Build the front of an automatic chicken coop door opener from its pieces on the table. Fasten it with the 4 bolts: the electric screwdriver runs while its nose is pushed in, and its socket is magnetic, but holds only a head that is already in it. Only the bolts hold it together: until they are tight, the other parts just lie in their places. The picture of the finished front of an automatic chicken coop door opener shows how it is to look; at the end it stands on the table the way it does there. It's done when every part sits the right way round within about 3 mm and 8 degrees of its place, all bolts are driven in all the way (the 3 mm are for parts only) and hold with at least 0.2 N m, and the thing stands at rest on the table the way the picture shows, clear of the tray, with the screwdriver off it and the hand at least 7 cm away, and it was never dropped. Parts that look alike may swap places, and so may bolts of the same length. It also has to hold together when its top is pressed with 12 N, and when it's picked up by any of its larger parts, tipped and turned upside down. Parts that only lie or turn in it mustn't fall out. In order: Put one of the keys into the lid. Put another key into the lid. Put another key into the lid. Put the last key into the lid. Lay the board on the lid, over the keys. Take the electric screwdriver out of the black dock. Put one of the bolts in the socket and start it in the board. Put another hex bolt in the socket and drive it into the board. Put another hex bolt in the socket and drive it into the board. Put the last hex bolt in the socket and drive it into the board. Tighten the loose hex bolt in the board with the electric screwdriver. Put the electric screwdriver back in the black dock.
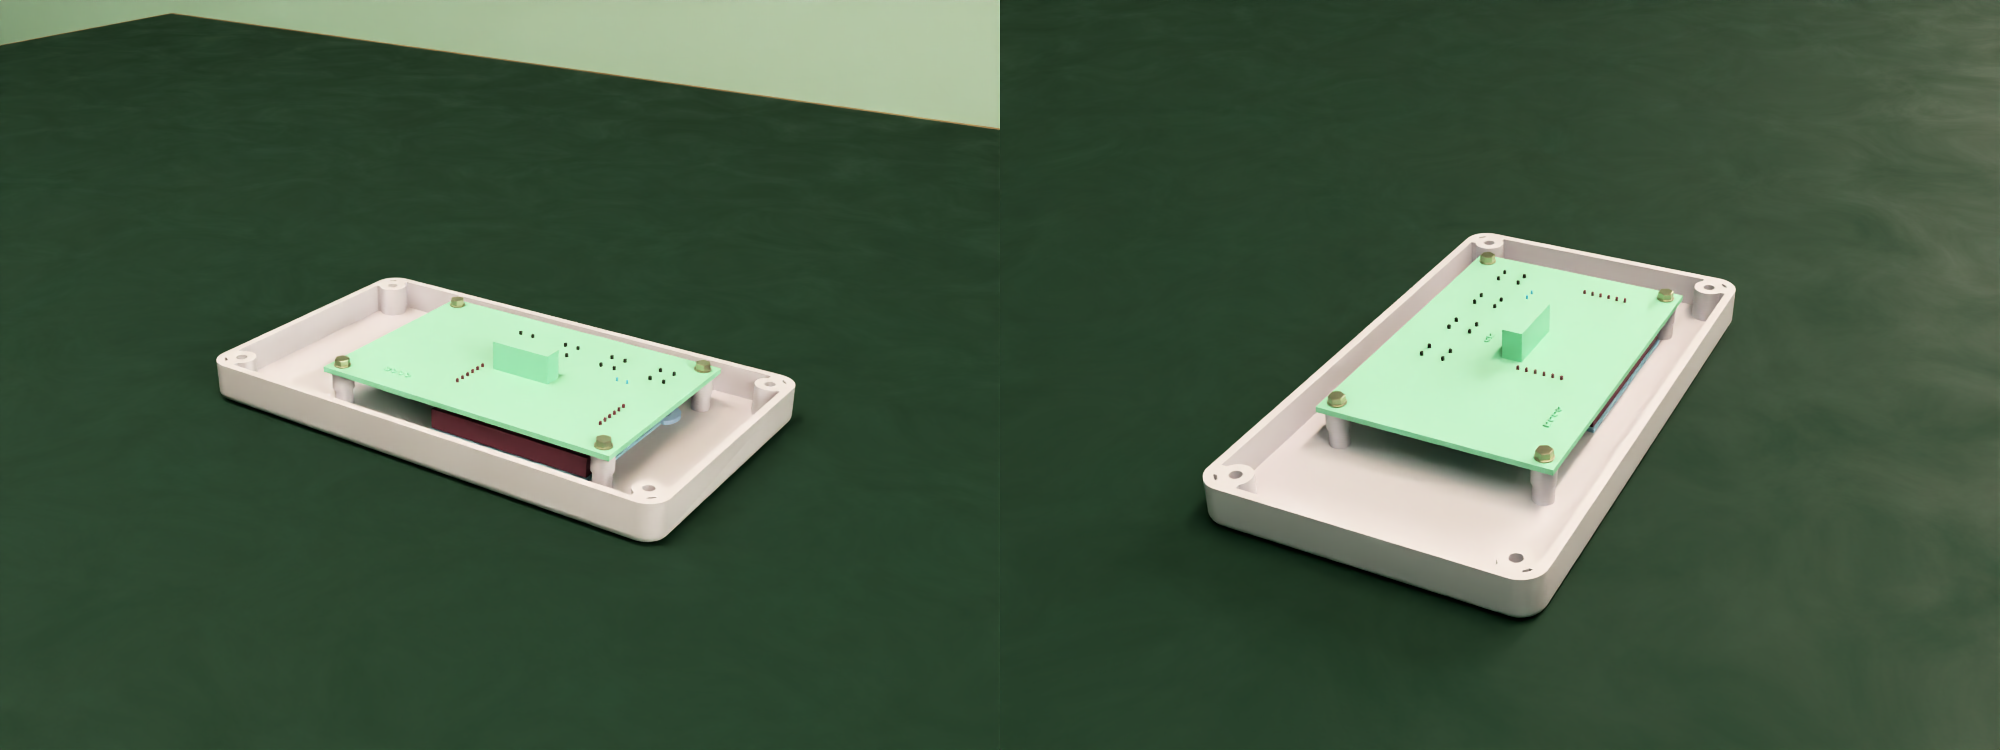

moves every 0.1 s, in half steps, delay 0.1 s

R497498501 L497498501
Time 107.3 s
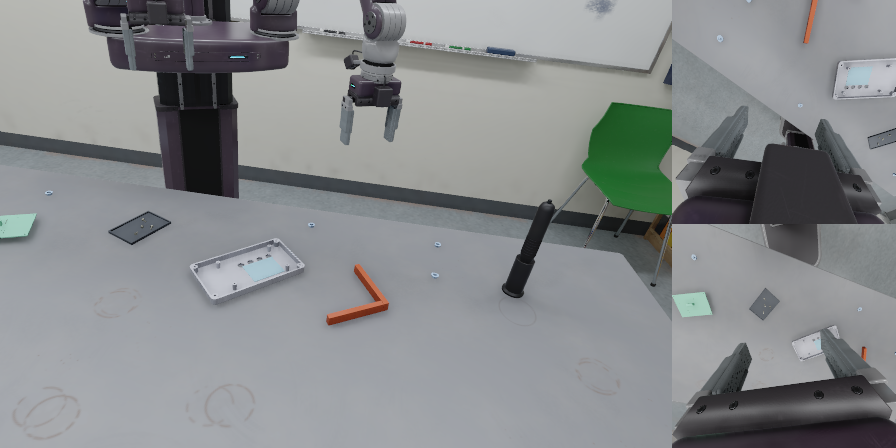C533 R420562475499600501592500539094e389456513 L525590473500600501408500460094e498484514

hold
hold
L499498502
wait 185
B500501498
B502507489
B505515475
B508523461
R508500502 B511529450
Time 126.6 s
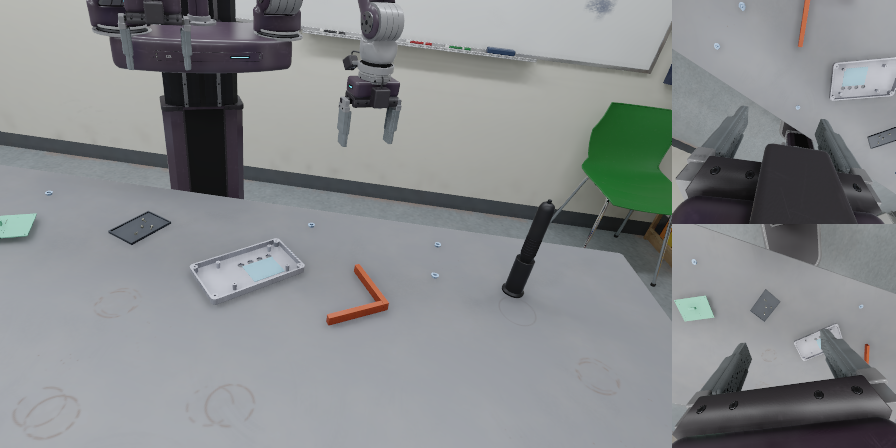C533 R419562476500600501594500534094e391456515 L524589467500600501406500465094e499484511

B513535440
B515539433
B516541430
B516541430
B515540432
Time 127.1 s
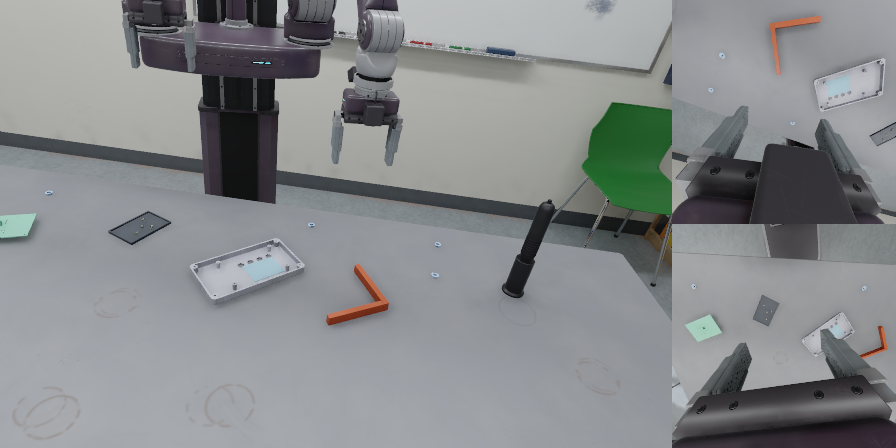C533 R420563477500600501599500510094e402456521 L520590443500600501401500489094e506484493

B514536439
B511530449
B509524459
B506515473
B502507488
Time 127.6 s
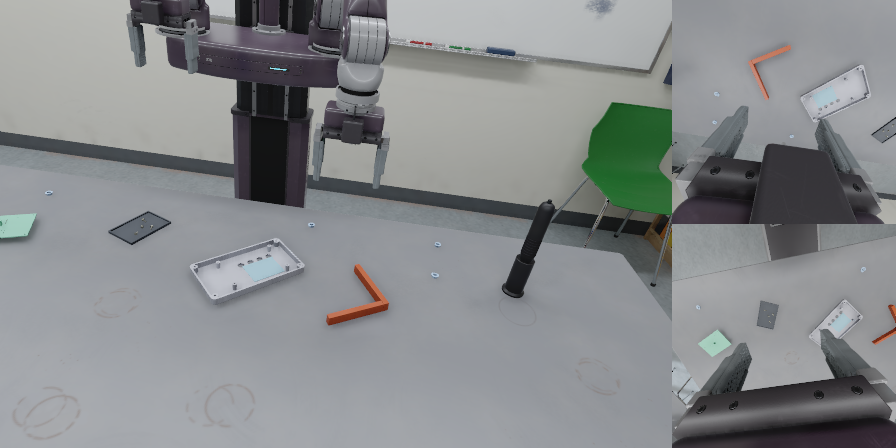C533 R422563477500600501600500490094e412456524 L513590424500600501400500509094e508484474

hold
hold
hold
hold
hold
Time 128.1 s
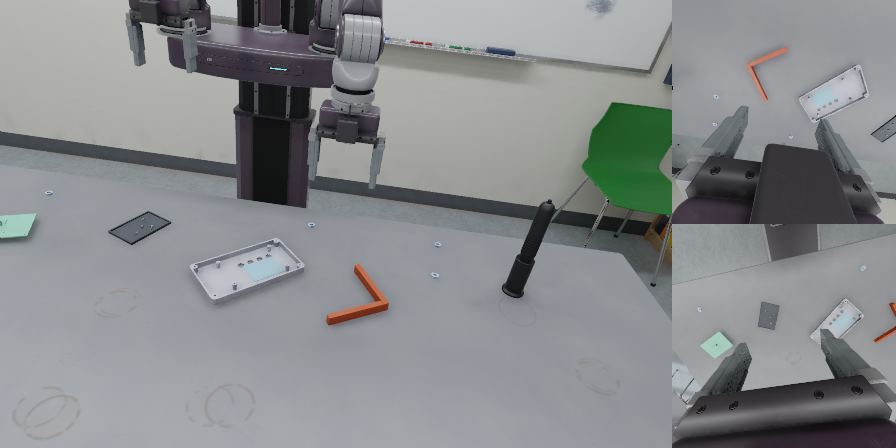C533 R421563477500600501599500489094e414456525 L512589423500600501401500510094e509483473

hold
hold
hold
hold
hold
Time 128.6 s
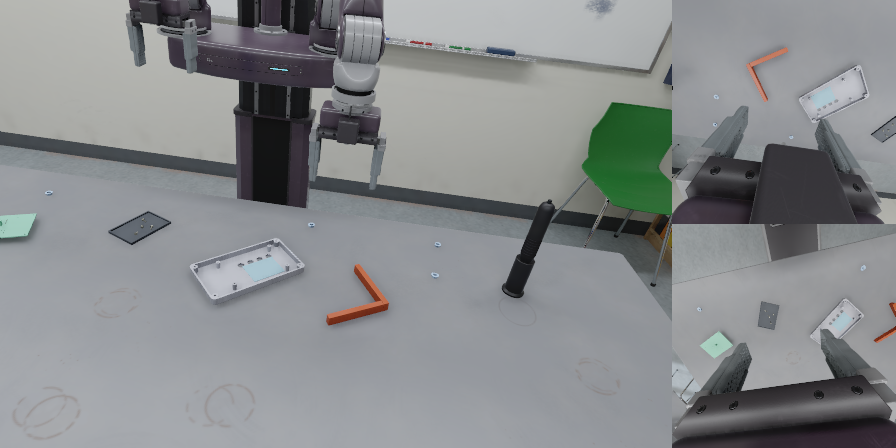C533 R421563477500600501599500489094e414456525 L512590423500600501401500510094e509484473

hold
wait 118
L503500504500498500460
L507504505500494500460
L520516508500486500460
L542534516500470500460
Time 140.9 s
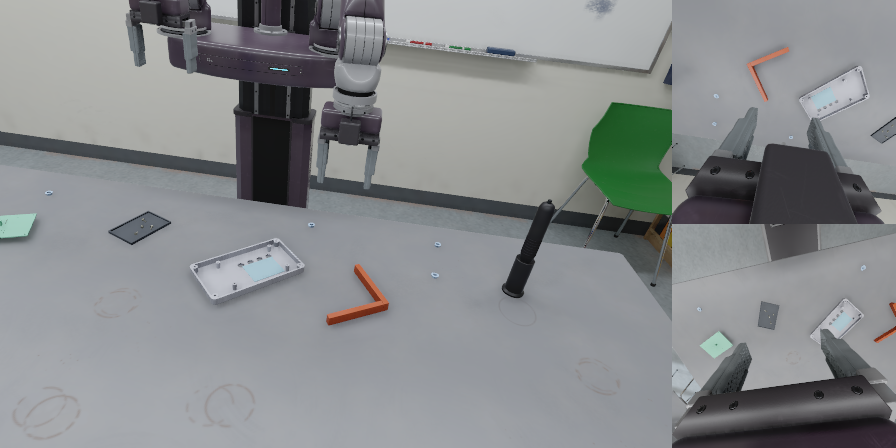C533 R421563477500600501599500489094e414456525 L512590423500600501400500508055e509484472

L560548523500456500465
L571558527500446500500
L577560528498442498500
L577560530500442498500
L575558530500442498500
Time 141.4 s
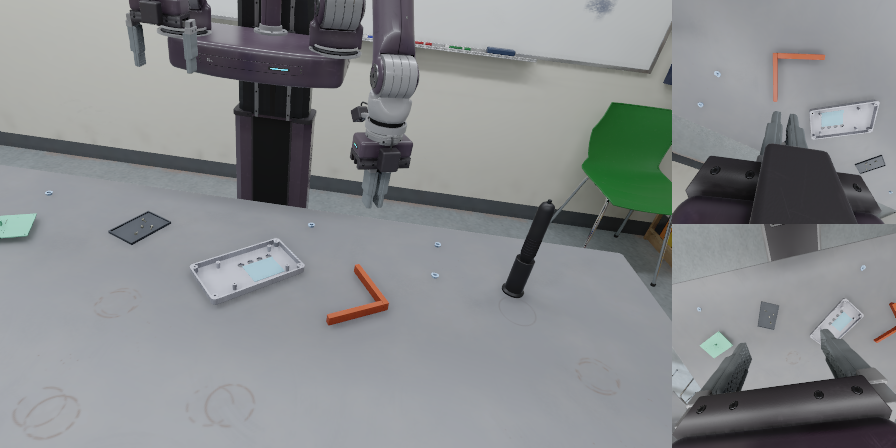C533 R421563477500600501599500489094e414456525 L529604429499600501406500466010e520491470

L575558528500442498500
L577560528498444498500
L577560528498444498500
L577562530500442498500
L577564530500442498500
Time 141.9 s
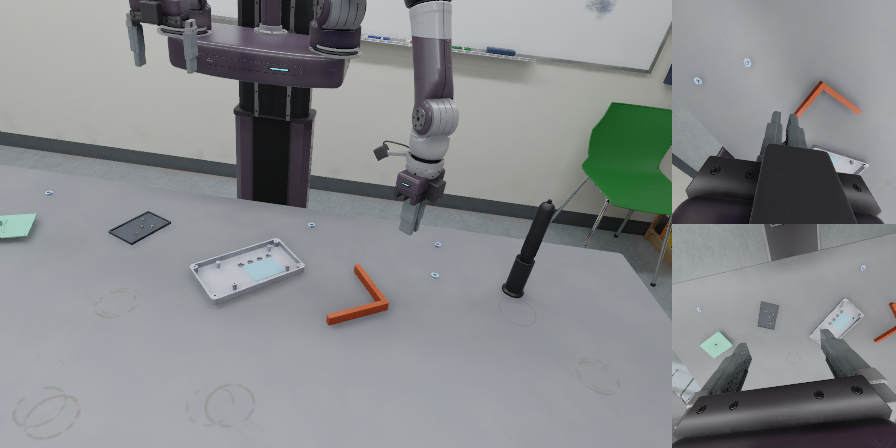C533 R421563477500600501599500489094e414456525 L550621436499600501438500422010e535504469

L577562528500442498500
L577560528500442498500
L571562527500446498500
L553558520499460496500
L537550513499472496500
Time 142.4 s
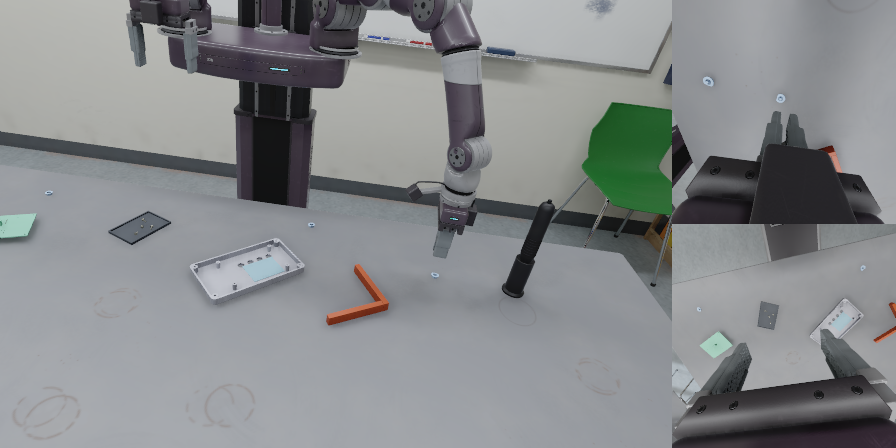C533 R422563477500600501599500489094e414456525 L571639443498600501487501401010e550522473

L518534507498486498500
L505520503498496498500
L500512500
L500506500
L500502500
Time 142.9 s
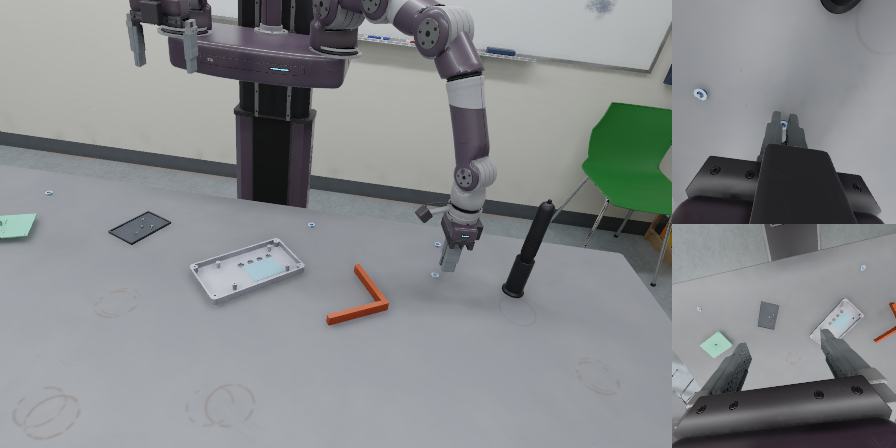C533 R421563477500600501599500489094e414456525 L576649444499600500501500400010e553532474

hold
hold
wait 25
L496498503
L494500501
L494502501
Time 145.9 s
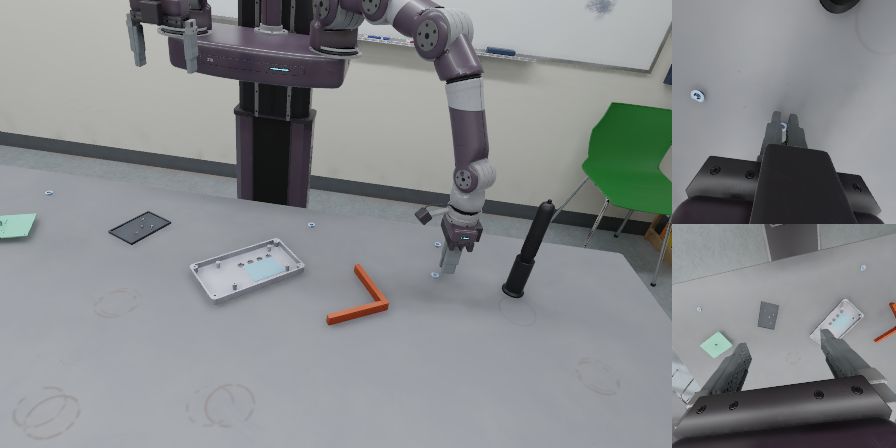C533 R422563477500600501599500489094e414456525 L576650444499600500500500400010e553533474

L492502502
L490504502
L490504502
L492504502
L492504502
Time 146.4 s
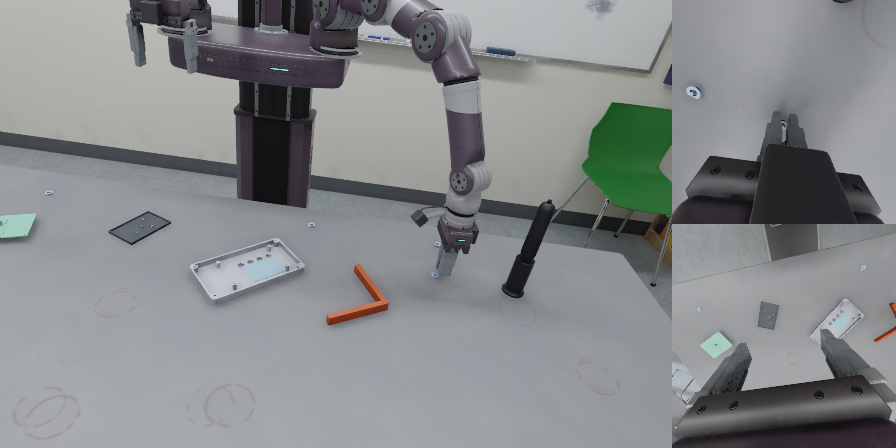C533 R421563477500600501599500489094e414456525 L575651444499600500500500400010e552534473

L492502500
L492502500
L492502502
hold
L498500502
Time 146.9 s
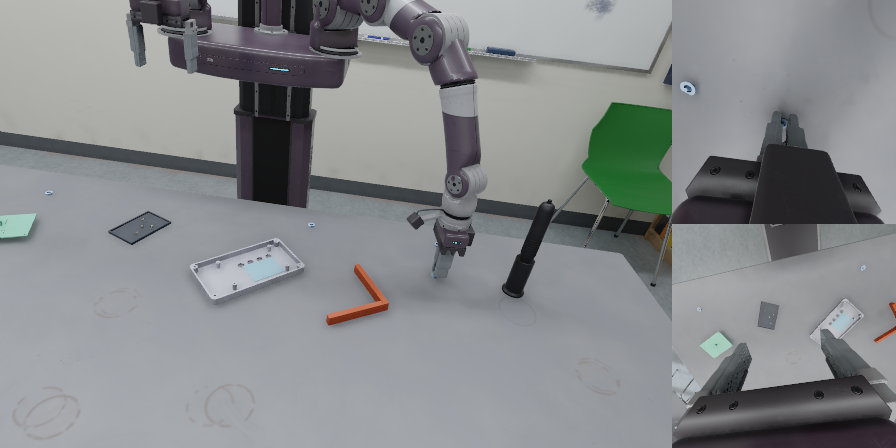C533 R421563477500600501599500489094e414456525 L573653444499600500500500400010e551535473

L500502502
hold
L498500500
L498502500
hold
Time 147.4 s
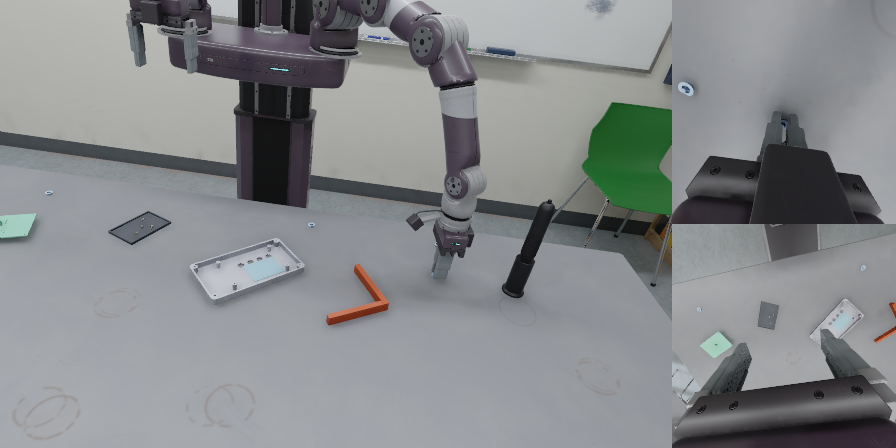C533 R422563477500600501599500489094e414456525 L573653444499600500500500400010e551536473

L498498502
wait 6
L498496502
hold
hold
L498496502500500500497
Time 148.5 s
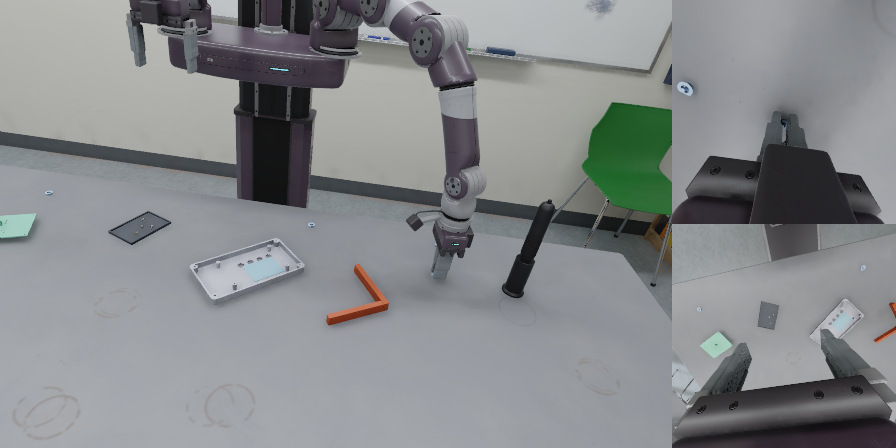C533 R422563477500600501599500489094e414456525 L573654444499600500500500400010e551536473

hold
L498496502500500500497
hold
hold
hold
hold
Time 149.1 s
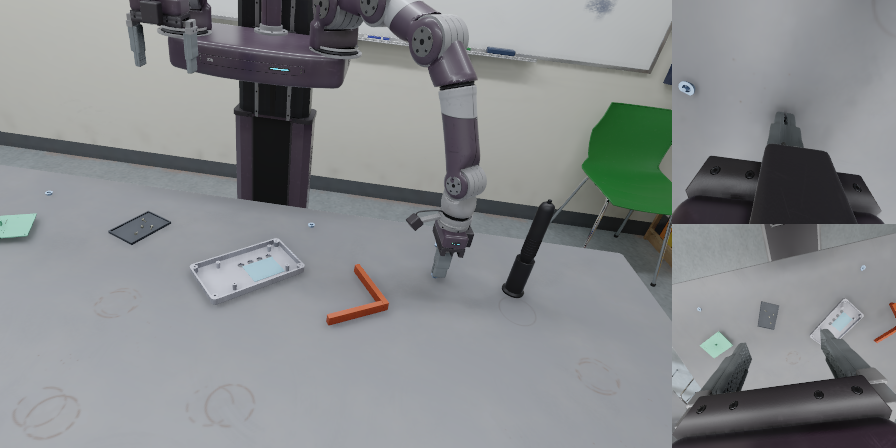C533 R422563477500600501599500489094e414456525 L573653444499600500500500400003e551535473

L500498500500500500507
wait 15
L498498502
L498500502
L498502502
L498504502
L498506502
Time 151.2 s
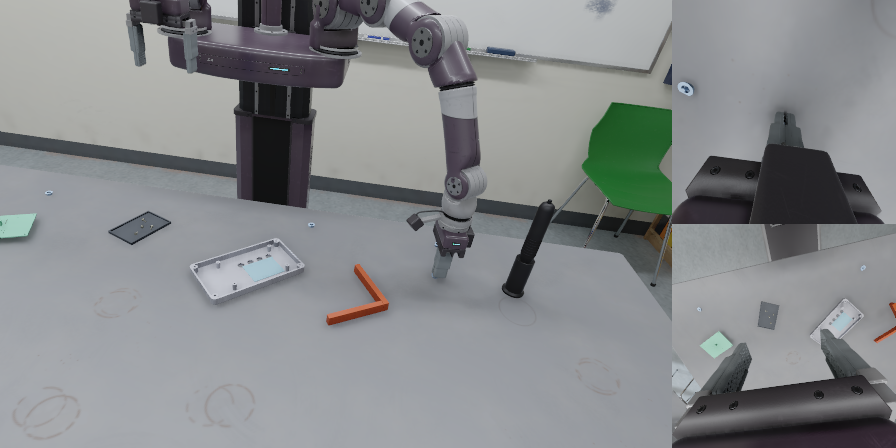C533 R421563477500600501599500489094e414456525 L573653444499600500500500400003e552536473

L498508502
L498510502
hold
L496504503
L496496503
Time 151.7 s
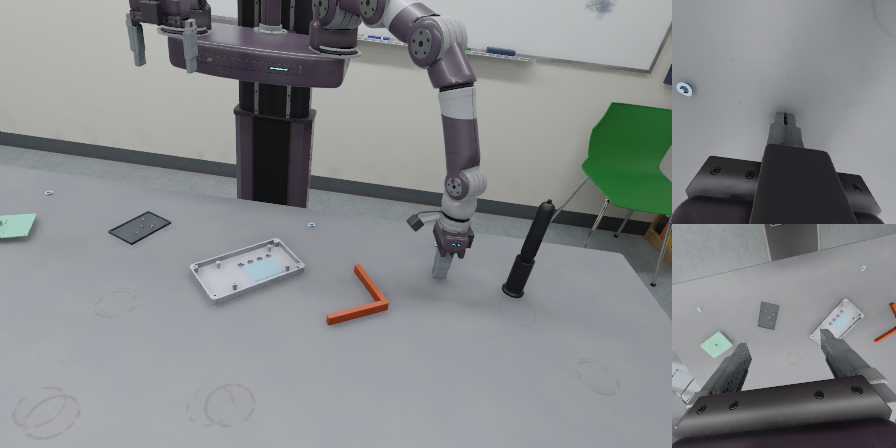C533 R421563477500600501599500489094e414456524 L573654444499600500500500400003e552536473

L496488503
L498478502
L498482502
hold
hold
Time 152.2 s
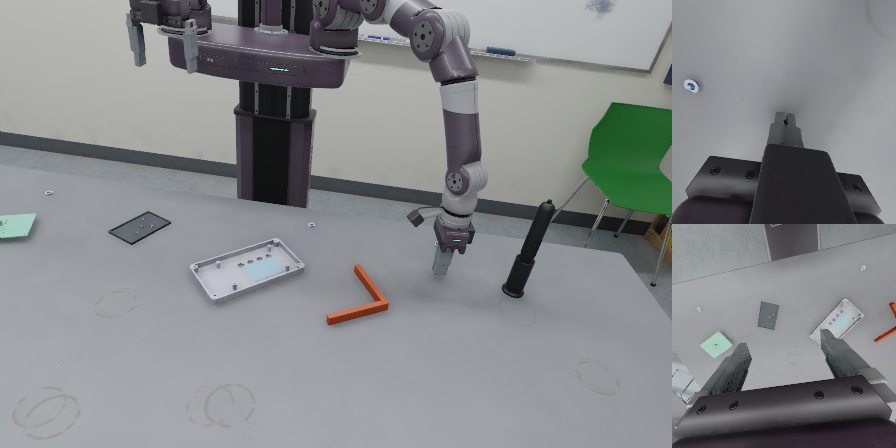C533 R421563477500600501599500489094e414456525 L573651444499600500500500400003e551533473

hold
hold
hold
hold
hold
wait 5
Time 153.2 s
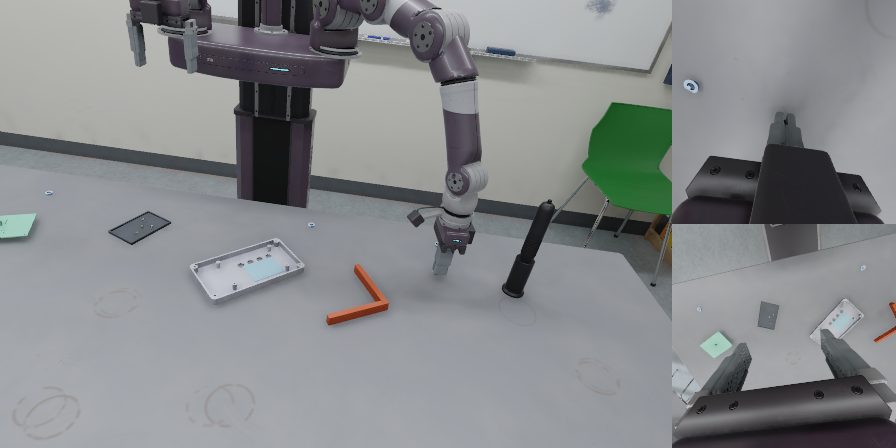C533 R422563477500600501599500489094e414456525 L573651444499600500500500400003e551533473

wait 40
L498494502
L498488502
L494478501500502500500
L488464500500508500500
L466462503500522500500
L436472505500540500500
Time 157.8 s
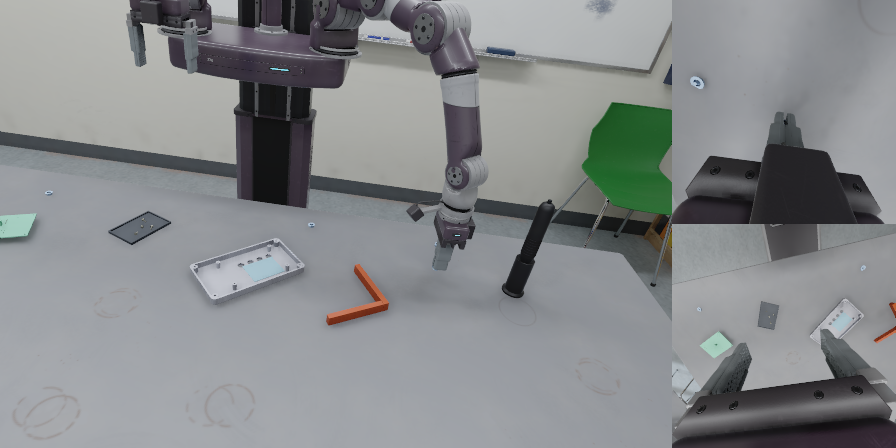C533 R422563477500600501599500489094e414456525 L572647444499600500498500400003e551528472

L413484505500554500500
L401492503500564500500
L397496504500568502500
L395498506502568502500
L395496506500568502500
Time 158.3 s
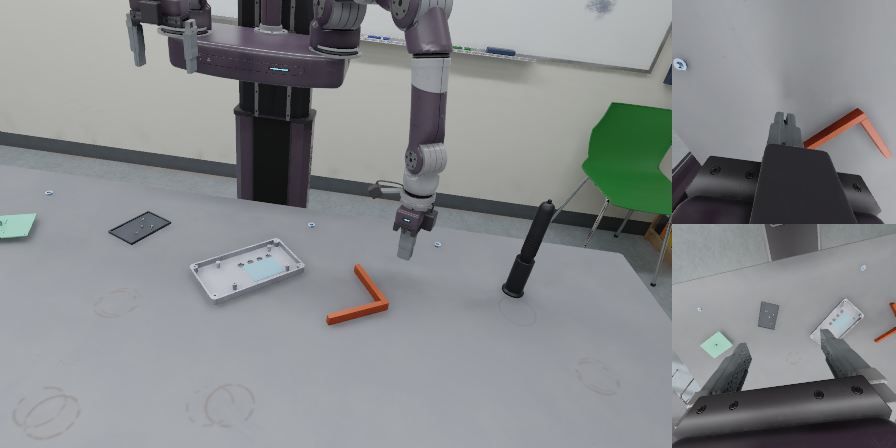C533 R421563477500600501599500489094e414456525 L549643445500600500448500415003e538520467

L393496507500570502500
L393496507500568500500
L391496505500568500500
L391496505500570502500
L393498505500570502500
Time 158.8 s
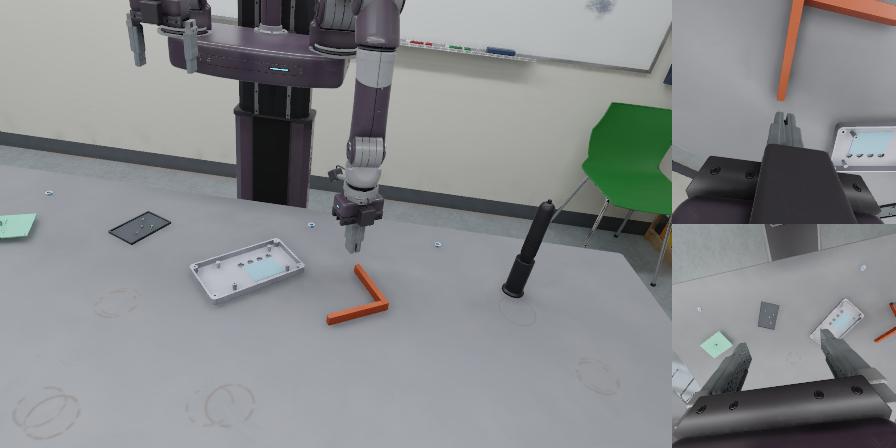C533 R421563477500600501599500489094e414456525 L520642446501600501407501464003e517516462

L393498507500570502500
L395498504500568502500
L397498504500568502500
L395498504500568502500
L411506503500556500500
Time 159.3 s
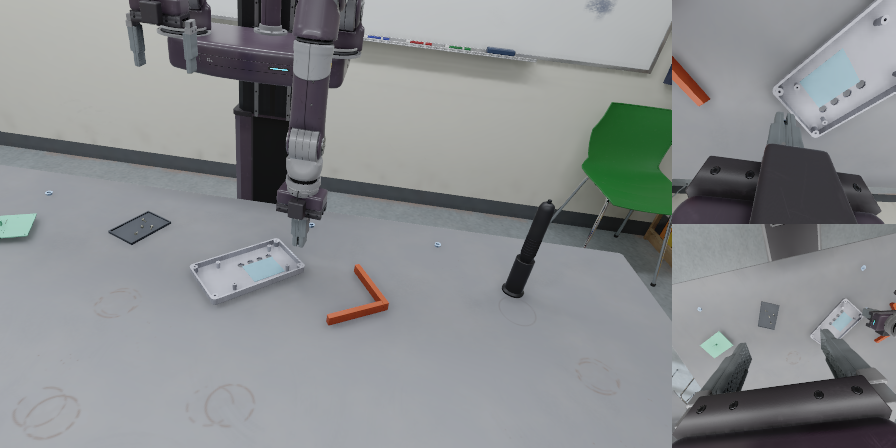C533 R421563477500600501599500489094e414456525 L491642447501600501404500529003e493516462

L435518501498542500500
L460524502498526502500
L482524502500512502500
L496520501
L500514500
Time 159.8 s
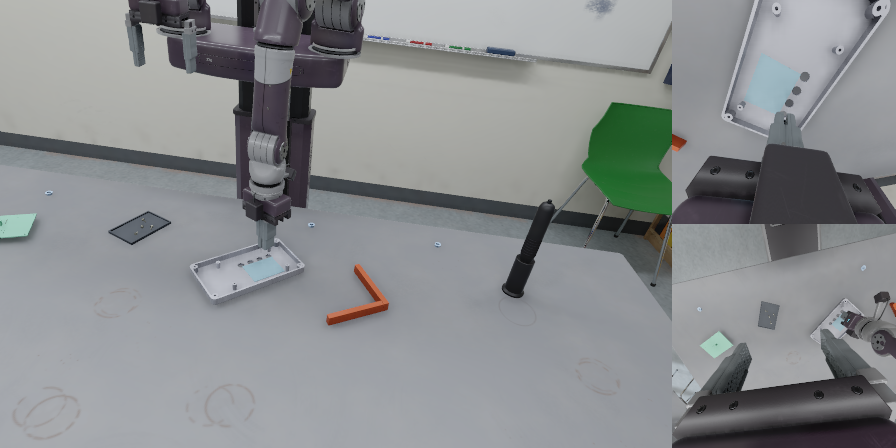C533 R421563477500600501599500489094e414456525 L476647448501600501420500560003e481521464

L500508502
hold
L500500502
hold
hold
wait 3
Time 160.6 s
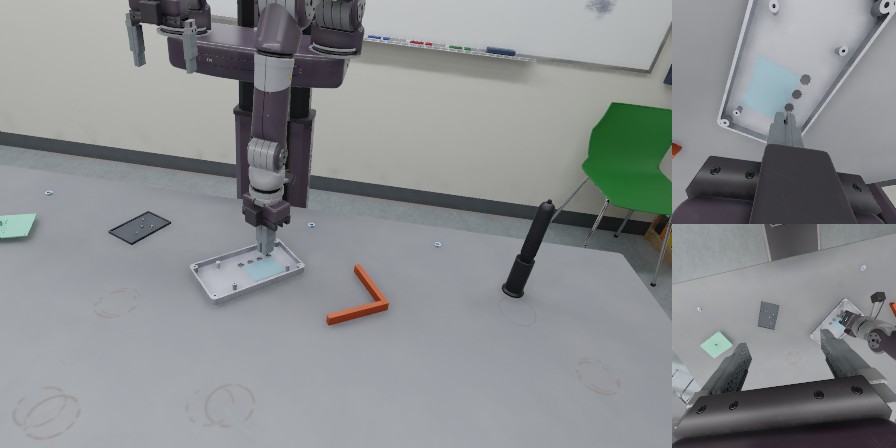C533 R421563477500600501599500489094e414456525 L476649448500600501420500560003e481524464

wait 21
L502500502
L503506504
L503510505
L503508504
L502506502
L500506502
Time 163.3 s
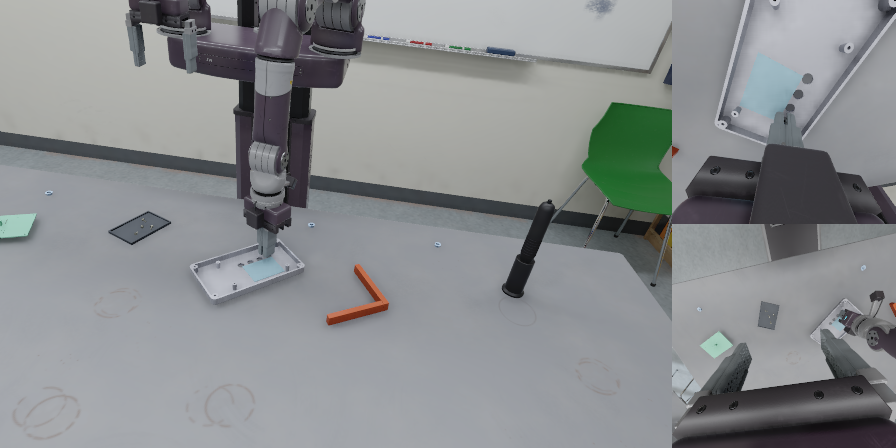C533 R421563477500600501599500489094e414456525 L476651448500600501420500560003e481525463

L500504502
L500502500
L500502500
hold
L500500502
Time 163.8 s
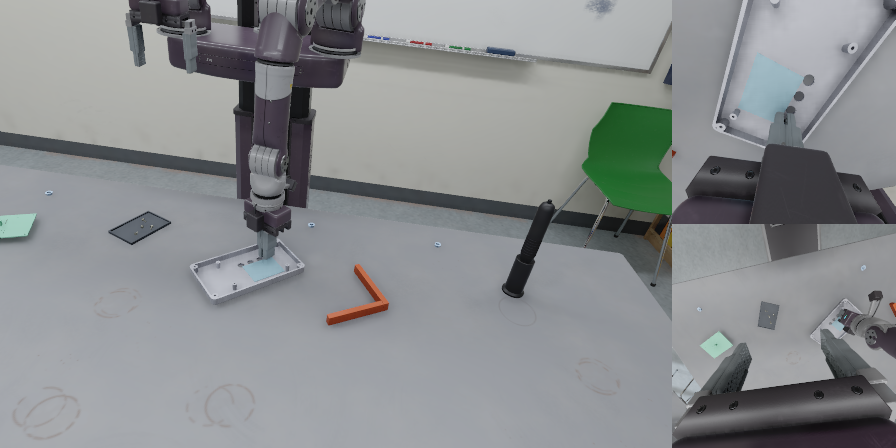C533 R421563477500600501599500489094e414456525 L476653448500600501420500560003e481527463

hold
L501500504
L501502504
hold
L498500500
hold
L500500502
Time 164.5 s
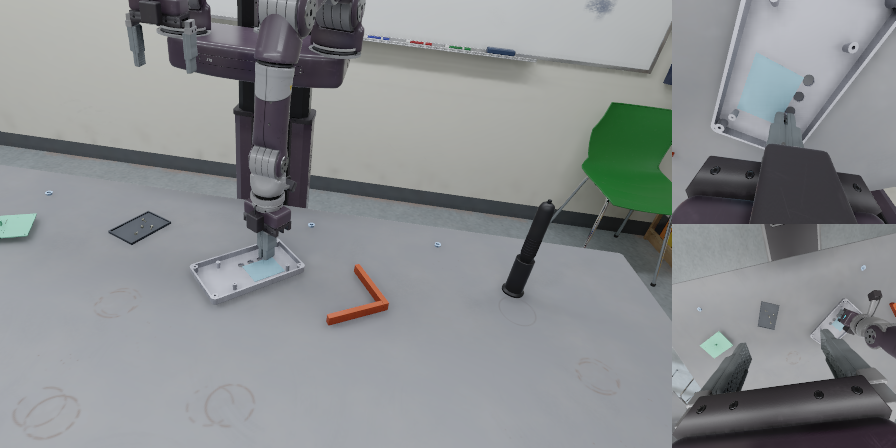C533 R421563477500600501599500489094e414456525 L476653448500600501420500560003e481528463

L502500502
L502500502
hold
L500500502
hold
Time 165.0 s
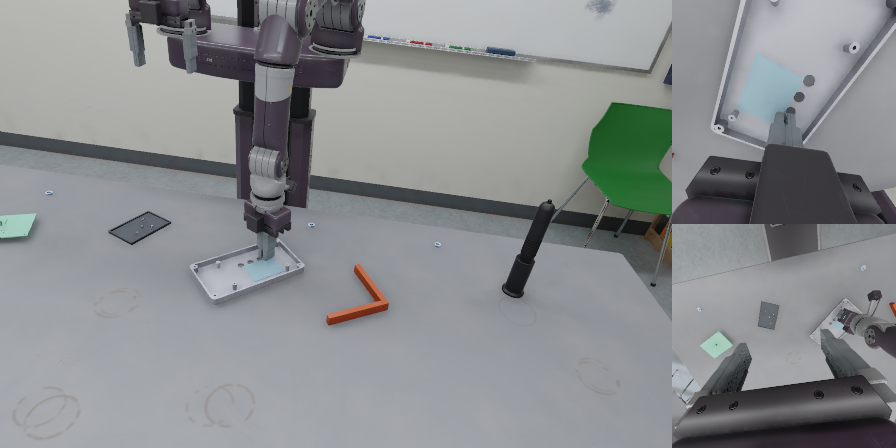C533 R421563477500600501599500489094e414456525 L476654448500600501420500560003e481528463

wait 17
L500498502
L500496502
hold
L500498502498500500515
L500498500498500500506
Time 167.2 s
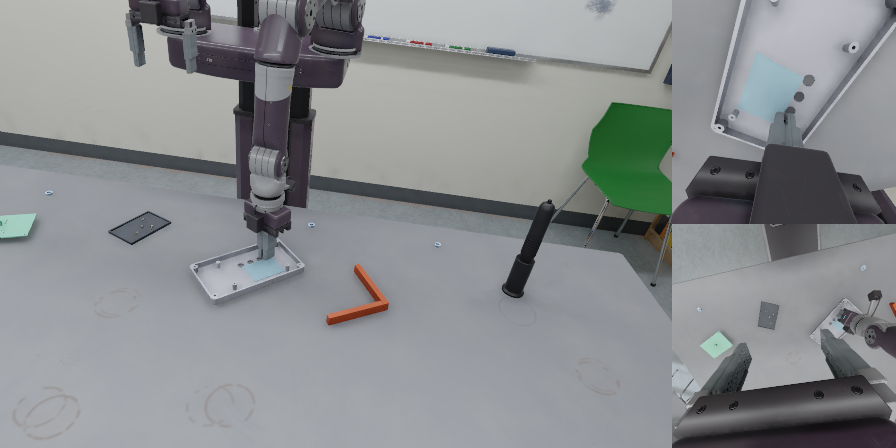C533 R421563477500600501599500489094e414456525 L476653448500600501420500560003e481528463

L500498500500500500497
hold
L500498502500500500497
hold
hold
hold
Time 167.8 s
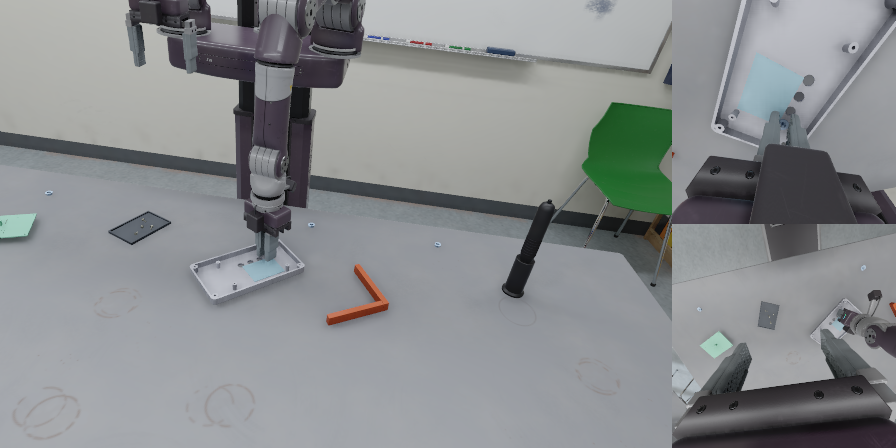C533 R421563477500600501599500489094e414456525 L476653448500600500420500560014e481527463

hold
L500496502500500500497
L500492502
L500486502
L500476502500500500518
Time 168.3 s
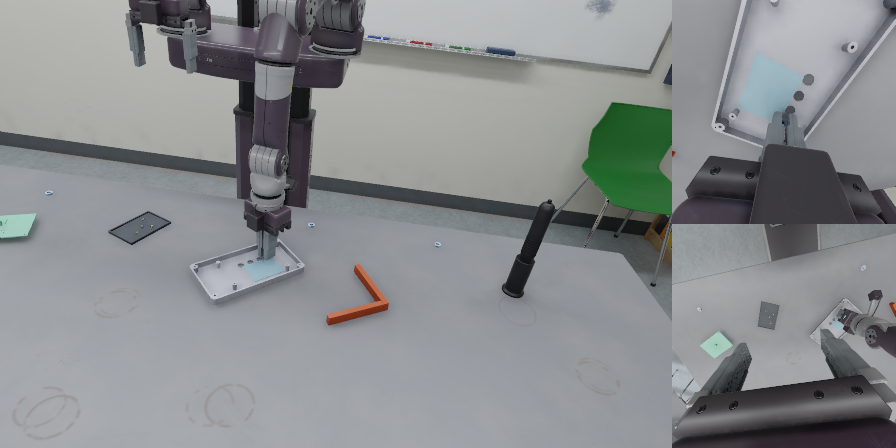C533 R421563477500600501599500489094e414456525 L476653448500600500420500560008e481527463

L500464502
L500456500
L500462502
L500472502
L500486502
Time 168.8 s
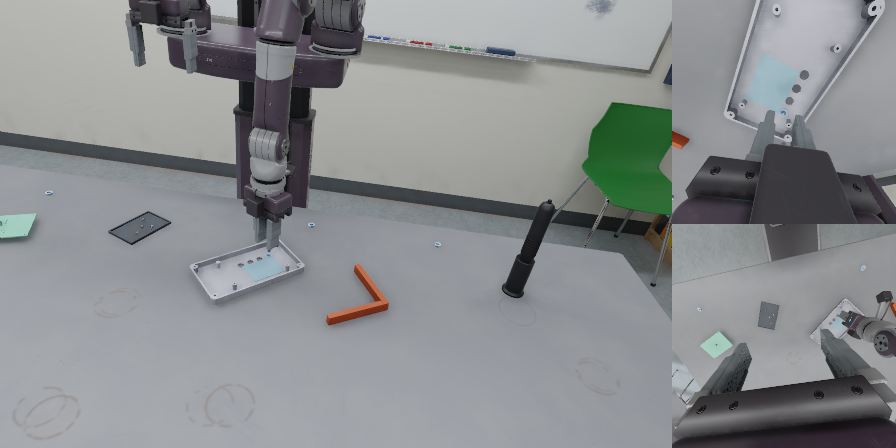C533 R421563477500600501599500489094e414456525 L476644448500600500420500560026e481518464

hold
hold
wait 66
L502496502
L509492504500500500484
L528488509
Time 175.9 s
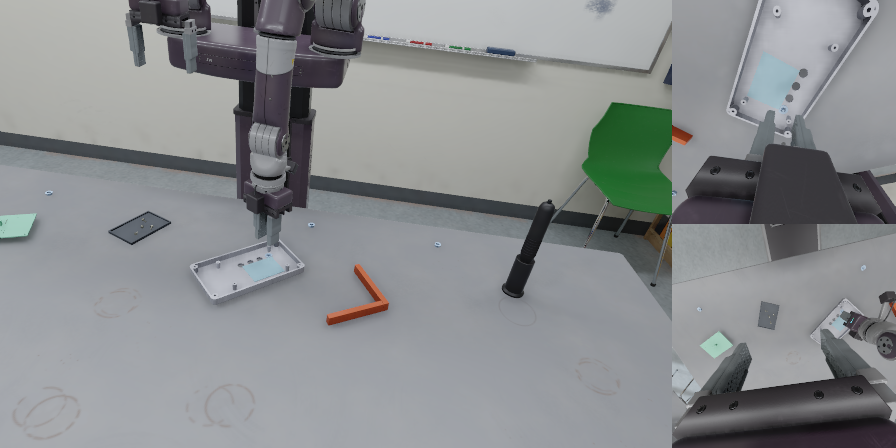C533 R421563477500600501599500489094e414456525 L476642448500600500420500560026e482516465

L554488514
L575492518
L592498521
L598502523
L599502525e585502510
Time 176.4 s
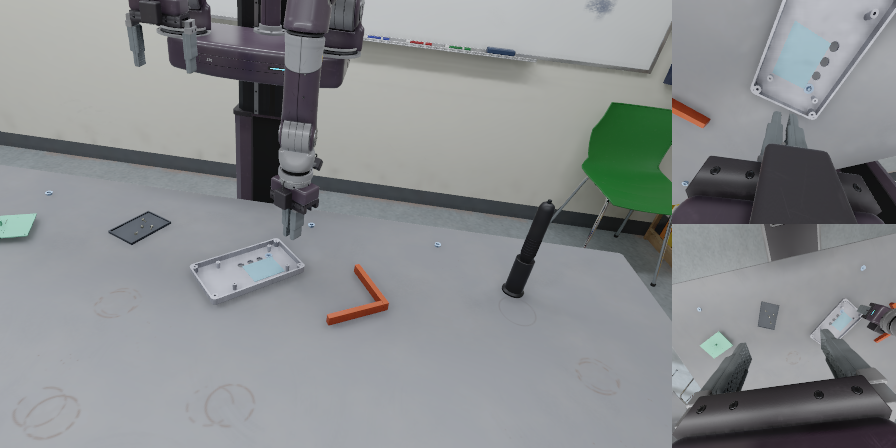C533 R421563477500600501599500489094e414456525 L492640452500600500420500560009e494513464

Re500500498 L596502524e584504522
L598500523e587502528
Re502494491 L598498521
L598502523e584506532
Re501496496 L600500521
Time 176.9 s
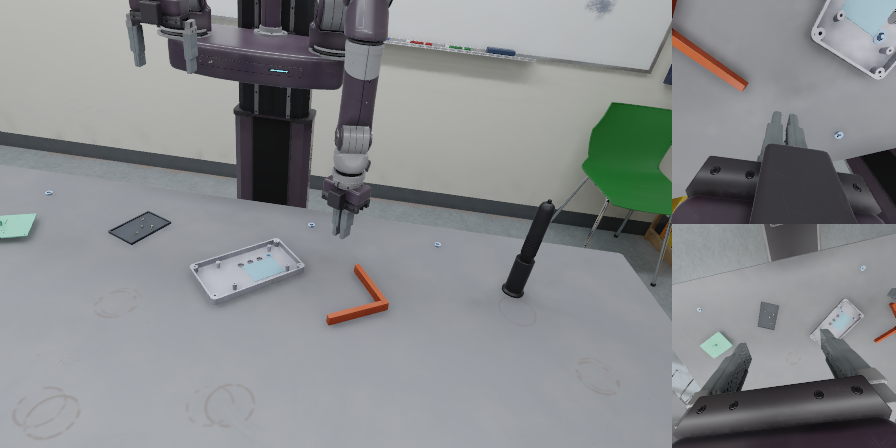C533 R421563477500600501599500489094e414456525 L519641459501600500420500560009e518514467

L598500523e579506539
Re501494494 L600500521
L598502523
L600500521
L598502523
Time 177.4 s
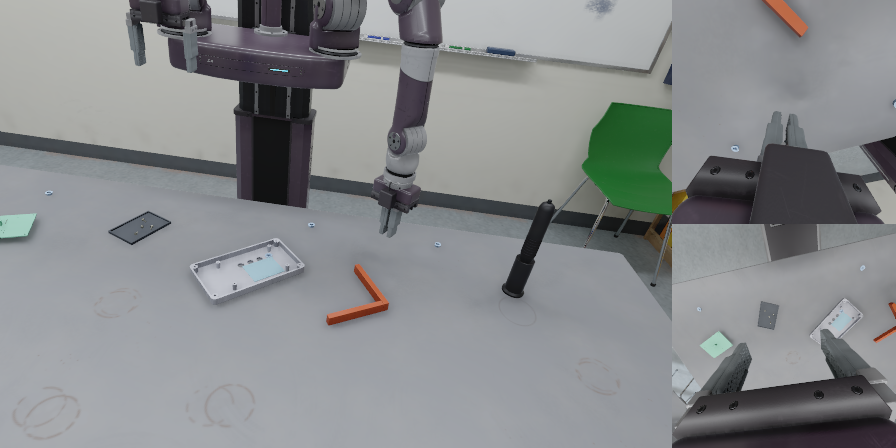C533 R421562477500600501599500489094e414456525 L547642465500600501420499560009e540515476

L597500526
L595504526
L577512519
L552522514
L530522506
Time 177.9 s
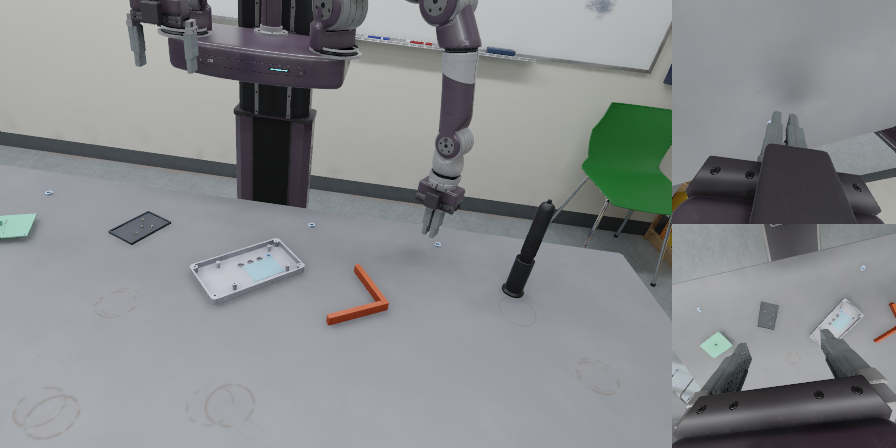C533 R422563477500600501599500489094e414456525 L572644471499600500420499560009e556520486

L511520502
L500514502
L498508500
hold
L500500502
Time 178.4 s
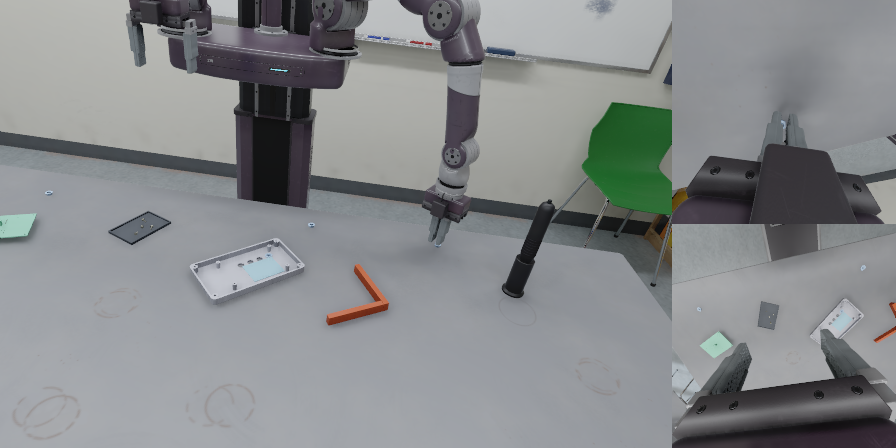C533 R421563477500600501599500489094e414456525 L576649471500600501420500560009e558525487

hold
hold
L498498500
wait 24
L499498504
L501502506
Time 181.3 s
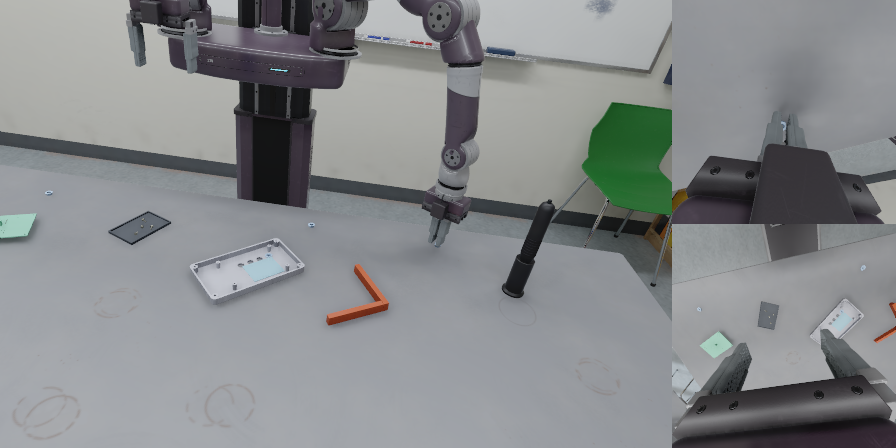C533 R422563477500600501599500489094e414456525 L576650471500600501420500560009e558526487

L501504506
L501504506
L504506507
L504506507
L504504507
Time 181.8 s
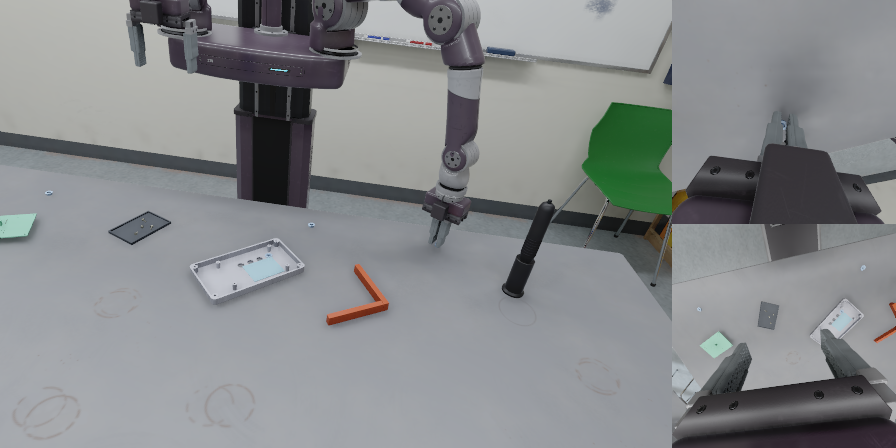C533 R422563477500600501599500489094e414456525 L577651473500600501420500560009e559527487

L502504508
L501504506
hold
L498500500
L498500500
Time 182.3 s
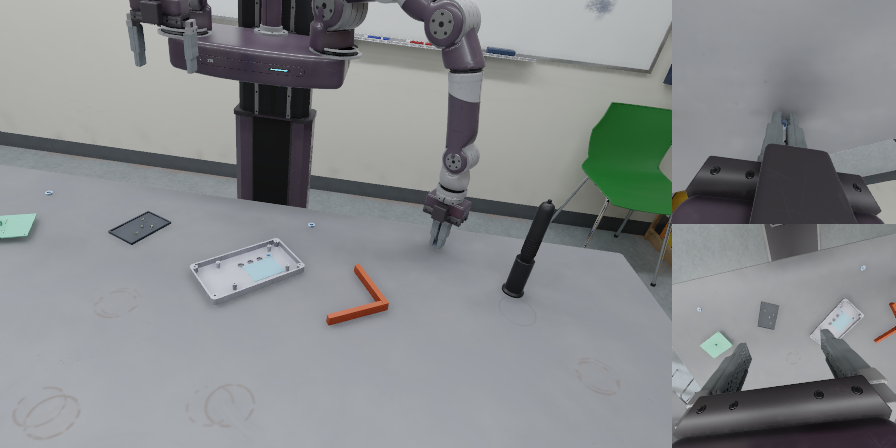C533 R422563477500600501599500489094e414456525 L578653474500600501420500560009e560529488

L498502502
hold
L498500502
L498500500
L498502500
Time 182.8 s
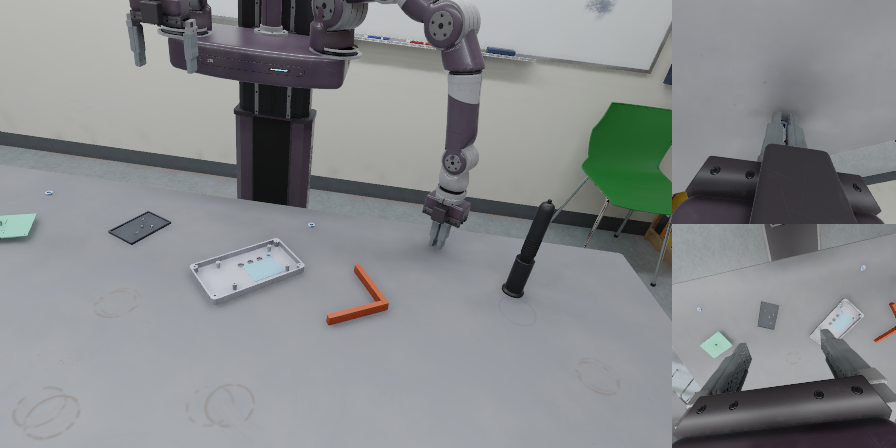C533 R421563477500600501599500489094e414456525 L577654474500600501420500560009e560530488

L498498502
hold
hold
hold
hold
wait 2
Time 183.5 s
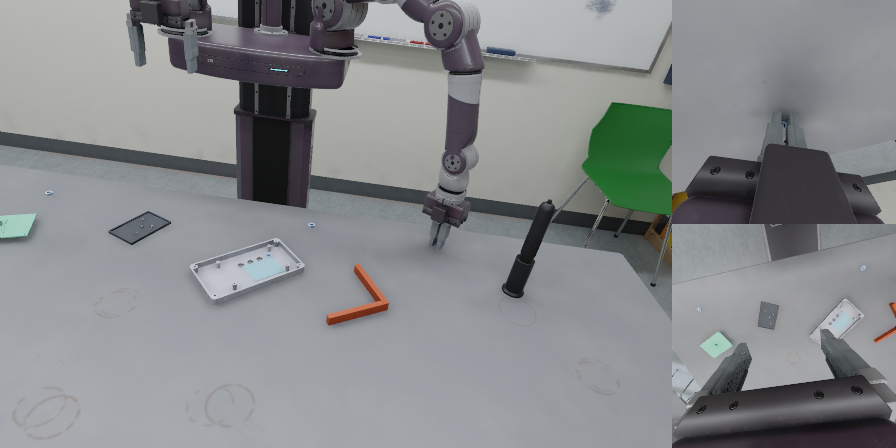C533 R421563477500600501599500489094e414456525 L577654474500600501420500560009e560530488

L500496500
hold
L498496500
L498496500500500498497
hold
L498498502500502500497
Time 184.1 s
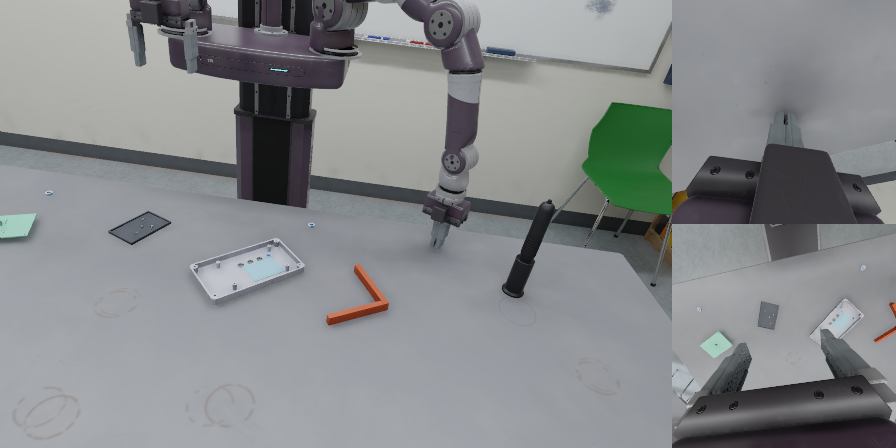C533 R422563477500600501599500489094e414456525 L577653474501600500420501560003e560529488

hold
hold
L498498502498500500507
hold
hold
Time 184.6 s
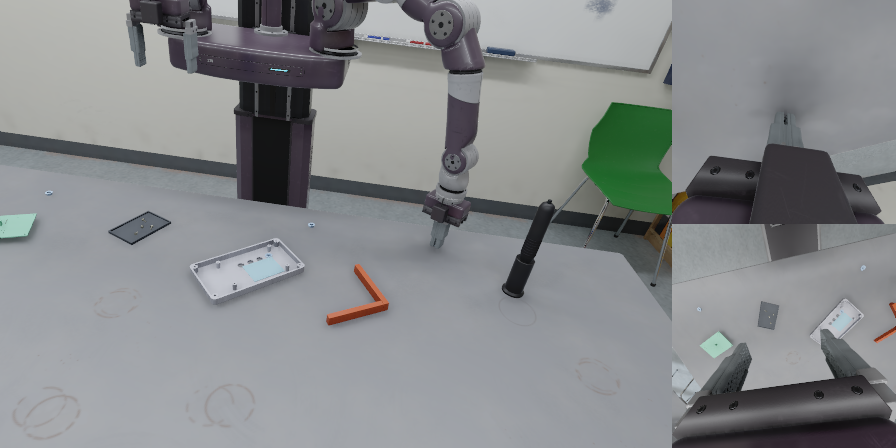C533 R422563477500600501599500489094e414456525 L577653474500600500421500561003e560529488

hold
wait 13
L498500500
L498502500
L498504500
hold
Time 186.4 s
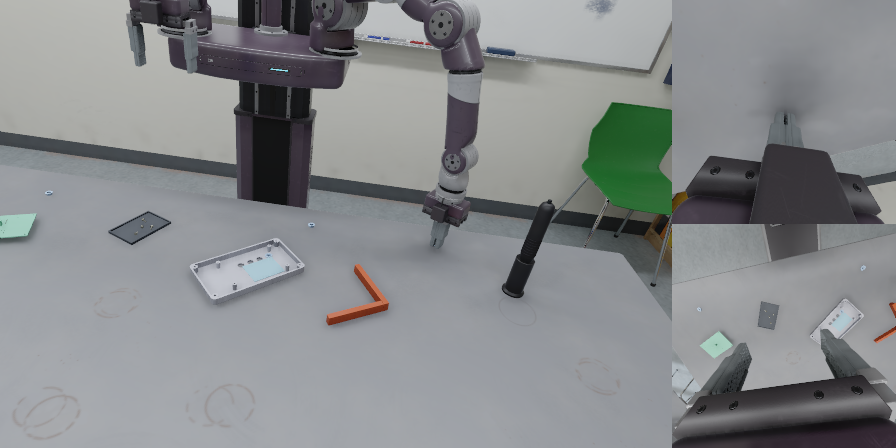C533 R421563477500600501599500489094e414456525 L577653474501600500421500561003e560529488

L500506502
L500508502
L500510500
hold
L498504500500500500500
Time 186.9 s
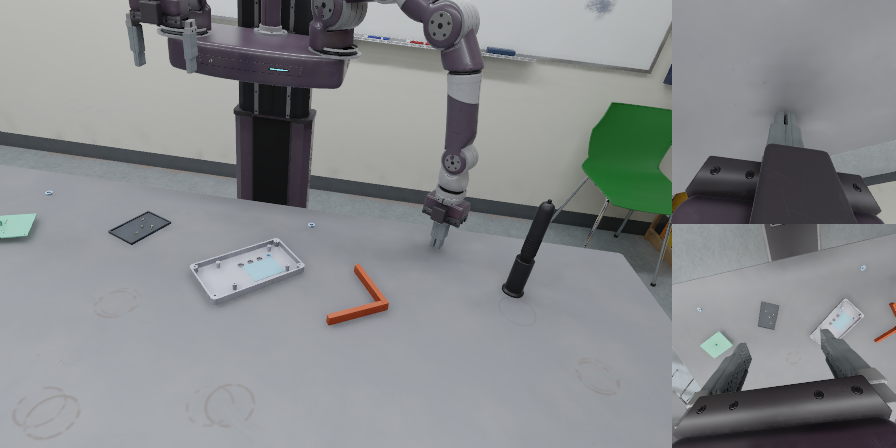C533 R421563477500600501599500489094e414456524 L577654474501600500420500561003e560530488

L498496500
L498488500
L500480502
L498482502
hold
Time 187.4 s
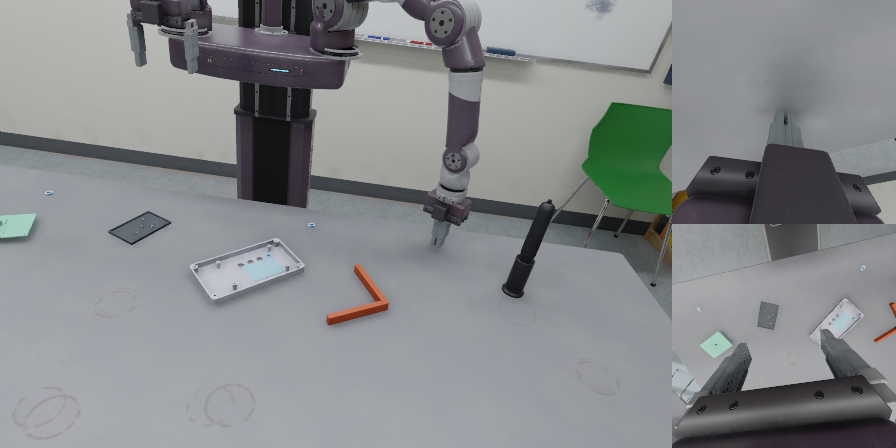C533 R422563477500600501599500489094e414456525 L578652474500600500420500561003e560528488

hold
hold
hold
L498498502
hold
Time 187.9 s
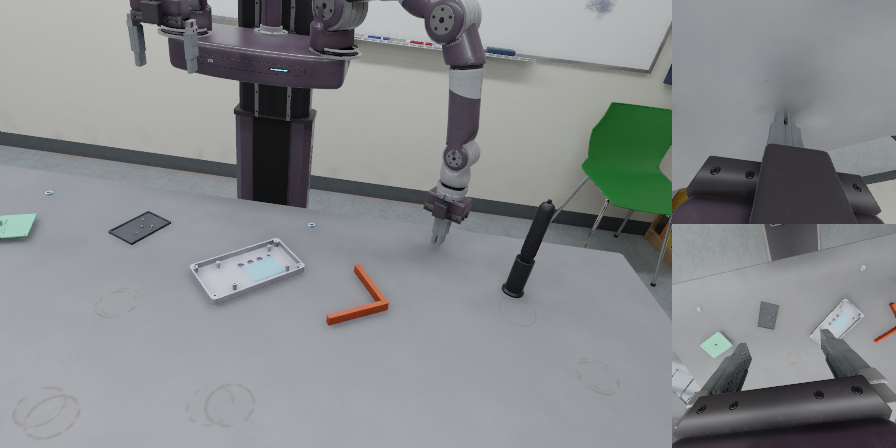C533 R422563477500600501599500489094e414456525 L578651474500600500420500561003e560527488

hold
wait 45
L498494502
L498490502
L496482501500498500500
L490468500500494500500
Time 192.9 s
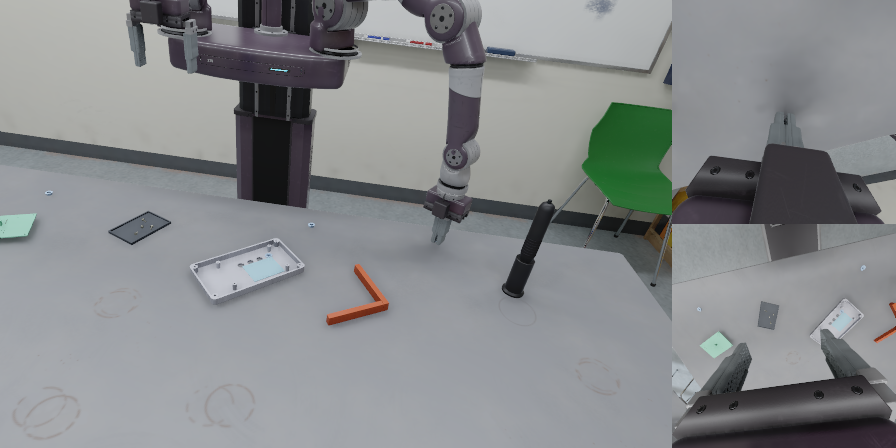C533 R422563477500600501599500489094e414456525 L577650474501600500420500561003e560526488

L473462495500482500500
L449470488500464500500
L427484480500450500500
L412492477500440502500
L403496474500434502500
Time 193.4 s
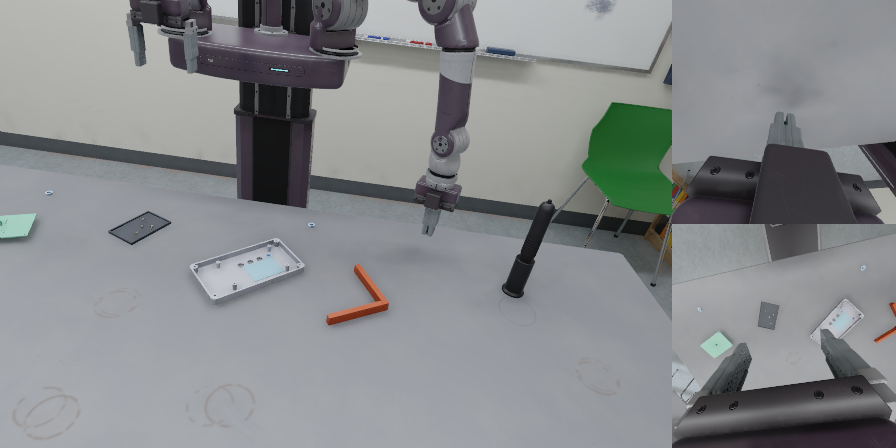C533 R421563477500600501599500489094e414456525 L567643471501600500408501538003e553518484

L401498475500434502500
L403498474498434500500
L401498475498432500500e426496466
L401496473500432502500e418500477
Re500498500 L403496474502434502500e415500484
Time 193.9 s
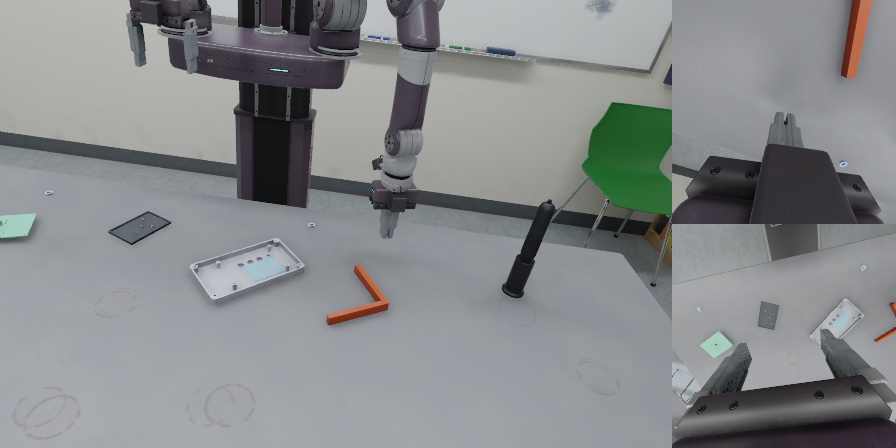C533 R422563477500600501599500489094e414456525 L540643463500600500403500475003e535516473

L403494474500434500500e415500484
L405496472500434500500e417500484
L403498472500434500500
L403496472500432500500e419502492
Re500500500 L404498476500432500500
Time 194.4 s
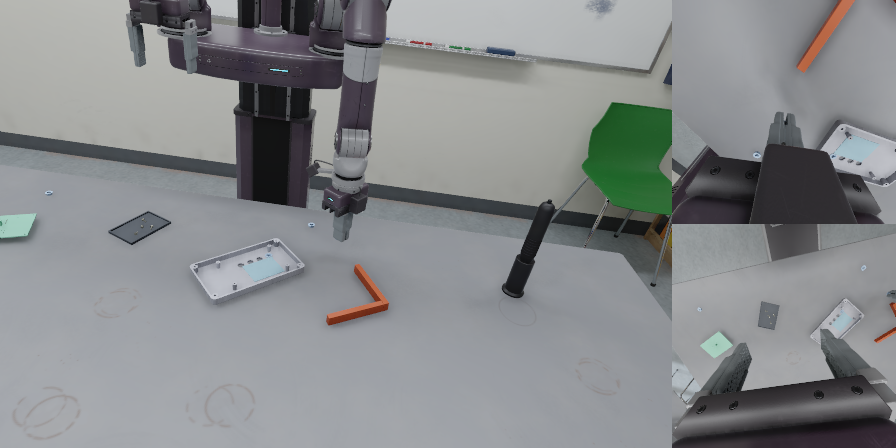C533 R421563477500600501599500489094e414456525 L514642455500600501437501422003e512516468

L402498477498434502500
L401496475498434502500
L401498475498432502500
L403500474498434502500
L408502477500436502500
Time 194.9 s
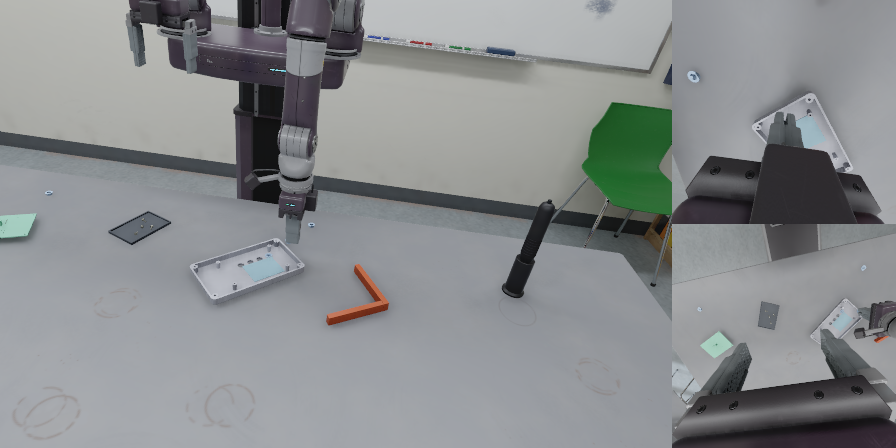C533 R421563477500600501599500489094e414456525 L487642448500600500497500400003e491517467

L425508480500448502500
L448522486498464502500
L472528493498480502500
L489524498
L498516500500498500500
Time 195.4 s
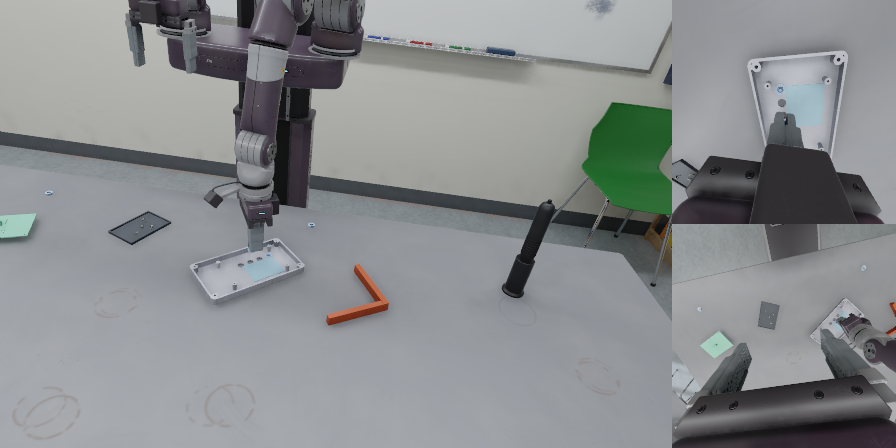C533 R421563477500600501599500489094e414456525 L470646443499600500538500407003e479523468

L500510502
L500506500
hold
hold
hold
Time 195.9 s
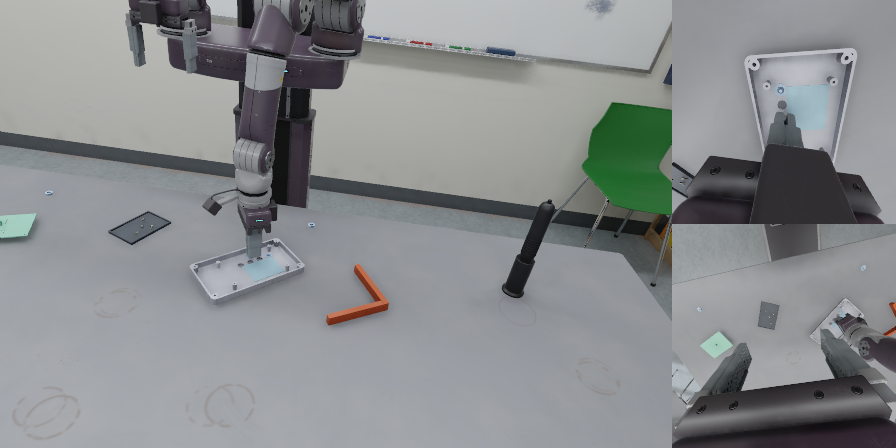C533 R421563477500600501599500489094e414456525 L469649443499600500538501408003e479527467

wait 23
L500502502
L502508502
L502510502
L500510502498500500500
L500508500
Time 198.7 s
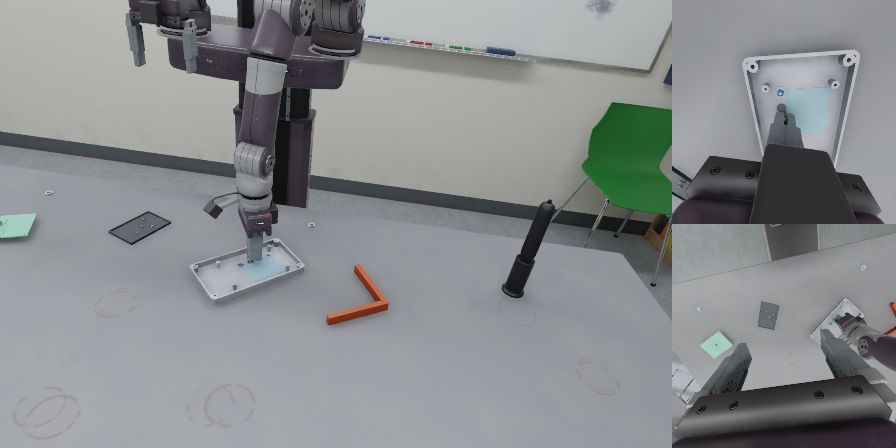C533 R421563477500600501599500489094e414456525 L470651443499600500538501408003e479528467

L500506502
hold
L500502502
hold
L502500500
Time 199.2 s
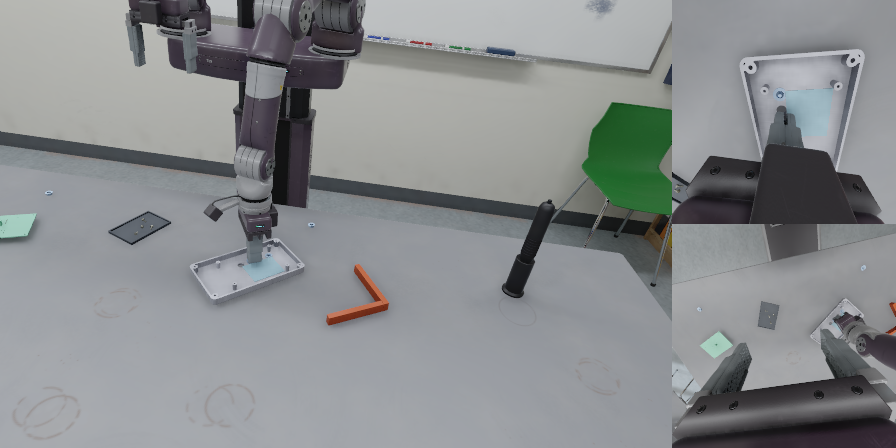C533 R421563477500600501599500489094e414456525 L470653443499600500538500408003e479530467

hold
L500500502
hold
L498500502
hold
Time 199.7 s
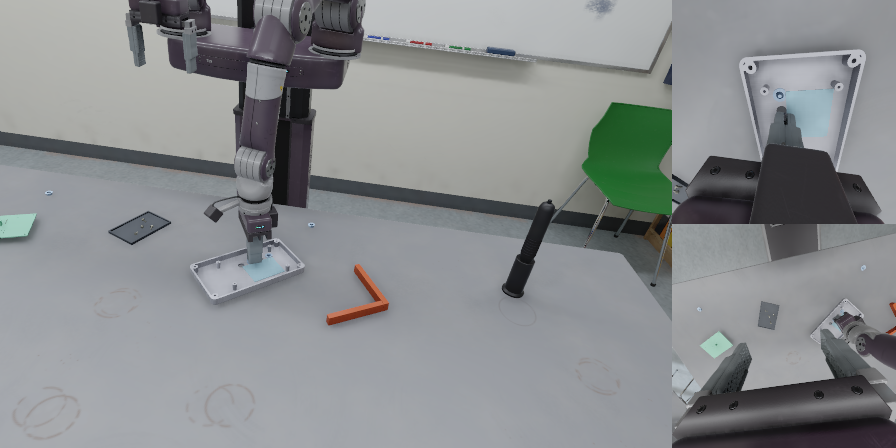C533 R421563477500600501599500489094e414456525 L470653443499600500538500408003e479530467

hold
hold
L500500502
hold
L502502502
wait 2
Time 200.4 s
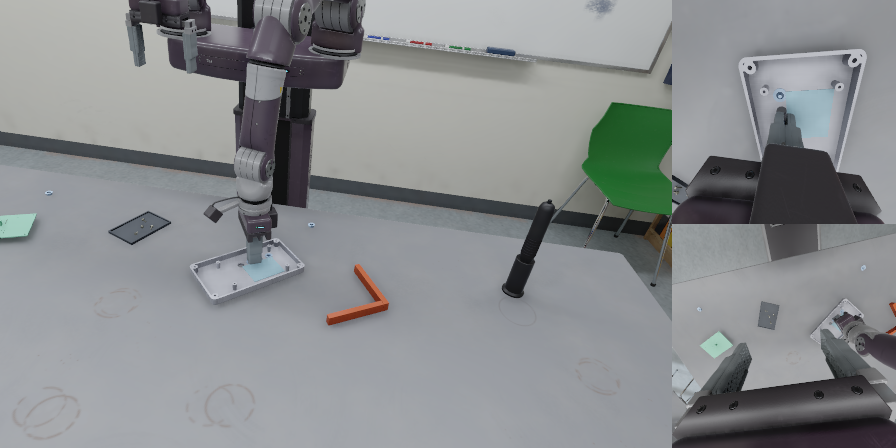C533 R421563477500600501599500489094e414456525 L470654443499600500538500408003e479531467

hold
hold
hold
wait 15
L500500502
L500498502
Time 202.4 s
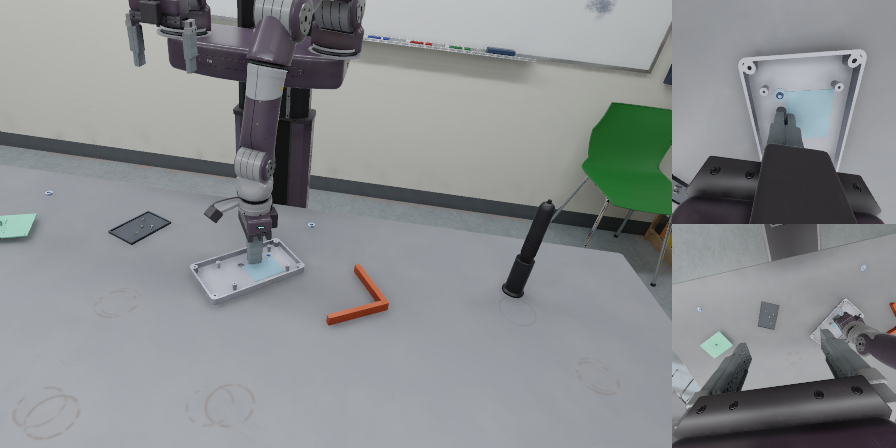C533 R421563477500600501599500489094e414456525 L470654443499600500539500408003e479531467

hold
hold
L500496502500500500514
L500496502500500500506
hold
hold
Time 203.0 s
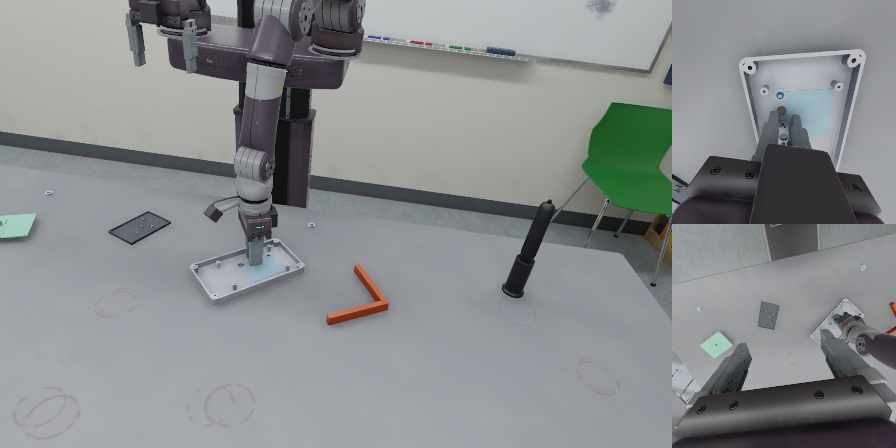C533 R421563477500600501599500489094e414456525 L470653443499600500538500408012e479530467

hold
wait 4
L500496502
L500490502
L500482502
L500472502500500500518
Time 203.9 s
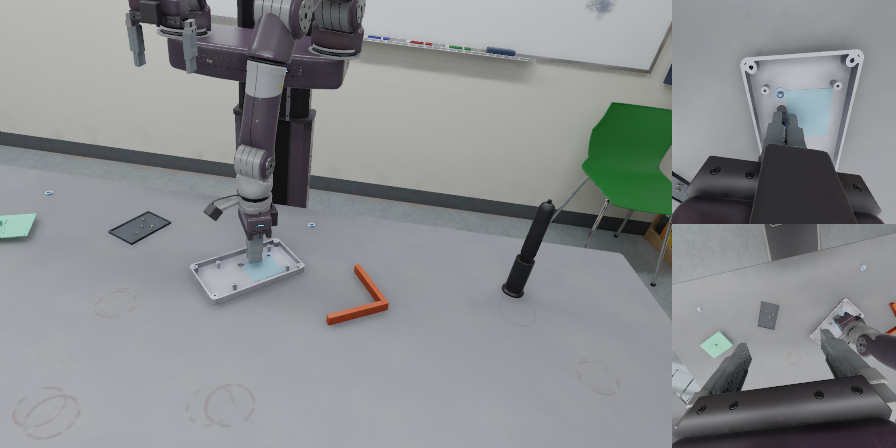C533 R421563477500600501599500489094e414456525 L470652443499600500538500408008e479529467

L500460500
L500458500
L500464502
L500478502
hold
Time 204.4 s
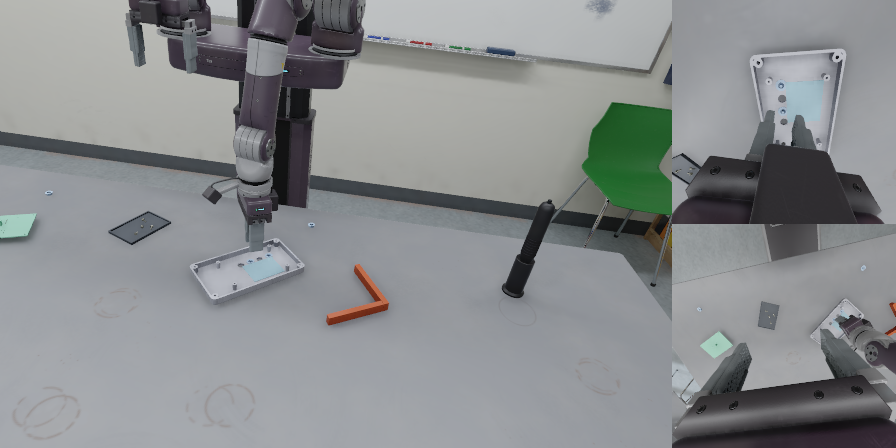C533 R421563477500600501599500489094e414456525 L470643443499600499538500408026e479521468

hold
hold
L500498502
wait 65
L500496502500502500500
L503492505500506500484
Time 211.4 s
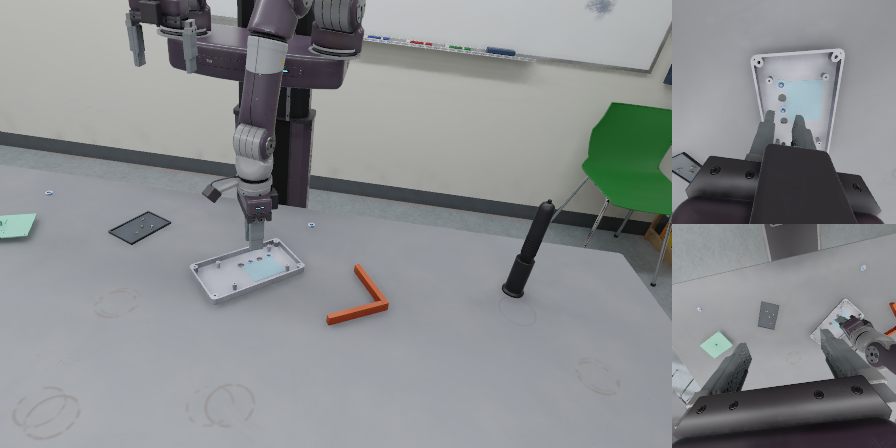C533 R421563477500600501599500489094e414456525 L470642443499600500538500408026e479520468

L511488514500520500500
L521488524500536500500
L530494537500552500500
L538498546500564500500
L540502547500568500500
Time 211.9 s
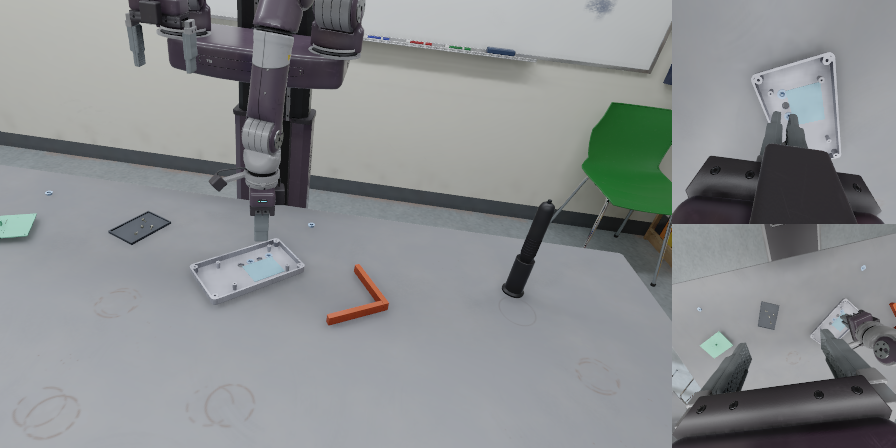C533 R421563477500600501599500489094e414456525 L474640448499600500513500401010e481516469

L540504547500568500500
L540502545500568500500
L538502546500570498500
L538502548500570500500e518496488
Re500500498 L538502548502568500500e520498480
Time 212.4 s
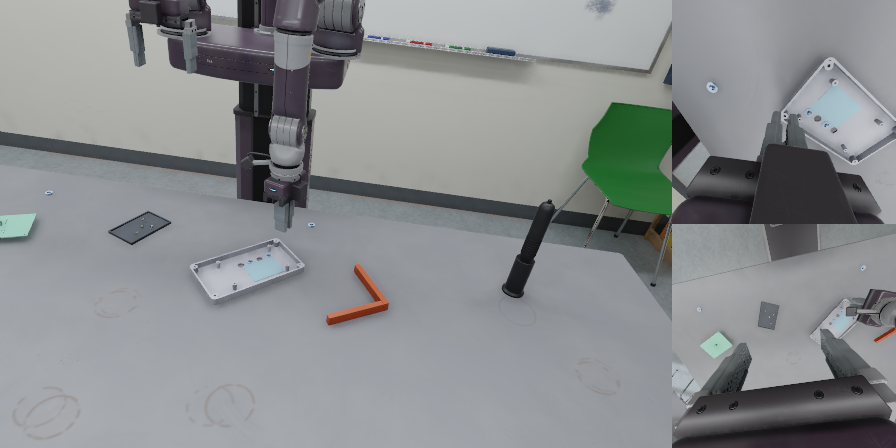C533 R421563477500600501599500489094e414456525 L484641460499600500449499414010e488514471

L538504546502568500500
L538504548500568498500
L538502546500566498500
L535506544500566500500
L527514535500552500500
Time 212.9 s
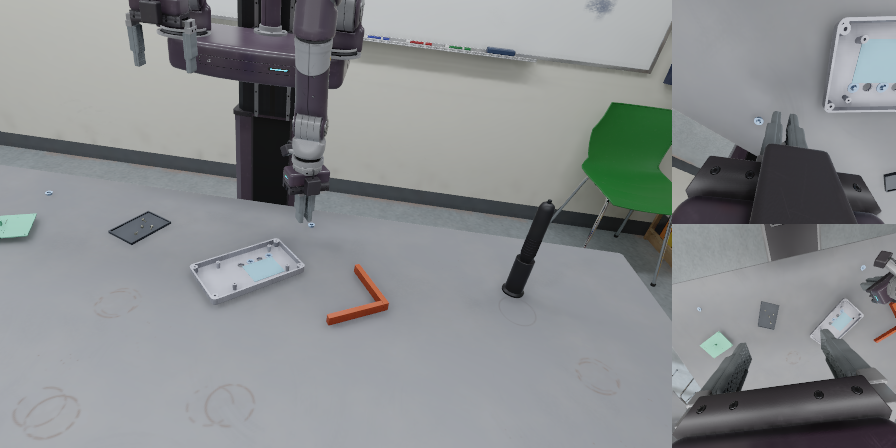C533 R421563477500600501599500489094e414456525 L495642473500600501407500463010e495515469

L519522525500534498500
L511524514500518498500
L503520505
L501514504500502500500
L498508502
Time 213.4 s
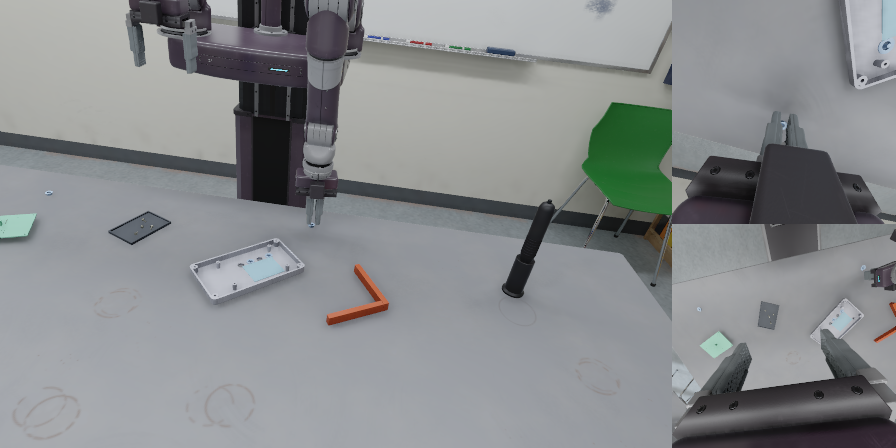C533 R421563477500600501599500489094e414456525 L500648479500600501400500492010e499521469

L498504502
hold
L500500500
hold
hold
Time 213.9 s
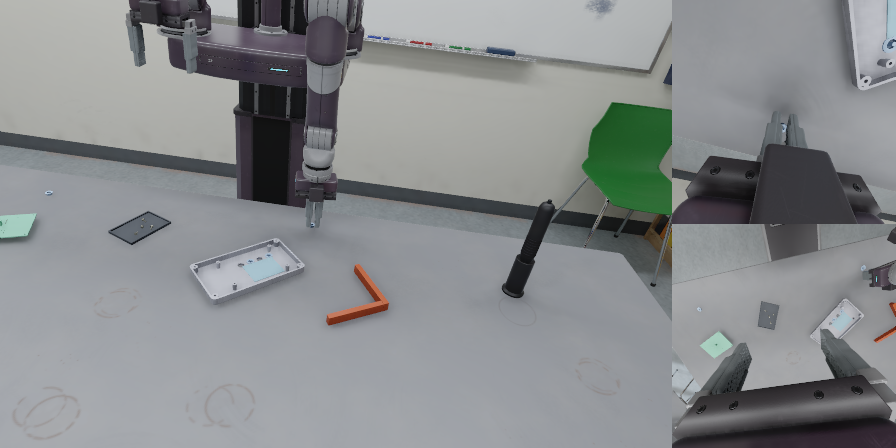C533 R421563477500600501599500489094e414456525 L500650479500600501400500493010e499523469

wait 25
L499500504
L500502508
L500504510
L498504509
L498506509
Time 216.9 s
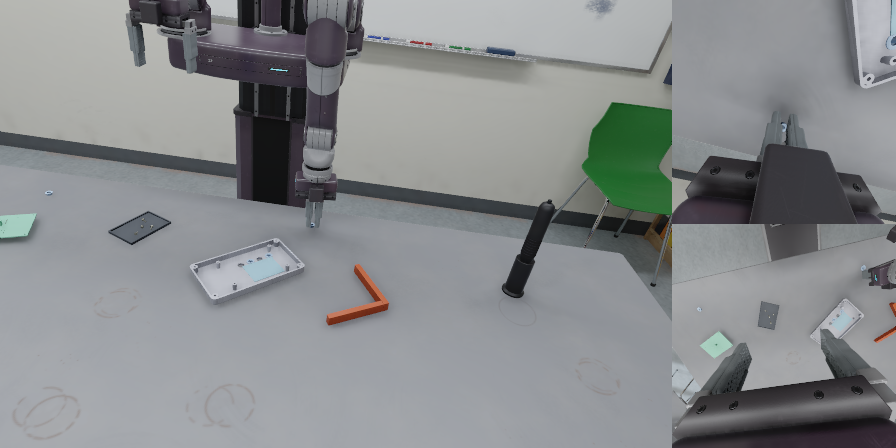C533 R421563477500600501599500489094e414456525 L500650480500600501400500493010e499524469

L498506511
L500504510
L500504508
L500504508
L500502508
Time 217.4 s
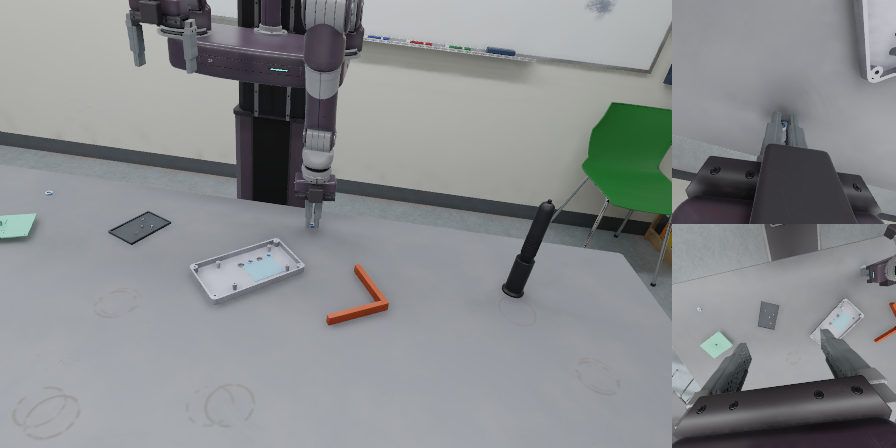C533 R421563477500600501599500489094e414456525 L499652482500600501400500493010e499526469

L499502504
L498502502
L500502502
hold
L500502502
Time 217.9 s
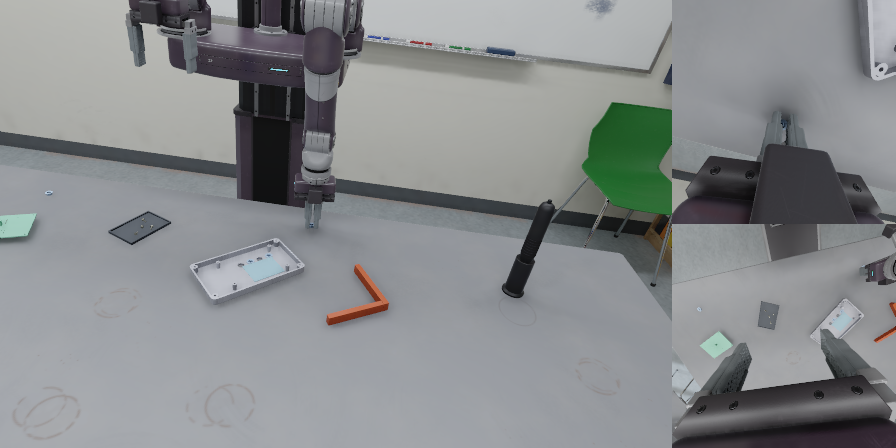C533 R421563477500600501599500489094e414456525 L499653483500600501400500493010e498527469

hold
L498502502
L500498502
hold
hold
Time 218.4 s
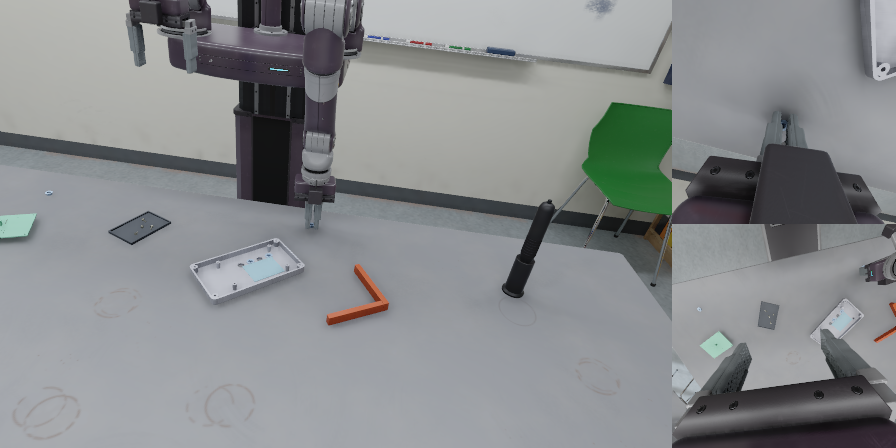C533 R421563477500600501599500489094e414456524 L499654483500600501400500493010e498527469

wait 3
L498498500
L498496500
hold
hold
L500498502500500500497
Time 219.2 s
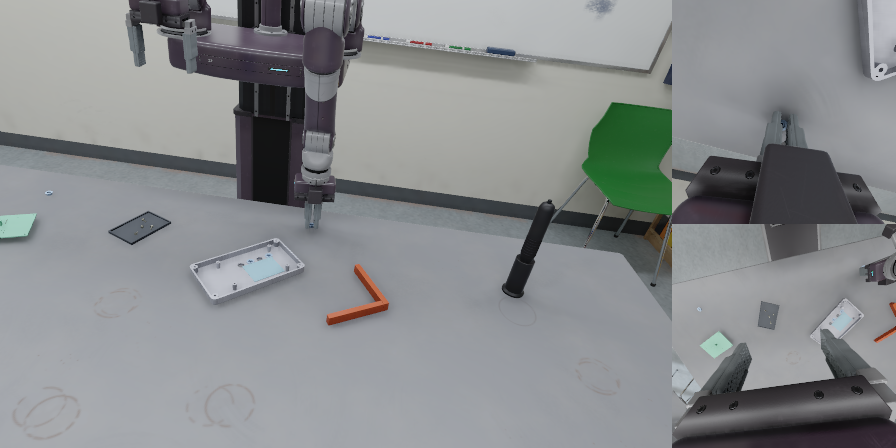C533 R421563477500600501599500489094e414456525 L499653483500600501400500493010e498527469

L500498502500500500507
L500498502500500500497
hold
hold
hold
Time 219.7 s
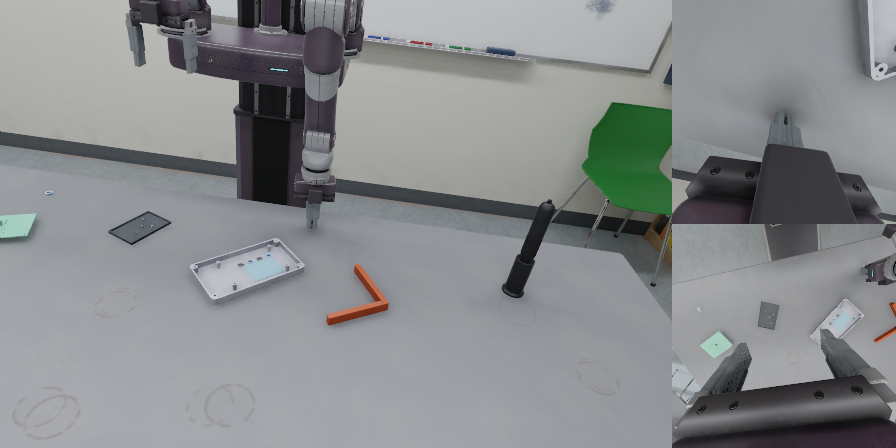C533 R421563477500600501599500489094e414456525 L499653483500600501400500493003e498527469

hold
L500500502500500498507
hold
L500500502500500500500
hold
hold
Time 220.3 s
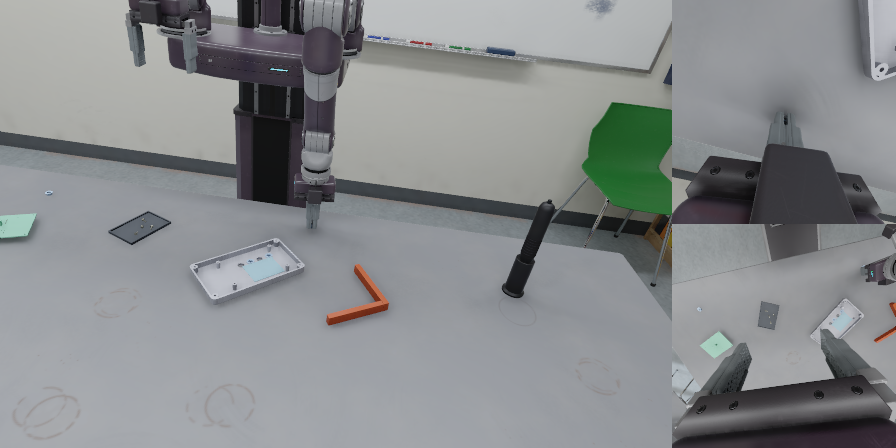C533 R421563477500600501599500489094e414456525 L499653483500600501400500493003e498527469

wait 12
L500502502
L500504502
L500504502
L500506502
L500508502
L500508502
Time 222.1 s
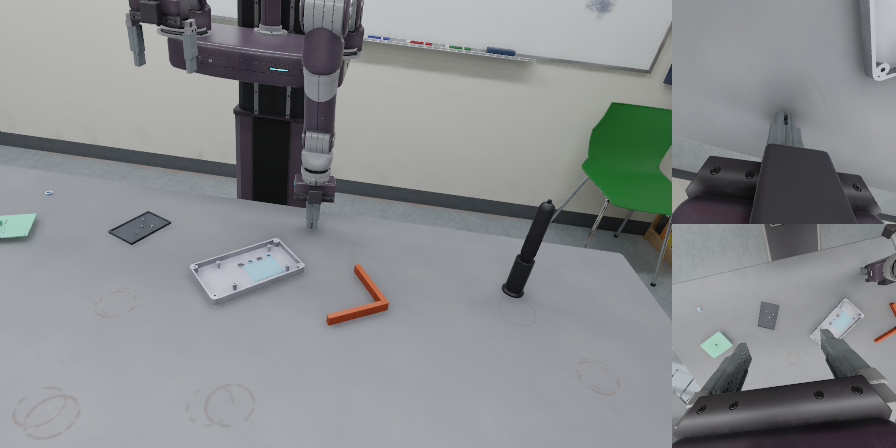C533 R421563477500600501599500489094e414456524 L499654483500600501400500493003e498527469

L500510500
L500506502
L500500502
L500492502
L500484502
L498482502
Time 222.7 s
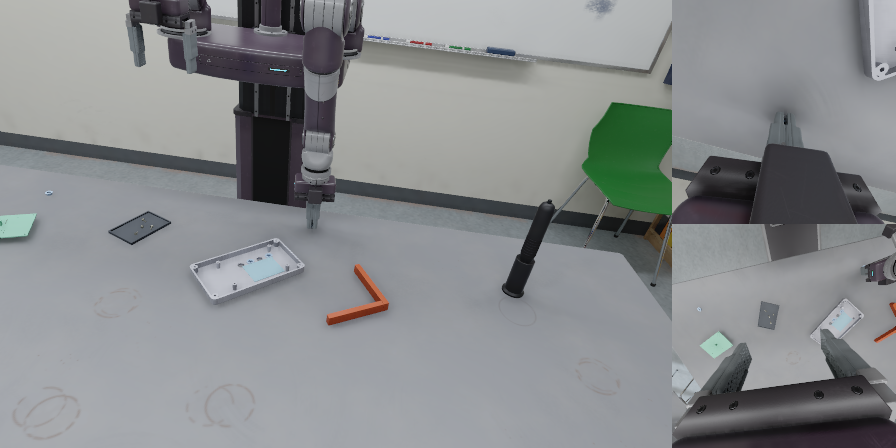C533 R421563477500600501599500489094e414456525 L499653483500600501400500493003e498527469

hold
hold
hold
hold
L500498502
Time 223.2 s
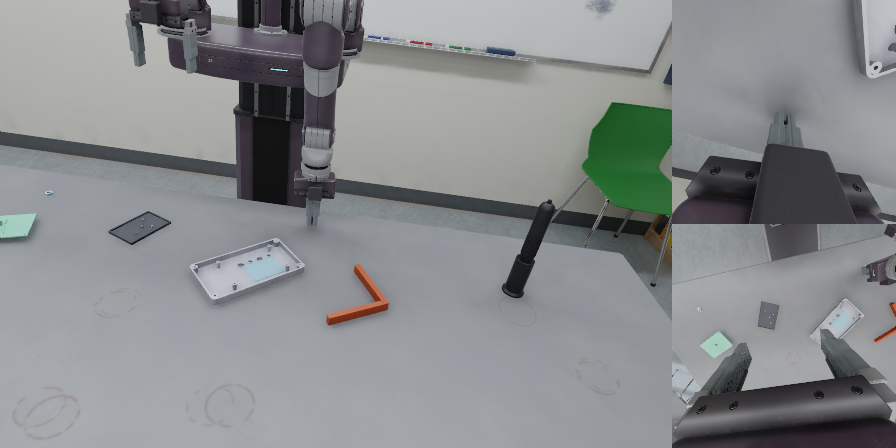C533 R421563477500600501599500489094e414456525 L499651483500600501400500493003e498525469

hold
hold
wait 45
L500494502
L500490502
L498476498500498500500
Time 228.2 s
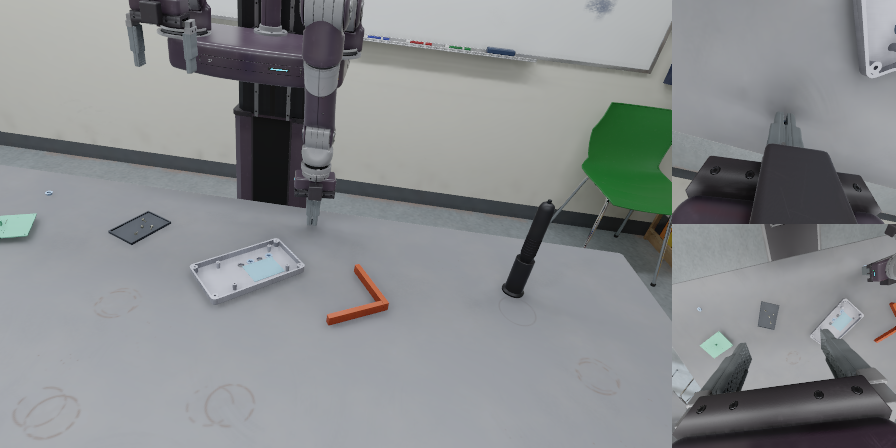C533 R421563477500600501599500489094e414456525 L499651483500600501400500493003e498524469

L494464491
L480466473500494500500
L464476452500490500500
L452484432500488500500
L446492421500486500500
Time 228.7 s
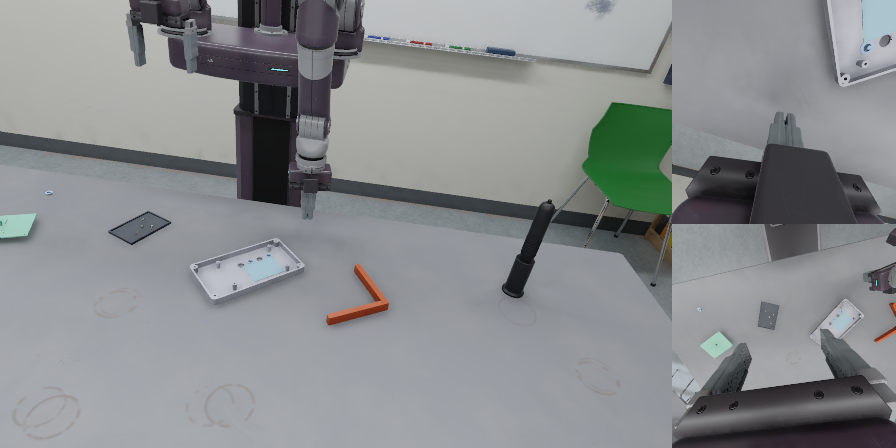C533 R421563477500600501599500489094e414456525 L495643477500600501401501488003e494516470

L445496419500484502500
L445496419498486502500
L445498419498486500500
L446502423500486500500
L458512441498488500500
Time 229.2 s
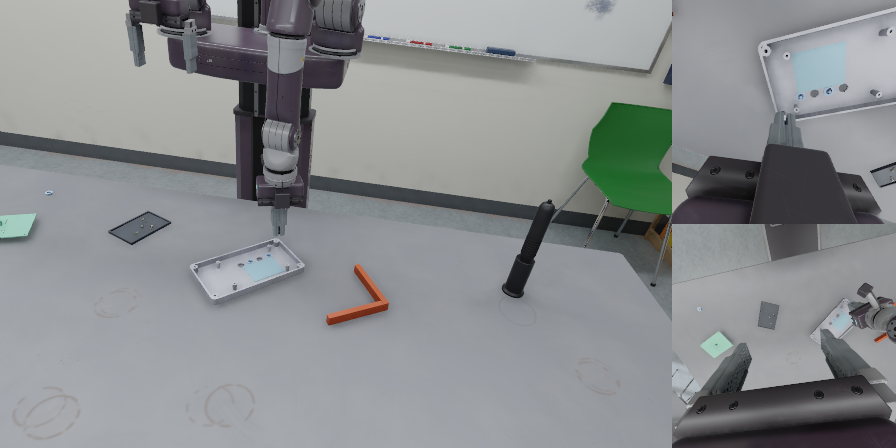C533 R421563477500600501599500489094e414456525 L479642454500600501403501474003e484516468

L474522462498492500500
L488524480
L497522495
L500516502
L501510504
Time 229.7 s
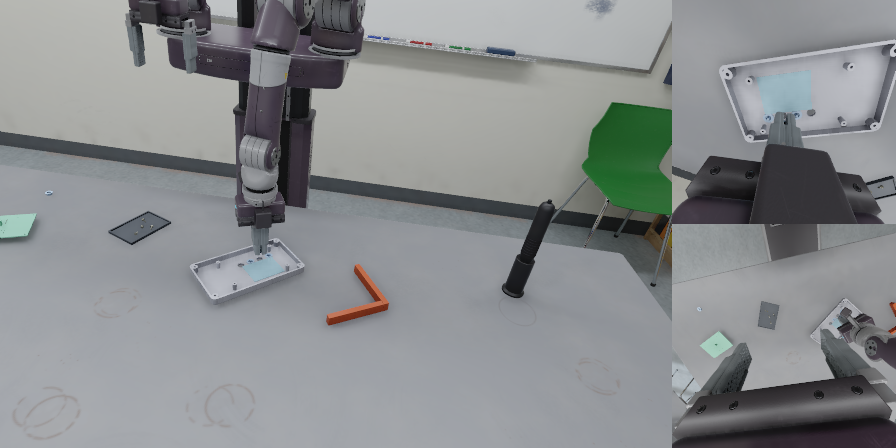C533 R421563477500600501599500489094e414456525 L472648444500600501405501468003e480524466

L500504502
hold
hold
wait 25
L500502502
L500506502
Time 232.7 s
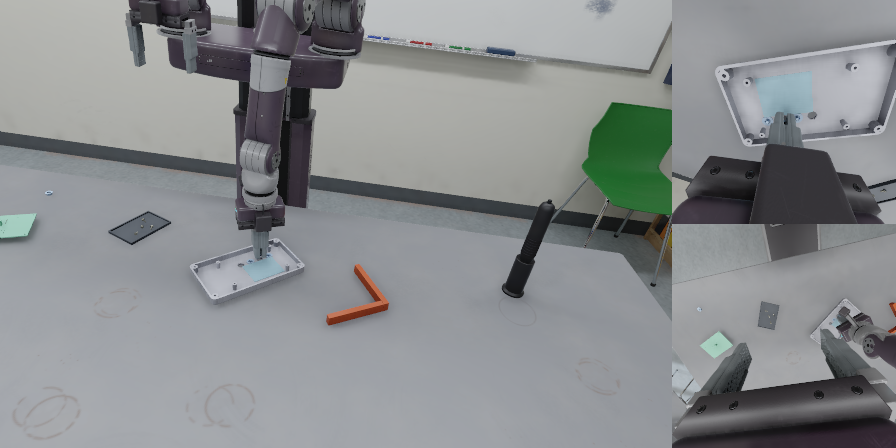C533 R421563477500600501599500489094e414456525 L473650444500600501405501468003e480526466

L502508502
L502508502
L500506502
L500504502
L500504502
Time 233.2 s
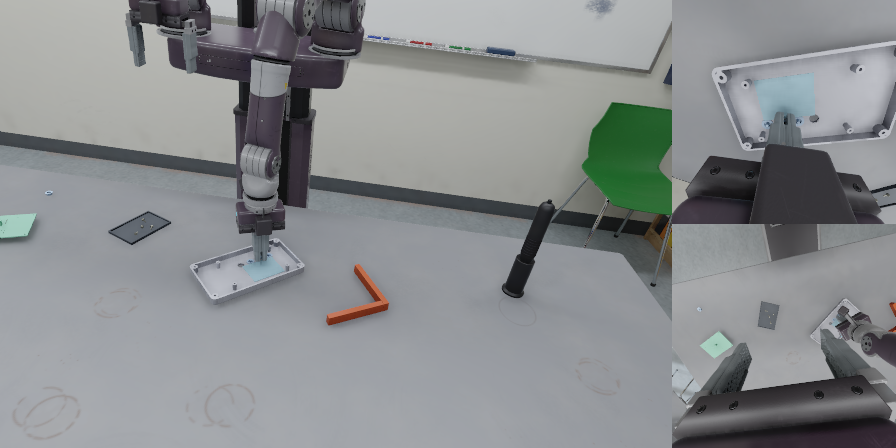C533 R421563477500600501599500489094e414456525 L473652444500600501405501468003e480528466

L500504502
hold
L500500500
hold
L502500502
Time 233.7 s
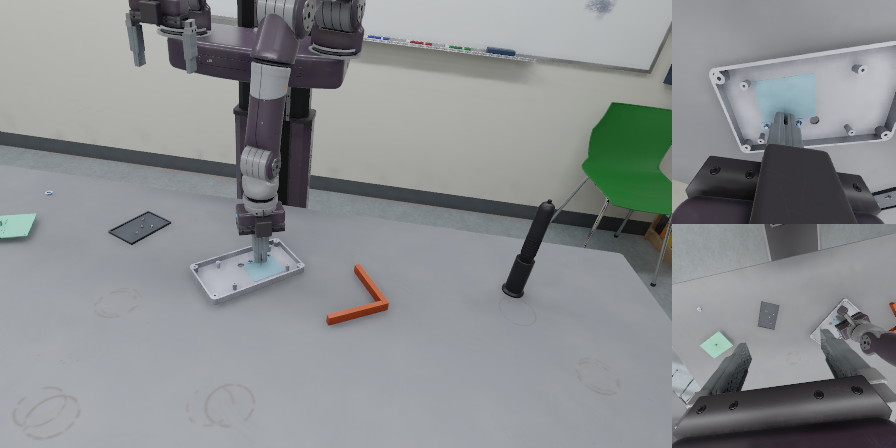C533 R421563477500600501599500489094e414456525 L473653444500600501405501468003e480529465

L501500504
hold
L498498502
L498498500500500502500
L500500500
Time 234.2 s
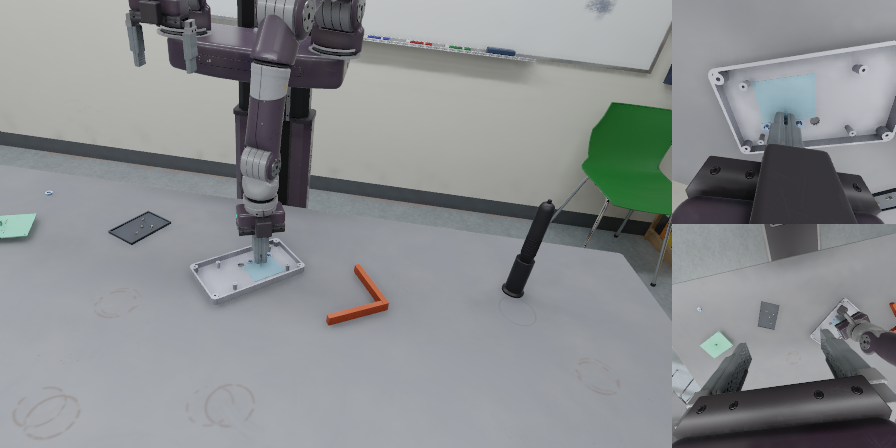C533 R421563477500600501599500489094e414456525 L473653444500600501405501468003e480529465

hold
hold
L502500500
hold
L500500502
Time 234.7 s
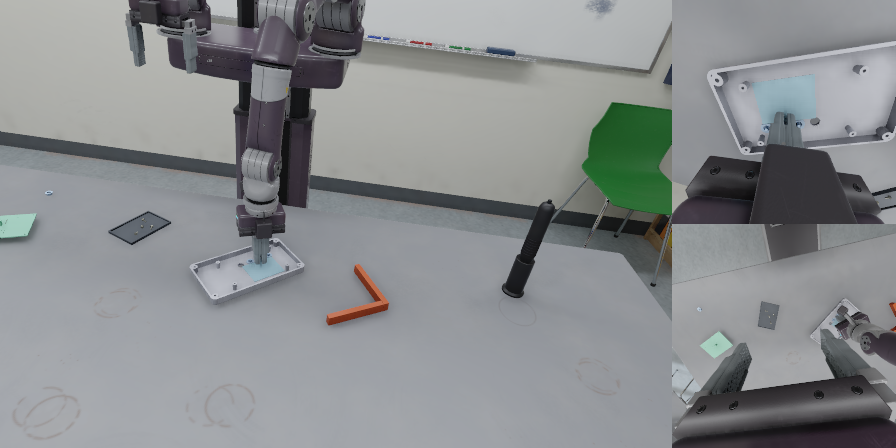C533 R421563477500600501599500489094e414456525 L473654444499600501405500468003e481530465

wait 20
L500498502
hold
hold
L500498500500500500515
L500498500500500500506
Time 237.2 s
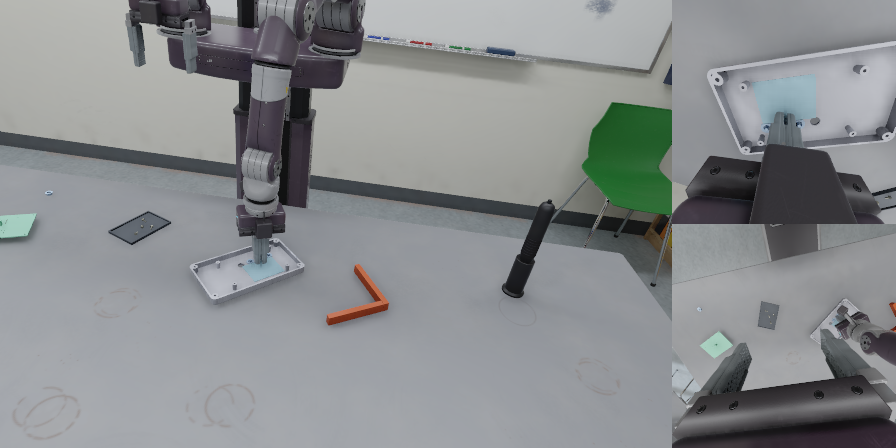C533 R421563477500600501599500489094e414456525 L473654444500600501405500468003e481530465

L500498502500500500497
L500498502
L500498502498500500497
hold
L500498502500500500497
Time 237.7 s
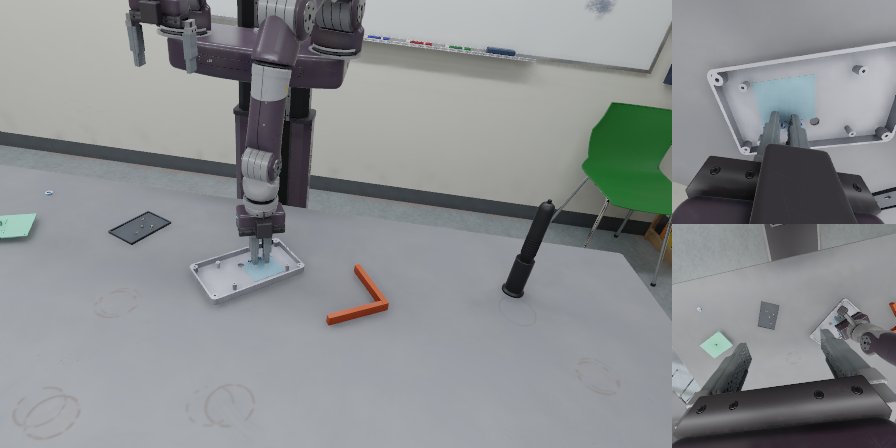C533 R421563477500600501599500489094e414456525 L473654444499600501405500468012e481530465

hold
L500498500
L500496500
L500490502
L500482502
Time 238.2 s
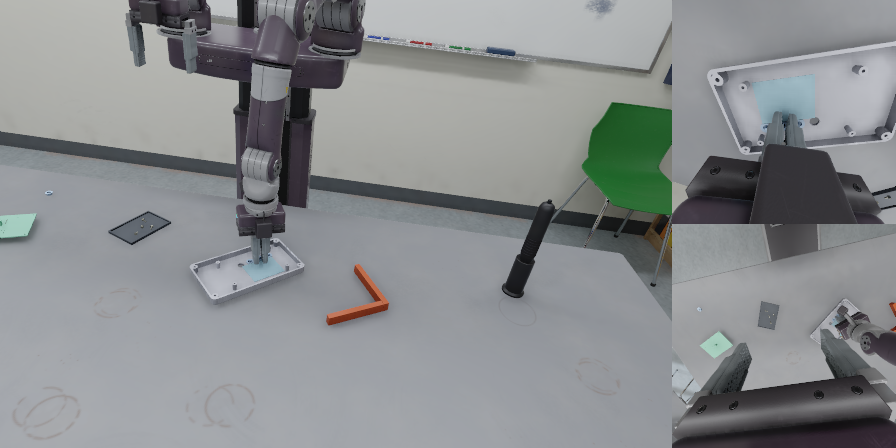C533 R421563477500600501599500489094e414456525 L473653444499600501405500468008e481529465

L500472502500500500518
L501460504
L501458504
L500464502
L500476502
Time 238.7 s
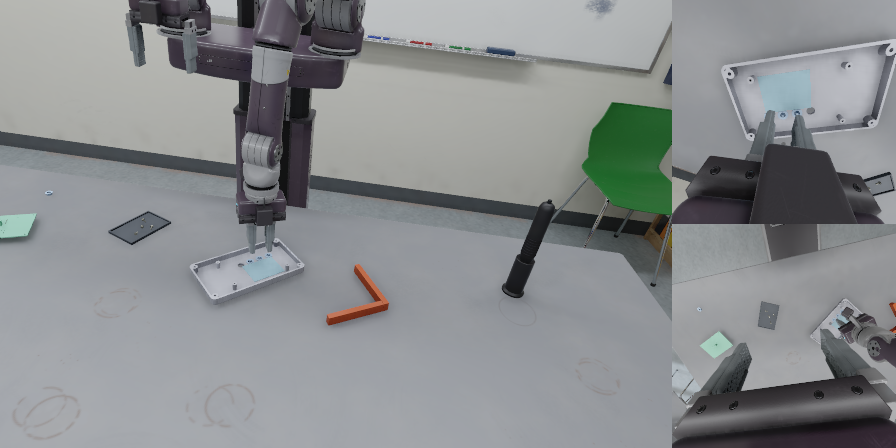C533 R421563477500600501599500489094e414456525 L473645444499600500405499468026e481521466

hold
hold
hold
hold
hold
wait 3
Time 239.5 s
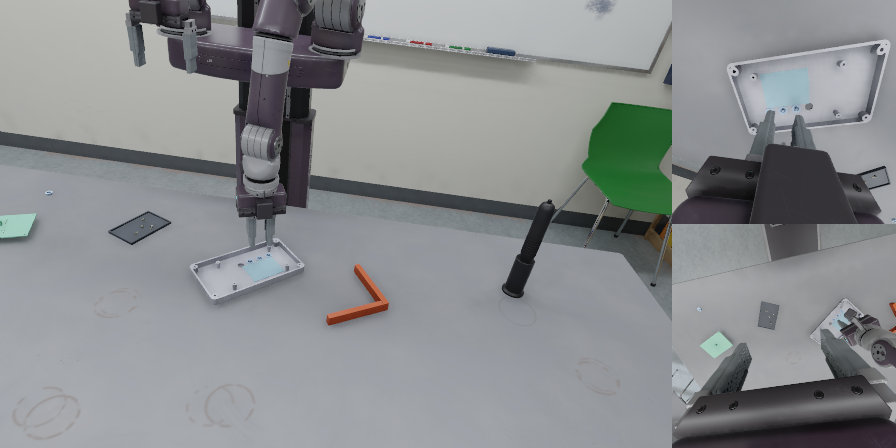C533 R421563477500600501599500489094e414456525 L473642444499600501405500468026e481519467

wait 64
R500500502500500500460 L502498502
R495504503500500500460 L504494501500498500500
R487510505500500500460 L509492502
R469526506500500500460 L526488507500492500500
R447544509500500500468 L547484511500484500500
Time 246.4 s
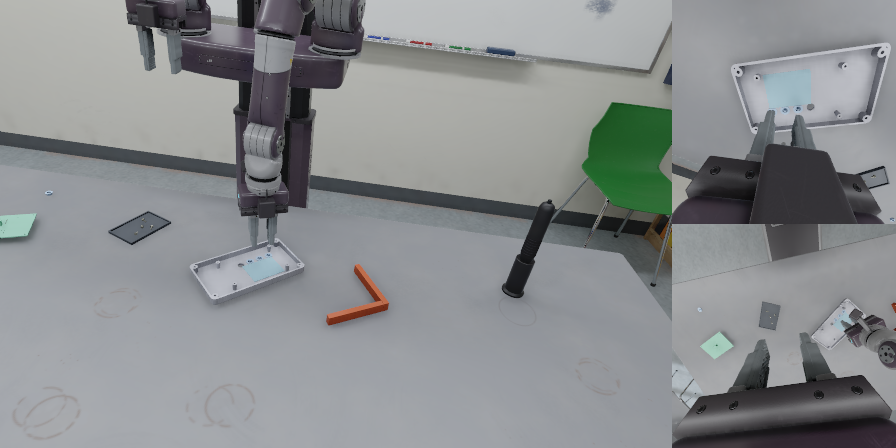C533 R419565477500600501599500489027e413456524 L474641444499600501406500467026e482518467

R433558513 L568486515500476500500
R427564514 L583490518500472498500
R423566513 L592492521500470498500
R421566514 L594494520500470500500
R421566514 L596494520500470500500
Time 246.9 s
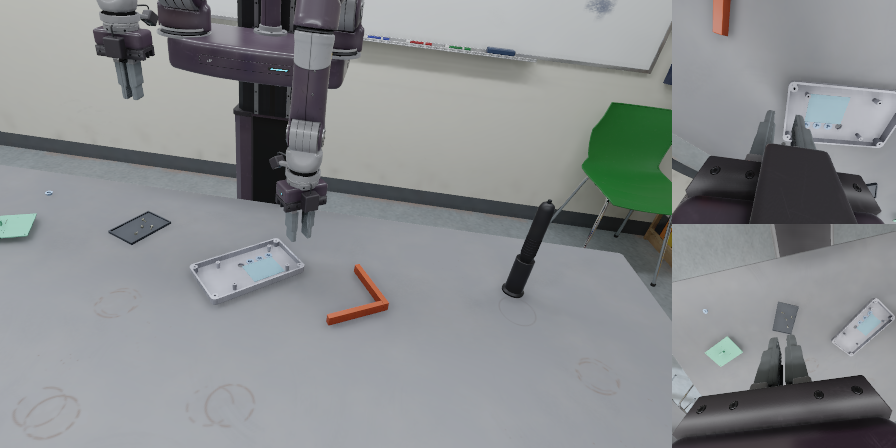C533 R400582480502600502599499489010e406462512 L495638449499600500417500445026e496513466

R423564511 L594494520500470498500
R423566511 L592494521502470498500
R423568513 L594492520502470500500
R423568513 L593492518500470498500
R421566514 L594494522500468498500
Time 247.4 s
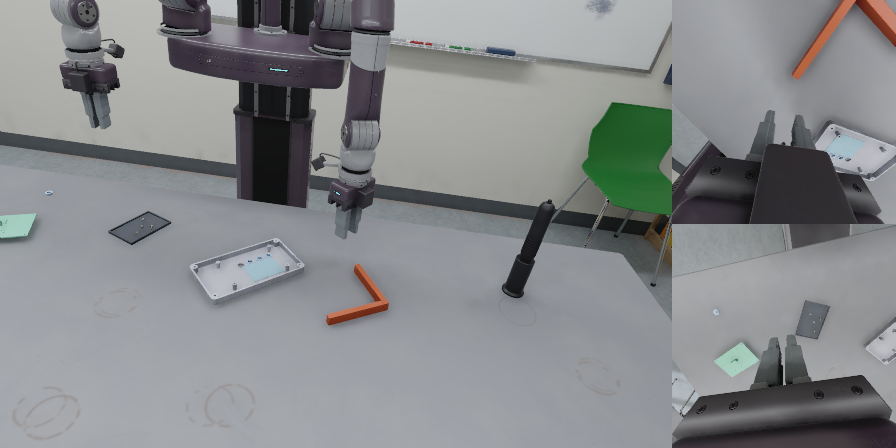C533 R379601483502600502599498489010e388475500 L521637453499600501436500423026e517511468

R421566514 L596494522500468500500
R421566514 L596494520500470500500
R421566514498500502500 L592494521500472498500
R423566511 L584494520502474498500
R423566511 L566494515502478498500
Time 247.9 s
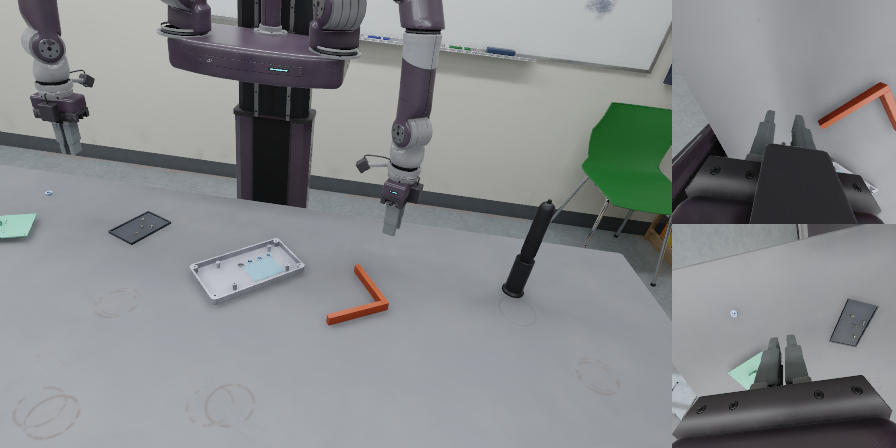C533 R358620486502600501599498489010e368493497 L546635459499600500460499408026e537510474

R423566511 L544496508500486498500
R423564513 L521498504500494498500
R425566513 L507498503
R437564510
R453558507
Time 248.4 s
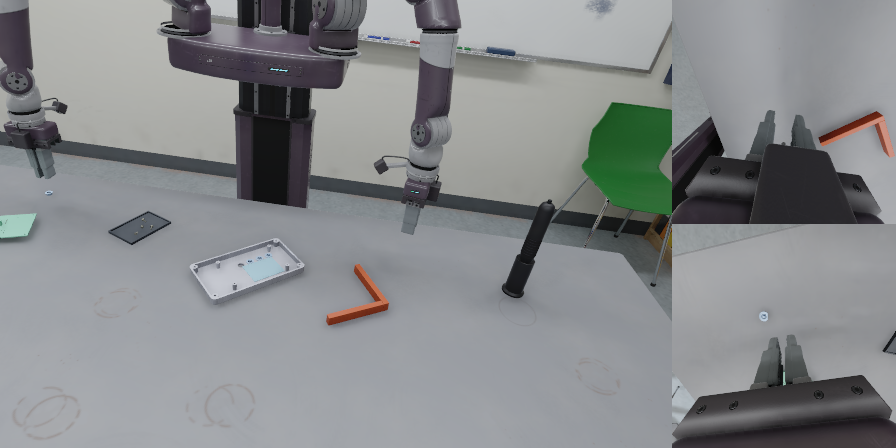C533 R337639488502600501599498489010e353513500 L554635460500600500468500405026e543510478

R474542505
R490528502
R498516500
R500508502
R500504502
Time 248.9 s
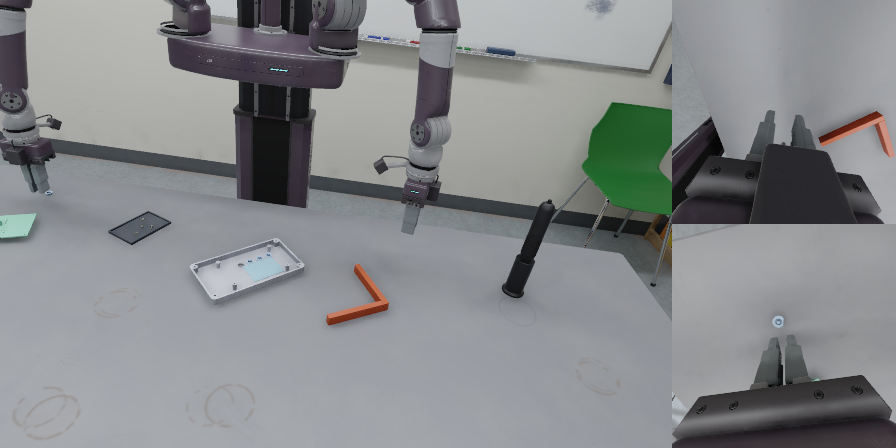C533 R332648489502600501599498489010e349524501 L554635460500600500468500405026e543510478

R500502500
hold
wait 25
R501498504
R501500506
R502504508
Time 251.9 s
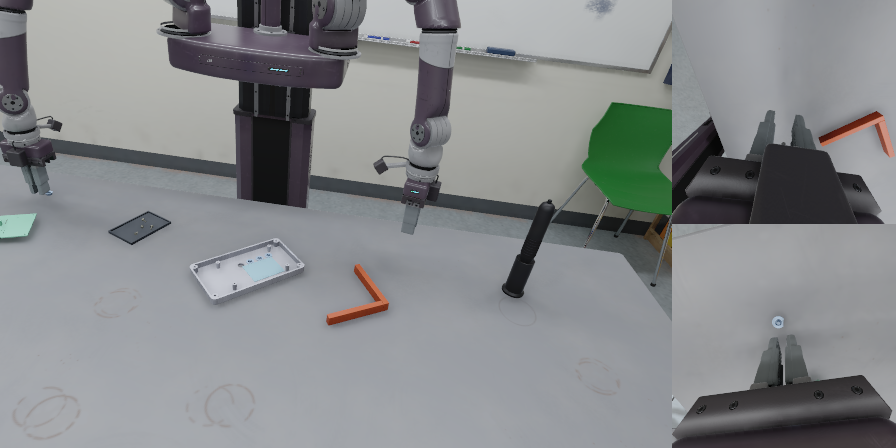C533 R332649489501600501599499489010e349525501 L554635460500600500468500405026e543510478

R500504510
R500504510
R500504512
R500504512
R500504512
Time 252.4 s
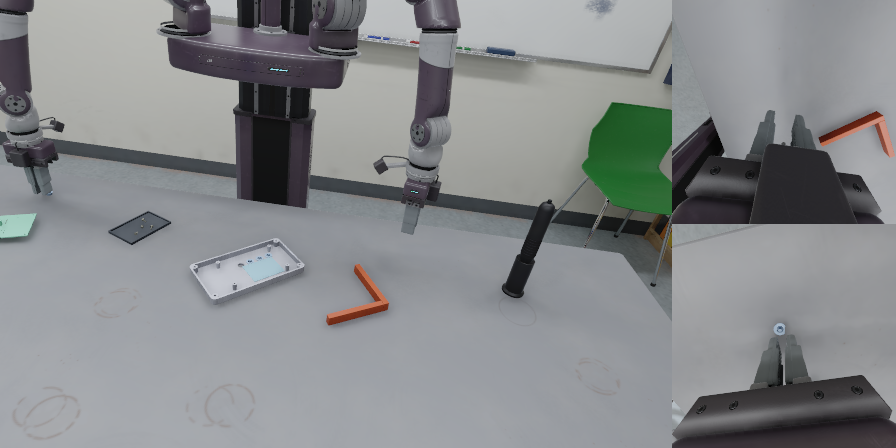C533 R332650491501600501599499489010e348526502 L554635460500600500468500405026e543510478

R500504510
R500504508
R499504506
R501502504
R500502502
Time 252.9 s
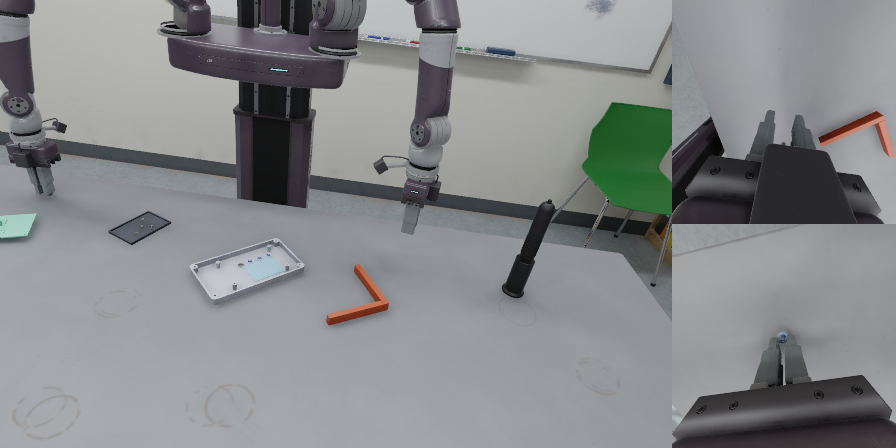C533 R332652493501600501599499489010e347528504 L554635460500600500468500405026e543510478

R502502502
hold
R500502502
hold
R500502502
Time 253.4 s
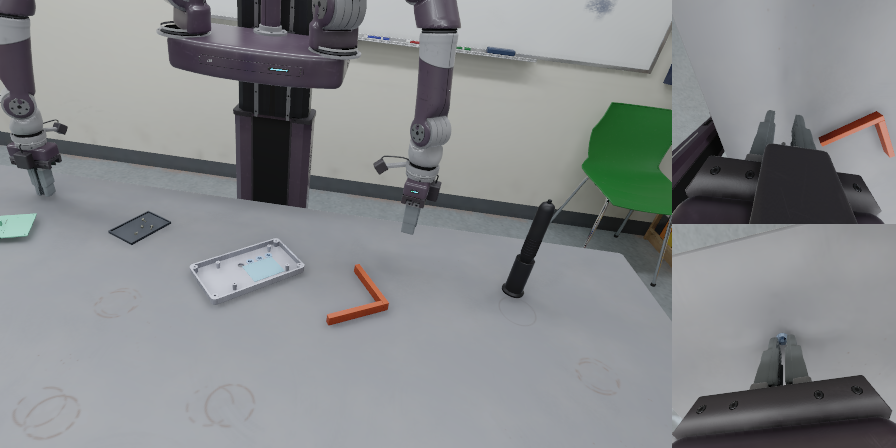C533 R332653494501600501599499489010e347528504 L554635460500600500468500405026e543510478

R500502502
R500498502
hold
hold
hold
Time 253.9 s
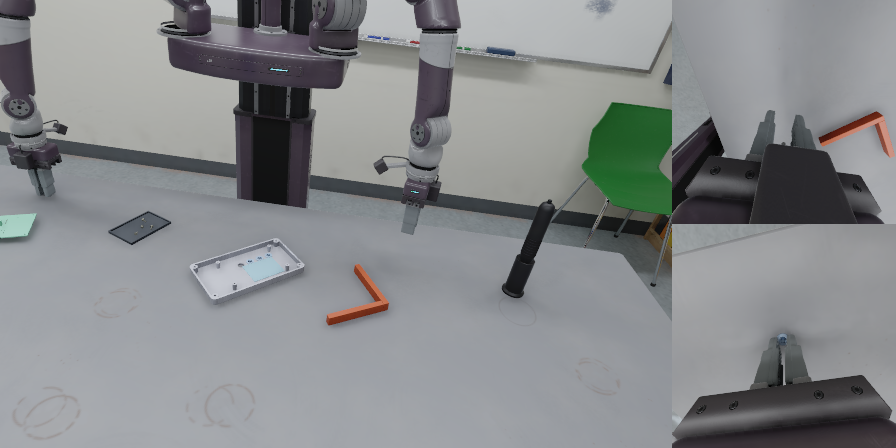C533 R332653494501600501599499489010e347529504 L554635460500600500468500405026e543510478

hold
hold
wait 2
R502496500
hold
R500498502498500500497
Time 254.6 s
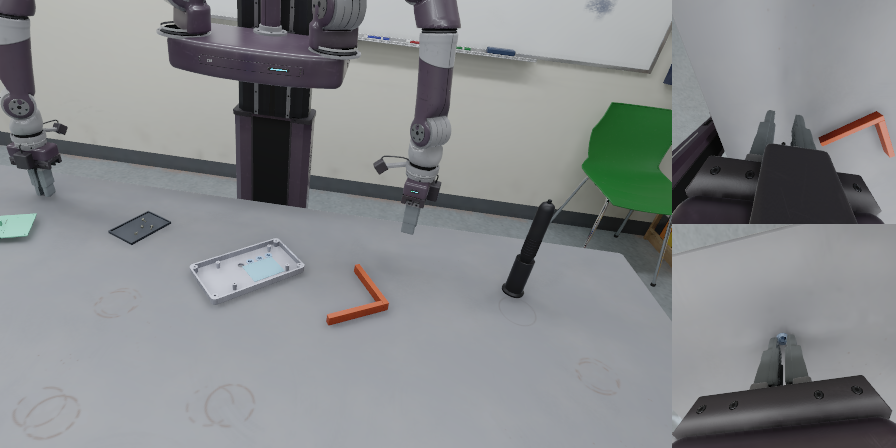C533 R332653493501600501599499489010e347528503 L554635460500600500468500405026e543510478

hold
R500498502500500500497
hold
hold
hold
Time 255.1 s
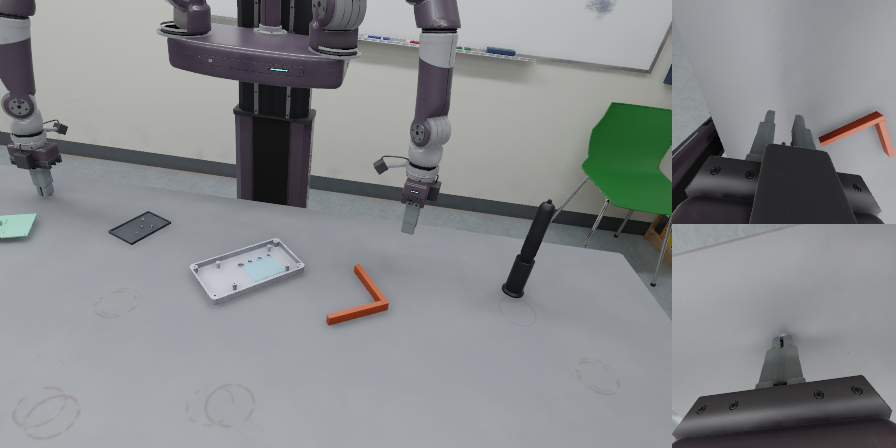C533 R332653494501600500599499489003e347528504 L554635460500600500468500405026e543510478

hold
R500498502500500500507
hold
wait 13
R500500502
R500502502
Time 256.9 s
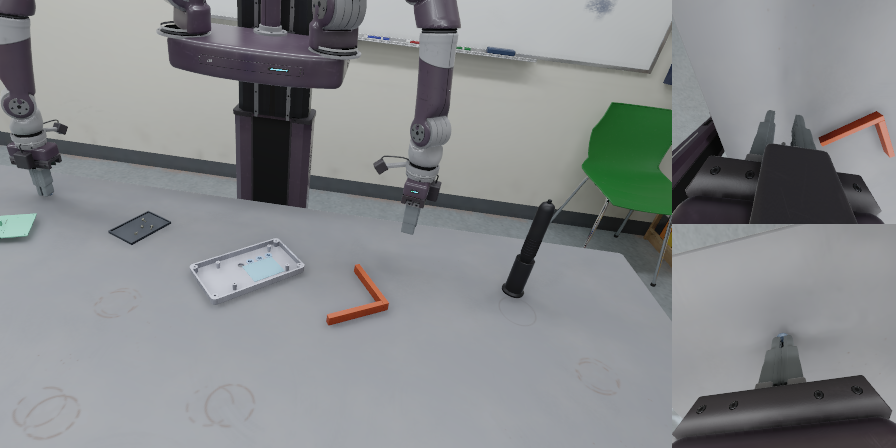C533 R332653494501600500599499489003e347528504 L554635460500600500468500405026e543510478

R500504502
R500506502
R500508502
R500510502
R500510502
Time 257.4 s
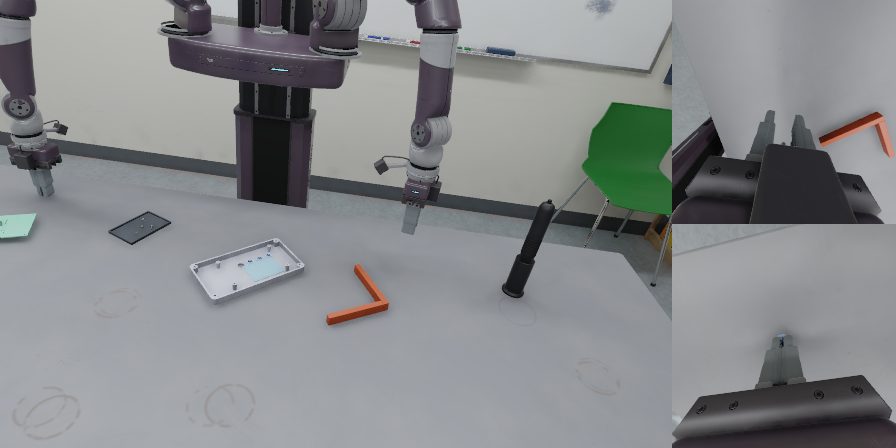C533 R332653494501600501599499489003e347529504 L555635460500600500468500405026e543510478

R500508502
R500502502
R500494502
R500484502
R500480502
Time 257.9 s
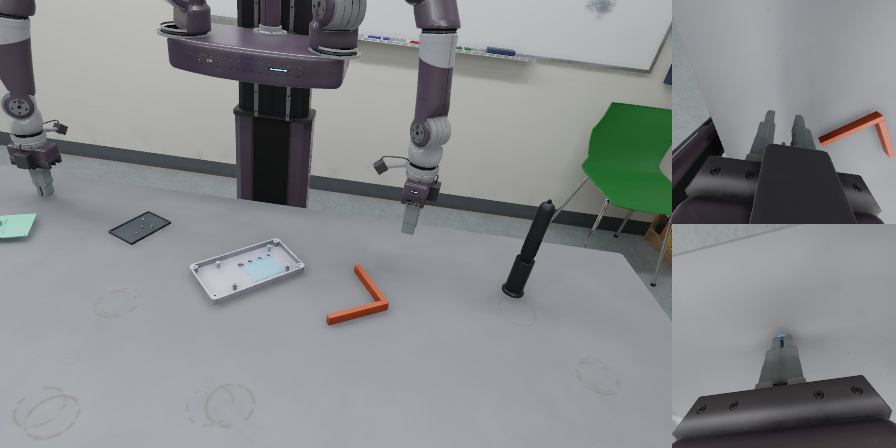C533 R332652494501600500599499489003e347528504 L554635460500600500468500405026e543510478

hold
hold
hold
hold
hold
hold
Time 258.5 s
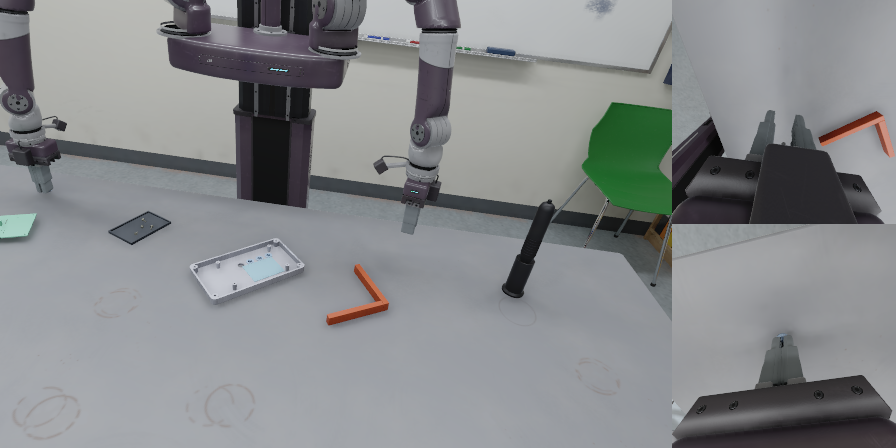C533 R332651494501600500599499489003e347526504 L554635460500600500468500405026e543510478

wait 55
R500492502
R502484502
R508470498
R521462494500502500500
R546468483500506500500
R568480472500510500500
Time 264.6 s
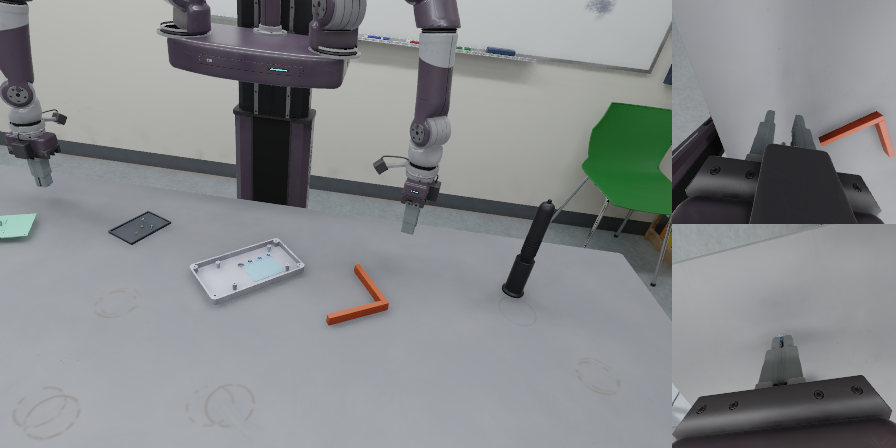C533 R334645493501600500599499488003e349520503 L554635460500600500468500405026e543510478

R585490465500512500500
R594496461500510498500
R596500461500510498500
R594500461500508500500e577500458
R594496459500506500500e588500468
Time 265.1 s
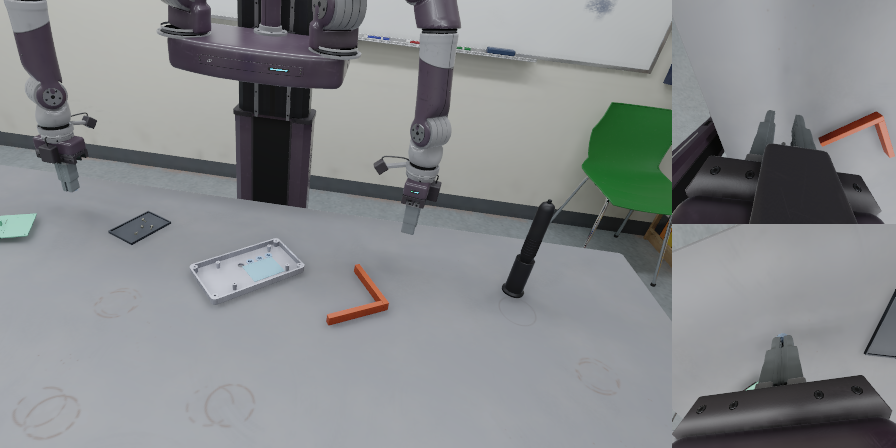C533 R357642483500600501598500479003e362516490 L555635460500600500468500405026e543510478

R594494459502506500500e591498476 Le502498498
R593494457502506500500e592500480
R593496455500506500500e592502482
R595498455500506500500e593504484
R595498457500506500500
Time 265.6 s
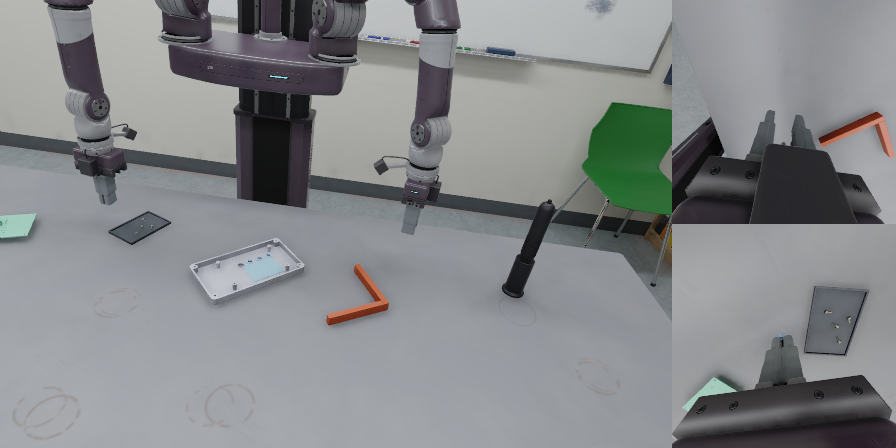C533 R384642472500600500596500473003e386516481 L555635460500600500468500405026e543510478

R593498457500506500500
R596498459500506500500e586506491
R598498458500508500500 Le505500493
R598496460500510498500
R596498459500512498500
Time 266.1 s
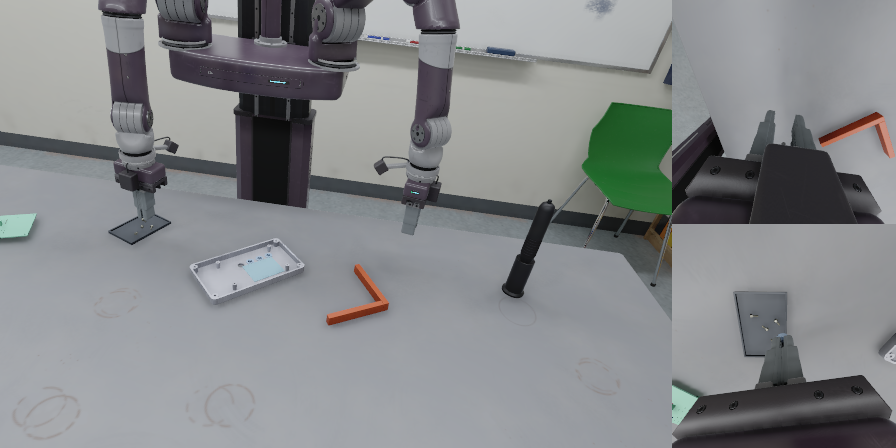C533 R410642461499600501594502467003e410517477 L555635460500600500468500405026e543510478

R592500461500514498500
R592496459498516498500
R594496461498518498500
R598498460500518498500
R596498461499520496500
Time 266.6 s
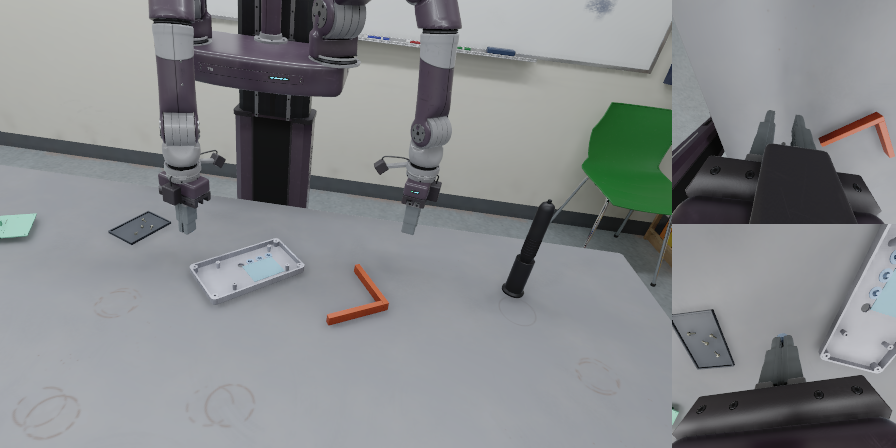C533 R436641449498600501589502454003e429520476 L555635460500600500468500405026e543510478

R594498461499522496500
R586502463500520498500
R568514472500516498500
R546524483498512498500
R523526491
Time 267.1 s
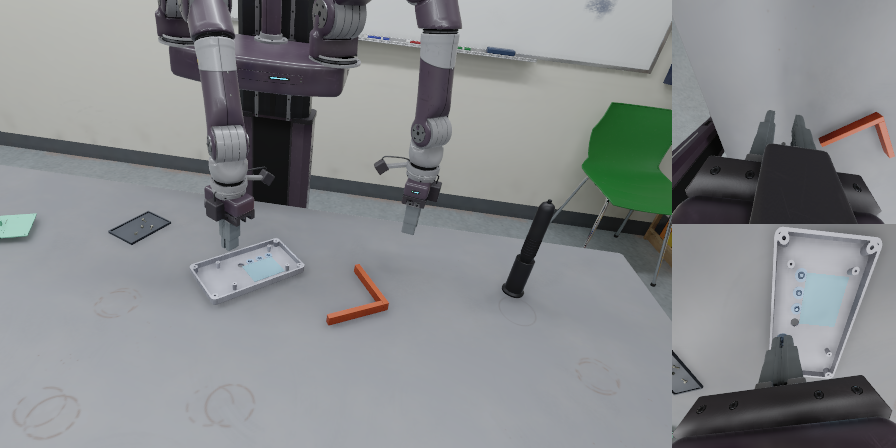C533 R460643439498600502579503439003e442530477 L555635460500600500468500405026e543510478

R505522497e499534504
R500516500
R498508500
R498502500
hold
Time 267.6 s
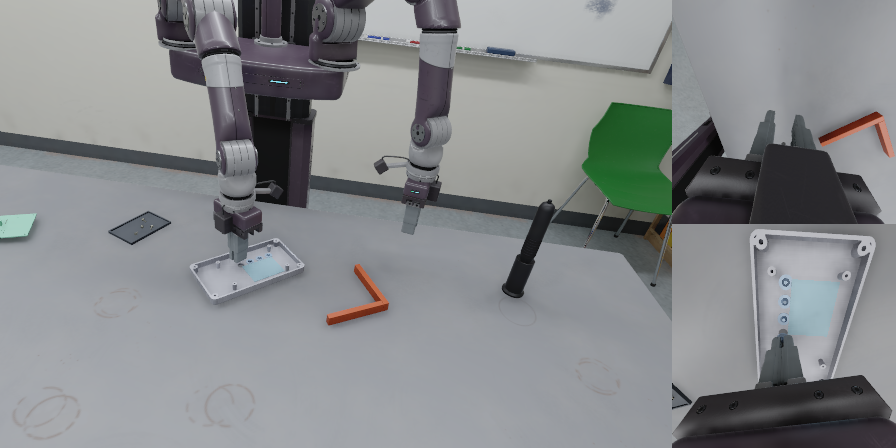C533 R463648438499600501577501437003e443537477 L555635460500600500468500405026e543510478

R498500502
hold
hold
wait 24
R498502500
R498508500500502498500
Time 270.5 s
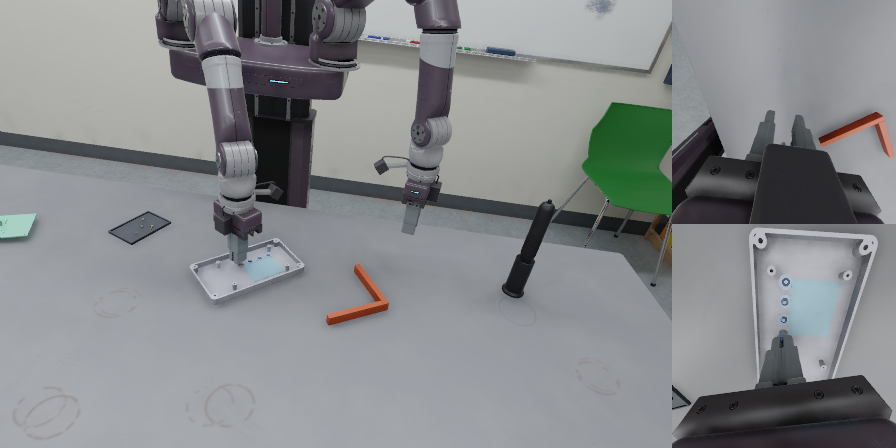C533 R463649438499600501577501437003e443537477 L555635460500600500468500405026e543510478

R498510500
R498510500
R498506502
R498504502
R498504502
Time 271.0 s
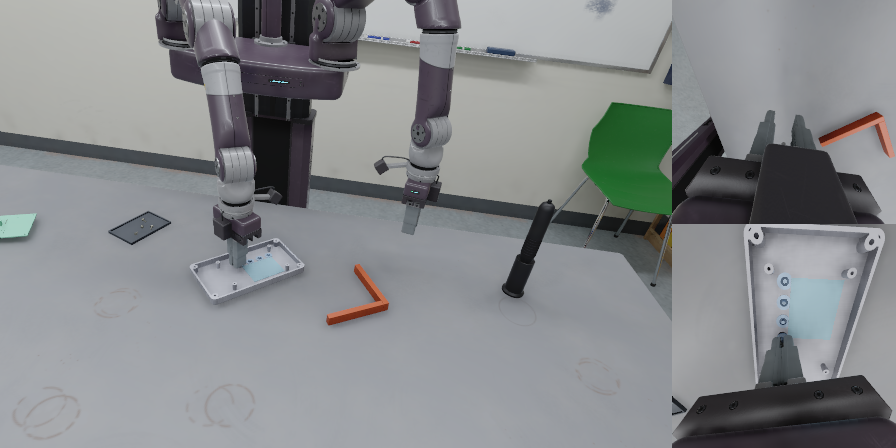C533 R463651438500600501577501436003e443540477 L555635460500600500468500405026e543510478

R498504502
hold
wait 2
R498500502
hold
hold
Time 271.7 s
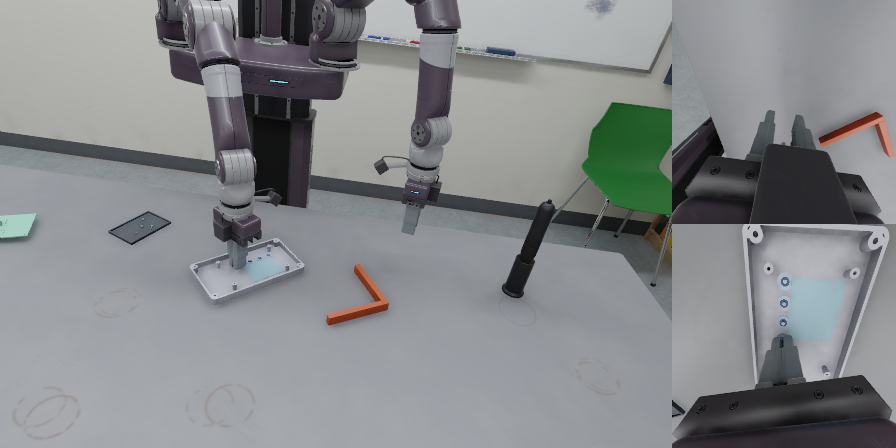C533 R463653438500600501577501436003e443541477 L555635460500600500468500405026e543510478

hold
R496500501
R498500500
R498500502
R500500502
R498500502
R498502502
hold
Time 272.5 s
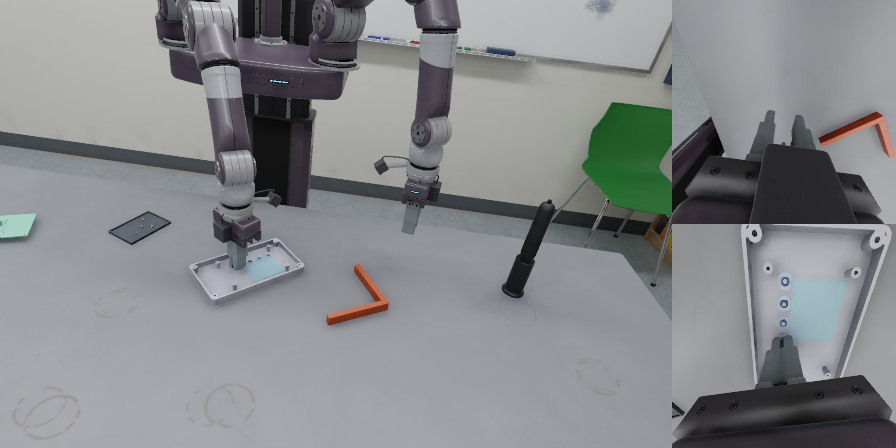C533 R463653438500600501577501436003e443542477 L555635460500600500468500405026e543510478

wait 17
R498500502
R498498502
R498496502
R498496502500500500515
R498496502500500500506
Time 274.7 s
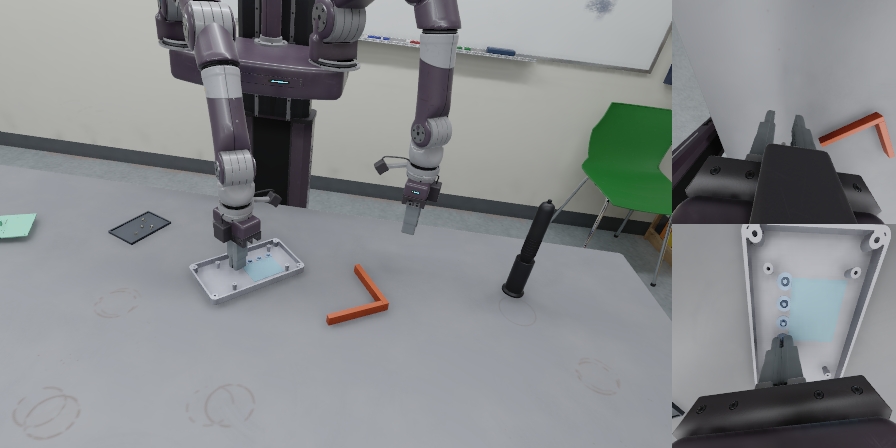C533 R463653438500600501577501436003e443541477 L555635460500600500468500405026e543510478

hold
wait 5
R500496502
R500490502
R498482502500500500518
R498470502
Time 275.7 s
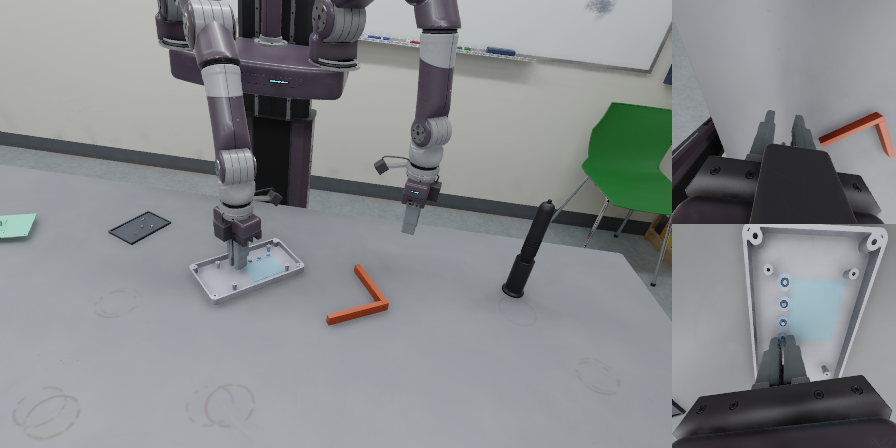C533 R463652438500600501577501436008e443540477 L555635460500600500468500405026e543510478

R498458502
R498456502
R498466502
R498478502
hold
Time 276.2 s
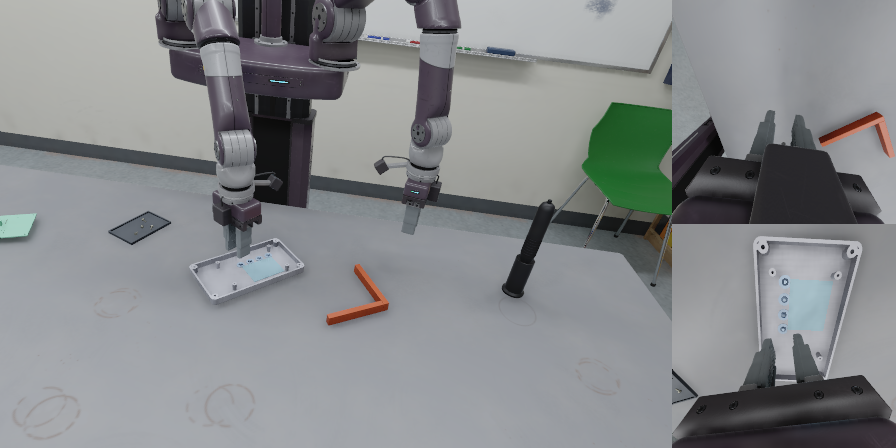C533 R463642438500600501577501436026e443532478 L555635460500600500468500405026e543510478

hold
hold
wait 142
R496496501
R490492502500500500504
R471488506500502500500
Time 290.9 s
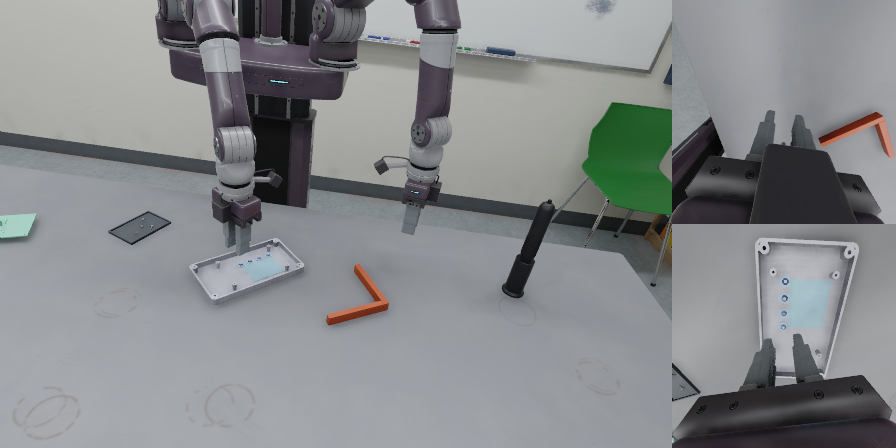C533 R462641438500600501577501436028e443531478 L555635460500600500468500405026e543510478

R448486506500506498500
R427490510500510500500
R409494512500510500500
R402496511500512500500
R402496511500512502500
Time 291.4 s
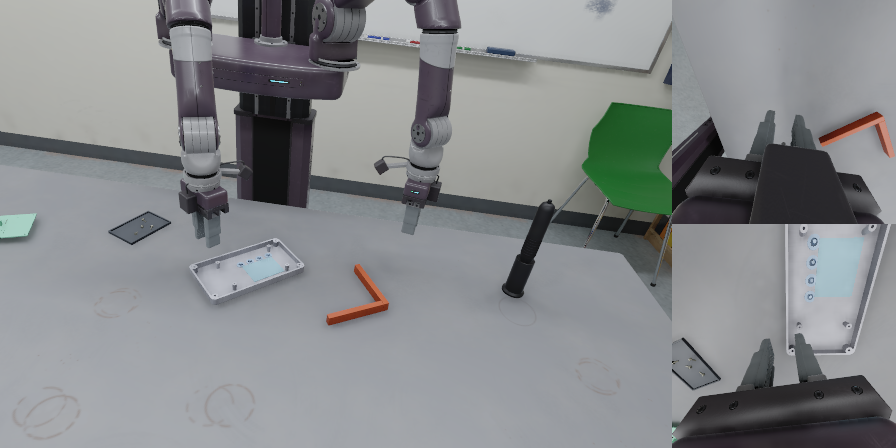C533 R445639439501600501572500431030e433524476 L555635460500600500468500405026e543510478

R401498514500512502500
R401498515500512502500
R401500514500512502500
R400500512500512500500
R400500512500512500500
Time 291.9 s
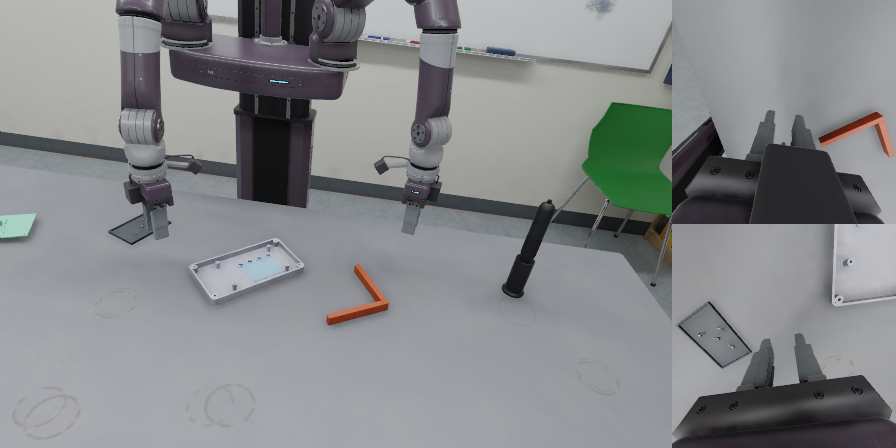C533 R418639442501600501563500423030e416520475 L555635460500600500468500405026e543510478

R400498512500512502500
R400498512500510502500
R400498512500510502500
R398498512500512502500
R398498512500512502500
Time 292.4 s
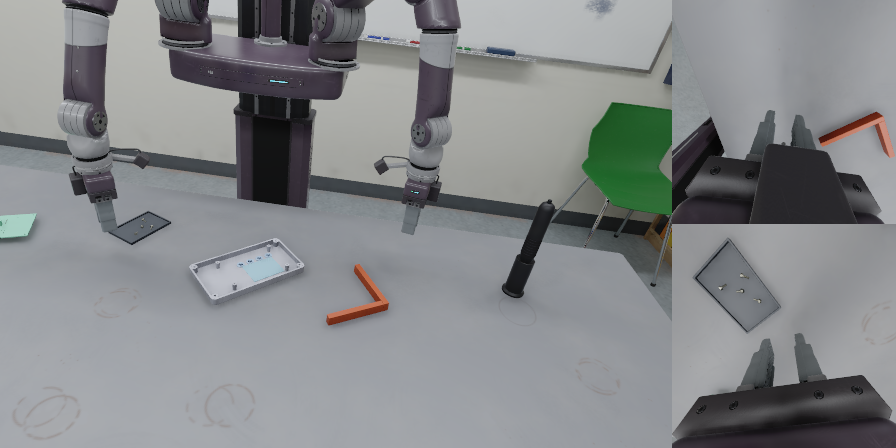C533 R391639445501600501555500416030e398520477 L555635460500600500468500405026e543510478

R398498512500512502500
R398500512500512502500
R400500512500512502500
R401500514500512502500
R401498514500512502500
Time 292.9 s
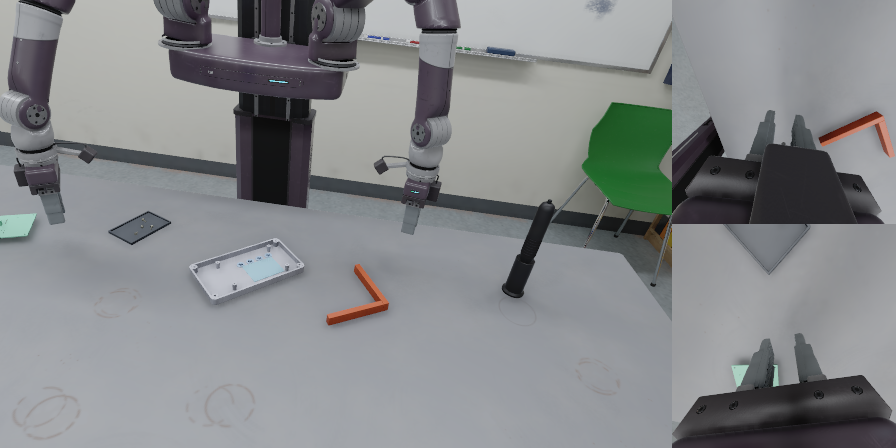C533 R363639448501600501545500411030e380522481 L555635460500600500468500405026e543510478

R398498512500512502500
R402500511500512502500
R406502508498510502500
R424508507498508502500
R448516506500506500500
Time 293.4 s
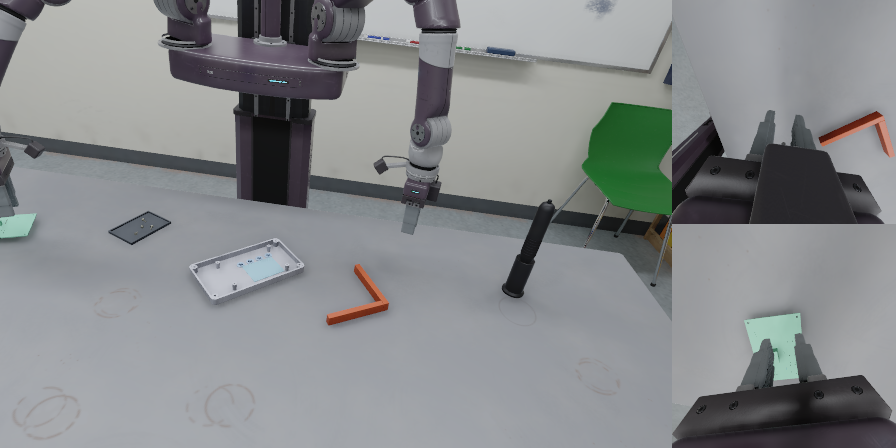C533 R337639451501600500535500406030e365529486 L554635460500600500468500405026e543510478

R472520503500504502500
R490518502
R500514502
R500508500
R500504500
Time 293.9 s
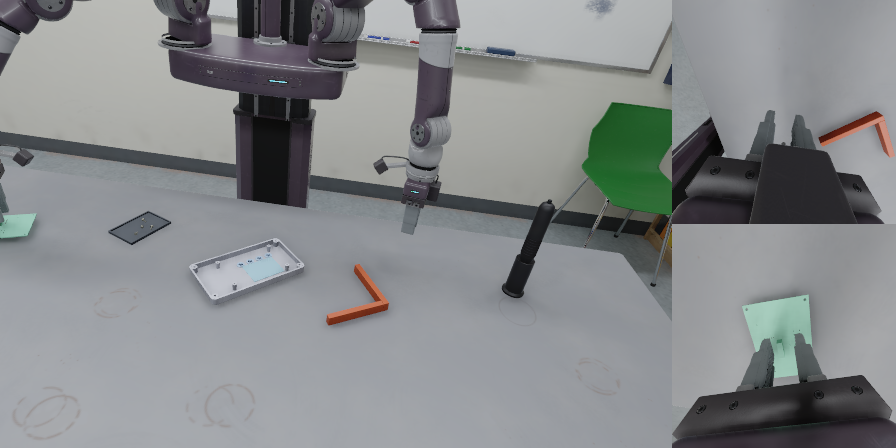C533 R332644451501600501533501405030e361536487 L554635460500600500468500405026e543510478

hold
R500500502
hold
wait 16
R498494500
R492490502
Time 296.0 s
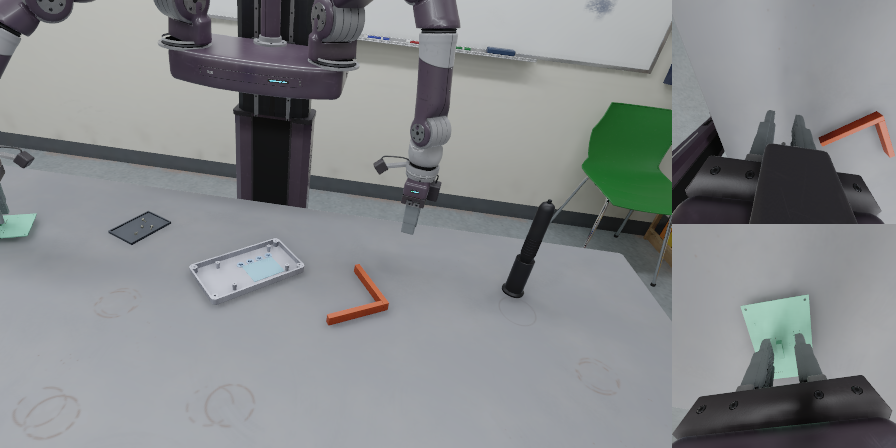C533 R332645451501600501533501406030e361537487 L554635460500600500468500405026e543510478

R482484502500502498500
R476480503500504498500
R478488504
R484502501
R492510502
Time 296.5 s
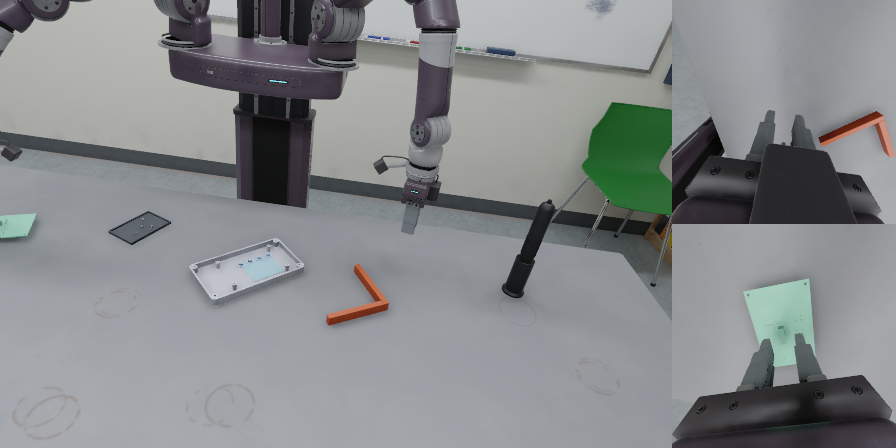C533 R327642451502600501531500405030e359536488 L554635460500600500468500405026e543510478

R498512502
R498508502
R500506502
R500502502
hold
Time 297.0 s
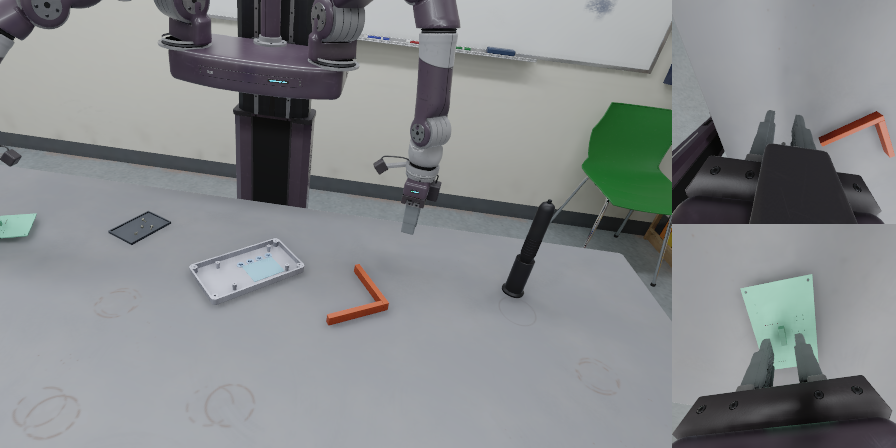C533 R326645451502600501531500405030e358540489 L554635460500600500468500405026e543510478

hold
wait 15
R500500502500502500490
hold
R500502500
R500506500
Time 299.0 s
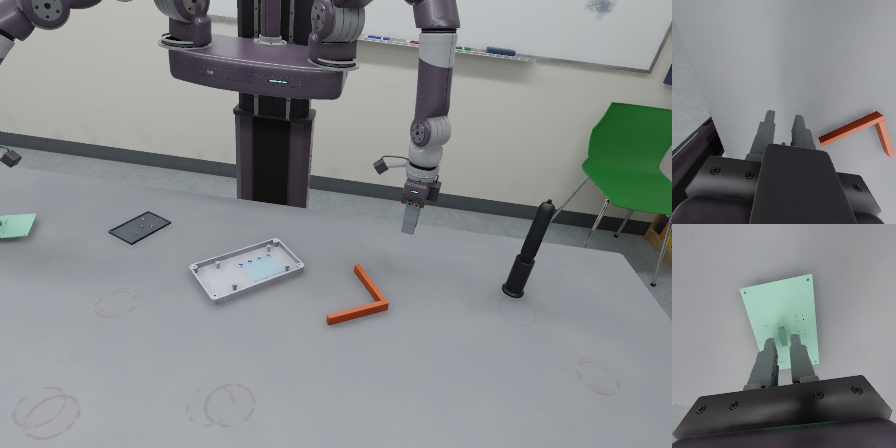C533 R326645451502600501530500405020e358540489 L554635460500600500468500405026e543510478

R500510502
R501512504
R500514502498500502500
R500512502
R500508502
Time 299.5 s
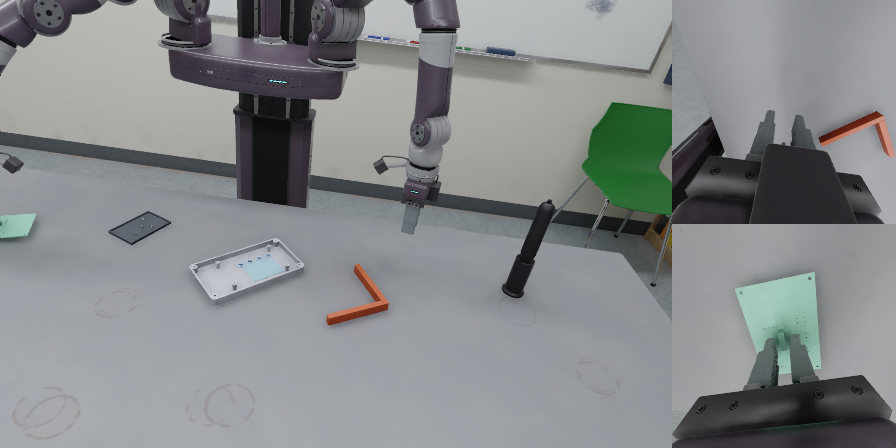C533 R326649451501600500530500405020e358543489 L554635460500600500468500405026e543510478

R500504502
R500502502
R500500502500500500480
hold
hold
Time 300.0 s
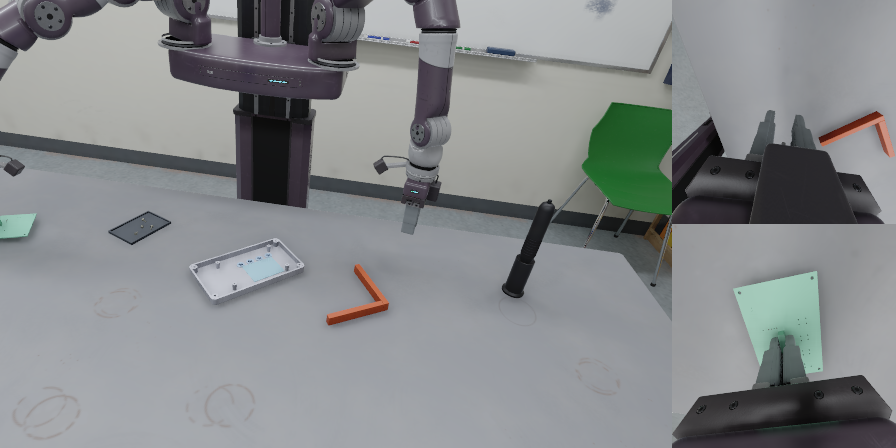C533 R326650451501600501530500405007e358545489 L554635460500600500468500405026e543510478

hold
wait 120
R500496502
R502486502
R502468502
R506452499500496500500
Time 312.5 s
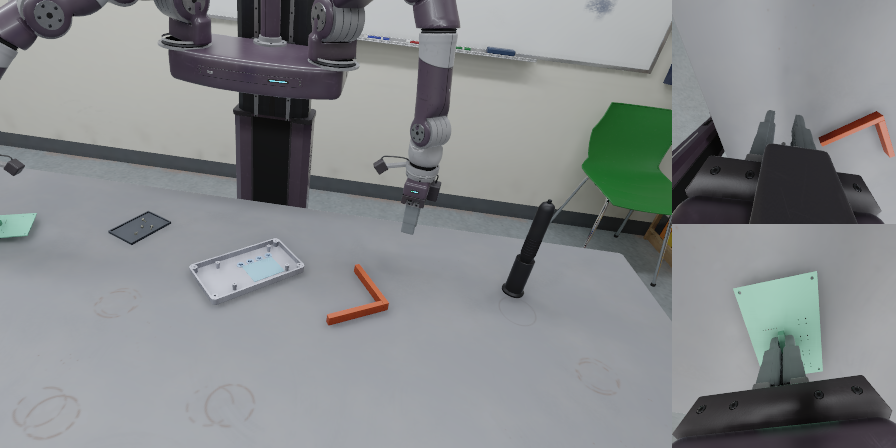C533 R326649451501600500530500405007e358543489 L554635460500600500468500405026e543510478

R518444498500488500500
R536450497502476498500
R556470495502464498500
R570488494500456500500
R578494495500452500500
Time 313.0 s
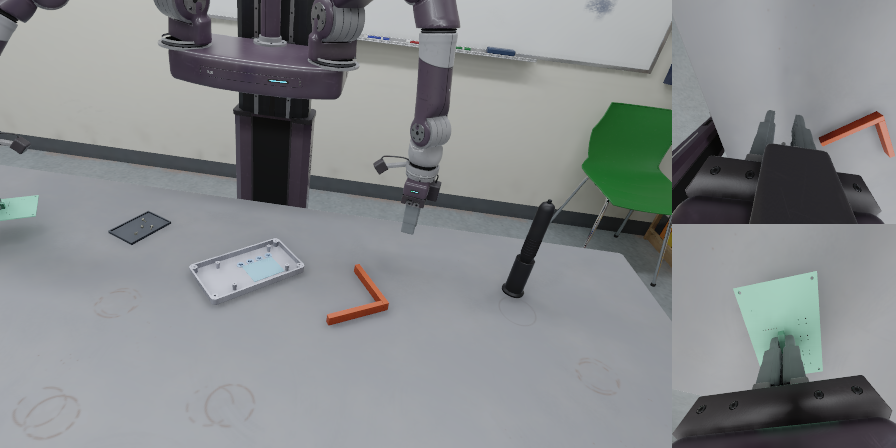C533 R334638450501600500547500412007e362530487 L554635460500600500468500405026e543510478

R580496494502450498500
R580496494502448498500
R578498495500448498500
R578498495500448498500
R580498494500446500500
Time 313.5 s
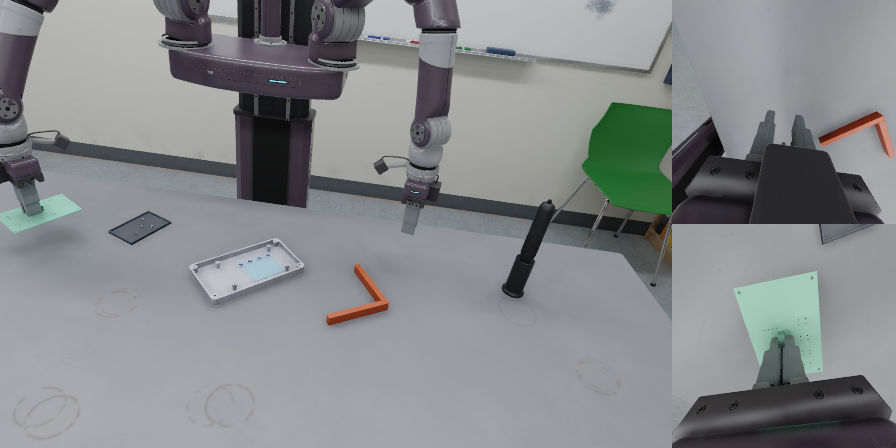C533 R355637448501600501583500444007e374523483 L555635460500600500468500405026e543510478

R578496493500446500500
R578498491500446498500
R578498493500446498500
R578498493500446498500
R578496493500444500500
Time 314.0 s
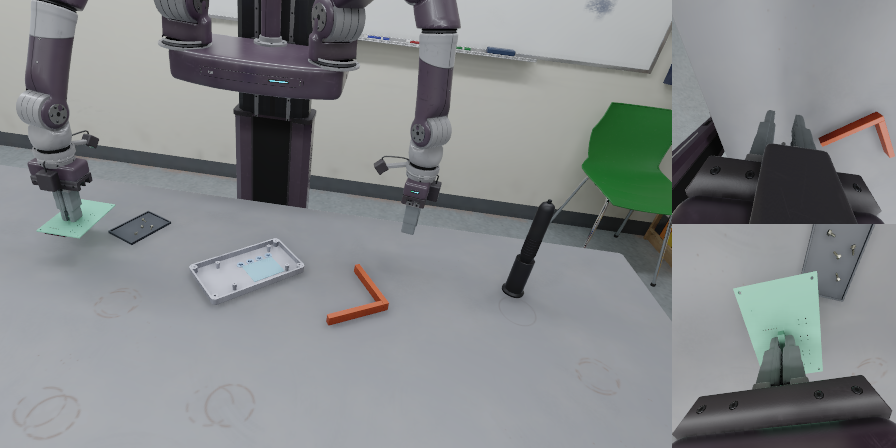C533 R377637447500600501600500493007e388519479 L555635460500600500468500405026e543510478

R578496493500444500500
R576496493500446498500
R576498495500444498500
R576498493500444498500
R578498493500444500500
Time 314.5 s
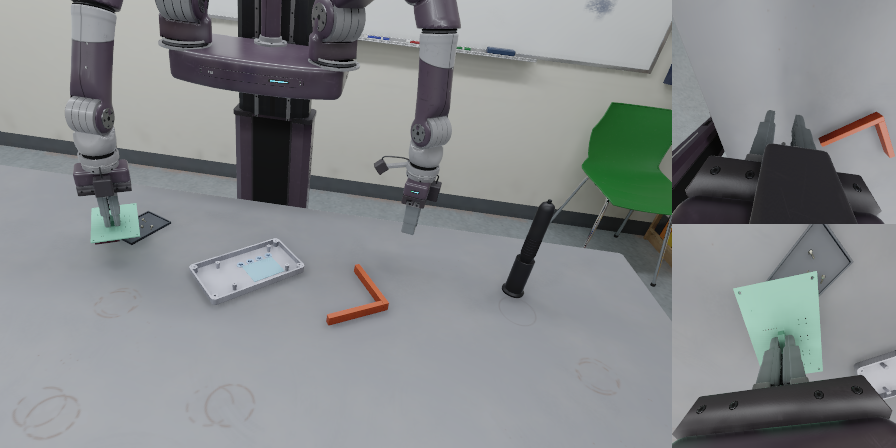C533 R398637444500600501589500545007e402518476 L555635460500600500468500405026e543510478

R576496493500444500500
R576496495502444498500
R576498493502446498500
R576498491500446498500
R576498491498446498500
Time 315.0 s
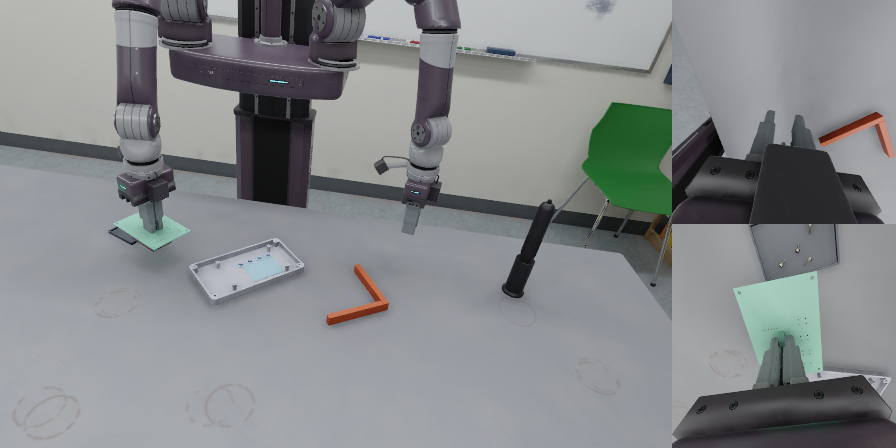C533 R420636442499600502553499585007e417519475 L555635460500600500468500405026e543510478

R576498493500444498500
R576496493500446498500
R578496493500448498500
R578498493500448500500
R578498493500448498500
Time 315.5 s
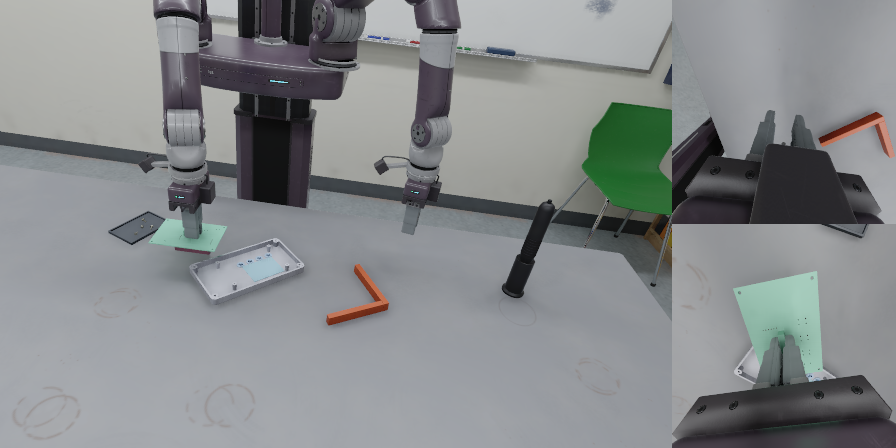C533 R441636439499600502503498600007e431521476 L555635460500600500468500405026e543510478

R576498493500448498500
R576498491498450498500
R574500493498450498500
R566504495500456498500
R550516494500468498500
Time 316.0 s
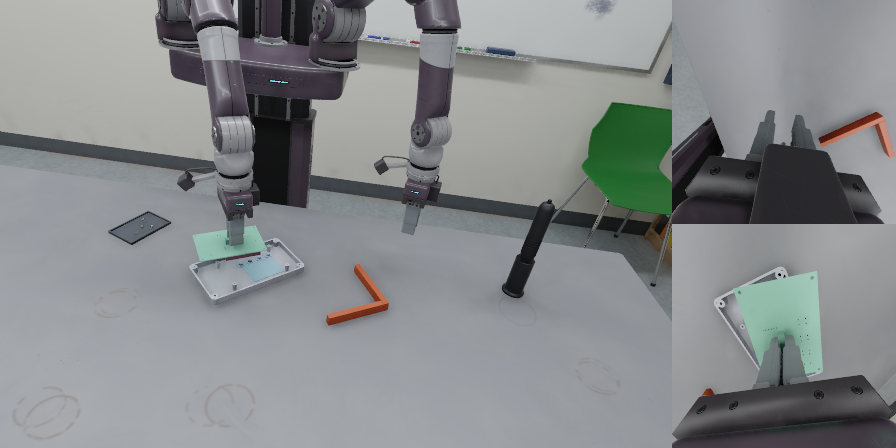C533 R463636437499600501454498589007e443527478 L555635460500600500468500405026e543510478

R530524496500480498500
R512524500
R500520502
R498512500498500500500
R498506500
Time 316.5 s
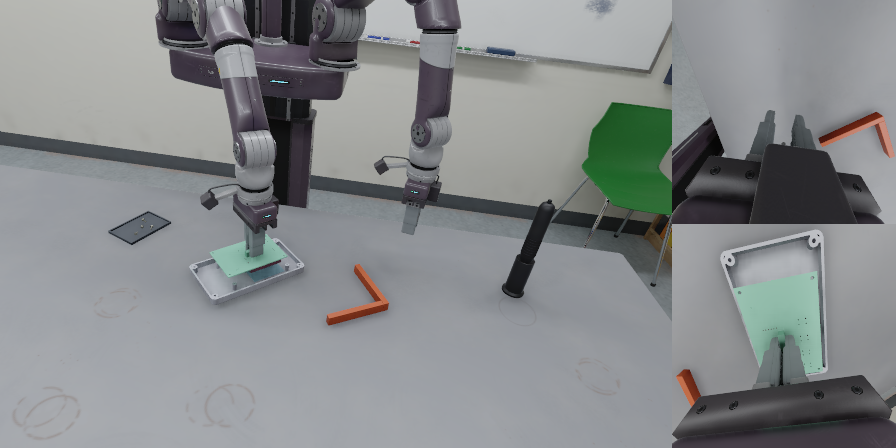C533 R471642435499600502440498580007e448535478 L555635460500600500468500405026e543510478

R498502500
R498500502
hold
R498498502
hold
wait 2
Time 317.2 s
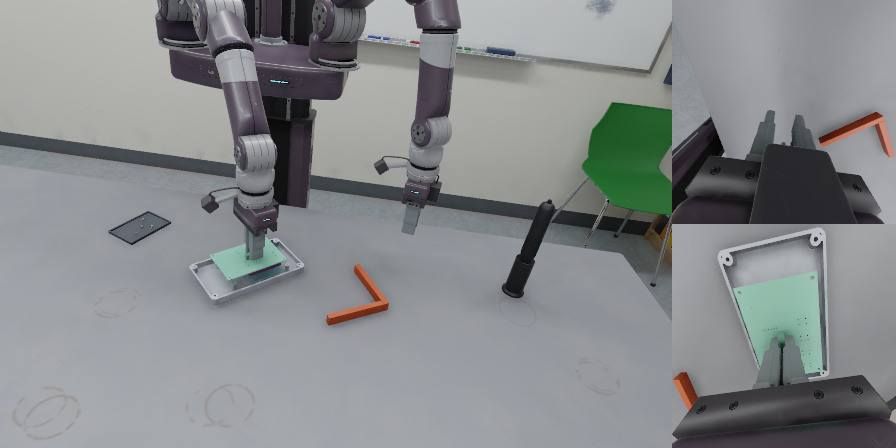C533 R471644435499600501440498580007e448537478 L555635460500600500468500405026e543510478

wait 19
R501498504
R501500506
R504502507
R504504509
R504506509
R503508505
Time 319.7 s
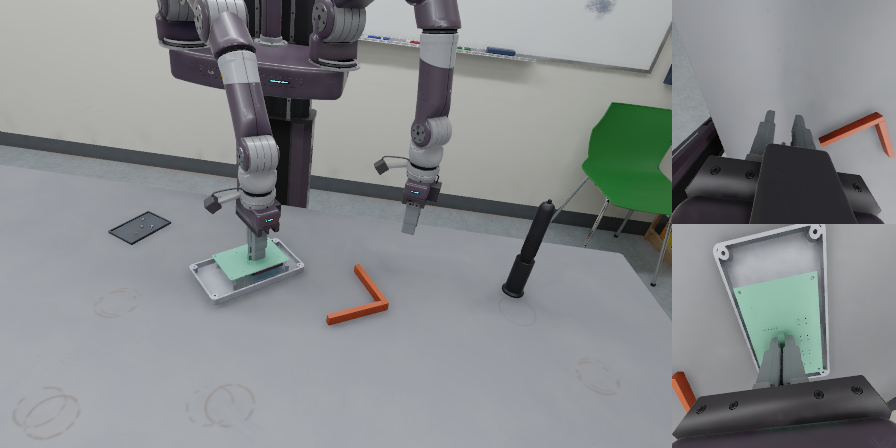C533 R472645437499600501440499580007e448537479 L555635460500600500468500405026e543510478

R501508504
R498506502500498498500
R498508502
R498508502
R498506502
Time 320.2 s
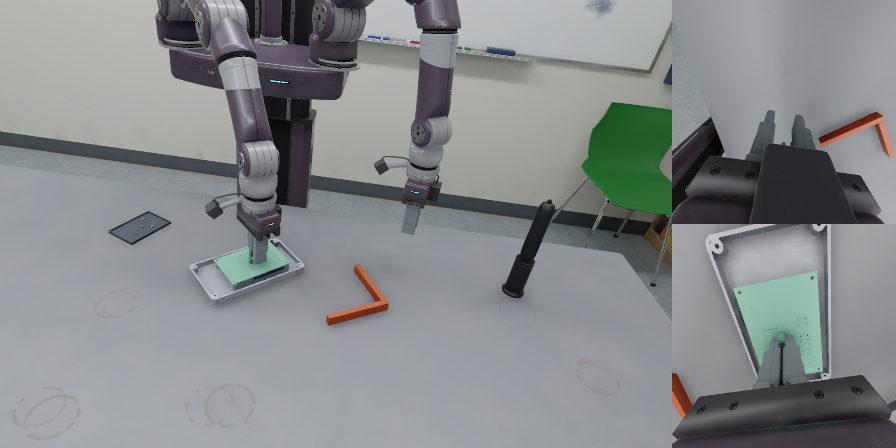C533 R472648437499600501439499579007e449540479 L555635460500600500468500405026e543510478

hold
R498500502
hold
hold
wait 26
R498498502500500500514
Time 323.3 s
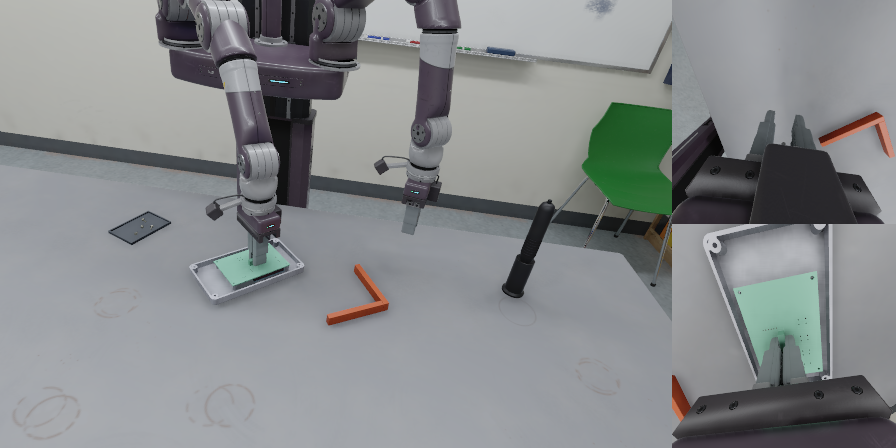C533 R472649437499600501439499579007e449541479 L555635460500600500468500405026e543510478

R498498502500500500511
hold
hold
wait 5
R498496502
R498490502
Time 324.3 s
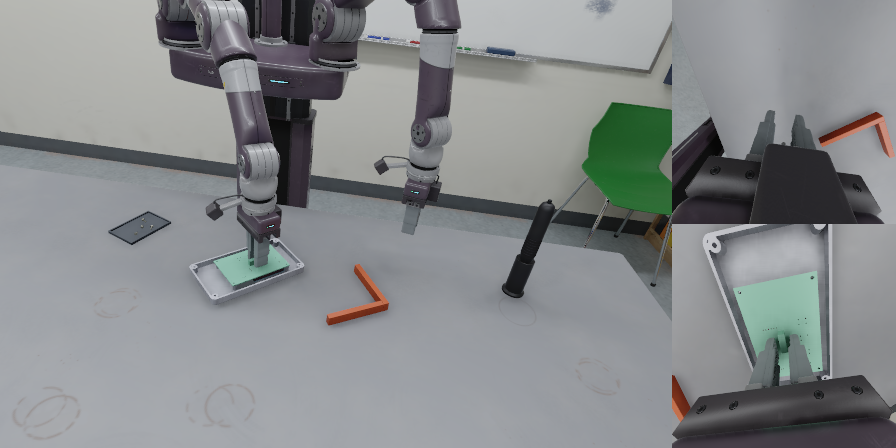C533 R472649437499600501439499579018e449541479 L555635460500600500468500405026e543510478

R498484502
R498480502
R498478502
R498478502
R496484503
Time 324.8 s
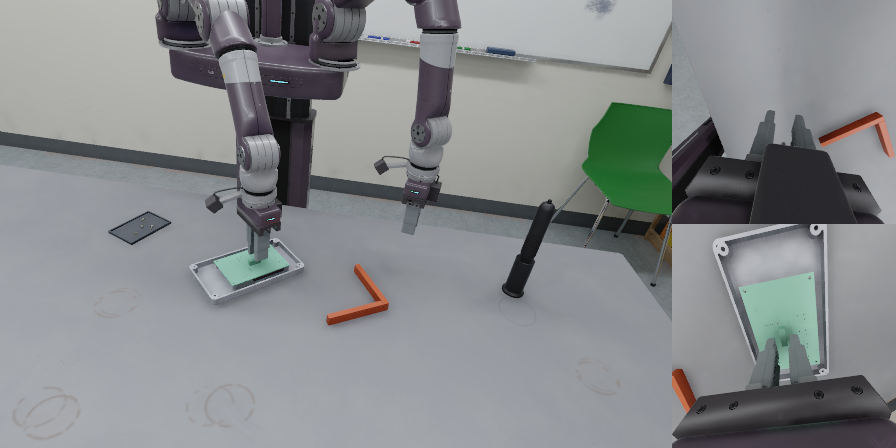C533 R472644437499600500439499579018e449537479 L555635460500600500468500405026e543510478

R496490503
hold
hold
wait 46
R498496502
R500492502
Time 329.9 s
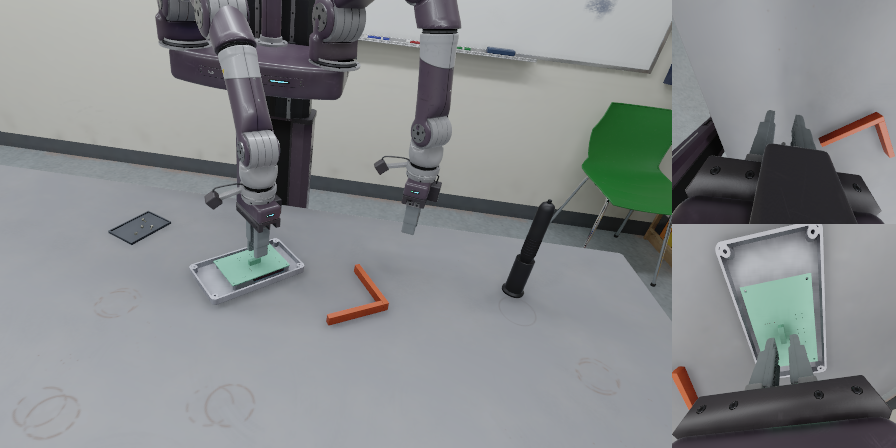C533 R472642437499600501439499579018e449535479 L555635460500600500468500405026e543510478

R500484500
R498476500
R498476502
R498482502
R498488502
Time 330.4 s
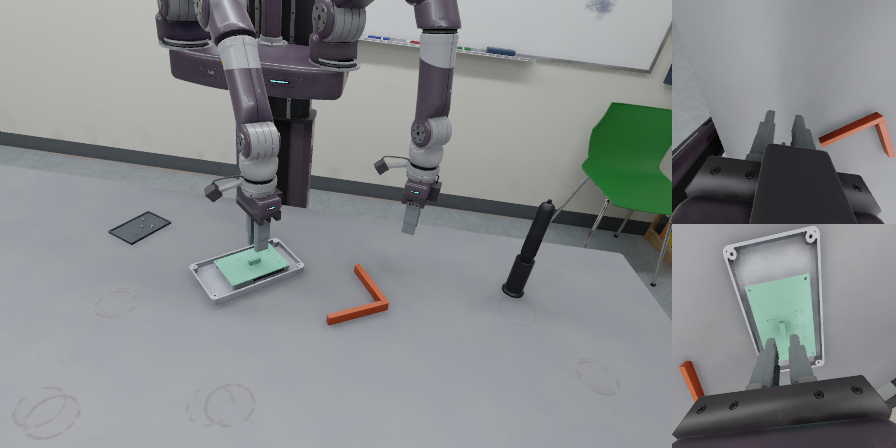C533 R472638437499600500439499579018e448531479 L555635460500600500468500405026e543510478

hold
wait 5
R498496502 L498496502
R498486502 L498486502
R498472502 L498470502e500474500
R498460502 L498460502e501462496
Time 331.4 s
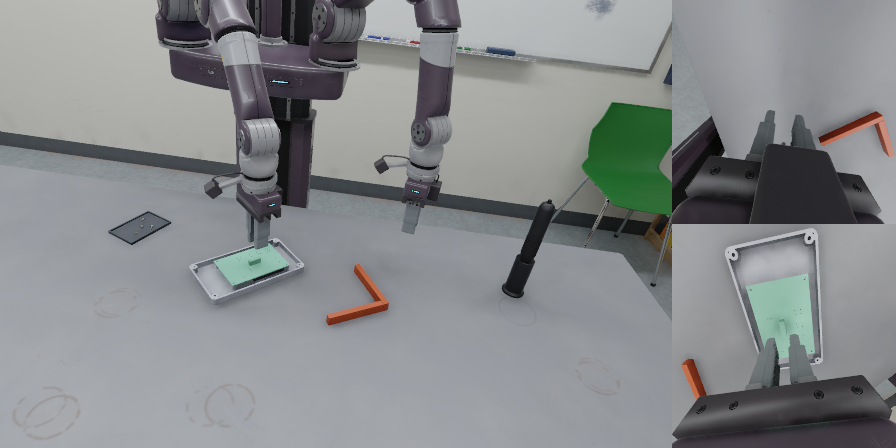C533 R472636437499600501439499579018e448529480 L555634460500600500468500405026e543509478

R498460502 L498462502
R498472502 L498472500e502476498
L498486502
hold
L498498502
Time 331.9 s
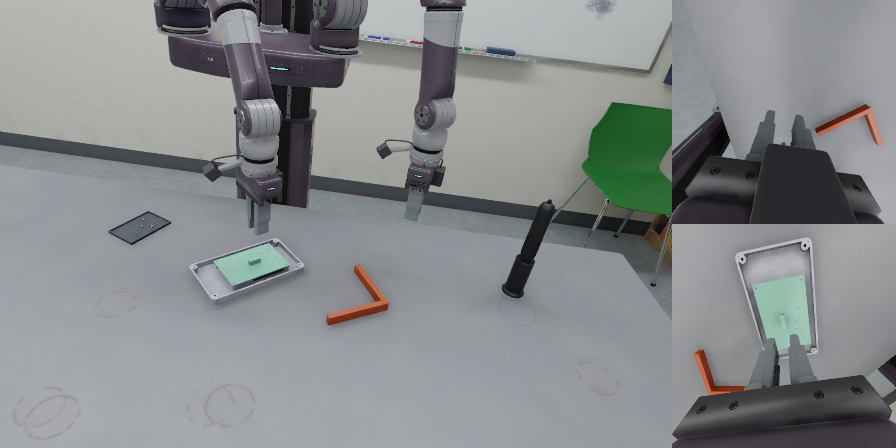C533 R472628437499600501439499579018e448521480 L555626460500600500468500405026e543501478

hold
hold
hold
hold
hold
B500503500
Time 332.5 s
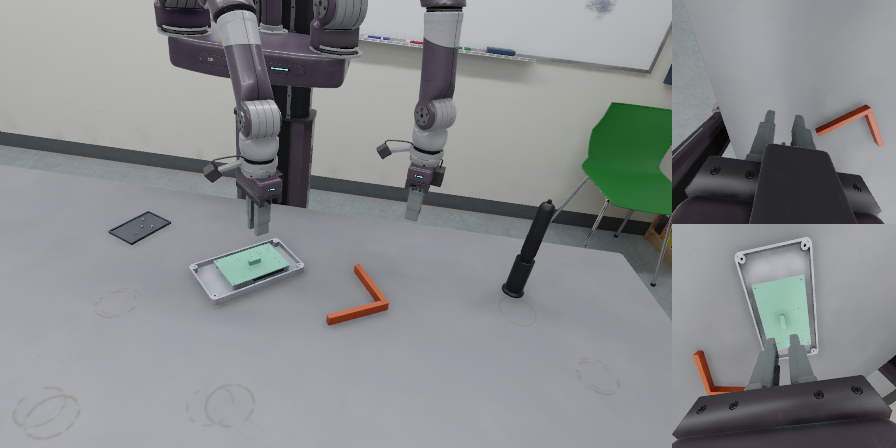C533 R472628437499600501439499579018e448522480 L555626460500600500468500405026e543501478

B500514500
B501528500
B502539500
B502547500
B502551500
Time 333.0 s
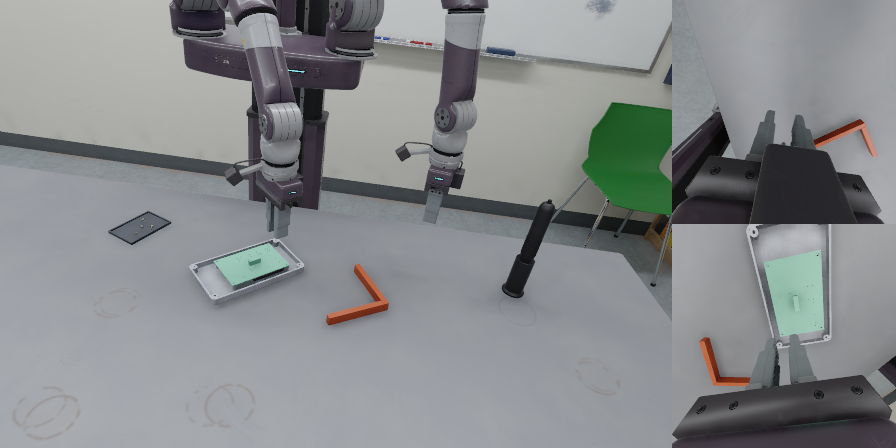C533 R485628435500600501439499579018e459522478 L568626458500600500468500405026e554501477

B501549500
L495496503 B501543500
B501533500
B501520500
hold
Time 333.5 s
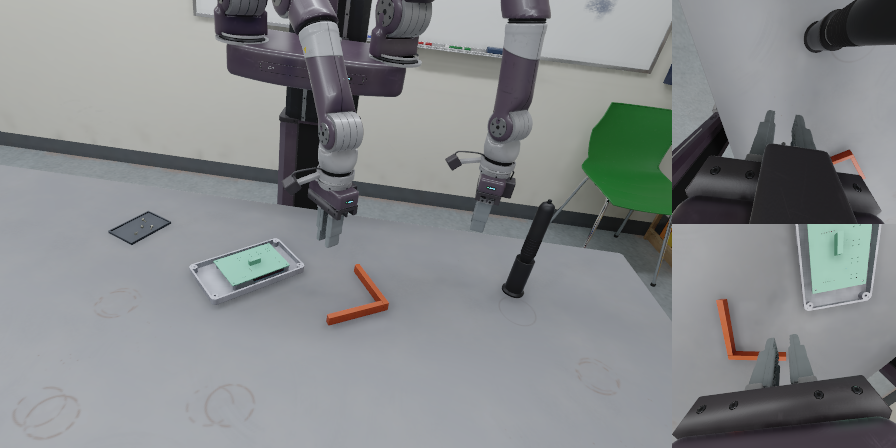C533 R509628432499600501439499579018e483521475 L591626455499600500468500405026e578501473

hold
hold
hold
hold
hold
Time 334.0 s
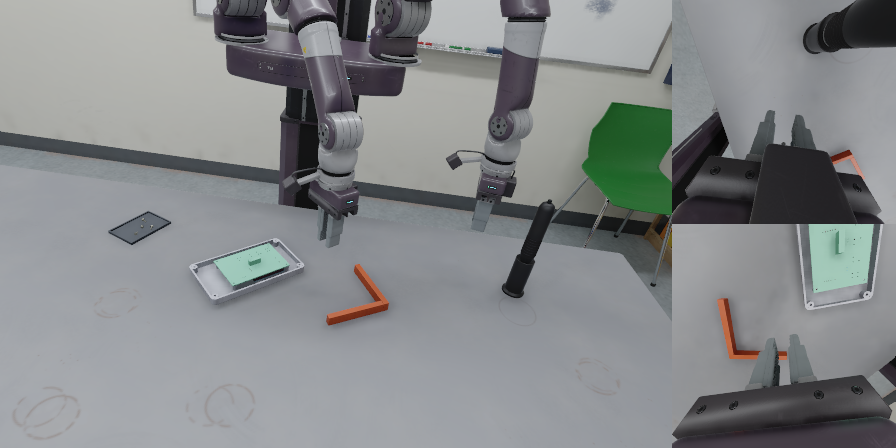C533 R508628432499600501439499579018e485521475 L591626455500600500468500405026e580501473

hold
hold
hold
hold
hold
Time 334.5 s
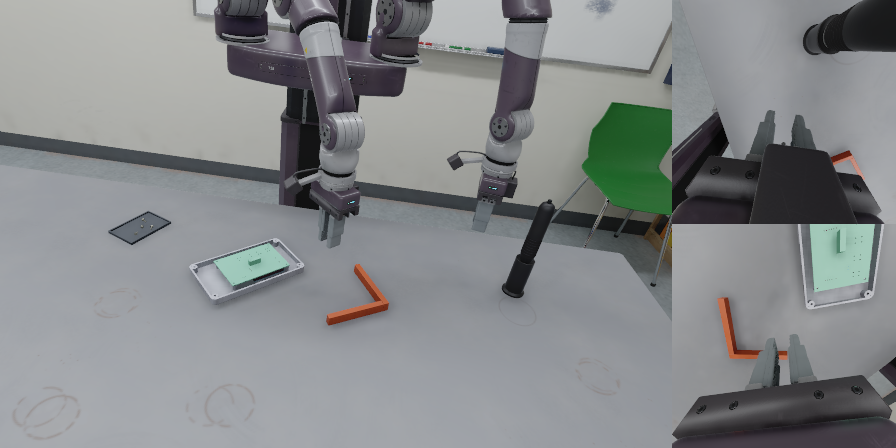C533 R509628432499600501439499579018e485521475 L591626455500600500468500405026e580501473

hold
hold
hold
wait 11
R498498502500500500540 L498498502500500500534
R495498503500502500540 L498494502
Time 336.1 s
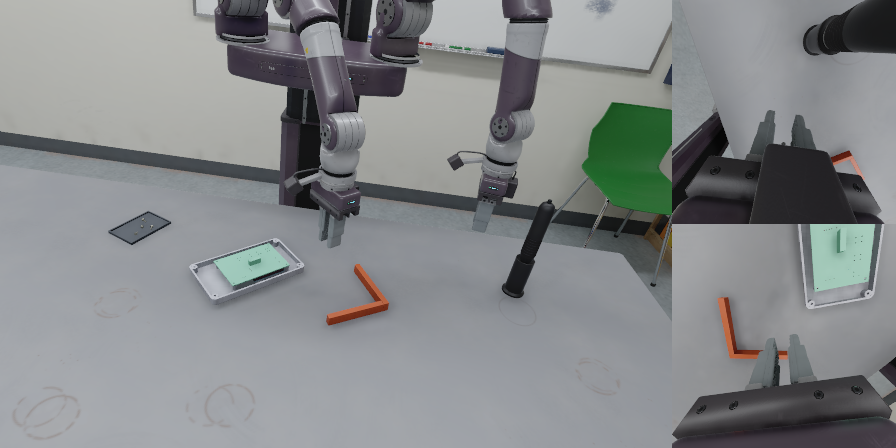C533 R509628432499600501439499579018e485522475 L591626455500600500468500405026e580501473

R487498507500504500540 L500486500
R468500512500508500522 L502464498
R441500522500516500500 L504436497
R422500528500522500500 L507414495500498500500
R411500534500526500500 L509402492
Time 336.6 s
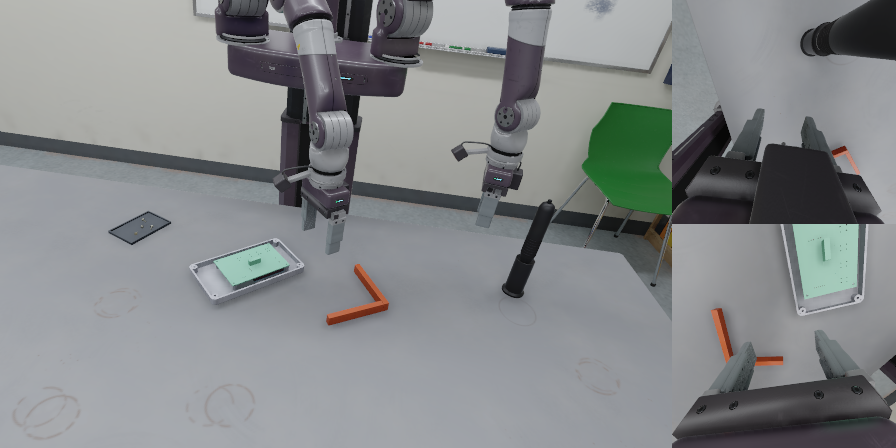C533 R502629434499600501445499584080e482518474 L592618454500600500468500405060e578495475

R407502535500528500500 L511400492
R407504535500528500500 L511400492500498500500
R405504537500528502500 L512400489
R405502537500528502500 L514404489502498502500
R407502535500528500500 L529424480502498502500
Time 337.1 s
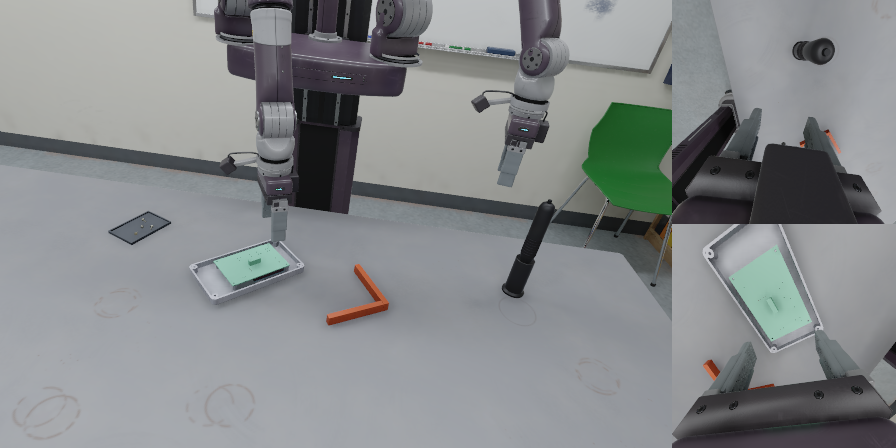C533 R477630444500600501469499595080e468510474 L595591451500600499470499405060e572477486

R405504537500528500500 L547450468
R405504537502528502500 L559484458500498500500
R407504535502528502500 L562518453
R407504533500528502500 L553540461500498500500
R405504535500528502500 L538552474
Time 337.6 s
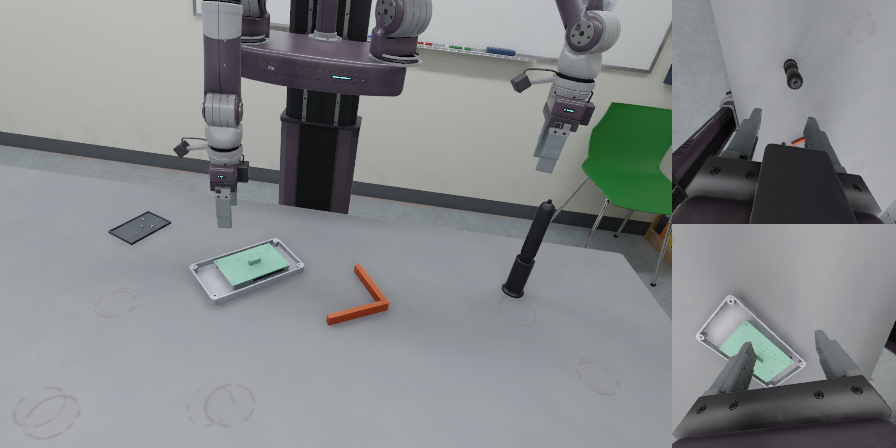C533 R451631453501600501495499600080e450507474 L608582442499600500471500404060e577479484

R405502533500528502500 L520548486
R403504535500528502500 L505534497
R403504535500528500500 L500520502
R401504534500528500500 L498512502
R403504534500528502500 L498506502
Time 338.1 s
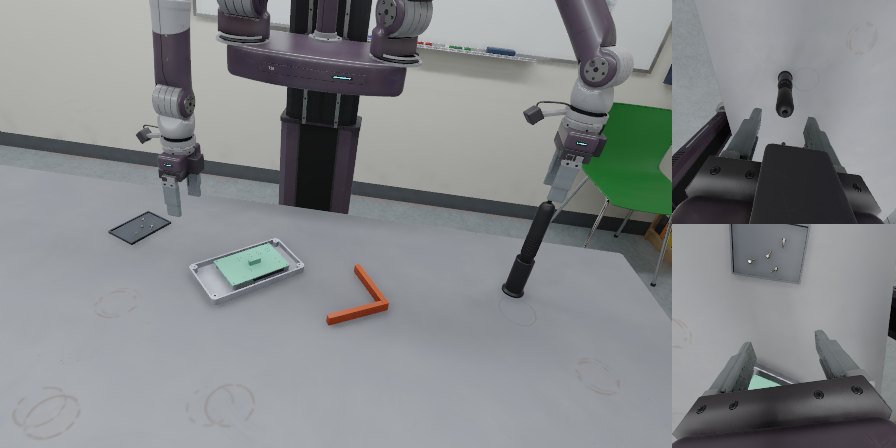C533 R426632463501600501522499598080e430507477 L614593438499600501472500404060e582489479

R405504535500528502500 L498502502
R405504535500528502500
R403504534500528502500
R405504533500528502500
R409502532500526500500
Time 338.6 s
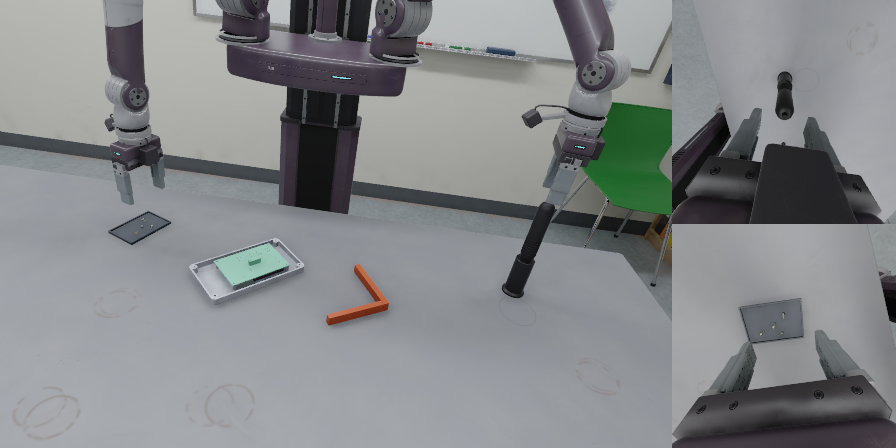C533 R400634472501600501548499588080e409509486 L614594438499600500472500404060e582490478

R424500527500520502500
R449500520500514502500
R471500510500508502500
R489500504
hold
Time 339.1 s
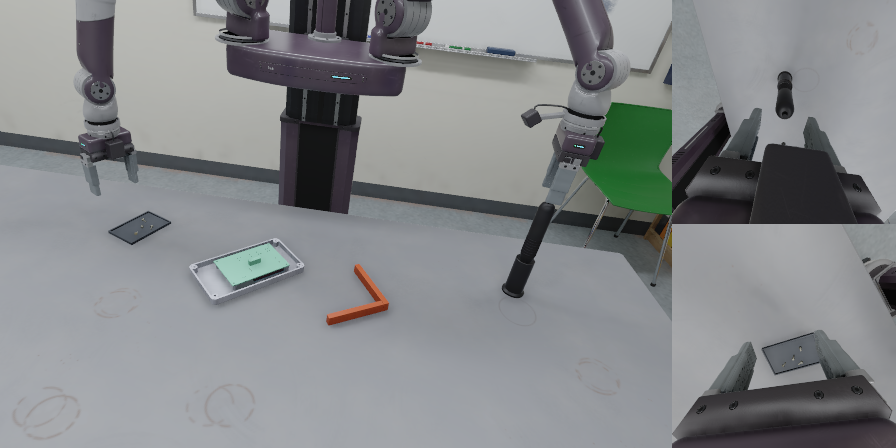C533 R383634478501600500562499579080e398511493 L614594438499600500472500404060e582490478

hold
hold
hold
hold
hold
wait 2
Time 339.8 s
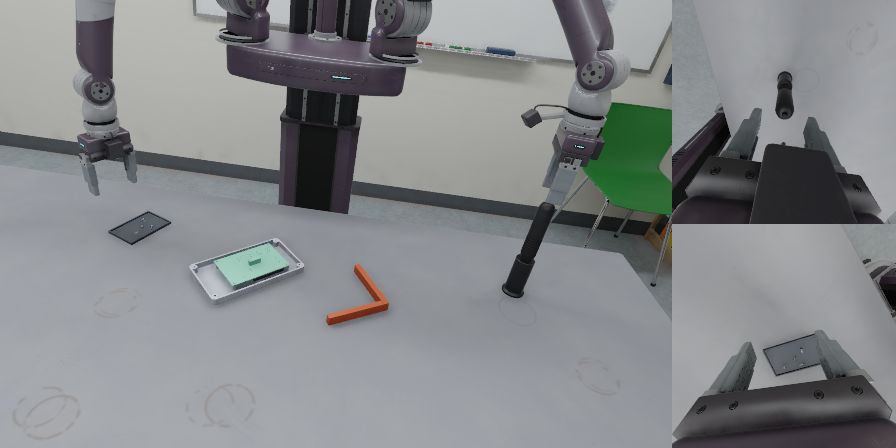C533 R383634478500600501562499579080e398511493 L614594438499600500472500404060e582490478

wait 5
L500500502
L500502502
L498508502
L498516500
L500528500500500500488
L502542500
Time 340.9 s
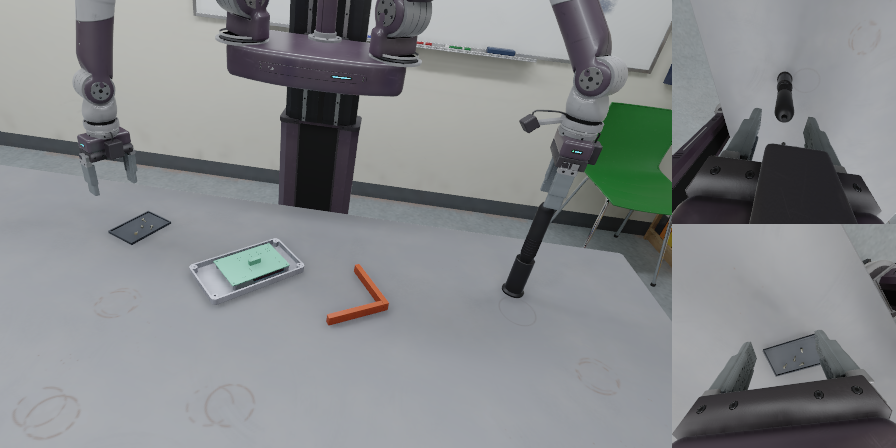C533 R383634478500600501562499579080e398511493 L614597437499600500472500404054e583491477

L500554502
L498560502
L500554502
L500542502
L498530502
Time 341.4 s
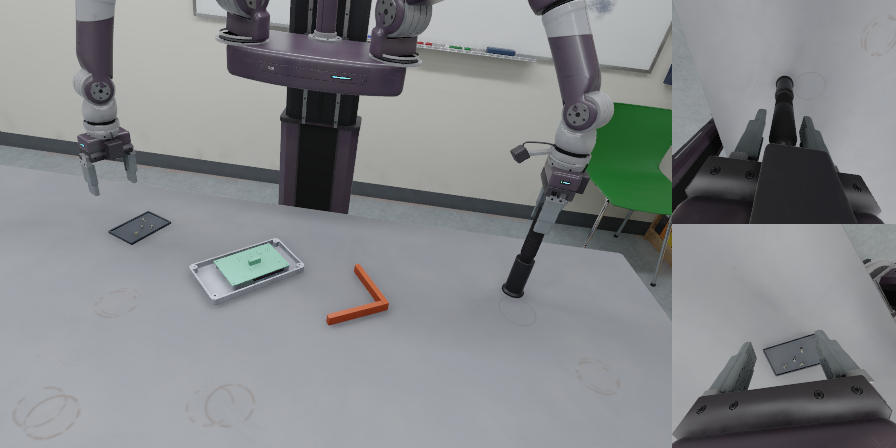C533 R383634478500600501562499579080e398511493 L614612437499600501472500404048e586501474

L498520502
L500510502
hold
hold
L500498502500500498460
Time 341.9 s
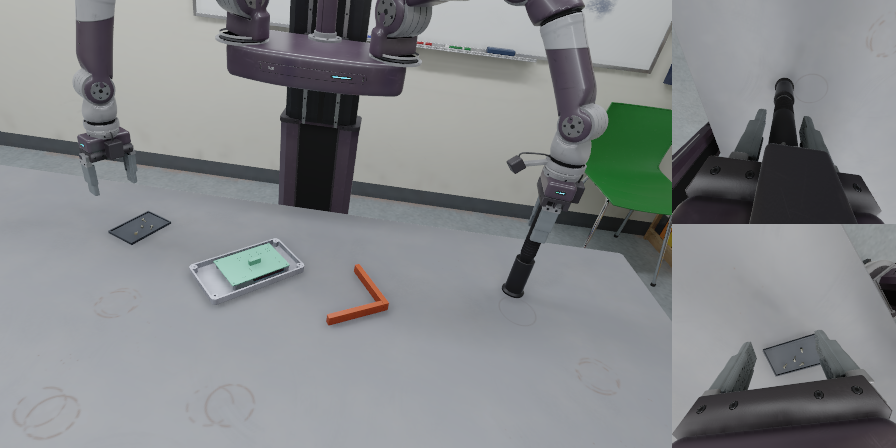C533 R383634478500600501562499579080e398511493 L614616437499600500472500404048e587505473

L498500502500500500460
L498500502500500500467
hold
hold
hold
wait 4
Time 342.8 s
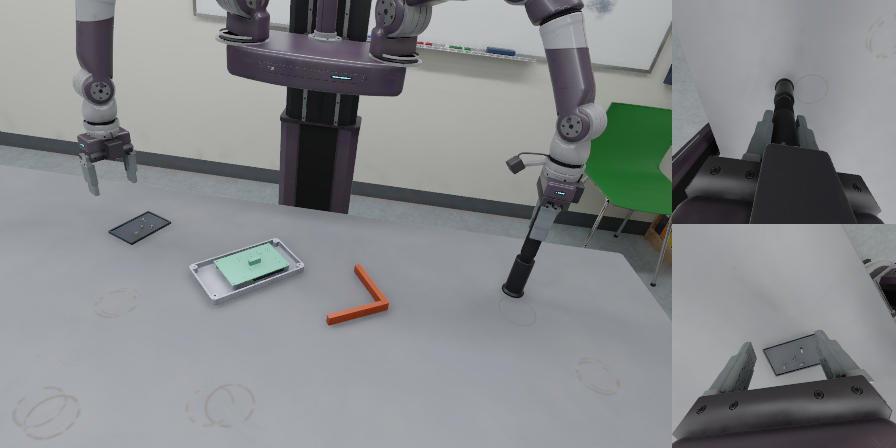C533 R383634478500600501562499579080e398511493 L614616437500600500472500404030e586505473

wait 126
L500496502
L500492502
L500480502
L498466502
L498450502
R498498502 L500438502
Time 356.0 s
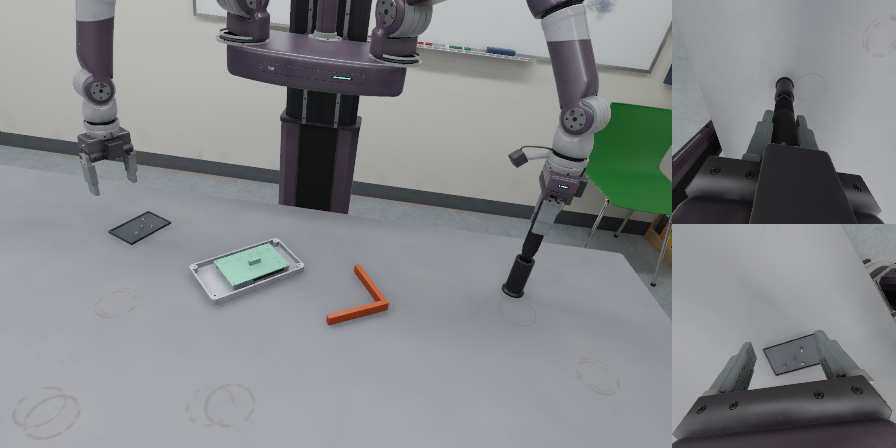C533 R383634478500600501562499579080e398511493 L614612437500600501472500404030e586502473

L500424502
L500414502
L500412500
L502418500
L500438502
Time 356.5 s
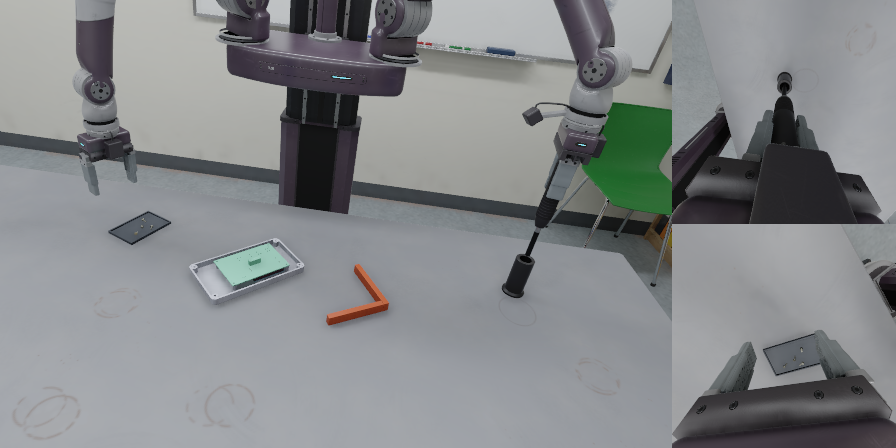C533 R383634478500600501562499579080e398511493 L614591437500600500472500404030e582489478

L500460502
L500480500
L500492500
hold
hold
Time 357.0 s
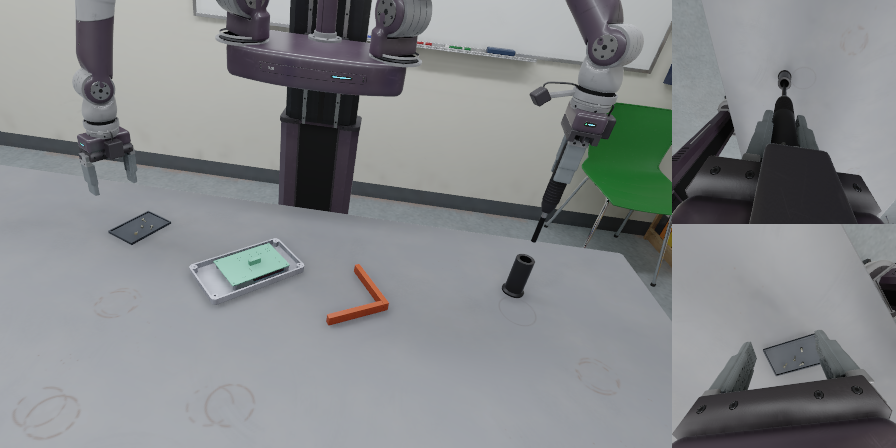C533 R383634478500600501562499579080e398511493 L614584437500600501472500404030e580484481

hold
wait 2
B500498500
B499488500
B498472500
B497459500
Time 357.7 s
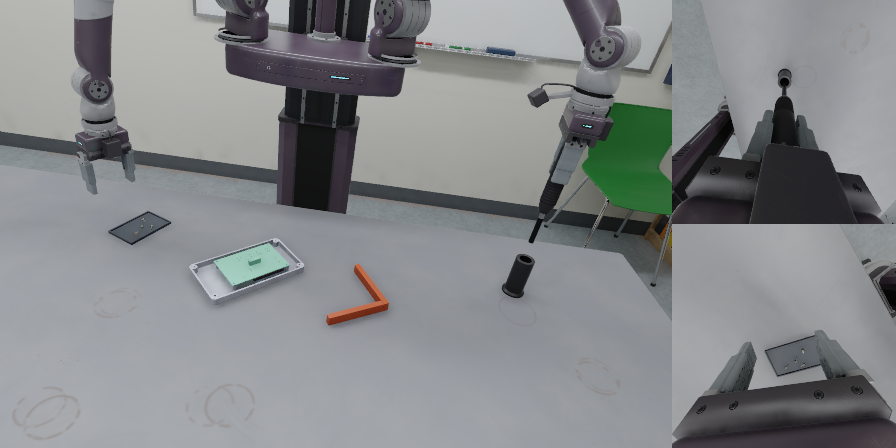C533 R381633478500600501562500579080e396511493 L612585438499600501472500404030e578484481

B497454500
L491490504 B497457500
B498469500
B499486500
hold
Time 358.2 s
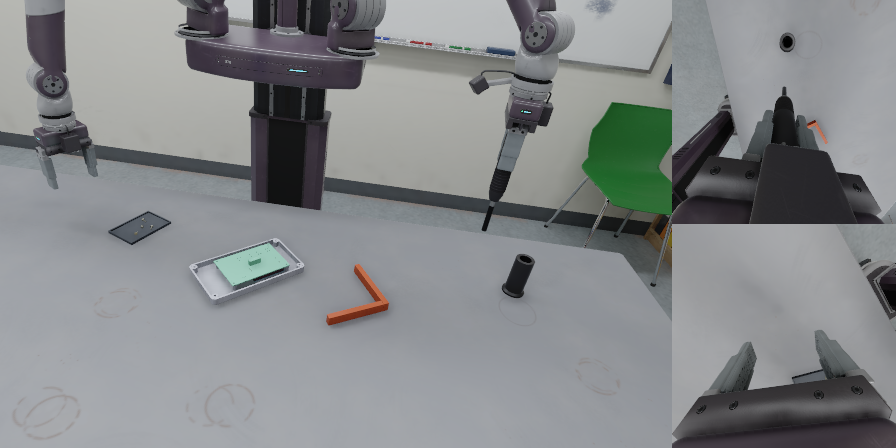C533 R357635482501600500562499579080e375511497 L588583442501600500472501404030e557484485

hold
hold
hold
hold
hold
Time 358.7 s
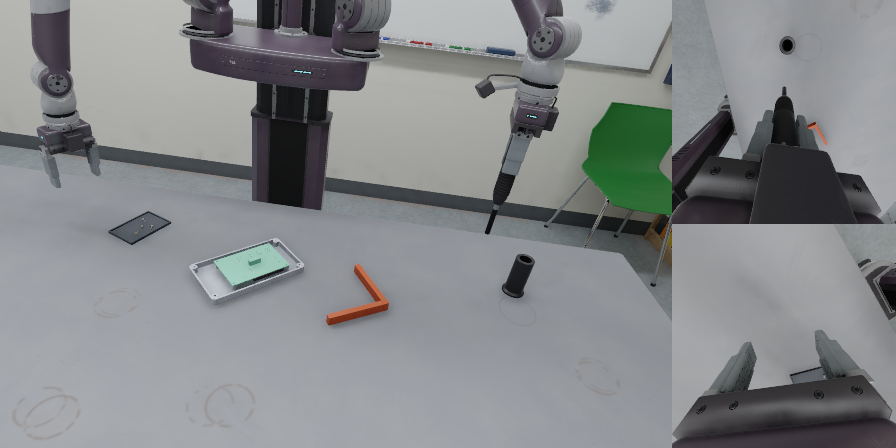C533 R359634482500600501562499579080e375511497 L590584441500600501472500404030e556484485

hold
hold
hold
hold
hold
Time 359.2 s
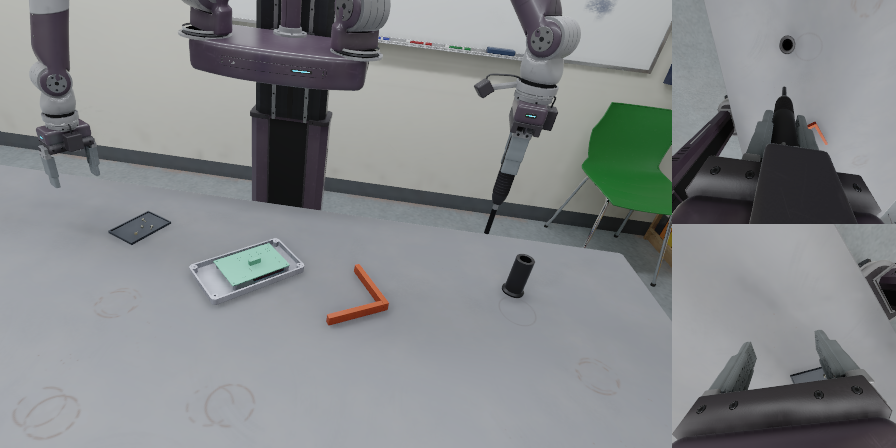C533 R359634482500600501562499579080e375511497 L590584441500600501472500404030e556484485

hold
hold
hold
hold
hold
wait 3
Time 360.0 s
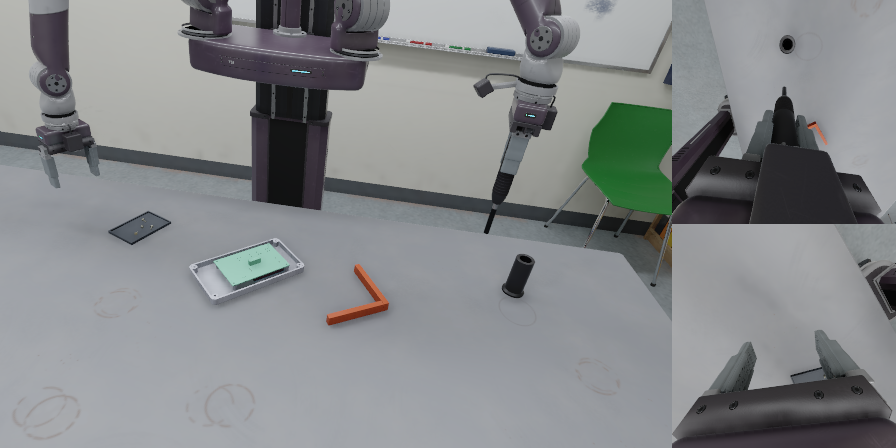C533 R359634482500600501562499579080e375511497 L590584441500600501472500404030e556484485

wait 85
R500498502500500500460 L498496502
R500496502498504500460 L492496502500502500500
R502492500498512500460 L484496499500504500500
R507480496496532499470 L458494492500510500500
R513466495492552500500 L432494485500518500500
R517458493488564500500 L413494483500522500500
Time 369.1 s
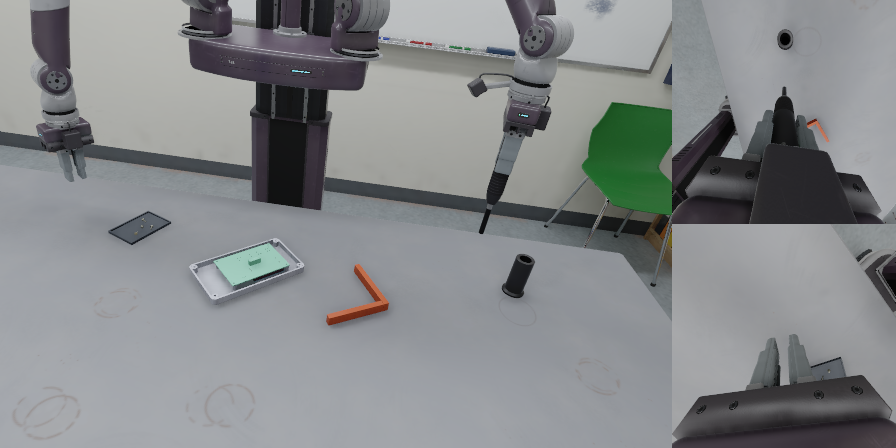C533 R360632481500600499571501570009e376508497 L586584440500600501468501405030e554483484

R519452492488572500500 L402494481498524500500
R519452492490572500500 L402496481500524502500
R521450492490572500500 L400498481500524502500
R521452492490572500500 L400498481500526502500
R523456491490568500500 L400494479500526502500
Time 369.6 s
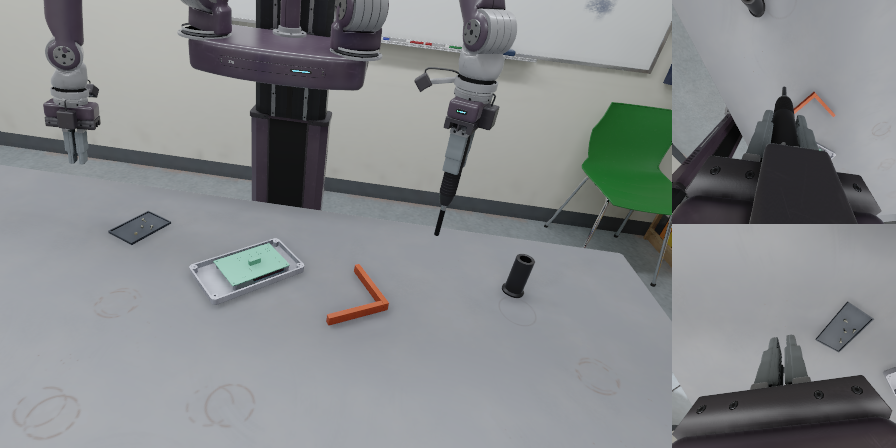C533 R366619479494599490599507510010e383496500 L560584435500600501447501415030e540479481

R529468492492566500500 L400494477498524500500
R537480489492562500500 L400496477498524500500
R542490486494558499500 L398496477500526502500
R546496487494554499500 L402494479500526502500
R550500486494554501500 L402496477500526502500
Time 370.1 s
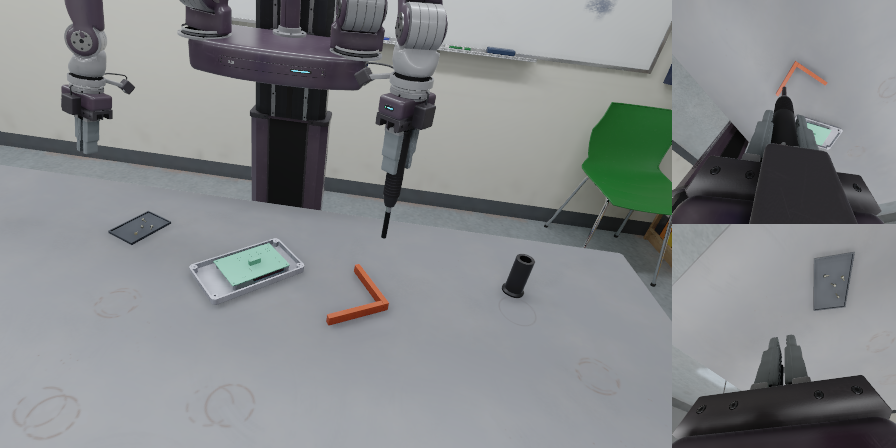C533 R375612475487598488586506450010e392488496 L532584428501600501429501430030e525478478

R550500486494554501500 L402496479498524502500
R546504487494556501500 L400496479498524502500
R541512490494556501500 L400496477500526500500
R531526494496558501500 L401496475500526500500
R522538496496564503500 L401496475498526502500
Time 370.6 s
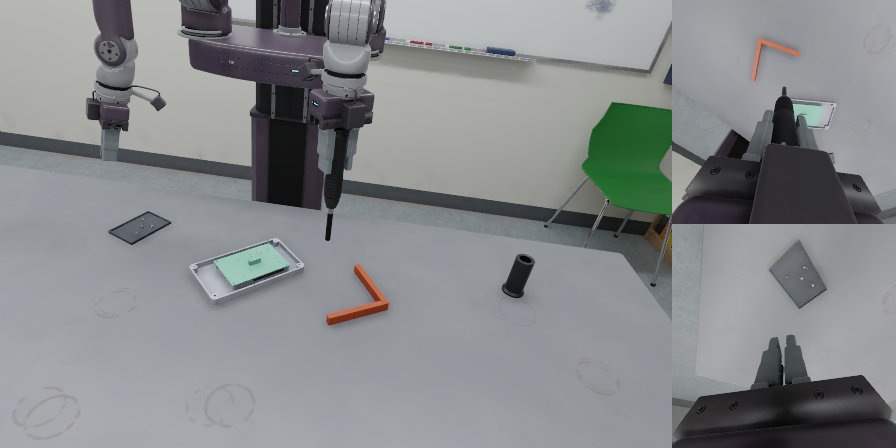C533 R388613470479598493548504412010e404489488 L505583422501600501414501449030e511481475

R516546499497568505500 L404496476498524502500
R516548501497568505500 L410494479498522500500
R517546503499568504500 L432496485498518500500
R519546502499570506500 L453496491500512502500
R518548500499572506500 L477496496500506502500
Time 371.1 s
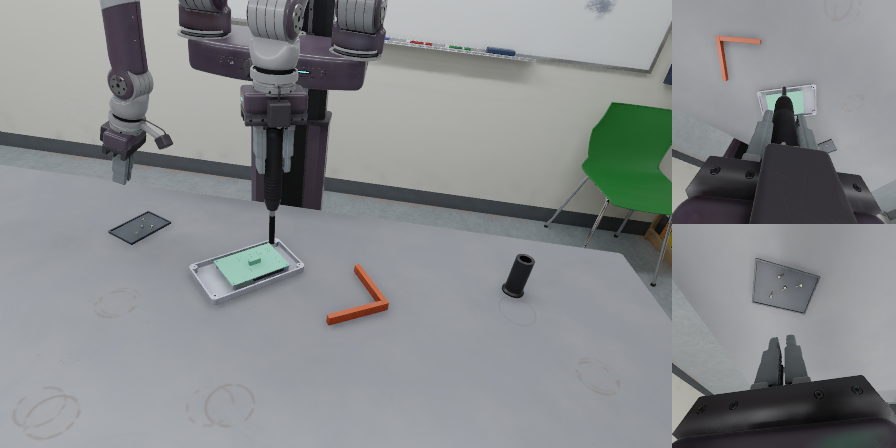C533 R393626469475597507484503401010e409502476 L480583416501600500405501469030e498488472

R518548500502574508500
R519548502502572508500
R521548502502570508500
R515546501501556506500
R509544502501538504500
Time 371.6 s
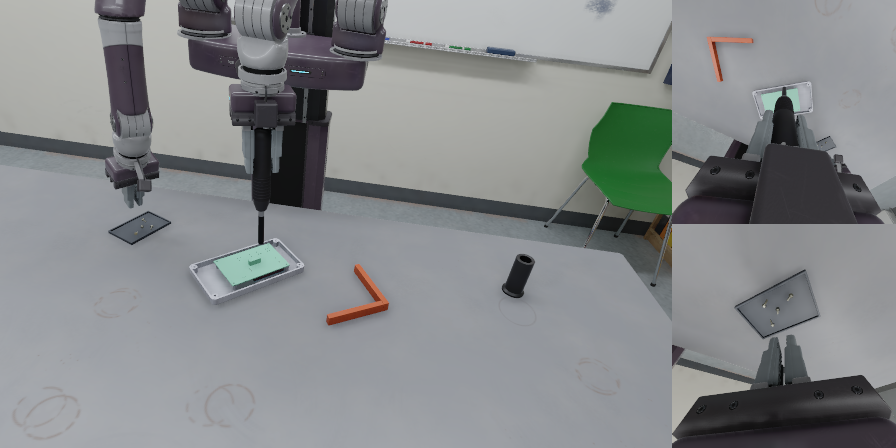C533 R397640468479594526424501435010e412518468 L477583415500600500404500472030e496489471

R504534501500518502500
R502522502500506500500
R500512502
R500508502
hold
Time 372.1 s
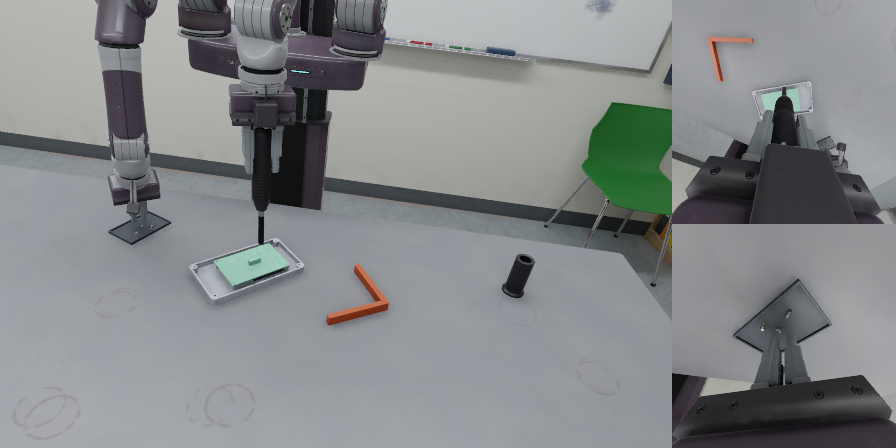C533 R398649468483594531413500450010e411527467 L477583415500600501404500471030e496489471

R502500502
hold
R500500502
hold
hold
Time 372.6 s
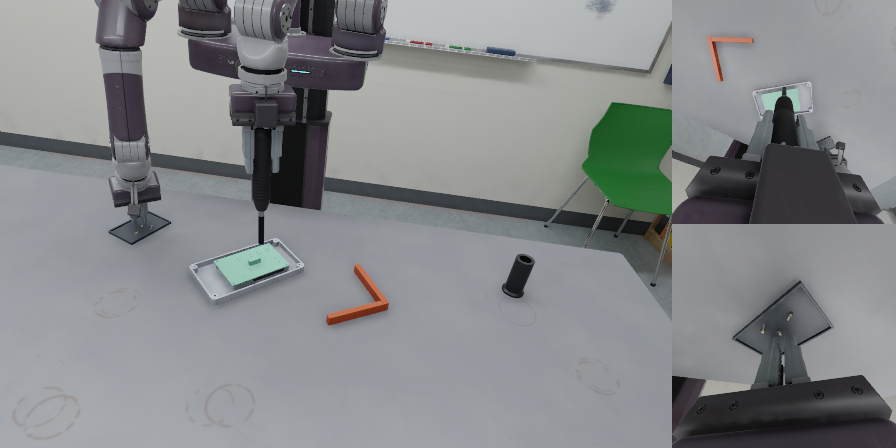C533 R398650468483594530413500450010e411528467 L477583415500600501404500471030e496489471

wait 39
R501500504500498500500
R501504506498496500500
R503506505498494500500
R503504504500494502500
R501502504
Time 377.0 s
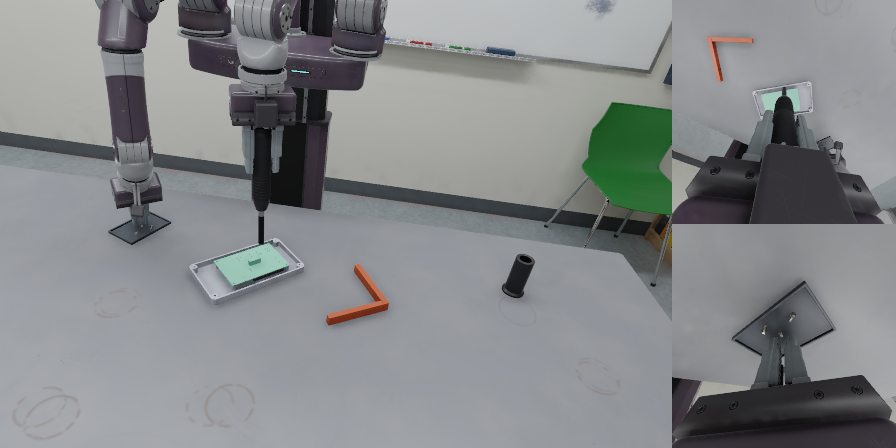C533 R399651469482594529415500447010e411529467 L477583415500600501404500471030e496489471

R499502504
R500502502
R500502502
R500502502
R500502502
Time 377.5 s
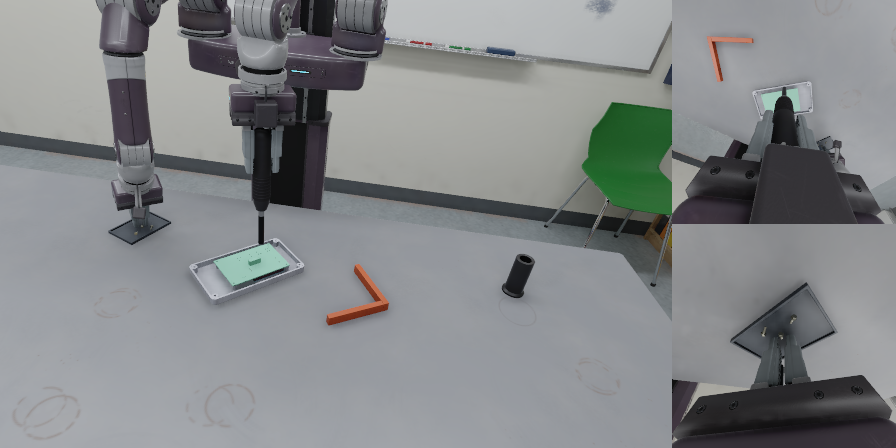C533 R398652469481594529416500446010e412530467 L477583415500600501404500471030e496489471

hold
R500500502
R500502502
R500498502
hold
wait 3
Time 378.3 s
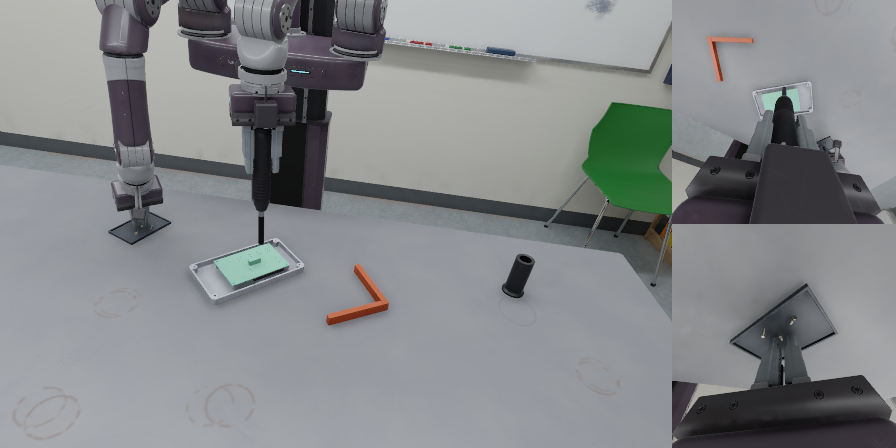C533 R398653469481594529416500446010e412530467 L477583415500600501404500471030e496489471

hold
R501498504
hold
hold
R500496502
R500496502498500500490
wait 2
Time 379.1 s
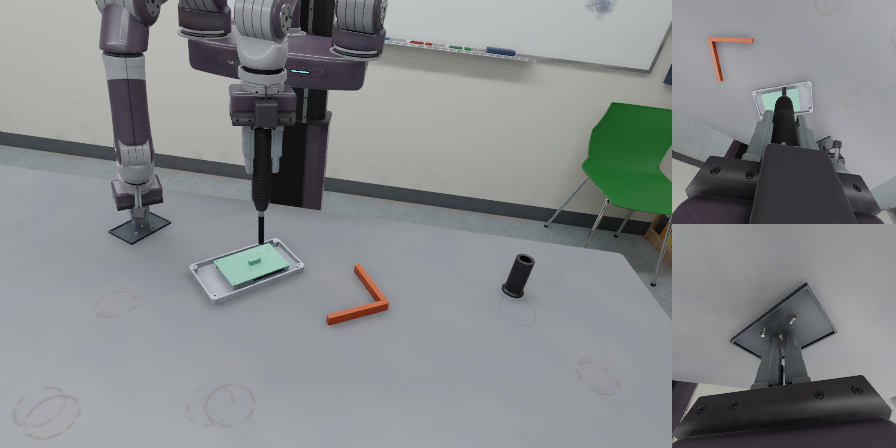C533 R398652469481594529416499446004e412530467 L477583415500600501404500471030e496489471

hold
hold
R500498502
hold
hold
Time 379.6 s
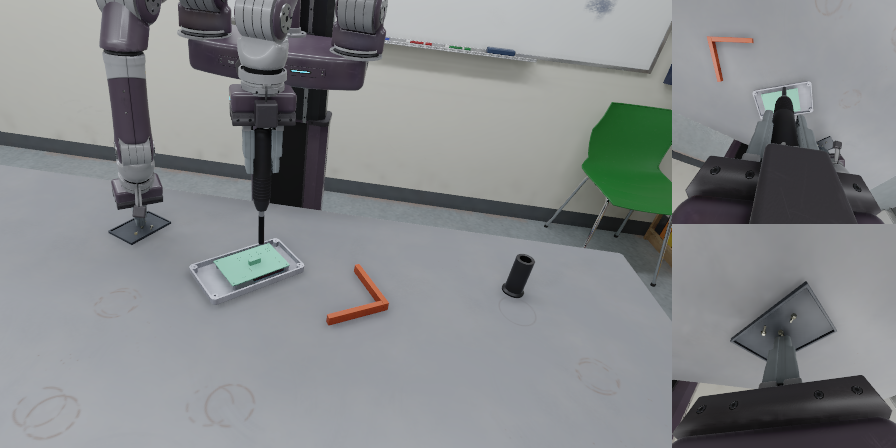C533 R398652469481594529416499446000e412529467 L477583415500600501404500471030e496489471

hold
hold
hold
hold
hold
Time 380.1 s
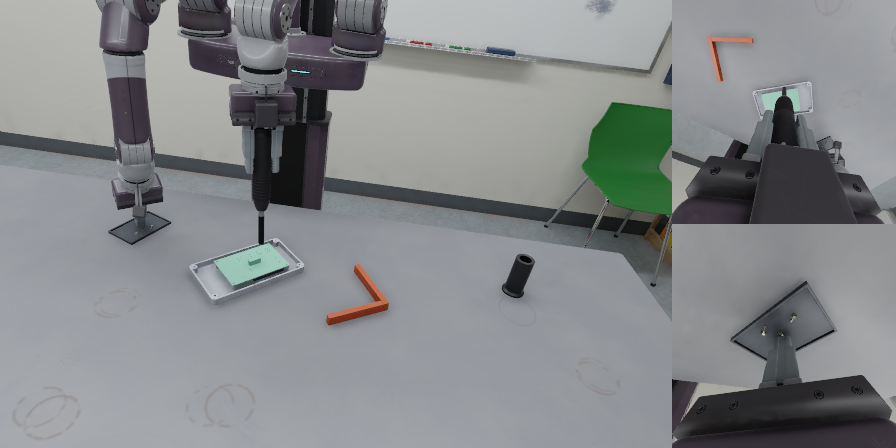C533 R398652469481594529416499446000e412529467 L477583415500600501404500471030e496489471

hold
hold
hold
hold
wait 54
R500500502500500500514
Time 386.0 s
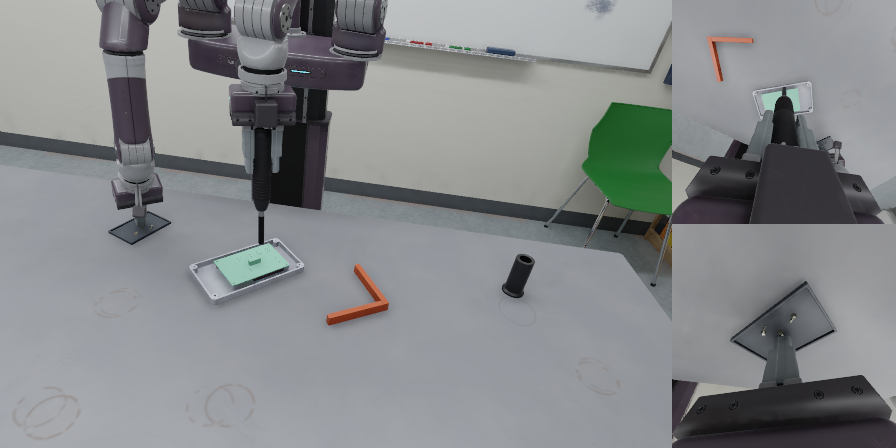C533 R398652469481594529416499446000e412529467 L477583415500600501404500471030e496489471

R500500502500500500510
R500498502
hold
hold
hold
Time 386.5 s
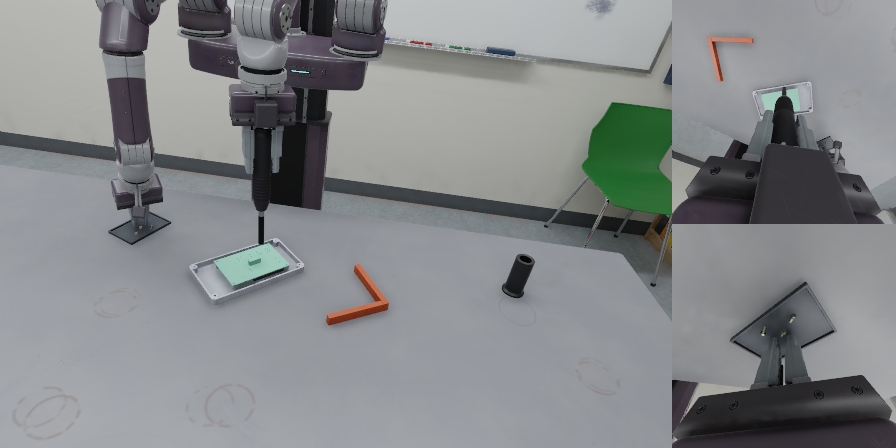C533 R398652469481594529416499446010e412530467 L477583415500600501404500471030e496489471

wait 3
R500496502
R501492504498502500500
R503488505498504500500
R508482511494512501500
R518480519490526502500
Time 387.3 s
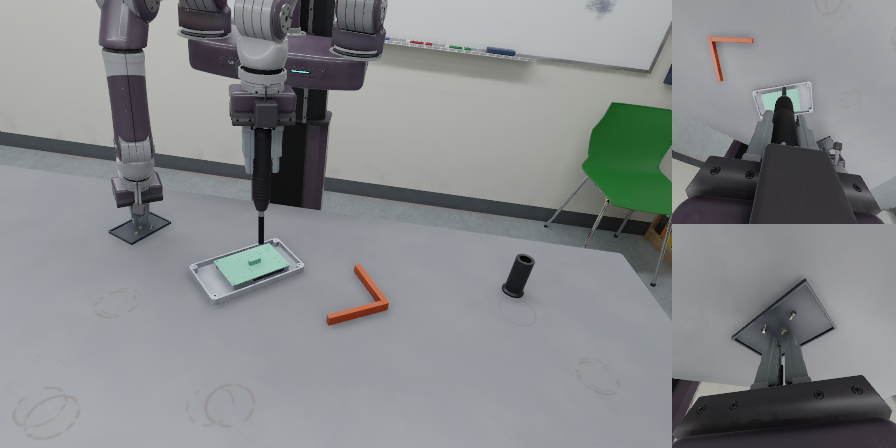C533 R399651469481594528415499448010e412528467 L477583415500600501404500471030e496489471

R526480528486538503500
R531480535482548503500
R534480538482552502500
R534480538484554499500
R534478540485556499500
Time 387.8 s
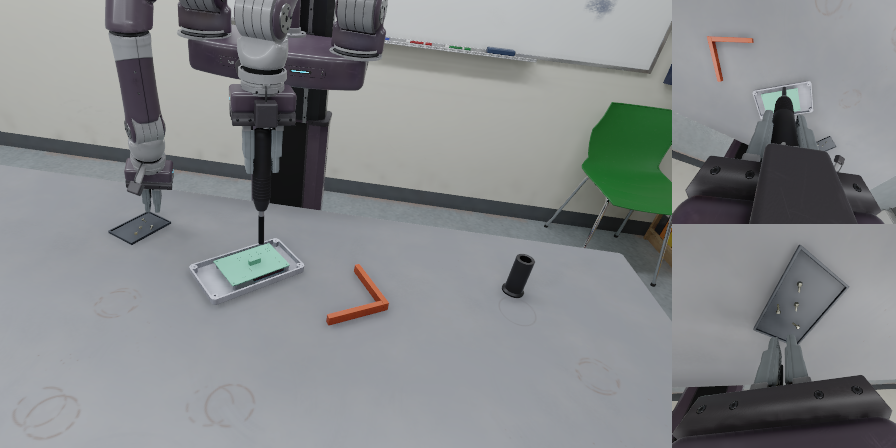C533 R405645476489597521402492483010e413520470 L477583415500600501404500471030e496489471

R534478540487556496500
R534480540489558494500
R534480540491560494500
R529484535493564493500
R518488529494570491500
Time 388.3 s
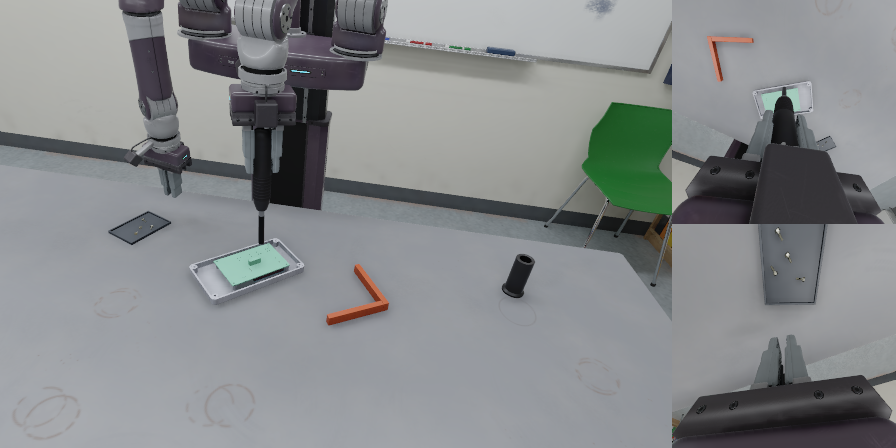C533 R414640486501599512407497538010e415513482 L477583415500600501404500471030e496489471

R503494514494576491500
R486502491496580489500
R477508474497584486500
R471508465499584486500
R470508461501584485500
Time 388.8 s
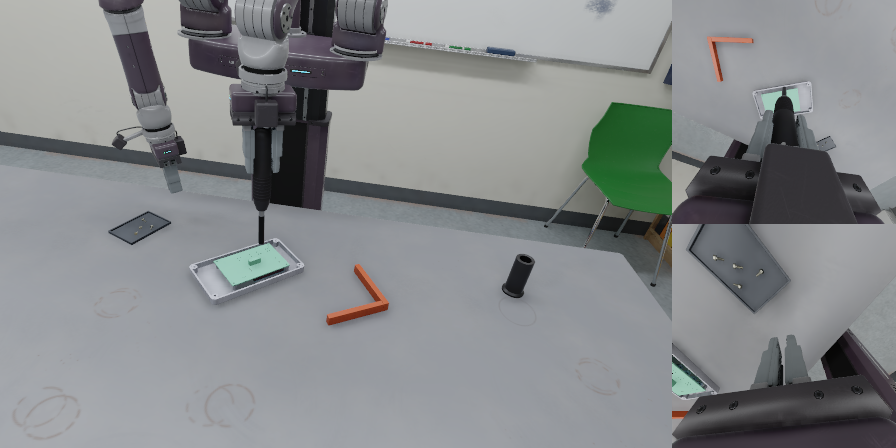C533 R413639487516599501457506590010e402513480 L477583415500600500404500471030e496489471

R469506459501584485500
R468506460501580484500
R468508460500576482500
R473514465503566483500
R480520473502550487500
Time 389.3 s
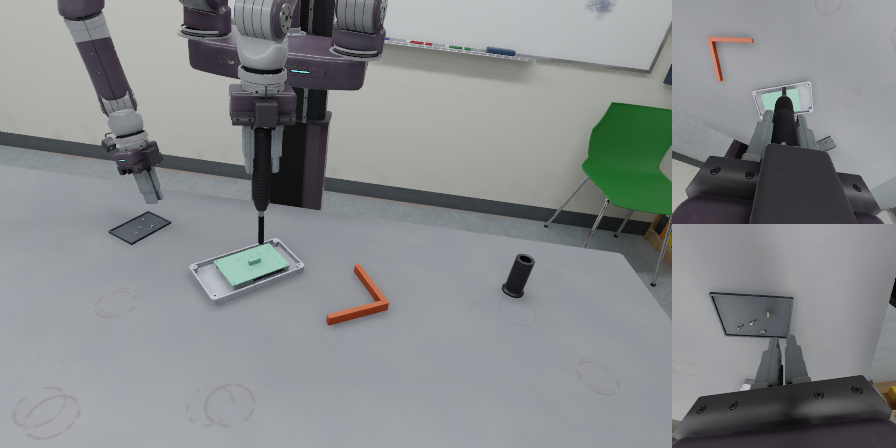C533 R405642476528595485534505594010e386518479 L477583415500600501404500471030e496489471

R489524486500530492500
R495522495499514496500
R500518500
R502512502
R502506502
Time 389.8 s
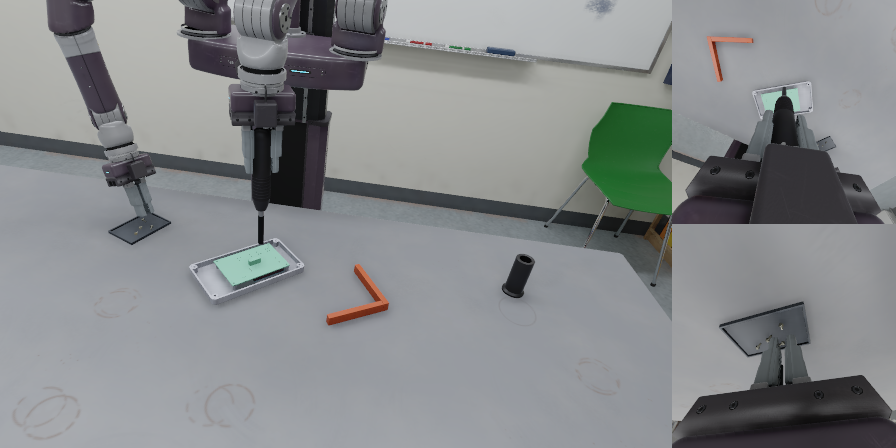C533 R402648472530593479558500582010e381525479 L477583415500600501404500471030e496489471

hold
hold
R500498502
hold
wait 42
R502500502500498502500
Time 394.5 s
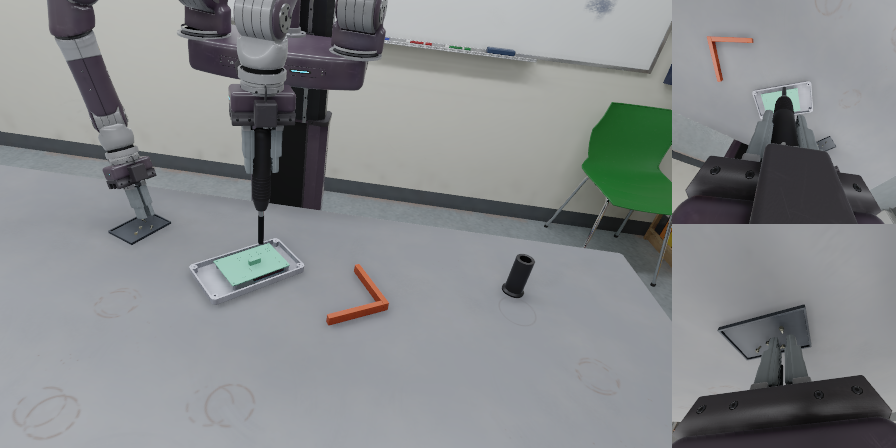C533 R402649472530593479557500582010e381526479 L477583415500600501404500471030e496489471

R502504502503496505500
R504506501504496507500
R505508503506494509500
R505508503506494509500
R504506501504494509500
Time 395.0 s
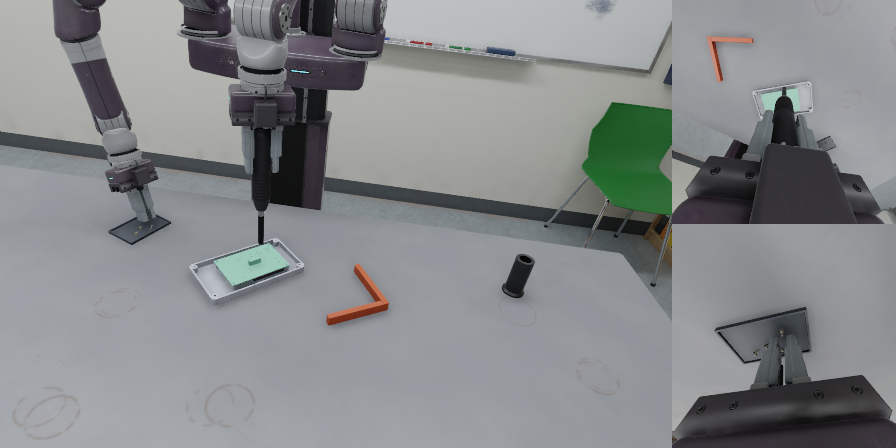C533 R402651472525595484554500584010e385527477 L477583415500600501404500471030e496489471

R502504502503496505500
R500502502
R500502502
R502502502
R502502502
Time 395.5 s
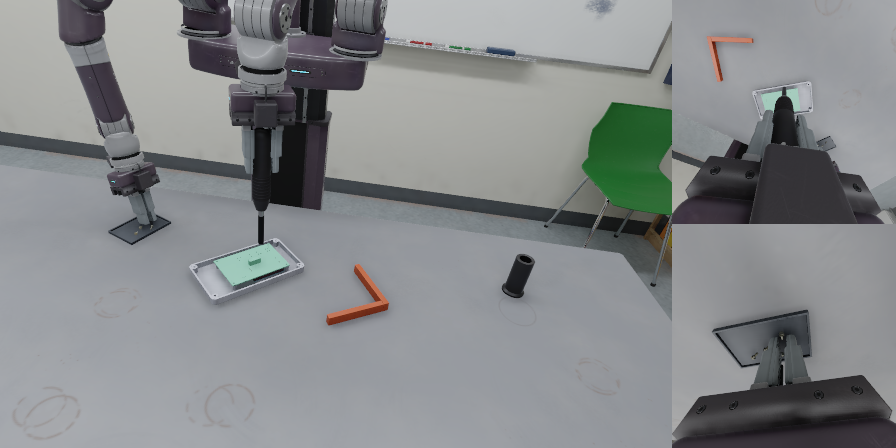C533 R402653472523596486552500585010e387528476 L477583415500600501404500471030e496489471

hold
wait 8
R500496502
hold
R502498502500500502490
hold
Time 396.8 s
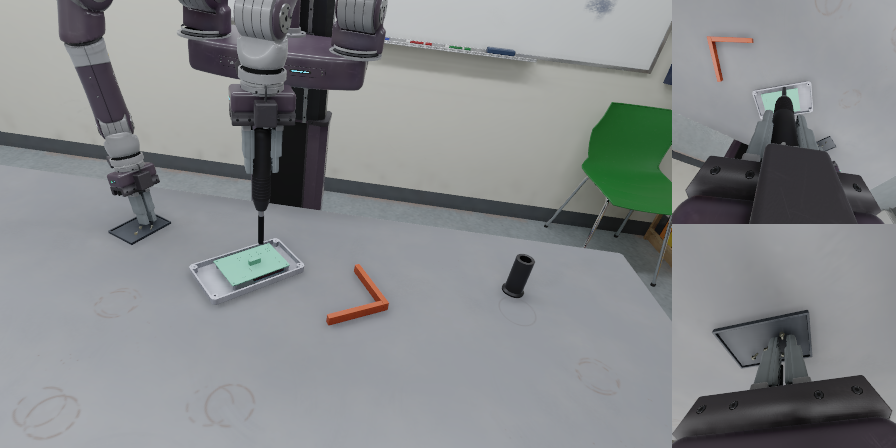C533 R402653472523596486552500585005e387528476 L477583415500600501404500471030e496489471

hold
hold
hold
hold
hold
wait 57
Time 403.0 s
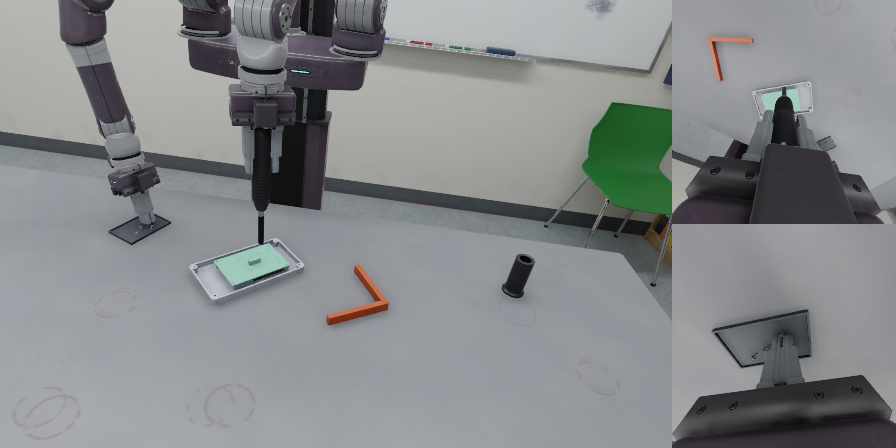C533 R402653472522597486552500585002e388528476 L477583415500600501404500471030e496489471

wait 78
R501496504 L502496502500502500500
R501492504 L502494502500508500500
R502480502 L501492504500520500500
R504464499498498500500 L501490504500532500500
R513450493492486502500 L503490504498542500500
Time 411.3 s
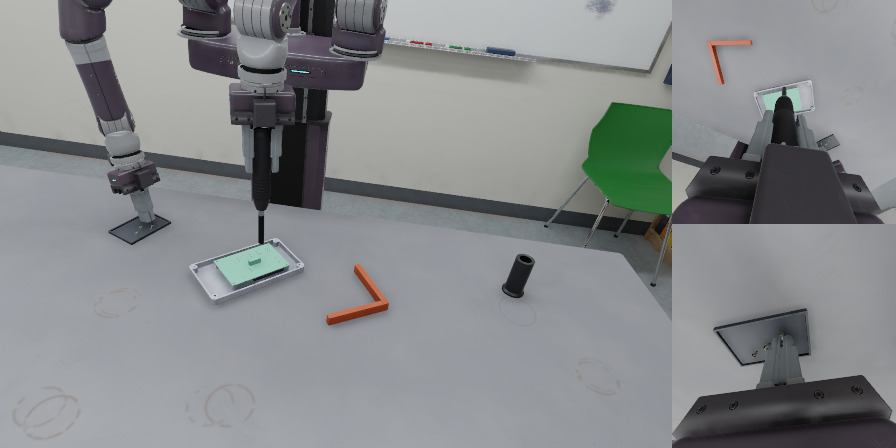C533 R402651472522597486552501585002e388526476 L477583415500600501402500479030e496489471

R524442485487472505500 L503494504498546500500
R538446474479458506500 L503502504500542500500
R550454464471444510500 L502506502500536500500
R555460459468436512500 L502510502500526500500
R557462458468436512500 L503512504500512500500
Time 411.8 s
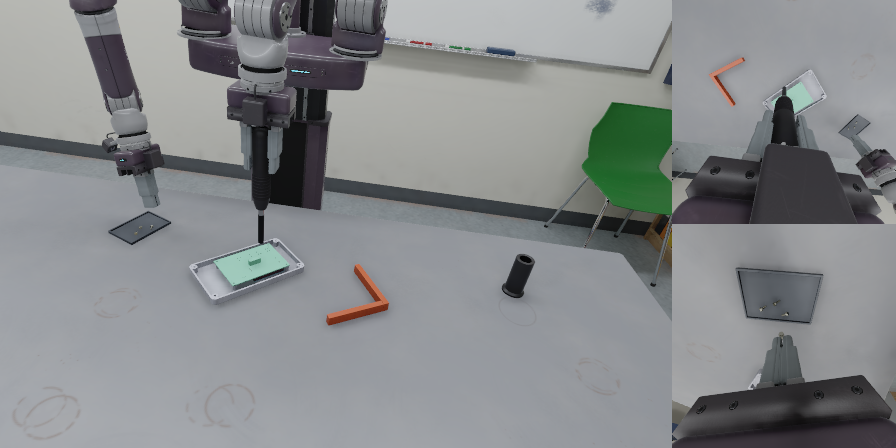C533 R410637465521595477522518596002e397513476 L477583415500600500402500518030e496489471

R559468456466436513500 L501512504500504500500
R562476455464436513500 L501508504
R564484453464436513500
R564490451462438514500 L502498502
R564494453462440516500 L502498502
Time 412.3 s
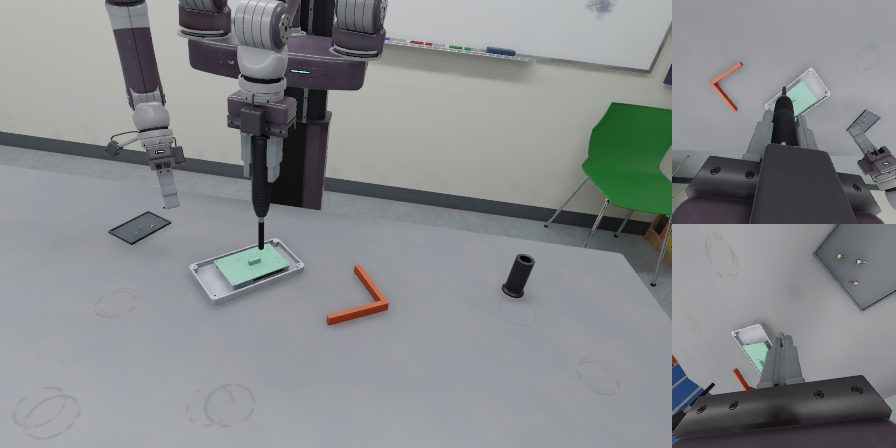C533 R426630452527589462461546580002e411509476 L477587415501600500403500524030e496491470

R564496455462442516500
R566496454460444516500
R566494454459446518500
R566494452459446518500
R566496454459448518500
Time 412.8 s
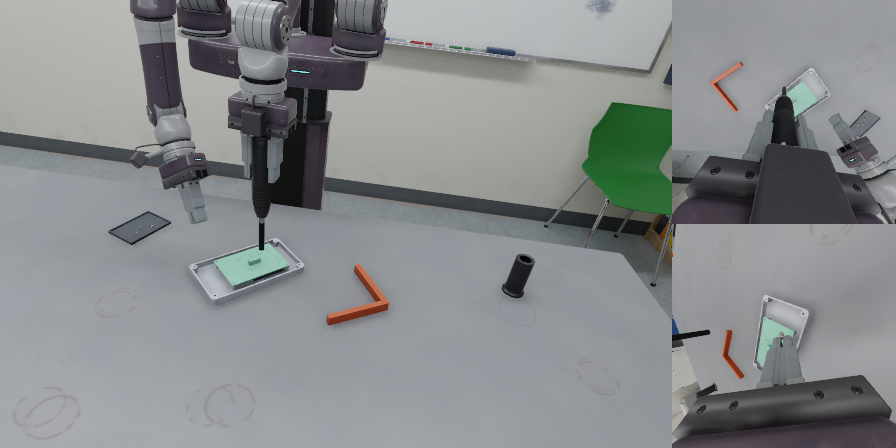C533 R444629438537578449421555527002e423515475 L478587415501600500403500524030e496491470

R564500455457450519500
R564502455455452519500
R561508457453456520500
R559516460453458520500
R559522460453460520500
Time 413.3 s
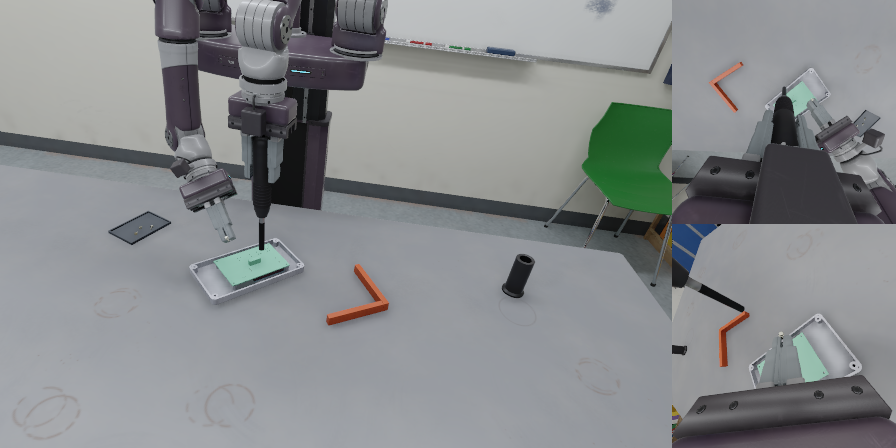C533 R462629425549563440413537468002e432525474 L478587415501600500403500524030e496491470

R555522460453462520500e518572511
R545520469460470516500e512568520 Le500502498
R535518479472478512500
R520512488483488507500e505540513
R506512499493496504500
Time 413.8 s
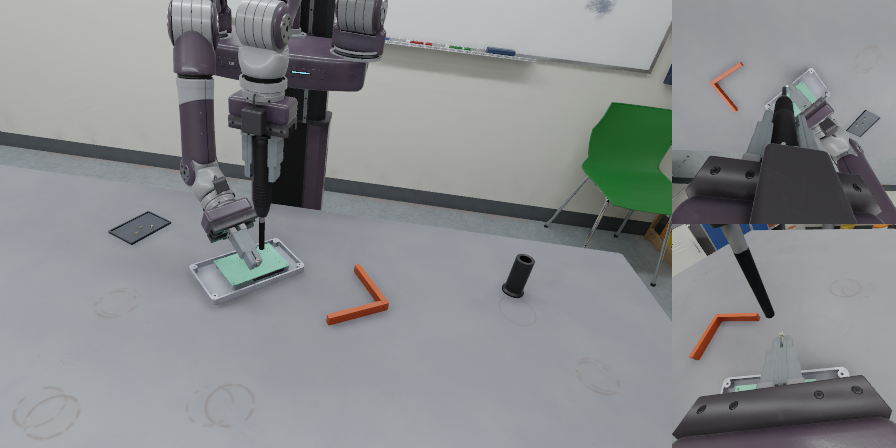C533 R476635415560548436426504433002e437542476 L478586415500600500403500524030e496490470

R500504500
Re498510509
hold
hold
hold
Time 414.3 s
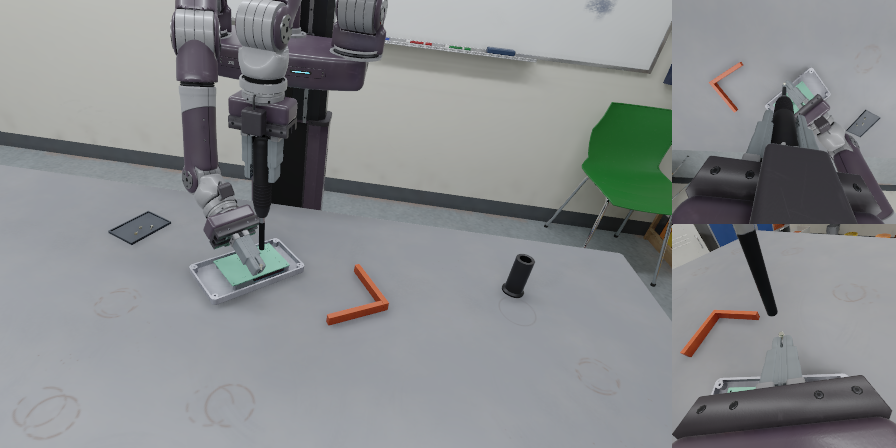C533 R477636415560547436427500432002e437546479 L478587415500600500403500524030e496491470

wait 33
R500496502
R500492502
R501482504e498490509
R501472504
R501468504e496478513
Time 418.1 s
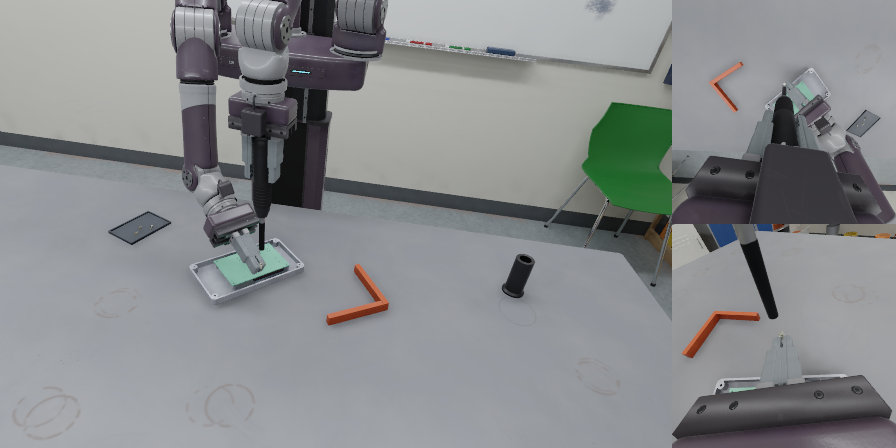C533 R477635415560547436427500432002e436545480 L478587415501600500403500524030e496490470

R501470504 Le502510502
R500476502
R499486504
R500486500
hold
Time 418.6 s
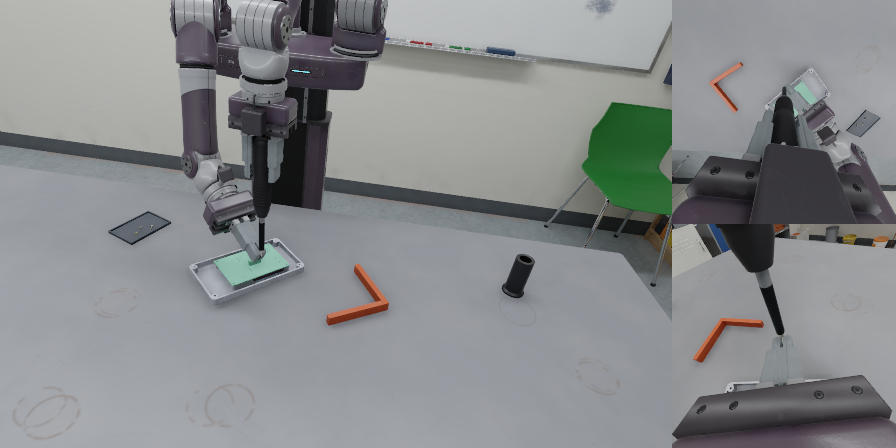C533 R477628415560547435427500432002e436539482 L478587415500600500403500524030e496491470

R500496502
hold
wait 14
L499496504
L499498504500502500500
L499498504500514500500
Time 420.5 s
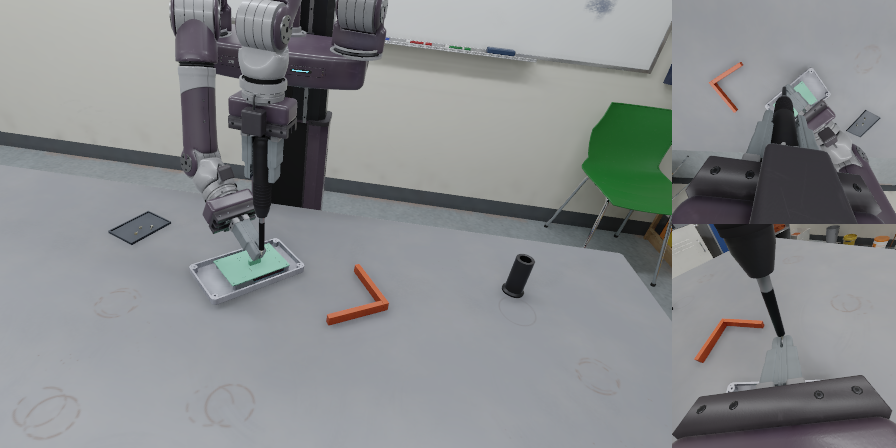C533 R477628415560547436427500432002e436538482 L478587415500600500403500524030e496491470

L499498504500528502500
L499498504500534502500
L501498506502536500500
L501498504502536500500
L503498504502536502500
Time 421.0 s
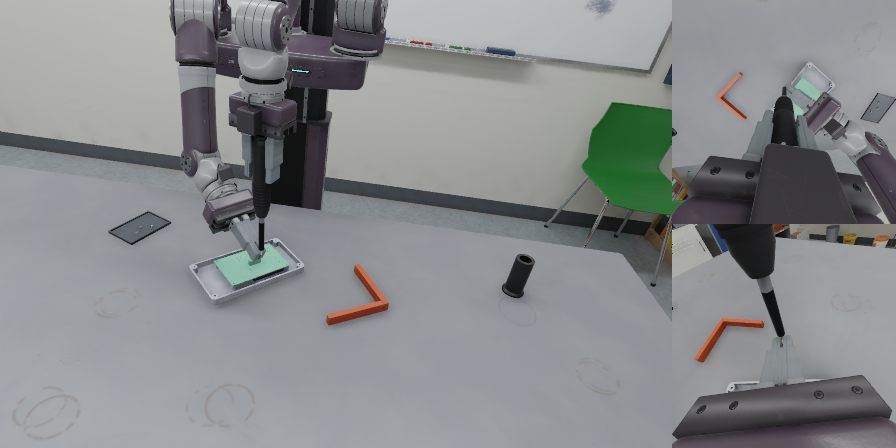C533 R477628415560547436427500432002e436538482 L478587416501600500412501547030e496491471

L502498502502536502500
L500498500500536500500
L496498501500536500500
L496496503500536500500
L497496505500536500500
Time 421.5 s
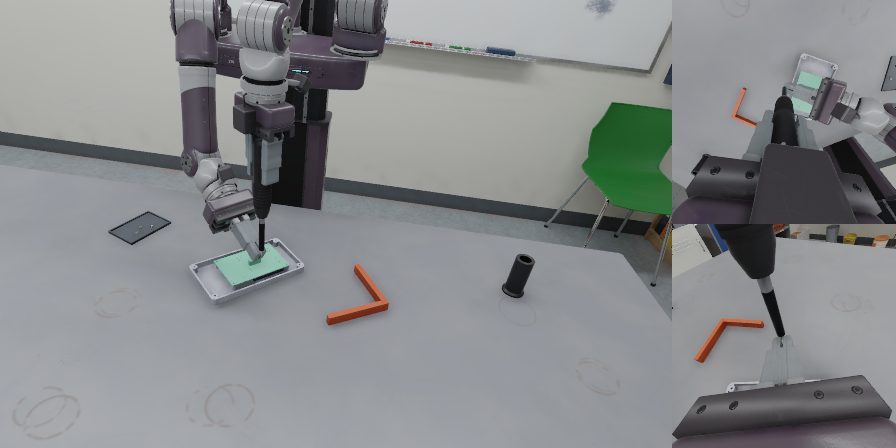C533 R477628415560547436427500432002e436538482 L478587415501600500434500575030e496491470

L497494505500536500500
L499496504500536502500
L501498504502536502500
L501498504502536502500
L501498504502536500500
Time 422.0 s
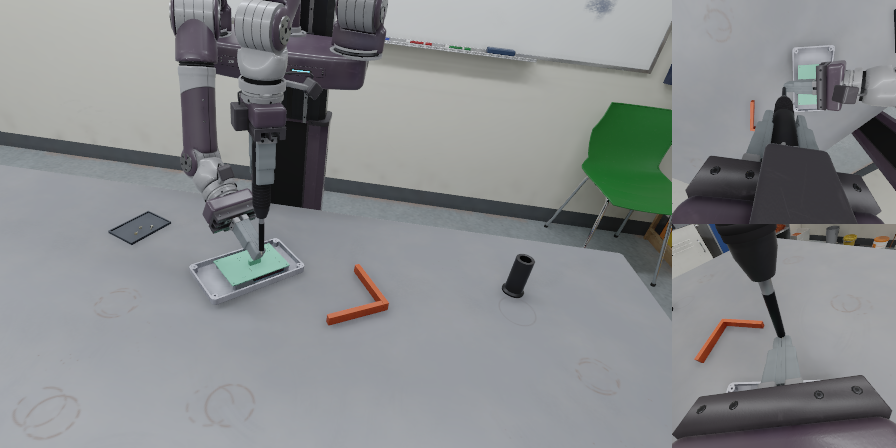C533 R477628415560547436427500432000e436538482 L478587415501600499464501593030e496491470

L501498504502536500500
L501498504502536500500
L501498504502536500500
L501498504502536500500
L499498504502536500500
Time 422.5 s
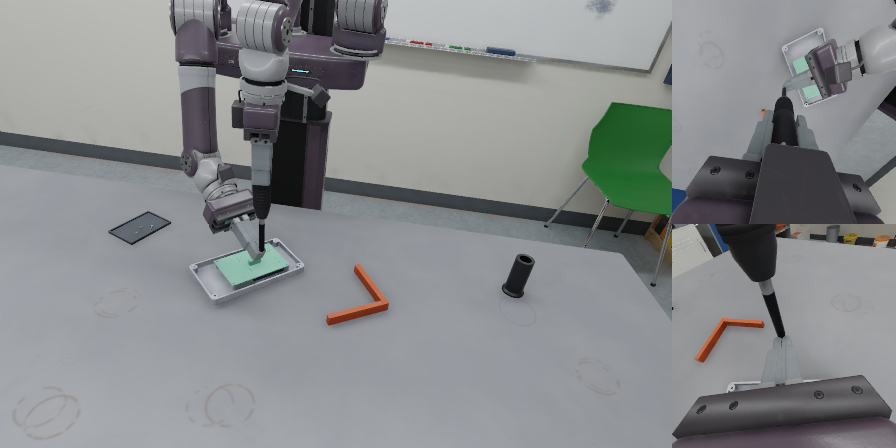C533 R477628415560547436427500432000e436538482 L478587415500600499498501600030e496491470

L499498504502536498500
L501498504500536500500
R500496502 L501498504502534500500
L501496504502522500500
hold
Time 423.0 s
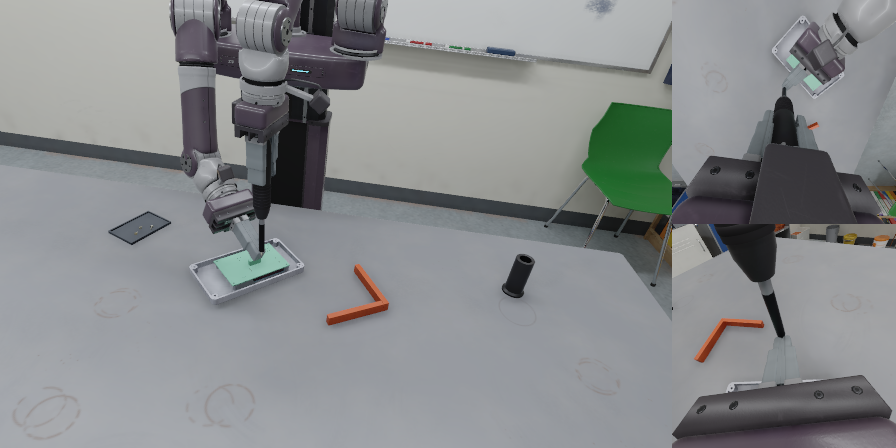C533 R477628415560547436427500432000e436538482 L478587415500600499532501595030e496491470

L501498504502502500500
hold
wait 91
R500498502500500500515
R500498502500500500508
hold
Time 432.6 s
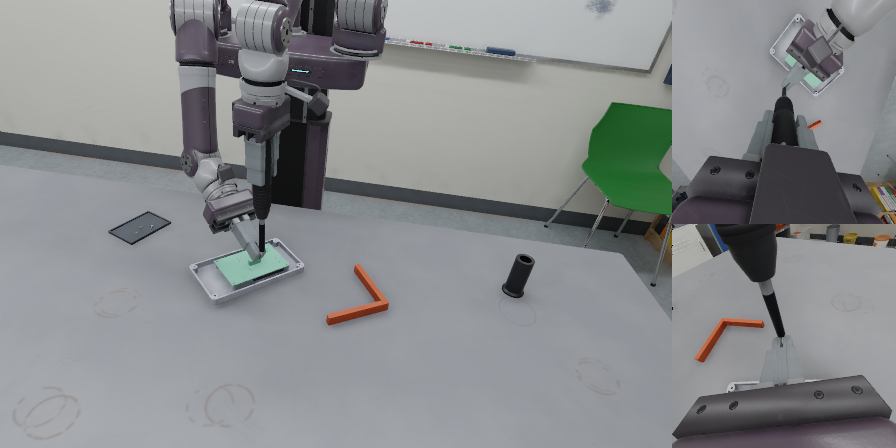C533 R477628415560548436427500432002e436538482 L478588415501600499536500593030e496491470

hold
hold
hold
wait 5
L498494502
L498490502
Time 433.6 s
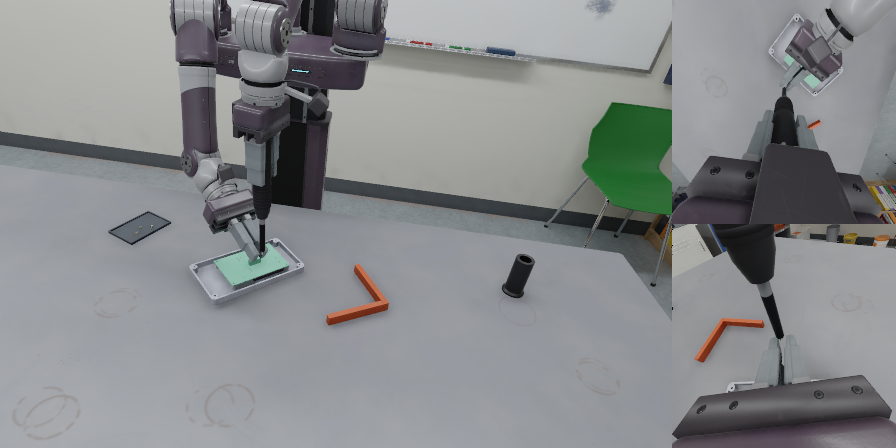C533 R477628415560547436427500432009e436538482 L478588415501600500536499593030e496492470

R500500502 L500482502
R500502502 L501480504
L501484504
R499502506500498502500 L498488502
R501506514502496510500 L498492502
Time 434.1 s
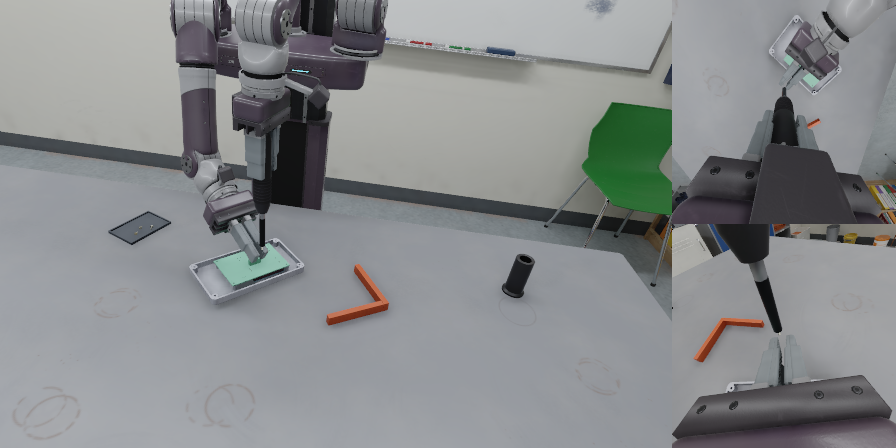C533 R477628415560547436427500432009e436539482 L478585415501600500536500593030e496490471

R505512527502490520491
R512520549505480536500
R513526565509474547500
R514530569510470551500 L495500505
R513534565510472549500 L483506507
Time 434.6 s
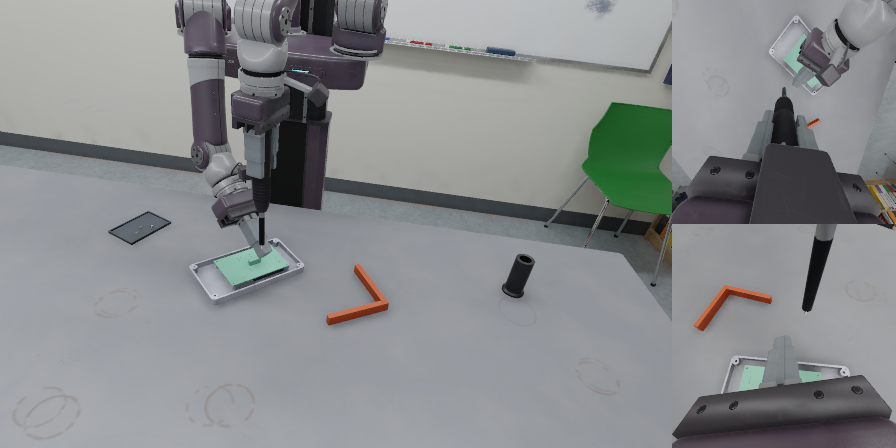C533 R479633425554564446439486422000e440533484 L478584415501600500536499593030e496490471

R507534547507480537500 L463520511
R504532530504488522500 L448536516
R501526516502494510500 L446550517
R499518506 L456558513
R500510502 L477558507
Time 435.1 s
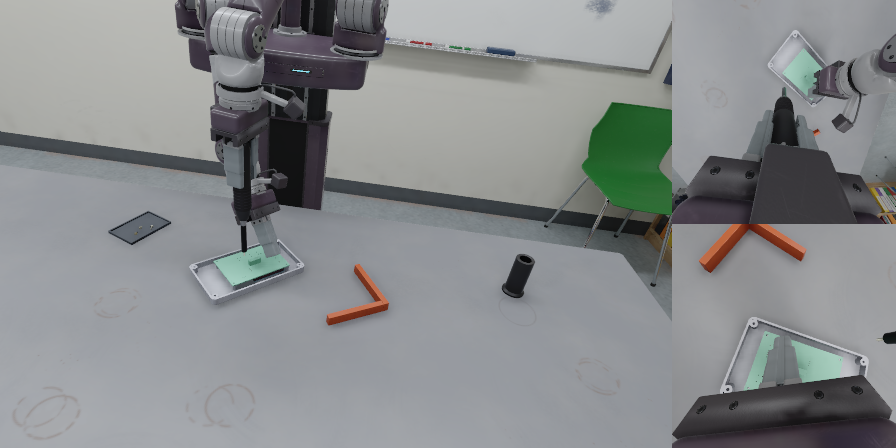C533 R482643435541581458458475413000e447533487 L468593418501600500536499593030e490496470

R500506502 L493554504
L500540502
L501524504
R500498502 L501512504
L500506502
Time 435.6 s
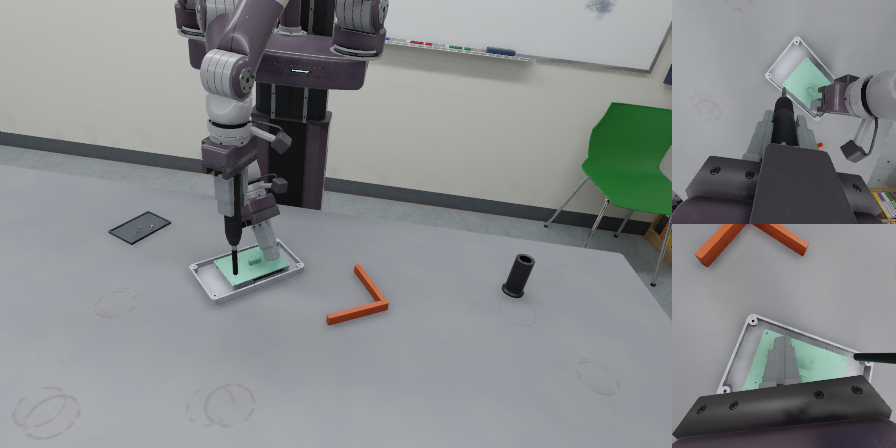C533 R482645435540581458458475413000e447535487 L465606419501600500536499593030e487505467

hold
L500498502
hold
hold
hold
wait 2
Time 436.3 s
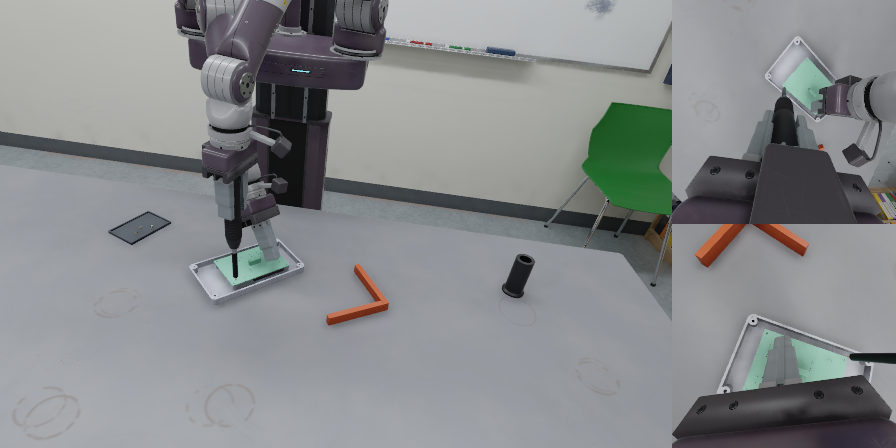C533 R482645435541581458458475413000e447535487 L465608419501600500536499593030e486506467

hold
hold
hold
hold
hold
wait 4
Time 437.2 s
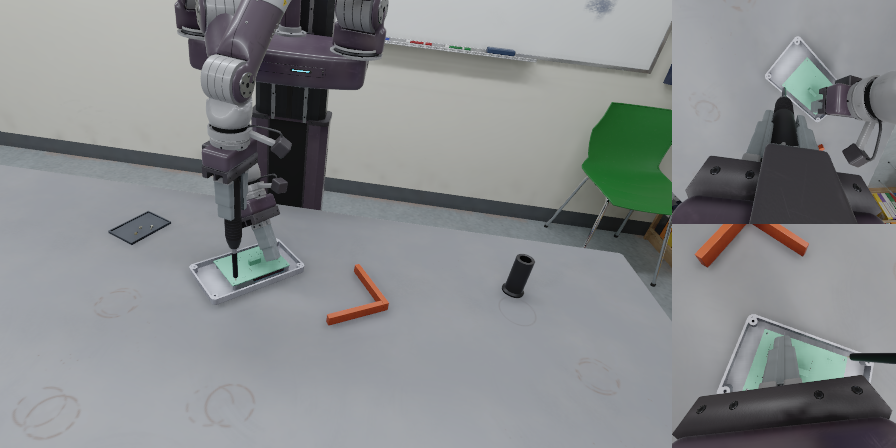C533 R482645435541581458458475413000e447535487 L465608418501600500536499593030e486506467

hold
hold
hold
hold
hold
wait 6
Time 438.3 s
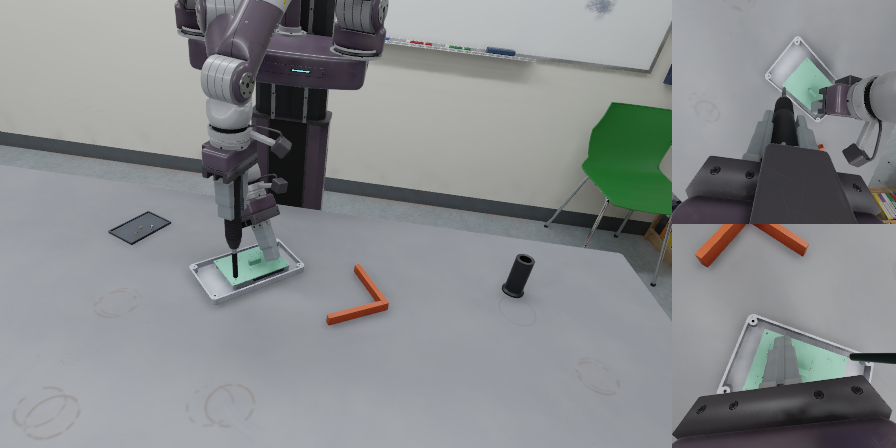C533 R482645435541581458458475413000e447535487 L465608419501600500536499593030e486506467

hold
hold
hold
hold
hold
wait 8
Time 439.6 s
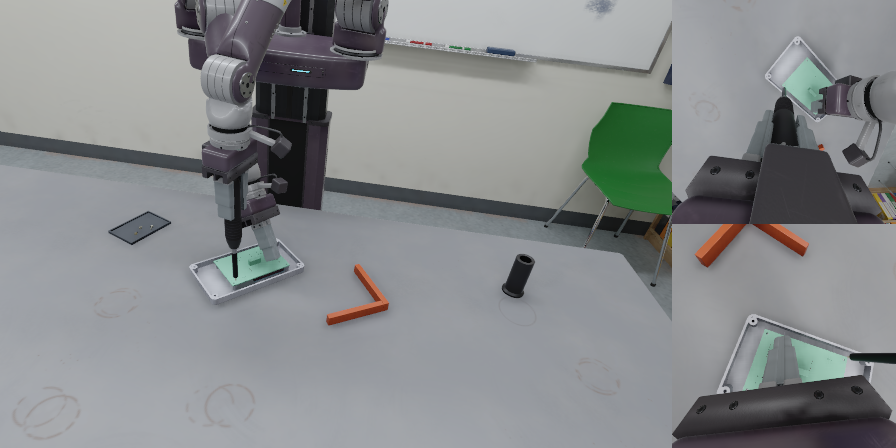C533 R482645435541581458458475413000e447535487 L465608419501600500536499593030e486506467

hold
hold
hold
hold
hold
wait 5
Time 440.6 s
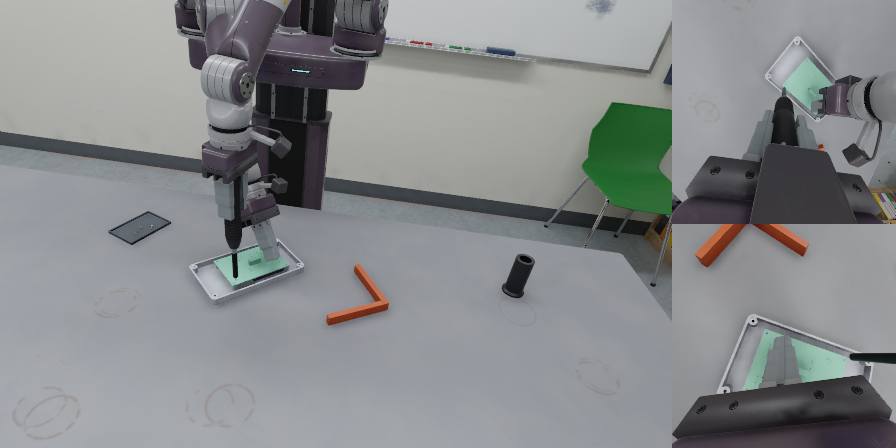C533 R482645435541581458458475413000e447535487 L465608419501600500536499593030e486506467

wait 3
L499498504
L497500505
L495502505
L495502505
L497502505
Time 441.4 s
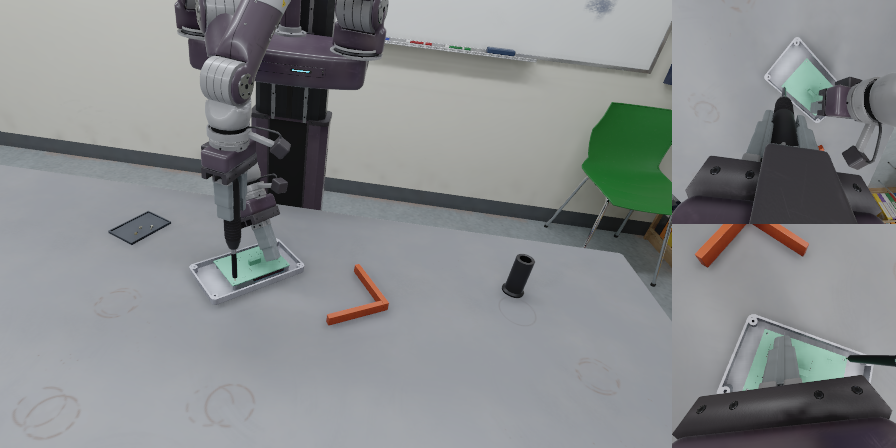C533 R482645435541581458458475413000e447535487 L464609419501600500536499593030e486506467

L498502502
L500500502
L500500502
L500500502
hold
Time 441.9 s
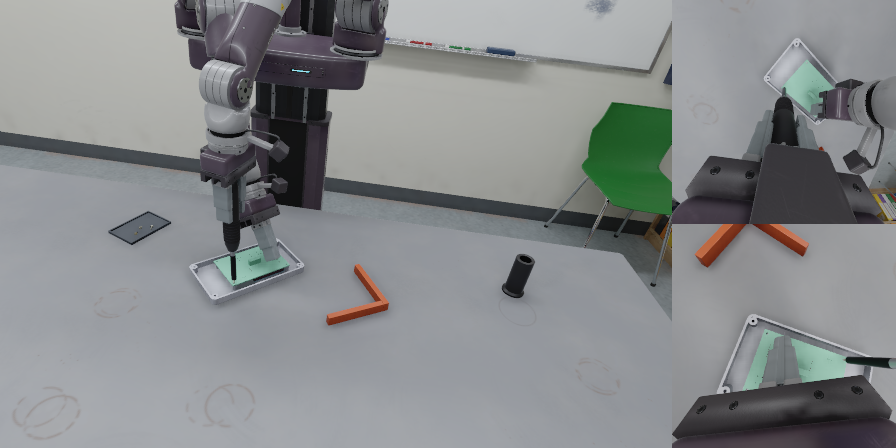C533 R482645435541581458458475413000e447535487 L464610419501600500536499593030e486507467

L500498502
L501498504
L501498504
hold
hold
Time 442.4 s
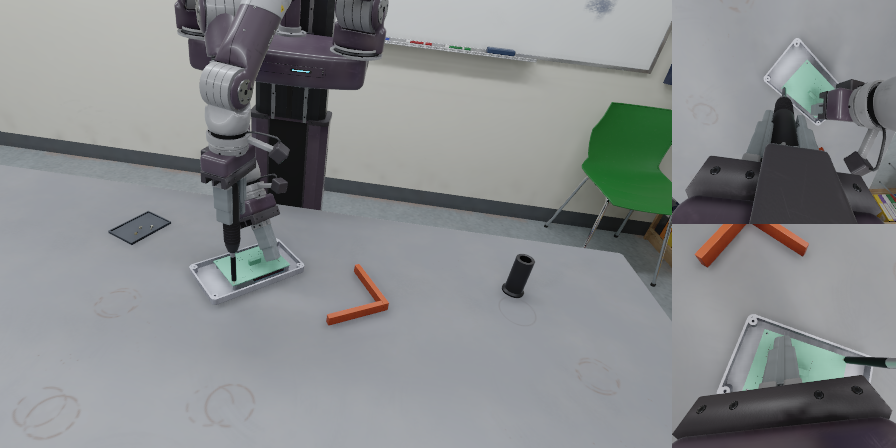C533 R482645435541581458458475413000e447535487 L464611419501600500536500593030e486507467

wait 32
L501496504
hold
L501498504
L500502502
L501504504
L501504504
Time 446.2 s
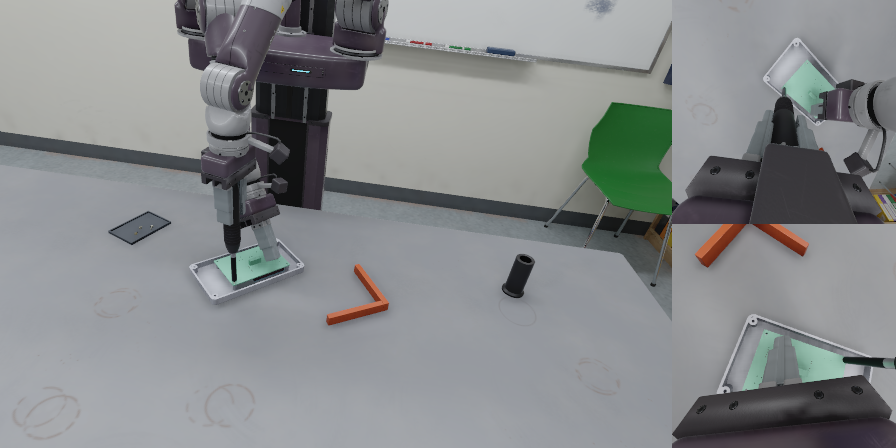C533 R482645435541581458458475413000e447535487 L464611419501600500536500593030e486508467

L501506504
L501508504
hold
hold
L503504504
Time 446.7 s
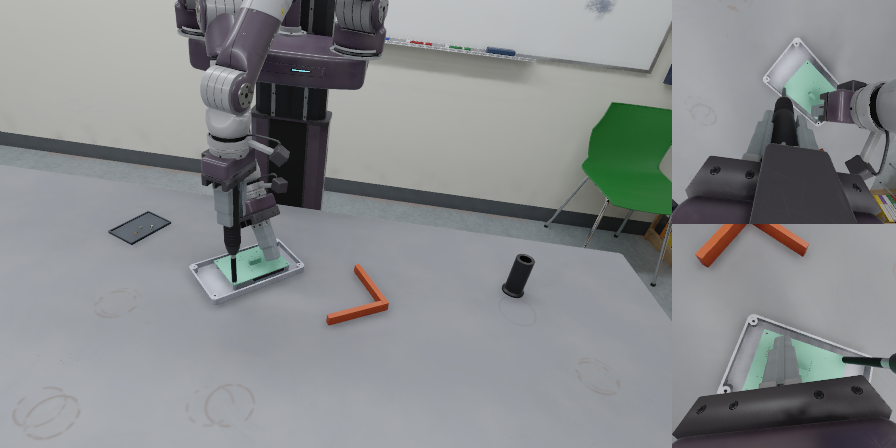C533 R482645436541581458458475413000e447535487 L464612420501600500536500593030e486508467

hold
L501504506
hold
L499504504
hold
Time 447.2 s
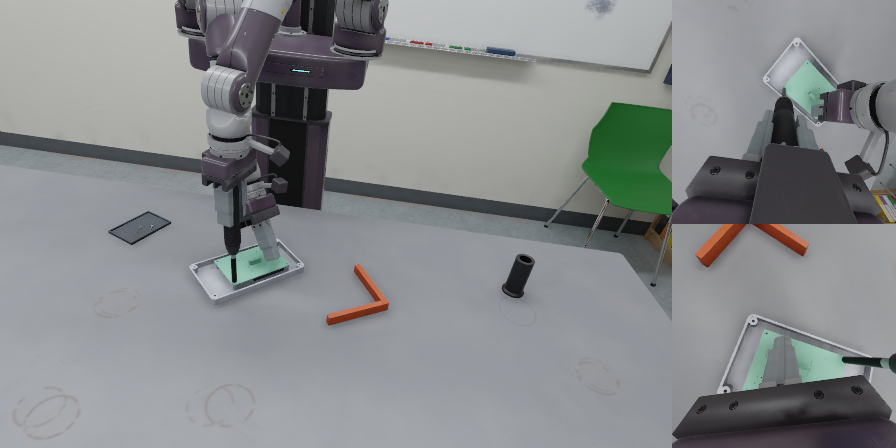C533 R482645436541581458458475413000e447535487 L464612420500600500536500593030e486508467

hold
hold
L501502504
L503502504
hold
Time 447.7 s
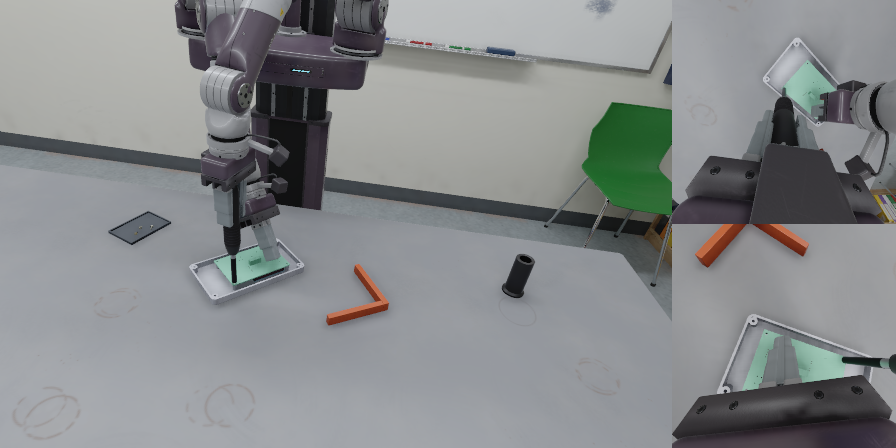C533 R482645435541581458458475413000e447535487 L464612420501600500536500593030e485508467

L501504504
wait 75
L501502504
hold
L501500504
hold
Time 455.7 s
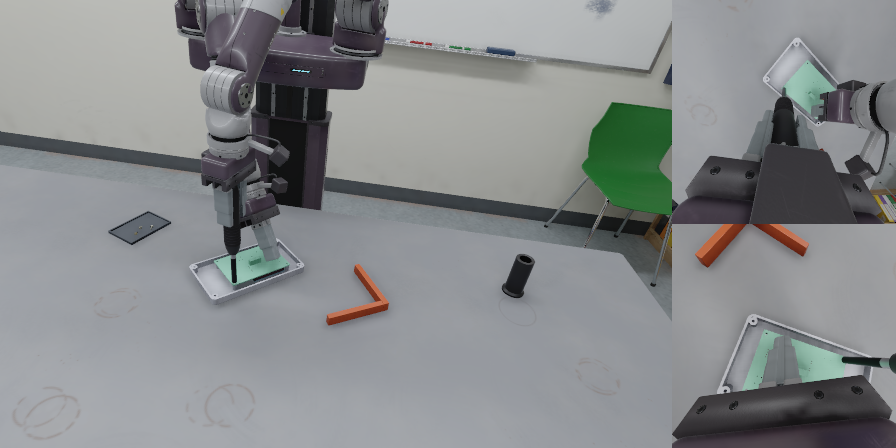C533 R482645435541581458458475413000e447535487 L464612420501600500536500593030e486508467

hold
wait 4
L501500506
hold
L499502504
hold
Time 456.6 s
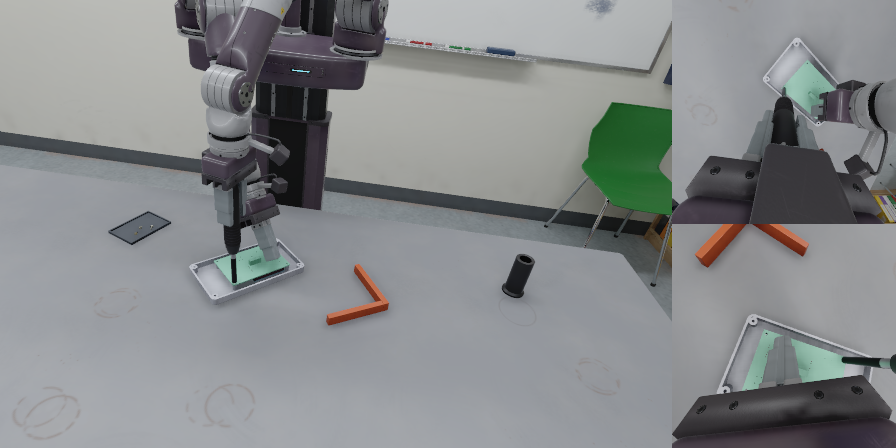C533 R482645435541581458458475413000e447535487 L464612420500600499536500593030e486508467

hold
hold
L501500504
hold
hold
hold
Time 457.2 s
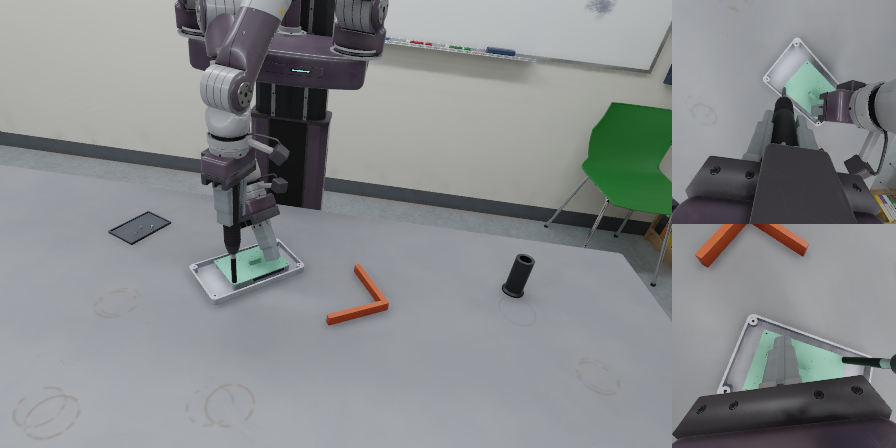C533 R482645435541581458458475413000e447535487 L464612420501600500536500593030e485508467

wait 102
R500500502
hold
R500502502
hold
R500502502
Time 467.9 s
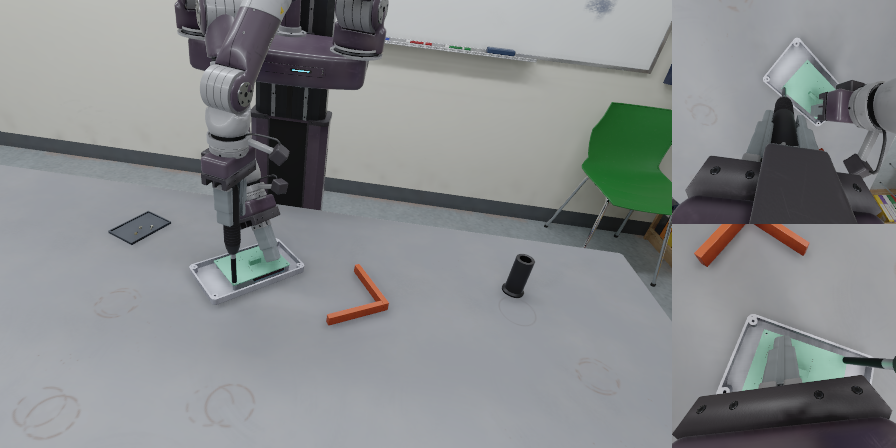C533 R482646435541581458458475413000e447536487 L464612420501600500536500593030e485508467

R500504502
hold
R498502502
hold
R500502502
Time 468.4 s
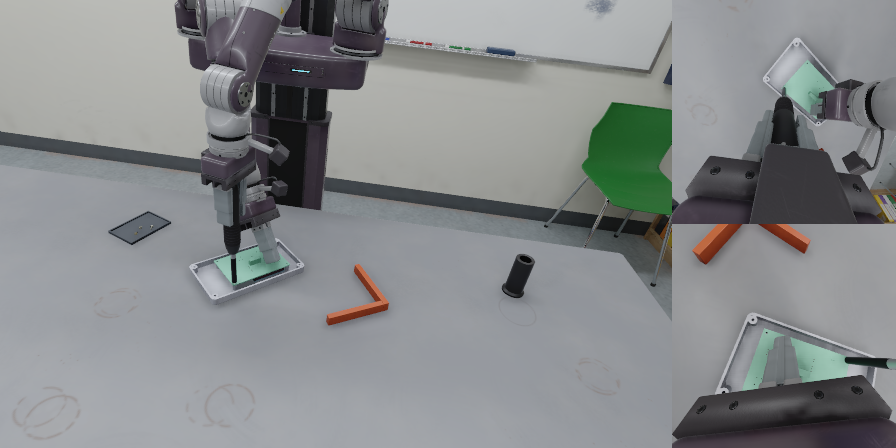C533 R482647436541581458458475413000e447537487 L464612420501600500536500593030e485508467

R500502502
R498502502
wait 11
L501500504
L501496504
L501490504
L500484502
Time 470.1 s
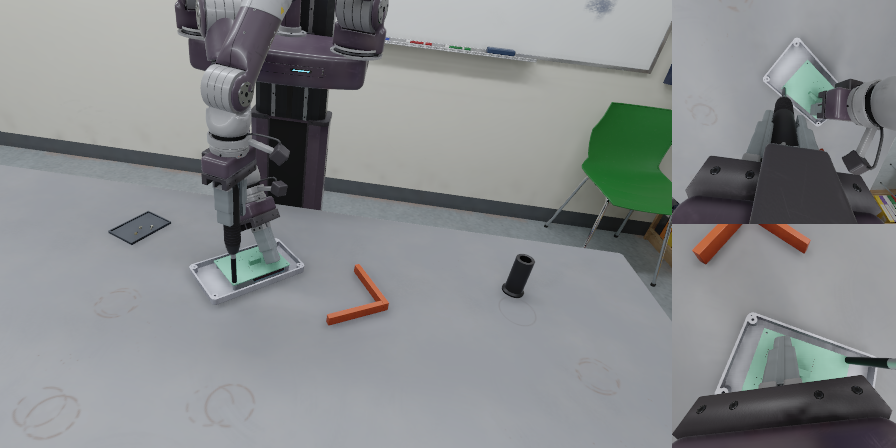C533 R482647436541581458458475413000e447537487 L464612420501600499536500593030e486508467

L500480502
L500480502
R501498504 L500482502
R501492504 L500482500
R500484502 L500484500
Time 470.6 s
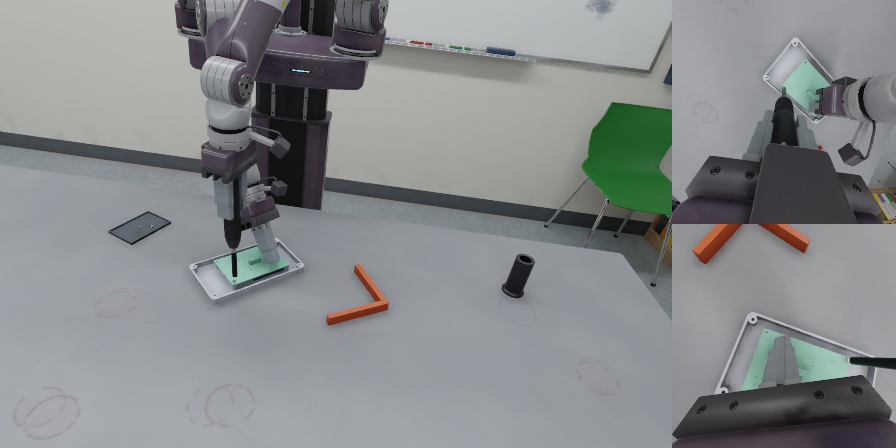C533 R482647436541581458458475413000e447537487 L464608420501600500536499593030e486505468

R500482500 L498484502
R500486502 L499484504
R500490502 L498486502
L500490502
L500492502
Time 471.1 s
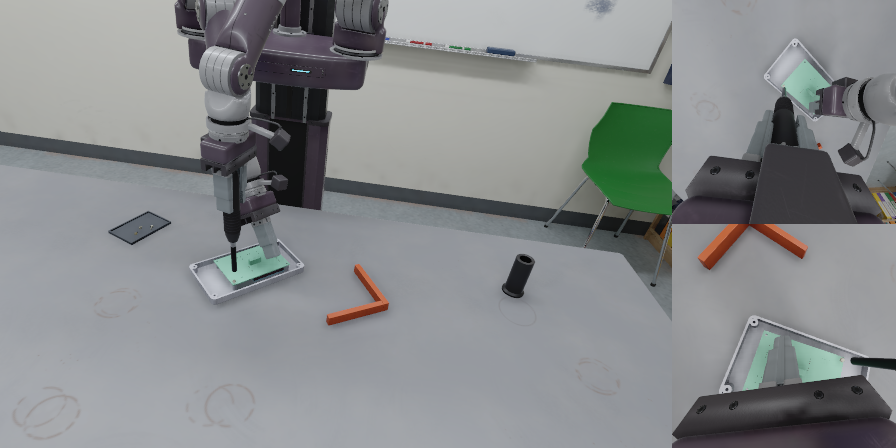C533 R482643436541581458458475413000e447534487 L464605420501600500536500593030e486503468

hold
hold
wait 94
R500494502
R498490502 L500492502
R495482505502502502500 L503480504500496500500
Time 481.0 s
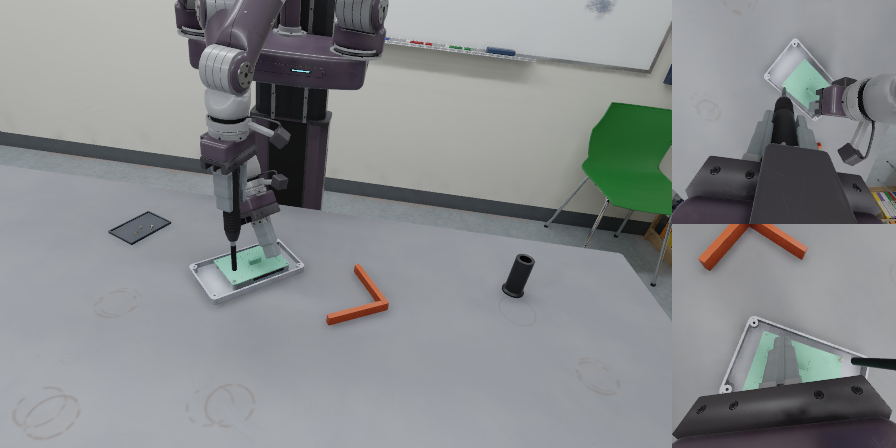C533 R482643435541581458458475413000e447533487 L464604420501600500536499593030e486503468

R489468508 L505466503500492500500
R474458513507506505514 L510458500498482500500
R449458522514512509510 L522452496498466500500
R427462531519516513500 L531450492500454502500
R417468535521518514500 L536450487500444502500
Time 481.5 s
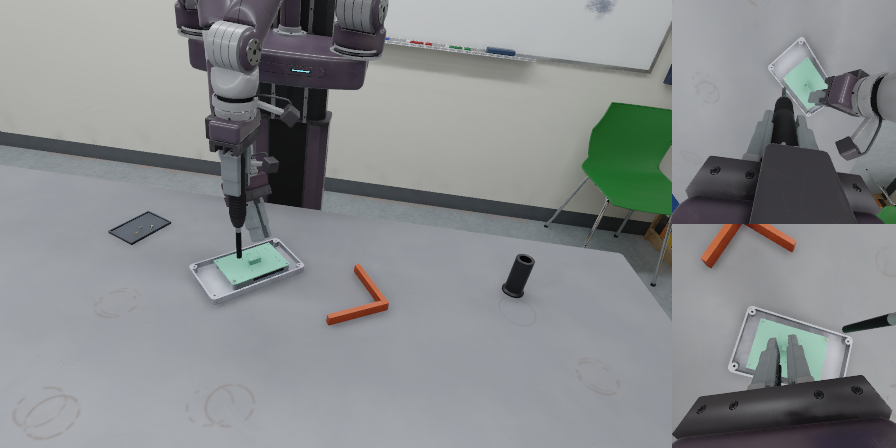C533 R473634439534586462453480414014e445522488 L468595419500600500517500599030e489496470

R410476538524520516500 L538452486500442500500
R408486539525520515500 L537456489500444500500
R406494539524520516506 L531464490500454500500
R404500539524520516500 L521474494500470500500
R404500541524520516500 L512482498500484500500
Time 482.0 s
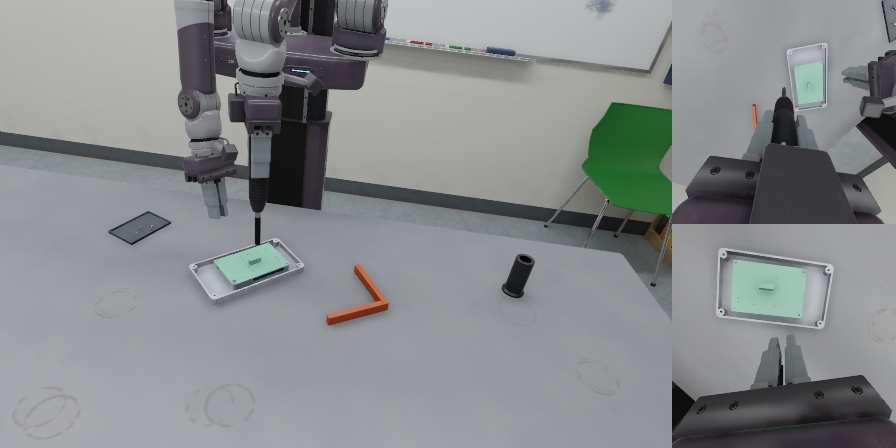C533 R448629449516596477440491420010e436509484 L477584416499600500468500595030e496490471

R401498544526520517500
R402500542524520518500
R404506541524520518500 L498498502500500500500
R408518541524520518500
R410532542524520518500
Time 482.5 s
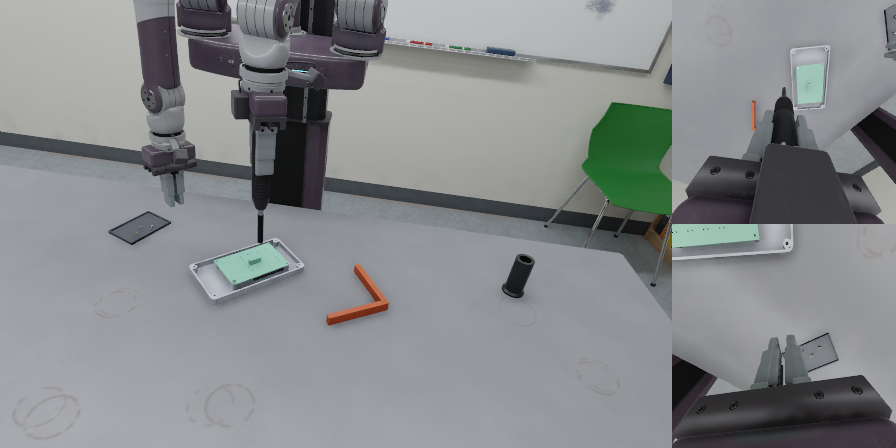C533 R422631459499600498427498432010e423504473 L478583415499600500463500593030e497489471

R414542541524520516500
R420548538524520516500
R437546531519516515500
R457544521512510510500
R474538513505504507500
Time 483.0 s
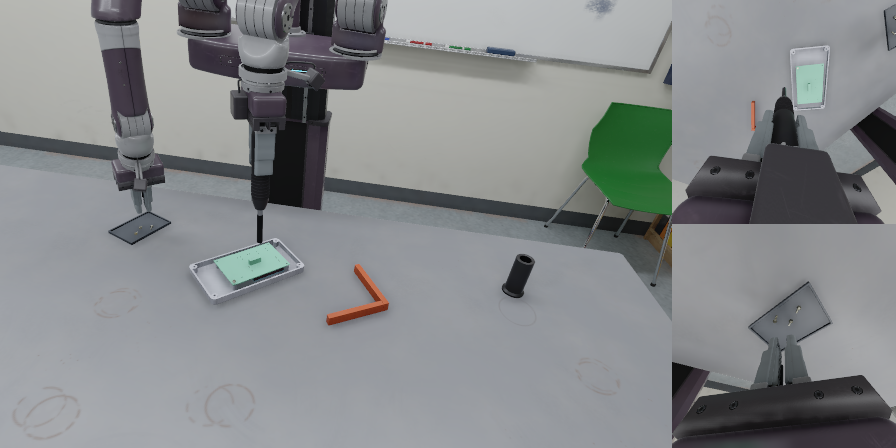C533 R401643468488597519416501445010e410516467 L477583415499600500463500593030e497489472

R489526508503502504500
R498516502
R500510500
R500506502
R502502502
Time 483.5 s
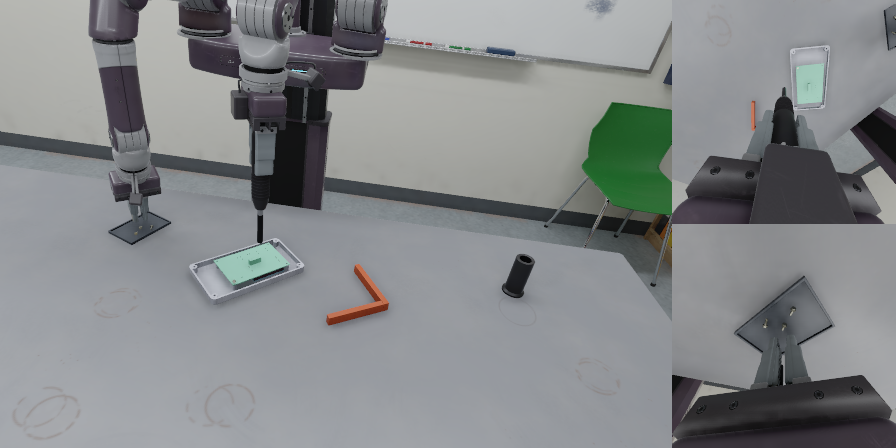C533 R399649469487597522416501446010e408524466 L478583415499600500463500593030e497489472

R502500502
hold
hold
hold
hold
R500498502
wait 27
R501498504498502500500
R501498504498504500500
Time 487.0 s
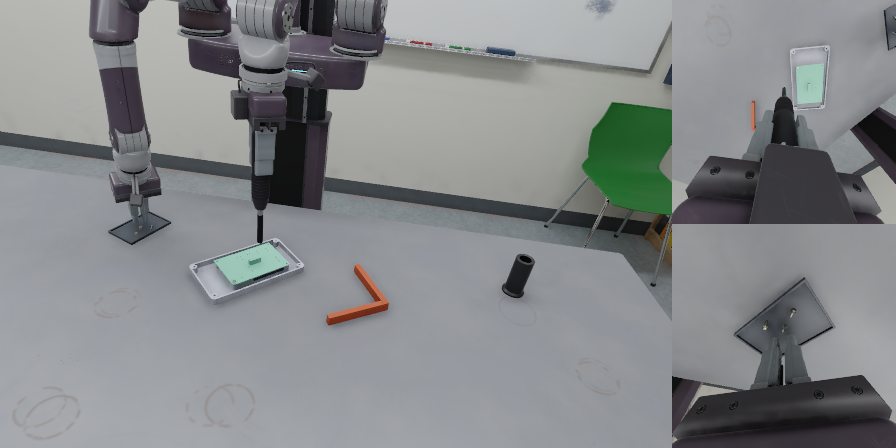C533 R399650469487597521416501446010e408525466 L478583415499600500463500593030e497489471

R502498502500512502500
R502496500500522502500
R504496501500530500500
R505496503500534500500
R504496501500534500500
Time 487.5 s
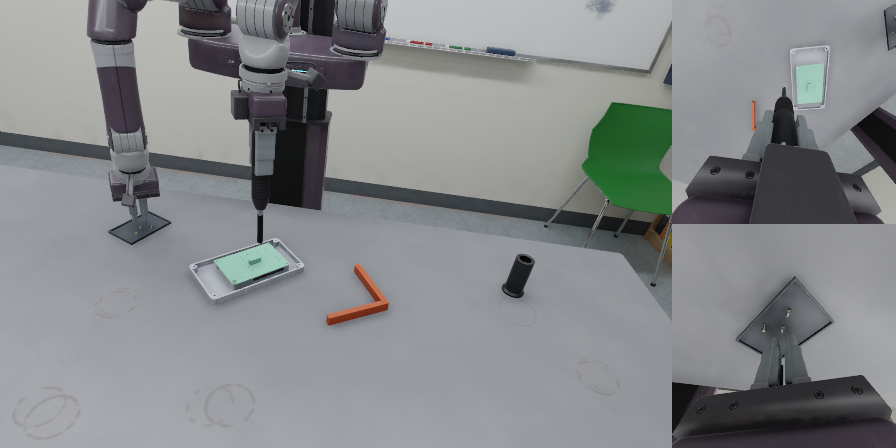C533 R399649469490597523408500460010e407525466 L478583415499600500463500593030e497489471

R502496502498530500500
R502500502498520500500
R502502502500512500500
R500502502
R500500500
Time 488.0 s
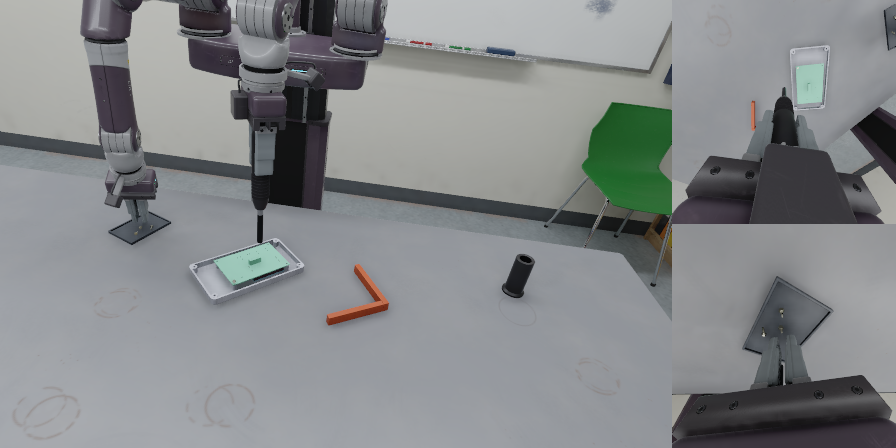C533 R399650469495597524401499483010e405525467 L477583415499600500463500593030e497489471

hold
hold
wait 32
R500500502
R501502504
R501502504
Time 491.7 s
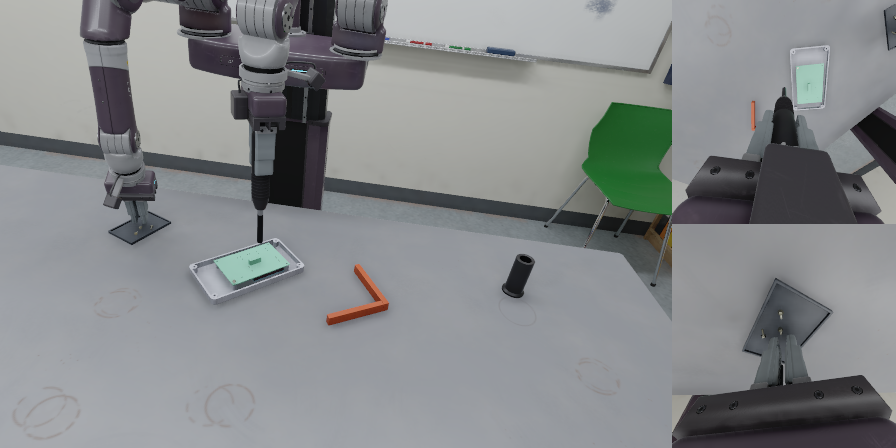C533 R399650468495597524401499483010e405525467 L478583415499600500463500593030e497489471

R503504504
R503506504
R502506502
R500504502
R500502502
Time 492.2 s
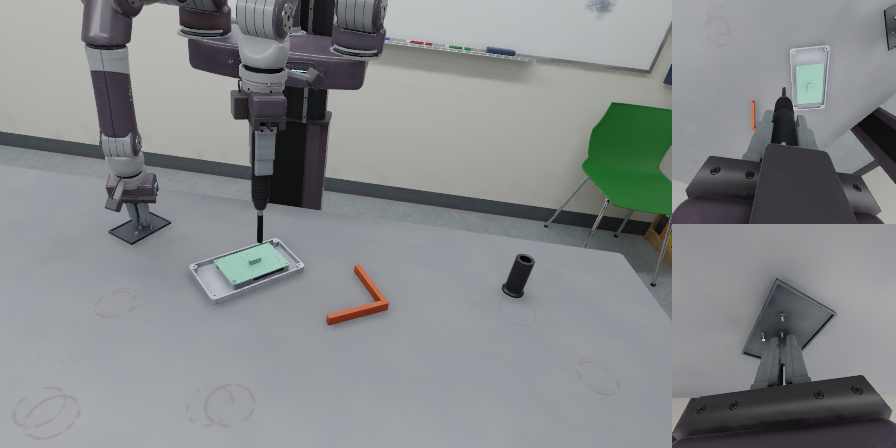C533 R399652469495597525401499483010e405527466 L478583415499600500463500593030e497489471

R500502502
hold
R500500502
R502502502
R502502502
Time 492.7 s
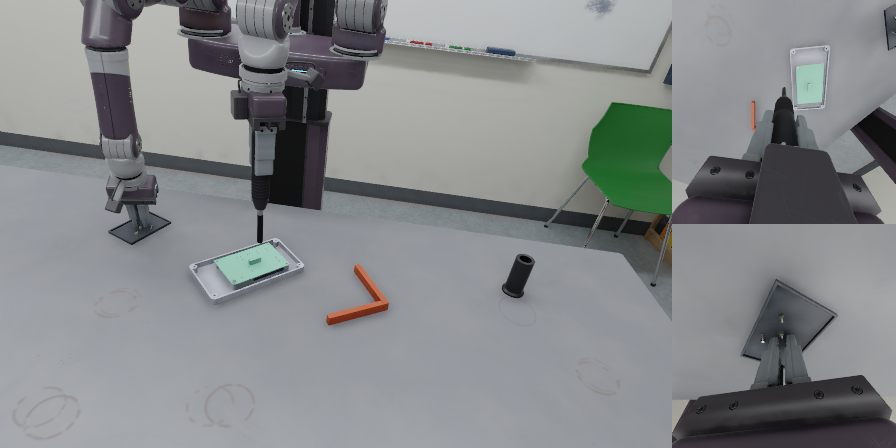C533 R399653469495597525401499483010e405528466 L478583415499600500463500593030e497489471

R501502504
R501502504
R500498502
hold
hold
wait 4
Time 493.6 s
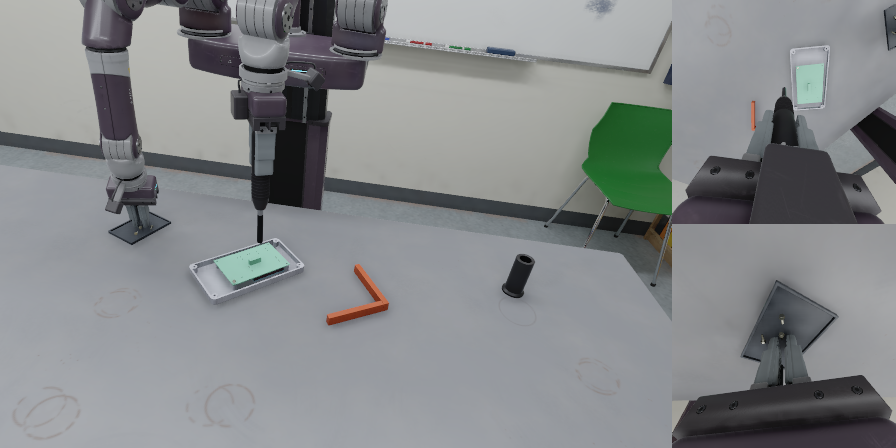C533 R399653469495597524401499483010e405528466 L478583415499600500463500593030e497489472

R501498504
R501496504
hold
R500498502500500500490
hold
hold
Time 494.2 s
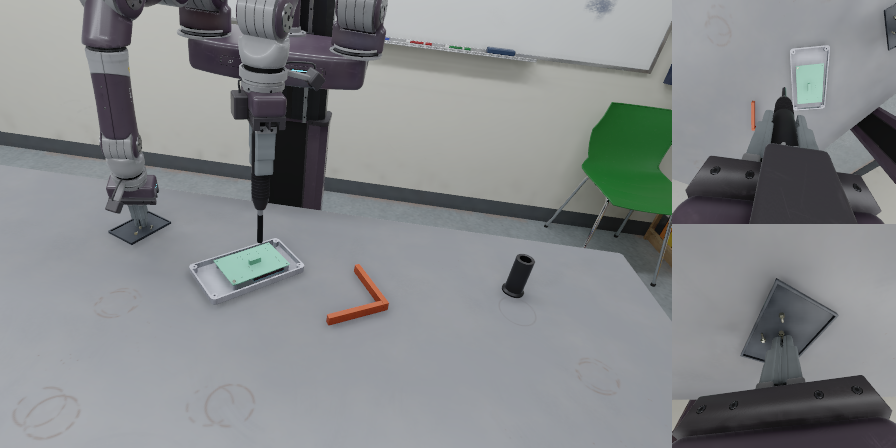C533 R399653469495597525401500483002e405528466 L478583415499600500463500593030e497489471

hold
hold
hold
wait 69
R502498502
R502496502 L500494502500504500500
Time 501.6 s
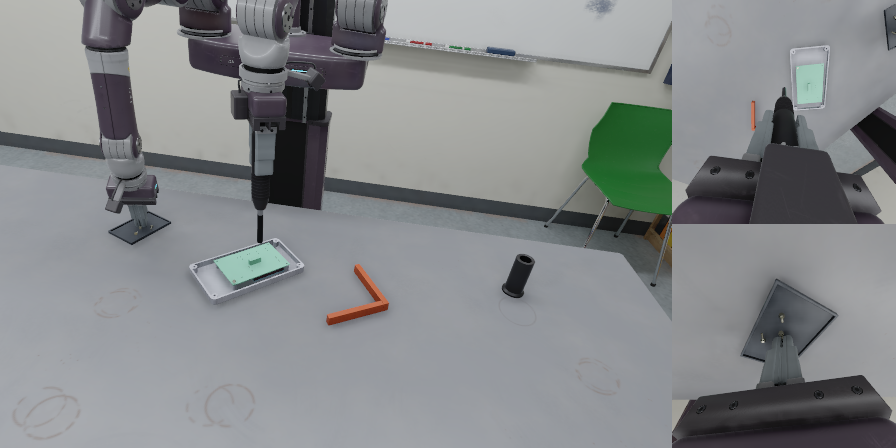C533 R399653469495597525401500483002e405528466 L478583415499600500463500593030e497489471

R500486502 L502494502500510500500
R500468502498500500500 L503494504500518500500
R505450497496498501500 L503498504500524500500
R516434489490494500500 L501504504500522500500
R526426478482490500500 L503508504498514500500
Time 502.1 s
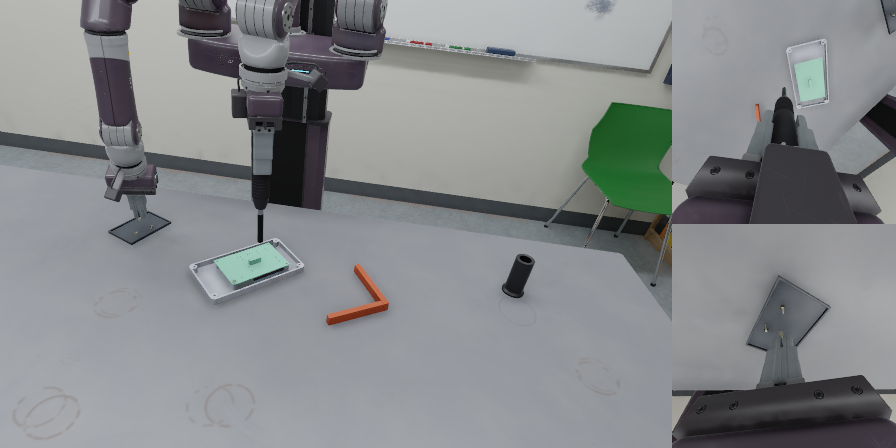C533 R400645468495598521402499482002e405521467 L478583415499600500478499597030e497489471

R537426470473488499500 L502510502498508500500
R546430464469486498500 L500508502
R551438468471488496500 L500504502
R549442472471488496500 L501500504
R553448467470486492500 L501498504
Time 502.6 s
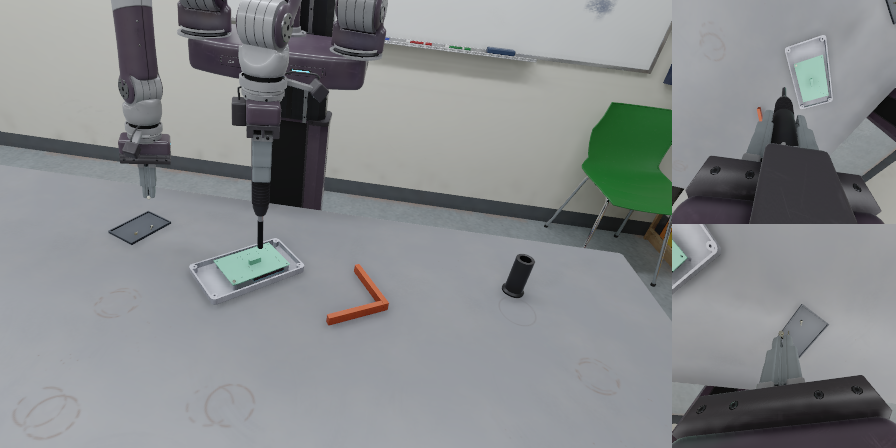C533 R412625458495600495404494472002e415501475 L478586415499600500483500598030e496491471

R563454459467484490500 L501498504
R575468448465482489500
R582482441464480485500
R586488440466480482500
R588492440468480482500
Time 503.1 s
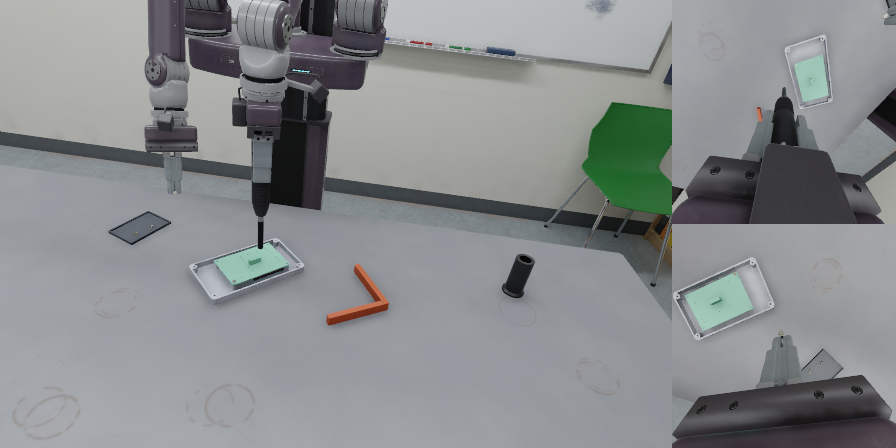C533 R431616444509593465410493458002e424499495 L478586415499600500483500598030e496491470

R588494440467480480500
R588496442467482478500e517550505 L500496502
R587502444469482478500
R581514445471484477500e516558468
R574530451473486477500 Le499498494
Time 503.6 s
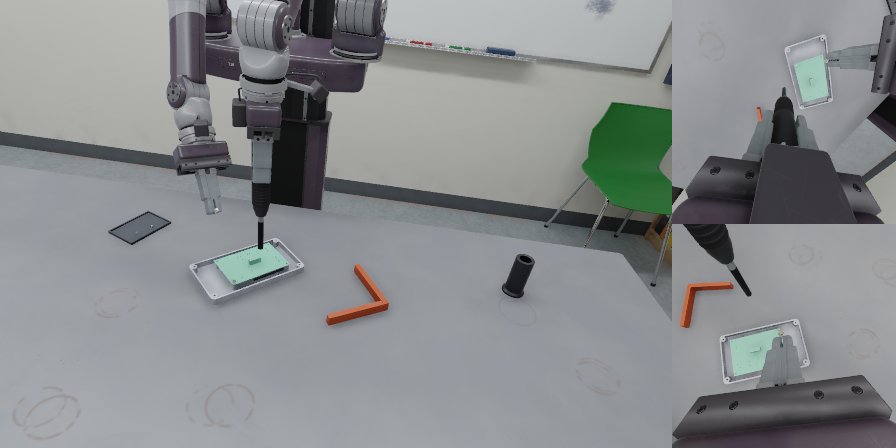C533 R455616428533576444417495445002e430512499 L478586415499600500483500598030e496492471

R567550456473486475500
R562556461475486474500
R559560466477486476500
R548552472480488480500
R535544483485492485500
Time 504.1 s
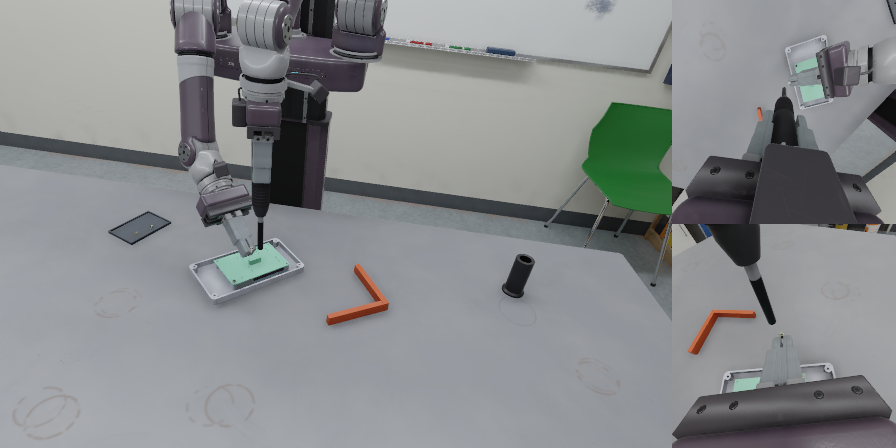C533 R473630416555553436425500434002e434537490 L478586415499600500483500598030e496491471

R521530492492496491500
R506518499
R500510502
hold
hold
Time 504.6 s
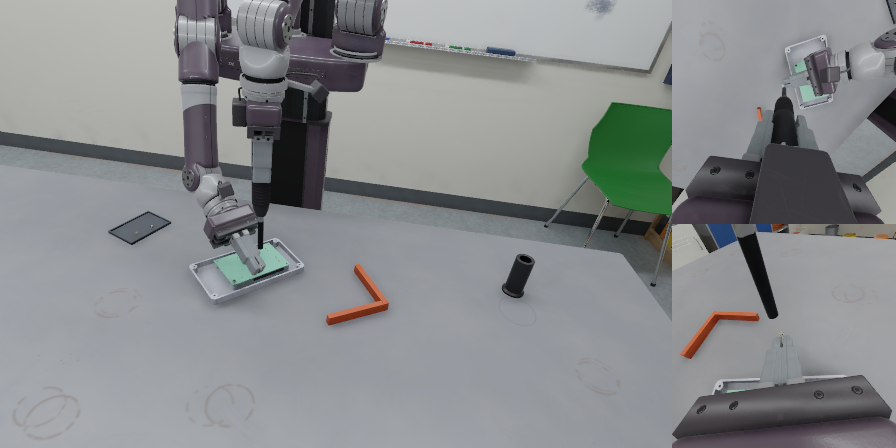C533 R477636414560547435426500432002e435550488 L478586415499600500483500598030e496491471

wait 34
R500496502
R500492502
R499484504
R497474507
R499468504
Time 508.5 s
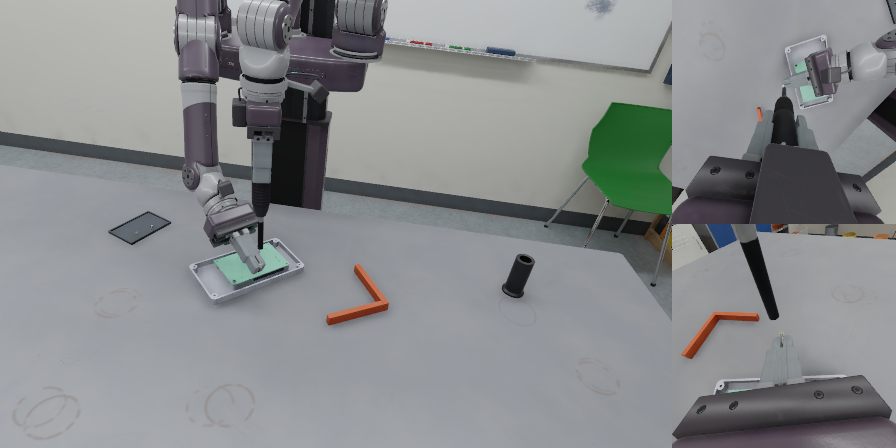C533 R477635415560547435426500432002e435549488 L478586415499600500483500598030e496491471

R499470504
R499476504
R500484502
R500490502
R500492502
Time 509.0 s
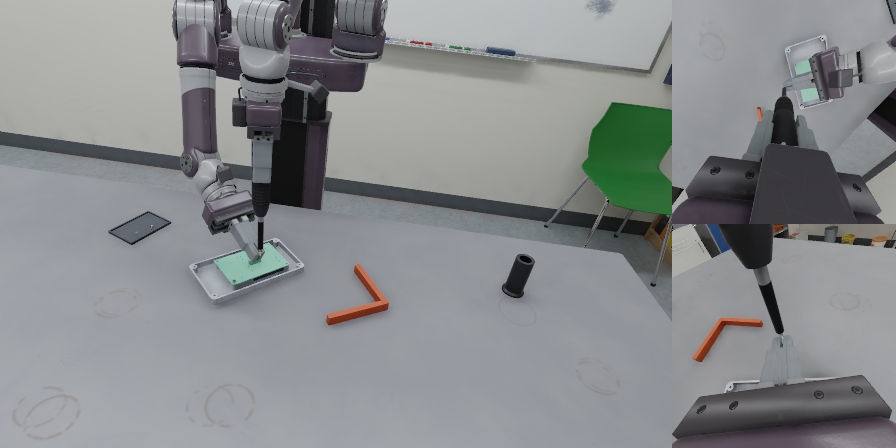C533 R476628415560547435426500432002e435543489 L478586415499600500483500598030e496491471

hold
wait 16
L500498502
L500498502500494500500
L500498500500480500500
L500498500500468500500
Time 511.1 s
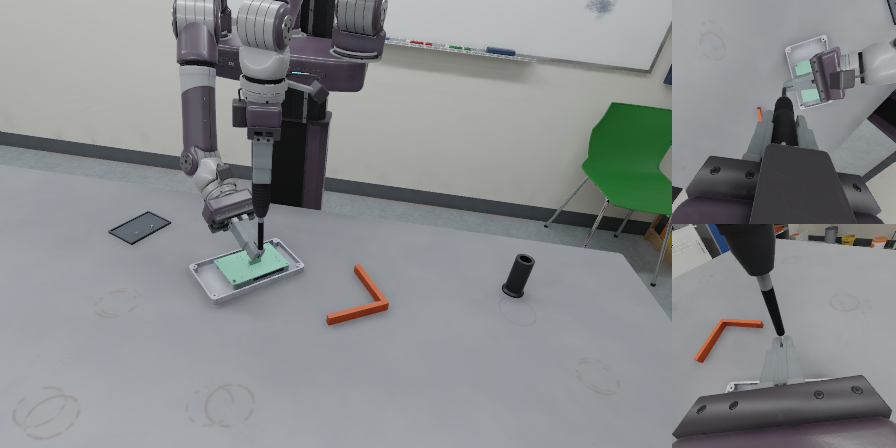C533 R476628415560547435426500432002e434542489 L478587415499600500481500598030e496491471

L500498502500464500500
R500496502498500498500 L503498504500464500500
L501498506498464500500
L501498506498464500500
L499498504500464500500
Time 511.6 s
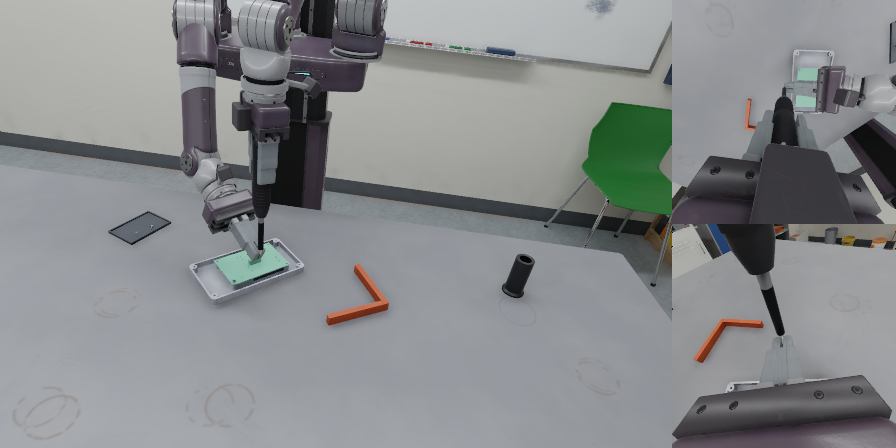C533 R476628415560546435426500432002e434542489 L478587415499600500450500586030e497491471

L496498503502464500500
L496498503500464500500
L496498503500464502500
L498498500500464502500
L500498500500464502500
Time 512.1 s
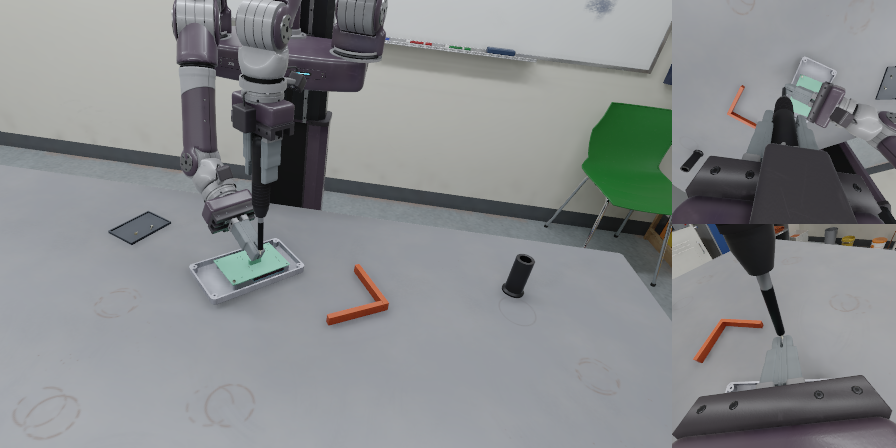C533 R476628415560546435426500432002e434542489 L477587415500600499423500564030e496491471

L502498502500464502500
L501498504498464502500
L501496504498464502500
L498496502500464500500
L498496502500464500500
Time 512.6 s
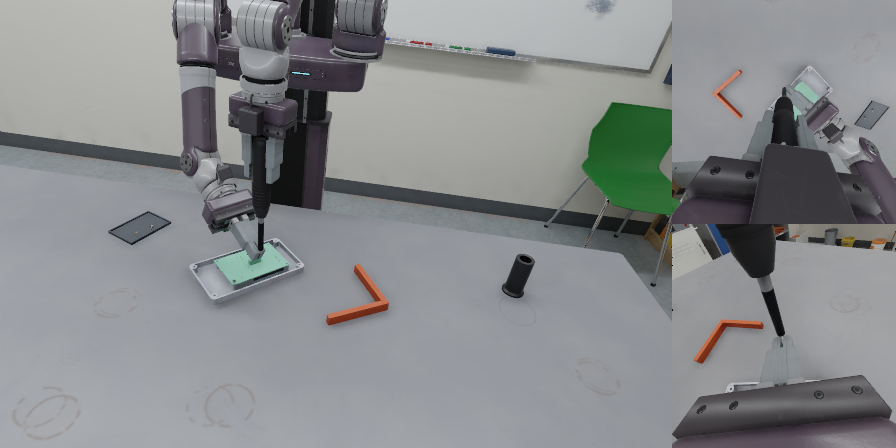C533 R476628415560546435426500432002e434542489 L478587415500600499406500533030e496491471

L498498502500464502500
L500498502500464502500
L500496502500464500500
L500498502500464500500
L500498502498464502500
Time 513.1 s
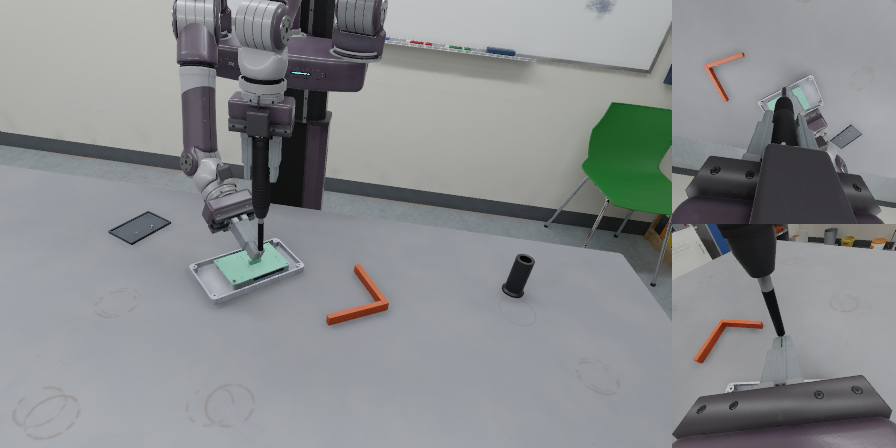C533 R476628415560546435426500433001e434542489 L477587415500600500400500498030e496491471

L500498502498464500500
L498496502498470500500
hold
L500496502500496500500
L500498502
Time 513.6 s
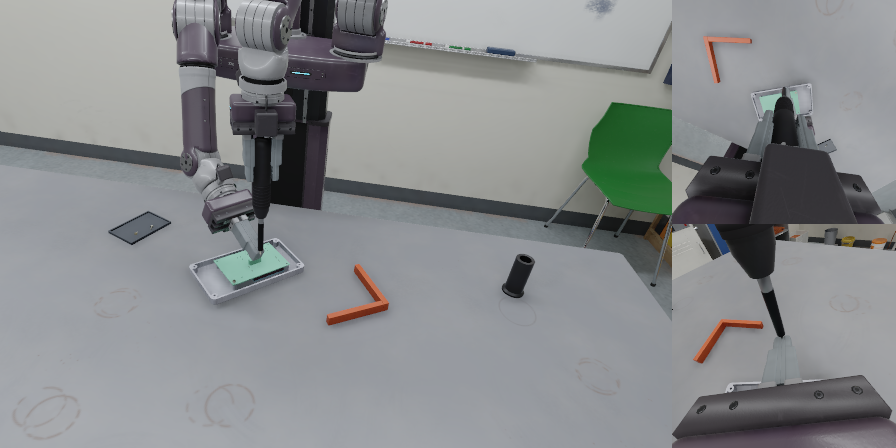C533 R476628415560546435426500433000e434542489 L477587415500600499404500471030e496491471

hold
hold
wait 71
R500498502500500500514
R500498502500500500508
hold
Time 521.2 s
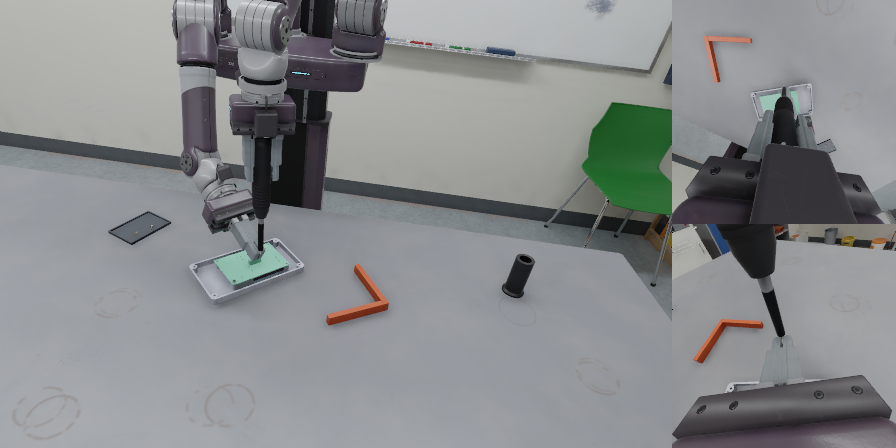C533 R476628415560546435426500432002e435542489 L477587415500600500404500471030e496491471

hold
hold
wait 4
L500494502
L499490504
R500500502 L500484508
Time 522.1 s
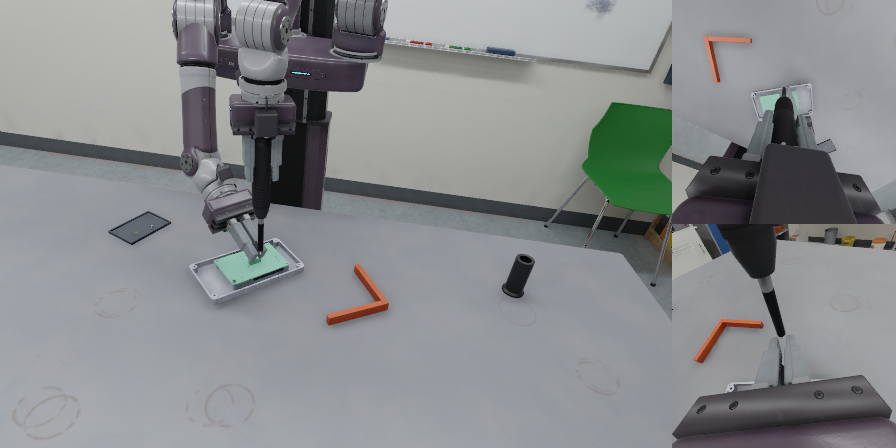C533 R477628415560546435426500432009e435542489 L477587415500600500404500471030e496491471

R500502502 L500486522
R499502504 L498492541
R494504509503496504500 L497500566
R485510515506492509500 L497508588
R470520524513488514491 L497514598508500498500
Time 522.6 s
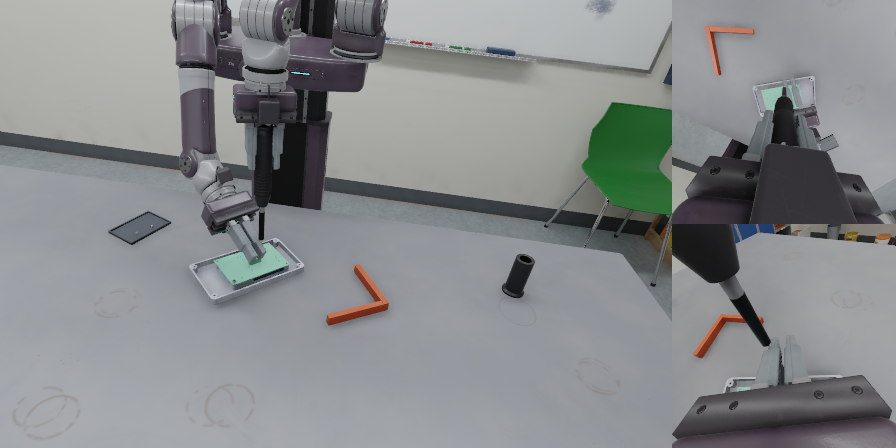C533 R476630417560549437428500431009e434543489 L477586425499600496404498471030e496485476

R453540542523480522500 L496518595
R449546541521478524500 L497520590
R461546532516482519500 L500522584e497490535
R478538523511490512500 L501532569
R490526510505496507500 L501544545
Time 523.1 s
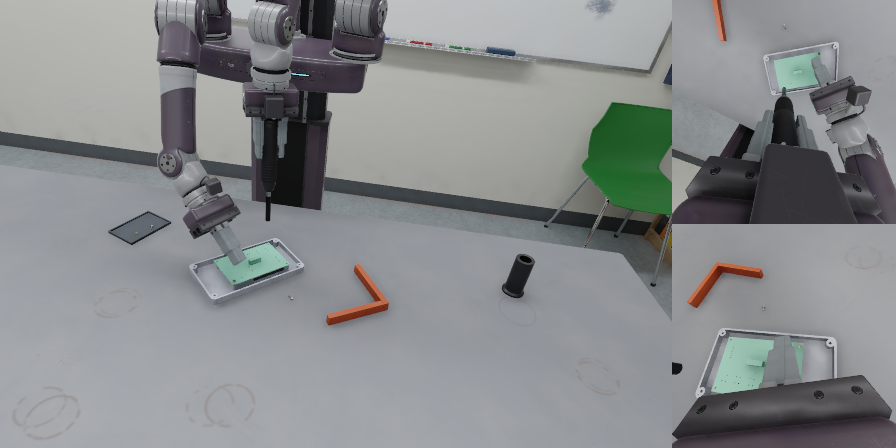C533 R465641425559568456440500420000e428541484 L476593450500600499404500471030e495478487

R498516502 L500550522
R500512502 L502552508
R500506502 L500538502
L500524502
L500512502
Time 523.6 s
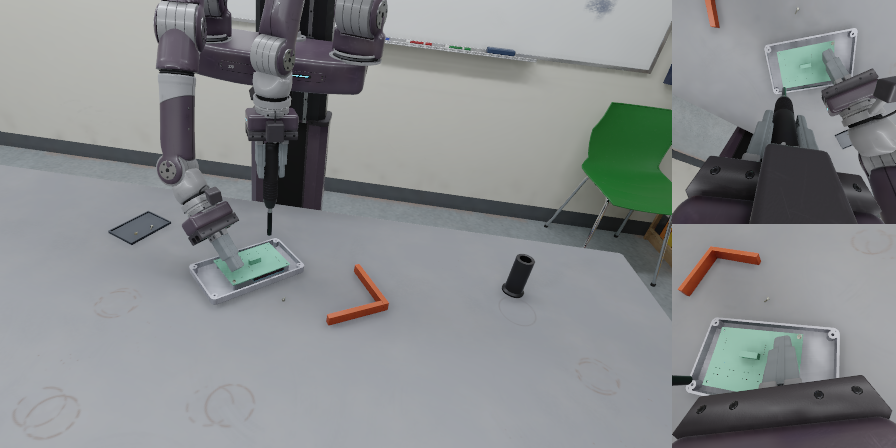C533 R465645425558569457441500419000e428544483 L476606454500600501404500471030e491486483

R501498504 L500506502
L500502502
L500500502
L500500502
L500498502498500500500
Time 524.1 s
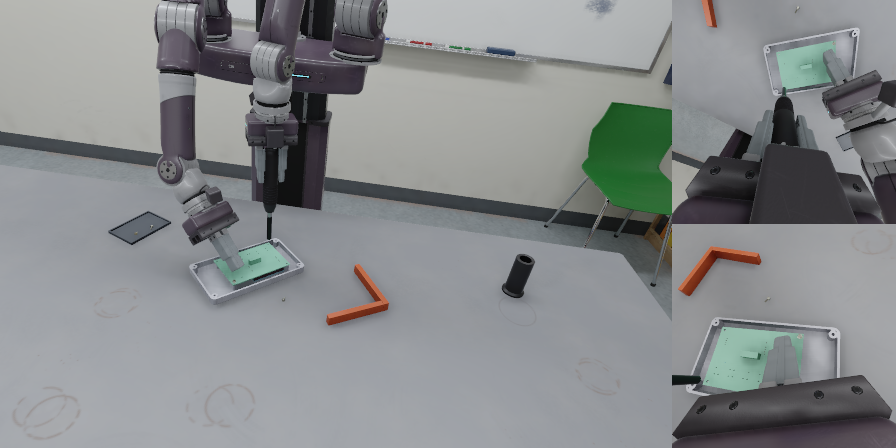C533 R465645426558569457441500419000e428544483 L476608454500600500404500471030e491488482

hold
hold
hold
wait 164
R500496502 L500494502
R500492502 L500490502
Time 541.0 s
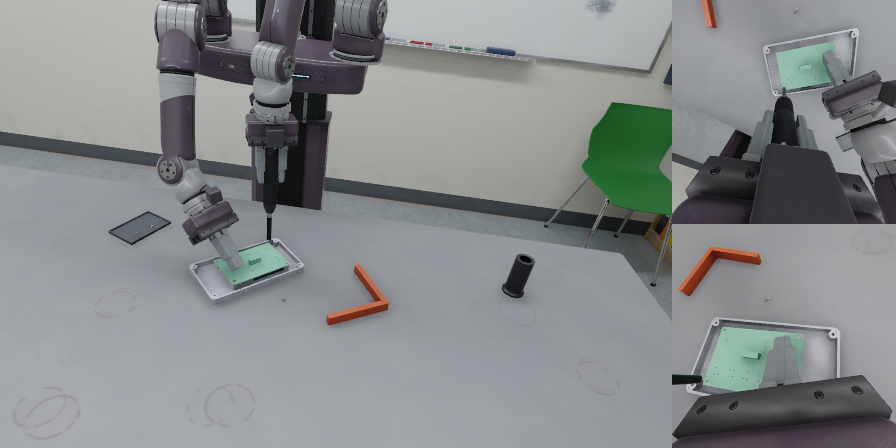C533 R465645426558569457441500419000e428544483 L476608454500600500404500471030e491488482

R500484502 L500482502
R500476502 L499474504
R502468502 L499466504
R502466502 L500464502
R500474502 L500472500
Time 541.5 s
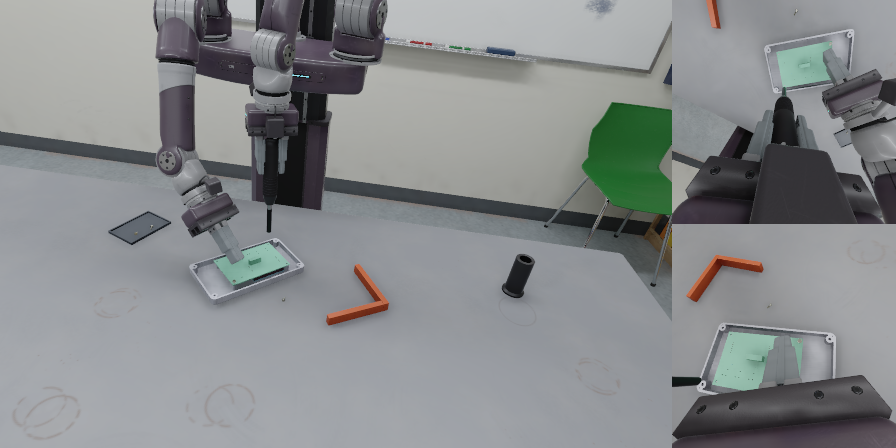C533 R465639425558569457441500420000e428539484 L476602454500600499404500471030e492484484

R500484500 L500484502
R500492500 L500490500
hold
hold
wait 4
B500502500
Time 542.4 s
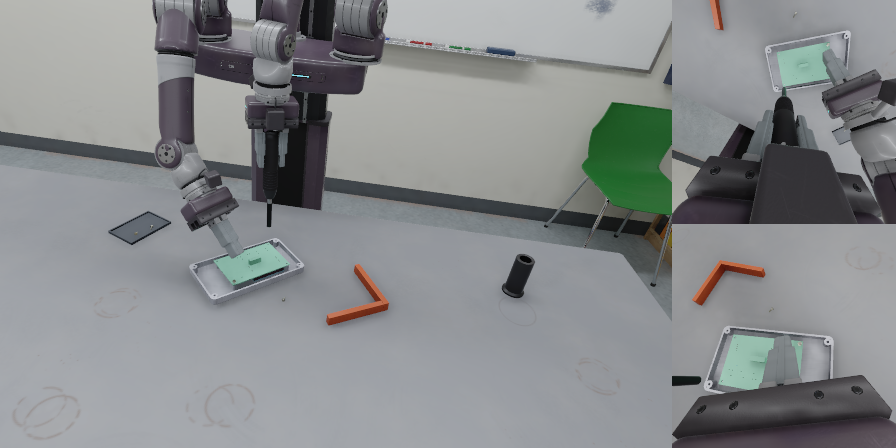C533 R465636425558569457441500419000e428536484 L476600454500600500404500471030e493482486

B500510500
B500524500
B500537500
B501548500
B501555501
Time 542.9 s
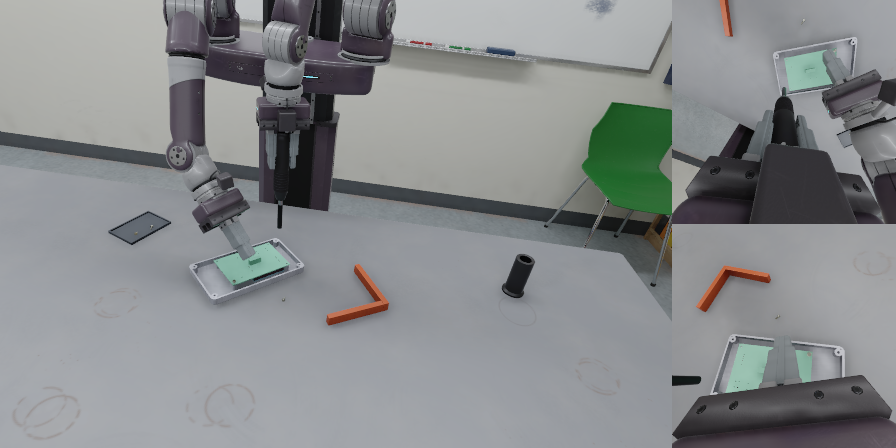C533 R473636424558569457441500419000e438536483 L484600453501600500404500471030e502482485

R502498502 B501558501
B501556500
B500549500
B500540500
B500527500
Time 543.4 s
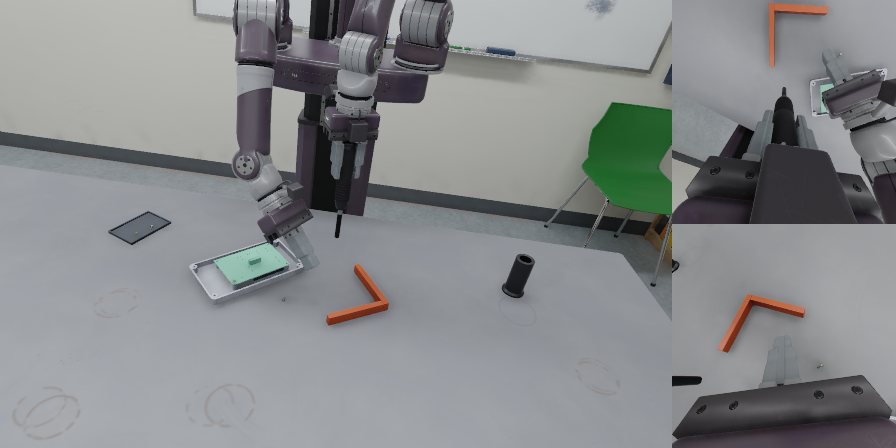C533 R505636421558570458441500419000e468536479 L516600449500600500404500470030e532482482

B500513500
hold
hold
hold
hold
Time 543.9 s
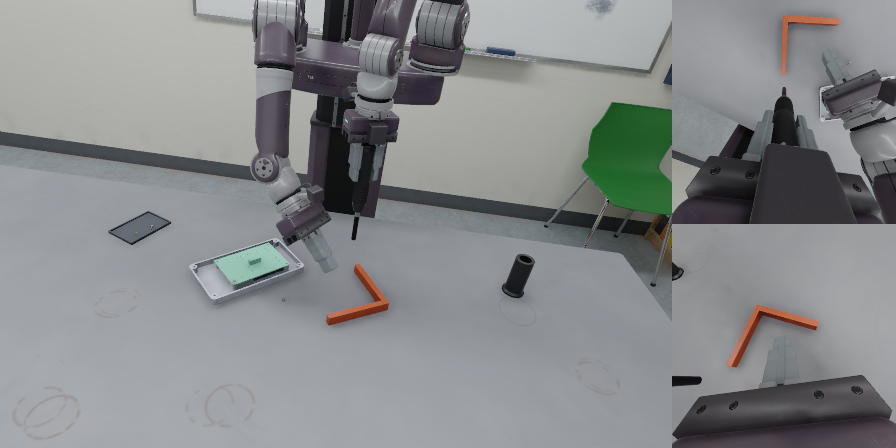C533 R511636420558569457441500419000e475536478 L522600449500600500404500471030e539482481

hold
hold
hold
hold
hold
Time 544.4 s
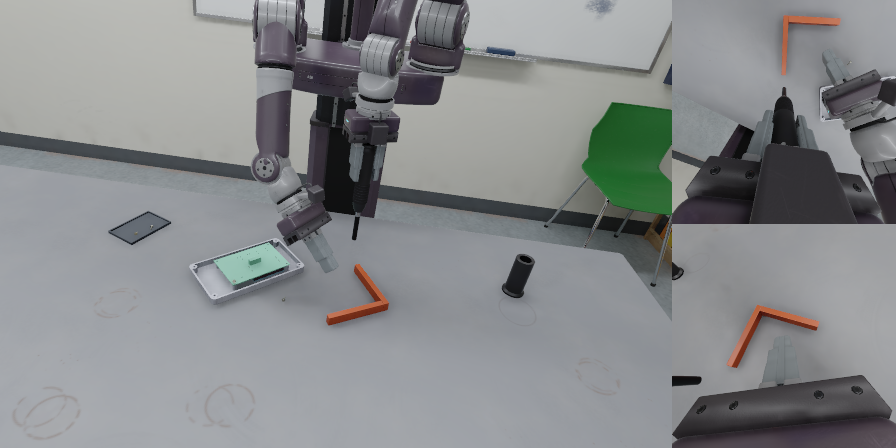C533 R512636420558569457441500419000e475536478 L523600449500600500404500470030e539482481

hold
hold
hold
hold
hold
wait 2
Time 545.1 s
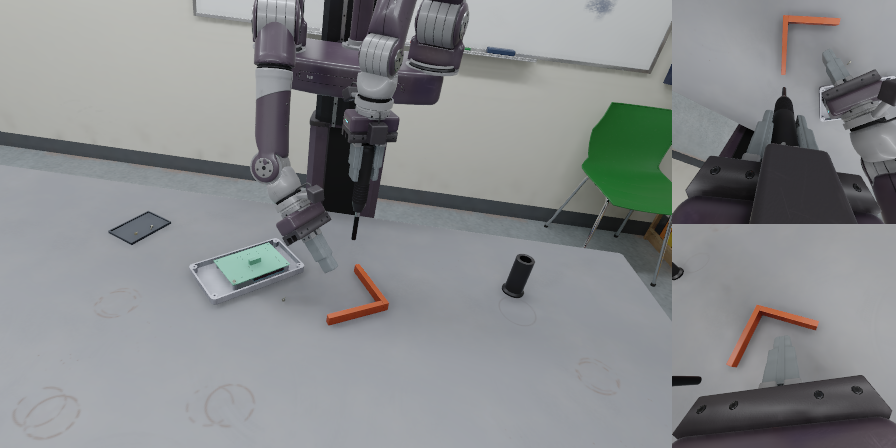C533 R512636420558569457441500419000e475536478 L523600449500600500404500470030e539482481

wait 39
R500498502500500500530
R498496502498496502500
R496492501497488505500
R492484500494472513500
R486476501494456522500
R482470500491444526500
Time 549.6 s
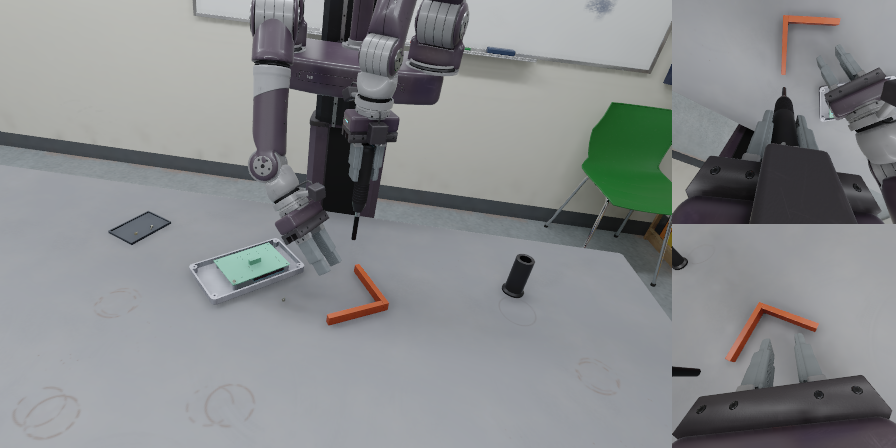C533 R511635420559571462450495413030e474534477 L523600449500600500404500470030e539482481

R477470498489438529500
R471478496490434531500
R464488495490434531500
R460496492490434531500
R459500488490436533500
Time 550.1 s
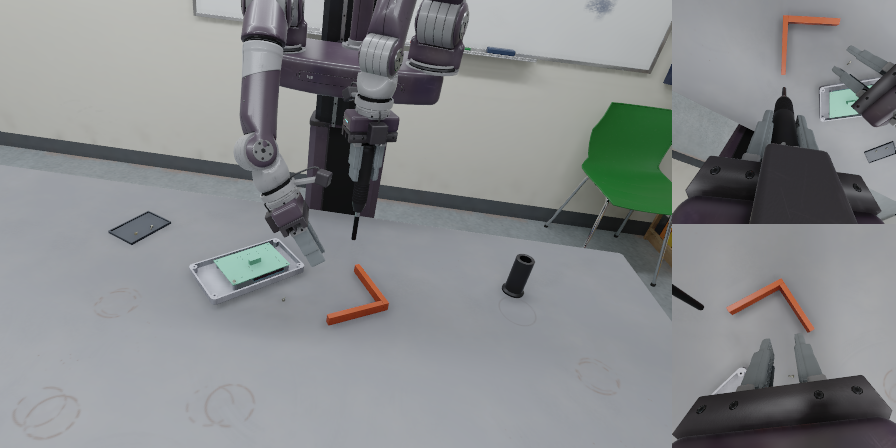C533 R504629419552584487509480402030e472526470 L523600449500600500404500470030e539482481

R461510489490436533500
R466518492488434531500
R469528496488434531500
R475536497488436533500
R477540496488436533500
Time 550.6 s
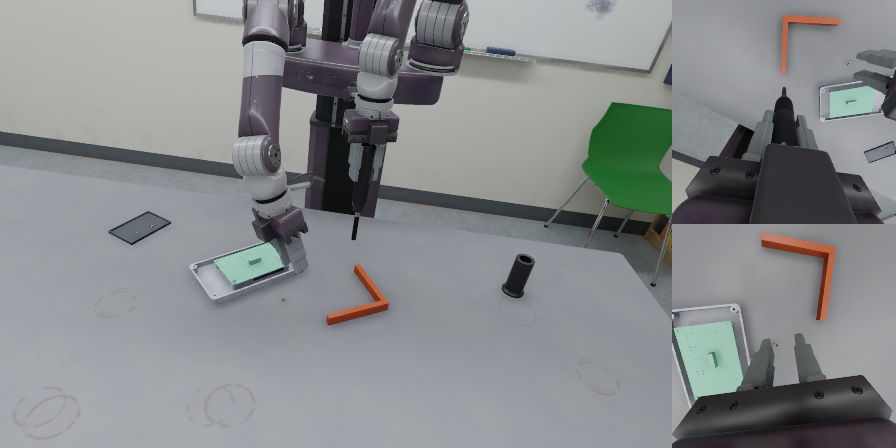C533 R494633417529596503569482430030e474530465 L523600449500600500404500470030e539482481

R478542494488438531500
R483542495491448526500
R487542496494462520500
R494534499494478511500
R496526501
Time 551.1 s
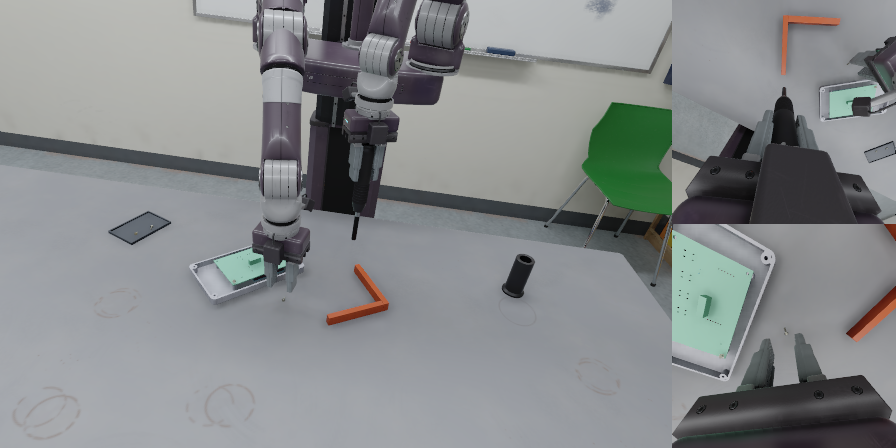C533 R488645415502600503597498474030e480541464 L523600449500600500404500470030e539482481

R498518502
R500512502
hold
R500500502
hold
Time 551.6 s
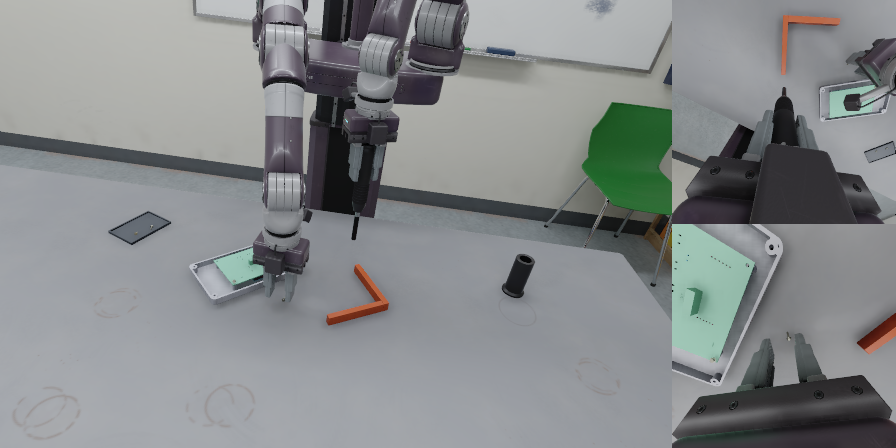C533 R488651415500600501597500478030e480546465 L523600449500600500404500470030e539482481

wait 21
R500498502500498500486
R502498502
R504498501500496500500
R506498501500490500500
R508498500500486500500
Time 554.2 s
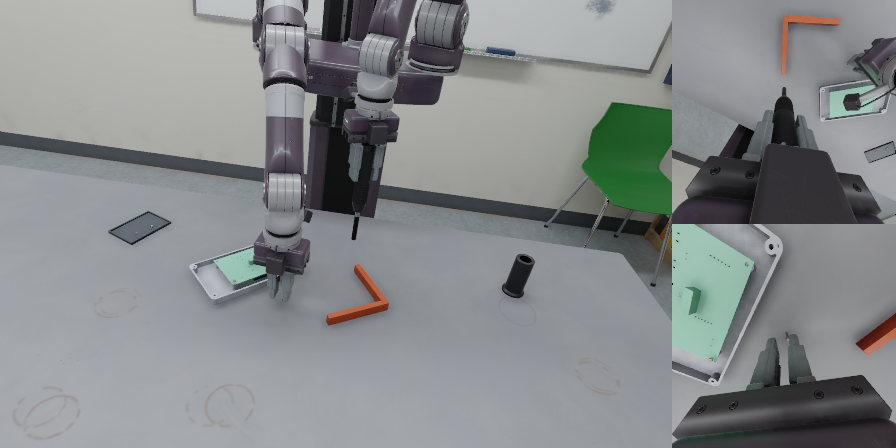C533 R488651415500600501598500480016e481546465 L523600449500600500404500470030e539482481

R508498500500488500500
R506498501500492500500
hold
hold
hold
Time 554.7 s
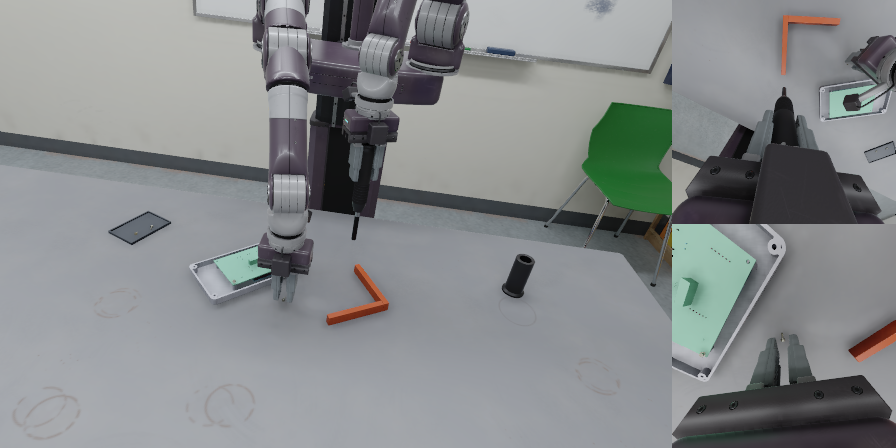C533 R490651414500600501599500488016e481547465 L523600449500600500404500470030e539482481

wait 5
R498500500
R498504500
R500506502
R501508504
R498506502498502500500
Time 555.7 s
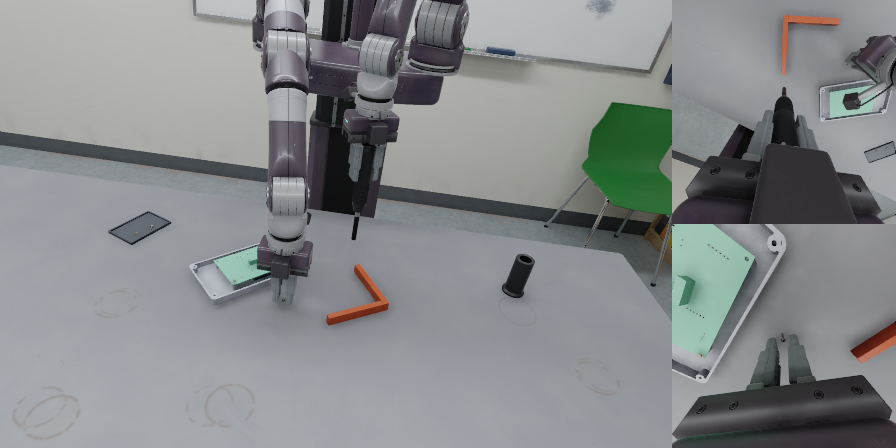C533 R490652414500600501599500488016e481548465 L523600449500600500404500470030e539482481

R498504502
R500504502
hold
R500500502
R500500502
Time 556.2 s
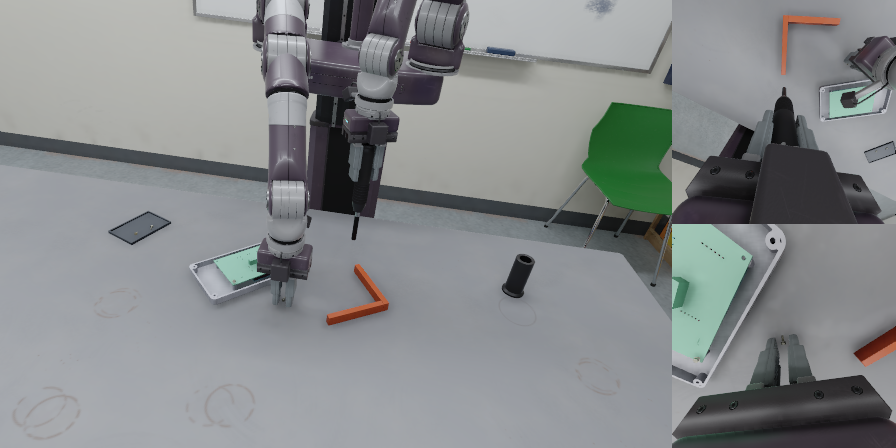C533 R489654414500600501599500487016e481550465 L523600449500600500404500470030e539482481

R500502502
hold
R500500502
R501502504
R499502504
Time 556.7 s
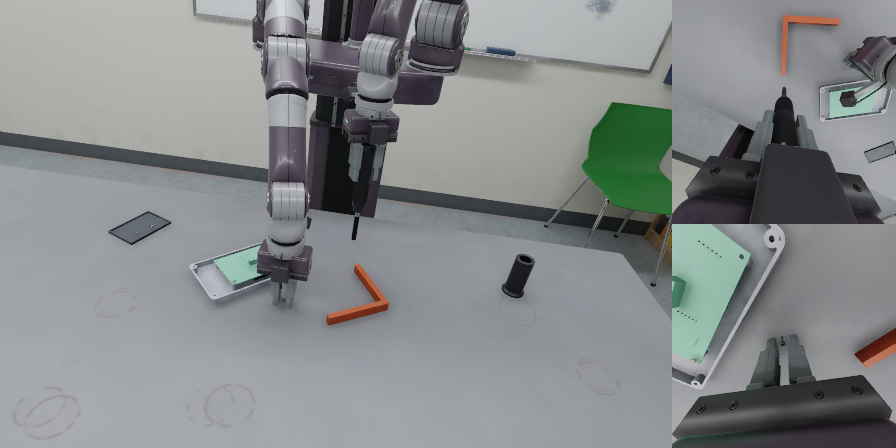C533 R490654414500600501599500487016e481551465 L523600449500600500404500470030e539482481

R500498502
hold
hold
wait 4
R499496504
hold
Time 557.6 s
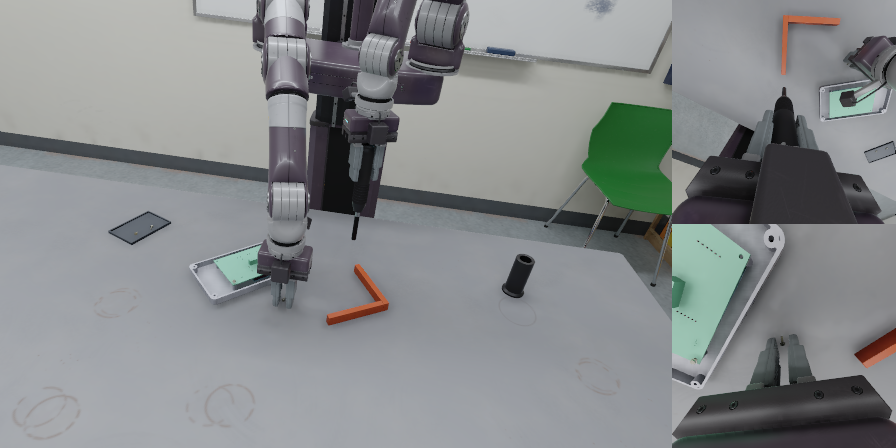C533 R490654414500600501599500487016e481551465 L523600449500600500404500470030e539482481

R500496502
R500496500500500500497
R500496502500500500496
hold
R500498502500500500497
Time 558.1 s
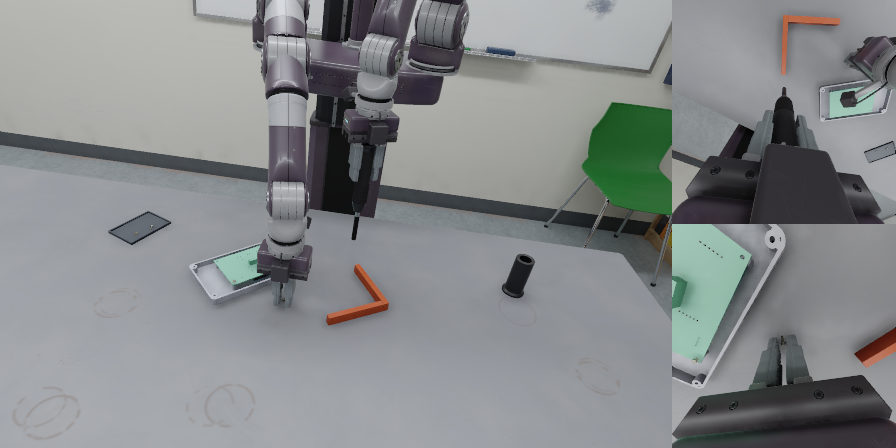C533 R490654414500600501599500487012e481551465 L523600449500600500404500470030e539482481

hold
R500498502500500500497
hold
hold
hold
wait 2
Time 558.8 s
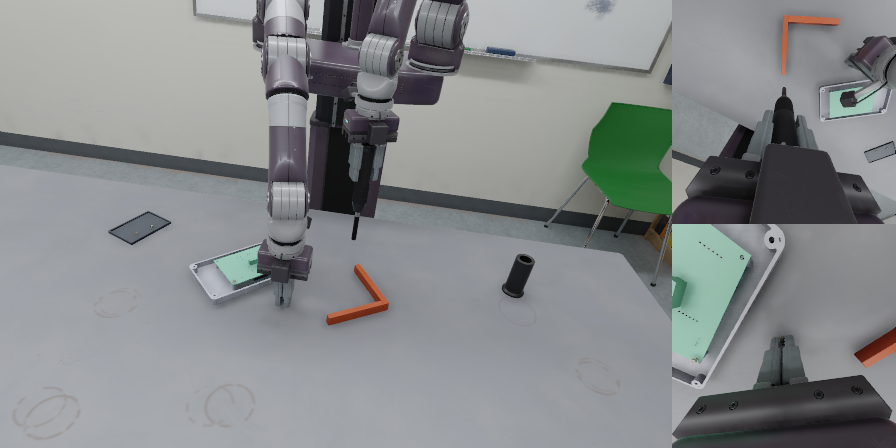C533 R490654414500600501599500487006e481551465 L523600449500600500404500470030e539482481

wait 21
R498496502
R498494502
R498484502
R499466504
R488452513500508500500
R470444524500522500500
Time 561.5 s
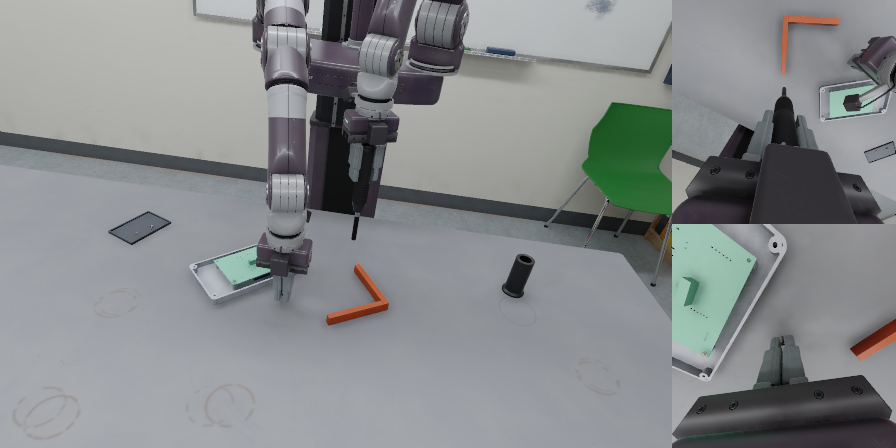C533 R489649414500600501599500487006e481547465 L523600449500600500404500470030e539482481

R450444538500534500500
R432452550502546500500
R423462556502552502500
R420468559502554502500
R418476561502556500500
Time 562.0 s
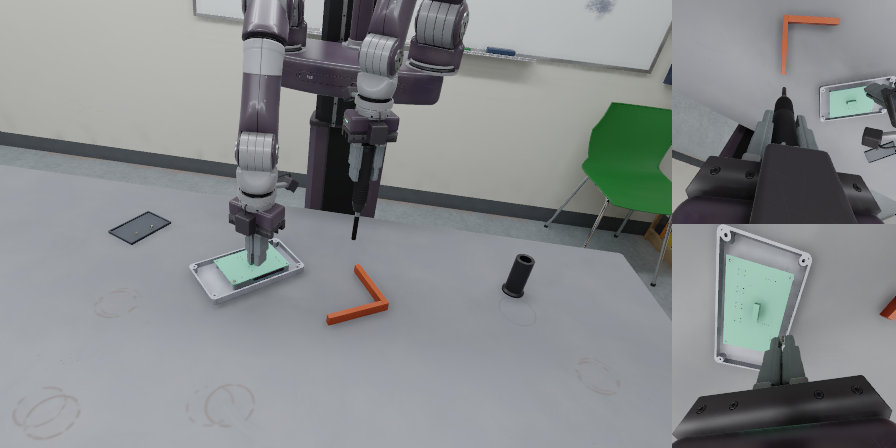C533 R473637426500600500586500450006e473526467 L523600449500600500404500470030e539482481

R416486561502556500500
R412494562502556502500
R413496564502554502500
R413496566500556502500
R415498564500556502500
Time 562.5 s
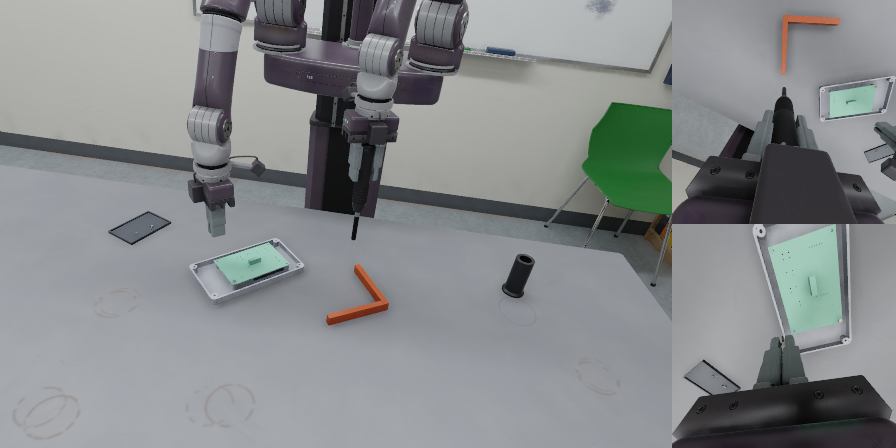C533 R450634442501600500550500413006e457516474 L523600449500600500404500470030e539482481

R413500564502556502500
R415500564502554502500
R415502564500554502500
R417506563500556500500
R416514561502556500500
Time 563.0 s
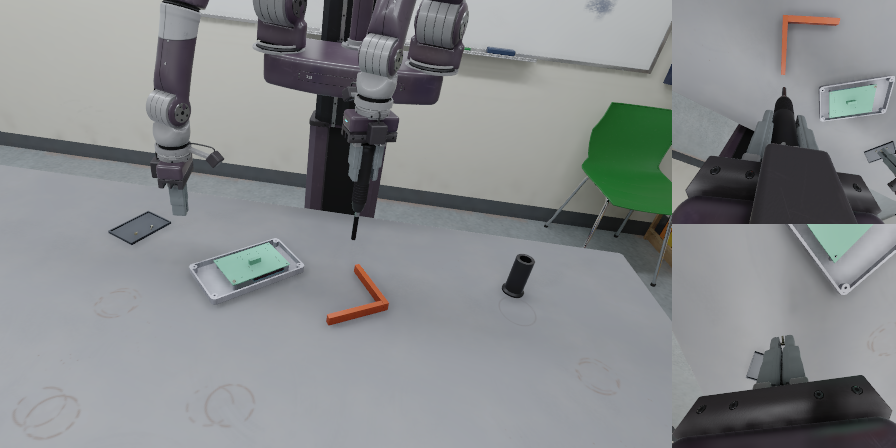C533 R426635458501600500499500400006e440513482 L523600449500600500404500470030e539482481

R418522561502556502500
R422528558501554504500
R425532555500550502500
R437536545500542502500
R458544533500528502500
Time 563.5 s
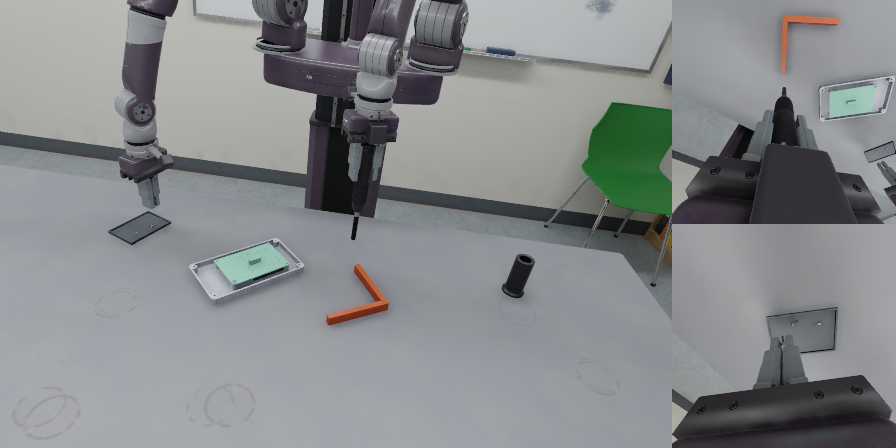C533 R404642473502600500451501413006e424520492 L523600449500600500404500470030e539482481

R479544518500514502500
R493534507500506502500
R499522504500502502500
R501514504
R500506502
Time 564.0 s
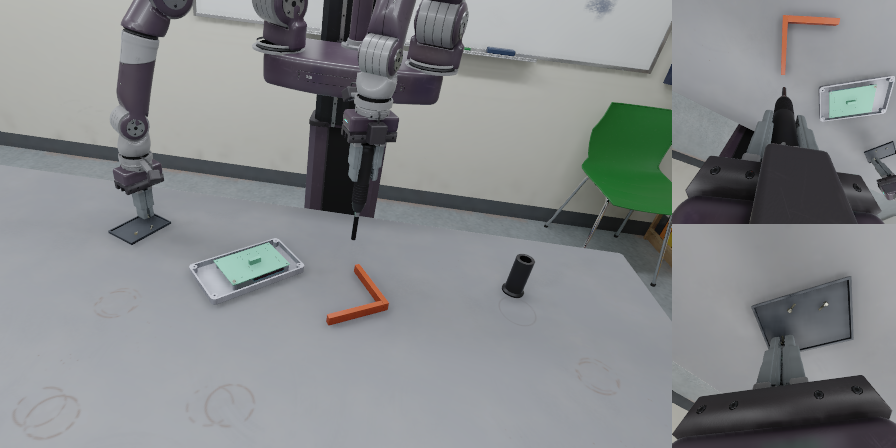C533 R400652476501600501442501418006e419530494 L523600449500600500404500470030e539482481

R502502502
R502500500
hold
hold
hold
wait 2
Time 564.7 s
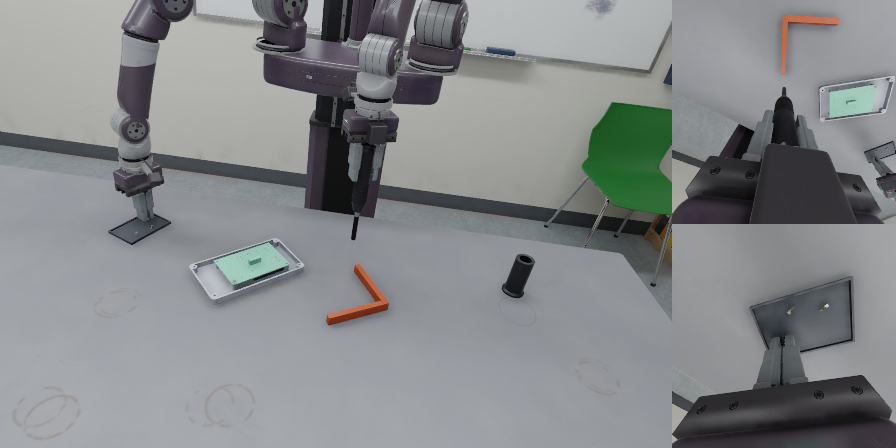C533 R400653476501600501442501418006e419531494 L523600449500600500404500470030e539482481

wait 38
R502498502500500500507
hold
hold
hold
hold
hold
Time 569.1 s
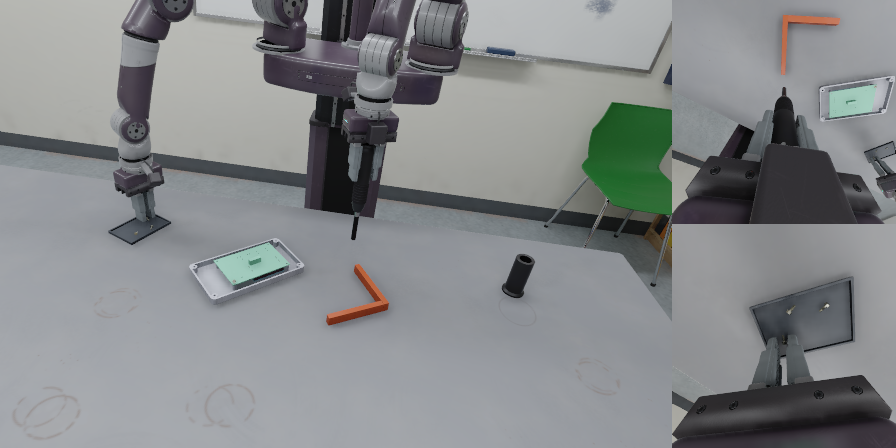C533 R400653476501600501442501418013e419531494 L523600449500600500404500470030e539482481

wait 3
R500496502
R500494502
R502490500500504500500
R502484498502508502500
R502480491507522505500
R503478483511540506500
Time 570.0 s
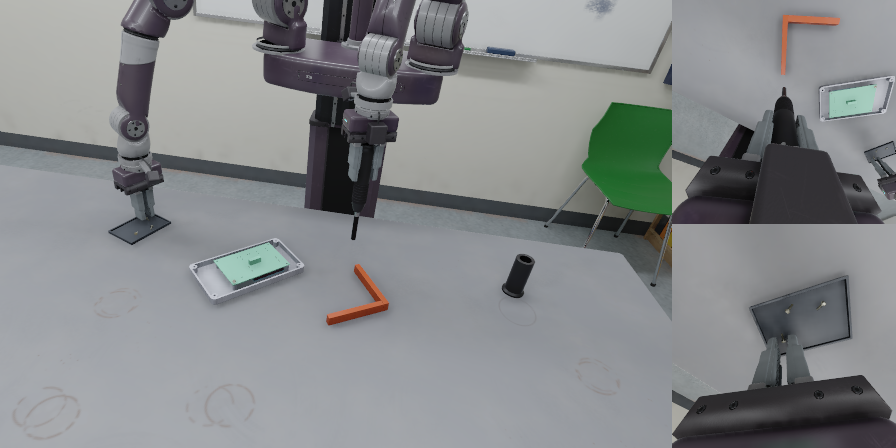C533 R399651475500600502440501420013e419529493 L523600449500600500404500470030e539482481

R501476473514556509500
R500476471516564511500
R502478471518566511500
R504480471518568509500
R506492476514556507500
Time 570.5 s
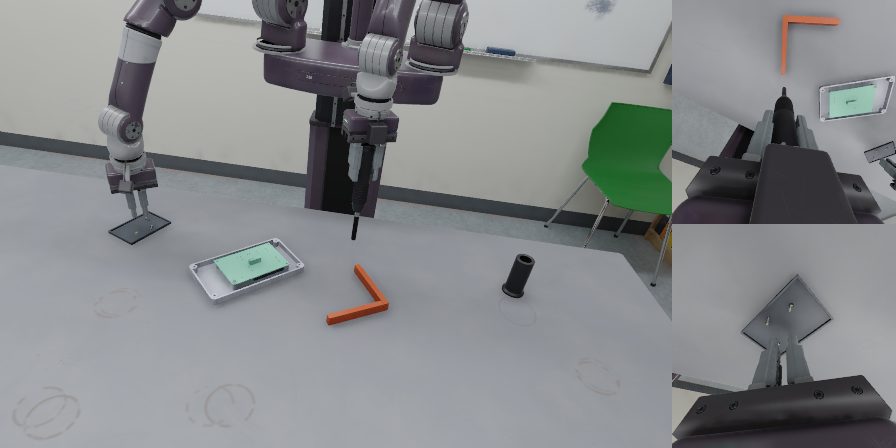C533 R399646468496598517408504461013e425529486 L523600449500600500404500470030e539482481

R505506483509540506500
R502514491505522505500
R504518497502508502500
R502514500500502500500
R502510502
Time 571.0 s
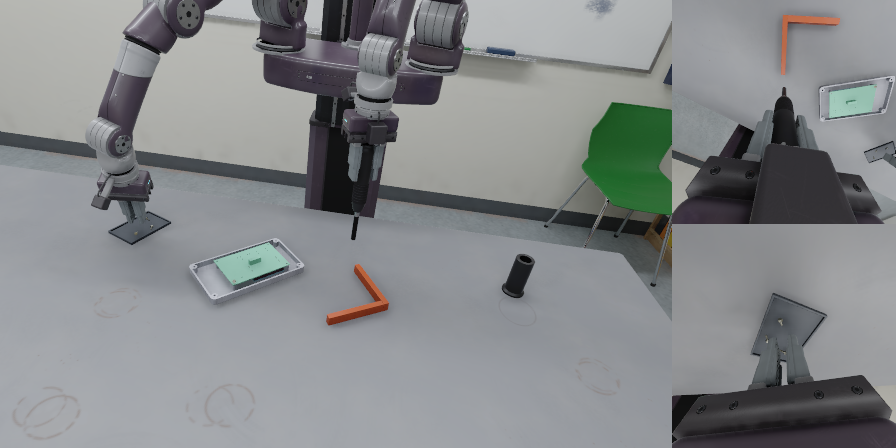C533 R399648464499596527400501493013e426537482 L523600449500600500404500470030e539482481

R500504502
R500500502
R502500502
hold
hold
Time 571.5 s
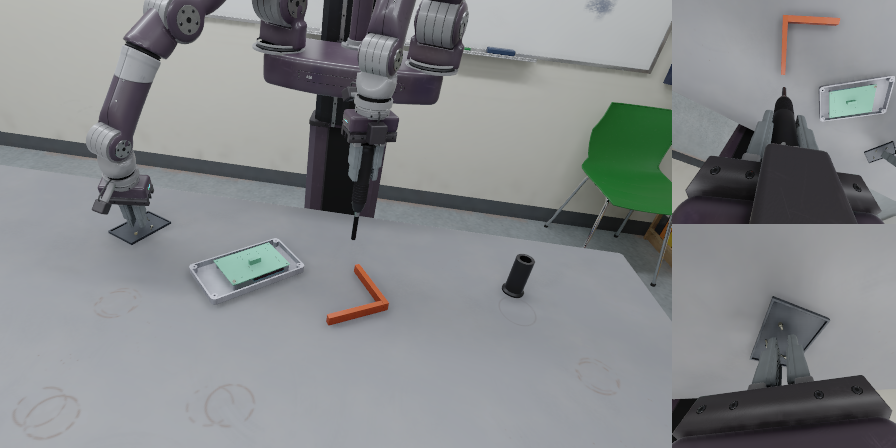C533 R399650464499596527400501494013e426539482 L523600449500600500404500470030e539482481

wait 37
R502500500500502502500
R502504498
R502504498500504500500
R502504498
R499504496498502500500
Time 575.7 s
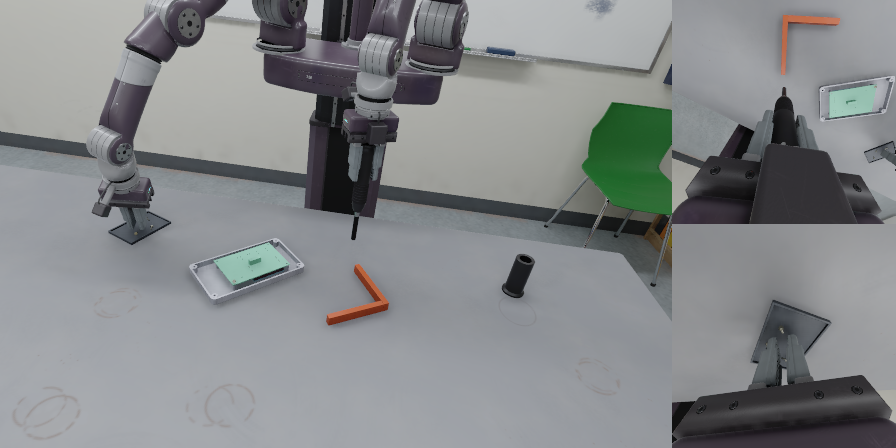C533 R400651463499596527400501495013e426540482 L523600449500600500404500470030e539482481

R502504498498502500500
hold
R500500502
R500500502
R502500502
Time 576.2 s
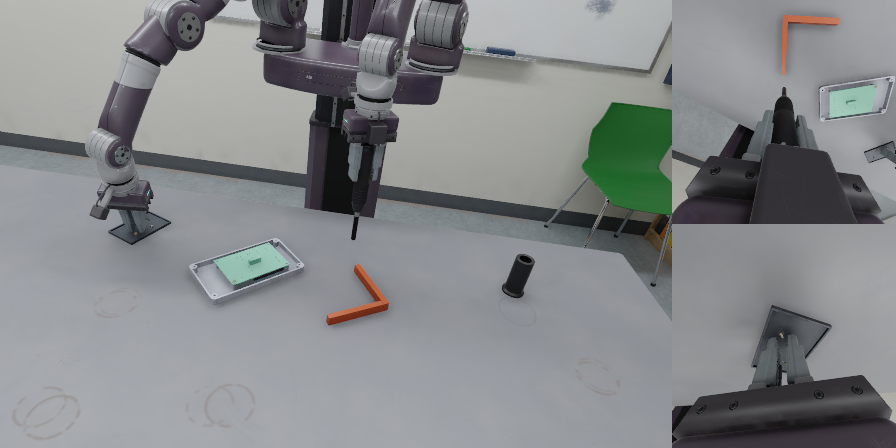C533 R399652462500596527400501497013e426542482 L523600449500600500404500470030e539482481

R502502502
hold
R502500502
R502500502
R500502502
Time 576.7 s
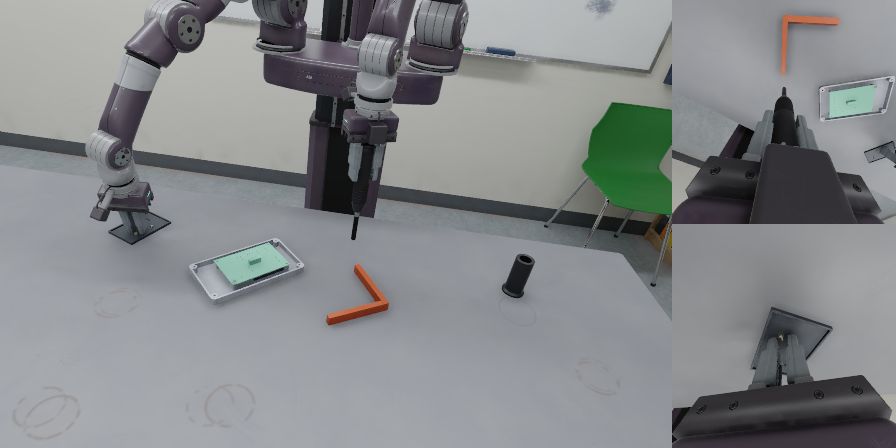C533 R399653462500596527400501497013e426543482 L523600449500600500404500470030e539482481

hold
R502498502
hold
hold
hold
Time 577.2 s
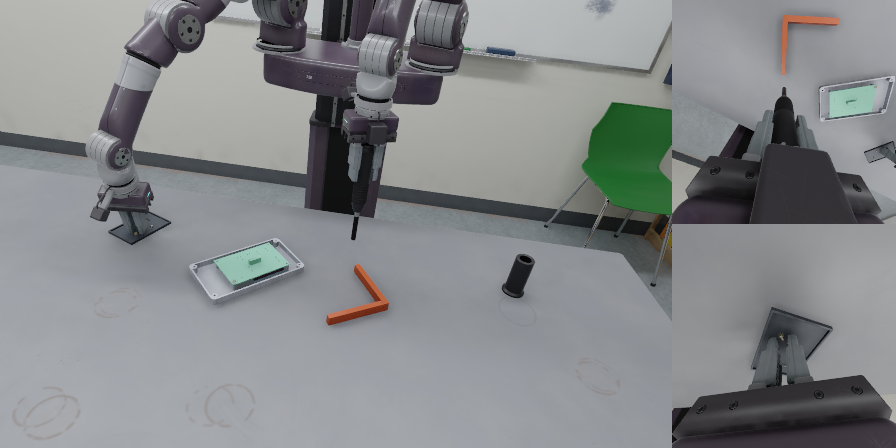C533 R399653462500596527400501497013e426543482 L523600449500600500404500470030e539482481

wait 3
R500496502
hold
hold
R502498502500500500487
hold
R502496502
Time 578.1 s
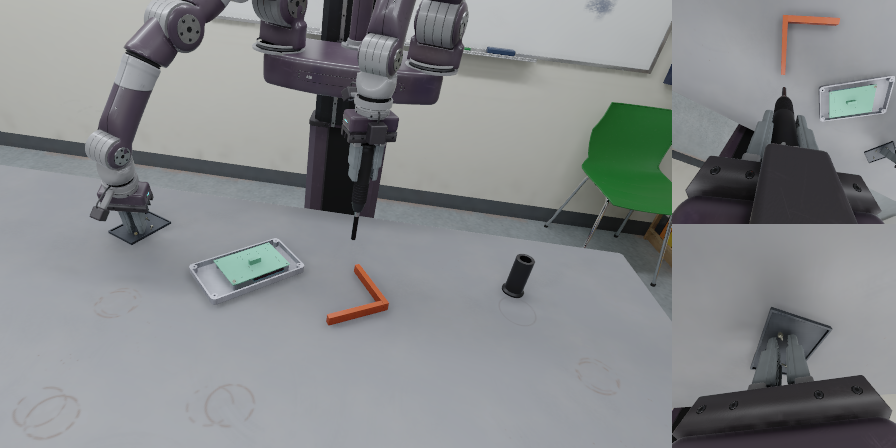C533 R399653462500596527400501497005e426543482 L523600449500600500404500470030e539482481

hold
hold
hold
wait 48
R502494502
R502484502
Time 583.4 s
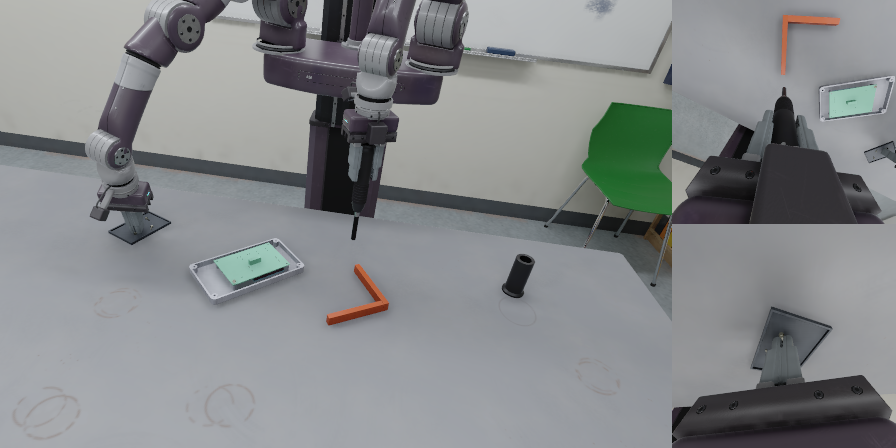C533 R399653462500596527400501497002e426542482 L523600449500600500404500470030e539482481

R502474502
R500464502
R501458504
R503462504
R502472502
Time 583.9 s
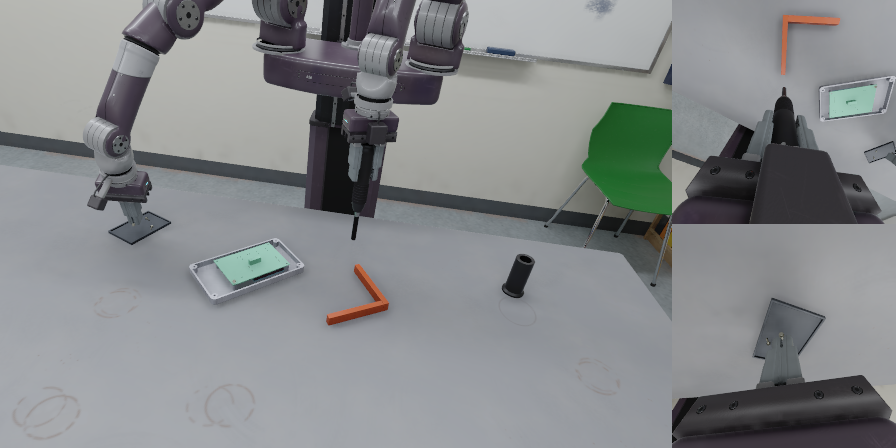C533 R399646462500596526400500497002e426535482 L523600449500600500404500470030e539482481

hold
R500496502
hold
hold
hold
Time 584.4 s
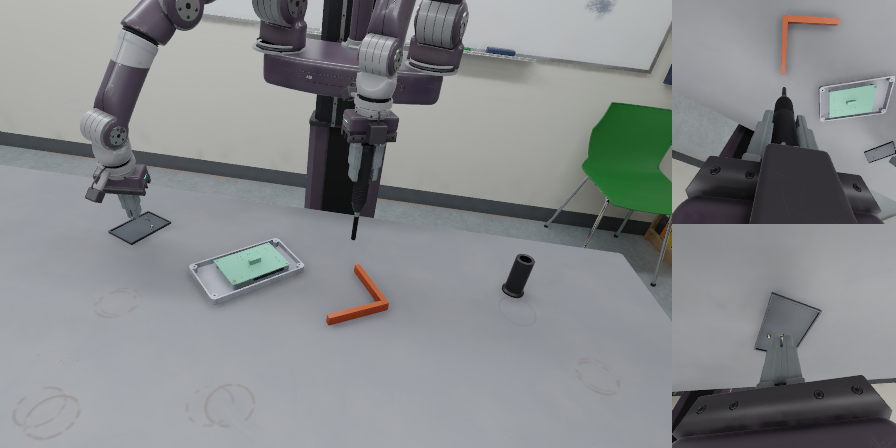C533 R399642462500596527400501497002e426532482 L523600449500600500404500470030e539482481

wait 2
B500498500
B500489500
B501476500
B501463500
B501453500
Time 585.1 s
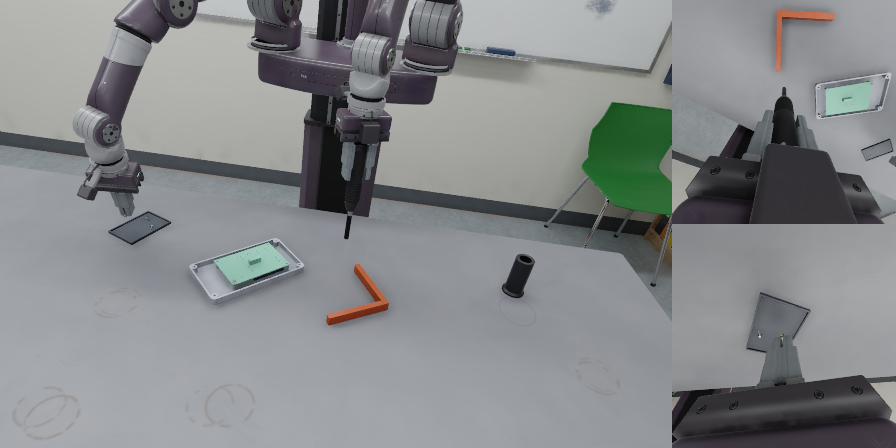C533 R393642463499596527400500497002e421532483 L517600449499600500404499470030e534482481

R494502503 B502446500
B502444500
B502447500
B501452500
B501462500
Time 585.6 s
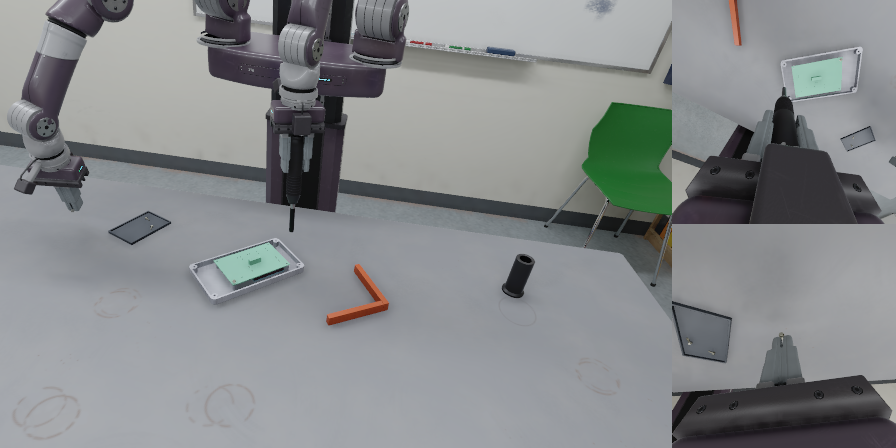C533 R362643465500596527400501497002e393532485 L486600451500600500404500470030e506482483

R507494503500500502500 B501474500
B500488500
hold
hold
hold
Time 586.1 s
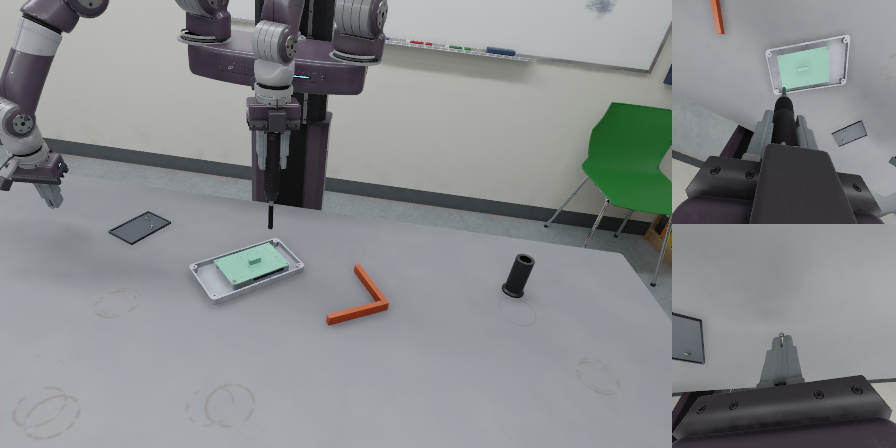C533 R354642466499596527400500497002e381532486 L478600452500600500404500470030e494482484

hold
hold
hold
hold
R504496501
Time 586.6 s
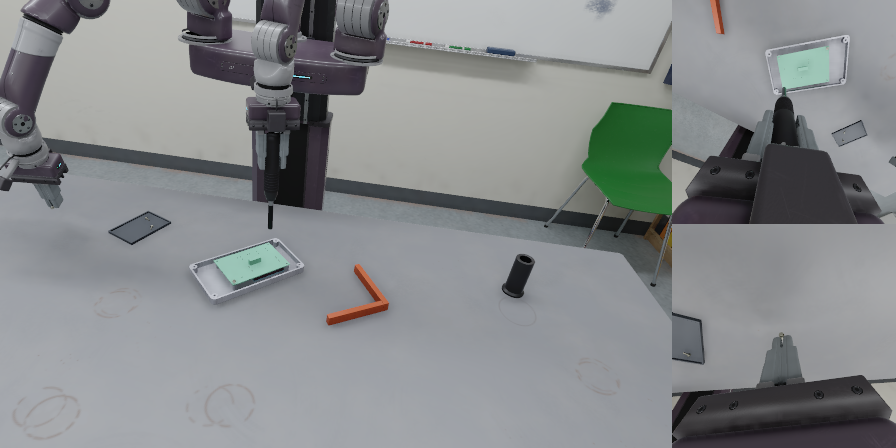C533 R354642466500596527400500497002e381532486 L477600452500600500404500470030e494482484

hold
hold
hold
hold
hold
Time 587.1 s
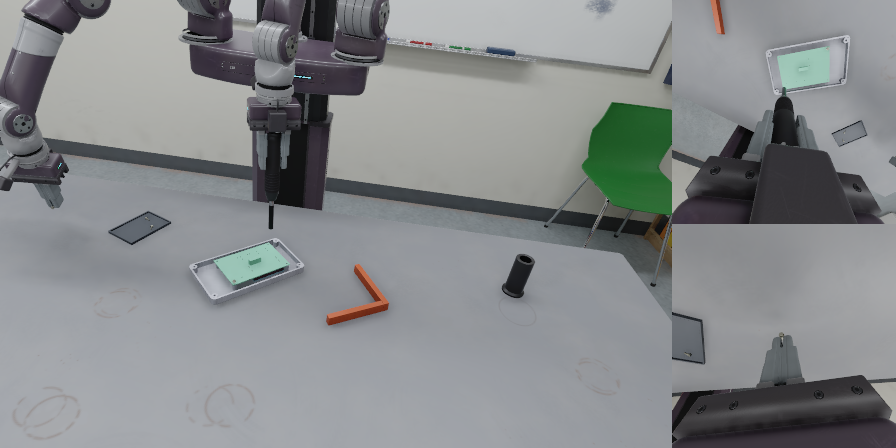C533 R354642466499596527400500497002e381532486 L477600452500600500404500470030e494482484

hold
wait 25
R506498501 L502494500
R512496498498498498500 L503492493500502500500
R530496488491494496500 L503482475500506500500
R557496477484490491500 L503468453500512500500
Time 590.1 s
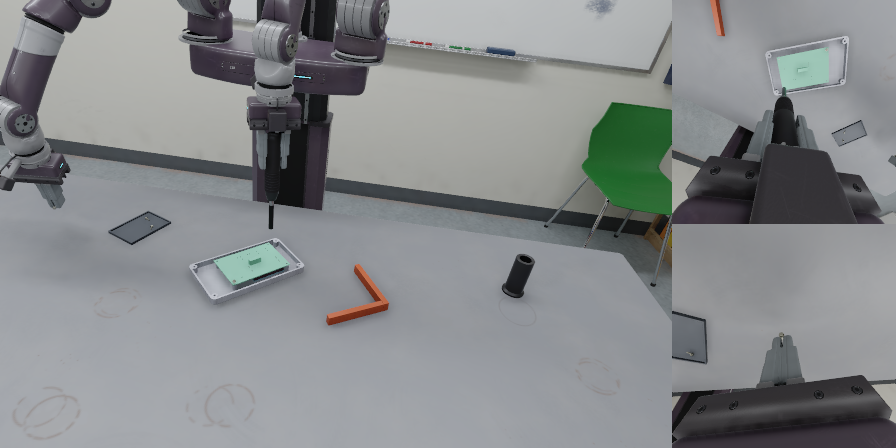C533 R356642465500597525400501495002e381532485 L477599451500600500404500472030e494482484

R579496468477486488500 L501458433500516500500
R592496461475482485500 L500454418498518500500
R596494459472482483500 L501454412498518500500
R598494458472482481500 L499458411498520500500
R598494458472482481500 L500468418498518502500
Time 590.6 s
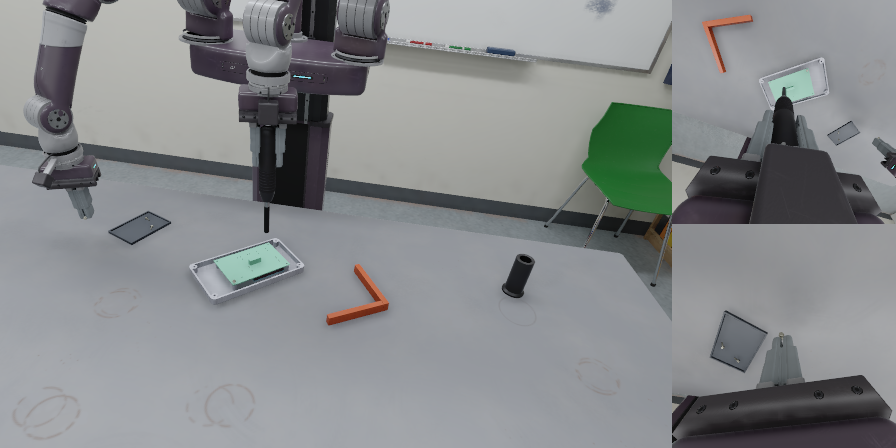C533 R378642455509599504403510479002e390525484 L477588430501600501401501488030e497483479

R600494458470482481500 L501476431498516500500
R600492460470482481500 L501486451498512500500
R598492460472480481500 L501500475
R600494460472480481500 L501506494
R600492460470482481500e544532526 L500506502498500500500
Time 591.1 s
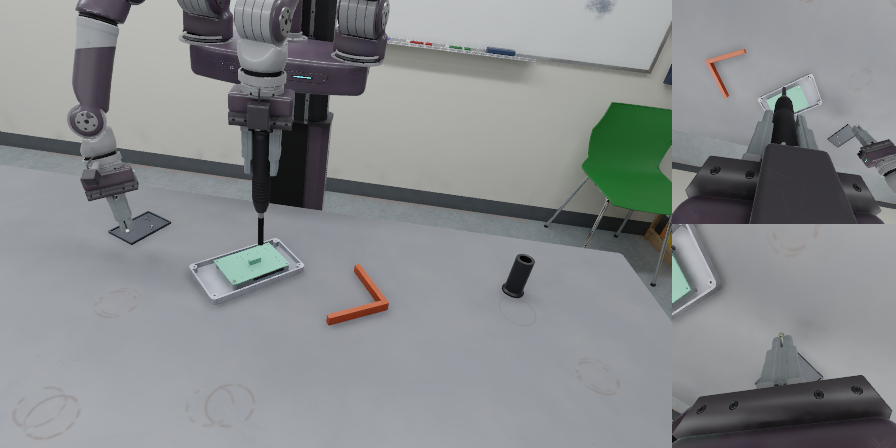C533 R406641443527595482411517459002e401524485 L477585415500600501400500498030e497490471

R600490458470482481500 L501504504e499504496
R598490460470480481500
R598488460470480481500 L500498500
R601490462470482481500
R601486462470482483500e534530495
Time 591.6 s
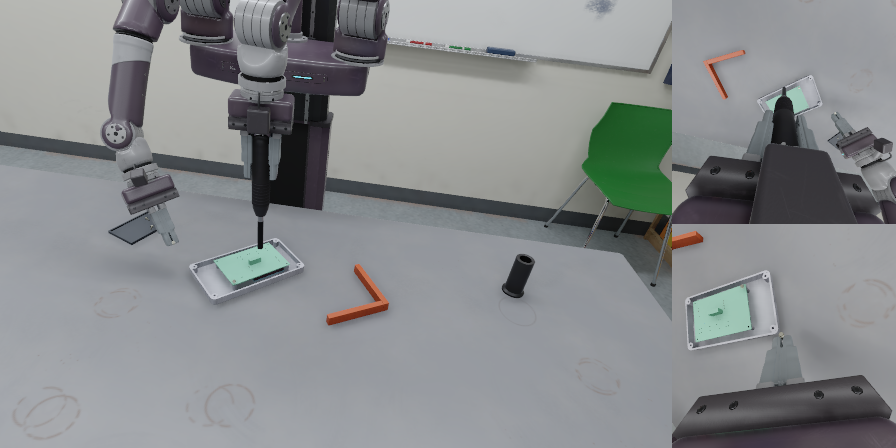C533 R433638432546582465423517439002e413532490 L477586415500600500400500498030e497491471

R601488464470482483500
R601488462470482481500
R599488462470480481500
R595488465470482483500e532546486
R595488465472482483500e532544475 Le500502498
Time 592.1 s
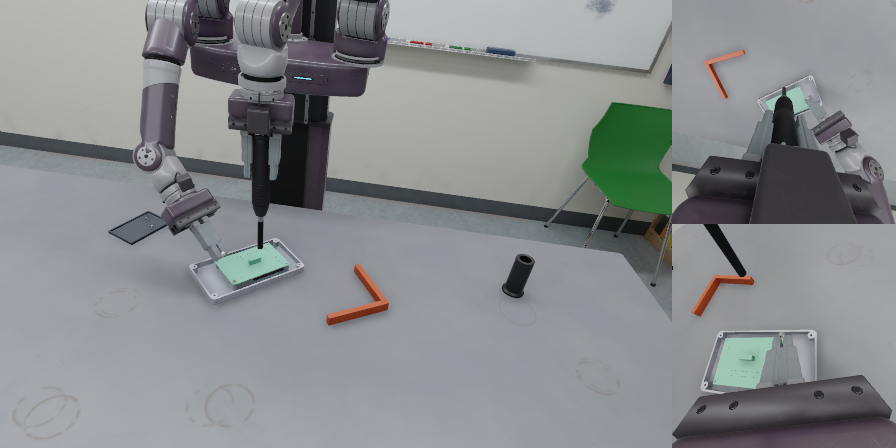C533 R460636421564562455437509423002e423543489 L477586415500600500400500498030e497491471

R584490471475484485500
R563496479479488488500e523540483
R538502488486492493500 Le500504498
R518502497
R506502501498500498500e502508489
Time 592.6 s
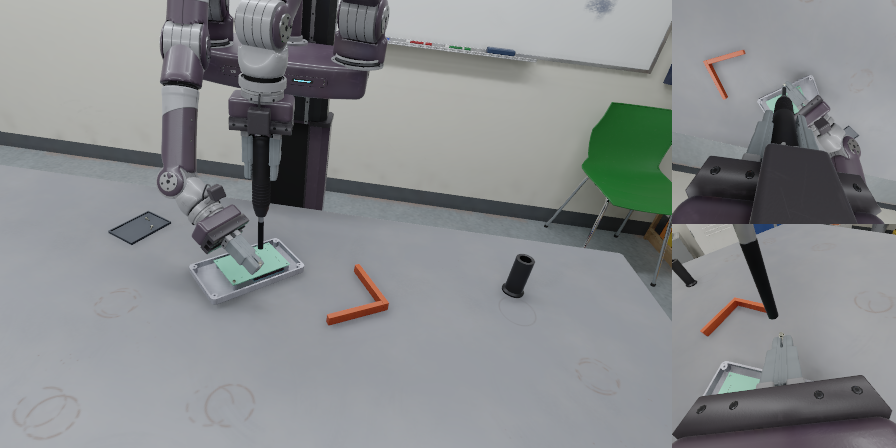C533 R477635415575547453447500415002e429553484 L477586415500600500400500498030e497491471

R500504502
hold
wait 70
R498496502
R499492504
R499484504
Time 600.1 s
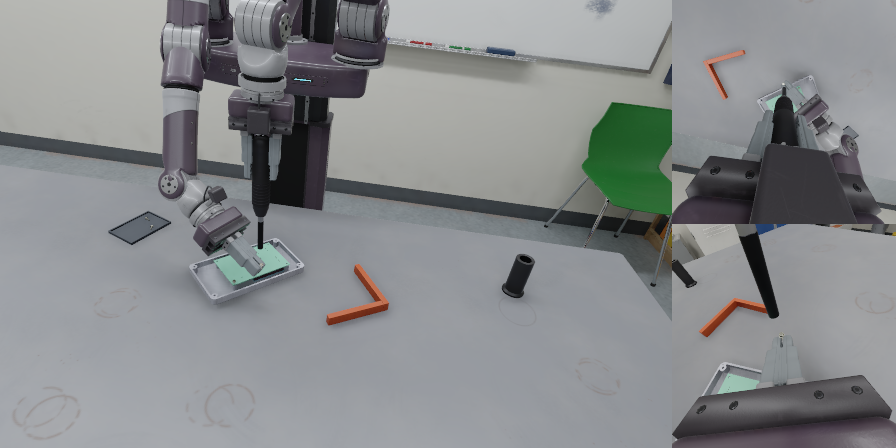C533 R477636415575547453446500416002e430553483 L477586415500600500400500498030e497491471

R498474502
R498470502
R499470504
R499476504
R500484502
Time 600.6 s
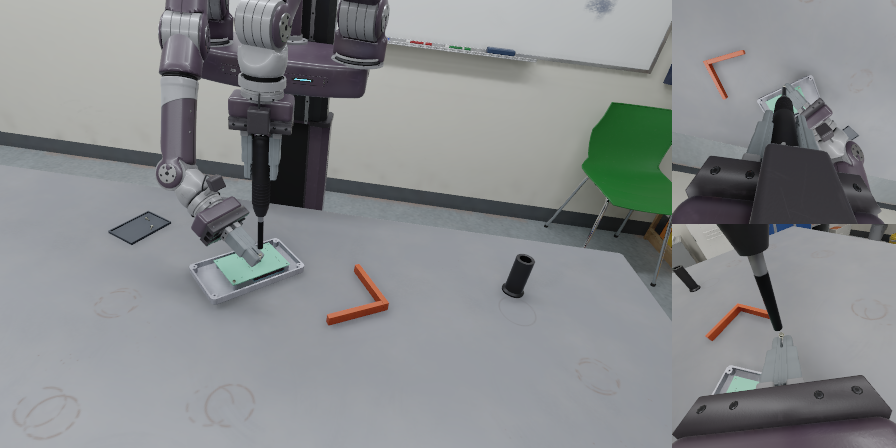C533 R476630415574547452446500416002e429547484 L477586415500600500400500498030e497491471

R500490502
R500492502
hold
hold
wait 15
L498496502500502500500
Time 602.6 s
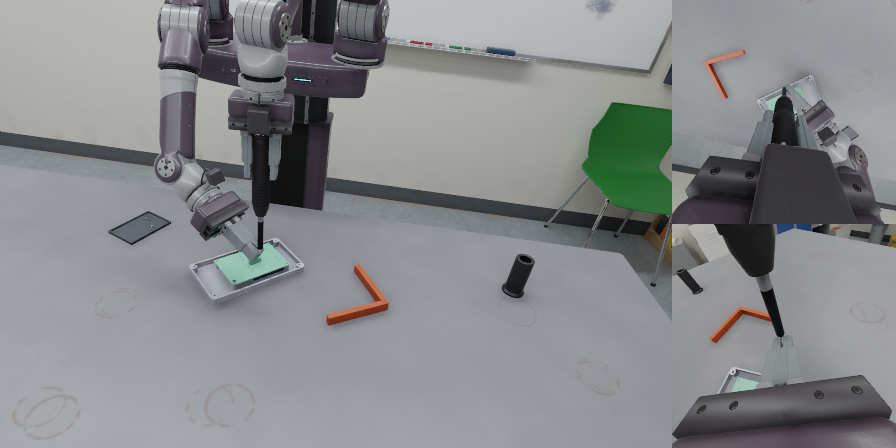C533 R476628415575547453446500416002e429545484 L477586415500600500400500498030e497491471

L498498502500514500500
L498498502500528500500
L499498504500536500500
L501498506500538500500
L503498506500536500500
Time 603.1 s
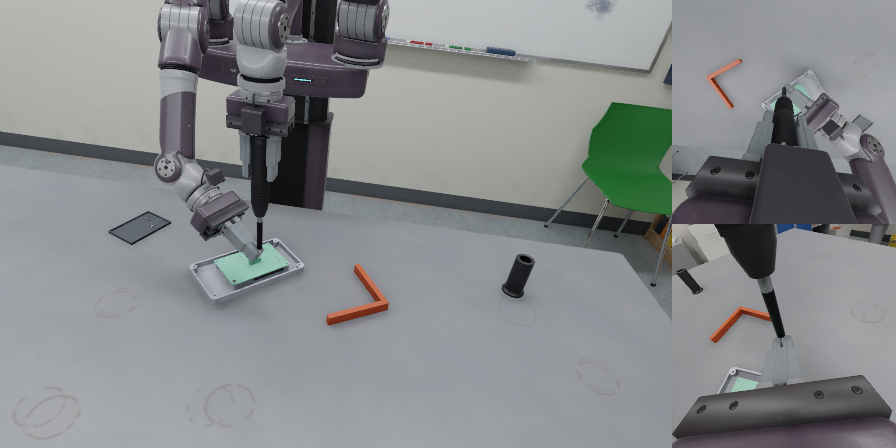C533 R476628415575547453446500416002e429545484 L477586415500600500402500520030e497491471

L503498504500536500500
L502498502500536500500
L502498500500536500500
L502498500500536500500
L500496500498536500500
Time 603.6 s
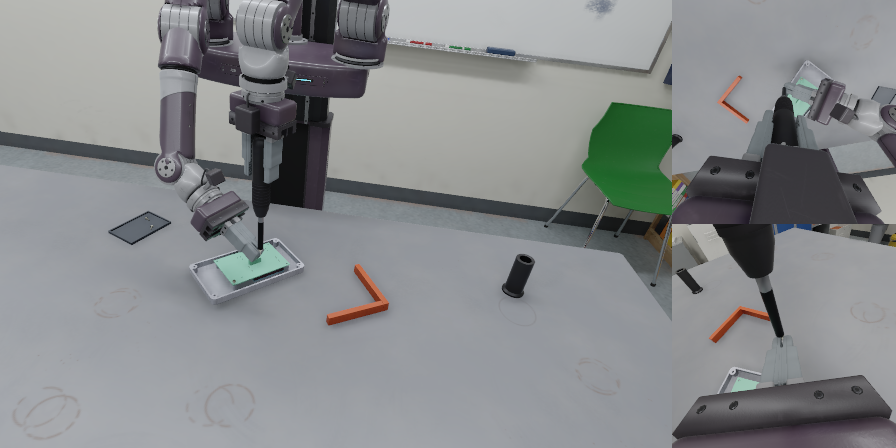C533 R476628415574547453446500416002e429545484 L477586415500600500415499553030e497491470

L498496500498536500500
L496498503500534500500
L497498505500536500500
L499496504498536500500
L501496504500536500500
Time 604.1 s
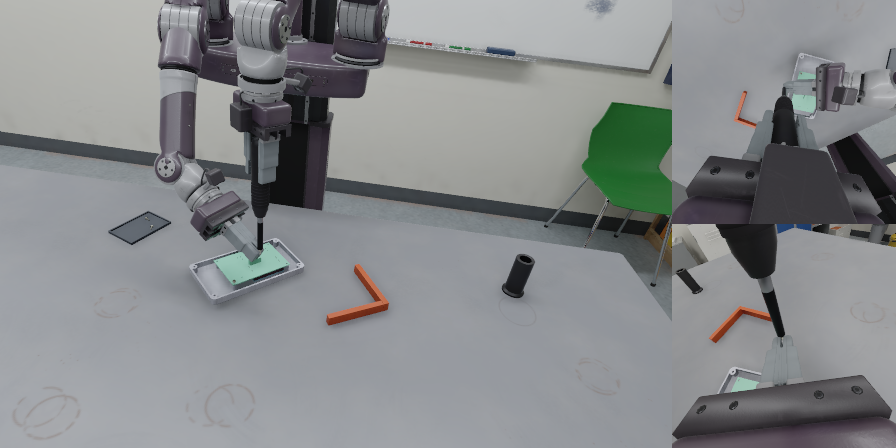C533 R476628415575547453446500416002e429545484 L477587415500600500439500579030e497492470

L501498504500536502500
L501498504500536502500
L500498502500536500500
L500498502500536500500
L501498504500536500500
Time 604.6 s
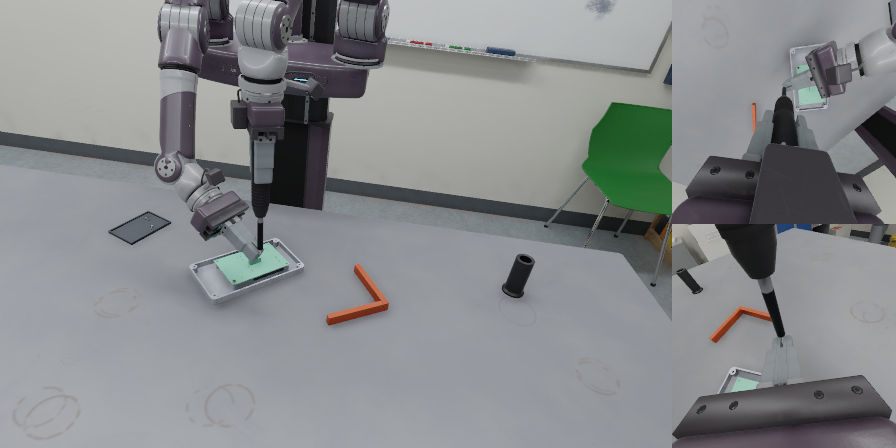C533 R476628415575547453446500416002e429545484 L478587415500600500470500595030e497491470

L501496504500536500500
L501498504500536500500
L500498502500536500500
L500498502500534500500
L500498502500522500500
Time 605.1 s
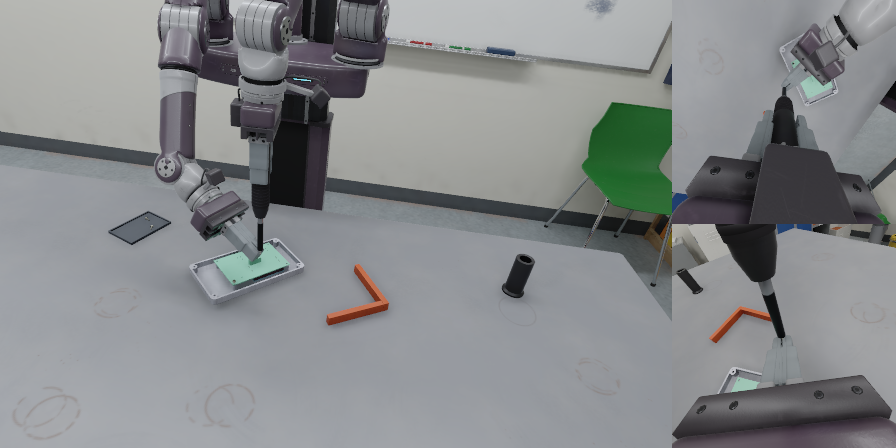C533 R476628415575547453446500416000e429545484 L478587415500600500505500600030e497492470

hold
hold
L501498504
hold
hold
hold
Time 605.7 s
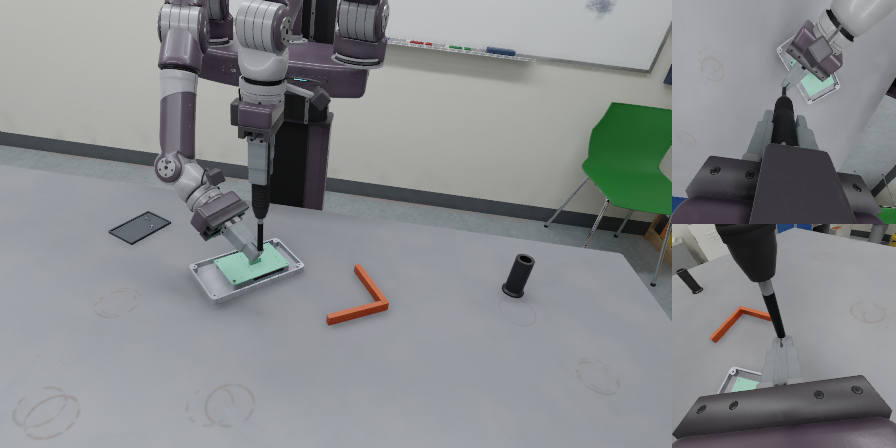C533 R476628415575547453446500416002e429545484 L478587415500600500511500599030e497492470

hold
hold
hold
hold
hold
R500496502500500498500
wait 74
R500498502500500500515
R500498502500500500508
hold
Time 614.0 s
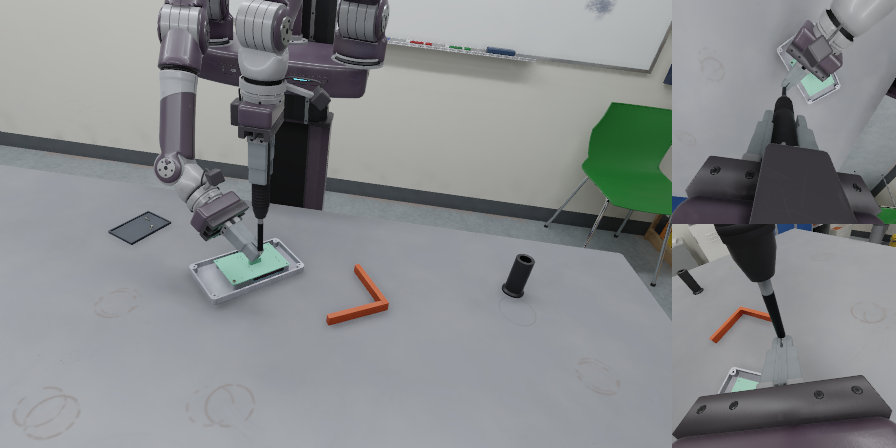C533 R476628415575547453446501416003e429545484 L478587415500600500511500599030e497492470

hold
hold
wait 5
L500494502
R500500502 L499488504
R500502502 L500482508
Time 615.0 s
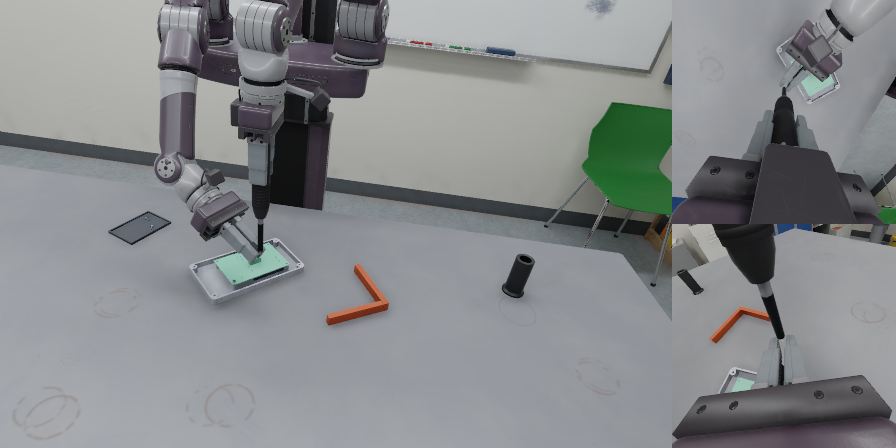C533 R476628415575547453446501416009e429545484 L478587415500600500511500599030e497492470

L499486527
R498500502 L499494547
R492506512501498506500 L500502571
R484514522506496511491 L499512590506500501500
R471530540512492522500 L500516596e498476543
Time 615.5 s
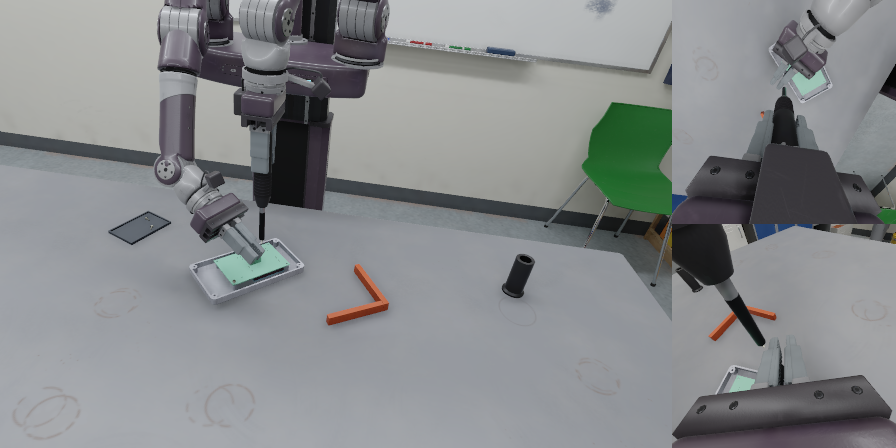C533 R476629416574548454447500415009e429546484 L478586425500600499511501599030e497485476

R460544555516488529500 L498516596502500500500
R463546550516488528500 L499516590
R474544536512492520500 L500522584500500500500
R488538521508496511500 L500536563
R496526509503498506500 L501548536
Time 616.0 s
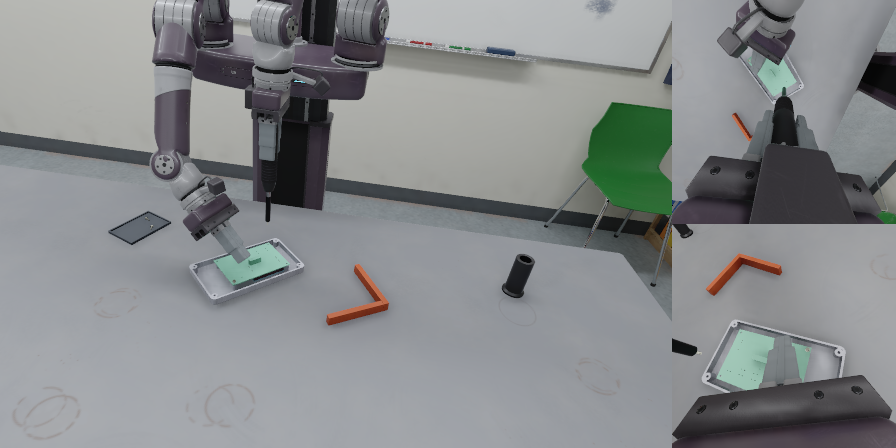C533 R468641427565568467454500411000e427543483 L477592449499600499510501599029e496479487

R498514502 L499550516
R500508502 L499544506
R500504502 L501534504
R500500502 L501522504
L501510504
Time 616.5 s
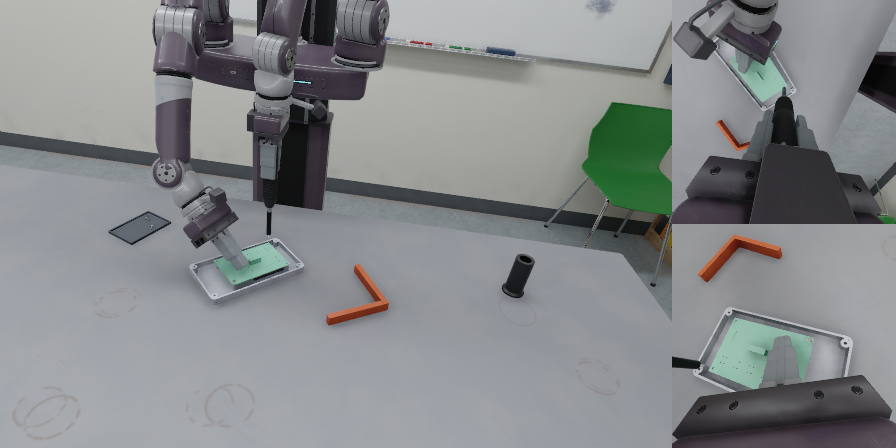C533 R467645428564570469455501411000e428546483 L477605454499600500511500599030e493486483

L500506502
R500498502 L500502502
L500500502
hold
hold
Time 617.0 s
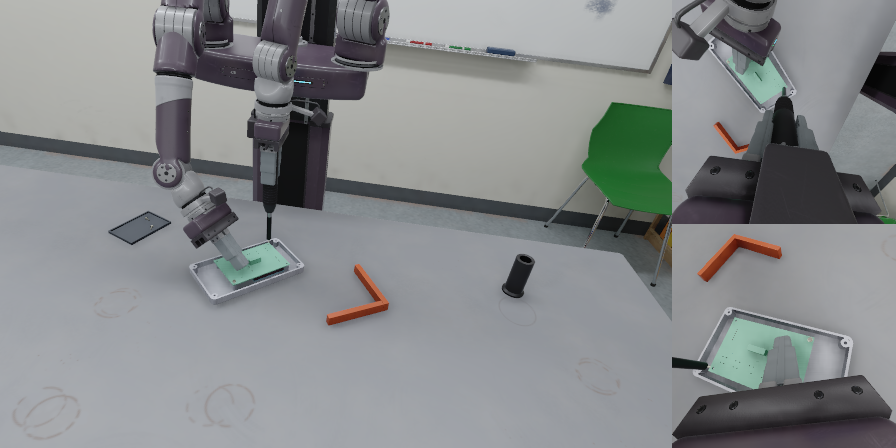C533 R467645428564570468455501411000e428546483 L477608454499600500511500599030e492488482

hold
hold
hold
hold
hold
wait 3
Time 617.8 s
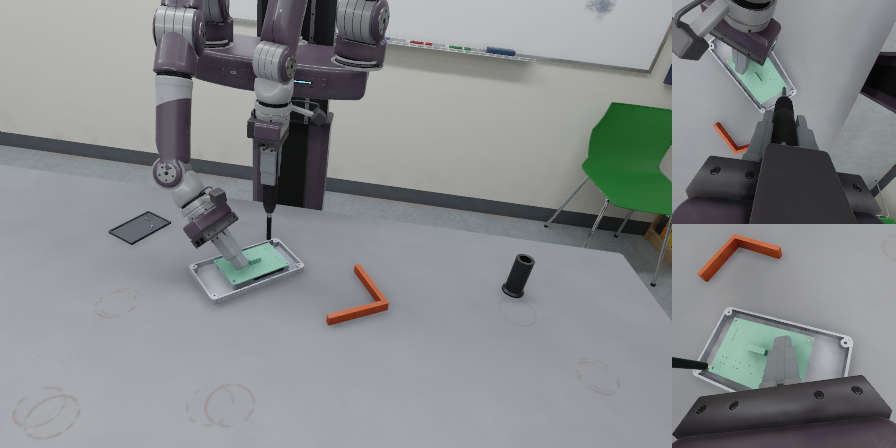C533 R467645428564570468455501411000e428546483 L477608454499600500510500599030e492488482

hold
hold
hold
hold
hold
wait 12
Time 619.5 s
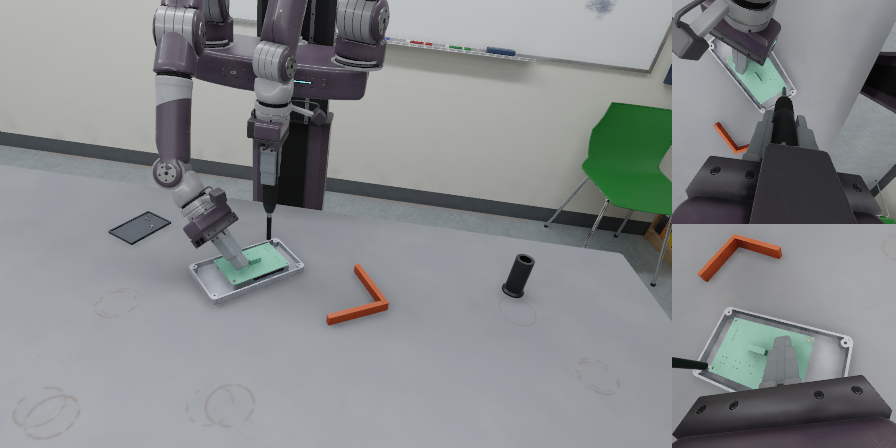C533 R467645428564570468455501411000e428546483 L477608454499600500510500599030e492488482

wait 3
L498498502
L496498503
L498500502
L500500502
L500500502
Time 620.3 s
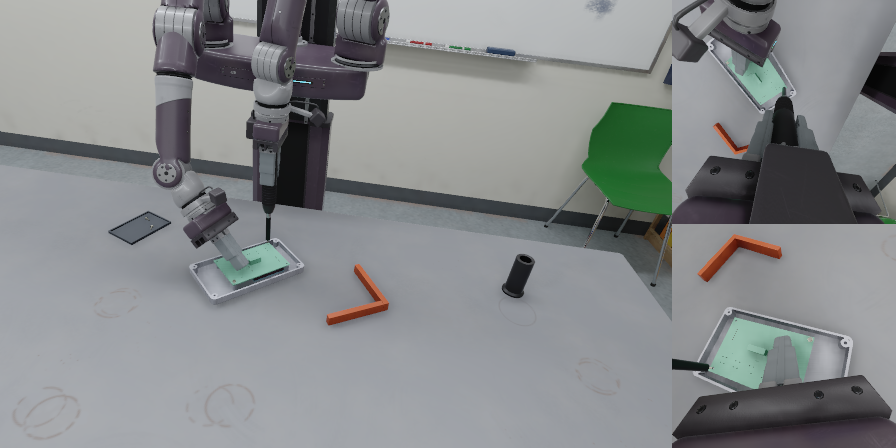C533 R467645428564570468455501411000e428546483 L477609454499600500510500599030e491488482

L498500502
L498500502
L500500502
L500502502
hold
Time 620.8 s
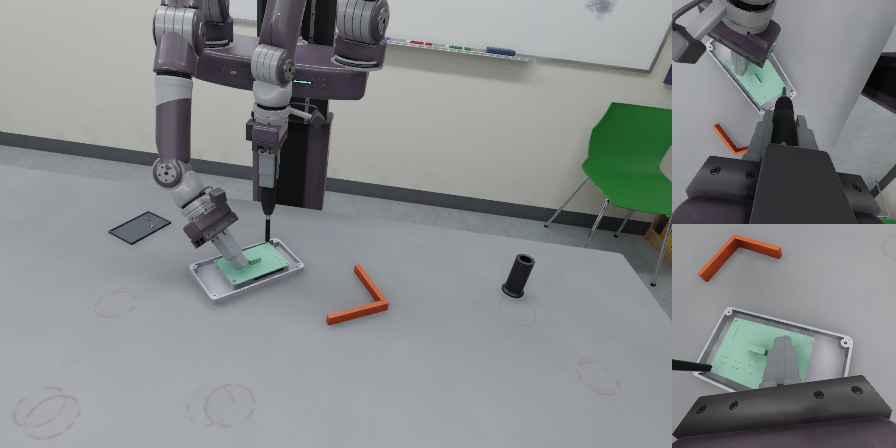C533 R467645428564570468455501411000e428546483 L476610454499600500510500599030e491489481

L501500504
hold
hold
hold
hold
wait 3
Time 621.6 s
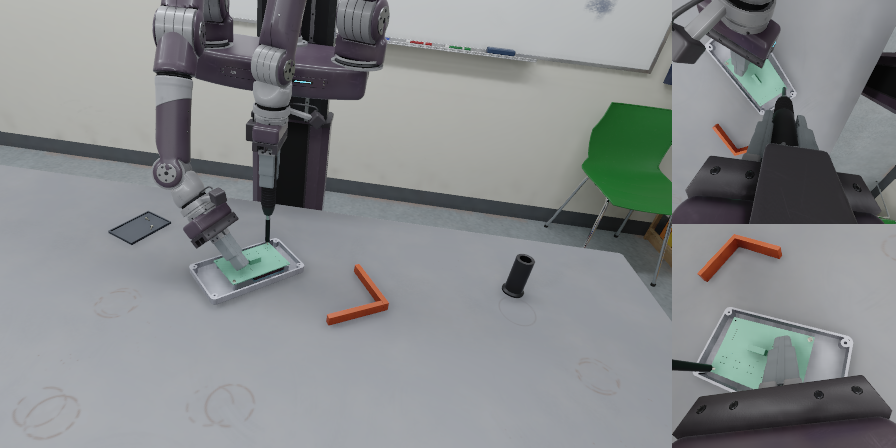C533 R467645428564570468455501411000e428546483 L476610454499600500510501599030e491489481

hold
hold
hold
hold
hold
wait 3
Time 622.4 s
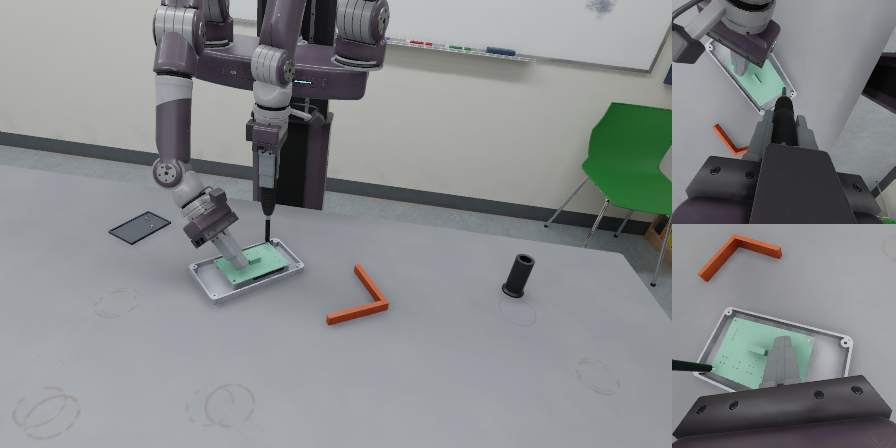C533 R467645428564570468455501411000e428546483 L476610454499600500510501599030e491489481

hold
hold
hold
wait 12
L502500502
hold
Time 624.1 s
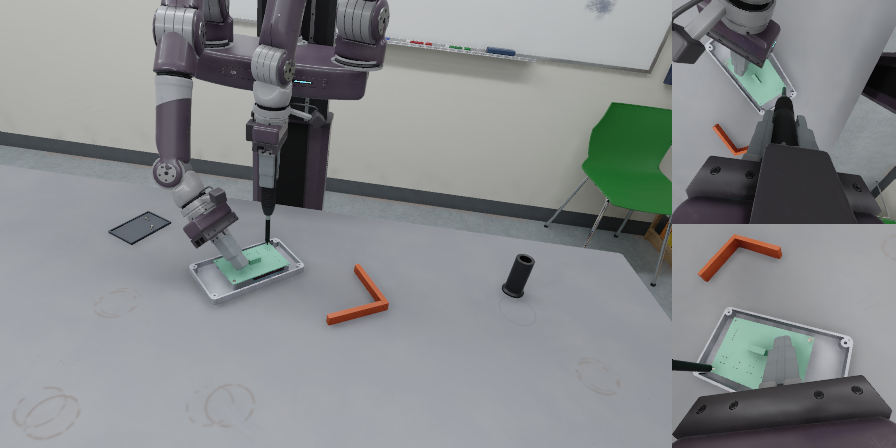C533 R467645428564570468455501411000e428546483 L476610454499600500510501599030e491489481

L503500504
L505500503
L505500503
L505500503
hold
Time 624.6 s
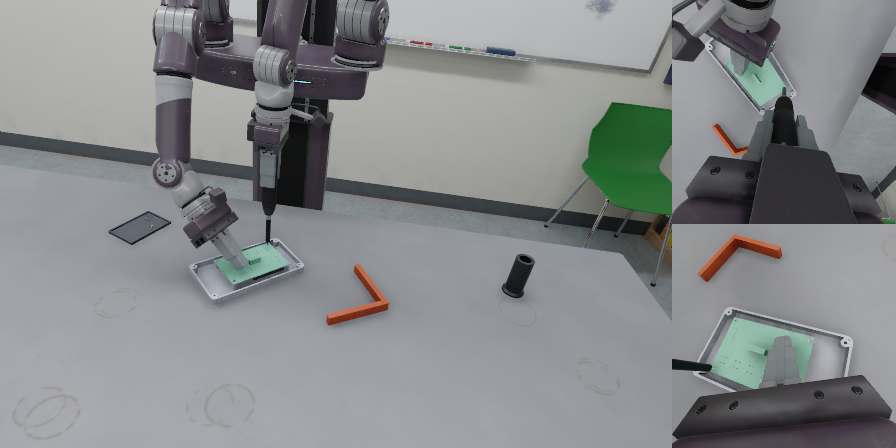C533 R467645428564570468455501411000e428546483 L477610455499600500510500599030e491489481

L499496504
L497496505502500498500
L498496502
L500496500
L504496499
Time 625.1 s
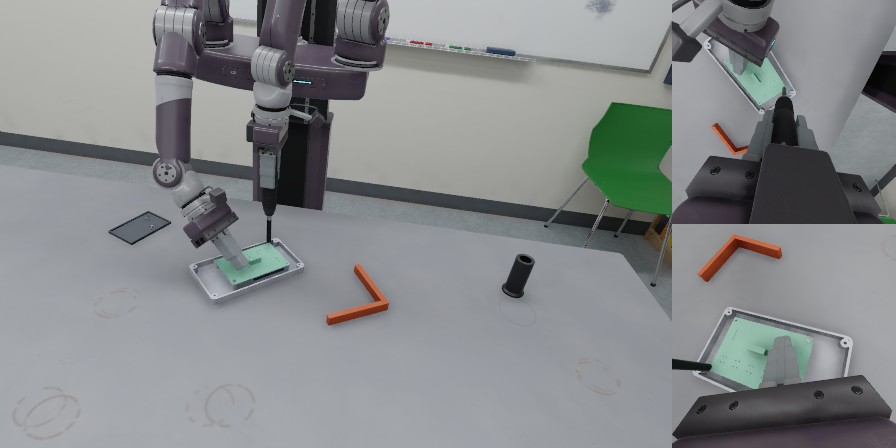C533 R467645428564570468455501411000e428546483 L477610455500600500511500599030e491489481

hold
L503496504
L501496506
hold
L500498502
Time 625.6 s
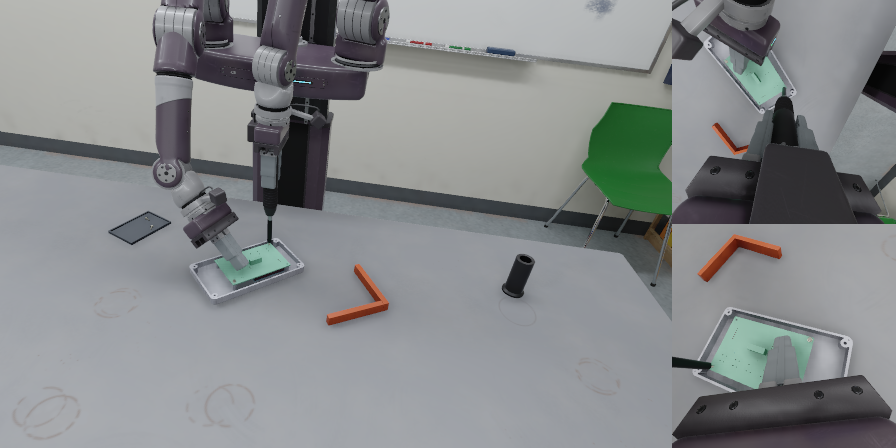C533 R467645428564570468455501411000e428546483 L477610454500600500511500599030e491489481

hold
hold
hold
L501496504
hold
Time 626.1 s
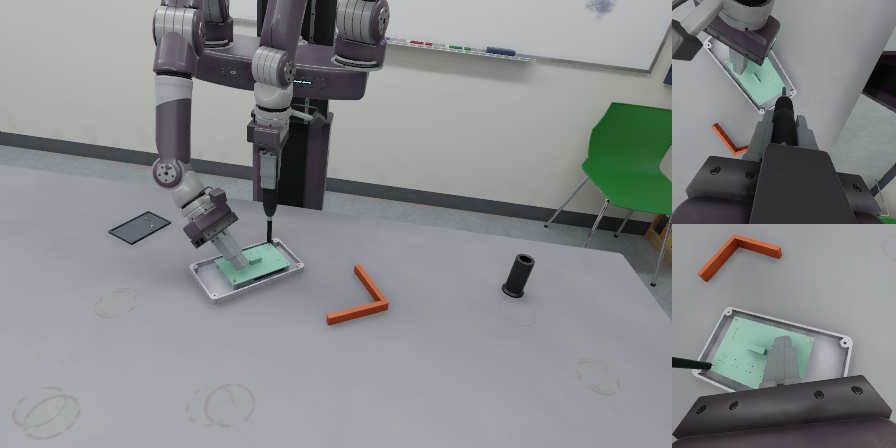C533 R467645428564570468455501411000e428546483 L477610454500600500511500599030e491489481

hold
hold
hold
hold
hold
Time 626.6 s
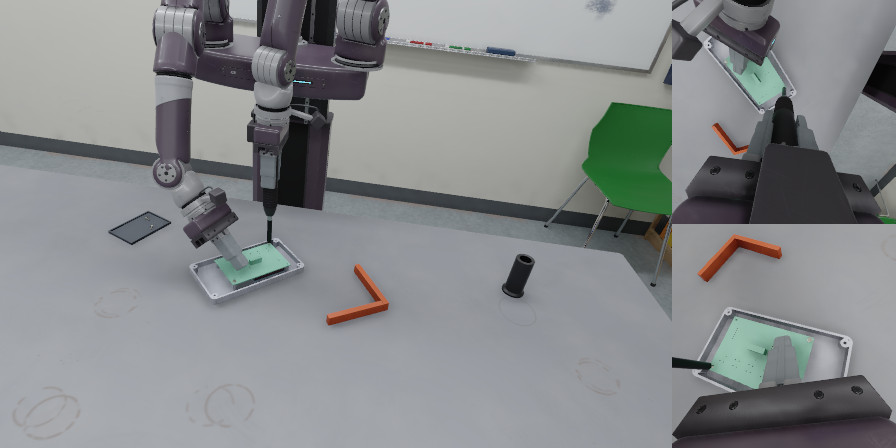C533 R467645428564570468455501411000e428546483 L477610454500600500511500599030e491489481

hold
hold
hold
hold
hold
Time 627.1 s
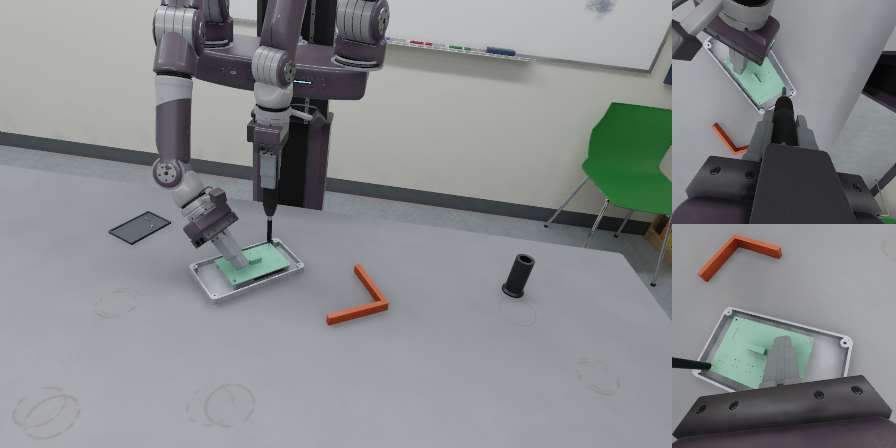C533 R467645428564570468455501411000e428546483 L477610454500600500511500599030e491489481

hold
hold
hold
hold
hold
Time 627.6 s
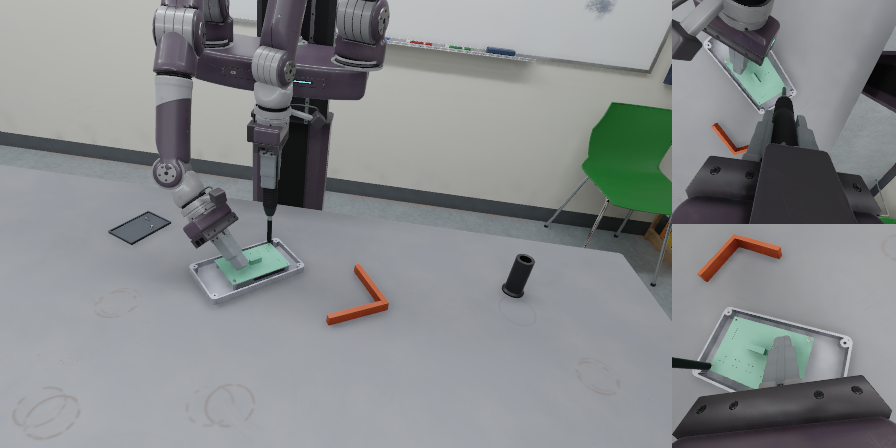C533 R467645428564570468455501411000e428546483 L477610454500600500511500599030e491489481

hold
hold
hold
hold
hold
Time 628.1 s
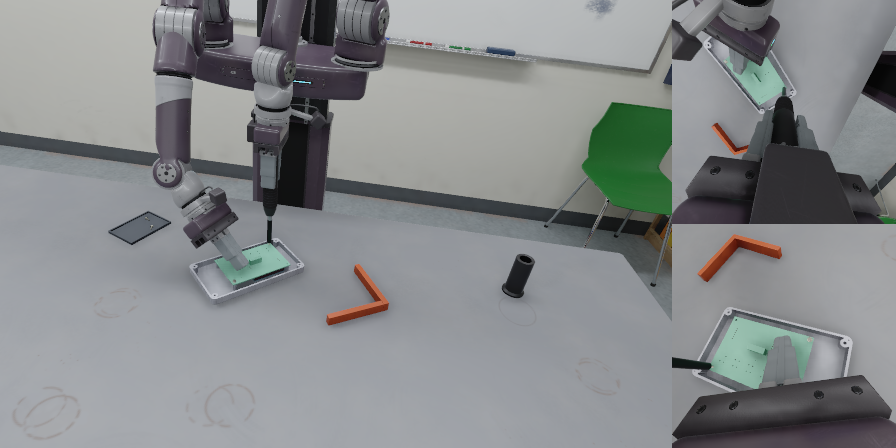C533 R467645428564570468455501411000e428546483 L477610454500600500511500599030e491489481

hold
hold
hold
hold
hold
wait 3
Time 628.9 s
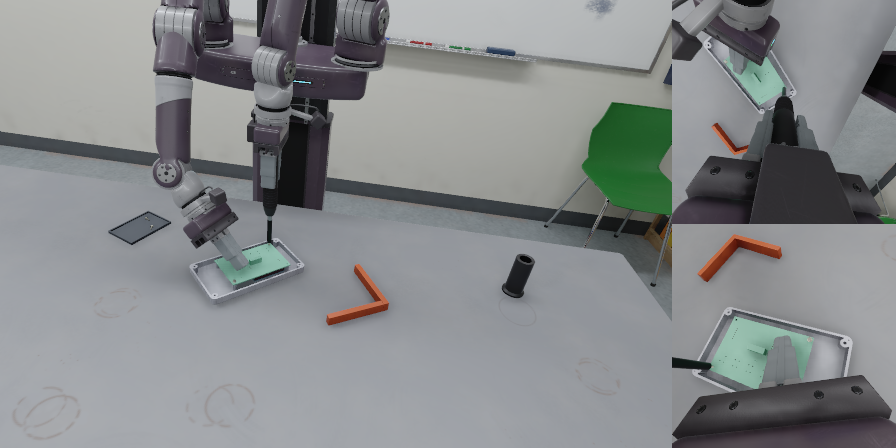C533 R467645428564570468455501411000e428546483 L477610454500600500511500599030e491489481

hold
hold
hold
hold
hold
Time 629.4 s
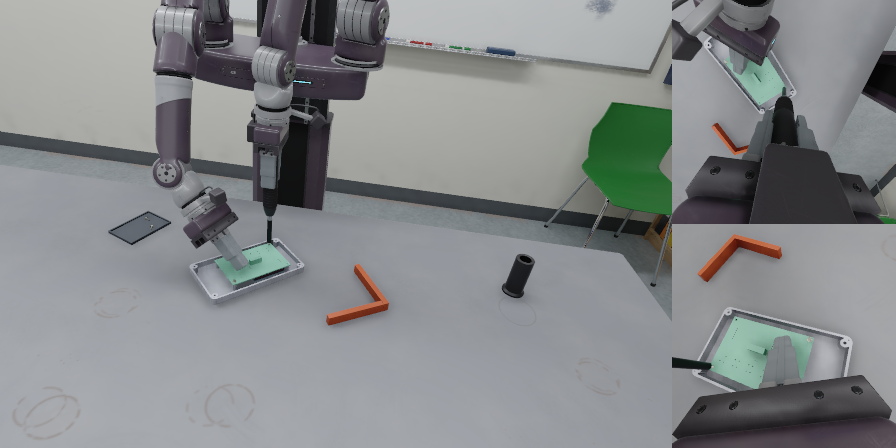C533 R467645428564570468455501411000e428546483 L477610454500600500511500599030e491489481

L500498502
L500500502
L500502502
L500504502
L501504504
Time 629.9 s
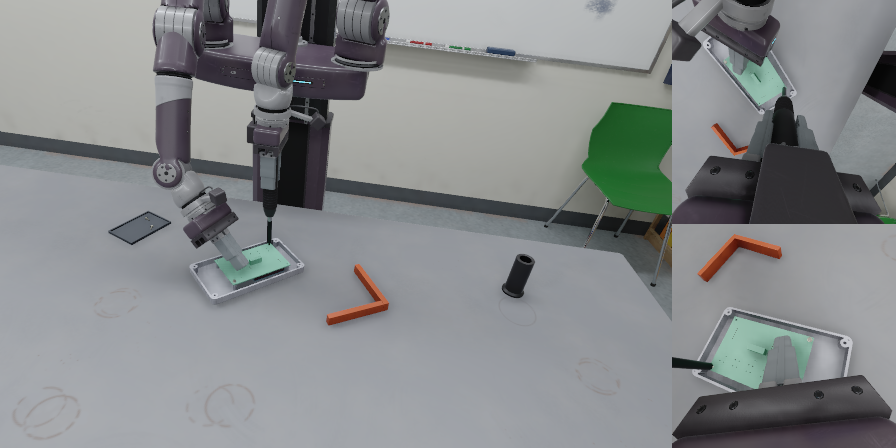C533 R467645428564570468455501411000e428546483 L477611454500600500511500599030e491490480

L501506506
L501506504
hold
hold
hold
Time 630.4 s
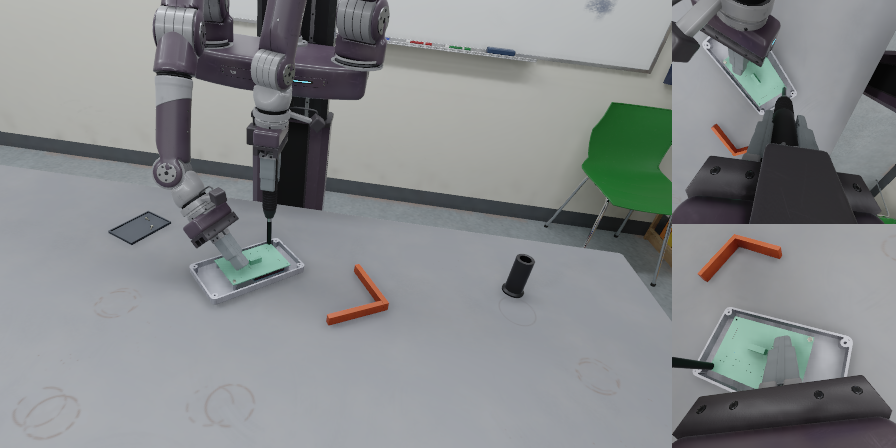C533 R467645428564570468455501411000e428546483 L477612454500600500511500599029e491491480

L501502506
hold
hold
L501504504
hold
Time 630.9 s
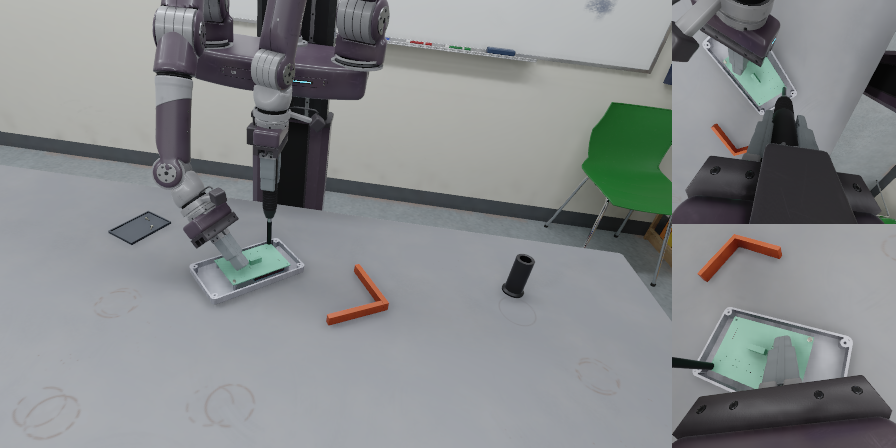C533 R467645428564570468455501411000e428546483 L477612454500600499511500599030e491490480

hold
hold
hold
hold
hold
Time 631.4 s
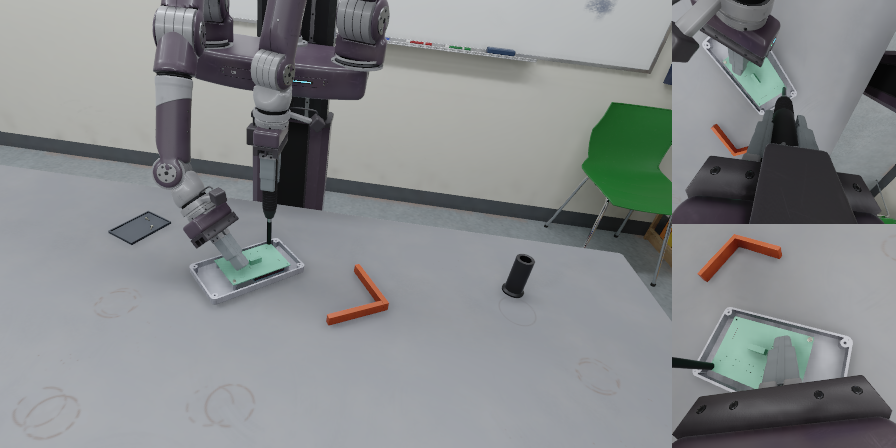C533 R467645428564570468455501411000e428546483 L477612454500600500511500599030e491491480

hold
L501502504
hold
hold
hold
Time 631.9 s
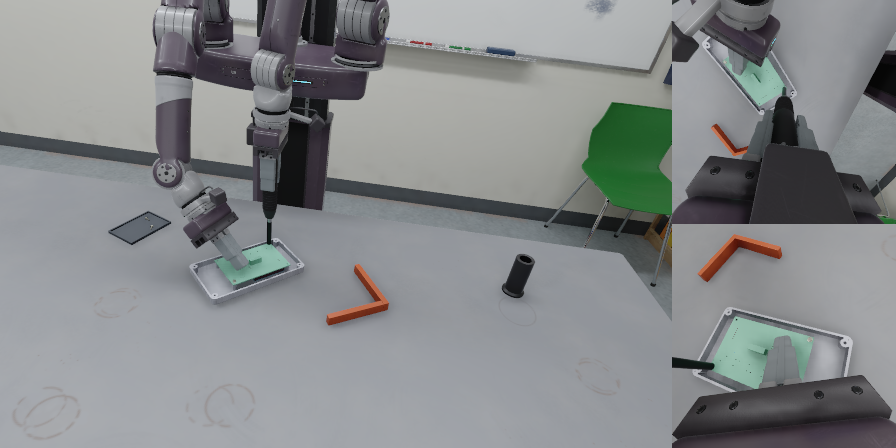C533 R467645428564570468455501411000e428546483 L477612454500600500511500599030e491491480

hold
hold
hold
hold
hold
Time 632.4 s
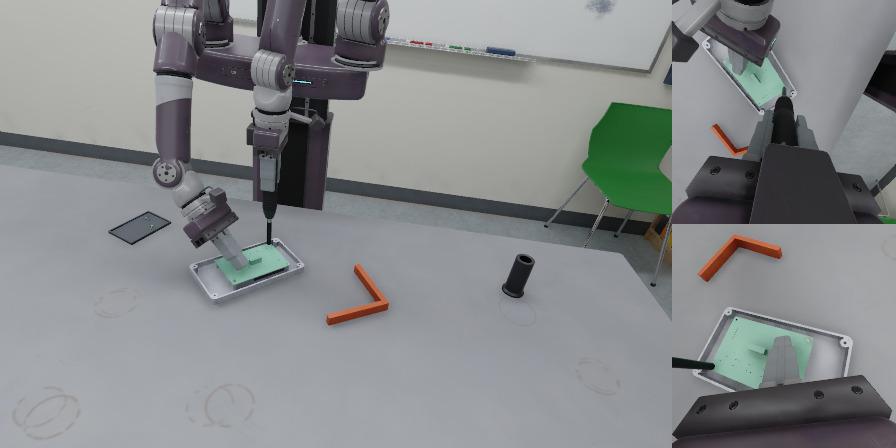C533 R467645428564570468455501411000e428546483 L477612454500600500511500599030e491491480

hold
hold
hold
hold
hold
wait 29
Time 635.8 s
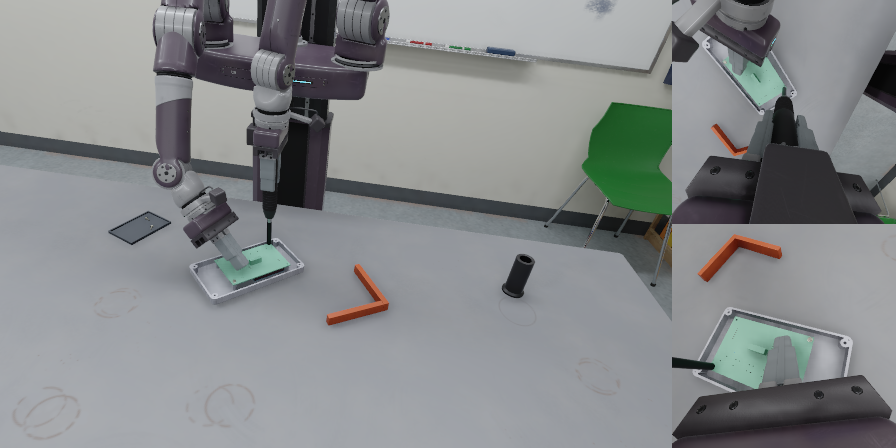C533 R467645428564570468455501411000e428546483 L477612454500600500511500599030e491491480

hold
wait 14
R500500502
R500502502
R500502502
R500502502
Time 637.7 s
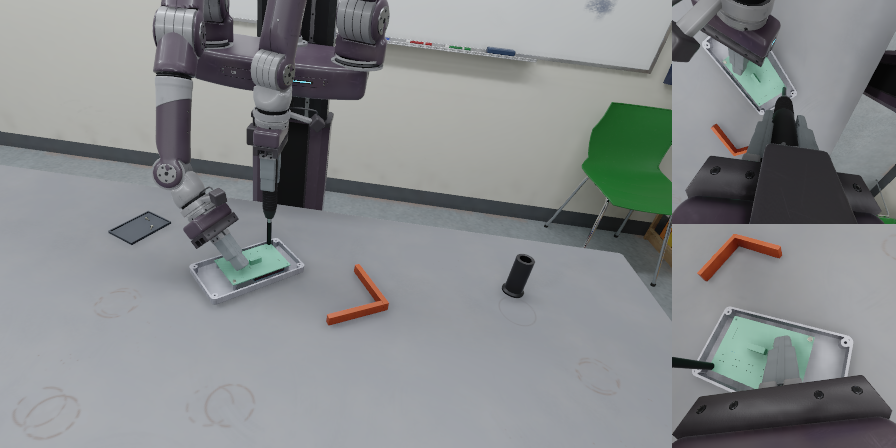C533 R467646428564570468455501411000e428547483 L477612454500600500511500599030e491491480

R500502502
R498504502
R498504502
R498506502
R498508502
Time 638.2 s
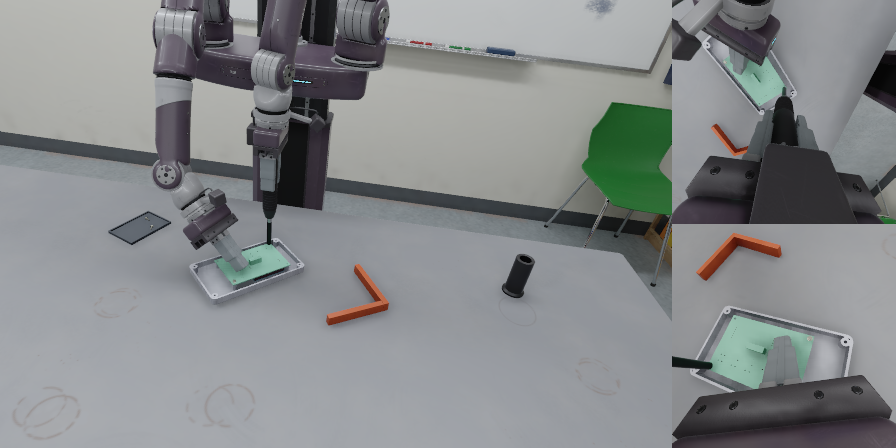C533 R467646428564570468455500411000e427547483 L477612454500600500511500599030e491491480

R499510504
R501510506
hold
hold
hold
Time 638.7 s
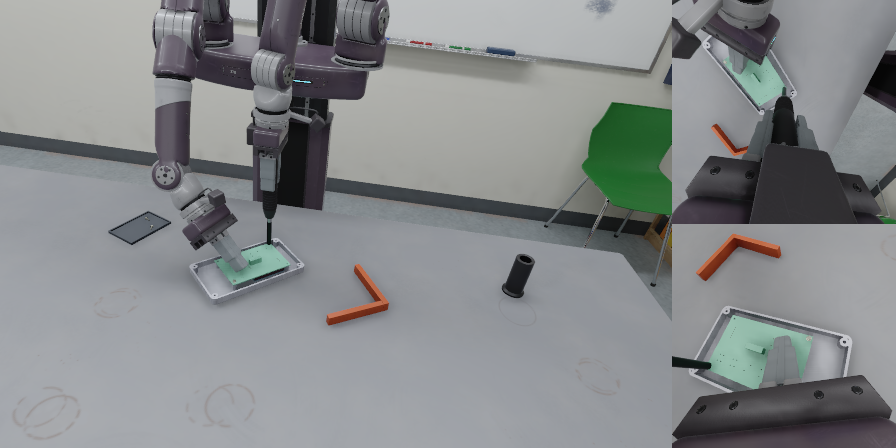C533 R467646427565569468455500411000e427548482 L477612454500600499511500599030e490491480

hold
hold
hold
hold
L501504504
L501506504
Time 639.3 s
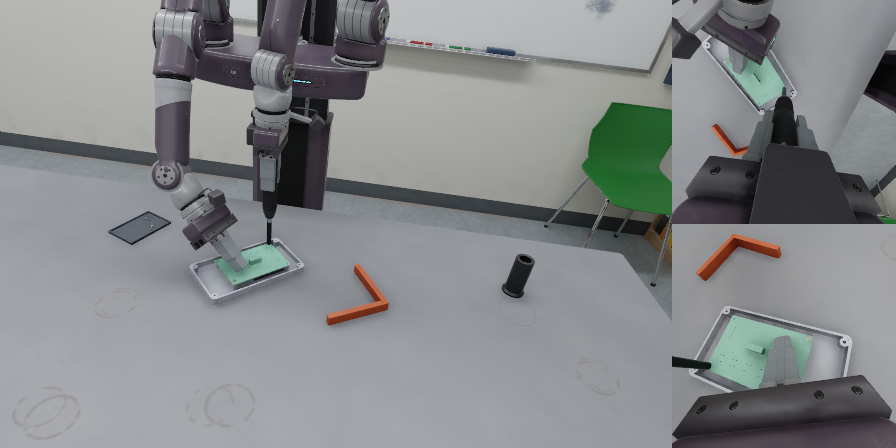C533 R467646427565569468455500411000e427548482 L477612454500600500511500599030e490491480

hold
hold
hold
L501506504
hold
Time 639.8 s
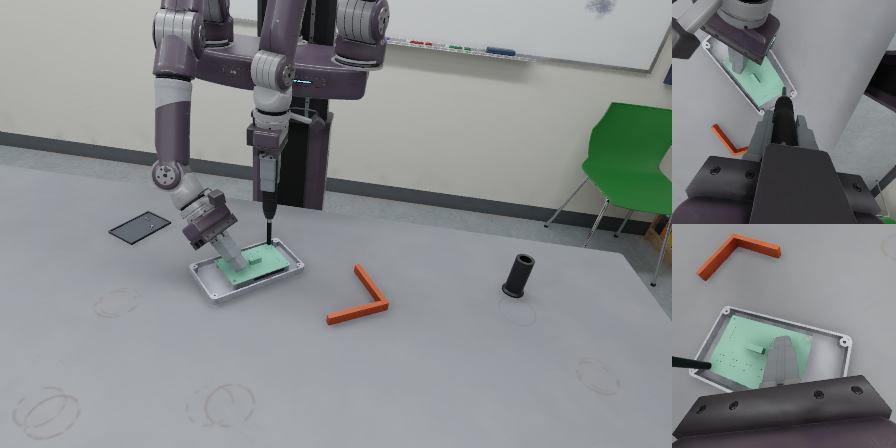C533 R467646427565569468455500411000e427548482 L477612454500600499511501599030e490491480

L501504504
hold
hold
hold
L501506504
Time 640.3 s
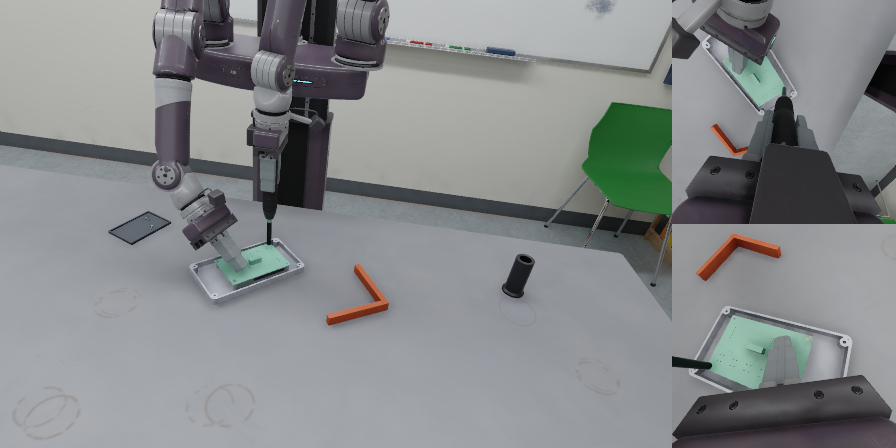C533 R467646427565569468455500411000e427548482 L477612454500600499511501599030e490491480

hold
hold
hold
hold
hold
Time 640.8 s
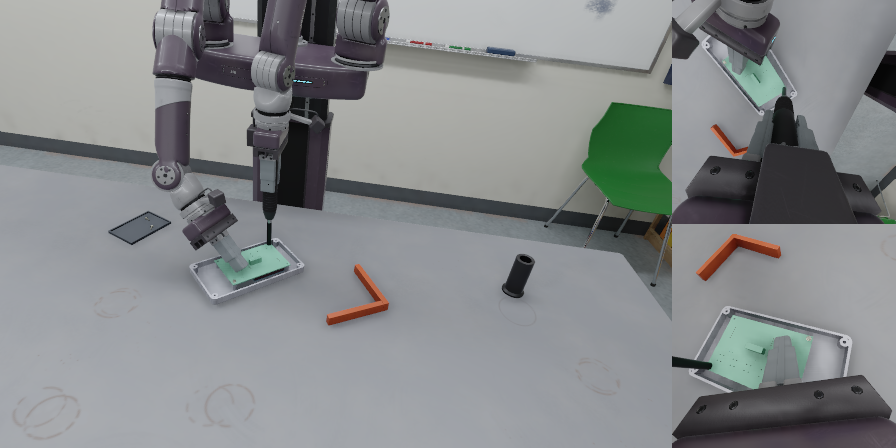C533 R467646427565569468455500411000e427548482 L477613454500600499511501599030e490491480

hold
hold
hold
hold
L501506504
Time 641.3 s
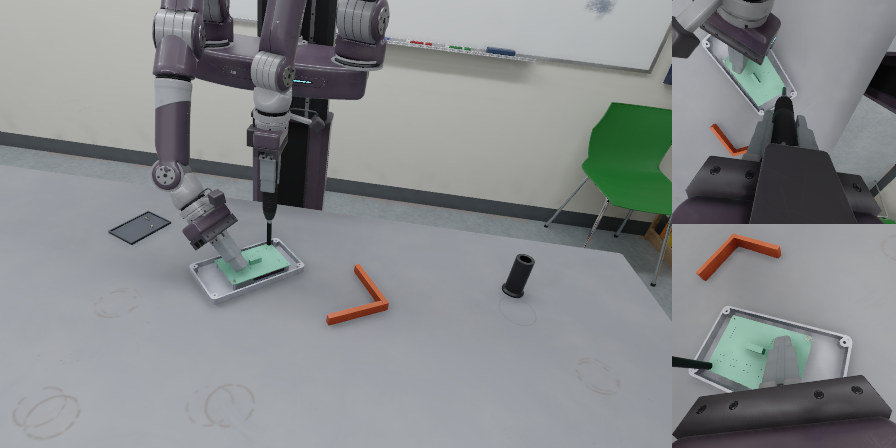C533 R467646427565569468455500411000e427548482 L477613454500600499510500600030e490491480

hold
L501504504
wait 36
L501502504
L501498504
L501494504
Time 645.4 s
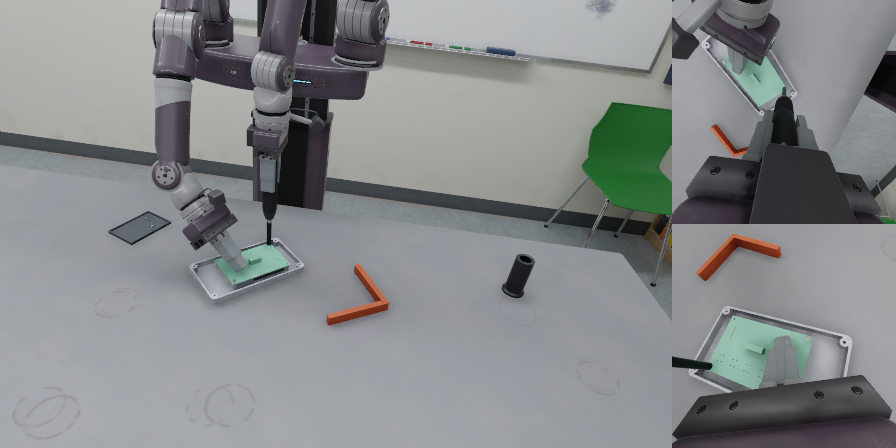C533 R467646427565569468455500411000e427548482 L477612454500600500511500599030e490491480

L501492504
L501486504
R500508508 L501480504
R500506508 L501480504
R501500506 L500484502
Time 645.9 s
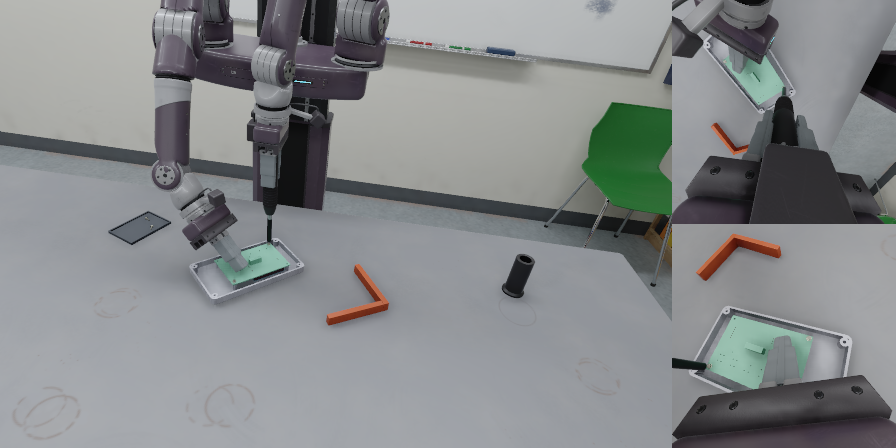C533 R467646428565569468455500411000e427548483 L477610455500600500511500599030e491489481

R501492504 L500486500
R500486502 L500486500
R500484502 L500484502
L500486502
R500496502 L500490502
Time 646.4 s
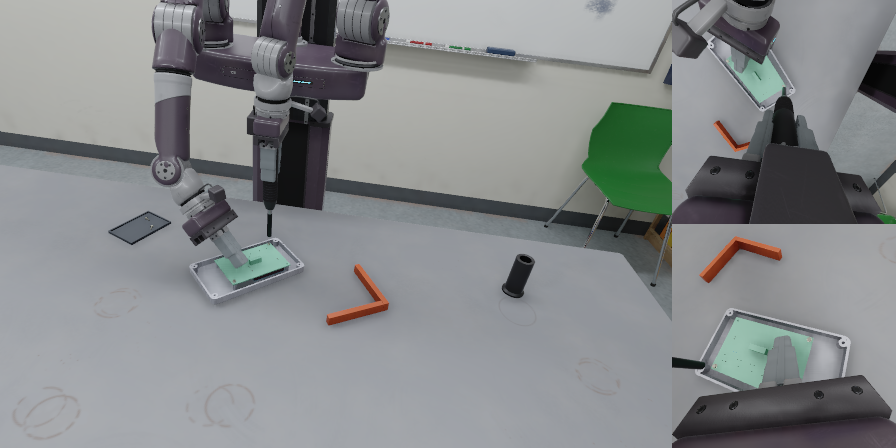C533 R467644428564570468455501411000e427545483 L477606455500600500511500599030e492487483

hold
hold
hold
hold
hold
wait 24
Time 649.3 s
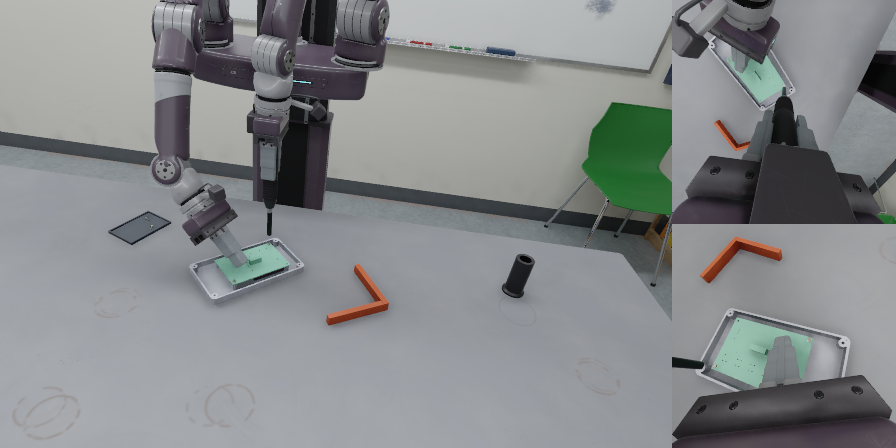C533 R467644428564570468455501411000e427545483 L477606455500600500511500599030e492486483

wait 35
R500494502 L500492502
R500488502 L500488502
R497474507498496500500 L502476498498498500500
R494462511494488503514 L502464489498494500500
R481460520487474509510 L502458467500488500500
R469464529480458512500 L501456445500482500500
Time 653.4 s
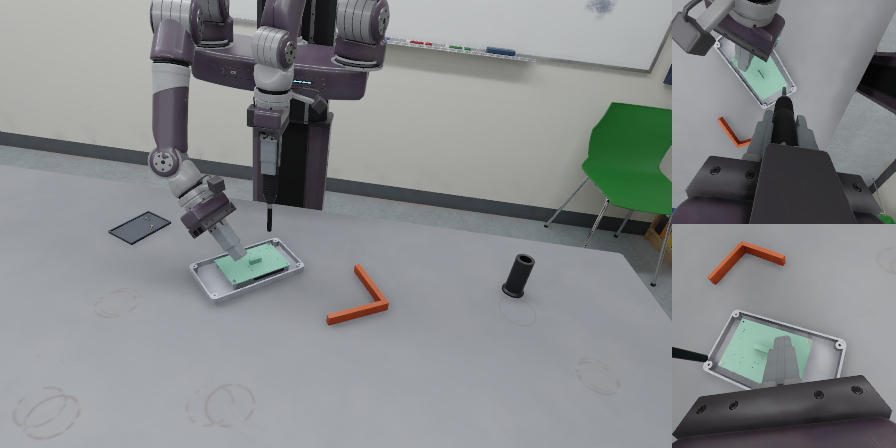C533 R466639429565570469459498409000e427540484 L477601453500600500508500600030e494483485

R462470534474446515500 L500458427500476500500
R458474535471442518500 L500462418500472500500
R454476537471440518500 L500464416498470500500
R453478540473438518500 L500460418496472501500
R451484542471438518500 L501462420498472500500
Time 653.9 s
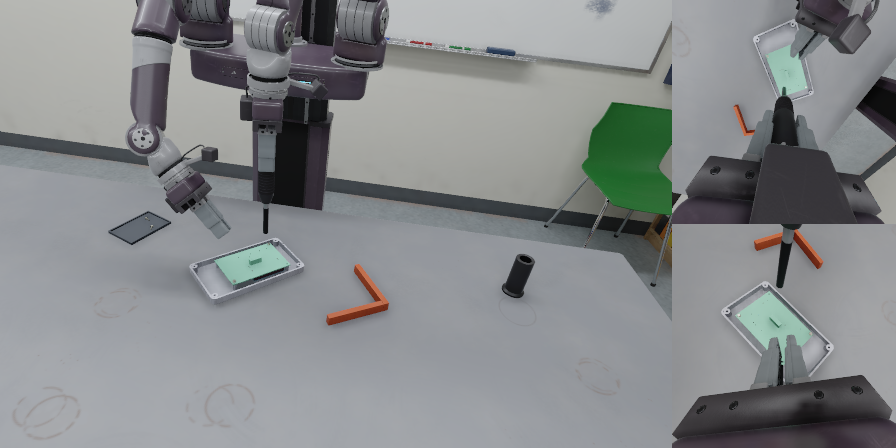C533 R455631438565574483507472404010e420531486 L477591434500600501485499599030e497485479

R451494542471438518500 L502464426498474500500
R449500541473438518500 L503472444498482500500
R447502541471438520500 L503480465496488501500
R447502541471440520500e485482509 L501490485
R445500543471438520500 Le500508498
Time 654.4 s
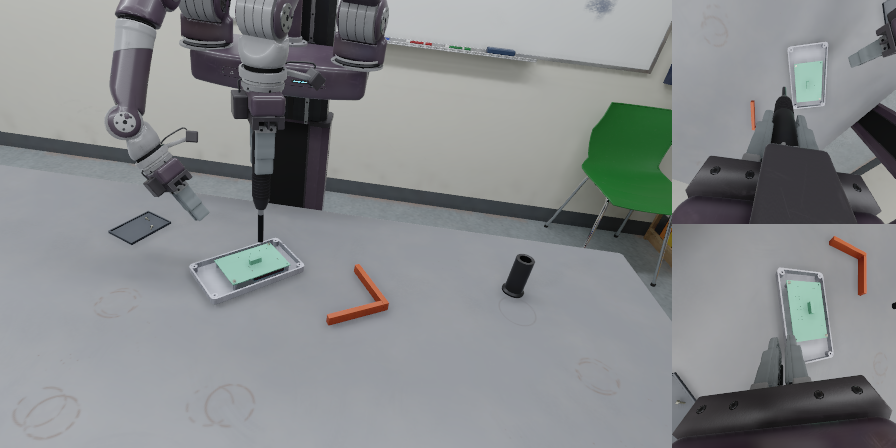C533 R441630449558581496561454436010e415526490 L478583416500600500465500594030e498490472

R445502541471438520500e485478507 L501496504500500500500
R447504541471440518500 L501498504e500508500
R446502535471440518500e485474505
R446506537471440520500e484474501 Le500508500
R446510535471438520500e485478505
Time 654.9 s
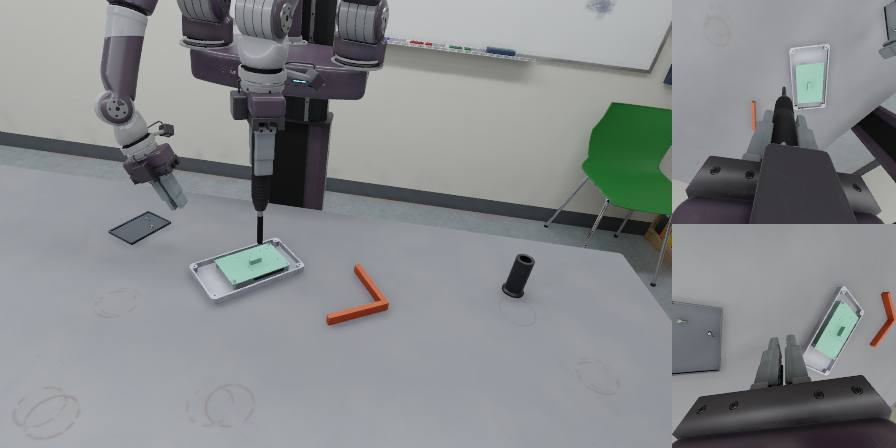C533 R426631460544590500589456494010e410520494 L477583416500600500465500594030e498490472

R450520536471438520500e486494511
R453522530471440520500e485498509
R453530530471442520500e483508509 Le500508500
R455534529471442520500e482514514
R459534528473444520500e483520520
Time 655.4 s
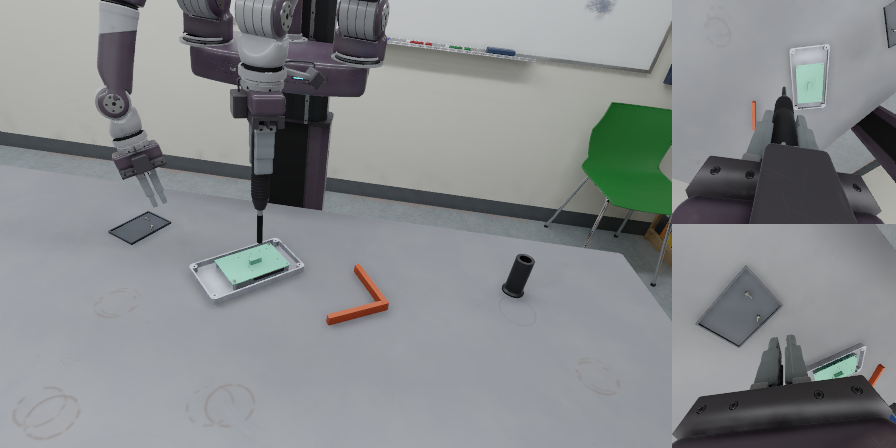C533 R411637468530595494581478555010e405518497 L477583415500600500465500594030e498491472

R467534521478456514500
R478534514486472511500e490532512
R490528510491486508500 Le499494496
R497522505496494503500
R500514502e494514489
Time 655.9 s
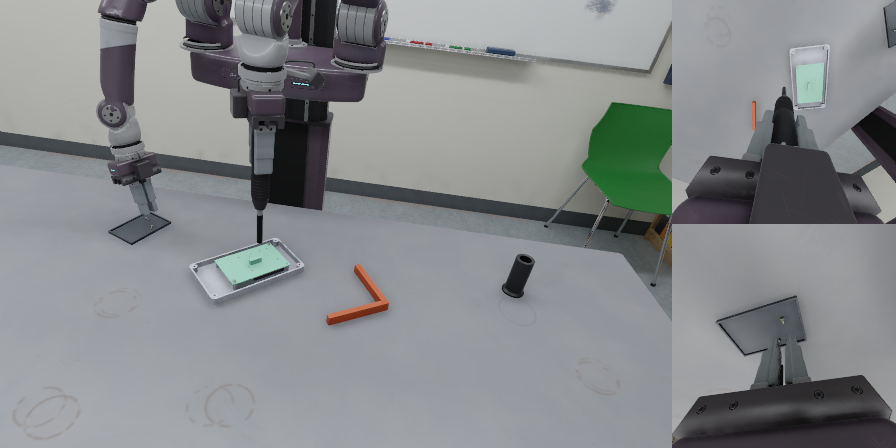C533 R404646472523596485558499581010e402526501 L477582416500600500465500594030e498491473

R500510502
R500504502
hold
R502498502
hold
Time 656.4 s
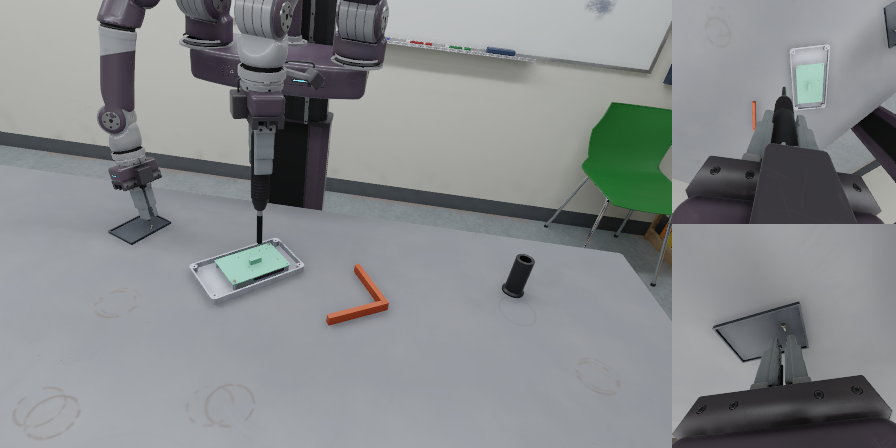C533 R403649472523596485558499582010e401528500 L477583415500600500465500594030e498491472

hold
hold
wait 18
R501500504500498500500e494498491
R501502504500496500500
R502504508500492500500
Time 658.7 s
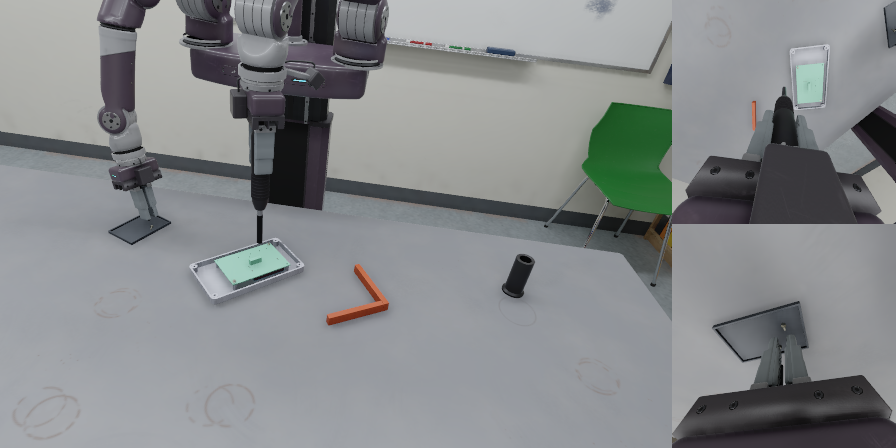C533 R403649472523596485557499582010e401528500 L477583415500600500465500594030e498490472

R502506508500490500500e494504491
R504506507500490500500
R501504506500492502500
R501504506500494502500
hold
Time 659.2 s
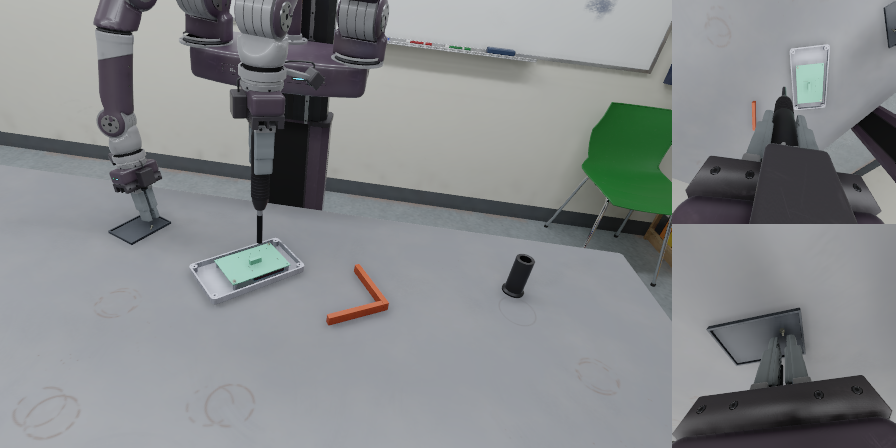C533 R403651473523596487550499586010e400529498 L477583415500600500465500594030e498490472

R503502504
hold
R500500502
R500502502
R500502502
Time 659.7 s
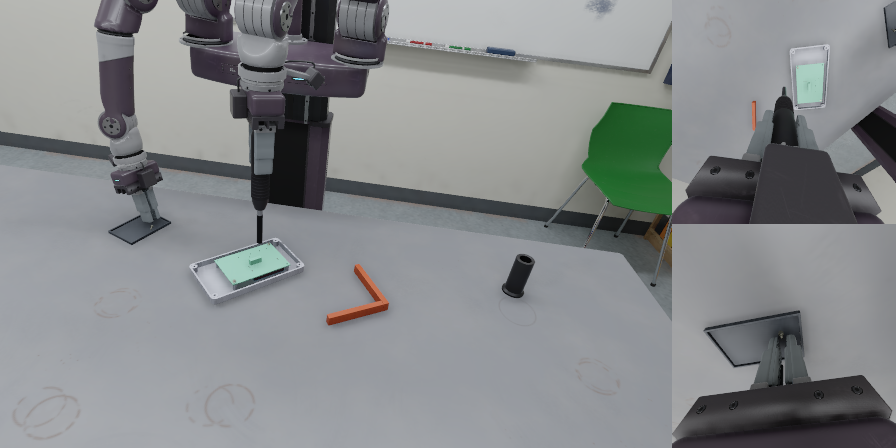C533 R403652474523596488549499587010e400530498 L477583415500600500465500594030e498490472

R500502502
hold
R502502502
R502498502
hold
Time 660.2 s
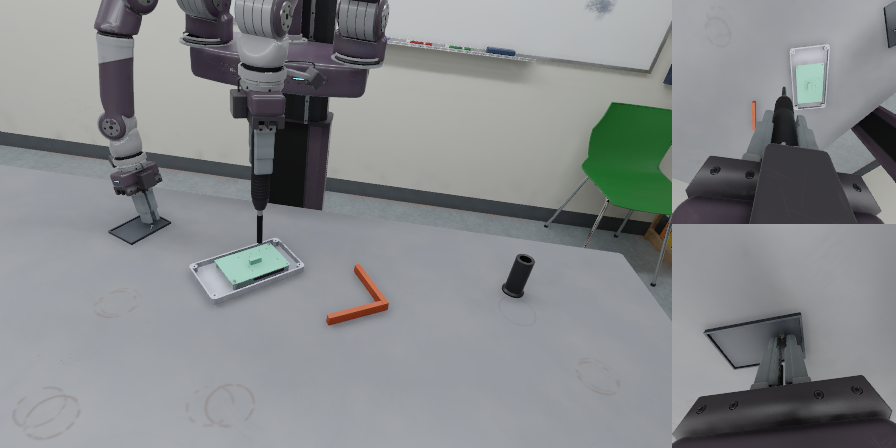C533 R403653474523596488549499587010e400531498 L477583415500600500465500594030e498490472

hold
hold
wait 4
R500496502
hold
R502498502500500500490
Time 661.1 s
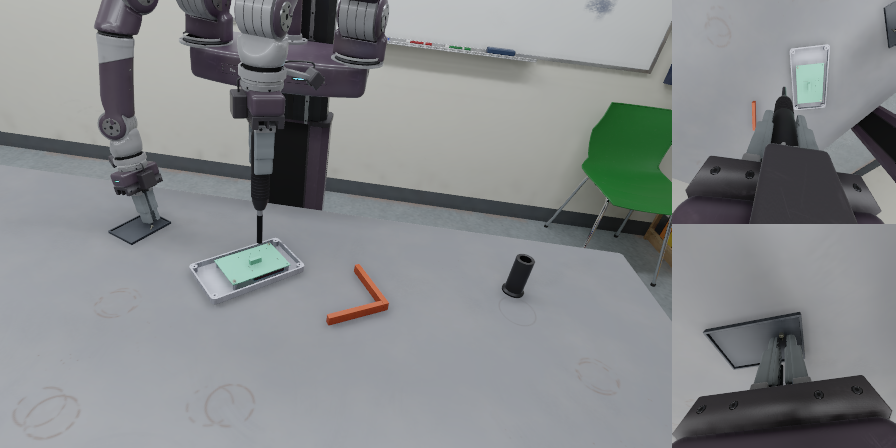C533 R403653474523596488549499587010e400530498 L477583415500600500465500594030e498490472

hold
hold
hold
hold
hold
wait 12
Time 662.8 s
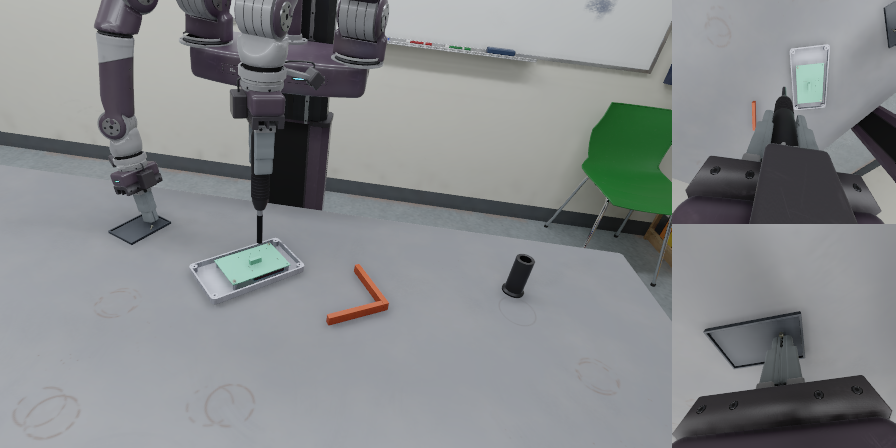C533 R403653474523596488549499587002e400530498 L477583415500600500465500594030e498490472

hold
hold
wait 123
R500496502 L502496502500498500500
R500494502 L502496502500496500500
R502482502 L503498504500494500500
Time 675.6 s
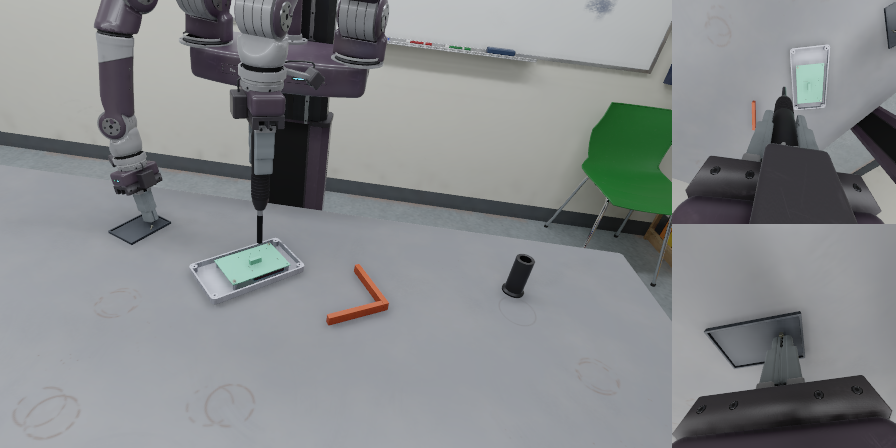C533 R403652474523596488549499587002e400530498 L477583415500600500464500593030e498490472

R504466501 L503502504500492500500
R509452496501510496500 L502506502500492500500
R520444488502524491500 L502508502
R532448477506540487500e509454484 L502508502498498500500
R542456467509554482500 L502506502e499506496
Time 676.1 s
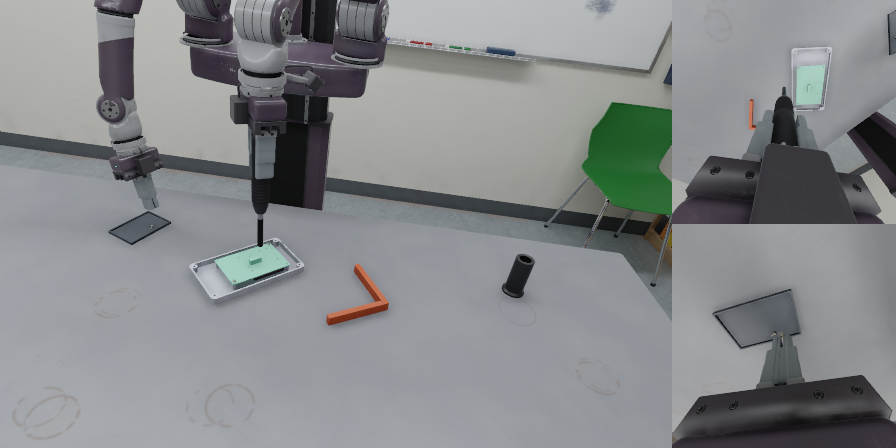C533 R406641472525596486560496580002e401521499 L478585415500600500459500591030e497491471

R550462462510562478500 L500504502
R553464461511566475500
R553464461513564473500
R557472460513564471500
R557480456515562471500
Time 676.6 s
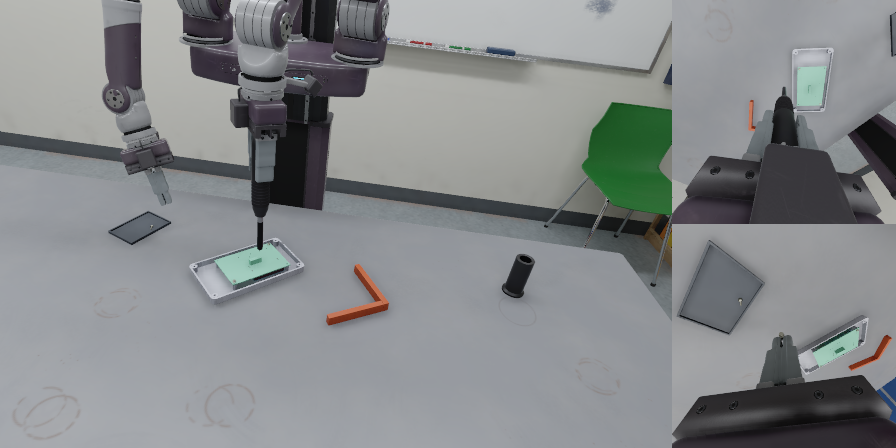C533 R420632461535591479591473531002e407513494 L477586415500600499458500591030e497492471

R557486456517560470500
R559492456516560468500
R558494454518558466500
R556494454520558466500
R558494454522558465500
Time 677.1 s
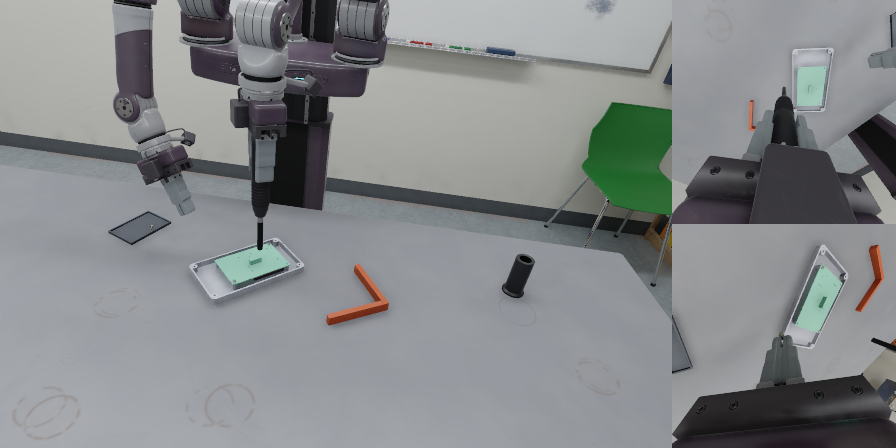C533 R436629448546584472580447473002e413514487 L478586415500600500458500591030e497492471

R561494456523556463500
R559494456525554460500
R559494456526554458500
R559494458526552458500
R559498458528550458500
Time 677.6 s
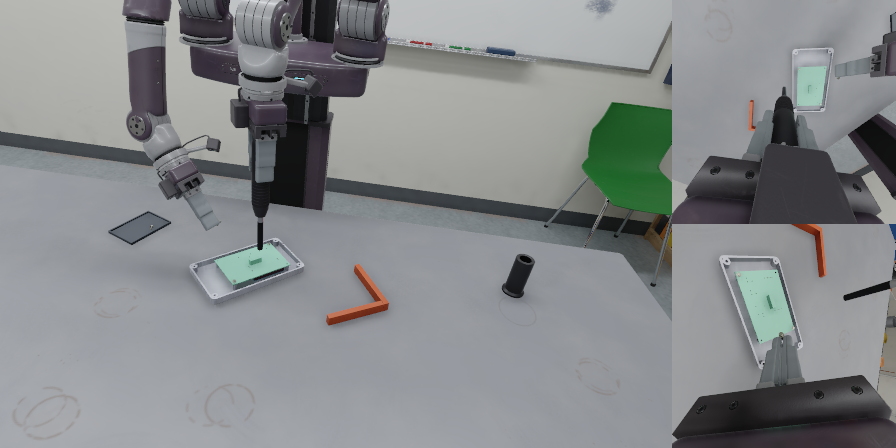C533 R453628435558573465532439427002e419520479 L478586415500600500458500591030e497492471

R559504456532548457500
R557510458534548455500
R555516457534546455500
R553518459534544455500
R552518461535542452500
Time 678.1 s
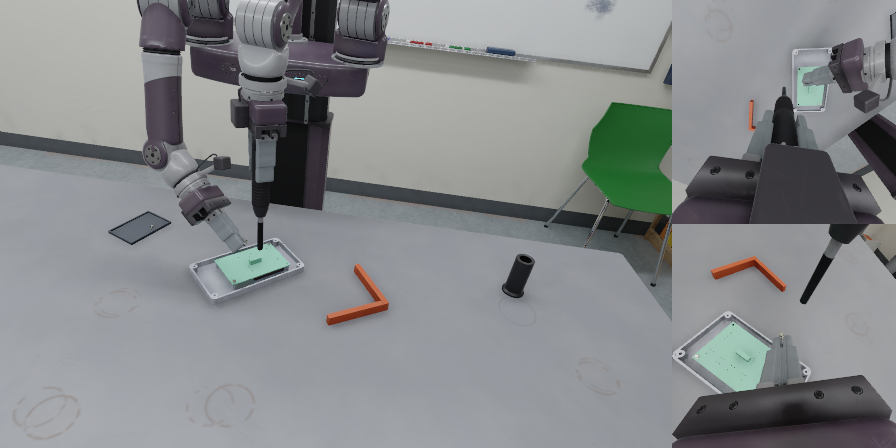C533 R468631422569559459474467409002e426531473 L478586415500600499458500591030e497492471

R544518465530534457500
R533518473524526467500
R519514484514518479500
R509510494506508491500
R502506500
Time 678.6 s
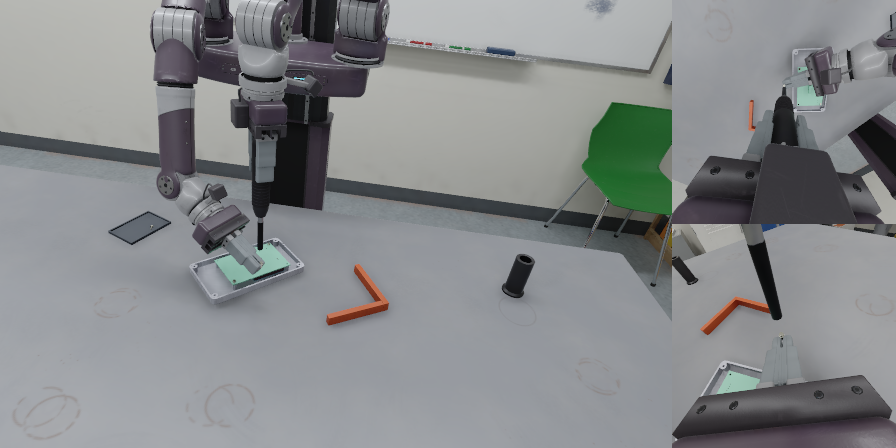C533 R477635415575547453447499415002e431545471 L478586415500600500458500591030e497492471

hold
hold
hold
R500500502
hold
hold
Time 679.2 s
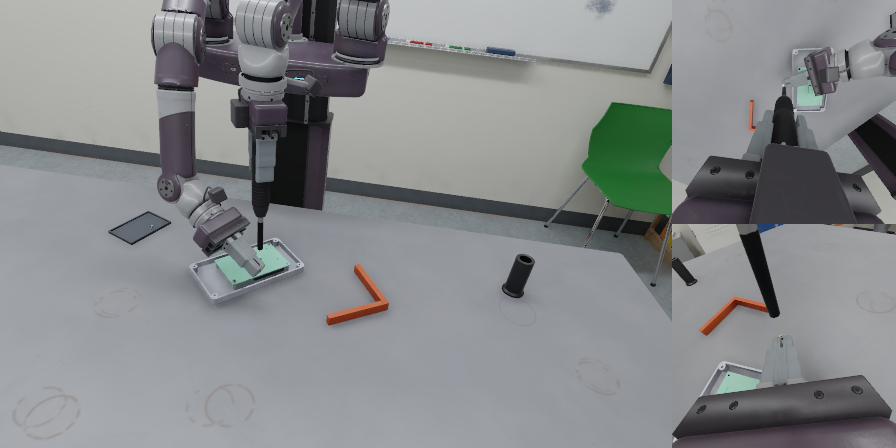C533 R477637415575547454447500415002e431547471 L478586415500600500458500591030e497492471

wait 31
R500496502
R498492502
R498486502
R498476502
R499470504
R499468504
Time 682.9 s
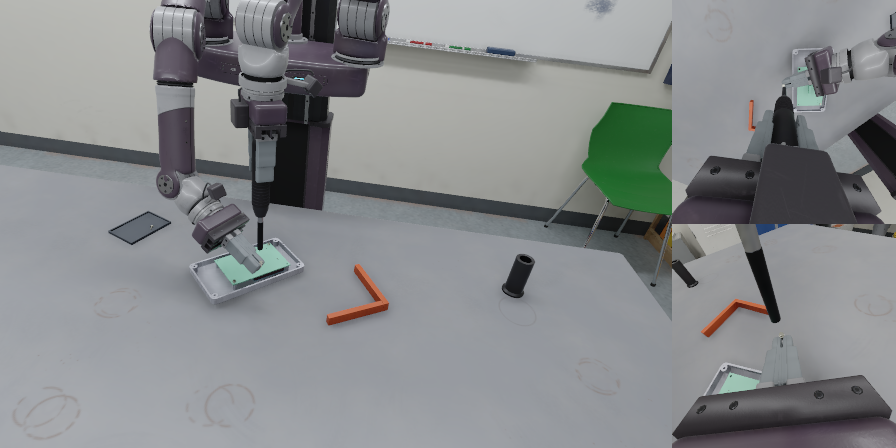C533 R477634415575547453447500415002e431544471 L478586415500600500458500591030e497492471

R499472504
R498480502
R498486502
hold
R500496502
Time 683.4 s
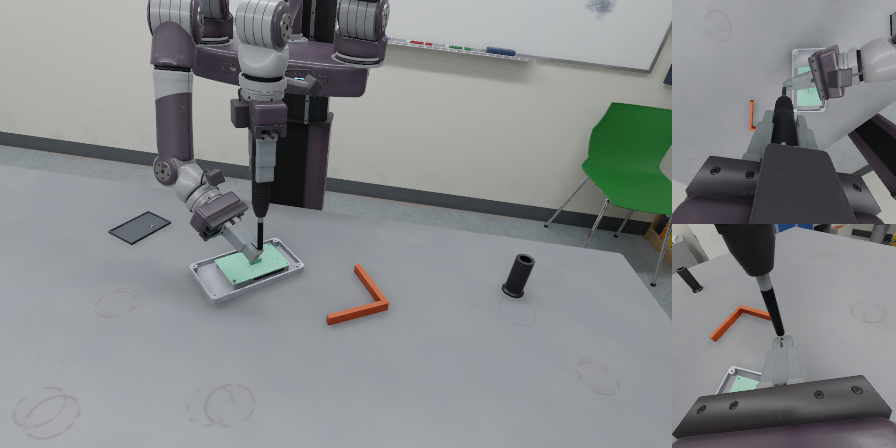C533 R476628415575547453447500415002e430537471 L478586415500600500458500591030e497492471

hold
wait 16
L500498502500498500500
L498500502500486500500
L498498502500472500500
L498498500500464502500
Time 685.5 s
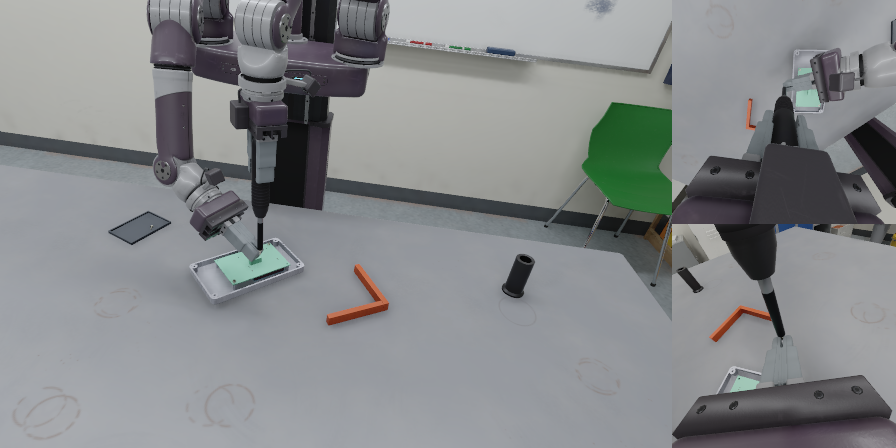C533 R476628415575548454447500415002e430537471 L477586415500600500452500587030e497492471

L500500500500462502500
R500496502 L502500502498464502500
R500494502500500498500 L503498504498464500500
L503498506498464500500
L501498506498464500500
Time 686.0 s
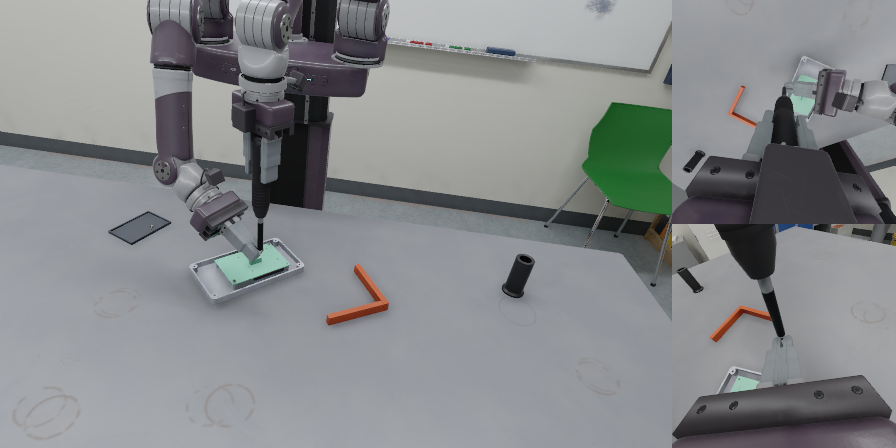C533 R476628415575548454447500415001e430537471 L478586415500600500424500565030e497492471

R500498502 L499498504500464498500
L497496505500464500500
R500498502 L500496502500506500500
R500496502
hold
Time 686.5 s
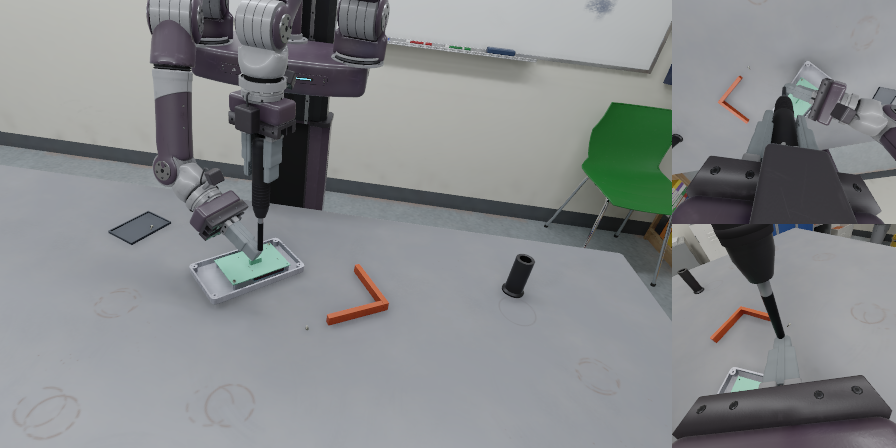C533 R476627415575547453447500415000e430537471 L477586416500600500415500552030e497492471

hold
hold
hold
hold
hold
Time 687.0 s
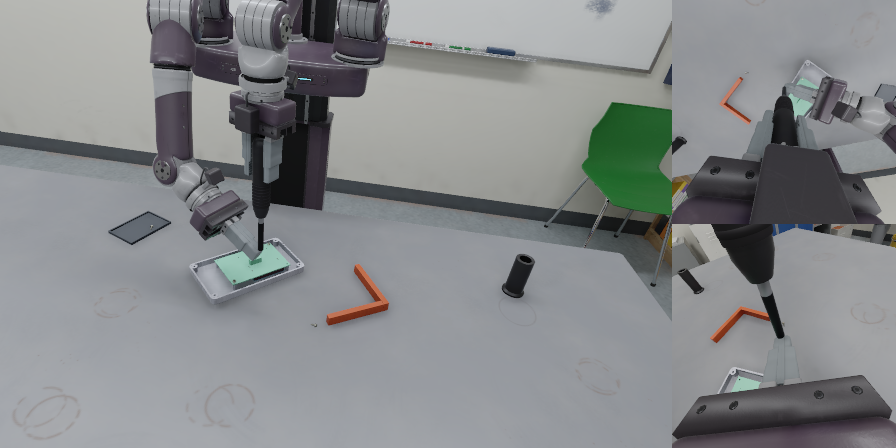C533 R476627415575547453447500415000e430537471 L477587416500600500415500553030e497492471

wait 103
L500492502
R498500502 L500488502
R498502502 L500484502
R500502502 L501480504
R500502502 L501480504
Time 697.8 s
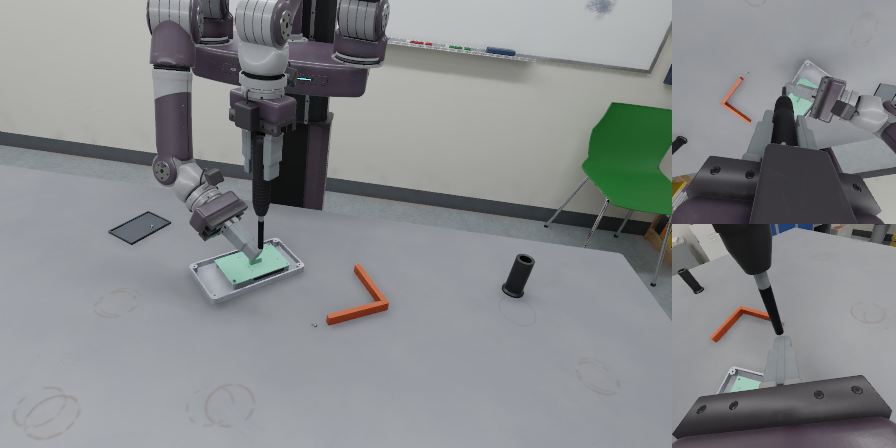C533 R476628415575547453447500415000e430538471 L478585415500600500415500553030e497491472

L501484504
L500488502
R500498502
hold
hold
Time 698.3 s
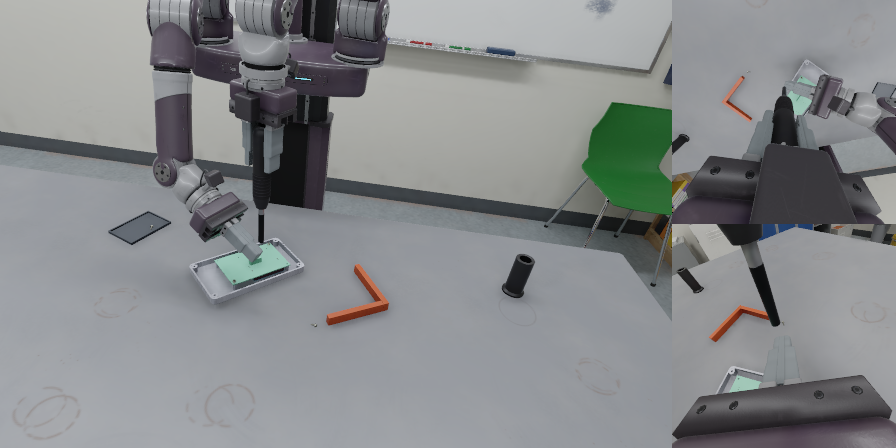C533 R476628415575547453447500415000e430538471 L478582416500600500415500553030e498490473

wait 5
B501505507
B502513521
B503522535
B504531548
B504538558
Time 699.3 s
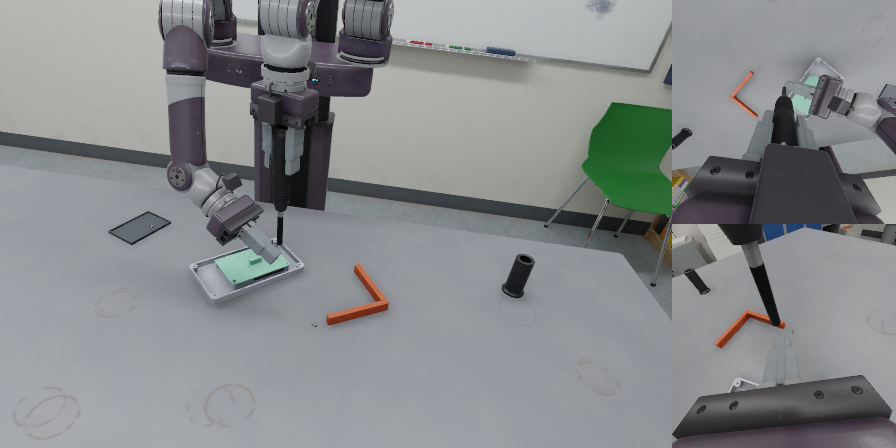C533 R489628414578547458452501412000e441538467 L490582415501600500412501548030e508490473

R504498504 L504496504 B505543567
B505544570
B504544569
B504541564
B504536557
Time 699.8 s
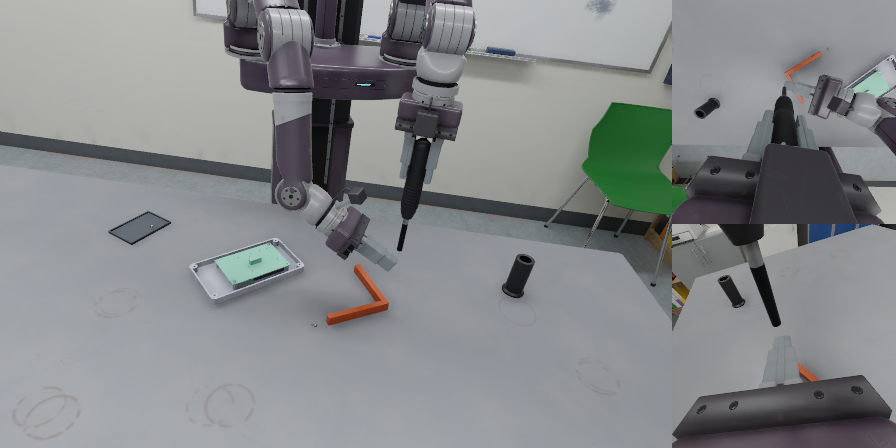C533 R547628419586547479476500403000e486538458 L548582420500600500403500524030e549489481

B504530547
B503521534
B501511518
hold
hold
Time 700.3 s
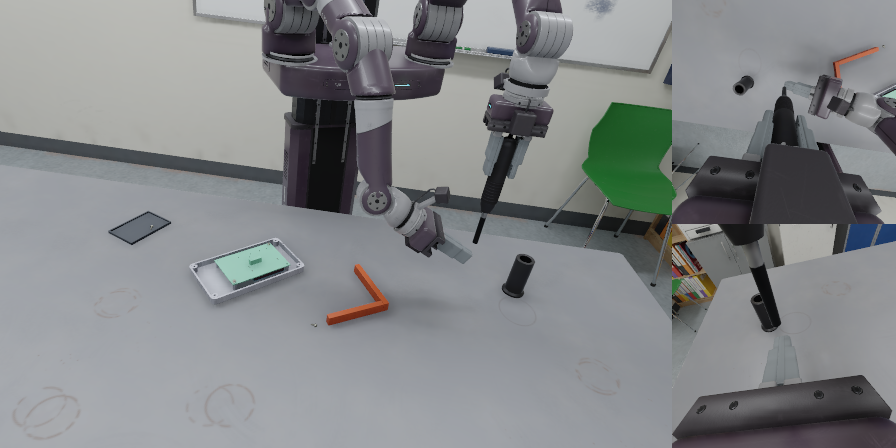C533 R581628430588547492491500400000e514538458 L582582431500600500400500509030e573489490

hold
hold
hold
hold
hold
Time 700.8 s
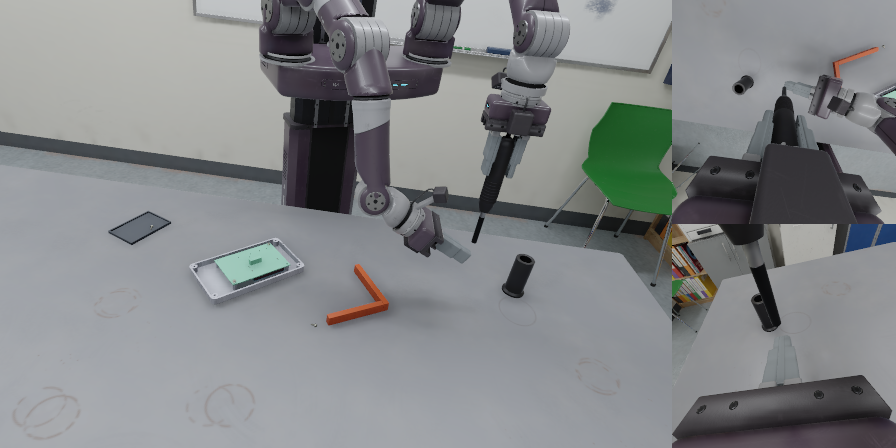C533 R580628429588547492491500400000e514538458 L581582430500600500400500509030e573490490

hold
hold
hold
hold
hold
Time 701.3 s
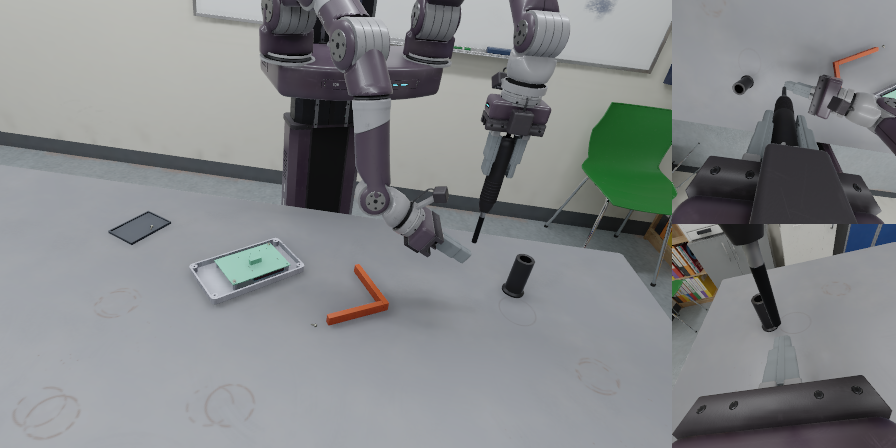C533 R580628429588547492491500400000e514538458 L581582430500600500400500509030e573490490

hold
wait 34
R498498501500500500540
R494496500497496503540
R486492498493490509540
R469486493485478517521
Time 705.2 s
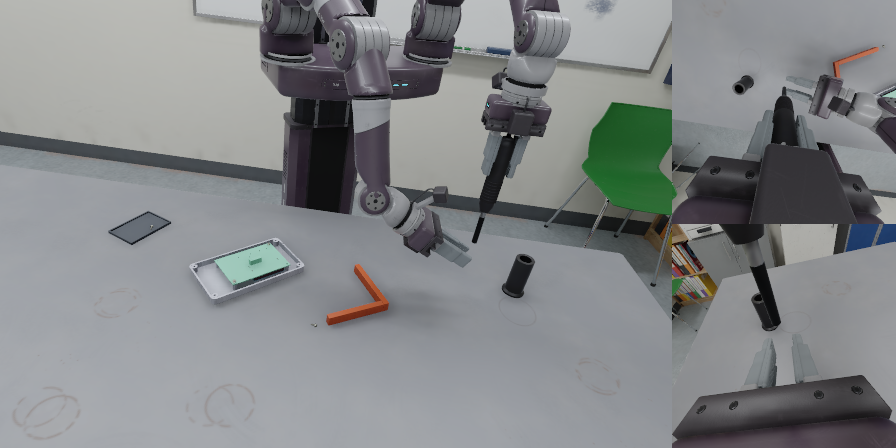C533 R579628429587548493492499400039e513538458 L581582430500600500400500509030e573490490

R451482489479466523500
R440478483474456528500
R434476482471450531500
R431478479471446531500
R430486476471442529500
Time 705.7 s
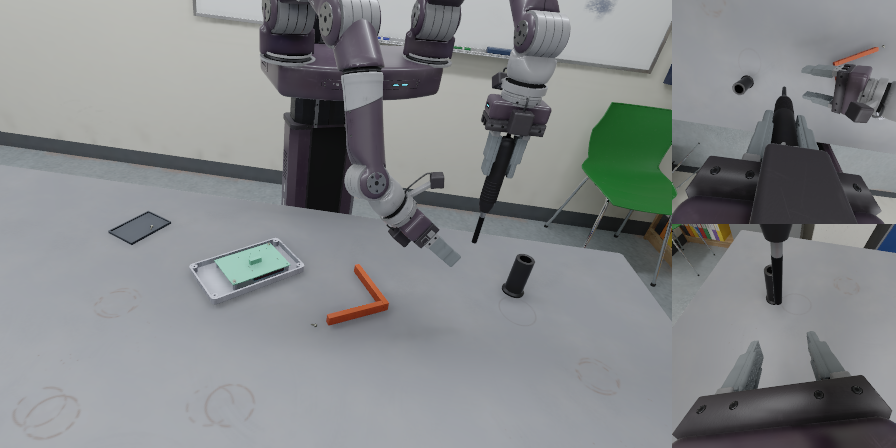C533 R566624426575566508527481406060e507526454 L581582430500600500400500509030e573490490

R428494476472440527500
R428500476470438525500
R428502476471436523500
R425502477473434522500
R426500475474432520500
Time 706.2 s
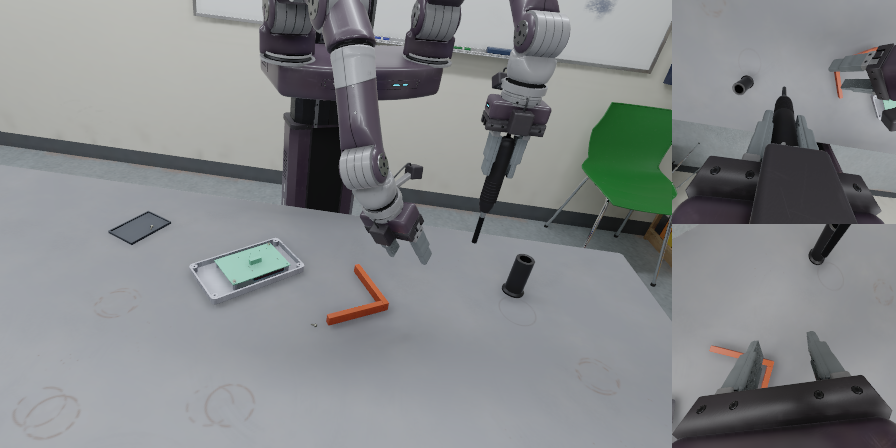C533 R547623419548585522578471444060e502521450 L581582430500600500400500509030e573489490

R426502475476432518500
R426502473475430516500
R429504472475428514500
R431512472476426512500
R435524474478426511500
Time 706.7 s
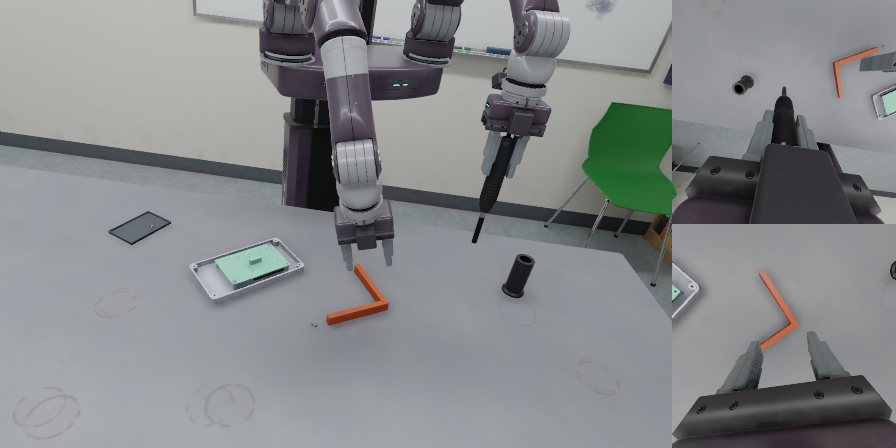C533 R526624412520596522597477510060e499522448 L581582430500600500400500509030e573489490

R440536475479426509500
R444542476479426507500
R446544477479428507500
R450544478480432505500
R461544483484446504500
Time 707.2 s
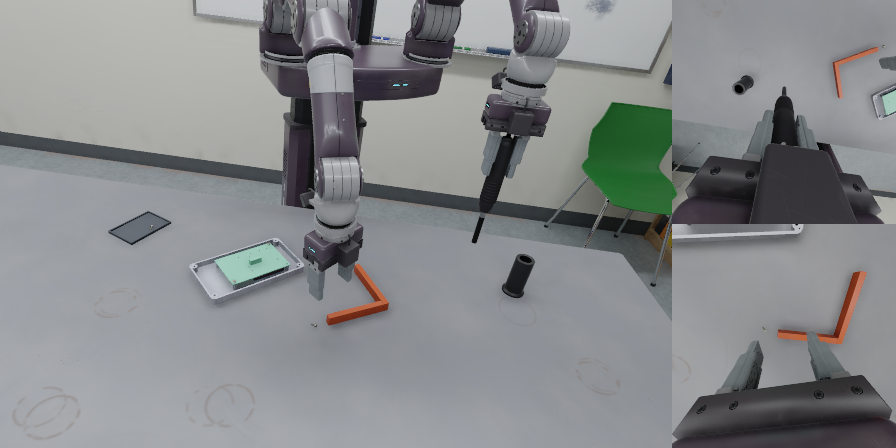C533 R509635404503600510567491574060e496528446 L581582430500600500400500509030e573489490

R472542488489462503500
R485536494494480500500
R494526500496492501500
R499514502
R501508504
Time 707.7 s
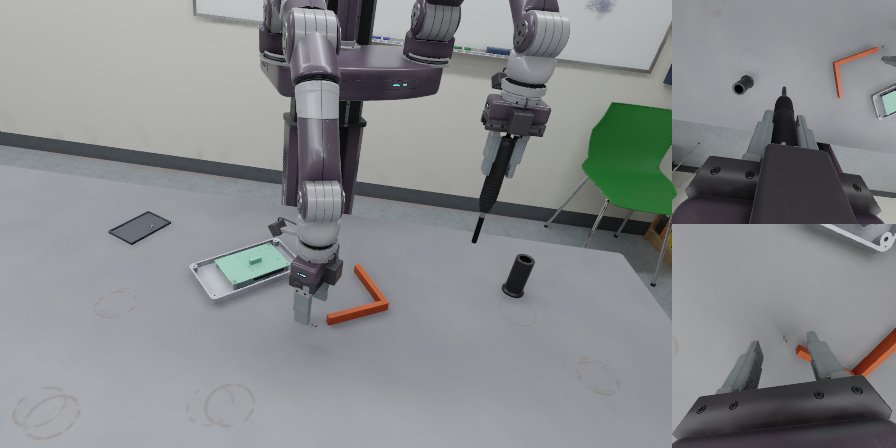C533 R502645401500600502541499591060e493536445 L581582430500600500400500509030e573489490

hold
R499500502
hold
hold
hold
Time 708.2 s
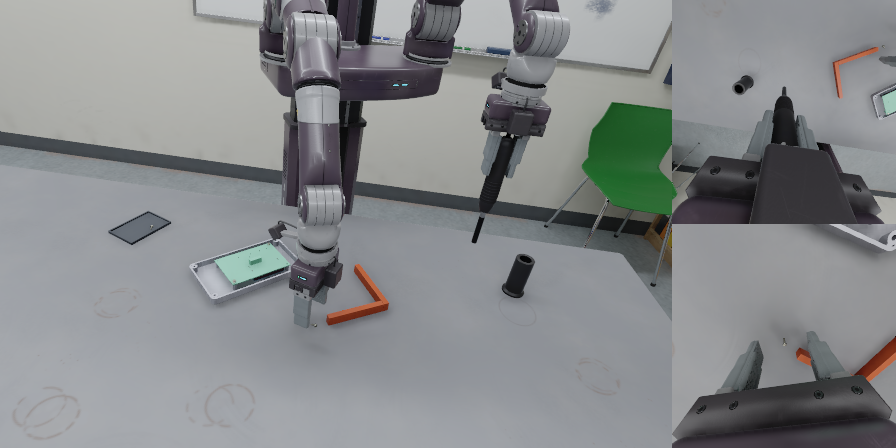C533 R503647401500600501541499591060e493537445 L581582430500600500400500509030e573489490

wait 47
R499498502500500500460
R501498502500500500460
R501498502500502500466
R502498501
R502498501500504500500
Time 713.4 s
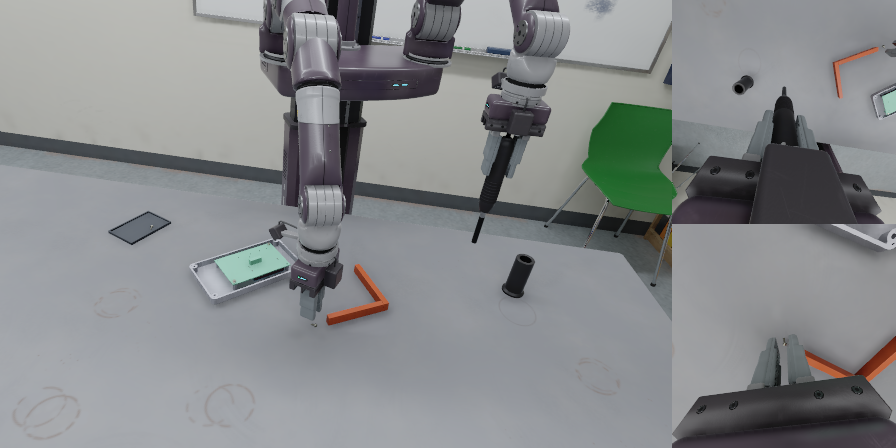C533 R503647401500600501542499591015e493537445 L581582430500600500400500509030e573489490

hold
R501498502
hold
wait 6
R499500502
R499504502
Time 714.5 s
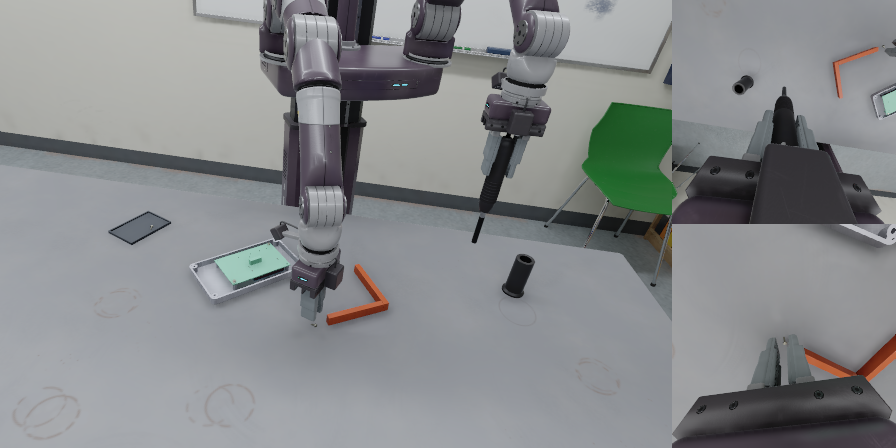C533 R503647401500600502543499590015e493538445 L581582430500600500400500509030e573489490

R501506502
R501506502
R499508504499500498500
R499508504
R499508502
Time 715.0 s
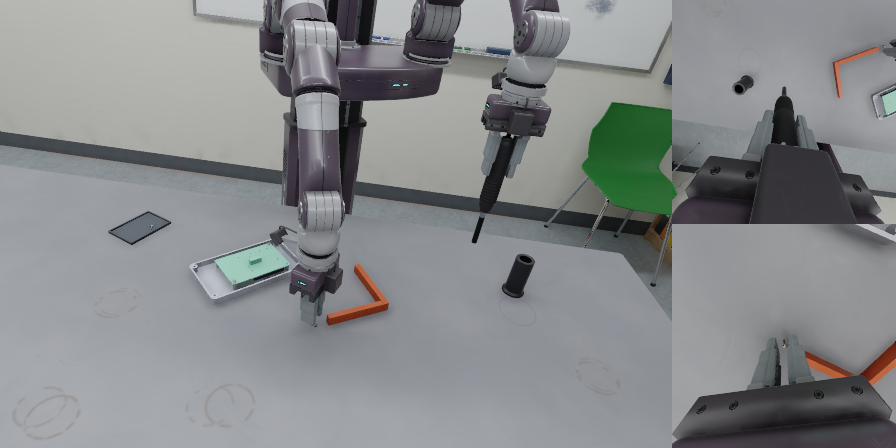C533 R503650401501600501543499590015e493540445 L581582430500600500400500509030e573489490

R499506502
R499506502
R499508502
R499506502
R499504502
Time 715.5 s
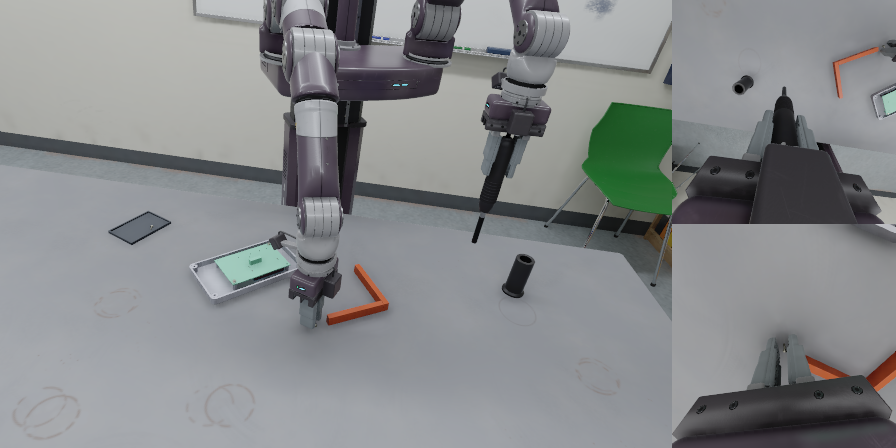C533 R503653401501600501543498590015e493543445 L581582430500600500400500509030e573489490

R501502502
R501502502
hold
R499500502
R499500502
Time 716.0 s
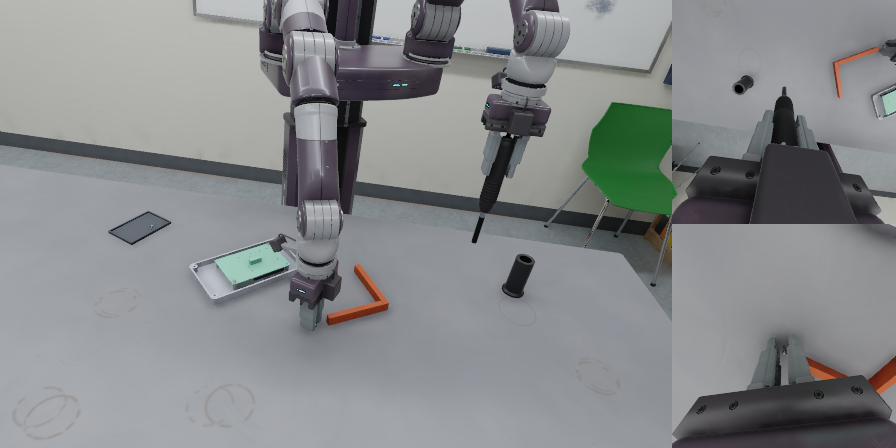C533 R503654401501600501543499590015e493544445 L581582430500600500400500509030e573489490

R499502502
hold
R501500504
R501500504
R501502502
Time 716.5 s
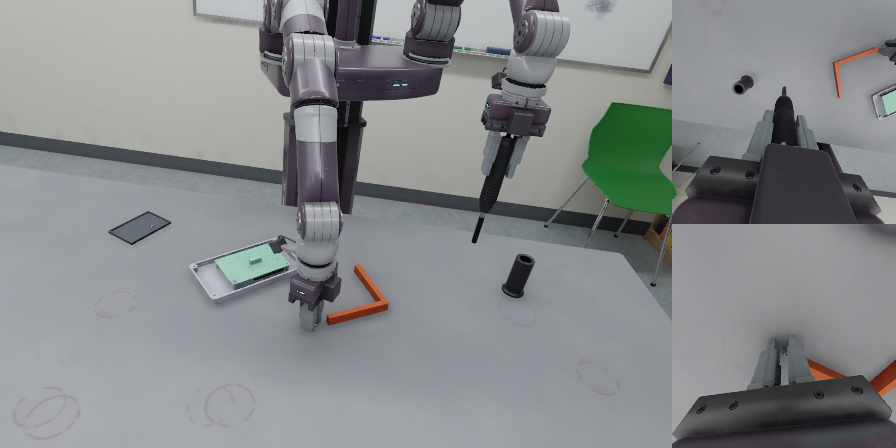C533 R503654401501600501543499590015e493545445 L581582430500600500400500509030e573489490

hold
R499498502
hold
hold
hold
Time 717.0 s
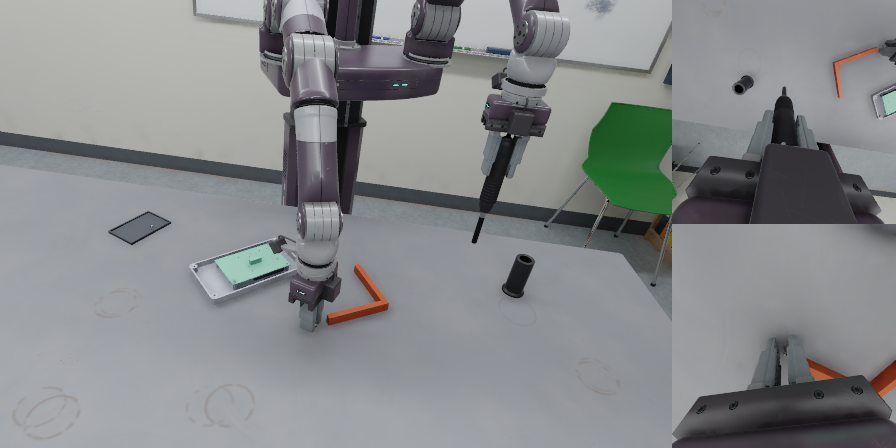C533 R503654401501600501543499590015e493545445 L581582430500600500400500509030e573490490

hold
R501498502
hold
R501496502
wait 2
R499496504500500500497
R499496504500500500496
hold
R499498502500500500497
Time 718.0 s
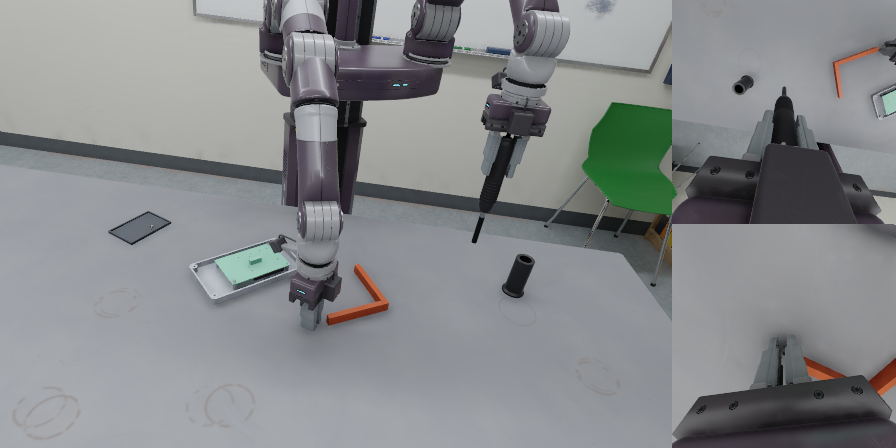C533 R503654401501600501543499590011e493545445 L581582430500600500400500509030e573489490

hold
R499498502500500500497
hold
hold
hold
R501498502498500499508
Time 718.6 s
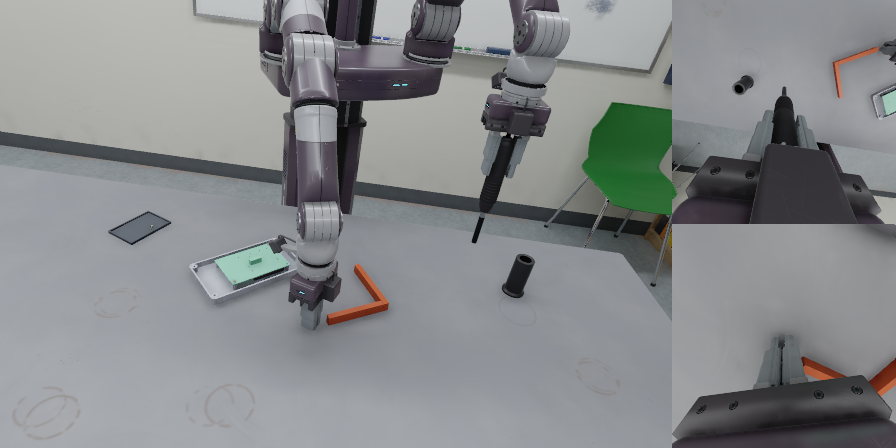C533 R503654401501600502543498590006e493545445 L581582430500600500400500509030e573489490

hold
hold
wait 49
R499496502
R499494502
R499488502
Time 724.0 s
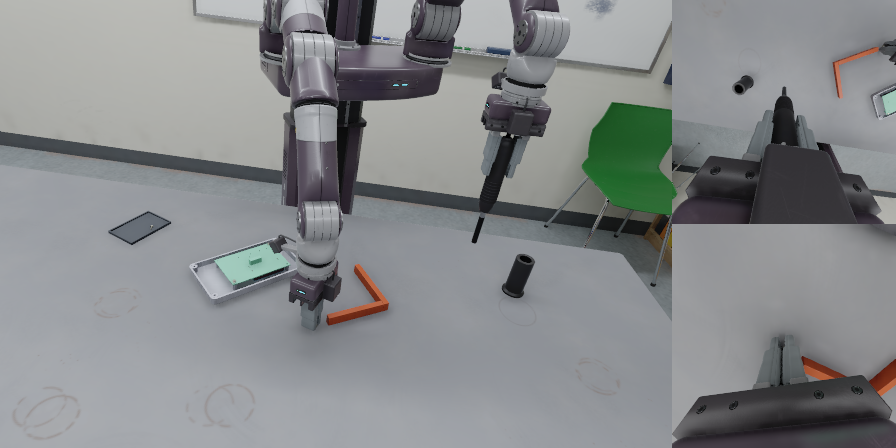C533 R503654401501600501543499590006e493545445 L581582430500600500400500509030e573489490

R501480504
R501472504
R499466502
R499454502
R499444504
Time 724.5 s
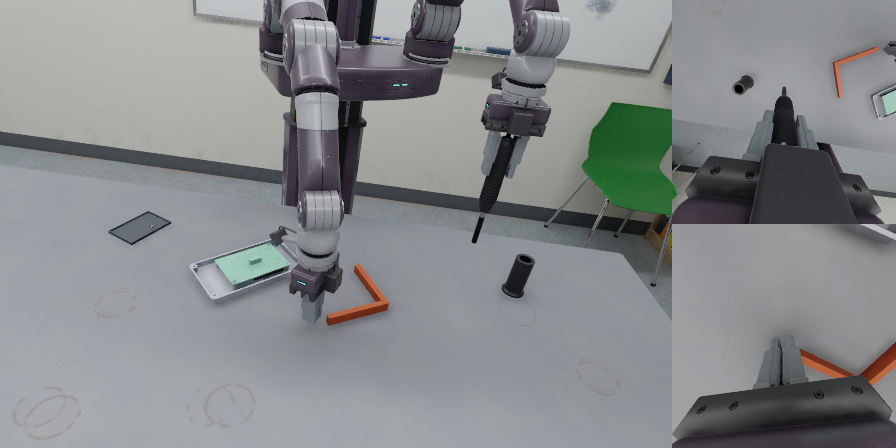C533 R503649401501600500543499590006e493539445 L581582430500600500400500509030e573489490

R501450504
R501464504
R499478502
hold
hold
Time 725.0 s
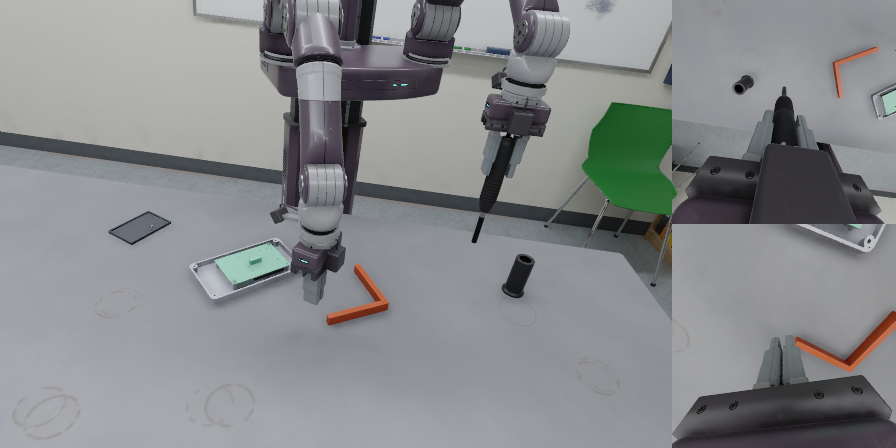C533 R503638401501600501543499590006e493528446 L581582431500600500400500509030e573490490

hold
hold
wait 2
B500499499
B499497491
B498492477
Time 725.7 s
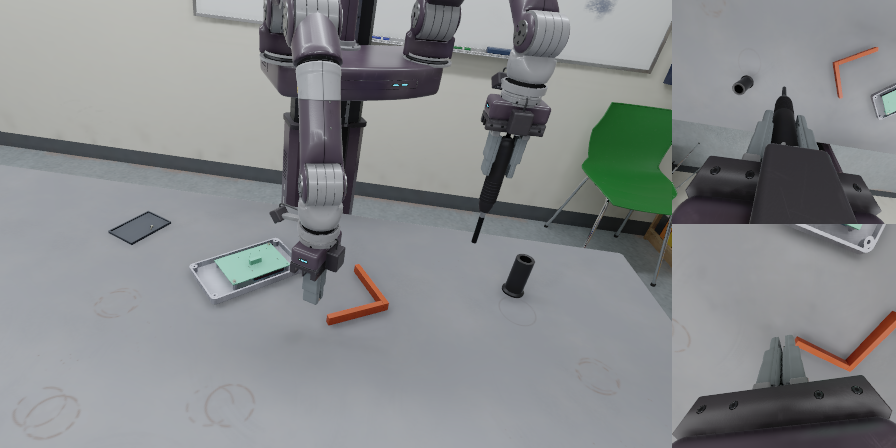C533 R503638401501600501543499590006e493528446 L580582430500600500400500509030e573489490

R497498503500500500500 B497486462
B496480450
B494477440
B493475433
B493474430
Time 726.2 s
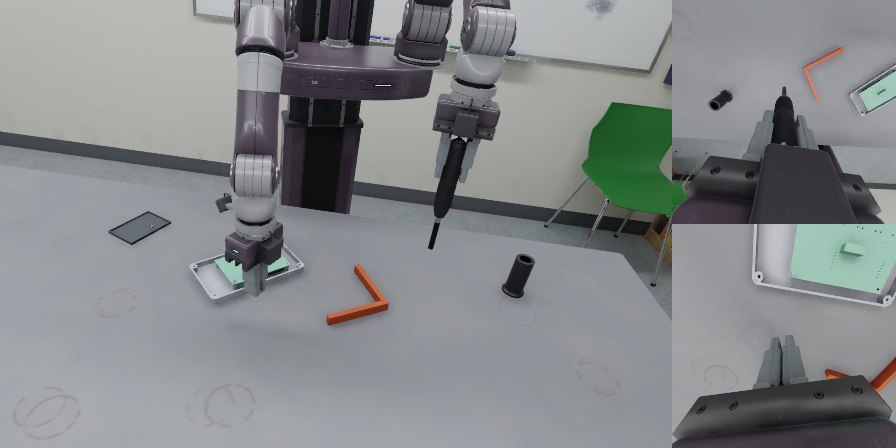C533 R471638404501600501557499582006e468528450 L553582421500600500403500525030e554489481

B494474431
B494476436
B495478443
B496482454
B497487467
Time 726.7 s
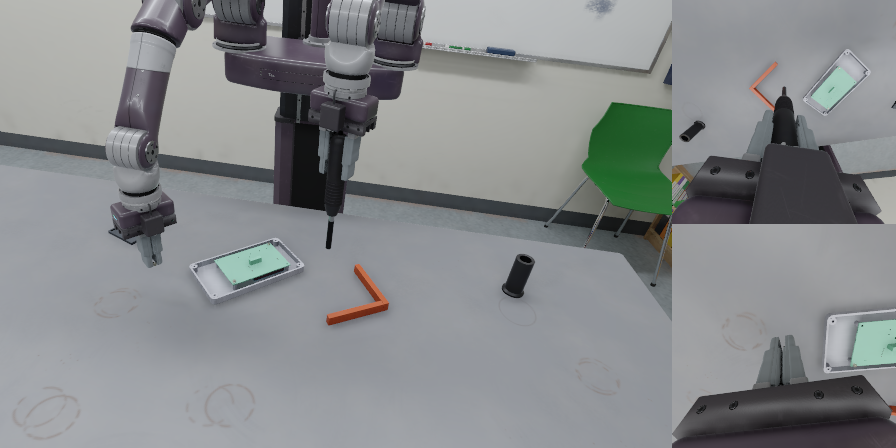C533 R422638419501600501575499566006e431528464 L505582415501600500412501548030e522489473

B498494483
B500494495
B501484500
B501470501
B502463500
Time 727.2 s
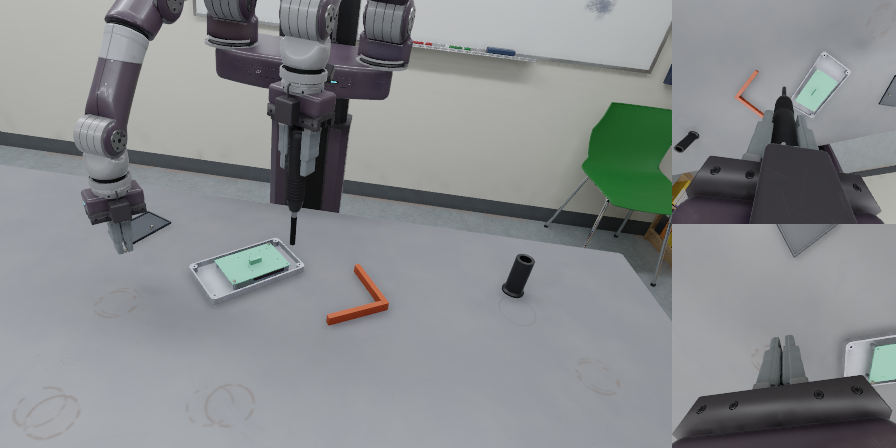C533 R409637425500600501579500561006e419529469 L492582416499600500415500553030e510490473

B502465500
B501475500
hold
hold
hold
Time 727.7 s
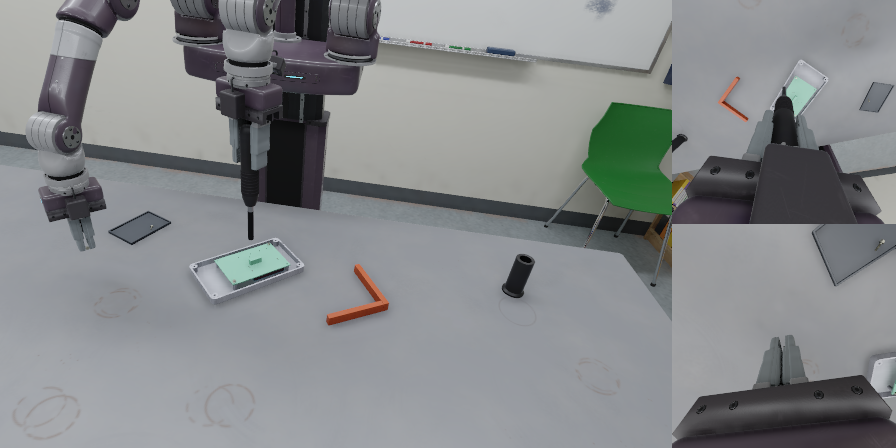C533 R391639426502600500580498561006e404528470 L473582417501600500416501554030e496489474

hold
hold
hold
hold
hold
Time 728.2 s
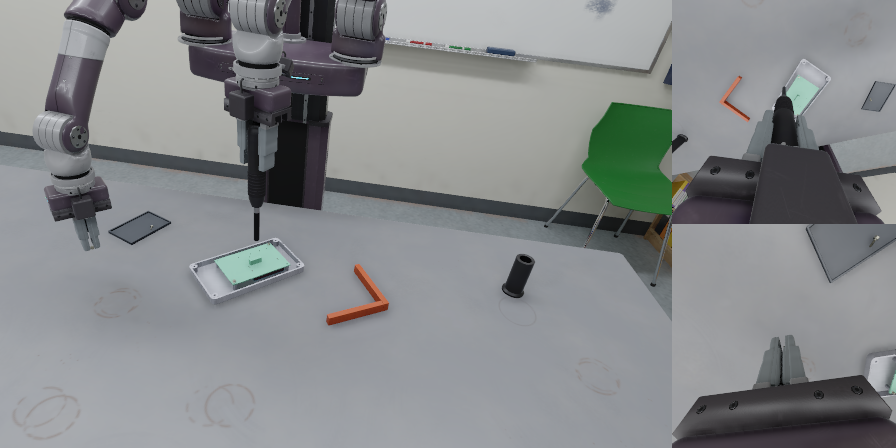C533 R393638426501600501579499561006e404529470 L475582417500600500415501553030e496490474

hold
hold
hold
hold
hold
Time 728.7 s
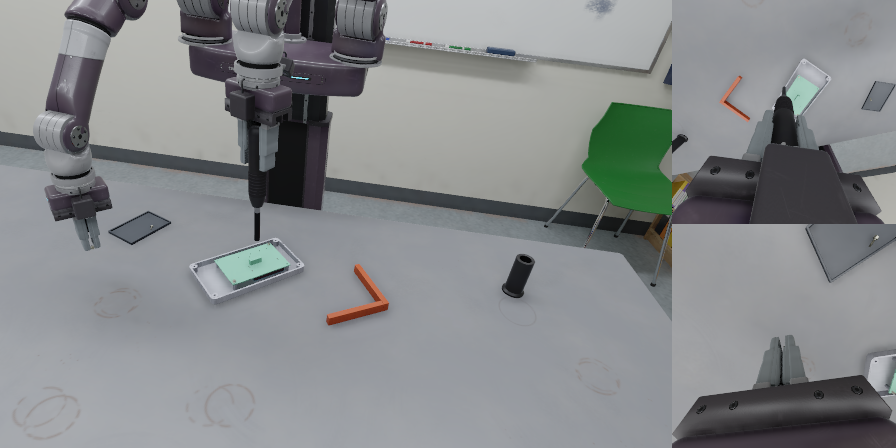C533 R393638426501600501579499561006e404528470 L476582417500600500415500553030e496489474

hold
hold
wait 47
R501498504
R502498512500498500500
R503500526500492500500
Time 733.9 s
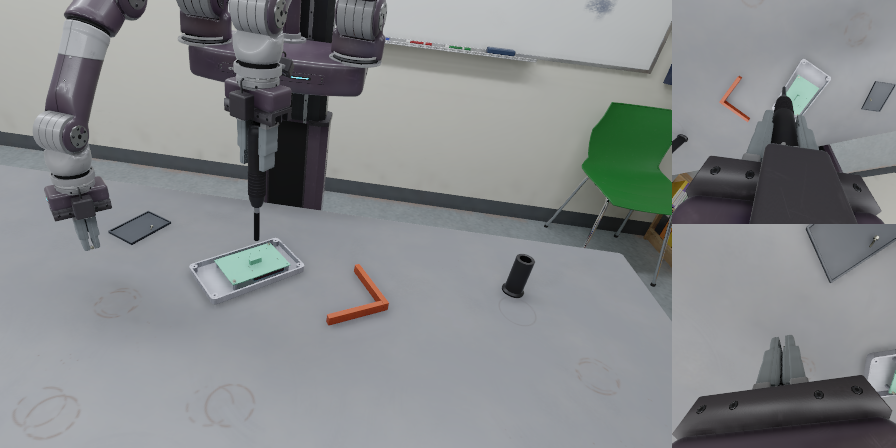C533 R393638426501600501579499561006e404528470 L475582417500600500415500553030e496489474

R504504552500484500500
R507508574500478500500
R508508590500474500500
R509510596502472502500
R510512598502472502500
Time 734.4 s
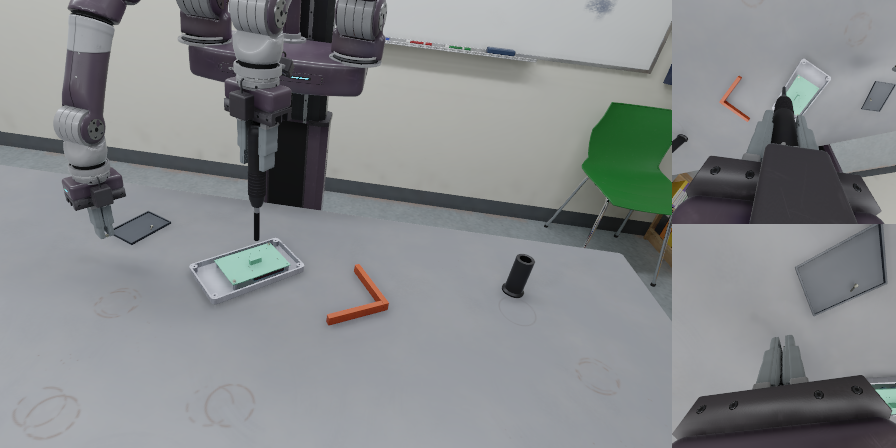C533 R394640441501600500568499573006e403522474 L475582417500600500415500553030e496490474

R510514592502472500500
R508518580502476500500
R507526566500480502500
R506534540500488502500
R504536518500496500500
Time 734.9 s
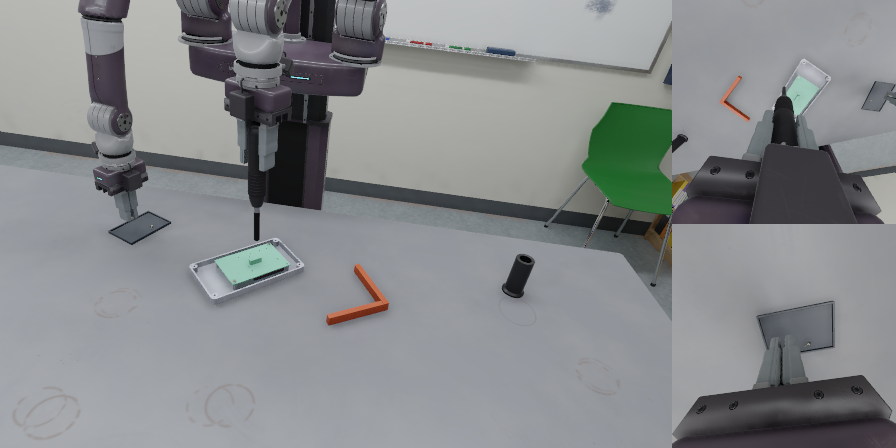C533 R396645464500600501549499587006e401520479 L475582417500600500415500553030e496490474

R502528508
R500518502
R500510502
R500504502
R502500500
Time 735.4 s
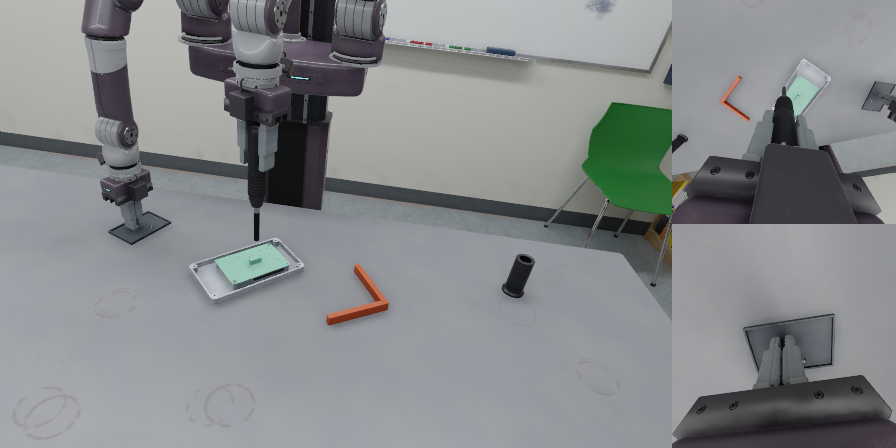C533 R396653466500600501547499588006e401527478 L475582417500600500415500553030e496490474

R502500500
hold
hold
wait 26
R500498502500500500514
R500498502500500500507
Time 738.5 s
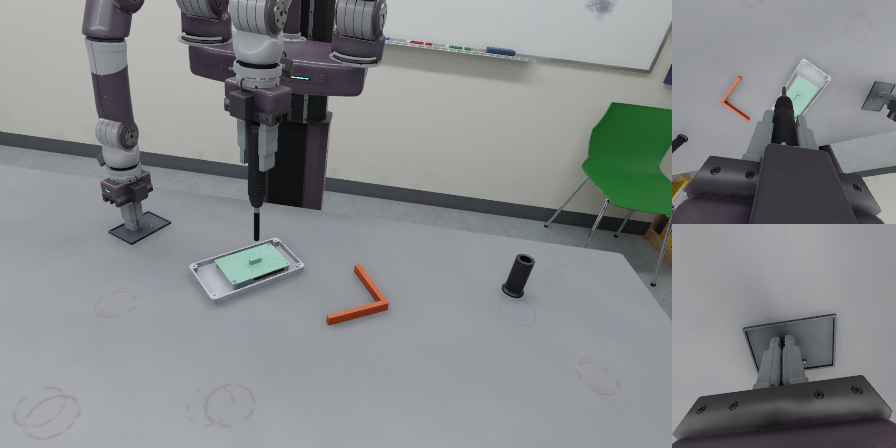C533 R396653466500600501547499588006e401527478 L475582417500600500415500553030e496490474

hold
hold
hold
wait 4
R502496502
R502494502
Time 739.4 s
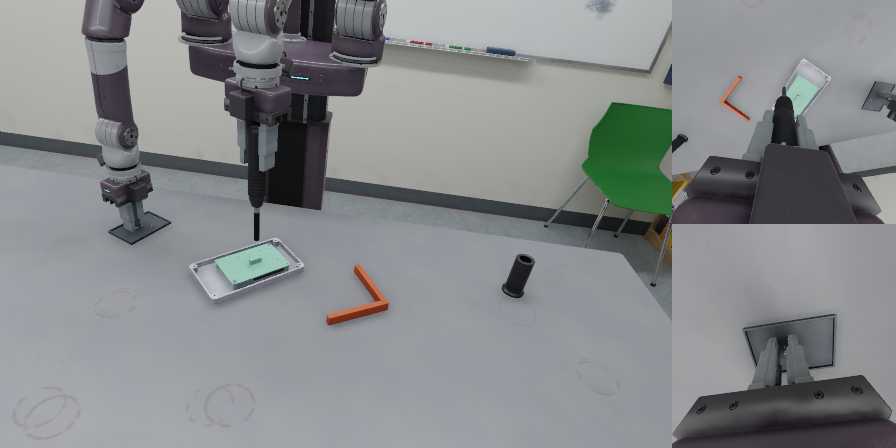C533 R396653466500600501547499588013e401527478 L475582417500600500415500553030e496490474

R500488502500504500500
R500484502498514500497
R500486502496532503508e506490509
R500488502495548503500e513496524
R500490500493562504500 Le499500496
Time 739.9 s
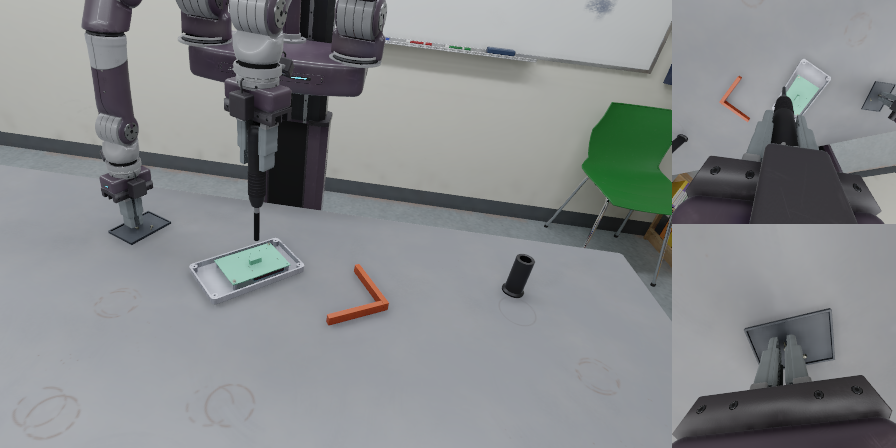C533 R396651466500600500558501582011e401525479 L475582417500600500415500553030e496490474

R500490500493570506500
R500492500493570506500
R500494502491572504500
R498490500491572504503
R498492502493572504500e520506527
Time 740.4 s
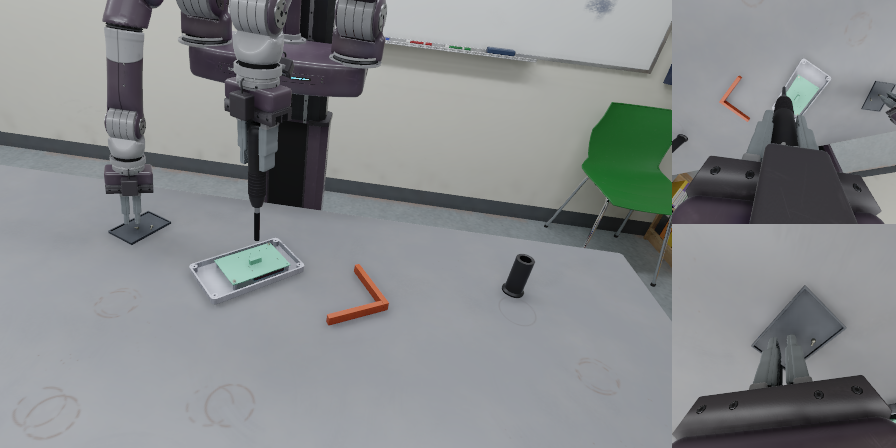C533 R396649466492600495595509531011e408526492 L475582417500600500415500553030e496490474

R498492502493570506497e515504513
R498492502491572506500e514502507
R498492502491572504500e511500504
R498492502491570504500e510502500
R498492502491572504500e509500496
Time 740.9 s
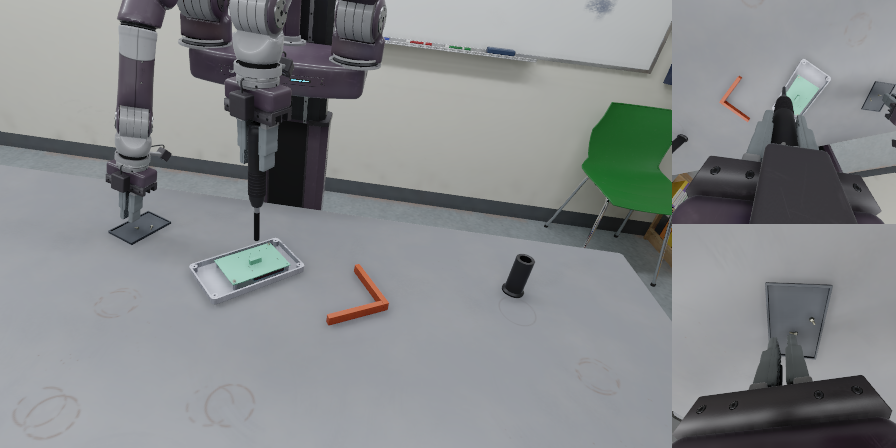C533 R396647466483598495592514463011e412527497 L475582417500600500415500553030e496490474

R500492502493572504500e508498490
R499492504493572504503e505498485
R499492504491572506500e505496483
R501492504491570506497e504496479
R501494506493570504500
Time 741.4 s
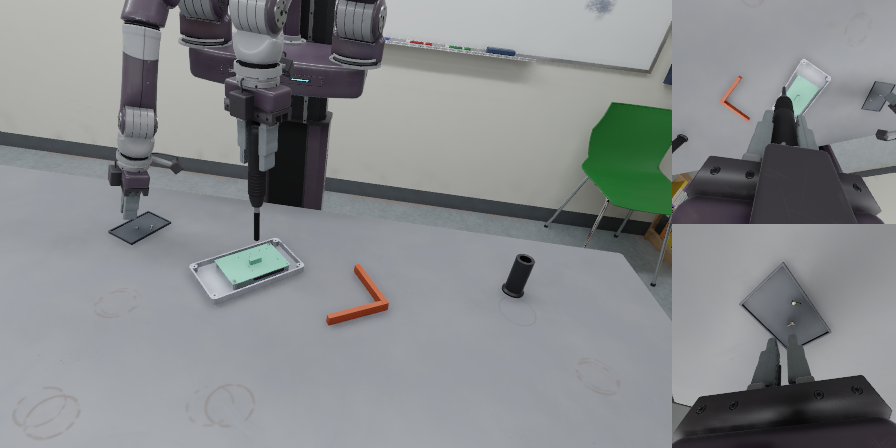C533 R395645465476597501546512412014e414526494 L475582417500600500415500553030e496490474

R501492504491572504500
R501492504491570504500e500500492
R501492504491568504500
R501498504493564504500
R501508504495550503500
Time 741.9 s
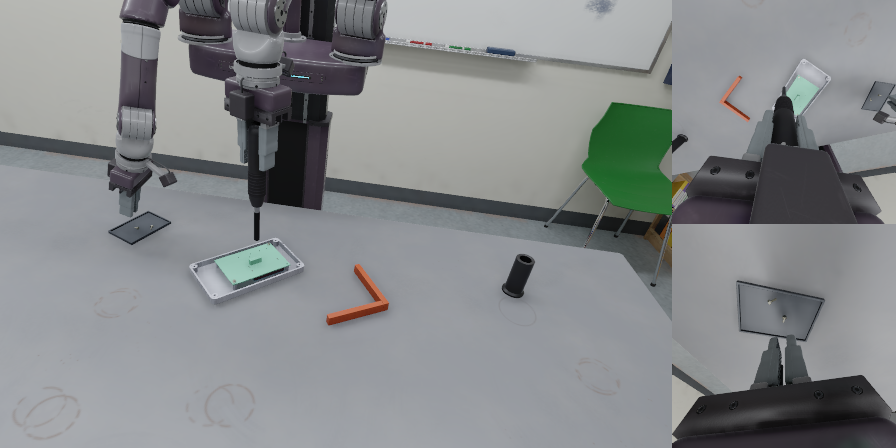C533 R395643466476597509480504402010e414526492 L475582417500600500415500553030e496489473

R500516502496534503500
R502520502498518500500
R502518502
R500512502
R500506502
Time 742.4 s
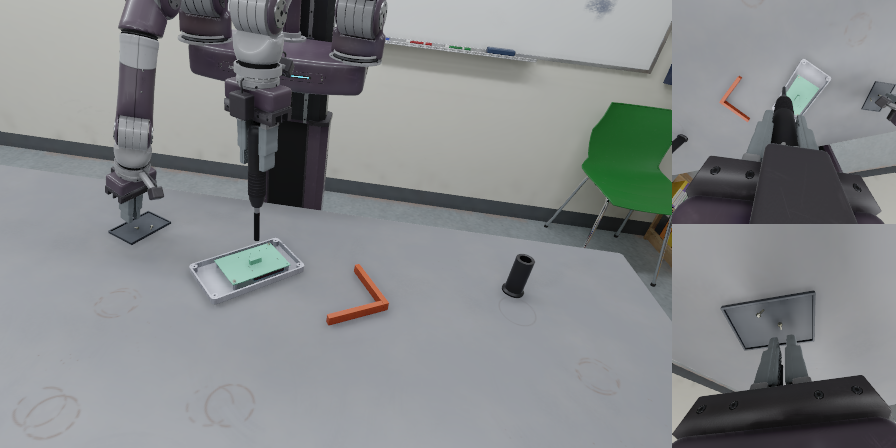C533 R395648466477596514453501412010e414531491 L475582417500600500415500553030e496489473

hold
R500500502
hold
hold
hold
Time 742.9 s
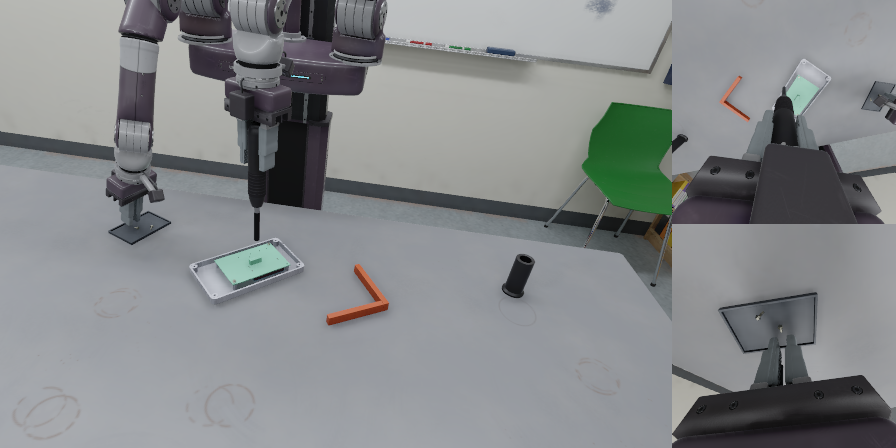C533 R395649466477597513453501412010e414532490 L475582417500600500415500553030e496489473

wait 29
R502500502
R502502502
R502502502498502502500
R503504504498504502500
R503506504
R501506504500502500500
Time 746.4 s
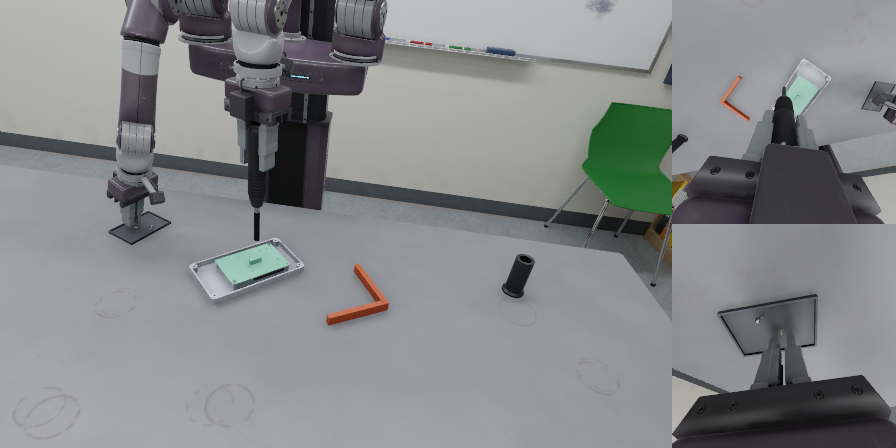C533 R395651466477596513451500413010e414533491 L475582417500600500415500553030e496489473

R500504502
R502502502
R502502502
R500502502
hold
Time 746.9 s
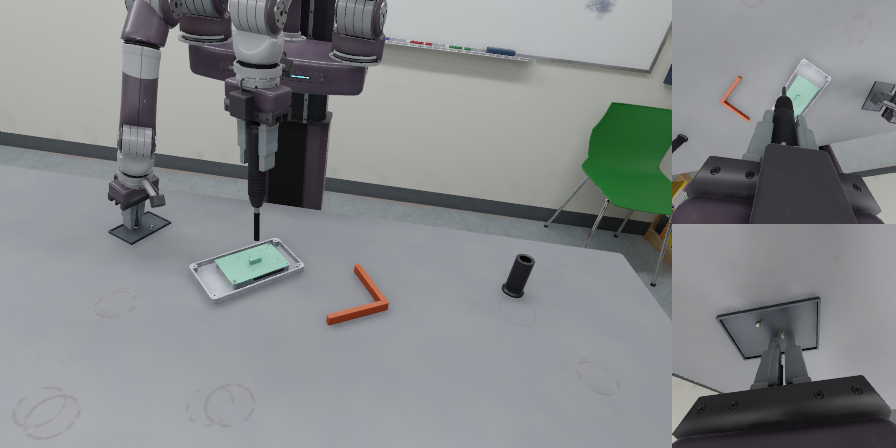C533 R395652466477596513451500413010e414534490 L475582417500600500415500553030e496489473

R500500502
R500502502
R500502502
R500502500
hold
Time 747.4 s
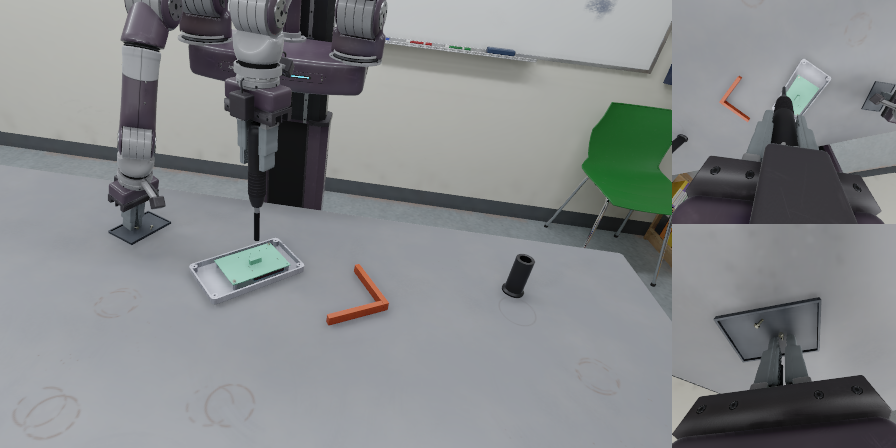C533 R395653466477596513451500413010e414535490 L475582417500600500415500553030e496489473

R500498502
hold
hold
hold
hold
hold
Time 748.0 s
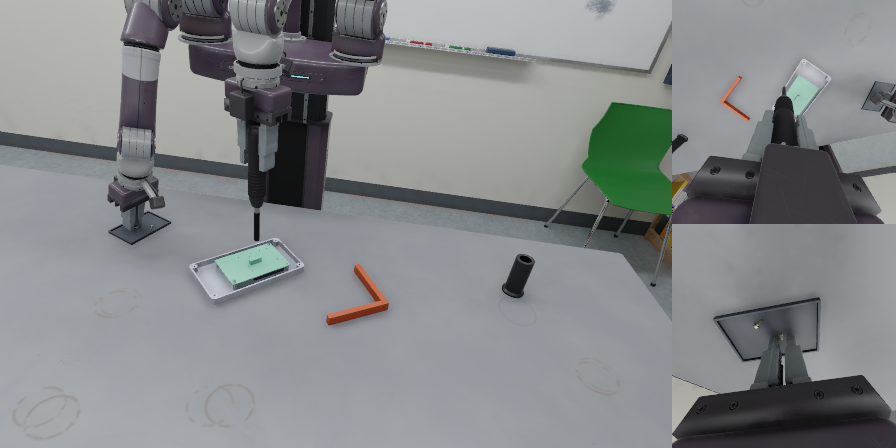C533 R395653466477596513451500413010e414535490 L475582417500600500415500553030e496489473

hold
hold
hold
R500496502
R500496502500500500490
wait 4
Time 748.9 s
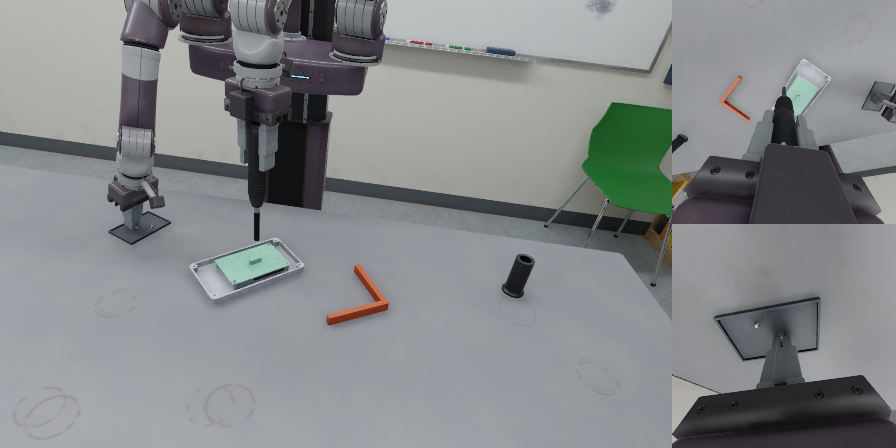C533 R395653466477596514451500413002e414535490 L475582417500600500415500553030e496489473

hold
hold
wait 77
L500496502500502500500
R502494502 L502494502500506500500
R502486502 L502494502500512500500
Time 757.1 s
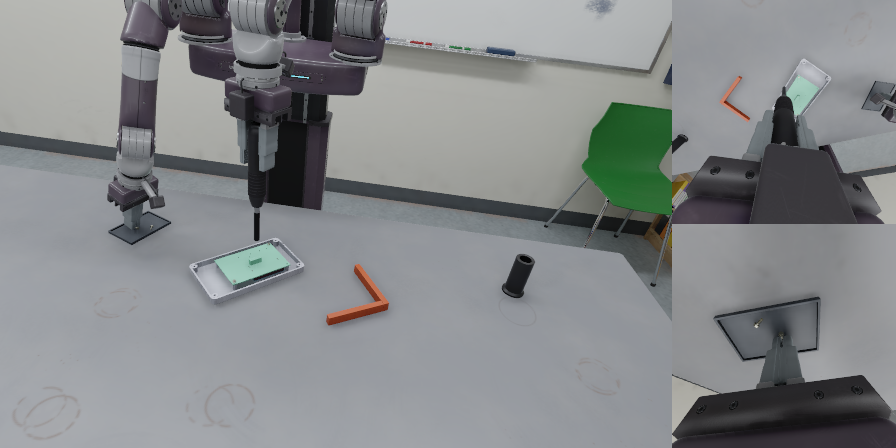C533 R395653466477596513451500413002e414535490 L475582417500600500416500554030e496489473

R502470500 L504492501500526500500
R511452496497500496500 L506490501500540500500
R530440486493502487500 L508492498500546500500
R550438474489502478500 L510498498500546500500
R567444460486502470500 L507506496500542500500
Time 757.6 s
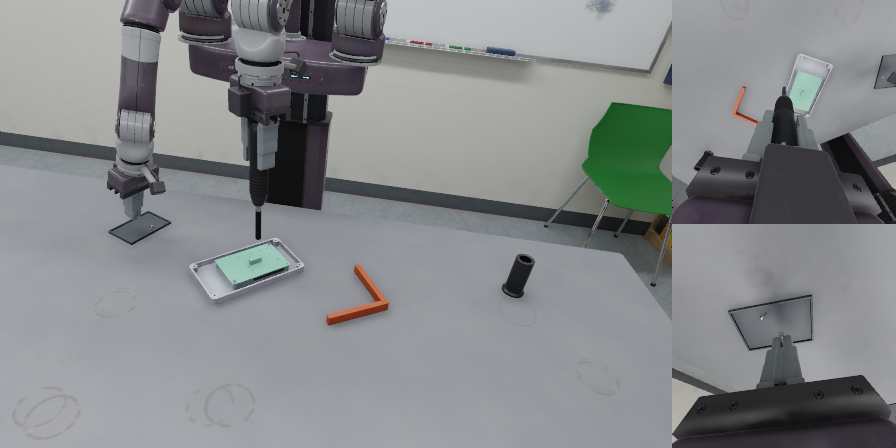C533 R398643464481598510451499413002e415526492 L477581416500600500435500576030e496489473

R582452451481502465500 L505510497500534500500
R587460446478502462500 L502512500500522500500
R591470445478500460500 L501512504500510500500
R596482442478500460500 L501508504
R598490441478502460500e511528502 L502504502
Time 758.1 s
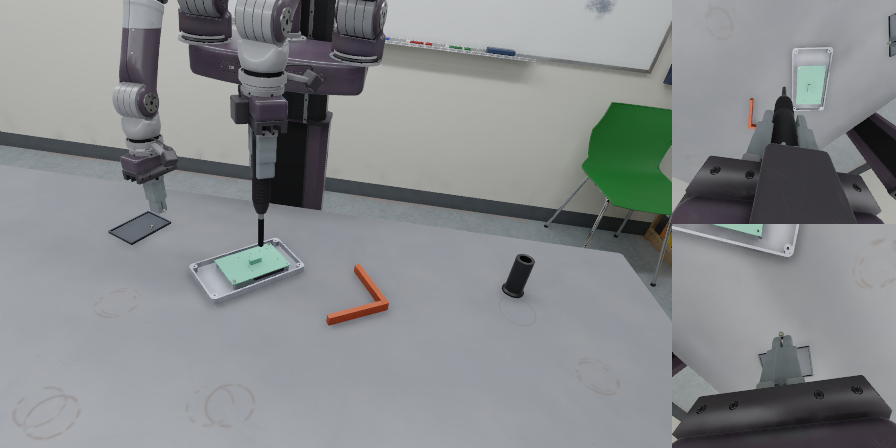C533 R421631451512599493450500414001e417515492 L478585415500600501458500591030e497491471

R596492442476502460500e509532496
R596490440476502460500e511538494 L500498502e499500496
R596490440476502460500
R596494442474502460500e514556491
R595504444474502460500
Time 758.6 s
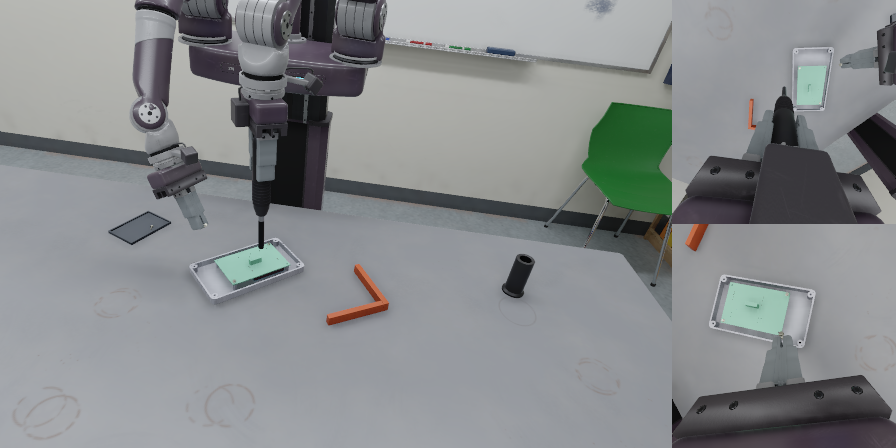C533 R447629434545585473448501414002e422524491 L478585415500600500458500591030e497492471

R592508442476502460500
R589516445476502460500
R580524451476502464500e520596480
R562524463480502471500e518580476 Le499496494
R540520476486502480500
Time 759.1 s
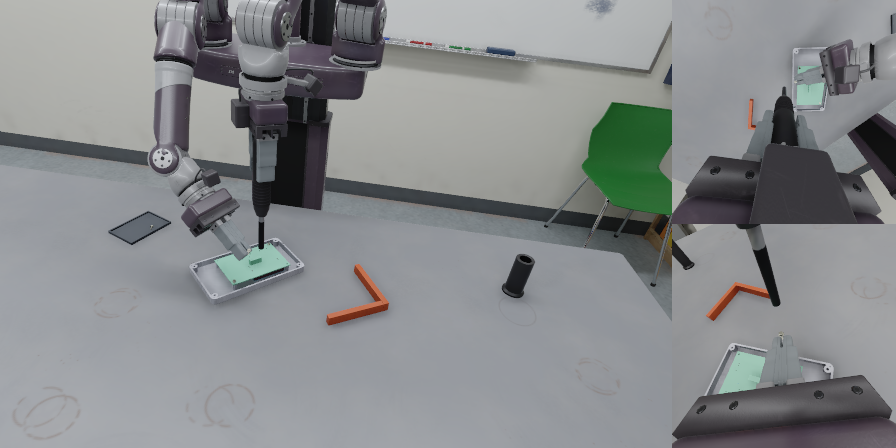C533 R472633418571557457448501415001e427546487 L478586415500600500457500591030e497493472

R520514490492502489500
R506512501e502518491
R500502502
hold
hold
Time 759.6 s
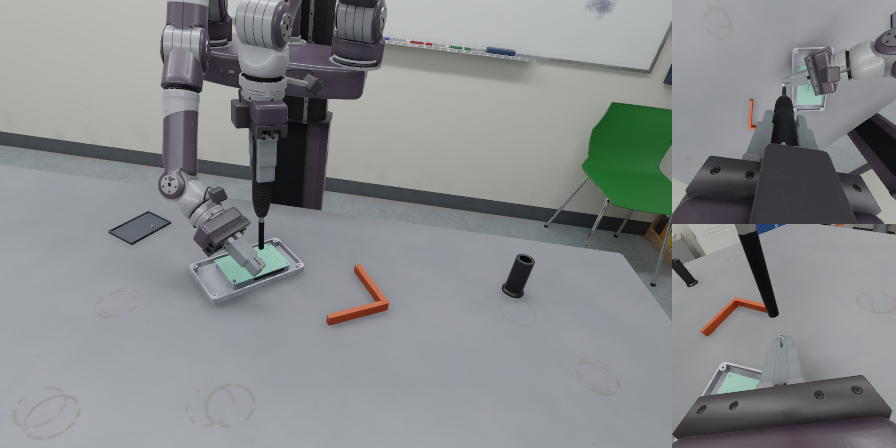C533 R477636415575547453447500415002e429555484 L478586415500600500457500591030e497492471

hold
hold
hold
hold
hold
hold
hold
hold
hold
R500498502
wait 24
R500496502
R500492502
R499482504
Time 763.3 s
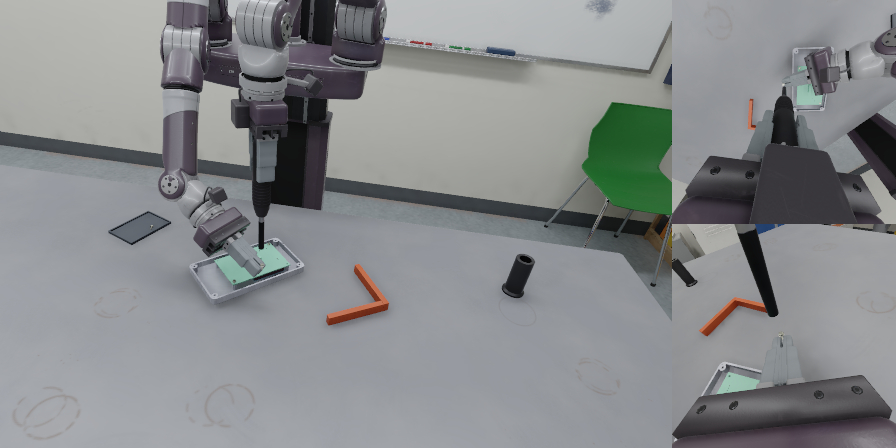C533 R477636415575547453447500415002e429555484 L478586415500600500457500591030e497492471

R499472504
R498468502
R498468502
R500476502
R500482502
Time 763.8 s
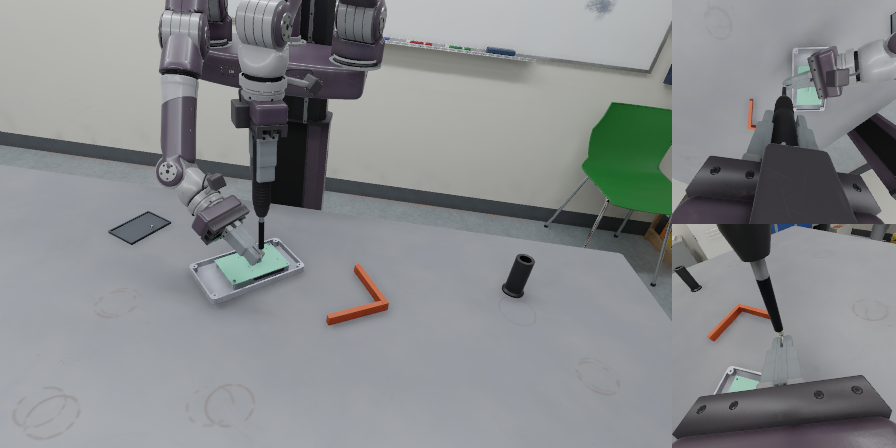C533 R477629415575547453447500415002e429548485 L478586415500600501457500591030e497492471

hold
R500492502
hold
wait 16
L500498502
L500498502500490500500
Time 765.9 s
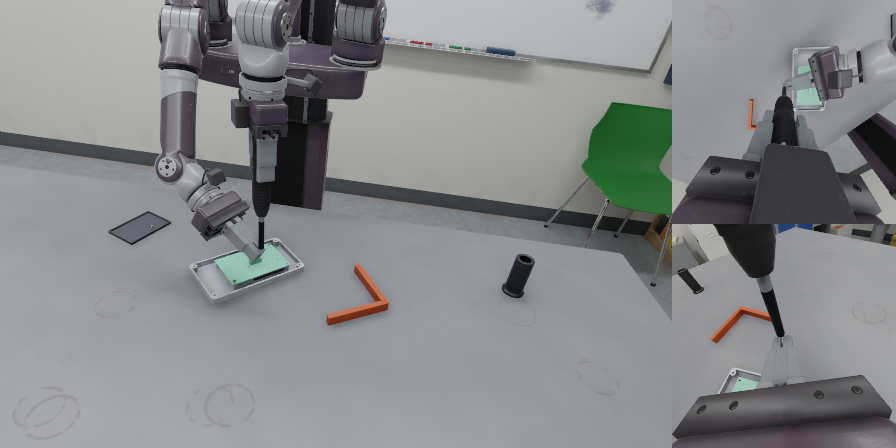C533 R477628415575547453447500415002e429546485 L478586415500600500457500591030e497492471

R500498502500500498500 L500498502500474500500
L502498502498466500500
R498496502 L502498502498464500500
L501498504500464500500
L499498504500464500500
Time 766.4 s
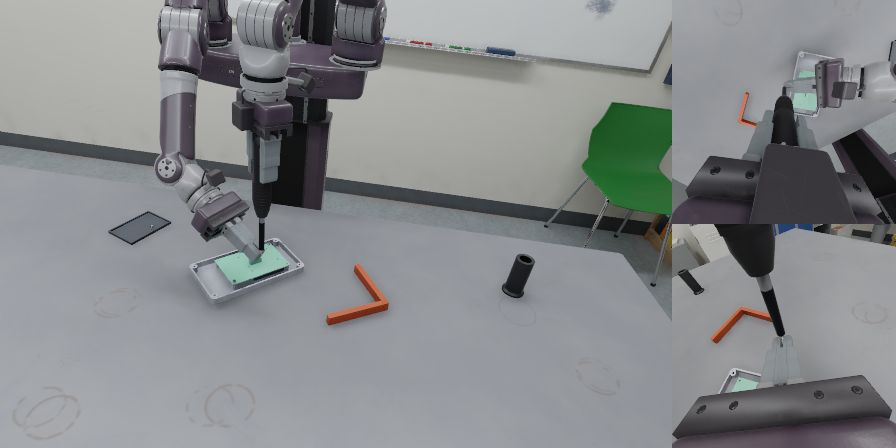C533 R477628415575547453447501415002e429546485 L478586415500600500437500578030e497492471

L499498504500464500500
L498498502500464500500
L498498502500464500500
L498498502500464500500
L500498502500464500500
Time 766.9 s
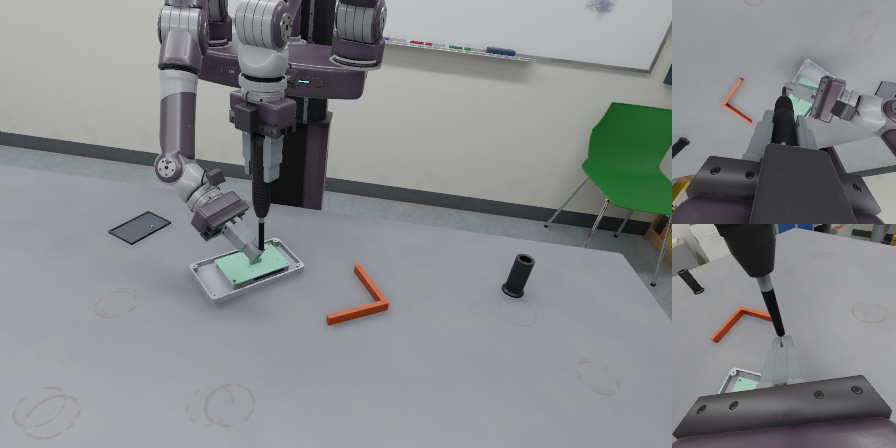C533 R477628415575547453447501415002e429546485 L478586415500600500414500552030e496492471

L500498502500464502500
L502498502498464502500
L500496502498464500500
L500496502500464500500
L500496502500464500500
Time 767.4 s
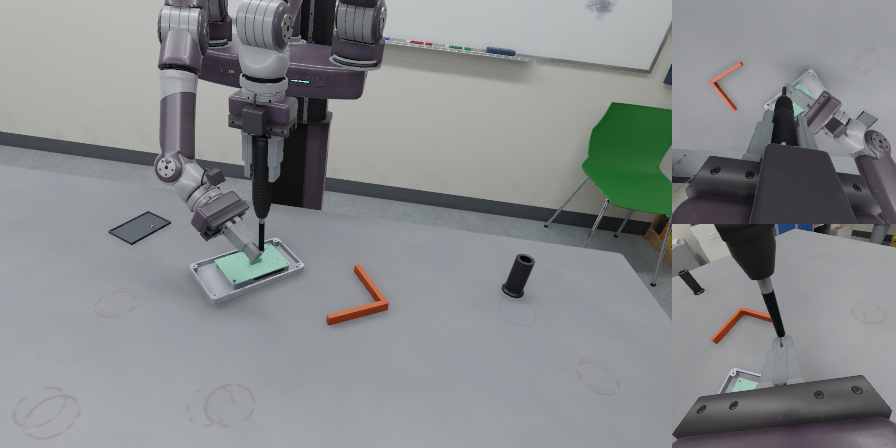C533 R477627415575547453447501415002e429546485 L478586415500600500402500519030e497492471

L500498502498464500500
L501498504498464500500
L498498502500464500500
L498498502500466500500
L500498502500464500500
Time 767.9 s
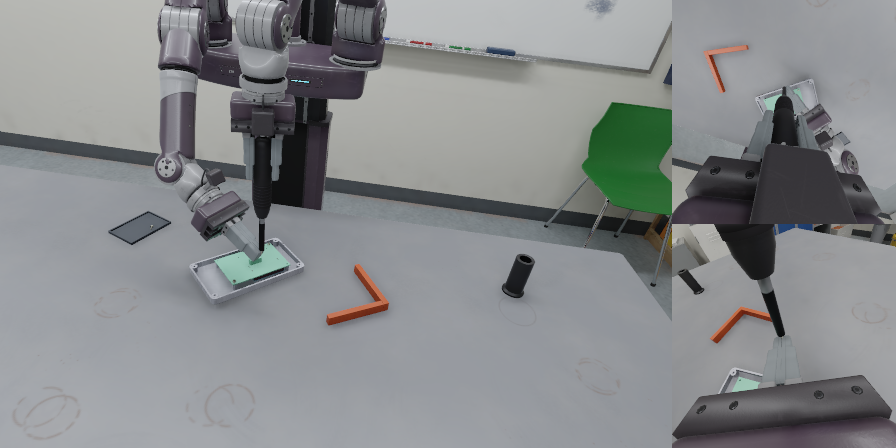C533 R477628415575547453447501415000e429546485 L478586415500600501401500484030e497492471

L501498504498464500500
L501498504498464500500
L500496502500466500500
L500498502500476500500
hold
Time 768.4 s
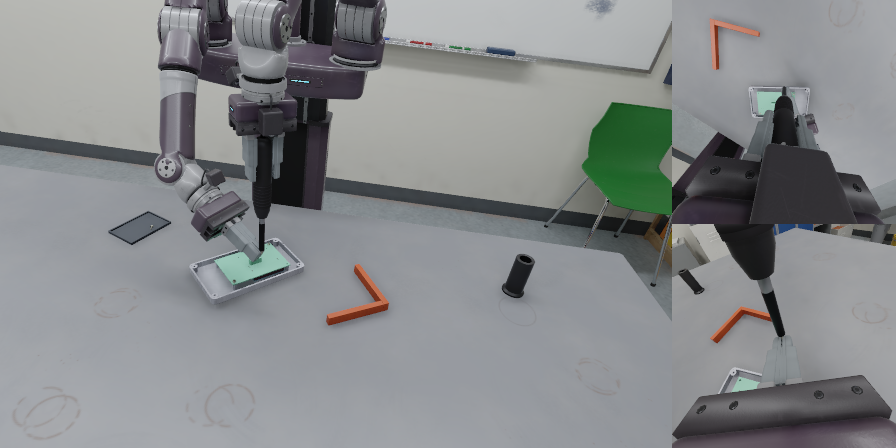C533 R477628415575547454447501415000e429546485 L477586415500600500413501451030e496492471

L500496502
L500496502500500500500
hold
hold
hold
hold
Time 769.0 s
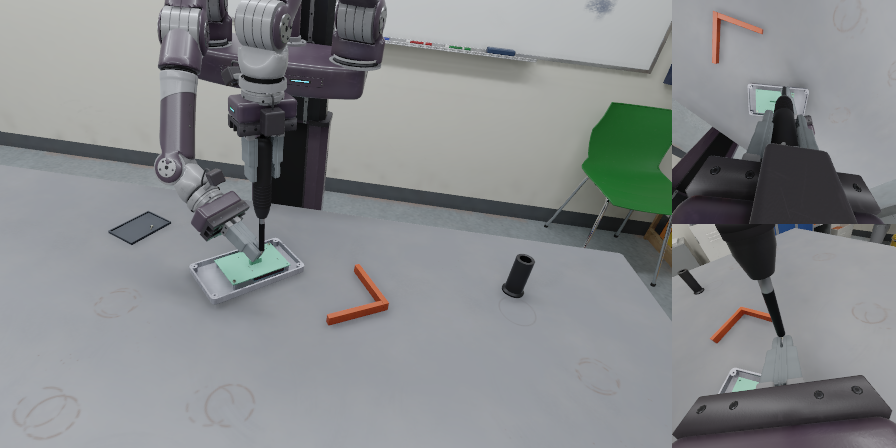C533 R477628415575547453447501415002e429546485 L477586415500600501415500447030e496492471

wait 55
R500498502500500500515
R500498502500500500508
hold
hold
hold
hold
hold
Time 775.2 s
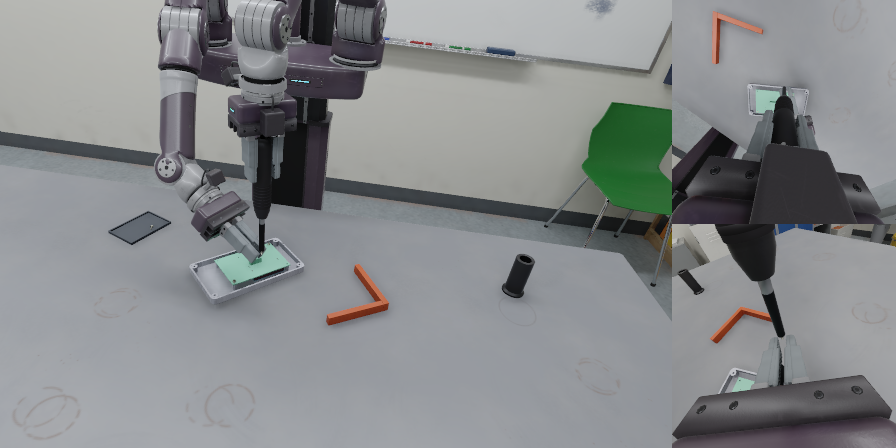C533 R477628415575547453447501415009e429546485 L477587415500600501415501447030e496493471

hold
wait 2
R500500502 L501494504
R500502502 L501490504
R500502502 L500486502
R500502502 L500484502
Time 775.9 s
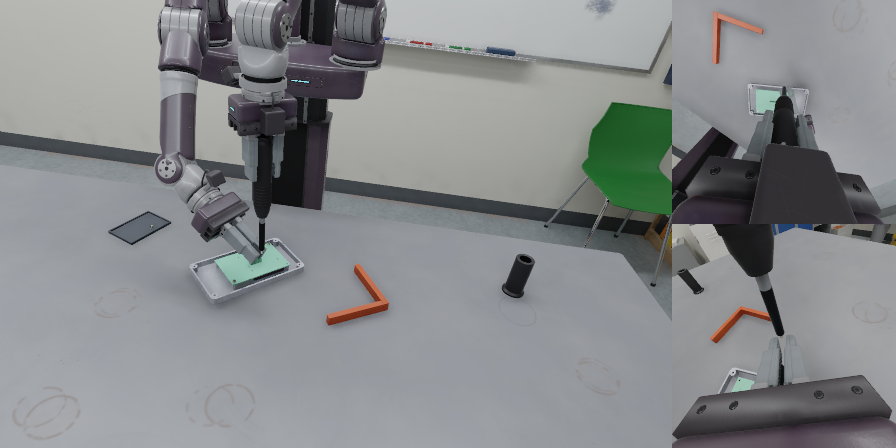C533 R477628415575547453447501415009e429547485 L478586415500600501415500447030e497492471

R501504504 L500484502
R501504504 L500488502
R498502502 L498490502
hold
hold
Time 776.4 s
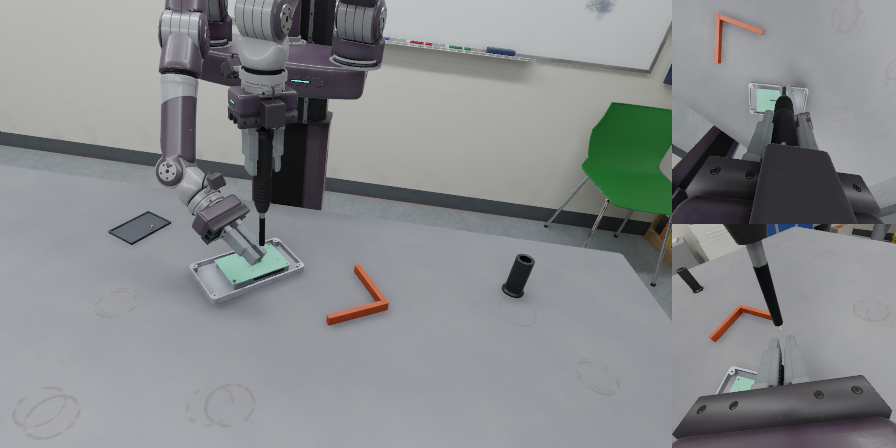C533 R477630415575547453447501415009e429548485 L477583415500600501415500447030e497491472

R500498502
hold
hold
hold
hold
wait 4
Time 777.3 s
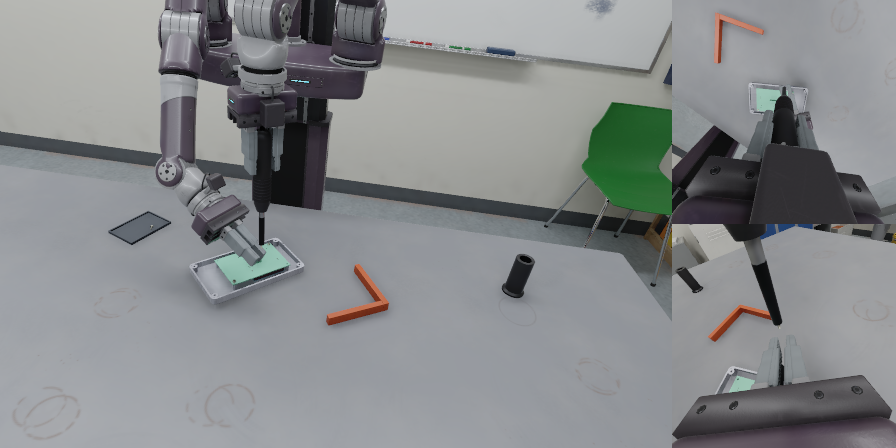C533 R477630415575547453447501415009e429548485 L477583415500600501415500447030e497491472

hold
hold
hold
hold
hold
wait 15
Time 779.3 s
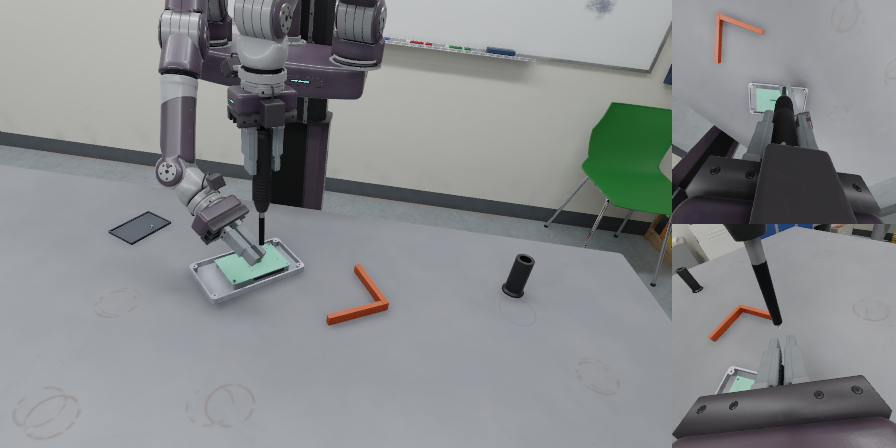C533 R477630415575547453447501415009e429548485 L477583415500600501415500447030e497491472

hold
hold
hold
hold
hold
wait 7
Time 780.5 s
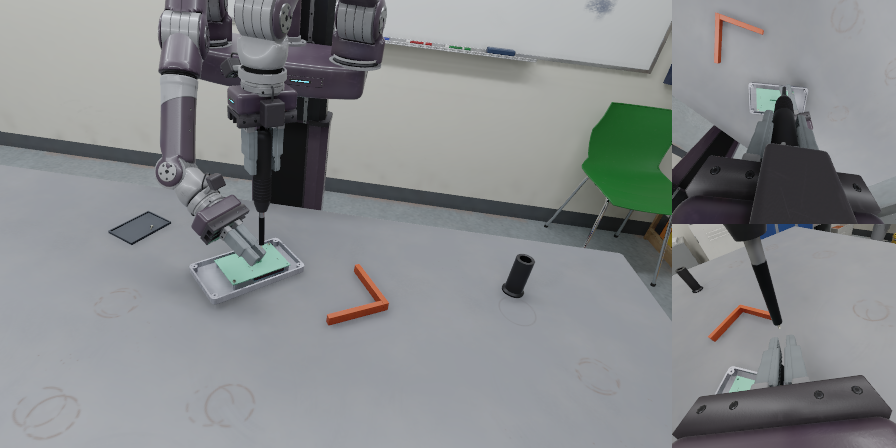C533 R477630415575547453447501415009e429548485 L477583415500600501415500447030e497491472

hold
hold
hold
hold
hold
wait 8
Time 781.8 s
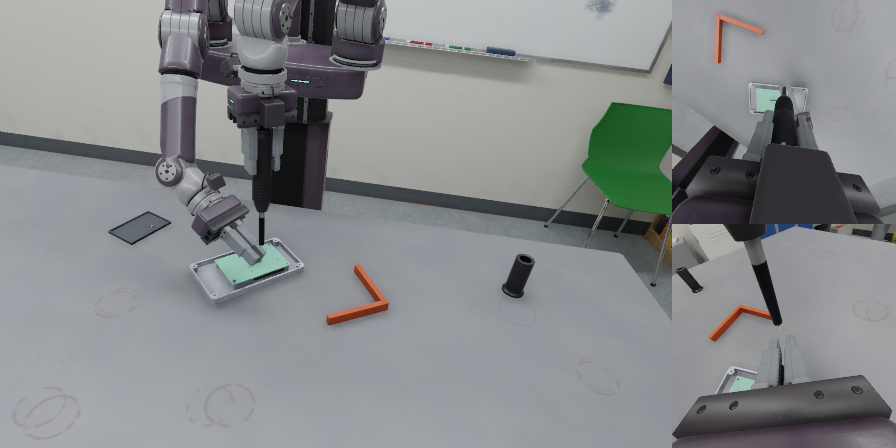C533 R477630415575547453447501415009e429548485 L477583415500600501415500447030e497491472

hold
hold
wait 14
R500498502500500500491
R497500507500500502500 L504498507
R494504511501498506500 L507500513
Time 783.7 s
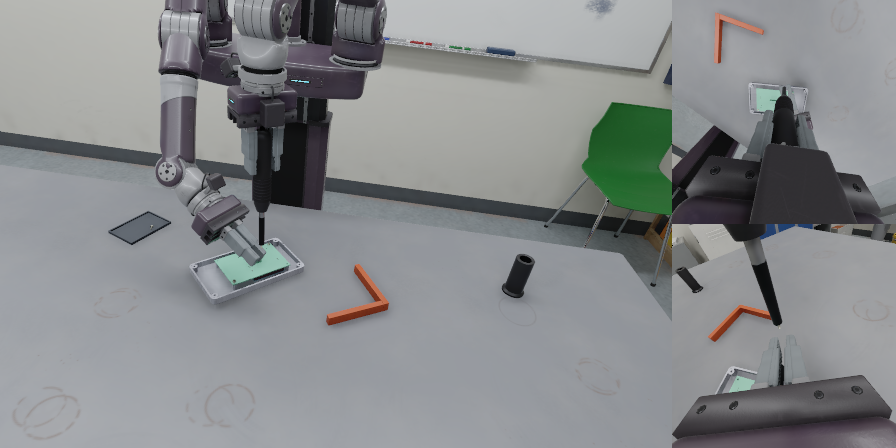C533 R477630415575547453447501415000e429548485 L477583415500600501415500447030e497491472

R481516528507494515500 L513506534
R464532552515490525500 L524514558e514478528
R459542557516488529500 L534520575
R465546548513490526500 L538524584500500500500
R476540531510492518500 L534532575
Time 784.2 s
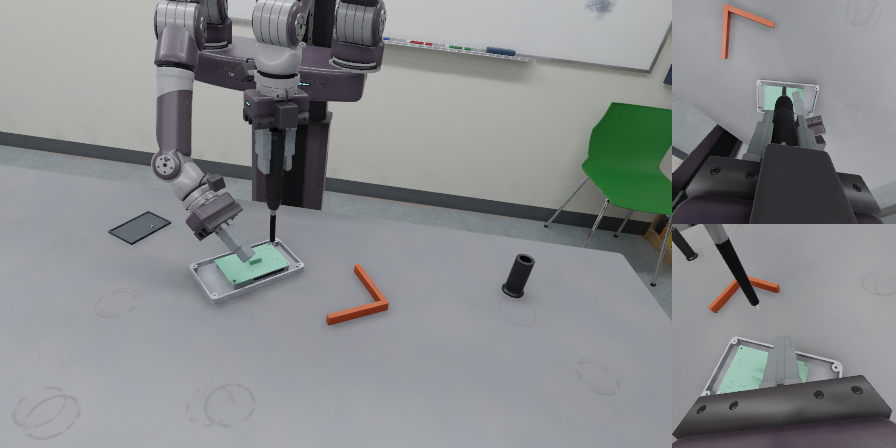C533 R470637424569562463452500412000e427544485 L482587426500600500415500447030e499486478

R489532517506496509500 L525546554
R496520503 L515554532
R500512500 L505556513
R500506502 L501546506
L501532504
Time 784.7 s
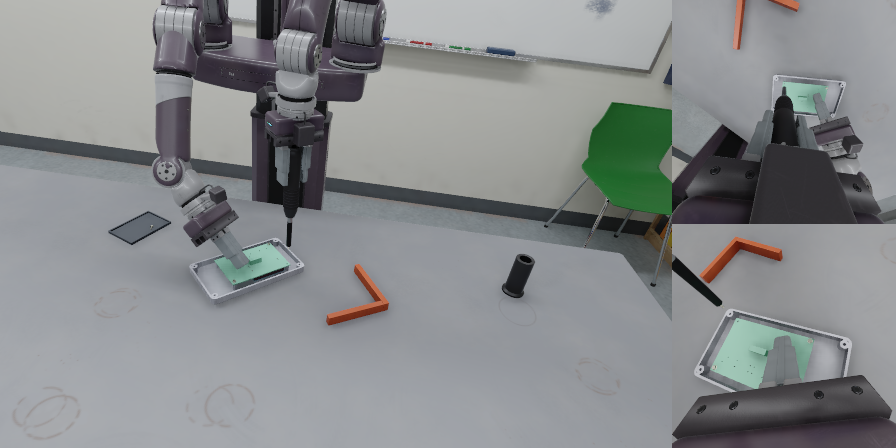C533 R467645428564570468455500411000e427546484 L488601438500600500415500447030e500487478

L501516504
R500498502 L498506502
L498502500
L500502502
hold
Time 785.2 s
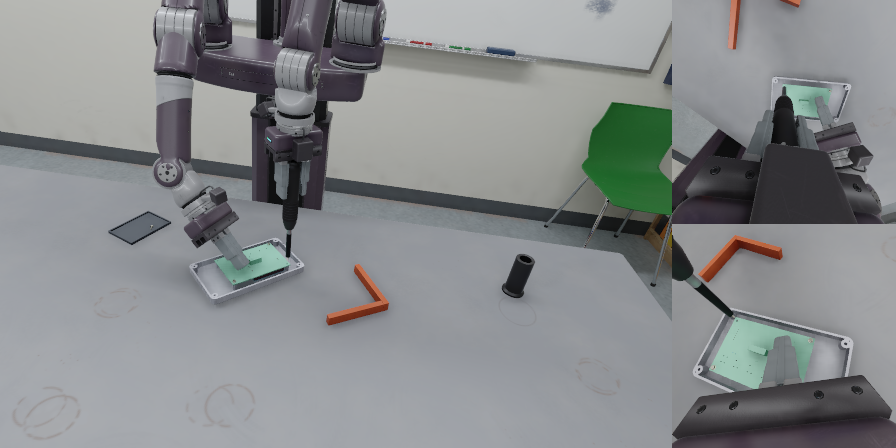C533 R467645428564570468455500411000e427547484 L488607438500600500415500447030e500491475

hold
hold
hold
hold
hold
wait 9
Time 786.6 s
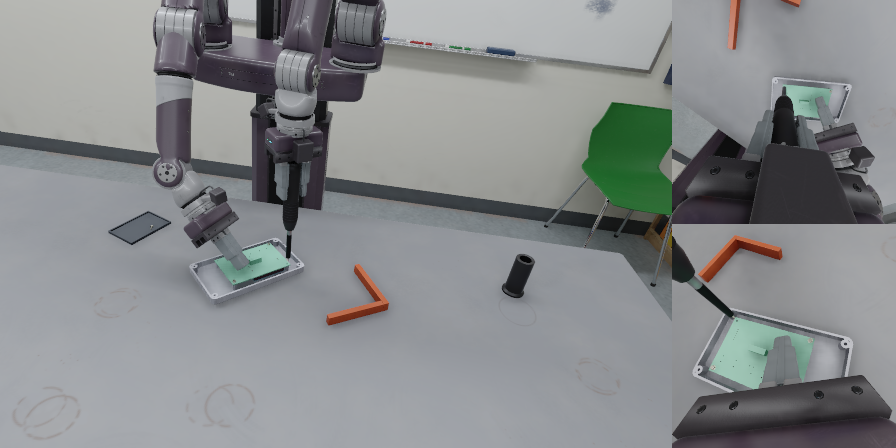C533 R467645428564570468455500411000e427547484 L488607438500600500415500447030e500491475

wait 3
R500500502
hold
R500502502
hold
R498502502
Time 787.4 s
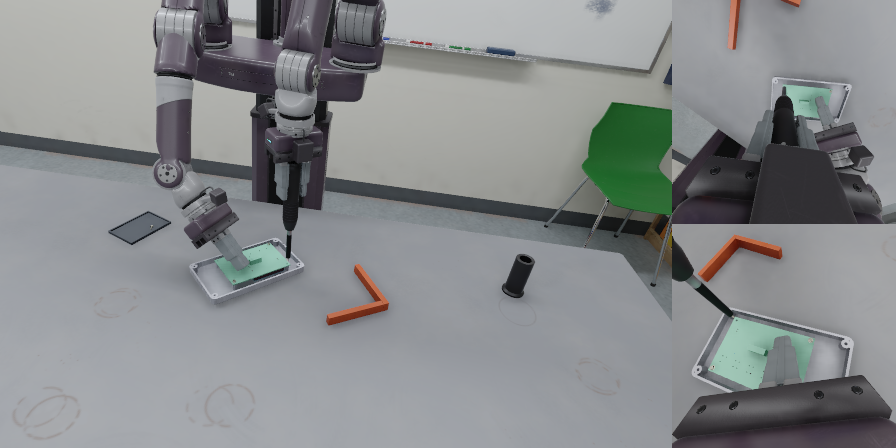C533 R467646428564570468455500411000e427547484 L488607438500600500415500447030e500491475

R498502502
R500502502
R500504502
R499506504
R499508504
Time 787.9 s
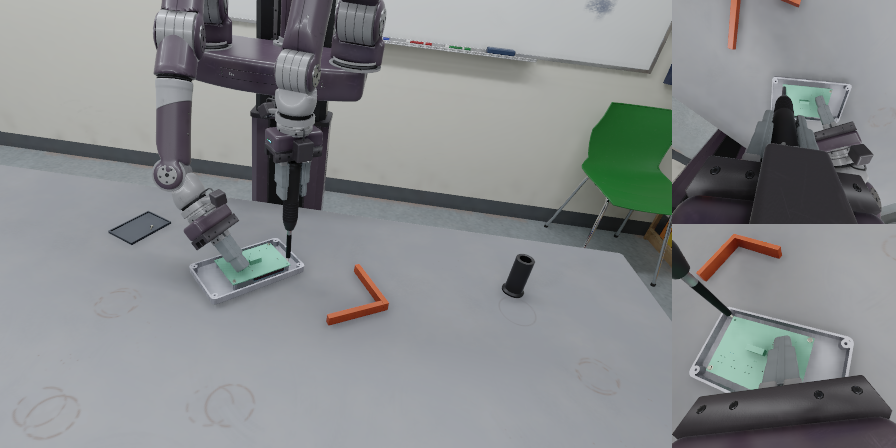C533 R467646427564569468455500410000e427548484 L488607439500600500415500447030e500491475

R499510504
R499510506
hold
hold
L500496500
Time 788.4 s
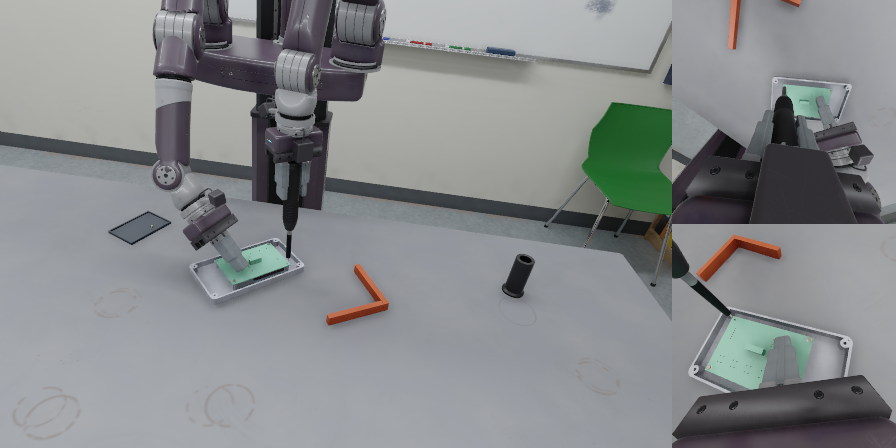C533 R467646427565569468455500411000e427549484 L488607439500600500415500447030e500491475

hold
hold
hold
hold
hold
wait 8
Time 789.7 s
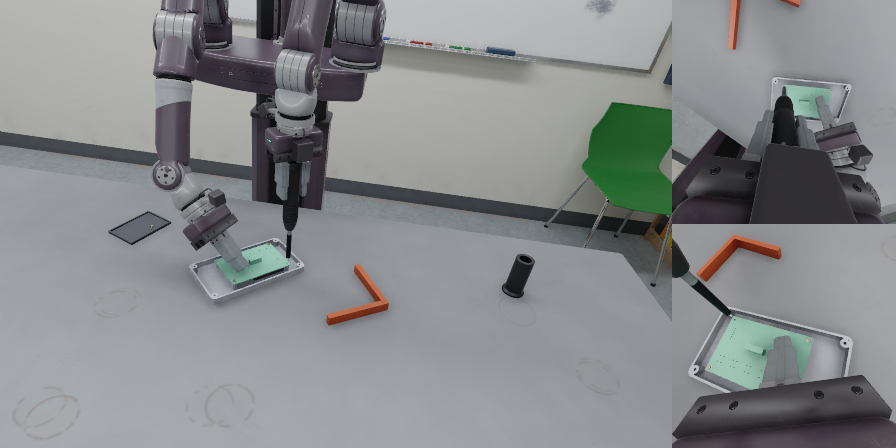C533 R467646427565569468455500411000e427549484 L488607438500600500415500447030e500491475

hold
hold
hold
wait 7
L498500500
L498502500
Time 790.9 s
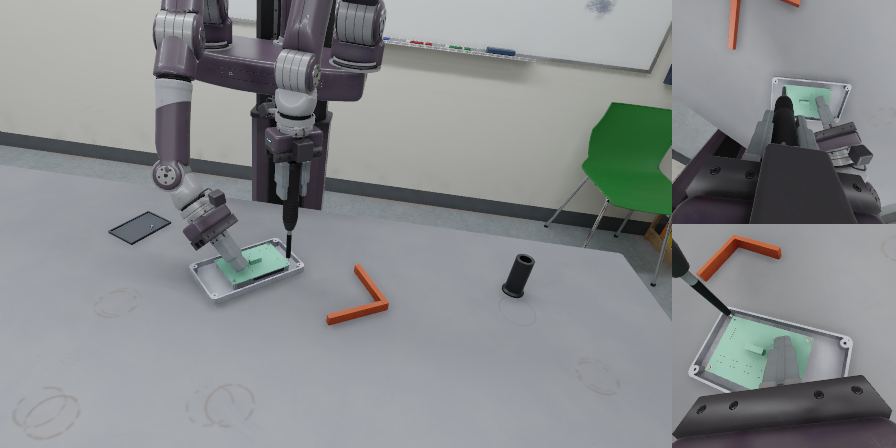C533 R467646427565569468455500411000e427549484 L488607438500600500415500447030e500491475

L498502500
L498502500
L500504502
L500504502
L500502502
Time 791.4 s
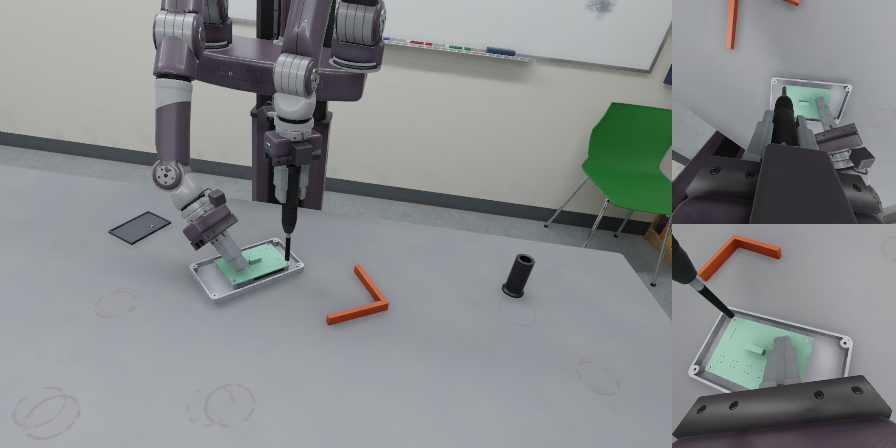C533 R467646427565569468455500411000e427549484 L488609438500600500415500447030e499492474

L500502502
L500502502
hold
hold
hold
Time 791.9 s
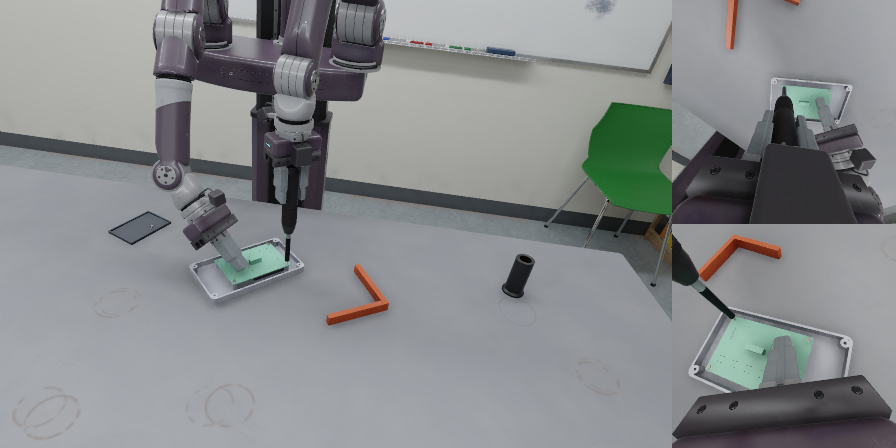C533 R467646427565569468455500411000e427549484 L488609438500600500415500447030e499493474

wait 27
L500500502
L501498504
hold
L501500504
L503498504
L501498504
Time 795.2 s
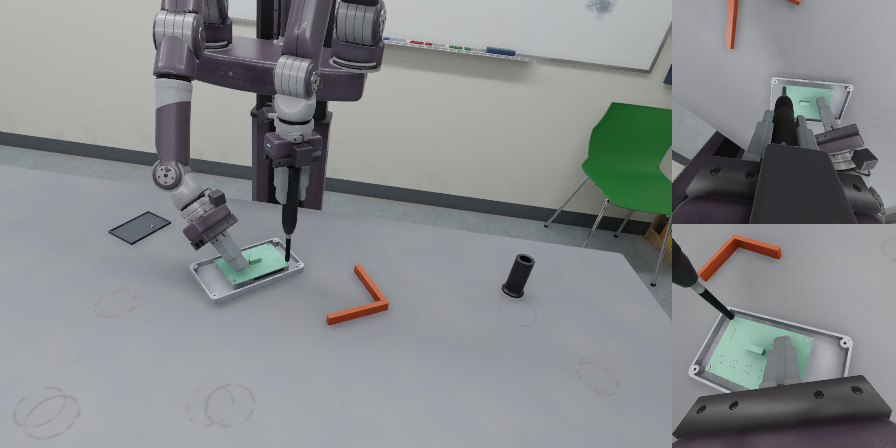C533 R467646427565569468455500411000e427549484 L488610439500600500415500447030e499493474

L498498502
L498498500
L500498498
L502500498
L502500500
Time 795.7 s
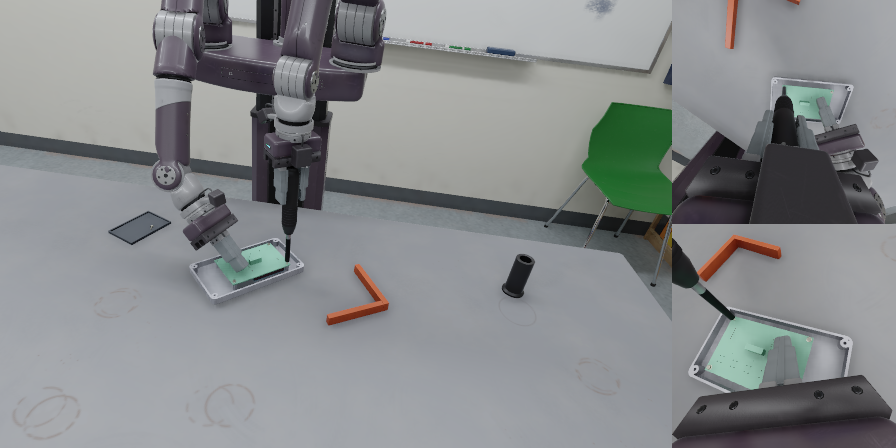C533 R467646427565569468455500411000e427549484 L488610438500600500415500447030e499493474

L503500504
hold
L501498504
L498500502
hold
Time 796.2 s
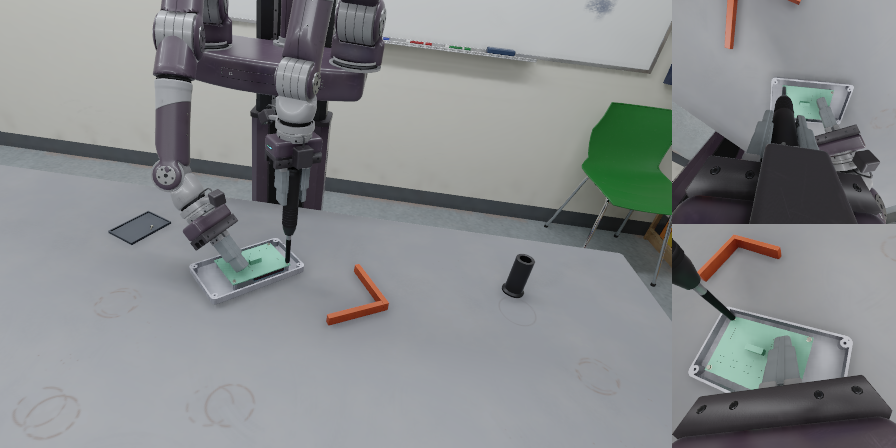C533 R467646427565569468455500411000e427549484 L488611439500600500415499447030e499493474

hold
hold
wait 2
Le503508505
hold
hold
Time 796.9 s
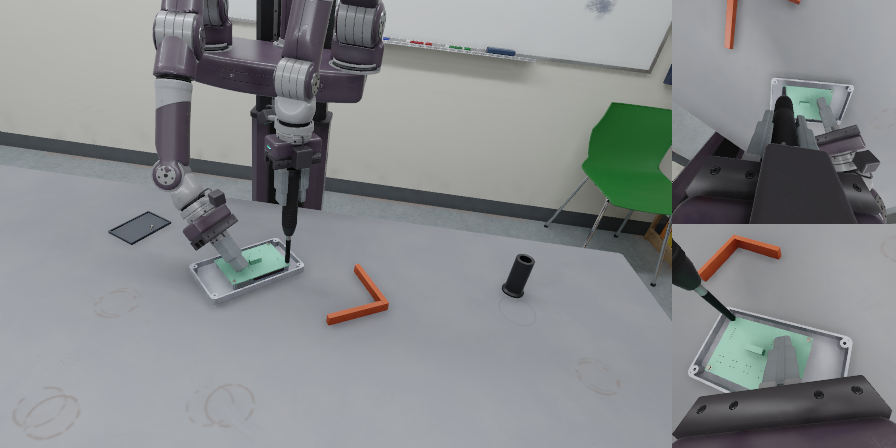C533 R467646427565569467455500411000e427549484 L488611439500600500415500447030e499494474

hold
hold
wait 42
L500502502
L500506502
hold
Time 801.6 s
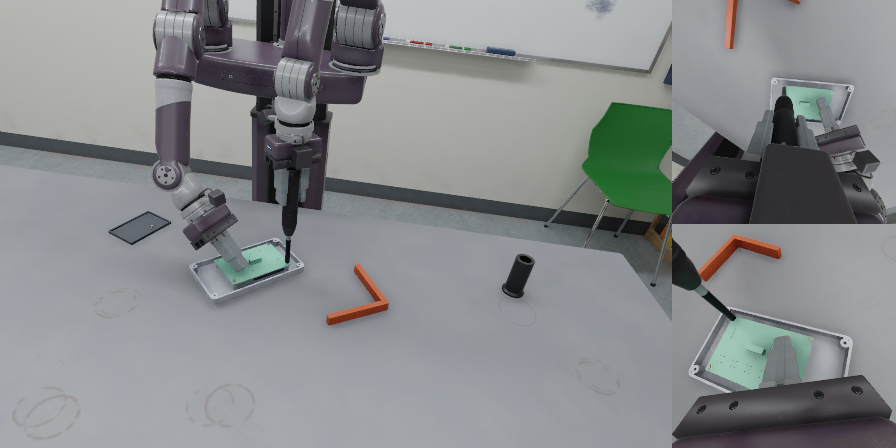C533 R467646427565569468455500411000e427549484 L488611439500600500415500447030e499494475

L500506502
hold
hold
hold
hold
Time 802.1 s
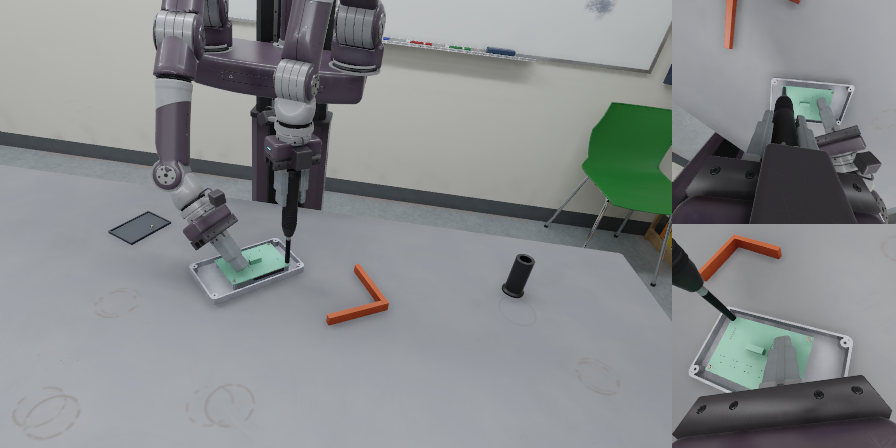C533 R467646427565569468455500411000e427549484 L488611439500600499415500447030e499495474

hold
hold
hold
L502504502
hold
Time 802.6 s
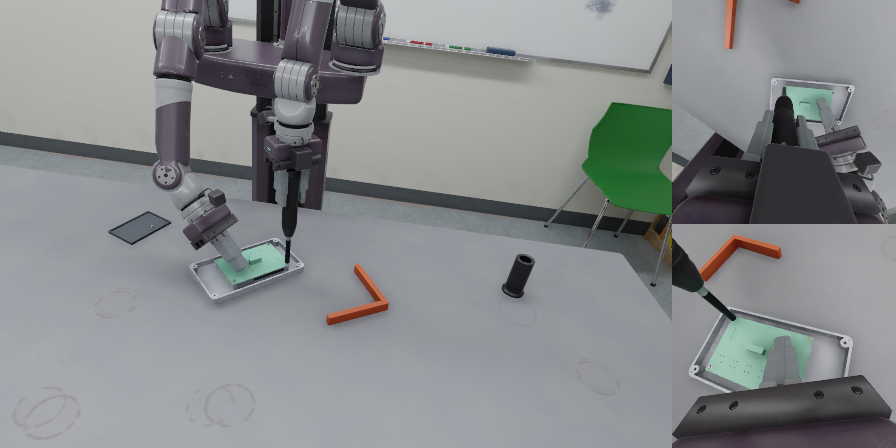C533 R467646427565569468455500411000e427549484 L488611439500600500415500447030e499495474

L501504504
hold
L500504502
hold
hold
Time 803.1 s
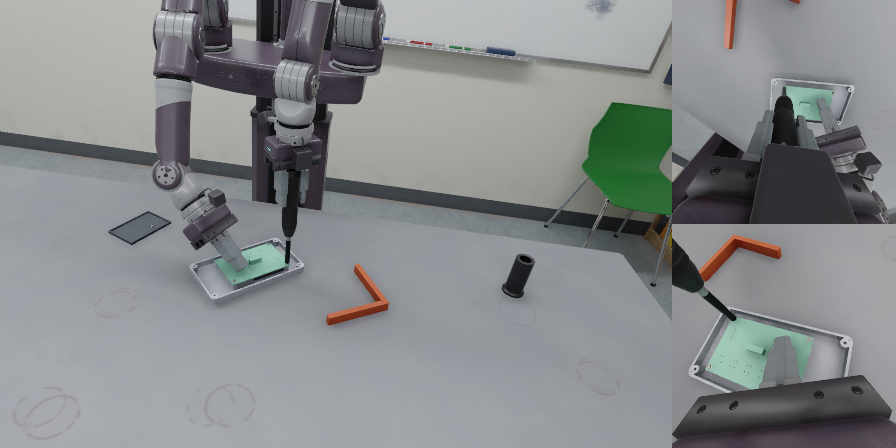C533 R467646427565569468455500411000e427549484 L488612439500600499415500447030e499495474

hold
L500506502
hold
hold
hold
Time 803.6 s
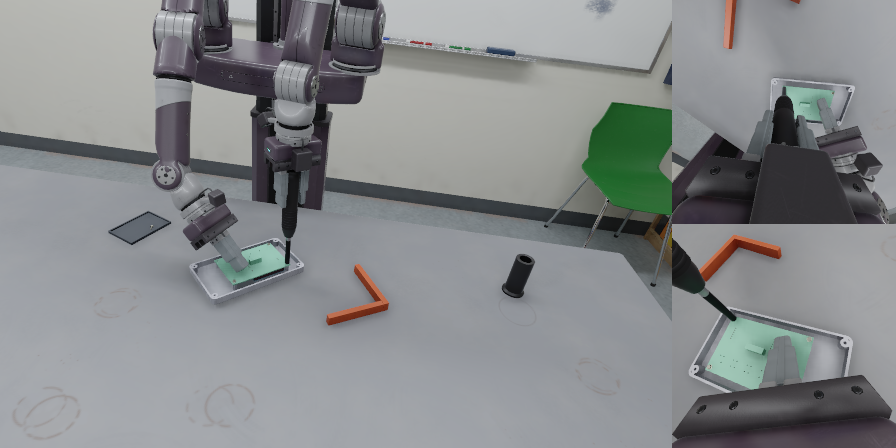C533 R467646427565569468455500411000e427549484 L488612439500600500415500447030e499495474

hold
hold
hold
hold
hold
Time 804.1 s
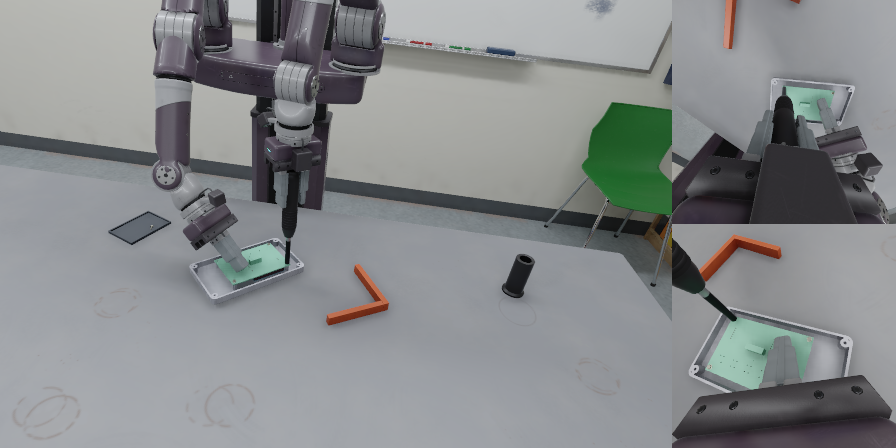C533 R467646427565569468455500411000e427549484 L488612439500600500415500447030e499495474

hold
L501504504
hold
L500504502
hold
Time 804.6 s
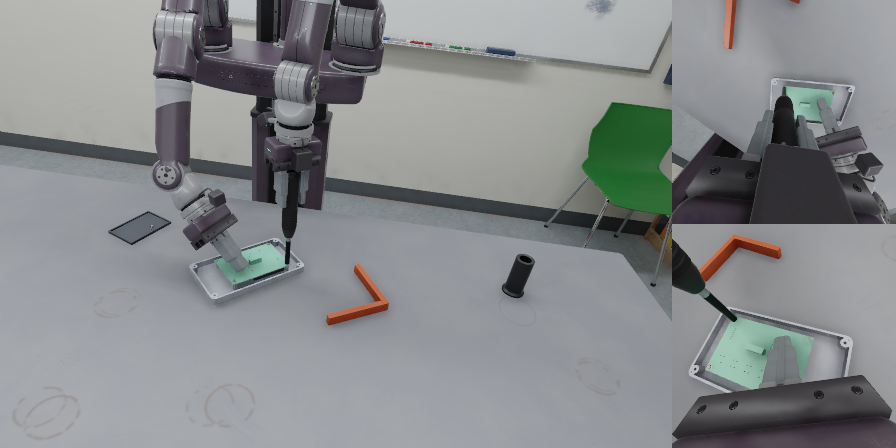C533 R467646427565569468455500411000e427549484 L488612439500600499415500447030e499495474

hold
L502506502
hold
L501504504
L501504504500502500500
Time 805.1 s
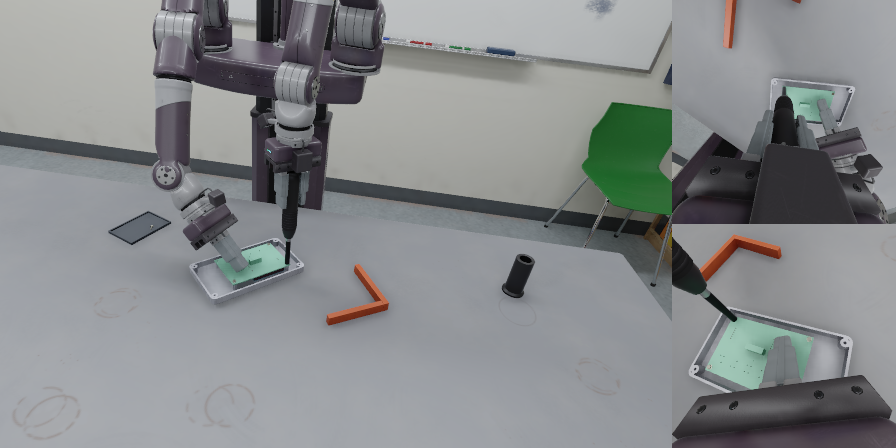C533 R467646427565569468455500411000e427549484 L488612439500600500415500447030e499495474

hold
hold
hold
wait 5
Le501512506
hold
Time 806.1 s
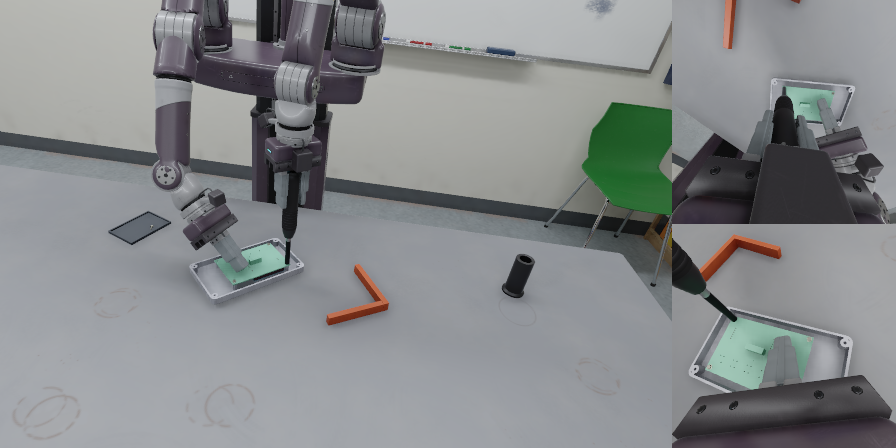C533 R467646427565569468455500411000e427549484 L488612439500600499415499447030e499495474

hold
hold
hold
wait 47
L500502502
L500500502
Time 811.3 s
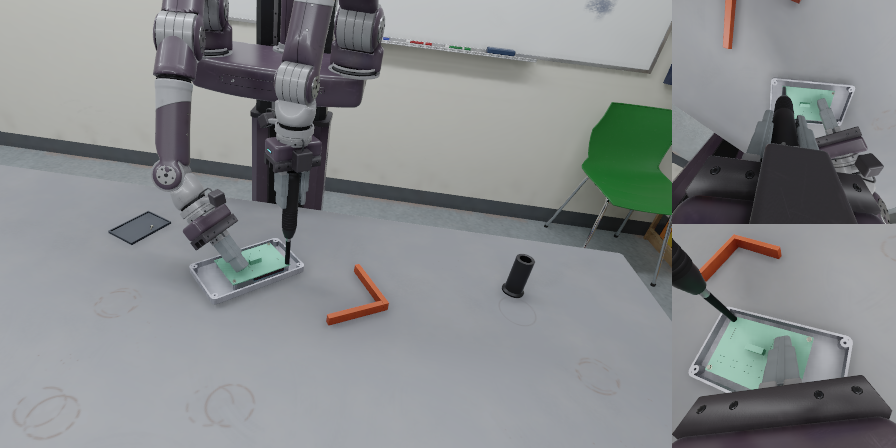C533 R467646427565569468455500411000e427549484 L488612439500600499415499447030e500496475

L500494502
L500490502
L500488502
L500482502
R499508506 L500482502
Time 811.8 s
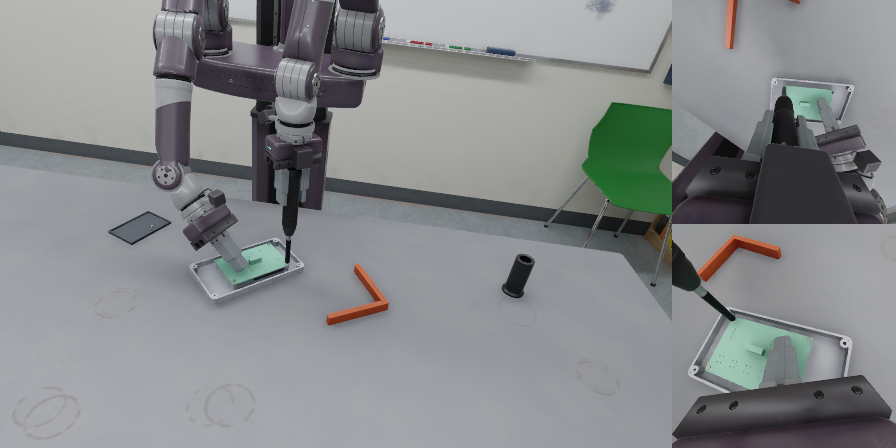C533 R467646427565569468455500411000e427549484 L488610439500600500415500447030e500495476

R499502506 L500484502
R501494506 L498484500
R503486504 L498484500
R500484502 L500486502
R500488502 L501486504
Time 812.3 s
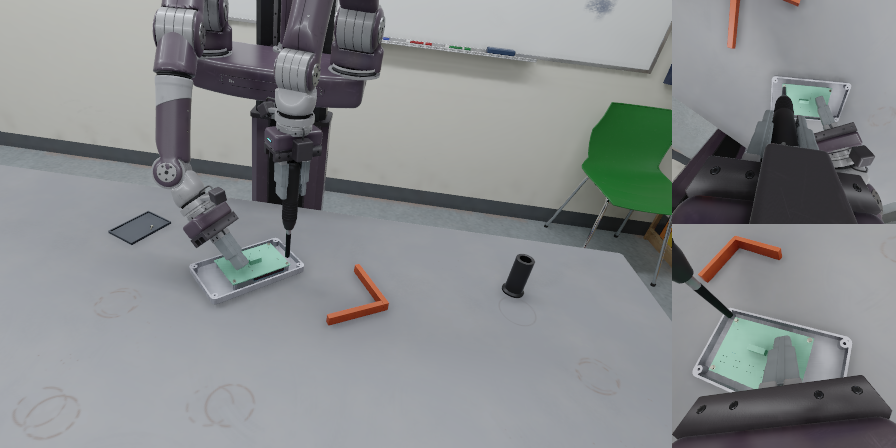C533 R467645428564570468455500411000e427547484 L488607439500600500415500447030e500492478

R500494502 L500488502
hold
hold
L500496502
hold
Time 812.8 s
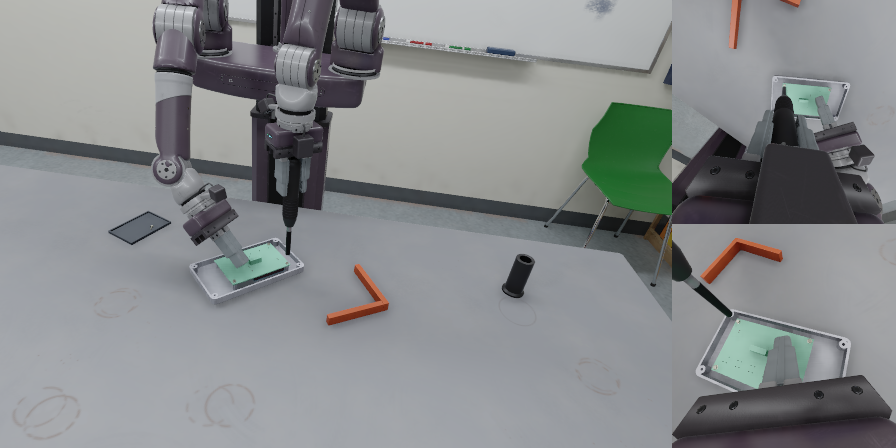C533 R467644428564570468455500411000e427546484 L488605439500600500415500447030e501491479

hold
hold
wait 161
R498494502 L500494502
R498488502 L499490504
R493474507502502502500 L499482504
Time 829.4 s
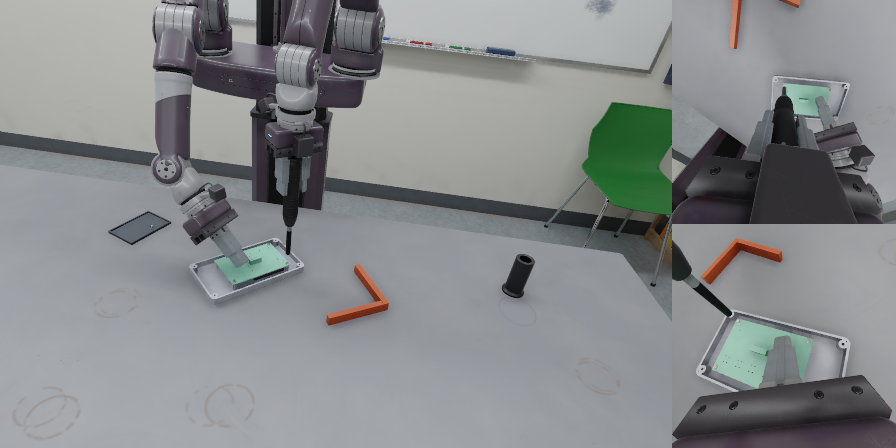C533 R467643428564570468455500411000e427545484 L488605439500600500415500447030e501491479

R485458515505504505530 L499474504
R465452528508508511500 L501472504
R443454540516514517500 L501476504
R428464549520516520500 L499486504
R419474555521518524500
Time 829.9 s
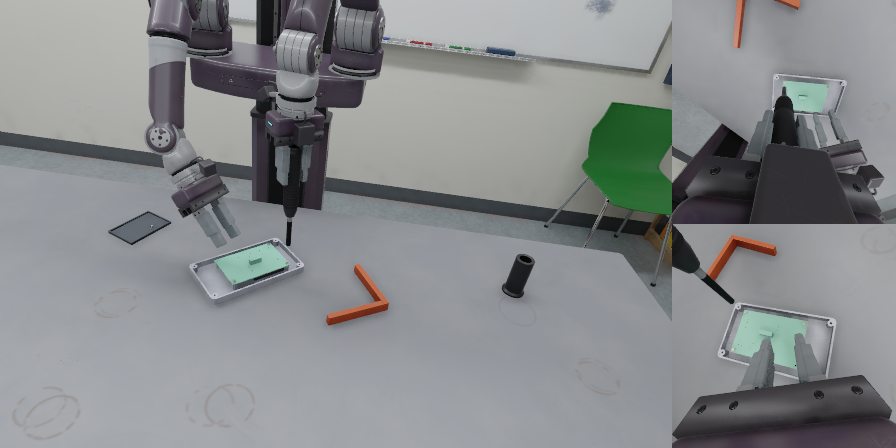C533 R457633434554578469447503415030e425531488 L488600439500600500415500447030e501488481

R415488556521518524500
R410496559523520524500
R408502561524520526500
R407502564524520526500
R410510561524520526500
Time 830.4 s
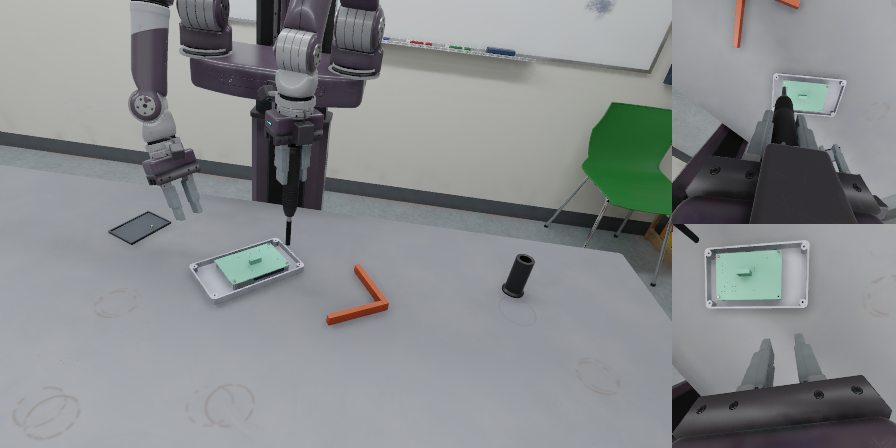C533 R433631450530593479432506427030e418515491 L488600439500600500415500447030e501488482

R410520561524520526500
R418536559522518526500
R424550556522518526500
R438554545519516521500
R456552533513512516500
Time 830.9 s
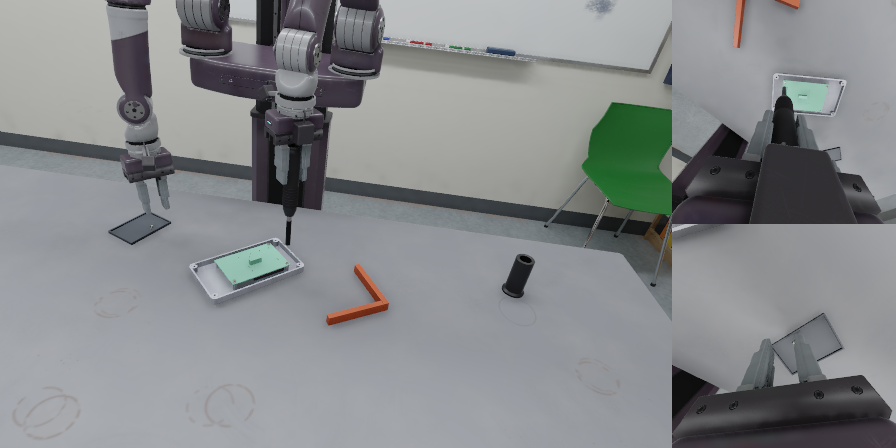C533 R410640465507600496419503442030e410514484 L488600439500600500415500447030e501487482

R476542521508506511500
R490528512 L503496504
R497518507
R501510504
R500504502
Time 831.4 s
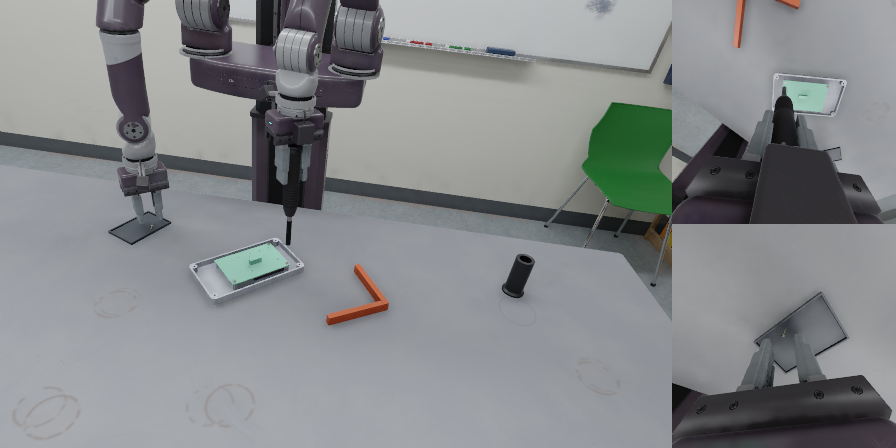C533 R405649468501600501416501445030e406523477 L488600440500600500415500447030e501487482

hold
R500500502
hold
hold
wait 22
R500498502500500500487
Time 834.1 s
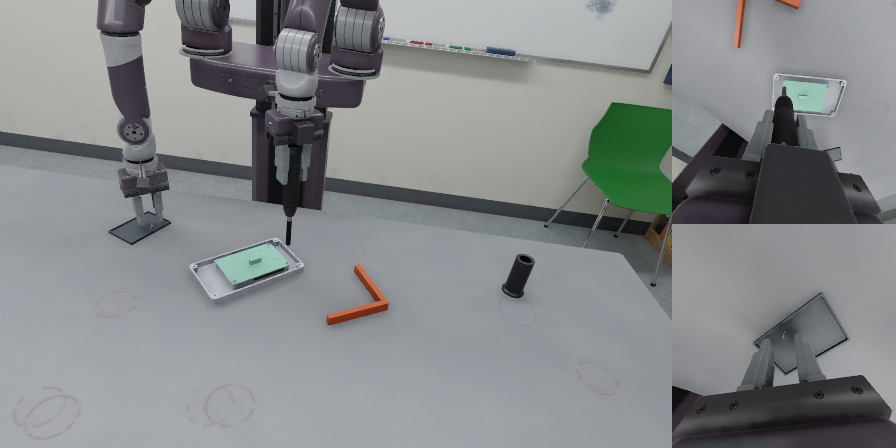C533 R405650468501600501416501445030e407523477 L488600439500600500415500447030e501487482

hold
R499498504498498500500
R497498505498494500500
R497498505500494500500
hold
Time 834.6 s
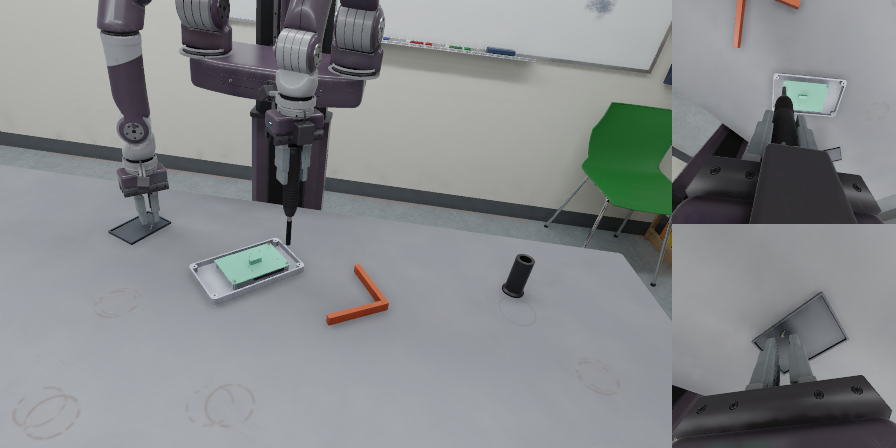C533 R405650468501600500418501443017e406523479 L488600439500600500415500447030e501487482

hold
hold
R500498502
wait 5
R500500502
R500502502
R501504504
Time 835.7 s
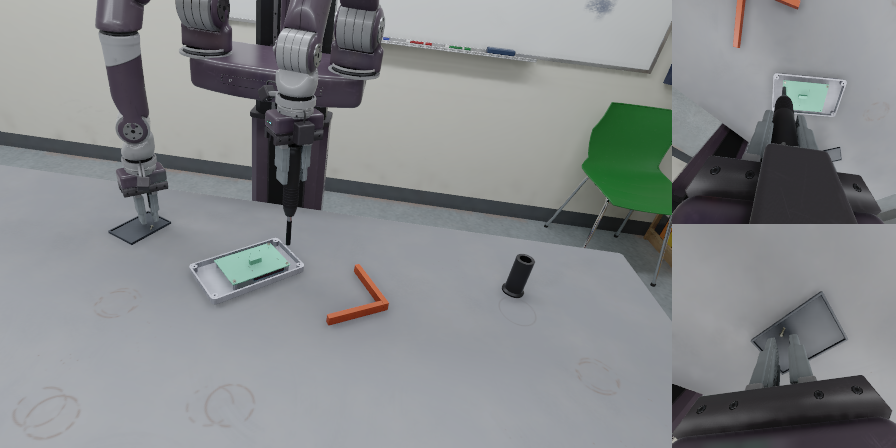C533 R404650468501600501418501442017e406523478 L488600439500600500415500447030e501487482

R501506504498498500500
R501508504
R502506502
R502504502
R500502502
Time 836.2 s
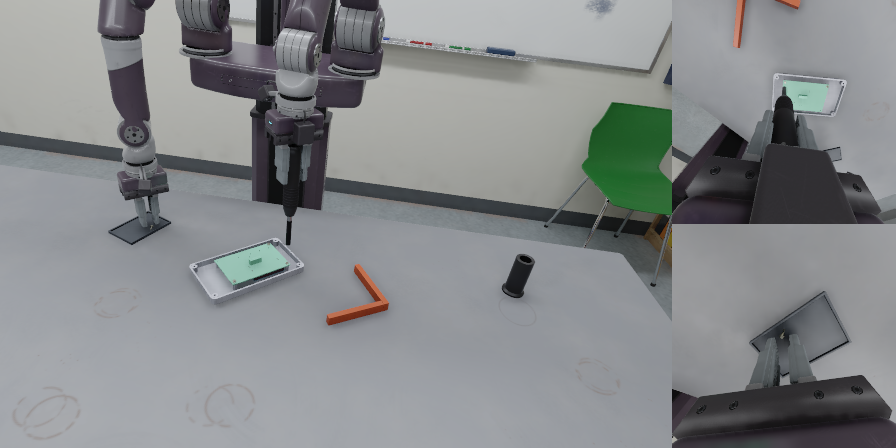C533 R404652469501600500419501442017e406526479 L488599439500600500415500447030e501487482

R500502502
R500502502
R500502502
R500502502
hold
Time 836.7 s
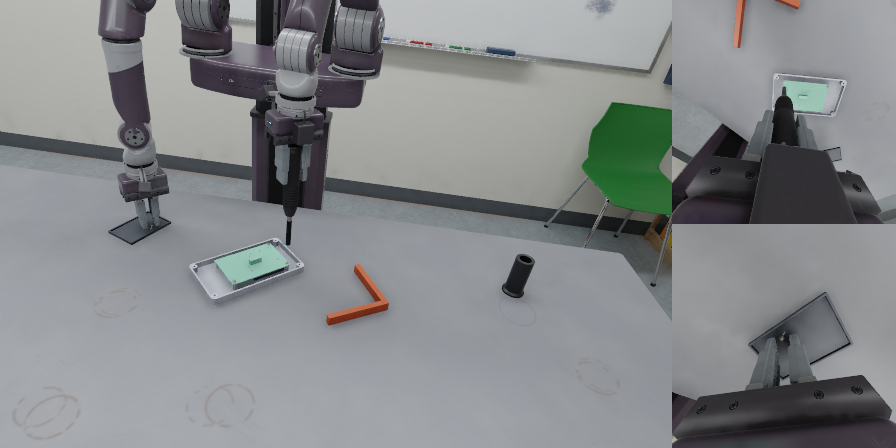C533 R404653469501600500419501442017e406527479 L488600439500600500415500447030e501487482

R502502502
hold
R501502504
R500498502
hold
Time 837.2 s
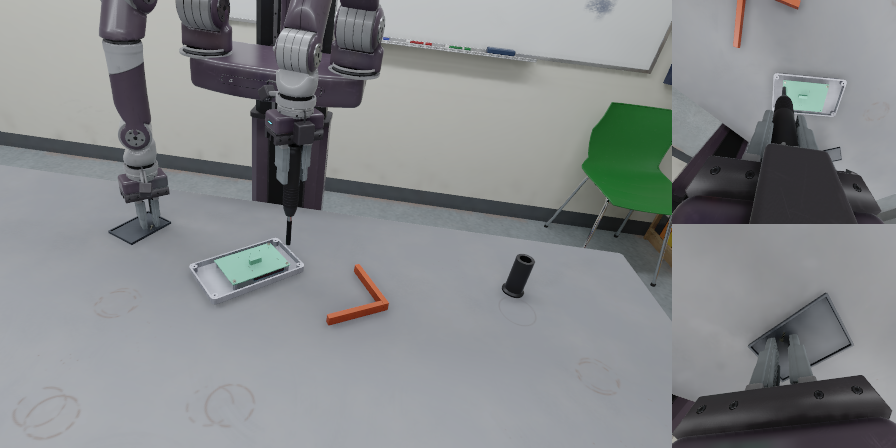C533 R404654469501600500419500442017e406527479 L488600439500600500415500447030e501487482

hold
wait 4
R501498504
R501496504
hold
R502498502500500500497
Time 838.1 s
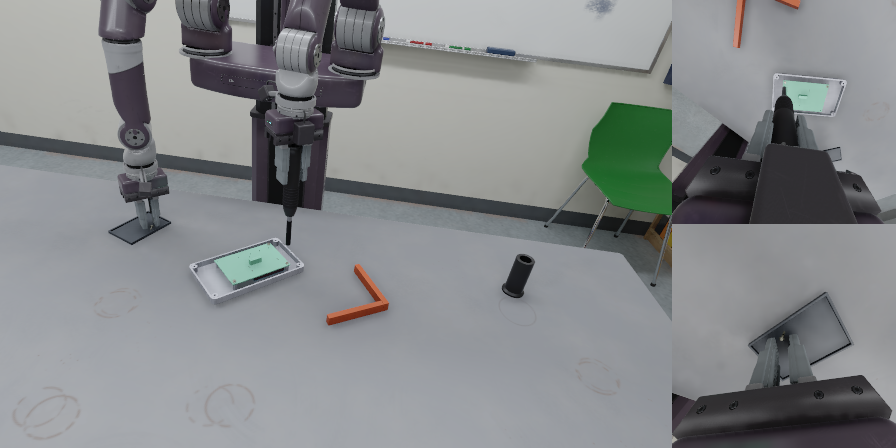C533 R404653469501600500419501442017e406527479 L488600439500600500415500447030e501487482

R502498502500500500496
hold
R500498502500500500497
hold
R500498502500500500497
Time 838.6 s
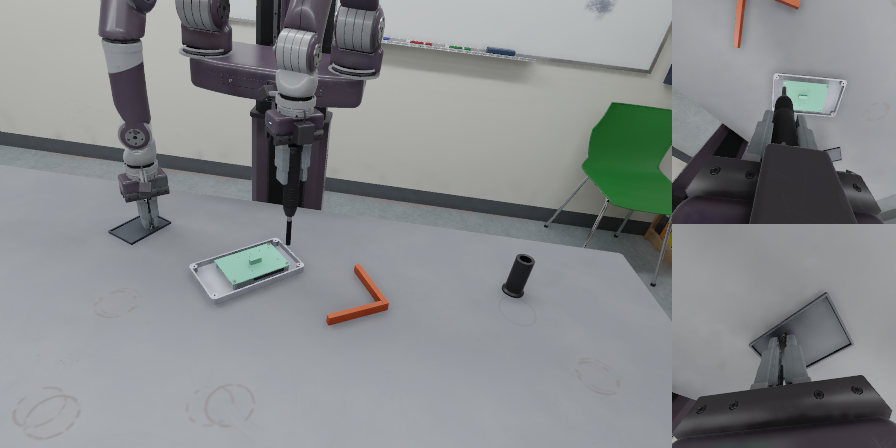C533 R405653469501600500419501442010e406527479 L488600439500600500415500447030e501487482

hold
hold
hold
hold
hold
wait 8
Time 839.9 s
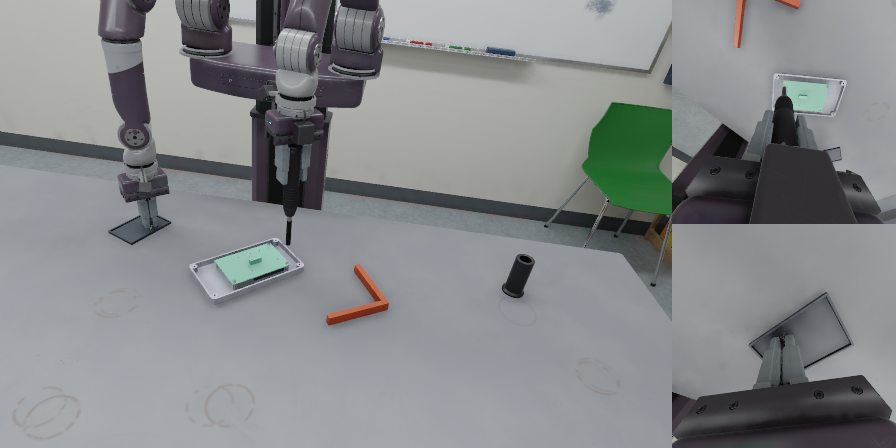C533 R404653469501600500419501442006e406527479 L488600439500600500415500447030e501487482

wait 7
R500496502
R500490502
R500482502
R499480504500502500500
R493480506500504500500
R486486509500506500500
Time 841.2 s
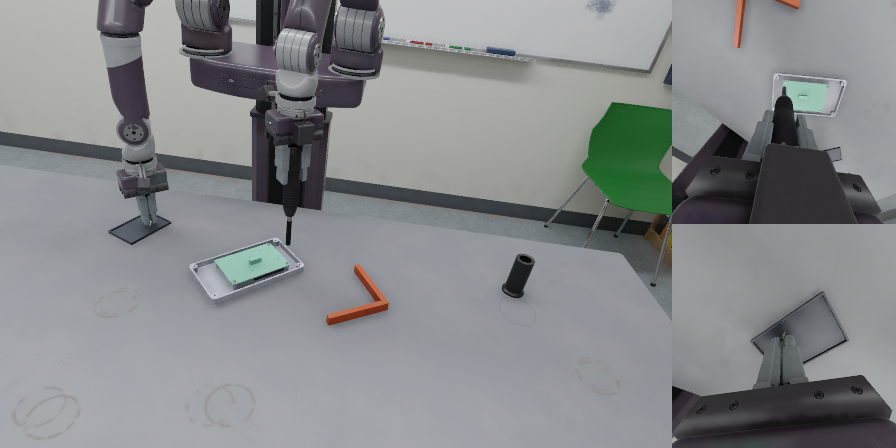C533 R404650469501600500418501442006e406524479 L488600439500600500415500447030e501487482

R482496514500508500500
R486508511500508500500
R493514506
R496516503
R499514504
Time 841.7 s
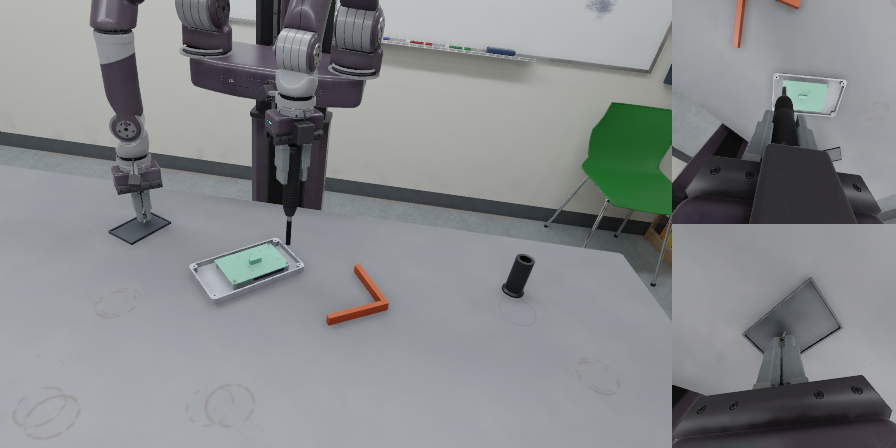C533 R400651470501600500415501447006e403524480 L488599439500600500415500447030e501487482

R500508502
R500502502
R500500502
hold
hold
hold
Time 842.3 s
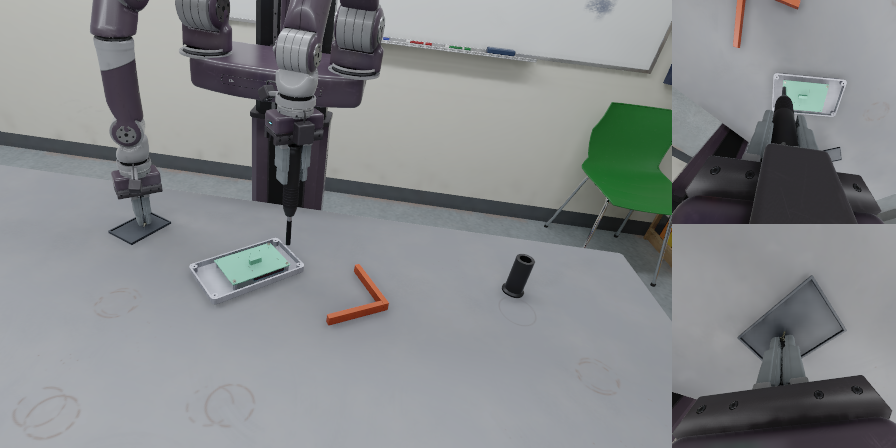C533 R400653471501600500415501447006e402527481 L488600439500600500415500447030e501487482

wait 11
R502498502500500500507
hold
hold
hold
hold
hold
hold
hold
R500496502
R500490502498496500500
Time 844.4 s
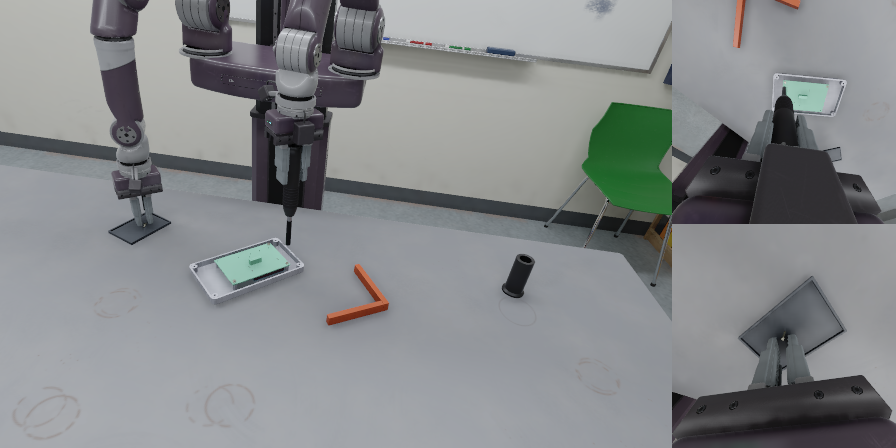C533 R400653470501600500415501447013e402527480 L488600439500600500415500447030e501487482

R500486502498490502497
R500486502499474504508
R500488498499456506500
R500490498498440509500
R501490496498432509500
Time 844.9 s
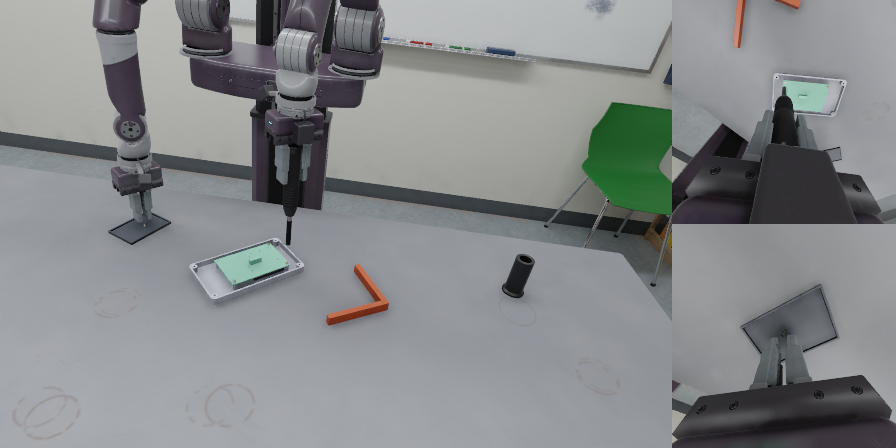C533 R400650470497600499432497427011e404524481 L488600439500600500415500447030e501487482

R501490496498430509500
R501492496498430509500
R501492496496428509503
R503490495496428509500
R503490495498428511497
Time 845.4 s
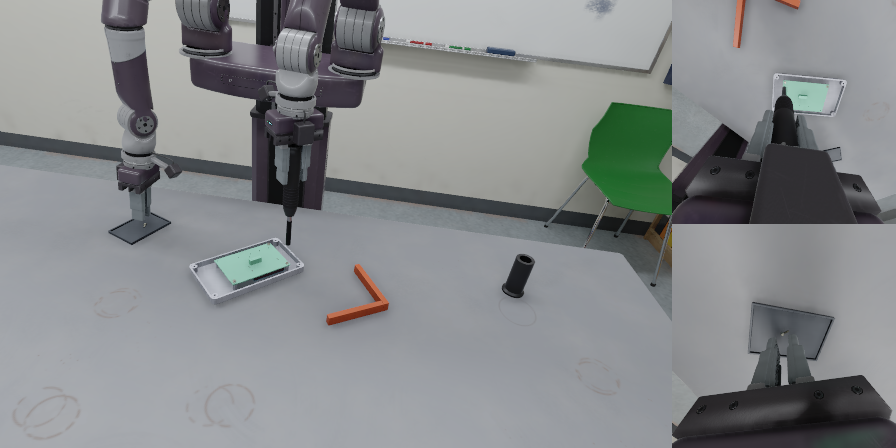C533 R400648469492599491495491401014e407522483 L488600439500600500415500447030e501487482

R503492495498430511500
R501492494498432509500
R501490496498430509500
R504490497496428509500
R503492495496430509500
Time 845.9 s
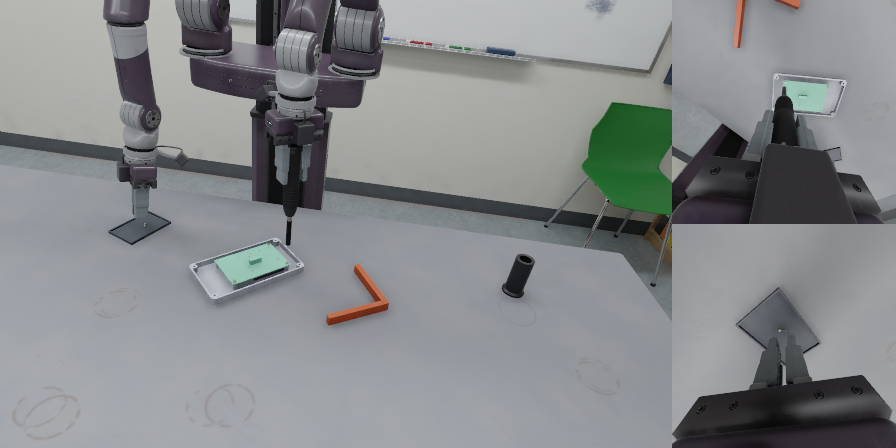C533 R401646467492598483560491421011e407520484 L488600439500600500415500447030e501487482

R503490495498430509503
R503490495498432509500
R503492495496432509497
R503496495496432509500
R504504497497444507500
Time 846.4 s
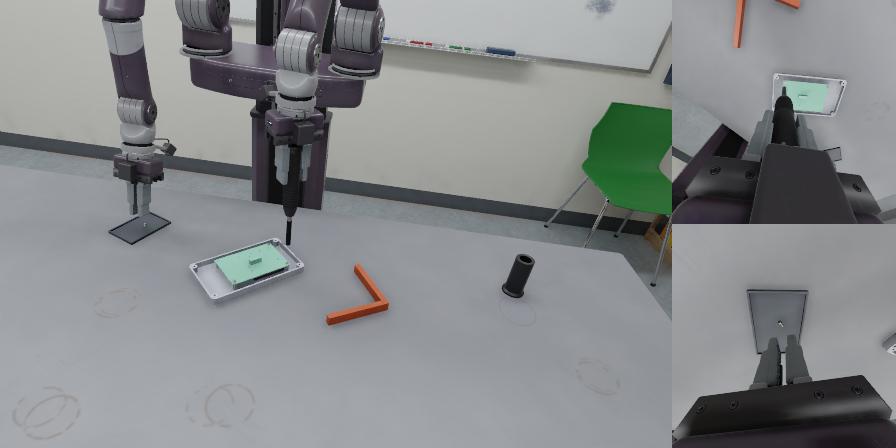C533 R401644466498597476597496477011e404519486 L488600439500600500415500447030e501487482

R504514499499460506500
R502520502499478504500
R502520502500492500500
R502514502500498500503
R500508500
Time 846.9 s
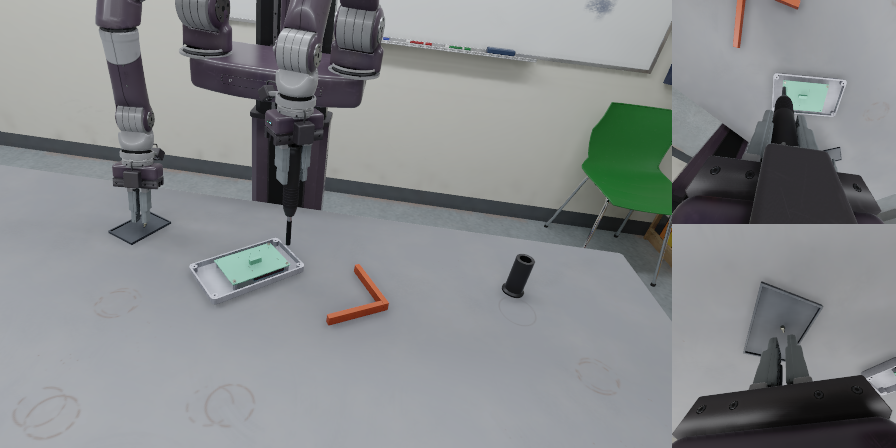C533 R402649466502597476600499504014e402523485 L488600439500600500415500447030e501487482

R500504502500502500497
hold
hold
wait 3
R500500502500500500503
hold
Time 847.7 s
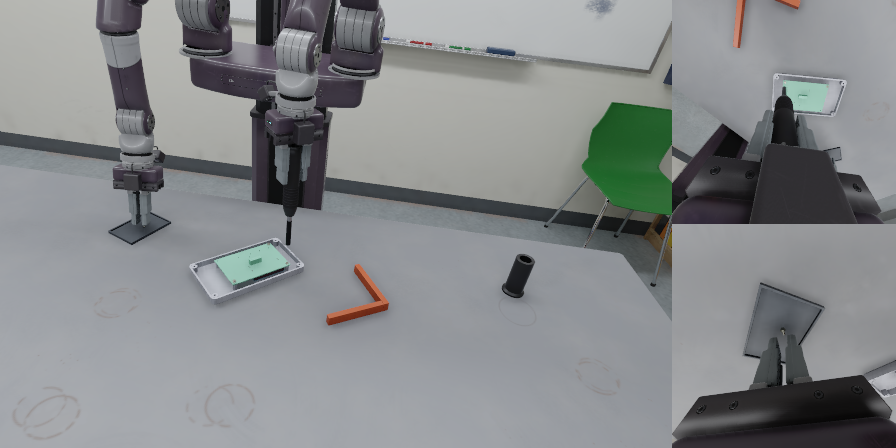C533 R401650466501597476600500503011e402525485 L488600439500600500415500447030e501487482

R500498502498500500497
hold
R502498502500500500500
hold
hold
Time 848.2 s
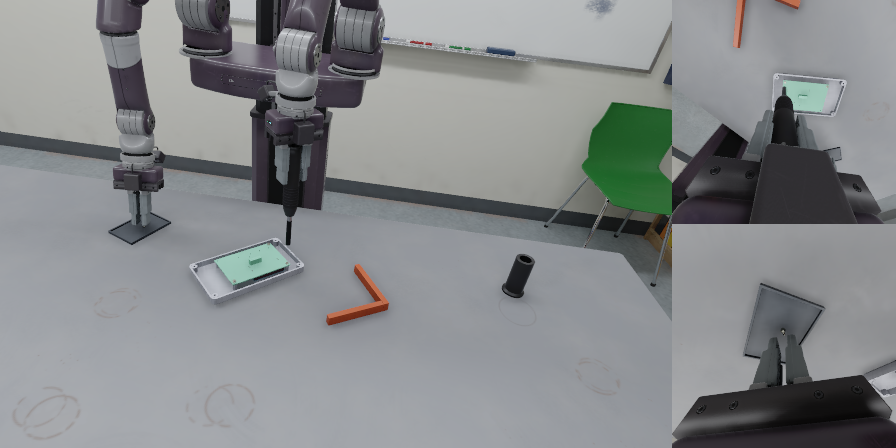C533 R402650466501597475600500503011e402525485 L488600439500600500415500447030e501487482

hold
R500498502500500500503
R500498502500500500503
R500498502500500500497
hold
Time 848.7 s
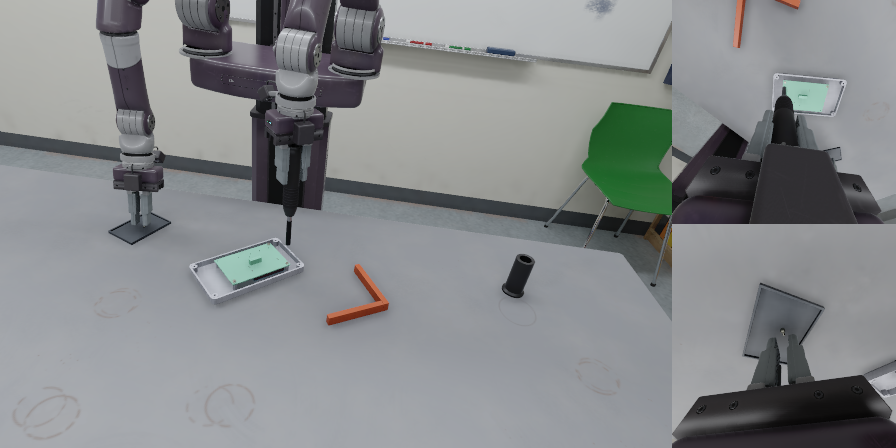C533 R402650466501597475600500503014e402525485 L488600439500600500415500447030e501487482

hold
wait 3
R500498502500500500503
hold
R500498502500500500497
hold
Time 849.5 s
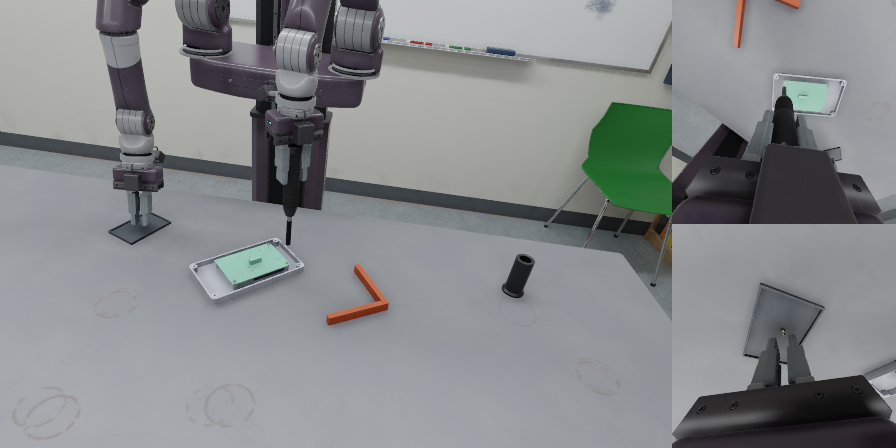C533 R401650466501597476600499503014e402525485 L488600439500600500415500447030e501487482

hold
hold
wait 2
R500498502500500500503
hold
R502498502498500500497
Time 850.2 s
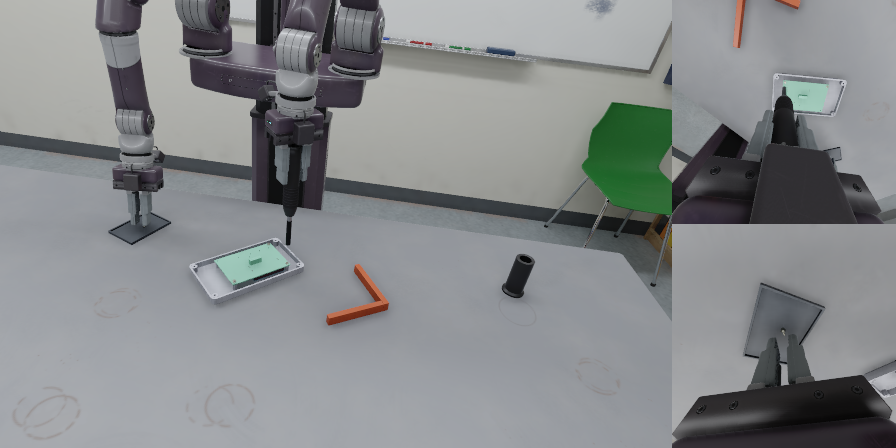C533 R401650466501597476600499503014e402525485 L488600439500600500415500447030e501487482

hold
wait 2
R500500500
R502502500
R502504500500498500503
R504506499
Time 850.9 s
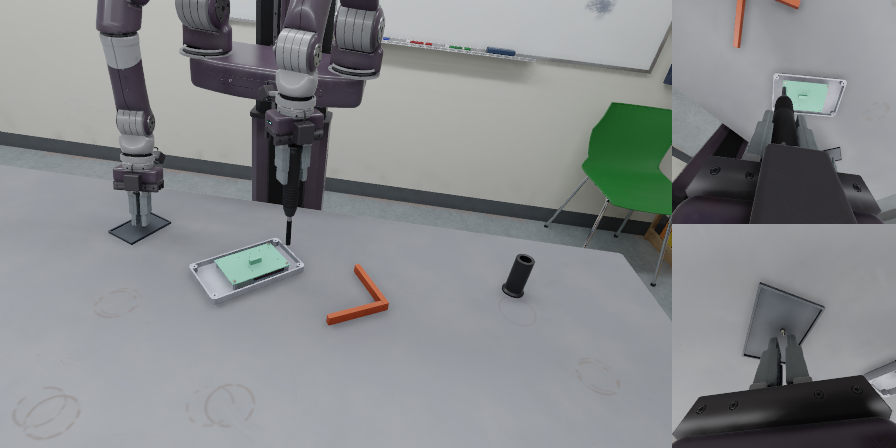C533 R402650465501597475600500503011e402525485 L488600439500600500415500447030e501487482

R504506499500500502495
R502504500
R502502500500500500500
hold
R500500502
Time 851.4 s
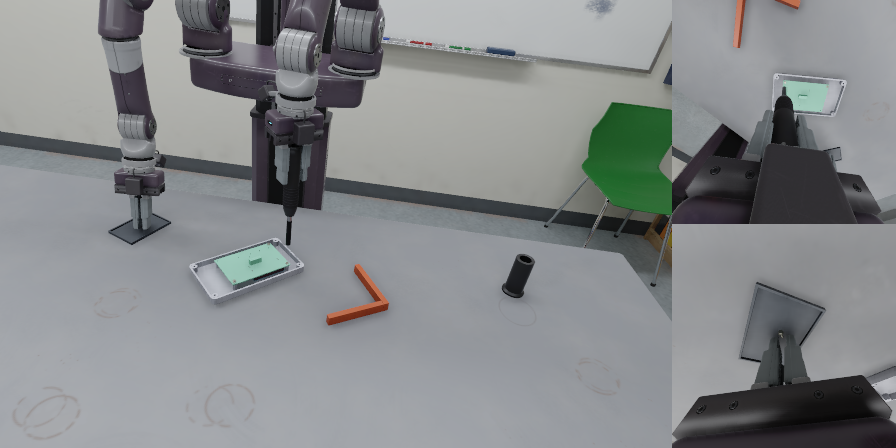C533 R402652465501597476600500504009e403527484 L488600439500600500415500447030e501487482

R500502502
R500502502
R500502502
hold
R500502502
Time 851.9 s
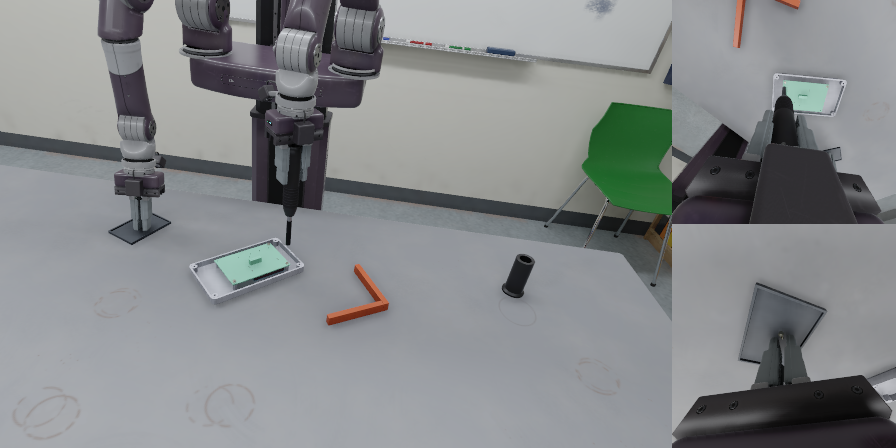C533 R402653465501597475600500504009e403528484 L488600439500600500415500447030e501487482

hold
R500498502
hold
hold
hold
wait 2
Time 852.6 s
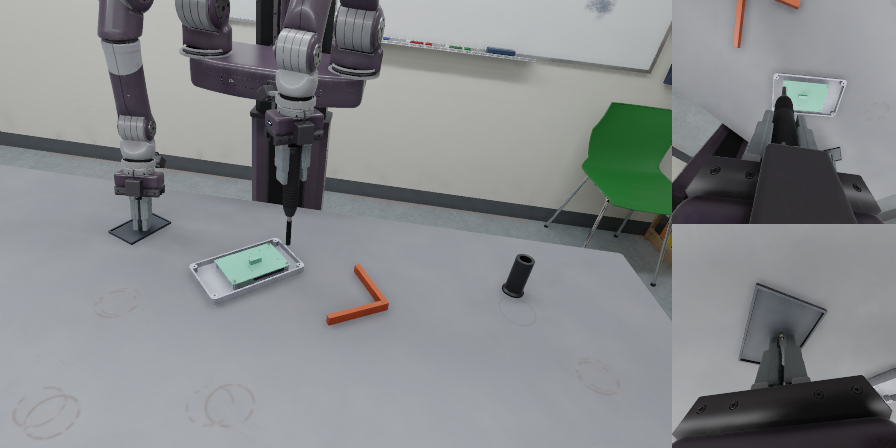C533 R402653465501597475600500504009e403528484 L488600439500600500415500447030e501487482

hold
hold
R502496502
hold
R500498502500500500491
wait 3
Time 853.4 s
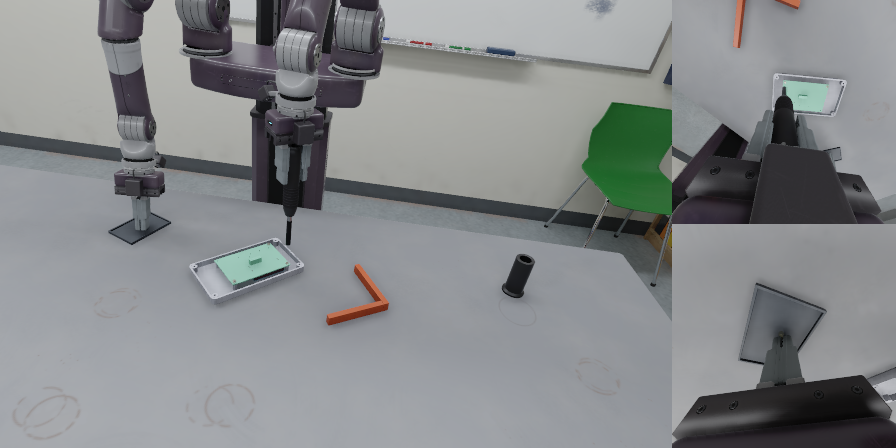C533 R402653465501597476600500504001e403528484 L488600439500600500415500447030e501487482

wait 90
R502496502
R502488502
R500480502
R500470502
R502460502
R502460502
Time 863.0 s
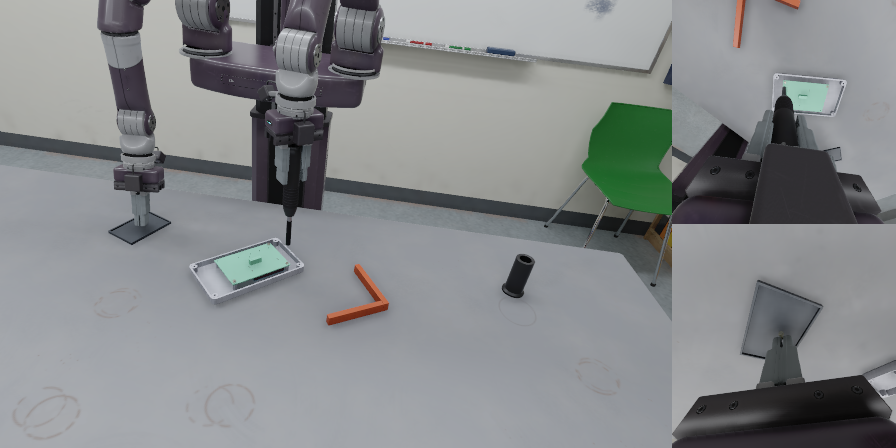C533 R402649465501597475600500504002e403524485 L488600439500600500415500447030e501487482

R500470502
R500484502
hold
hold
hold
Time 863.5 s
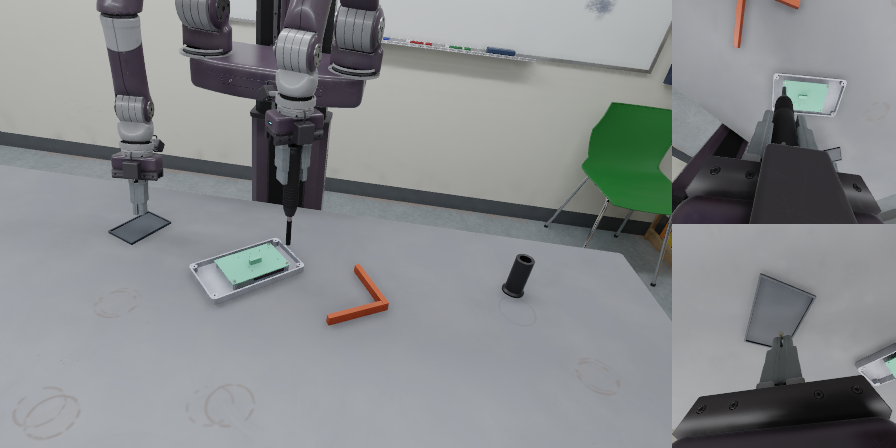C533 R402643465501597476600500504002e404518487 L488600439500600500415500447030e501487482

R500496502
hold
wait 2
R500500502 L500498502
Le498498492
Le495492487
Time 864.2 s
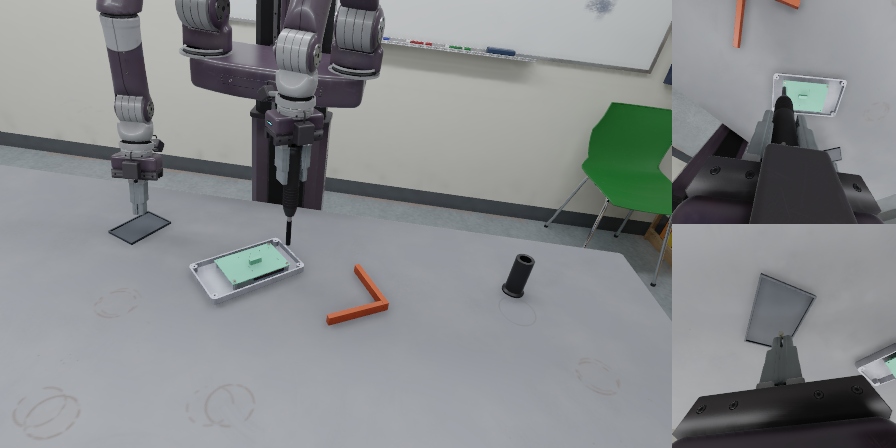C533 R402643465501597476600500504002e404517487 L488600439500600500415500447030e501488482

R502500500 Le494490483
Le494490483
R500498502 Le494488483
hold
R501496504 Le497492486
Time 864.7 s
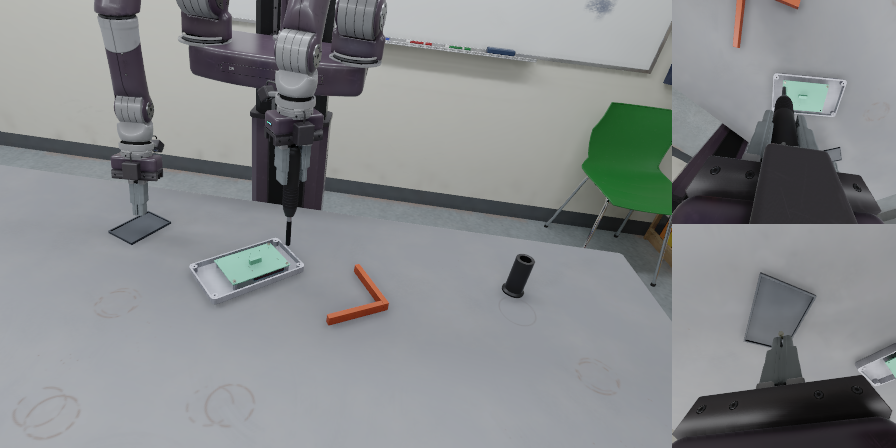C533 R402643465501597476600500504002e403517485 L488600439500600500415500447030e500484478

L503494504
hold
hold
hold
L500496502
hold
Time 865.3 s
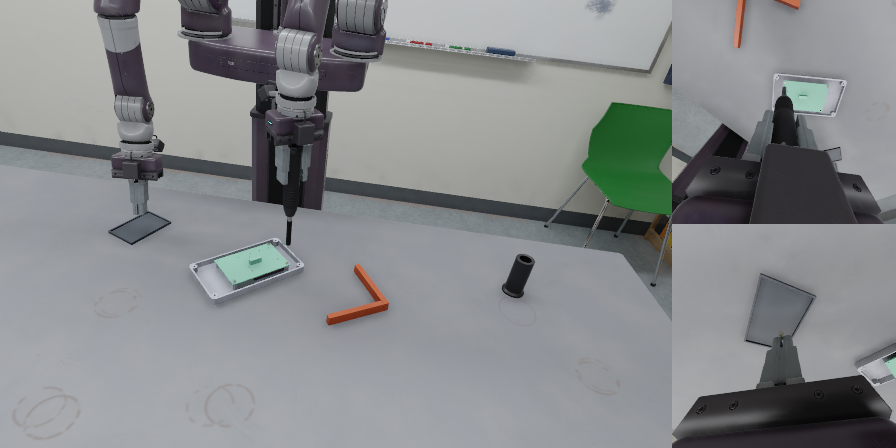C533 R402642465501597476600500504002e403517484 L488600439500600500415500447030e500483476

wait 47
R502498502500498500500 L500496502
R504496499500494500500 L500494500500504500500
R509492496500488502500 L500492498500508500500
R525484491503472504500 L496488493500520500500
R538476484507454505500 L493482485500532500500
R547470478508442509500 L492476479500540500500
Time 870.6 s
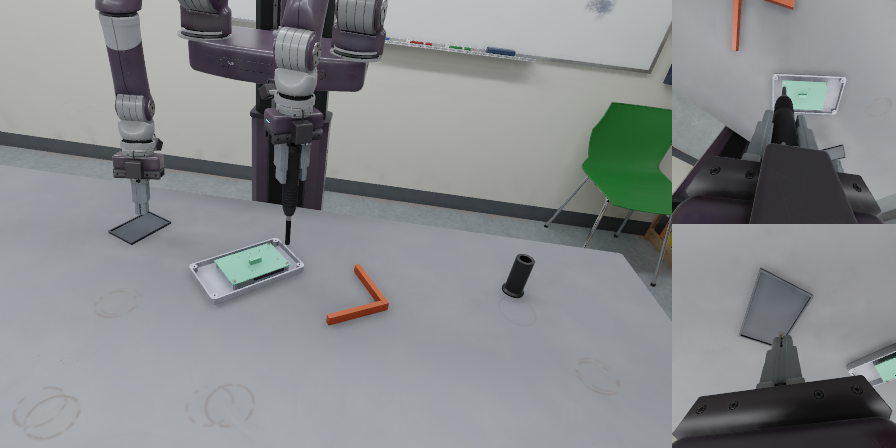C533 R405641463503597477599501516002e405515484 L487598438500600500411500454030e500483476

R550470476508436511500 L491474477500544500500
R552468475509432513500 L489474478500548500500
R552470475507430515500 L489474474498548500500
R554476473506428517500 L489476474500546500500
R554484473504428520500 L489476476500546500500
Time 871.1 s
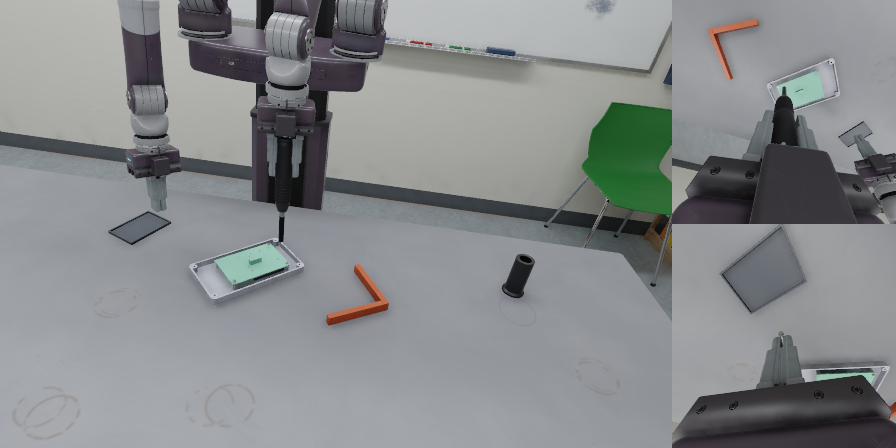C533 R417633456503599487571508570002e418507479 L485592432500600500400500495030e499483476

R554492473500430522500 L489478478500546500500
R555496468497430523500 L489478478500548500500
R554496466495430524500 L489478478498548500500
R554496466493432526500 L490482480498546500500
R552496465491434528500 L489482478500546500500
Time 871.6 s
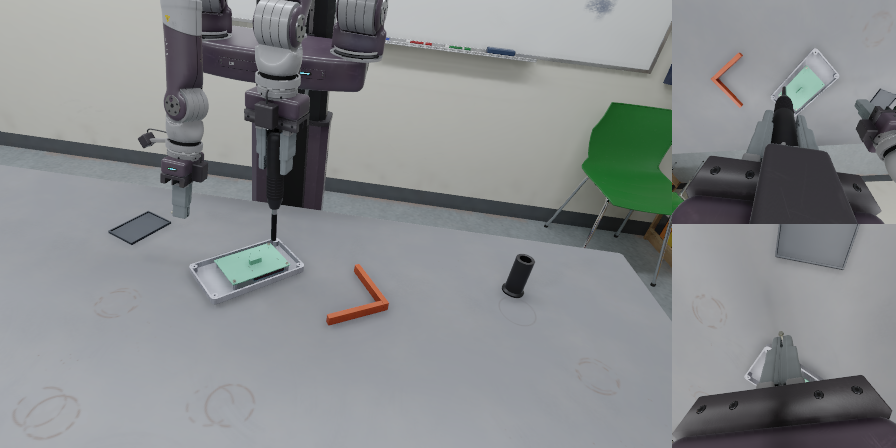C533 R432630447490598485507516598002e434508479 L482587425500600501408500540030e498484474

R554496463488434529500 L489482476500548500500
R556496462485438528500 L487482476498546500500
R556496462483440528500 L487482478498544500500
R558496462479442529500 L491486484500540500500
R558496462475444528500 L491494486500532500500
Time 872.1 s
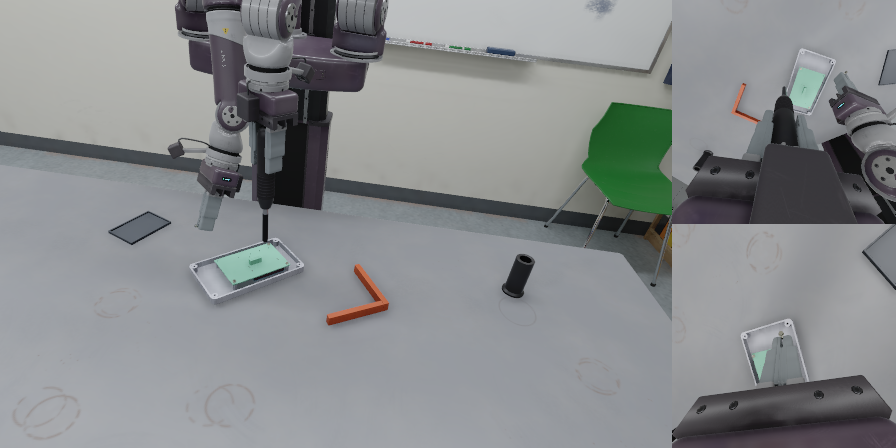C533 R447630435478591464444518581002e448515485 L479583418501600501435500576030e497486472

R558500462473446528500 L494502491498518500500
R556506462471450526500e526554519 L498508498498508500500
R556512462468452525500 L498508502e499508494
R556514464466454525500 L500504502
R556514464466458523500 L500500502
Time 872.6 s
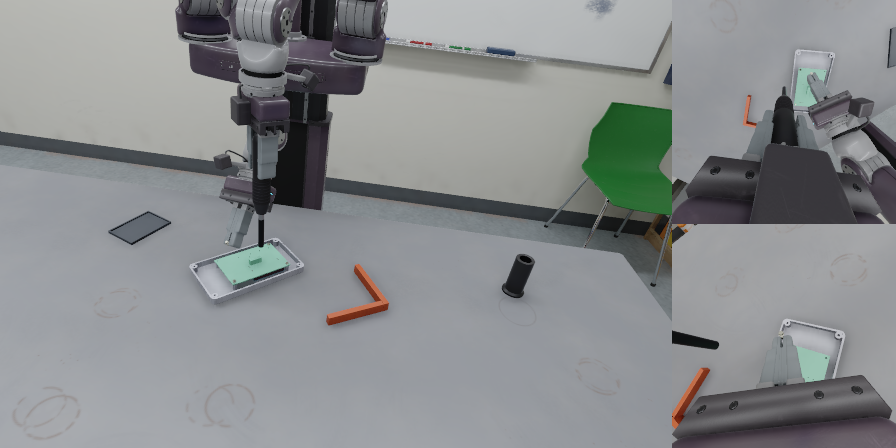C533 R463631423481572433409513539001e457529492 L478584415500600500449500586030e496490471

R553518469466462521500 L499502504
R540516478471470516500
R526514487480478510500
R513512493489488506500
R502510500
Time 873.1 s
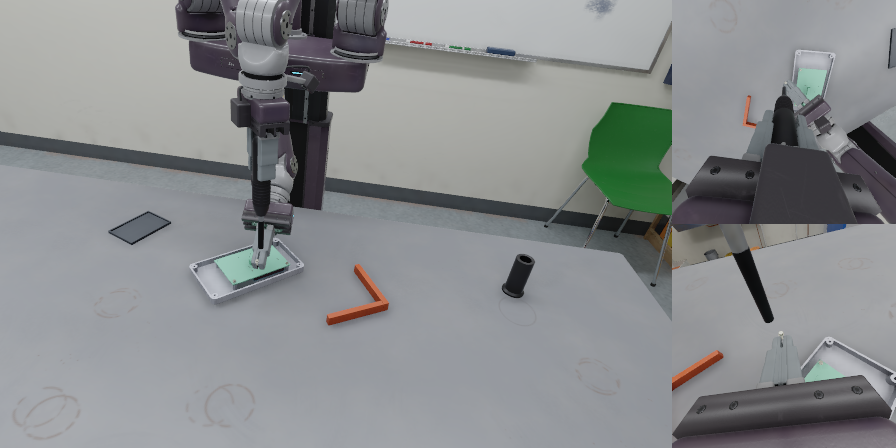C533 R476635415495548413400500506002e460547495 L478585415500600500448500586030e496489470

R496508503
hold
hold
hold
hold
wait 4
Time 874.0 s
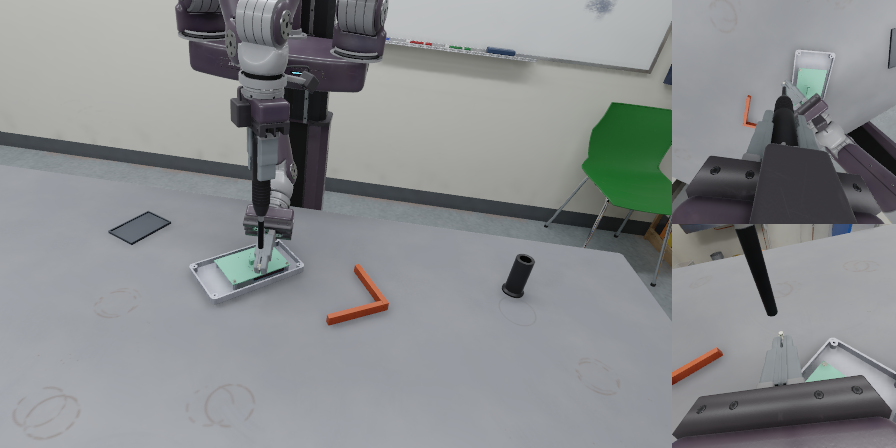C533 R477636415495547412400499505002e460550495 L478585415500600500448500586030e496489470

hold
hold
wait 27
R500496502
R500492502
R501486504
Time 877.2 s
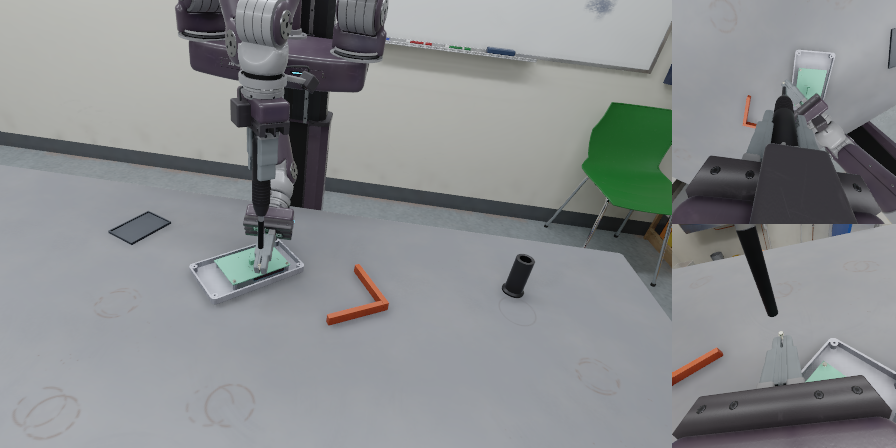C533 R477636415495547412400499505002e460550495 L478585415500600500448500586030e496489470

R499476504
R499468504
R501466504
R501470506
R501478504
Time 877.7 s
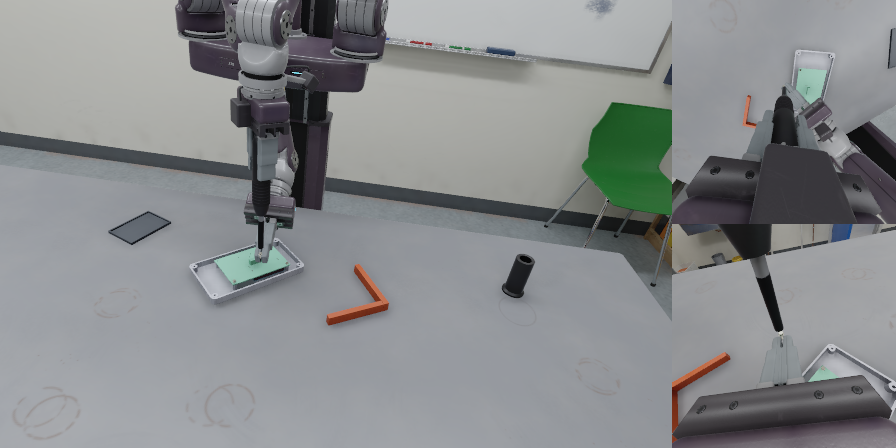C533 R477629415496547412400500505002e460543495 L478585415500600500448500586030e496489470

R500486502
R500490500
hold
hold
hold
hold
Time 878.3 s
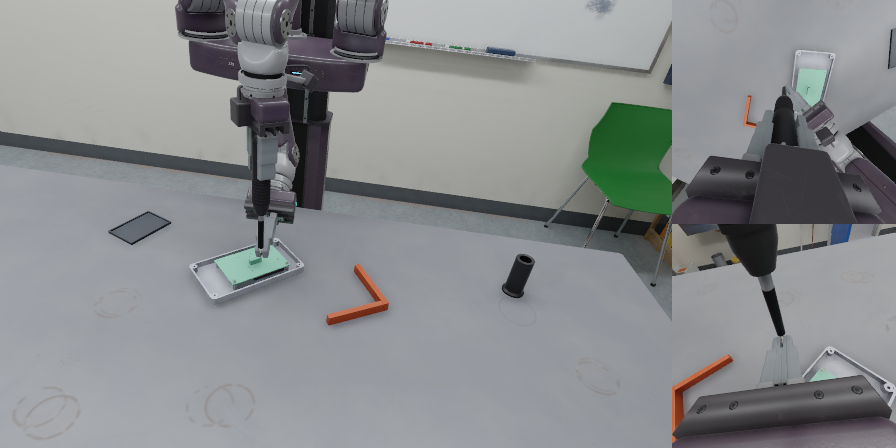C533 R477627416495547412400499505002e460540495 L478585415500600500448500586030e496489470

hold
hold
hold
hold
R498496502498498500500
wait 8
L501498504
L501496504502502500500
L501496504502516500500
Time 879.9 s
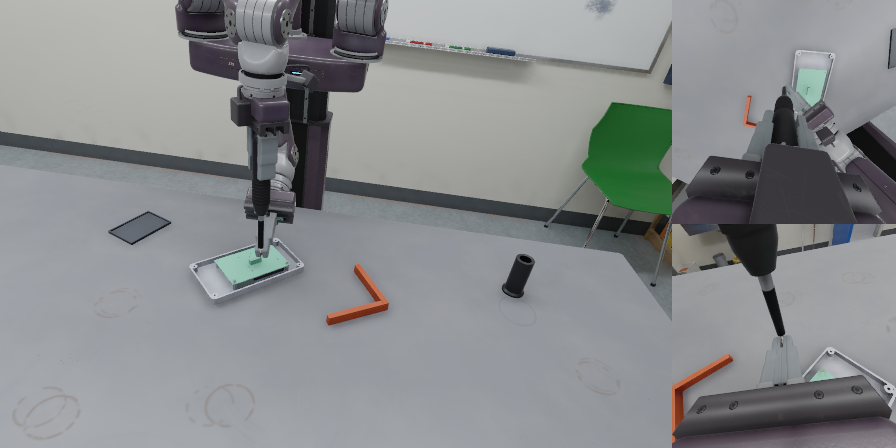C533 R477627416496547412400499504001e460540495 L478585415500600500448500586030e496489470

L499498504500530500500
L498498502500536500500
L500496502500536500500
L500496502500536500500
L498498502500536500500
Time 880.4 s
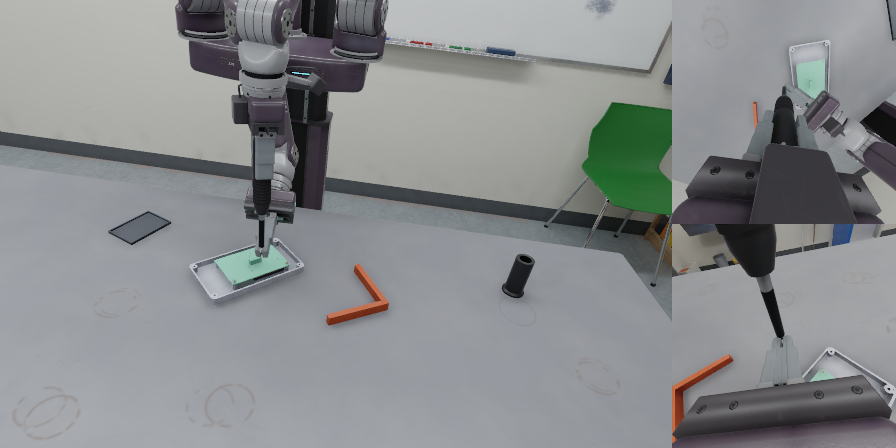C533 R477627416496547412400499504002e460540495 L478585415500600500472500596030e496489470

L496498503500536500500
L496496503498536500500
L496496503498536500500
L499498504500536500500
L501498504500536500500
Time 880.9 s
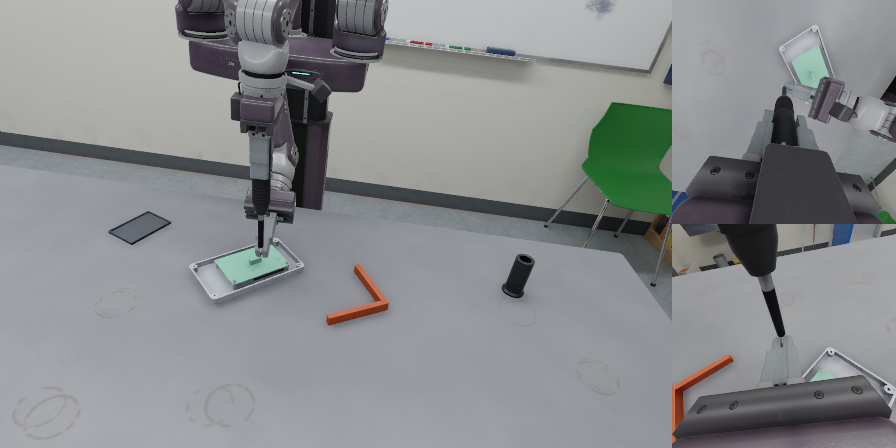C533 R477627416496547412400499504002e460540495 L478585415500600500507500600030e496489470

L501498504500536500500
L500498502500536498500
L500498502500536498500
L498496502500536500500
L498496502500536500500
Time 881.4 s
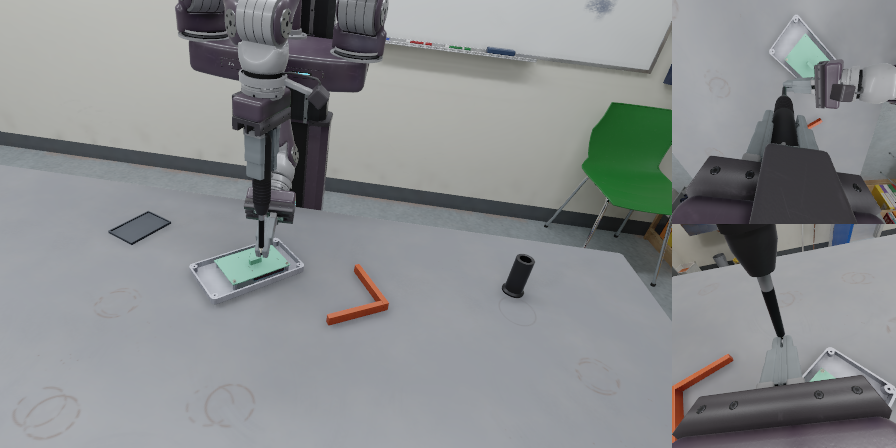C533 R477627416496547412400499504002e460540495 L478585415500600500542500591030e496489470

L498498502500534500500
L500498502500536500500
L500498502500536500500
L499498504498534500500
L499498504498536500500
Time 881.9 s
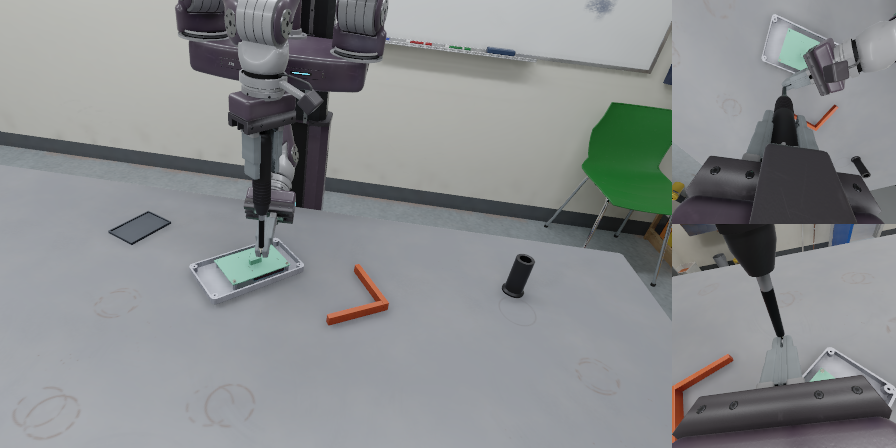C533 R477627416496547412400499504002e460540495 L478585415500600500570500571030e496490470

L498496502500536500500
L498498502500536500500
L498498502500534500500
L498496502500520500500
hold
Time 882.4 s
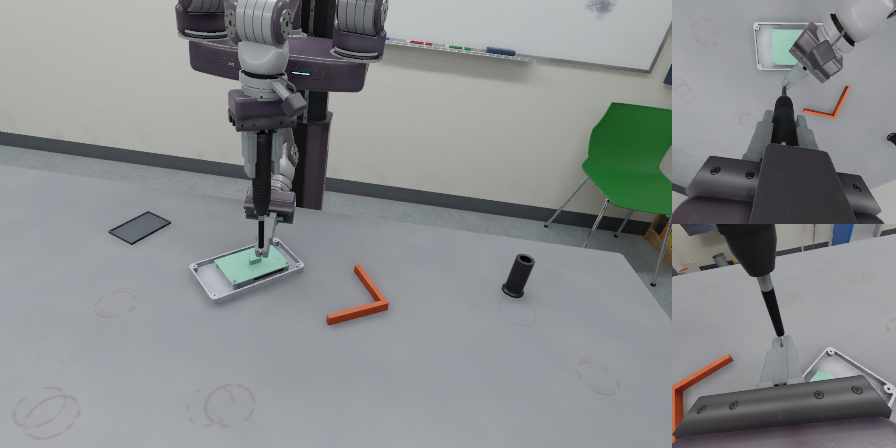C533 R477627416496547412400499504002e460540495 L478585415500600499590500543030e496489470

L501498504
hold
hold
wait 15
L498496502
L498498500500498498500
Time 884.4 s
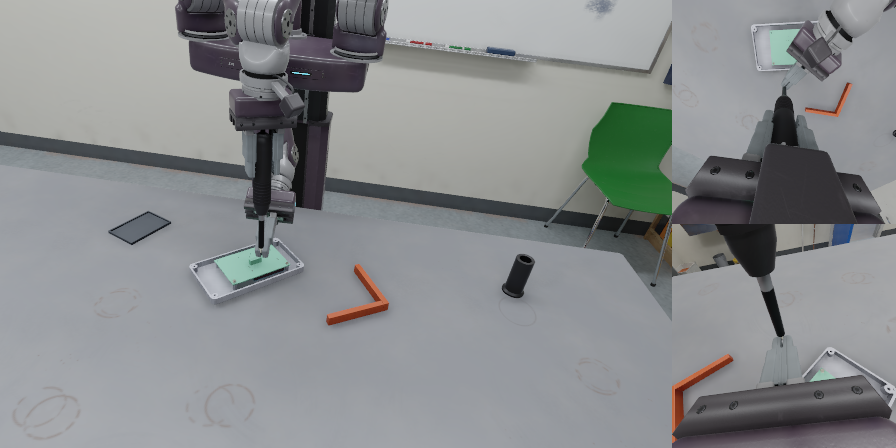C533 R477627416496547412400499504002e460540495 L478585415500600499591501541030e496489470

L498498500500484498500
L500498500500470500500
L500496502500466500500
L501496504500464500500
L501498504500462500500
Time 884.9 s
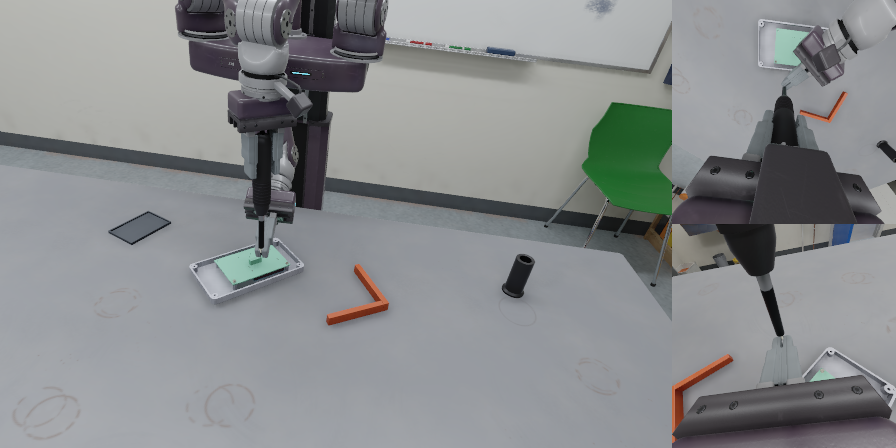C533 R477627416496547412400499504002e460540495 L478585414500600500582500557030e496490470

L499498504500464500500
L497498505500464498500
L497496505500464498500
L496496503500464500500
L498498500500464500500
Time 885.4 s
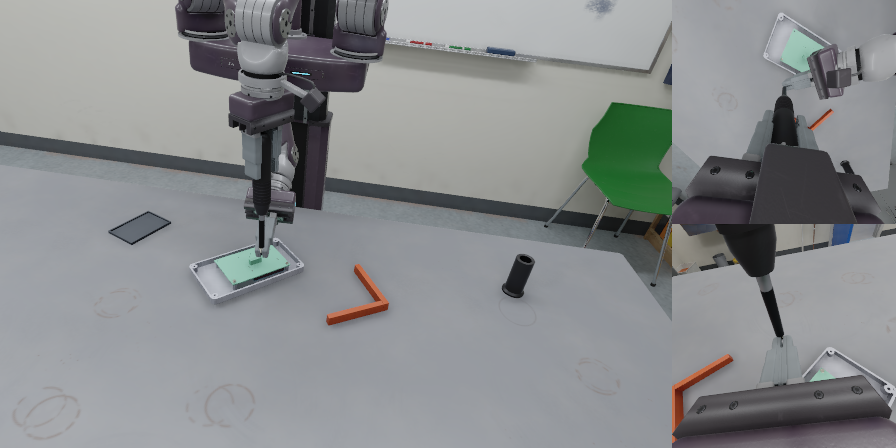C533 R477627416496547412400499504002e460540495 L478585415501600500557500582030e496489470

L500498500500464500500
L500498500498464500500
L500498502498466500500
L501496504500466500500
L499496504500464500500
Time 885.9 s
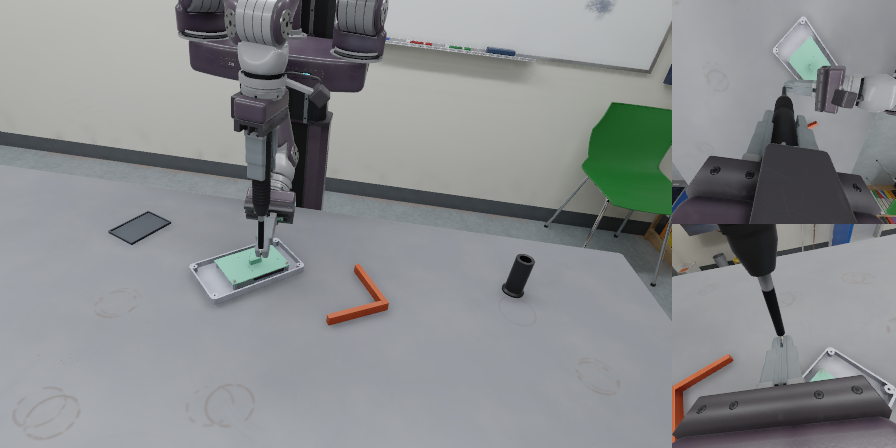C533 R477627416496547412400499504002e460540495 L478585415500600499526500597030e496490470

L499496504500462500500
L499496504502464500500
L498498502502464500500
L498498502502464500500
L499498504500464500500
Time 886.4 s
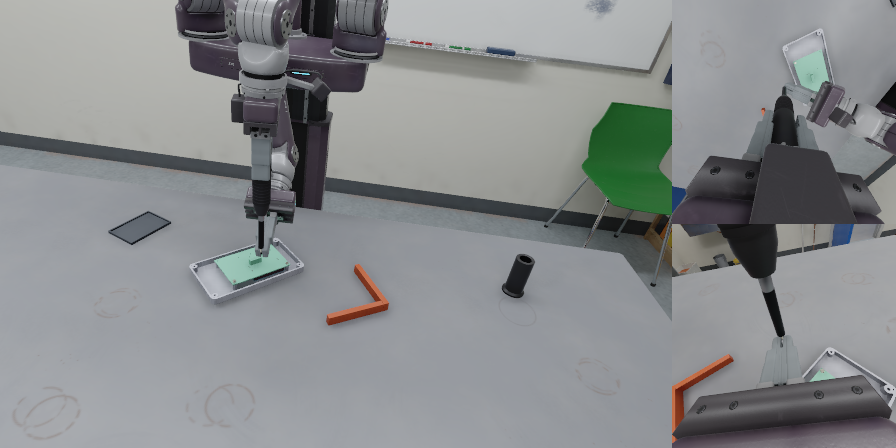C533 R477627416496547412400499504001e460540495 L478585415500600500490500599030e496490470

L501498504500464500500
L501496504500466500500
L499498504500464500500
L498498502502466500500
L498498502502480500500
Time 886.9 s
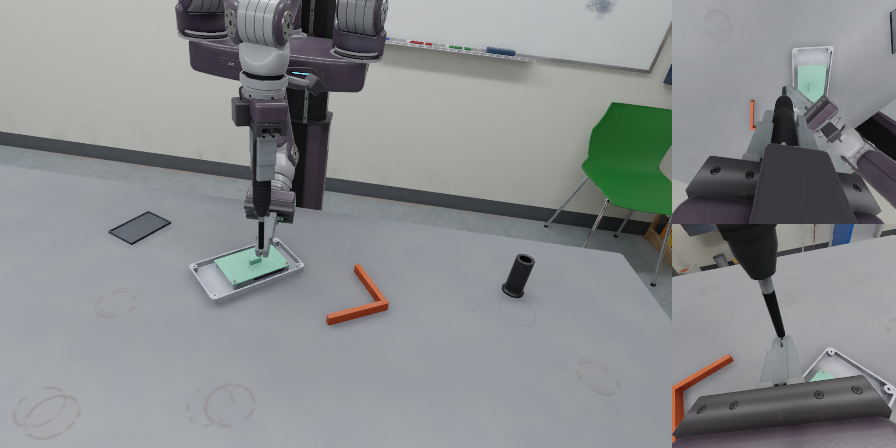C533 R477627416496547412400499504002e460540495 L478585415500600500456500590030e496490470

L499498504500494500500
L499498504
hold
hold
hold
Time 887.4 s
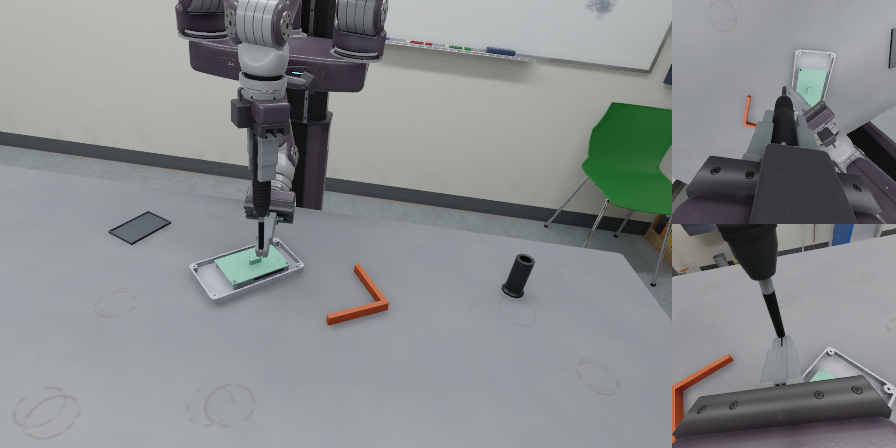C533 R477627416496547412400499504000e460540495 L478586415500600500448500586030e496490470

hold
hold
Le502514502
hold
hold
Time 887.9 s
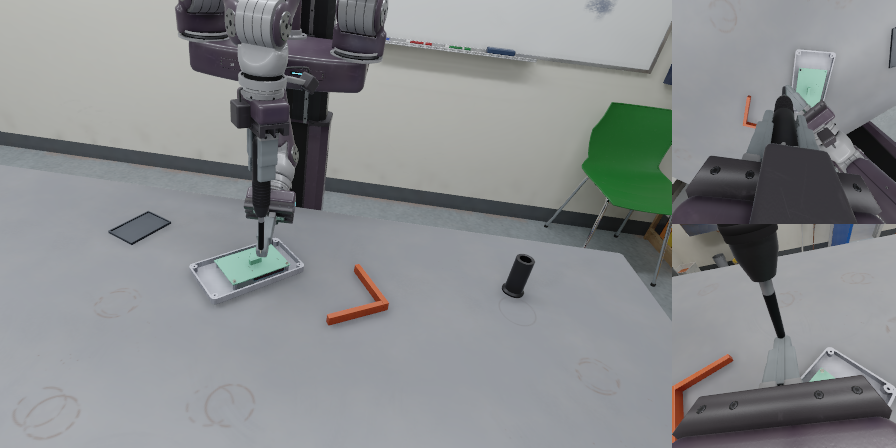C533 R477627416496547412400499504000e460540495 L478586415500600500449500586030e496491471

hold
hold
L498498502
hold
hold
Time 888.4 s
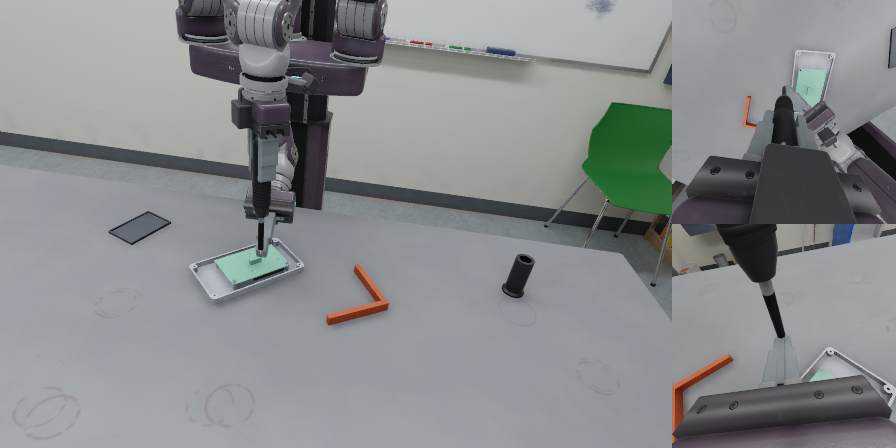C533 R477627416496547412400499504000e460540495 L478586415500600501448500586030e497491471

L499496504
hold
hold
hold
hold
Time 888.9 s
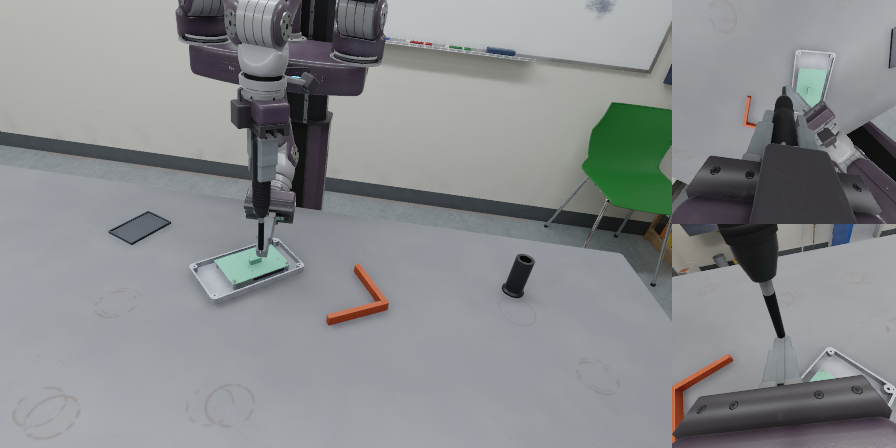C533 R477627416496547412400499504000e460540495 L478586415500600500449500586030e496491471

hold
hold
hold
R500498500
hold
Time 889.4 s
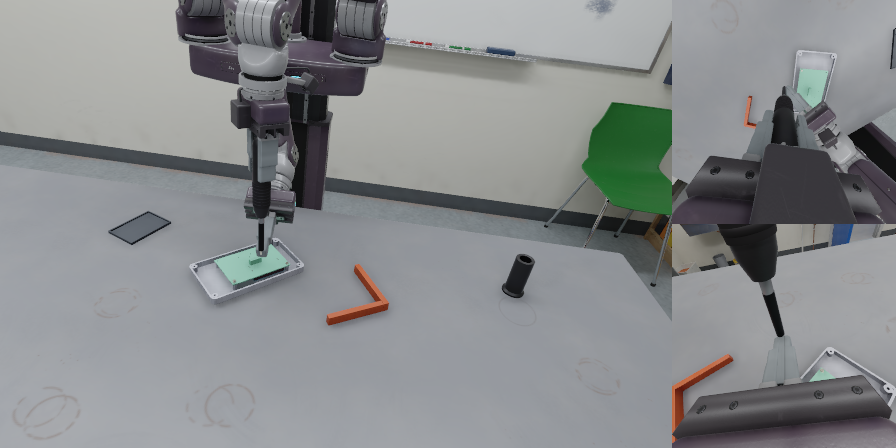C533 R477627416496547412400499504000e460540496 L478586415501600499449501586030e496491471

hold
hold
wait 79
R500498502
R498498502 L498496502500500500500
hold
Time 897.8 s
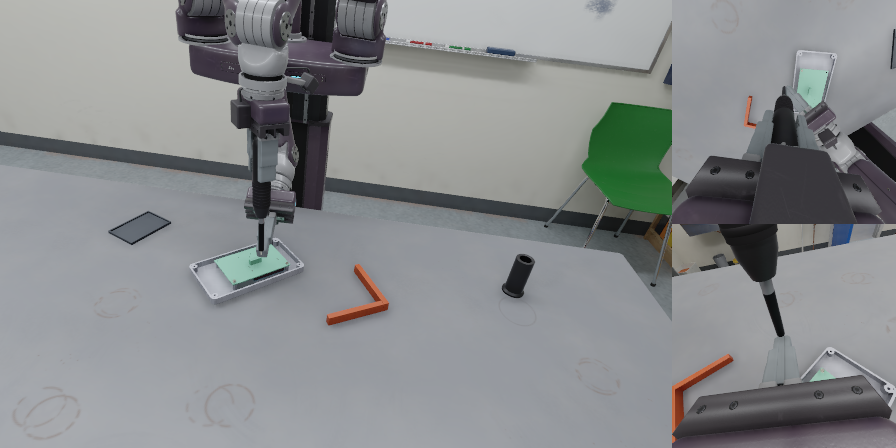C533 R477627416496547412400499504000e460540496 L478586415501600499449501586030e496491471

hold
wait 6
L501496504
R501498504500502500500 L501496506502500500500
R501498506 L499496506
R500498508
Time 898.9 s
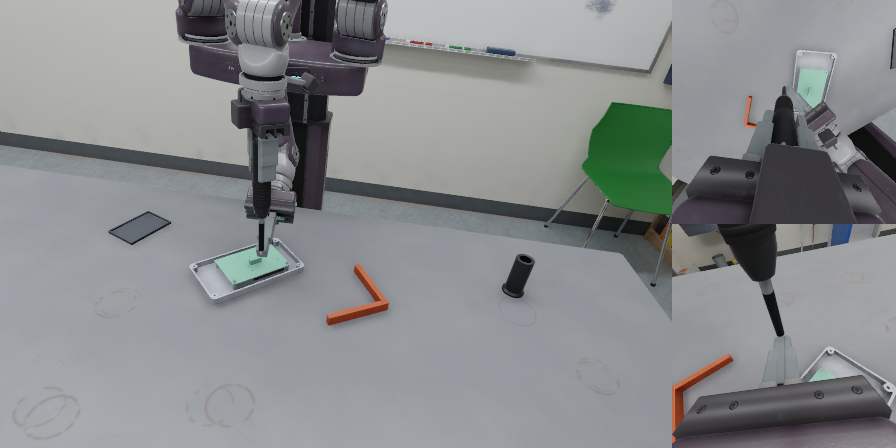C533 R477627416495547412400499505000e460540496 L478586415501600499449501586030e496491471

R498502509 L499494504
R500506508 L498490502
R499506506 L498486502
R499504504 L498484502
R498504502 L500484502
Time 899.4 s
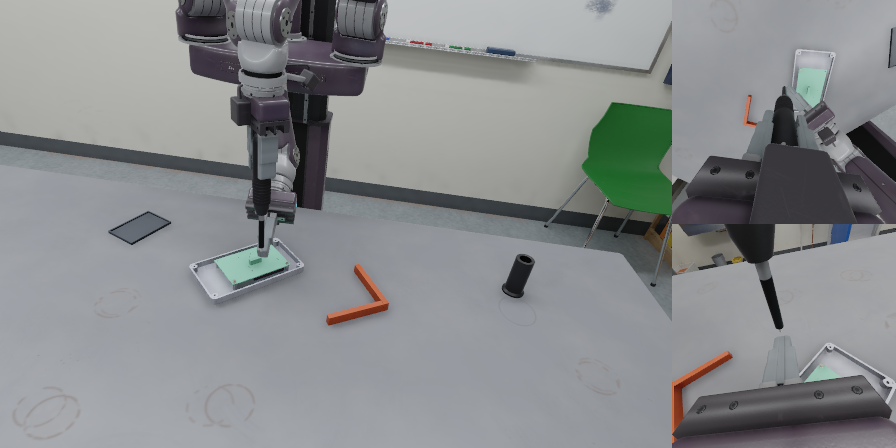C533 R477628417495547412400499505000e460541496 L478584415501600500449500586030e496490471

L498486502
L498488502
hold
hold
hold
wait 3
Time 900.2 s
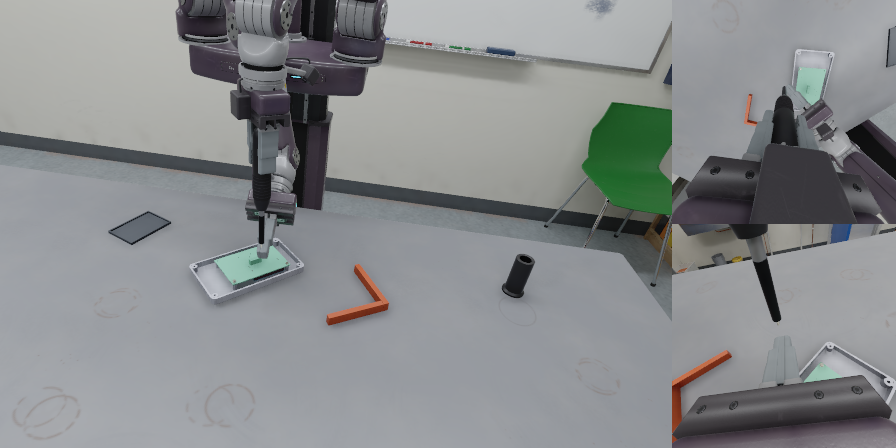C533 R477629417495547412400499505000e460542496 L478582415501600500449500586030e497489472

hold
hold
hold
hold
hold
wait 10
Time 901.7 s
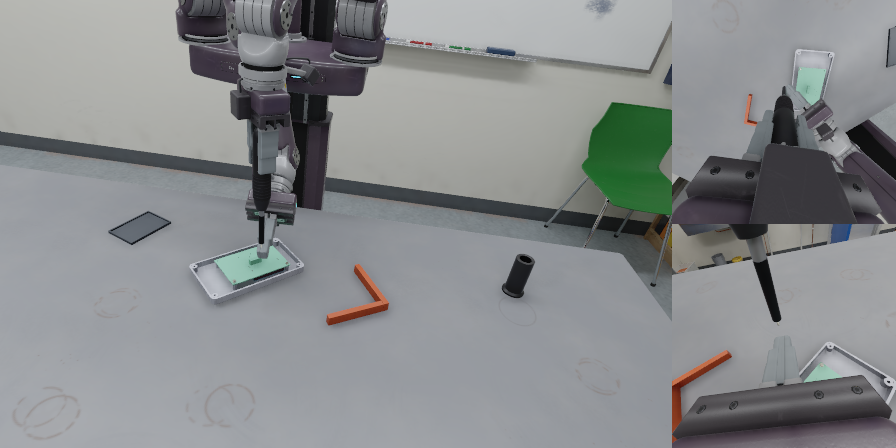C533 R477629417495547412400499505000e460542496 L478582415501600500449500586030e497489472

hold
hold
hold
hold
hold
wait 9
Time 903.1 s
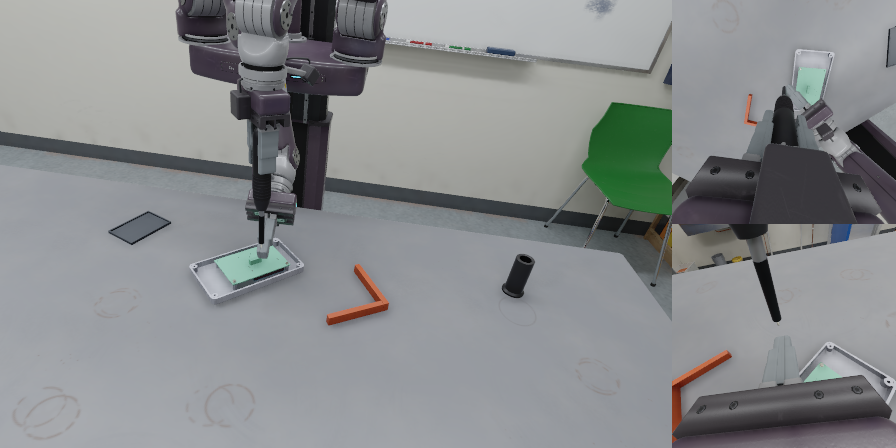C533 R477629417495547412400499505000e460542496 L478582415501600500449500586030e497489472

hold
hold
hold
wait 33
R501498504502500500500
R500500510504500499500 L495498507
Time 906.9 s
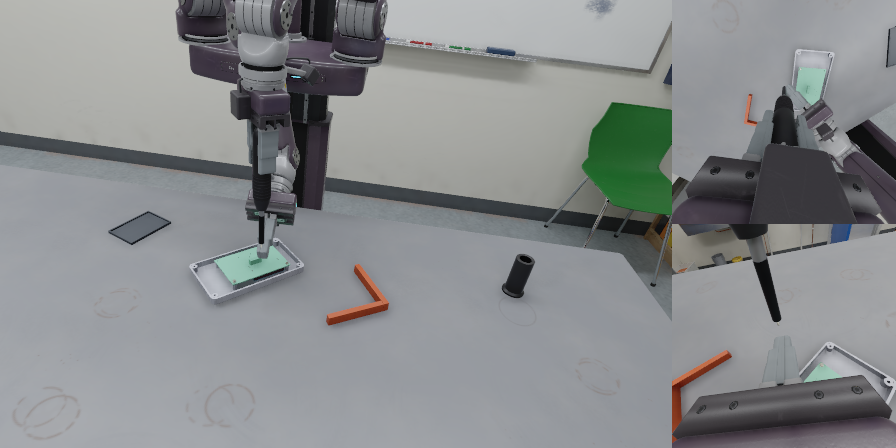C533 R477629417495547412400499505000e460542496 L478582415501600500449500586030e497489472

R500506518508502498500 L486500513
R502524542520506498500 L469506527
R504538569532508498500 L451512541
R504544571532508498500 L437516554
R504548560528508496500 L428518559502500502500
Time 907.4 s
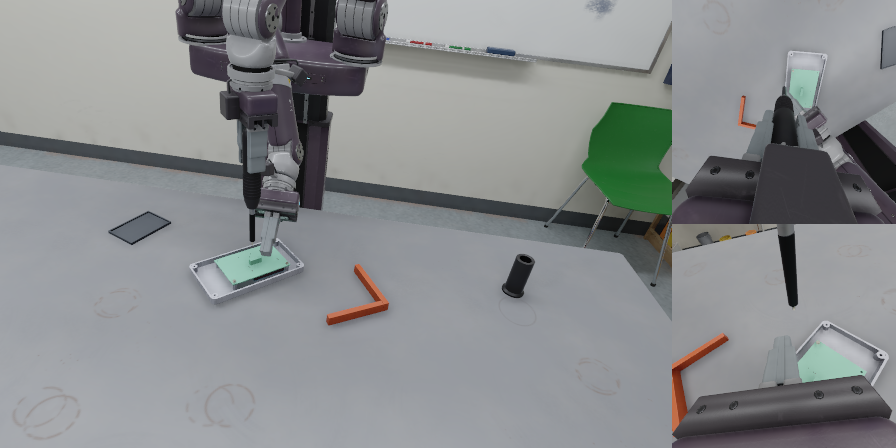C533 R478634426493560420400500508000e463538498 L472585420501600500449501586030e493489474

R502542538518506498500 L426522560
R499530516 L433526554
R499518506502500500500 L451538543
R500510502 L469550527
L486554513
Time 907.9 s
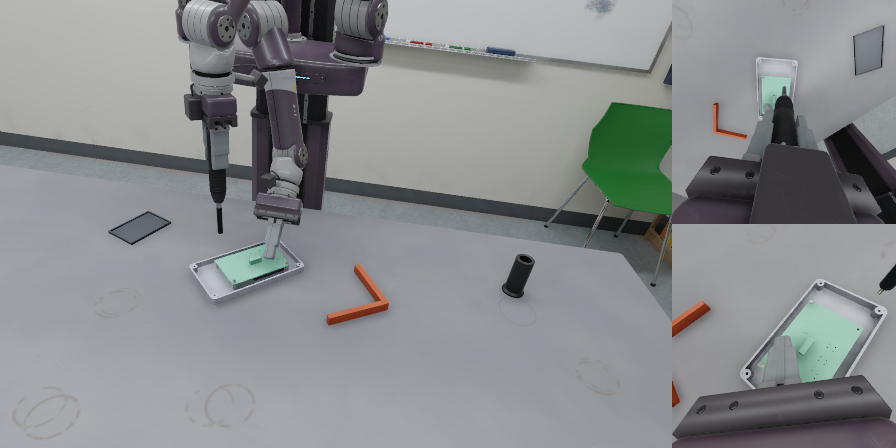C533 R479644435491570429401500512000e465541498 L454593435501600501448500586030e482491479

R500500502 L497550505
L501536504
R500498502 L503522504
L500512502
L500506502
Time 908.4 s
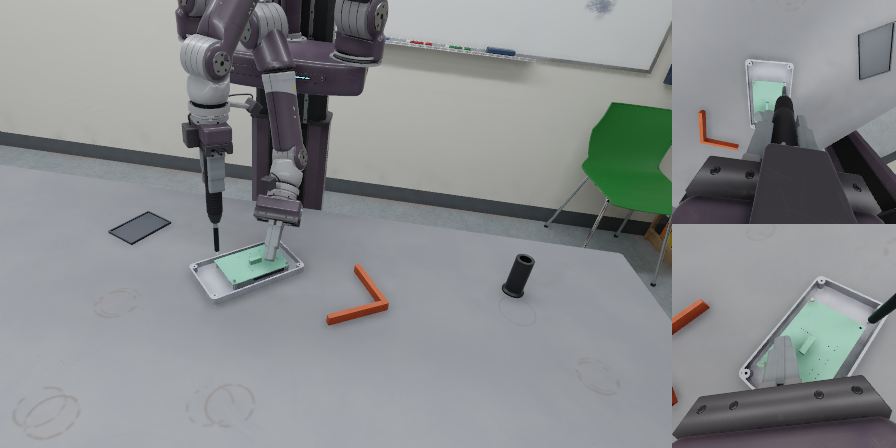C533 R479645435491570429401500512000e465542498 L452605436500600501449499586030e479498476

L500502502
L500500502
hold
hold
hold
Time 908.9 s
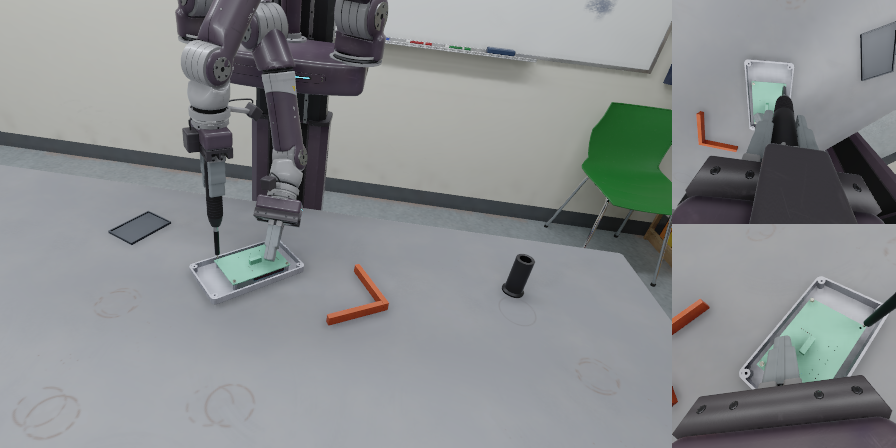C533 R479645435491570429401500512000e465542498 L452607436500600501449499586030e479499476

hold
hold
hold
hold
hold
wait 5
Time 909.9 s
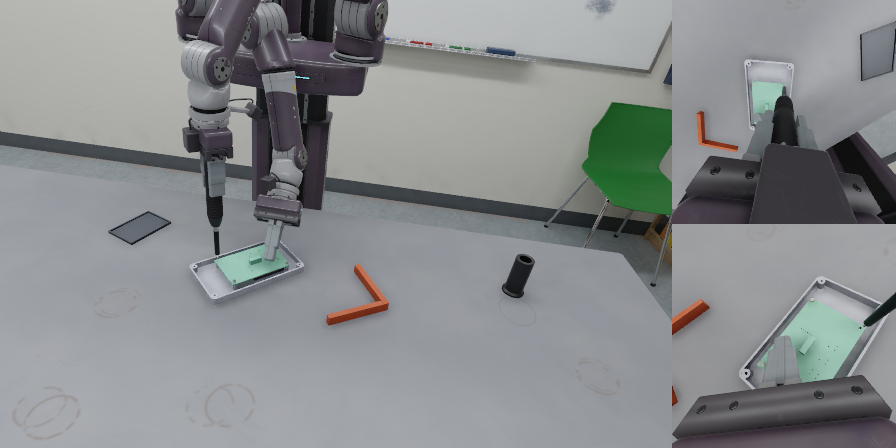C533 R479645435491570429401500512000e465542498 L452607436500600501449499586030e479499476

hold
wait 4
R500500502
R500502502
R500502502
R500502502
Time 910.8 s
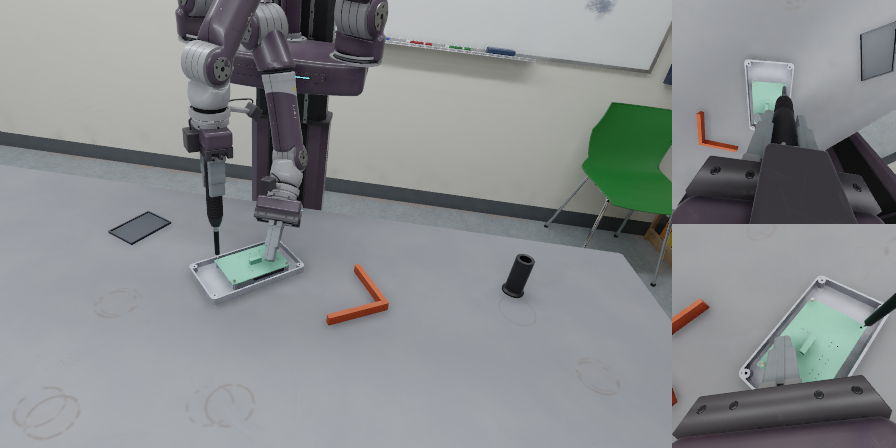C533 R479646435491570429401500512000e465543498 L452607436500600501449499586030e479499476

R500502502
R498504502
hold
R499504504
R499506504
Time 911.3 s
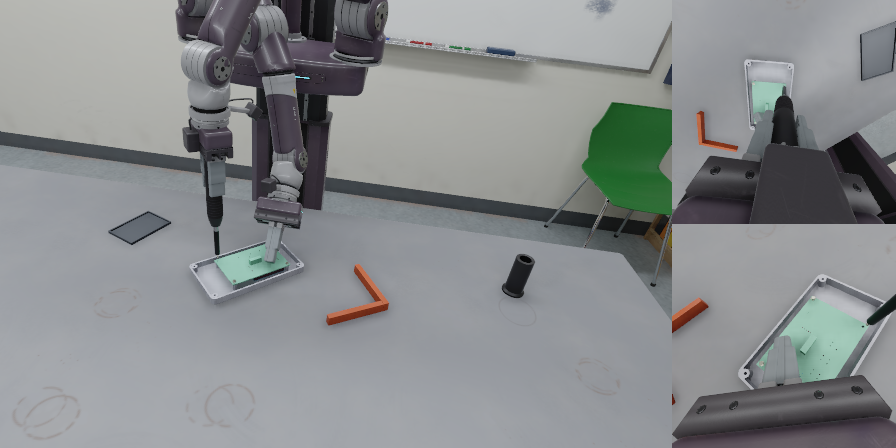C533 R479646435491570429401500512000e465544498 L452607436500600501449499586030e479499476

R499508504
hold
R497510505
hold
hold
hold
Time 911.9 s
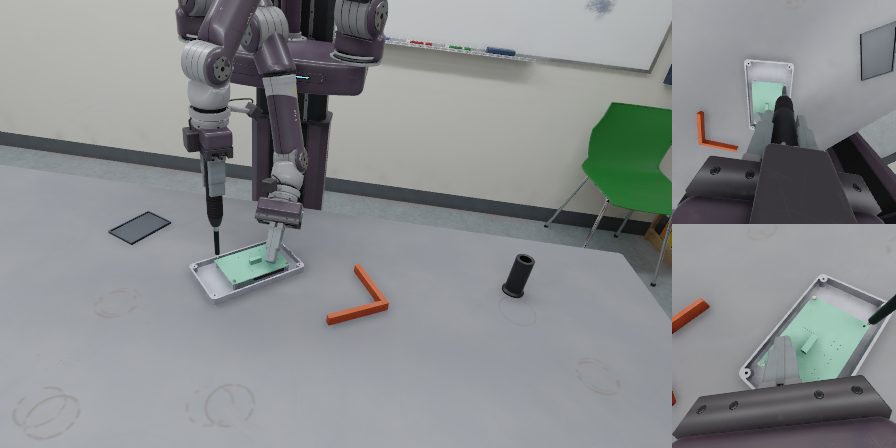C533 R479646435491569428401500512000e466544498 L452607436500600501449500586030e479499476

hold
hold
hold
hold
hold
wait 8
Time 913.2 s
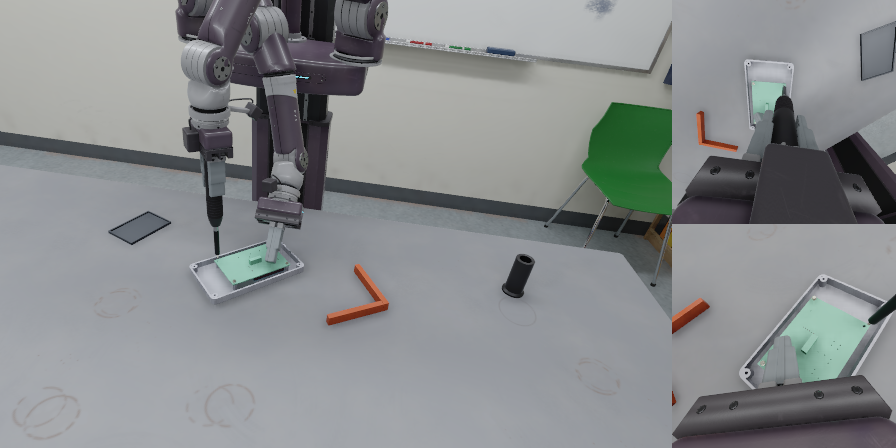C533 R479646435491569428401500512000e466544498 L452607436500600501449500586030e479499476

hold
hold
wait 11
L500500500
L500502498
L500504498
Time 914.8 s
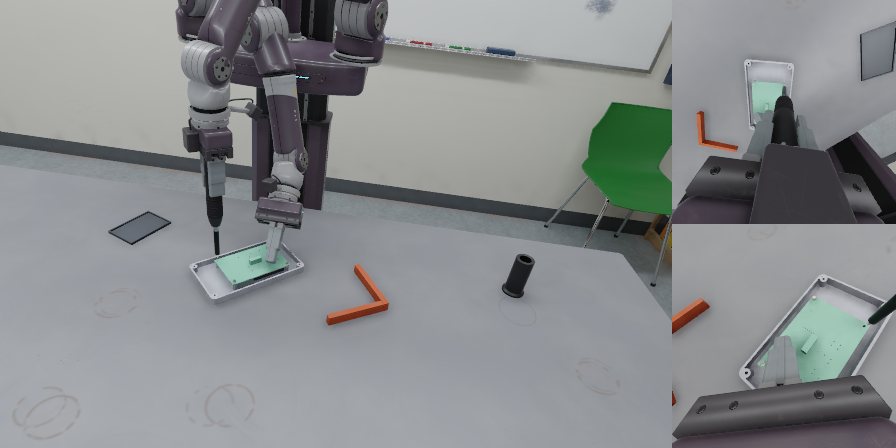C533 R479646435491569428401500512000e466544498 L452607436500600501449500586030e479500476

L500504500
L500504502
L500504502
L500502502
L500502502
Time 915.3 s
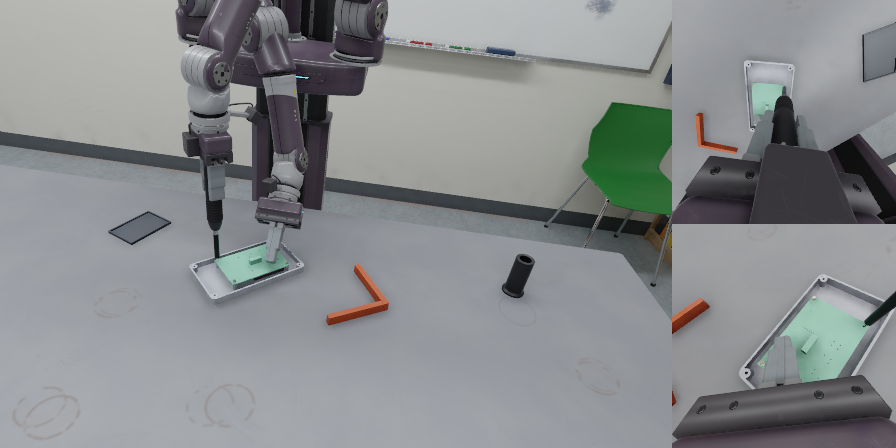C533 R479646435491569428401500512000e466544498 L452609436500600501449500586030e479501475

L500502500
L500502500
L500500502
L500500502
hold
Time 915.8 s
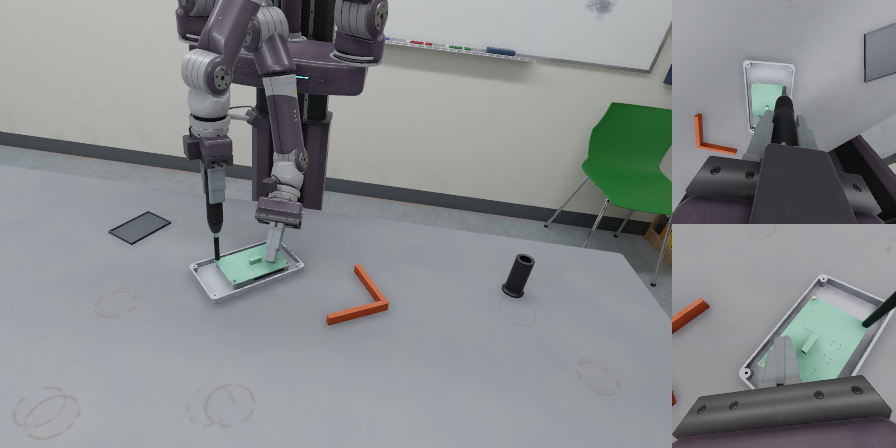C533 R479646435491569428401500512000e466544498 L452610436500600501448499586030e478502475

hold
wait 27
L500502500
L500506502
hold
L500506502
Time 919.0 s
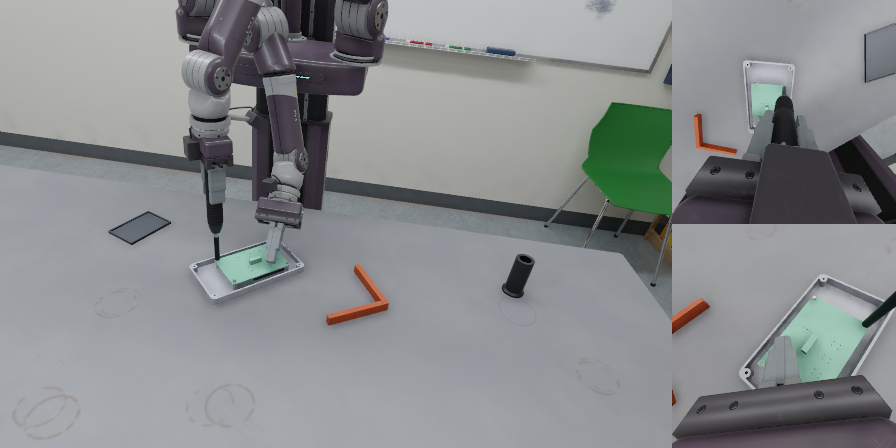C533 R479646435491569428401500512000e466544498 L452611436500600501448500586030e478502474

hold
hold
hold
L500506502
hold
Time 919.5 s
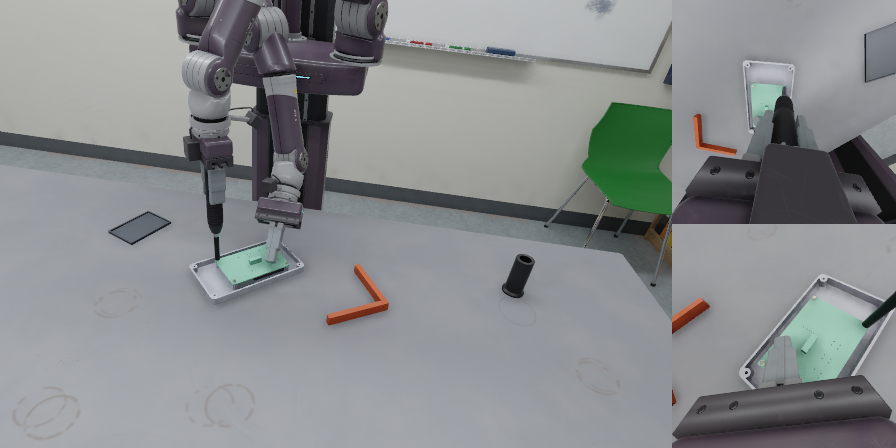C533 R479646435491569428401500512000e466544498 L452611436500600501448499586030e478503474

L500504502
hold
hold
L500506502
hold
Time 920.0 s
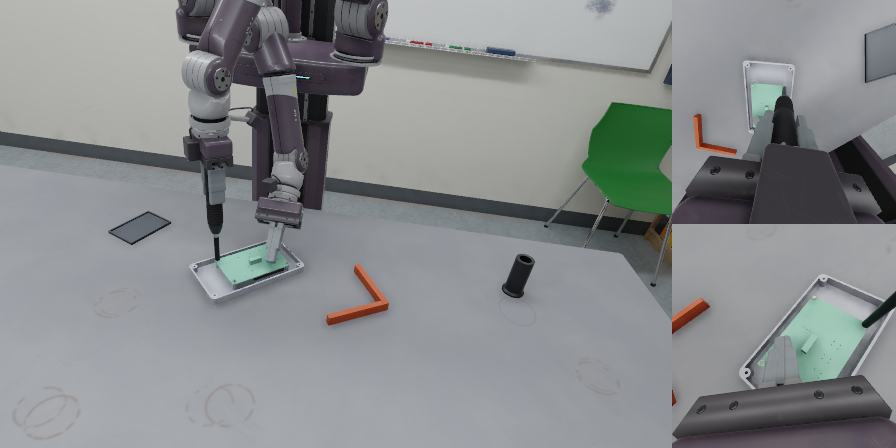C533 R479646435491569428401500512000e466544498 L452611436500600500448500586030e478503474

hold
hold
hold
L502506502
hold
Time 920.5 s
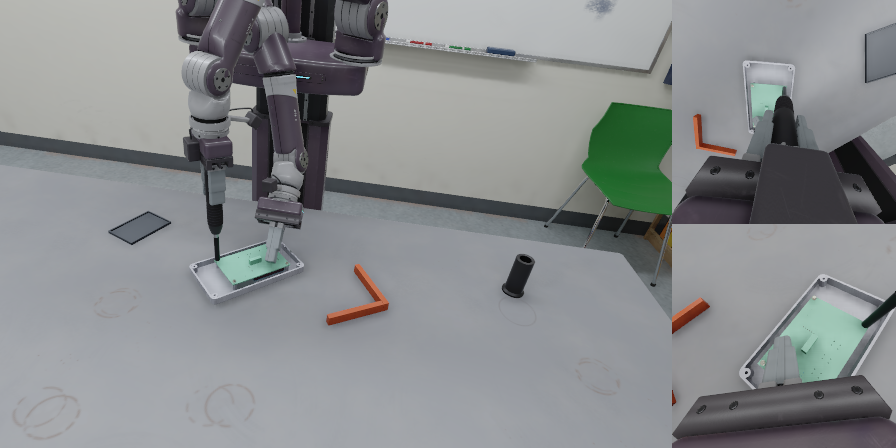C533 R479646435491569428401500512000e466544498 L452611436500600500448500586030e478503474

hold
L500506502
hold
hold
hold
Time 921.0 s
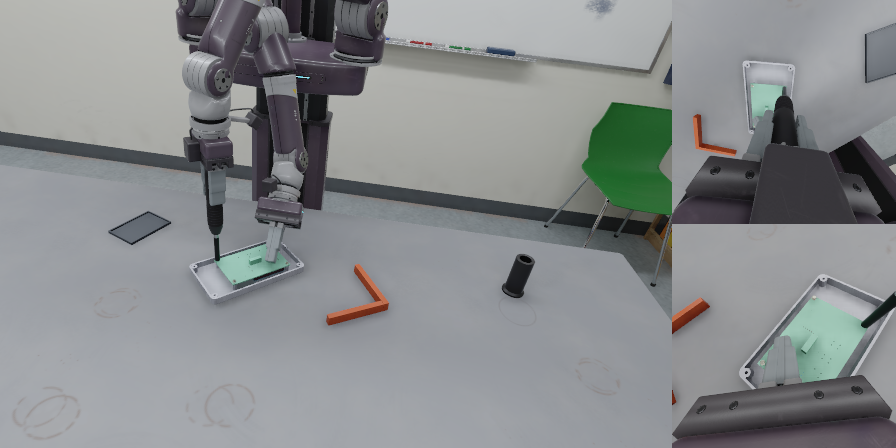C533 R479646435491569428401500512000e466544498 L452611436500600501448500586030e478503474

hold
hold
L500506502
hold
hold
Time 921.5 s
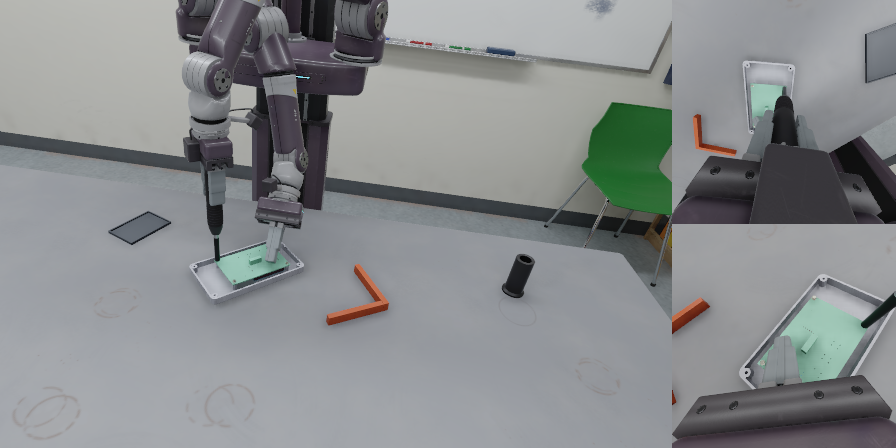C533 R479646435491569428401500512000e466544498 L452612436500600501448500586030e478503474

hold
hold
L500506502
hold
hold
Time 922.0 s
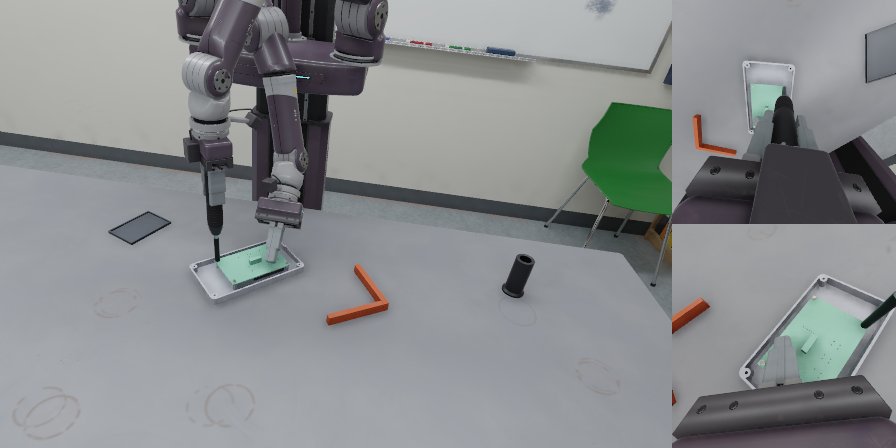C533 R479646435491569428401500512000e466544498 L452612436500600501448500586030e478503474

hold
hold
L502506502
hold
hold
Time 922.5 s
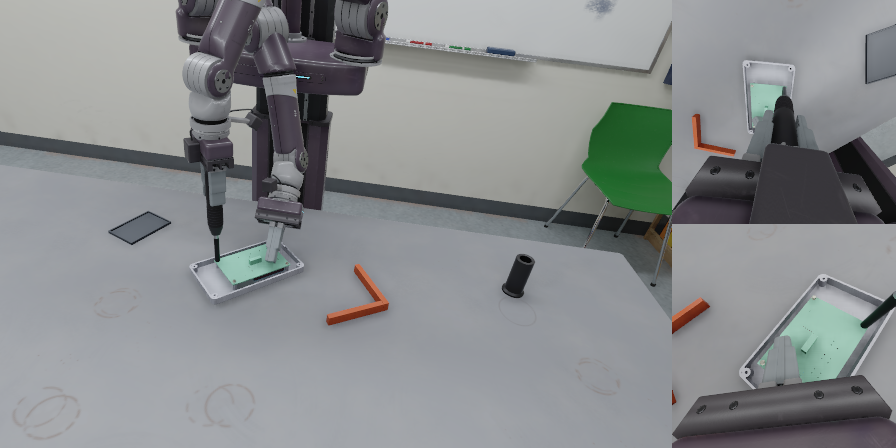C533 R479646435491569428401500512000e466544498 L452612436500600500448500585030e478503474

L500506502
hold
hold
hold
hold
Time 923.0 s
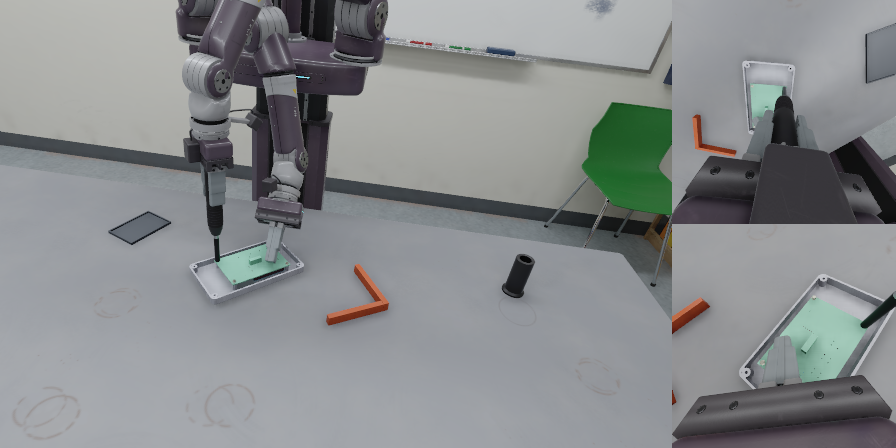C533 R479646435491569428401500512000e466544498 L452612436500600500448500586030e478503474

hold
hold
Le503512505
hold
hold
hold
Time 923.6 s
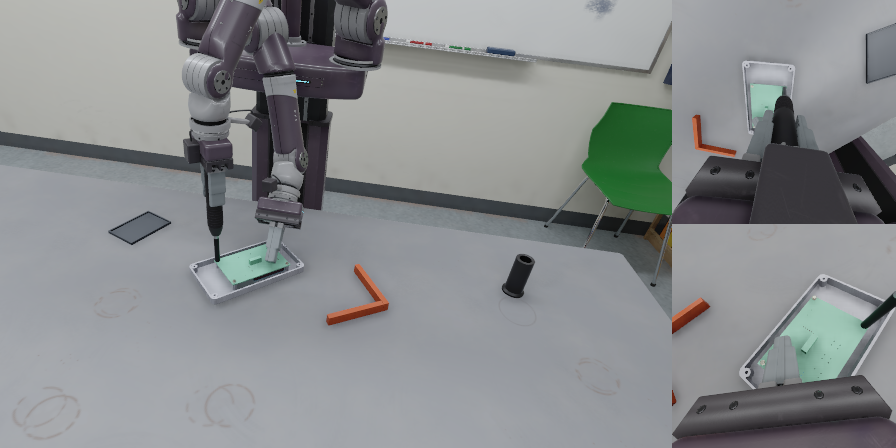C533 R479646435491569428401500512000e466544499 L452612436500600501448500586030e479504475

hold
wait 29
L500504502
L500500502
L502496502
L502492502
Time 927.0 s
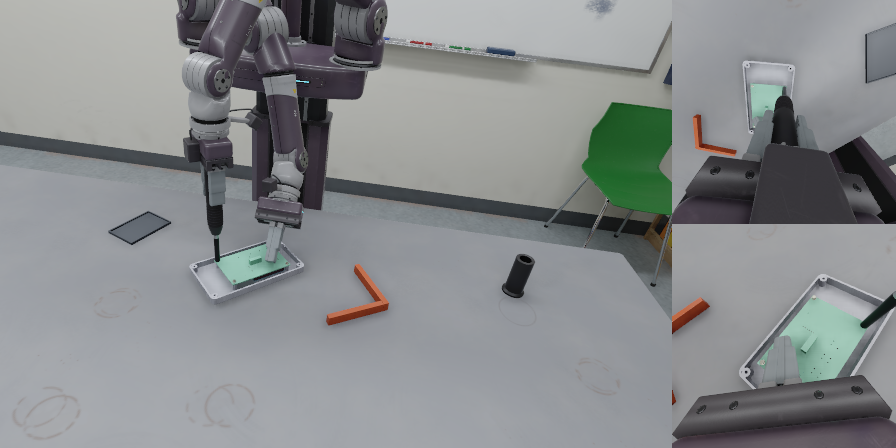C533 R479646435491569428401500512000e466544498 L452612436500600500448500586030e479504475

L500488502
L500484500
R497508505 L500480502
R497502505 L500482502
R497494505 L500484502
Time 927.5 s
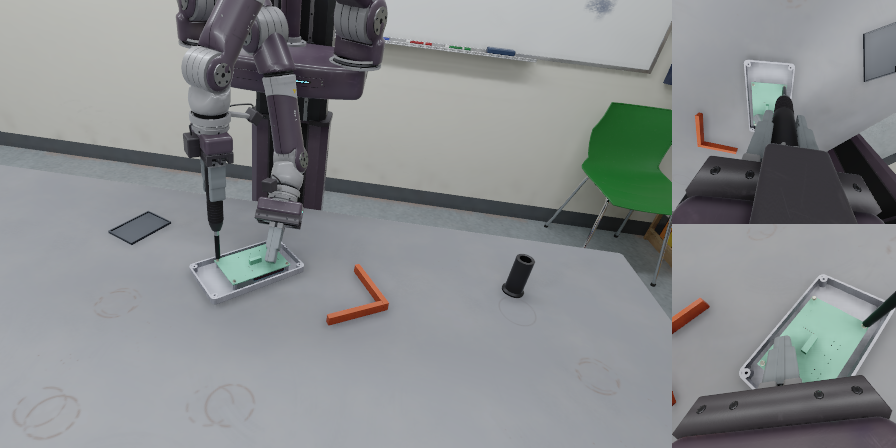C533 R479646435491569428401500512000e466544498 L452609436500600501449499586030e479502476

R498488502 L500486502
R498484502 L498486502
R498488502 L499486504
L501488504
hold
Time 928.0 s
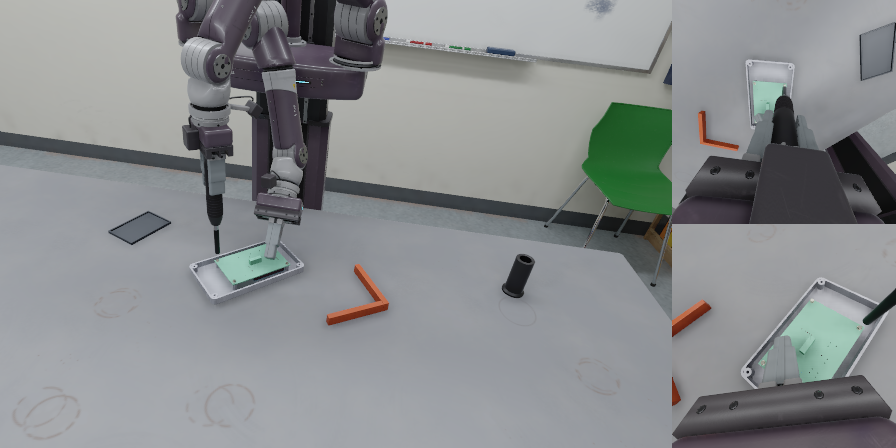C533 R479644435491570429401500512000e465541499 L452606436500600501449499586030e480499477

L500496500
hold
hold
hold
hold
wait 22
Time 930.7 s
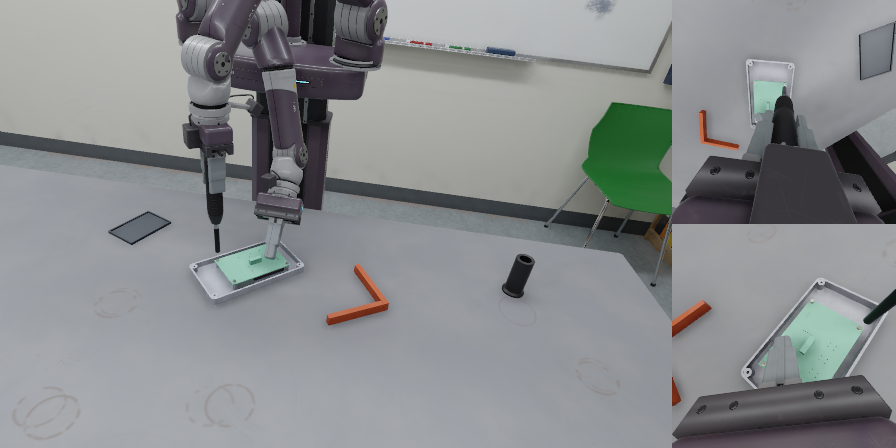C533 R479644435491570429401500512000e465541498 L452605436500600501449499586030e480499477

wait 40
R500496502
R498492502 L498492502
R499484504500498500500 L500484502
R503476504500492500500 L504474497
R504474501500484500500 L512468487
R504494501500478500500 L526474466
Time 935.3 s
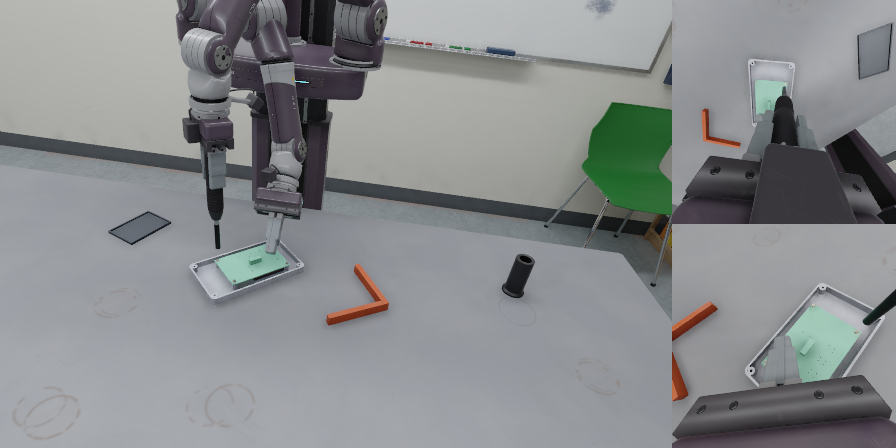C533 R479640435494570429400500508000e464538499 L453602435500600501448499586030e481497478

R506514501500476500500 L539486449
R504522499500484500500 L545502442498500498500
R502520502 L540510447
R500514502 L526520468
R499506504 L512524487
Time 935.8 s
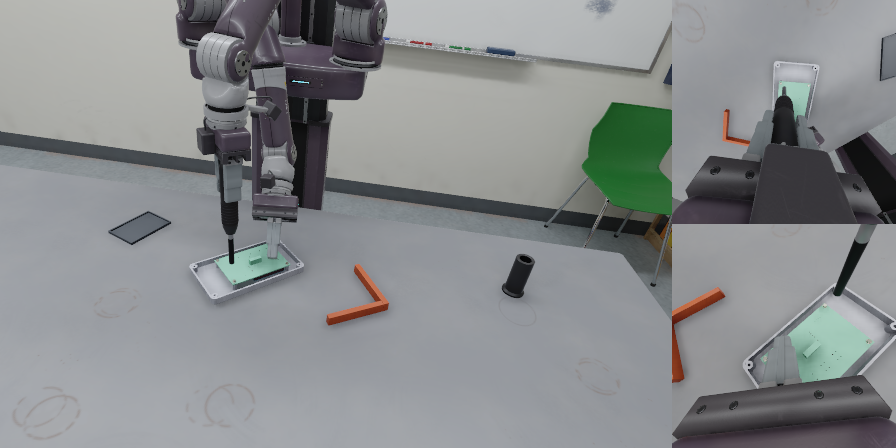C533 R480644435504570429400499494000e461540499 L463602421501600500449500586030e487501471

R499502504 L504520497
L500512502
L499508504
L498504502
hold
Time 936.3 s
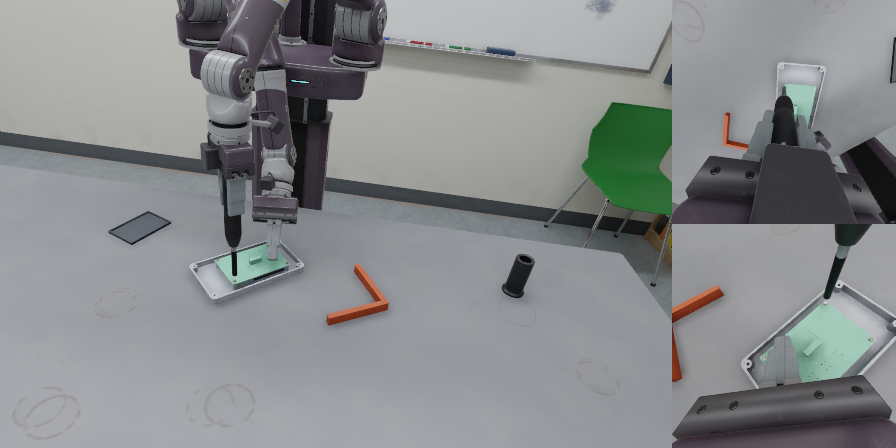C533 R480645435504570429400500494000e461542499 L464607420501600500449501586030e487505469

L498498502
hold
hold
hold
L500496502
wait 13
R498500502
R498502502
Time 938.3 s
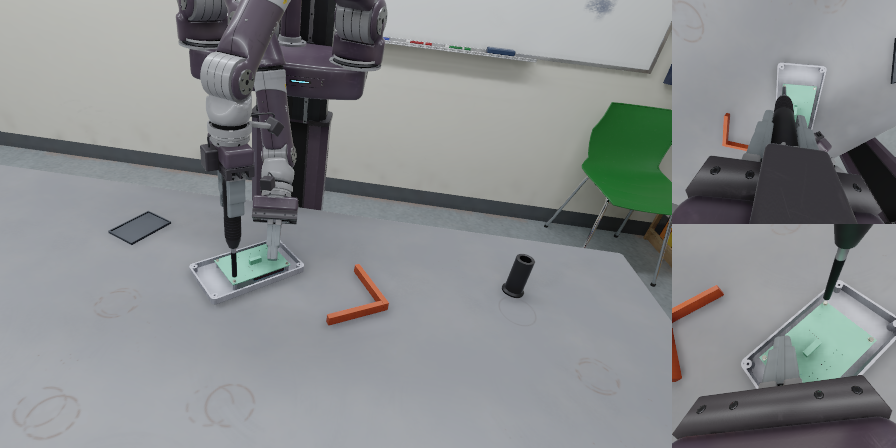C533 R480645435504570429400500494000e461542499 L464607420501600500449501586030e487506469

R500502502
R500502502
R498502502
hold
R500502502
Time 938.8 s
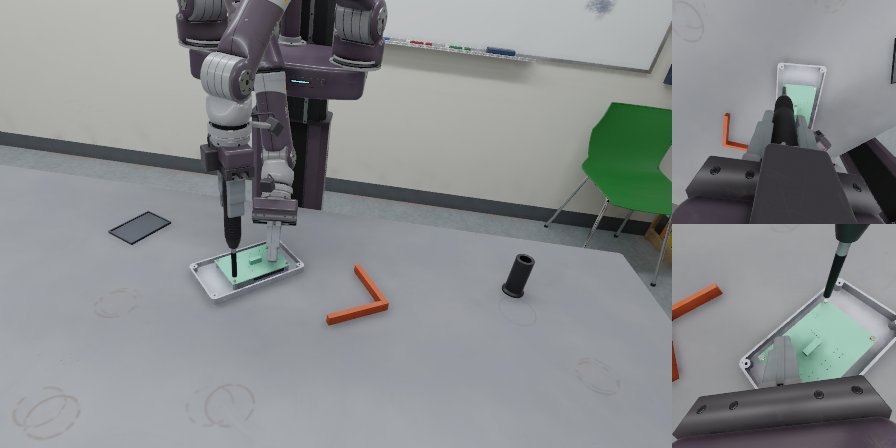C533 R480646435504570429400500494000e461543499 L464607420501600500449501586030e487506469

R500502502
R498504502
R498506502
R499506504
R499508504
R497510505
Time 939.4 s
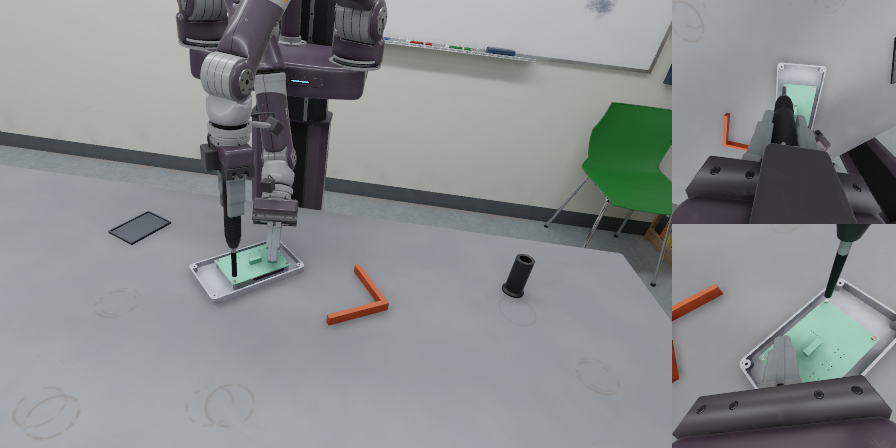C533 R481646435504570428400500494000e461543499 L464607420501600500449501586030e487506469

hold
hold
R497510505
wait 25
L500498500
L500502500
L498506500
L498508500
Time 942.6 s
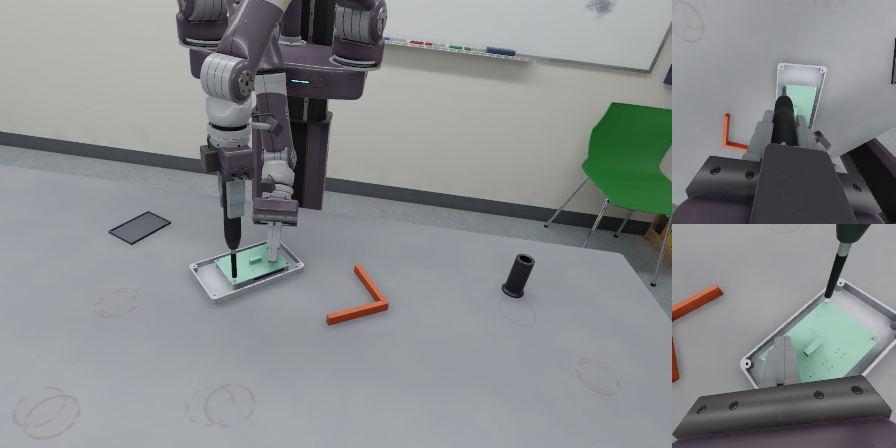C533 R481646435504569428400500494000e461544499 L464608420501600500449501586030e487506469

L500508500
L500504500
L500502502
L500502502
L500504502
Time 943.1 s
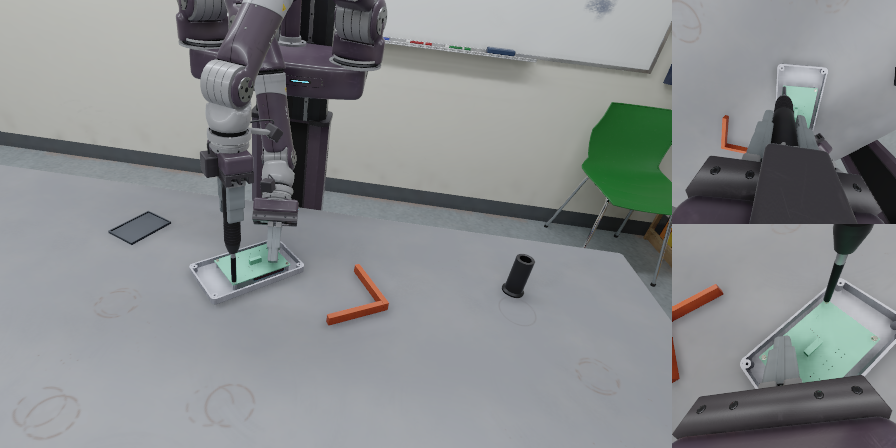C533 R481646435504569428400500494000e461544499 L464610420501600500449501586030e486508468

hold
L500502502
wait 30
L500500502
hold
L499498504
hold
L501498506
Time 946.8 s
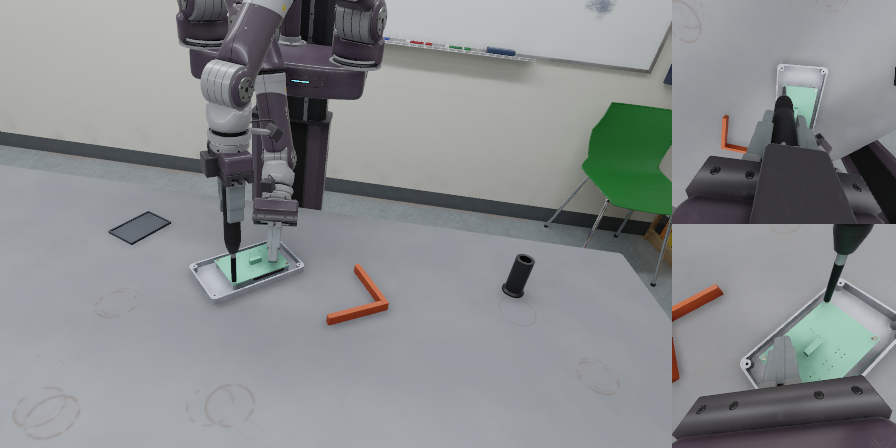C533 R481646435504569428400500494000e461544499 L464610420501600500449501586030e486508468

hold
L498498502
hold
L498500500
L500500500
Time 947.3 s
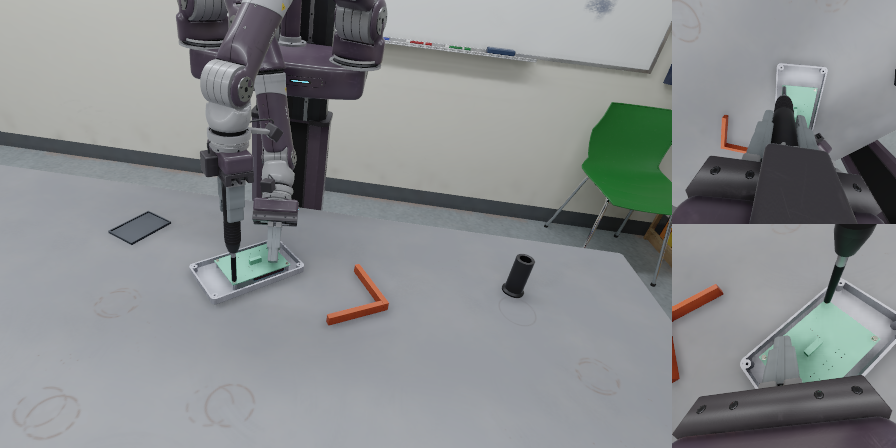C533 R481646435504569428400500494000e461544499 L464610420501600499449501586030e486508468

L502500500
L502500502
L501500504
hold
L498498502
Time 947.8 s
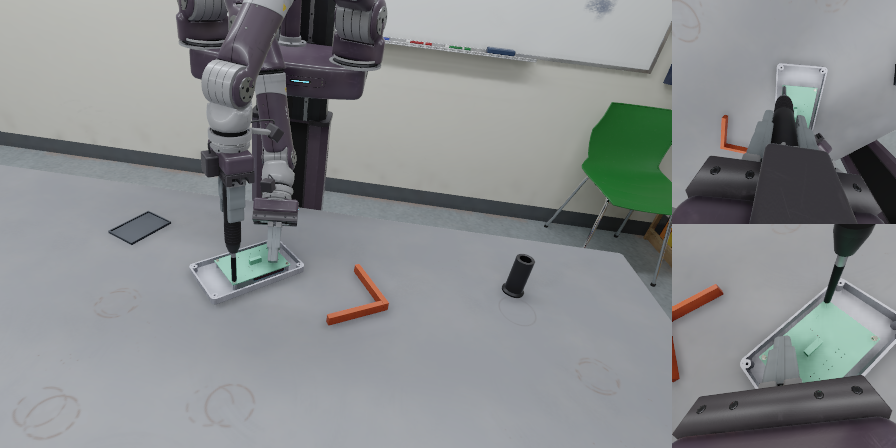C533 R481646435504569428400500494000e461544499 L464610420501600499448501586030e486508468

hold
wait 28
L500500502
L500504502
L500508502
L500508502
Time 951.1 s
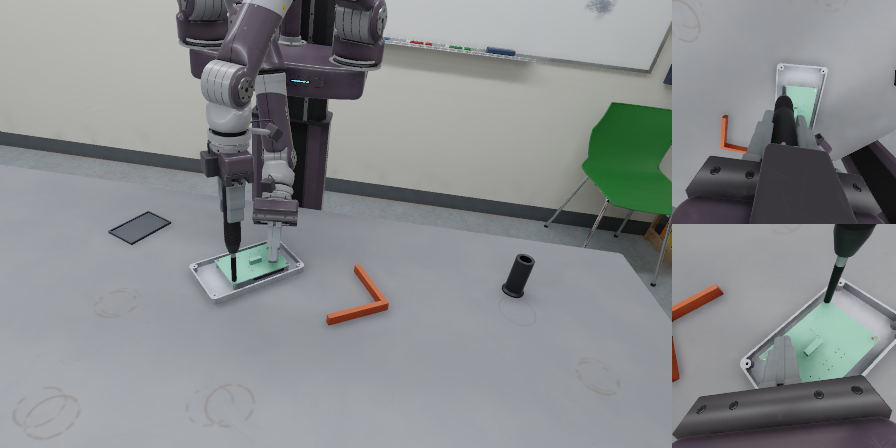C533 R481646435504569428400500494000e461544499 L464610420501600499449501586030e486508468

L501506504
L501506504
hold
L500504502
L500506502
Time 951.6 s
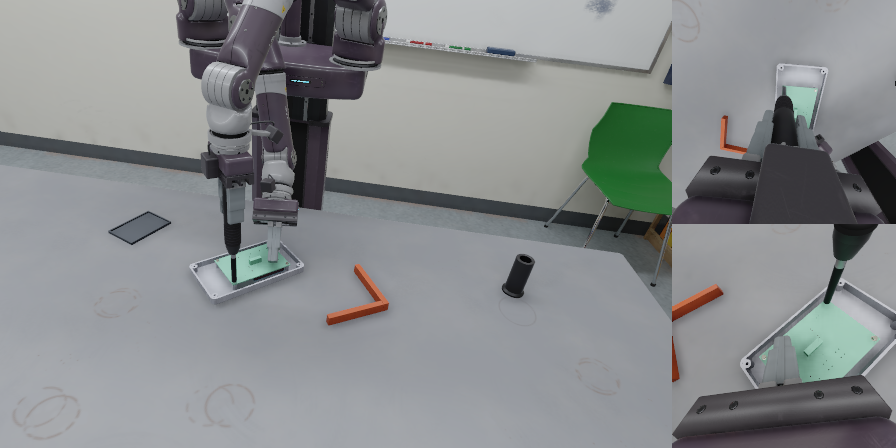C533 R481646435504569428400500494000e461544499 L464611420501600499449501586030e486508468

hold
hold
hold
hold
L501506504
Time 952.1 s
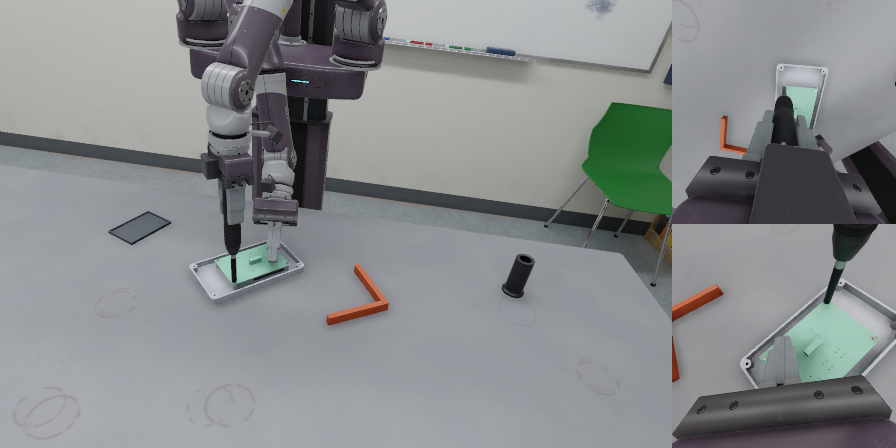C533 R481646435504569428400500494000e461544499 L464611420501600499448501586030e486508468

hold
hold
hold
L500506502
hold
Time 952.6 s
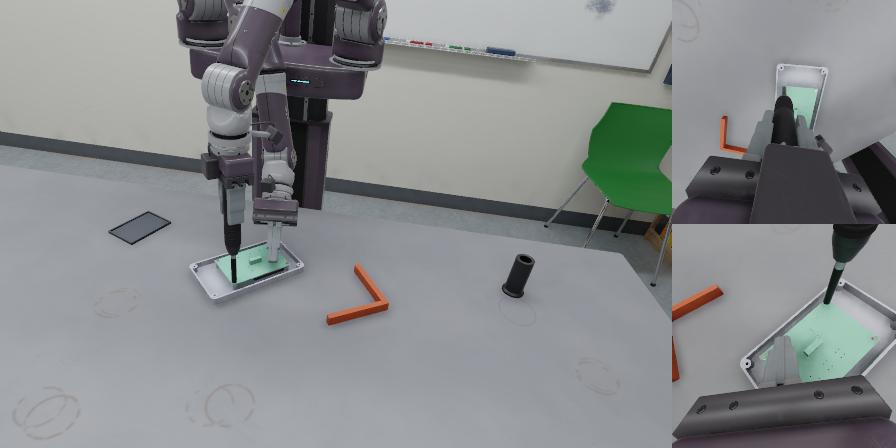C533 R481646435504569428400500494000e461544499 L464611420501600499448501586030e486508468

hold
hold
L501506504
hold
hold
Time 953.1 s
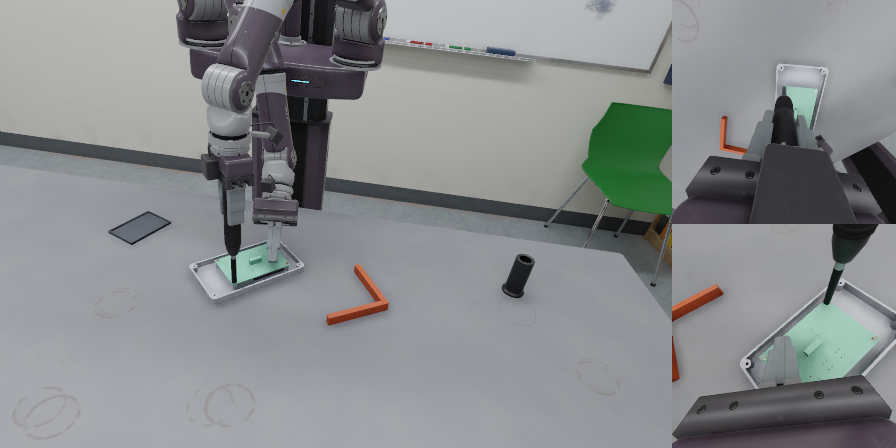C533 R481646435504569428400500494000e461544499 L464612420501600499448501586030e486509468

L500506502
hold
hold
hold
L501506504
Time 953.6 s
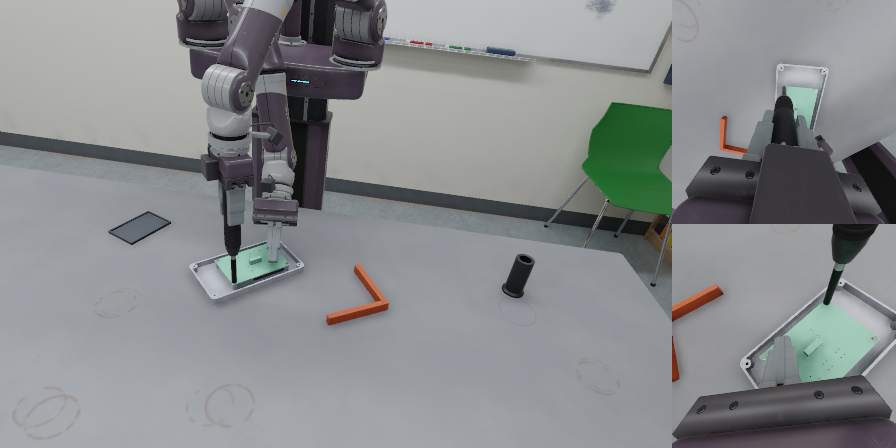C533 R481646435504569428400500494000e461544499 L464612420501600499448501586030e486509468

hold
hold
L500506502
L500506502502500500500
hold
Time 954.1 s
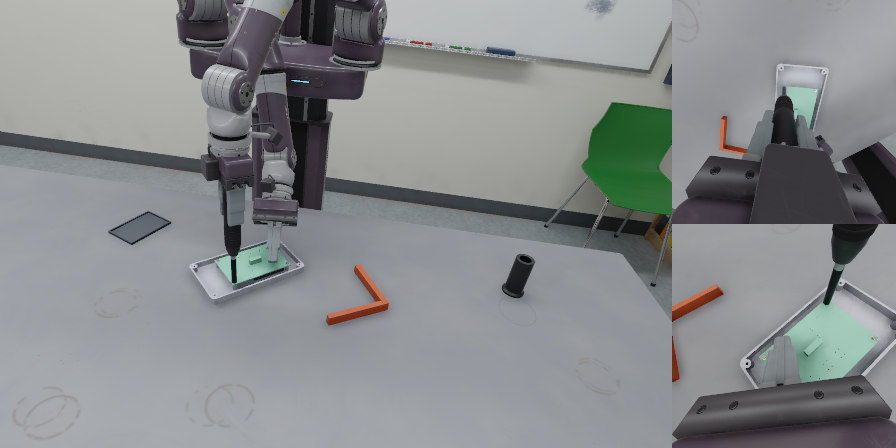C533 R481646435504569428400500494000e461544499 L464612420501600499448501586030e486509468

hold
L501506504
hold
Le503514504
hold
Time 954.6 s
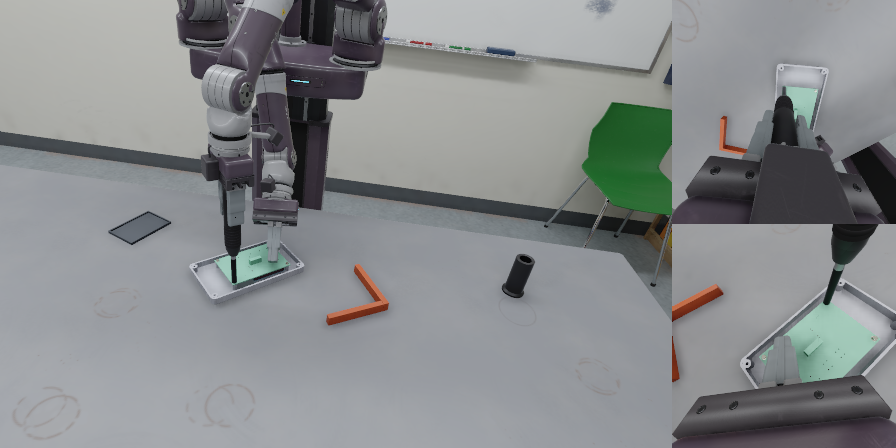C533 R481646435504569428400500494000e461544499 L464612420501600499448501586030e486509468

hold
hold
hold
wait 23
L501504504
L501502504
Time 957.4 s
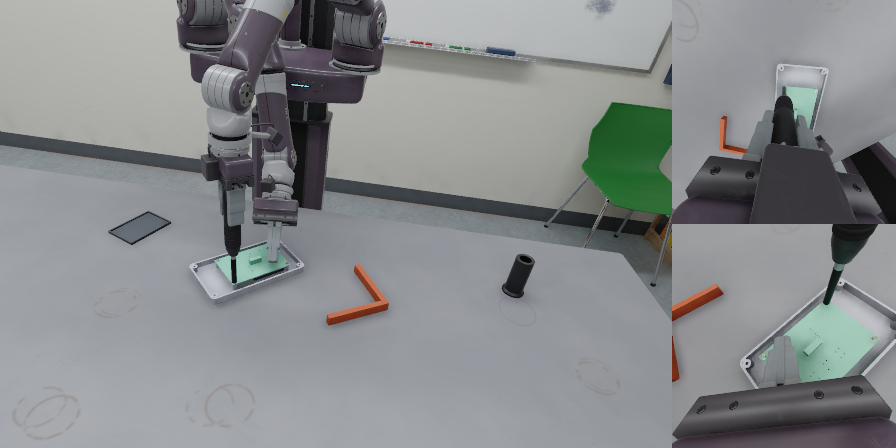C533 R481646435504569428400500494000e461544499 L464612420501600499448501586030e486510468

L501498504
L500492502
L500490502
L500484502
R497508507 L500478502
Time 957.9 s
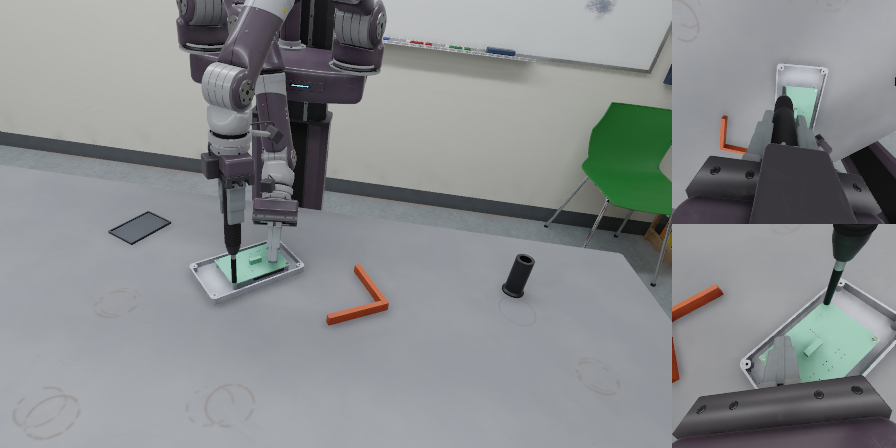C533 R481646435504569428400500494000e461544499 L464611420501600500448501586030e487509469

R497502507 L500480502
R497494505 L500486502
R498488500 L498486502
R500486500 L498484502
R498488502 L499484504
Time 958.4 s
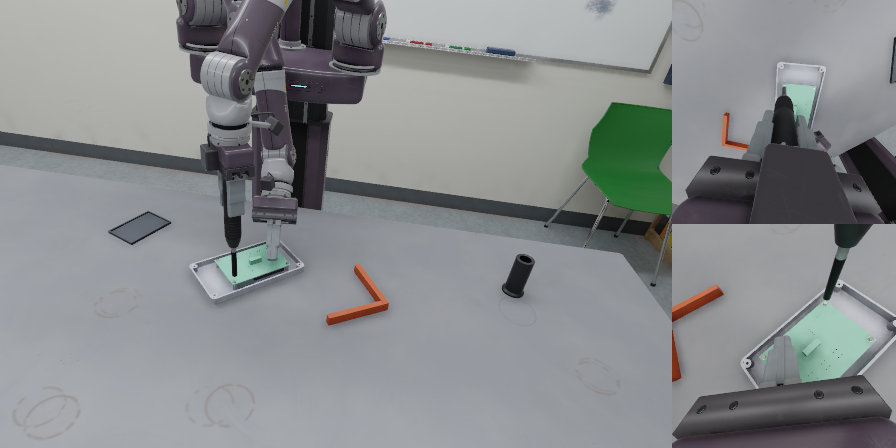C533 R480645435504570429400500494000e461542499 L464607420501600500448500586030e487507470

L501490504
R500498502 L500494502
hold
hold
hold
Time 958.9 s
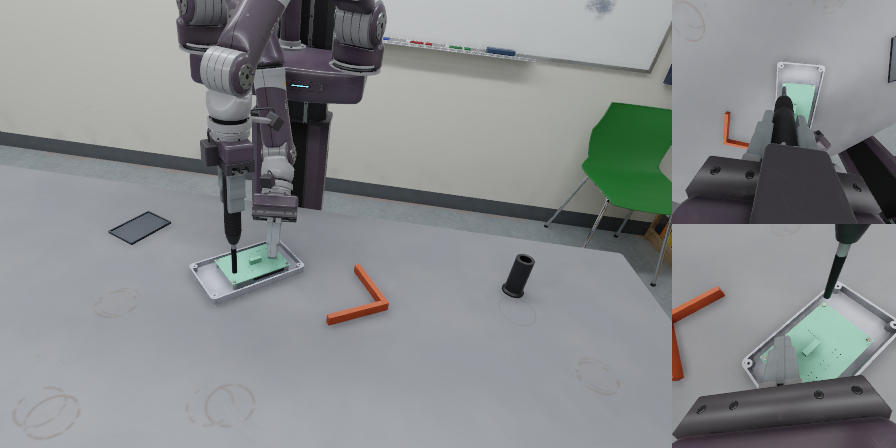C533 R480644435504570429400500494000e460541499 L464605420501600500448500586030e487505470

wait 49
R500496502 L498494502
R500492502 L499492504
R498484502 L499486504
R498466502 L501476504
R499454504 L499470504
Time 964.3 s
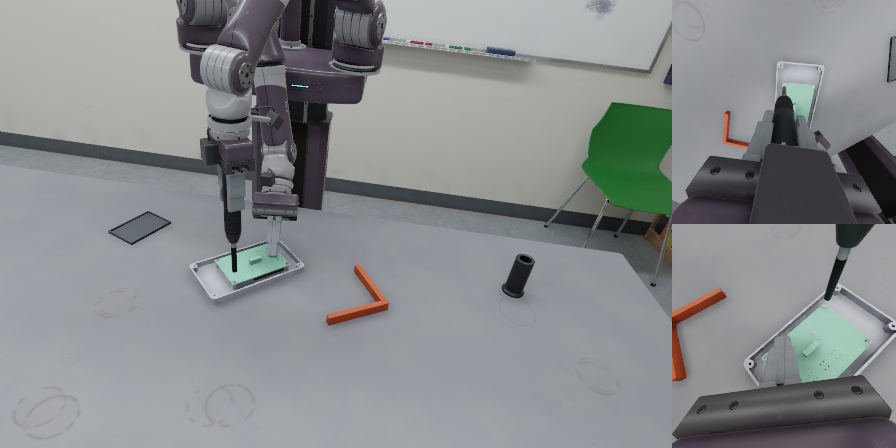C533 R480642435504570429400500494000e460539500 L464604421501600500448500586030e487505471

R500458502 L499472504
R500470502 L498480502
R500484500 L500488502
L500494502
hold
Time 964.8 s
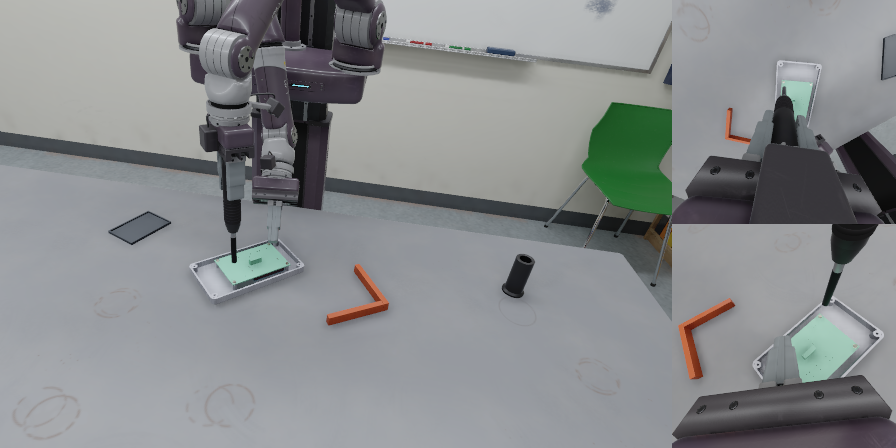C533 R480634436504570429400500494000e460531501 L464599421501600500448500586030e488501472

hold
R499498504
hold
hold
B500504500
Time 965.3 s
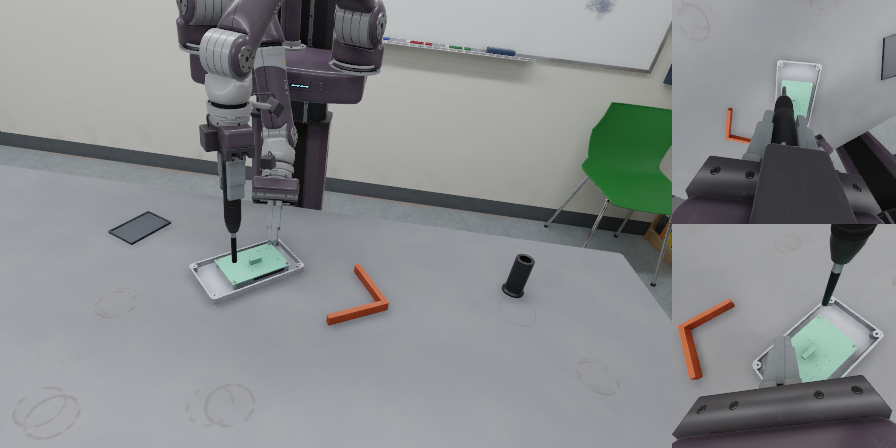C533 R480634436504570429400500494000e460531501 L464599421501600500448500586030e488501472

B500517500
B499532500
B499543500
B499546500
B499540500
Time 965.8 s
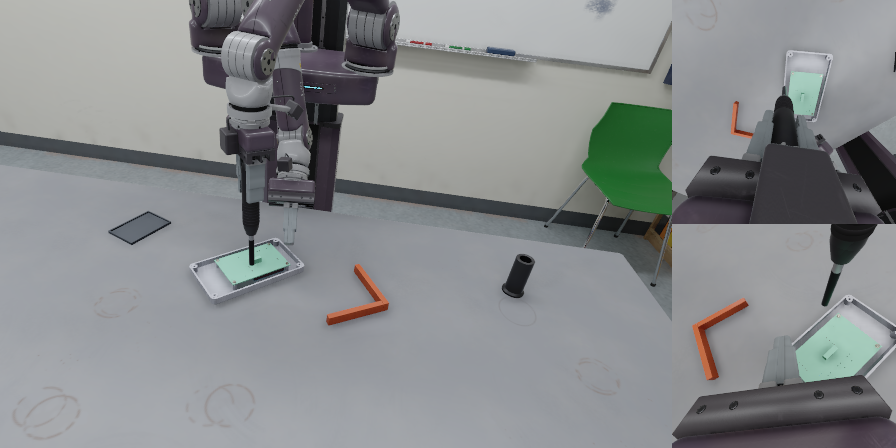C533 R492634435504570429400500494000e472531500 L476599420501600500448501586030e500501471

B499526501
hold
hold
hold
hold
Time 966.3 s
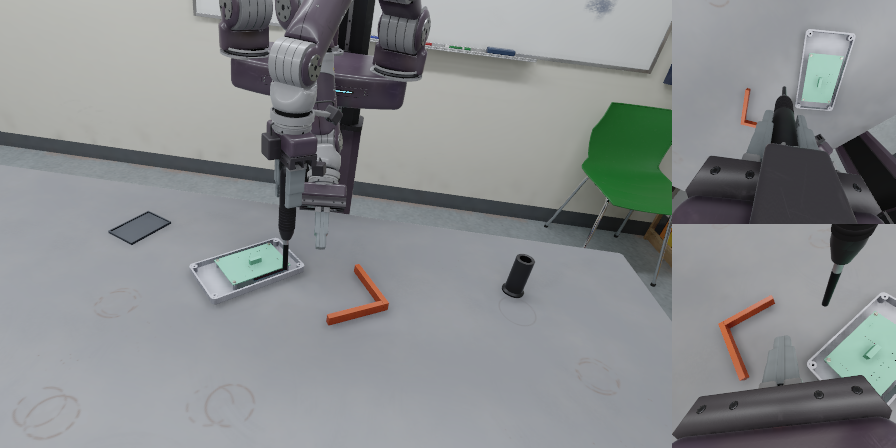C533 R504634434504570429400500494000e483531499 L488599419501600500448500586030e512502470

hold
hold
hold
hold
hold
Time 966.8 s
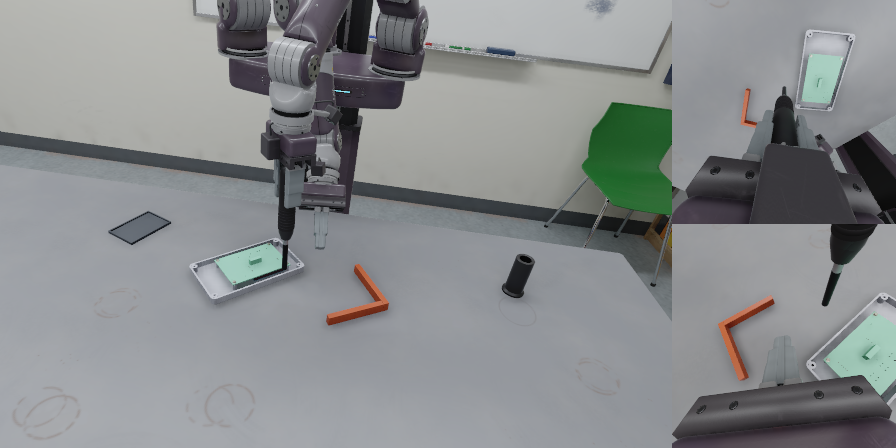C533 R505634433504570429400499494000e484531499 L489599419501600500448500586030e512501470

hold
hold
hold
hold
hold
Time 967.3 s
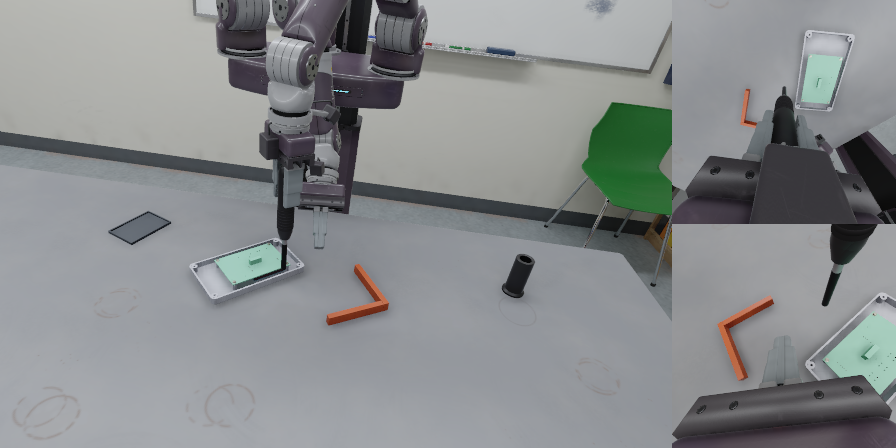C533 R504634434504570429400500494000e484531499 L488599419501600500448500586030e512501470

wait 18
R498498502500500500540
R493498506502504502540 L507496503500498500500
R481498508505508503538 L515494505500496500500
R455500517513520505500 L541490510500490500500
R426500527522534508500 L568488513500484500500
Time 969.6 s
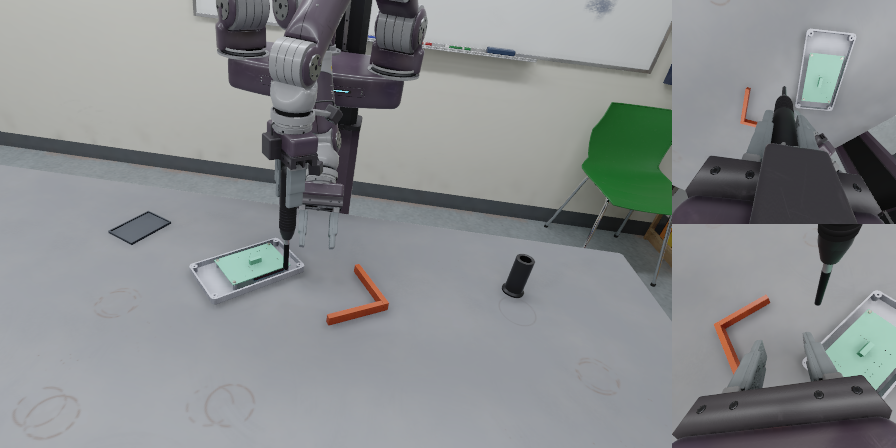C533 R502634434501572430400499497050e484530498 L490599419501600500447500585030e513501470

R405500535529546511500 L587486515500478500500
R396498539531552510500 L593484516500476500500
R393500544535558509500 L599484517500476498500
R393500546534562507500 L599484517502474498500
R394500550533564503500 L597484517502474500500
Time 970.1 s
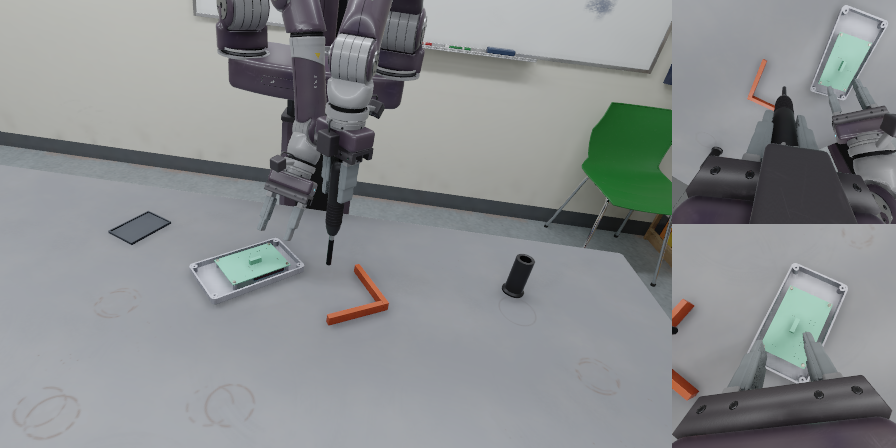C533 R477634443471586458408487537050e481520490 L513596423500600499431500573030e526492473

R396500550533568500500 L597486517500476500500
R400498549532574498500 L597486517500476498500
R402498548529578494500 L597484517502474498500
R404498548527582493500 L599484517502474498500
R408496547525584491500 L598484519500476498500
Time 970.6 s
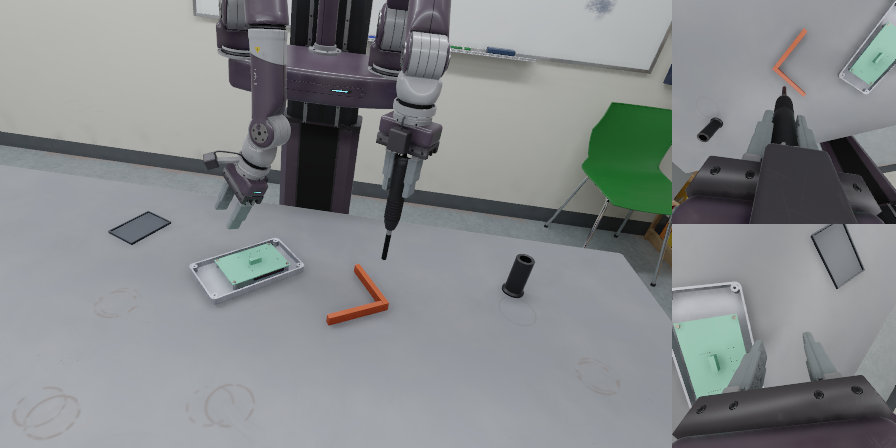C533 R449634457462592510448470580050e466516474 L540593427500600500416500554030e541486476

R409496545520586488500 L599484517500476498500
R413496542516588489500 L600484519500474500500
R414496538510586490500 L599484517500474500500
R413496536506582491500 L601484516502476498500
R413496532496570493500 L599486517502476498500
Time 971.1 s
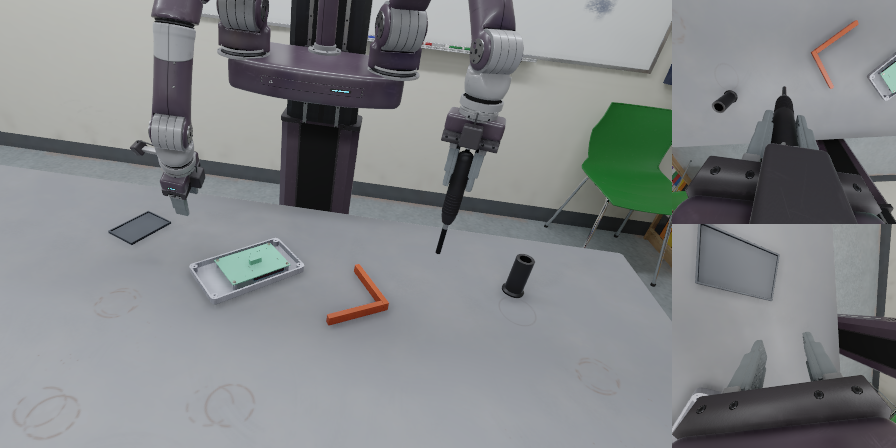C533 R425634469498590544518457588050e433519470 L568590431499600500405499532030e555484480

R410498528487556496500 L597486517500474498500
R406500527475538505500 L599484517500474498500
R403500524464520515500 L599484515500476498500
R402498522462508522500 L601486514500476500500
R408498519464500524500 L595488516500476500500
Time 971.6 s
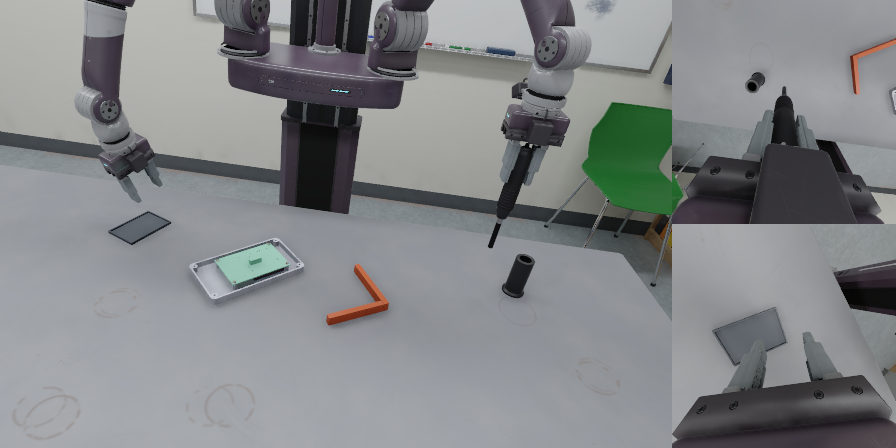C533 R400634476516596523557471577050e406515484 L595586435500600501400500509030e569486483

R427496513472496522500 L580496512500480498500
R449496510481496516500 L561504510500484498500
R474498503490498510500 L536510505
R492498502 L513514502
L502512502500498498500
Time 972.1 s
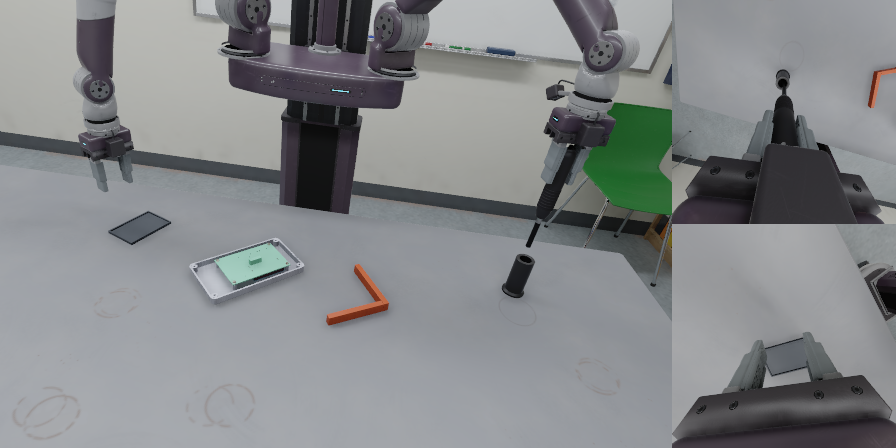C533 R383634479501600501560499580050e398511495 L614587438499600501400499493030e579491483

L500506502
L498502502
hold
hold
hold
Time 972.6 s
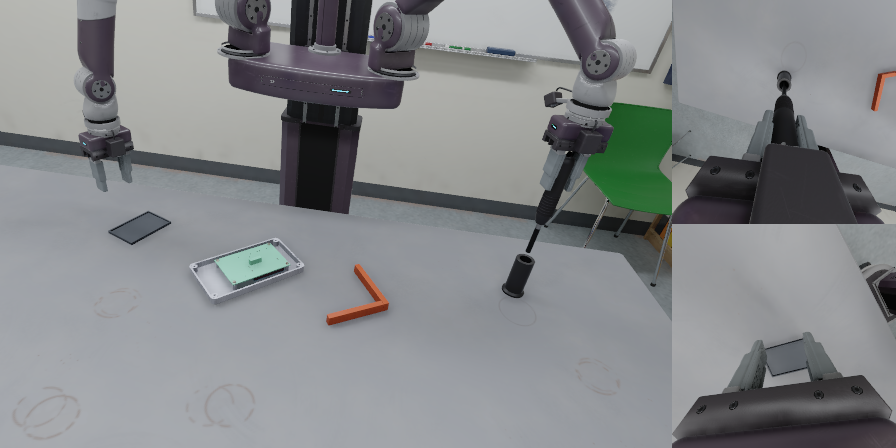C533 R383634479501600501559499581050e399510494 L614590438500600501400500492030e579492483

hold
hold
hold
L500496502
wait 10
L498498502
L498500502
L500506502
L500514502
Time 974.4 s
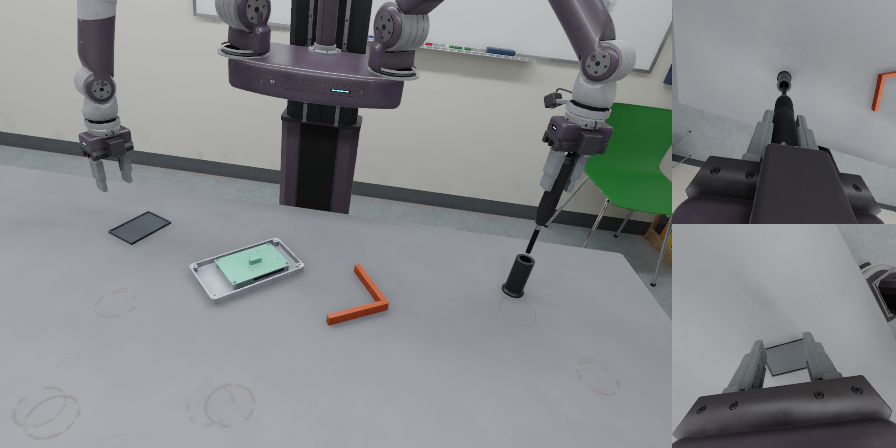C533 R383634479501600501559499581050e399510494 L614590438500600501400500492030e579493482

L501526504
L501536504
L498544502
L498548502
L499548504
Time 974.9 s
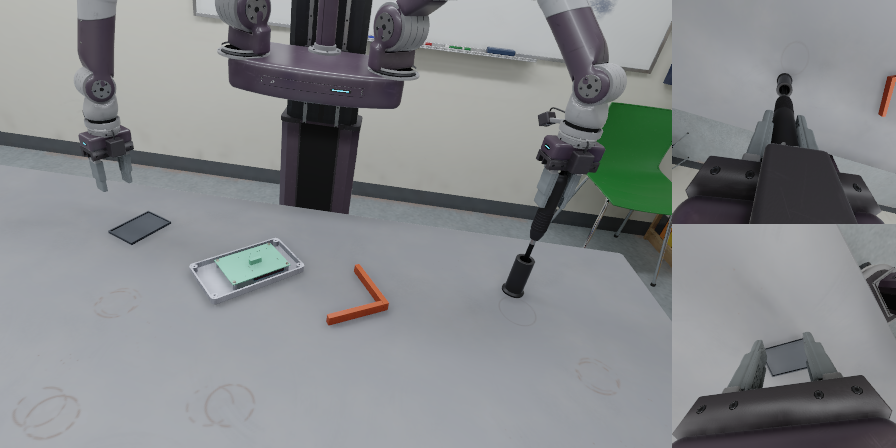C533 R383634479501600501559499581050e399510494 L614601438500600501400500492030e581498480

L499542504
L498532502
L498524502
L498516502
L498512502
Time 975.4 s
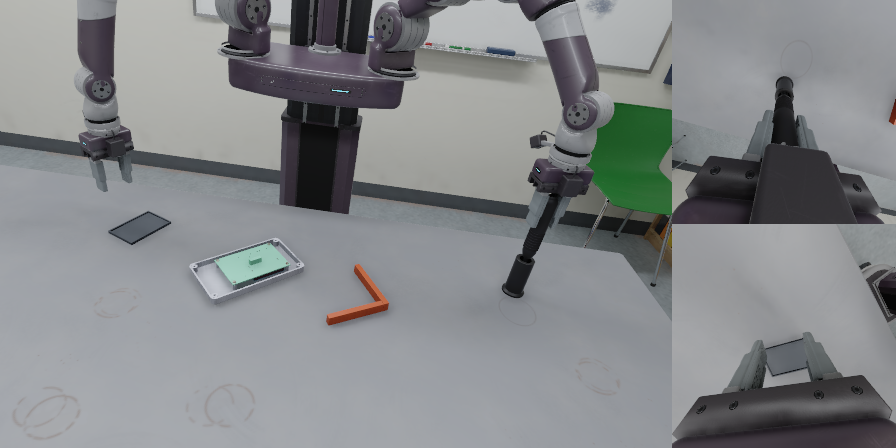C533 R383634479501600501559499581050e399510494 L614612438500600501400500492030e584505477

L498508502
L500504502
L500502502
L500502502
hold
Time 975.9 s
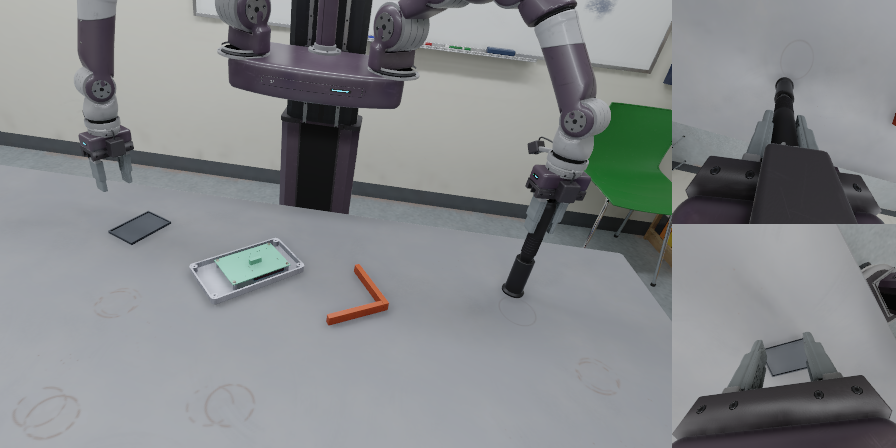C533 R383634479501600501559499581050e399510494 L614614438500600501400500492030e584507476

L498498502
L498498502
hold
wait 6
L500498502
L500500502
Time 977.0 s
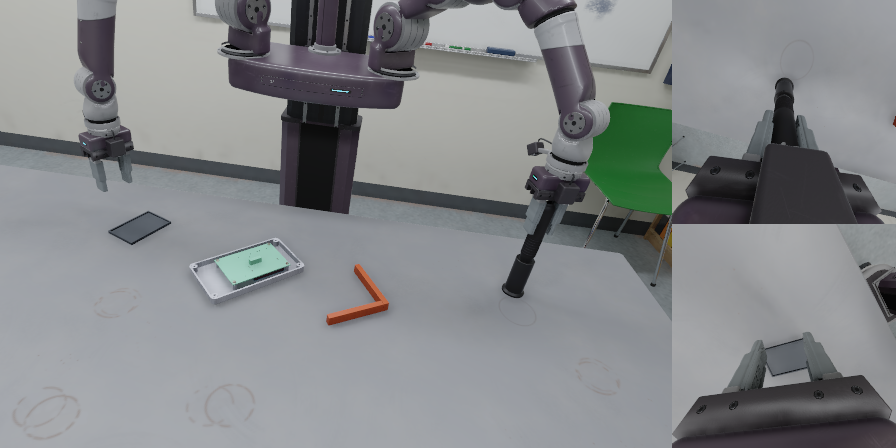C533 R383634479501600501559499581050e399510494 L614615438500600501400500492030e584508476

L500502502
L500496502
hold
hold
hold
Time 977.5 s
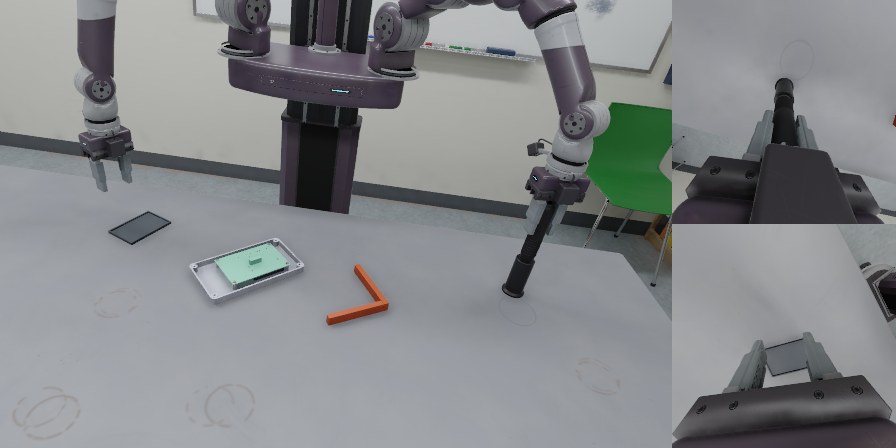C533 R383634479501600501559499581050e399511494 L614615438500600501400500492030e585508476

hold
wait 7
L500498502498500500526
hold
hold
hold
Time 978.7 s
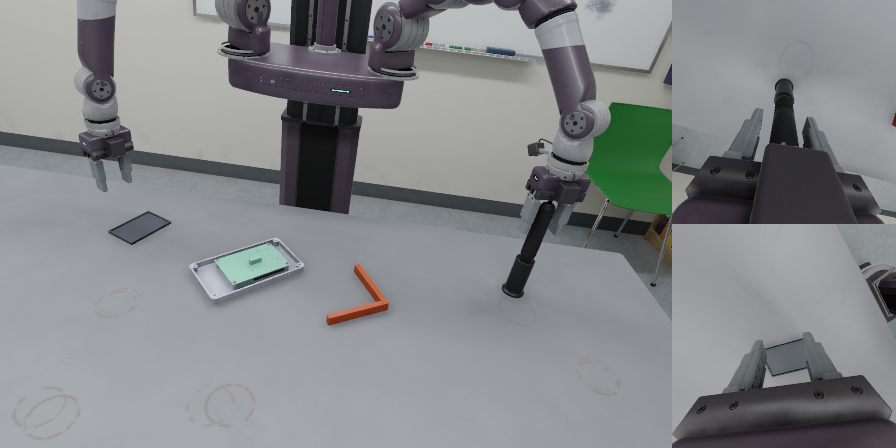C533 R383634479501600501559499581050e399510494 L614615438499600500400499492056e585508476

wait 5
L499494504
L499488504
L500474502
L500456502
L500436502
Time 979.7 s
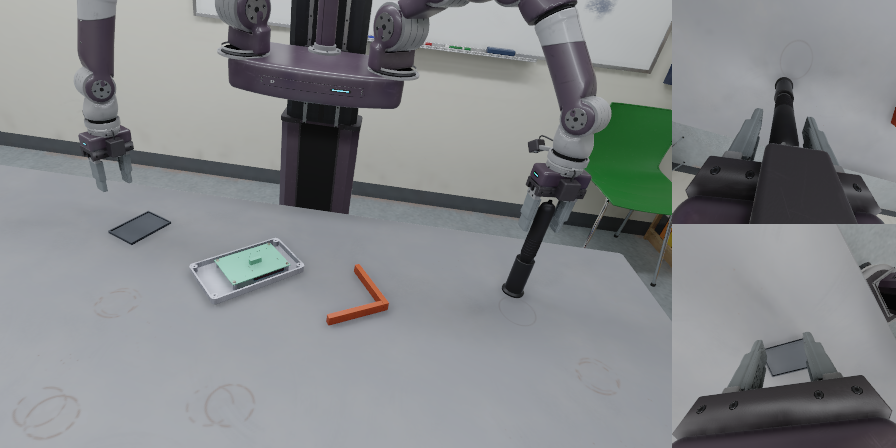C533 R383634479501600501559499581050e399511494 L614612438500600500400500492056e584506477

L498422502
L498416502
L498420502
L500442502
L500464500
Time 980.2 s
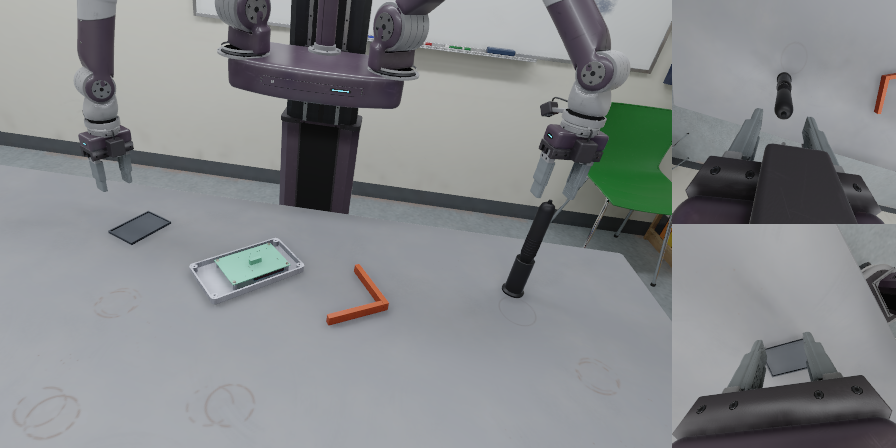C533 R383634479501600501559499581050e399511494 L614592438500600500400500492056e580494482

L500484502
hold
L500498502
hold
hold
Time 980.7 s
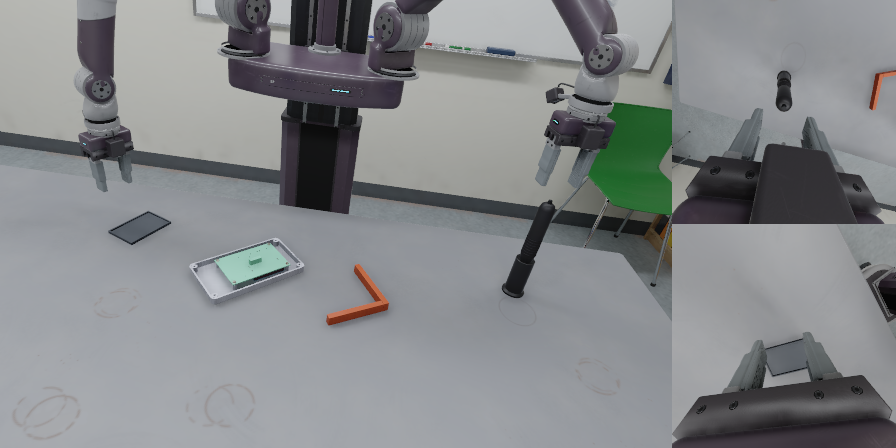C533 R383634479501600501559499581050e399511494 L614588438500600500400500492056e579491483

hold
hold
hold
hold
hold
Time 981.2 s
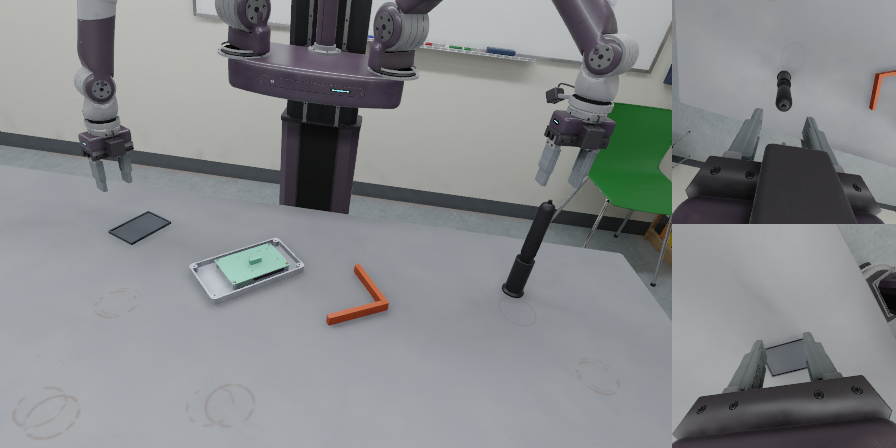C533 R383634479501600501559499581050e399511494 L614588438500600500400500492056e579492483

done
